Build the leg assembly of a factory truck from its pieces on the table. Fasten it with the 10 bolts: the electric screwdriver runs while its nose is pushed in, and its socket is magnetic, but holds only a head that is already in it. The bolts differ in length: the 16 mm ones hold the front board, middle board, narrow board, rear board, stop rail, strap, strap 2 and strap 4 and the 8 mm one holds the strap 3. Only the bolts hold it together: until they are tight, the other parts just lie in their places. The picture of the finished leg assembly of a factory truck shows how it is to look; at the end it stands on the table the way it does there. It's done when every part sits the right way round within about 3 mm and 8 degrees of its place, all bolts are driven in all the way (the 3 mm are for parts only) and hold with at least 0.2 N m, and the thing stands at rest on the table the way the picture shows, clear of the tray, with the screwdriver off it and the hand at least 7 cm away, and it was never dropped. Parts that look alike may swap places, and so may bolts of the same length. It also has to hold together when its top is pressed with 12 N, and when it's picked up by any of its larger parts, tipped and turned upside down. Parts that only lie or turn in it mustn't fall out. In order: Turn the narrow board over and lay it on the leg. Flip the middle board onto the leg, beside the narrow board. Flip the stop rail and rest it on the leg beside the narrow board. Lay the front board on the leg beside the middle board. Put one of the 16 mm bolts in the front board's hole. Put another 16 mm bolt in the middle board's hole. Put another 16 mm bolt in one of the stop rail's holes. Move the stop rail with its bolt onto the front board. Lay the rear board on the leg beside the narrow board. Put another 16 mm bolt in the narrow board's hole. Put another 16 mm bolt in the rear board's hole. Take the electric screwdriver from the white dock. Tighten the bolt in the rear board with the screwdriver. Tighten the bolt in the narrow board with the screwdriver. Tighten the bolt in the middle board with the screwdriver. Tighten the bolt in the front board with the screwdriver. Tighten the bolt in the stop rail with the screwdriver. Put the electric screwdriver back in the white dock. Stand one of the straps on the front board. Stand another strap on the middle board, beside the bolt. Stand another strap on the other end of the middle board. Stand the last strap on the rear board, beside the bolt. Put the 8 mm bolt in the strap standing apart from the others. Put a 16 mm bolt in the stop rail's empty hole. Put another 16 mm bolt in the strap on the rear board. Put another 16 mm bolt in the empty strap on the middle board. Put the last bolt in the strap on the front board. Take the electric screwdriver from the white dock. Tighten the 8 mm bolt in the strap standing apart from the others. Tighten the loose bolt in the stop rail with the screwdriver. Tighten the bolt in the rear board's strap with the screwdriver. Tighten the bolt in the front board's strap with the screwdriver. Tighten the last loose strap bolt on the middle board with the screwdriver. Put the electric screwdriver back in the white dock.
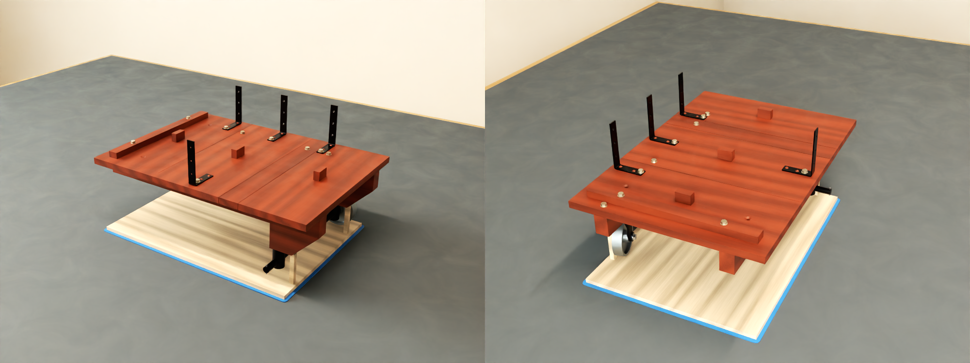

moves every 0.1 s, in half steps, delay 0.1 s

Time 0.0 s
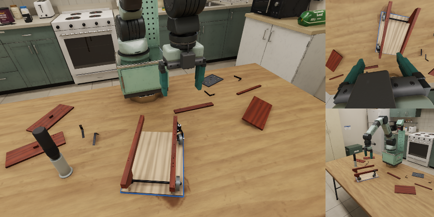C538 R509571362500600500403500475094e480473427

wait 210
R500500500500500500460
R505508510500494500460
R510518523500486500460
R517530539500474500460
R520542555500466500464
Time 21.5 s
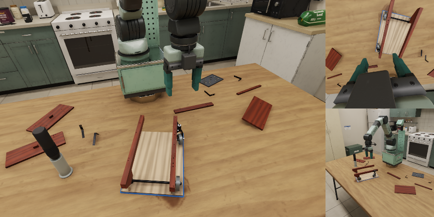C538 R510573365500600500405500468058e480472428

R525552566500458500500
R528560574500454500500
R526564578500450500500
R527566580500448500500
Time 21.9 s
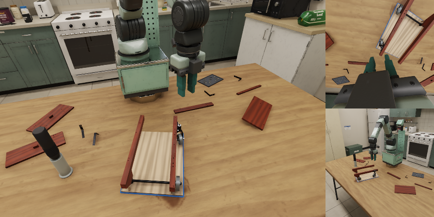C538 R516585379500600500420500441030e482472430

R524566578500450500500
R520566577500452500500
R516566579500450500500
R514566579502450500500
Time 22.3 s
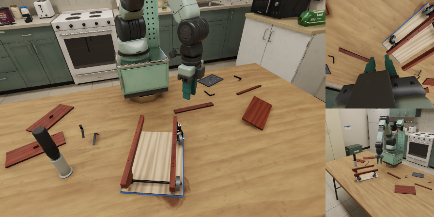C538 R521599395500600499447499415030e487474429

R513568581502450500500
R509570582500450500500
R506568578500450500500
R504568574500452500500
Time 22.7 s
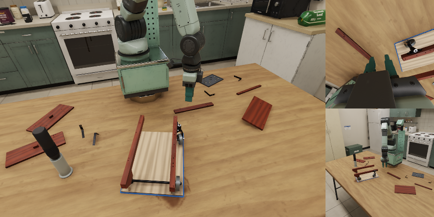C538 R523613412500600500481500402030e498480428

R501564566500456500500
R501560562500458500500
R500548550500466500500
R498540544500472500500
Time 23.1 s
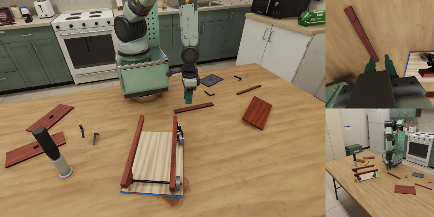C538 R523626426500600500512500401030e514488433

R499530532500480500500
R498522522500486500500
R499512512500492500500
R500504504
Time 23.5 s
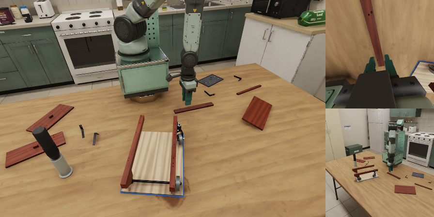C538 R523632432500600500526500403030e521492437

hold
hold
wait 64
R500500500500500500508
R500494500498500504500
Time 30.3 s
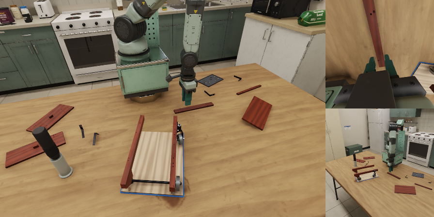C538 R523632432500600500526500403030e521492437

R498486500497500512500
R498474500496500520500
R496464500492500529500
R498478500491500533500
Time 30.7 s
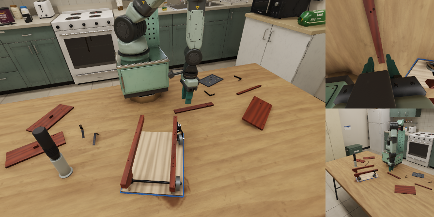C538 R523628432486599497526500403038e520489441

R502506502491500533500
R502526502492500531500
R500528500494500527500
R496522498493500519500
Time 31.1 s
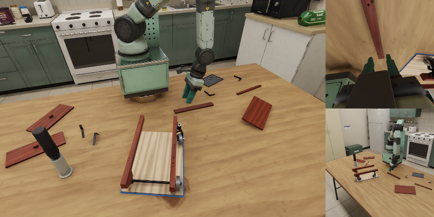C538 R523630432465593491526501403038e528496446

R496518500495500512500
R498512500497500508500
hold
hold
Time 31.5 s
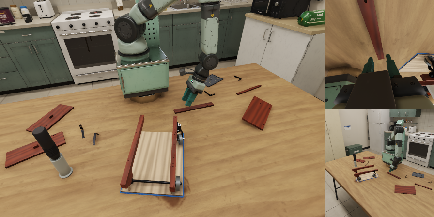C538 R522633432459590489526500403038e532500448

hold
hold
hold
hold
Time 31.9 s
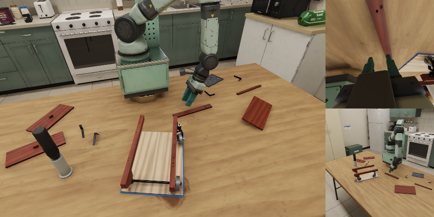C538 R522633432459591489526500403038e532500448

hold
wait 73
R500492500502498496492
R502480498503496490500
R503470486507492481500
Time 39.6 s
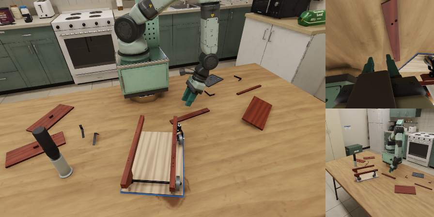C538 R522632432461591489527500404038e530497448

R503464468510490473500
R502472452511488467500
R499490442511488467500
R498510448512488471500
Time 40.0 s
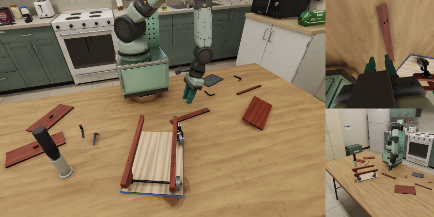C538 R523626425480598493534500406030e517489437

R501524462510490475500
R502530480506492479500
R503528490505494486500
R500518498503496492500
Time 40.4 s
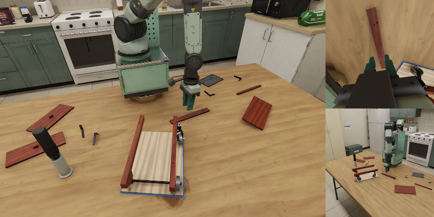C538 R523631418497600499541500409030e513492425

R500508500
hold
hold
hold
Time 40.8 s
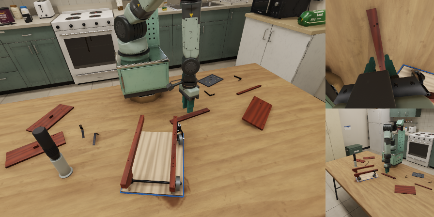C538 R523633418500600500542500409030e513493424

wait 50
R500496500504500500500
R500484500510500505500
R508476497519500511500
R525480486531502514500
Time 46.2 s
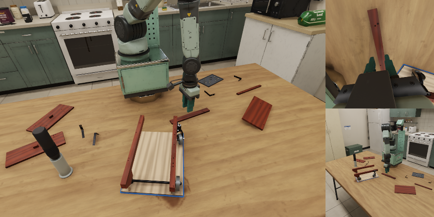C538 R524630418496600507542508409030e505493418

R538494477539502517500
R542514473544502519500
R538530479541502517500
R525538488535502515500
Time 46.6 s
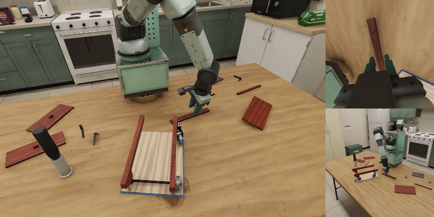C538 R531632413485592535537538415030e495510399

R512536497529502512500
R504530500521500508500
R500522500512500505500
R500510502506500504500
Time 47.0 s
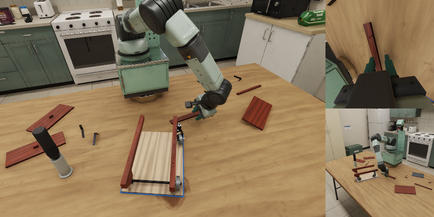C538 R533638412479584549534554423030e496524393

hold
hold
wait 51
R500500500500500500508
R500500504494500496500
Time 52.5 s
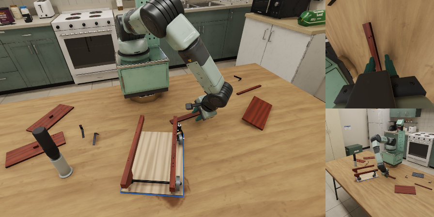C538 R533638412478584550533555423030e497525393

R499498508485500493500
R497496516475500490500
R496494520465500485500
R496490526459498483500
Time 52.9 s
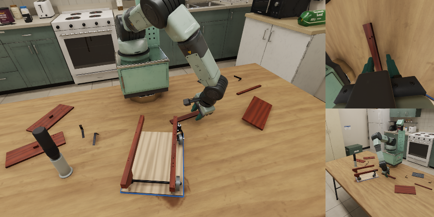C538 R533638415485592536537539415038e498514398

R494488527458498481500
R496488524463498483500
R497490518469500486500
R499492514475500488500
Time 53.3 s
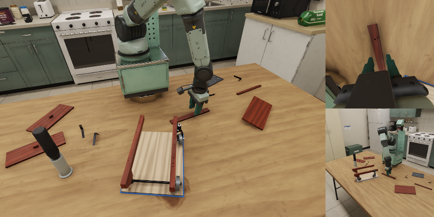C538 R532635420496599509540510409038e510499416

R499494508481500491500
R498494506490500495500
hold
hold
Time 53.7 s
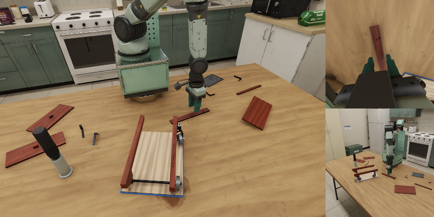C538 R531634422501600501540500409038e517495427

hold
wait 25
R500502500
R506510502
R510518503
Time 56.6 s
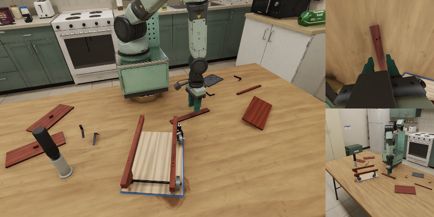C538 R532635422500600501541501409038e517496427

R512528505
R512534505
R510532503
R504526502
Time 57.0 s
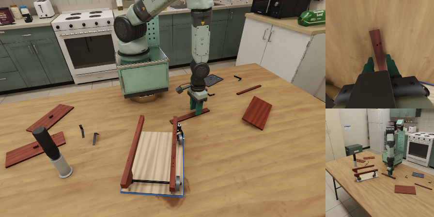C538 R534641423500600501541501409038e522502427

R502520500
R500514500
hold
hold
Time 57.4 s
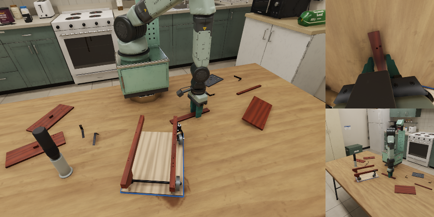C538 R534645423500600501541501409038e525505427

hold
R500500500500498500463
hold
hold
hold
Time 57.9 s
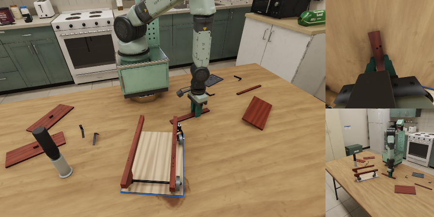C538 R534644423500600501541501409025e525505427

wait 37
R498494500
R498486500
R500476500
R500470502
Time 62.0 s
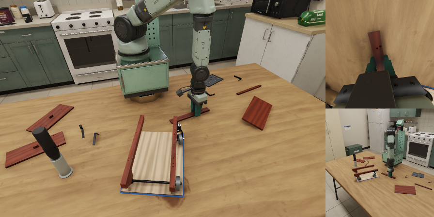C538 R534643423500600501541500409025e523502427

R500448500500504500500
R500428496500508500500
R495410484500512500500
R492404473500512500500
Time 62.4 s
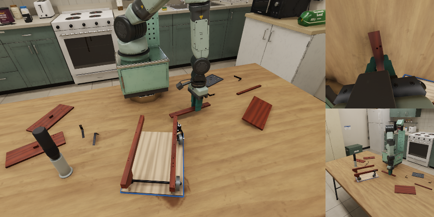C538 R534631422500600500538500407025e512491427

R482416449500514500500
R472440428500514500500
R463466415502514500500
R456480405500512500500
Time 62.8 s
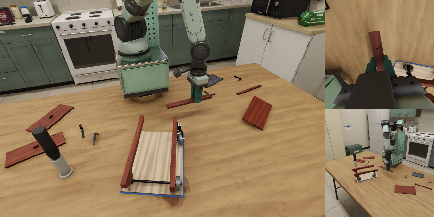C538 R529615411501600500529500404025e494482422

R452488404500512500500
R450492406500512500500
R446492406500514500500
R444492408500514500500
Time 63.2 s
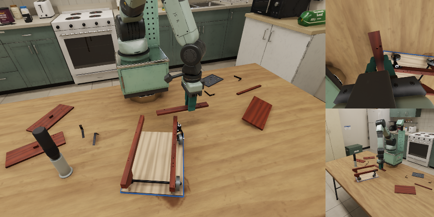C538 R519612391501600501520500402025e482484413

R442494408498514500500
R441494410498514500500
R437494415500512500500
R433494415500512500500
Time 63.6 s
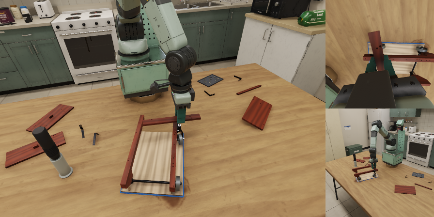C538 R507611372501600500509500400025e471488406

R429494419498514500500
R425496422498514502500
R426496426500512502500
R428500432500512500500
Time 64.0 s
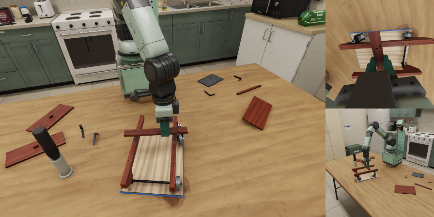C538 R492610355500600500500500400025e461492402

R437504441500510500500
R446512452500508500500
R461522467498508500500
R476528480498506500500
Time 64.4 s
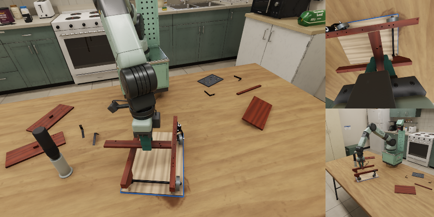C538 R479611343501600500493501400025e454498398

R489524489
R496514494
R500506500
hold
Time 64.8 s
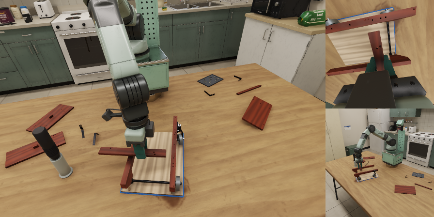C538 R476616341501600500491500400025e454500396

R500500500
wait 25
R500502500
R500504500
R500506500
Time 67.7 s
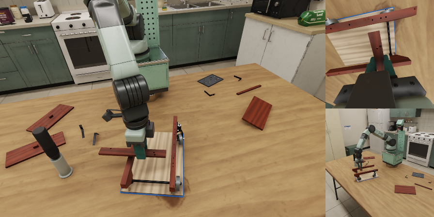C538 R477616341501600500491500400025e454501396

R502506500
R500506500
R500504500
R500504500
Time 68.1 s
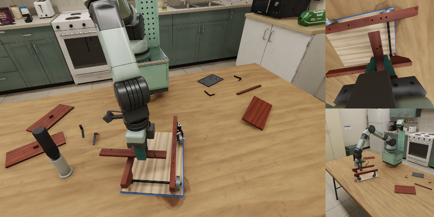C538 R477617341501600500491500400025e454501395

R500504500
R500506500
R500506500
R500506500
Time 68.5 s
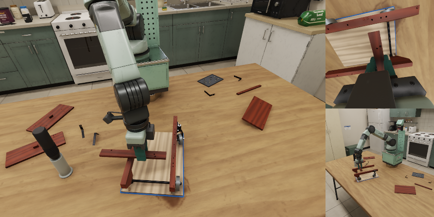C538 R477618341501600500491500400025e455502395

hold
R500502500
R500500500
hold
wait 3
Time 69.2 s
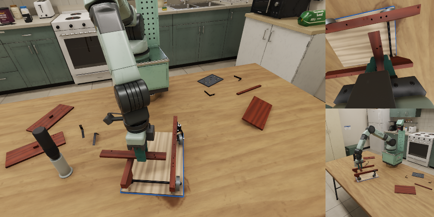C538 R476619341500600500491500400025e455502395

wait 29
R500502500
R498502500
hold
R500502498
R502504500
hold
R500500500500500500500
R502502500
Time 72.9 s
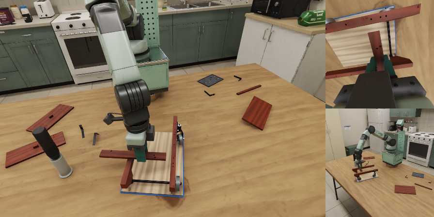C538 R476619341500600500491500400025e455502395

hold
hold
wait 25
R502502500500500498515
R502502500500500498508
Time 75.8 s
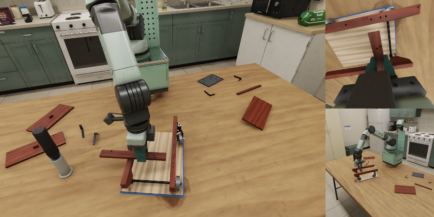C538 R477619341500600500491500400025e455502394

hold
hold
R500500500
hold
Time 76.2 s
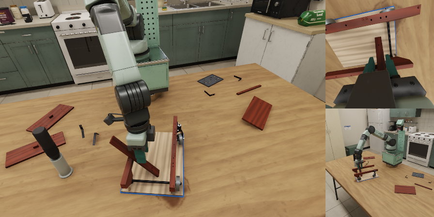C538 R477619341500600500491500400033e455503394

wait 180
R498502500500500502500
R496510500501500512500
R494518500504502524500
R492520501504502528500
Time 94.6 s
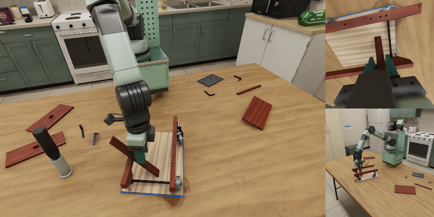C538 R476621341495600500491500400033e460504393

R492520501502500530500
R492518501502500526500
R494514500502500522500
hold
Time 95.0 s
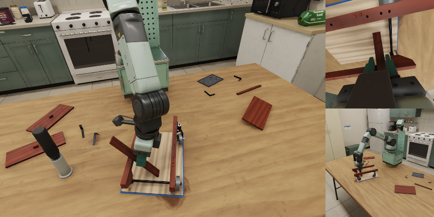C538 R474625341476597503490500400033e471509392

hold
hold
R500500500500500502467
hold
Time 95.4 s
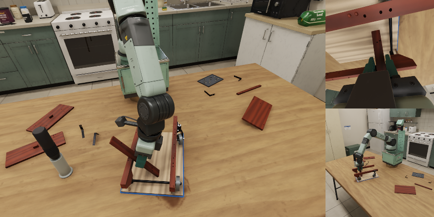C538 R474625341472596503490500400033e472509392

R500500500500500500500
R500500500
hold
hold
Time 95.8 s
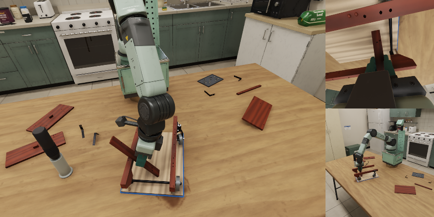C538 R474625341472596503490500400025e472509392

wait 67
R500492500
R500480500
R500460500
R500444500
R500438500498484506500
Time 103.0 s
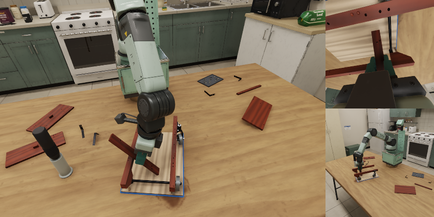C538 R474619341472596503490500400025e471504394

R496442500497464514500
R496448506498452520500
R501448512498448522500
R504450520498448524500
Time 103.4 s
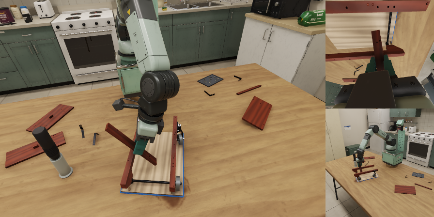C538 R474607342463593493516499401025e475494402

R504454528500450528500
R505462536502452530500
R507466540502452530500
R508472544503454532500
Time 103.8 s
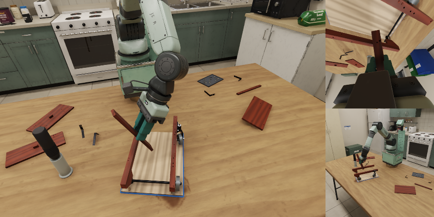C538 R475598348451584477550506414025e483486411

R510478547505454534500
R510484547507456536500
R508488550507458538500
R510490549507460540500
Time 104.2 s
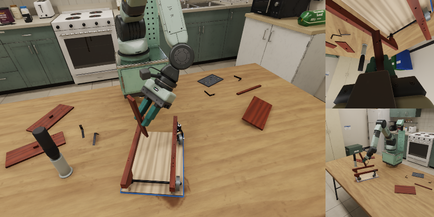C538 R477594358442572462572524435025e491483419

R510494549507460542500
R510498549510462543500
R510500549510466543500
R512506551510468545500
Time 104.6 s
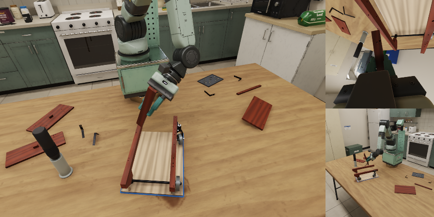C538 R479593369435556448576551460025e501485423

R512510549510470545500
R510518547510472547500
R510524543510474549500
R509532539512476553500
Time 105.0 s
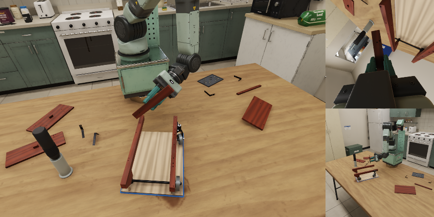C538 R481596379432537437561576479025e515495425

R509536533512478551500
R506540526510482549500
R505540518508484550500
R505538510508488544500
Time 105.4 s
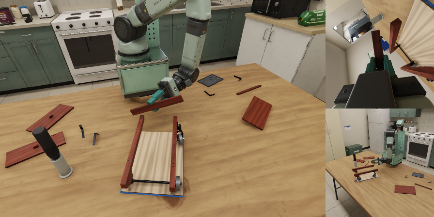C538 R483603385432517428530595494025e529515426

R502534506507490538500
R500530502507494532500
R500524500504496524500
R500518500501498516500
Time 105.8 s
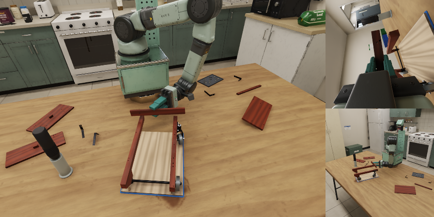C538 R484610386434503425505600500025e535529426

R502512500501498508500
R502506500
R500504500
hold
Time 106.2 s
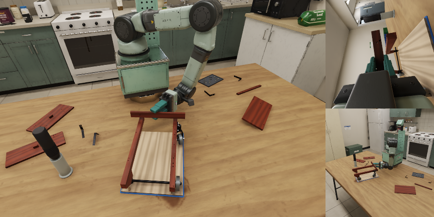C538 R484612386435500424499600500025e536532427

hold
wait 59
R500502500
R500504500
R500508500
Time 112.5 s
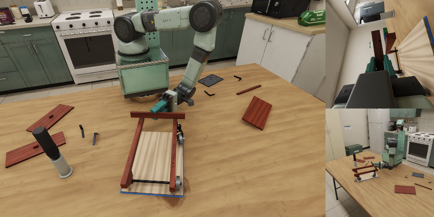C538 R484613386435500424499600500025e536533427

R500508500
R498508500
R498508500
R500508500
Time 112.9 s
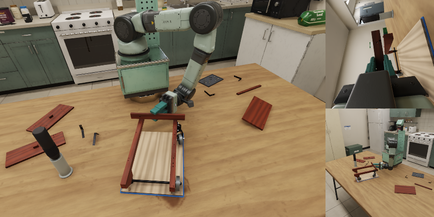C538 R483615386435500424499600500025e537535426

R500506500
R500504500
R500504500
hold
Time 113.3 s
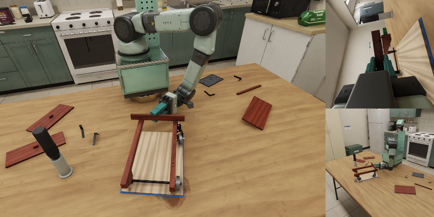C538 R483616386435500424499600500025e537536426

R500502500
R500502500
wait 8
R500502500500500500514
R500502500500500500509
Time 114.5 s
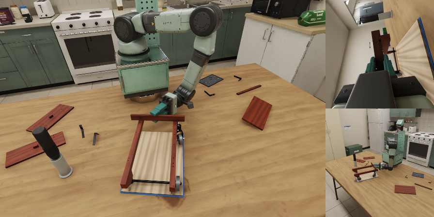C538 R483616386435500424500600500026e537536426

hold
hold
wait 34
R506500505
R511500511
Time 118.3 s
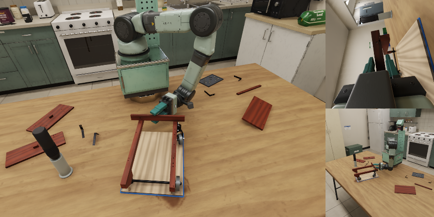C538 R484616386435500424500600500034e537536427

R520500520e505496508
R525500530500502498486
R525500532497504484500
R525500530493508464500
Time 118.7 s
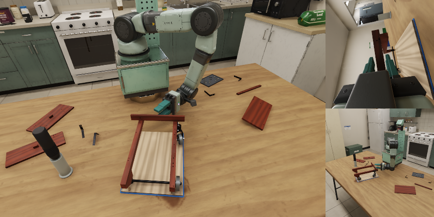C538 R489616392434502425504600499020e538535429

R518492525490512453500
R514484521490516449500
R505476512488520449500
R496472502488522449500
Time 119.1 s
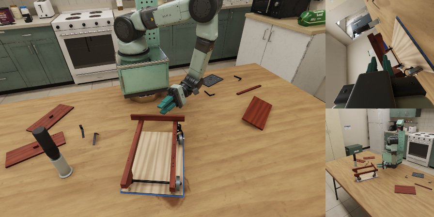C538 R491614396431521431538592489020e534520429

R488470495488524449500
R485472491488526451500
R483474489486530453500
R483474489486532455500
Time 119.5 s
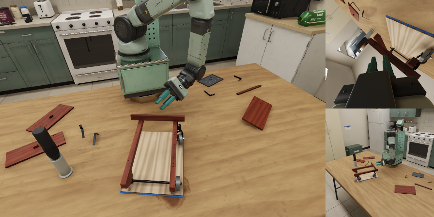C538 R489608395430540441564571471020e523503427

R483474489486534457500
R483476489486534457500
R483476489487536459500
R483476489489538461500
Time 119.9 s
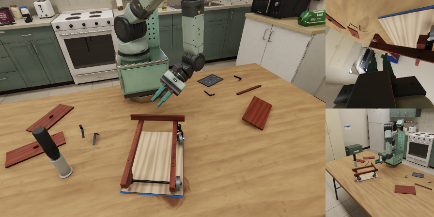C538 R485602393432557454573545448020e509489426

R483476487489542463500
R483476487489544463500
R483478487489544467500
R481480486489544469500
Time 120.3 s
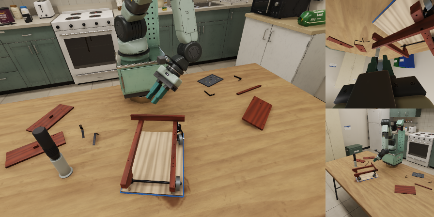C538 R481597390437571469561522424020e496480427

R479486484492546471500
R479494484492548473500
R481508486492550475500
R485524491494548476500
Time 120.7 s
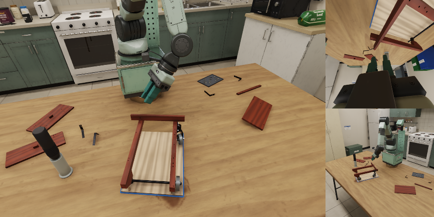C538 R477596387445582485534506406020e487476426

R492532497496546478500
R498532498497544482500
R502526502497536486500
R502522502497530488500
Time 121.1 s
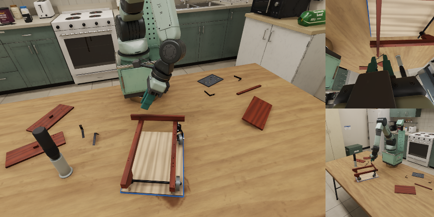C538 R476603386454589499504501400020e483479420

R502518502499522492500
R502514502500518494500
hold
hold
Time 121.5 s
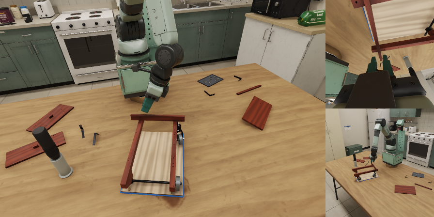C538 R477605387458591504491500400020e482480418

R500500500500500500500
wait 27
R510502499
R522504498
R536508497
R542512499
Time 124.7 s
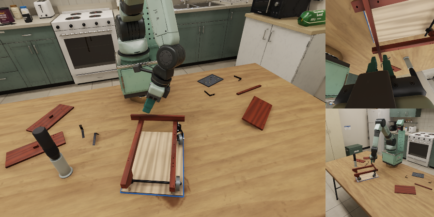C538 R479606386458591504491500400020e484481417

R544520498
R534526497
R522530496
R508532499
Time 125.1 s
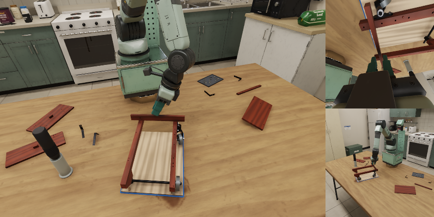C538 R488611386458591504490500400020e489486414

R502526500
R500518500
R500510500
hold
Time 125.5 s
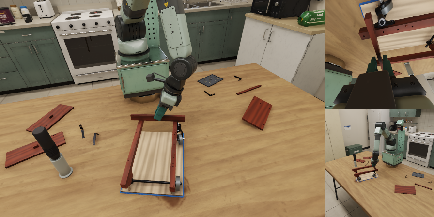C538 R488616386458591504490500400020e491489412

hold
R500500500500500500480
hold
hold
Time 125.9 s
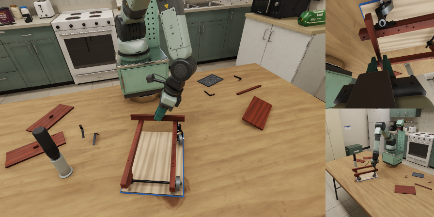C538 R488616386458591504490500400009e491489412

hold
hold
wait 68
R500496500
R500490500
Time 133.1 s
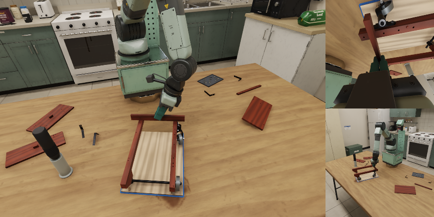C538 R488615386458591504490500400007e491489412

R500482500
R502472500
R502466498492502499500
R502464494474502496500
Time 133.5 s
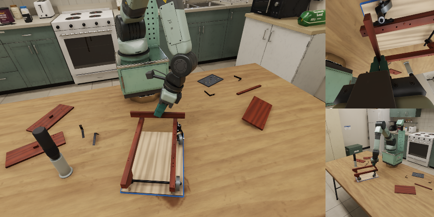C538 R488610386458591502490498401007e489485415

R501460490457502495500
R501456490448502496500
R499456492446504496500
R502458498444504497500e554478592
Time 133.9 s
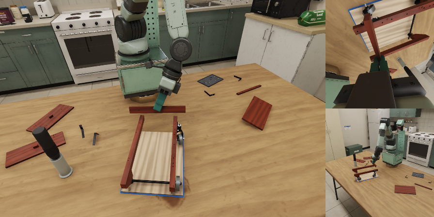C538 R488602384461588472488465407007e496477432

R502474502444504499500
R500500504450504502500e598532566
R500518504454504504500
R500526502450504504500
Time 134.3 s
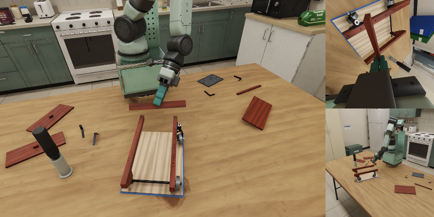C538 R488600384459572444486434426007e514482446

R500532500444504505500
R500534500442502507500
R500532504445502508500e607642533
R500530504449504510500
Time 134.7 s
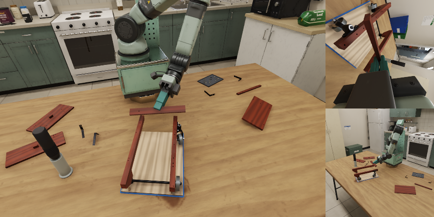C538 R488607385455542421489410458007e536506450

R500528504451506512500
R500524504457504512500
R500520504465504511500e532610529
R498516504473504510500
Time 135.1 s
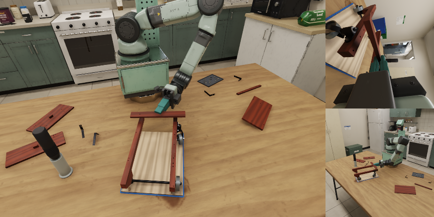C538 R489612385450512414496401489007e548533457

R498512504479502508500
R500510502486500505500
R500508500
R500506500
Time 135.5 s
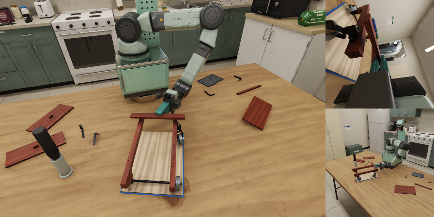C538 R489615386449501414500400499007e549542459

hold
hold
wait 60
R500504500
R500508500
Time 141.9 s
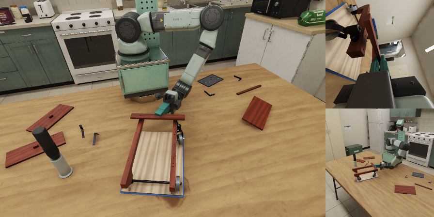C538 R488615386449501414500400499007e549543459

R500510500
R502508500
R502508500
R500508500
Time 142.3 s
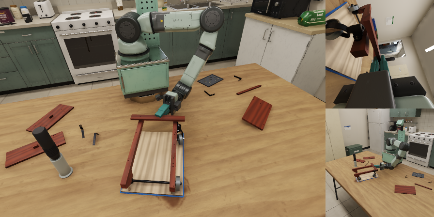C538 R489617386449501414500400499007e550544459

R498508500502500500500
hold
R500504500
hold
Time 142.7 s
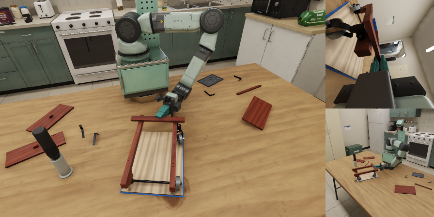C538 R488618386449502414500400498007e550545459

R500504500
hold
hold
R500500500
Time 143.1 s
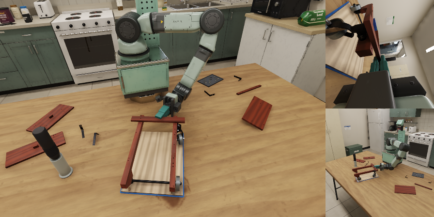C538 R488618386449501414500400499007e550546459

hold
hold
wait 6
R500500500500500500514
R500500500500500500509
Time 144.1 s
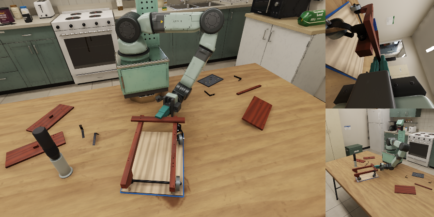C538 R488618386449502414500400498007e550545459

hold
hold
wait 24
R502500504
R507500511
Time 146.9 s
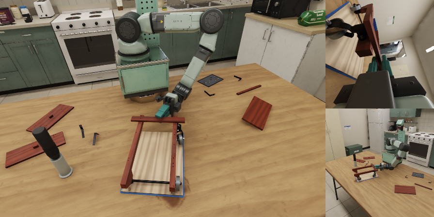C538 R489618386449502414500400498016e550545459

R512500521
R517498531
R521498534508502499522
R521498534526504496500
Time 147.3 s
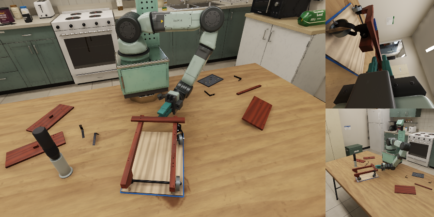C538 R492618392449503414500400496020e550542462

R517492531544506494500
R510482525552506494500
R508472519554504492500
R503468514553502490500
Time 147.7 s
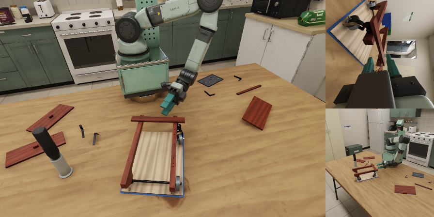C538 R495615397447534422495407463038e543516457

R496468504555500488500
R485474493555498486500
R477480486553496484500
R470488482551494482500
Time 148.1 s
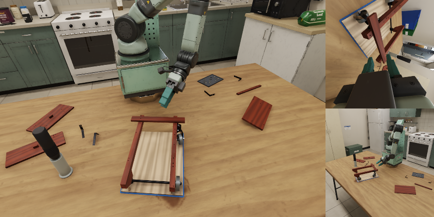C538 R492609397453566441487429430038e523490446

R468494478551492480500
R468500478548490478500
R472500478544490476500
R474500482538490477500
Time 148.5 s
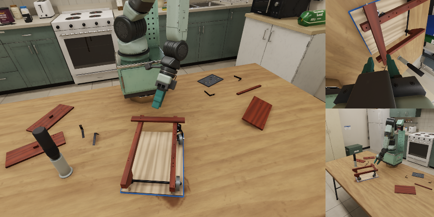C538 R486609393468589466484460410038e502478435

R477500484532490479500
R479502484530490479500e385486443
R481502484528490478500
R483502485524490478500e380502452
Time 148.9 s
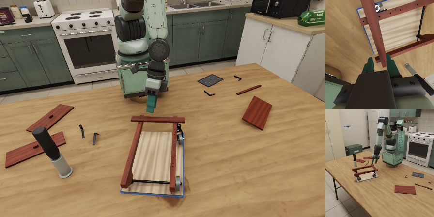C538 R481609389485598486485483402038e478475423

R483502489522490480500
R485502491519492482500
R487502491515494485500
R492502495509496491500
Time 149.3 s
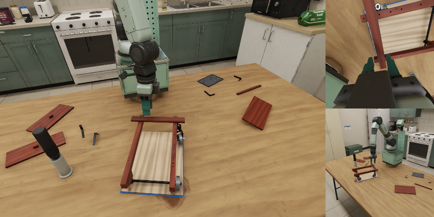C538 R478609387498600498490498401038e458477417

R496500496504498496500
hold
hold
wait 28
R508508499
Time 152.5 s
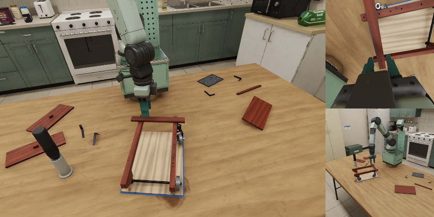C538 R478609387500600500491500400038e455478416

R518518499
R524530498
R524534498
R516532499
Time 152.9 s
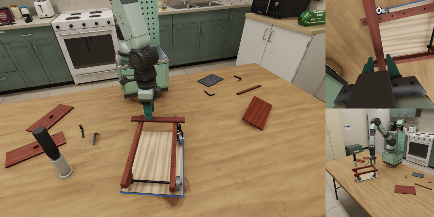C538 R482615386500600500491500400038e460482412

R506526500
R500520500
R500514500
hold
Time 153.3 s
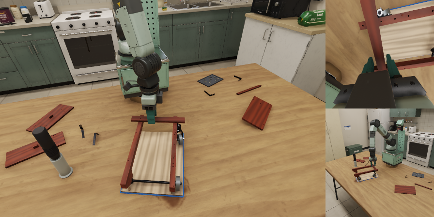C538 R483619386500600500491500400038e463484409

hold
R500500500500502500462
hold
R500500500500500500500
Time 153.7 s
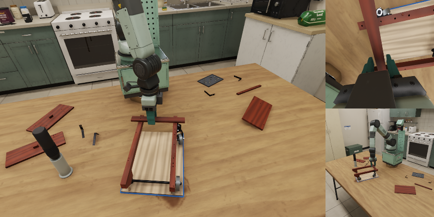C538 R483619386500600500490500401028e463485408

hold
hold
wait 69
R500496500
R500488500
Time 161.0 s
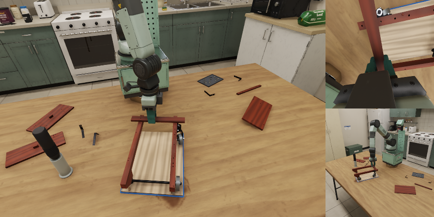C538 R483619386500600500490500400025e463484409

R500478500
R500470500
R500468498500514500500
R502466496500532500500
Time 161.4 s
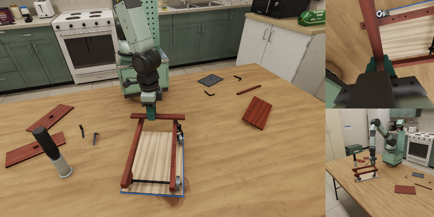C538 R483613386500600500486500401025e460481412

R502468494500546500500
R503466488500554500500
R503468482500558500500
R502472476500558500500
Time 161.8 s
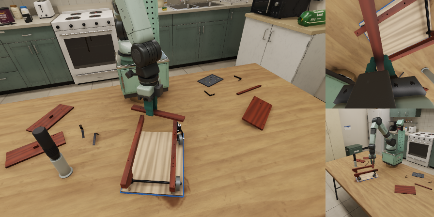C538 R483607384500600500451500413025e461477417

R504476470500558500500
R505480465500556500500
R505486465500556500500
R505490463500558500500
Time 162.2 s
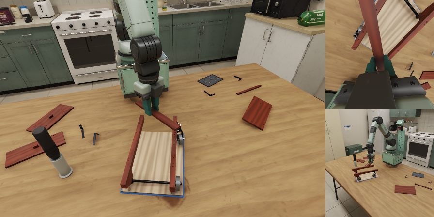C538 R484602377500600500420500440025e463476418

R505492463500558500500
R505492461500558500500
R507494461500558500500
R507498461498558500500
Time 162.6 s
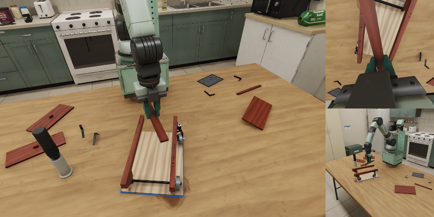C538 R485601369500600500402500479025e467478416

R505500463498556500500
R507500461500556498500
R507500459500558498500
R505504461500558500500
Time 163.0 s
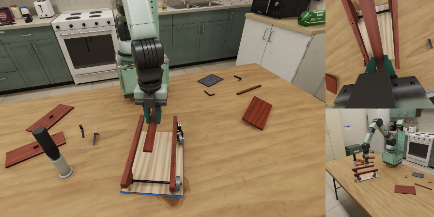C538 R486601361500600500402500521025e471481413

R507506461500558500500
R507506461500558500500
R507506461498558500500
R505508463498556500500
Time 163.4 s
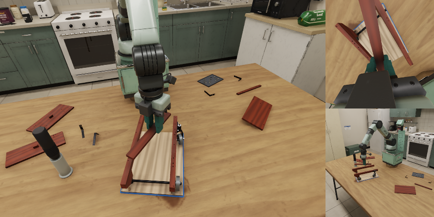C538 R488602353500600500419500559025e476486410

R505512461500558500500
R505516463500558500500
R505520467500558500500
R506524471500558500500
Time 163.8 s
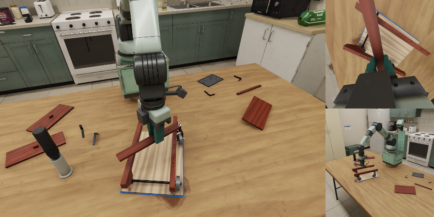C538 R489605345500600500451500587025e481492405

R504526474498556500500
R502528478498552500500
R501528484500548500500
R501528490500542500500
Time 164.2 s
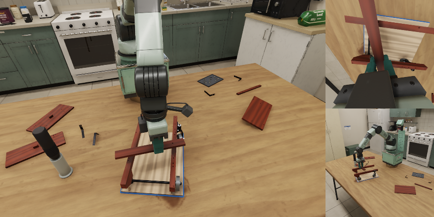C538 R489611341500600500488500599025e486498402

R502522496500534500500
R500518498500528500500
R500514500500516500500
R500512500500508500500
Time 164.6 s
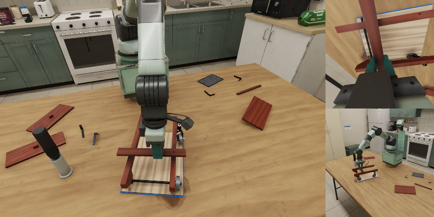C538 R490615340500600500508500600025e488502400

hold
hold
R498500500
hold
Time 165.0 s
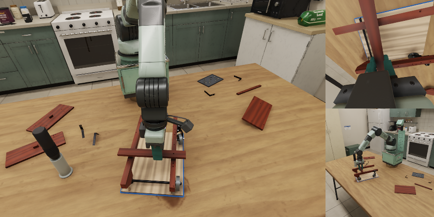C538 R490616340500600500509500600025e488502400

hold
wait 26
R500504500
R500506498
R500506498
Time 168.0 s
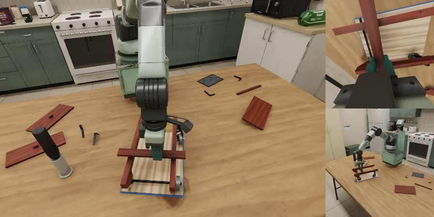C538 R489617340500600500509500600025e488503400

R502504500
R502506500
R500508500
R498508500
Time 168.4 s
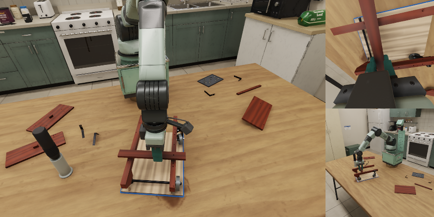C538 R490618340500600500509500600025e488504399

R500506500
R500504500
R500504500
hold
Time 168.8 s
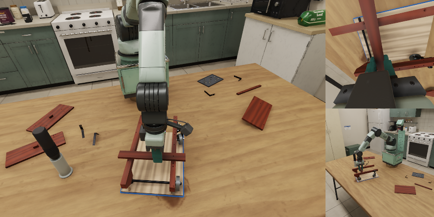C538 R489619340500600500509500600025e488504399

hold
R500502500
hold
R500502500
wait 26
R500502500500500502515
R500502500500500502508
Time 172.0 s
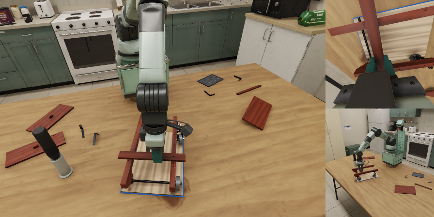C538 R489619340500600500509500600025e489504399

hold
hold
hold
hold
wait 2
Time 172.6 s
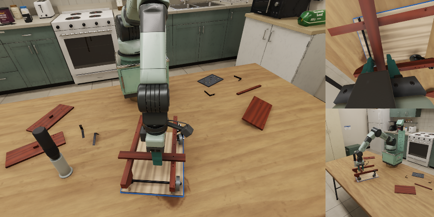C538 R490620340499600500509500600034e489505399

hold
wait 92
R500490500
R500476500
R513464507494496498500
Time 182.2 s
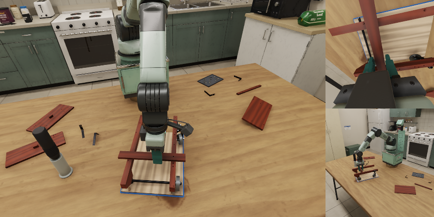C538 R489617340499600500509500600033e489503400

R534462519486490499500
R561472533480484502500
R582488544476478502500
R590502549474476500500
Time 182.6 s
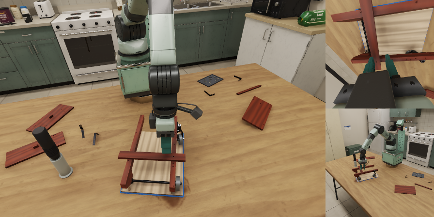C538 R501612346500599487499513599033e495494409

R595510553474476498500
R593512553474478496500
R593514557474478496500
R591514559473478494500
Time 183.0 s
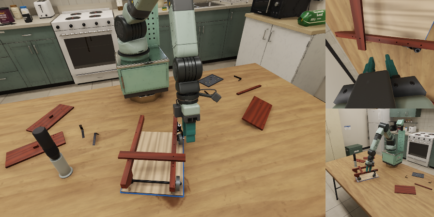C538 R520614357505595468483532593033e505491419

R589514561473476494500
R587512563473476492500
R590512567473476492500e557512554
R586512565475478490500
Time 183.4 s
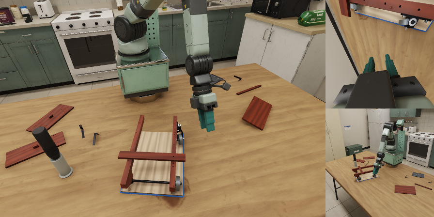C538 R539617370517586452470550581033e515492429

R588512569475476488500
R586510569475476488500e555526554
R584510571475478488500
R585510577477476486500
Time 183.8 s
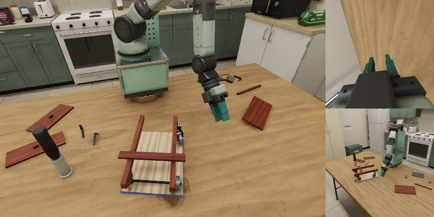C538 R558619385533575442462567564033e527497441

R578510576477476486500
R581510580477476484500
R579512580479478484500e547548560
R575510580480478482500
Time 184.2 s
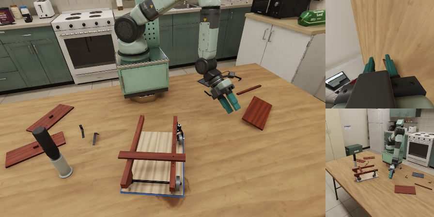C538 R574621401550560438461580546033e537506452

R575508586480476482500
R567506581480478482500e533550558
R561508579483480483500
R549506566487482485500
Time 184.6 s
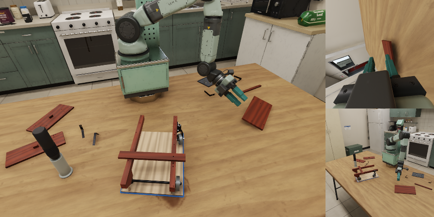C538 R588623418567544440466590529033e544516464

R545504555489484487500
R533502541493488489500
R525502534495492492500
R516502521498496494500
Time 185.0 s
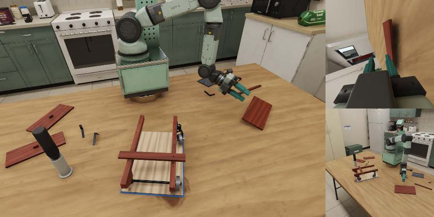C538 R596623428575535444471594521033e546522469

R507500509498498498500e503508514
hold
R500500498500500500500
hold
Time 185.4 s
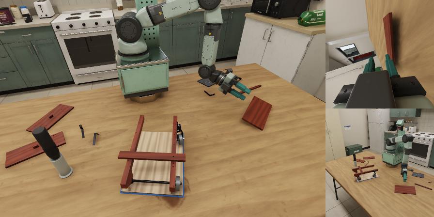C538 R597623429576534444472594519033e547522471

hold
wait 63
R500502500
R500508500
R500512500
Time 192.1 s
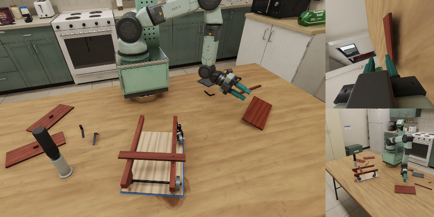C538 R597624429576534444472594519033e547523471

R500512500
R500510500
R500510500
R500512500
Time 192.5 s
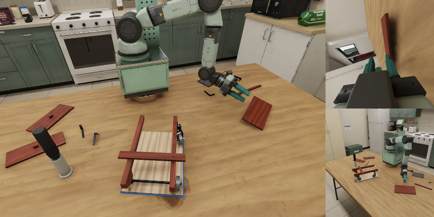C538 R597626429576534444472594519033e547525470

R500512500
R498512500
R498510498502500500500
R500510498
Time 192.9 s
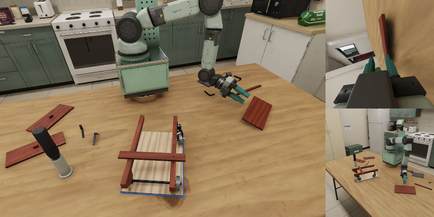C538 R596629429576534444472594520033e548528470

R502512500
R502512500
R502510498500500498500
R502510498
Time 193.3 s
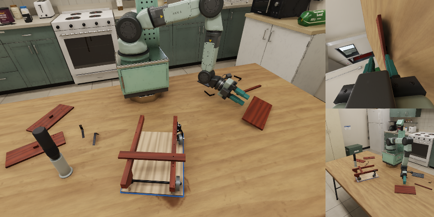C538 R597631428576534445473594520033e549530469

R502510498
R504510498
R504510498
R506510496
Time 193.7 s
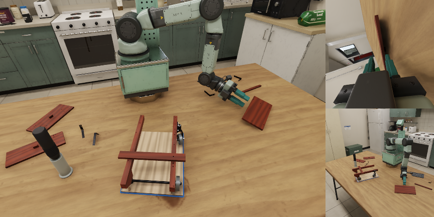C538 R598633428576534445473594520033e549532469

R508508495
R507506493
R507504493
R507502493
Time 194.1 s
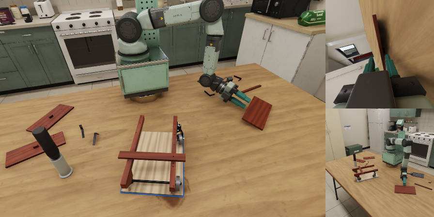C538 R599635427576534445473594520033e549534468

R509502493
R509504493
R509504493
R508504495
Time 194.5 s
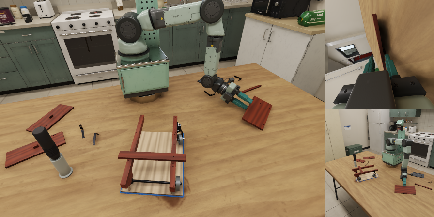C538 R601635425576534445473594520033e549535467

R507504493
R507504493
R509504493e500506504
R510504495
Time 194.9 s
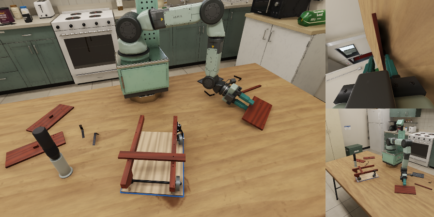C538 R603636424576534445473594520033e550536467

R510504495
R505502494
hold
hold
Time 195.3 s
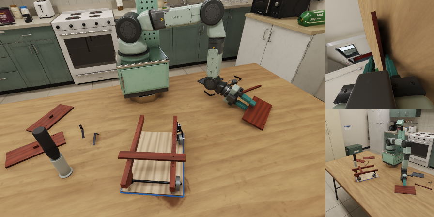C538 R604637423576534445473594520033e550537467

R500500500500500500467
hold
hold
hold
hold
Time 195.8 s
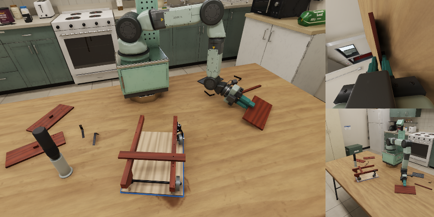C538 R604637423576534445473594520008e550537467

hold
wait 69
R500494500
R500482500
R500466500
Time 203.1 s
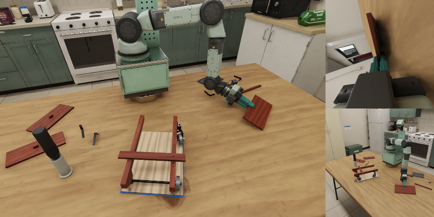C538 R604636423576534445473594520008e549535467

R500452500
R502442502507492509500
R502432506516482523500
R500424506519476533500
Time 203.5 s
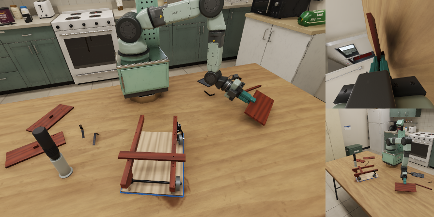C538 R604626423576539449468592522008e545520464

R495426506519474537500e437374467
R488426503519474537500
R482428499517474537500
R473430492515474539500
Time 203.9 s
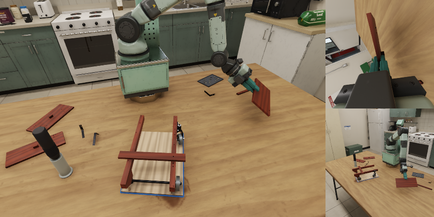C538 R603611424571564469442577526008e531496456

R463432485515472541500
R450446476511474541500
R439458465509474541500
R431474461507472542500
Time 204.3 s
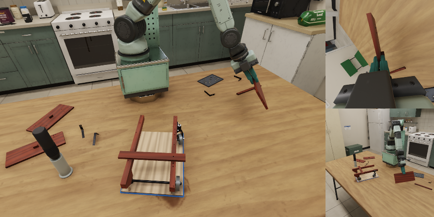C538 R594598421553584488418554518008e513484439

R424486456505472542500
R422496458503474540500
R420500456503474542500
R418502458501474542500
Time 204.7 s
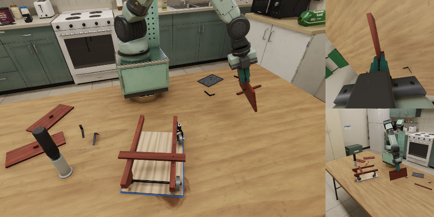C538 R578596412527596498404527502008e503484426

R417502461499474542500e490510477
R415502463495474543500
R415502465493474543500
R415500465491474541500
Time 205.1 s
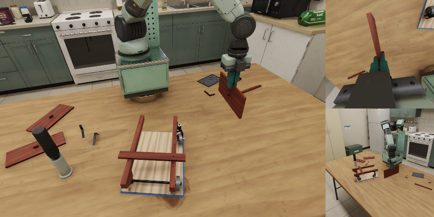C538 R560596404497600499401497484008e502485424

R413500465489474541500
R413498467487472541500
R411498469485472541500
R413496471483474539500e509498509
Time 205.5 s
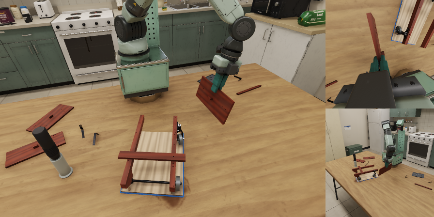C538 R542595397470594487412467467008e504485426

R413496471481474540500
R413494471481474538500
R418494473479474536500
R418494475477474534500
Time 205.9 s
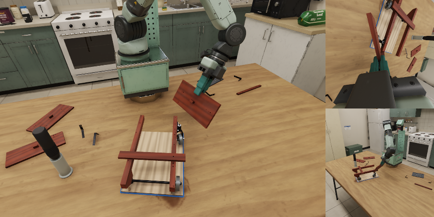C538 R524594391450580468431441458008e505484429

R416494475475474534500
R416494479473474534500
R416494483473474532500
R421504486470474530500
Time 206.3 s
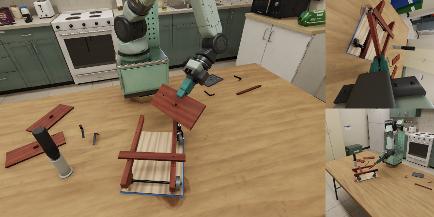C538 R506593386441559444457419461008e510485433

R429520486468474529500
R445540488468474527500
R461556491468474525500e589622479
R477560494468476523500
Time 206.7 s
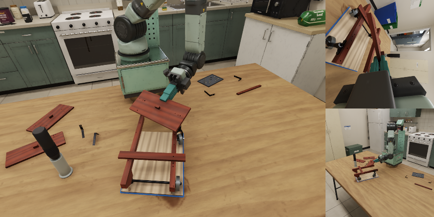C538 R493598383445532423480405474008e524501431

R490560497470478521500
R498552498475482514500
R500540498481486510500
R500528500487490507500
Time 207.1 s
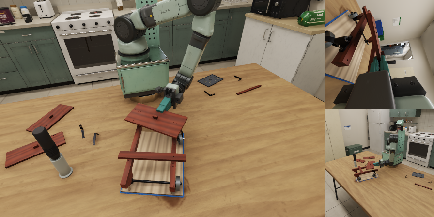C538 R491610382454509411495400493008e537527431

R502518500
R500508500
hold
hold
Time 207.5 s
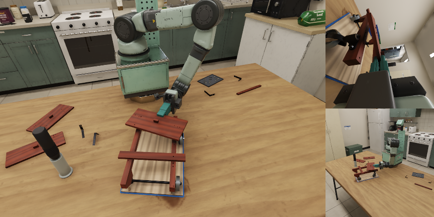C538 R491613382457504410497400496008e539532431

hold
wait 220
R500504500
R500508500
R500508500
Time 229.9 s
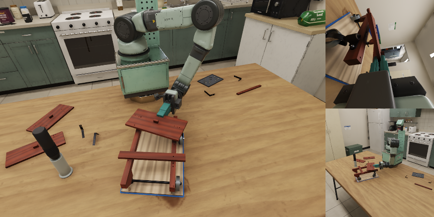C538 R491614382457504410497400496008e539533431

R500508500
R500508500
R498508500500500502500
R498508500
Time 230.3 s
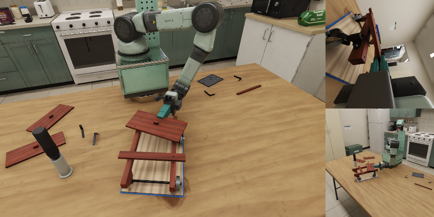C538 R491616382457504410498400496008e539535431

R500508500
R502506500
R502504500
R500502500
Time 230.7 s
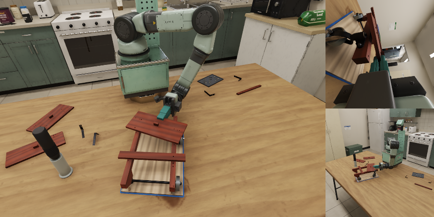C538 R491617382457504410498400496008e539536431

R500502500
R500504500
hold
hold
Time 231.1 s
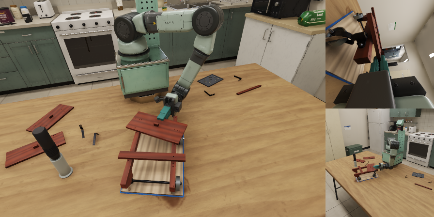C538 R491618382457503410498400497008e539537431

R500500500
hold
hold
hold
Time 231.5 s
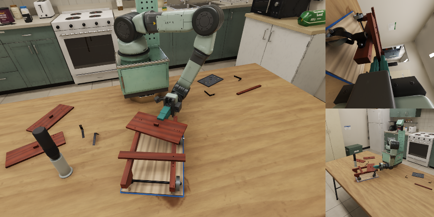C538 R491618382457504410498400497008e539537431

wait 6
R500500500500500500514
R500500500500500500510
hold
hold
hold
hold
hold
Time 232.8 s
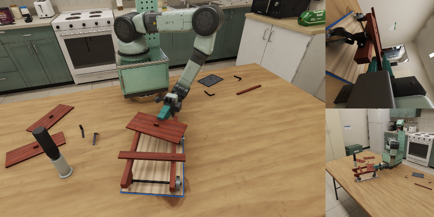C538 R491618382457504410498400497018e539537431

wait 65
R500500502
R505500510
R510500521
R517498533
R519500541506500502517
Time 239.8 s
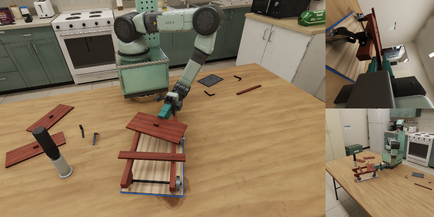C538 R493617386457504410498400497018e541537433

R517502539523500510500
R515500535539500517500
R512492529548500520500
R510484521550498520500
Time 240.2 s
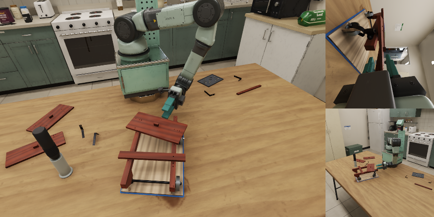C538 R496617394456521413508404473035e539525434

R502478506552494518500
R495476492552490518500
R491478483549488516500
R488482481549486514500
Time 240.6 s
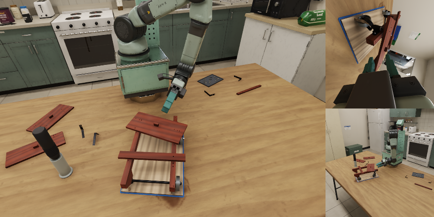C538 R496612393457546422523422441035e526504430

R488484479551484514500
R488486479549480512500
R488486477549478510500
R488486477549476508500
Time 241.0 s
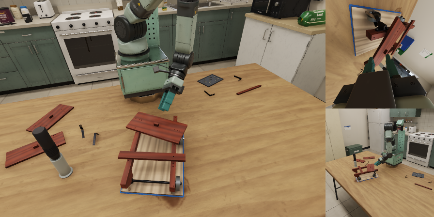C538 R493609389461568438538450422035e509488427

R490486477548474504500
R490486475548472502500
R488486475544470500500
R490486477542468499500
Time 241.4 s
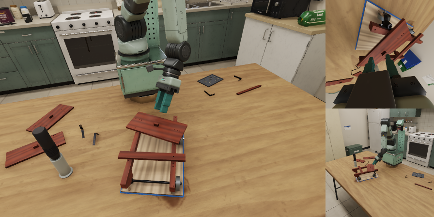C538 R491606384470585457555479419035e493478427

R488486475542468495500e410480477
R490488475540466493500e390490461
R488490475537464489500
R490492475535464487500
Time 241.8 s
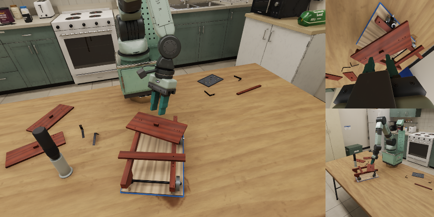C538 R488604379483596477572497431035e472476421

R490498475533464485500
R492504481529468486500
R495510486523474486500
R497514492517478487500
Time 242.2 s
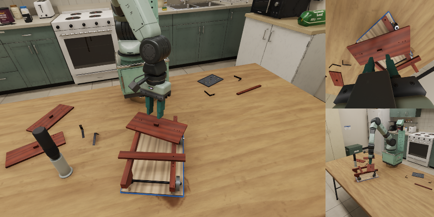C538 R487604374496600496586501449035e454481412

R500514496511484491500
R500512500507488493500
R502506500504494496500
hold
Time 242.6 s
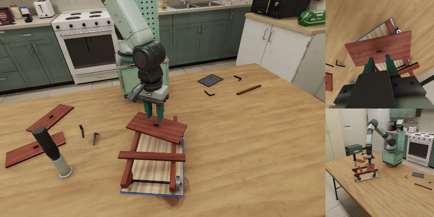C538 R487606374501600502590500457035e448485409

hold
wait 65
R500506502
R500518506
R500528506
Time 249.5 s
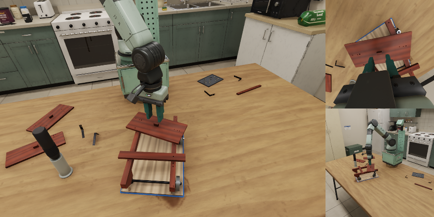C538 R487608374501600502590499457035e448486408

R502534506
R502532504
R500530502
R500522500
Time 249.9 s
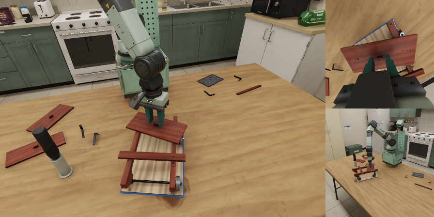C538 R487615375501600502590500457035e450489404

R500516500
R500510500
hold
hold
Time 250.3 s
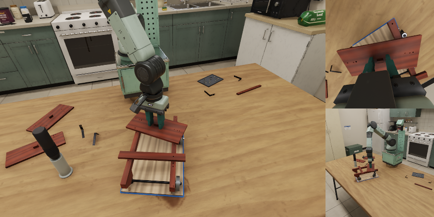C538 R487617375501600502590500457035e451491403

R500500500502500500466
hold
R500500500500500500500
hold
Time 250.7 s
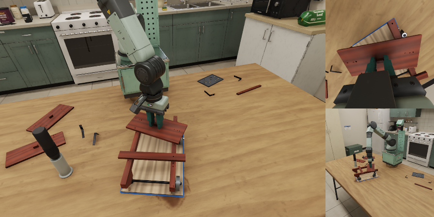C538 R487617375502600502590500457017e451491403

hold
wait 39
R500492500
R500474500
R502462498500508500500
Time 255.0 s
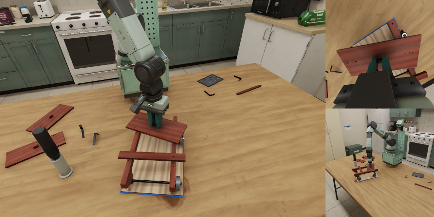C538 R487616375501600502590500457017e450490404

R502466498500524500500
R500474498500540500500
R498476500500550502500
R498476498502554502500
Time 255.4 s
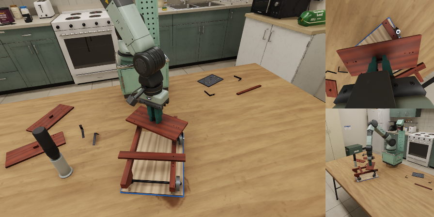C538 R487609375502600502579500439017e451485409

R500476496502554502500
R499478492500554502500
R499478488500556502500
R499480486500554502500
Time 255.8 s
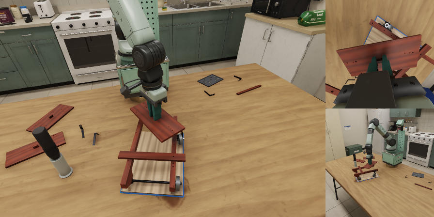C538 R487604374501600502549501413017e454481412

R499482484500556502500
R499484482500556500500
R500488478500556500500
R498492476500556502500
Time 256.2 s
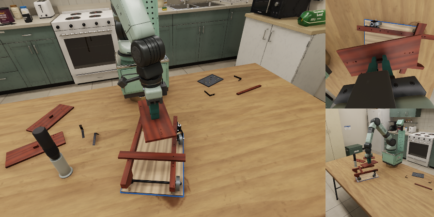C538 R487601370501600502510501401017e457480413

R498496478500554502500
R498498476500554500500
R498502476500554500500
R498504476500556502500
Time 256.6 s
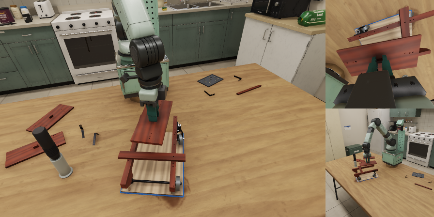C538 R486600365501600501471502404017e461481412

R498506478500556502500
R498510478500556500500
R498514480500556500500
R501516482498554502500
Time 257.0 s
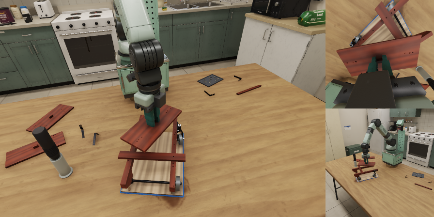C538 R486602360501600501435502424017e465483410

R499518486498554502500
R499518488500554500500
R499522490500556500500
R502522494500554500500
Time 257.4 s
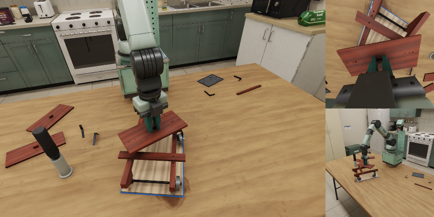C538 R486606357501600500410501456017e470486408

R500522496500552500500
R500518496500546500500
R500516496498540500500
R500514498500534500500
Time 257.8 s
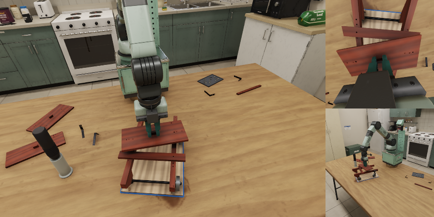C538 R486610356501600500400501491017e474488406

R498512500500528500500
R498508500500520500500
R500508500500510500500
R500506500
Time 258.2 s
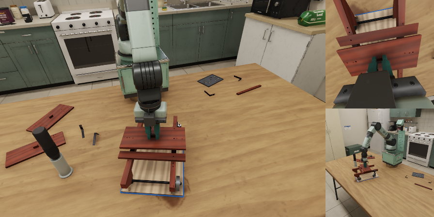C538 R485613356500600500400501509017e475490405

R500504500
hold
hold
hold
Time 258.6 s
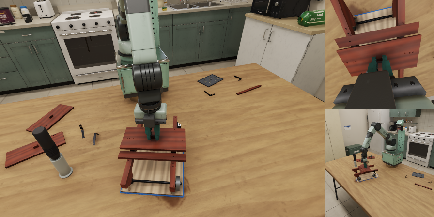C538 R486614356500600500400500509017e475490405

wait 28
R500502500
R500506500
R500508500
R500506500
R500506500
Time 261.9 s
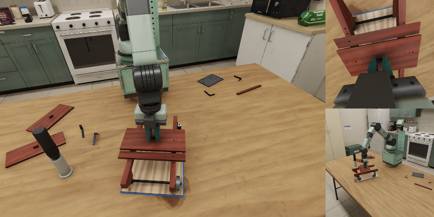C538 R486615356500600500400500509017e476491404

R500508500
hold
R500502498
R500502498
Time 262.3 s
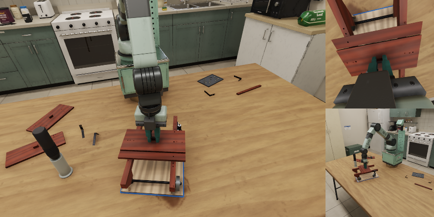C538 R486616356500600500400500509017e476492404

R500502498
R500502498
R500502500
R500504500
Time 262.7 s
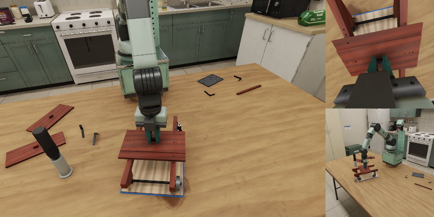C538 R485617356500600500400500509017e476492403

hold
R500502500
R500502500
hold
R500500500
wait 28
R500500500500500500515
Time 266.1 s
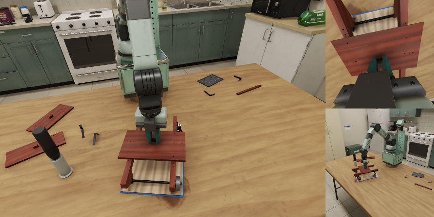C538 R486617356500600500400500510017e476493403

R500500500500500500511
hold
hold
hold
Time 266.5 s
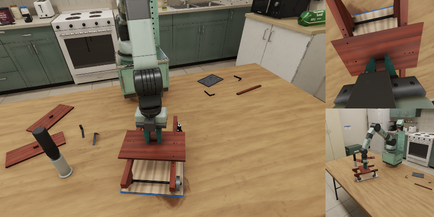C538 R486617356500600500400500510028e476493403

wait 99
R500496500
R500482500
R504468502500498500505
R523462512500490500500
R546466524500478500500
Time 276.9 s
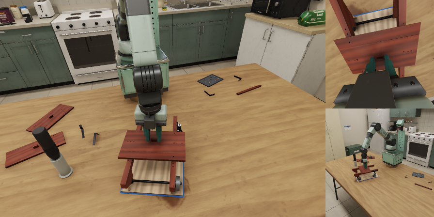C538 R486613356500600500400500508033e476489406

R571480534500470500497
R586498543500466500500
R590510547500464500500
R594514549500464500500
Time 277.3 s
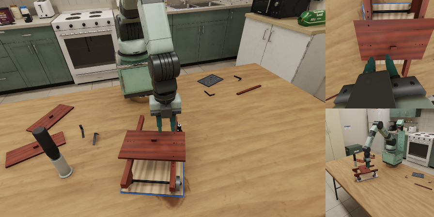C538 R501610364500600500401500486030e484487411

R590516549500466500500
R591516553500464500500
R589516553500464500500
R587518553500464500500
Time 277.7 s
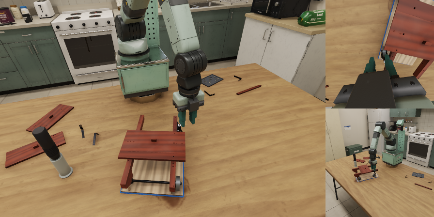C538 R521613375500600500408500461030e494489414

R587518557500464500500
R585516559500464500500
R587516563502464500500
R583516561500464500500
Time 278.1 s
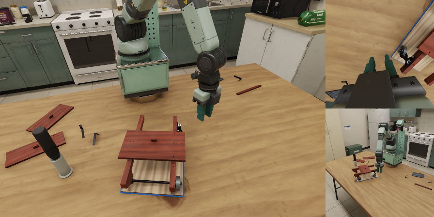C538 R539617387500600500421500438030e505492419

R583516563500464500500
R581516564500464500500
R581516562500466500500
R581516564500466498500
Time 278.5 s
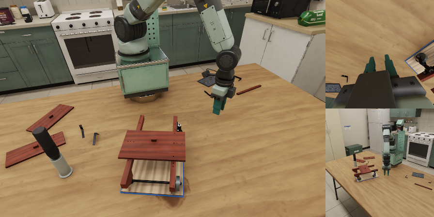C538 R557620400500600500440500420030e516497424

R578514566500464498500
R576514570500462500500
R574514572500464500500
R570514573500466500500
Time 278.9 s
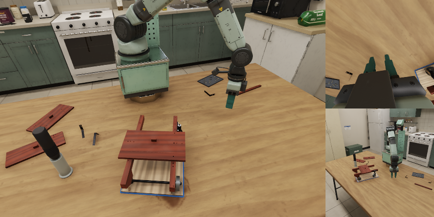C538 R573623414500600500463500407030e525502431

R569514579500464500500
R567512581500464500500
R565514583500464500500
R563514585500464498500
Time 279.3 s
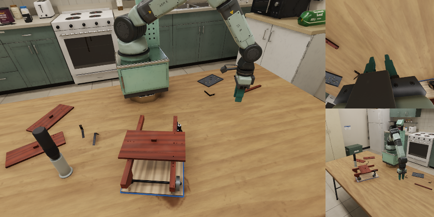C538 R587626430500600500488500401030e533509438

R559516588500464500500
R557514584500464500500
R557514588502464500500
R555512582500466498500
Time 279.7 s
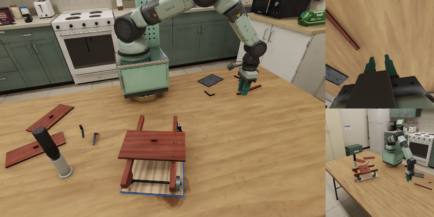C538 R600629448500600500515500401030e541517447

R548512574500470498500
R544510571500472500500
R535508557500476500500
R530506550500480500500
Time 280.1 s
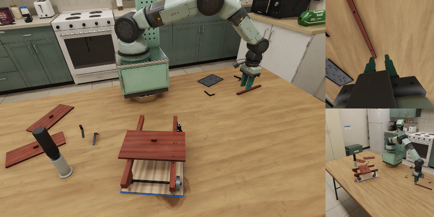C538 R610631464500600500536500407030e546525456

R523504536500486500500
R516504527500490498500
R509502513500494498500
hold
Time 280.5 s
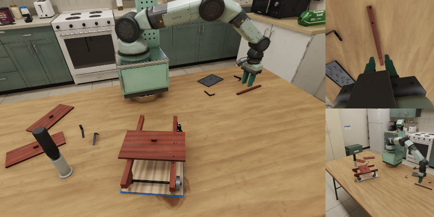C538 R614632471500600500545500411030e547529459

hold
hold
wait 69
R500498500502500500495
R502490500504500494500
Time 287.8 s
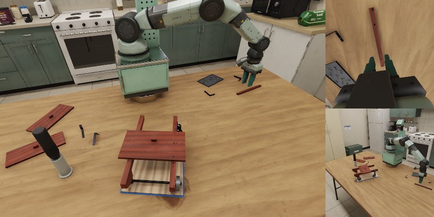C538 R614632471500600500545500411030e547528459

R506478502507500485500
R512468505512500477500
R519468509516500473500
R523490510516502471500
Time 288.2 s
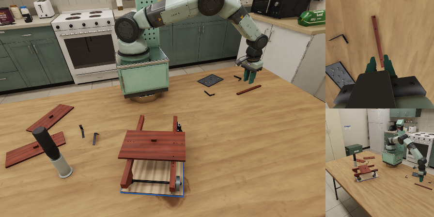C538 R617627472515599508545500411025e544520454

R523514510514502471500
R517528509512500473500
R508526505510500479500
R504520502509500485500
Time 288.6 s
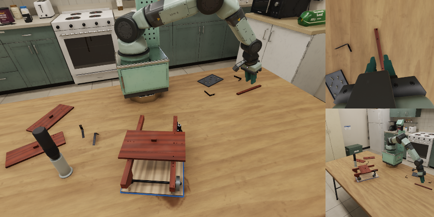C538 R620631474533593516545500411025e543521450

R504514502507500489500
R502508502504500494500
hold
hold
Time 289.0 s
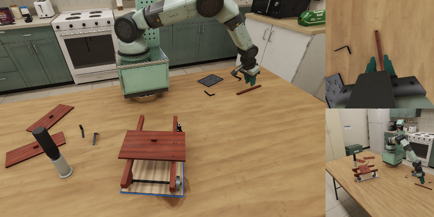C538 R621633474538591519545500411025e543522448

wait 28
R502506500
R504516502
R506526502
R506532502
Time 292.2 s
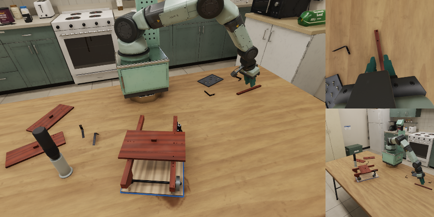C538 R622636474538591519545500411025e544525448

R504534502
R502530502
R500522500
R498516500
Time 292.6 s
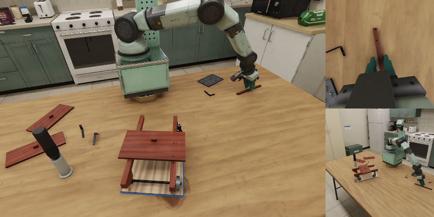C538 R622642475538591519545500411025e545530449

R500508502
hold
hold
R500500500500500500475
hold
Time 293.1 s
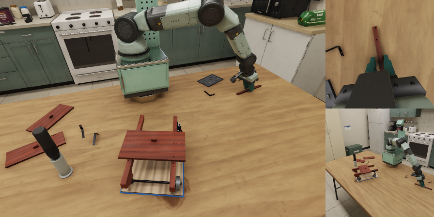C538 R622643475538591519545500411025e545531449

hold
hold
hold
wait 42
R500490498
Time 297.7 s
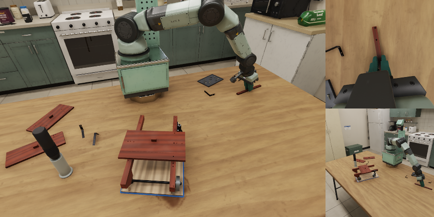C538 R622643475538591519545500411012e545531449

R500468498
R494446496504492504500
R483434489509478511500
R468432471515464517500
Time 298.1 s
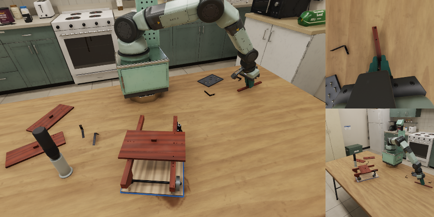C538 R620634474533591524551504414012e542526442

R448438450518456521500
R432452433520454524500
R426468428518454527500
R421480420516452527500
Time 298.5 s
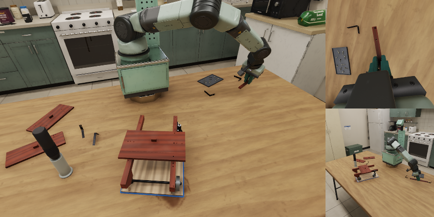C538 R608623462508591541572523435012e533530423

R419488418514452529500
R417494420510452529500
R415494419508452529500
R411492421507452532500
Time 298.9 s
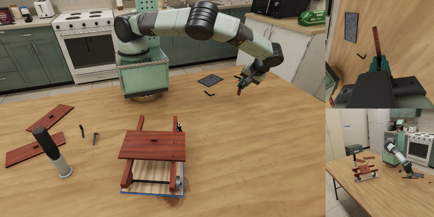C538 R591621445475585546583543465012e531537417

R407492421505454532500
R406492423503452532500
R406492425501452532500e498514494
R402492430497452532500
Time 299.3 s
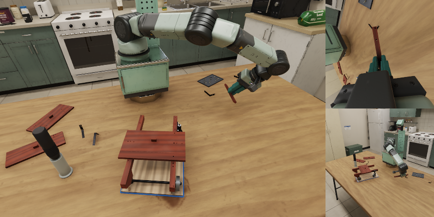C538 R572619429444575534579561493012e531541417

R400490432494452531500
R398488434494452531500
R401488436492454531500
R401488438490452529500e492460501
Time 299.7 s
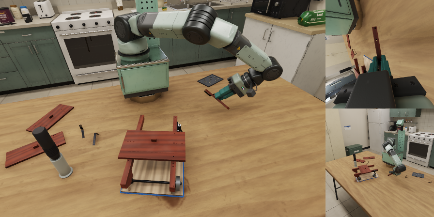C538 R551617416422562509562577514012e528537414

R399486436486452529500
R399484438484452527500
R401486442484454525500
R401486446484454525500
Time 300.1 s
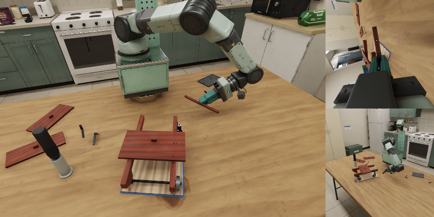C538 R530614403414545475540589523012e526527414

R399484446482452526500
R402484450480454522500
R400484456478454520500
R407486463477456518500
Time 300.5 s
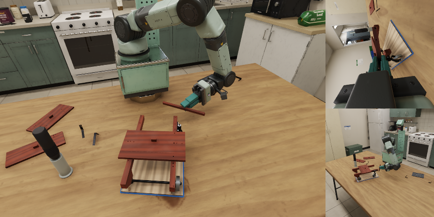C538 R509611393422525442517597519012e524521415

R411490469477458518500e506512502
R420496474479462514500
R432504479481466510500
R449512486485472507500e530548518
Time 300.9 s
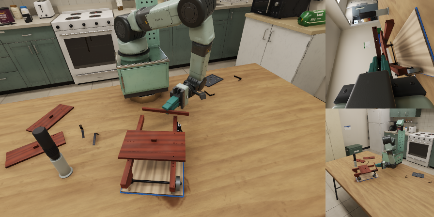C538 R493610387440508420503600507012e526526415

R467522491489480507500e536554525
R486522495492488505500
R494518498496494500500
R500508500
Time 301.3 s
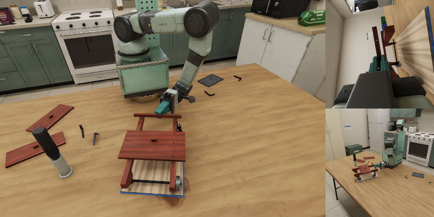C538 R488614386449501414500600501012e531535418

hold
hold
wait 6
R500502500
hold
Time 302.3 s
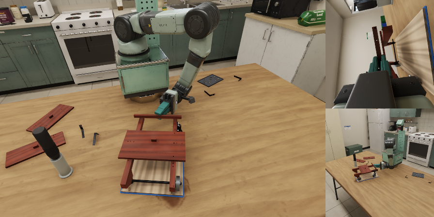C538 R488614386449501414500600501012e531535418

R500500500
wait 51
R500502500
R500504500
R500508500
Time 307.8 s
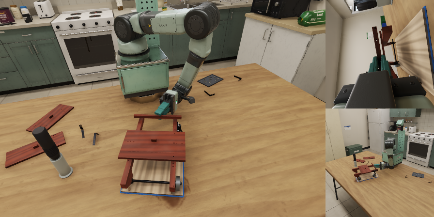C538 R488615386449501414500600501012e531536418

R500508500
R500508500
R500508500
R500508500
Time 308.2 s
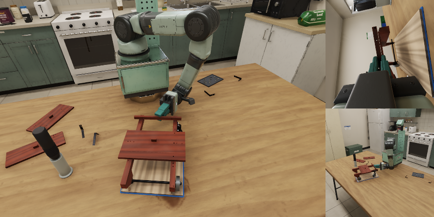C538 R488617386449501414500600501012e532538418

hold
R500504500
hold
R500504500
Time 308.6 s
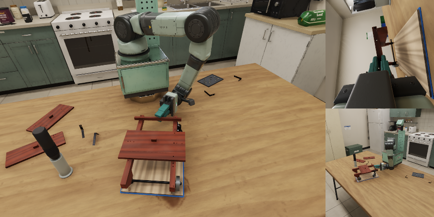C538 R488617386449501414500600501012e532539418

R500504500
hold
R500500500
hold
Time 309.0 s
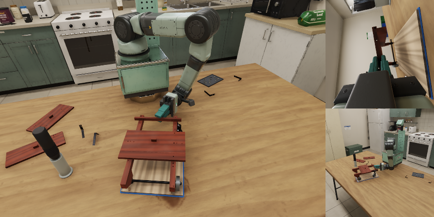C538 R488618386449500414500600500012e532539418

R500500500500500500500
hold
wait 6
R500500500500500500515
R500500500500500500509
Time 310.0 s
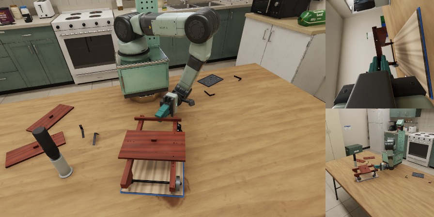C538 R488618386449500414500600500012e532539418

hold
hold
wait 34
R504500506
R509500513
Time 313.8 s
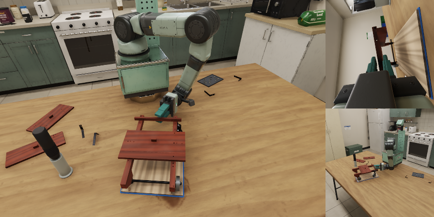C538 R488618386449500414500600500021e532539419

R514500525
R519500533500500498500
R517496533499504484500
R510492525499508466500
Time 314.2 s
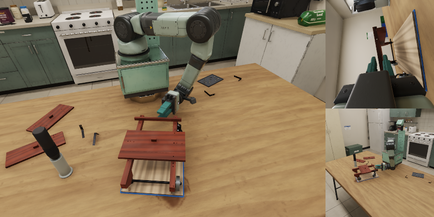C538 R492618392449501414502600500021e534538422

R501486514498512454500
R496480504498516448500
R492478499496518446500
R490478495496520450500e450424474
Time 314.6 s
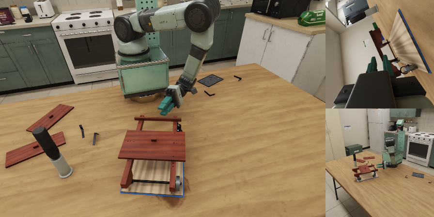C538 R492614394444518419535594497021e528523419

R489478493496524450500
R489480493496526450500
R487480493494528452500
R485480491494532454500
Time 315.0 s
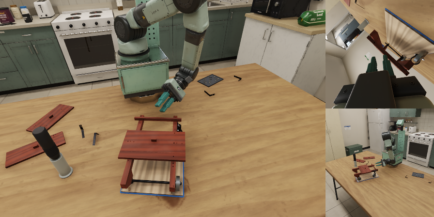C538 R490610393441537428564575485021e516508415

R487480491494534454500
R487480491494534456500
R487480493495536458500
R489480491493538460500
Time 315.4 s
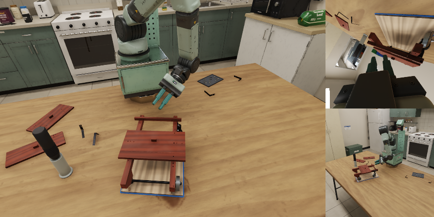C538 R487606391440553441579550465021e502494414

R489480491493540462500
R489480491495542464500
R489480491495542466500
R489482491493544466500
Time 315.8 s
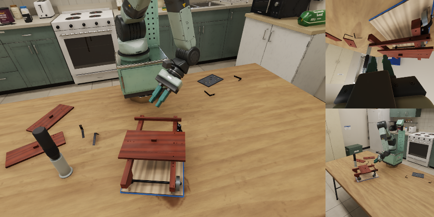C538 R484601389441567456575527440021e490484417

R487484491493546468500
R485486489496548472500
R485494487496550474500
R485506485496550474500
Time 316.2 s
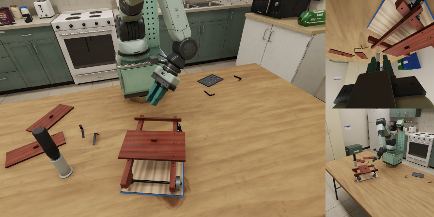C538 R482598387445579473554509416021e480479419

R489518489496550478500e464506479
R492524495498550480500
R496528500499546484500
R498526502499542486500
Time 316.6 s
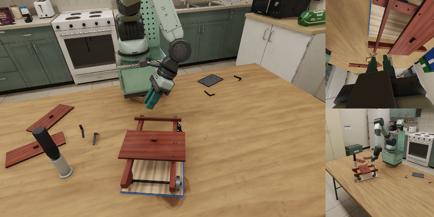C538 R479602385451587490521501402021e474481414

R500522504499536488500
R502518504501530492500
R502514502502524494500
R502510502500518496500
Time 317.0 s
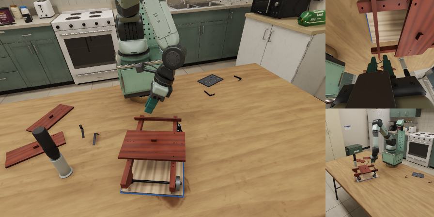C538 R480607386456590502496500400021e472484410

R500506502500510498500
hold
hold
hold
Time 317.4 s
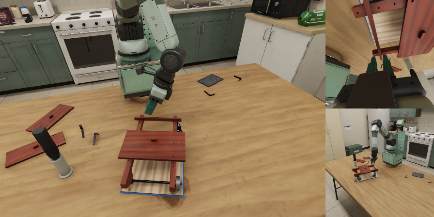C538 R480608386458590504490500400021e472484410

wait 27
R502500500
R512502499
R524506498
R538512497
R546518496
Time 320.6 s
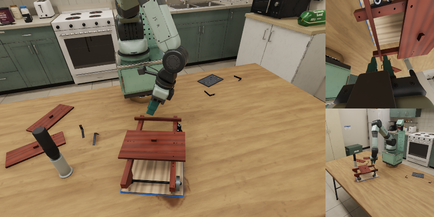C538 R483608386458591504490500400021e475486409

R544524496
R536528497
R520528498
R506528500
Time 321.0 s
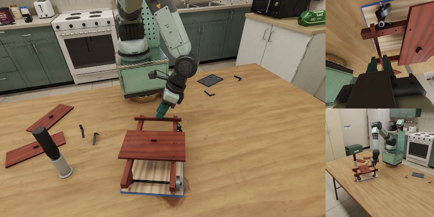C538 R491614385457590504490500400021e480492405

R500522500
R500514500
R500506498
hold
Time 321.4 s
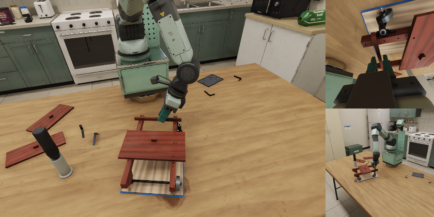C538 R492617385458590504490500400021e481494404

R500500500
R500500500500500498479
hold
R500500500
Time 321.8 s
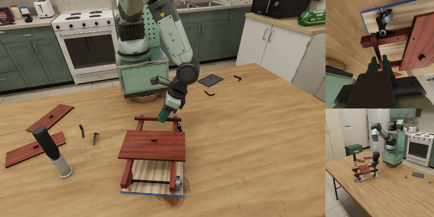C538 R492618385458591504490500400008e481494404

hold
hold
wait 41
R500494500
R500486500
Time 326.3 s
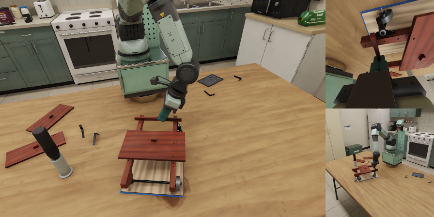C538 R492617385458591504490500400007e481494404

R500476500
R500470500498500502500
R498474500484502505500
R498482496467502509500
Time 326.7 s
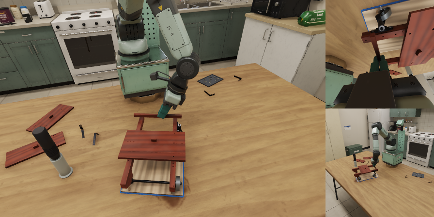C538 R492612385457590501490496401007e481489407

R498494498455502512500e560482541
R500500500449502512500
R498504500447502510500
R498504500445502510500
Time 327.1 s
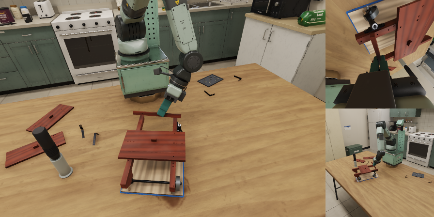C538 R491612385450581471490461409007e495488416

R500504500445502508500
R500504500443500509500
R500504500442500507500
R500504502442498507500
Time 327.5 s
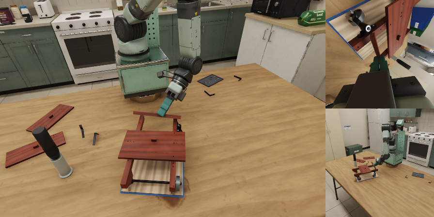C538 R491613385445560442493427432007e514496423

R500502502444498505500
R502502502444496505500
R502502502448494504500e568592521
R502504504448494504500
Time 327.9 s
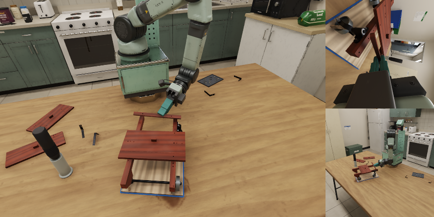C538 R491613385446531422497407464007e530514428

R502504502454494502500
R502502502462496501500
R502502500470496500500
R500502500476496502500
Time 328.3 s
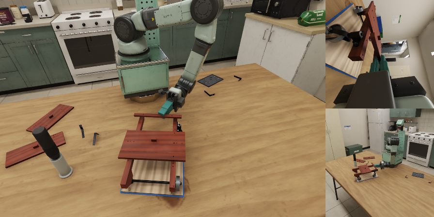C538 R492614385449507415499400493007e539530432

R500504500486498501500
R500508500494500500500
hold
hold
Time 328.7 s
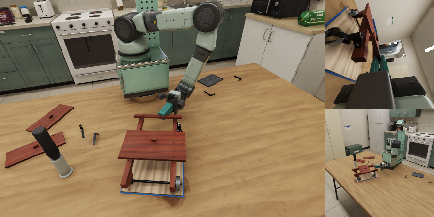C538 R492615385449500414500400500007e540535433

hold
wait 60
R500502500
R500506500
R500508500
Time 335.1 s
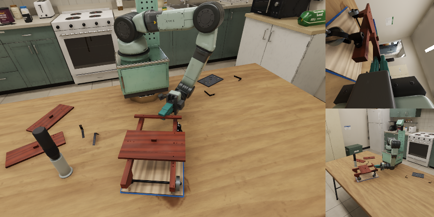C538 R492615385449501414500400499007e540536433

R500508500
R500508500
R500510500
R500508500502500500500
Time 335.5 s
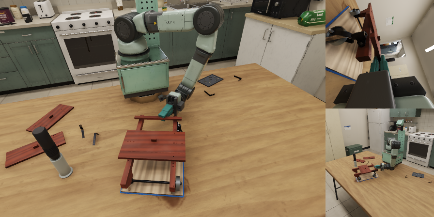C538 R492617385449501414500400499007e541538433

R500506500
hold
R500504500
hold
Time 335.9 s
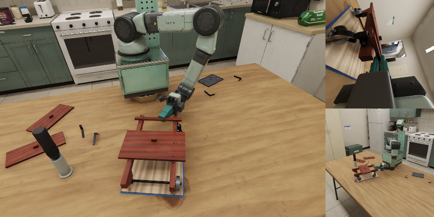C538 R492618385449501414500400499007e541538433

R500504500
hold
R500500500
hold
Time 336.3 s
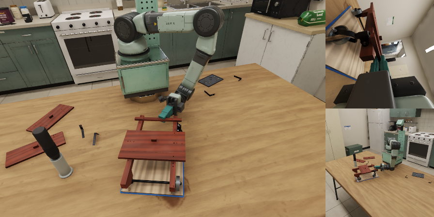C538 R492618385449501414500400499007e541538433

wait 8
R500500500500500500514
R500500500500500500509
hold
hold
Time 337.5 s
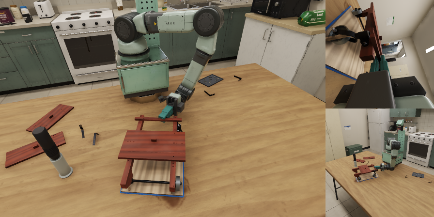C538 R492618385449501414500400499018e541538433

hold
hold
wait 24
R502500504
R505500510
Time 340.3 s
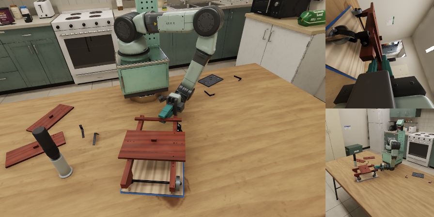C538 R492618386449501414500400499016e541538433

R512500519
R518498529
R519498533508502499509
R510496529528504496500
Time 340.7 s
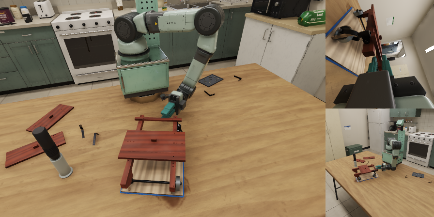C538 R495618391449503414500400497016e542537436

R497492518544506494500
R486486505552504494500
R480484496554504492500
R479482492553502490500
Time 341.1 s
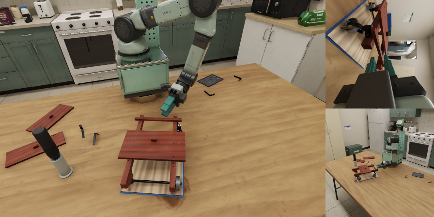C538 R493616393447535422494407463025e532515430

R479482492553500488500
R477484492553498488500
R477484490553496486500
R479484490553494482500
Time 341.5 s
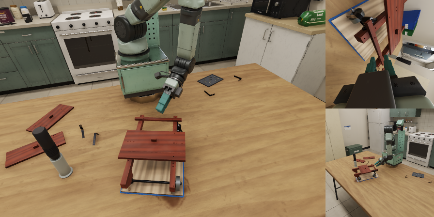C538 R489612391453566441488429431025e511492424

R479482492551492480500
R479480490550492478500
R481482489546490476500
R483484489542490475500e393462497
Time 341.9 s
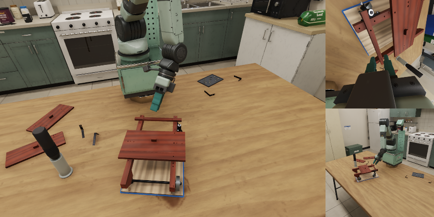C538 R484608389468589467484460410025e488477424

R483488491538488475500
R483492487534488473500
R485498487530488473500
R489506491524490478500
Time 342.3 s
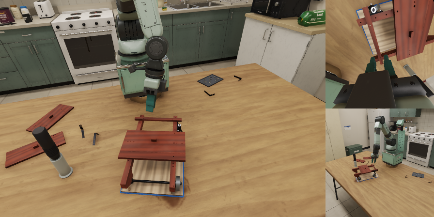C538 R481606387488599488486487402025e465475420

R494512498521492482500
R496514502515494485500
R500512502509496489500
R502506502505498494500
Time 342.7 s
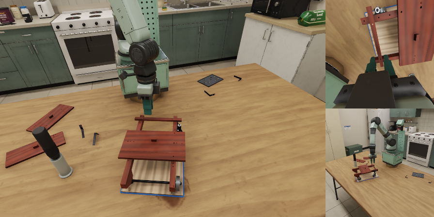C538 R480609387499600499490499401025e452479415

hold
hold
hold
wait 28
R500506500
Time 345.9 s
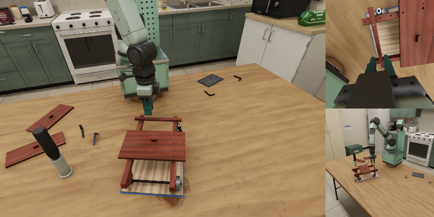C538 R480609387500600500490500401025e451479415

R504516500
R506526500
R506532500
R506532500
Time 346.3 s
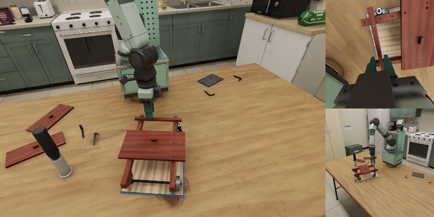C538 R481614386500600500490500400025e454482411

R504528500
R500522500
R500516500
R500510500
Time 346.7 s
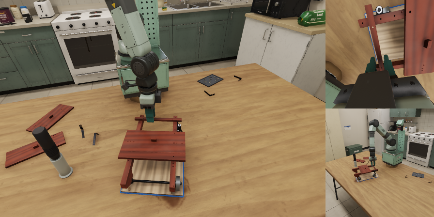C538 R482619386500600500490500401025e457485408

hold
hold
R500500500500500500475
hold
hold
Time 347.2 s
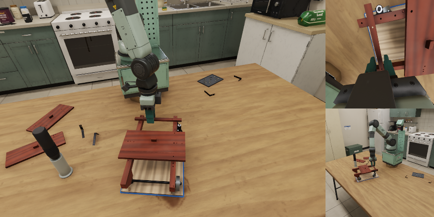C538 R482619386500600500490500400020e457485407

hold
hold
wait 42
R500496500
R500490500
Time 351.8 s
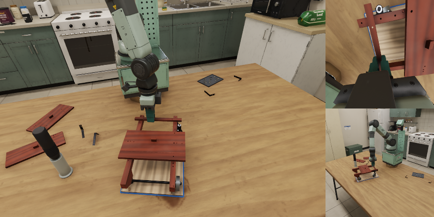C538 R482619386500600500490500400012e457485408

R500480500
R500472500
R499466490
R497462464
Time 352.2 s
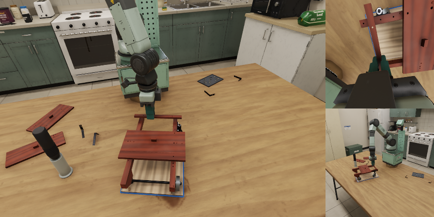C538 R482614386500600500490500400012e454482411

R493466436
R491478414
R490490402
R490496396e469546462
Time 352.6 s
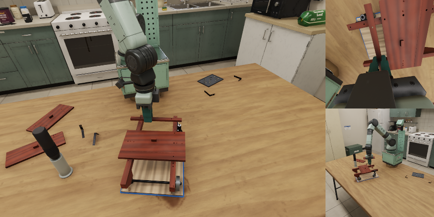C538 R480608369500600500490501400012e447486408

R490500398
R490504396
R492506402
R493510408498498498500
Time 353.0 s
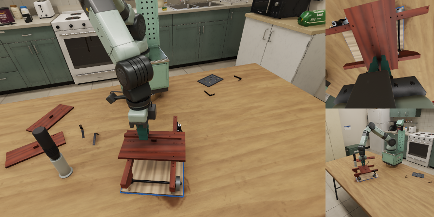C538 R478609348500600501490501401012e443497399

R493514418
R494516430
R496520448
R495526462
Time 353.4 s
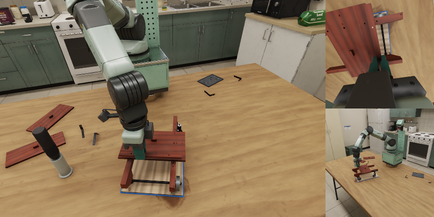C538 R476612333501600500491500400012e443508393

R498524478
R499516492
R500510498
hold
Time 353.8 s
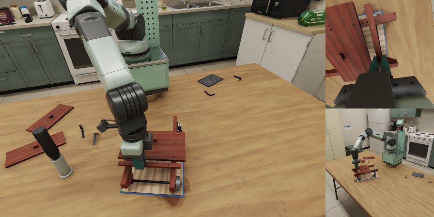C538 R476616330501600500491500400012e444512391

hold
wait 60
R500502500
R500506500
R500510500
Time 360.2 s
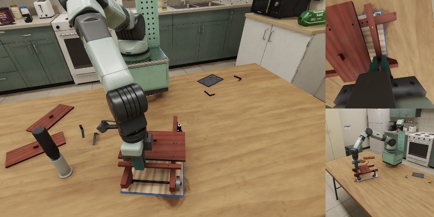C538 R476617330501600500491500400012e444512390

R502508500
R502508500
R500508500
R498508500
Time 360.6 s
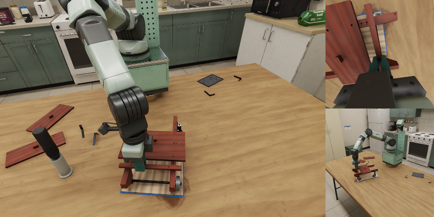C538 R476618330501600500491500400012e444513390

hold
R500504500
hold
R500504500
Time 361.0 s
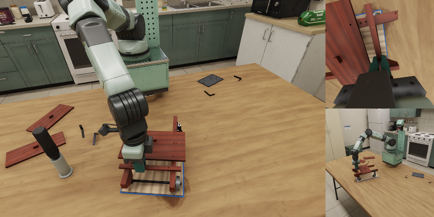C538 R476619330501600500491500400012e445514390

R500500500
hold
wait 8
R500500500500500500515
R500500500500500500509
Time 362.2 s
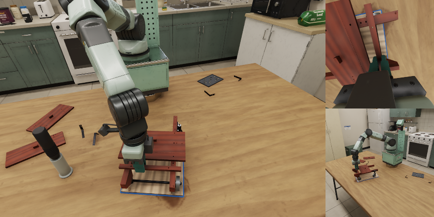C538 R476619330501600500491500400012e444514390

hold
hold
hold
hold
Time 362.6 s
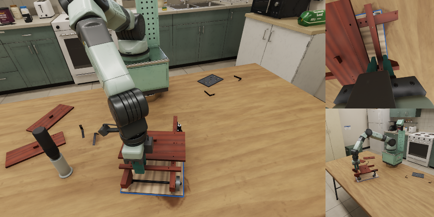C538 R476619330501600500491500400021e444514390

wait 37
R500488500
R500474500500502500513
R494458504500514500500
R487446511500530500500
R468448527500542500500
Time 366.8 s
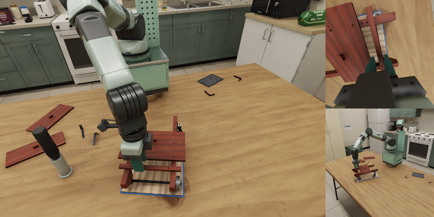C538 R475613331501600500484500401034e444508393

R447458542500550500500
R432474556502556500500
R429490560502558500500
R425502562502558500500
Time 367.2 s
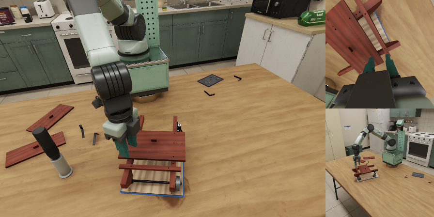C538 R464605340501600499449500414034e439495402

R427510562500556500500
R427514562500556500500
R425516564502558500500
R425516562502558500500
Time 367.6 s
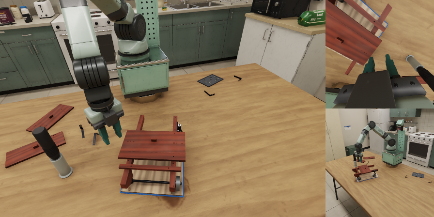C538 R449607353501600499419500442034e435488409

R427516560500556500500
R427518562500556500500
R427518564502558500500
R429518562502558500500
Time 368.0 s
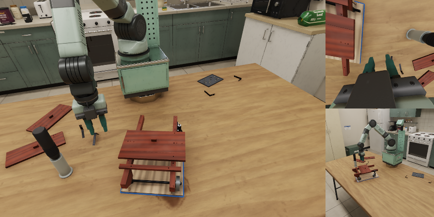C538 R433611366501600499402501480034e431485414

R427518562500556500500
R427518562500556500500
R429520560500556500500
R430520558502556500500
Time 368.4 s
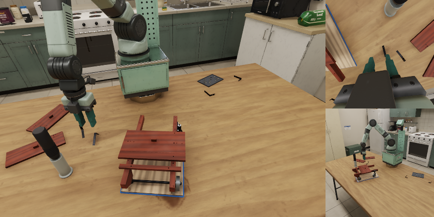C538 R418615380501600499402501522034e425484418

R431522560502556500500
R427522560500558502500
R426520558500556502500
R422520558500556500500
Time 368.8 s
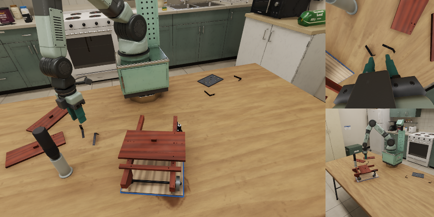C538 R403619392500600499419501559034e417486421

R422520554500556500500
R424520552502556500500
R422520554502558500500
R422520552500556500500e448522530
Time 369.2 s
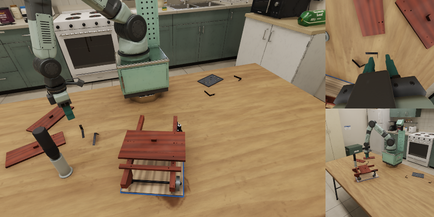C538 R387624404500600500450500587034e407490426

R422518548500556500500
R419518547500556500500
R417516543500554502500
R421516542500552502500
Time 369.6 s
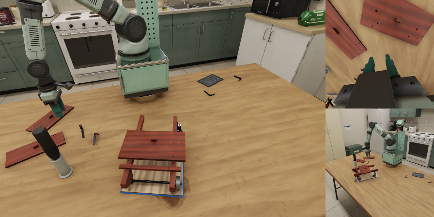C538 R370628414500600500489500599034e397495432

R431514538500546500500
R438514533500540500500
R450512526500534500500
R463508519500526502500
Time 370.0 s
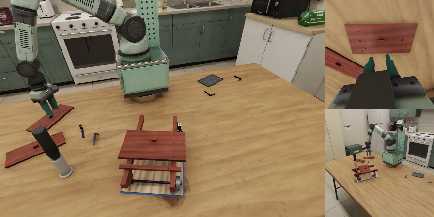C538 R356631422500600500521500598034e391500435

R473506514500518502500
R485504507500510500500
hold
hold
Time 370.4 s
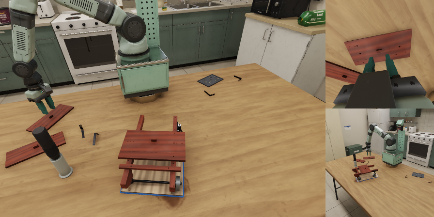C538 R351632424500600500533500594034e390502436

hold
hold
R500500500
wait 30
R498504500
R494514502
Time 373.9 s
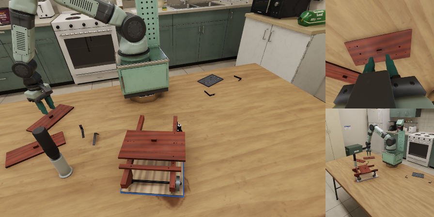C538 R351632424500600500533500595034e390502436

R490524505
R488532503
R490534503500498500500
R496532502
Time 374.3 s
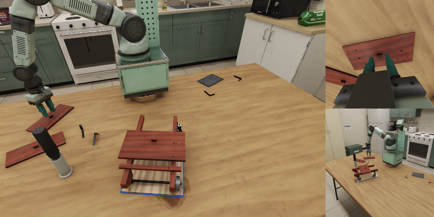C538 R349638425500600500532500595034e386508436

R498524500
R500516500
R500512500
hold
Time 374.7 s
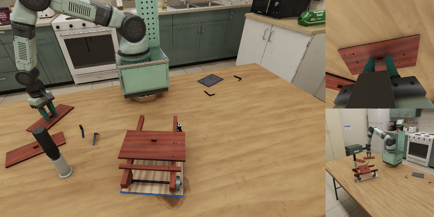C538 R349642425500600500532500595034e385511435

hold
R500498500500500502466
hold
R500500500500500500500
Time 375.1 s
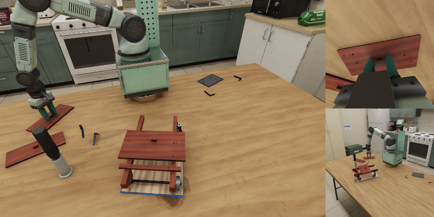C538 R349642425499600500532500595024e385511435

hold
hold
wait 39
R500490500
R500472500
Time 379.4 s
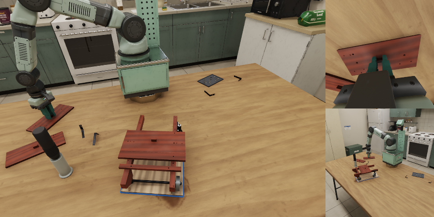C538 R349642425500600500532500595017e385510435

R506450496500494500500
R515432491500484500500
R530424477500474500500
R553432464500470500500
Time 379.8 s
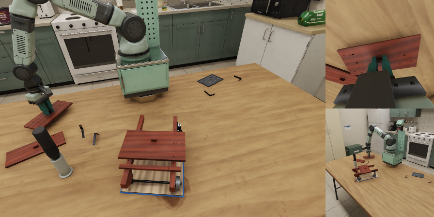C538 R351631424499600500525500597017e391500436

R572446450500468500500
R582460445500466500500
R586472443502466498500e550466478
R591480440502466498500
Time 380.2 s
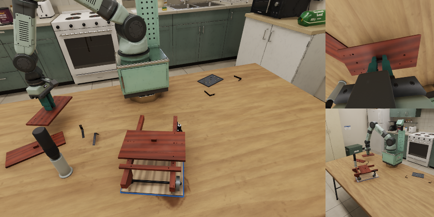C538 R366620413499600500501500600017e403490432

R590484443500468500500
R594482444498466500500
R594482448500466500500
R594484452500466498500
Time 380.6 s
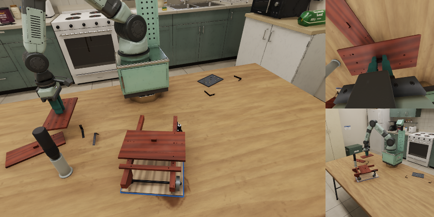C538 R386617401499600500477500597017e415485426

R593482454500466498500
R595482456500466500500
R599480458500466500500
R601482460500466500500
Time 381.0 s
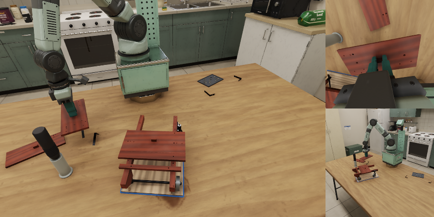C538 R405613392499600500453500588017e427481422

R599482464500468500500
R600482466500468498500
R602480470500466498500
R602480474500466500500
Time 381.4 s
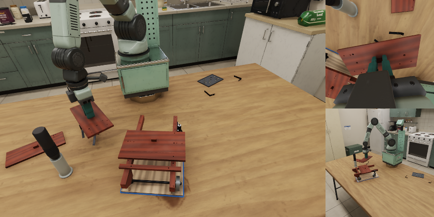C538 R426609384500600500434500575017e439478420

R605480478500466500500
R603482482500468500500
R605482487500466498500
R608480491500466498500
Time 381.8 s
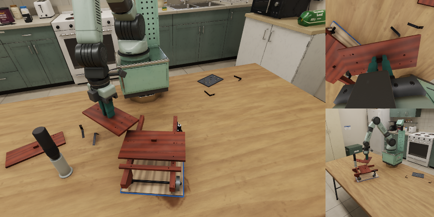C538 R448605380500600500417500556017e452475420

R606480499500466500500
R605482504500466500500
R603490508500468500500e539498505
R597502508500470498500
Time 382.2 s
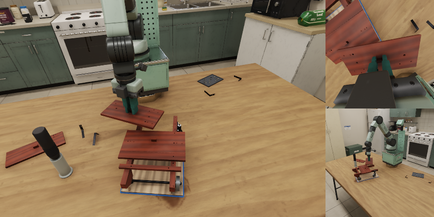C538 R471602380500600499406500534017e462474422

R583520507500472498500
R561536505500476500500
R537544505500482500500
R518540503500486498500
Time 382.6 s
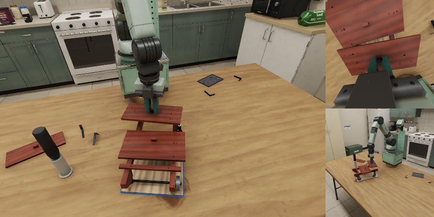C538 R486607381500600500401500515017e469478417

R508532499500490500500
R502520498
R500510500500498500500
hold
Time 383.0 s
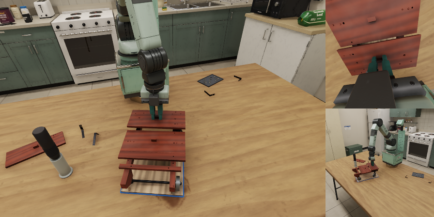C538 R488613381500600500400500510017e471481413

hold
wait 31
R500500500
R500504500
R500506500
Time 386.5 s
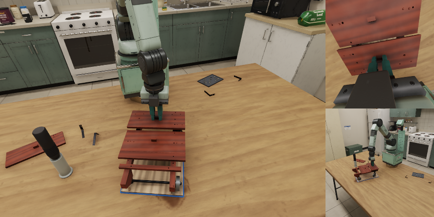C538 R488613381500600500400500509017e471481413

R500506500
R500506500
R500508500
R500508500
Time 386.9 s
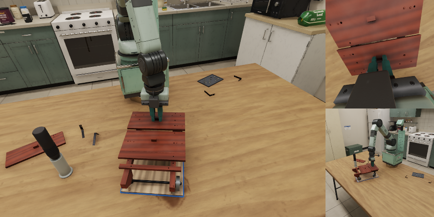C538 R488615381500600500400500509017e471482412

R500506498
hold
R500502498
R500502498
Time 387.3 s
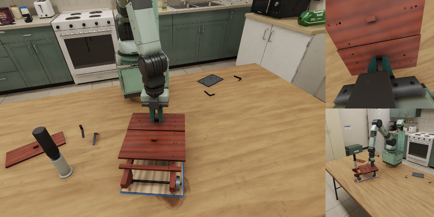C538 R488616381500600500400500509017e472483411

R500502498
R500502500
hold
R500502500
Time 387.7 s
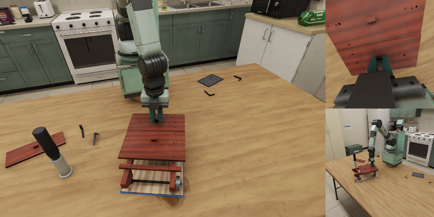C538 R488616381500600500400500509017e472483411

R502502500
R502502500
R500502500
hold
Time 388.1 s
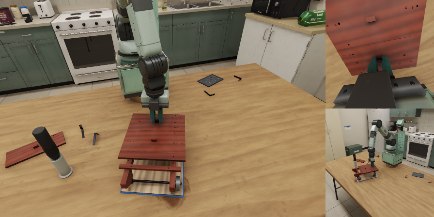C538 R488617381500600500400500509017e472484410

R500500500
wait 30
R500500500500500500515
R500500500500500500511
hold
hold
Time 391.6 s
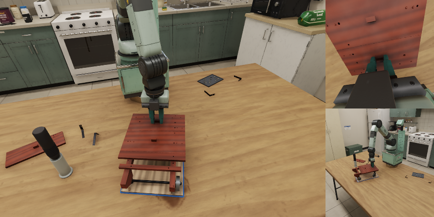C538 R488617381500600500400500509031e472484410

hold
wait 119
R500498500
R500488500
R502474500500500500483
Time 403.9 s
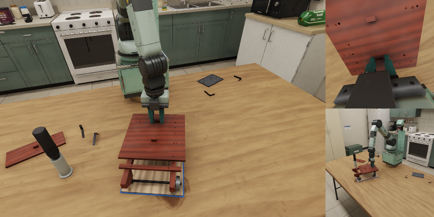C538 R488616381500600500400500509028e472483411

R519464511504496500500
R540464525508490499500
R563480539512484499500
R580502550514482501500
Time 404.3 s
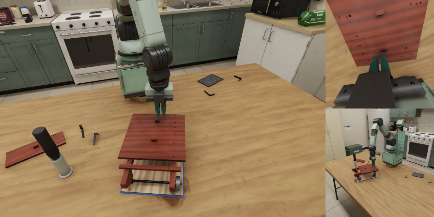C538 R496610385501600505400500503011e473480415

R587516555516482501500
R591522559516480501500
R587522559514480501500
R587520563514480501500
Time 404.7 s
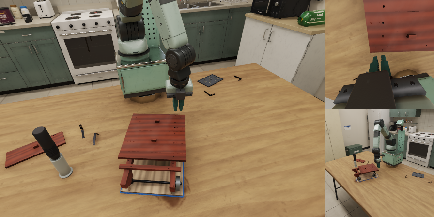C538 R514613397498599515401500489011e484484413

R586520565516482501500
R584520565516482503500
R584518567514480503500
R582516570514480503500
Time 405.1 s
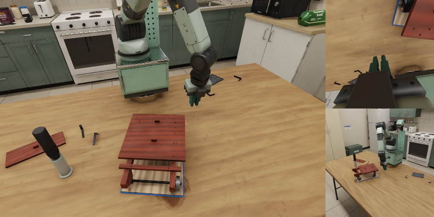C538 R532617411493596526403500475011e496492413

R580516570514480503500e556542499
R578518572514482505500
R574518574514482505500
R572520576514480505500
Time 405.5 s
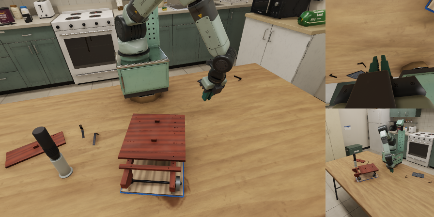C538 R548621426486593534408500462011e509501414

R570520577514480505500
R567520579513482507500
R563518581513482507500
R559518584513480507500
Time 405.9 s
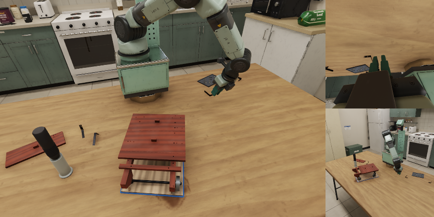C538 R563625443476588540414500449011e523512419

R557518586513480507500
R556516592513480509500
R551514590513482509500
R547514590513482509500
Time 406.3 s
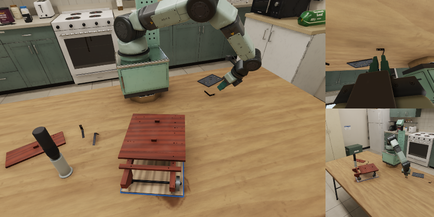C538 R574628461464582544422500437011e535525429

R546516595511482509500
R542516595511482509500
R539514587509482509500
R536512575509484507500
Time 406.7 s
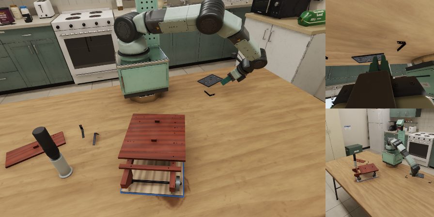C538 R583631480453576544431500427011e545540443

R531510566507486507500
R526510554506490505500
R519508543504492506500
R512506529502494504500
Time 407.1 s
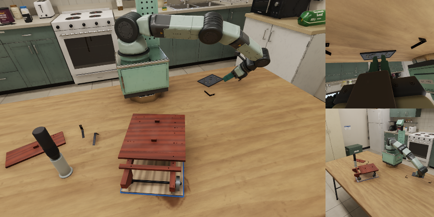C538 R589633492445572543438500422011e549554457

R508504519502496502500
hold
R500500500
hold
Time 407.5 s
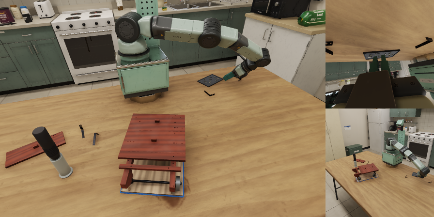C538 R590634494444571543439500421011e550557460

hold
hold
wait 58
R490500501500496502500
R476498502502490506500
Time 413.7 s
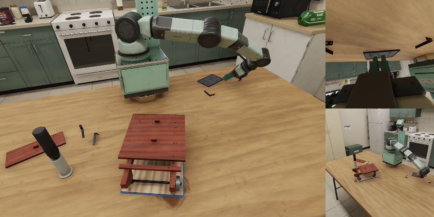C538 R589634494443571543440500420011e550557460

R460498501505482512500
R446498500507474515500
R438500503509472515500
R444502503509474515500
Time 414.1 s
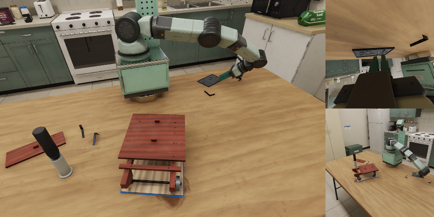C538 R579633495431563536454499411011e550556461

R456508502507480515500
R470516502507484511500
R484516499505490508500
R494512498
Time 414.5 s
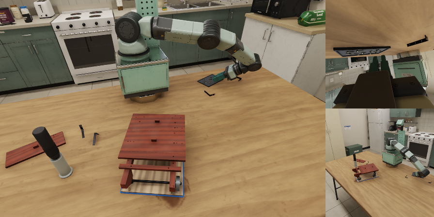C538 R572636495422555530465500406011e550561463

R500506500
hold
hold
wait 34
R496500500
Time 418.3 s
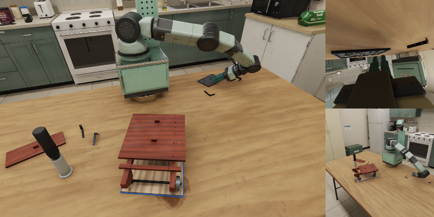C538 R572637495422555529465500406011e549563464

R492500503
R490498503
R488498505
R488498503e499488486
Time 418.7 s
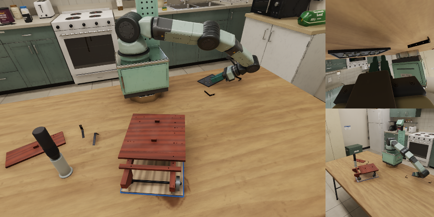C538 R570636496421555529465500406011e550560462

R488498503
R490500503
R490500505500498500500
R488500505
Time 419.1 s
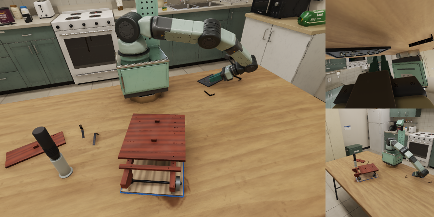C538 R568636496421555529465500406011e550558460

R488500505
R488500503
R490500503
R488500505
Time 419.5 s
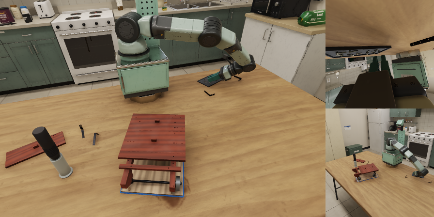C538 R565636497421555529466500406011e550556459

R488500505
R490502503
R490502503
R490502503
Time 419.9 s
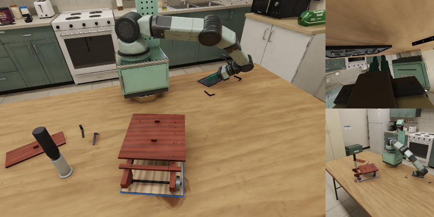C538 R563637498421555529466500406011e549554458

R490504505
R492506505
R492508503
R494510502
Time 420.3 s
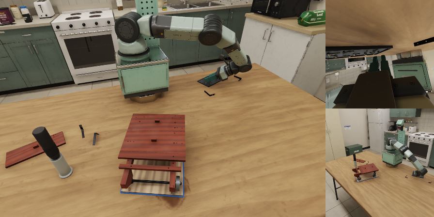C538 R561638499421555529466500406011e549554458

R498512500
R500512500
R500508500
R500504502
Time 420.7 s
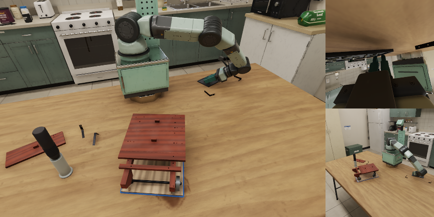C538 R561640499421554529466500406011e549555458

R500504500
R500504500
hold
R500502500
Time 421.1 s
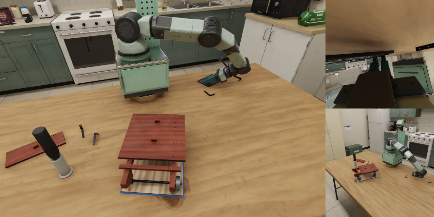C538 R561641499421555529466500406011e549556459

R500504500
R500504500500500500489
hold
R500500500
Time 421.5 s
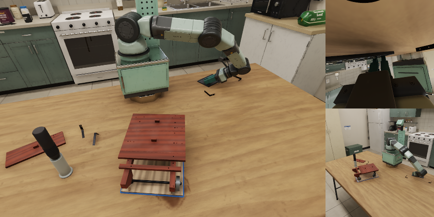C538 R561641499421554529466500406007e549556459

hold
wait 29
R500498500
R500486500
R500472496500502498500
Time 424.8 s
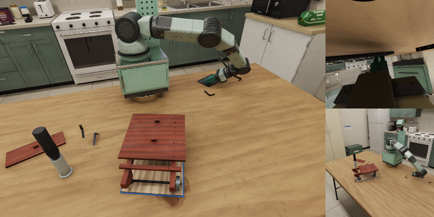C538 R561641499421555529466500406006e549555458

R499462484495512490500
R493458466493524483500
R489460439488534475500
R485466415484540471500
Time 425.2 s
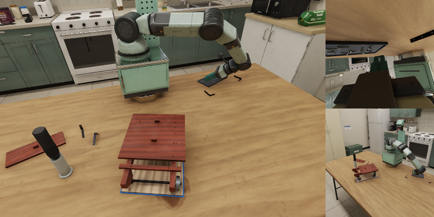C538 R560633494430562535455500411006e546537446

R482478403482544471500
R480484399480544474500
R478486397476544474500
R476484400472542476500
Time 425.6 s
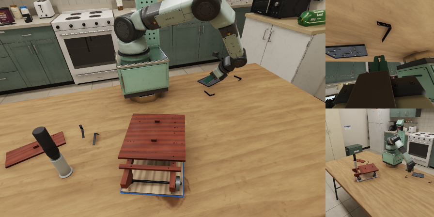C538 R556628474457580543430501429006e532515430

R472484398470542478500
R470484396470544480500
R465482394468544482500
R462482399469542486500
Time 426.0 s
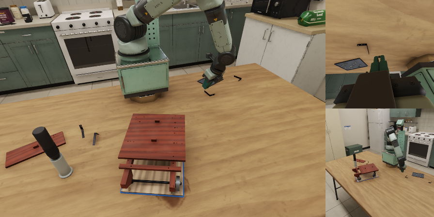C538 R550625453483593534411501454006e518498426

R458482397465542489500
R456482399465542491500
R452478402463544493500
R444478404464544497500
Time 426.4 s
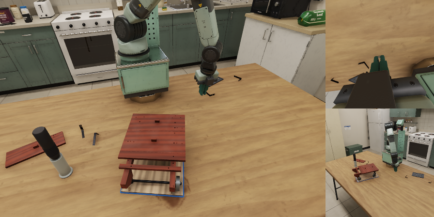C538 R541621432499599513401501483006e511486431

R440478407464544499500
R438478407464542503500
R432476409462542505500
R429478413465542509500
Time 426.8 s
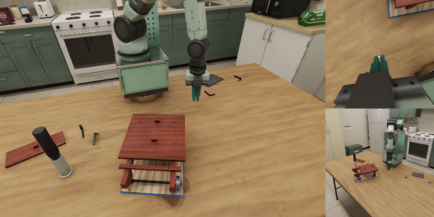C538 R528617412499599488401501515006e512481442

R434480425469538511500
R441482437473532510500
R448484448477526510500
R457486459483522509500
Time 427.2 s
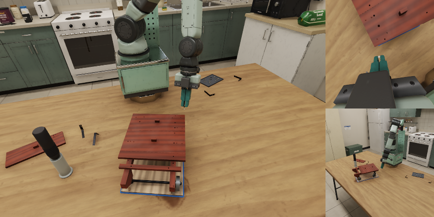C538 R514612397488594469409501540006e519484451

R468490471487516509500
R478494480491512507500
R489498489
hold
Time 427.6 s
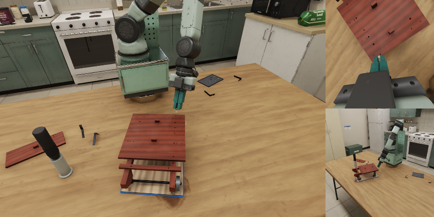C538 R508610391479590463414501550006e523487454

hold
R500500500
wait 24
R500502500
R500506500
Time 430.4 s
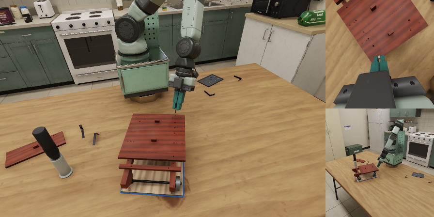C538 R508610391479590463414501550006e523487454

R498512500
R498512500
R500512500
R500510500
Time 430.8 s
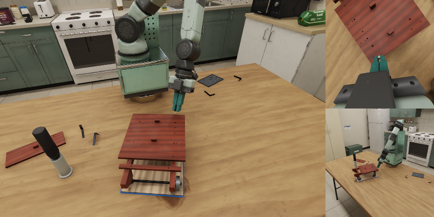C538 R508613391479590463414501551006e525489453

R500506500
R500504500
R500504500
R500504500
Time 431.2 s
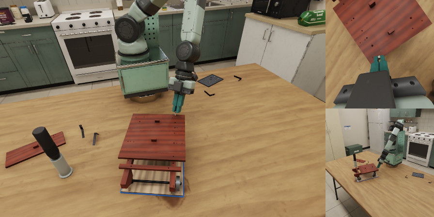C538 R507614391479590463414501550006e525490452

hold
R502502500
hold
R500502500
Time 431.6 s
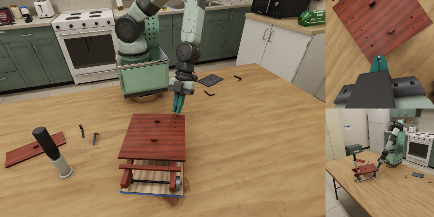C538 R508615391479590463414501550006e526490452

hold
R500502500
R500502500
R500502500
R500502500
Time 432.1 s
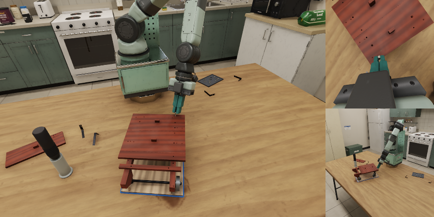C538 R508615391479590463414501550006e526490452

R500504500
R500504500
hold
R500502500
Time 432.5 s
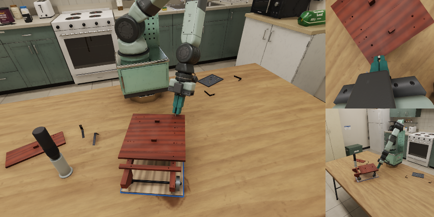C538 R508616391479590463414501550006e526491452

hold
hold
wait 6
R500500500500500500514
R500500500500500500506
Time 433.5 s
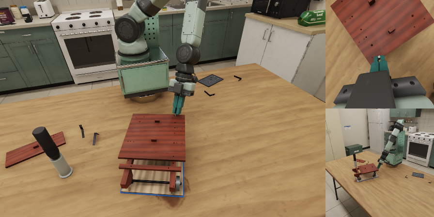C538 R508616391479590463414501550007e526491451

hold
hold
hold
hold
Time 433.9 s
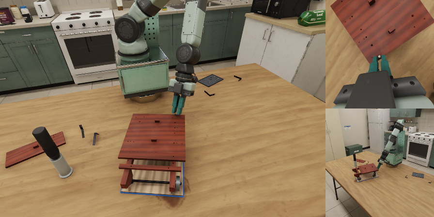C538 R508616391479590463414501550012e526491451

hold
hold
hold
hold
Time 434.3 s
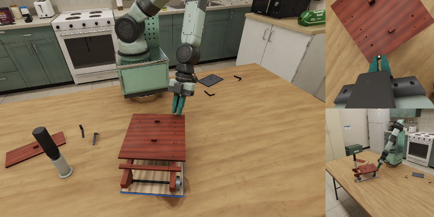C538 R508616391479590463414501550012e526491451

hold
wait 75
R500490500
R500474500500500500503
R502454502506498498500
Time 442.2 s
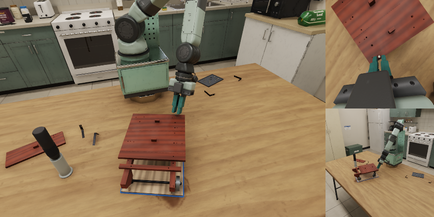C538 R508613391479590463414501551012e525489453

R506438505513498493500
R515426517521496488496e390416483
R530418530525494486500
R550438546527494486500
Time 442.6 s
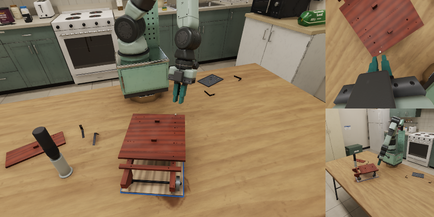C538 R511599394487596474412501548011e505473451

R567472565529494486500
R574510576529494486500
R577530578531494485500
R575540580531494485500
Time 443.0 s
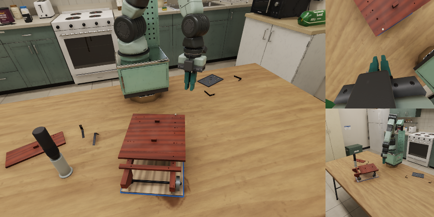C538 R526598409497600494410500544011e499471448

R573540582531494485500
R569540587531494485500
R567538587531494485500
R568538591531494485500
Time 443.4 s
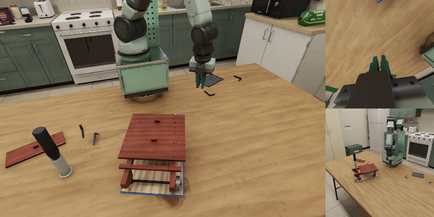C538 R540605426507599515408500540011e503476440

R564536591531494487500
R562536591531494487500
R560536591531494487500
R558536592531494487500
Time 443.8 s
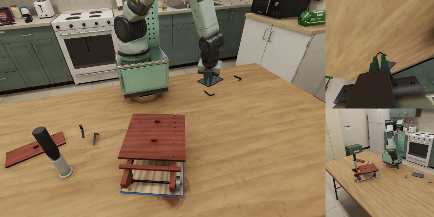C538 R553612445514592536407500535011e509485430

R556536596531494487500
R552534596531496487500
R546532597531496489500
R544532599533494489500
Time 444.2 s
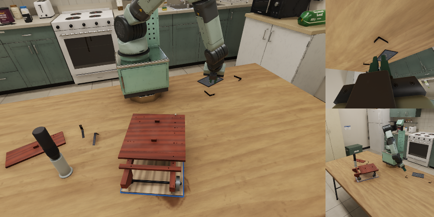C538 R564619464519581556405500532011e515500420

R542530603533494489500
R538528603531494491500
R534528602531494491500
R530530596531496491500
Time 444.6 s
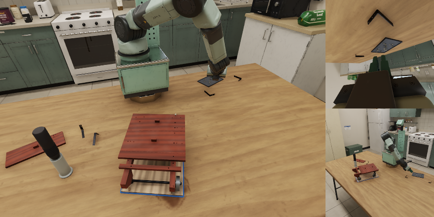C538 R572625485520565573404500527011e522521413

R527532588529496492500
R522532574524496494500
R517534563520496494500
R511534541516498497500
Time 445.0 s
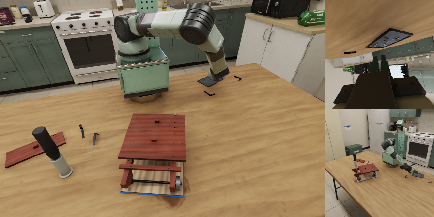C538 R577631501520550584403500523011e527541412

R508530523512498497500
R503524512508500499500
R500516504504500500500
hold
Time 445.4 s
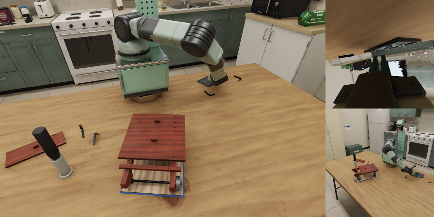C538 R578636504520544587403500523011e528550413

hold
hold
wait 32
R500500504
R503500508
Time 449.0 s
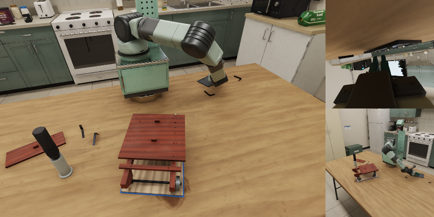C538 R578636504520544587403500523011e528550413

R503500512
R503500512
R503498510
R503498510
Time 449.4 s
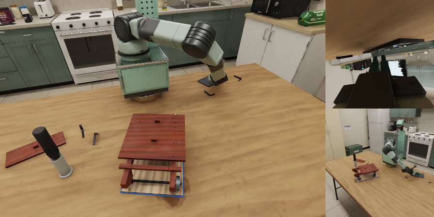C538 R579636507520544588403500522011e529551414

R503500510
R503500512
R503498512
R503498512
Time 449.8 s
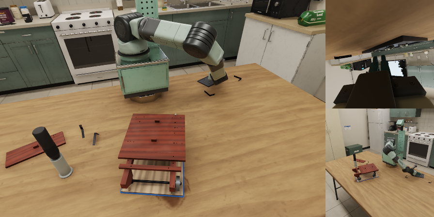C538 R579636509520544587403500523011e530551415

R501500512
R503500512
R503500512
R503500512
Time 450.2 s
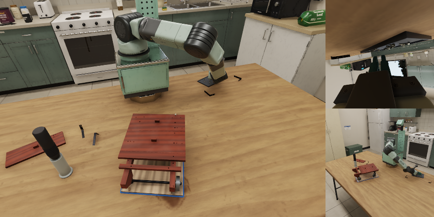C538 R580636511520544588403500522011e531552416

R501502512500502500500
R503502512
R503502512
R503502512
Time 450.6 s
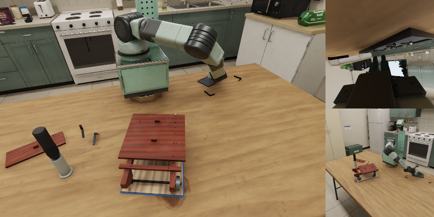C538 R580636514521544587403500523011e532553417

R503502512
R503504512
R503506510
R501508508
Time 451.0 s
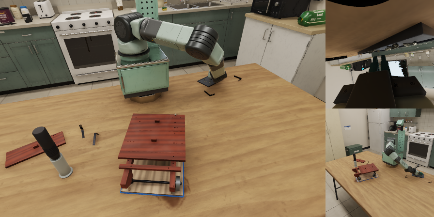C538 R581637516521544587403500523011e533555419

R500508506
R500510504
R502510502
R500510500
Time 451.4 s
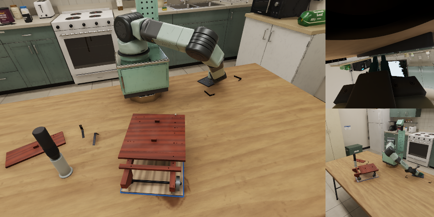C538 R581639517521544587403500523011e533557419

R500506500
R500504500
R500504500
hold
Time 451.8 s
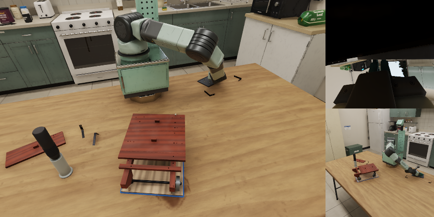C538 R581640517521544587403500523011e533558420

R500504500
R500504500
R500504500
R500504500500500500489
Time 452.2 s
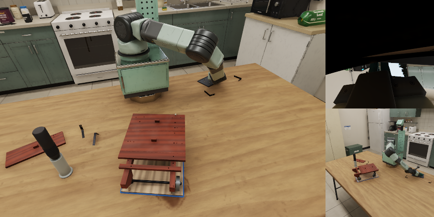C538 R581641517521544587403500523011e533558420

R500500500
hold
hold
hold
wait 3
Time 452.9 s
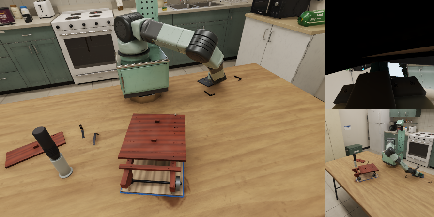C538 R581641517521544587403500523006e533558420

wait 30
R500498500
R500488500
R500474498498500500500
R494464480494498502500
R490458457486496503500
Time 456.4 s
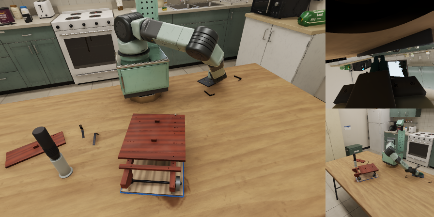C538 R581636516520546587403500523006e533552419

R484460429480492504500
R479466409476490504500
R478474397474490506500
R475480392474490506500
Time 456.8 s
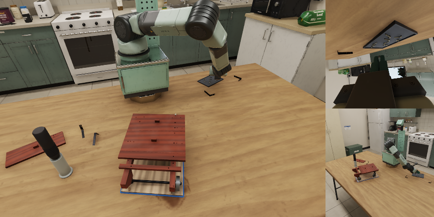C538 R577629498514559579402500517006e531530419

R473484394474490504500
R469486390474492504500
R467486394474492504500
R467486392472490504500
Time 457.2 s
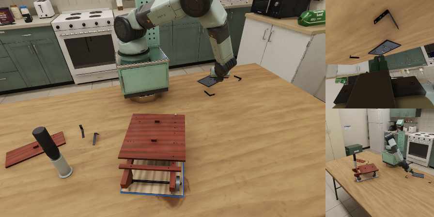C538 R570626476508573568401500512006e526513422

R463486391472490502500
R462486397474490502500
R458484397474490502500
R456482399474490502500
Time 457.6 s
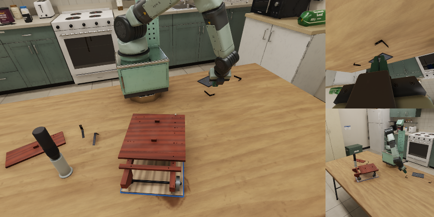C538 R562622454503585553400500505006e520502424

R452482400474492500500
R448482398472492500500
R448484404474490500500
R448484402474490500500
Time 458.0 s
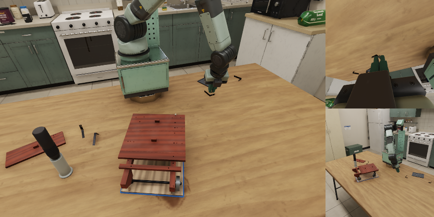C538 R552618433500593536400501498006e513493426

R446482404474492500500
R444480404472492500500
R440480407472490500500
R440480407474490498500
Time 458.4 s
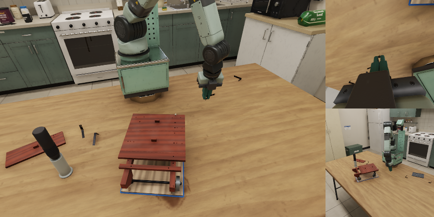C538 R540614413499598517400500492006e507486427

R438480409474492498500
R436478407474492496500
R433480411474492496500
R431480413474492496500
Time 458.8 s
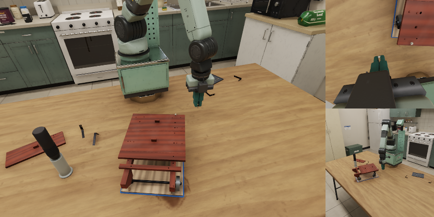C538 R526610394501600499401501486006e499481427

R431482415474490496500
R431482415474490496500
R436488425478492496500
R440494433480494496500
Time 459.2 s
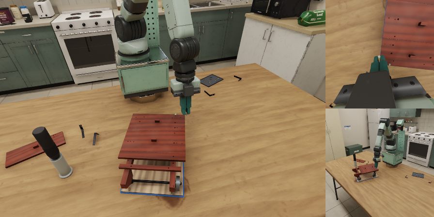C538 R512606377505598481402501479006e491479424

R454504448482496497500
R462512457484496497500
R476520472490496497500
R487520485494496498500
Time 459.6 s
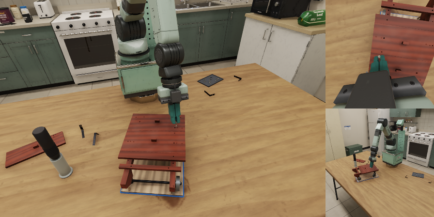C538 R504609368508595471403501476006e486480420

R496514494496498498500
hold
hold
R500500500
hold
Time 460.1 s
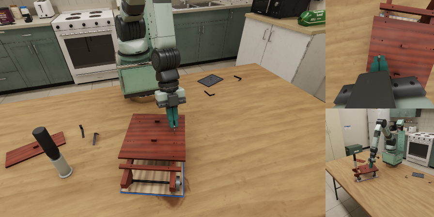C538 R503610367509595470403501475006e486481418

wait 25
R500504500
R500508500
R500510500
R500512500
R500510500
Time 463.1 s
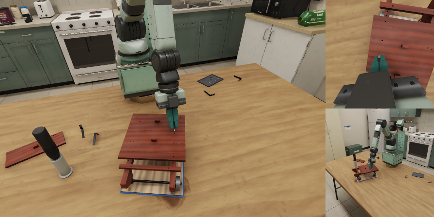C538 R503612367509595469403501475006e487483417

R500508500
R500506500
hold
R500502500
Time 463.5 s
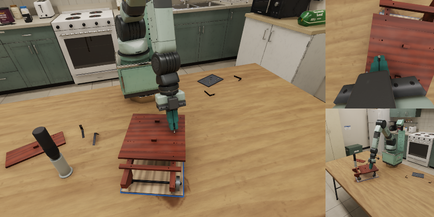C538 R503614367509595470403501475006e488484416

R500502500
hold
R500502500
hold
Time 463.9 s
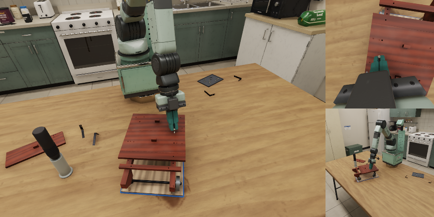C538 R503614367509595470403501475006e488484416

R500504500
hold
hold
R500500500
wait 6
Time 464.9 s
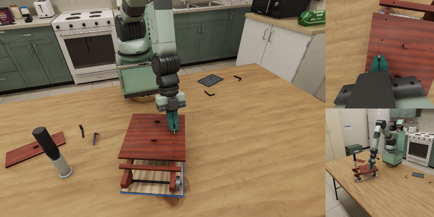C538 R503614367509595470403501475006e488484416

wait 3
R500498500
hold
R500498500
R500498500
hold
R500500500
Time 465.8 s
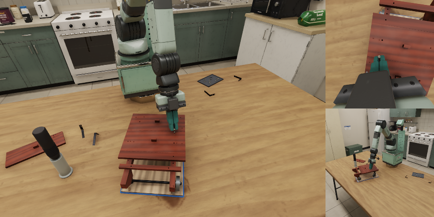C538 R503614367509595470403501475006e488484416

R500502500
hold
R500502500
hold
R500502502
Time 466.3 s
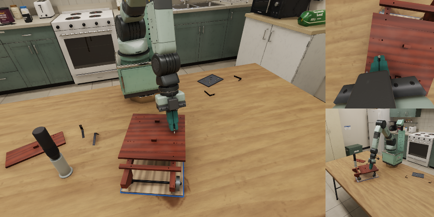C538 R503614367509595470403501475006e488484416

R500502502
R500504500
R500504500
R500504500
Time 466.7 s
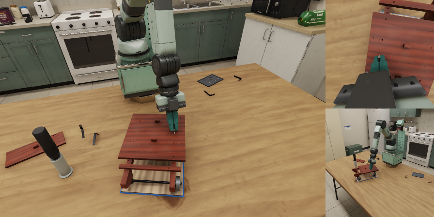C538 R503615367509595470403501475006e488484416

hold
R500502500
R500502500
hold
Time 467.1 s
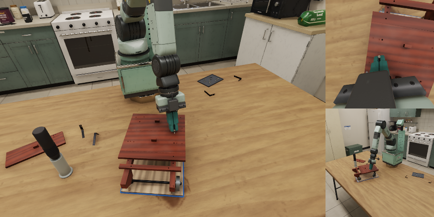C538 R503616367509595470403501475006e489485415

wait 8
R500500500500500500514
R500500500500500500506
hold
hold
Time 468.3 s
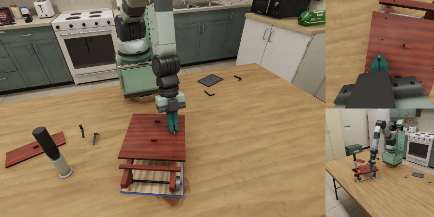C538 R503616367509595470403501475012e489485415

hold
hold
hold
hold
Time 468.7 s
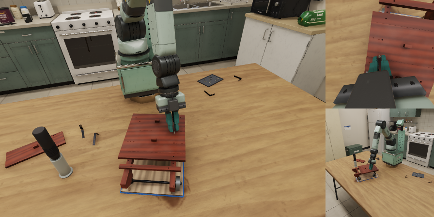C538 R503616367509595470403501475012e489485415

hold
hold
hold
hold
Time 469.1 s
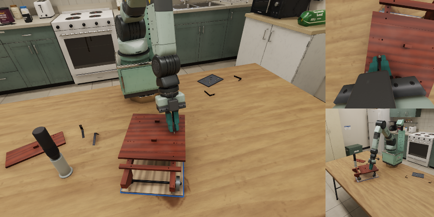C538 R503616367509595470403501475012e489485415

hold
hold
hold
hold
hold
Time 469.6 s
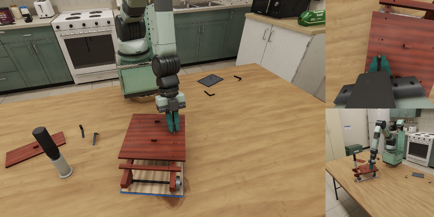C538 R503616367509595470403501475012e489485415

hold
hold
hold
hold
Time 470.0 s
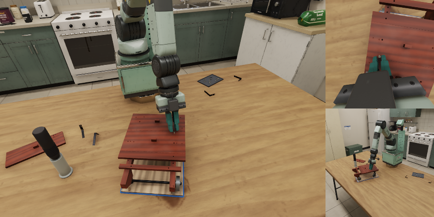C538 R503616367509595470403501475012e489485415

hold
hold
hold
hold
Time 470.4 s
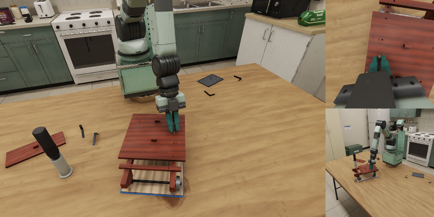C538 R503616367509595470403501475012e489485415

hold
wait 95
R500496500
R500482500500500502500
R500474500
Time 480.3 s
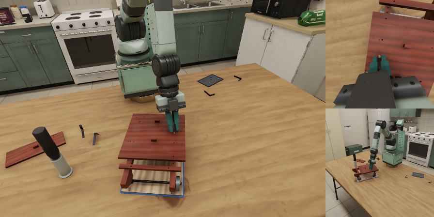C538 R503614367508595470403501475012e488484416

R500482500
R500494500
hold
hold
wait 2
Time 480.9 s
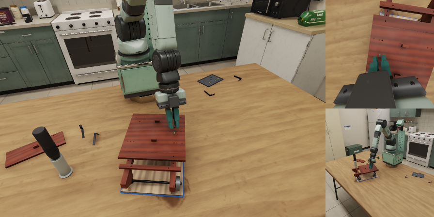C538 R503612367508595470403500475012e488482418

R500500500500500500503
R509492511498490504500
R522478526495476510500e519482535
R536474545493462519497
R549482562492452523500
R560494573492448525500
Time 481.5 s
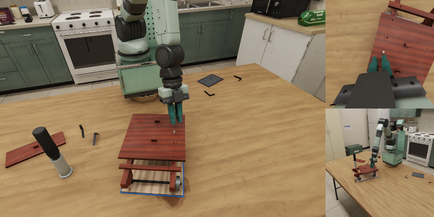C538 R509608374506595468411491456010e497479429

R560504575492450527500
R560508575490448527500
R560510575490448525500
R560510575490448525500
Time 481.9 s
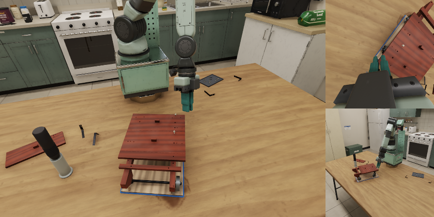C538 R521609389501593463436472428010e516482449

R556510576490450525500
R555512580488450525500
R551512582488450525500
R549512584488448527500
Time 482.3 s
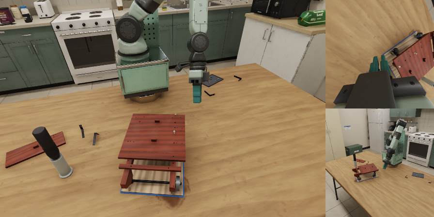C538 R533611405500590456472458414010e527488474

R545510583486450525500e513530611
R543512585486450525500e504528604
R548512594484446527500
R546512599484446527500
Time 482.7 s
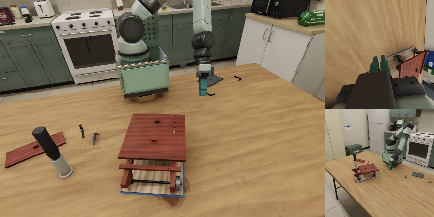C538 R542613423501585448513448416010e528494496

R537510587484450525500
R537510591484450525500
R536510595482452526500e487506535
R534512596482452526500e495500510
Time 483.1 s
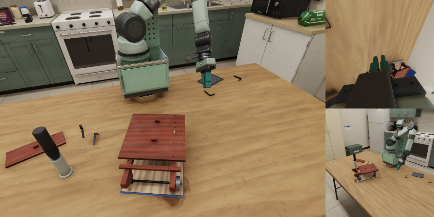C538 R551615442506579439551445434010e525496508

R531512592482452526500e502504504
R530512594480452526500e505512510
R526510596478454526500e511518507
R522510601476452526500e514524505
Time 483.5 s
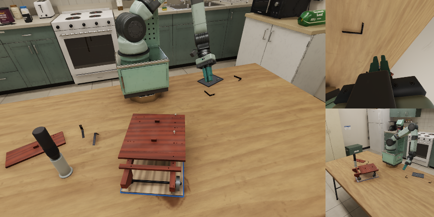C538 R557618462515571432579450465010e526498510

R516510597478454524500e513528513
R512512603476454524500e516536519
R508510602474456522500e519542516
R506514604472454522500e523554516
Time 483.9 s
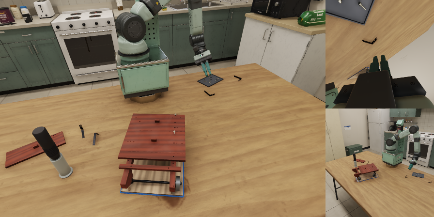C538 R560620484526562426593463502010e529506512

R506518600472456522500e524562518
R504526596472458520500e528576520
R503534586471460518500e528586518
R504544570475464516500e525590516
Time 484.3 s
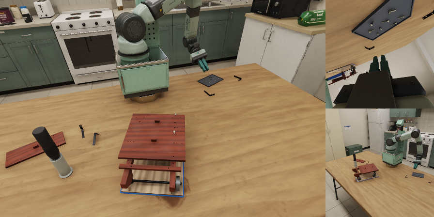C538 R561624505541552425591482537010e535521516

R504550548479472514500e515584517
R502548530483478509500e511574511
R501540514487482507500
R500528504490488505500e502534506
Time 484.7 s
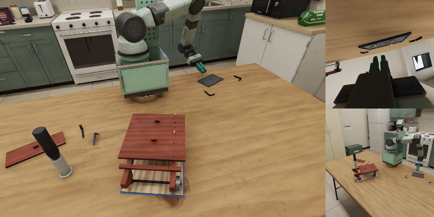C538 R562633514550545427583497555010e537536519

R502516502
R502508500
R500502500
hold
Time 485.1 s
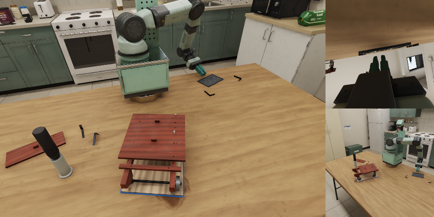C538 R562637514553544427581500559010e537539519

hold
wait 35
R502500498
R504500494
R507498491
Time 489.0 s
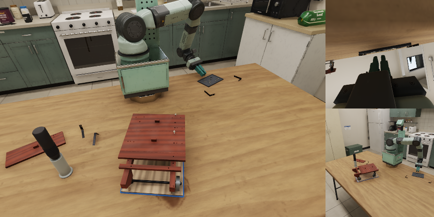C538 R562637514553544427581500559010e538538519

R507498491
R507500491
R507500491
R507498489
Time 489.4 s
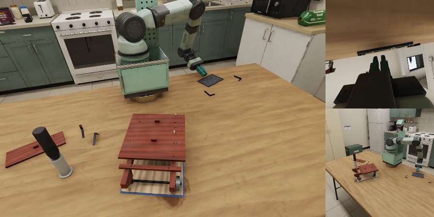C538 R564636512553544427581500558010e538538518

R507498489
R507500489
R507500491
R507500491
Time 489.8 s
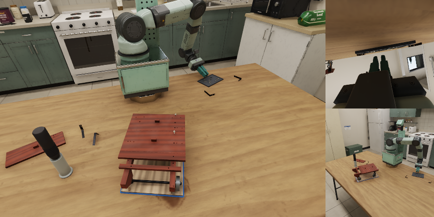C538 R565636510553544427581500559010e539537517

R507500489
R505500490
R507500489
R507500491
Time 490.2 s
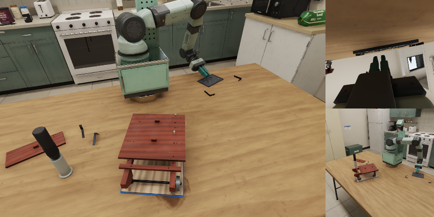C538 R567636508553544427581500559010e540537515

R507500491
R505502492
R507502491
R507502491
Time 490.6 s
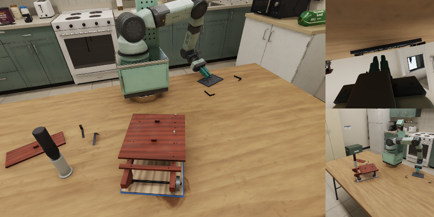C538 R568636506553544427581500559010e540537514

R507502491
R507504489
R505506492
R504508494
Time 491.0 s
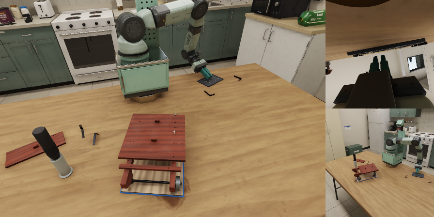C538 R570637504553544427581500559010e541537513

R504510496
R504512498
R502512500
R500508500
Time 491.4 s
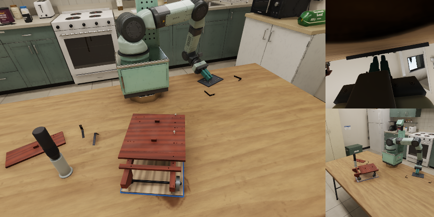C538 R570639503553544427581500558010e541539513

R498506500
R500504500
R500504500
R500504500
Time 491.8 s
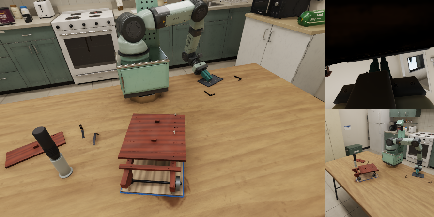C538 R570640503553544427581500559010e541540513

R500504500
R500504500
R500504500500502500490
R500500500500500500500
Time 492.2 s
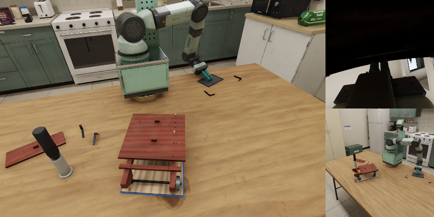C538 R570641503552543427581500558010e541541513

hold
hold
hold
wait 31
R500490500
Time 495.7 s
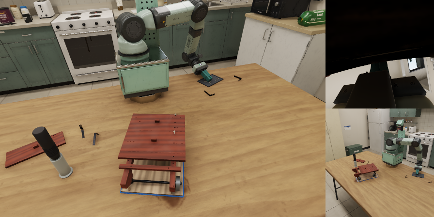C538 R570641503553544427581500559006e541540513

R500476500
R497456490504512504500
R492442479510528505500
R488436453515542507500
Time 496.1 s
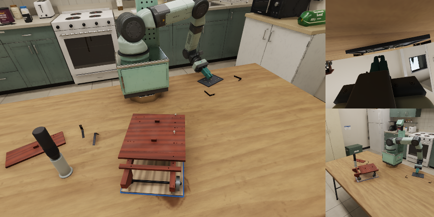C538 R570633501545547424586499551006e542532509

R484440427517548509500
R484452407519552509500
R482468401521554506500
R482478397522554504500e505458383
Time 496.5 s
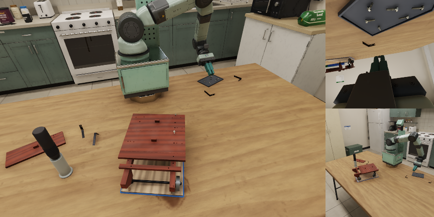C538 R566622484514560421599499517006e544518490

R480484399522552502500
R480486397522554498500
R480488397522554496500
R480488399522554494500
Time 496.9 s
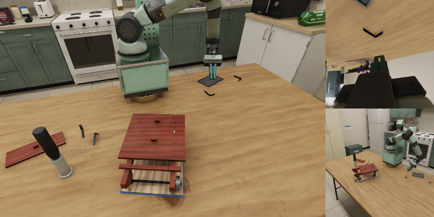C538 R562619463486572432598499479006e542510466

R478488401520554494500
R476488404519552492500
R474488406519552488500
R472488404517552487500
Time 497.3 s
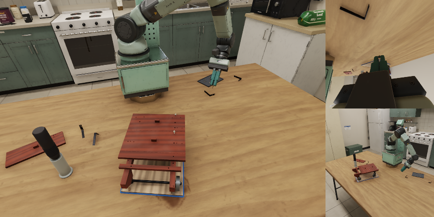C538 R557617442468582452583499444006e533504445

R470488402515554487500e440478405
R470488404515552485500
R468486404515552483500
R470486406511552481500
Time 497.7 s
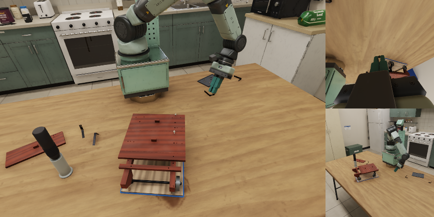C538 R550614422464590475555499417006e520499427

R470486406509552481500
R470486404508554479500
R468486402506552477500
R466488404502552478500
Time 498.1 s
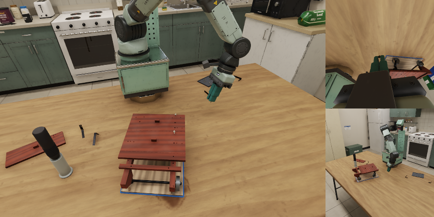C538 R544611402472596494519499402006e505496415

R462488407500552480500
R458488407500552480500
R454486405498552478500
R451488412494552478500
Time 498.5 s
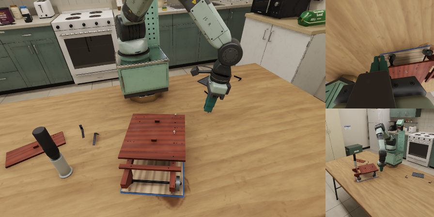C538 R535609382486599502481499402006e491494407

R447486412492552479500
R441486412490552481500e430490484
R437486413488552481500
R437488417489552483500
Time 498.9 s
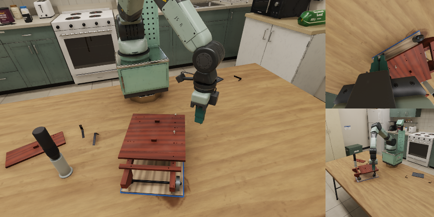C538 R523606364501600497445498416006e477492404

R435488415487552483500
R433488415485552485500
R431490415483552485500
R435494421483548489500
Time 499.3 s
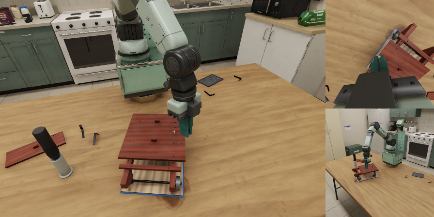C538 R509604346509598485418499442006e468491403

R442500428483544491500
R453508442486536495500
R462516453488530497500
R475522468490522497500
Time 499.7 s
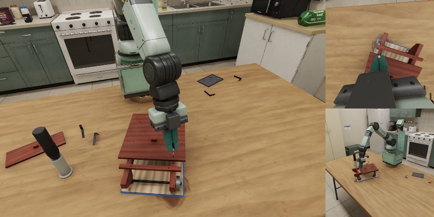C538 R499605333508596473405498468006e468492402

R487522483492516497500
R493516493
hold
hold
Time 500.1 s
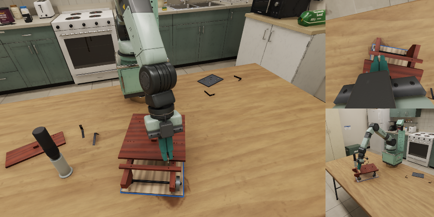C538 R497608331507595469403499474006e470494401

hold
R500500500500502500500
hold
hold
R500500500
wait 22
R500502500
R500508500
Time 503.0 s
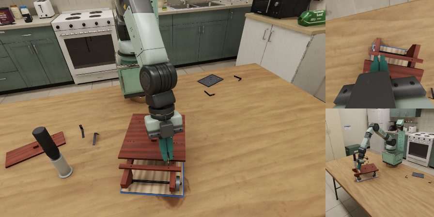C538 R497608331507595469403499475006e470494401

R500512500
R500512500
R500512500
R500512500
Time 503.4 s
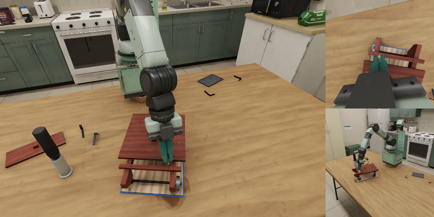C538 R497611331507595469403499475006e471495400

R500512500
R500510500
R502510500
R502508500
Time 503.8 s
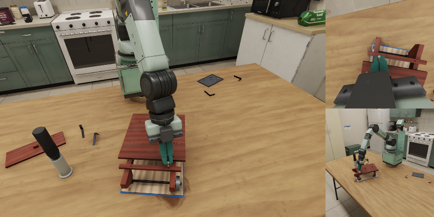C538 R497613331507595469403499475006e472497399

R500506498
hold
R500502500
R500502502
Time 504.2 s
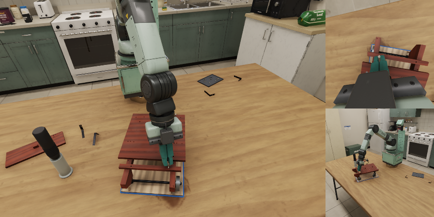C538 R497614331507595469403499475006e472497399

R500504500
hold
R500502500
hold
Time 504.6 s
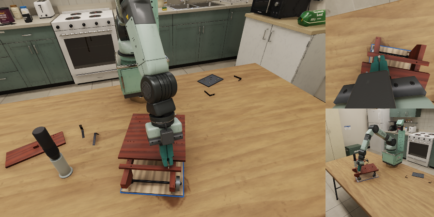C538 R497615331507595469403499475006e472498399

R500502500
hold
R500502500
R500502500
R500504500
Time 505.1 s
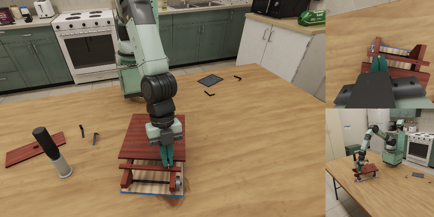C538 R497615331507595469403499475006e472498398

R500504500
hold
R500502500
hold
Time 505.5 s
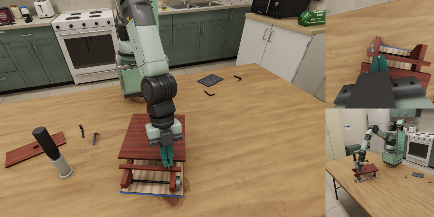C538 R497616331507595469403499475006e472498398

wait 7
R500500500500500500514
R500500500500500500506
hold
hold
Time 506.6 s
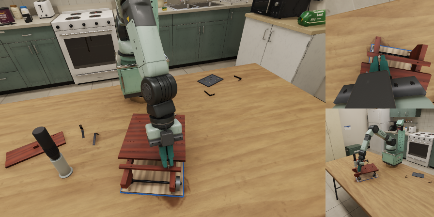C538 R497616331507595469403499475012e472498398

hold
hold
hold
hold
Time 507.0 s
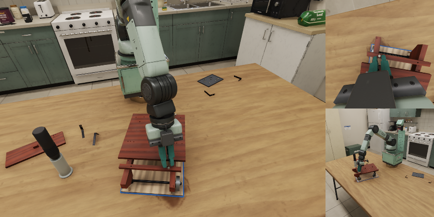C538 R497616331507595469403499475012e472498398

hold
hold
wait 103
R500490500
R500474500500498502513
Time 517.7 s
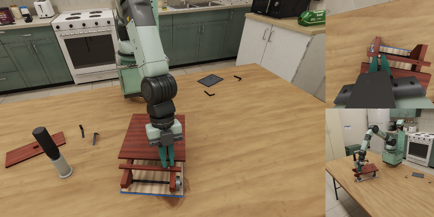C538 R497616331507595469403499475012e472498398

R498464500502488506500
R496462502507474509500
R492458501509462513500
R484456501509454517500
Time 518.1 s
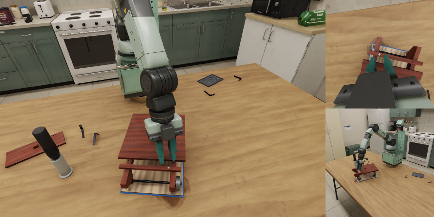C538 R496608331506596472407495463025e467495400

R474462500509448517500
R462470501511446515500
R454482500513448513500
R452494498513448513500
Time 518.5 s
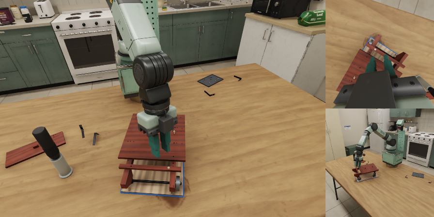C538 R490601331503598481428489432025e458494400

R450504496513446511500
R452512496513448509500
R456518498513450507500
R466524499510454505500
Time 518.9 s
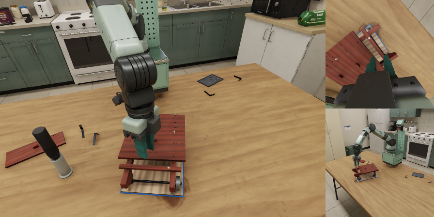C538 R480602330501600491459492409025e449500397

R476526500510462503500
R486526501508470501500
R492522501506476502500
R496516500504484502500
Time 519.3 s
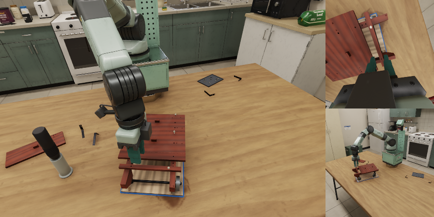C538 R475607330500600498485498401025e445506394

R500508500502490500500e492514495
hold
hold
hold
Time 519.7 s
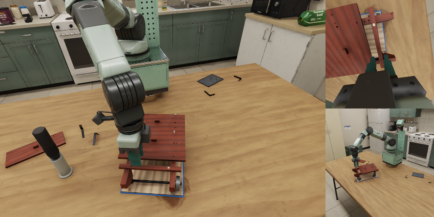C538 R475609330500600500491500400025e444507393

R500500500
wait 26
R500502500
R502510500
R506522500
R508530499
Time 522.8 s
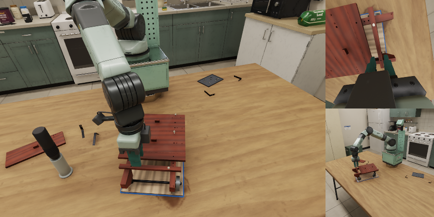C538 R475610330500600499491499400025e444509392

R506534500
R502530500
R500526500
R500518500
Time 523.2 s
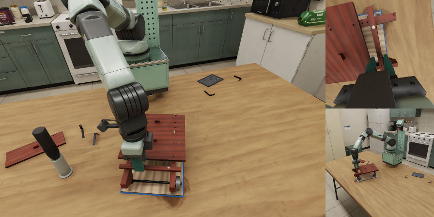C538 R476617330500600500491500400025e445512390

R500512500
hold
R500502500
R500500500500500500475
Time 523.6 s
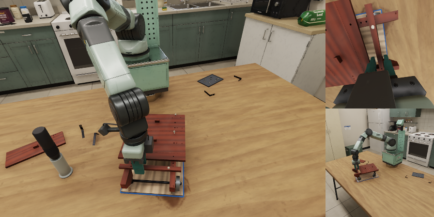C538 R476619330500600499491500400025e445513390

hold
hold
hold
hold
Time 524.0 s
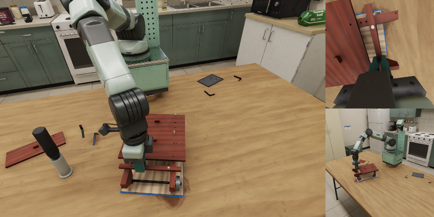C538 R476619330500600500491500400012e446513390

hold
hold
hold
hold
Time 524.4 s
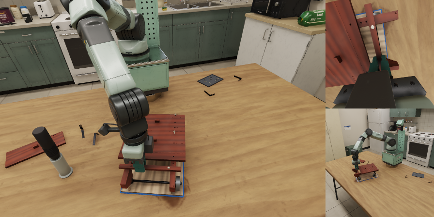C538 R476619330500600500491500400012e445513390

hold
hold
hold
hold
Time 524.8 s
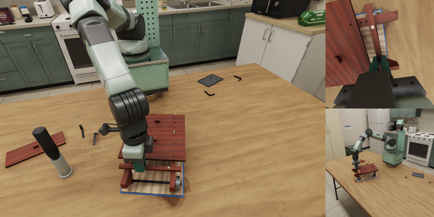C538 R476619330500600500491500400012e445513390

hold
hold
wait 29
R500492500
R500484500
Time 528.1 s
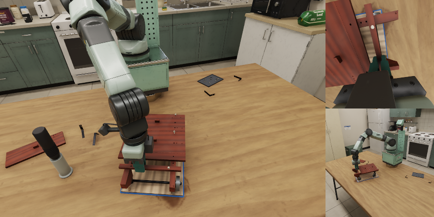C538 R476618330500600500491500400012e445513390

R500474500
R500468506
R502460530
R507460556
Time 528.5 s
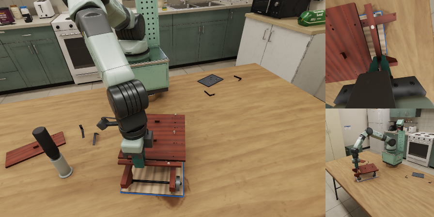C538 R476612333500600499491499400012e445507393

R508468580
R510482596
R510492604
R509494606502502500500
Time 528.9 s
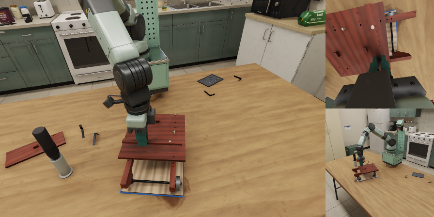C538 R478607352500600499491499400012e445493402

R508496604e503450542
R508498604
R508502598
R507508592
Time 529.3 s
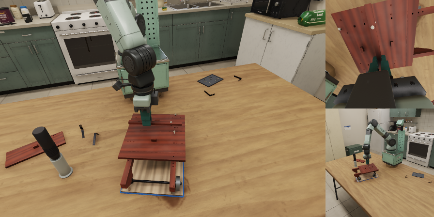C538 R480607373500600499490499400012e448483411

R508512578
R507516564
R504522544
R502526528
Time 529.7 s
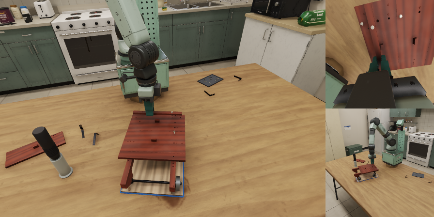C538 R482610387500600500490500400012e453480414

R501520512
R500512504
R500506500
hold
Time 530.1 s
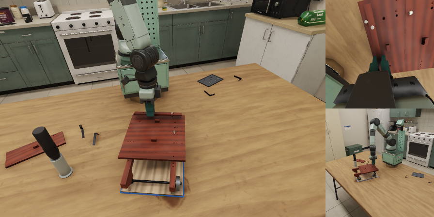C538 R482614388500600500490500400012e455481412

hold
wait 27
R500502500
R500504500
R500506500
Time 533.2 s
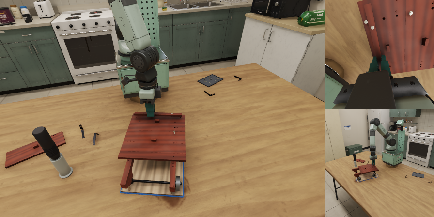C538 R482614388500600500490500400012e456481412

R500506500
R500506500
R500506500
hold
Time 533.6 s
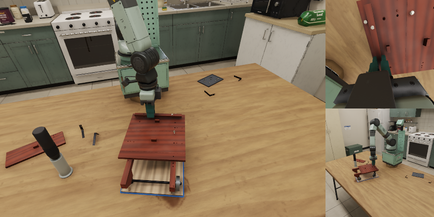C538 R482615388500600500490500400012e456482411

R500504500
R500504500
R500506500
R500504500
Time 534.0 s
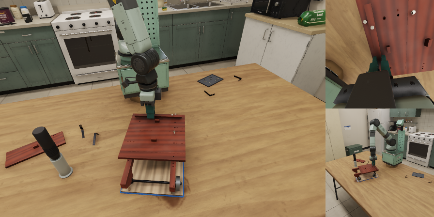C538 R482616388500600500491500400012e457483410

R500504500
hold
R498502500
R498502500
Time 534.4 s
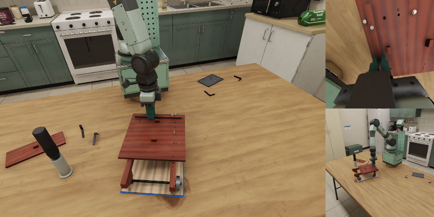C538 R482617388500600500490500400012e457483410

R500504500
hold
R500500500
hold
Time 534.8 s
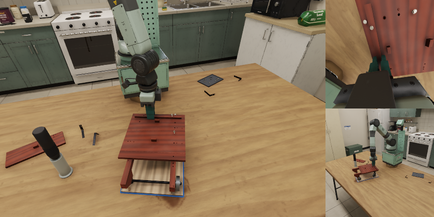C538 R482617388500600500490500400012e457483410

hold
hold
hold
hold
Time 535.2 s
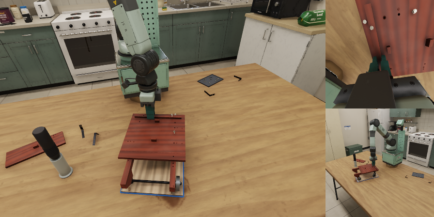C538 R482617388500600500490500400012e457483410

hold
hold
hold
hold
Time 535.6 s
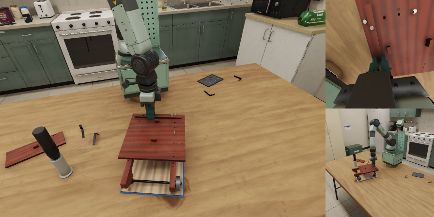C538 R482617388500600500490500400012e457483410

hold
hold
hold
hold
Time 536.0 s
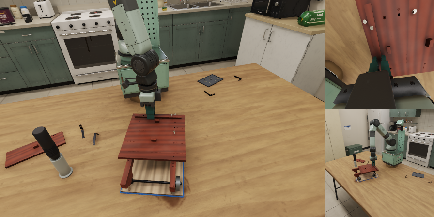C538 R482617388500600500490500400012e457483410

hold
hold
hold
hold
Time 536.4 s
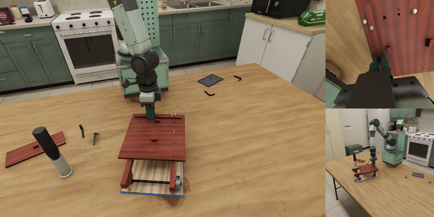C538 R482617388500600500490500400012e457483410

hold
hold
hold
hold
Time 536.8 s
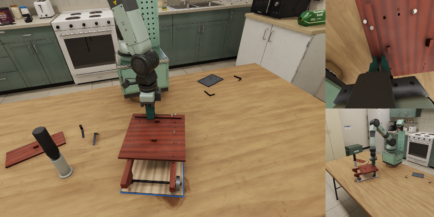C538 R482617388500600500490500400012e457483410

hold
hold
hold
hold
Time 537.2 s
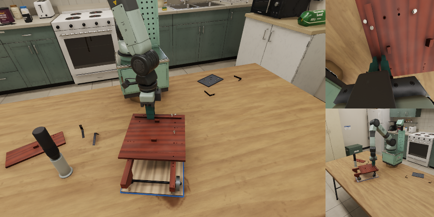C538 R482617388500600500490500400012e457483410

hold
hold
hold
hold
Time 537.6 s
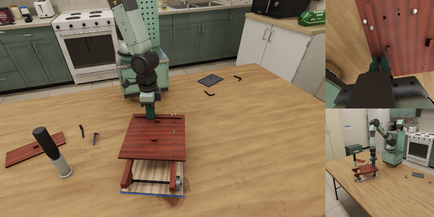C538 R482617388500600500490500400012e457483410

hold
R500500500500500500514
R500500500500500500508
hold
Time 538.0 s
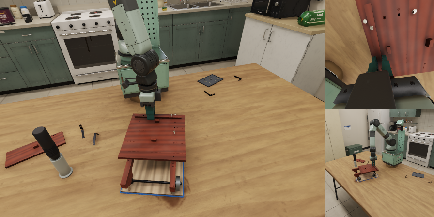C538 R482617388500600500490500400026e457483410

hold
hold
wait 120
R500498500
R500488500
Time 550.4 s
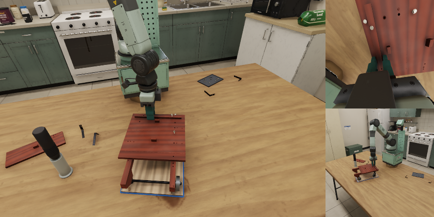C538 R482617388500600500490500400020e457483410

R498476502500500500514
R482466505500506500500
R461466509500510500500
R433480513500516500500
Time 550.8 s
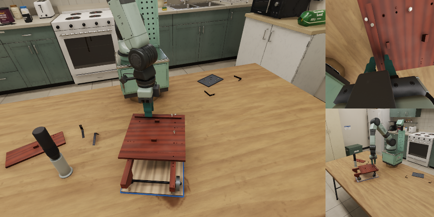C538 R478611389500600500487500401034e453479415

R411498519500518500500
R401510516500520500500
R398514508500520500500
R396516500500522500500
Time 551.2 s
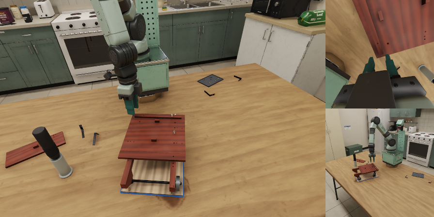C538 R458612392500600499473500404034e442477419

R395516494500520500500
R397516488500520500500
R396516482500520502500
R398516478500520502500
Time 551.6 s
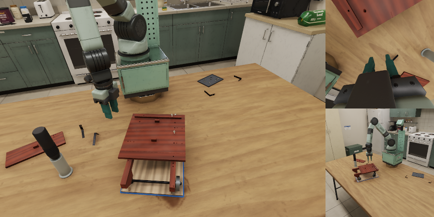C538 R436615390500600500459500409034e428481421

R398516476500520500500
R398514478500522500500
R400512478500522500500
R398512478500520502500
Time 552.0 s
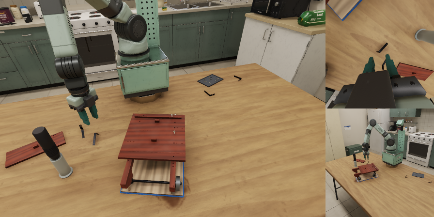C538 R415618385501600500445500416034e413487424

R398512480500520502500
R396512482500520502500
R400510484500520500500e443538521
R398510484500520500500
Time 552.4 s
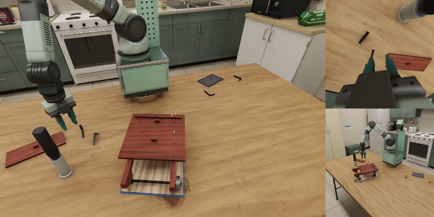C538 R393621382500600500434500425034e402495427

R400510484498520500500
R401512486498520502500
R401516488500520502500
R413520489500518500500
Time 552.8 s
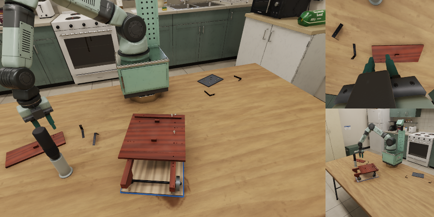C538 R372623379500600500424500435034e392504430

R423522490500516500500
R439524491500512502500
R453528492500510502500
R469528494498508502500
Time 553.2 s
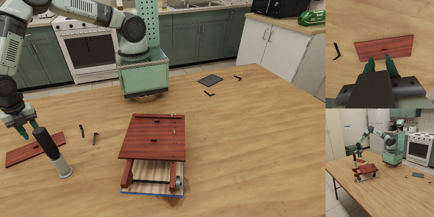C538 R359628377500600500418500443034e387513429

R486524497500506500500
R496514498500504500500
hold
hold
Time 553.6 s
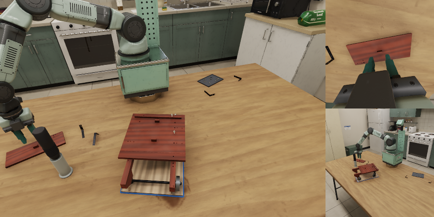C538 R357632377500600500416500446034e386517428

hold
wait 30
R500510498
R502520496
R504532494
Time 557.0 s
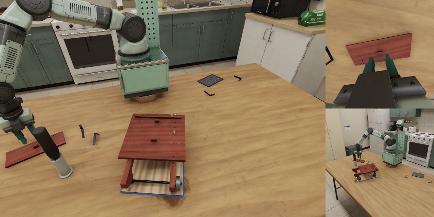C538 R357634376500600500416500446034e386518427

R504536494
R502534496
R500528498
R500520500
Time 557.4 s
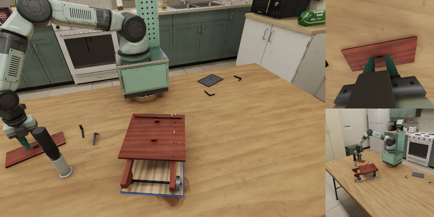C538 R357640375500600500416500446034e385523425

R502514502
R500508500
hold
hold
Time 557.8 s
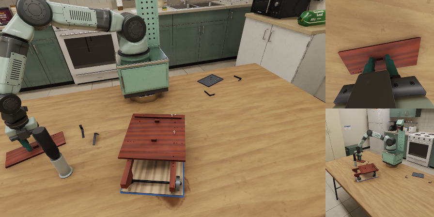C538 R357642375500600500416500446034e385525424

R500498500500500500466
hold
R500500500
hold
hold
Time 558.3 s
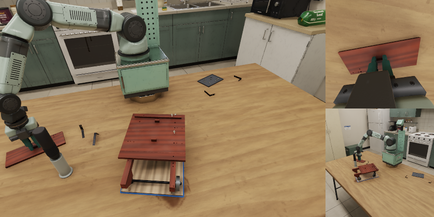C538 R357642375500600500416500446017e385525425

hold
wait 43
R500490500
R500472500
R506450500500502500500
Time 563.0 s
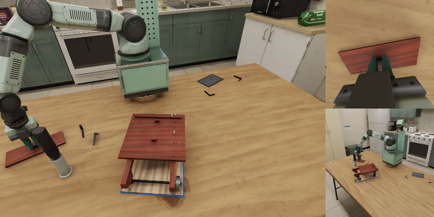C538 R357640375500600500416500446017e385523425

R518436503500506500500
R537430507500510500500e521430516
R561434513500512500500
R582444517500512500500
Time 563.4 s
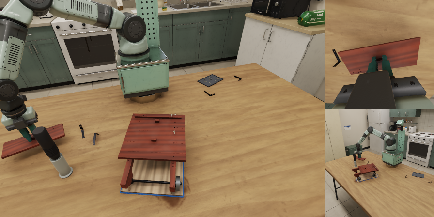C538 R365626377499600499413499451017e390509428

R596458518502512500500
R598472518502512498500
R602480516500512498500
R603484514500512500500
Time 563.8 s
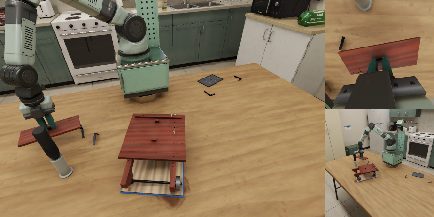C538 R386619380500600499409499459017e402495426

R605484512502512500500
R607480505502512498500
R604480500500512498500
R604478490500512500500
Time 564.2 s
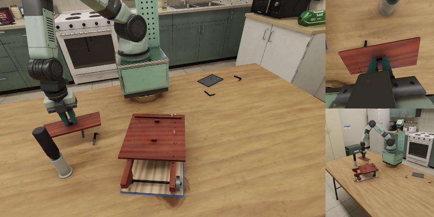C538 R408616382500600500405500468017e416487422

R601476482502512500500
R598474474502512500500
R595474464500512498500
R593474456500512498500e551492484
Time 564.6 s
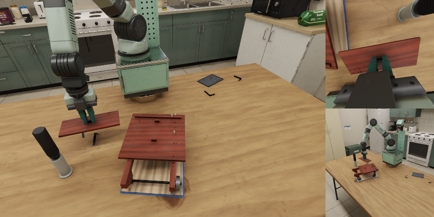C538 R428611376500600500403500476017e430482418

R590476449500512500500
R586478443500512500500
R583480439500512500500
R583482435500512500500
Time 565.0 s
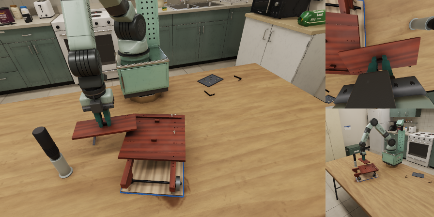C538 R447606364500600501401500485017e441482413

R579484431500512500500
R572484426498512498500
R570484424498512500500
R570486420500512500500
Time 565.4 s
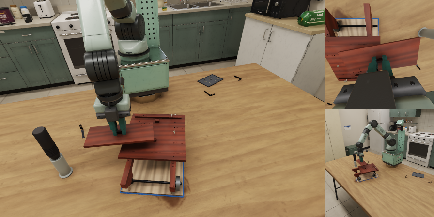C538 R462602349500600500400500494017e451487407

R568492422500512500500e535544459
R562500425500512500500
R562510427498512500500
R553524438498510500500
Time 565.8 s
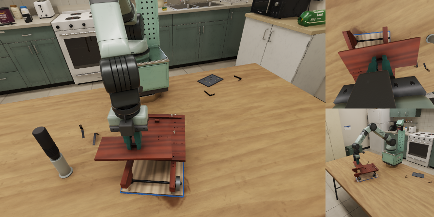C538 R476602333499600501400499503017e459497398

R540536455498508500500
R528544470500508498500
R515540485500506498500
R504532494
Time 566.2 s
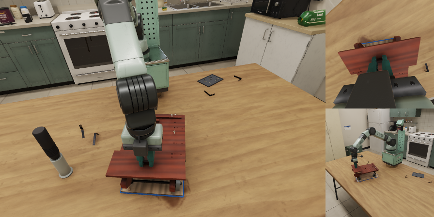C538 R482610326500600501400500509017e463507392

R502520498
R500510500
hold
hold
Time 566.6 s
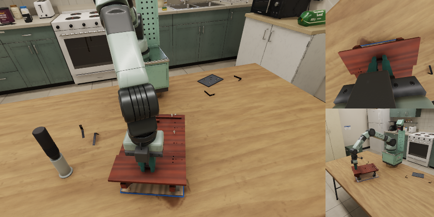C538 R483613326500600500400500509017e463509391

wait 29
R500502500
R500504500
R500506500
R502506500
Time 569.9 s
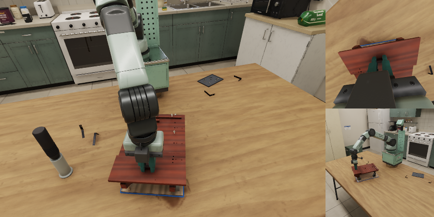C538 R482614326500600500400500509017e463509391

R502508500
R500508500
R500508500
R500504502
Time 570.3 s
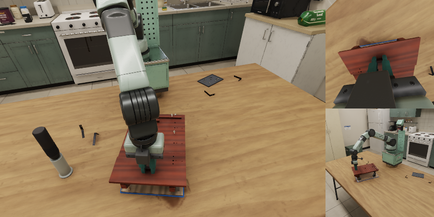C538 R483616326500600500400500509017e464510390

R500502502
hold
R500502500
R500502500
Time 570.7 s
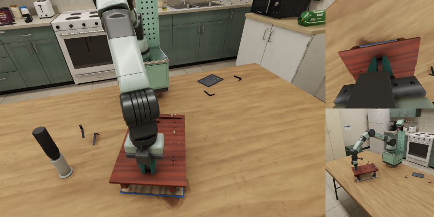C538 R483616326500600500400500509017e464511390

R500502500
R500502500
R500504502
hold
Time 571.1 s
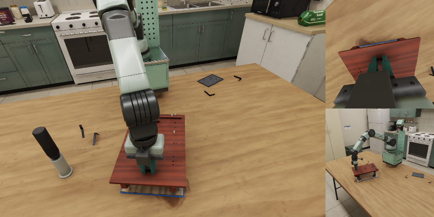C538 R483617327500600500400500509017e464511390

hold
R500500500500500500500
hold
hold
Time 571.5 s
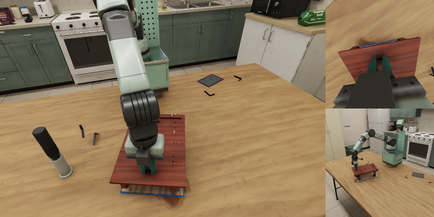C538 R483617327500600500400500509017e464511390

hold
hold
hold
hold
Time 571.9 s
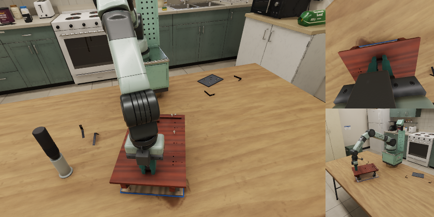C538 R483617327500600500400500509017e464511390

hold
hold
hold
hold
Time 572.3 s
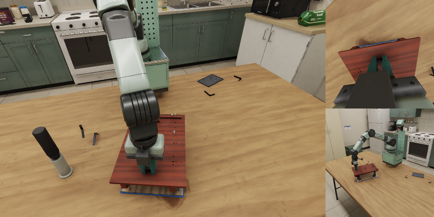C538 R483617327500600500400500509017e464511390

hold
hold
hold
hold
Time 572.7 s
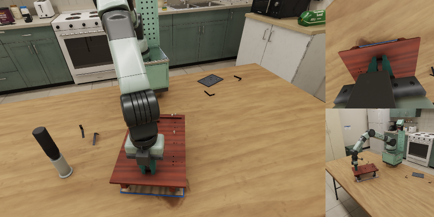C538 R483617327500600500400500509017e464511390

hold
hold
hold
hold
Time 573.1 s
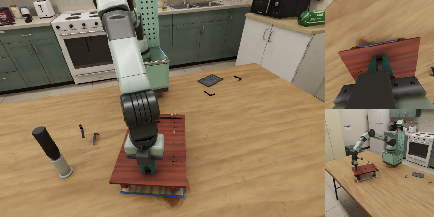C538 R483617327500600500400500509017e464511390

hold
hold
hold
hold
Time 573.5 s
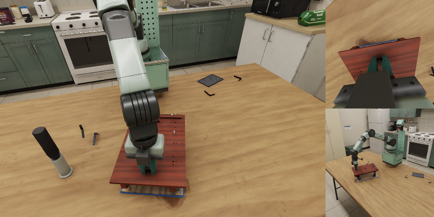C538 R483617327500600500400500509017e464511390

hold
hold
hold
hold
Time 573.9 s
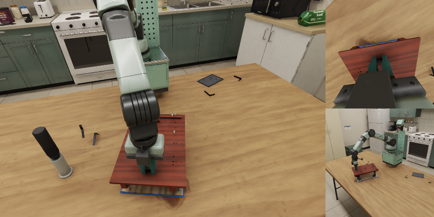C538 R483617327500600500400500509017e464511390

R500502500500500500514
R500502500500500500511
hold
hold
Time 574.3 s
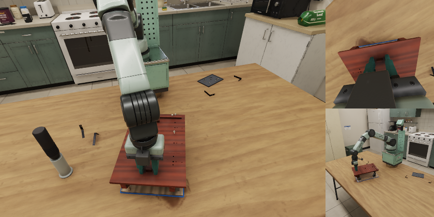C538 R483617327500600500400500509028e464511390

hold
hold
hold
hold
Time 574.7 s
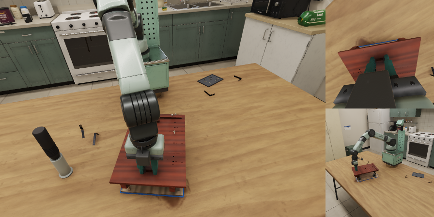C538 R483617327500600500400500509028e464511390

hold
hold
hold
hold
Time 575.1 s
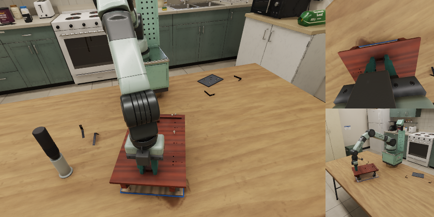C538 R483617327500600500400500509028e464511390

hold
hold
hold
hold
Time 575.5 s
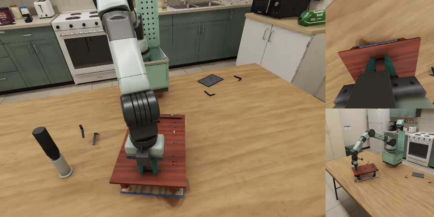C538 R483617327500600500400500509028e464511390

hold
hold
hold
hold
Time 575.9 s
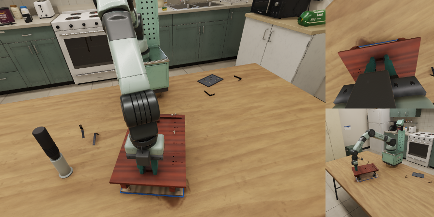C538 R483617327500600500400500509028e464511390

hold
hold
hold
hold
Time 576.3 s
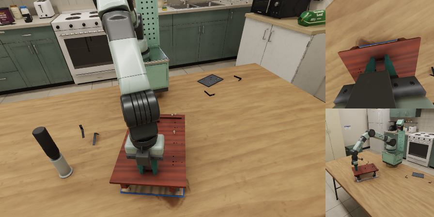C538 R483617327500600500400500509028e464511390

hold
hold
hold
hold
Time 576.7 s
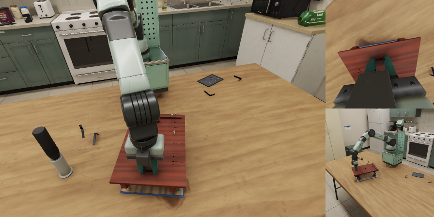C538 R483617327500600500400500509028e464511390

hold
hold
hold
hold
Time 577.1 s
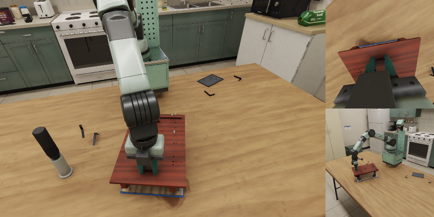C538 R483617327500600500400500509028e464511390

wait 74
R500490502
R500474502
R511462511502492500483
R528462530508478501500
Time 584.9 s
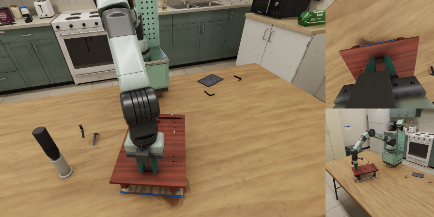C538 R483614327500600500400500509028e464508391

R548470550512464501500
R560484567514454501500
R568496577514450503500
R573504578516448505500
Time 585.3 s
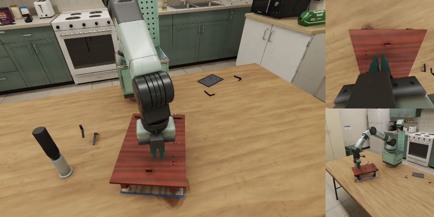C538 R493608338498600508402500481011e469503395

R571508579516450505500
R571510581515450507500e541500507
R571510581513448509500
R568510577513450509500
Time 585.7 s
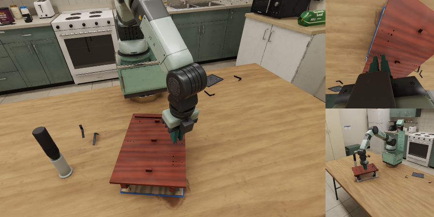C538 R508610355489598516415499447011e478502397

R569510579513450509500
R562510577511450511500
R559510582511448513500
R557510584509450513500
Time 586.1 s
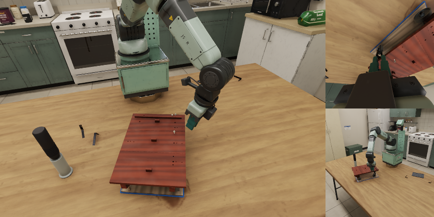C538 R522612371475595518441499419011e491503400

R555512588507450513500
R549514586505450516500
R545514591505450516500
R539512589503450516500
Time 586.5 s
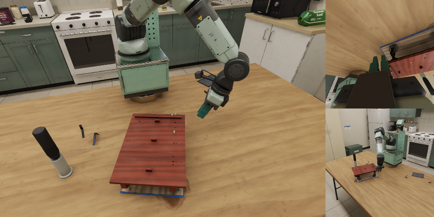C538 R533615390459591510475499403011e505505408

R535512589501450516500
R532512594501448516500e562508549
R528512594499450514500
R528512594497450514500
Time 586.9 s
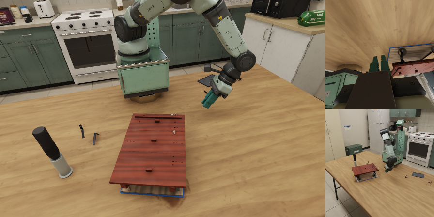C538 R541617409448585494512500401011e519507418

R528512592495450516500
R530512594495448514500
R528512592493450515500
R530512596491450513500
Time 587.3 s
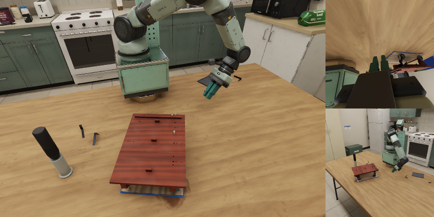C538 R547620429446579471547500412011e532510434

R528512594491450513500e551528586
R528512596491448511500
R524512592489450511500
R522512597487450509500
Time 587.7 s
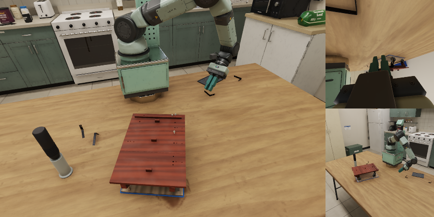C538 R553622449455571447576500435011e542516454

R522512599487450507500
R520510601487450507500
R518510599486448505500
R516512597484448503500e504534604
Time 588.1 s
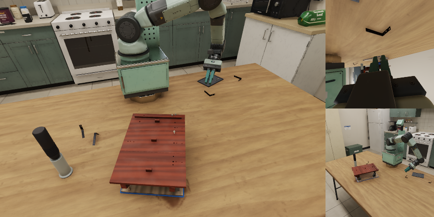C538 R557625470474563427594500467011e546522477

R514512599484450503500
R514514601484450501500
R514516597486452499500
R512520595486452499500
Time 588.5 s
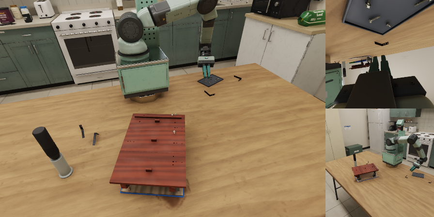C538 R560628491503553416600500503011e545530499

R513520581488460499500
R510524569490464499500
R510526549492472497500
R507528532494478496500
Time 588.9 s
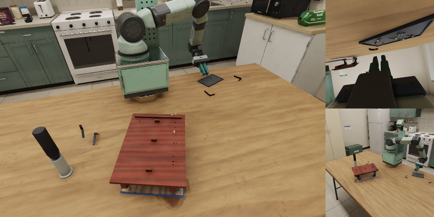C538 R563632507527546416595501531011e540537514

R503524516498486498500
R502516506
R502508502500498500500
hold
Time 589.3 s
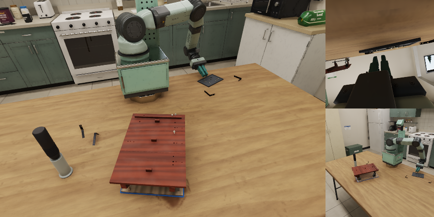C538 R563636510535544417592500538011e539541517

hold
hold
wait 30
R502500496
R503500492
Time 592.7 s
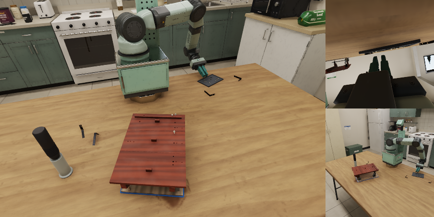C538 R564637510535544417592500539011e539540517

R503500488e507500487
R503500488
R505500490
R505498490
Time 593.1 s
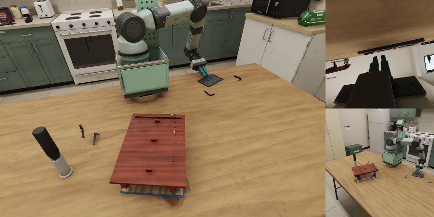C538 R565637507535544417592500539011e540540515

R505498490
R505500490
R505500490
R503500490500498500500
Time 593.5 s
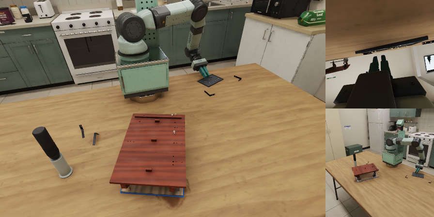C538 R566636505535544417592500539011e541540513

R503500490
R505500490
R505500488
R505500488
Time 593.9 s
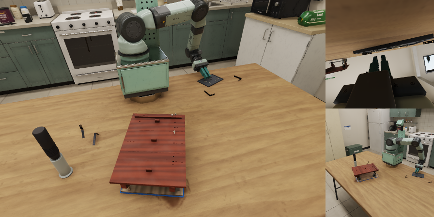C538 R567636503536544418592500540011e541539512

R505500488
R505502490
R505502490
R505502490
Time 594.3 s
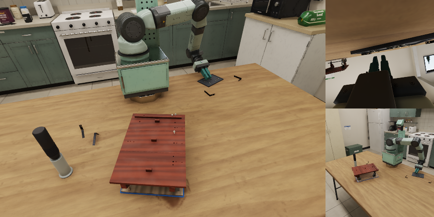C538 R568637500536544418592500540011e542539511

R505502490
R503504490
R503506490
R503508492
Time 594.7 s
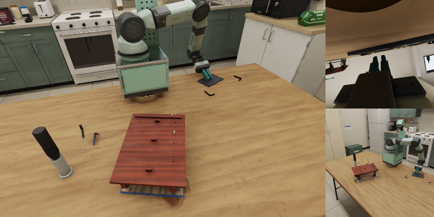C538 R568637498536544418592500540011e543539510

R504510496500498500500
R502510498
R500510500
R500508500
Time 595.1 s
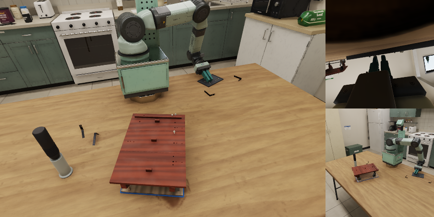C538 R569639497536544418592500540011e543541510

R500506500
R500504500
R500504500
R500504500
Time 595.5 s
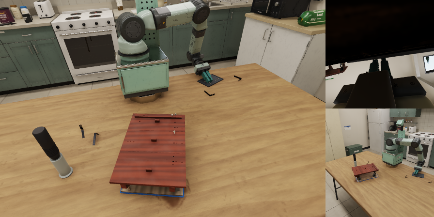C538 R569641497536544418591500540011e543542510

R500504500
R500504500
hold
R500500500
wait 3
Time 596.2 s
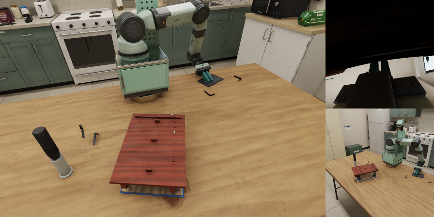C538 R569641497536544418591500540011e543542510

hold
hold
R500500500500500500489
hold
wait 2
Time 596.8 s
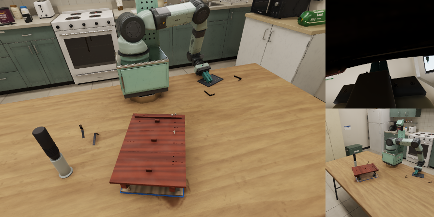C538 R569641497536544418591500540006e543542510

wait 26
R500496500
R500484500
R498470494502506500500
R494458474508518503500
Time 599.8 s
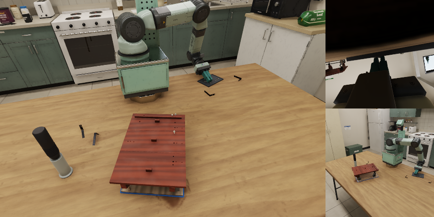C538 R569638497535544418592500539006e543539509

R488456451514532505500
R484462425518542505500
R480470407522550504500
R480476401524552502500
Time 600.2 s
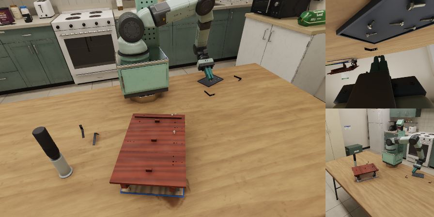C538 R566630483511556418599499513006e546527493

R480480397524552500500
R478484399524550498500e494456376
R476482398524552496500
R472482400524552494500
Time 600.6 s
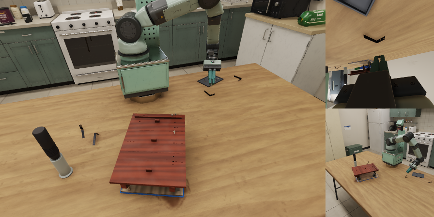C538 R561626462483570430597499475006e544516467

R472484402523552492500
R472486404521550490500
R472484404519550486500
R468484402519550484500
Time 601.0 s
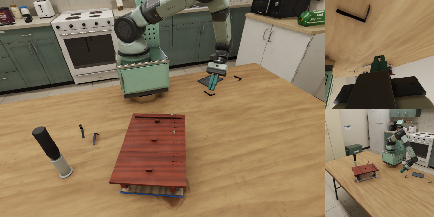C538 R555623441467581452581499441006e535508444

R466482402519552482500
R468482406517550483500
R468480406514552481500e421472414
R466482406512550479500
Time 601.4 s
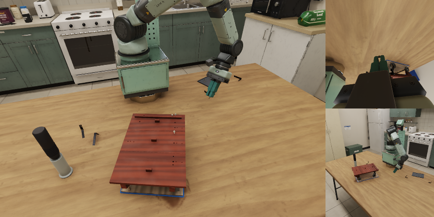C538 R548619421464590476553499415006e520501425

R467482408510550477500
R464482407508550477500
R462482405506552477500
R458482405502552476500
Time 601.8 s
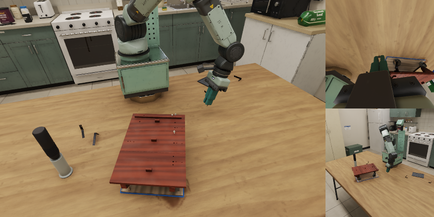C538 R540615402474596493519498402006e503496413

R456482405500552476500
R452482408498550476500
R451482414498548476500
R445482412494550476500
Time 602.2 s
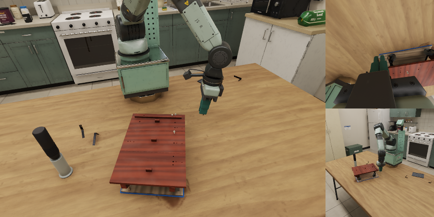C538 R530611382491600499482498402006e486493407

R443484412492552477500
R441484412490552477500
R439484413488550479500
R437484415486550481500
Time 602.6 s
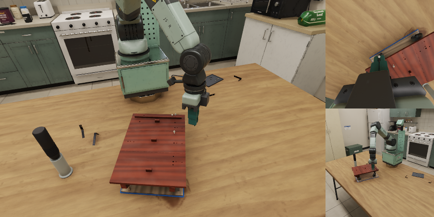C538 R518608364506600493446497416006e472490405

R439488417484548481500
R442492422485544483500
R448500432485538487500
R457508445487532491500
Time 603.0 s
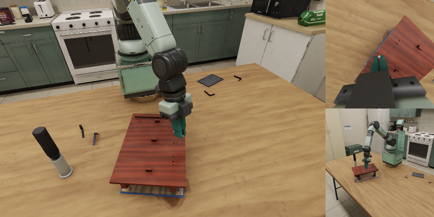C538 R505606347514597479422498438006e465489404

R469516458490526495500
R480522474492520497500
R491522487494514496500
R496512494
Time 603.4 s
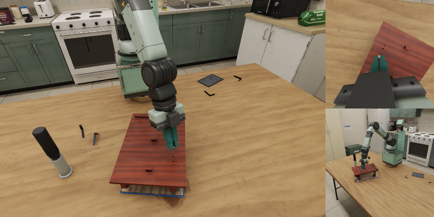C538 R501610341513595471413497451006e468491403

hold
R500500500
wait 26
R500502500
R500508500
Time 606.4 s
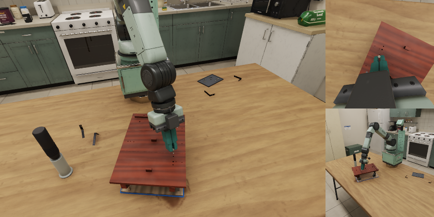C538 R500611341513595471413497451006e468491403

R500512500
R500512500
R500510500
R500508500
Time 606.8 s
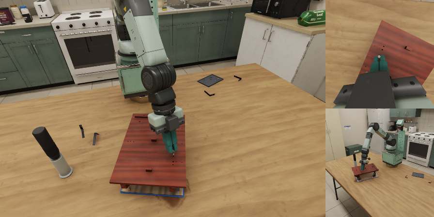C538 R501613341513595471413497451006e469493402

R500506500
R500504500
R498504500
hold
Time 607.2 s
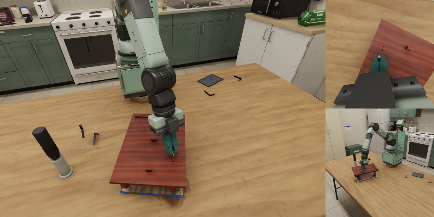C538 R500614341513595471413497451006e469493401

R500502500
R500502500
R500504500
hold
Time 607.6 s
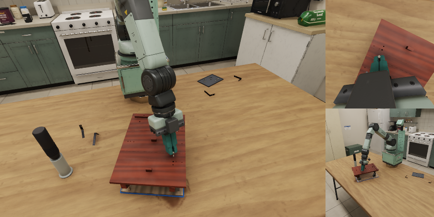C538 R500614341513595471413497451006e469494401

R500502500
hold
R500502500
R500504500
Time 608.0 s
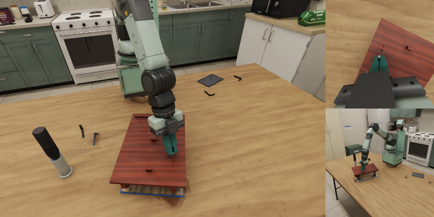C538 R500615341513595471413497451006e469494401

hold
R500502500
R500502500
hold
R500502500
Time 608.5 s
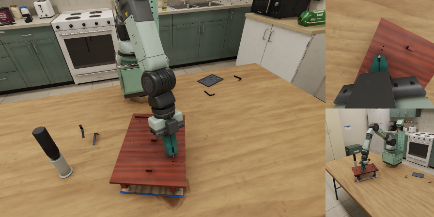C538 R500616341513595471413497451006e470494401

hold
hold
hold
hold
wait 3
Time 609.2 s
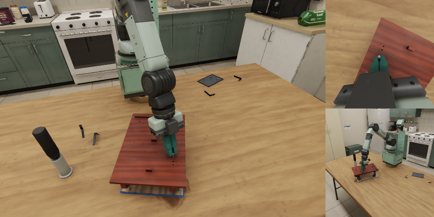C538 R500616341513595471413497451006e470494401

R500500500500500500514
R500500500500500500506
hold
hold
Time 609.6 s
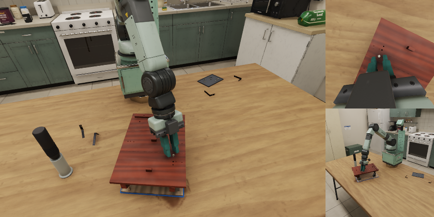C538 R500616341513595471413497451012e470494401

hold
hold
hold
hold
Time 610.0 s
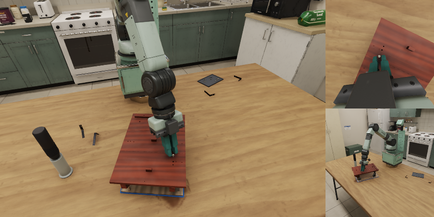C538 R500616341513595471413497451012e470494401

hold
hold
hold
hold
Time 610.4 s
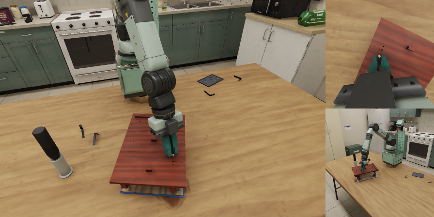C538 R500616341513595471413497451012e470494401

hold
hold
hold
hold
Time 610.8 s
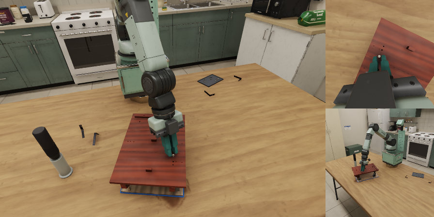C538 R500616341513595471413497451012e470494401

hold
hold
hold
hold
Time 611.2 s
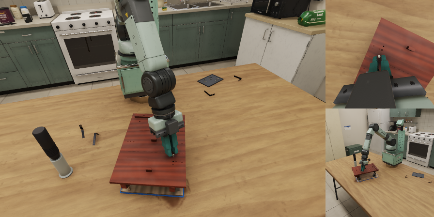C538 R500616341513595471413497451012e470494401

hold
hold
hold
hold
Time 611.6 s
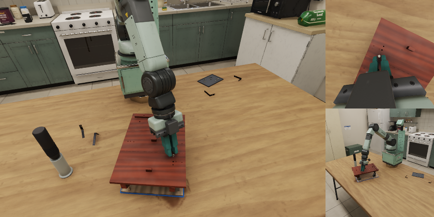C538 R500616341513595471413497451012e470494401

hold
hold
hold
hold
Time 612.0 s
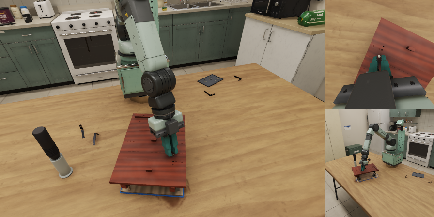C538 R500616341513595471413497451012e470494401

hold
hold
hold
hold
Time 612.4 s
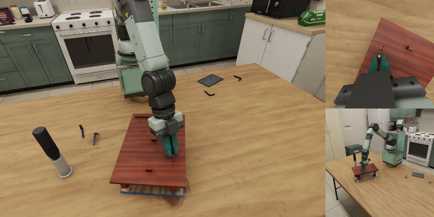C538 R500616341513595471413497451012e470494401

hold
hold
hold
hold
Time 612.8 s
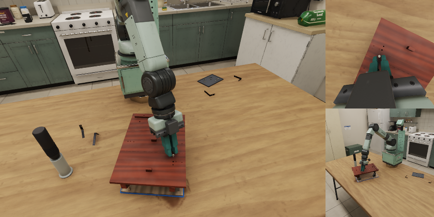C538 R500616341513595471413497451012e470494401

hold
hold
hold
hold
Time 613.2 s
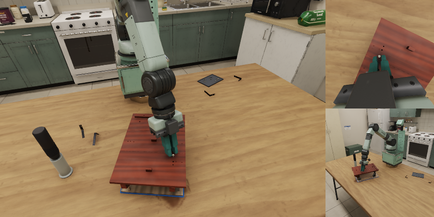C538 R500616341513595471413497451012e470494401

hold
hold
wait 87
R500498500
R500486500
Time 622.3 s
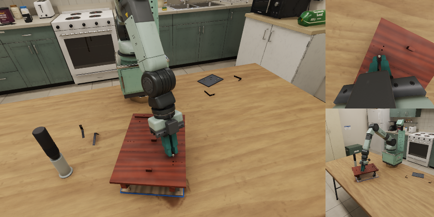C538 R500616341513595471413497451012e470494401

R502472502500502500503
R519464513500508496500
R540466529497516492500
R564474547497524490496
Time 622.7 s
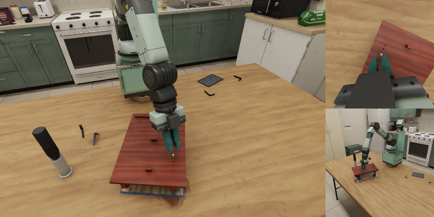C538 R504609344514594469410499456015e472489405

R577490558497528488500
R586502565497528484500
R586508565497528482500
R586510565497528482500
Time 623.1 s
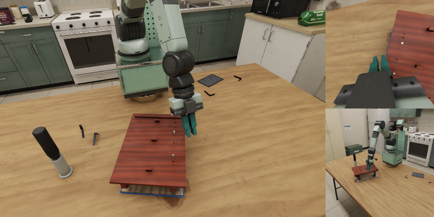C538 R521609357517592464404509475011e491486416

R588512565498528480500
R584512565500528478500
R584512569500526478500
R578512574500526478500e569510563
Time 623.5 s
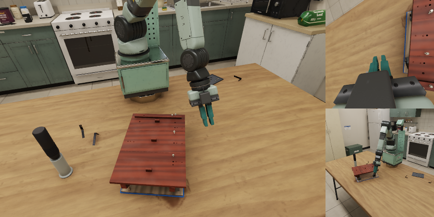C538 R539611370524588459403523495011e508487427

R575512580502526476500
R569510585504524474500
R561512587504524474500
R556514592506524471500
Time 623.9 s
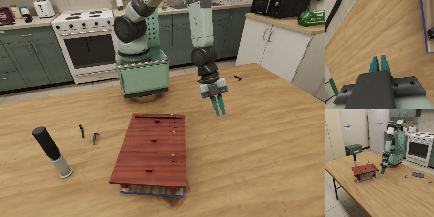C538 R554613388532584456410541513011e518488439

R550514594508522471500e529508542
R544512601510522471500
R538512603510520471500
R534514604514520469500
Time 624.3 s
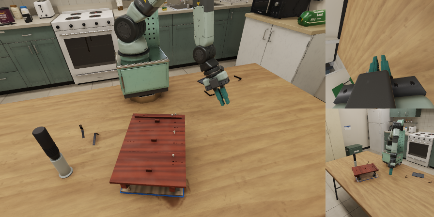C538 R564616409542579455424557530011e524490448

R534514604516520469500
R534512604518520468500
R534512602518518468500e528524528
R533514606520516468500
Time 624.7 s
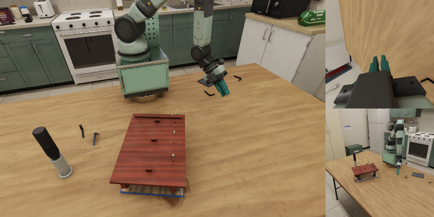C538 R571619430553573457444568547011e529495452

R531514606522516468500
R525514606523516468500
R517514609526514470500
R507514606528512470500e532544525
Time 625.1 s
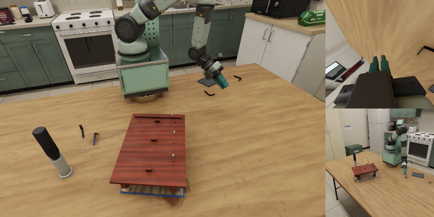C538 R576622453564567462466569564011e536503457

R501514606530512470500
R491516611532512471500
R483516612534510471500
R477514608536508473500e531566538
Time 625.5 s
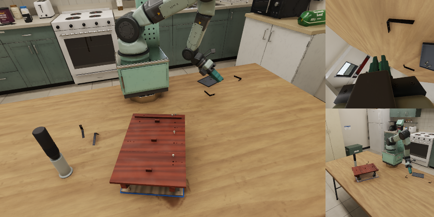C538 R574625476575560471486557581011e543514463

R471514607538508475500
R464514601540508477500
R462516601540506477500
R464518597540504479500e518582549
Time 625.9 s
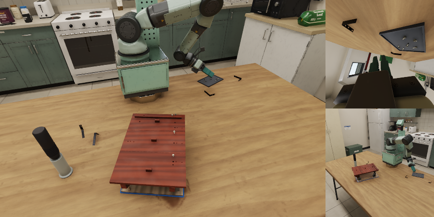C538 R567628498583553483499533594011e549530472

R467520587539504481500
R470522573533502485500
R475526560529502490500
R485528541521500492500
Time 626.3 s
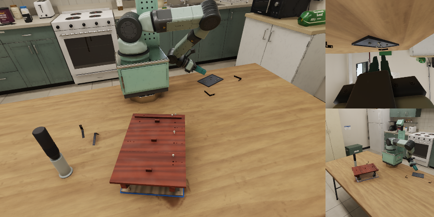C538 R561632514588546493504508600011e550546480

R492528525516500495500
R497520512510500497500
R498512504
hold
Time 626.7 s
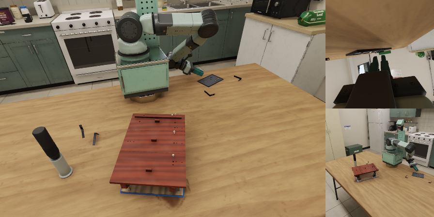C538 R560636517590544496504500600011e550552482

hold
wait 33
R502500500
R506500500
R512498499500500498500e500490504
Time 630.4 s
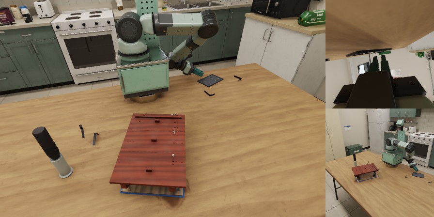C538 R560637517590544496504500600011e550552481

R512498501
R512498501
R512498499
R514498499
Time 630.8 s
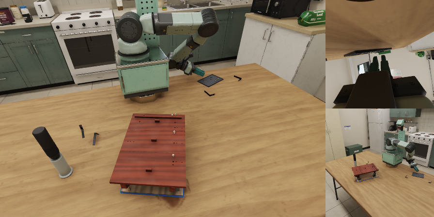C538 R563636517590544496504500600011e550550482

R512500499
R512500499
R512500499
R512500499
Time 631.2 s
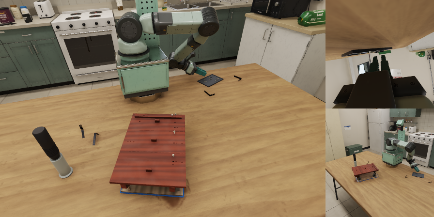C538 R565636517590544496504500600011e551549480

R512500499
R512498499
R512500499
R512500499
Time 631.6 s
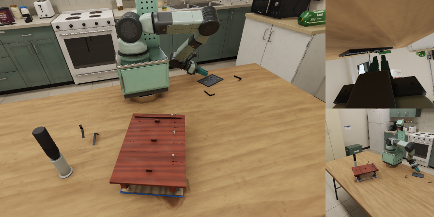C538 R568636517590544496504500600011e551548480

R512500499
R510500499500502500500
R510502499
R512504501
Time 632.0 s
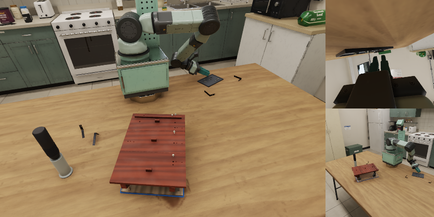C538 R570636517590544495505500600011e551548479

R512504501
R510502499
R510504499
R510506499
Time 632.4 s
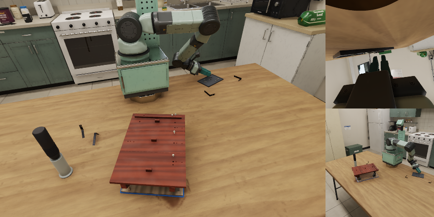C538 R573637516590544495505500600011e551548478

R506508500
R504510500
R502512500
R500510502
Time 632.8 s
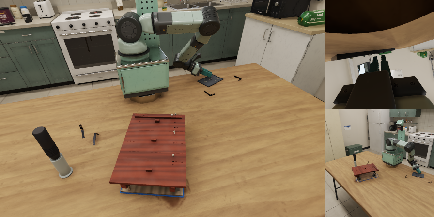C538 R574639516590544495505500600011e551549478

R500506500
R500504500
R500504500
R500504500
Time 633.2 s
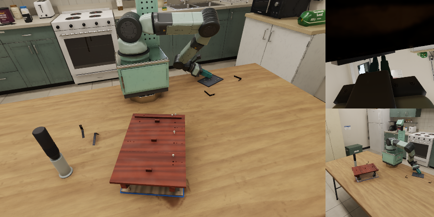C538 R574640516590544495505500600011e551550478

R500504500
R500504500
hold
R500504500
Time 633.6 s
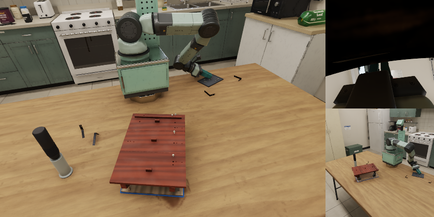C538 R574641517590543495505500600011e551551478

R500504500500500502489
R500500500500500500500
hold
hold
hold
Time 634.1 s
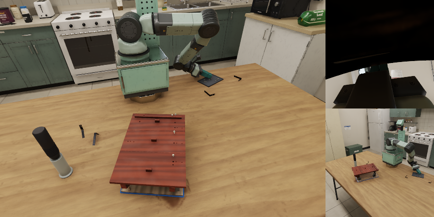C538 R574641517590543495505500600006e551551478

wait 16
R500498500
R500488500
R500474498498500500500
R498462478488500505500
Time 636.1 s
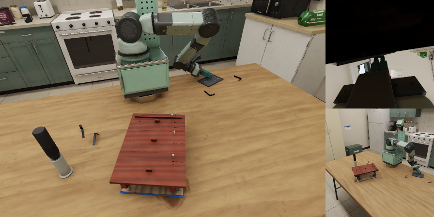C538 R574638516590543495505501600006e551549478

R498456454479502510500
R498458428469502513500e494424472
R497466408463502517500
R495474394461500519500
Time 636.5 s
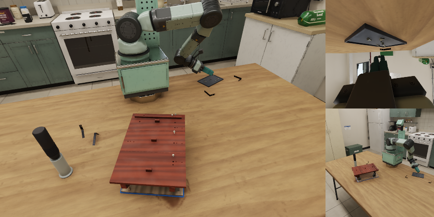C538 R573630503586549485505521598006e550535472

R493480388462500521500
R491484392464500523500e481434465
R491484392464498525500
R487484393468496525500
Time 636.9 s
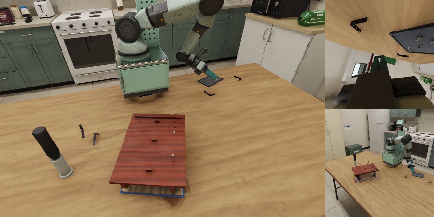C538 R572626480577557472498547588006e545520464

R485482389470496527500
R483482391470496528500
R481482391472496528500e464438471
R479484391474494530500
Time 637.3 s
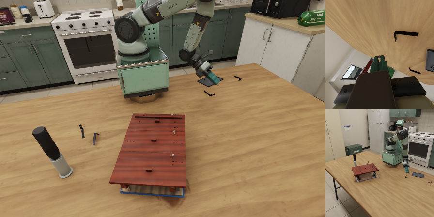C538 R568622456566564461484563576006e538507455

R476484396476492530500
R471484394478492532500
R469484394480492532500
R468484398482490532500e462458481
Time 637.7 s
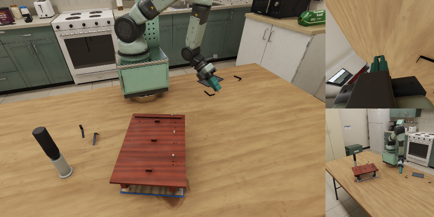C538 R562619434554571454464568564006e530497449

R466484396482488532500
R466484396486488531500
R466484396489488533500
R464482397491488533500
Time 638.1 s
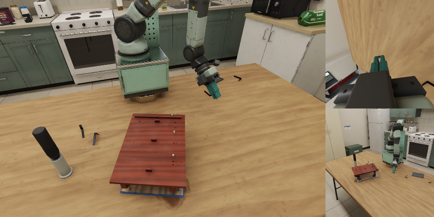C538 R555616413541577451444564553006e522490444

R460484399490488531500
R458484401494486531500
R454484405496486530500
R450482404496484530500
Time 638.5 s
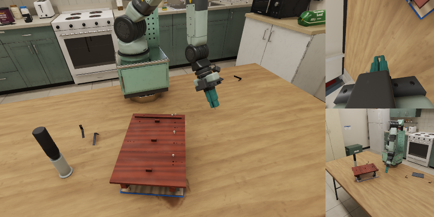C538 R546613392528582451426551543006e516486440

R446486408498484528500
R443486410500484528500
R439486413502484528500
R435486415504482526500
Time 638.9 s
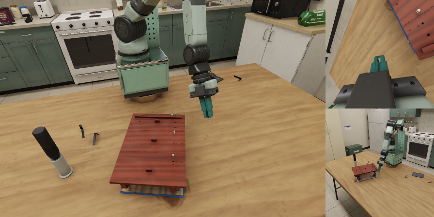C538 R534610373516587453412534533006e512485434

R431486413504482526500
R431486415506480524500
R431486417508480523500
R429488419508480521500
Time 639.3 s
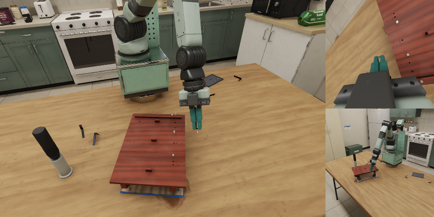C538 R519607355507591459404516521006e502486423

R434492423510480519500
R436498427509482515500
R445502434509484513500
R456510447507486511500e458524453
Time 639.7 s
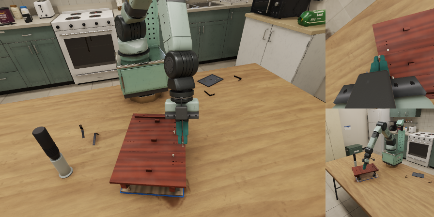C538 R506606340500594466400503508006e492490412

R467516461505488508500
R478522474504492506500
R489522485504494504500
R494516495502496502500
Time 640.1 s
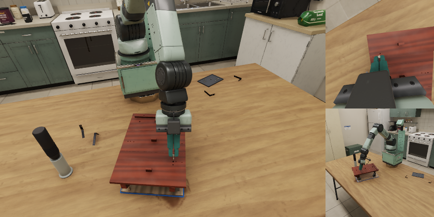C538 R501610334498595470400498502006e487494405

R498506498
hold
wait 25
R500502500
R500506500
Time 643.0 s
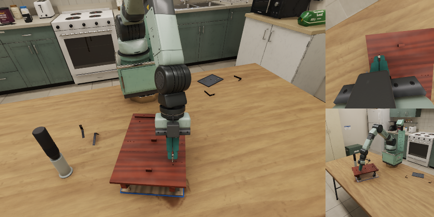C538 R501611333498595470400498501006e487495405

R500510502
R500510502
R500510500
R500508500
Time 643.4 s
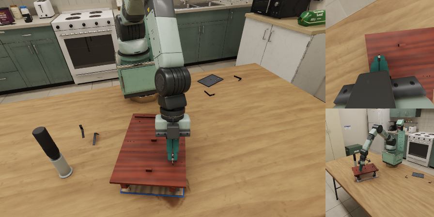C538 R501613334498595470400498501006e487496404

R500506500
R500504500
R500504500
R500504500
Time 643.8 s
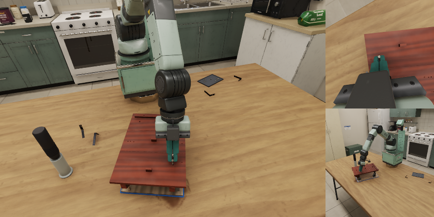C538 R501614334498595470400498501006e487497404

hold
R500502500
R502502500
hold
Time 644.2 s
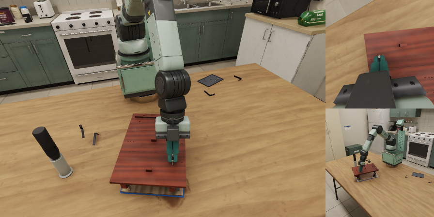C538 R501614334498595470400498501006e488497403

R500502500
R500504500
hold
hold
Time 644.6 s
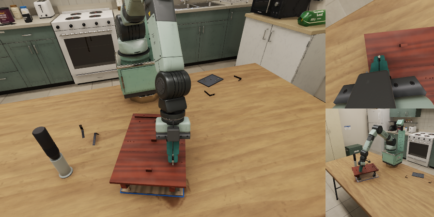C538 R501615334498595469400498501006e488498403

R500502500
hold
R500502500
R500502500
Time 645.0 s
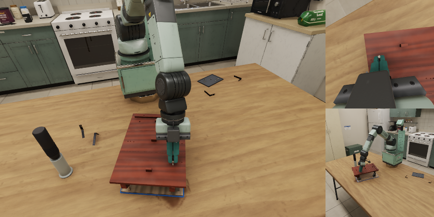C538 R501615334498595470400498501006e488498403

R500504500
R500502500
hold
hold
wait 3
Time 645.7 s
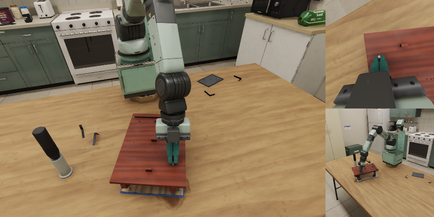C538 R501616334498595470400498501006e488498403

hold
hold
R500500500500500500515
R500500500500500500506
hold
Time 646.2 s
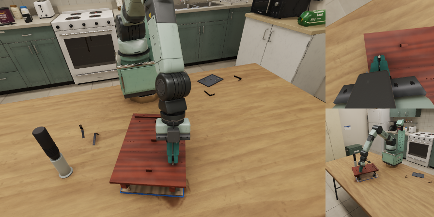C538 R501616334498595470400498501021e488498403

hold
hold
hold
hold
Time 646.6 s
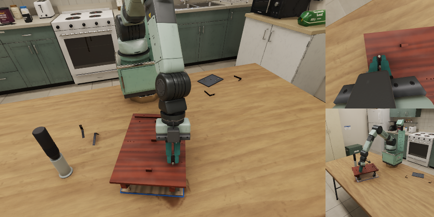C538 R501616334498595470400498501012e488498403

hold
hold
hold
hold
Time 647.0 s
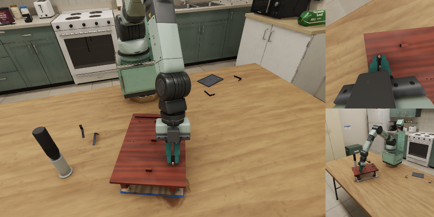C538 R501616334498595470400498501012e488498403

hold
hold
hold
hold
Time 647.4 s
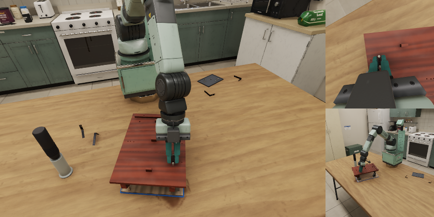C538 R501616334498595470400498501012e488498403

hold
hold
hold
hold
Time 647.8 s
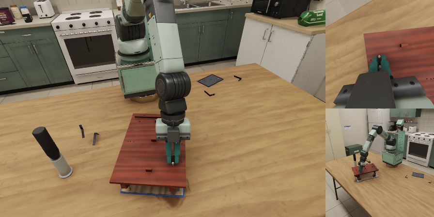C538 R501616334498595470400498501012e488498403

hold
hold
hold
hold
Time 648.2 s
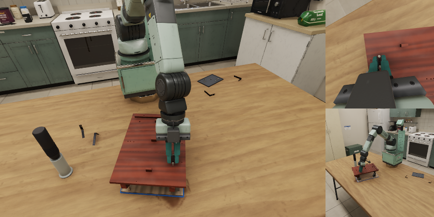C538 R501616334498595470400498501012e488498403

hold
hold
hold
hold
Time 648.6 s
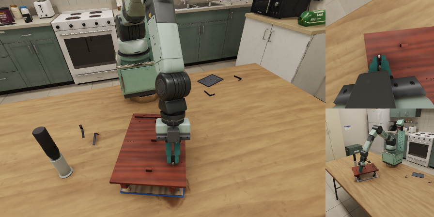C538 R501616334498595470400498501012e488498403

hold
hold
hold
hold
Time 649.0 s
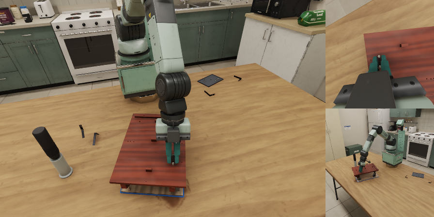C538 R501616334498595470400498501012e488498403

hold
hold
hold
hold
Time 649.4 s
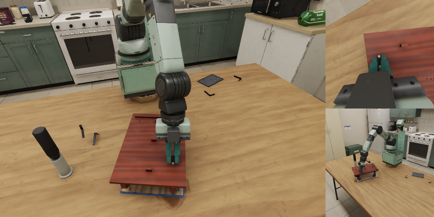C538 R501616334498595470400498501012e488498403

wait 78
R500496500
R500482500
R494464500502502500540
R476450502504508500540
R452444502506514500540
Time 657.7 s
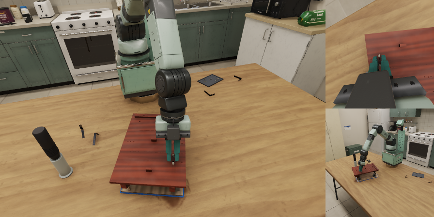C538 R500611334498595470400498502012e486494405

R426448502508520499540
R408458501508522499530
R394464503510524497500
R390470505510524497500
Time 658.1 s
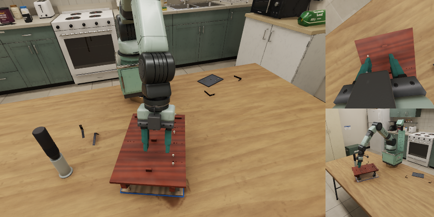C538 R484601334495597476401499516060e475488407

R390472507510524497500
R392472509510522497500
R394472509510522497500
R393470511508524497500
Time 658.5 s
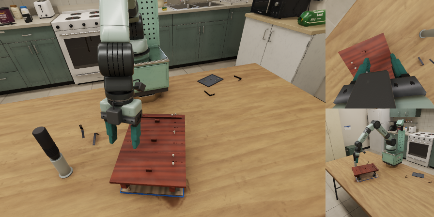C538 R461595336494598484405499532060e463485408

R395468515508524495500
R395468517508524495500
R395468519508522495500
R395468521508522495500
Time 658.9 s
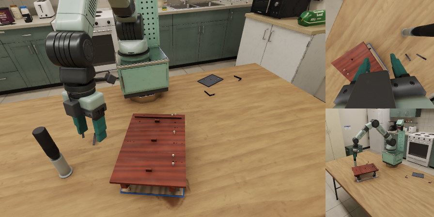C538 R439588339495599490412500548060e452483411

R395470522510524495500
R405472522508522495500
R408478524508520495500
R422486522506518496500
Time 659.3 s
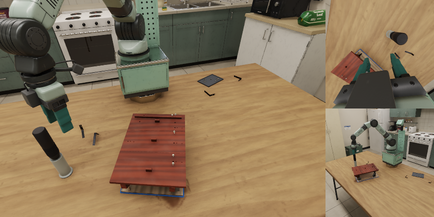C538 R418582344497600496421500562060e443483412

R435502517506516498500
R451514512504512498500
R471524508502508498500
R484522505502506498500
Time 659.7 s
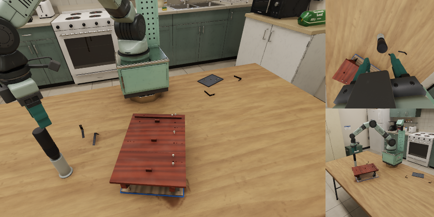C538 R405583347500600500428500570060e437485411

R498514500
hold
R500500500
hold
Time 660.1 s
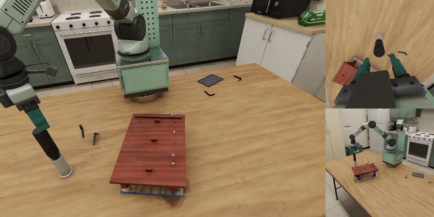C538 R404585347500600501429500571060e437486410

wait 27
R498502500
R496510496
R491520491
R489530489
R489540489
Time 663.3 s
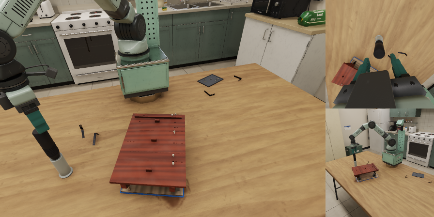C538 R403588346500600501429500571060e435489408

R493550493
R498556498
R500554502
R500542500
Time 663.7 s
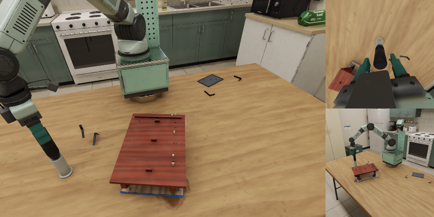C538 R402598345500600501429500571060e433495404

R500532500
R500520500
R500510500
hold
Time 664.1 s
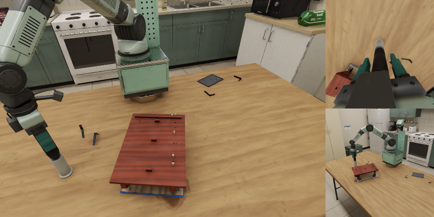C538 R402604345500600501429500571060e433497403

hold
R500500500500500500460
R500500500500500500460
R500500500500500500460
hold
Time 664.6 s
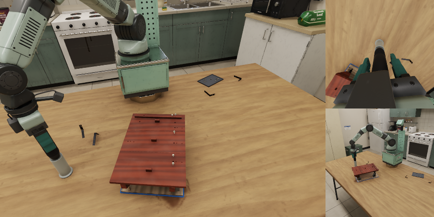C538 R402605345500600501429500571046e432497402

R500500500500500500460
R500500500500502500464
hold
hold
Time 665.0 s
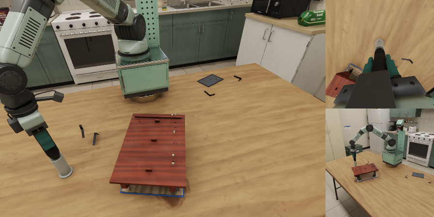C538 R402605345500600501430500571036e433497402

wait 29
R500498500
R500490500
R500478500
R500458500
R500442500
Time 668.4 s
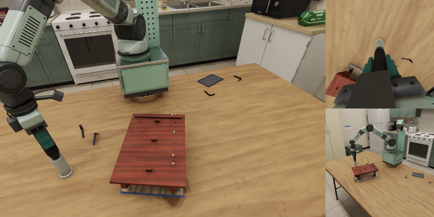C538 R402602345500600501430500571036e433495404

R498430498
R498420500
R500412500
R504410498500498500500
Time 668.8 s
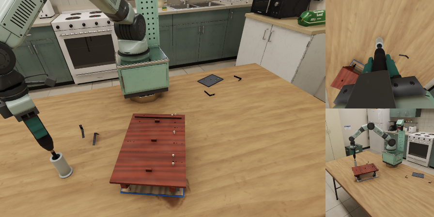C538 R402587345500600501430500571036e435488409

R527422490500492500500
R557436485500484500500
R582460477500480500500
R596476474500480500500
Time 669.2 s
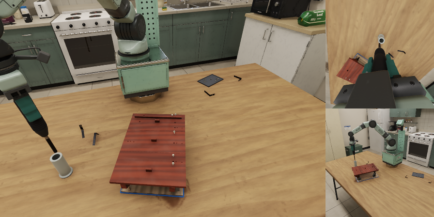C538 R410572343500600501425500566036e441483412

R600492474500480500500
R602494474500478500500
R601496478500480500500
R603496480500480500500
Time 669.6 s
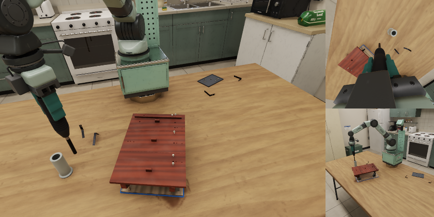C538 R431570337500600501416499554036e450483411

R603496482500480500500
R603494484500480498500
R605494485500480498500
R605496485500478500500
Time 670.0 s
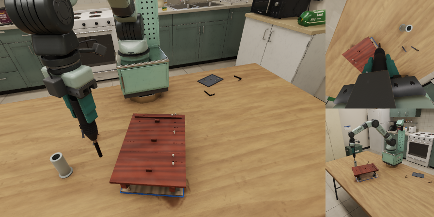C538 R452570334500600501409500541036e458483409

R603496488500478500500
R604496490500480500500
R604494492500480500500
R600496494500480500500
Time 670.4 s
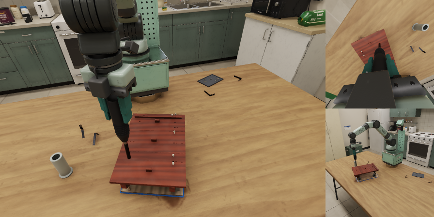C538 R474569331500600501404499526036e467486407

R592496495500482498500
R580496496500484498500
R566494499500488500500
R552498500500490500500
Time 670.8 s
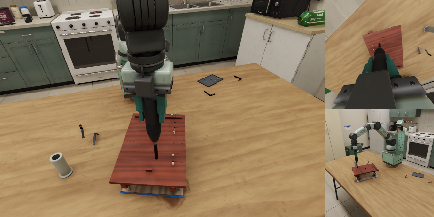C538 R493569330500600501401500514036e474489406

R540498499500492500500
R528496500500494500500
R516498501
R506498500
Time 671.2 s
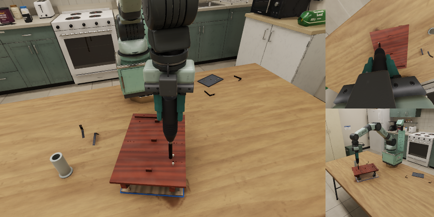C538 R500569330500600501400500509036e477491405

hold
hold
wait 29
R500502500
R500510502
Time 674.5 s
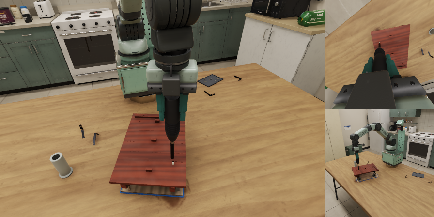C538 R501569330500600501400500509036e477491405

R502518504
R502520504
R502520504
R500518502
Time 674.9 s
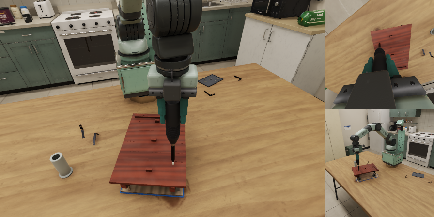C538 R501573331500600501400500509036e478491405

R500518502
R500514502
R500510502
R500510500
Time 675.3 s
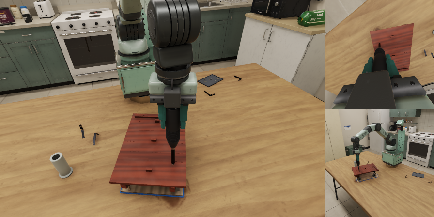C538 R501577331500600501400500509036e478492404

R500512500
hold
R500508500
hold
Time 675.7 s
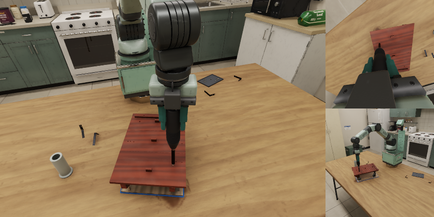C538 R501577331500600501400500509036e478492404

R500508500
R500508500
R500508500
R500510502
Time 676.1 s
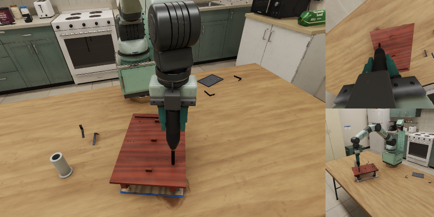C538 R501578331500600501400500509036e478493404

hold
hold
R500508500
hold
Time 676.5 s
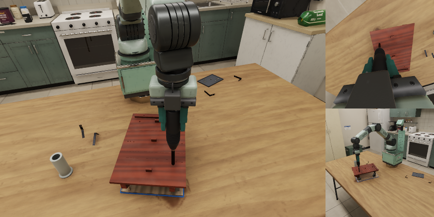C538 R501578331500600501400500509036e478493404

hold
R500510500
hold
hold
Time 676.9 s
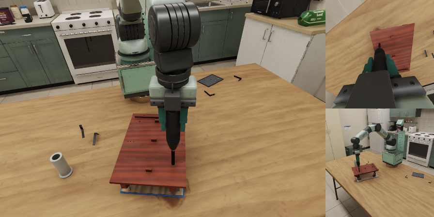C538 R501578331500600501400500509036e478493404

hold
hold
R500510500
hold
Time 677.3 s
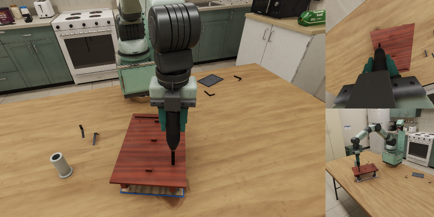C538 R501578331500600501400500509036e478493404

hold
hold
hold
hold
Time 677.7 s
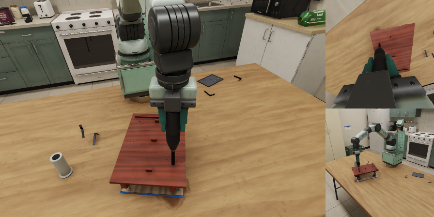C538 R501578331500600501400500509036e478493403

R500510502
hold
hold
hold
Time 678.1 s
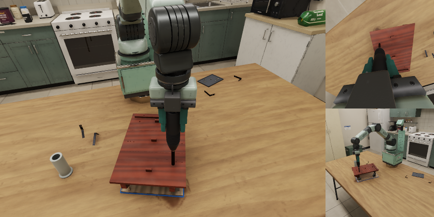C538 R501579331500600501400500509036e478493404

hold
R500510500
hold
hold
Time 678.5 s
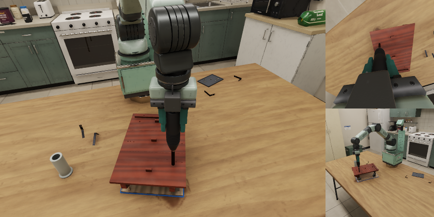C538 R501579331500600501400500509036e478493403

hold
hold
hold
R500510500
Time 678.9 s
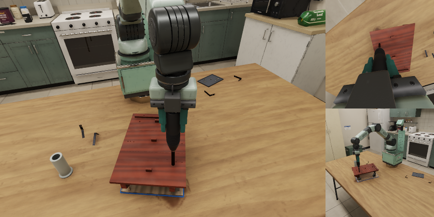C538 R501579331500600501400500509036e478493403

hold
hold
hold
hold
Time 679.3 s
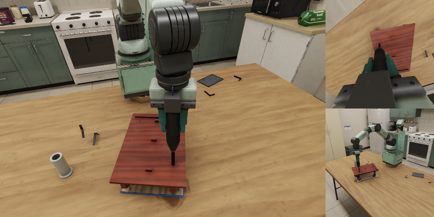C538 R501579331500600501400500509036e478493403

hold
R500510502
hold
hold
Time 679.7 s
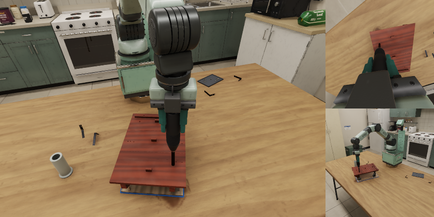C538 R501579331500600501400500509036e478493403

hold
hold
R500510500
hold
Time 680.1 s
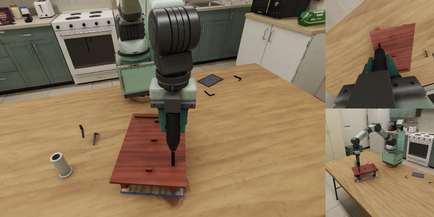C538 R501579331500600501400500509036e478493403

hold
hold
hold
hold
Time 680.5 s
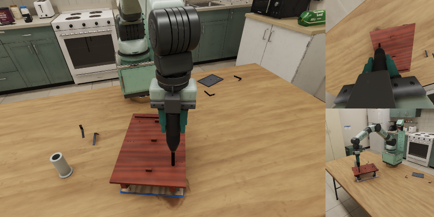C538 R501579331500600501400499509036e478493403

R498510500
hold
hold
hold
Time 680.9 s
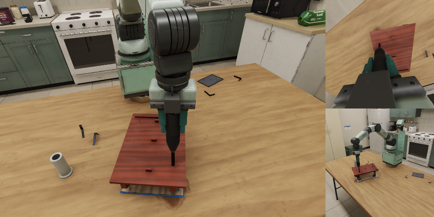C538 R501579331500600501400500509036e478493403

hold
hold
hold
hold
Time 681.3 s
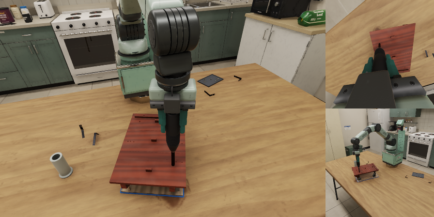C538 R501579331500600501400500509036e478493403

hold
hold
hold
hold
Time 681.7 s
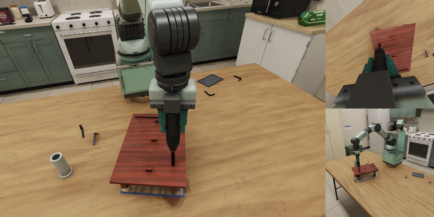C538 R501579331500600501400500509036e478493403

hold
Re520502504
hold
hold
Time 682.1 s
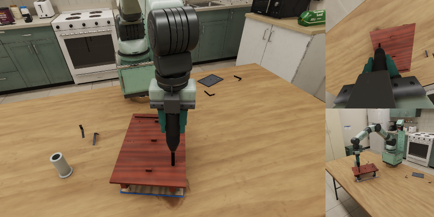C538 R501579331500600501400500509036e480493404

hold
hold
hold
hold
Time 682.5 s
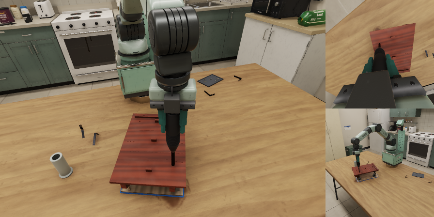C538 R501579331500600501400500509036e480493404

hold
hold
hold
hold
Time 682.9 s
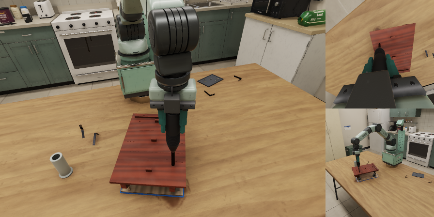C538 R501579331500600501400500509036e480493404

hold
hold
hold
hold
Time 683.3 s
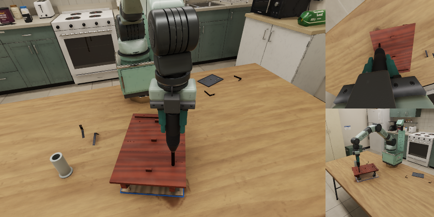C538 R501579331500600501400500509036e480493404

hold
hold
hold
hold
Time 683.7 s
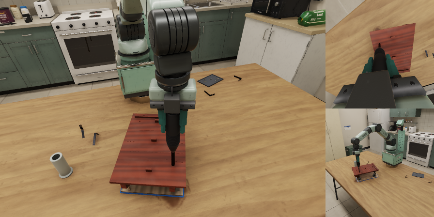C538 R501579331500600501400500509036e480493404

hold
hold
hold
hold
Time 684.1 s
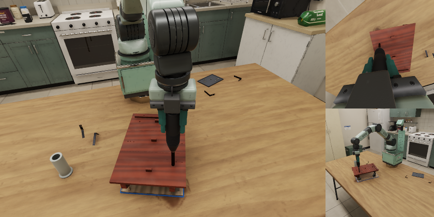C538 R501579331500600501400500509036e480493404

hold
hold
hold
hold
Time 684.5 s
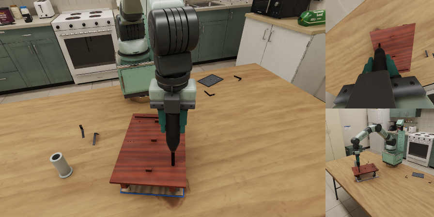C538 R501579331500600501400500509036e480493404

hold
hold
hold
hold
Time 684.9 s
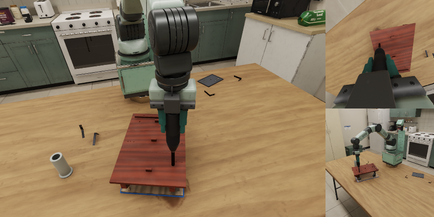C538 R501579331500600501400500509036e480493404

hold
hold
hold
hold
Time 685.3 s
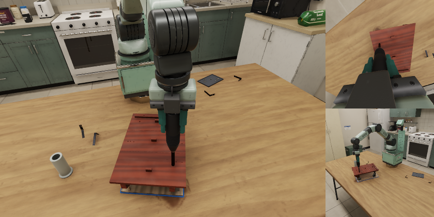C538 R501579331500600501400500509036e480493404

hold
hold
hold
hold
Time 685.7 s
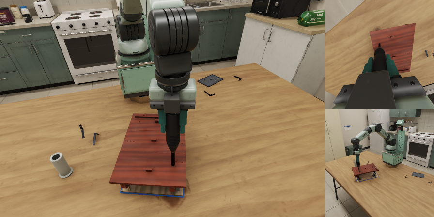C538 R501579331500600501400500509036e480493404

hold
hold
hold
hold
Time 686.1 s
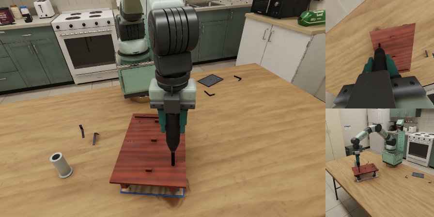C538 R501579331500600501400500509036e480493404

hold
hold
hold
hold
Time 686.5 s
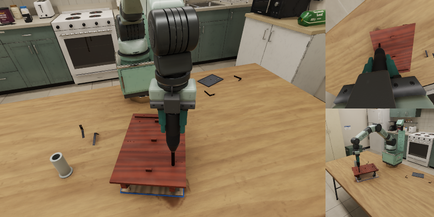C538 R501579331500600501400500509036e480493404

hold
hold
hold
hold
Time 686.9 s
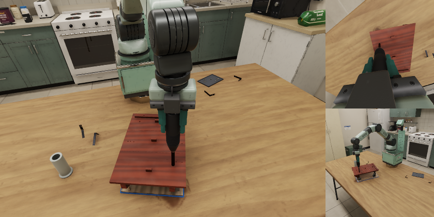C538 R501579331500600501400500509036e480493404

hold
R500504502
R500488502
R500470506
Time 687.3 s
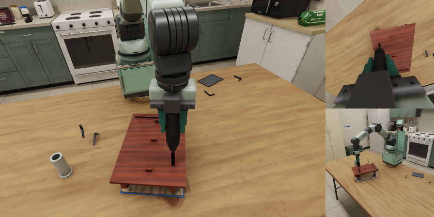C538 R501579331500600501400500509036e480493404

R502458520
R501452532
R501464532
R500478524
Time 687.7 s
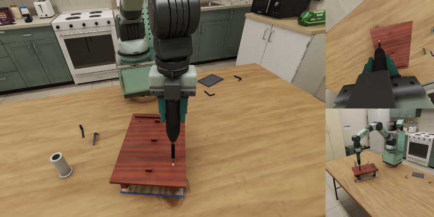C538 R501571335500600501400500509036e480486410

R501488514
hold
hold
hold
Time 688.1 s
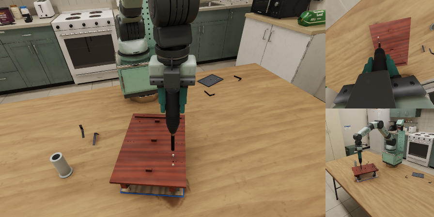C538 R501569338500600501400500509036e480485411

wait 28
R500498500
R500504500
R500514502
R500520504
R502520504
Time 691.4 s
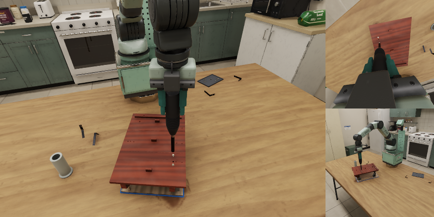C538 R501572338500600501400500509036e480485411

R502518502
R500518502
R500516502
R500514500
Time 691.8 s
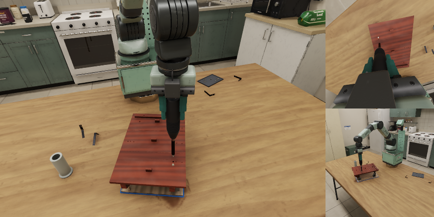C538 R501576339500600501400500509036e480486410

R500512500
R498512500
hold
hold
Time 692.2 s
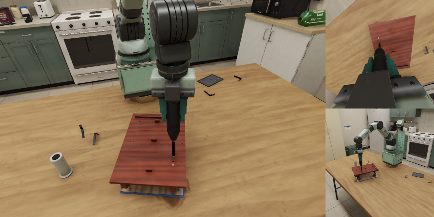C538 R502577338500600501400500509036e480487410

hold
hold
R500508502
R500508500
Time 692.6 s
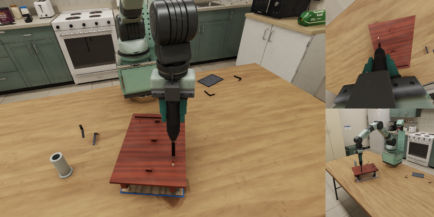C538 R502578339500600501400500509036e480487410

hold
R498508500
R498508502500500500500
hold
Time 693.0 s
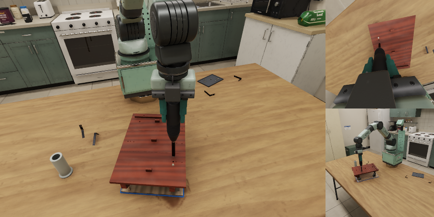C538 R502578339500600501400500509036e480487410

hold
R500508500
hold
hold
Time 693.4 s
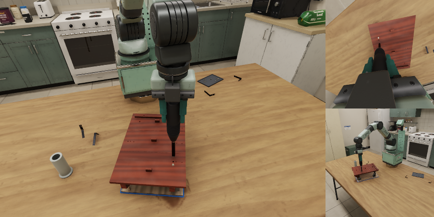C538 R502578338500600501400500509036e480487409

R500508502
hold
hold
hold
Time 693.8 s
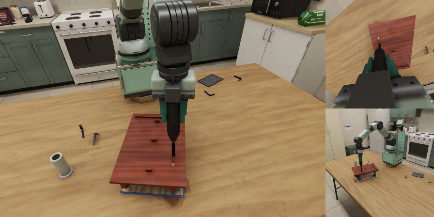C538 R502578339500600501400500509036e480487409

R500508500
hold
hold
R498508502
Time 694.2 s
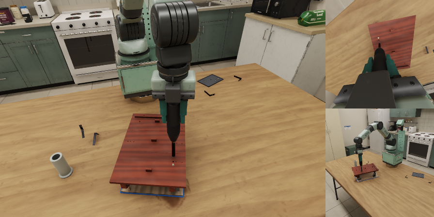C538 R502578338500600501400500509036e480487409

hold
hold
R500508500
hold
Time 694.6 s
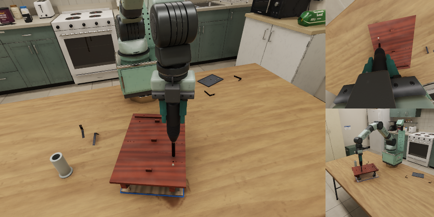C538 R502579339500600501400500509036e480487409

hold
R500508502
hold
hold
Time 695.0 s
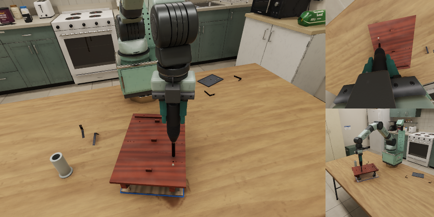C538 R502579339500600501400500509036e480487409

R500508500
hold
hold
hold
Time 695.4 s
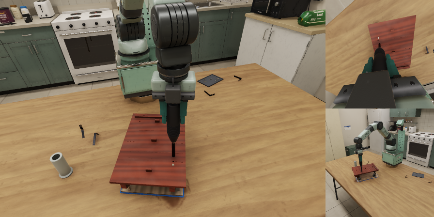C538 R502579338500600501400500509036e481487409

R498508502
hold
R500508500
R500508500
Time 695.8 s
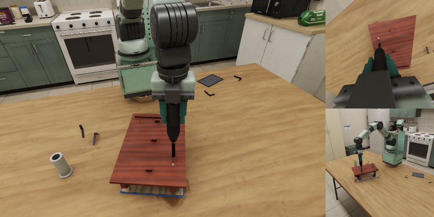C538 R502579339500600501400500509036e480487409

hold
hold
R500508502
hold
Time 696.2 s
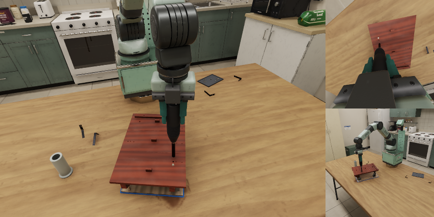C538 R502579339500600501400500509036e480487409

hold
R500508500
hold
hold
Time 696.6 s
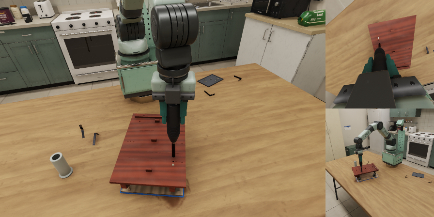C538 R502579338500600501400500509036e481488409

R498510502
hold
R500508500
hold
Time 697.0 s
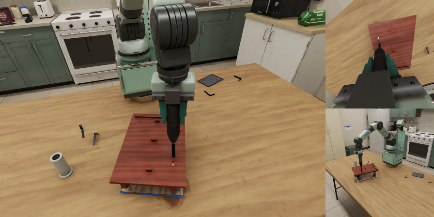C538 R502579339500600501400500509036e480487409

hold
hold
hold
hold
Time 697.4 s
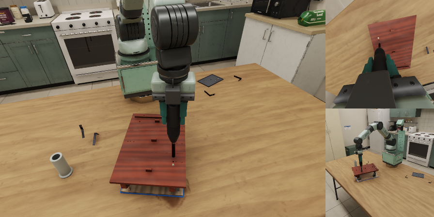C538 R502579338500600501400500509036e481488409

hold
hold
R500510502
hold
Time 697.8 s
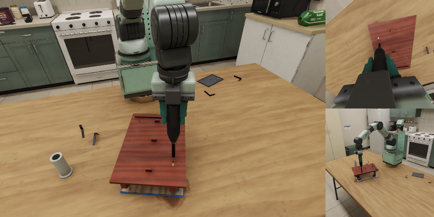C538 R502580339500600501400500509036e481488409

hold
R498508500
hold
hold
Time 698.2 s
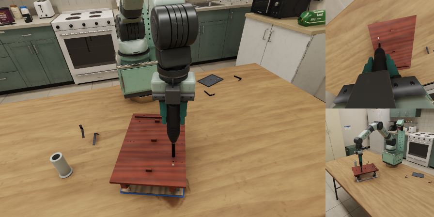C538 R502579339500600501400500509036e480487409

hold
hold
hold
hold
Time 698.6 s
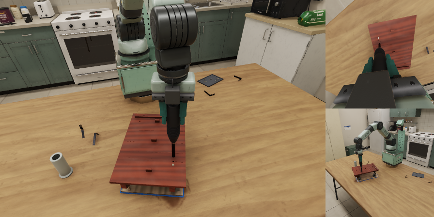C538 R502579339500600501400500509036e480488409

hold
hold
hold
hold
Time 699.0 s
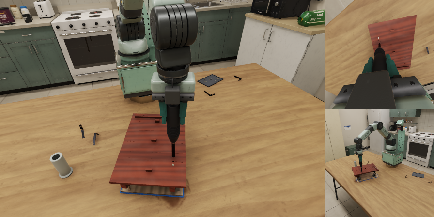C538 R502579339500600501400500509036e480488409

hold
hold
hold
hold
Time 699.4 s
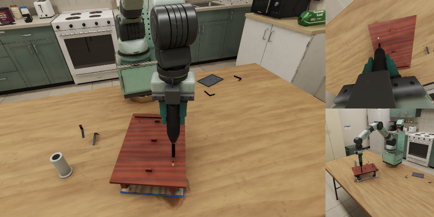C538 R502580339500600501400500509036e480488409

hold
hold
hold
hold
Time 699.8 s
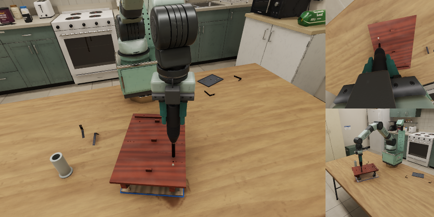C538 R502580339500600501400500509036e480488409

hold
hold
hold
hold
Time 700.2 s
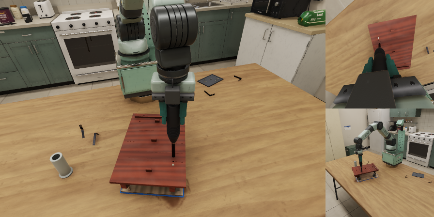C538 R502580339500600501400500509036e480488409

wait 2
R500496502
R500478502
R501462518
R504450544
R505458568
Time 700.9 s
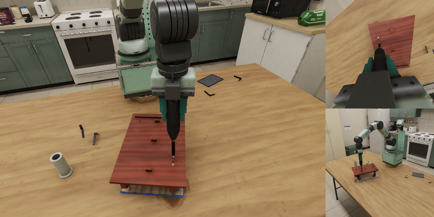C538 R502574341500600501400500509036e480483414

R507472582
R506484580
R505492566
R504494552
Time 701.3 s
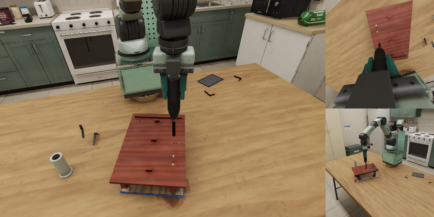C538 R503570357500600501400500509036e478473426

R503496538
R502496520
R501498508
hold
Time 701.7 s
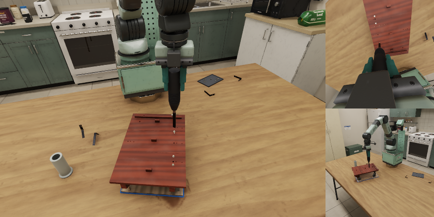C538 R504569364500600501400500509036e478471429

hold
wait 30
R500506502
R500514502
R500520504
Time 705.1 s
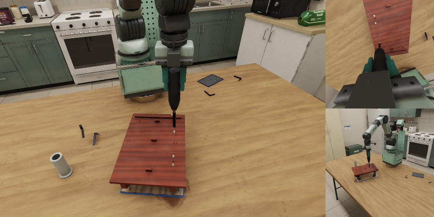C538 R504570364500600501400500509036e478472429

R500518502
R500518504
R500518502
R500514502
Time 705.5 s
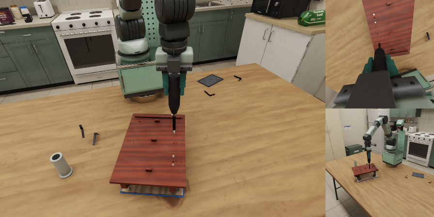C538 R504575364500600501400500509036e479473427

R500510500
R500508500
R500510500
hold
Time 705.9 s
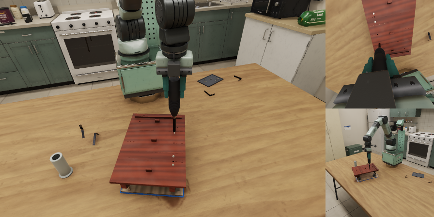C538 R504577364500600502400500509036e479473427

hold
R498506500
hold
R498508500
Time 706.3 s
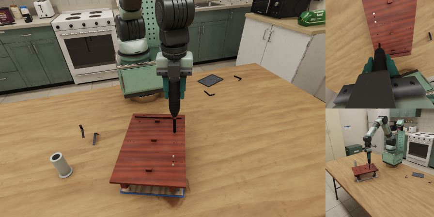C538 R504577364501600501400500509036e479473426

hold
hold
hold
R498508502
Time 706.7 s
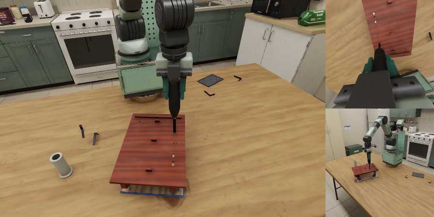C538 R504578364501600502400500509036e479473426

hold
hold
R500508500
hold
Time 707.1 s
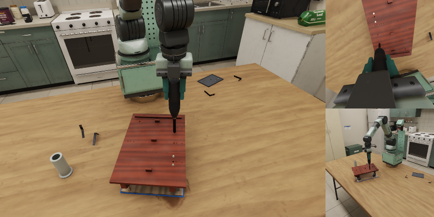C538 R504578364501600501400501509036e479473426

hold
hold
hold
R500508500
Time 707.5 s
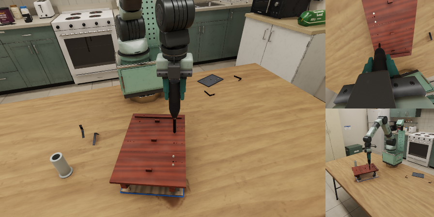C538 R504578364500600502400500509036e479473426

hold
hold
hold
hold
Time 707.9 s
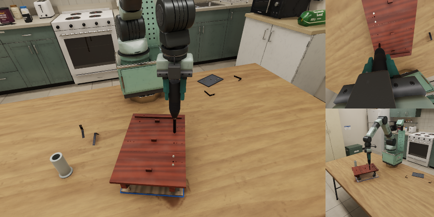C538 R504578364500600502400500509036e479474426

R500508500
hold
hold
hold
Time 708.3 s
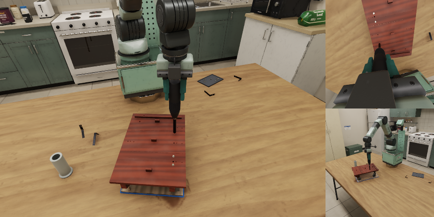C538 R504578364500600502400500509036e479474426

hold
R498508502
hold
hold
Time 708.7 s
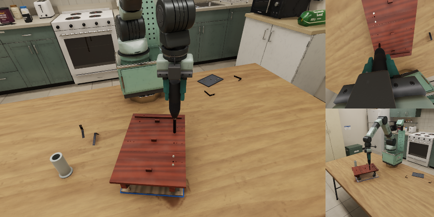C538 R504579364500600501400500509036e479474426

hold
R500508500
hold
hold
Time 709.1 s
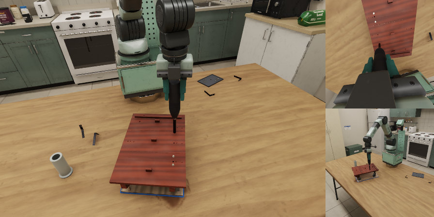C538 R504579364500600502400500509036e480474426

hold
hold
hold
R498508500
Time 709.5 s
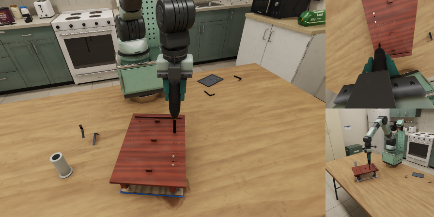C538 R504579364500600502400500509036e480474426

hold
hold
hold
hold
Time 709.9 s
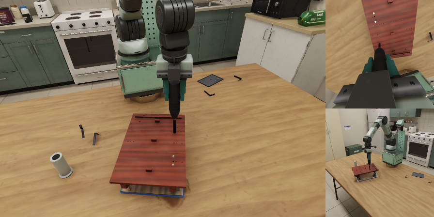C538 R504579364500600502400500509036e479474426

R500508500
hold
hold
hold
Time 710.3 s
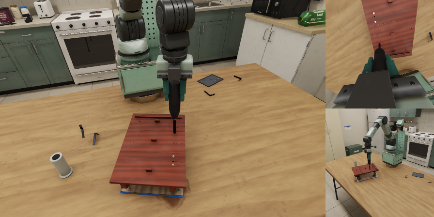C538 R504579364500600502400500509036e480474425

hold
hold
hold
R500508502
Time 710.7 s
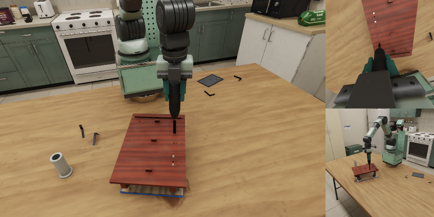C538 R504579364500600502400500509036e480474425

hold
hold
hold
hold
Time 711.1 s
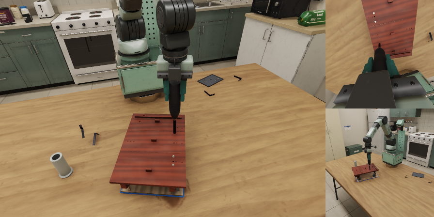C538 R504579364500600501400500509036e480474426

R498508500
hold
hold
hold
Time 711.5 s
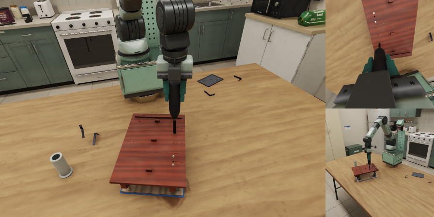C538 R504580364500600502400500508036e480474425

hold
hold
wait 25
R500492500
R500472502
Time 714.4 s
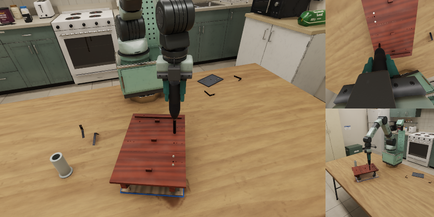C538 R504579364500600502400500509036e479474426

R502458522
R504450548
R506460570
R506476578
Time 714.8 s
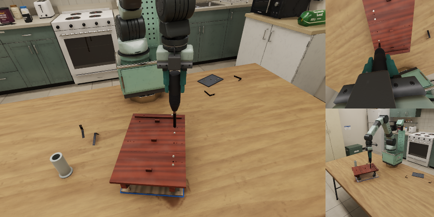C538 R505571371500600501400500509036e477468435

R506488572
R507494560
R506496546
R505496534
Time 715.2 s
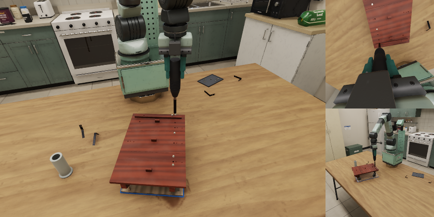C538 R506569385500600501400500509036e475464444

R501498518
hold
hold
hold
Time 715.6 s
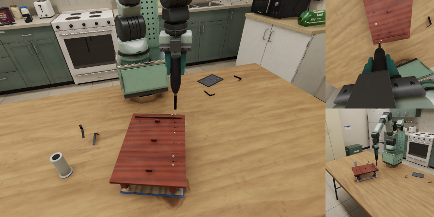C538 R506569388500600501400500509036e474463446

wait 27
R500506500
R500514500
R500518502
R500518502
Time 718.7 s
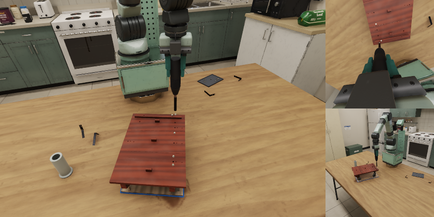C538 R506572388500600501400500509036e475464444

R502518502
R502516502
R500512500
R500510500
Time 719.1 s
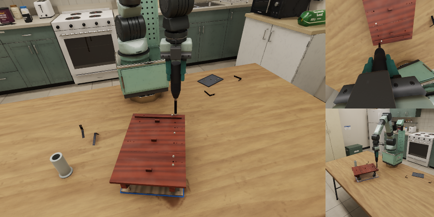C538 R507576389500600501400500509036e476465443

R500508500
R500508500
R500510500
R500506500
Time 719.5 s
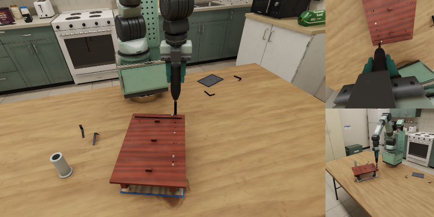C538 R506577388500600502400500509036e477465442

hold
R500506500
hold
hold
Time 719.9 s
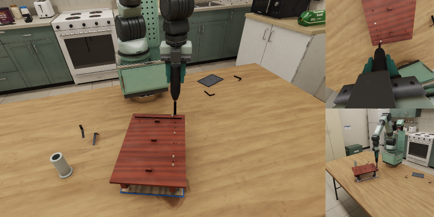C538 R506577389499600503400499509036e477465441

hold
R500506500
hold
R500506498
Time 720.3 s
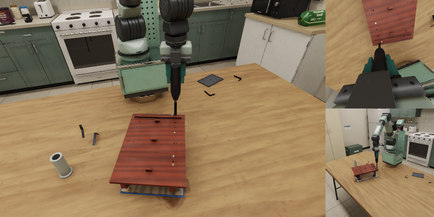C538 R506577389500600502400500509036e477465441

hold
hold
R500506500
hold
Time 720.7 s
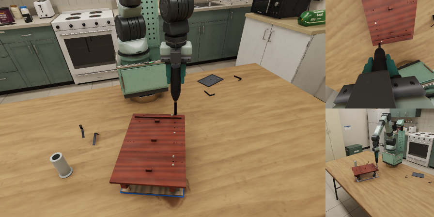C538 R507578389500600502400500509036e477465441

hold
hold
R500506498
hold
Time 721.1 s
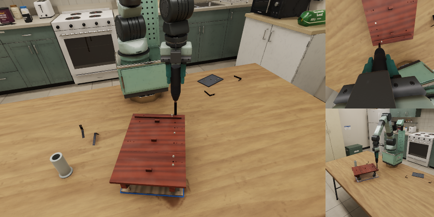C538 R507578389500600502400500509036e477466441

hold
R500506500
hold
hold
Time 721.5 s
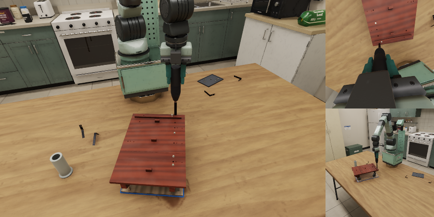C538 R507578389500600502400500509036e477466441

hold
hold
R500506498
hold
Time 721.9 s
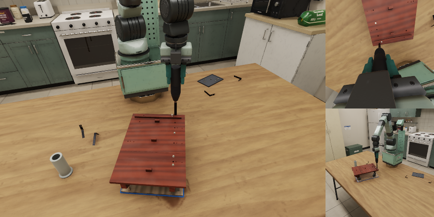C538 R507578389500600502400500509036e477466441

hold
R500506500
hold
hold
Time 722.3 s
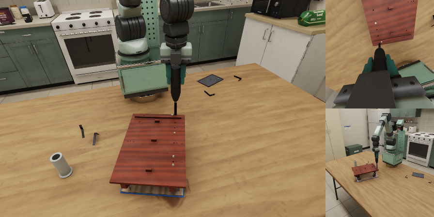C538 R507579389500600502400500509036e477466441

hold
R500506498
hold
hold
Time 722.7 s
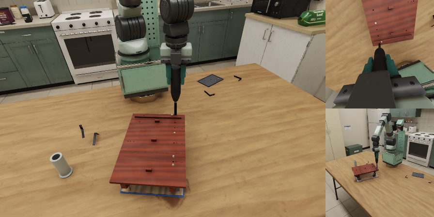C538 R507579389500600502400500509036e477466441

R500506500
hold
hold
hold
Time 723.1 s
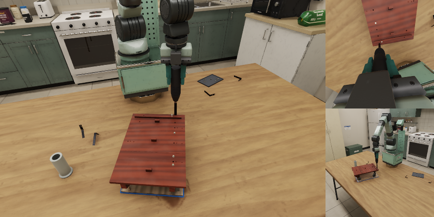C538 R507579389500600502400500509036e477466441

hold
hold
R498506498
hold
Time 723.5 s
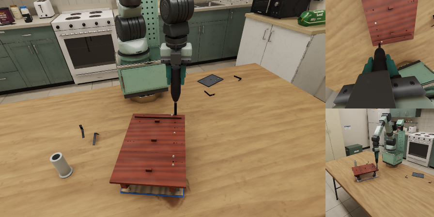C538 R507579389500600502400500509036e477466441

R500506500
R500506500
hold
hold
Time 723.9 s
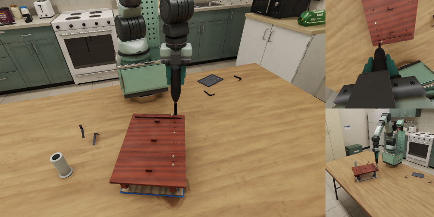C538 R506579389500600502400500509036e477466440

hold
hold
R500506498
hold
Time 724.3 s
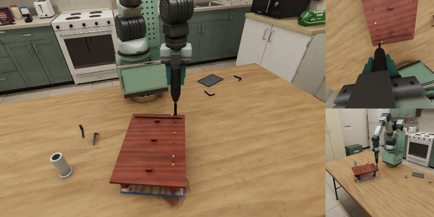C538 R507579389500600502400500509036e477466440

R500506500
R500506500
hold
hold
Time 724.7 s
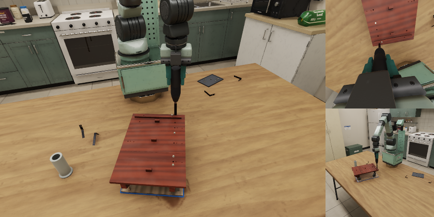C538 R507579389500600502400500509036e477466440

R500506498
hold
hold
R500506500
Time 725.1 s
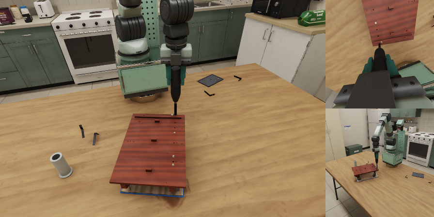C538 R507579389500600502400500509036e477466440

hold
hold
hold
hold
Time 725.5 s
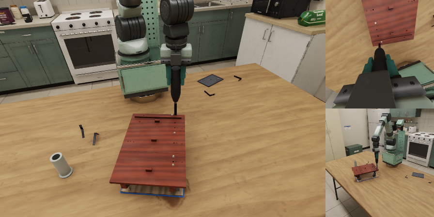C538 R507579389500600502400500509036e477466440

hold
hold
hold
hold
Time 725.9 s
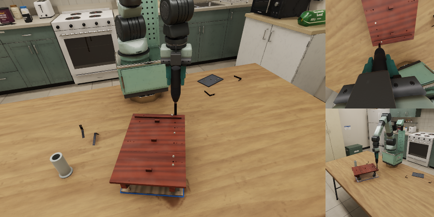C538 R507579389500600502400500509036e477466440

hold
hold
hold
hold
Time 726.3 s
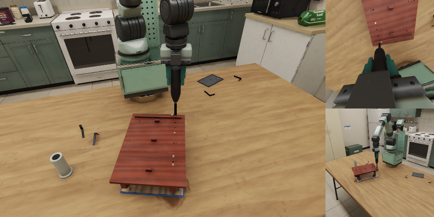C538 R507579389500600502400500509036e477466440

hold
hold
hold
hold
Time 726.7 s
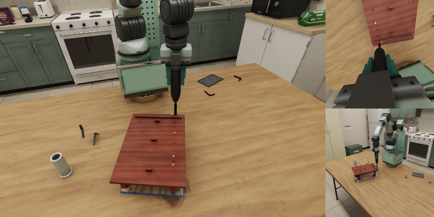C538 R507579389500600502400500509036e477466440

hold
hold
hold
hold
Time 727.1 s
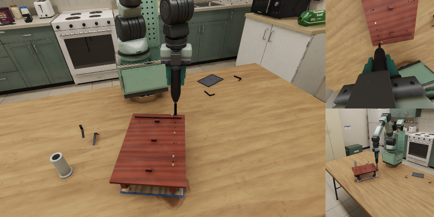C538 R507579389500600502400500509036e477466440

hold
hold
hold
hold
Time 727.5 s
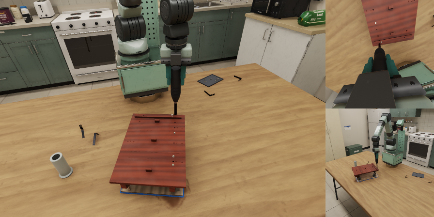C538 R507579389500600502400500509036e477466440

hold
hold
R500496498
R498478498
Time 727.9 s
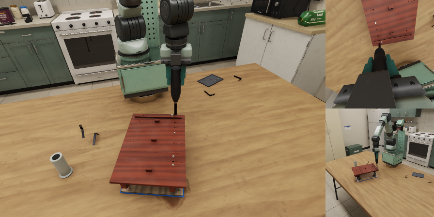C538 R507579389500600502400500509036e477466441

R496462496
R491454491
R487458489498502500500
R485464487
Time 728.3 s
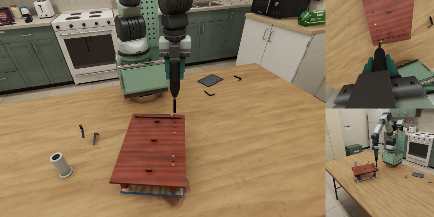C538 R505571387500600501400500509036e474464445

R487474489
R489480491
R494488495
hold
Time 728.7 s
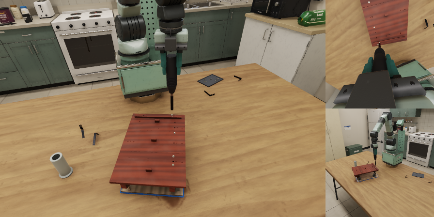C538 R503567385500600501400500510036e473463446

hold
hold
R500496500
hold
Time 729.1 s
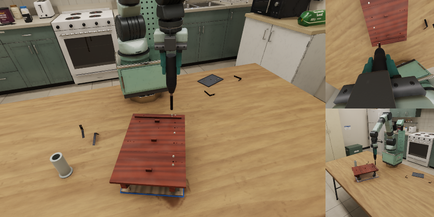C538 R503567385500600501400500510036e473463446

hold
hold
hold
hold
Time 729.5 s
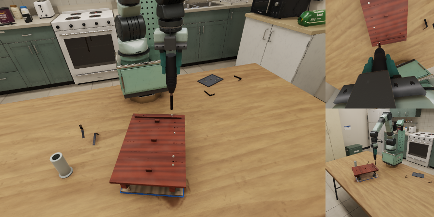C538 R503567385500600501400500510036e473463446

hold
hold
hold
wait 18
R500502500
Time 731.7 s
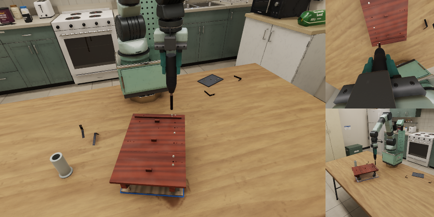C538 R503567385500600501400500510036e473463446

R500508502
R500516502
R500518504
R500518504
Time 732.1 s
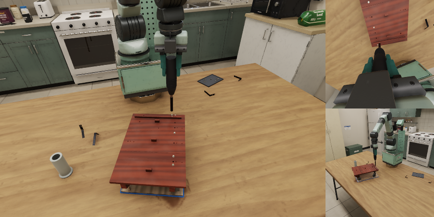C538 R503570386500600501400500510036e474464445

R500516504
R502516502
R500512502
R500508500
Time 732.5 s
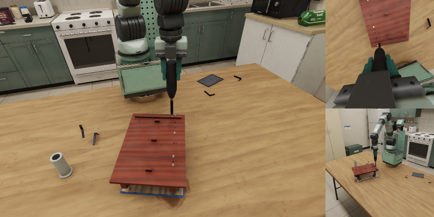C538 R503574386500600501400500510036e475464443

R500508500
R500508500
R498510500
hold
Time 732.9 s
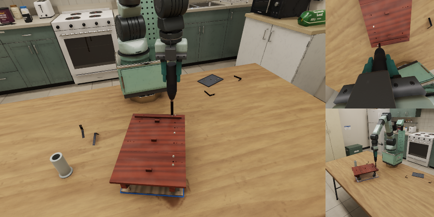C538 R503575386500600501400500510036e475465442

R500504500
hold
R500506500
hold
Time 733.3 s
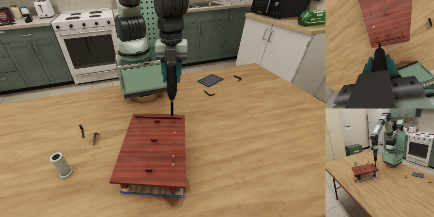C538 R503575386500600501400500510036e475465442

hold
R498506500
hold
hold
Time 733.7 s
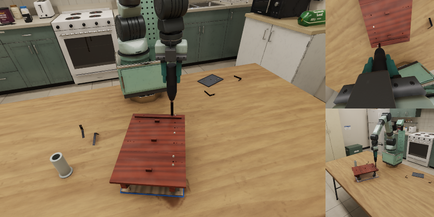C538 R503576386501600501400500510036e475465442

R500506500
hold
hold
hold
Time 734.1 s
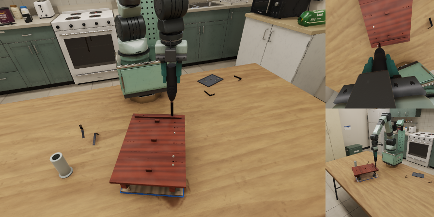C538 R503576386500600501400500510036e475465442

R500506500
R500508500
hold
hold
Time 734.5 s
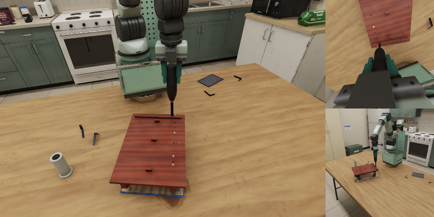C538 R503576386500600501400500510036e475465442

hold
hold
hold
hold
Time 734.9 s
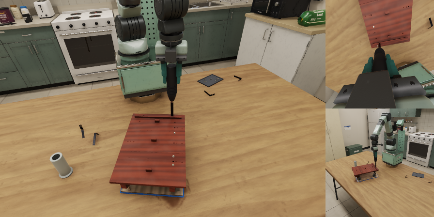C538 R503576386500600501400500510036e475465442

R498508500
hold
R500506500
hold
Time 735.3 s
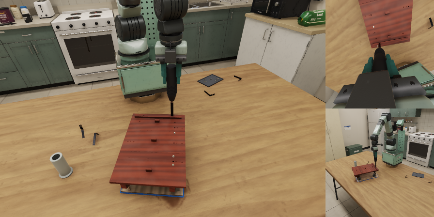C538 R503576386500600501400500510036e475465442

R500506500
hold
R498508500
hold
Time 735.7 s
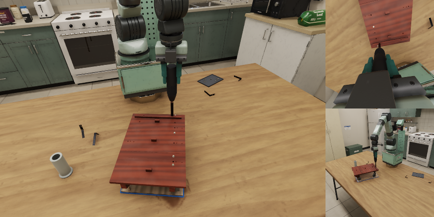C538 R503577386500600501400500510036e475465441

hold
R500506500
hold
hold
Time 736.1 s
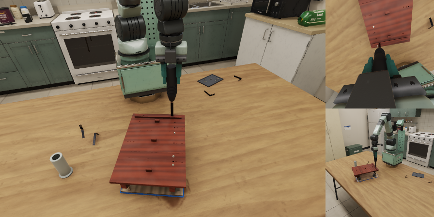C538 R503577386500600501400500510036e475465441

hold
R500508500
hold
hold
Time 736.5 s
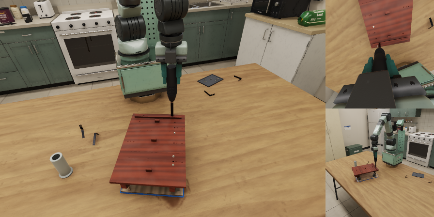C538 R503577386500600501400500510036e476465441

hold
hold
hold
hold
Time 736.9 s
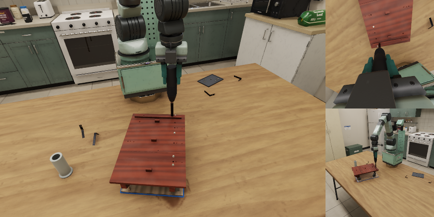C538 R503577386500600501400500510036e476465441

hold
R498508500
hold
hold
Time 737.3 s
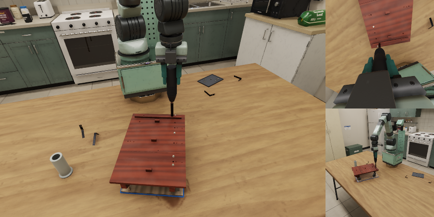C538 R503577386500600501400500510036e475465441

hold
R500506500
hold
hold
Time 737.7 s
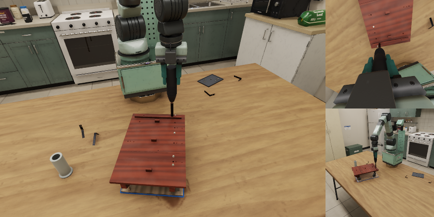C538 R503577386500600501400500510036e476465441

hold
R500508500
hold
hold
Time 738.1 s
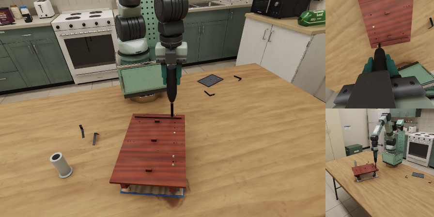C538 R503577386500600501400500510036e476465441

hold
hold
hold
hold
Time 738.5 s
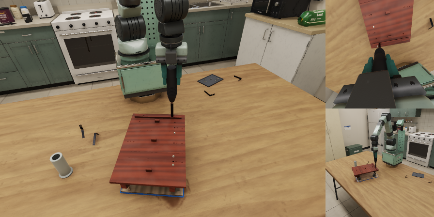C538 R503577386500600501400500510036e476465441

hold
hold
hold
hold
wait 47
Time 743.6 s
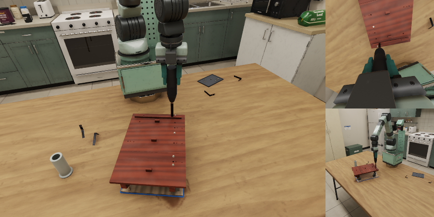C538 R503577386500600501400500510036e476465441

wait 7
R498498500
R498480500
R492464495
R474452482
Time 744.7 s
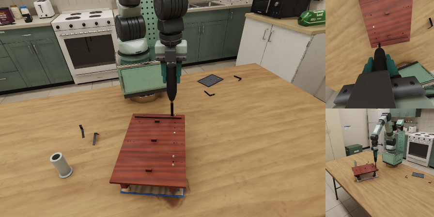C538 R502574386500600501400500510036e474464443

R453456468
R434472453
R421490446
R417500444
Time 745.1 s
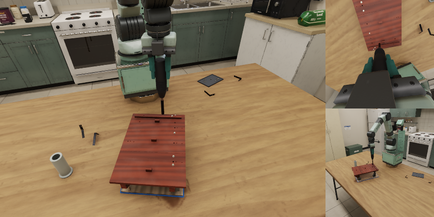C538 R490568377500600501400500510036e470464442

R413502447
R410502449
R410502453
R408502453
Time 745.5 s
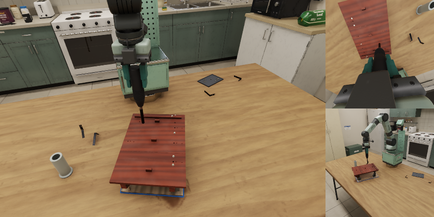C538 R471569366500600501400500510036e466467435

R410502455
R408502457
R406502459
R407504463
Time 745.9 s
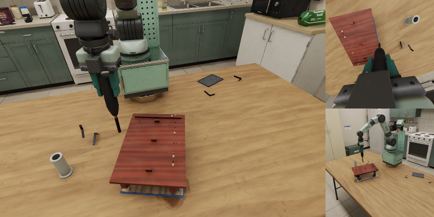C538 R451570357500600501400500510036e460470427

R403504466
R403504468
R401502470
R400502474
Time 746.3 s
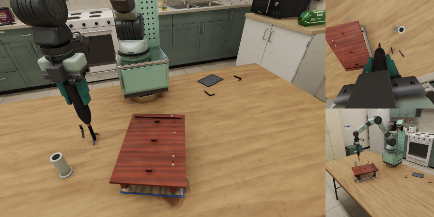C538 R431571351500600501400500510036e452475420

R400502478
R400504480
R404516482
R413536485
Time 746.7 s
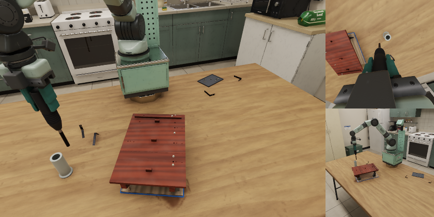C538 R410573346500600501400500510036e442482414

R437556489
R467574495
R492582499
R502576500
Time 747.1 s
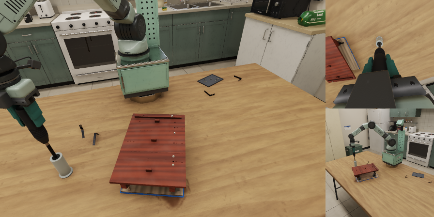C538 R402588345500600501400500510036e436490407

R502564500
R500554502
R500544502
R500530500
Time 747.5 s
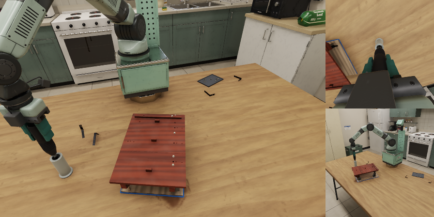C538 R402600345500600501400500510036e434495404

R502520500
hold
hold
hold
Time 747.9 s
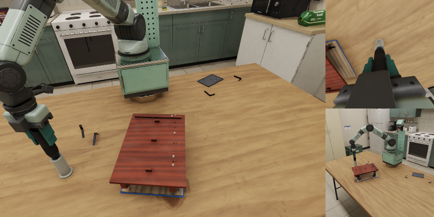C538 R402603345500600501400500510036e434496403

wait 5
R500498500
R500500500
R500504500
R500504500
R500504500
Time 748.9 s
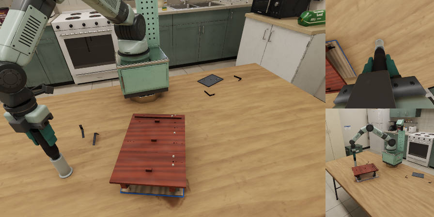C538 R402604345500600501400500510036e434497402

R500504500
R500504500
R500504498
R500504500502500500500
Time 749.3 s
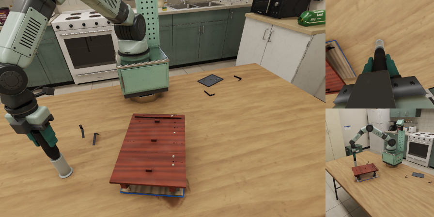C538 R402605345500600501400500510036e433497402

R500498500500500500500
hold
hold
hold
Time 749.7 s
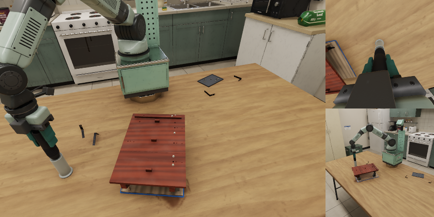C538 R402605345500600501400500510036e433497402

hold
hold
R500500500500500500524
hold
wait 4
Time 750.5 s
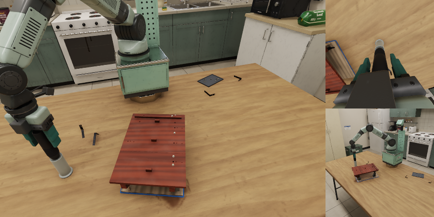C538 R402605345500600501400500510060e433497402

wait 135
R500492500
R500480500
R500464500
R500448500
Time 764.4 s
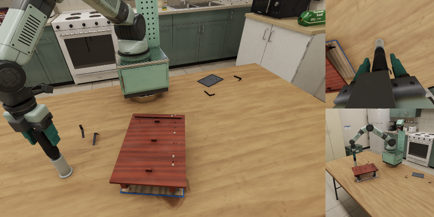C538 R402601345500600501400500510060e434495403

R500436500
R500430500502500500460
R501442516506508496460
R503460540509518491460
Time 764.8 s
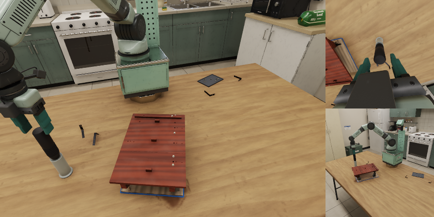C538 R402587346501600502401501512059e436490408

R503486568515528485500
R503514588521534482470
R502536598522538480500
R504546596522540480500
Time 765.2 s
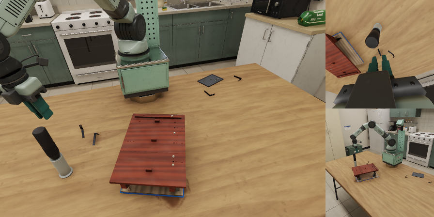C538 R403589363514598513407509535015e433487412

R498552595524540480500
R493556589524538480500
R489562583524538480500
R482570578527540482500
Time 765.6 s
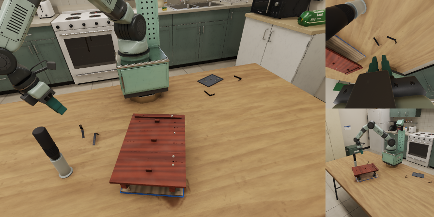C538 R402601382534591522423513562015e424492411

R473572564527538482500
R460572549527534482500
R453570538525532482500
R454564526523530484500
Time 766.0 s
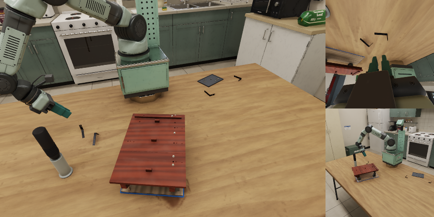C538 R394616393552581528443508582015e410509407

R457552516519524486500
R463540509517520489500
R468532505513516491500
R474524502510512495500
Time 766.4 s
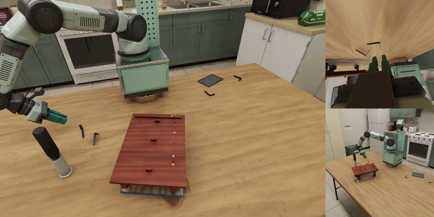C538 R386625396563572529457502590015e400525407

R484514499506506498500
hold
hold
hold
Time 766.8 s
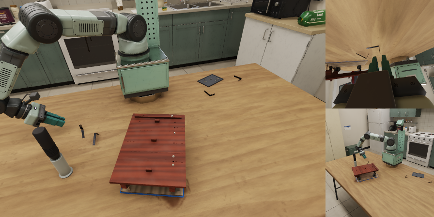C538 R384627396565570529460500592015e398529408

R500500500
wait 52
R506502502
R523506510
R539514517
R554526524500498500500
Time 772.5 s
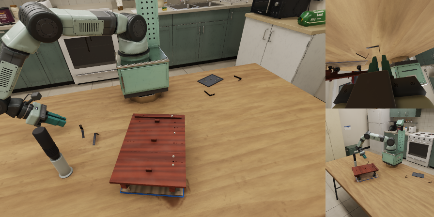C538 R387628397565570529460500591015e399527407

R552538522
R531548512
R508550505
R498538500
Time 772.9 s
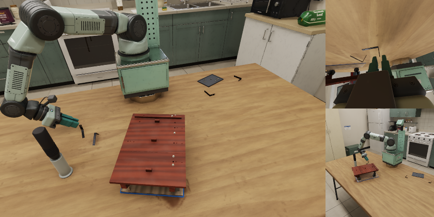C538 R396636400565570529459500591015e400530405

R500524500
R500512500
hold
hold
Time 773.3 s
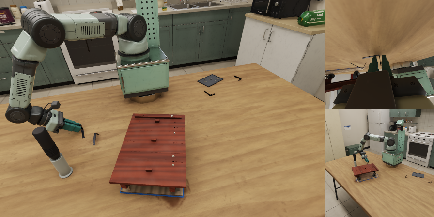C538 R395641401565570529459500591015e400533405

R500498500500500500486
hold
hold
hold
hold
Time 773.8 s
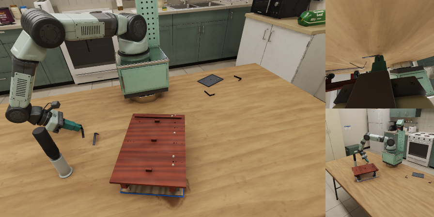C538 R395641401565570529459500591001e400533405

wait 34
R500498500
R500486500
R498474502498498502500
R493470507493492513500
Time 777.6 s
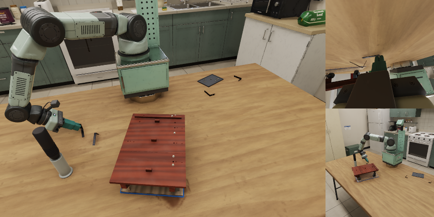C538 R395638401564571529458500591001e400530405

R487474513488484525500
R480480524481478534500
R475488532477476538500
R469494537473474540500
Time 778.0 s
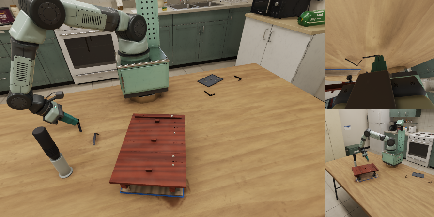C538 R391634405543586527446501584001e407514406

R469498537471472540500
R469500537471472536500
R469502537469474537500
R469504535467474535500
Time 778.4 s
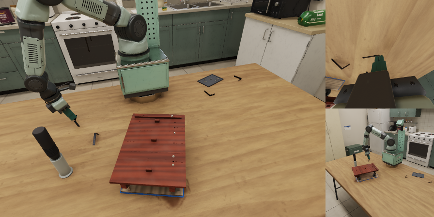C538 R385634413513598512430501572001e407501415

R471504534465474533500
R471502534464474529500
R471502534464476529500
R472502530462474527500e413520664
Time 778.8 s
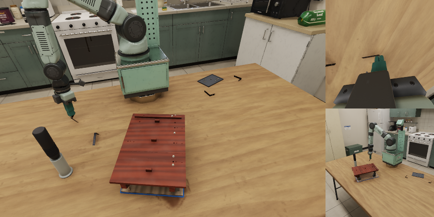C538 R379635420491599487418500557001e391496442

R474504528458474525500e423538669
R476506526456474522500
R478508528455474520500
R480510524459476517500
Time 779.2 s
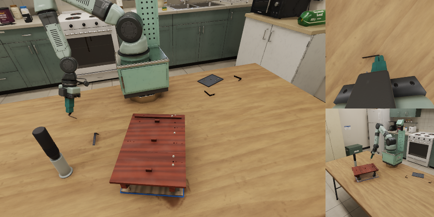C538 R374636426481588456408500540001e378507477

R486512521463480513500
R491516513469484511500
R495520508475486508500
R498522502484490503500
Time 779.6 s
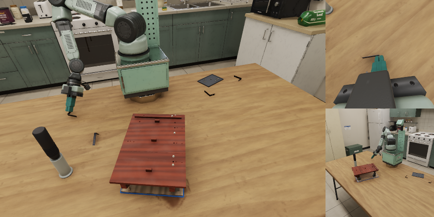C538 R372638429481573435404500528001e377524506

R500522502
R500514500498500500500
hold
R500502500
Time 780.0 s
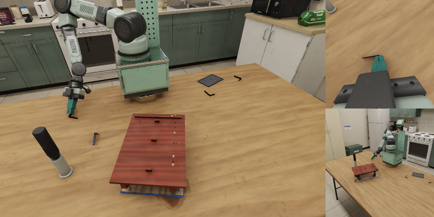C538 R372641429481571432404500527001e377529510

hold
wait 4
R500500500500500500514
R500500500500500500509
hold
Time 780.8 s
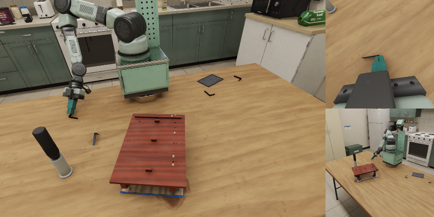C538 R372641429481571432404500527011e377529510

hold
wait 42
R500490500
R500478502500500500505
R498472502506510496500
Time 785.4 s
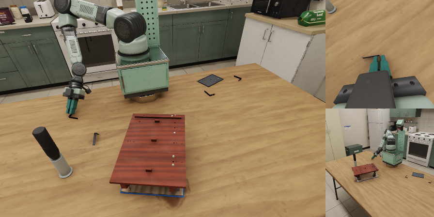C538 R372640429481571432404500527010e378527510

R498476502511524491500
R498478502517536487500
R496474504519546486500
R494472504519552488500
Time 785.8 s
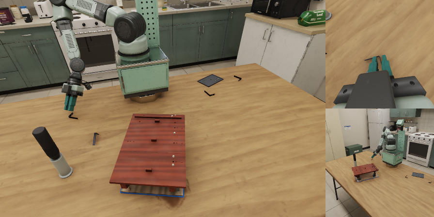C538 R372635430475578443411504545015e377513494

R496472502517552493500
R498472498516554495500e518446402
R498470496514556499500
R498472494510556503500
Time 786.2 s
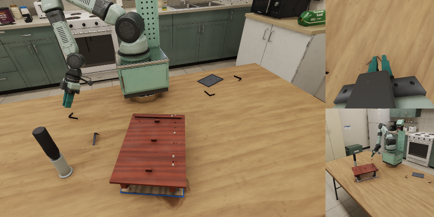C538 R371629430461585465434501575015e381501474

R497472490509556507500
R499476488505556510500e519486416
R499480484503554514500
R498484480501554518500
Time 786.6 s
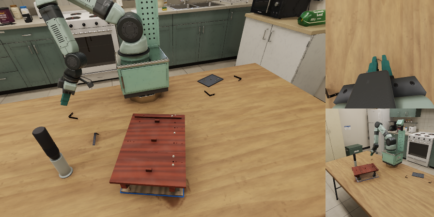C538 R370623428447584488470495595015e385497456

R500490480500550520500e506524423
R501500482498546522500
R499512488498542522500
R500516494496534520500
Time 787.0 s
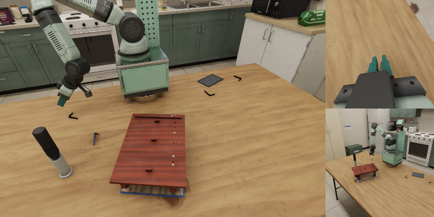C538 R370622424434575508506494600015e386504441

R498514498495526518500e491546465
R498510500497518514500
R500508502497514512500
R500506502
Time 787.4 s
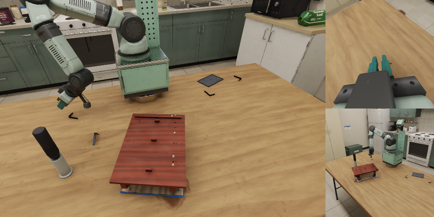C538 R370625424428567519524499597015e385512434

R500504500500504502500
hold
R500500500500500500500
hold
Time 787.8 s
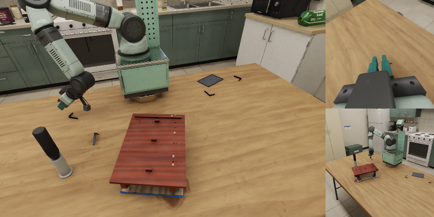C538 R370625424428566521527499596015e385513434

hold
hold
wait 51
R502504500
R508514499
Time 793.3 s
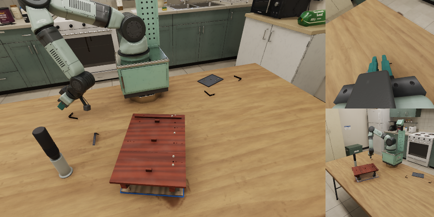C538 R370625424428566520527500596015e384513433

R514526499
R520540500
R520548502500502500500e488556481
R516548503
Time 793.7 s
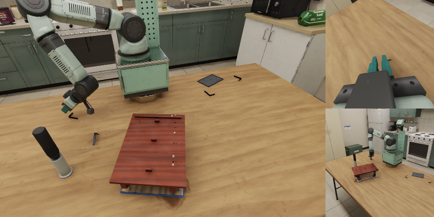C538 R374633424428566521527499596015e383522429

R510540501
R506532500
R502524500
R500516500
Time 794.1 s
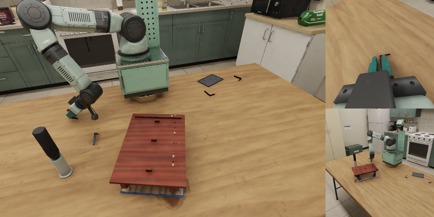C538 R375640424428566521528500596015e382529427

R500510500
hold
R500502500
R500500500500500500485
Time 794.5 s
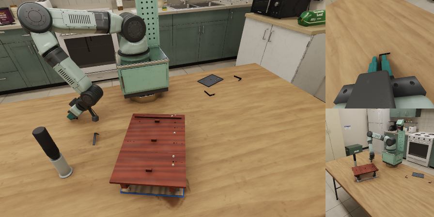C538 R375642424428566521527500596015e382531426

hold
hold
hold
hold
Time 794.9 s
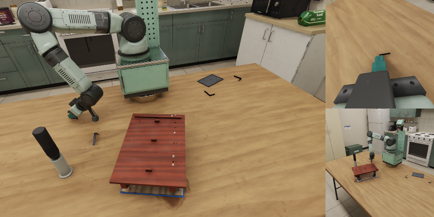C538 R375642424428566521528500596000e382531426

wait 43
R500488500
R500474500e499474512
R505454494497492492500
R515440487497484484500
R532434469496476478500e519404537
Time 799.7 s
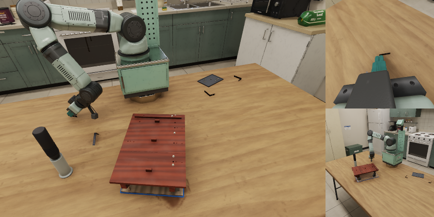C538 R376635423429569518524500597000e383520430

R548436450496470474500
R563448435498468472500
R572462428500468470500e535436509
R580474423500468470500
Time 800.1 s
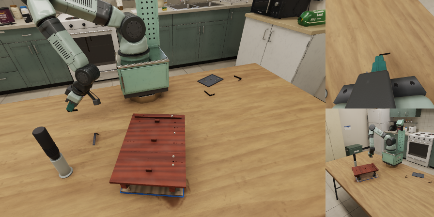C538 R387623412441581502502499600000e390502435

R584480427502468470500e530464498
R589480429504466470500
R591478434506466469500e527472492
R595480440508468471500
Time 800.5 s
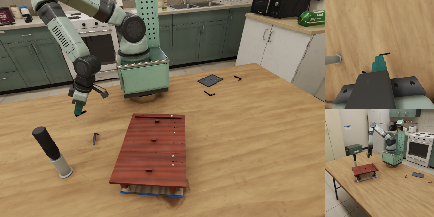C538 R405618397461592492478499598000e397495433

R598482444510468471500e521490484
R600480448510466471500
R600480452512468471500e506508479
R603478456514468473500
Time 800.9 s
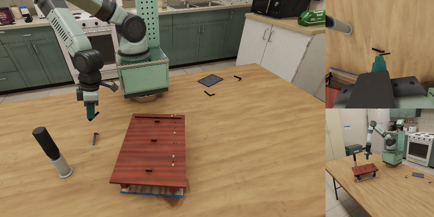C538 R425613386482598492456500590000e401494429

R603478458516466475500
R601480464518466476500e495544460
R606480465518466476500
R606478469520468476500
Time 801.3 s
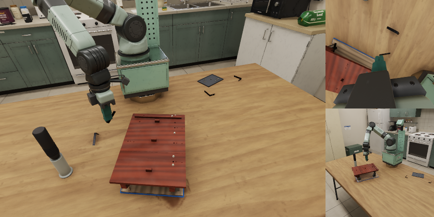C538 R447609377501600502436499576000e401502421

R606478473522468478500
R605480479522468480500
R607478483523466482500
R605478485525466484500
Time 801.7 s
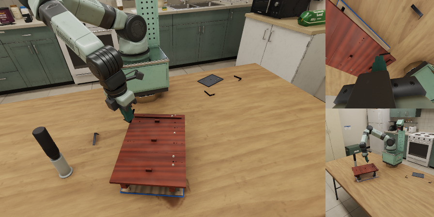C538 R469604372514597519419500559000e407513407

R607480487525468484500
R608482491527468486500
R606484495527468488500
R600494496527468490500
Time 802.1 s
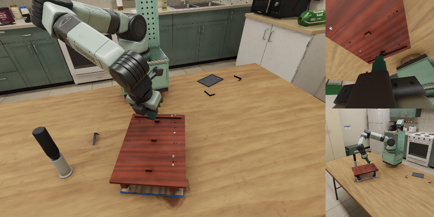C538 R491600370517590541407500538000e423524392

R592508497525470492500
R576524498522474494500
R554536498518478497500
R532540499516484497500
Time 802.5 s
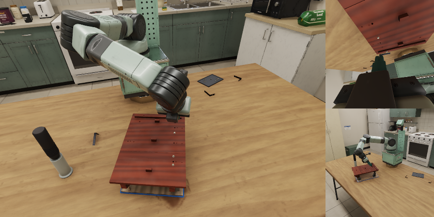C538 R509602369511580559402500518000e443537383

R514538501512488499500
R504528500506492500500
R502518500
hold
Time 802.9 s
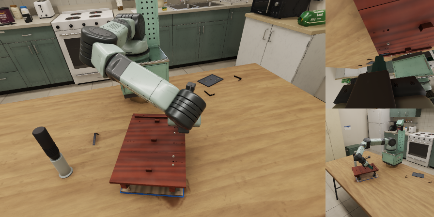C538 R512609369506575565400500510000e449544382

hold
hold
hold
hold
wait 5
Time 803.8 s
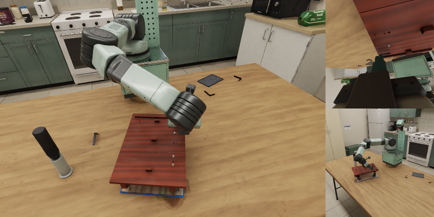C538 R512610369506576565400500510000e449544382

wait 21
R500502500
R500504500
R500506500
R502508500
R502508498
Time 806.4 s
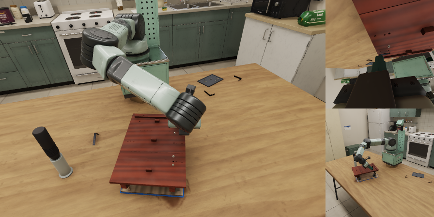C538 R512611369506576565400500510000e449545382

R500508498
R498506500
R500506500
R500504500
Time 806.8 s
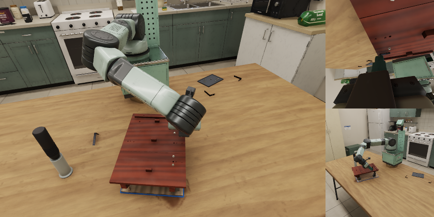C538 R512612369506576565400500510000e449545382

hold
R500502500
R500502500
hold
R500500500
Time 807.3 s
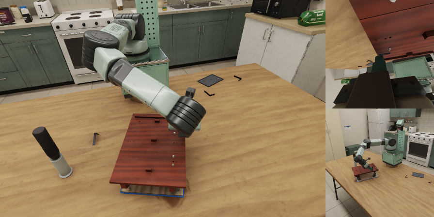C538 R512613369506576565400500510000e449546382

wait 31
R500500500500500500514
R500500500500500500510
hold
hold
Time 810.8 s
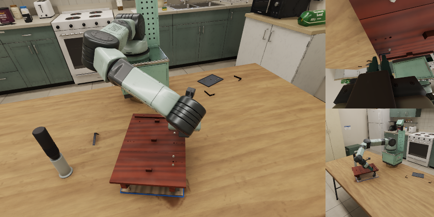C538 R512613369506576565400500510013e449546382

hold
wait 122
R500498498
R500492494
R499484488
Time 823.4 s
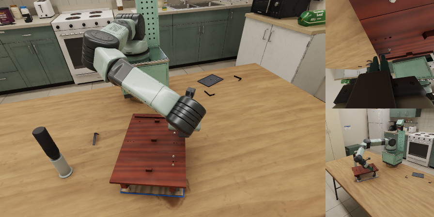C538 R512612368507576565401500510010e450545382

R499478482
R492474479498506504513
R478472474495522512500
R460476475493534519500
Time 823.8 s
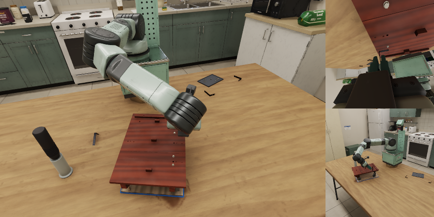C538 R510607364508577563401496517017e449542382

R445484484494544525500
R433492495492548527500
R430498502492548527500
R428502504492550525500
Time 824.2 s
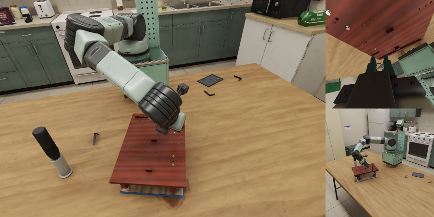C538 R497605362513582556415481548023e435533386

R430504508494550525500
R429506510494550525500
R431504512494550523500
R429504512494550523500
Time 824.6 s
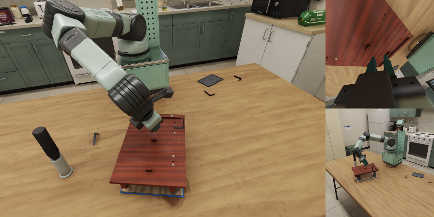C538 R482606364517587546442471576023e422523393

R431504514496552522500
R431506516496552520500
R431504518496552520500
R431504518496552520500
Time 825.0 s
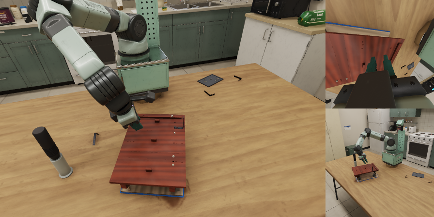C538 R468607367519591536480468593023e413513402

R433504519497550518500
R432506522497552518500
R432504524495552518500
R436504525495552518500
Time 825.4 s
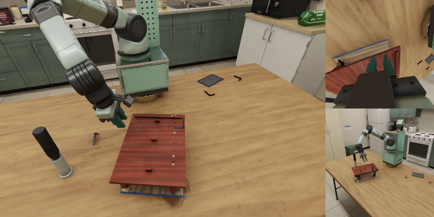C538 R454608372518595526520470593023e408504412

R434504525497552516500
R434504525497554516500e499456540
R436504523497554516500
R436504525495554516500
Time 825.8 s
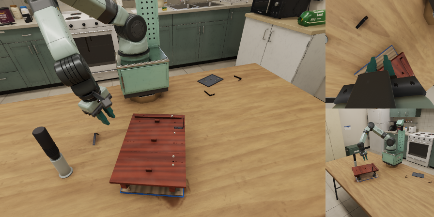C538 R440609377515597518557477579023e407495420

R436504529495554514500
R436506531495552514500
R438514531497554512500
R444526527495554512500
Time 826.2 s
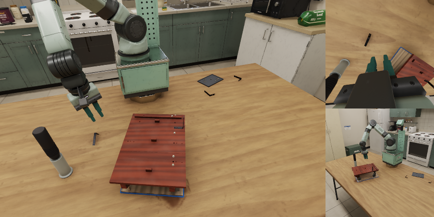C538 R427611383511599510585486551023e408489427

R454542522495554512500
R465550517495550512500
R477552510495546510500
R487550507495542508500
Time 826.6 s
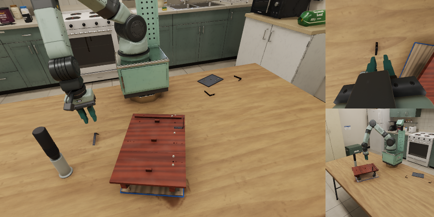C538 R419621387505600503598495517023e411489423

R492542503497534508500
R496536502496528506500
R498526500496520504500
R498516500498512504500
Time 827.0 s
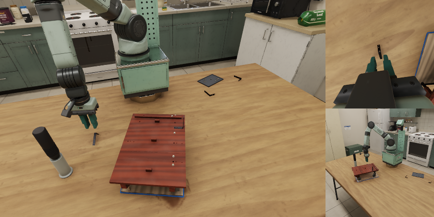C538 R418628388501600499600499496023e417492415

R500508500500506502500
hold
hold
hold
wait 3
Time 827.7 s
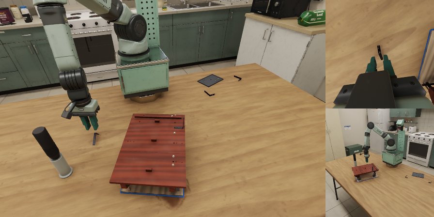C538 R418629388500600500600500493023e418493414

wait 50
R500506500
R500516500500496500500
R502526500500494500500
R502532500500492500500
R502534500500494500500
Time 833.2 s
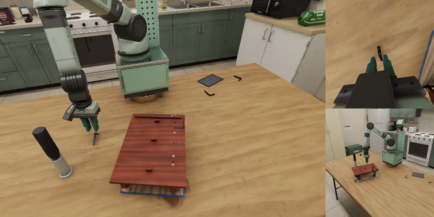C538 R418633388500600500600500496023e418497410

R500528500
R498522500
R498514500
R500508500
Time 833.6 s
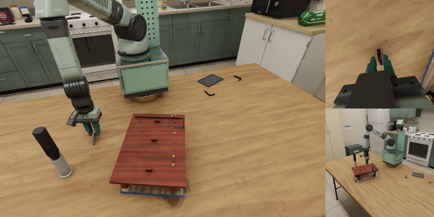C538 R418639388500600500600500498023e419501407

R500504500
hold
hold
R500500500500500500477
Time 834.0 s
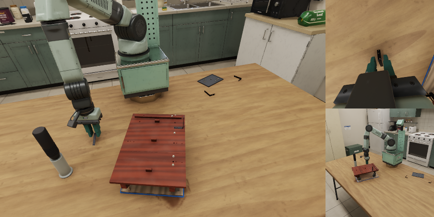C538 R418639388500600500600500498023e419501406

hold
hold
hold
hold
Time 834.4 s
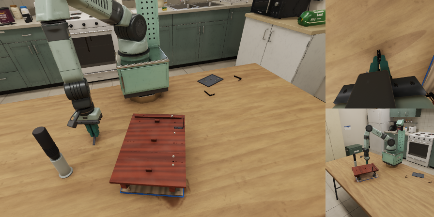C538 R418639388500600500600500498009e419501406

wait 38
R500494500
R500482500
R498470502500496498500
R496466504501484488500e440484555
R491470507502472480500
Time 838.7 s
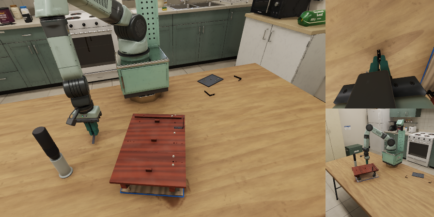C538 R418635388501600500600499501009e414498412

R479474512504462474500
R467478519506456469500
R462484521507456467500
R462490525510458469500
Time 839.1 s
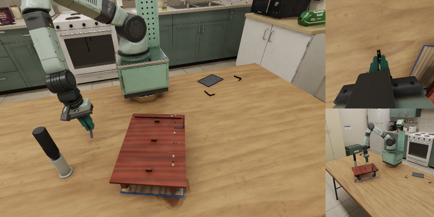C538 R413630391520598506594479528009e390505432

R460494527514456469500
R458498527516454471500
R458500527518454472500
R456502528520454476500
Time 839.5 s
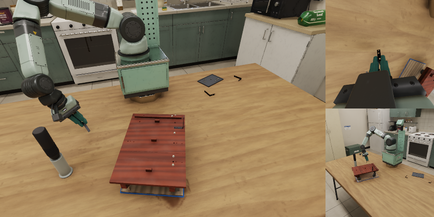C538 R404629396536590524574457552009e379519439

R454506530522454478500
R456512528524454480500
R460520525527456482500
R468524523527458484500
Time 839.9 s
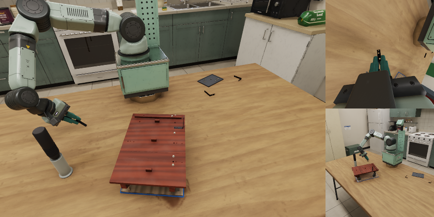C538 R395630402537578550546438563009e379532432

R475528516523462488500
R483528511519466492500
R491526507518472495500
R494522504514480497500
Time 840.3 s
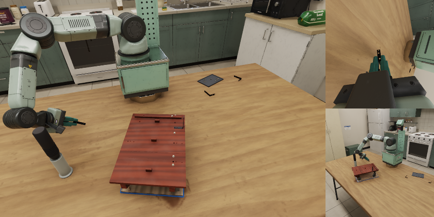C538 R390636406528565570524424561009e382543423

R496522502
R498520502502496500500
hold
hold
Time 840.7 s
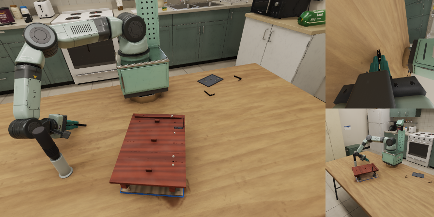C538 R389640406524562575519421559009e384547420

hold
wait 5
R500502500500500500514
R500502500500500500505
hold
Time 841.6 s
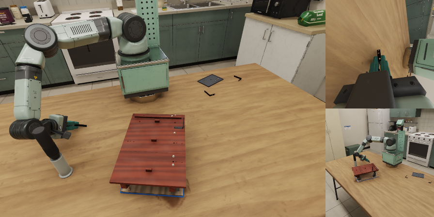C538 R389640406524562575519421559015e384547420

hold
hold
hold
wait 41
R497492492
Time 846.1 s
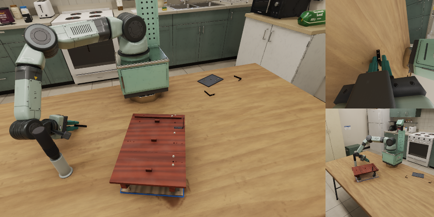C538 R389640406524562575519421559014e384547420

R494484480
R489476469492498505500
R487472461481496514500
R488474481470494523500
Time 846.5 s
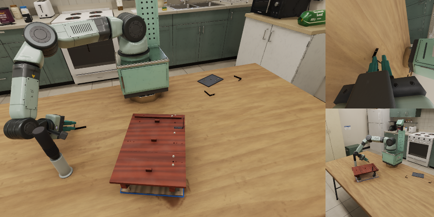C538 R388636400520567572521426564014e385543419

R495482516462490527500
R502496546460490529500
R507504560458490529500
R509510565458490529500
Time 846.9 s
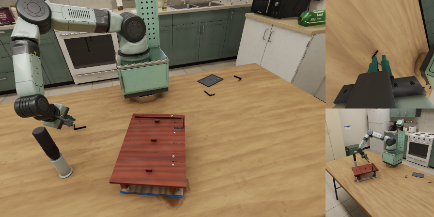C538 R387634407499586550529452583014e383521430

R511510563460490529500
R511510557462490527500e518436527
R510506553466492523500
R510506543471494518500
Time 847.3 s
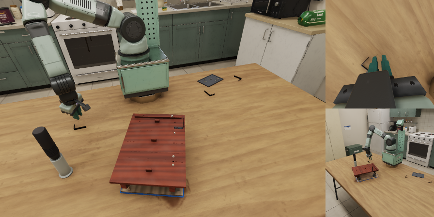C538 R389636420478594525529482594014e386507437

R509504535477494516500
R506504528483496513500
R504504520487498509500
R501504510491498507500
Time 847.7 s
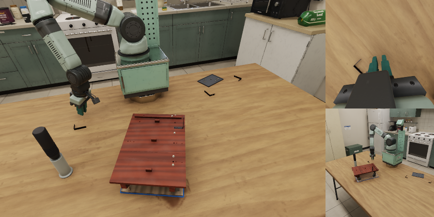C538 R391637426469594511527498596014e384507441

R500502504
hold
hold
hold
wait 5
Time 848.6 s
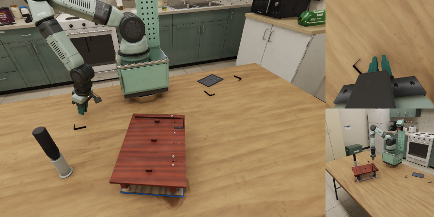C538 R391637426467594509527500596014e383508442

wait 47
R500498498500498502500
R499492488502492506500
R500486474503484514500
R501482460504474524500
R502480448504468530500e529512433
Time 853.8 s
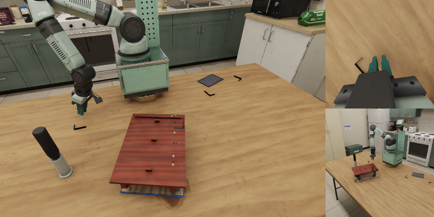C538 R391635423460591507519500598014e387508435

R501482436503462534500
R502488430501460536500
R503504436497462536500
R502518446495466533500e521570432
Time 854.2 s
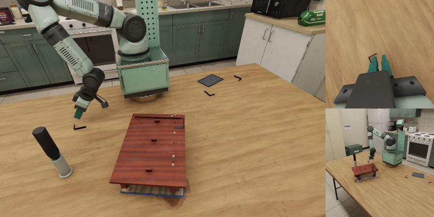C538 R391632409438578495491500600014e394514418

R499528468496472526500
R499532484496478520500
R500528494497488510500
R500524498498496504500
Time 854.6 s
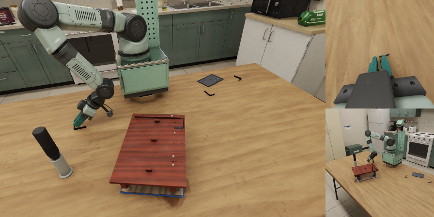C538 R391638403428566480473500596014e396528410

R500518500
R500512500500500500486
R500506500
hold
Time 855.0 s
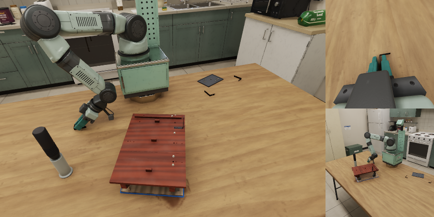C538 R391641403427566479472500596010e396531409

hold
hold
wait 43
R500496500
R500482500
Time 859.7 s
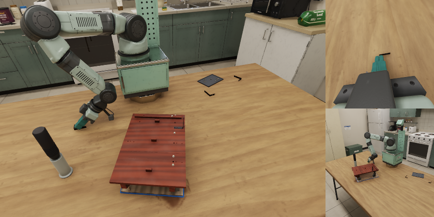C538 R391642403428566479472500596000e396531409

R502466500502498498500e497460516
R508448495503492490500
R517438487507486481500
R534432469510480475500
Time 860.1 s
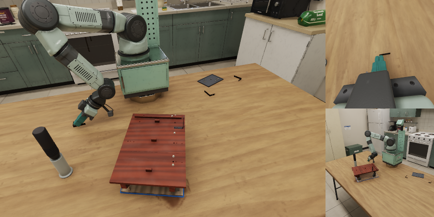C538 R392633402432569478469500595000e396516414

R553436456514478473500
R568450442516476471500e552402528
R579464435516476471500
R583474435518478472500e556444503
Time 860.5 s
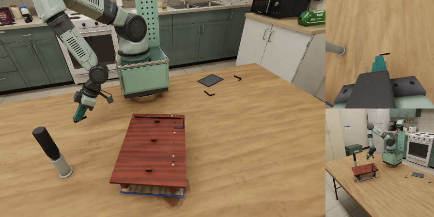C538 R404622393450583476454498589000e407495420

R587476435518476472500
R589478439518476474500
R592478442520476474500e551476488
R594478444520476476500
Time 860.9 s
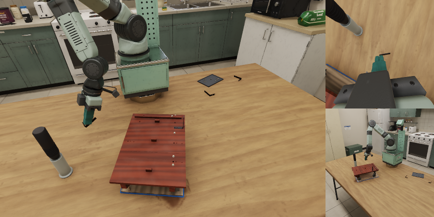C538 R422616380471594481439497579000e419487418

R592478446522476476500e503508488
R592478450522476476500
R592478452524478476500
R595476454526476478500
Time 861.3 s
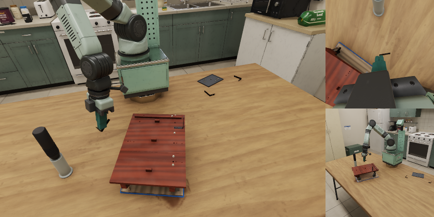C538 R442612368489599492426497567000e418492415

R597476458526476480500
R597478462527476482500
R594480466527476482500
R598478470527476482500
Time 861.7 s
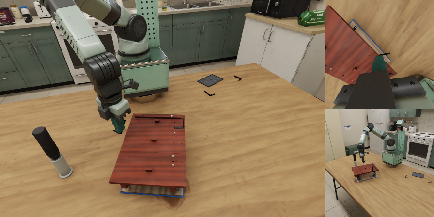C538 R462607359503599511415497553000e419504404

R596478474527476484500
R599478478527476486500
R601480480529476488500
R601482482529478488500
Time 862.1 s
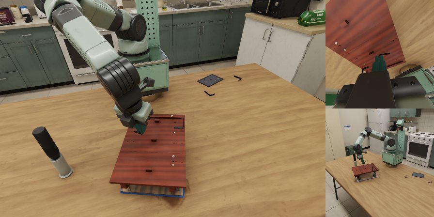C538 R482602354511594532407498536000e430517392

R599488484529478490500
R591500487527478492500
R581514489526480494500
R561530491522484494500
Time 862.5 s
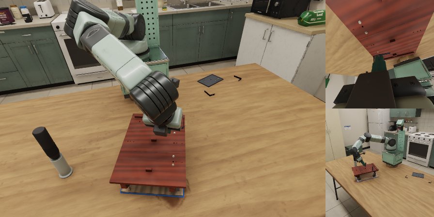C538 R502600351511584553402499520000e452533383

R544540494518486497500
R524542498514488497500
R508534501510492499500
R502524500506496500500
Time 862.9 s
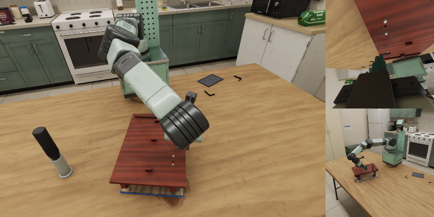C538 R510607350507577564401500511000e467547382

R502512500
R500504498
hold
hold
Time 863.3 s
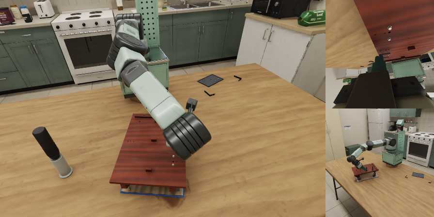C538 R511610350507576565400500510000e469549382

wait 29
R500502500
R500504500
R500506500
R498508500
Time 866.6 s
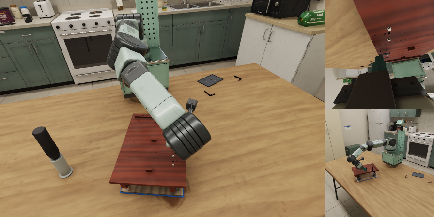C538 R511610350507576565400500510000e469549382

R498510500
R500508500
R500506500
R500504500
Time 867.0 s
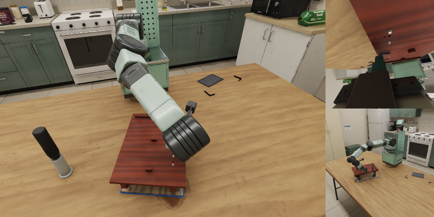C538 R510612350507576565400500510000e469550382

R500504500
hold
R500502500
hold
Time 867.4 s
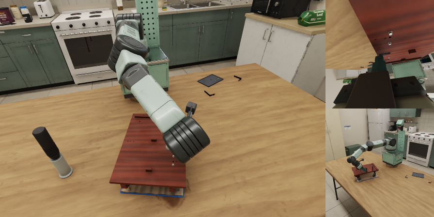C538 R510612350507576565401500510000e469550382

R500500500
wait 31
R500500500500500500514
R500500500500500500510
hold
hold
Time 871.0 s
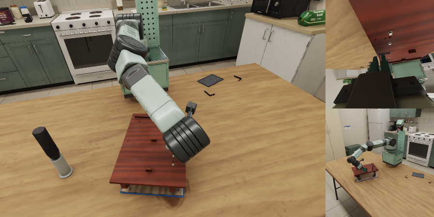C538 R510612350507576565401500510014e469550382

hold
hold
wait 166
R500496500
R500482500
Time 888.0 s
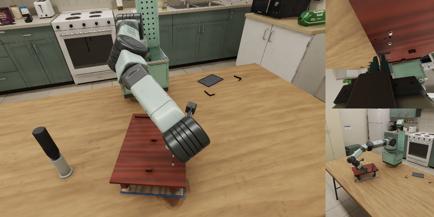C538 R510612350507576565400500510010e469550382

R500462500
R500438500
R504430504498500500504
R512442521492500501500
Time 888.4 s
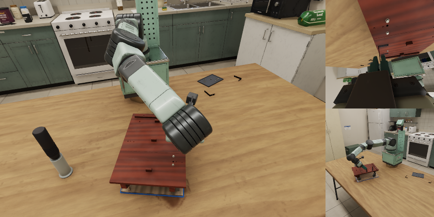C538 R511601350507576565401500510010e467543382

R523464540488500501500
R533488562482500501500
R542506575480502502500
R547516582478502502500
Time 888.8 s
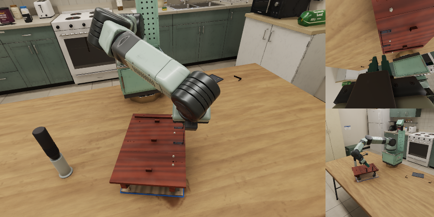C538 R517598362505583555401500510014e456529384

R551520586478502502500
R549524590476500502500
R544528593476502502500e510444519
R538528593476502502500
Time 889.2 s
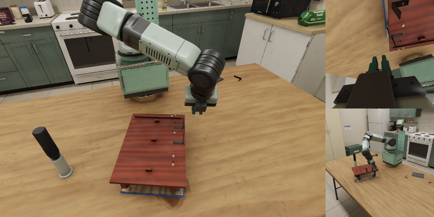C538 R527603380504592540401500511014e456518387

R534528594476500502500
R528528594476500502500
R524528598476502502500
R518528597476502502500
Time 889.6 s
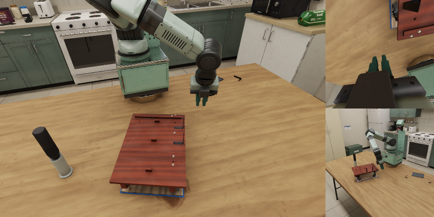C538 R533609400503597523401500512014e464507392

R514528597478500502500
R512530599476500502500
R512530597476502504500
R508530594476502504500
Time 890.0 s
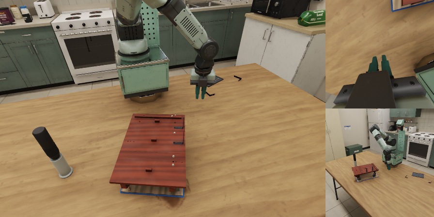C538 R536615421501600506401500512014e483496402

R506530598476502502500
R502532598476500502500
R500532594478502504500
R495532593478502504500
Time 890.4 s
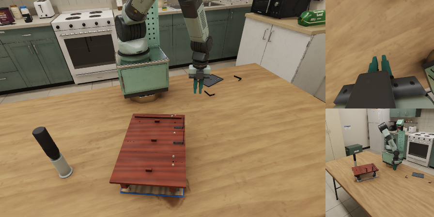C538 R537622441498599489401500512014e507493419

R489534591476502502500
R487536581478502502500
R488538571482502501500
R492540551484502501500e566558547
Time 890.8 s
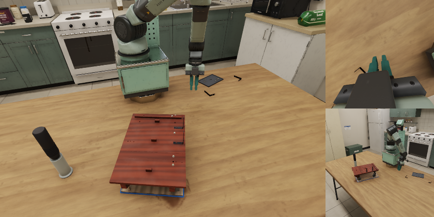C538 R535629458497597474401500513014e527502434

R495540535486500503500
R496536520490500503500
R497526508494500500500
R498514502
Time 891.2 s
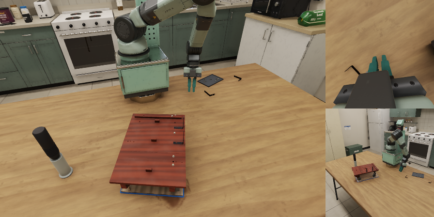C538 R534637463495594467401500513014e536512441

hold
hold
R502500500
hold
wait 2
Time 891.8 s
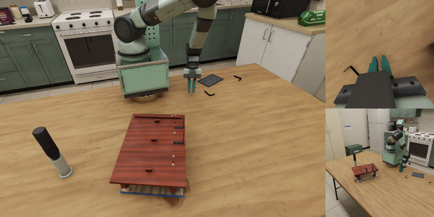C538 R534637463495594467401500513014e536512441

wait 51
R510498503496494498500
R524496504490486497500
R539494507484476495500
R549492512478470496500
R559492515474464496500
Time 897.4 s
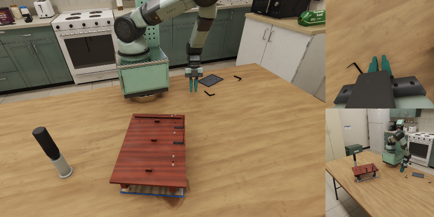C538 R540637464502591459400503501014e540513450

R566494517469462494500
R563498515469464494500
R559502515470466496500
R547512510474472498500
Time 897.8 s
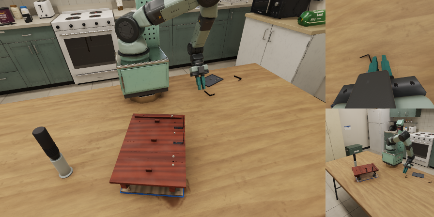C538 R553636468518580443403503474014e544517465

R531520508480478498500
R514522503488488499500
R504522500
R500518500
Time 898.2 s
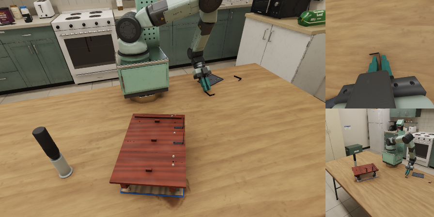C538 R559640469526572436408500462014e547524472

R500512500500500500486
hold
R500502500
hold
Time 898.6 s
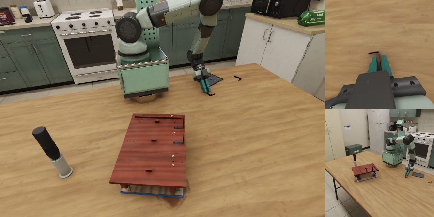C538 R558642469526572436408499462003e548525472

hold
hold
hold
hold
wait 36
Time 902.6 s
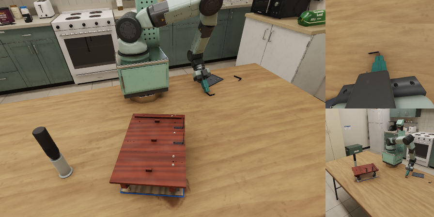C538 R558642469526572436408500462000e547525472

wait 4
R500496500e499500490
R500484500
R500466500504500500500
R500446502508502503500
R498426500515504507500
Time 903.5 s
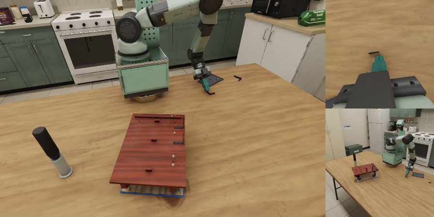C538 R558637469526573437408500462000e545518469

R496410500521508508500
R493398493523510508500
R490400481523508508500
R487410463525508508500
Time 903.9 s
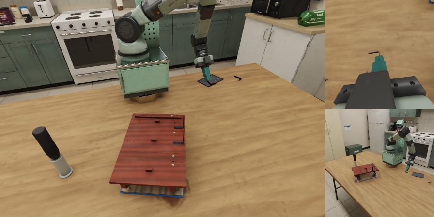C538 R557618468519583447406500467000e532496458

R483424439525508510500
R479444419525508510500
R476466406525510508500e409456417
R472488404525510506500
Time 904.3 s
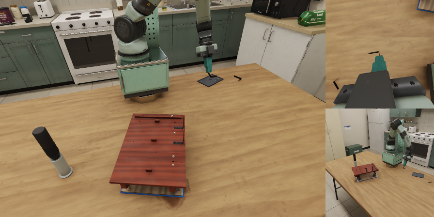C538 R553603455511592462404500472000e512481442

R466498398525510506500
R462500399527508506500
R456500403527508506500
R448502404525508506500
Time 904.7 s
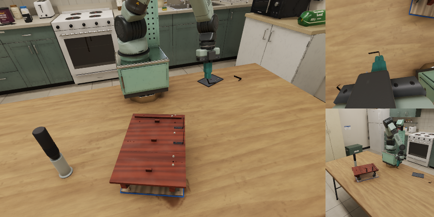C538 R546602434505598479402500478000e495480426

R445502410525508506500
R441502414525508506500
R435500415524508504500
R431500419524508504500
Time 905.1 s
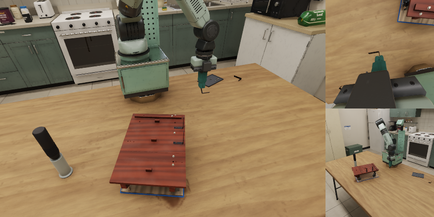C538 R534603415500600497401500484000e476484411

R429500419526508504500
R429500421526508504500
R427500422526508504500
R424498424526508502500
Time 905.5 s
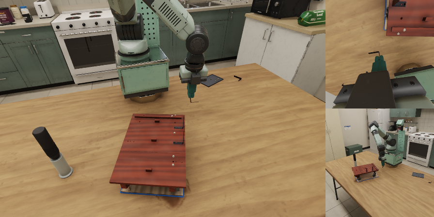C538 R519602398498599516400500490000e456494400

R422498426524508502500
R422498430524508502500
R418500432526508502500
R417500437526508502500
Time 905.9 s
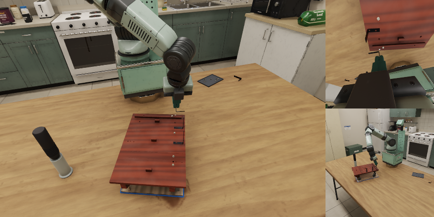C538 R503602383499594535400500496000e441504395

R413498437526508502500e461546485
R411498437526508500500
R411498441524508500500e461564483
R413500445524506500500
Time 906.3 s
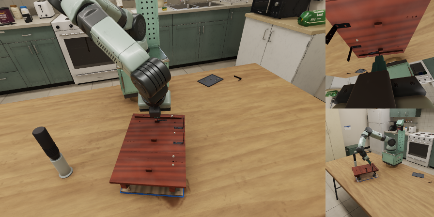C538 R484601370501585552400500502000e433516392

R415502447524506500500
R424508454522506500500
R434512459520506500500
R447518468516506501500
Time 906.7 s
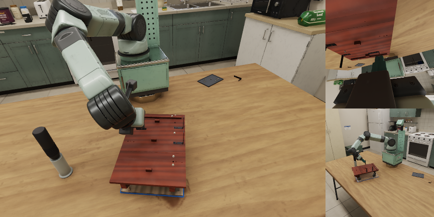C538 R467602359505575566400500507000e430529388

R466522479512504501500
R479526486508502501500
R491520493
R498512498
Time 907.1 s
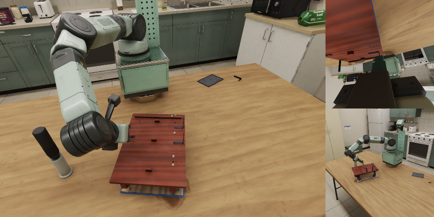C538 R460607355507570571401500510000e432538386

R500504500500500500500
hold
hold
R502500500
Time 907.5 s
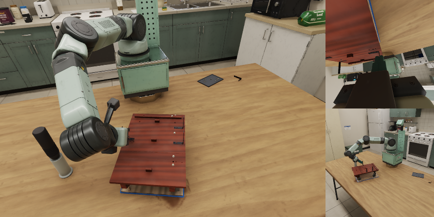C538 R460607355507569572401500510000e432538386

hold
hold
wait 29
R500502500
R500504500
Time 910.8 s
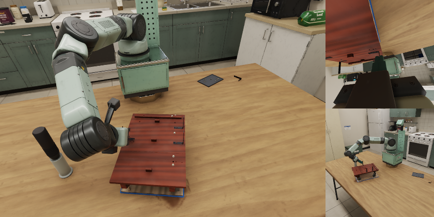C538 R460608355507570572401499510000e433538386

R500506500
R500506500
R500506500
R500506500
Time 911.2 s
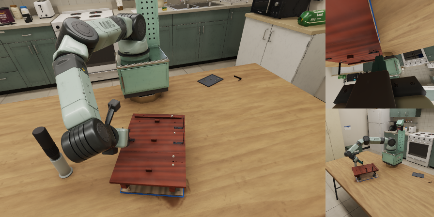C538 R460609355507570572401499510000e433539386

R500506500
R498506500
hold
R500504500
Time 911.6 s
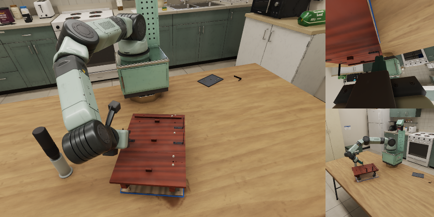C538 R460610355507570572401499510000e433540386

hold
hold
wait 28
R500500500500500500514
R500500500500500500510
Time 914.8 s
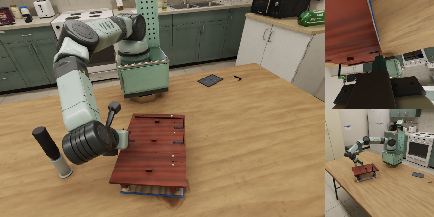C538 R460610355507570572401499510000e433540386

hold
hold
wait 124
R500494494
R499482482
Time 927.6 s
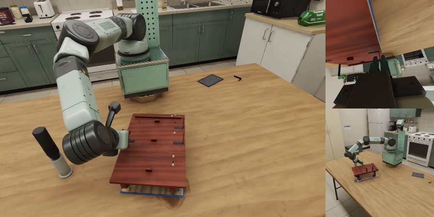C538 R460610355507570572401499510010e433540385

R502472476498498500504
R511472483496496504500
R520478494496494506500
R525486508496494506500
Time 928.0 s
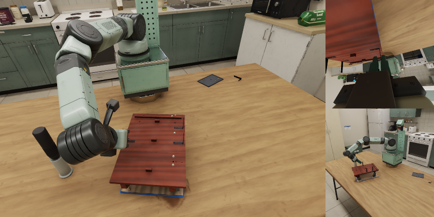C538 R461605351505571570400498509014e437538385

R528492518495494506500
R532494525493492509500
R539498533493490509500
R552500544489488511500
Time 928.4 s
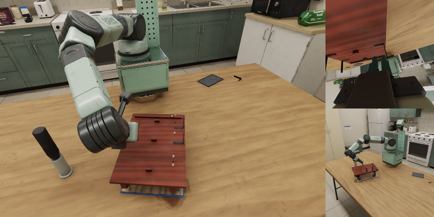C538 R467603355497574568400493503014e438531386

R561502555487486513500
R567502563485486513500
R574504566483484513500
R578504568481484512500
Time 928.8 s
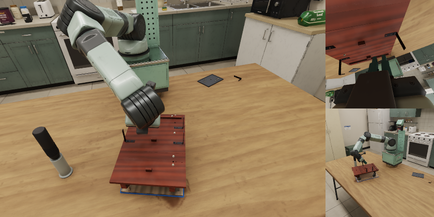C538 R481604367483579559402483494014e443521387

R576504566481486510500
R578504568479484510500
R574504566479484510500
R576504566479486508500
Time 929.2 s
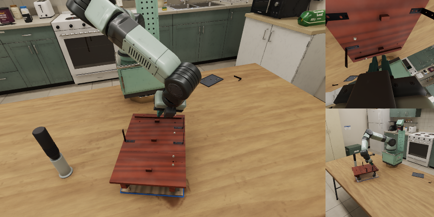C538 R497605381470585544405474486014e455512389

R578504566478486506500
R577504564478484506500e584472519
R578504566478484504500
R578504566478486502500
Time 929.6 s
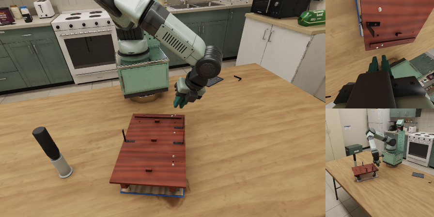C538 R513606395462589526408466480014e472507393

R580504566478486500500
R582502566478484500500
R580502566478486498500
R580504566478486498500
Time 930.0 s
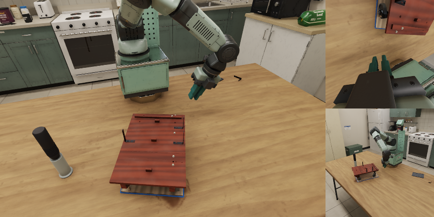C538 R530607409460591507410462476014e491504400

R578504566480486496500
R580504568479484494500
R584502569477484492500
R582502570479486492500
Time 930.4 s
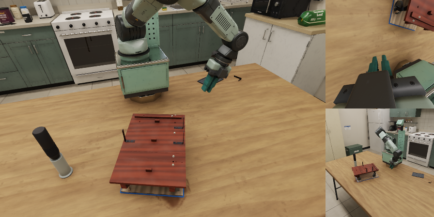C538 R546607423463592488412461473014e509504411

R578502572479486490500
R574504570481486489500
R575502578481484487500
R572502576481486486500
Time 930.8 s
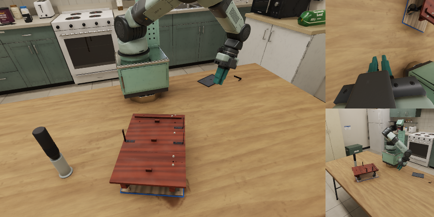C538 R563608438471591471412463470014e524506425

R571502581483484485500
R567504583485484485500
R567502587485484483500
R567500589484484481500
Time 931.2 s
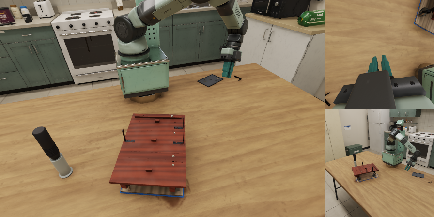C538 R578608455485589457412468464014e535509441

R565500589486484481500
R563502589488484481500
R564502591488484479500
R564502593488484479500
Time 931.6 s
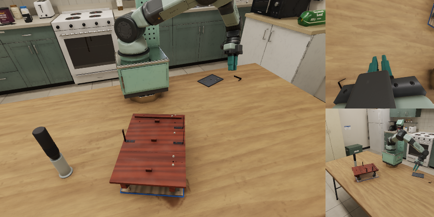C538 R592609474502585448413476457014e542514459

R563502589490484479500
R561502589492484479500
R564502591494484476500
R563508589496482476500
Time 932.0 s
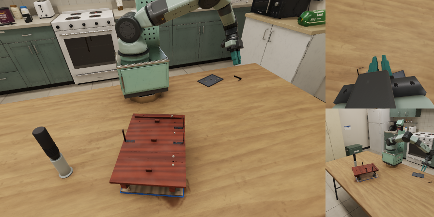C538 R605609493521580443415486449014e546521476

R563516589496482476500
R554530576496484478500
R541542559499486482500
R522550528499492488500
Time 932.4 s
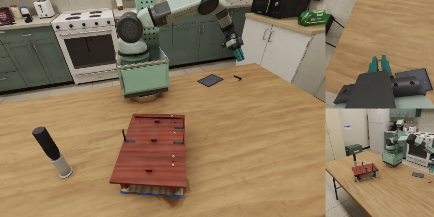C538 R617613510539573445420497439014e547531491

R509552507
R502546498
R500538498
R500530500
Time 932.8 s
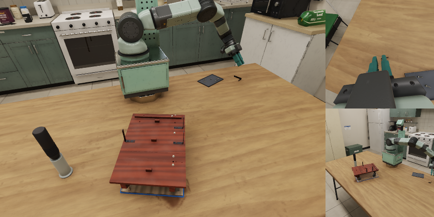C538 R619623512543572445422500438014e548538493

R500520500
hold
hold
hold
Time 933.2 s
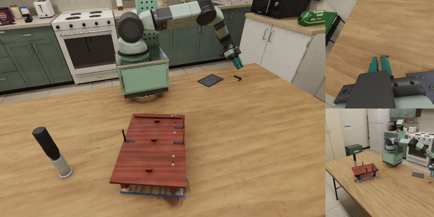C538 R619627512543572445422500438014e548540494

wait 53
R500502500
R500514502
R498532504
R496550504
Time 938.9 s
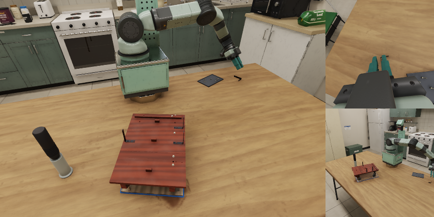C538 R619629513543572446422500438014e548542494

R496558504500502500500
R498550504
R498536504
R500520500
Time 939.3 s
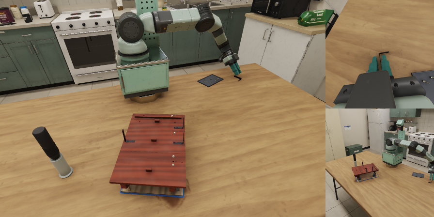C538 R618639513543572445421500438014e548550497

R500514500
R502506500
R500504500
hold
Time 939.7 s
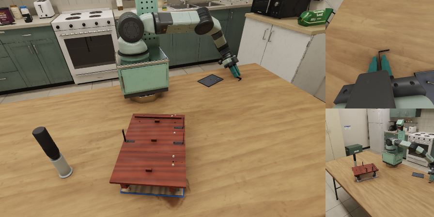C538 R618642513543572445421500438014e547552498

R500500500500500500486
hold
hold
hold
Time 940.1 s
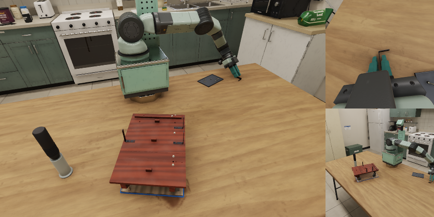C538 R618642513543572445421500438003e547552498

hold
hold
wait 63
R500494500
R500482500
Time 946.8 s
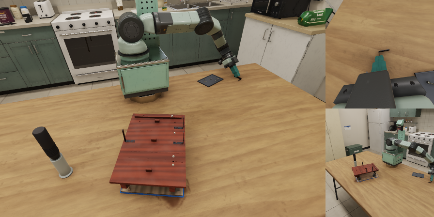C538 R618641513543572445421500438000e547552498

R493468493502500502500
R482458475508502505500
R466456453513506509500
R452462432515508513500
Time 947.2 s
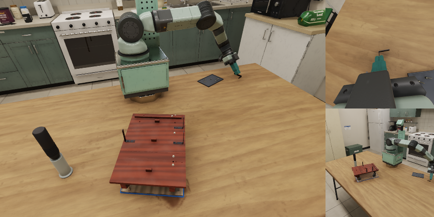C538 R615634508540576448420500440000e549540489

R443474420517508515500
R439480411519508514500
R439484411519508514500e485442385
R439486411519508514500
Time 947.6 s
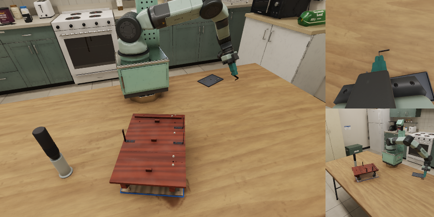C538 R603629491530585457417500444000e547526467

R436488409521508514500
R434488409521508514500
R437488415519508513500
R437488415519508513500
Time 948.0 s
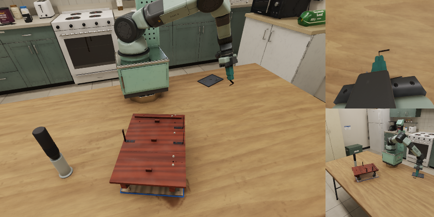C538 R589626473519593469414500448000e540516445

R437486415521508512500
R435486415521508512500
R433486417521508512500
R429484421521508512500e423480412
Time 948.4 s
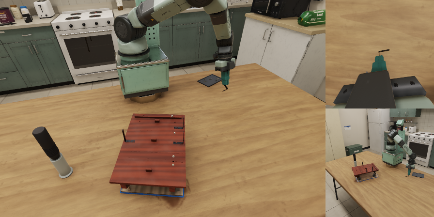C538 R575623455510598482412500453000e526509426

R427482422519508511500
R423480422519508511500
R422478428521506510500
R420476430523506510500
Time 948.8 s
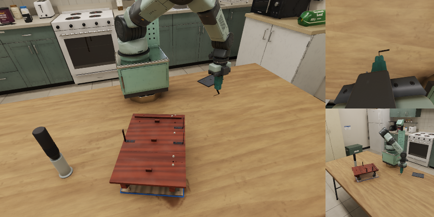C538 R559619439502600496409500458000e507505409

R420476430521508510500
R420478434521508510500
R420478434521508510500
R420478432523508510500
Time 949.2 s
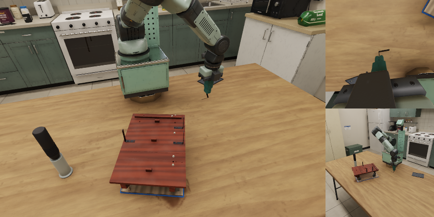C538 R542614425496599512407500463000e485504398

R420476430523506510500
R420476430523506508500
R420476432521508508500
R420476428521508508500
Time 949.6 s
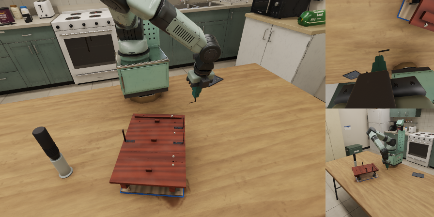C538 R526609410491596528405500468000e463508392

R422476428523506508500
R426478430523506508500
R426476428521508508500
R428474426521508506500
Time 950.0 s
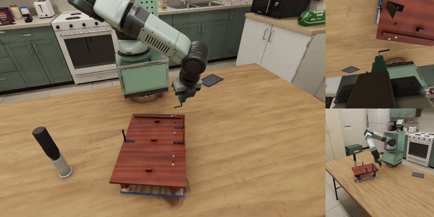C538 R510604395488589543404500473000e448512390

R425474422523508506500
R429480421523506506500
R431486421521506506500
R436496425521506506500
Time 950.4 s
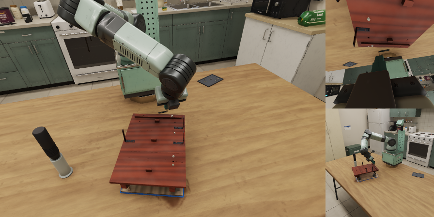C538 R494599379488581558402501478000e441519388

R442508432521506506500
R456526447516504505500
R469538464512504505500
R485540483510502503500
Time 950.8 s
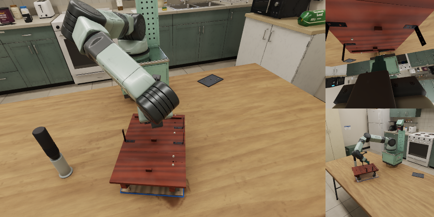C538 R484603367488572568402501483000e442531385

R493534493506502504500
R498524498502500502500
R500514500
hold
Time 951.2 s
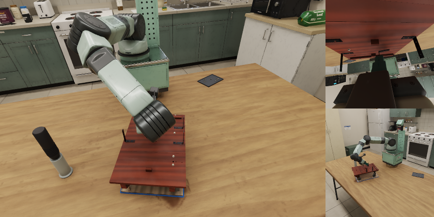C538 R483608367488570571401500483000e443536384

hold
hold
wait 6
R500502500
R500506500
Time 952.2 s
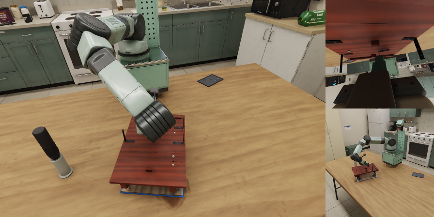C538 R483608367488570571401500483000e443536384

R500508500
R500506500
R500506500
hold
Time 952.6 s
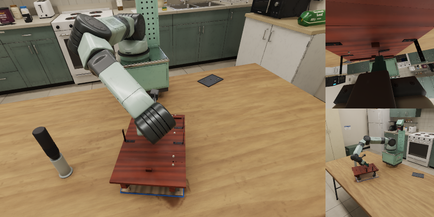C538 R483610367488570571401500483000e444537383

R500504500
R500504500
hold
R500500500
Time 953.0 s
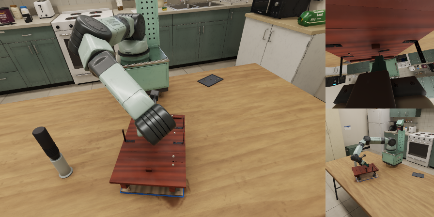C538 R483610367488570571401500483000e444537383

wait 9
R500500500500500500514
R500500500500500500511
hold
hold
hold
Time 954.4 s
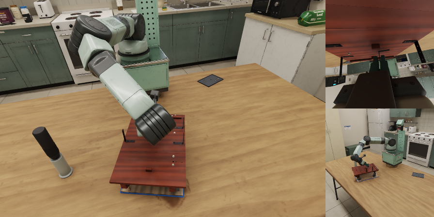C538 R483610367488570571401500483011e444537383

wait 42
R502492494
R504480480
R506472471490500499503
R506472469473500494500
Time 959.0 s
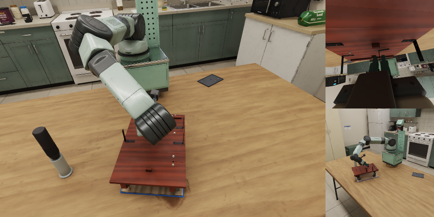C538 R484608364488570570401500483011e445536383

R504470474457500491500
R501464482445500490500
R500460496441500491500
R497466510443500491500
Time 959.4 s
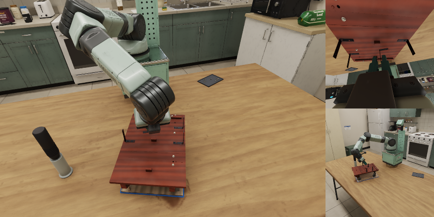C538 R484601359492590544401500483014e435517391

R496472520443500489500
R494476525443500489500
R494486527445500490500
R494498527451500490500
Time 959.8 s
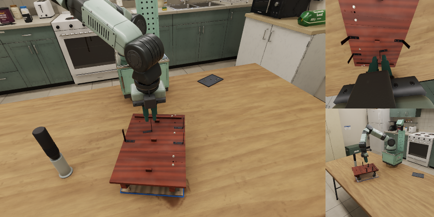C538 R483595363499600503401499483014e425497406

R498508522457500491500
R499516512463500493500
R502518504471500494500
R502516500480500496500
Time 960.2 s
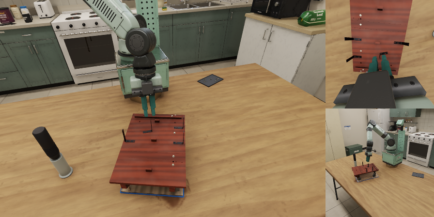C538 R483598367504596473401499483014e429486414

R502510500488500497500
hold
hold
hold
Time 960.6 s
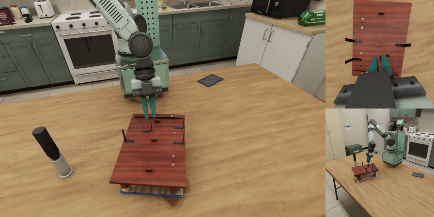C538 R483599367506594466401500483014e430486414

hold
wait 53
R500506498
R500512498500504500500
R500526500
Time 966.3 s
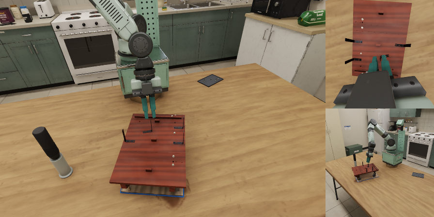C538 R483600367506594466401500483014e430487413

R500540500
R500542500
R500532500
R500516500
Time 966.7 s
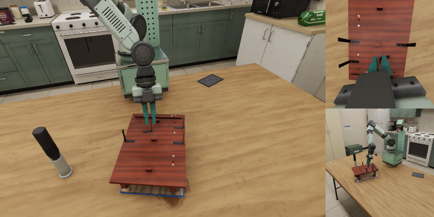C538 R483608367505594466401500485014e430492408

hold
hold
R500500500500500500486
hold
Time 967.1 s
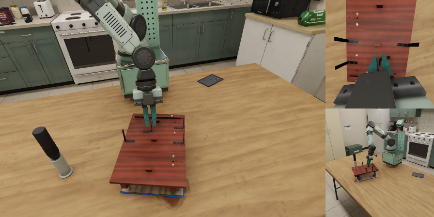C538 R483609367505594466401500485014e430493407

hold
hold
hold
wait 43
R500496500
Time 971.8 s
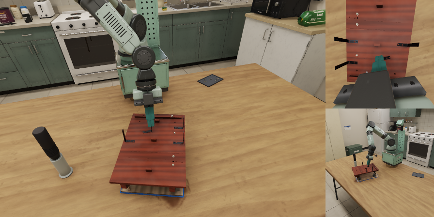C538 R483609367505594466401500485000e430493407

R500484500
R504470496500502500500
R513460483500506500500
R525460464502508500500e516488505
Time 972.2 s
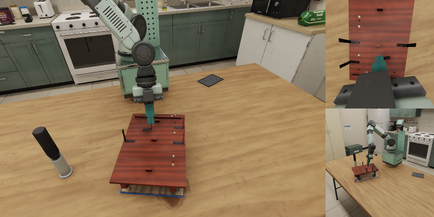C538 R484603365504594466401500487000e432488410

R541468442502512500500
R554482427500514500500
R560492421500514500500
R558498421500514500500e540548451
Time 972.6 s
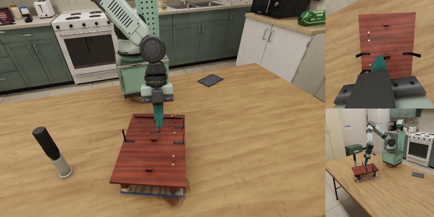C538 R494599352501594467400500496000e439493404

R556502423500514500500
R551508430498512500500
R545514440498512500500
R536518453498510500500
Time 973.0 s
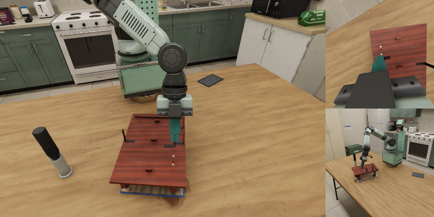C538 R505600337498594467400500505000e448503395

R525524466498508500500
R512526479
R505520492498502498500
R502514498
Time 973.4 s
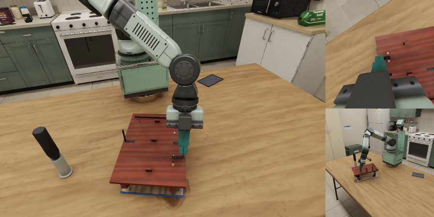C538 R508605332497594466400500509000e452508391

hold
hold
hold
R500500500
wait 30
R500502500
R500504500
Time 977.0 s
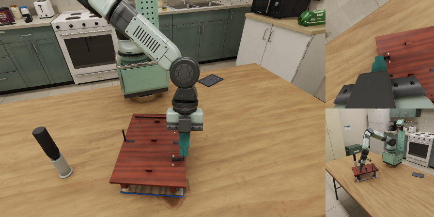C538 R509606332497594466400501509000e452508391

R500506500
R500508500
R500508500
R500506500
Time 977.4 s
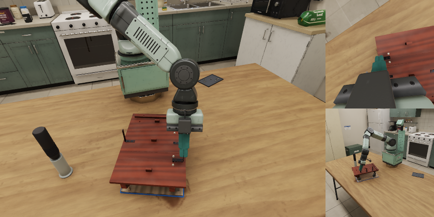C538 R509607332497594466400501509000e453509391

R500504500
R500504500
R502504500
R500504500
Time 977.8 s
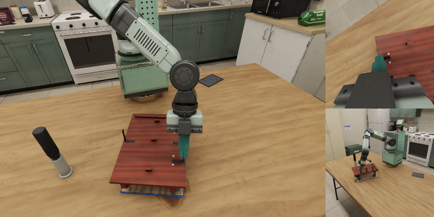C538 R509608332497594466400501509000e453510391

hold
R500502500
hold
hold
R500500500
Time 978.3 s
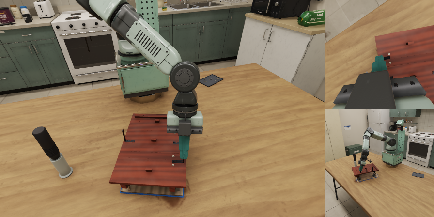C538 R509609332497594466400500509000e453510390

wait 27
R500500500500500500514
R500500500500500500509
hold
hold
hold
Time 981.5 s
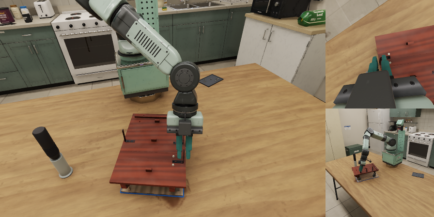C538 R509609332497594466400500509008e453510390

hold
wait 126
R500494500
R500484500
R500472500
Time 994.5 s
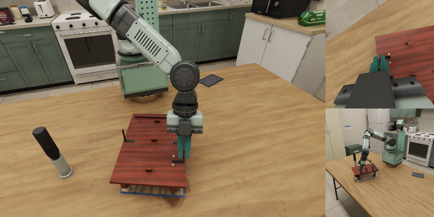C538 R509607332497594466400500509008e453509391

R500460500
R509456517506502500503
R524458544514506499500
R542472571520510498500
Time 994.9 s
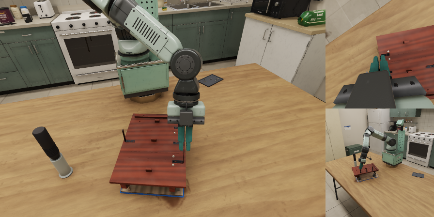C538 R511599336497595470401501511009e453504393

R551492586524512500500
R560504595526512500500
R560512595526512498500
R560514595524512496500
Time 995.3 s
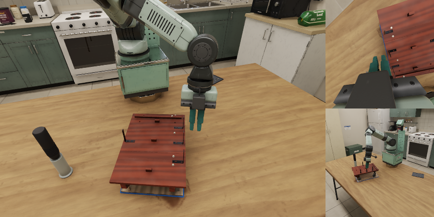C538 R523598355496599487402499519011e459504394

R558516594524512496500
R556516592526512496500
R554516594526512496500
R548516596524512496500
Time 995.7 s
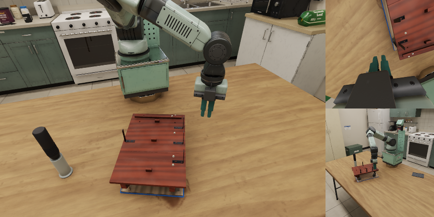C538 R534602375499600505404497528011e465507392

R546516601524512494500
R540514601524512494500
R536516603526512494500
R531516606525512492500
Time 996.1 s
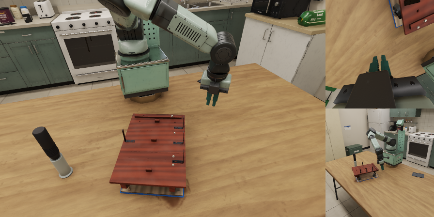C538 R543605396504597522407496536011e469510391

R527516606523512492500
R523518609523512492500
R521518609523512492500
R519518605523512490500
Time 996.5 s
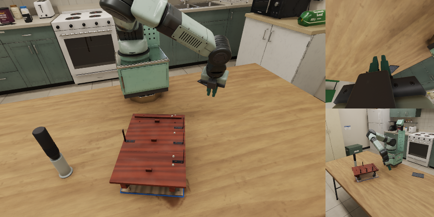C538 R548609418512592537410494543011e471514389

R519518607523512490500
R519516609523512490500
R515516607523510488500
R513516605523512488500
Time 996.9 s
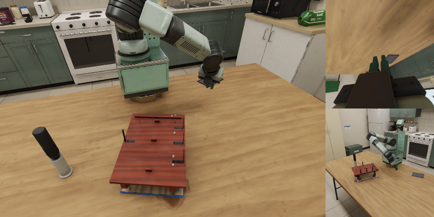C538 R552612441522584550413493549011e474520388

R511516605523512488500
R511516607523512488500e542520503
R506516604521512486500
R502518604521512486500
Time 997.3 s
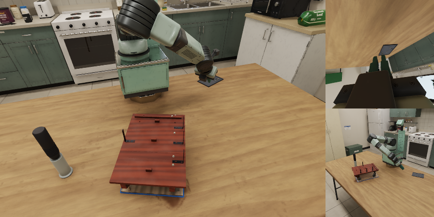C538 R554616463533572560417492555011e483524388

R500518604521512486500
R500522602521512486500
R498524602521512486500e600530540
R495532593519512486500
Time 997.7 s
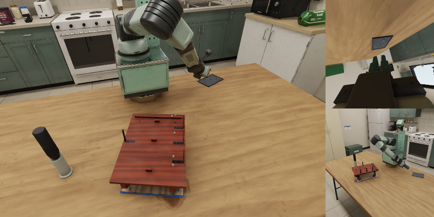C538 R554620485545558567421491561011e502528395

R496540577517510487500e570582526
R497546560515510487500
R499550540513508489500e520604504
R500546524509506491500e502592498
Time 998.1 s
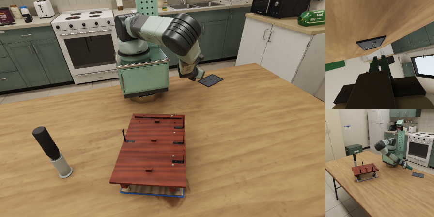C538 R554630498555546570425490565011e512547398

R501538512507506493500
R500528504
R500516500
R500508500
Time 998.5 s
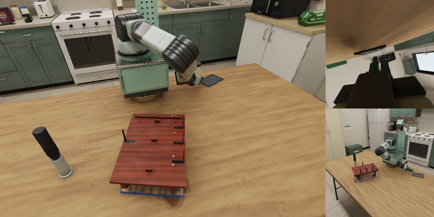C538 R554636500558542570426491567011e511557398

hold
hold
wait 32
R504500504
R507500507
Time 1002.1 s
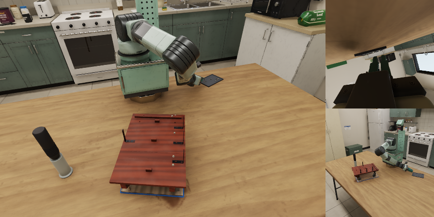C538 R554636500558542570426490567011e512558398

R507498509502498500500
R507498509
R509498509500498500500
R507498509
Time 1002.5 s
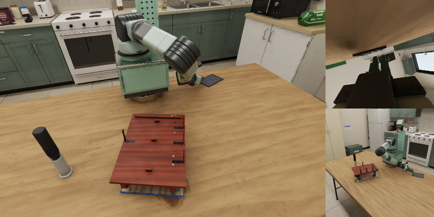C538 R555636502557542571426490566011e513558400

R507500507500498500500
R509500507500498500500
R509500509
R509498509500498500500e504504504
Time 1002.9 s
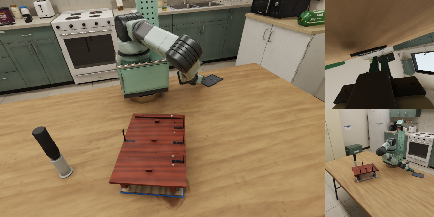C538 R557636504556542571425490565011e516558401

R507498509500498500500
R507500507500498500500
R507500509
R509500509500498500500
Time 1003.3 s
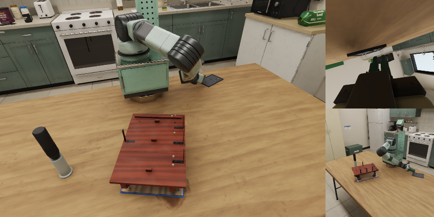C538 R559636506555542572424490564011e517558402

R509500509
R509500507500498500500
R507500509500498500500
R507502509500498500500
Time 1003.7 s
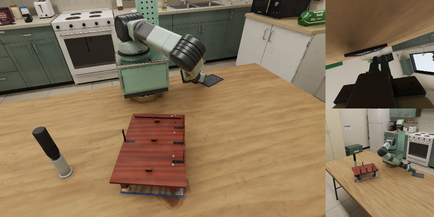C538 R561636508554542573423490563011e519558404

R507502509500498500500
R509502509500498500500
R509504507500498500500
R507504507500498500500
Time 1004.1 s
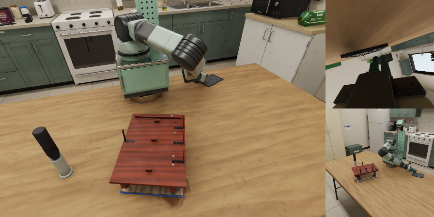C538 R562636510553542574422490562011e520559405

R507506507500498500500
R506508505
R504510504500498500500
R502510504
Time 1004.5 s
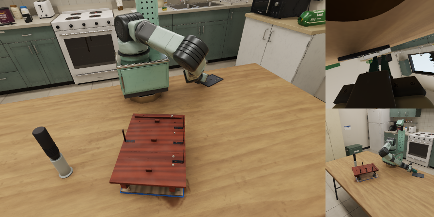C538 R564637511552542574421490561011e521560406

R502510502
R500510500
hold
R500504500
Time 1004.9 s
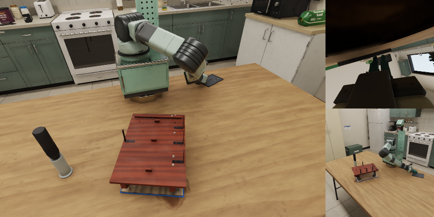C538 R564640511552542575421490560011e521562406

R500504500
R500504500
R500504500
R500504500
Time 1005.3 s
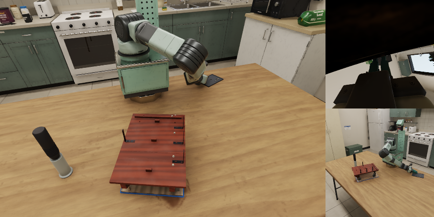C538 R564640511552542575421490560011e521563407

hold
R500502500
R500502500500500500489
R500500500
hold
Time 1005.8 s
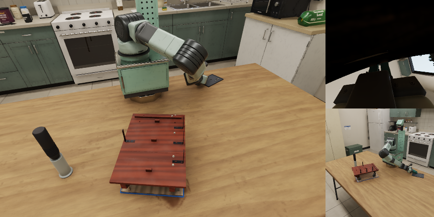C538 R564641511552542575421490560007e521563407

hold
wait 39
R500498500
R500488500
R500472500
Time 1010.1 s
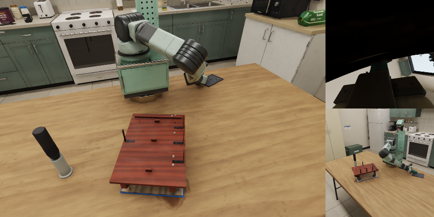C538 R564640511552542575421490560006e521562407

R497454492496502502500
R492444479491506507500
R484440453487508509500
R474446428485508511500e466388479
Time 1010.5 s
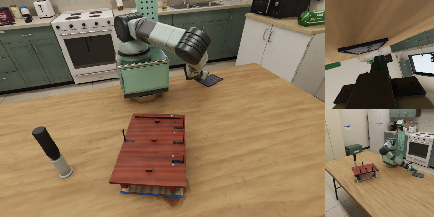C538 R563630508552547571423490563006e523544407

R467458410485510513500
R462468401485510513500
R462480397485510513500
R459486393485510513500e413428467
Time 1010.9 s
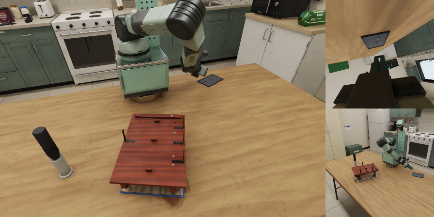C538 R555622489552559562428491569006e509523401

R455490395485508515500
R453490395485508515500
R453490393485510515500
R451488396487510515500
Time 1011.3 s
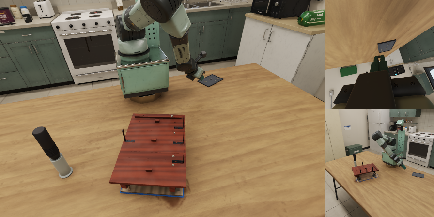C538 R546619467550570551434492575006e490510396

R448488402487510515500
R444486402485510515500
R442486404485510515500
R442486406487510515500
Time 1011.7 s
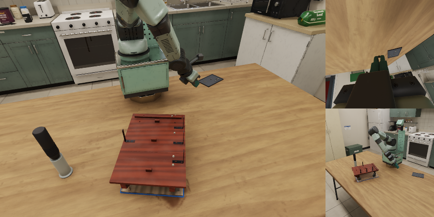C538 R535617446545580540441493580006e469501396

R440486405487510517500e400476510
R436486403487510517500e409478515
R434486403487510517500e420476523
R432486407489510517500e432478526
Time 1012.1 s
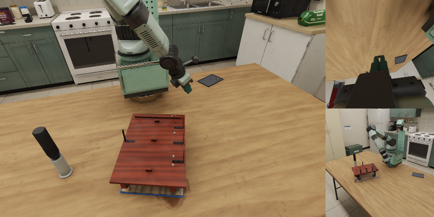C538 R521614426538588529448494585006e449496399

R432486407489510517500
R432486409489510517500
R430488409489510517500
R428488409489508519500
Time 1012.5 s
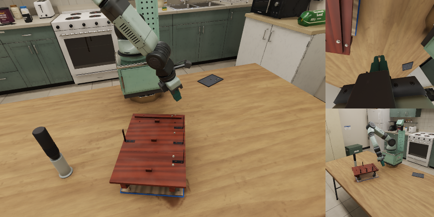C538 R507611407528594520455495589006e437493404

R431490411489508519500e484482519
R428488409489510519500
R429488411489510519500
R427488412489510519500
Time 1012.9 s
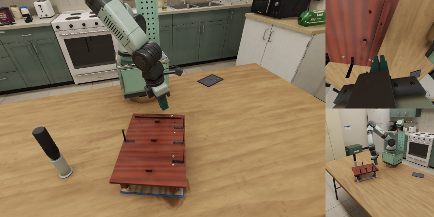C538 R492608388517598512462495592006e434490408

R427492414491510519500
R425494414491510519500
R434500423491508517500
R440504433493508515500
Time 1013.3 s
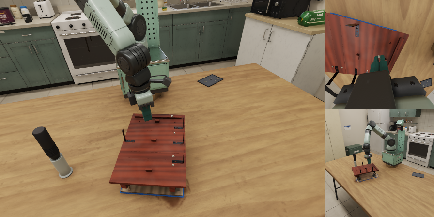C538 R476606370504600505469497595006e432491408

R449512444495508512500
R460516455495506512500
R475522470495504510500
R487522483496502506500
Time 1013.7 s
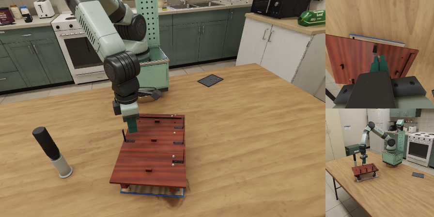C538 R466609359495600501474497597006e433494404

R493516493
hold
hold
hold
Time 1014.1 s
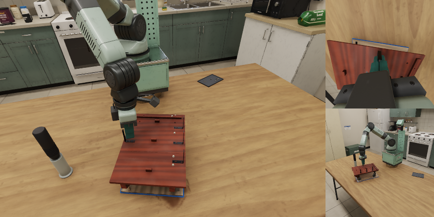C538 R465611357494600500475498597006e433496403

hold
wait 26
R500504500
R502508498
R502512498
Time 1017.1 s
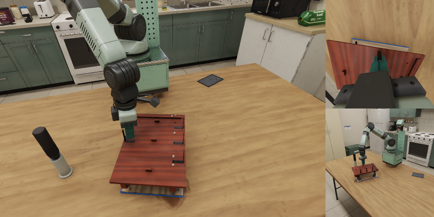C538 R465612357494600500475498597006e433496403

R500512500e510502495
R500508500
R500506500
R500506500
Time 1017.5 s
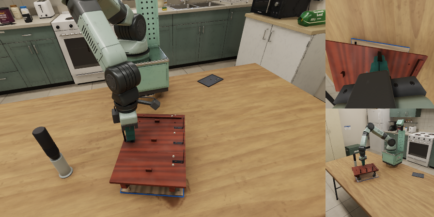C538 R465614357494600500475498597006e435497402

hold
R500502500
R500502500
R500502500
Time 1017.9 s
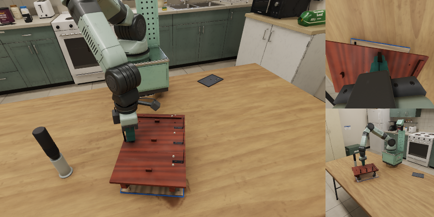C538 R465615357494600500475498597006e435497402

R500502500
R500502500
R500502500
R500502500
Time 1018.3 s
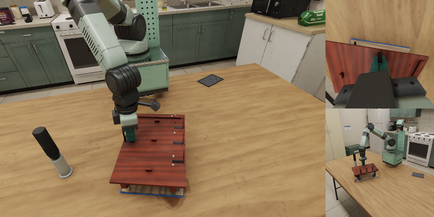C538 R465615357494600500475498597006e435497402

R500502500
R500504500
hold
R500500500
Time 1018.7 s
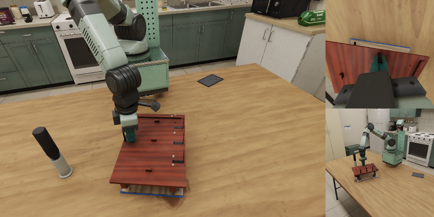C538 R465616357494600500475498597006e435498401

hold
hold
hold
hold
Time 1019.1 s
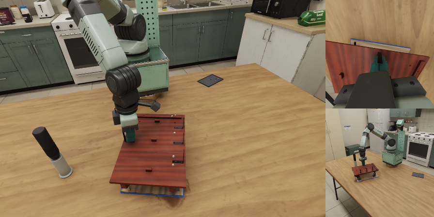C538 R465616357494600500475498597006e435498401

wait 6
R500498500
hold
R500498500
R500498502
hold
R500502500
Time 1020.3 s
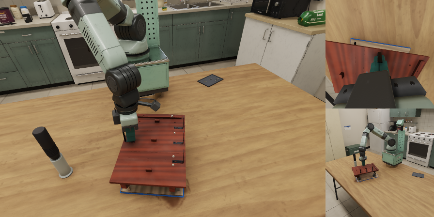C538 R465615358494600500475498597006e435497402

hold
hold
R500502500
hold
R500502500
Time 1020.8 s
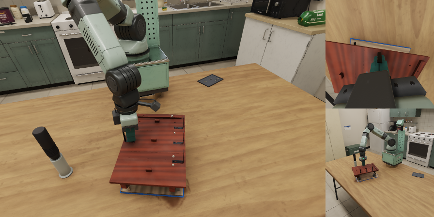C538 R465616357494600500475498597006e435497401

R500500500
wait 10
R498498500
R498496500
hold
R500500500
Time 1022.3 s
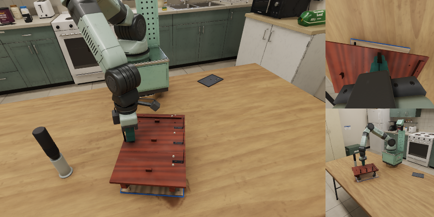C538 R465615357494600500475498597006e435497402

hold
R500502500
R500502500
R500504500
hold
R500502500
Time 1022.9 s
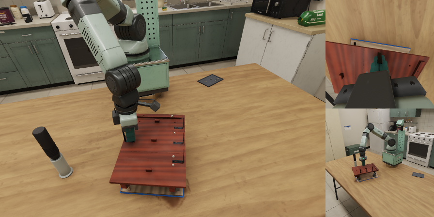C538 R465616357494600500475498597006e435498401

R500502500
hold
R500502500
R500502500
R500504500
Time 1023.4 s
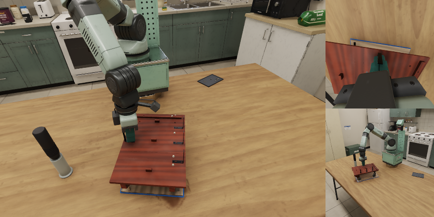C538 R465616357494600500475498597006e435498401

hold
R500502500
R500502500
R500504500
hold
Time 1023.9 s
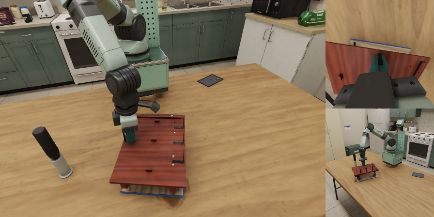C538 R465617357494600500475498597006e435498401

R500500500
hold
hold
hold
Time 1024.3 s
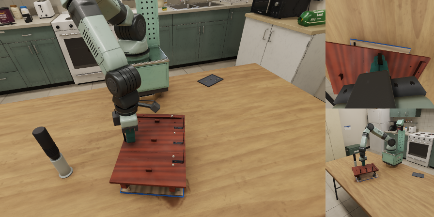C538 R465617357494600500475498597006e435498401

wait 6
R500500500500500500514
R500500500500500500504
hold
hold
hold
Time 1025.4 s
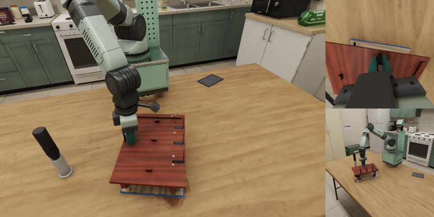C538 R465617357494600500475498597010e435498401

hold
hold
hold
hold
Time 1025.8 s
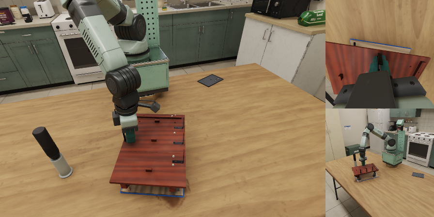C538 R465617357494600500475498597010e435498401

hold
hold
hold
hold
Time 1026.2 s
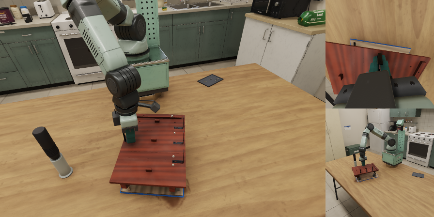C538 R465617357494600500475498597010e435498401

hold
hold
hold
hold
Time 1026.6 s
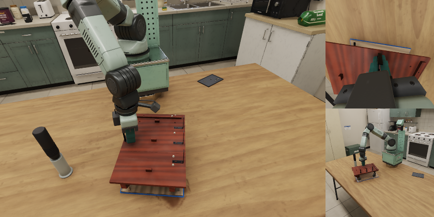C538 R465617357494600500475498597010e435498401

hold
hold
hold
hold
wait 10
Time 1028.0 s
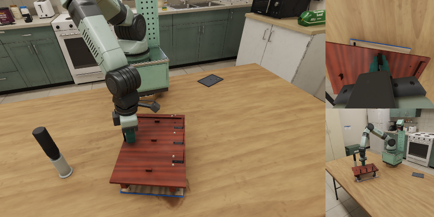C538 R465617357494600500475498597010e435498401

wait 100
R500498500
R500484500
R504470504500500500504
R521462514
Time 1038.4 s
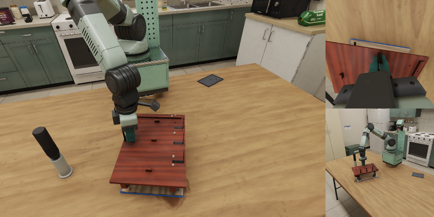C538 R465614358494600500475498597010e435496402

R542462527
R564476541498502500497
R576490552
R585500557498502498500
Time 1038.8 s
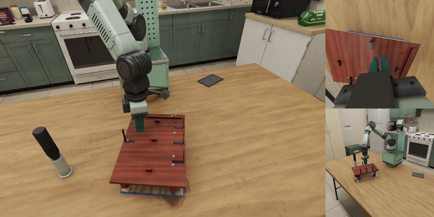C538 R477608365494600499476499597011e442490405

R587504557
R589508559500502498500
R589510559500502498500
R585510561
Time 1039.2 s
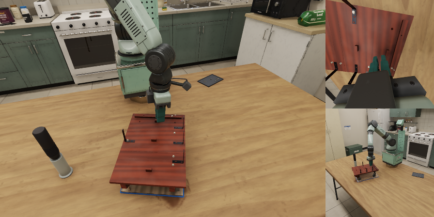C538 R496610378495600498477500597011e455488405

R582510566500502498500
R580510568
R578510572500502498500
R572510574500502498500e576494520
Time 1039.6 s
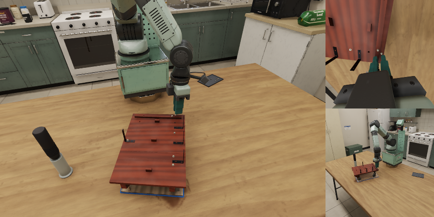C538 R513612392496600498478501598011e469487407

R570508575
R569508579500502498500
R567508583
R563508583500502498500
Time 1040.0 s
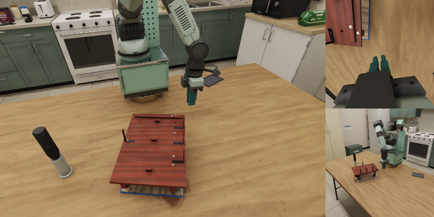C538 R527614408497600498480502598011e485486412

R561508585
R559510586500502498500
R561510589
R558510592500502498500
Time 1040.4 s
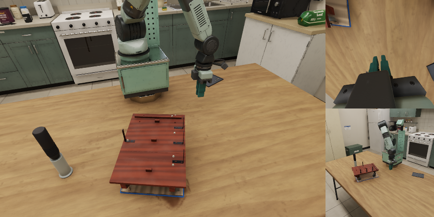C538 R540616426498600497481502598011e500487420

R554508592
R548510596502502498500
R542510595
R536510597
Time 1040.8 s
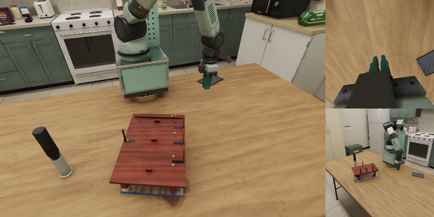C538 R550618446499600498482502598011e513489429

R528510596502502498500
R522510599
R516510601
R510510604
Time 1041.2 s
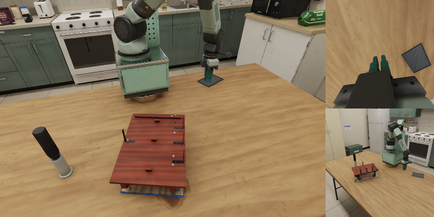C538 R556620467500600498483501599011e522491442

R507512606502502498500e537506579
R504516604
R502522600
R501532590500502500500
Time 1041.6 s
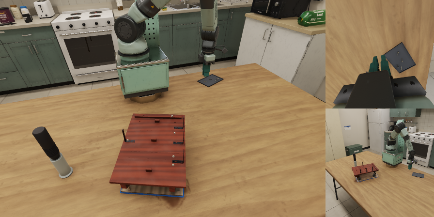C538 R557623489500600499484501599011e530494458

R500540576
R499546558502502500500
R499546538
R502542522
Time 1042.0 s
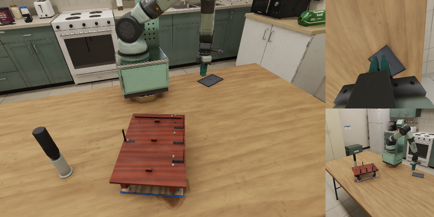C538 R557632502500600500486500599011e537501470

R501534510
R500522502
R500512500
hold
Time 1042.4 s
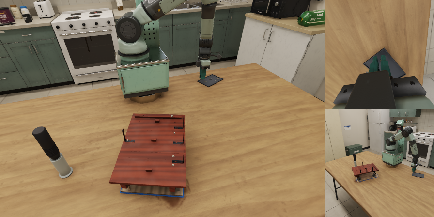C538 R557638503500600500486500599011e539505473

hold
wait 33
R506504502500502500500
R514510503500506500500
R520516504500510500500
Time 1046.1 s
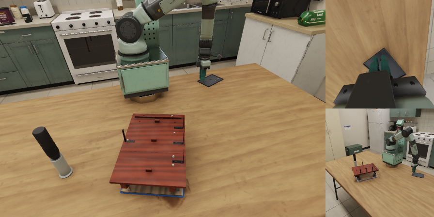C538 R558638503500600500487500599011e540506473

R520520504500510500500
R514522503500508500500
R506520500
R502514500
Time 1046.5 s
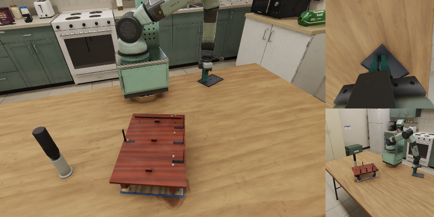C538 R561642504500600500493500600011e542511474

hold
hold
R498500500500500500489
hold
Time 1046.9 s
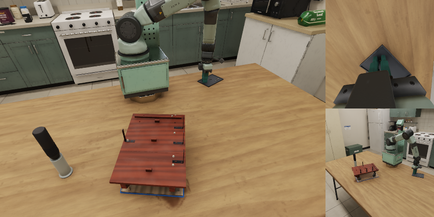C538 R561644504500600500493500600011e542511474

R500500500
hold
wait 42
R500494500500498500500
R500484500
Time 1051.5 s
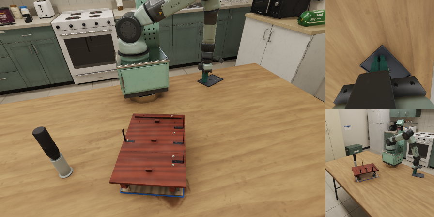C538 R561644504500600500493500600006e542511474

R500482500500490500500
R500490498500476500500
R500498500500462500500
R498500500500454500500
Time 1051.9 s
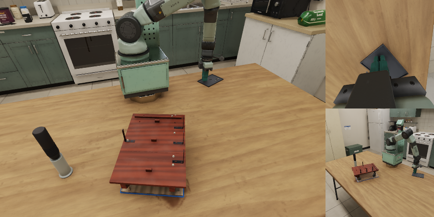C538 R561641503500600500481500598006e542510471

R498498502500448500500
R498498500500446500500
R498500502502446500500
R498500500500446500500e503506486
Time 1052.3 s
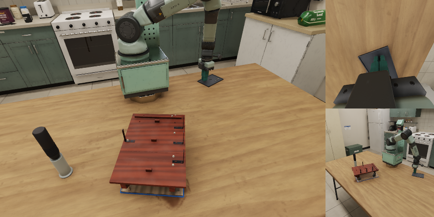C538 R561641504500600500446500584006e542511467

R496500502500446500500
R498500502500446500500
R498502500500444500500
R498500502500444500500
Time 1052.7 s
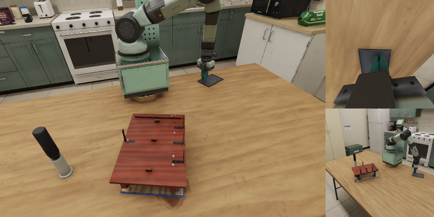C538 R560641504500600500417500556006e543513464

R496500502500446500500
R496502500500446500500
R498502502500446500500
R498502502500448500500
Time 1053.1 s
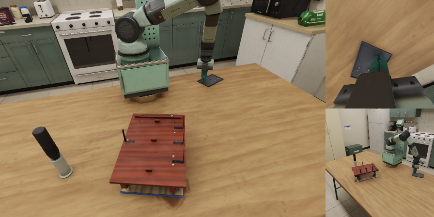C538 R560641505500600500402500520006e543515461

R500502500500454500500
R500502500500458500500
R500500500500464500500
R498500500500472500500
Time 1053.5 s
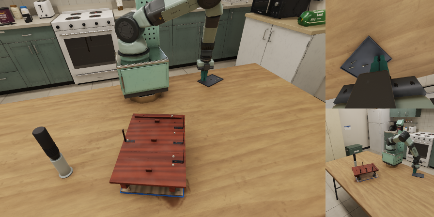C538 R560641505500600500401500486006e543517459

R498506500500482500500
R500512500
R500512500
R500506500
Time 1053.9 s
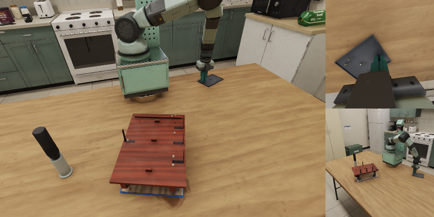C538 R559643505500600500403500476006e544518459

hold
R500502500500500500514
R500502500500500500505
hold
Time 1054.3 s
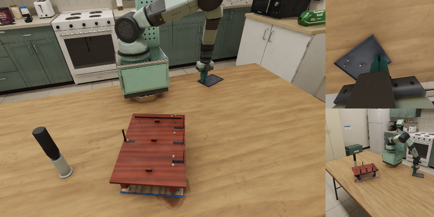C538 R559643505500600500403500476011e544518459

hold
hold
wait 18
R500496500
R500486500
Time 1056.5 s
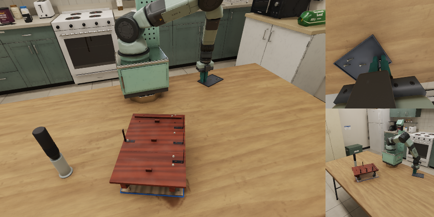C538 R559643505500600500403500476011e544518459

R500476498506500504500
R500470498519498509500
R502468494531500514500
R503466486544500519500
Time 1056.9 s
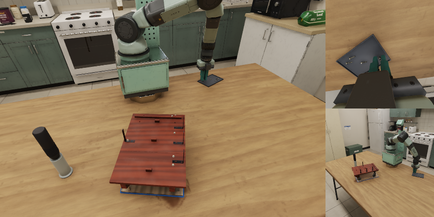C538 R559638504497600509403499475011e541518448

R506466475550500520500
R508468471554500518500
R510472471555500516500
R511480465557502515500
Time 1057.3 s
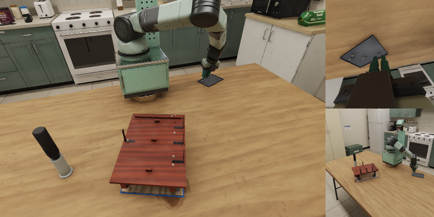C538 R560631499484589542403495474011e529536416

R511492467557502513500
R508510473553502510500
R505522484547502508500
R502524494541502507500
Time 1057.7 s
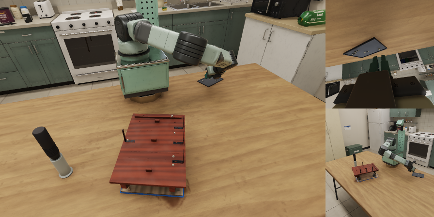C538 R562631493479565573404497474011e516564402

R500522500533502505500
R500520502524502504500
R500516502518502503500
R500510502
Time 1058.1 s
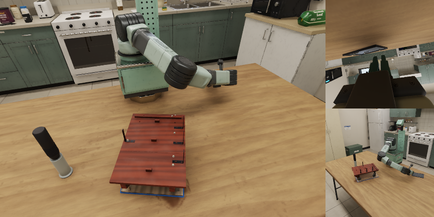C538 R563635493478546586403500475011e510579403

R500508502
hold
hold
hold
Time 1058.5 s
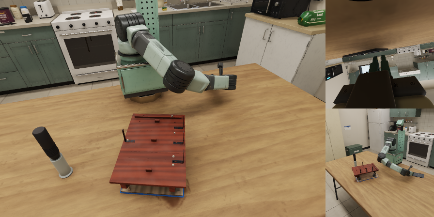C538 R563637493478544587403500475011e510580403

hold
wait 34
R498498504
R497498510
R497500512
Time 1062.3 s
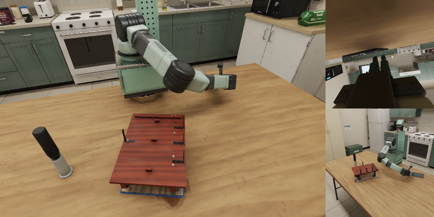C538 R562636494478544587403500475011e510580403

R497500510
R497498510
R497498510
R497500510
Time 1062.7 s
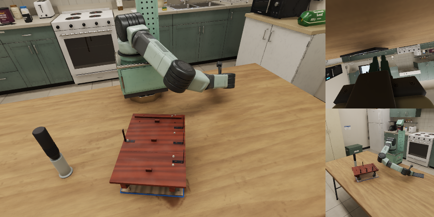C538 R562636496478544587403500475011e511580404

R497500510
R497500512
R497500512e504496502
R497500512
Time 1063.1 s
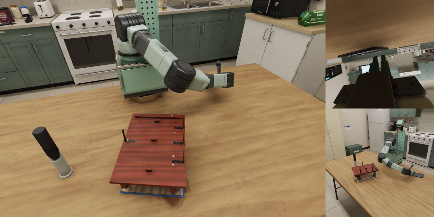C538 R561636499478544587403500475011e512580404

R497498510502502500500
R495500510
R495500512
R497500512
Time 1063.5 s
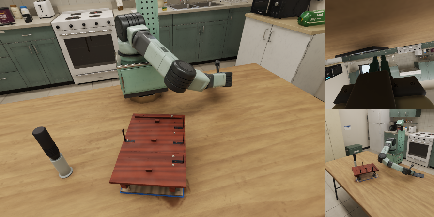C538 R560636501479543587403500476011e512581405

R497500510
R497502510
R497502512
R497502512
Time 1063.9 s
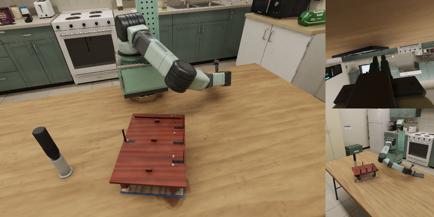C538 R560636504479543587403500476011e512581405

R497504510
R497506510
R497506510
R498508506
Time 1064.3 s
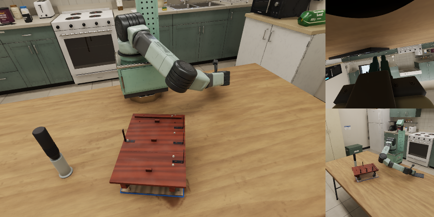C538 R559637506479543587403500476011e513582406

R498510504
R500510502
R500510500
R500508500
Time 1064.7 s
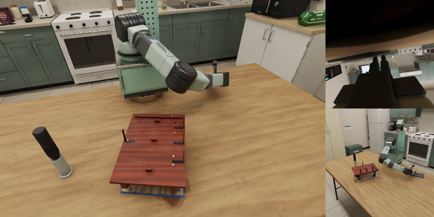C538 R559639506479543588403500476011e513583407

R500506500
R500504500
R500504500
R500504500
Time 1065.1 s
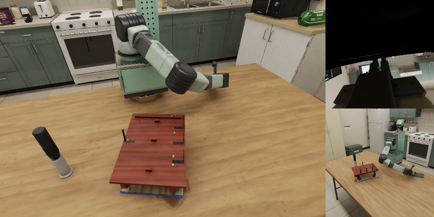C538 R559641506479543588403500476011e513584407

hold
R500502500
R500504500498500500489
R500500500500500500500
hold
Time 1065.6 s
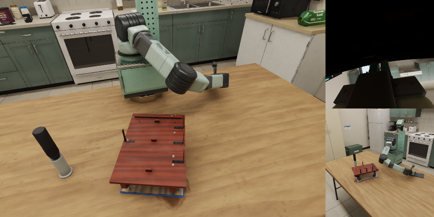C538 R559641506479544587403500476007e513584407

hold
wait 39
R500498500
R500486500
R500472498498502500500
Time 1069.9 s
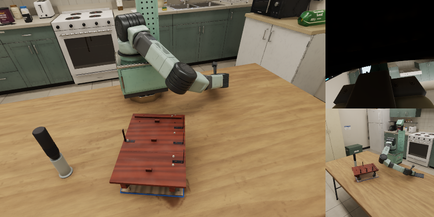C538 R559640506479543588403500476006e513584407

R499456490492504499500
R496444478484508495500
R488440453478512496500
R478444428474514496500
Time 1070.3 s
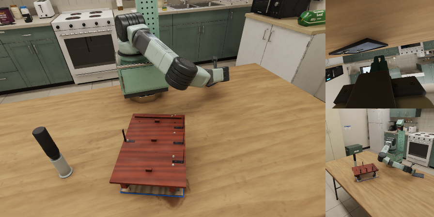C538 R558631503483551584402501480006e511569400

R472460408472516496500e448382448
R470474398472516496500
R468486396472516498500
R463490393470516498500
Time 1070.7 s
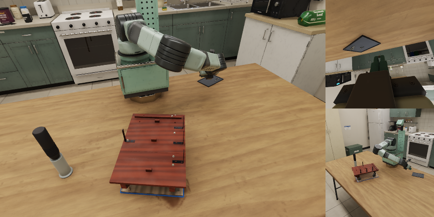C538 R552623484494567574400501492006e498546390

R460492397470514500500
R458490397470514500500e439400495
R456490399470516500500
R454490399470516502500
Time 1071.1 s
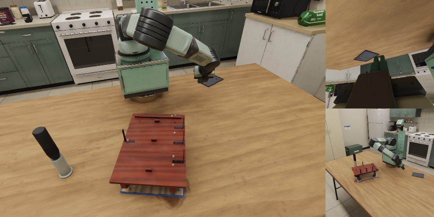C538 R544621462502582557400501503006e485526388

R450490400470516504500
R446488400470516504500
R442488402470516504500
R438488405470514506500
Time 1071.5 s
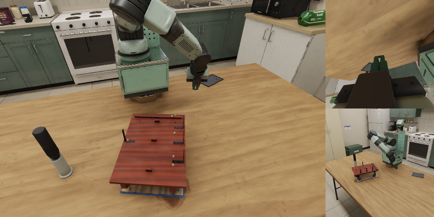C538 R533619441506592538401500516006e472509392

R432488409470516506500
R429486411470516506500e468420549
R425486416471516508500
R421486420471516510500
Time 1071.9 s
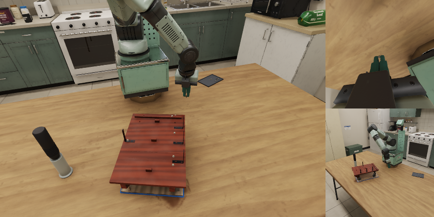C538 R518616422505598517404501527006e465493401

R413486423471516510500
R412486425471516510500
R410484431471516512500
R409484437473516512500
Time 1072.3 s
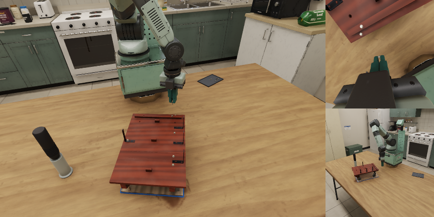C538 R500613406499600496407500538006e461482411

R415484447475514512500e486474529
R424486456479512512500
R437488463483510509500
R447492470487508509500
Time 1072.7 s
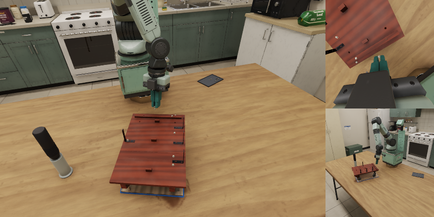C538 R483610395490598480412500547006e458477417

R460494479489506507500
R473494484492504505500
R485496491496504502500
hold
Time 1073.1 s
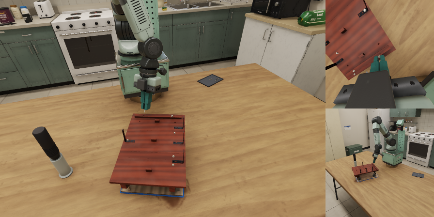C538 R475608391485595474414500550006e457476418

hold
hold
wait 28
R500504500
R500508500
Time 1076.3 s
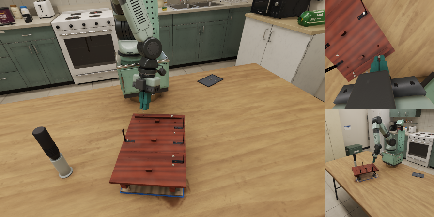C538 R475608391485595474414500551006e457477417

R502510500
R502512500
R500510500
R500508500
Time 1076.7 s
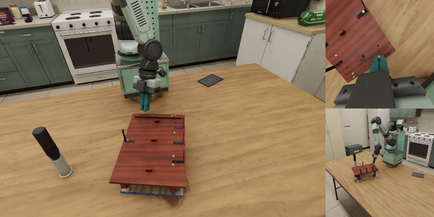C538 R476611391485595474414500551006e457479415

R500506500
R500504500
R500504500
hold
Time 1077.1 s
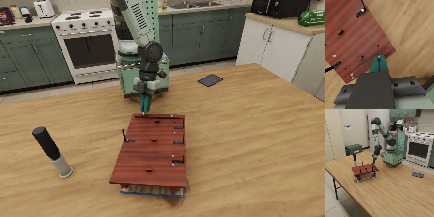C538 R476612391485595474414500551006e457480414

R500502500
R500502500
hold
R500502500
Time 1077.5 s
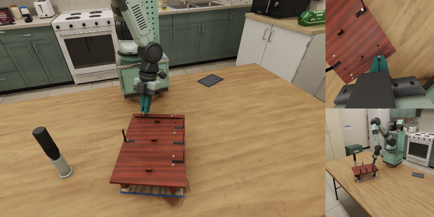C538 R476612391485595474414500551006e457480413

R500502500
R500502500
R500502500
R500502500
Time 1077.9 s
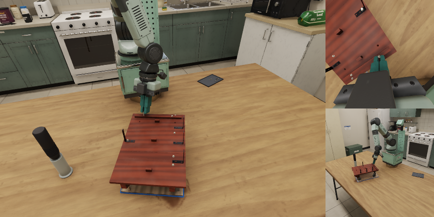C538 R476613391485595474414500551006e457480413

R500504500
hold
R500502500
R500502500
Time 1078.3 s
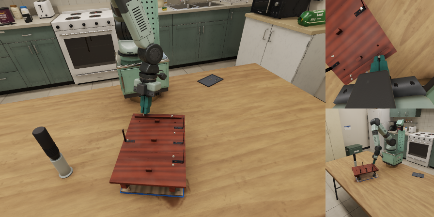C538 R476613391485595474414500551006e457481412

hold
hold
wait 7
R500500500500500500515
R500500500500500500506
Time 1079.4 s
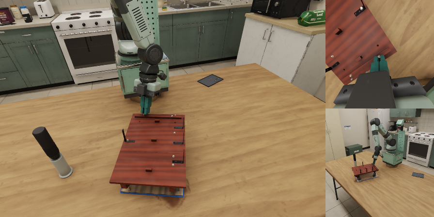C538 R476614391485595474414500551006e457481412

hold
hold
hold
hold
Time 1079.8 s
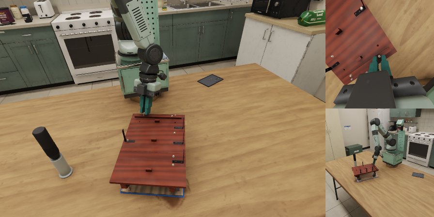C538 R476614391485595474414500551012e457481412

hold
hold
hold
hold
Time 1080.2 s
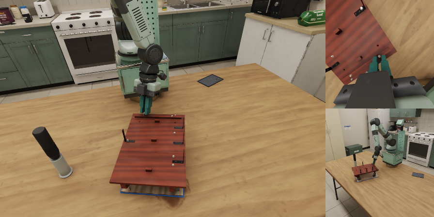C538 R476614391485595474414500551012e457481412

hold
hold
hold
hold
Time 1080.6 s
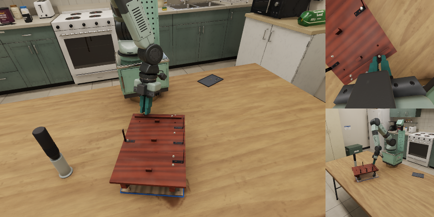C538 R476614391485595474414500551012e457481412

hold
hold
hold
hold
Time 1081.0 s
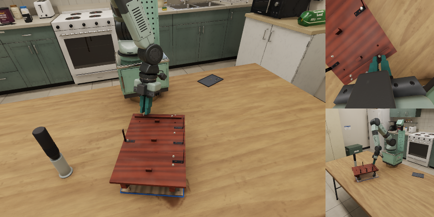C538 R476614391485595474414500551012e457481412

hold
hold
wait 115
R502488500
R504472500498498500503
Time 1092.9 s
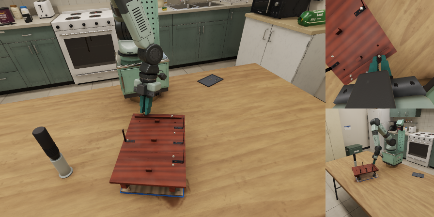C538 R476613391485595474414500551012e457480413

R522464502498488500500
R548466504498476502500
R579480506496468502496e535492511
R597496508494464502500
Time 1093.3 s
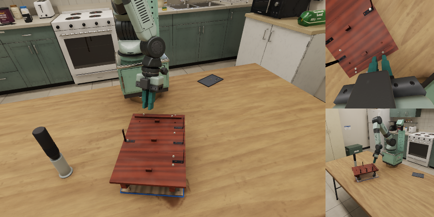C538 R482607391487595471409500541015e462476419

R609508511492460503500
R609514511492458501500e556530471
R606518518494458500500
R604518526494460500500
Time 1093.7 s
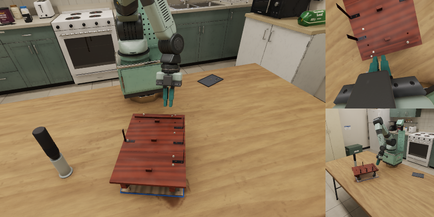C538 R505608394495593463401500512011e474481414

R601516536494460500500e561532483
R602516546494458498500
R595518555494458496500
R589518563494460496500
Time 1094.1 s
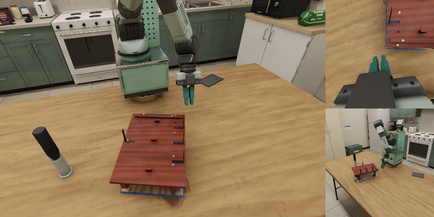C538 R526612402507591460402499483011e487488411

R584516571494460496500e566534503
R579516578494458496500
R573516580494458496500
R573514584494458496500e566532517
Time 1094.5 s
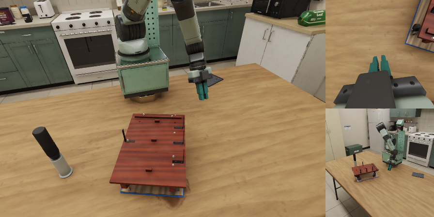C538 R544616417521589459411500454011e502495413

R569514585494460496500
R567516587496460496500
R563514589496460494500
R560514595496458494500e557534530
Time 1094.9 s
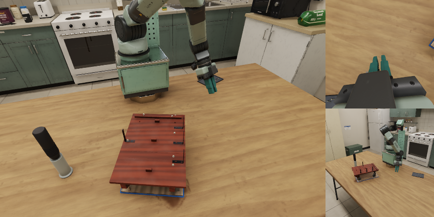C538 R558619435534587464428499431011e515501419

R550516602496458494500
R542516601498460494500
R535516606498460494500
R527516606498460494500e547536538
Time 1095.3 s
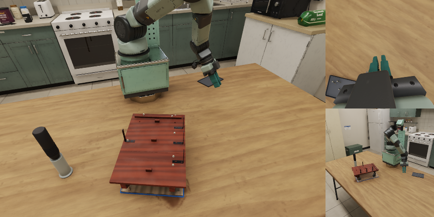C538 R569622456547584474452500412011e527508427

R519516613497458492500
R513514611499460492500
R507514612500458494500e540532547
R503516614500458494500
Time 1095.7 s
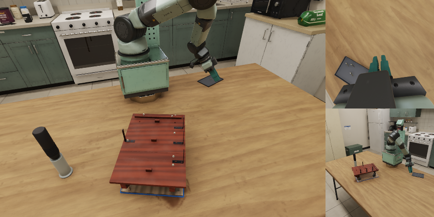C538 R573625480557581488480500402011e536515437

R501520610499460492500
R500522598502464494500e532538546
R500524578502470496500
R501526566502474496500
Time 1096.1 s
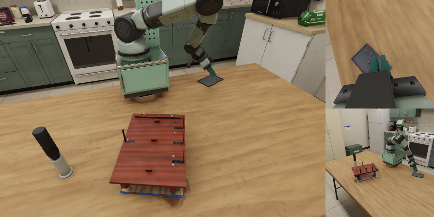C538 R573629501562579504507500400011e543523447

R500526546500480496500
R498526528502486498500
R501518512502492498500
R500514502
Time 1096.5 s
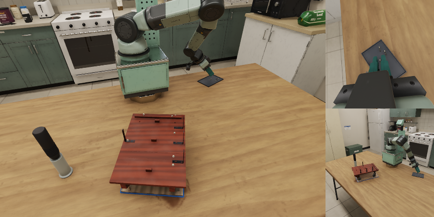C538 R573635510562577513520500402011e545528450

R500506498500498500500
R500502498
hold
hold
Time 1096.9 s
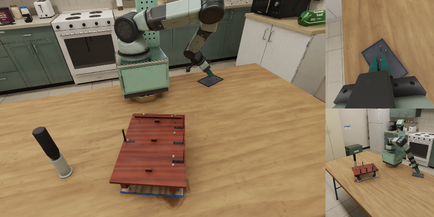C538 R573636510562577514521500402011e545529450

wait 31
R504504502
R510510503500502500500e504514500
R514516503500504500500
R514518503
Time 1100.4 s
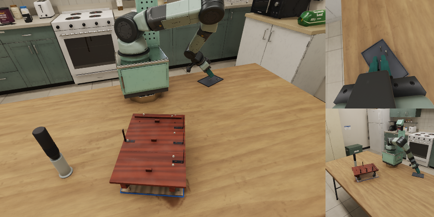C538 R574637511562577513521500402011e546531450

R510518501500502500500
R504518502
R500514500
hold
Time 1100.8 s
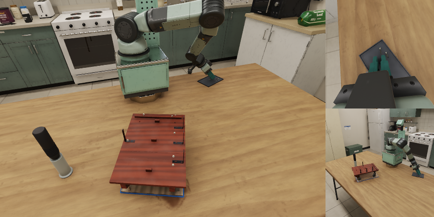C538 R576641511562577512519500402011e547534451

R500502500
R500500500500500500489
hold
hold
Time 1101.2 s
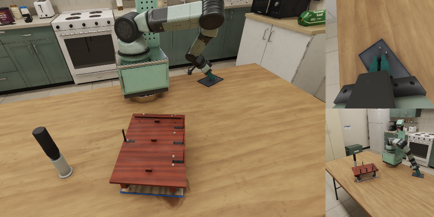C538 R576642511563577512519500402008e547535451

hold
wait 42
R500494500
R502484500
R500478500500492500500
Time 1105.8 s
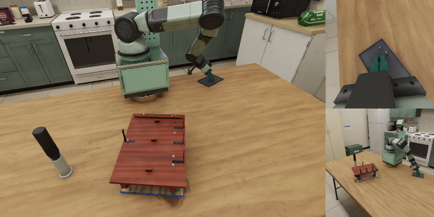C538 R576641511563577512519500402006e546533451

R498478500500478500500
R494482495500464500500
R489484487500454500500e476470446
R484490481500448500500
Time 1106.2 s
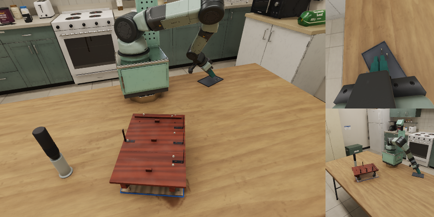C538 R575636510559577523537500407006e543527444

R482494479500446500500
R480496476500444502500
R480498474500444502500
R480502474500446500500
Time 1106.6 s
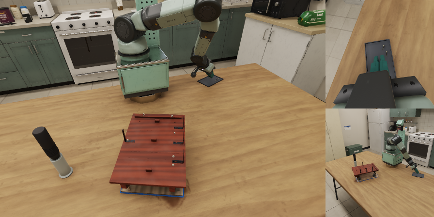C538 R571635505546577544570500428006e536523431

R480506476500448500500
R482510479500454500500
R487512483500460500500
R489514489500466502500
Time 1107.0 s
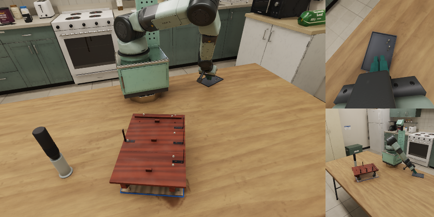C538 R567637501527577557590499457006e531527421

R491514493500474502500
R496516498500482500500
R500516500
R500512500
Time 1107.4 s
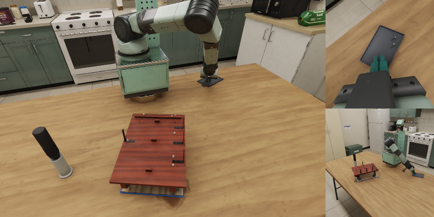C538 R566640499517578561597500474006e531532419

R500508500
hold
R500502500500500500514
R500502500500500500505
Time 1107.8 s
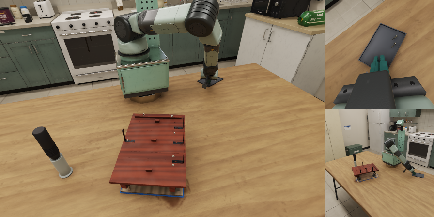C538 R566641499517578561597499474006e531532419

hold
R500500500
hold
hold
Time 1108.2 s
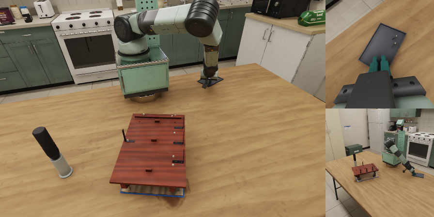C538 R566642499517578561597499474011e531533419

hold
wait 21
Re495508490
hold
hold
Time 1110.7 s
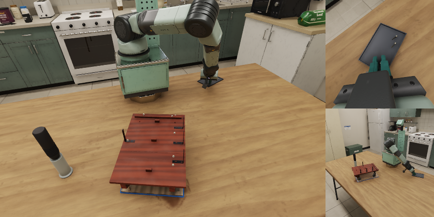C538 R566642499517578561597499474011e530534418

Re495510490
hold
R500494500
R500482500e491492493
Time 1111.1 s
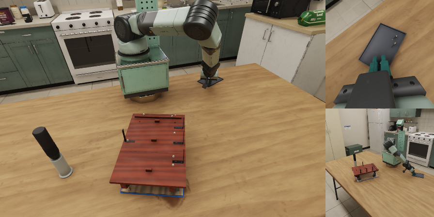C538 R566641499517578561597499474011e530534416

R498476498492500503500
R498476496476500506500
R498474496463500511500
R500470496453500514500
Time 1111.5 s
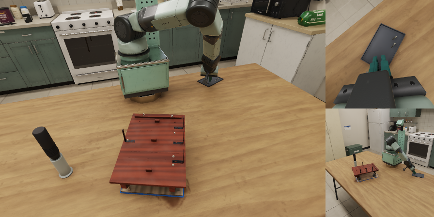C538 R566636499513586549597500474011e534518430

R502468500445500514500
R504466506443500515500
R505470512443500515500
R505476518443500517500
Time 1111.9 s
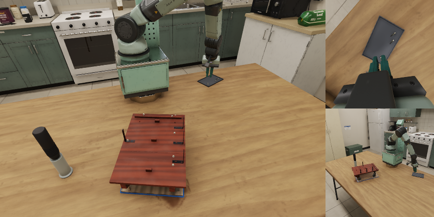C538 R566630499504599512596500474011e536502460

R506484524441500517500
R506490526441500517500
R506498528441500517500
R506504526441500517500
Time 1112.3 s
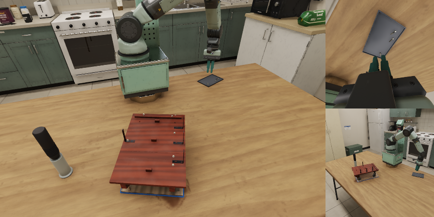C538 R568627504492595471596500473011e539506484

R504512524441500517500
R504520520443500515500
R503526514443498515500
R502526506447498514500
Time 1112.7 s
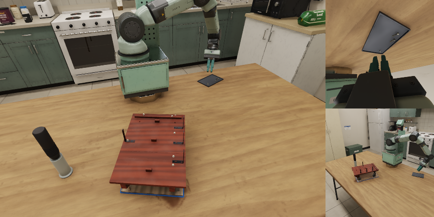C538 R569630509482575436596500473011e542526506

R500526502453498514500
R498524500459500511500
R498520498467500509500
R498516498474500506500e489578519
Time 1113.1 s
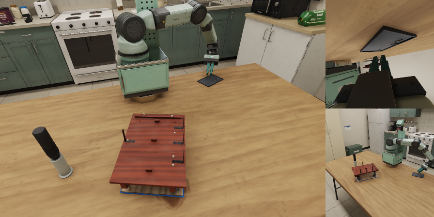C538 R569635509476550417596501473011e539549518

R500510498484498503500
R500510498492500503500
hold
hold
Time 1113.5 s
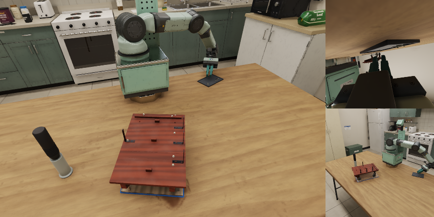C538 R569636509475543413596501473011e538556519

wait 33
R500500498
R498500494
R497500490
R497500488
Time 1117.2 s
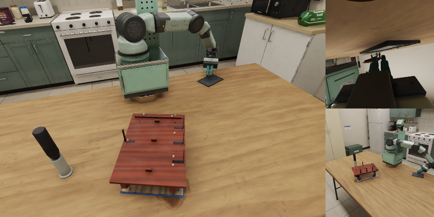C538 R568636508476544413596501473011e539555518

R497498488
R497498488
R497500488
R497500488
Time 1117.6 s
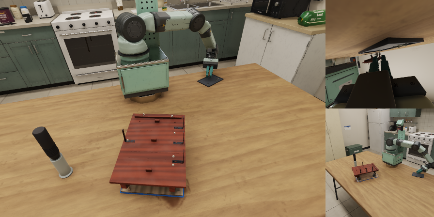C538 R568636506476544413596500473011e540553517

R497498488
R497498488500502500500
R497500488
R497500488
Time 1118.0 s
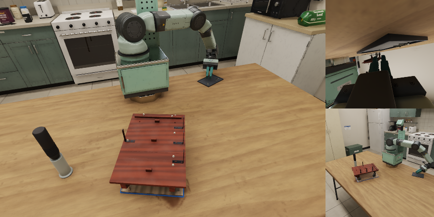C538 R567636503475544414596500472011e540551516

R497500488
R497500488
R497500488
R497500490
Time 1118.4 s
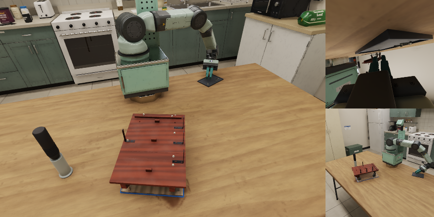C538 R566636501475544414596501472011e541550514

R497500490
R497502488500502500500
R497502488
R497504488
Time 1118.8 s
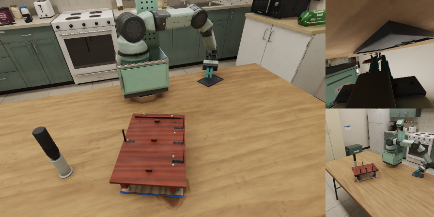C538 R566636498474544414596500472011e542549513

R497504490
R497506490
R499506492
R499510492
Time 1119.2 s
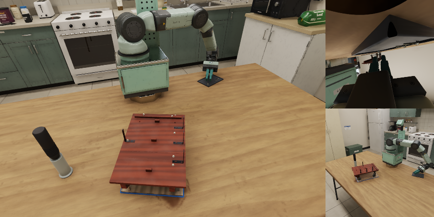C538 R565637496474544414596500471011e542549512

R500512496
R500512498
R500510500
hold
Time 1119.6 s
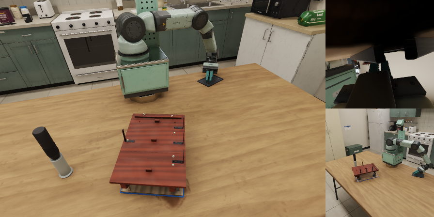C538 R565640495474544414596500471011e542551512

R500504500
R500504500
R500504500
hold
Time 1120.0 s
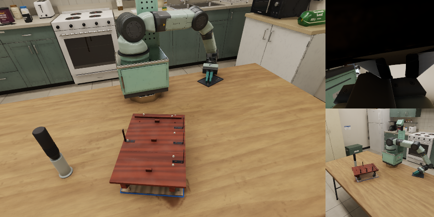C538 R565641495474544414596500471011e542551512

R500504500
hold
R500500500500500500489
hold
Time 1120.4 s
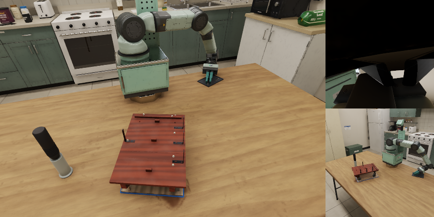C538 R565641495474543414596500471011e542552512

hold
hold
hold
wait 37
R500496500
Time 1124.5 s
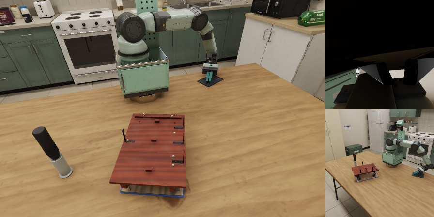C538 R565641495474544414596500471006e542552512

R500482500
R500466496502502500500
R497448490508510497500
R494440474514518495500
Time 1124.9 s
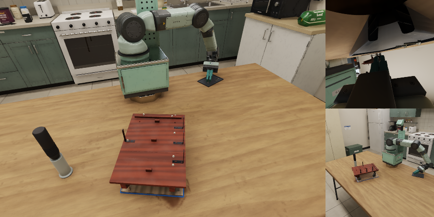C538 R565635494472546415595500469006e543544510

R492436450517524493500
R488444431517526493500
R487454415519528490500
R487468409519528490500
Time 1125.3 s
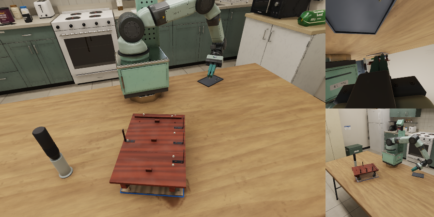C538 R563623481462558428588500453006e545524494

R486476405517528489500
R486480405517528489500
R486480403517528487500
R484480403517526487500
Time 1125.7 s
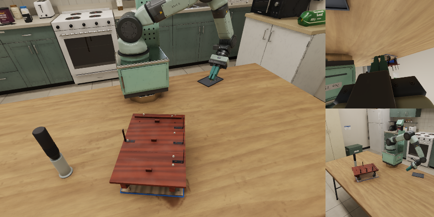C538 R560618461454570445576500436006e542511474

R480480405515526485500
R478480401515528485500
R476482406515528483500
R476482404513528483500
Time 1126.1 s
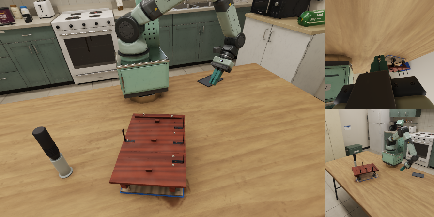C538 R555614441454580463563500422006e535501456

R474482404513526483500
R472482408511526481500
R470480406511528481500
R470480406511528481500
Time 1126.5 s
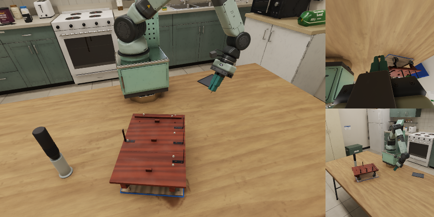C538 R549610421459589479545499411006e524493440

R472482406508526479500
R470482406506526479500
R466480406504526480500
R462480405504528480500
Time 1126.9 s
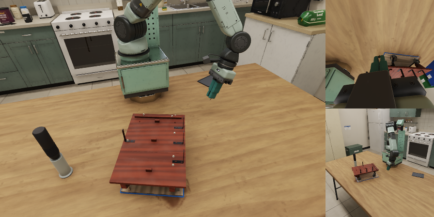C538 R543606401470595490527499404006e511489428

R461482409504526480500
R456482407504528478500
R453482412502526478500
R447482412500528478500
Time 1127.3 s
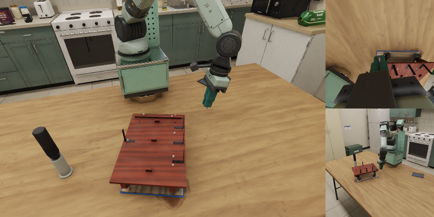C538 R533602382484599498508499400006e497487418

R447482418498526478500
R443482416498526478500
R441484418498526478500
R439486419496526480500
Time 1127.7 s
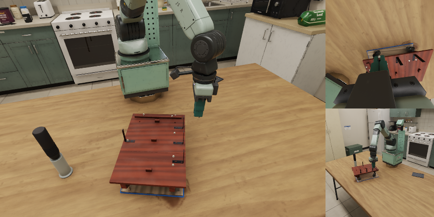C538 R521599364500600498488498401006e482486412

R437486419496528480500
R435488417494528478500
R435498417492526479500
R440512423492524481500
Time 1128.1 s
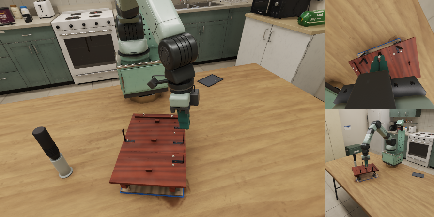C538 R508597347514599493468498405006e468487406

R451528436493522483500
R462542451493522485500
R477546468493518489500
R488544481495514492500
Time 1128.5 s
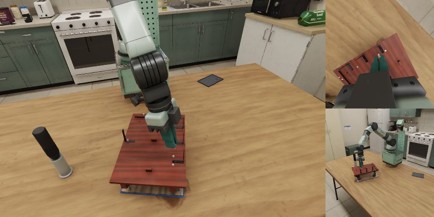C538 R500604336523596486454498411006e460494400

R495536492496510494500
R498526498498506494500
R500512498
hold
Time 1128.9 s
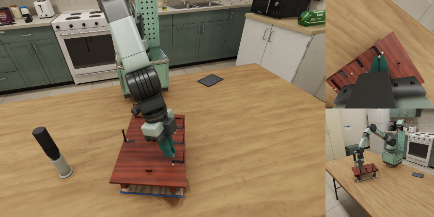C538 R499610335526595483450498414006e458497398

hold
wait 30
R500504502
R500510502
R500512500
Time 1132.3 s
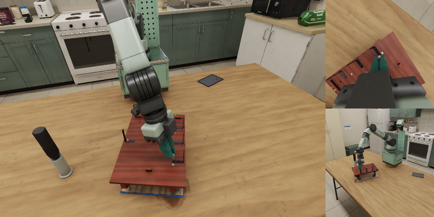C538 R499610335526595483450498414006e458498397

R500512500
R500510500
R500508500
R500506500
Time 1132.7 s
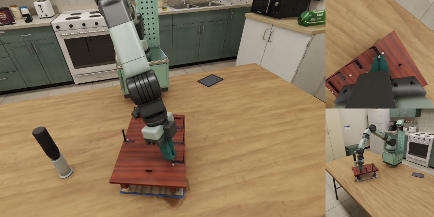C538 R499613335526595483450498414006e458499396

R500504500
R500504500
hold
R500502500
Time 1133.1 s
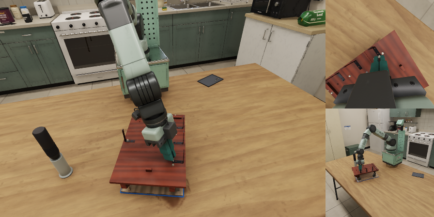C538 R499614335526595483450498414006e458500396

hold
R498502502
R498502502
R500502500
R500504500
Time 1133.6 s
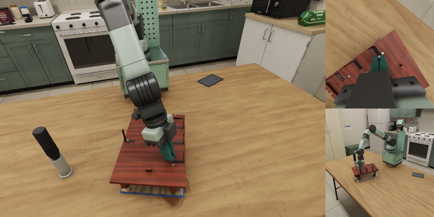C538 R499614335526595483450498414006e458500396

R500504500
hold
R500502500
R500504500
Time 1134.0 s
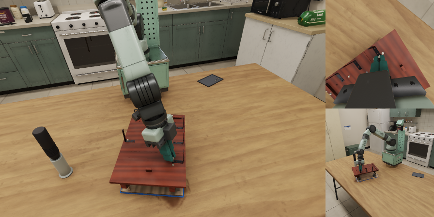C538 R499615335526595483450498414006e458500396

hold
R500502500
hold
hold
hold
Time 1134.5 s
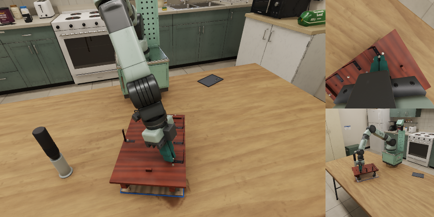C538 R499615335526595483450498414006e458500396

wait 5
R500500500500500500514
R500500500500500500506
hold
hold
hold
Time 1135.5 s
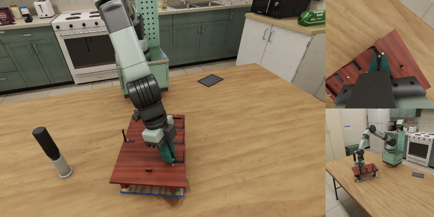C538 R499615335526595483450498414012e458500396

hold
hold
hold
hold
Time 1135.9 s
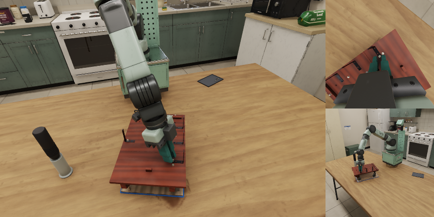C538 R499615335526595483450498414012e458500396

hold
hold
hold
hold
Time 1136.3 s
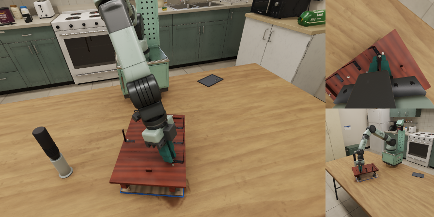C538 R499615335526595483450498414012e458500396

hold
hold
hold
hold
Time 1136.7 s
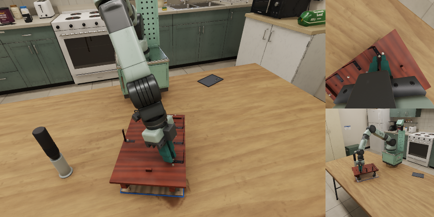C538 R499615335526595483450498414012e458500396

hold
hold
hold
hold
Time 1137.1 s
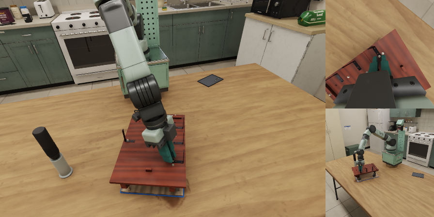C538 R499615335526595483450498414012e458500396

hold
hold
hold
hold
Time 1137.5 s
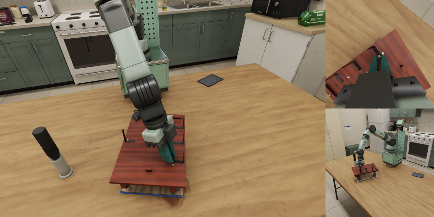C538 R499615335526595483450498414012e458500396

hold
hold
hold
hold
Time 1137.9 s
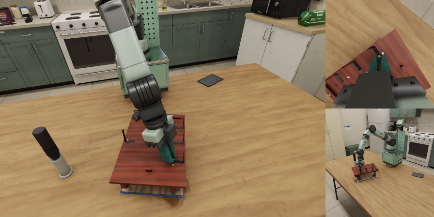C538 R499615335526595483450498414012e458500396

hold
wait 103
R500496500
R500482500
R502464502500500500503
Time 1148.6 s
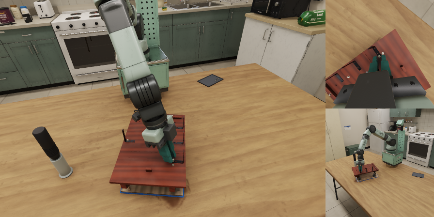C538 R499615335526595483450498414012e458499396

R504444504500498500500
R511428511500494500500
R524420524500492500500
R539424541500490498496
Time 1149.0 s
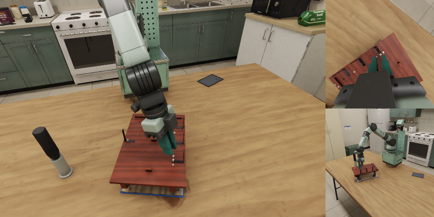C538 R501602337527595483452498412015e458491403

R559444557500490498500
R568472569500492498500
R574494576500492498500
R572508576500490498500
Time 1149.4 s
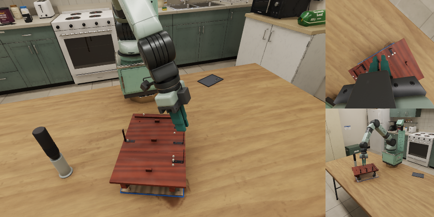C538 R513592349529594484457498410011e464483411

R573516578500490498500
R571520579500490498500
R571520579500490498500
R571518581500490498500
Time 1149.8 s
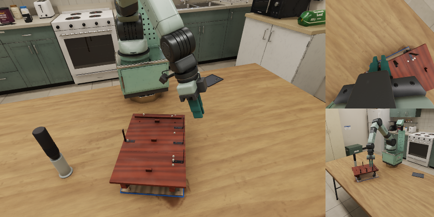C538 R528596366531594486464498407011e473480414

R567518583500492498500
R563520585500492498500
R559522586500490498500
R555524588500490500500
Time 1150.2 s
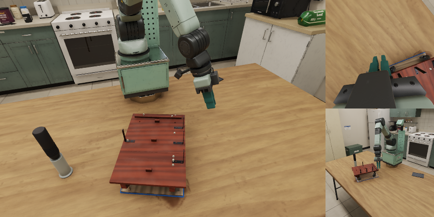C538 R542600383533594488470498405011e484480419

R553524590500492500500
R551522590500492498500
R548522592500490498500
R544522595502490498500
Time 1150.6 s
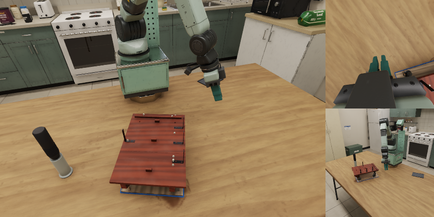C538 R553605402535593490476498403011e497480427

R542522593502490498500
R542522595500490498500
R544522597500492498500
R544522595500492498500
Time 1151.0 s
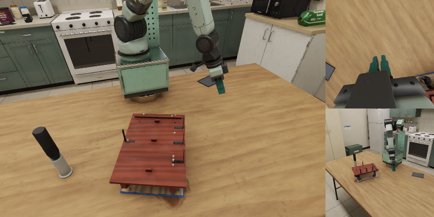C538 R563610422537593492483498401011e509482437

R542524595500490498500
R538524599500490498500
R536524597500492498500
R536526601500490498500
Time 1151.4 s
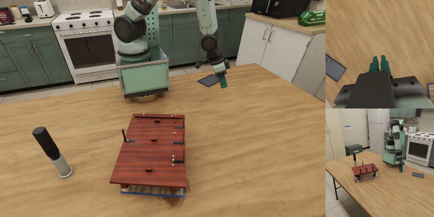C538 R571614442538592495490499401011e520485450

R532524602500490498500
R528520602500492498500
R526520604502490498500
R522522603502490498500
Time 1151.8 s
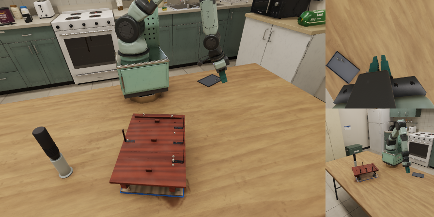C538 R578619464540592497496499400011e528489465

R519522605500490500500
R519522605500492498500
R516522603500492498500
R514524601500490498500
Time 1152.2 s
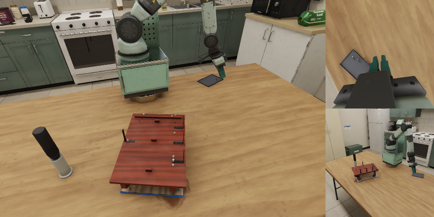C538 R582624485541591500503499400011e532494483

R514524595500490498500
R513528585502492498500
R511528567502494498500
R508530554500494500500
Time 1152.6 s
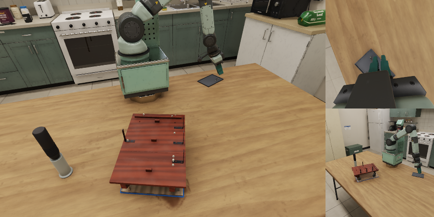C538 R585630504542591503509499400011e533501496

R505530534500496500500
R504526520
R503518508
R500508504
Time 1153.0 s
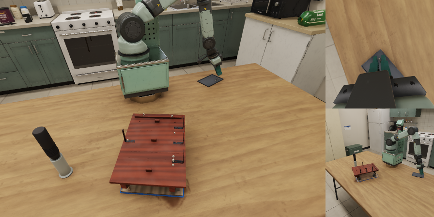C538 R586635511542591504511499401011e535506500

R500502500
hold
hold
hold
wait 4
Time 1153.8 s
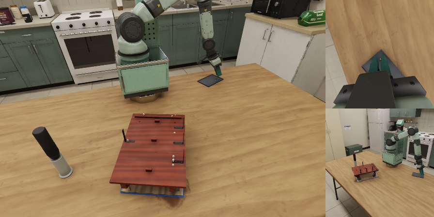C538 R586636511542591504511499401011e535506500

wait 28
R504504502500496500500
R508512503500492500500
R510520503500488500500
R510522501500488500500
R506522502500490500500
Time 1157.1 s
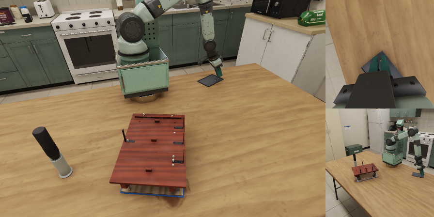C538 R588639512541591507517499402011e538509497

R502520500
R500516500
hold
hold
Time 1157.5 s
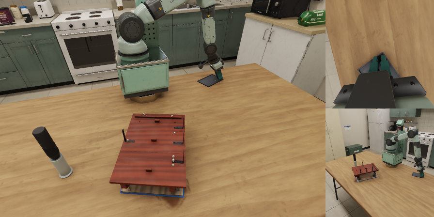C538 R588642512541591508521499402011e539512497

R500500500500500500489
hold
hold
hold
hold
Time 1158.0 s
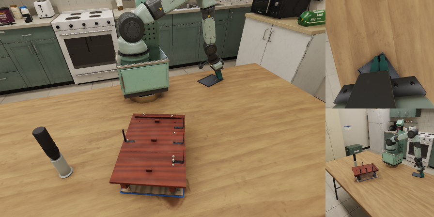C538 R588642512541591508521499402006e539512497

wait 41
R500492500
R500482500
R498472500500490500500
R496464500500476500500
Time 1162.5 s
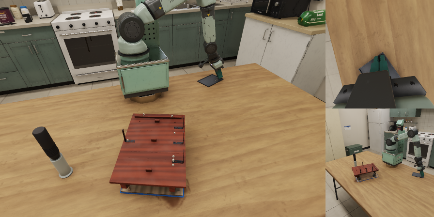C538 R588639512541591509523499403006e538509496

R490458497500462500500
R483454491500452500500
R468466482500448500500
R456480475500446500500
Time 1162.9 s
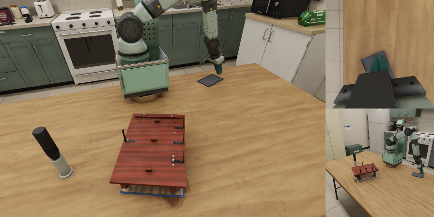C538 R584631510536591521553499415006e537502480

R448498472502446502500
R447510470502444502500
R452520472500446500500
R454526474500450500500
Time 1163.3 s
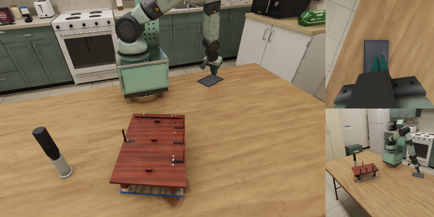C538 R573632504525591533582499442006e537504460

R462528479500456500500
R470530482500462500500
R479528488500468500500
R487526493500476500500
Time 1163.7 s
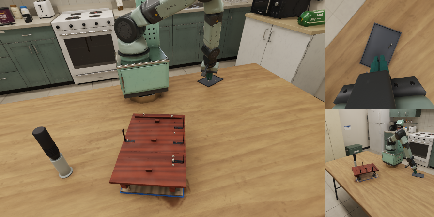C538 R567638500515591539595499468006e538511447

R494522496500484500500
R498518500
R500514500
hold
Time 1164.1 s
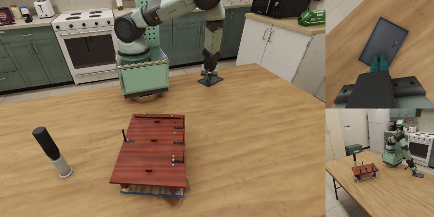C538 R566642500512591540597499475006e540516445

R500502500
R500502500500500500514
R500502500500500500505
hold
hold
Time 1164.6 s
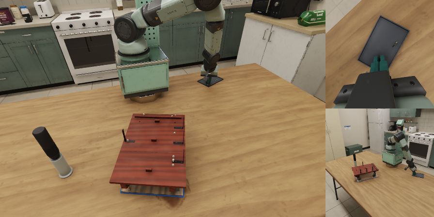C538 R566642500512591540597498474011e540516445

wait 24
R500498500
R500486500e493494489
R502478500494500502500
R502474498480500506500e495462537
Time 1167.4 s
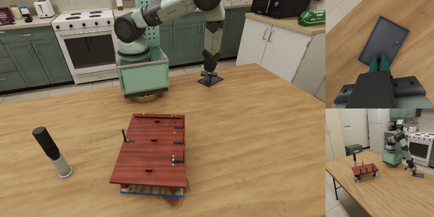C538 R566641500512591540597499475011e539514445

R502476500469500509500
R502478504457502512500
R503478510449502514500
R503476516445500514500
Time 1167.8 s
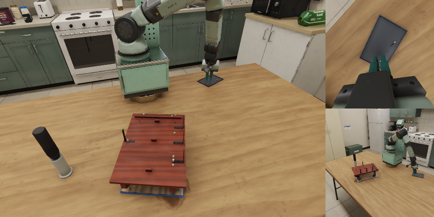C538 R566636500505599516597499474011e539506464

R503478516443500517500
R503480518443500517500
R504482522443500517500
R504486524443500515500
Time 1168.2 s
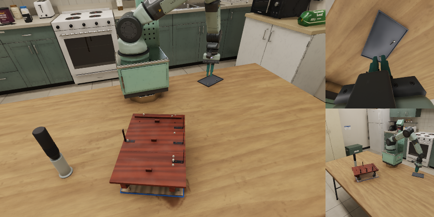C538 R568631504494597477597500474011e540508485

R504492524443500515500
R506502522443500517500
R503512518445502516500
R501518510449500514500
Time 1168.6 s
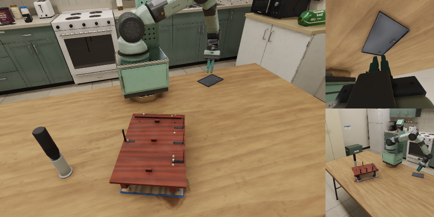C538 R569630508484579440597500474011e541526506

R498522504453500514500
R500520498459500511500
R500518496467500509500e492594531
R500514496474498506500
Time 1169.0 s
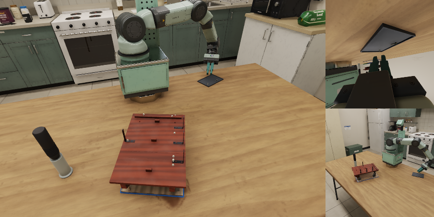C538 R569634509478554419596500473011e539547517

R498512498480500506500e495560508
R498510500488500503500
R502508498
hold
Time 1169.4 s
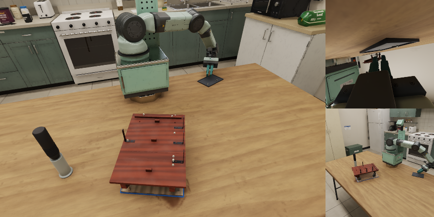C538 R569636509476544413596500473011e539556519

hold
hold
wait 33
R498500498
R498500494
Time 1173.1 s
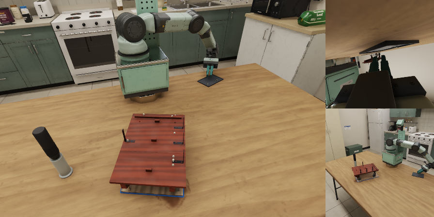C538 R569636509476544413596500474011e539556518

R497498490
R497498490
R497498488
R497500488
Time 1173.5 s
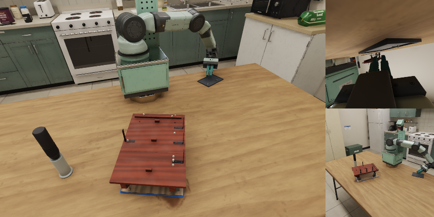C538 R568636507476544413596500474011e539554517

R497500488
R495500490
R497498490
R497500488
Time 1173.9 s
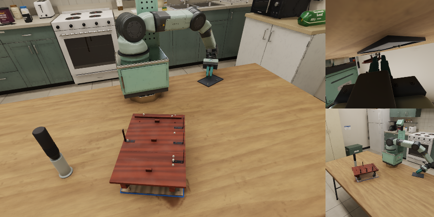C538 R567636504476544413596500474011e540552516

R497500488
R495500488
R497500488
R497500488
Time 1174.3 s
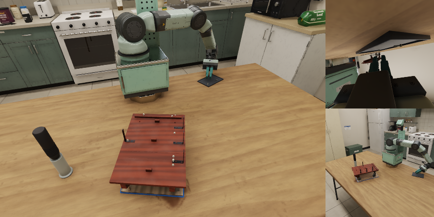C538 R567636502476544413596500474011e541550515

R497500488
R497500490
R497500490
R497502490
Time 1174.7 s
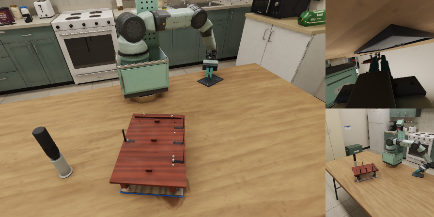C538 R566636500476544413596500474011e541549514

R497502488
R497504488
R497504488
R497506490
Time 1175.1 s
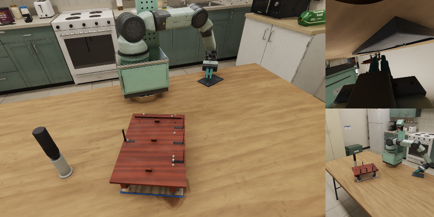C538 R565637497476544413596500474011e542548513

R499508492
R500510494
R500510496
R498510498
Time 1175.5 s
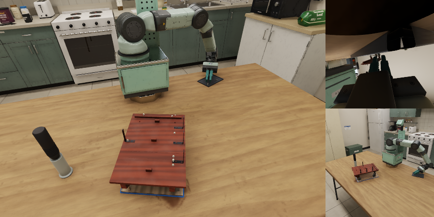C538 R565639496476544413596500474011e542549512

R500510498
R500506500
R500504500500502500500
hold
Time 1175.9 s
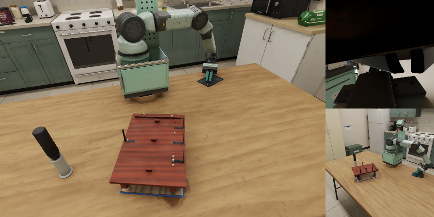C538 R565640496476544413596500473011e542551512

R500504500
hold
R500504500
R500504500500500500489
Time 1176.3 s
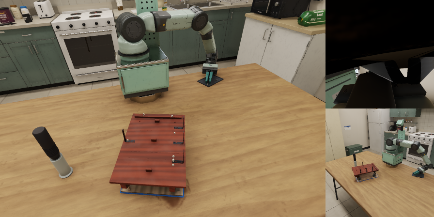C538 R565641496475544413596500473011e542551512

R500500500
hold
hold
hold
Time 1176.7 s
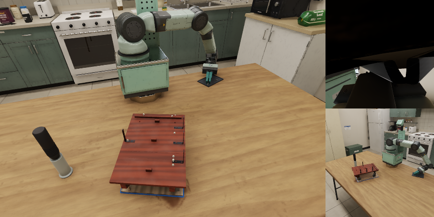C538 R565641496475544413596500473006e542551512

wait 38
R500498500
R500488500
R500472498500502498500
R499452492503510492500
R497438482507518485500
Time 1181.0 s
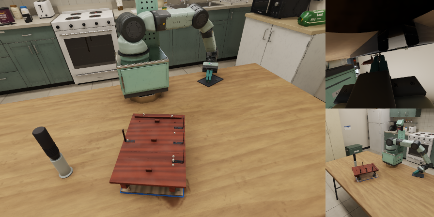C538 R565635495474545414595498470006e543545511

R493434460510526479500
R487438439512530477500
R483448419512532473500
R481462409510534473500
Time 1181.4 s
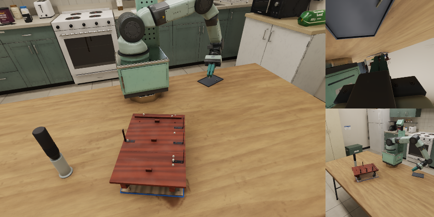C538 R563623483467557424586486452006e544524498

R480472401510536473500
R482478401508536473500
R480480403508536473500
R476480402508536471500
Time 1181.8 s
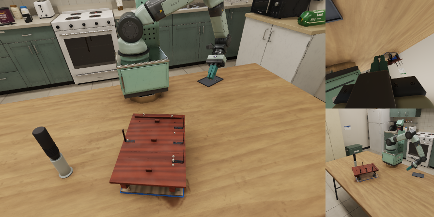C538 R558618462461568438566474430006e541509481

R474480406506534471500
R474480406504536474500
R472480406504538474500
R470480404504538472500
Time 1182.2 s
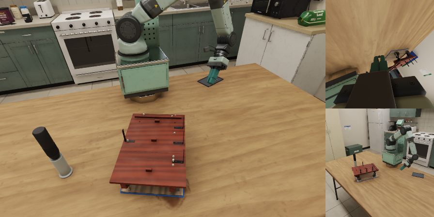C538 R553614443462578451540466415006e534498467

R466478404502538472500
R465478409502536474500
R464478407502538474500
R465480409502538474500
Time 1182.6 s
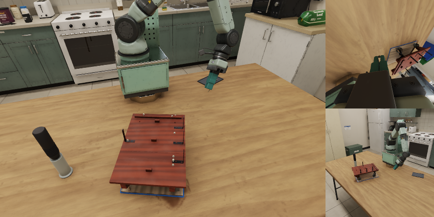C538 R545609423466586462507462408006e525488454

R463480409500538474500
R458478407498540472500
R455478411498540472500
R453478414498540472500
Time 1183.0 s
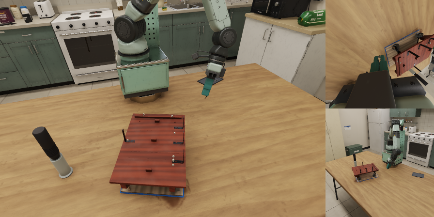C538 R537605404474592470473464411006e514482444

R451480414498540474500
R449480416498538474500
R443478412496540474500
R441478414496540474500
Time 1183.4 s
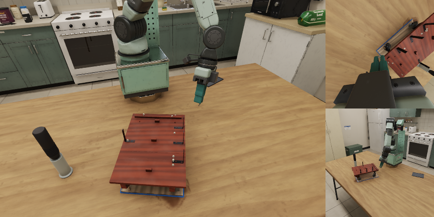C538 R525600386484596475443470424006e502478435

R439482417496540474500
R439484419494540474500
R437492419494540474500
R440504423494538474500
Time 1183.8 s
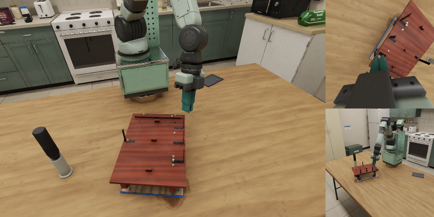C538 R513597369495597474419481445006e491477427

R444522430494536476500
R457538443494532480500
R473546462495528484500
R486544479495522486500
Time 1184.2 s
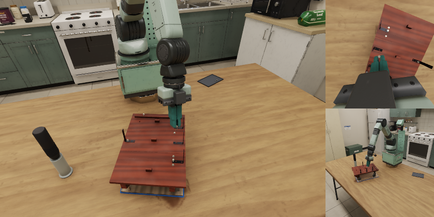C538 R503604356503596471406493467006e485481417

R493538491497516490500
R498528496498510494500
R500516500498506496500
R500506502500502498500
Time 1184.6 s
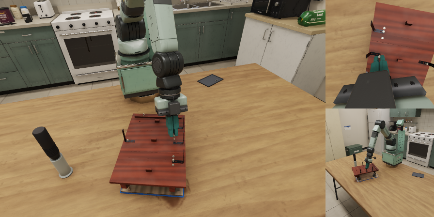C538 R502610355505595469403497475006e486485414

hold
hold
hold
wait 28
R500504500
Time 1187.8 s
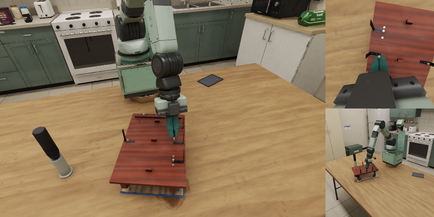C538 R502610355506595469403498475006e485485414

R500508500
R500510500
R500512500
R500510500
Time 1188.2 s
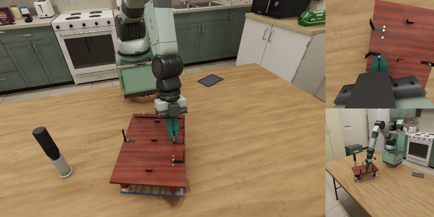C538 R502612355506595469403498475006e486486413

R500508500
hold
R500504500
hold
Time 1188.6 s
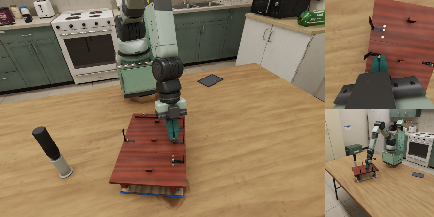C538 R502613355506595469403498475006e487487412

hold
R500500500
R500502500
hold
R500502500
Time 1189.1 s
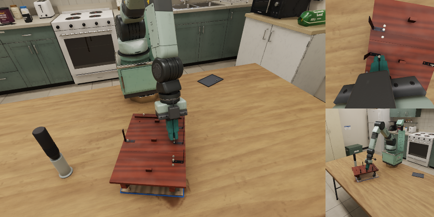C538 R502614355506595469403498475006e487487412

R500502500
R500504500
hold
R500502500
R500502500
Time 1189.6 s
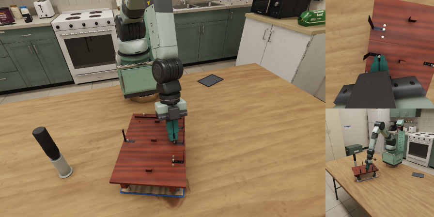C538 R502615355506595469403498475006e487488411

R500504500
R500504500
R500504500
hold
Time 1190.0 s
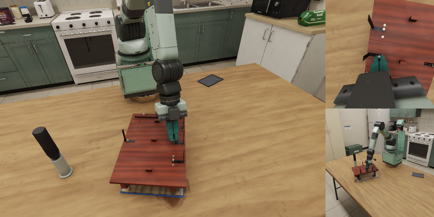C538 R502615355506595469403498475006e487488411

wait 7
R500500500500500500515
R500500500500500500506
hold
hold
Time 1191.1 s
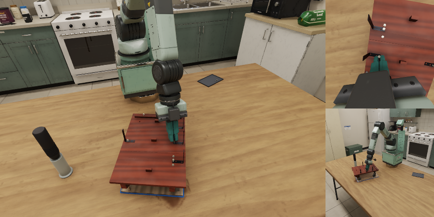C538 R502615355506595469403498475015e487488411

hold
hold
hold
hold
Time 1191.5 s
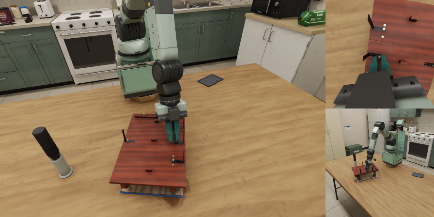C538 R502615355506595469403498475012e487488411

hold
hold
hold
hold
hold
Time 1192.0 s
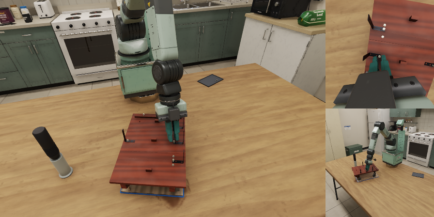C538 R502615355506595469403498475012e487488411

hold
hold
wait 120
R500488500
R500474500500500500503
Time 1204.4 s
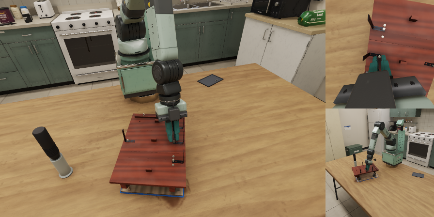C538 R502615355506595469403498475012e487488411

R502452504502496500500
R507434507504492500500
R514420525504488500496
R524420546506484500500
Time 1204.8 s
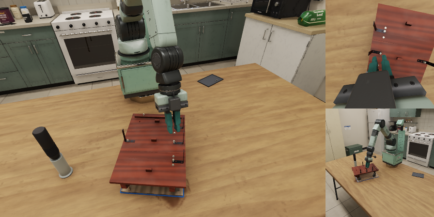C538 R504602357507595471405498470015e481479418

R534438570506484500500
R541464587506484500500
R546492597506482500500
R548510598506482500500
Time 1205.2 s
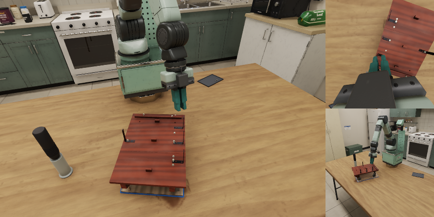C538 R512593374511596476409500459011e479471430

R550520596506484502500
R550524596506484502500
R548526594506484502500
R550530596506482502500
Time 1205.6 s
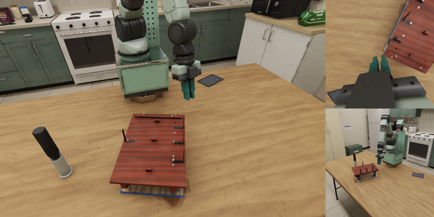C538 R522598394512597481414501448011e487470436

R550530596506482502500
R550530596506484502500
R552530596506484502500
R550530592506484504500
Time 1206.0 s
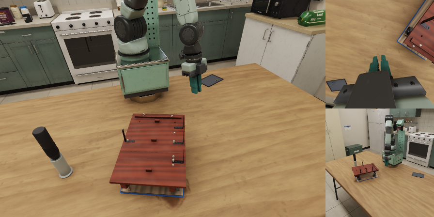C538 R533604414513598486421502438011e498472442

R552530594506482504500
R550530592504482504500
R552532592504484504500
R554532594504484504500
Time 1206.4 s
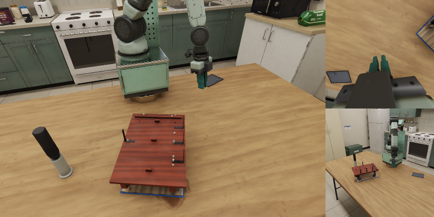C538 R544611434511599491430502429011e510477451

R552530592504484504500
R554528596504482504500
R554528594504482504500
R554528592504484504500
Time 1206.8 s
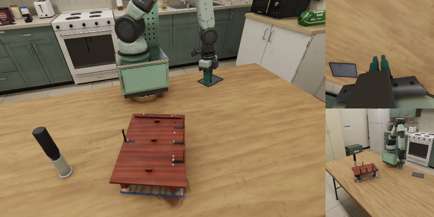C538 R555617453509599495439502421011e520482461

R556528592504484504500
R554526592502484504500
R554524594502482504500
R556524594502482504500e533540541
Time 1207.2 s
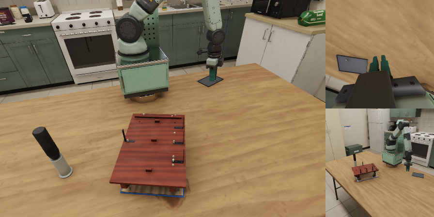C538 R566623473506600498449502414011e529490472

R555524590502484504500
R553526588500484504500
R549526586500484504500
R544526579500484504500
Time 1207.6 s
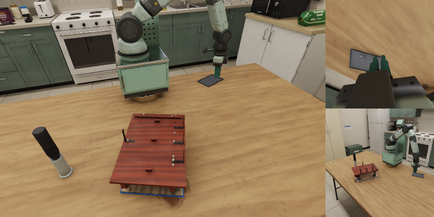C538 R578628492503600499459501409011e535499481

R540530567502486504500
R531532556502490504500
R521532538500492502500
R514528523500494500500
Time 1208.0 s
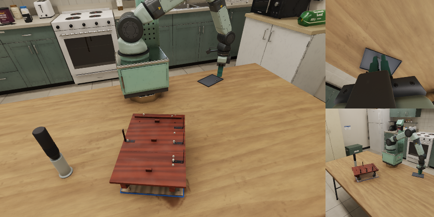C538 R584634504500600500467500406011e540509487

R509522511500496500500
R504514506
R500506502
hold
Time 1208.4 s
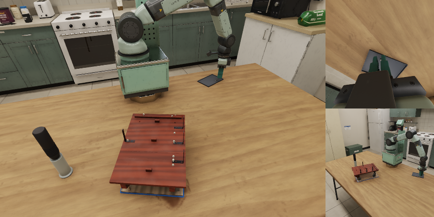C538 R585638505500600500469500405011e542512488

hold
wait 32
R496502500
R488504503500498500500
R482506505500496500500
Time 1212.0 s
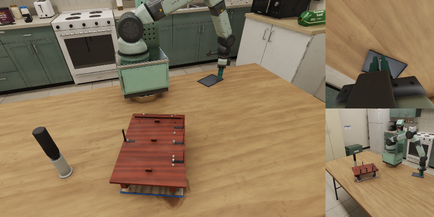C538 R585638505500600500469500405011e541512488

R478510506500496500500
R480512506500496500500
R482514505500494500500
R488518505
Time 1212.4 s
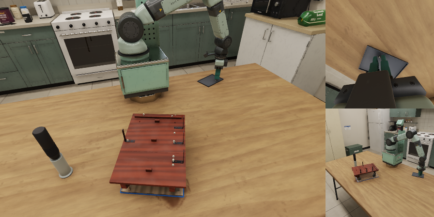C538 R581640507500600500472500404011e541512489

R494520500
R498516500
hold
R502504502500500500489
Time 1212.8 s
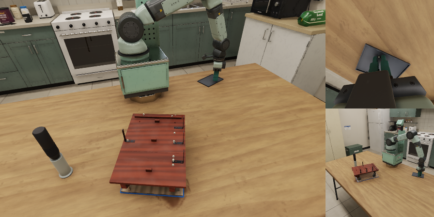C538 R579643507500600500473500404011e542514490

hold
R500504500
hold
R496510498
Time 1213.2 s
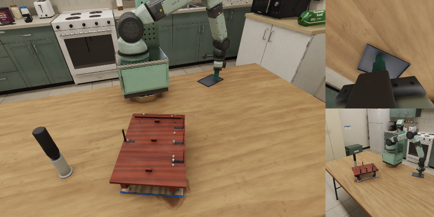C538 R580642507501600500473500404000e542513490

R500500500500500500500
hold
hold
hold
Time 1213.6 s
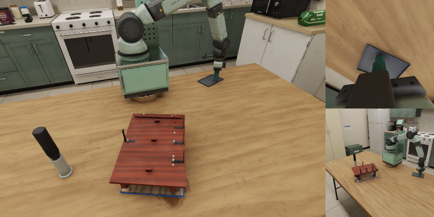C538 R580642507501600500473500404000e542513490

hold
hold
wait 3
R500502500500500500514
R500502500500500500511
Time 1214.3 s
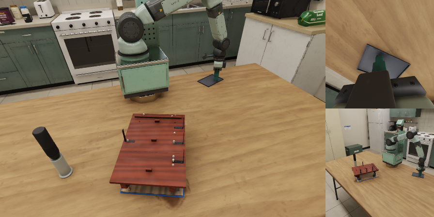C538 R580642507501600500473500404000e542513490

hold
hold
hold
hold
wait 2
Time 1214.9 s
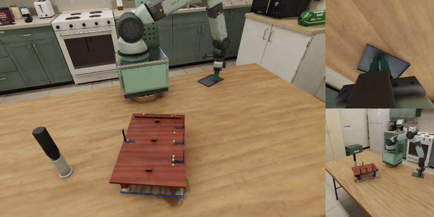C538 R580642507501600500473500404011e542513490

hold
hold
hold
hold
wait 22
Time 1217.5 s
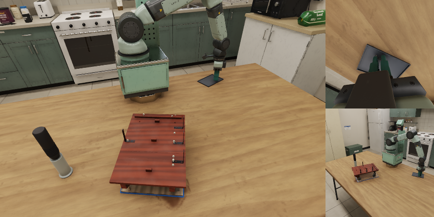C538 R580642507501600500473500404011e542513490

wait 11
R498498500
R498490500
R500478500500502504500
R498464500505508516500
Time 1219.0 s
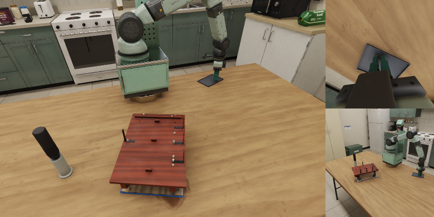C538 R580641507501600500473500404011e541512490

R500452496508514529500
R507444487513520539500
R516444477518524547500
R527462464522526548500
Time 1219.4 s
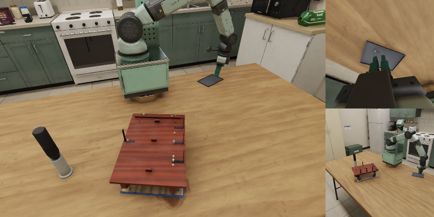C538 R581631505479597508462500407011e543514477

R535484457524524546500
R537504459523522542500
R531516465523520536500
R520526478518518529500
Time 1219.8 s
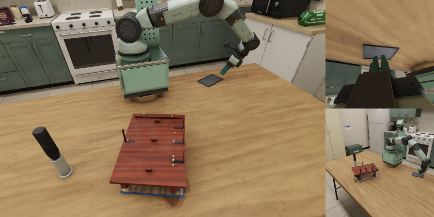C538 R588628497453583529447500415011e549536466

R511530489516514523500
R506526496511510517500
R502520498509506511500
R500510500
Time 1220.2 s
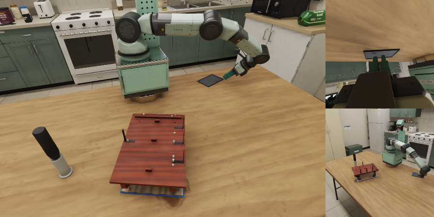C538 R590633495445572542439500420011e550554464

hold
hold
hold
hold
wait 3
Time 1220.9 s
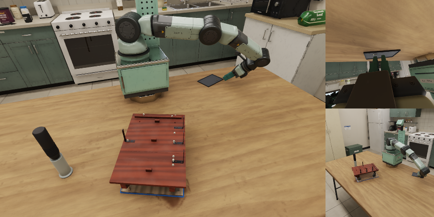C538 R590634495444571543439500421011e550555464

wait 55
R498500504500496494500
R497500508501488486500
R497498512500482478500
R497498514500476474500
R495498516499472468500
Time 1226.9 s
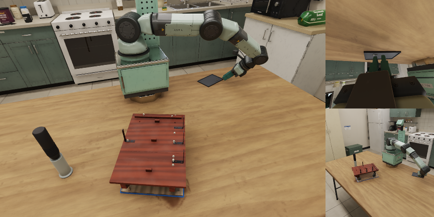C538 R589634497449577538447507415011e550544465

R494500521499466464500
R494498523497464462500
R494500523495462464500
R494500523495462466500
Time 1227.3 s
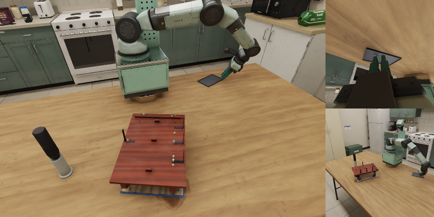C538 R588634501462589526473516405011e548530468

R494500525493460466500
R496502522493460466500
R496502522491460469500
R498504520490464473500
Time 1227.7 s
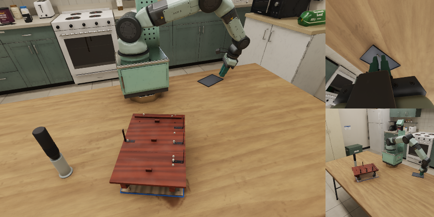C538 R587634506479597513506514401011e546519475

R497506518490468477500
R499508512492472479500
R499510510493474483500
R500510504493480487500
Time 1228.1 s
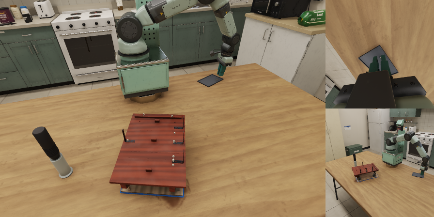C538 R586635509494600503530505405011e543515482

R500510502495486490500
R500508500498492494500
R502506500
hold
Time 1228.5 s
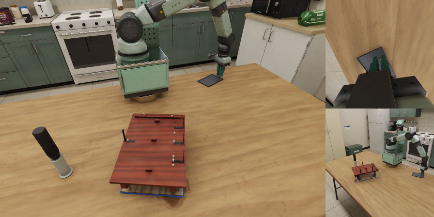C538 R586637510500600500539500408011e543514485

hold
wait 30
R498502500
R492504497
R483508493
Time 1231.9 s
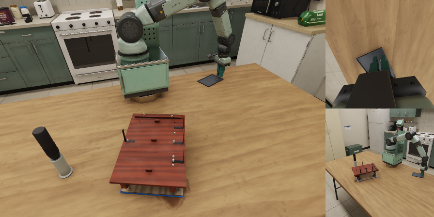C538 R586638510500600500538500408011e543514485

R481510493
R481510493500498500500
R483512493
R486514495
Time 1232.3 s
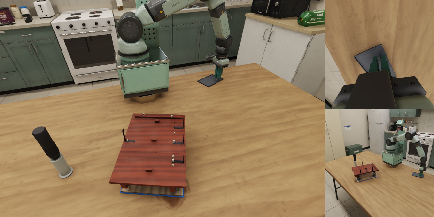C538 R582640508500600500539500408011e543514485

R490518497
R496518498
R500512500
R500506500
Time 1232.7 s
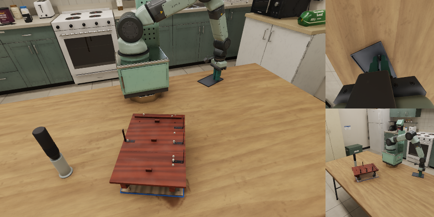C538 R581643508500600500539500408011e543516486

hold
R500500500500498500489
hold
hold
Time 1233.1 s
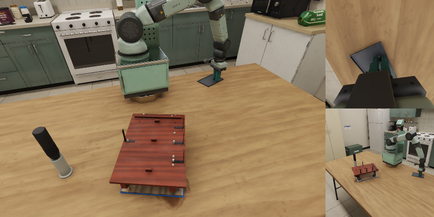C538 R581644508500600500540500408007e543516485

hold
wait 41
R500498500
R500490500
R500480500500504500500
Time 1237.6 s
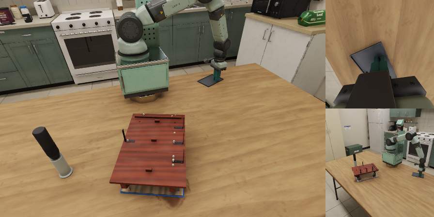C538 R581643508500600500540500408006e543515485

R498470498500516500500
R496464496500530500500
R492456495500544500500
R481454491500550502500
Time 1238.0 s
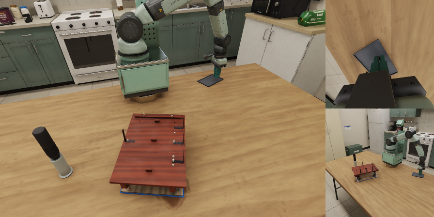C538 R580636507500600500521500402006e540509486

R469460484500556502500
R458472477498558500500
R452488474498558500500
R450504474500556500500
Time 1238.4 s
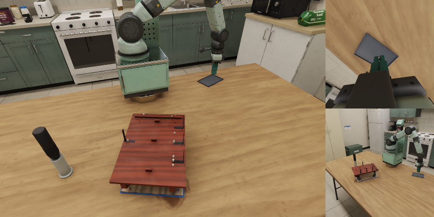C538 R572629503500600500480500402006e534500488

R456524477500556500500
R464536483500556500500
R477540488500548500500
R485542493500542500500
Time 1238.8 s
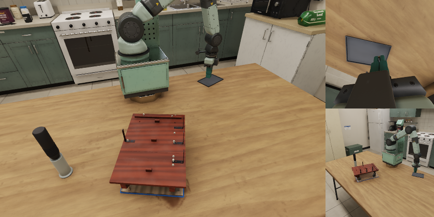C538 R564636499500600500444500417006e535501491

R496534496500532500500
R498528498500524500500
R500520500500514500500
R500518502
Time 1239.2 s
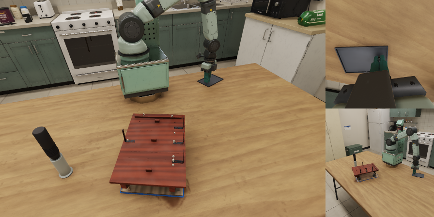C538 R564642498500600500429500429006e537506493

R502510502
hold
R500502500
R500502500500500500514
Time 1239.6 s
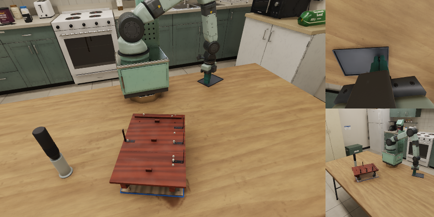C538 R564643499500600500429500430006e538508493

R500502500500500500505
hold
hold
hold
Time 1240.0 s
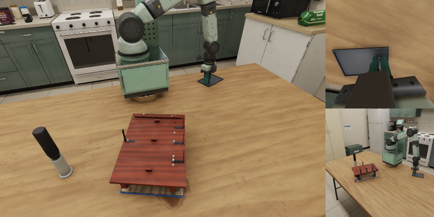C538 R564644499500600500429500430011e538508493

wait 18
R500498500
R500488500
R498476500502500504500
R496466500511502513500
R498456500520502524500
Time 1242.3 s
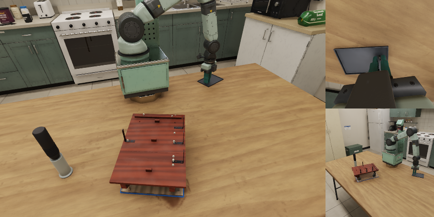C538 R563640499498600501429499430011e537505489

R504446496529500536500
R511444489533500541500
R522454478537500541500
R530468470539500541500
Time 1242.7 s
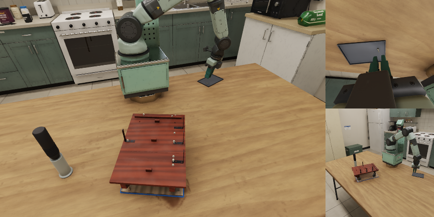C538 R565630497474594521429496430011e540507467

R535484465541502541500
R537500465543502541500
R530518473541502537500
R520532478539502535500
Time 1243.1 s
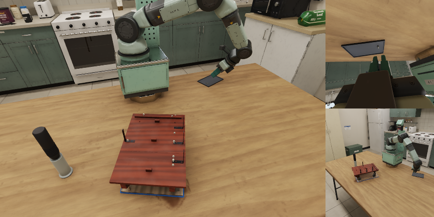C538 R572627490450573546430497429011e546529452

R511536489534502529500
R504534496528502524500
R500528502524502518500
R498522502517502513500
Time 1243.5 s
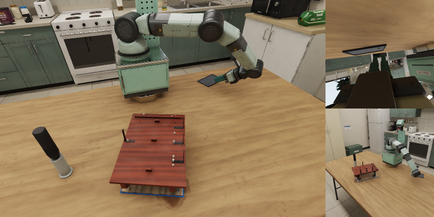C538 R574634488438550561429499429011e547555449

R500516500509502507500
R500510500
hold
hold
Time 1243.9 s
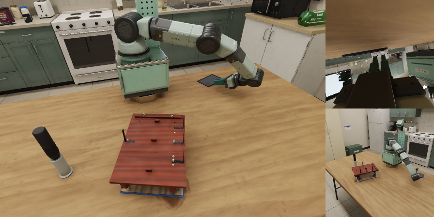C538 R574636488437544564429500430011e547560450

R500502500
hold
hold
hold
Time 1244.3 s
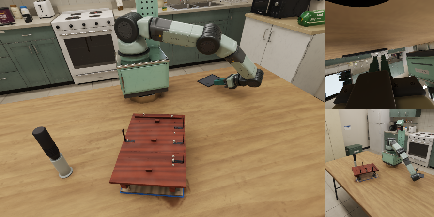C538 R574637488437544564429500430011e547561450

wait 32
R496498502
R495498506
R493498509
R491500509
R491500507500498500500
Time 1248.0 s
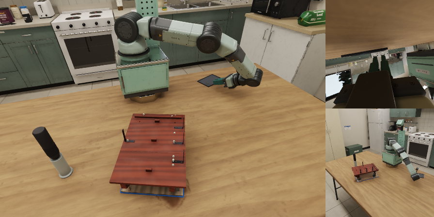C538 R573636490437544564429500430011e547558449

R493498507
R493498509
R493498509
R491500509
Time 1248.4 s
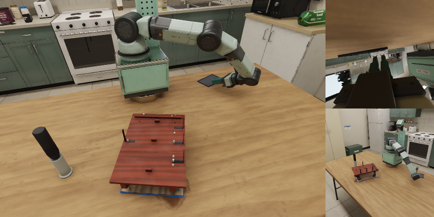C538 R571636491436544564429500429011e547556449

R493500509
R493500509
R493498509
R491500509
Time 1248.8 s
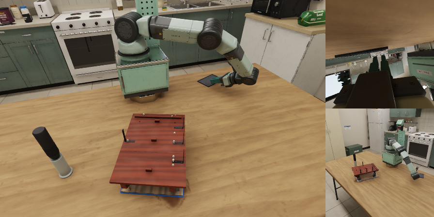C538 R569636493436544564429500429011e548555449

R491500507500498500500
R491500507
R493500509
R493502509
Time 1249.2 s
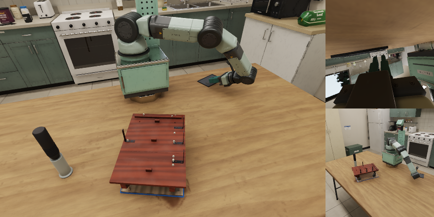C538 R567636495436544563430500429011e548553449

R493502509
R493502509
R493504509
R493504507500498500500
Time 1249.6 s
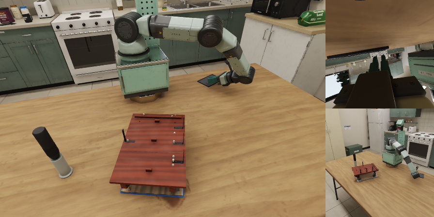C538 R566637497436544563430500429011e548552450

R493506507
R494508504
R496510504
R498512502
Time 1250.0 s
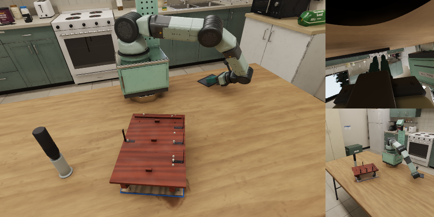C538 R565638498435544562430500428011e548553450

R498512502
R500510500
R500506500
hold
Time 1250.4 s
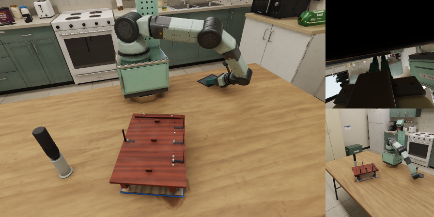C538 R564640498435544562430500428011e548555451

R500502500
R500504500
R500504500
R500502500
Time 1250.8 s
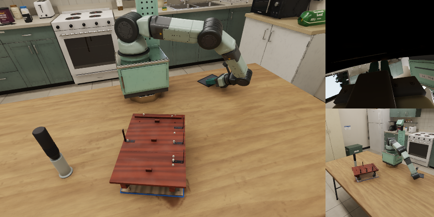C538 R564641498435544562430500428011e548556451

R500500500
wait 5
R500500500500500500489
hold
hold
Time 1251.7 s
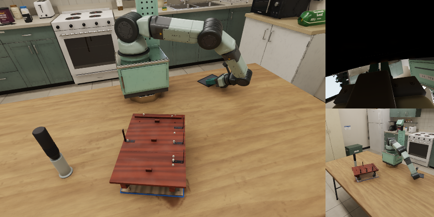C538 R564641498435544562430500428006e548555451

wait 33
R500498500
R500486500
R498472496500502498500
R497460482497506490500
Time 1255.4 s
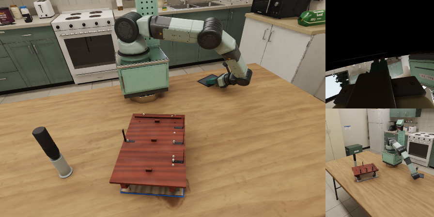C538 R564639498435544563430500428006e548552450

R495458464495512482500
R491460439492516475500
R485468419492520471500
R484474405487520469500
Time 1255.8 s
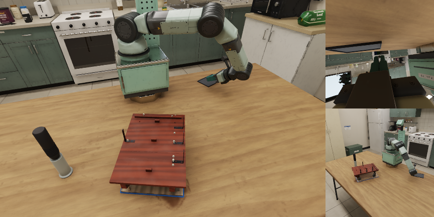C538 R563631489448555566425507435006e542532437

R482478399486520471500
R480480399484518473500
R476480400482518473500
R472480400480518474500
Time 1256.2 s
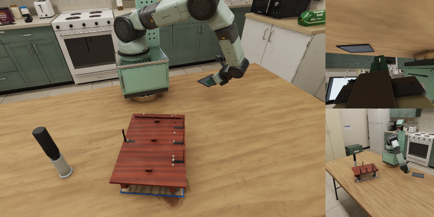C538 R559626468471570565419518445006e529515424

R468480398478518476500
R466480400478518478500
R464478401476516478500
R460478403474516480500
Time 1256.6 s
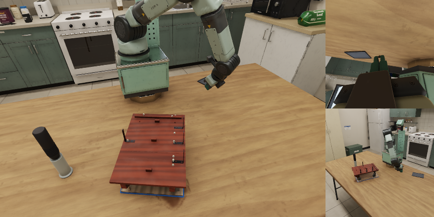C538 R552622447493583555415525453006e513501417

R458478405473516484500
R458478401471516486500
R456478403471516488500
R452478406471514490500
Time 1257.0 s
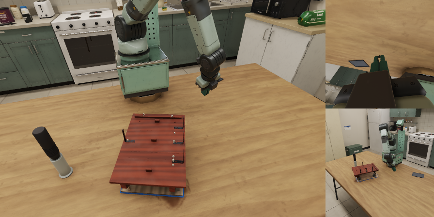C538 R543617426509592537413526457006e499490416

R450478408471514492500
R446474404469514494500
R442474408468514497500
R439474413468514499500
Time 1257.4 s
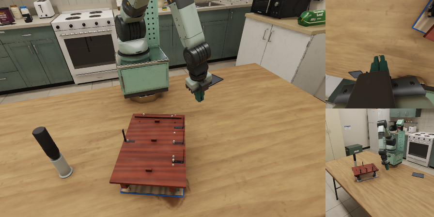C538 R532612407517597515410522461006e489482419

R437476413468514501500
R435478417470514502500
R431480419470514504500
R434486429472512506500
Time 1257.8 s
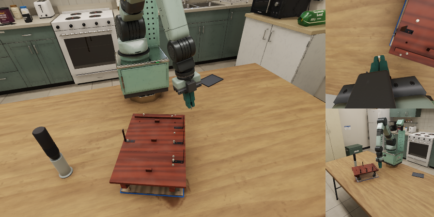C538 R518607389517598492407513467006e484477423

R441494439477512508500
R450504448481510508500
R461514461485508507500
R476520476489506507500
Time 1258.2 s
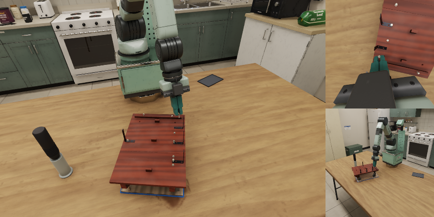C538 R506607376511596475404504473006e486477423

R489520487490504505500
R496514494
hold
hold
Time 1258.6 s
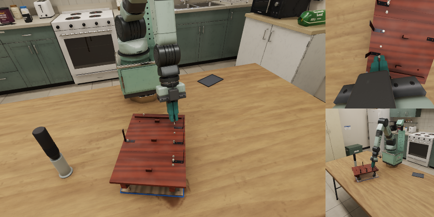C538 R504610374508595469403500475006e489479422

hold
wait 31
R500504500
R502508500
R502512500
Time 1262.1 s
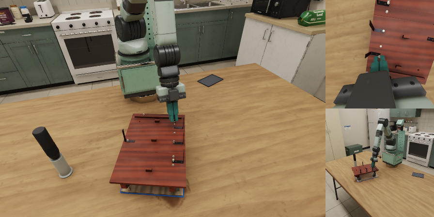C538 R504611374508595470403500475006e490480422

R502512500
R500510500
R500508500
hold
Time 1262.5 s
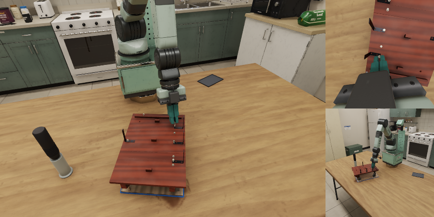C538 R504613374508595470403500475006e490481420

R500504500
hold
hold
R498502500
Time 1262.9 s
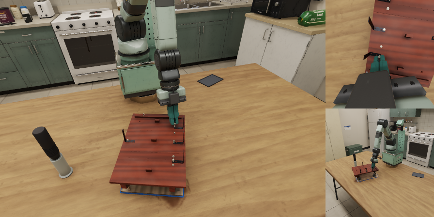C538 R504614374508595470403500475006e491482420

hold
R500504500
hold
hold
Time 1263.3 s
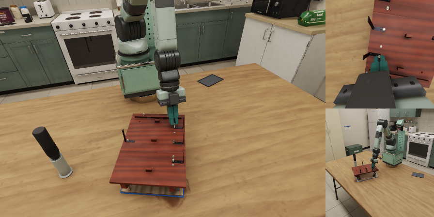C538 R504614374508595469403500475006e491482419

R500502500
hold
R500504500
hold
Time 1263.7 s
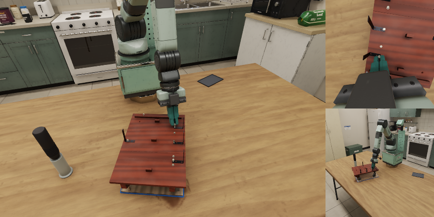C538 R504615374508595470403500475006e491483419

R500504500
hold
R500502498
R500502498
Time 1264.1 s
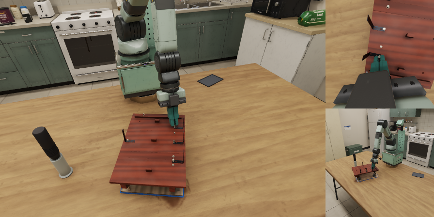C538 R504615374508595470403500475006e491483419

hold
hold
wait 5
R500500500500500500514
R500500500500500500506
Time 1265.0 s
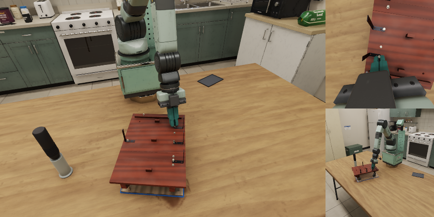C538 R504616374508595470403500475006e491483418

hold
hold
hold
hold
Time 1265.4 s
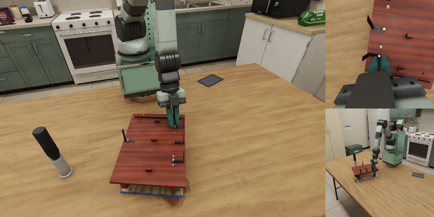C538 R504616374508595470403500475012e491483418

hold
hold
hold
hold
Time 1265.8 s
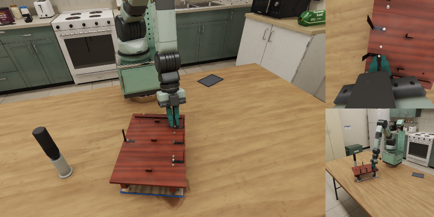C538 R504616374508595470403500475012e491483418

hold
hold
hold
hold
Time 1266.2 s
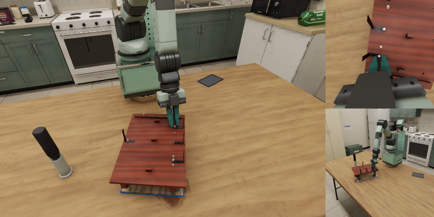C538 R504616374508595470403500475012e491483418

hold
hold
hold
hold
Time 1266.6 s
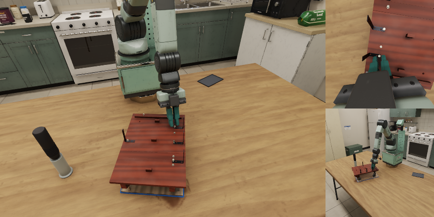C538 R504616374508595470403500475012e491483418

hold
hold
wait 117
R500498500
R500484500
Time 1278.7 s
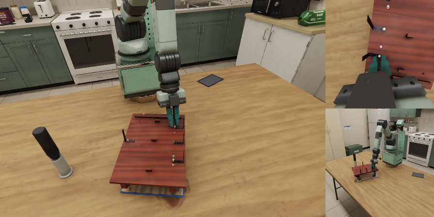C538 R504615374508595470403500475012e491483419

R498468502500500500540
R485454511502500500540
R470446521504500502540
R449444536506500502535
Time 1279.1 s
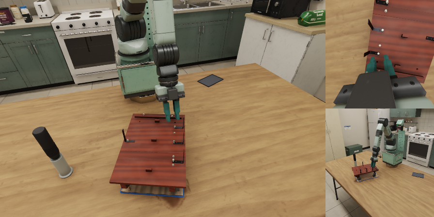C538 R501607376508595471403500475039e486476425

R434446548506500502500
R424452554506500502500
R420454553506500502500
R419456547506500502500
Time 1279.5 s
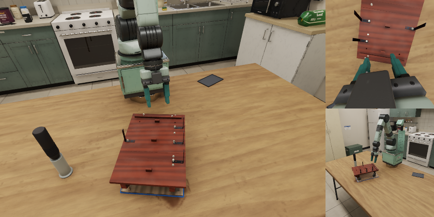C538 R486596386507596475403500475060e472466436

R413454539506500502500
R414450523506500504500
R412446509506500504500
R415444493508500501500
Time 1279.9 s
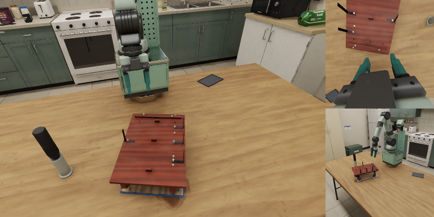C538 R468585392505598478403500475060e460461450

R416442481508500501500
R417444469506502502500
R421450460506502502500
R420454452506500504500
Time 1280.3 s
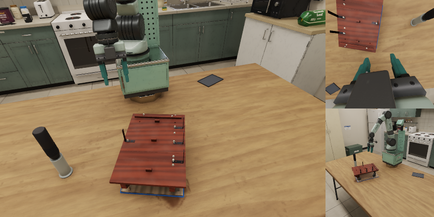C538 R450574386505598483403501476060e456460455

R420458450506500504500
R419460444506500502500
R421464442506500502500
R423466438506500502500
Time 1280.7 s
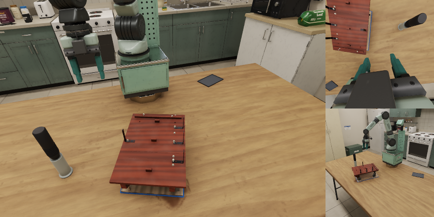C538 R434565375504599488403501475060e452462447

R423468436504500504500
R423474436504500504500
R422480434506500502500
R424494434506500502500
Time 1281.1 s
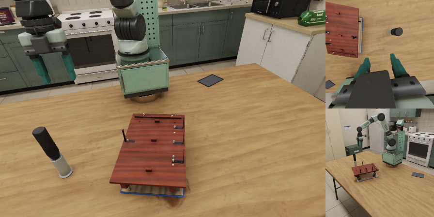C538 R417559362502600492403500475060e445467435

R424512434504500502500
R437542445504500502500
R450566456504500502500
R468580473504500502500
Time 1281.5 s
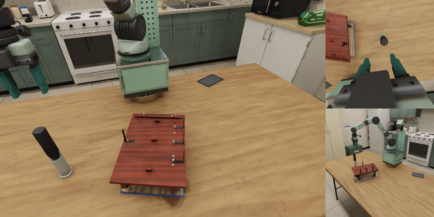C538 R404566350502600497403501475060e437478420

R483578485504500502500
R493568493
R498556496502500502500
R500542500502500502500
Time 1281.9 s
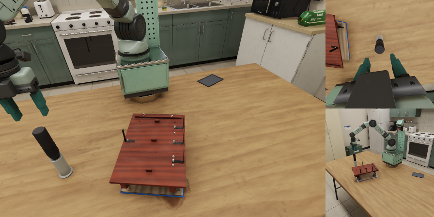C538 R401581348501600499403500475060e434485413

R500532502
R500516502
R500506500
hold
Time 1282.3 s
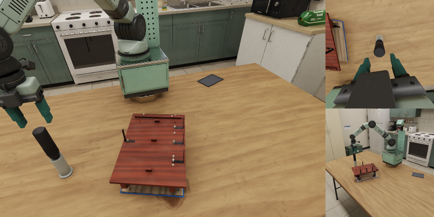C538 R401585348500600500403500475060e434486412

hold
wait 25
R500508496
R501518490
R503530488
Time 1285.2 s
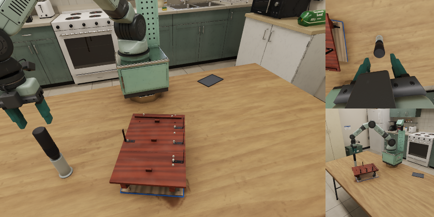C538 R401587347500600500403500475060e433488410

R503538486
R501550490
R500556496
R500554500
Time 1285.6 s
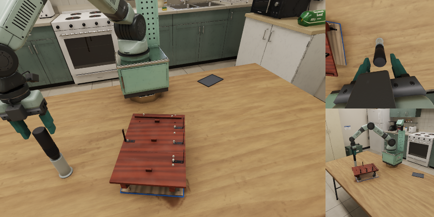C538 R402597345500600500403500475060e432493406

R500544500
R500532500
R500522502
R500512500
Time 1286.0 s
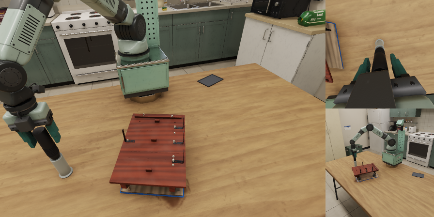C538 R402604345500600500403500475060e431496404

hold
hold
R500498500500500500460
R500500500500500500460
R500500500500500500460
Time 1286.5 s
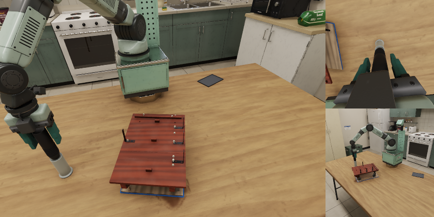C538 R402605345500600500403500475056e431497404

R500500500500500500460
R500500500500500500490
R500500500500500500490
R500500500500500500490
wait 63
R500492500
R500482502
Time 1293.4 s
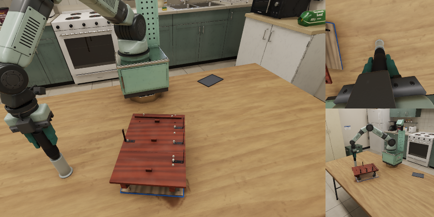C538 R402605345500600500403500475036e431497404

R500464500
R500448500
R500434498
R500422498
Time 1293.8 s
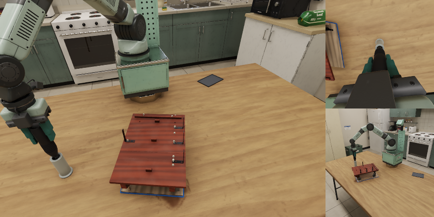C538 R402597346500600500403500475036e432492407

R500414500
R500408500
R506414479
R518428450500498500500
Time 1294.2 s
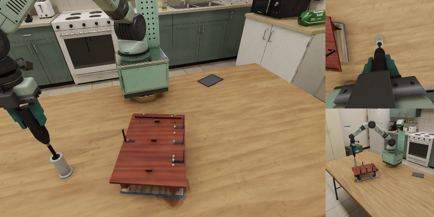C538 R402579345500600500403500475036e435486412

R528456425
R533478407500498500500
R540492404500498500500
R551496410
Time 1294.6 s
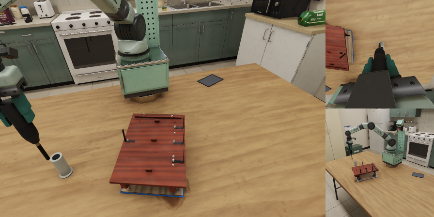C538 R408571329500600501403500474036e436497401

R568494424498496500500
R582494449
R594494476
R598494502500498500500
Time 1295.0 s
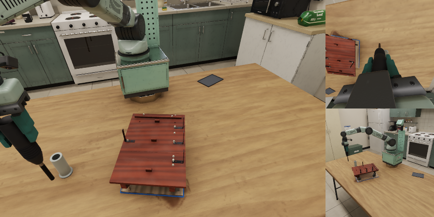C538 R423570315500600500404500472036e444505394

R599492528500496500500
R592492549
R578494566500498500500
R573494578500498500500
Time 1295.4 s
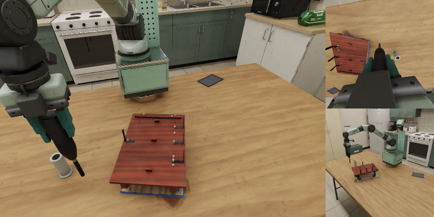C538 R443570322500600500405500470036e454491403

R563496585500498500500
R553496586500498500500
R547498584502496500500
R538496575
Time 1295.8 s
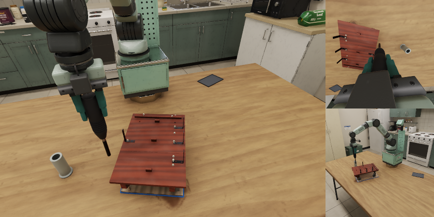C538 R455570340500600499405499469036e460477416

R531498566
R526496554
R519496541500498500500
R517496531
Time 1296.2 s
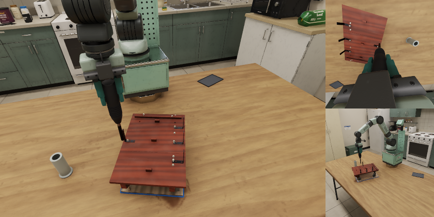C538 R462570353500600500405500468036e462471425

R509498517
hold
R500498502
hold
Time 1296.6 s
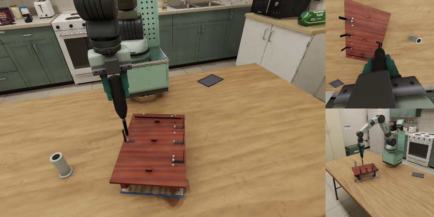C538 R463569356500600500406500467036e462470427

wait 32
R500500500
R498504500
R498508502
R498508502
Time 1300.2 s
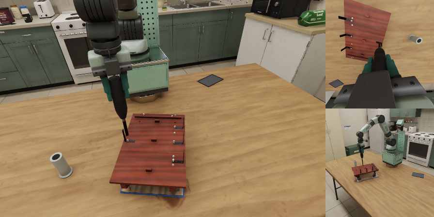C538 R463571356500600500406500467036e462471426

R498506502
R498506502
R498506502
R498506504
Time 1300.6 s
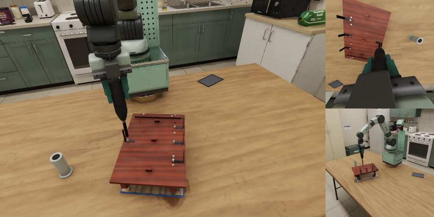C538 R463573356500600500406500467036e462471426

R498508504
R498508502
R498506500
R500504500
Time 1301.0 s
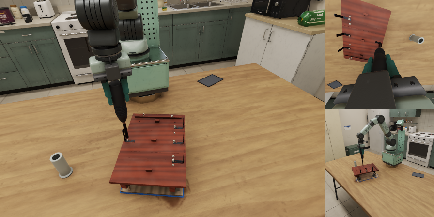C538 R462575357500600500406500467036e462471425

R500504500
R500504500
R500504500
R500506500
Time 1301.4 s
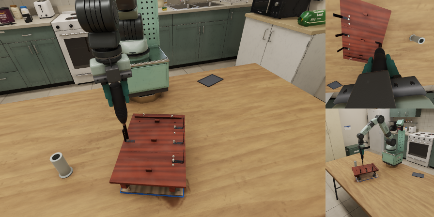C538 R462576357500600500406500467036e462472425

R502506500
R502504500
R500504500
R500504500
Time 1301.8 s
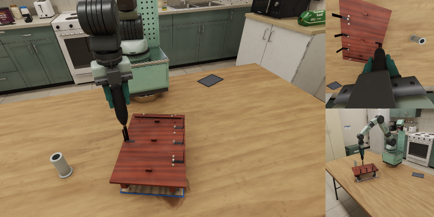C538 R463577357499600500406499467036e462472424

R500498500
hold
hold
hold
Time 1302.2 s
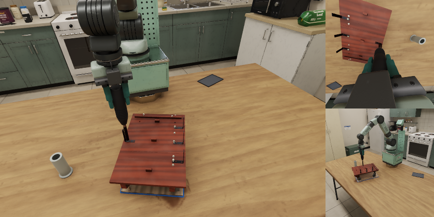C538 R463577357500600500406500467036e462472424

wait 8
R500498502
R502500502
R504500502
R506500500
R504500498
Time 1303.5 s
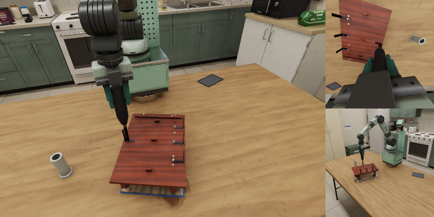C538 R463577357499600499406499467036e462472424

R504500496
R502500496
R500498496500500496500
R496498496
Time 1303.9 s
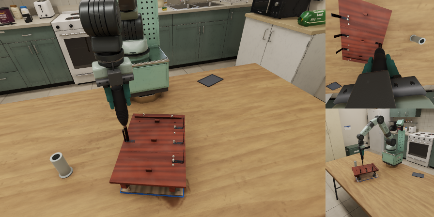C538 R463577356499600500406499467036e462473423

R496498498
R496498502
R498498504
R500498504
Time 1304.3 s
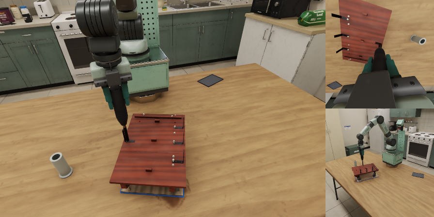C538 R462578357500600500406500467036e462472424

R502500504
R504500504
R504500502
R504500500
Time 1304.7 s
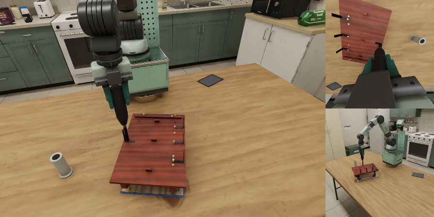C538 R463578357499600499406499467036e462472424

R504500498
R502500498
hold
R500498500
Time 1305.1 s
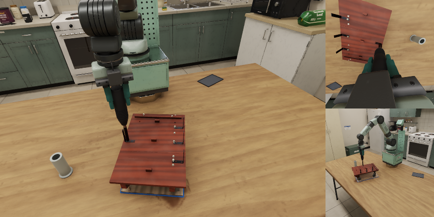C538 R463578357499600500406499467036e462472424

hold
hold
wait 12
R500500500
R500504500
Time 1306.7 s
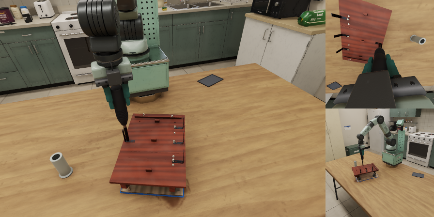C538 R463577357499600500406499467036e462472424

R502506500
R502506500
R502506500
hold
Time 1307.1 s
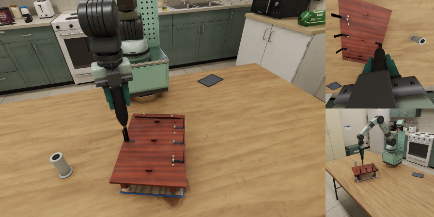C538 R463578357499600500406499467036e462473423

R502506502
hold
R502506502
R500508500
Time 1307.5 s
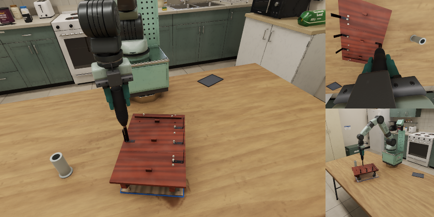C538 R463578357499600500406499467036e462472423

hold
hold
hold
R502506502
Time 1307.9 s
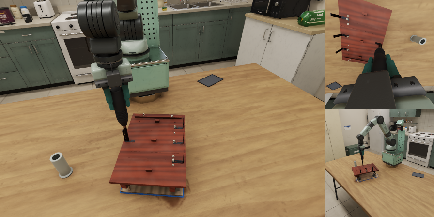C538 R463578357500600500406500467036e462473423

hold
hold
R502508500
hold
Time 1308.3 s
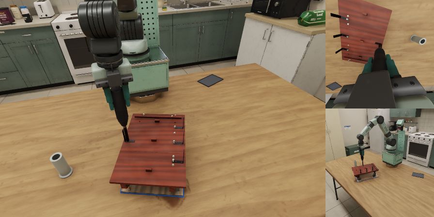C538 R463578357499600500406499467036e462473423

hold
hold
hold
hold
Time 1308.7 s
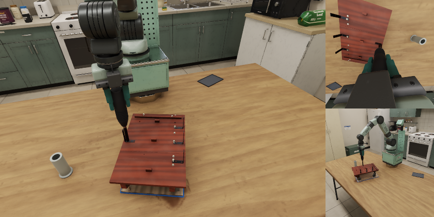C538 R463579357499600500406499467036e462473423

R502508502
hold
hold
hold
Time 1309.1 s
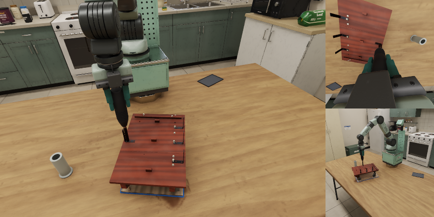C538 R463579357499600500406499467036e462473423

hold
R500508500
hold
hold
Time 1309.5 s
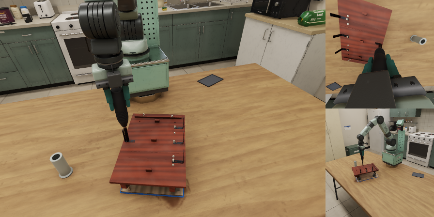C538 R463579357499600500406500467036e462473423

hold
R502508502
hold
hold
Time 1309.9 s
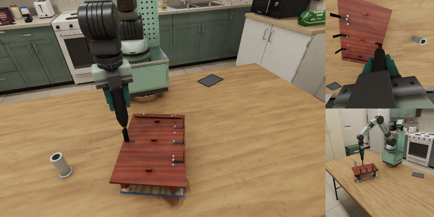C538 R463579357499600500406500467036e462473423

hold
hold
hold
hold
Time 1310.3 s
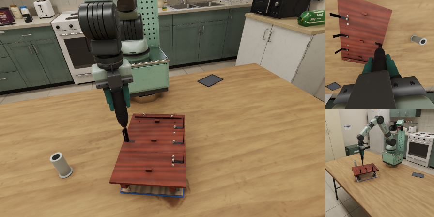C538 R463579357499600500406499467036e462473423

hold
hold
hold
hold
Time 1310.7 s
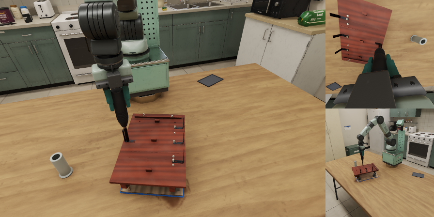C538 R463579357499600500406499467036e462473423

hold
hold
hold
hold
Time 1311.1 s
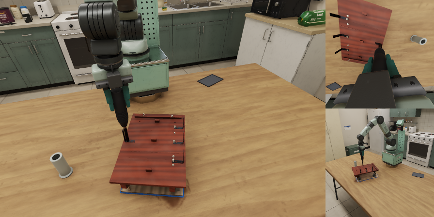C538 R463579357499600500406499467036e462473423

hold
hold
hold
hold
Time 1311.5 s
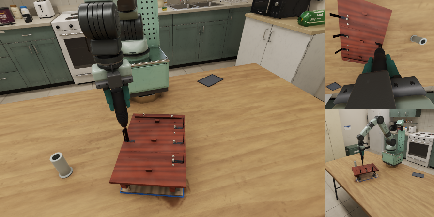C538 R463579357499600500406499467036e462473423

hold
hold
hold
hold
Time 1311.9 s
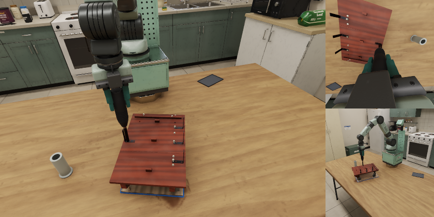C538 R463579357499600500406499467036e462473423

hold
hold
hold
hold
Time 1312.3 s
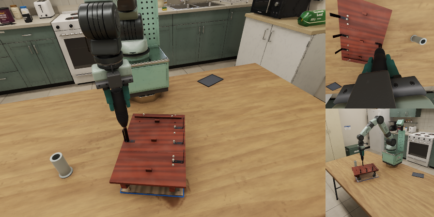C538 R463579357499600500406499467036e462473423

hold
hold
hold
hold
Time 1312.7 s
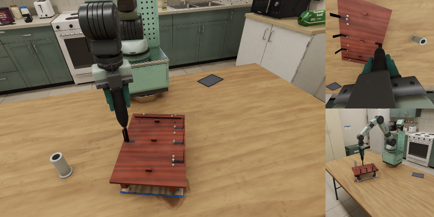C538 R463579357499600500406499467036e462473423

hold
hold
hold
hold
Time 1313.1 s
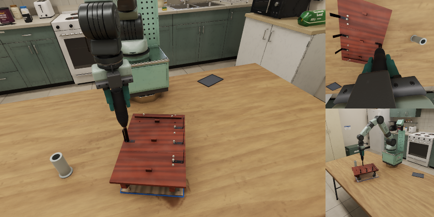C538 R463579357499600500406499467036e462473423

hold
hold
hold
hold
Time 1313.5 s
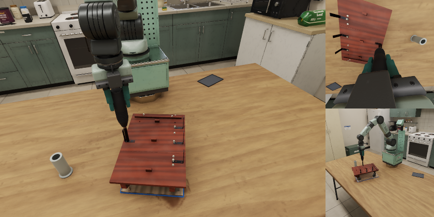C538 R463579357499600500406499467036e462473423

hold
hold
hold
hold
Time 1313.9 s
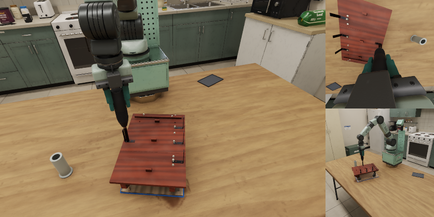C538 R463579357499600500406499467036e462473423

hold
hold
hold
hold
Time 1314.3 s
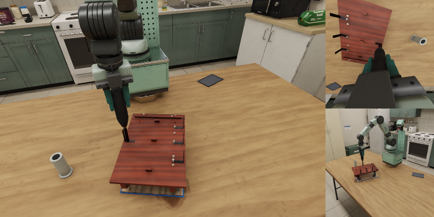C538 R463579357499600500406499467036e462473423

hold
hold
hold
hold
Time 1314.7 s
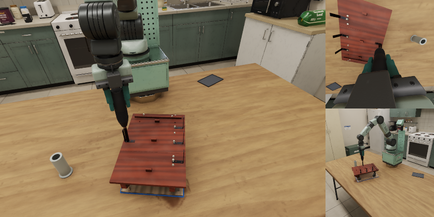C538 R463579357499600500406499467036e462473423

hold
hold
hold
hold
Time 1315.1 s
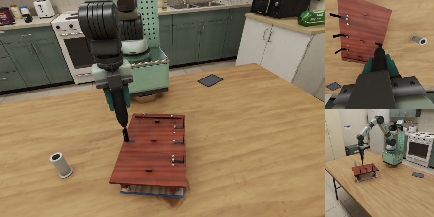C538 R463579357499600500406499467036e462473423

hold
hold
hold
hold
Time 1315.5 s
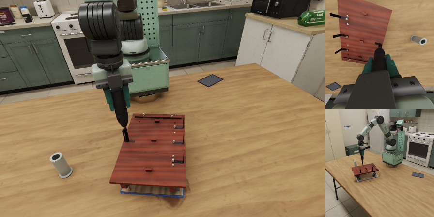C538 R463579357499600500406499467036e462473423

hold
hold
hold
hold
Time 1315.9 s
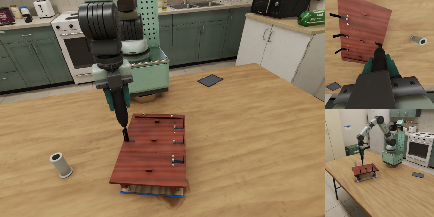C538 R463579357499600500406499467036e462473423

hold
hold
hold
hold
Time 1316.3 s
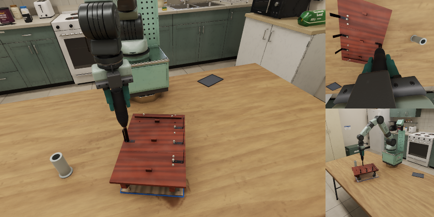C538 R463579357499600500406499467036e462473423

hold
hold
hold
hold
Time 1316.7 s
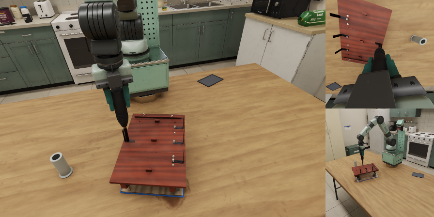C538 R463579357499600500406499467036e462473423

hold
hold
hold
hold
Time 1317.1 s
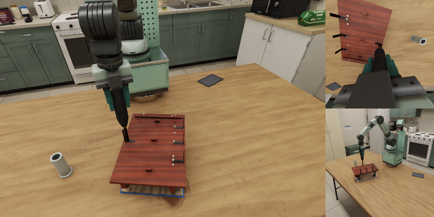C538 R463579357499600500406499467036e462473423

hold
hold
hold
hold
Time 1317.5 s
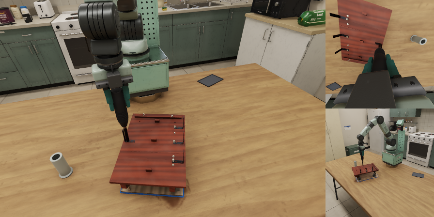C538 R463579357499600500406499467036e462473423

hold
hold
hold
hold
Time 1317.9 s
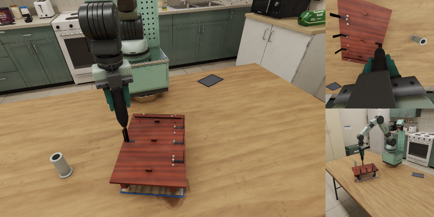C538 R463579357499600500406499467036e462473423

hold
hold
hold
hold
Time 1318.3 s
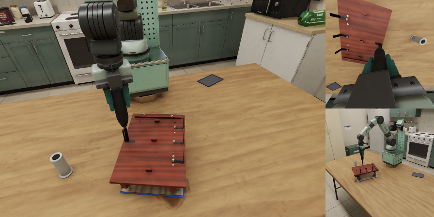C538 R463579357499600500406499467036e462473423

R502504500
R502494500
R502482502
R502466502
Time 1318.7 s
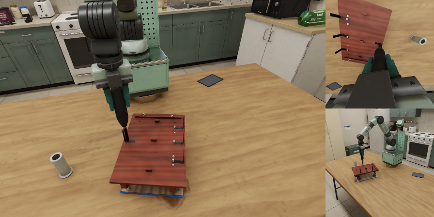C538 R463578357499600500406499467036e462472424

R502442500
R500428498
R505428510
R515444541
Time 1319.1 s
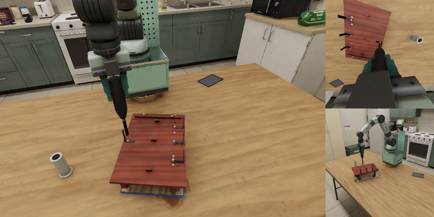C538 R463567357500600500406500467036e462469430

R526470570
R531498584
R531514584
R528518576
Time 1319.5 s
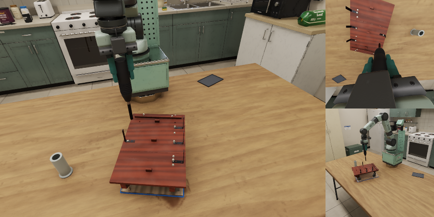C538 R468563371500600499406500467036e462463443

R525516566
R520514555
R515510541
R511506531
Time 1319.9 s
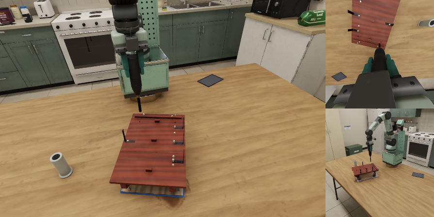C538 R473566384500600500406500467036e463461451

R508504521
R503502512
hold
hold
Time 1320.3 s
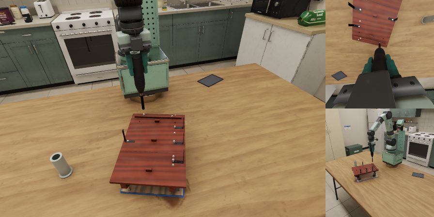C538 R475568388500600500406500467036e463460453

hold
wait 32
R500504500
R500510502
R498516502
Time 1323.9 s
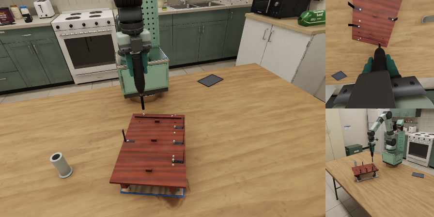C538 R475569388500600500406500467036e463460452

R498516502
R498516504
R498516504
R500514502
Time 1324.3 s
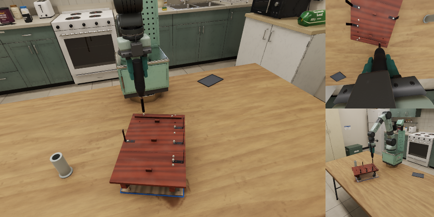C538 R474573389500600500406500467036e463461450

R500510500
R500508500
R500508500
R500508500
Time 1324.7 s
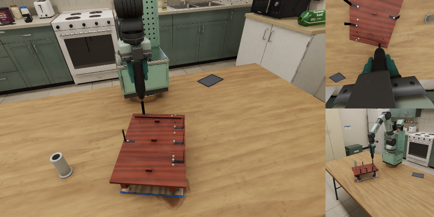C538 R474575389500600500406500467036e463461448

R500508500
hold
hold
hold
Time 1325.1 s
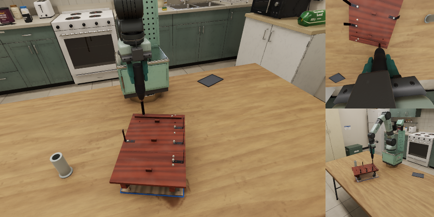C538 R474575389500600499406499467036e464461448

hold
R502506502
hold
hold
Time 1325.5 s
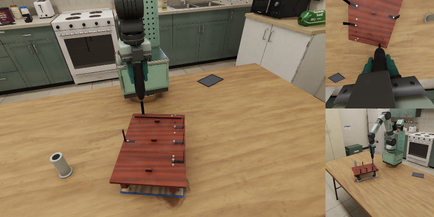C538 R474575389500600500406500467036e464462448

R500506500
hold
hold
R500504500
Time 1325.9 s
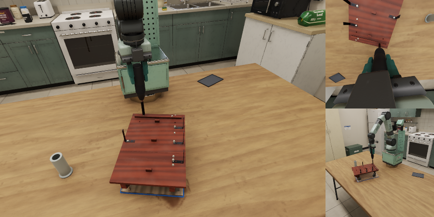C538 R474576389500600500406500467036e464462448

R500506500
hold
hold
hold
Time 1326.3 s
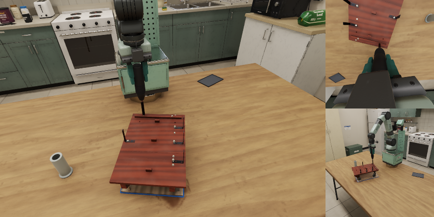C538 R474576389500600500406500467036e464462447

hold
hold
R502506500
hold
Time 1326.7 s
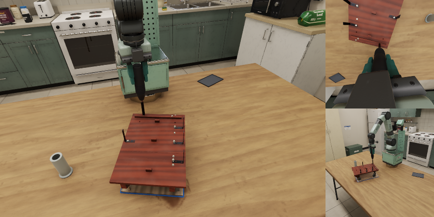C538 R474576389500600500406500467036e464462447

hold
R500504500
hold
hold
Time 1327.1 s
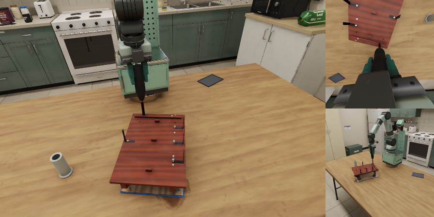C538 R474576389500600500406500467036e464462447

R500506500
hold
hold
hold
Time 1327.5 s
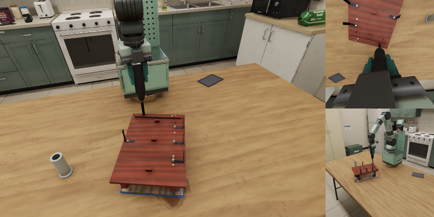C538 R474577389500600500406500467036e464462447

hold
hold
R502506500
hold
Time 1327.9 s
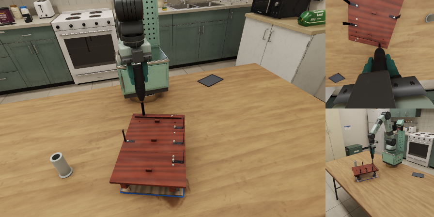C538 R474577389500600500406500467036e464462447

hold
hold
hold
R500506500
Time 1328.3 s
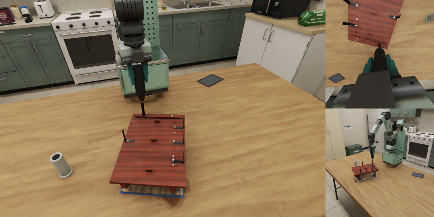C538 R474577389500600500406500467036e464462447

hold
hold
hold
hold
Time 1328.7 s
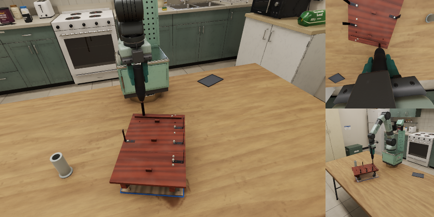C538 R474577389500600500406500467036e464462447

hold
R500506500
hold
hold
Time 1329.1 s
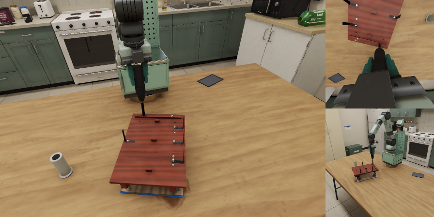C538 R474577389500600500406500467036e464462447

hold
hold
R502506500
hold
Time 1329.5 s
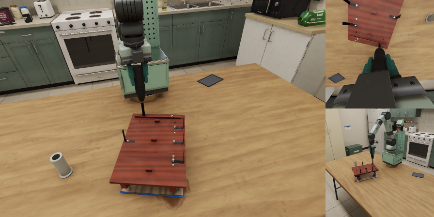C538 R474577389500600500406500467036e464462447

hold
hold
R500506500
hold
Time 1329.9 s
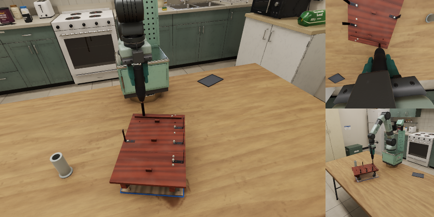C538 R474577389500600500406500467036e464462446

hold
hold
hold
hold
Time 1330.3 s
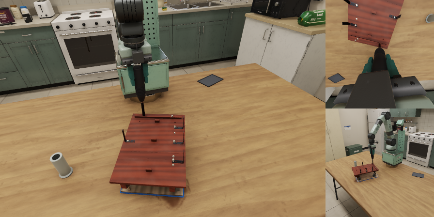C538 R474577389500600500406500467036e464462446

hold
R500506500
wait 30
R502502500
R502486500
R504468496
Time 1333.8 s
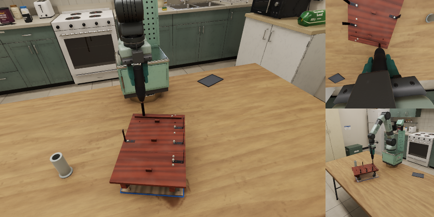C538 R474576389500600500406500467036e464462447

R510460479
R521456456
R533468433
R542480418
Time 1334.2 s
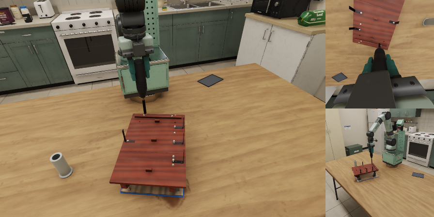C538 R478569381500600500406500467036e465462445

R545492410
R545496410
R545500408
R545502410
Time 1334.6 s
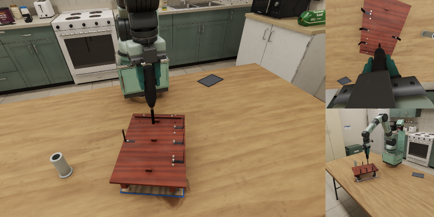C538 R488568362500600500406500467036e470469430

R543502414
R541500416
R536500423
R531500435
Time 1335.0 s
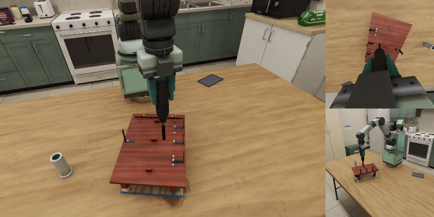C538 R496569344500600500406500467036e475479416

R526500448
R521500456
R515500467
R510500477
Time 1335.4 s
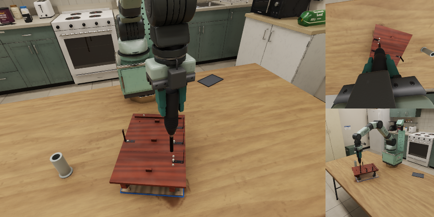C538 R501569335500600500406500467036e478486409

R507498487
hold
hold
hold
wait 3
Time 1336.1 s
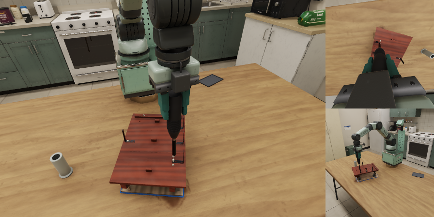C538 R502569333500600500406500467036e478488408

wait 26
R500498500
R500506502
R498514502
R498518502
R498518504
R498520504
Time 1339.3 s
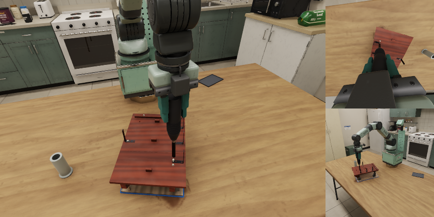C538 R501572334500600500406500467036e478488408

R498520504
R500516502
R500510500
R500508500
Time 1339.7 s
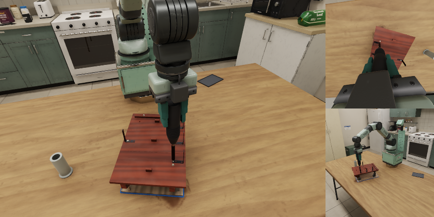C538 R501576334500600500406500467036e478489407

R500510500
R500508502
hold
R500506502
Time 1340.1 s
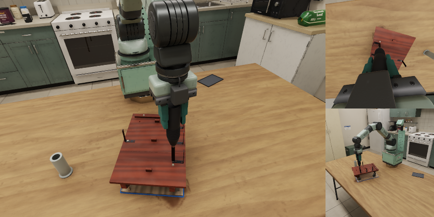C538 R501577334500600499406500467036e478489407

hold
R500508502
hold
R500508500
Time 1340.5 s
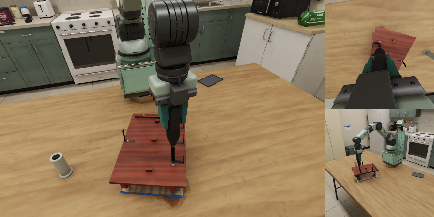C538 R501578334500600499406500467036e478489407

hold
R500508502
R500508502
hold
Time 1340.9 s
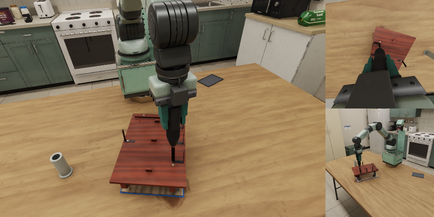C538 R501578334500600499406500467036e478489407

hold
hold
R500508500
hold
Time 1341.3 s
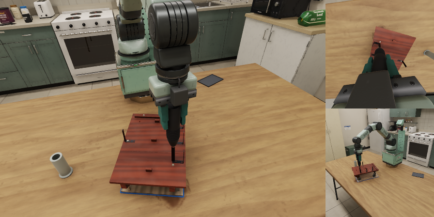C538 R501578334500600499406500467036e478489407

hold
R500508502
hold
hold
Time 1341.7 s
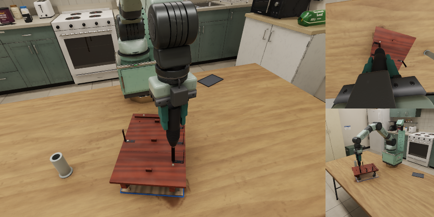C538 R501578334500600499406500467036e478489407

R500508500
hold
hold
hold
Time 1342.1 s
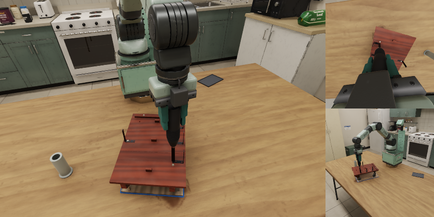C538 R501578334500600500406500467036e478490406

hold
hold
R500508502
hold
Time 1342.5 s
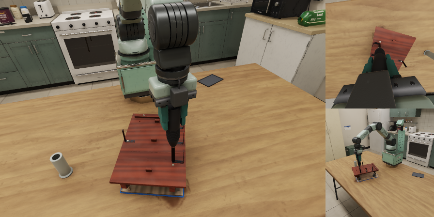C538 R501578334500600500406500467036e478490406

R500508500
R500508500
hold
hold
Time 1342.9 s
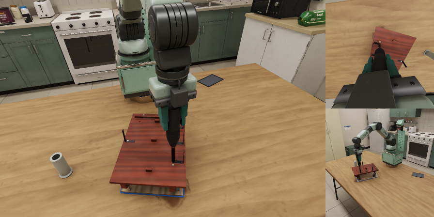C538 R501579334500600500406500467036e478490406

hold
R500508502
hold
hold
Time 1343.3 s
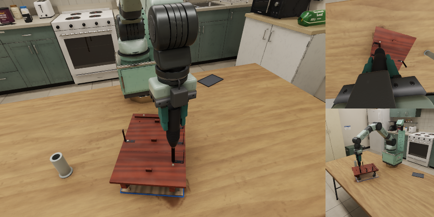C538 R501579334500600500406500467036e478490406

R500508500
hold
hold
hold
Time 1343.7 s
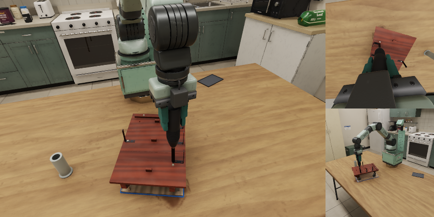C538 R501579334500600500406500467036e478490406

hold
R500508502
hold
hold
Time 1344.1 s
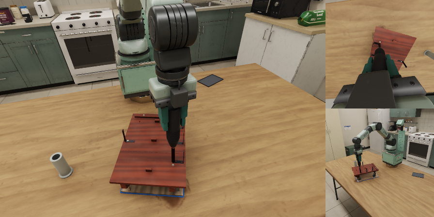C538 R501579334500600500406500467036e478490406

R500508500
hold
hold
hold
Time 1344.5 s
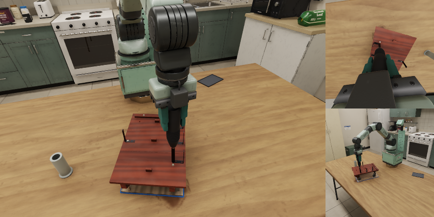C538 R501579334500600500406500467036e478490406

hold
R500508502
hold
hold
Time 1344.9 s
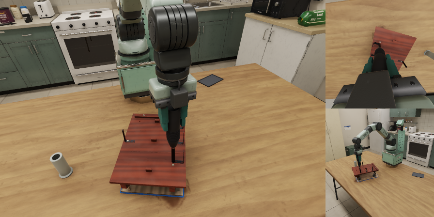C538 R501579334500600500406500467036e478490406

R500508500
hold
R500508500500502500500
hold
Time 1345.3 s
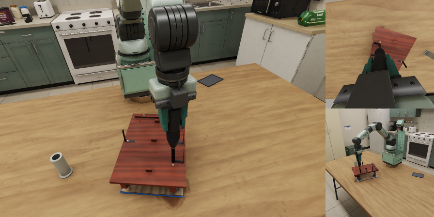C538 R501579334500600500406500467036e478490406

hold
R500508502
hold
hold
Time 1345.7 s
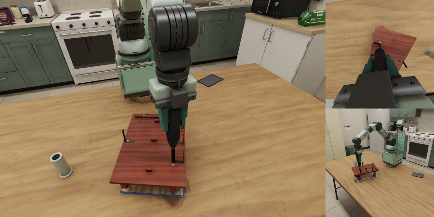C538 R501579334500600499406500467036e479490406

R500508500
hold
hold
hold
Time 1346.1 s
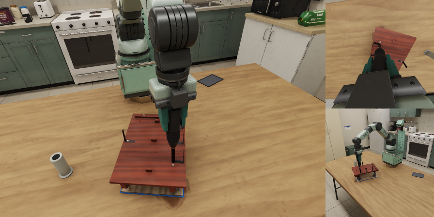C538 R501579334500600500406500467036e479490406

hold
hold
hold
hold
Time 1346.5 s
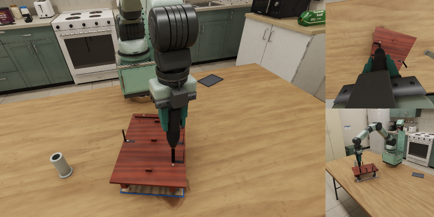C538 R501579334500600500406500467036e479490406

hold
hold
hold
hold
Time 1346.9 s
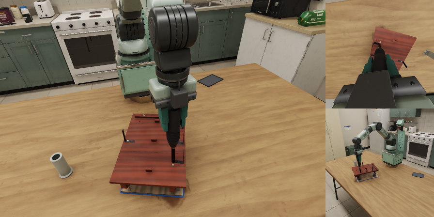C538 R501579334500600500406500467036e479490406

hold
hold
hold
hold
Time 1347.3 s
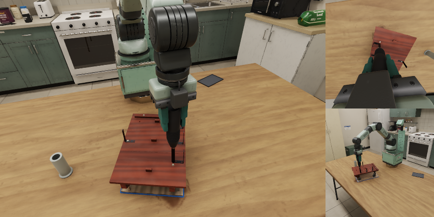C538 R501579334500600500406500467036e479490406

hold
hold
hold
hold
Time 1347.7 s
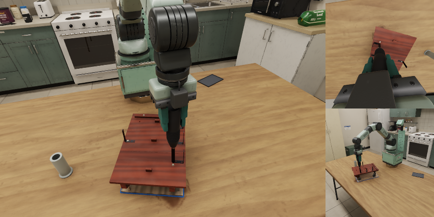C538 R501579334500600500406500467036e479490406

hold
hold
hold
hold
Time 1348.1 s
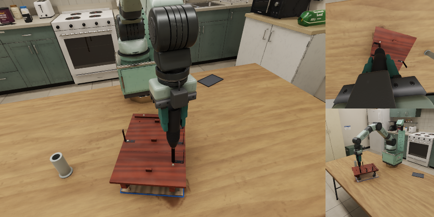C538 R501579334500600500406500467036e479490406

hold
hold
hold
hold
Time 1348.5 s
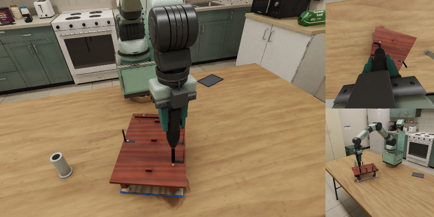C538 R501579334500600500406500467036e479490406

hold
hold
hold
hold
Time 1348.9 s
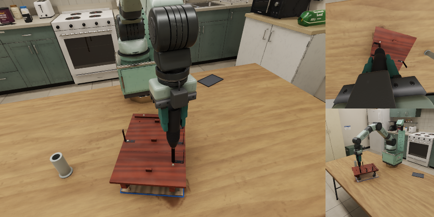C538 R501579334500600500406500467036e479490406

hold
hold
hold
hold
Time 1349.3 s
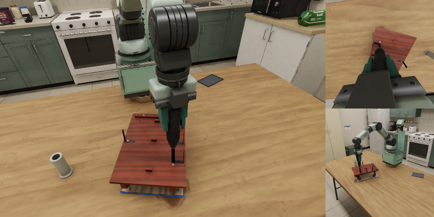C538 R501579334500600500406500467036e479490406

hold
hold
hold
hold
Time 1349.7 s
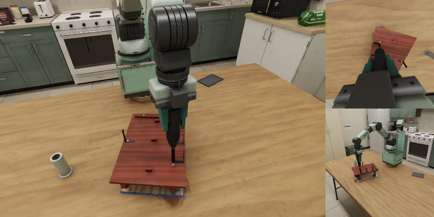C538 R501579334500600500406500467036e479490406

hold
hold
hold
hold
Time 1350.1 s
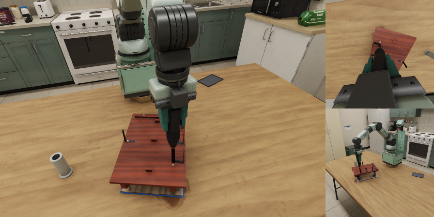C538 R501579334500600500406500467036e479490406

hold
hold
hold
hold
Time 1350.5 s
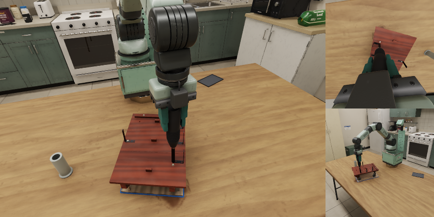C538 R501579334500600500406500467036e479490406

hold
hold
hold
R500502500
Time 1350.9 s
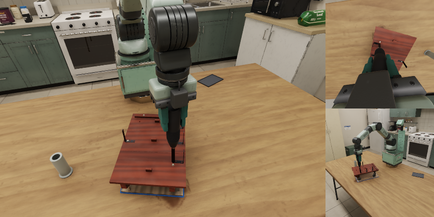C538 R501579334500600500406500467036e479490406

R500484500
R501466512
R503454538
R507454568
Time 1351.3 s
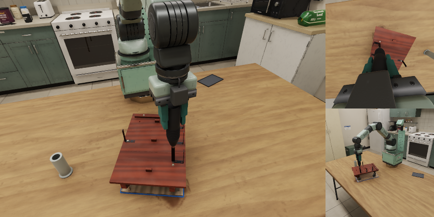C538 R501575336500600500405500467036e478486410

R509468592
R510482602
R510490600502500500500
R509494586
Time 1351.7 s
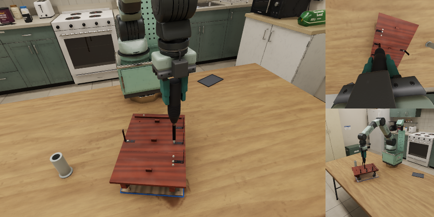C538 R503570355500600499406500467036e477474425

R508494570
R506496554
R505496540
R504498526
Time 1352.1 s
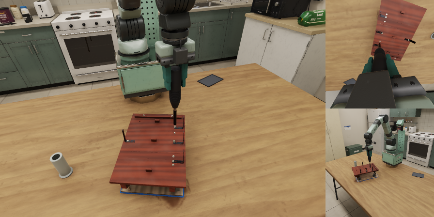C538 R505569369500600500405500467036e476469433

R501498512
hold
hold
hold
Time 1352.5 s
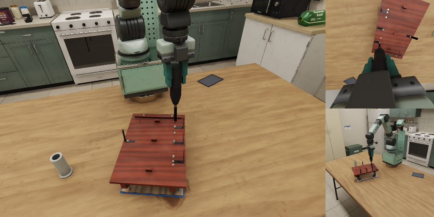C538 R505569371500600500405500467036e476468434

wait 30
R500504500
R498512502
R498516502
R498518502
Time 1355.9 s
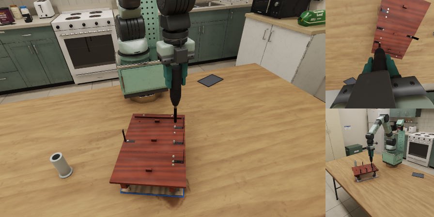C538 R505572371500600500405500467036e476469433

R498518500
R498518502
R500514500
R500510500
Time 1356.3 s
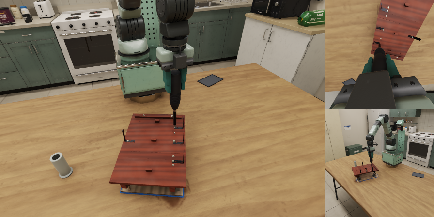C538 R505576371500600500405500467036e476470431

R500508500
R500508502
R500510502
hold
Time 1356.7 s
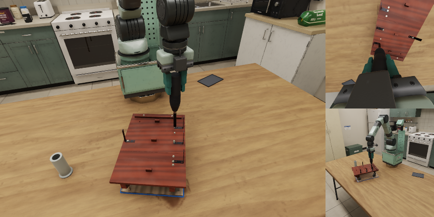C538 R505577371500600500406500467036e477470431

hold
hold
hold
R500506500
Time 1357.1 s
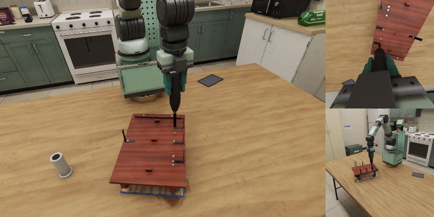C538 R505577371500600500405500467036e477470431

hold
R500506500
R500506500
R500508500
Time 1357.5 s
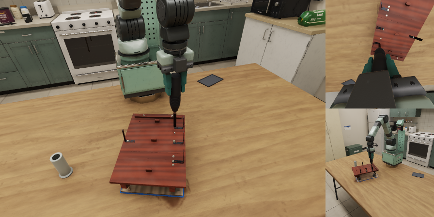C538 R505577371500600500405500467036e477470431

hold
hold
hold
hold
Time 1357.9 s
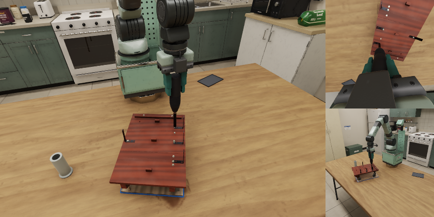C538 R505578371500600500405500467036e477470430

hold
R500508502
hold
hold
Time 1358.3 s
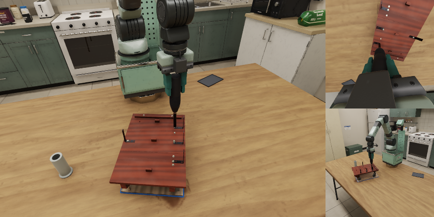C538 R505578372500600500406500467036e477470431

hold
hold
hold
hold
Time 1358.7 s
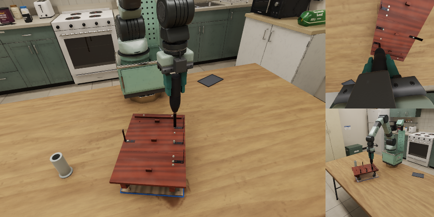C538 R505578371500600500406500467036e477470431

R500508500
hold
hold
hold
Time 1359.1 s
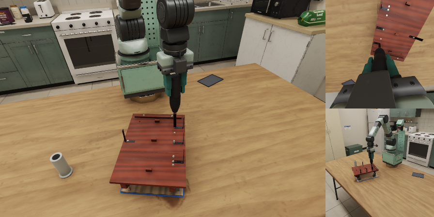C538 R505578371500600500406500467036e477470430

hold
hold
hold
hold
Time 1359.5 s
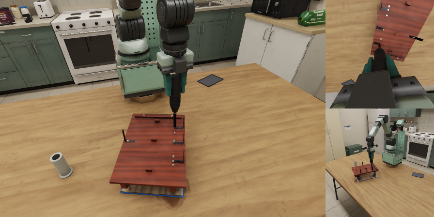C538 R505578371500600500406500467036e477470430

R500508500
hold
hold
hold
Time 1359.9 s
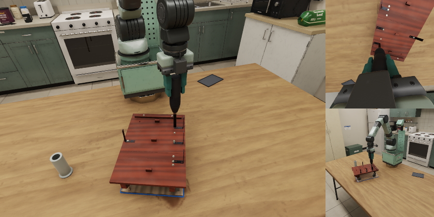C538 R505578371500600500406500467036e477471430

hold
hold
hold
hold
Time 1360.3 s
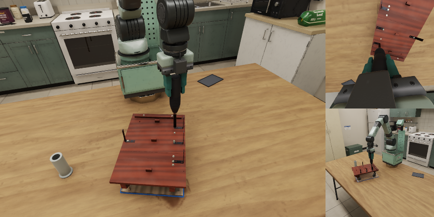C538 R505578371500600500406500467036e477471430

R500508502
hold
hold
hold
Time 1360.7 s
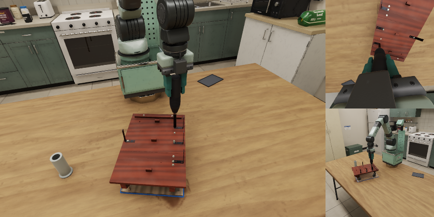C538 R505579372500600500406500467036e477471430

hold
hold
hold
hold
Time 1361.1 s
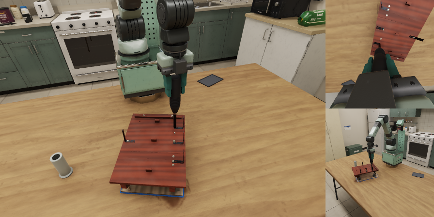C538 R505579372500600500406500467036e477471430

hold
R500506500
hold
R500508500
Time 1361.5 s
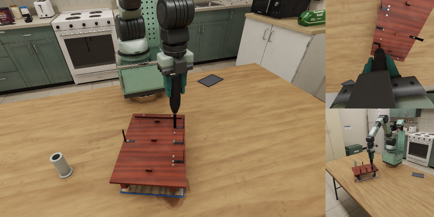C538 R505579371500600500406500467036e477471430

hold
hold
hold
hold
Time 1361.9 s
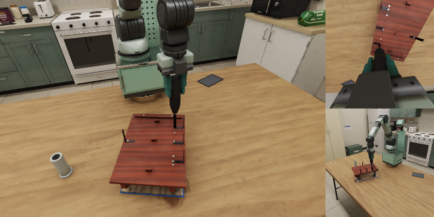C538 R505579371500600500406500467036e477471430

hold
hold
hold
hold
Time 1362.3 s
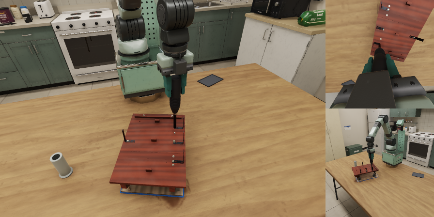C538 R505579371500600500406500467036e477471430

R500506500
hold
hold
hold
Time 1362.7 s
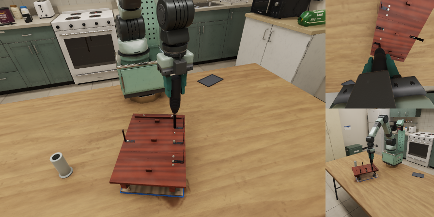C538 R505579371500600500406500467036e477471430

hold
hold
hold
hold
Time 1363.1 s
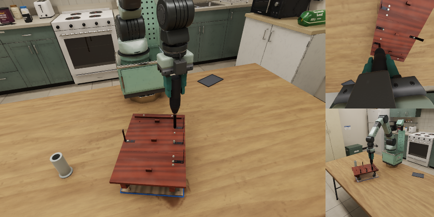C538 R505579371500600500406500467036e477471430

hold
hold
hold
R500502500
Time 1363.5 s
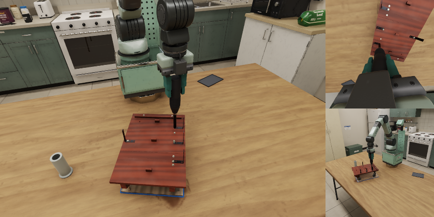C538 R505579371500600500406500467036e477471430

R500496500
R500490500
R500486500
R500482500
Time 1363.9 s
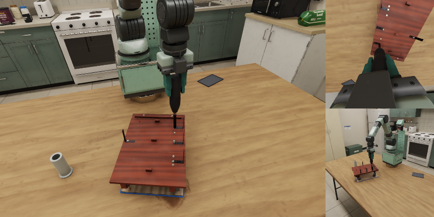C538 R505578372500600500405500467036e477470431

R500480500
R500488500
hold
hold
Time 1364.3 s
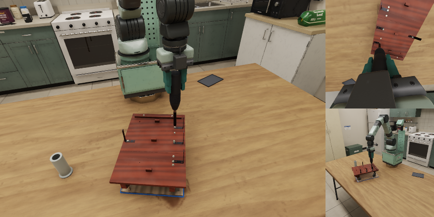C538 R505575372500600500405500467036e476470432

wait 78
R500496498
R499492486
R497486468
R496480448
R495478436
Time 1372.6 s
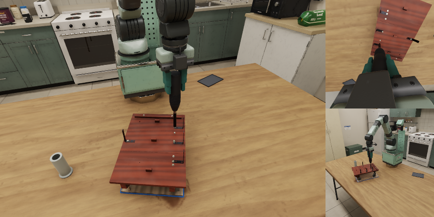C538 R504573366500600500405500467036e476471429

R497478436
R495480444
R497484458
R498488470
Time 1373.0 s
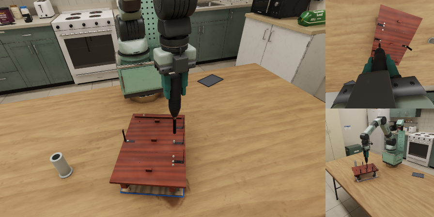C538 R503569354500600500405500467036e477475422

R501494484
hold
R500498500
hold
hold
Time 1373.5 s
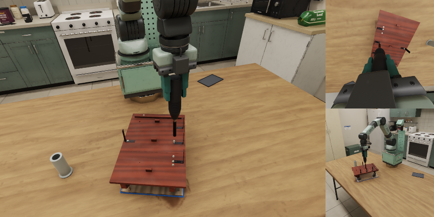C538 R503569352500600500405500467036e477476421

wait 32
R498506502
R498514502
R498520502
R500518502
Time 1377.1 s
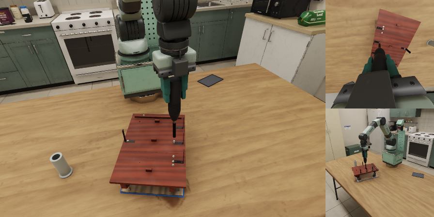C538 R503572352500600500405500467036e477477421

R498518504
R498518502
R500516502
R500510500
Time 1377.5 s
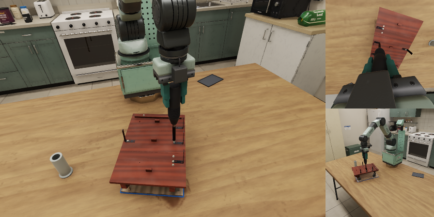C538 R503576353500600500405500467036e478478419

R500508500
R500508500
R500508502
R500510502
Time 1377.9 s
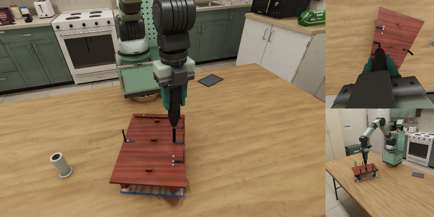C538 R503577353500600500405500467036e478478419

hold
hold
hold
R500508500
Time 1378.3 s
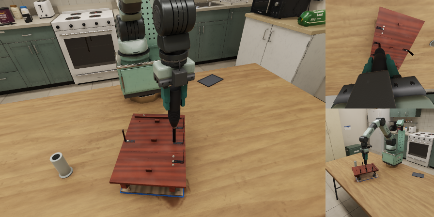C538 R503577353500600500405500467036e478478419

hold
hold
hold
R500508502
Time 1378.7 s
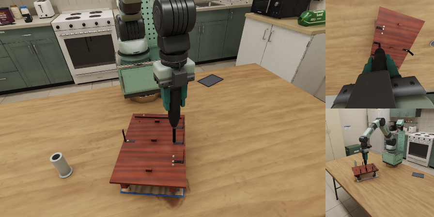C538 R503578353500600500405500467036e478478419

hold
hold
hold
R500508500
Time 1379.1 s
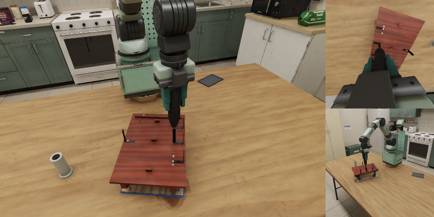C538 R503578353500600500405500467036e478478419

hold
hold
hold
R500508500
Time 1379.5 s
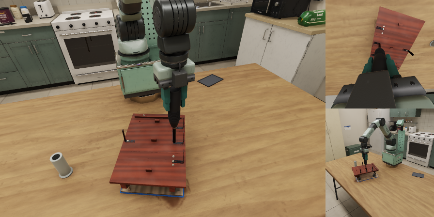C538 R503578353500600500405500467036e478478418

hold
hold
hold
R500508502
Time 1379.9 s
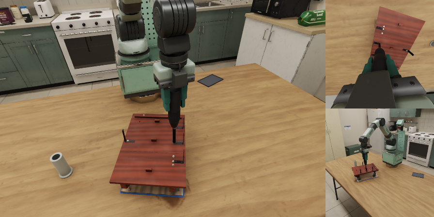C538 R503578352500600500405500467036e478478418

hold
R500508500
R500508500
hold
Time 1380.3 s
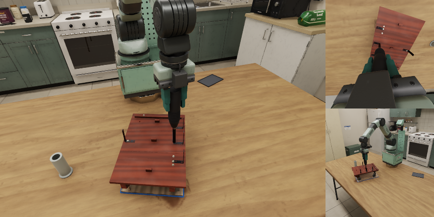C538 R503578352500600500405500467036e478479418

hold
hold
hold
hold
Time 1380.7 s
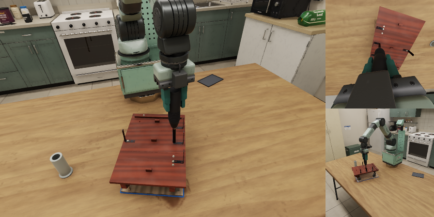C538 R503578353500600500405500467036e478479418

R500508500
hold
hold
R500508502
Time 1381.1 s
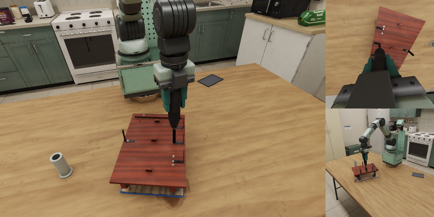C538 R503579352500600500405500467036e478479418

hold
hold
hold
R500508500
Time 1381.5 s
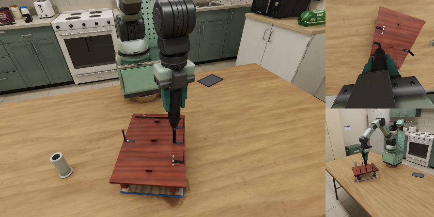C538 R503579353500600500405500467036e478479418

hold
hold
hold
hold
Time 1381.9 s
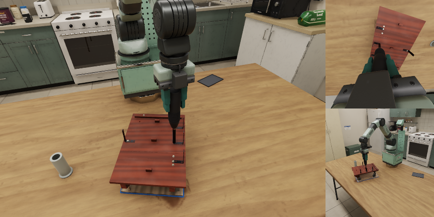C538 R503579353500600500405500467036e478479418

R500508500
hold
hold
R500508502
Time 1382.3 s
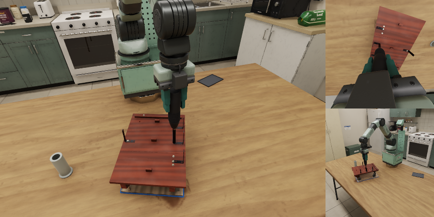C538 R503579352500600500405500467036e478479418

hold
hold
R500508500
hold
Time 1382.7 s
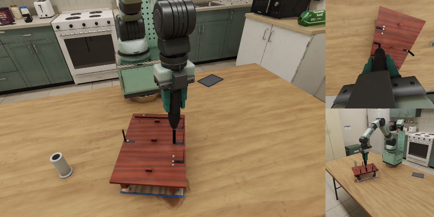C538 R503579353500600500405500467036e478479418

hold
hold
hold
hold
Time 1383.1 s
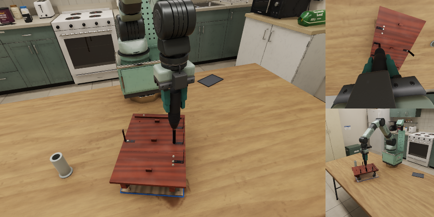C538 R503579353500600500406500467036e478479418

R500508500
hold
hold
hold
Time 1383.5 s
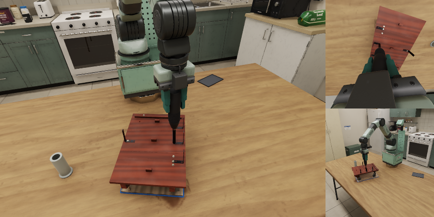C538 R503579353500600500406500467036e478479418

hold
hold
hold
hold
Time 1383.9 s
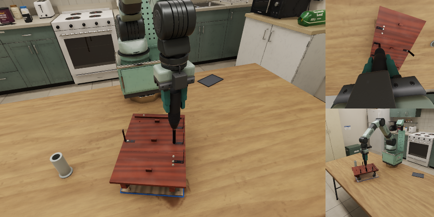C538 R503579353500600500406500467036e478479418

hold
hold
hold
hold
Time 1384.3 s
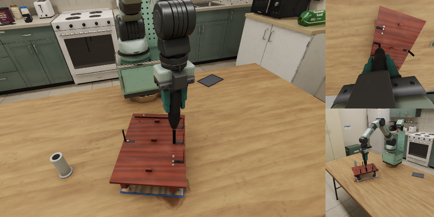C538 R503579353500600500406500467036e478479418

hold
hold
hold
R500502500
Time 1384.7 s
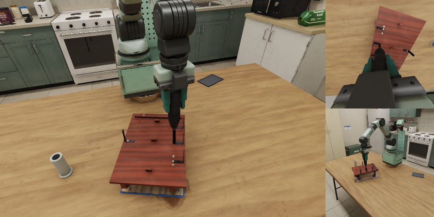C538 R503579353500600500406500467036e478479418

R500496500
R500490500
R500486500
R500482500
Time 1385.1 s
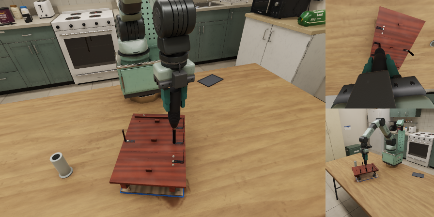C538 R503578353500600500405500467036e478478419

R500482500
R500488500
hold
hold
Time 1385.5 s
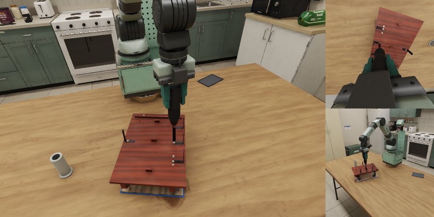C538 R503576353500600500405500467036e478478419

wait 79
R499496490
R498494476
R497490460
R496488446500502500500
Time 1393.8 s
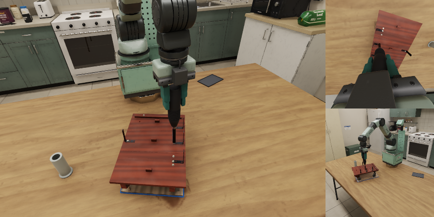C538 R503575348500600500405500467036e478480417

R495486438
R495486438
R496486446498500500500
R496488456
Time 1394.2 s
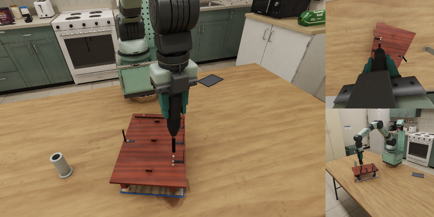C538 R501572336500600500405500468036e478487409

R497490466
R498492476
R499496488
hold
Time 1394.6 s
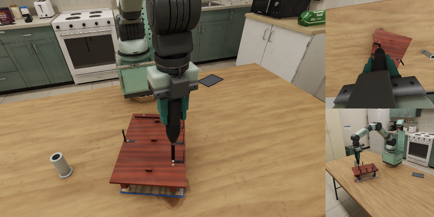C538 R501571330500600500405500468036e478490406

R500498498
hold
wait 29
R500504502
R500514502
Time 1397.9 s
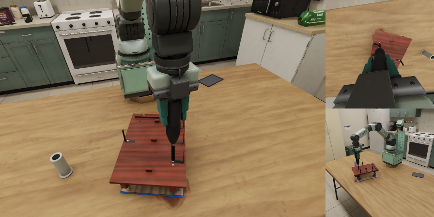C538 R501571330500600500405500468036e478490406

R500520504
R500520504
R500518504
R500518502
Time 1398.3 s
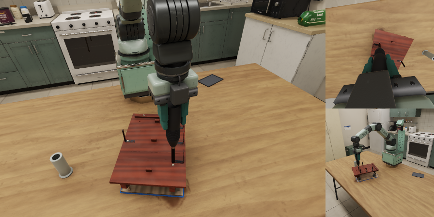C538 R501576331500600500405500468036e478491405

R500516502
R500512500
R500508500
R500512500
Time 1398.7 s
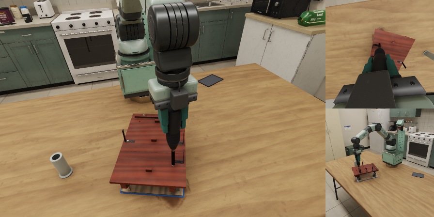C538 R501578331500600500405500468036e479492405

hold
R498506500
R498506502
R502508502
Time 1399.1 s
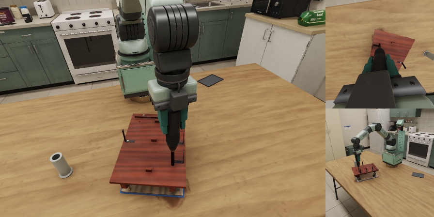C538 R501579331500600500405500468036e479492404

hold
hold
R502508500
hold
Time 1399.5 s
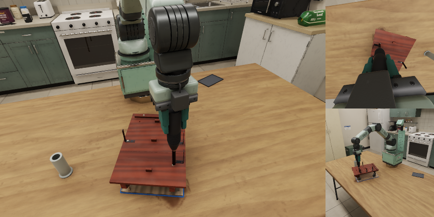C538 R501579331501600499405500468036e479492405

hold
hold
R498510498
hold
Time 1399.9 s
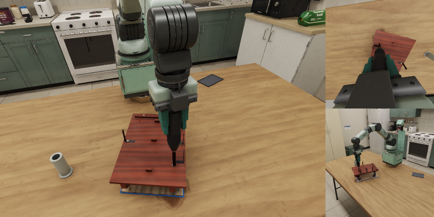C538 R501579331500600498405499468036e479492405

hold
R502508500
hold
hold
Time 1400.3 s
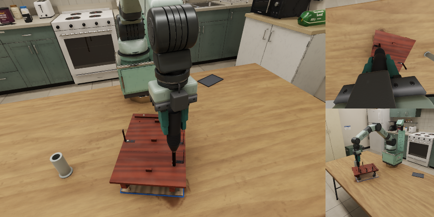C538 R500579331500600498405499468036e479492405

hold
hold
R494510500
hold
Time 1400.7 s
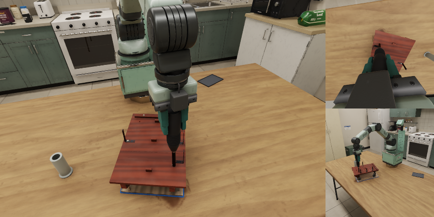C538 R500579331499600499405499468036e479492405

hold
R500508498
hold
hold
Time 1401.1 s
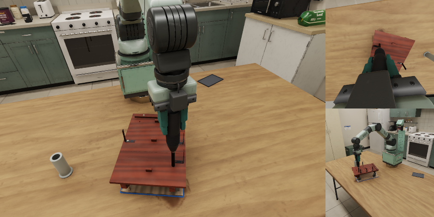C538 R500579331499600499405499468036e479492405

R504510502
hold
hold
hold
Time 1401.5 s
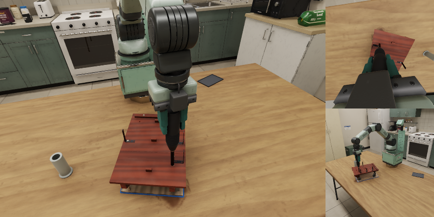C538 R501579331500600501405500468036e479492404

hold
hold
hold
hold
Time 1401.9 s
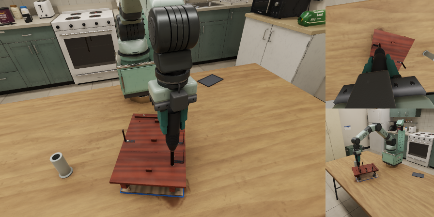C538 R501579331500600500405500468036e479492404

hold
hold
R502508504
R502502500
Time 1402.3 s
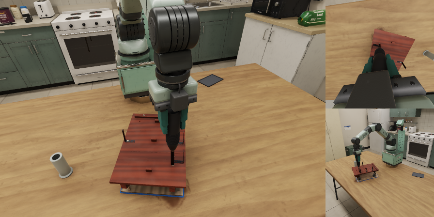C538 R501579331501600500405501468036e479492404

R494496498
R498488504
R502484502
R500478500
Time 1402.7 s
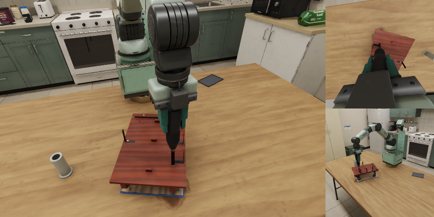C538 R501577331500600500405500468036e479491405

R500480500
R500486500
hold
hold
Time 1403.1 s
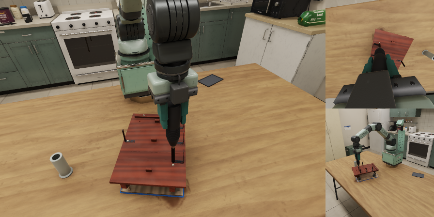C538 R501574331500600500405500468036e478491406

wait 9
R500492500
R500484498
R502480496
R502482494
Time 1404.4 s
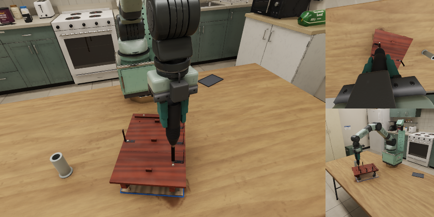C538 R501572331500600500405500468036e478490406

R502486496
hold
hold
hold
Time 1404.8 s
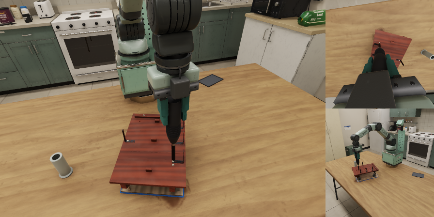C538 R501571330500600500405500468036e478490406

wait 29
R500500500
R500506502
R500514502
R500518502
R498520504
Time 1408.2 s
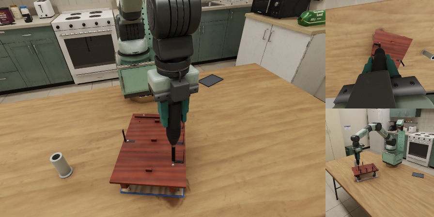C538 R501574331500600500405500468036e478491405

R498520504
R498518502
R500516502
R500512500
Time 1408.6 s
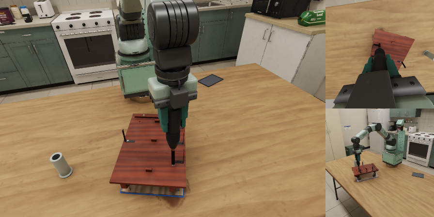C538 R501578331500600500405500468036e479492405

R500508500
R500510500
hold
hold
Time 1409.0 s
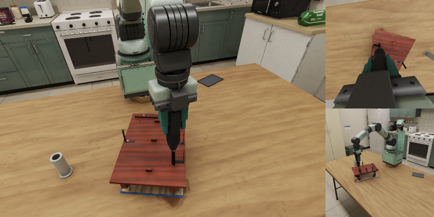C538 R501579331500600499405500468036e479492405

hold
R500508500
hold
hold
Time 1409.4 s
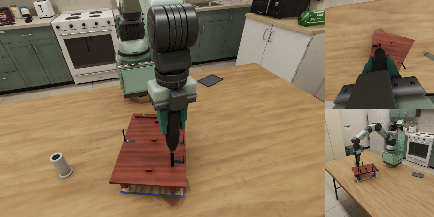C538 R501579331499600500405499468036e479492405

R502508500
hold
R500510504
hold
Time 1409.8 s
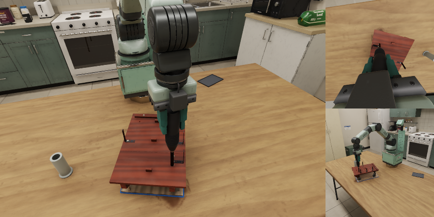C538 R501579331500600500405500468036e479492404

hold
hold
hold
hold
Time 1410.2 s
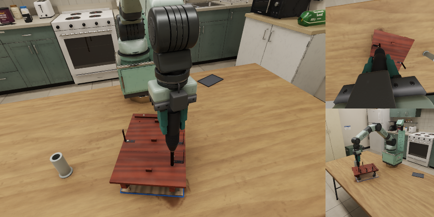C538 R501579331500600500405500468036e479492404

R498508498
hold
hold
hold
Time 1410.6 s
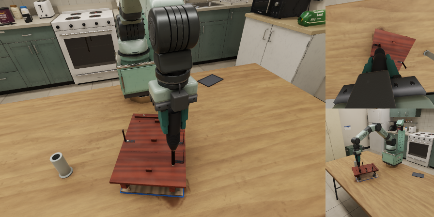C538 R501579331501600499405501468036e478492404

R496510502
hold
hold
hold
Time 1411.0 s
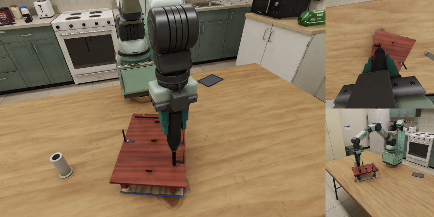C538 R500579331500600499405499468036e479492405

R504508504
hold
hold
hold
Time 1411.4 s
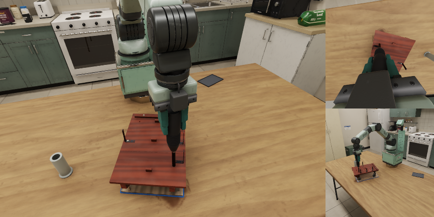C538 R500579331499600499405499468036e479492405

hold
hold
hold
hold
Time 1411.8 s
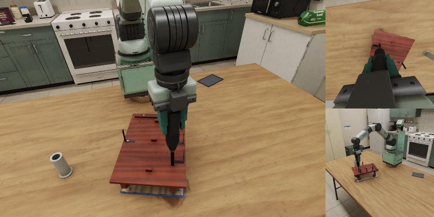C538 R501579331500600500405500468036e479492404

hold
hold
hold
hold
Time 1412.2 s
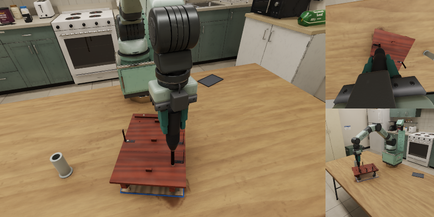C538 R501579331501600500405501468036e479492404

hold
R502502504
R500494498
R496486502
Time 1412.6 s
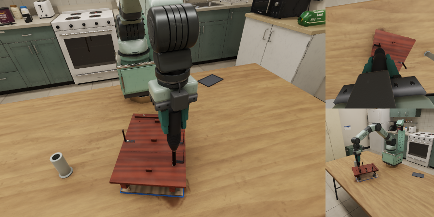C538 R501578331500600499405500468036e478491405

R502482504
R502476500
R500480500
hold
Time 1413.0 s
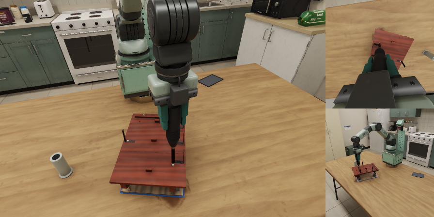C538 R501575331500600500405500468036e478490406

hold
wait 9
R500496498
R502490498
R502484496
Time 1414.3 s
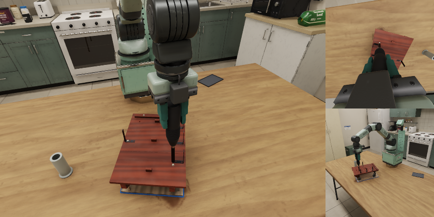C538 R501574331500600500405500468036e478490406

R502480496
R500482496
R500488496
hold
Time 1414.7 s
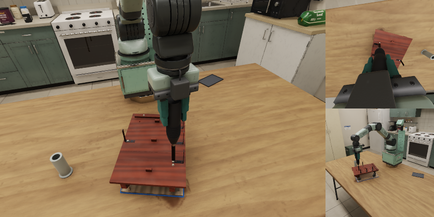C538 R501571330500600500405500468036e478490406

hold
hold
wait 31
R500504502
R500512502
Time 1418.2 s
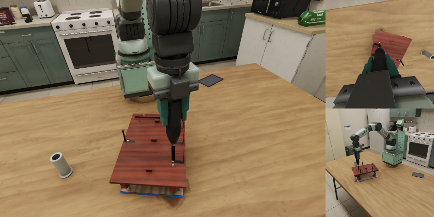C538 R501571330500600500405500468036e478491406

R500518502
R498520504
R498518504
R500518502
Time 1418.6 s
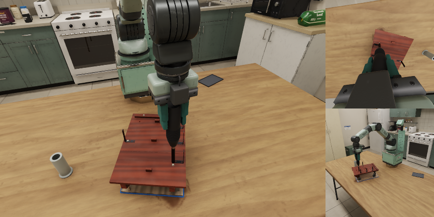C538 R501576331500600500405500468036e478491405

R500516502
R500512502
R500508500
R500512500
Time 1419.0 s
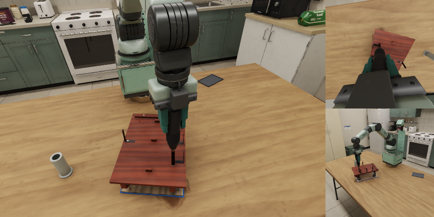C538 R501578331500600500405500468036e479492405

hold
R500506500
hold
R500506500
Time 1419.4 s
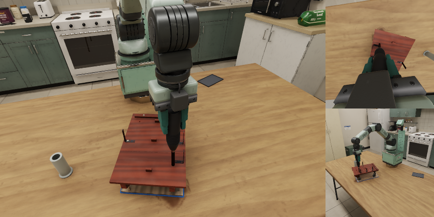C538 R501579331500600500405500468036e479492404

R500508500
hold
hold
hold
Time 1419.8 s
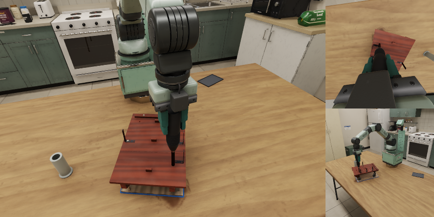C538 R501579331500600500406500467036e479492404

R500508502
hold
R500508500
R500508500
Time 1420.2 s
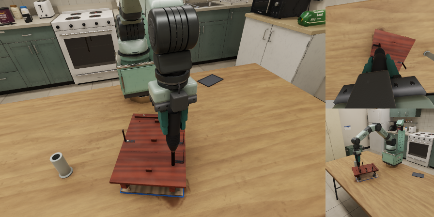C538 R501579331500600500405500468036e479492404

hold
hold
hold
R500510502
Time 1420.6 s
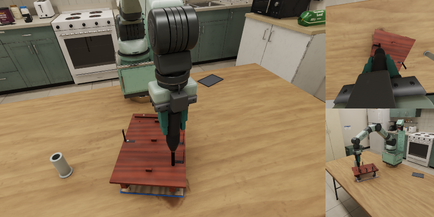C538 R501579331500600500405500468036e479492404

hold
R500508500
hold
hold
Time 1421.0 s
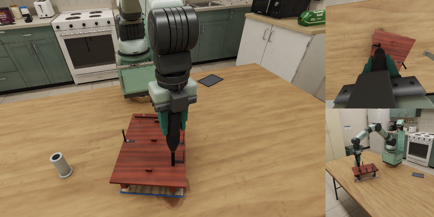C538 R501580331500600500405500468036e479492404

hold
R500510502
hold
hold
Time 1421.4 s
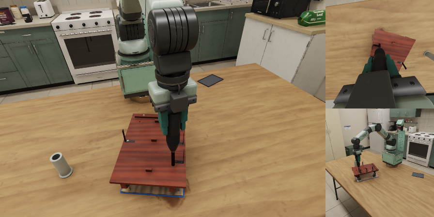C538 R501580331500600500405500468036e479492404

R500508500
hold
hold
hold
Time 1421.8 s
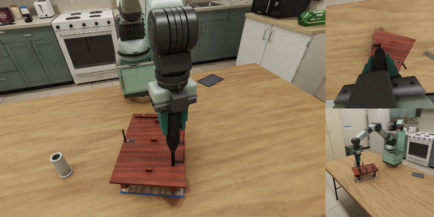C538 R501580331500600500405500468036e479492404

hold
hold
hold
hold
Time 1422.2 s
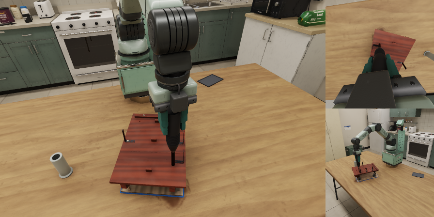C538 R501580331500600500405500468036e479492404

hold
hold
hold
R500504502
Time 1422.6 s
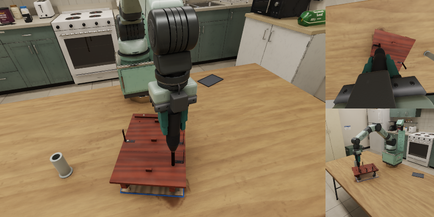C538 R501580331500600500405500468036e479492404

R500498502
R500492502
R500488500
R500484500
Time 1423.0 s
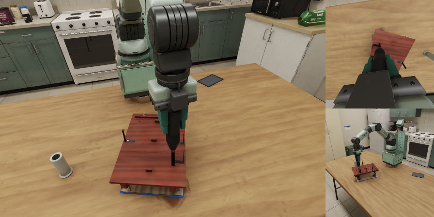C538 R501579331500600499405500468036e479492405

R500480500
R500486500
hold
hold
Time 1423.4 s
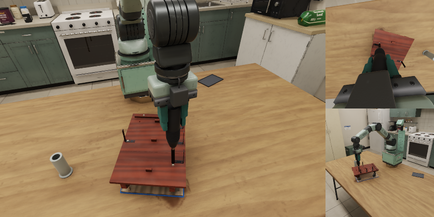C538 R501576331500600500405500468036e478491405

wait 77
R500494504
R503484512
R504476526
R504476548
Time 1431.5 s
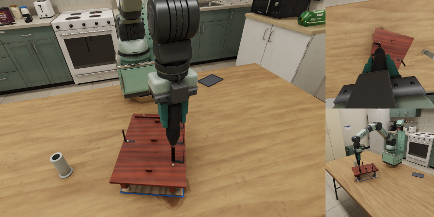C538 R501574334500600500405500468036e478488408

R506480570
R507486586
R508490598
R510494600
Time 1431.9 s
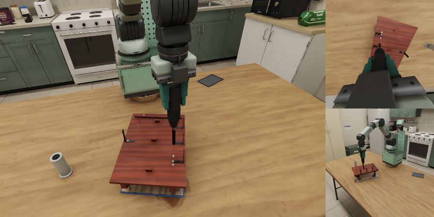C538 R503571351500600499405500468036e477477420

R510496600
R510496602
R510496596
R509498586
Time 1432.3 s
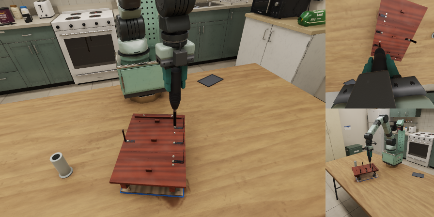C538 R505571372500600499405500468036e476468434

R508498574
R507496562
R506496550
R505498536
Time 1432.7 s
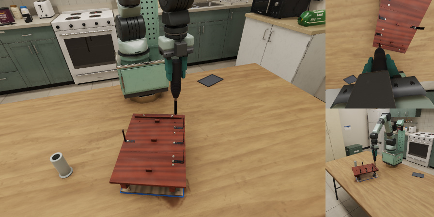C538 R506571385500600500405500468036e474464443

R502496524
hold
hold
R500498500
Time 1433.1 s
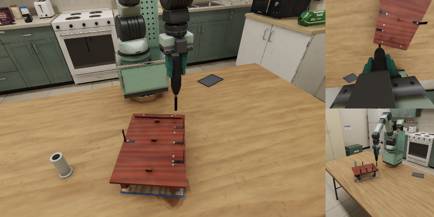C538 R507571388500600500405500468036e474463445

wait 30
R500502500
R500510502
R500516502
R500516502
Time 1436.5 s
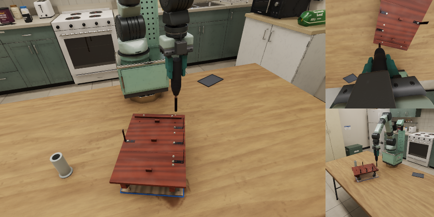C538 R507573388500600500405500468036e474464444

R500516502
R498516504
R498516502
R500512500
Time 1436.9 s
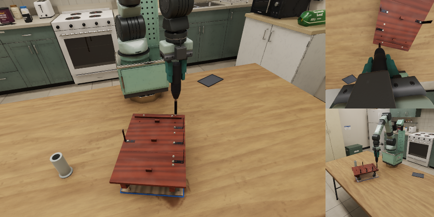C538 R507577389500600500405500468036e475465442

R500508500
R500506500
R500508500
hold
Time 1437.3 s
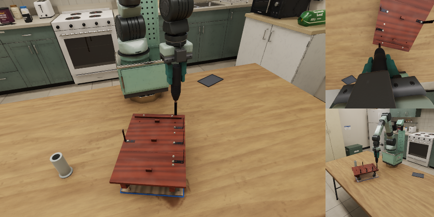C538 R507578389500600500405500468036e475465442

hold
R500504500
hold
R500506500
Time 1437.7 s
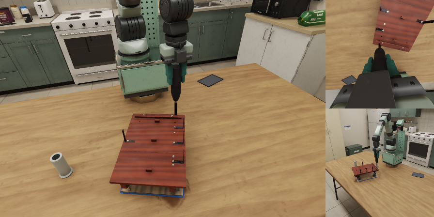C538 R507578389500600500405500468036e476465441

hold
hold
R500506500
hold
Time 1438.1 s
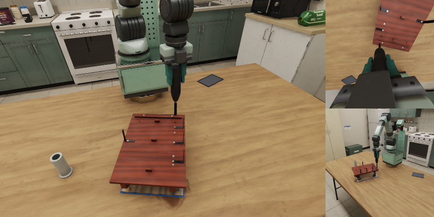C538 R507579389500600500405500468036e476465441

hold
hold
R502504498
hold
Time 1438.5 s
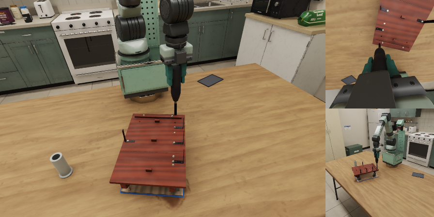C538 R507579389500600501405500468036e476465441

R502506500
hold
R500504500
R500504500
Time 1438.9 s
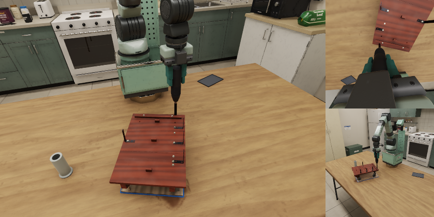C538 R507579389500600500405500468036e476466441

R498506500
hold
R500504498
R500504496
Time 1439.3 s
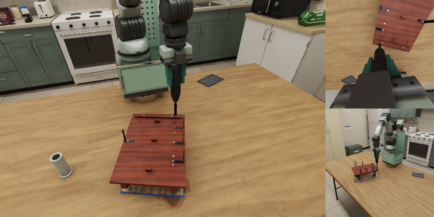C538 R506579389500600500405500468036e476465441

R502506496
hold
hold
R500504500
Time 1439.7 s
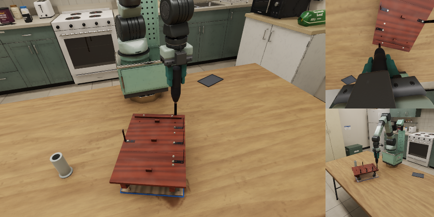C538 R507580389500600501405500468036e476466440

hold
R500506500
hold
hold
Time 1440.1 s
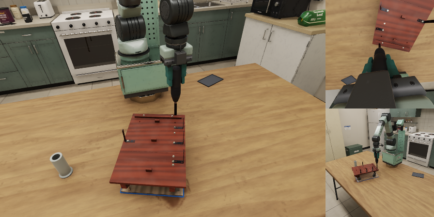C538 R507580389500600501405500468036e476466440

hold
hold
hold
hold
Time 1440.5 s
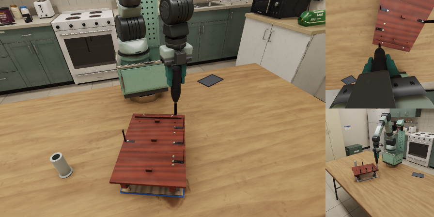C538 R506580389500600501405500468036e476466440

hold
hold
R500498498
R500492498
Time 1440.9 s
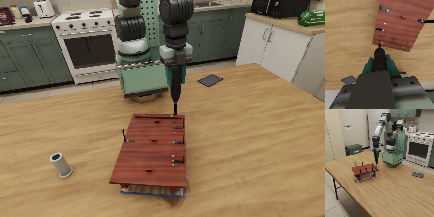C538 R506579389500600501405500468036e476466441

R500488498
R500486500
R500480498
R500480500
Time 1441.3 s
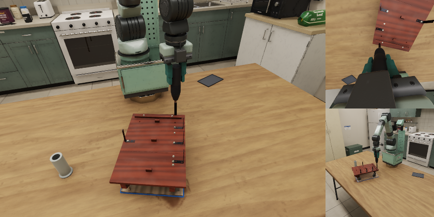C538 R506577389500600500405500468036e475465442

hold
R502494500
hold
R500498500
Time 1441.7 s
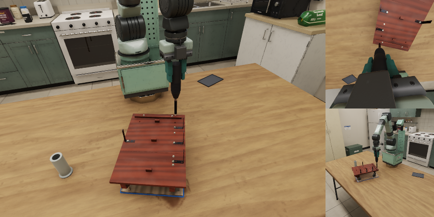C538 R507576389500600500405500468036e475464443

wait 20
R500494496
R499484486
R497476468
R494478446
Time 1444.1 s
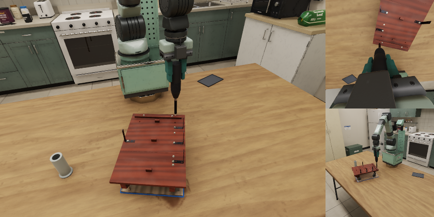C538 R506574387500600500405500468036e474465442

R493484432
R494490428
R495492432498502500500
R495496442
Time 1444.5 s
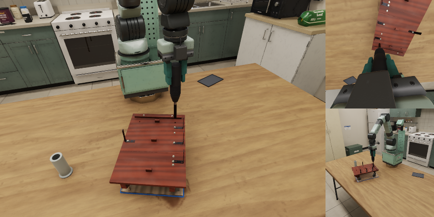C538 R505571373500600500405500468036e476468434

R496498454
R497498466
R498498478
R499498490
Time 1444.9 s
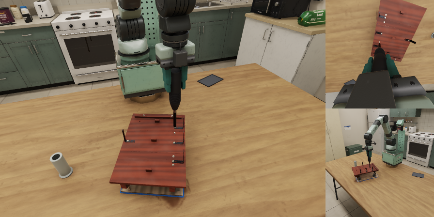C538 R504571364500600499405500469036e476471429

hold
hold
hold
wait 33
R500504502
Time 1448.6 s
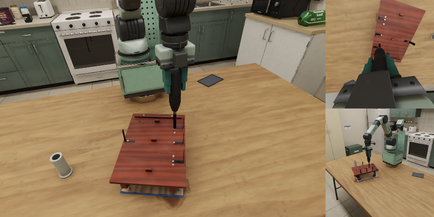C538 R504571364500600499405500469036e476471429

R500512504
R500516504
R500516504
R498518504
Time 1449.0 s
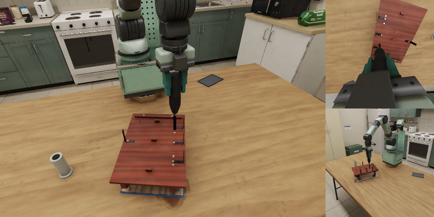C538 R504574364500600499405500469036e477472428

R498520504
R500516502
R500510500
R500508500
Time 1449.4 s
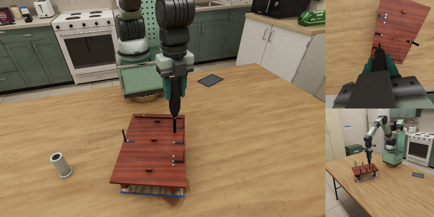C538 R504578365500600499405500469036e478473427

R500508500
R500508500
R500508500
hold
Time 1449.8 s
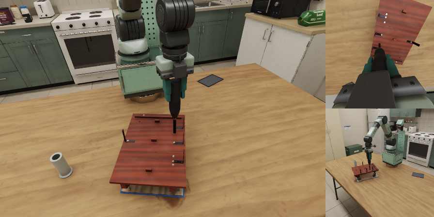C538 R504579365500600499405500469036e478473426

R500506500
hold
R500506500
hold
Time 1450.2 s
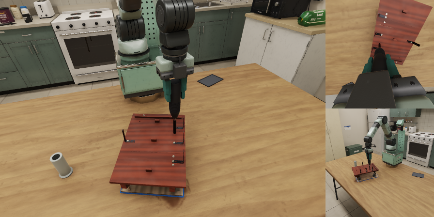C538 R504579365500600499405500469036e478473426

R500508500
hold
hold
hold
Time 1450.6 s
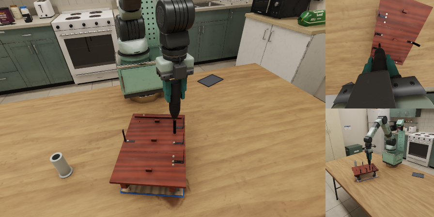C538 R504579365500600500405500469036e478473426

hold
R500508500
R502508500
hold
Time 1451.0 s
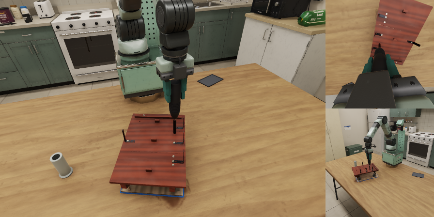C538 R504579365500600500405500469036e478473426

R500506502
hold
R498508502
R498508500
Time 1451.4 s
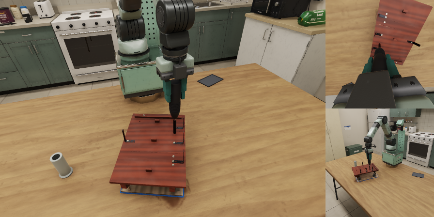C538 R504580365500600499405500469036e478473426

hold
hold
R500508498
hold
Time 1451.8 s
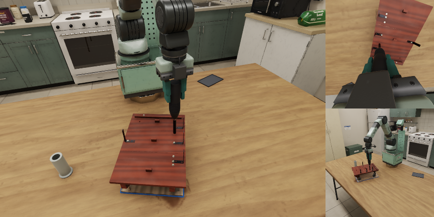C538 R504580365500600500405500469036e478473426

hold
R500506500
hold
R500508502
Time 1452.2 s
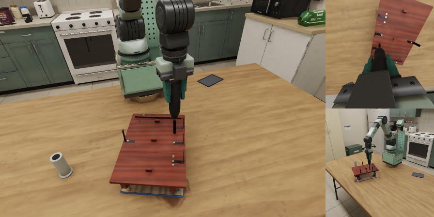C538 R504580365500600500405500469036e478473426

hold
hold
hold
hold
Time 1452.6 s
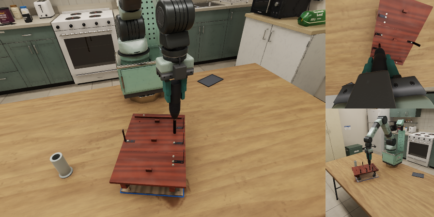C538 R504580365500600499405500469036e478473426

hold
hold
hold
hold
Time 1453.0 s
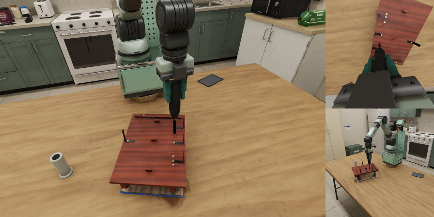C538 R504580365500600499405500469036e478473426

R500504500
R500498500
R500492500
R500488500
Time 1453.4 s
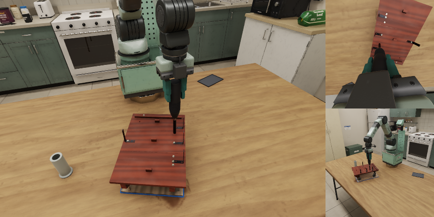C538 R504579365500600499405500469036e478473426

R500484500
R500478500
R500484500
hold
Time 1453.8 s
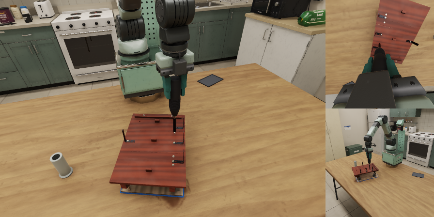C538 R504576365500600499405500469036e477472428

hold
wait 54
R500498496
R499496484
R495494466
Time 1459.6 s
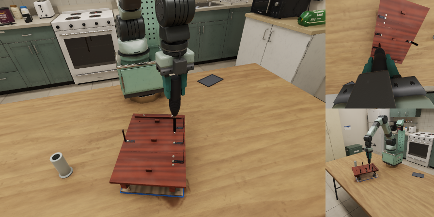C538 R504576363500600499405500469036e477472427

R494490448
R493488432
R494486420
R493486416
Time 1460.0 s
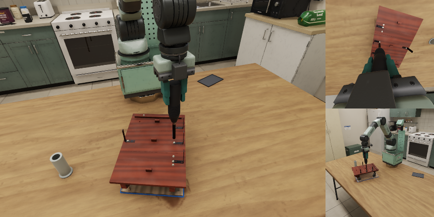C538 R503574350500600499405500469036e478478419

R494486420500500500500
R494488428
R497490444
R496492454
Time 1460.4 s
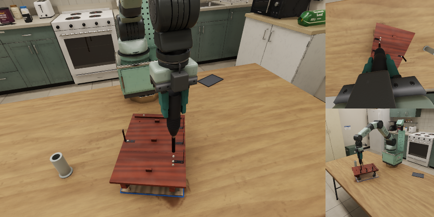C538 R501571335500600500405500469036e478487409

R497494468
R498494476
hold
hold
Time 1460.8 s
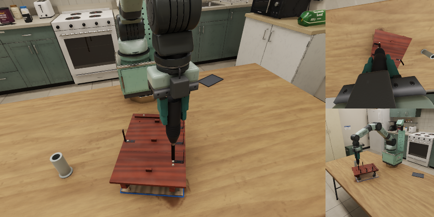C538 R501571330500600500405500469036e478490406

hold
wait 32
R500502500
R500512502
R500518504
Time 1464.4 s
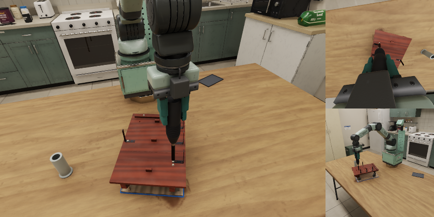C538 R501571330500600499405500469036e478491406

R500520504
R500518502
R500520502
R500516502
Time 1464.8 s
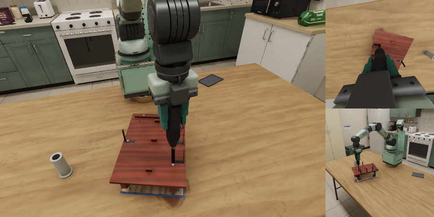C538 R501576331500600499405500469036e479491405

R500514502
R500510500
R500510500
R500510500
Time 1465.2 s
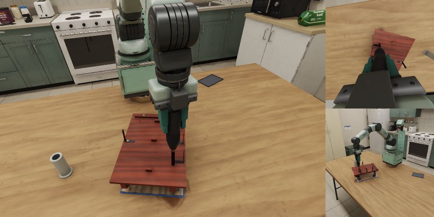C538 R501578331500600500405500469036e479492405

hold
hold
R500506500
R500508500
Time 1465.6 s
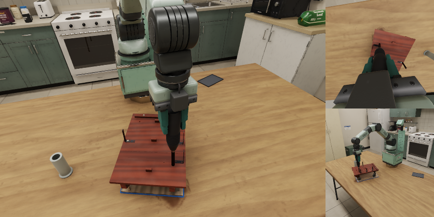C538 R501579331500600500405500469036e479492404

hold
hold
hold
R500508500
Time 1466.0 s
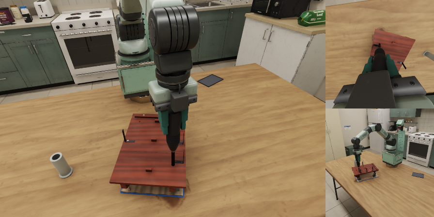C538 R501579331500600500405500469036e479492404

hold
hold
R500508500
hold
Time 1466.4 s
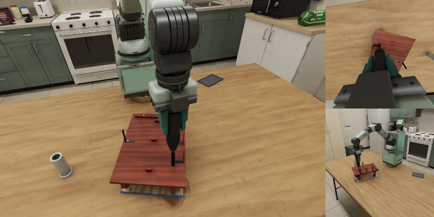C538 R501579331500600500405500469036e479492404

R502508500
hold
R500508502
R500508502500500498500
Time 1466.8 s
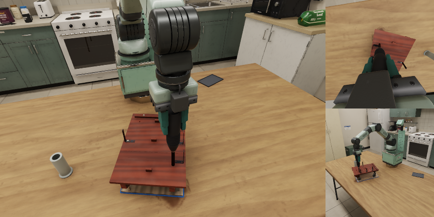C538 R501579331499600500405499469036e479492404

R498508502
hold
hold
R500510500
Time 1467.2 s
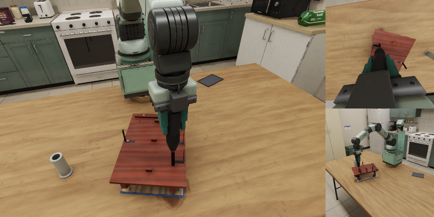C538 R501579331500600500405500469036e479492404

hold
R500508498
R502508500
hold
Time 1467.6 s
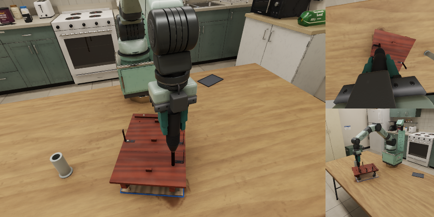C538 R501580331500600500405500469036e479492404

hold
R500508502
hold
hold
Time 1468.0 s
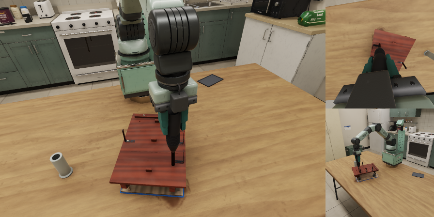C538 R501580331500600500405500469036e479492404

hold
hold
hold
hold
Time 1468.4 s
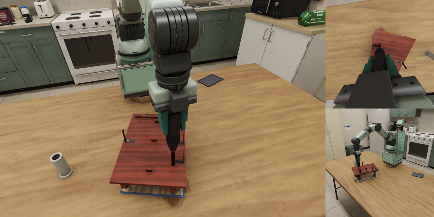C538 R501580331500600500405500469036e479492404

hold
hold
R500506500
R500500500
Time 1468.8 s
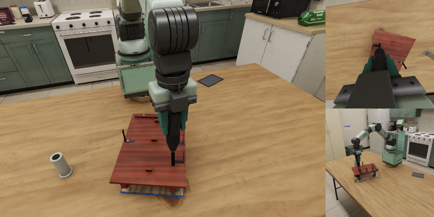C538 R501580331500600500405500469036e479492404

R500494500
R500488500
R500486500
R500480500
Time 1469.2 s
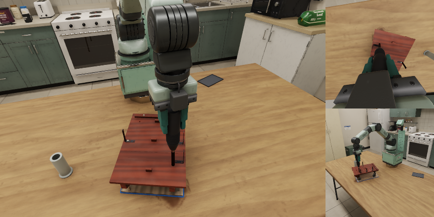C538 R501578331500600500405500469036e479492405

R502482500
R500490500
hold
hold
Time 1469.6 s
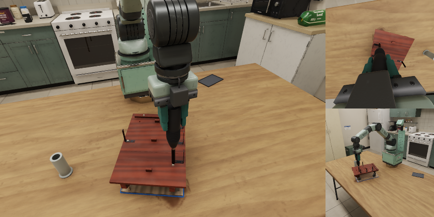C538 R501576331500600500405500469036e478491405

hold
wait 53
R494486500
R486470501500502500500
R462462501500504500500
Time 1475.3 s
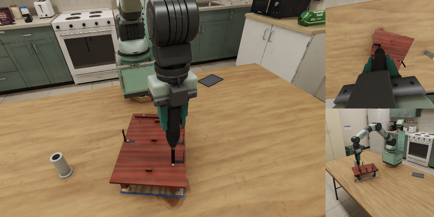C538 R500574331500600500405500469036e478490406

R434468501500504500500
R408480501500504500500
R398492500500504500500
R392498503500506500500
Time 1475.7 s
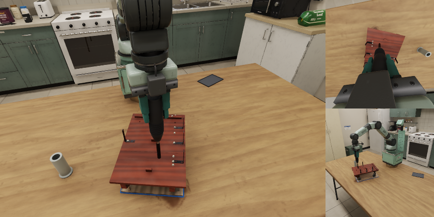C538 R485569332500600500404500472036e469486408

R388500507500506500500
R390500509500506500500
R391502511500506502500
R391502513500506502500
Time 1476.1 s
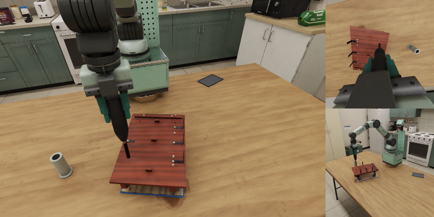C538 R462570333501600500403501476036e460483410

R389504513500506500500
R393504515500506500500
R391502517500506500500
R393502521500504500500
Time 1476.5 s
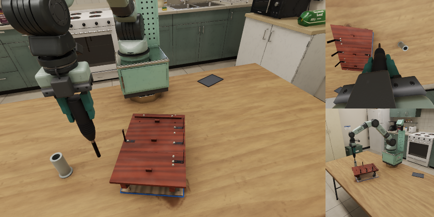C538 R439571336500600500402500480036e450482411

R391504523500504500500
R392504525500506500500
R392506527500506500500
R400522528500506502500
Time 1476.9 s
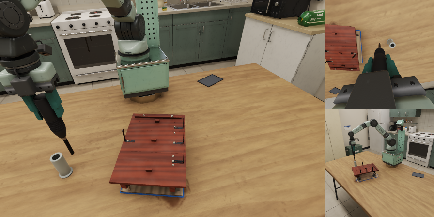C538 R417572341501600500401501484036e440483413

R416542523500506502500
R447564516
R478578506
R498580500
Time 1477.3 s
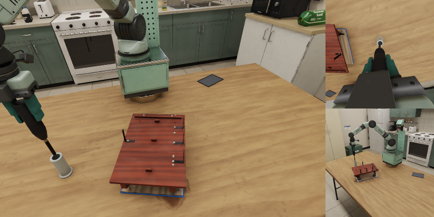C538 R402583345500600500401500487036e433488410

R500572500
R502558500
R502550500
R502536500
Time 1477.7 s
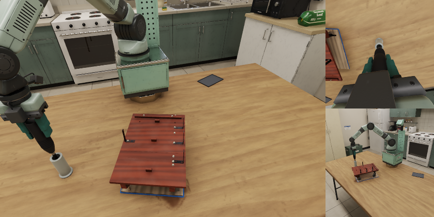C538 R402598345500600500401500487036e431494406

R500526500
R500514500
hold
hold
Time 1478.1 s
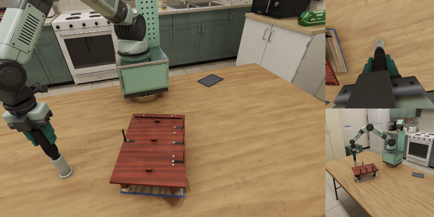C538 R402603345500600500401500487036e431496404

hold
hold
hold
R500498500
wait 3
R500502500
R500504500
R502504500
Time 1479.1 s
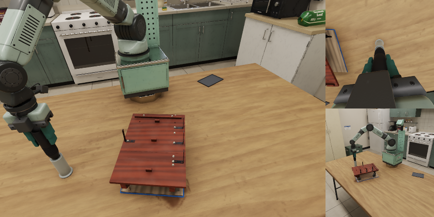C538 R402604345500600500401500487036e431496404

R502502500
R500504500
R500504500
R500504500
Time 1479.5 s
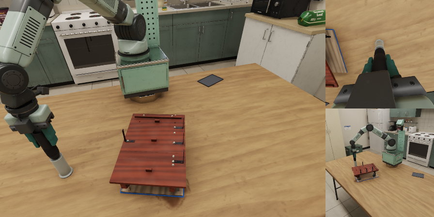C538 R402605345500600500401500487036e431497404

R500498500
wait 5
R500500500500500500524
hold
hold
hold
hold
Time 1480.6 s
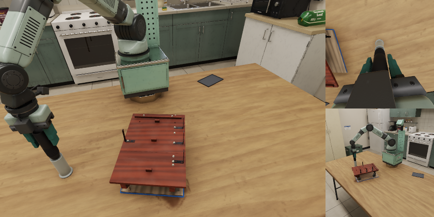C538 R402605345500600500401500487059e431497404

hold
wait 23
R500490500
R500478500
R500462500
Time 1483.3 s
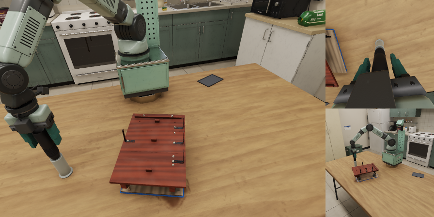C538 R402603345500600500401500487060e431496404

R500448500
R500434500
R498428500
R498430500
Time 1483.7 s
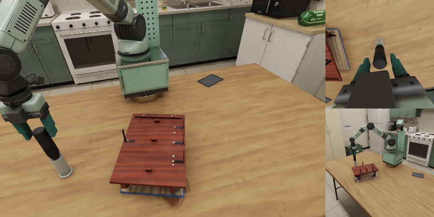C538 R402592345500600500401500487060e433490409

R500436502
R502448502
R502460500500500498500
R500476500
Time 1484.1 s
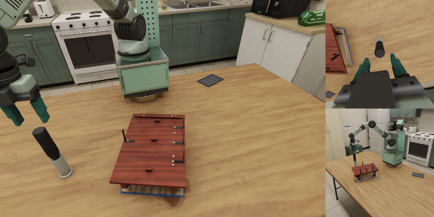C538 R402579346500600500401500487060e434485412

hold
hold
hold
hold
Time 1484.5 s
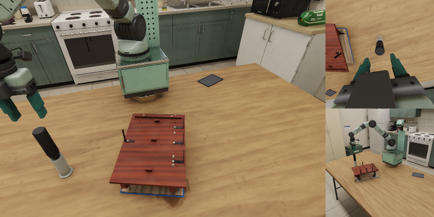C538 R402577346501600500401501487060e434485413

hold
hold
hold
hold
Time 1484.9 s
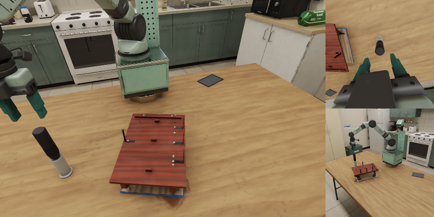C538 R402577346501600500401501487060e434485413

hold
hold
hold
hold
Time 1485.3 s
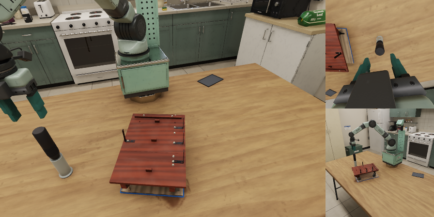C538 R402577346501600500401501487060e434485413

done
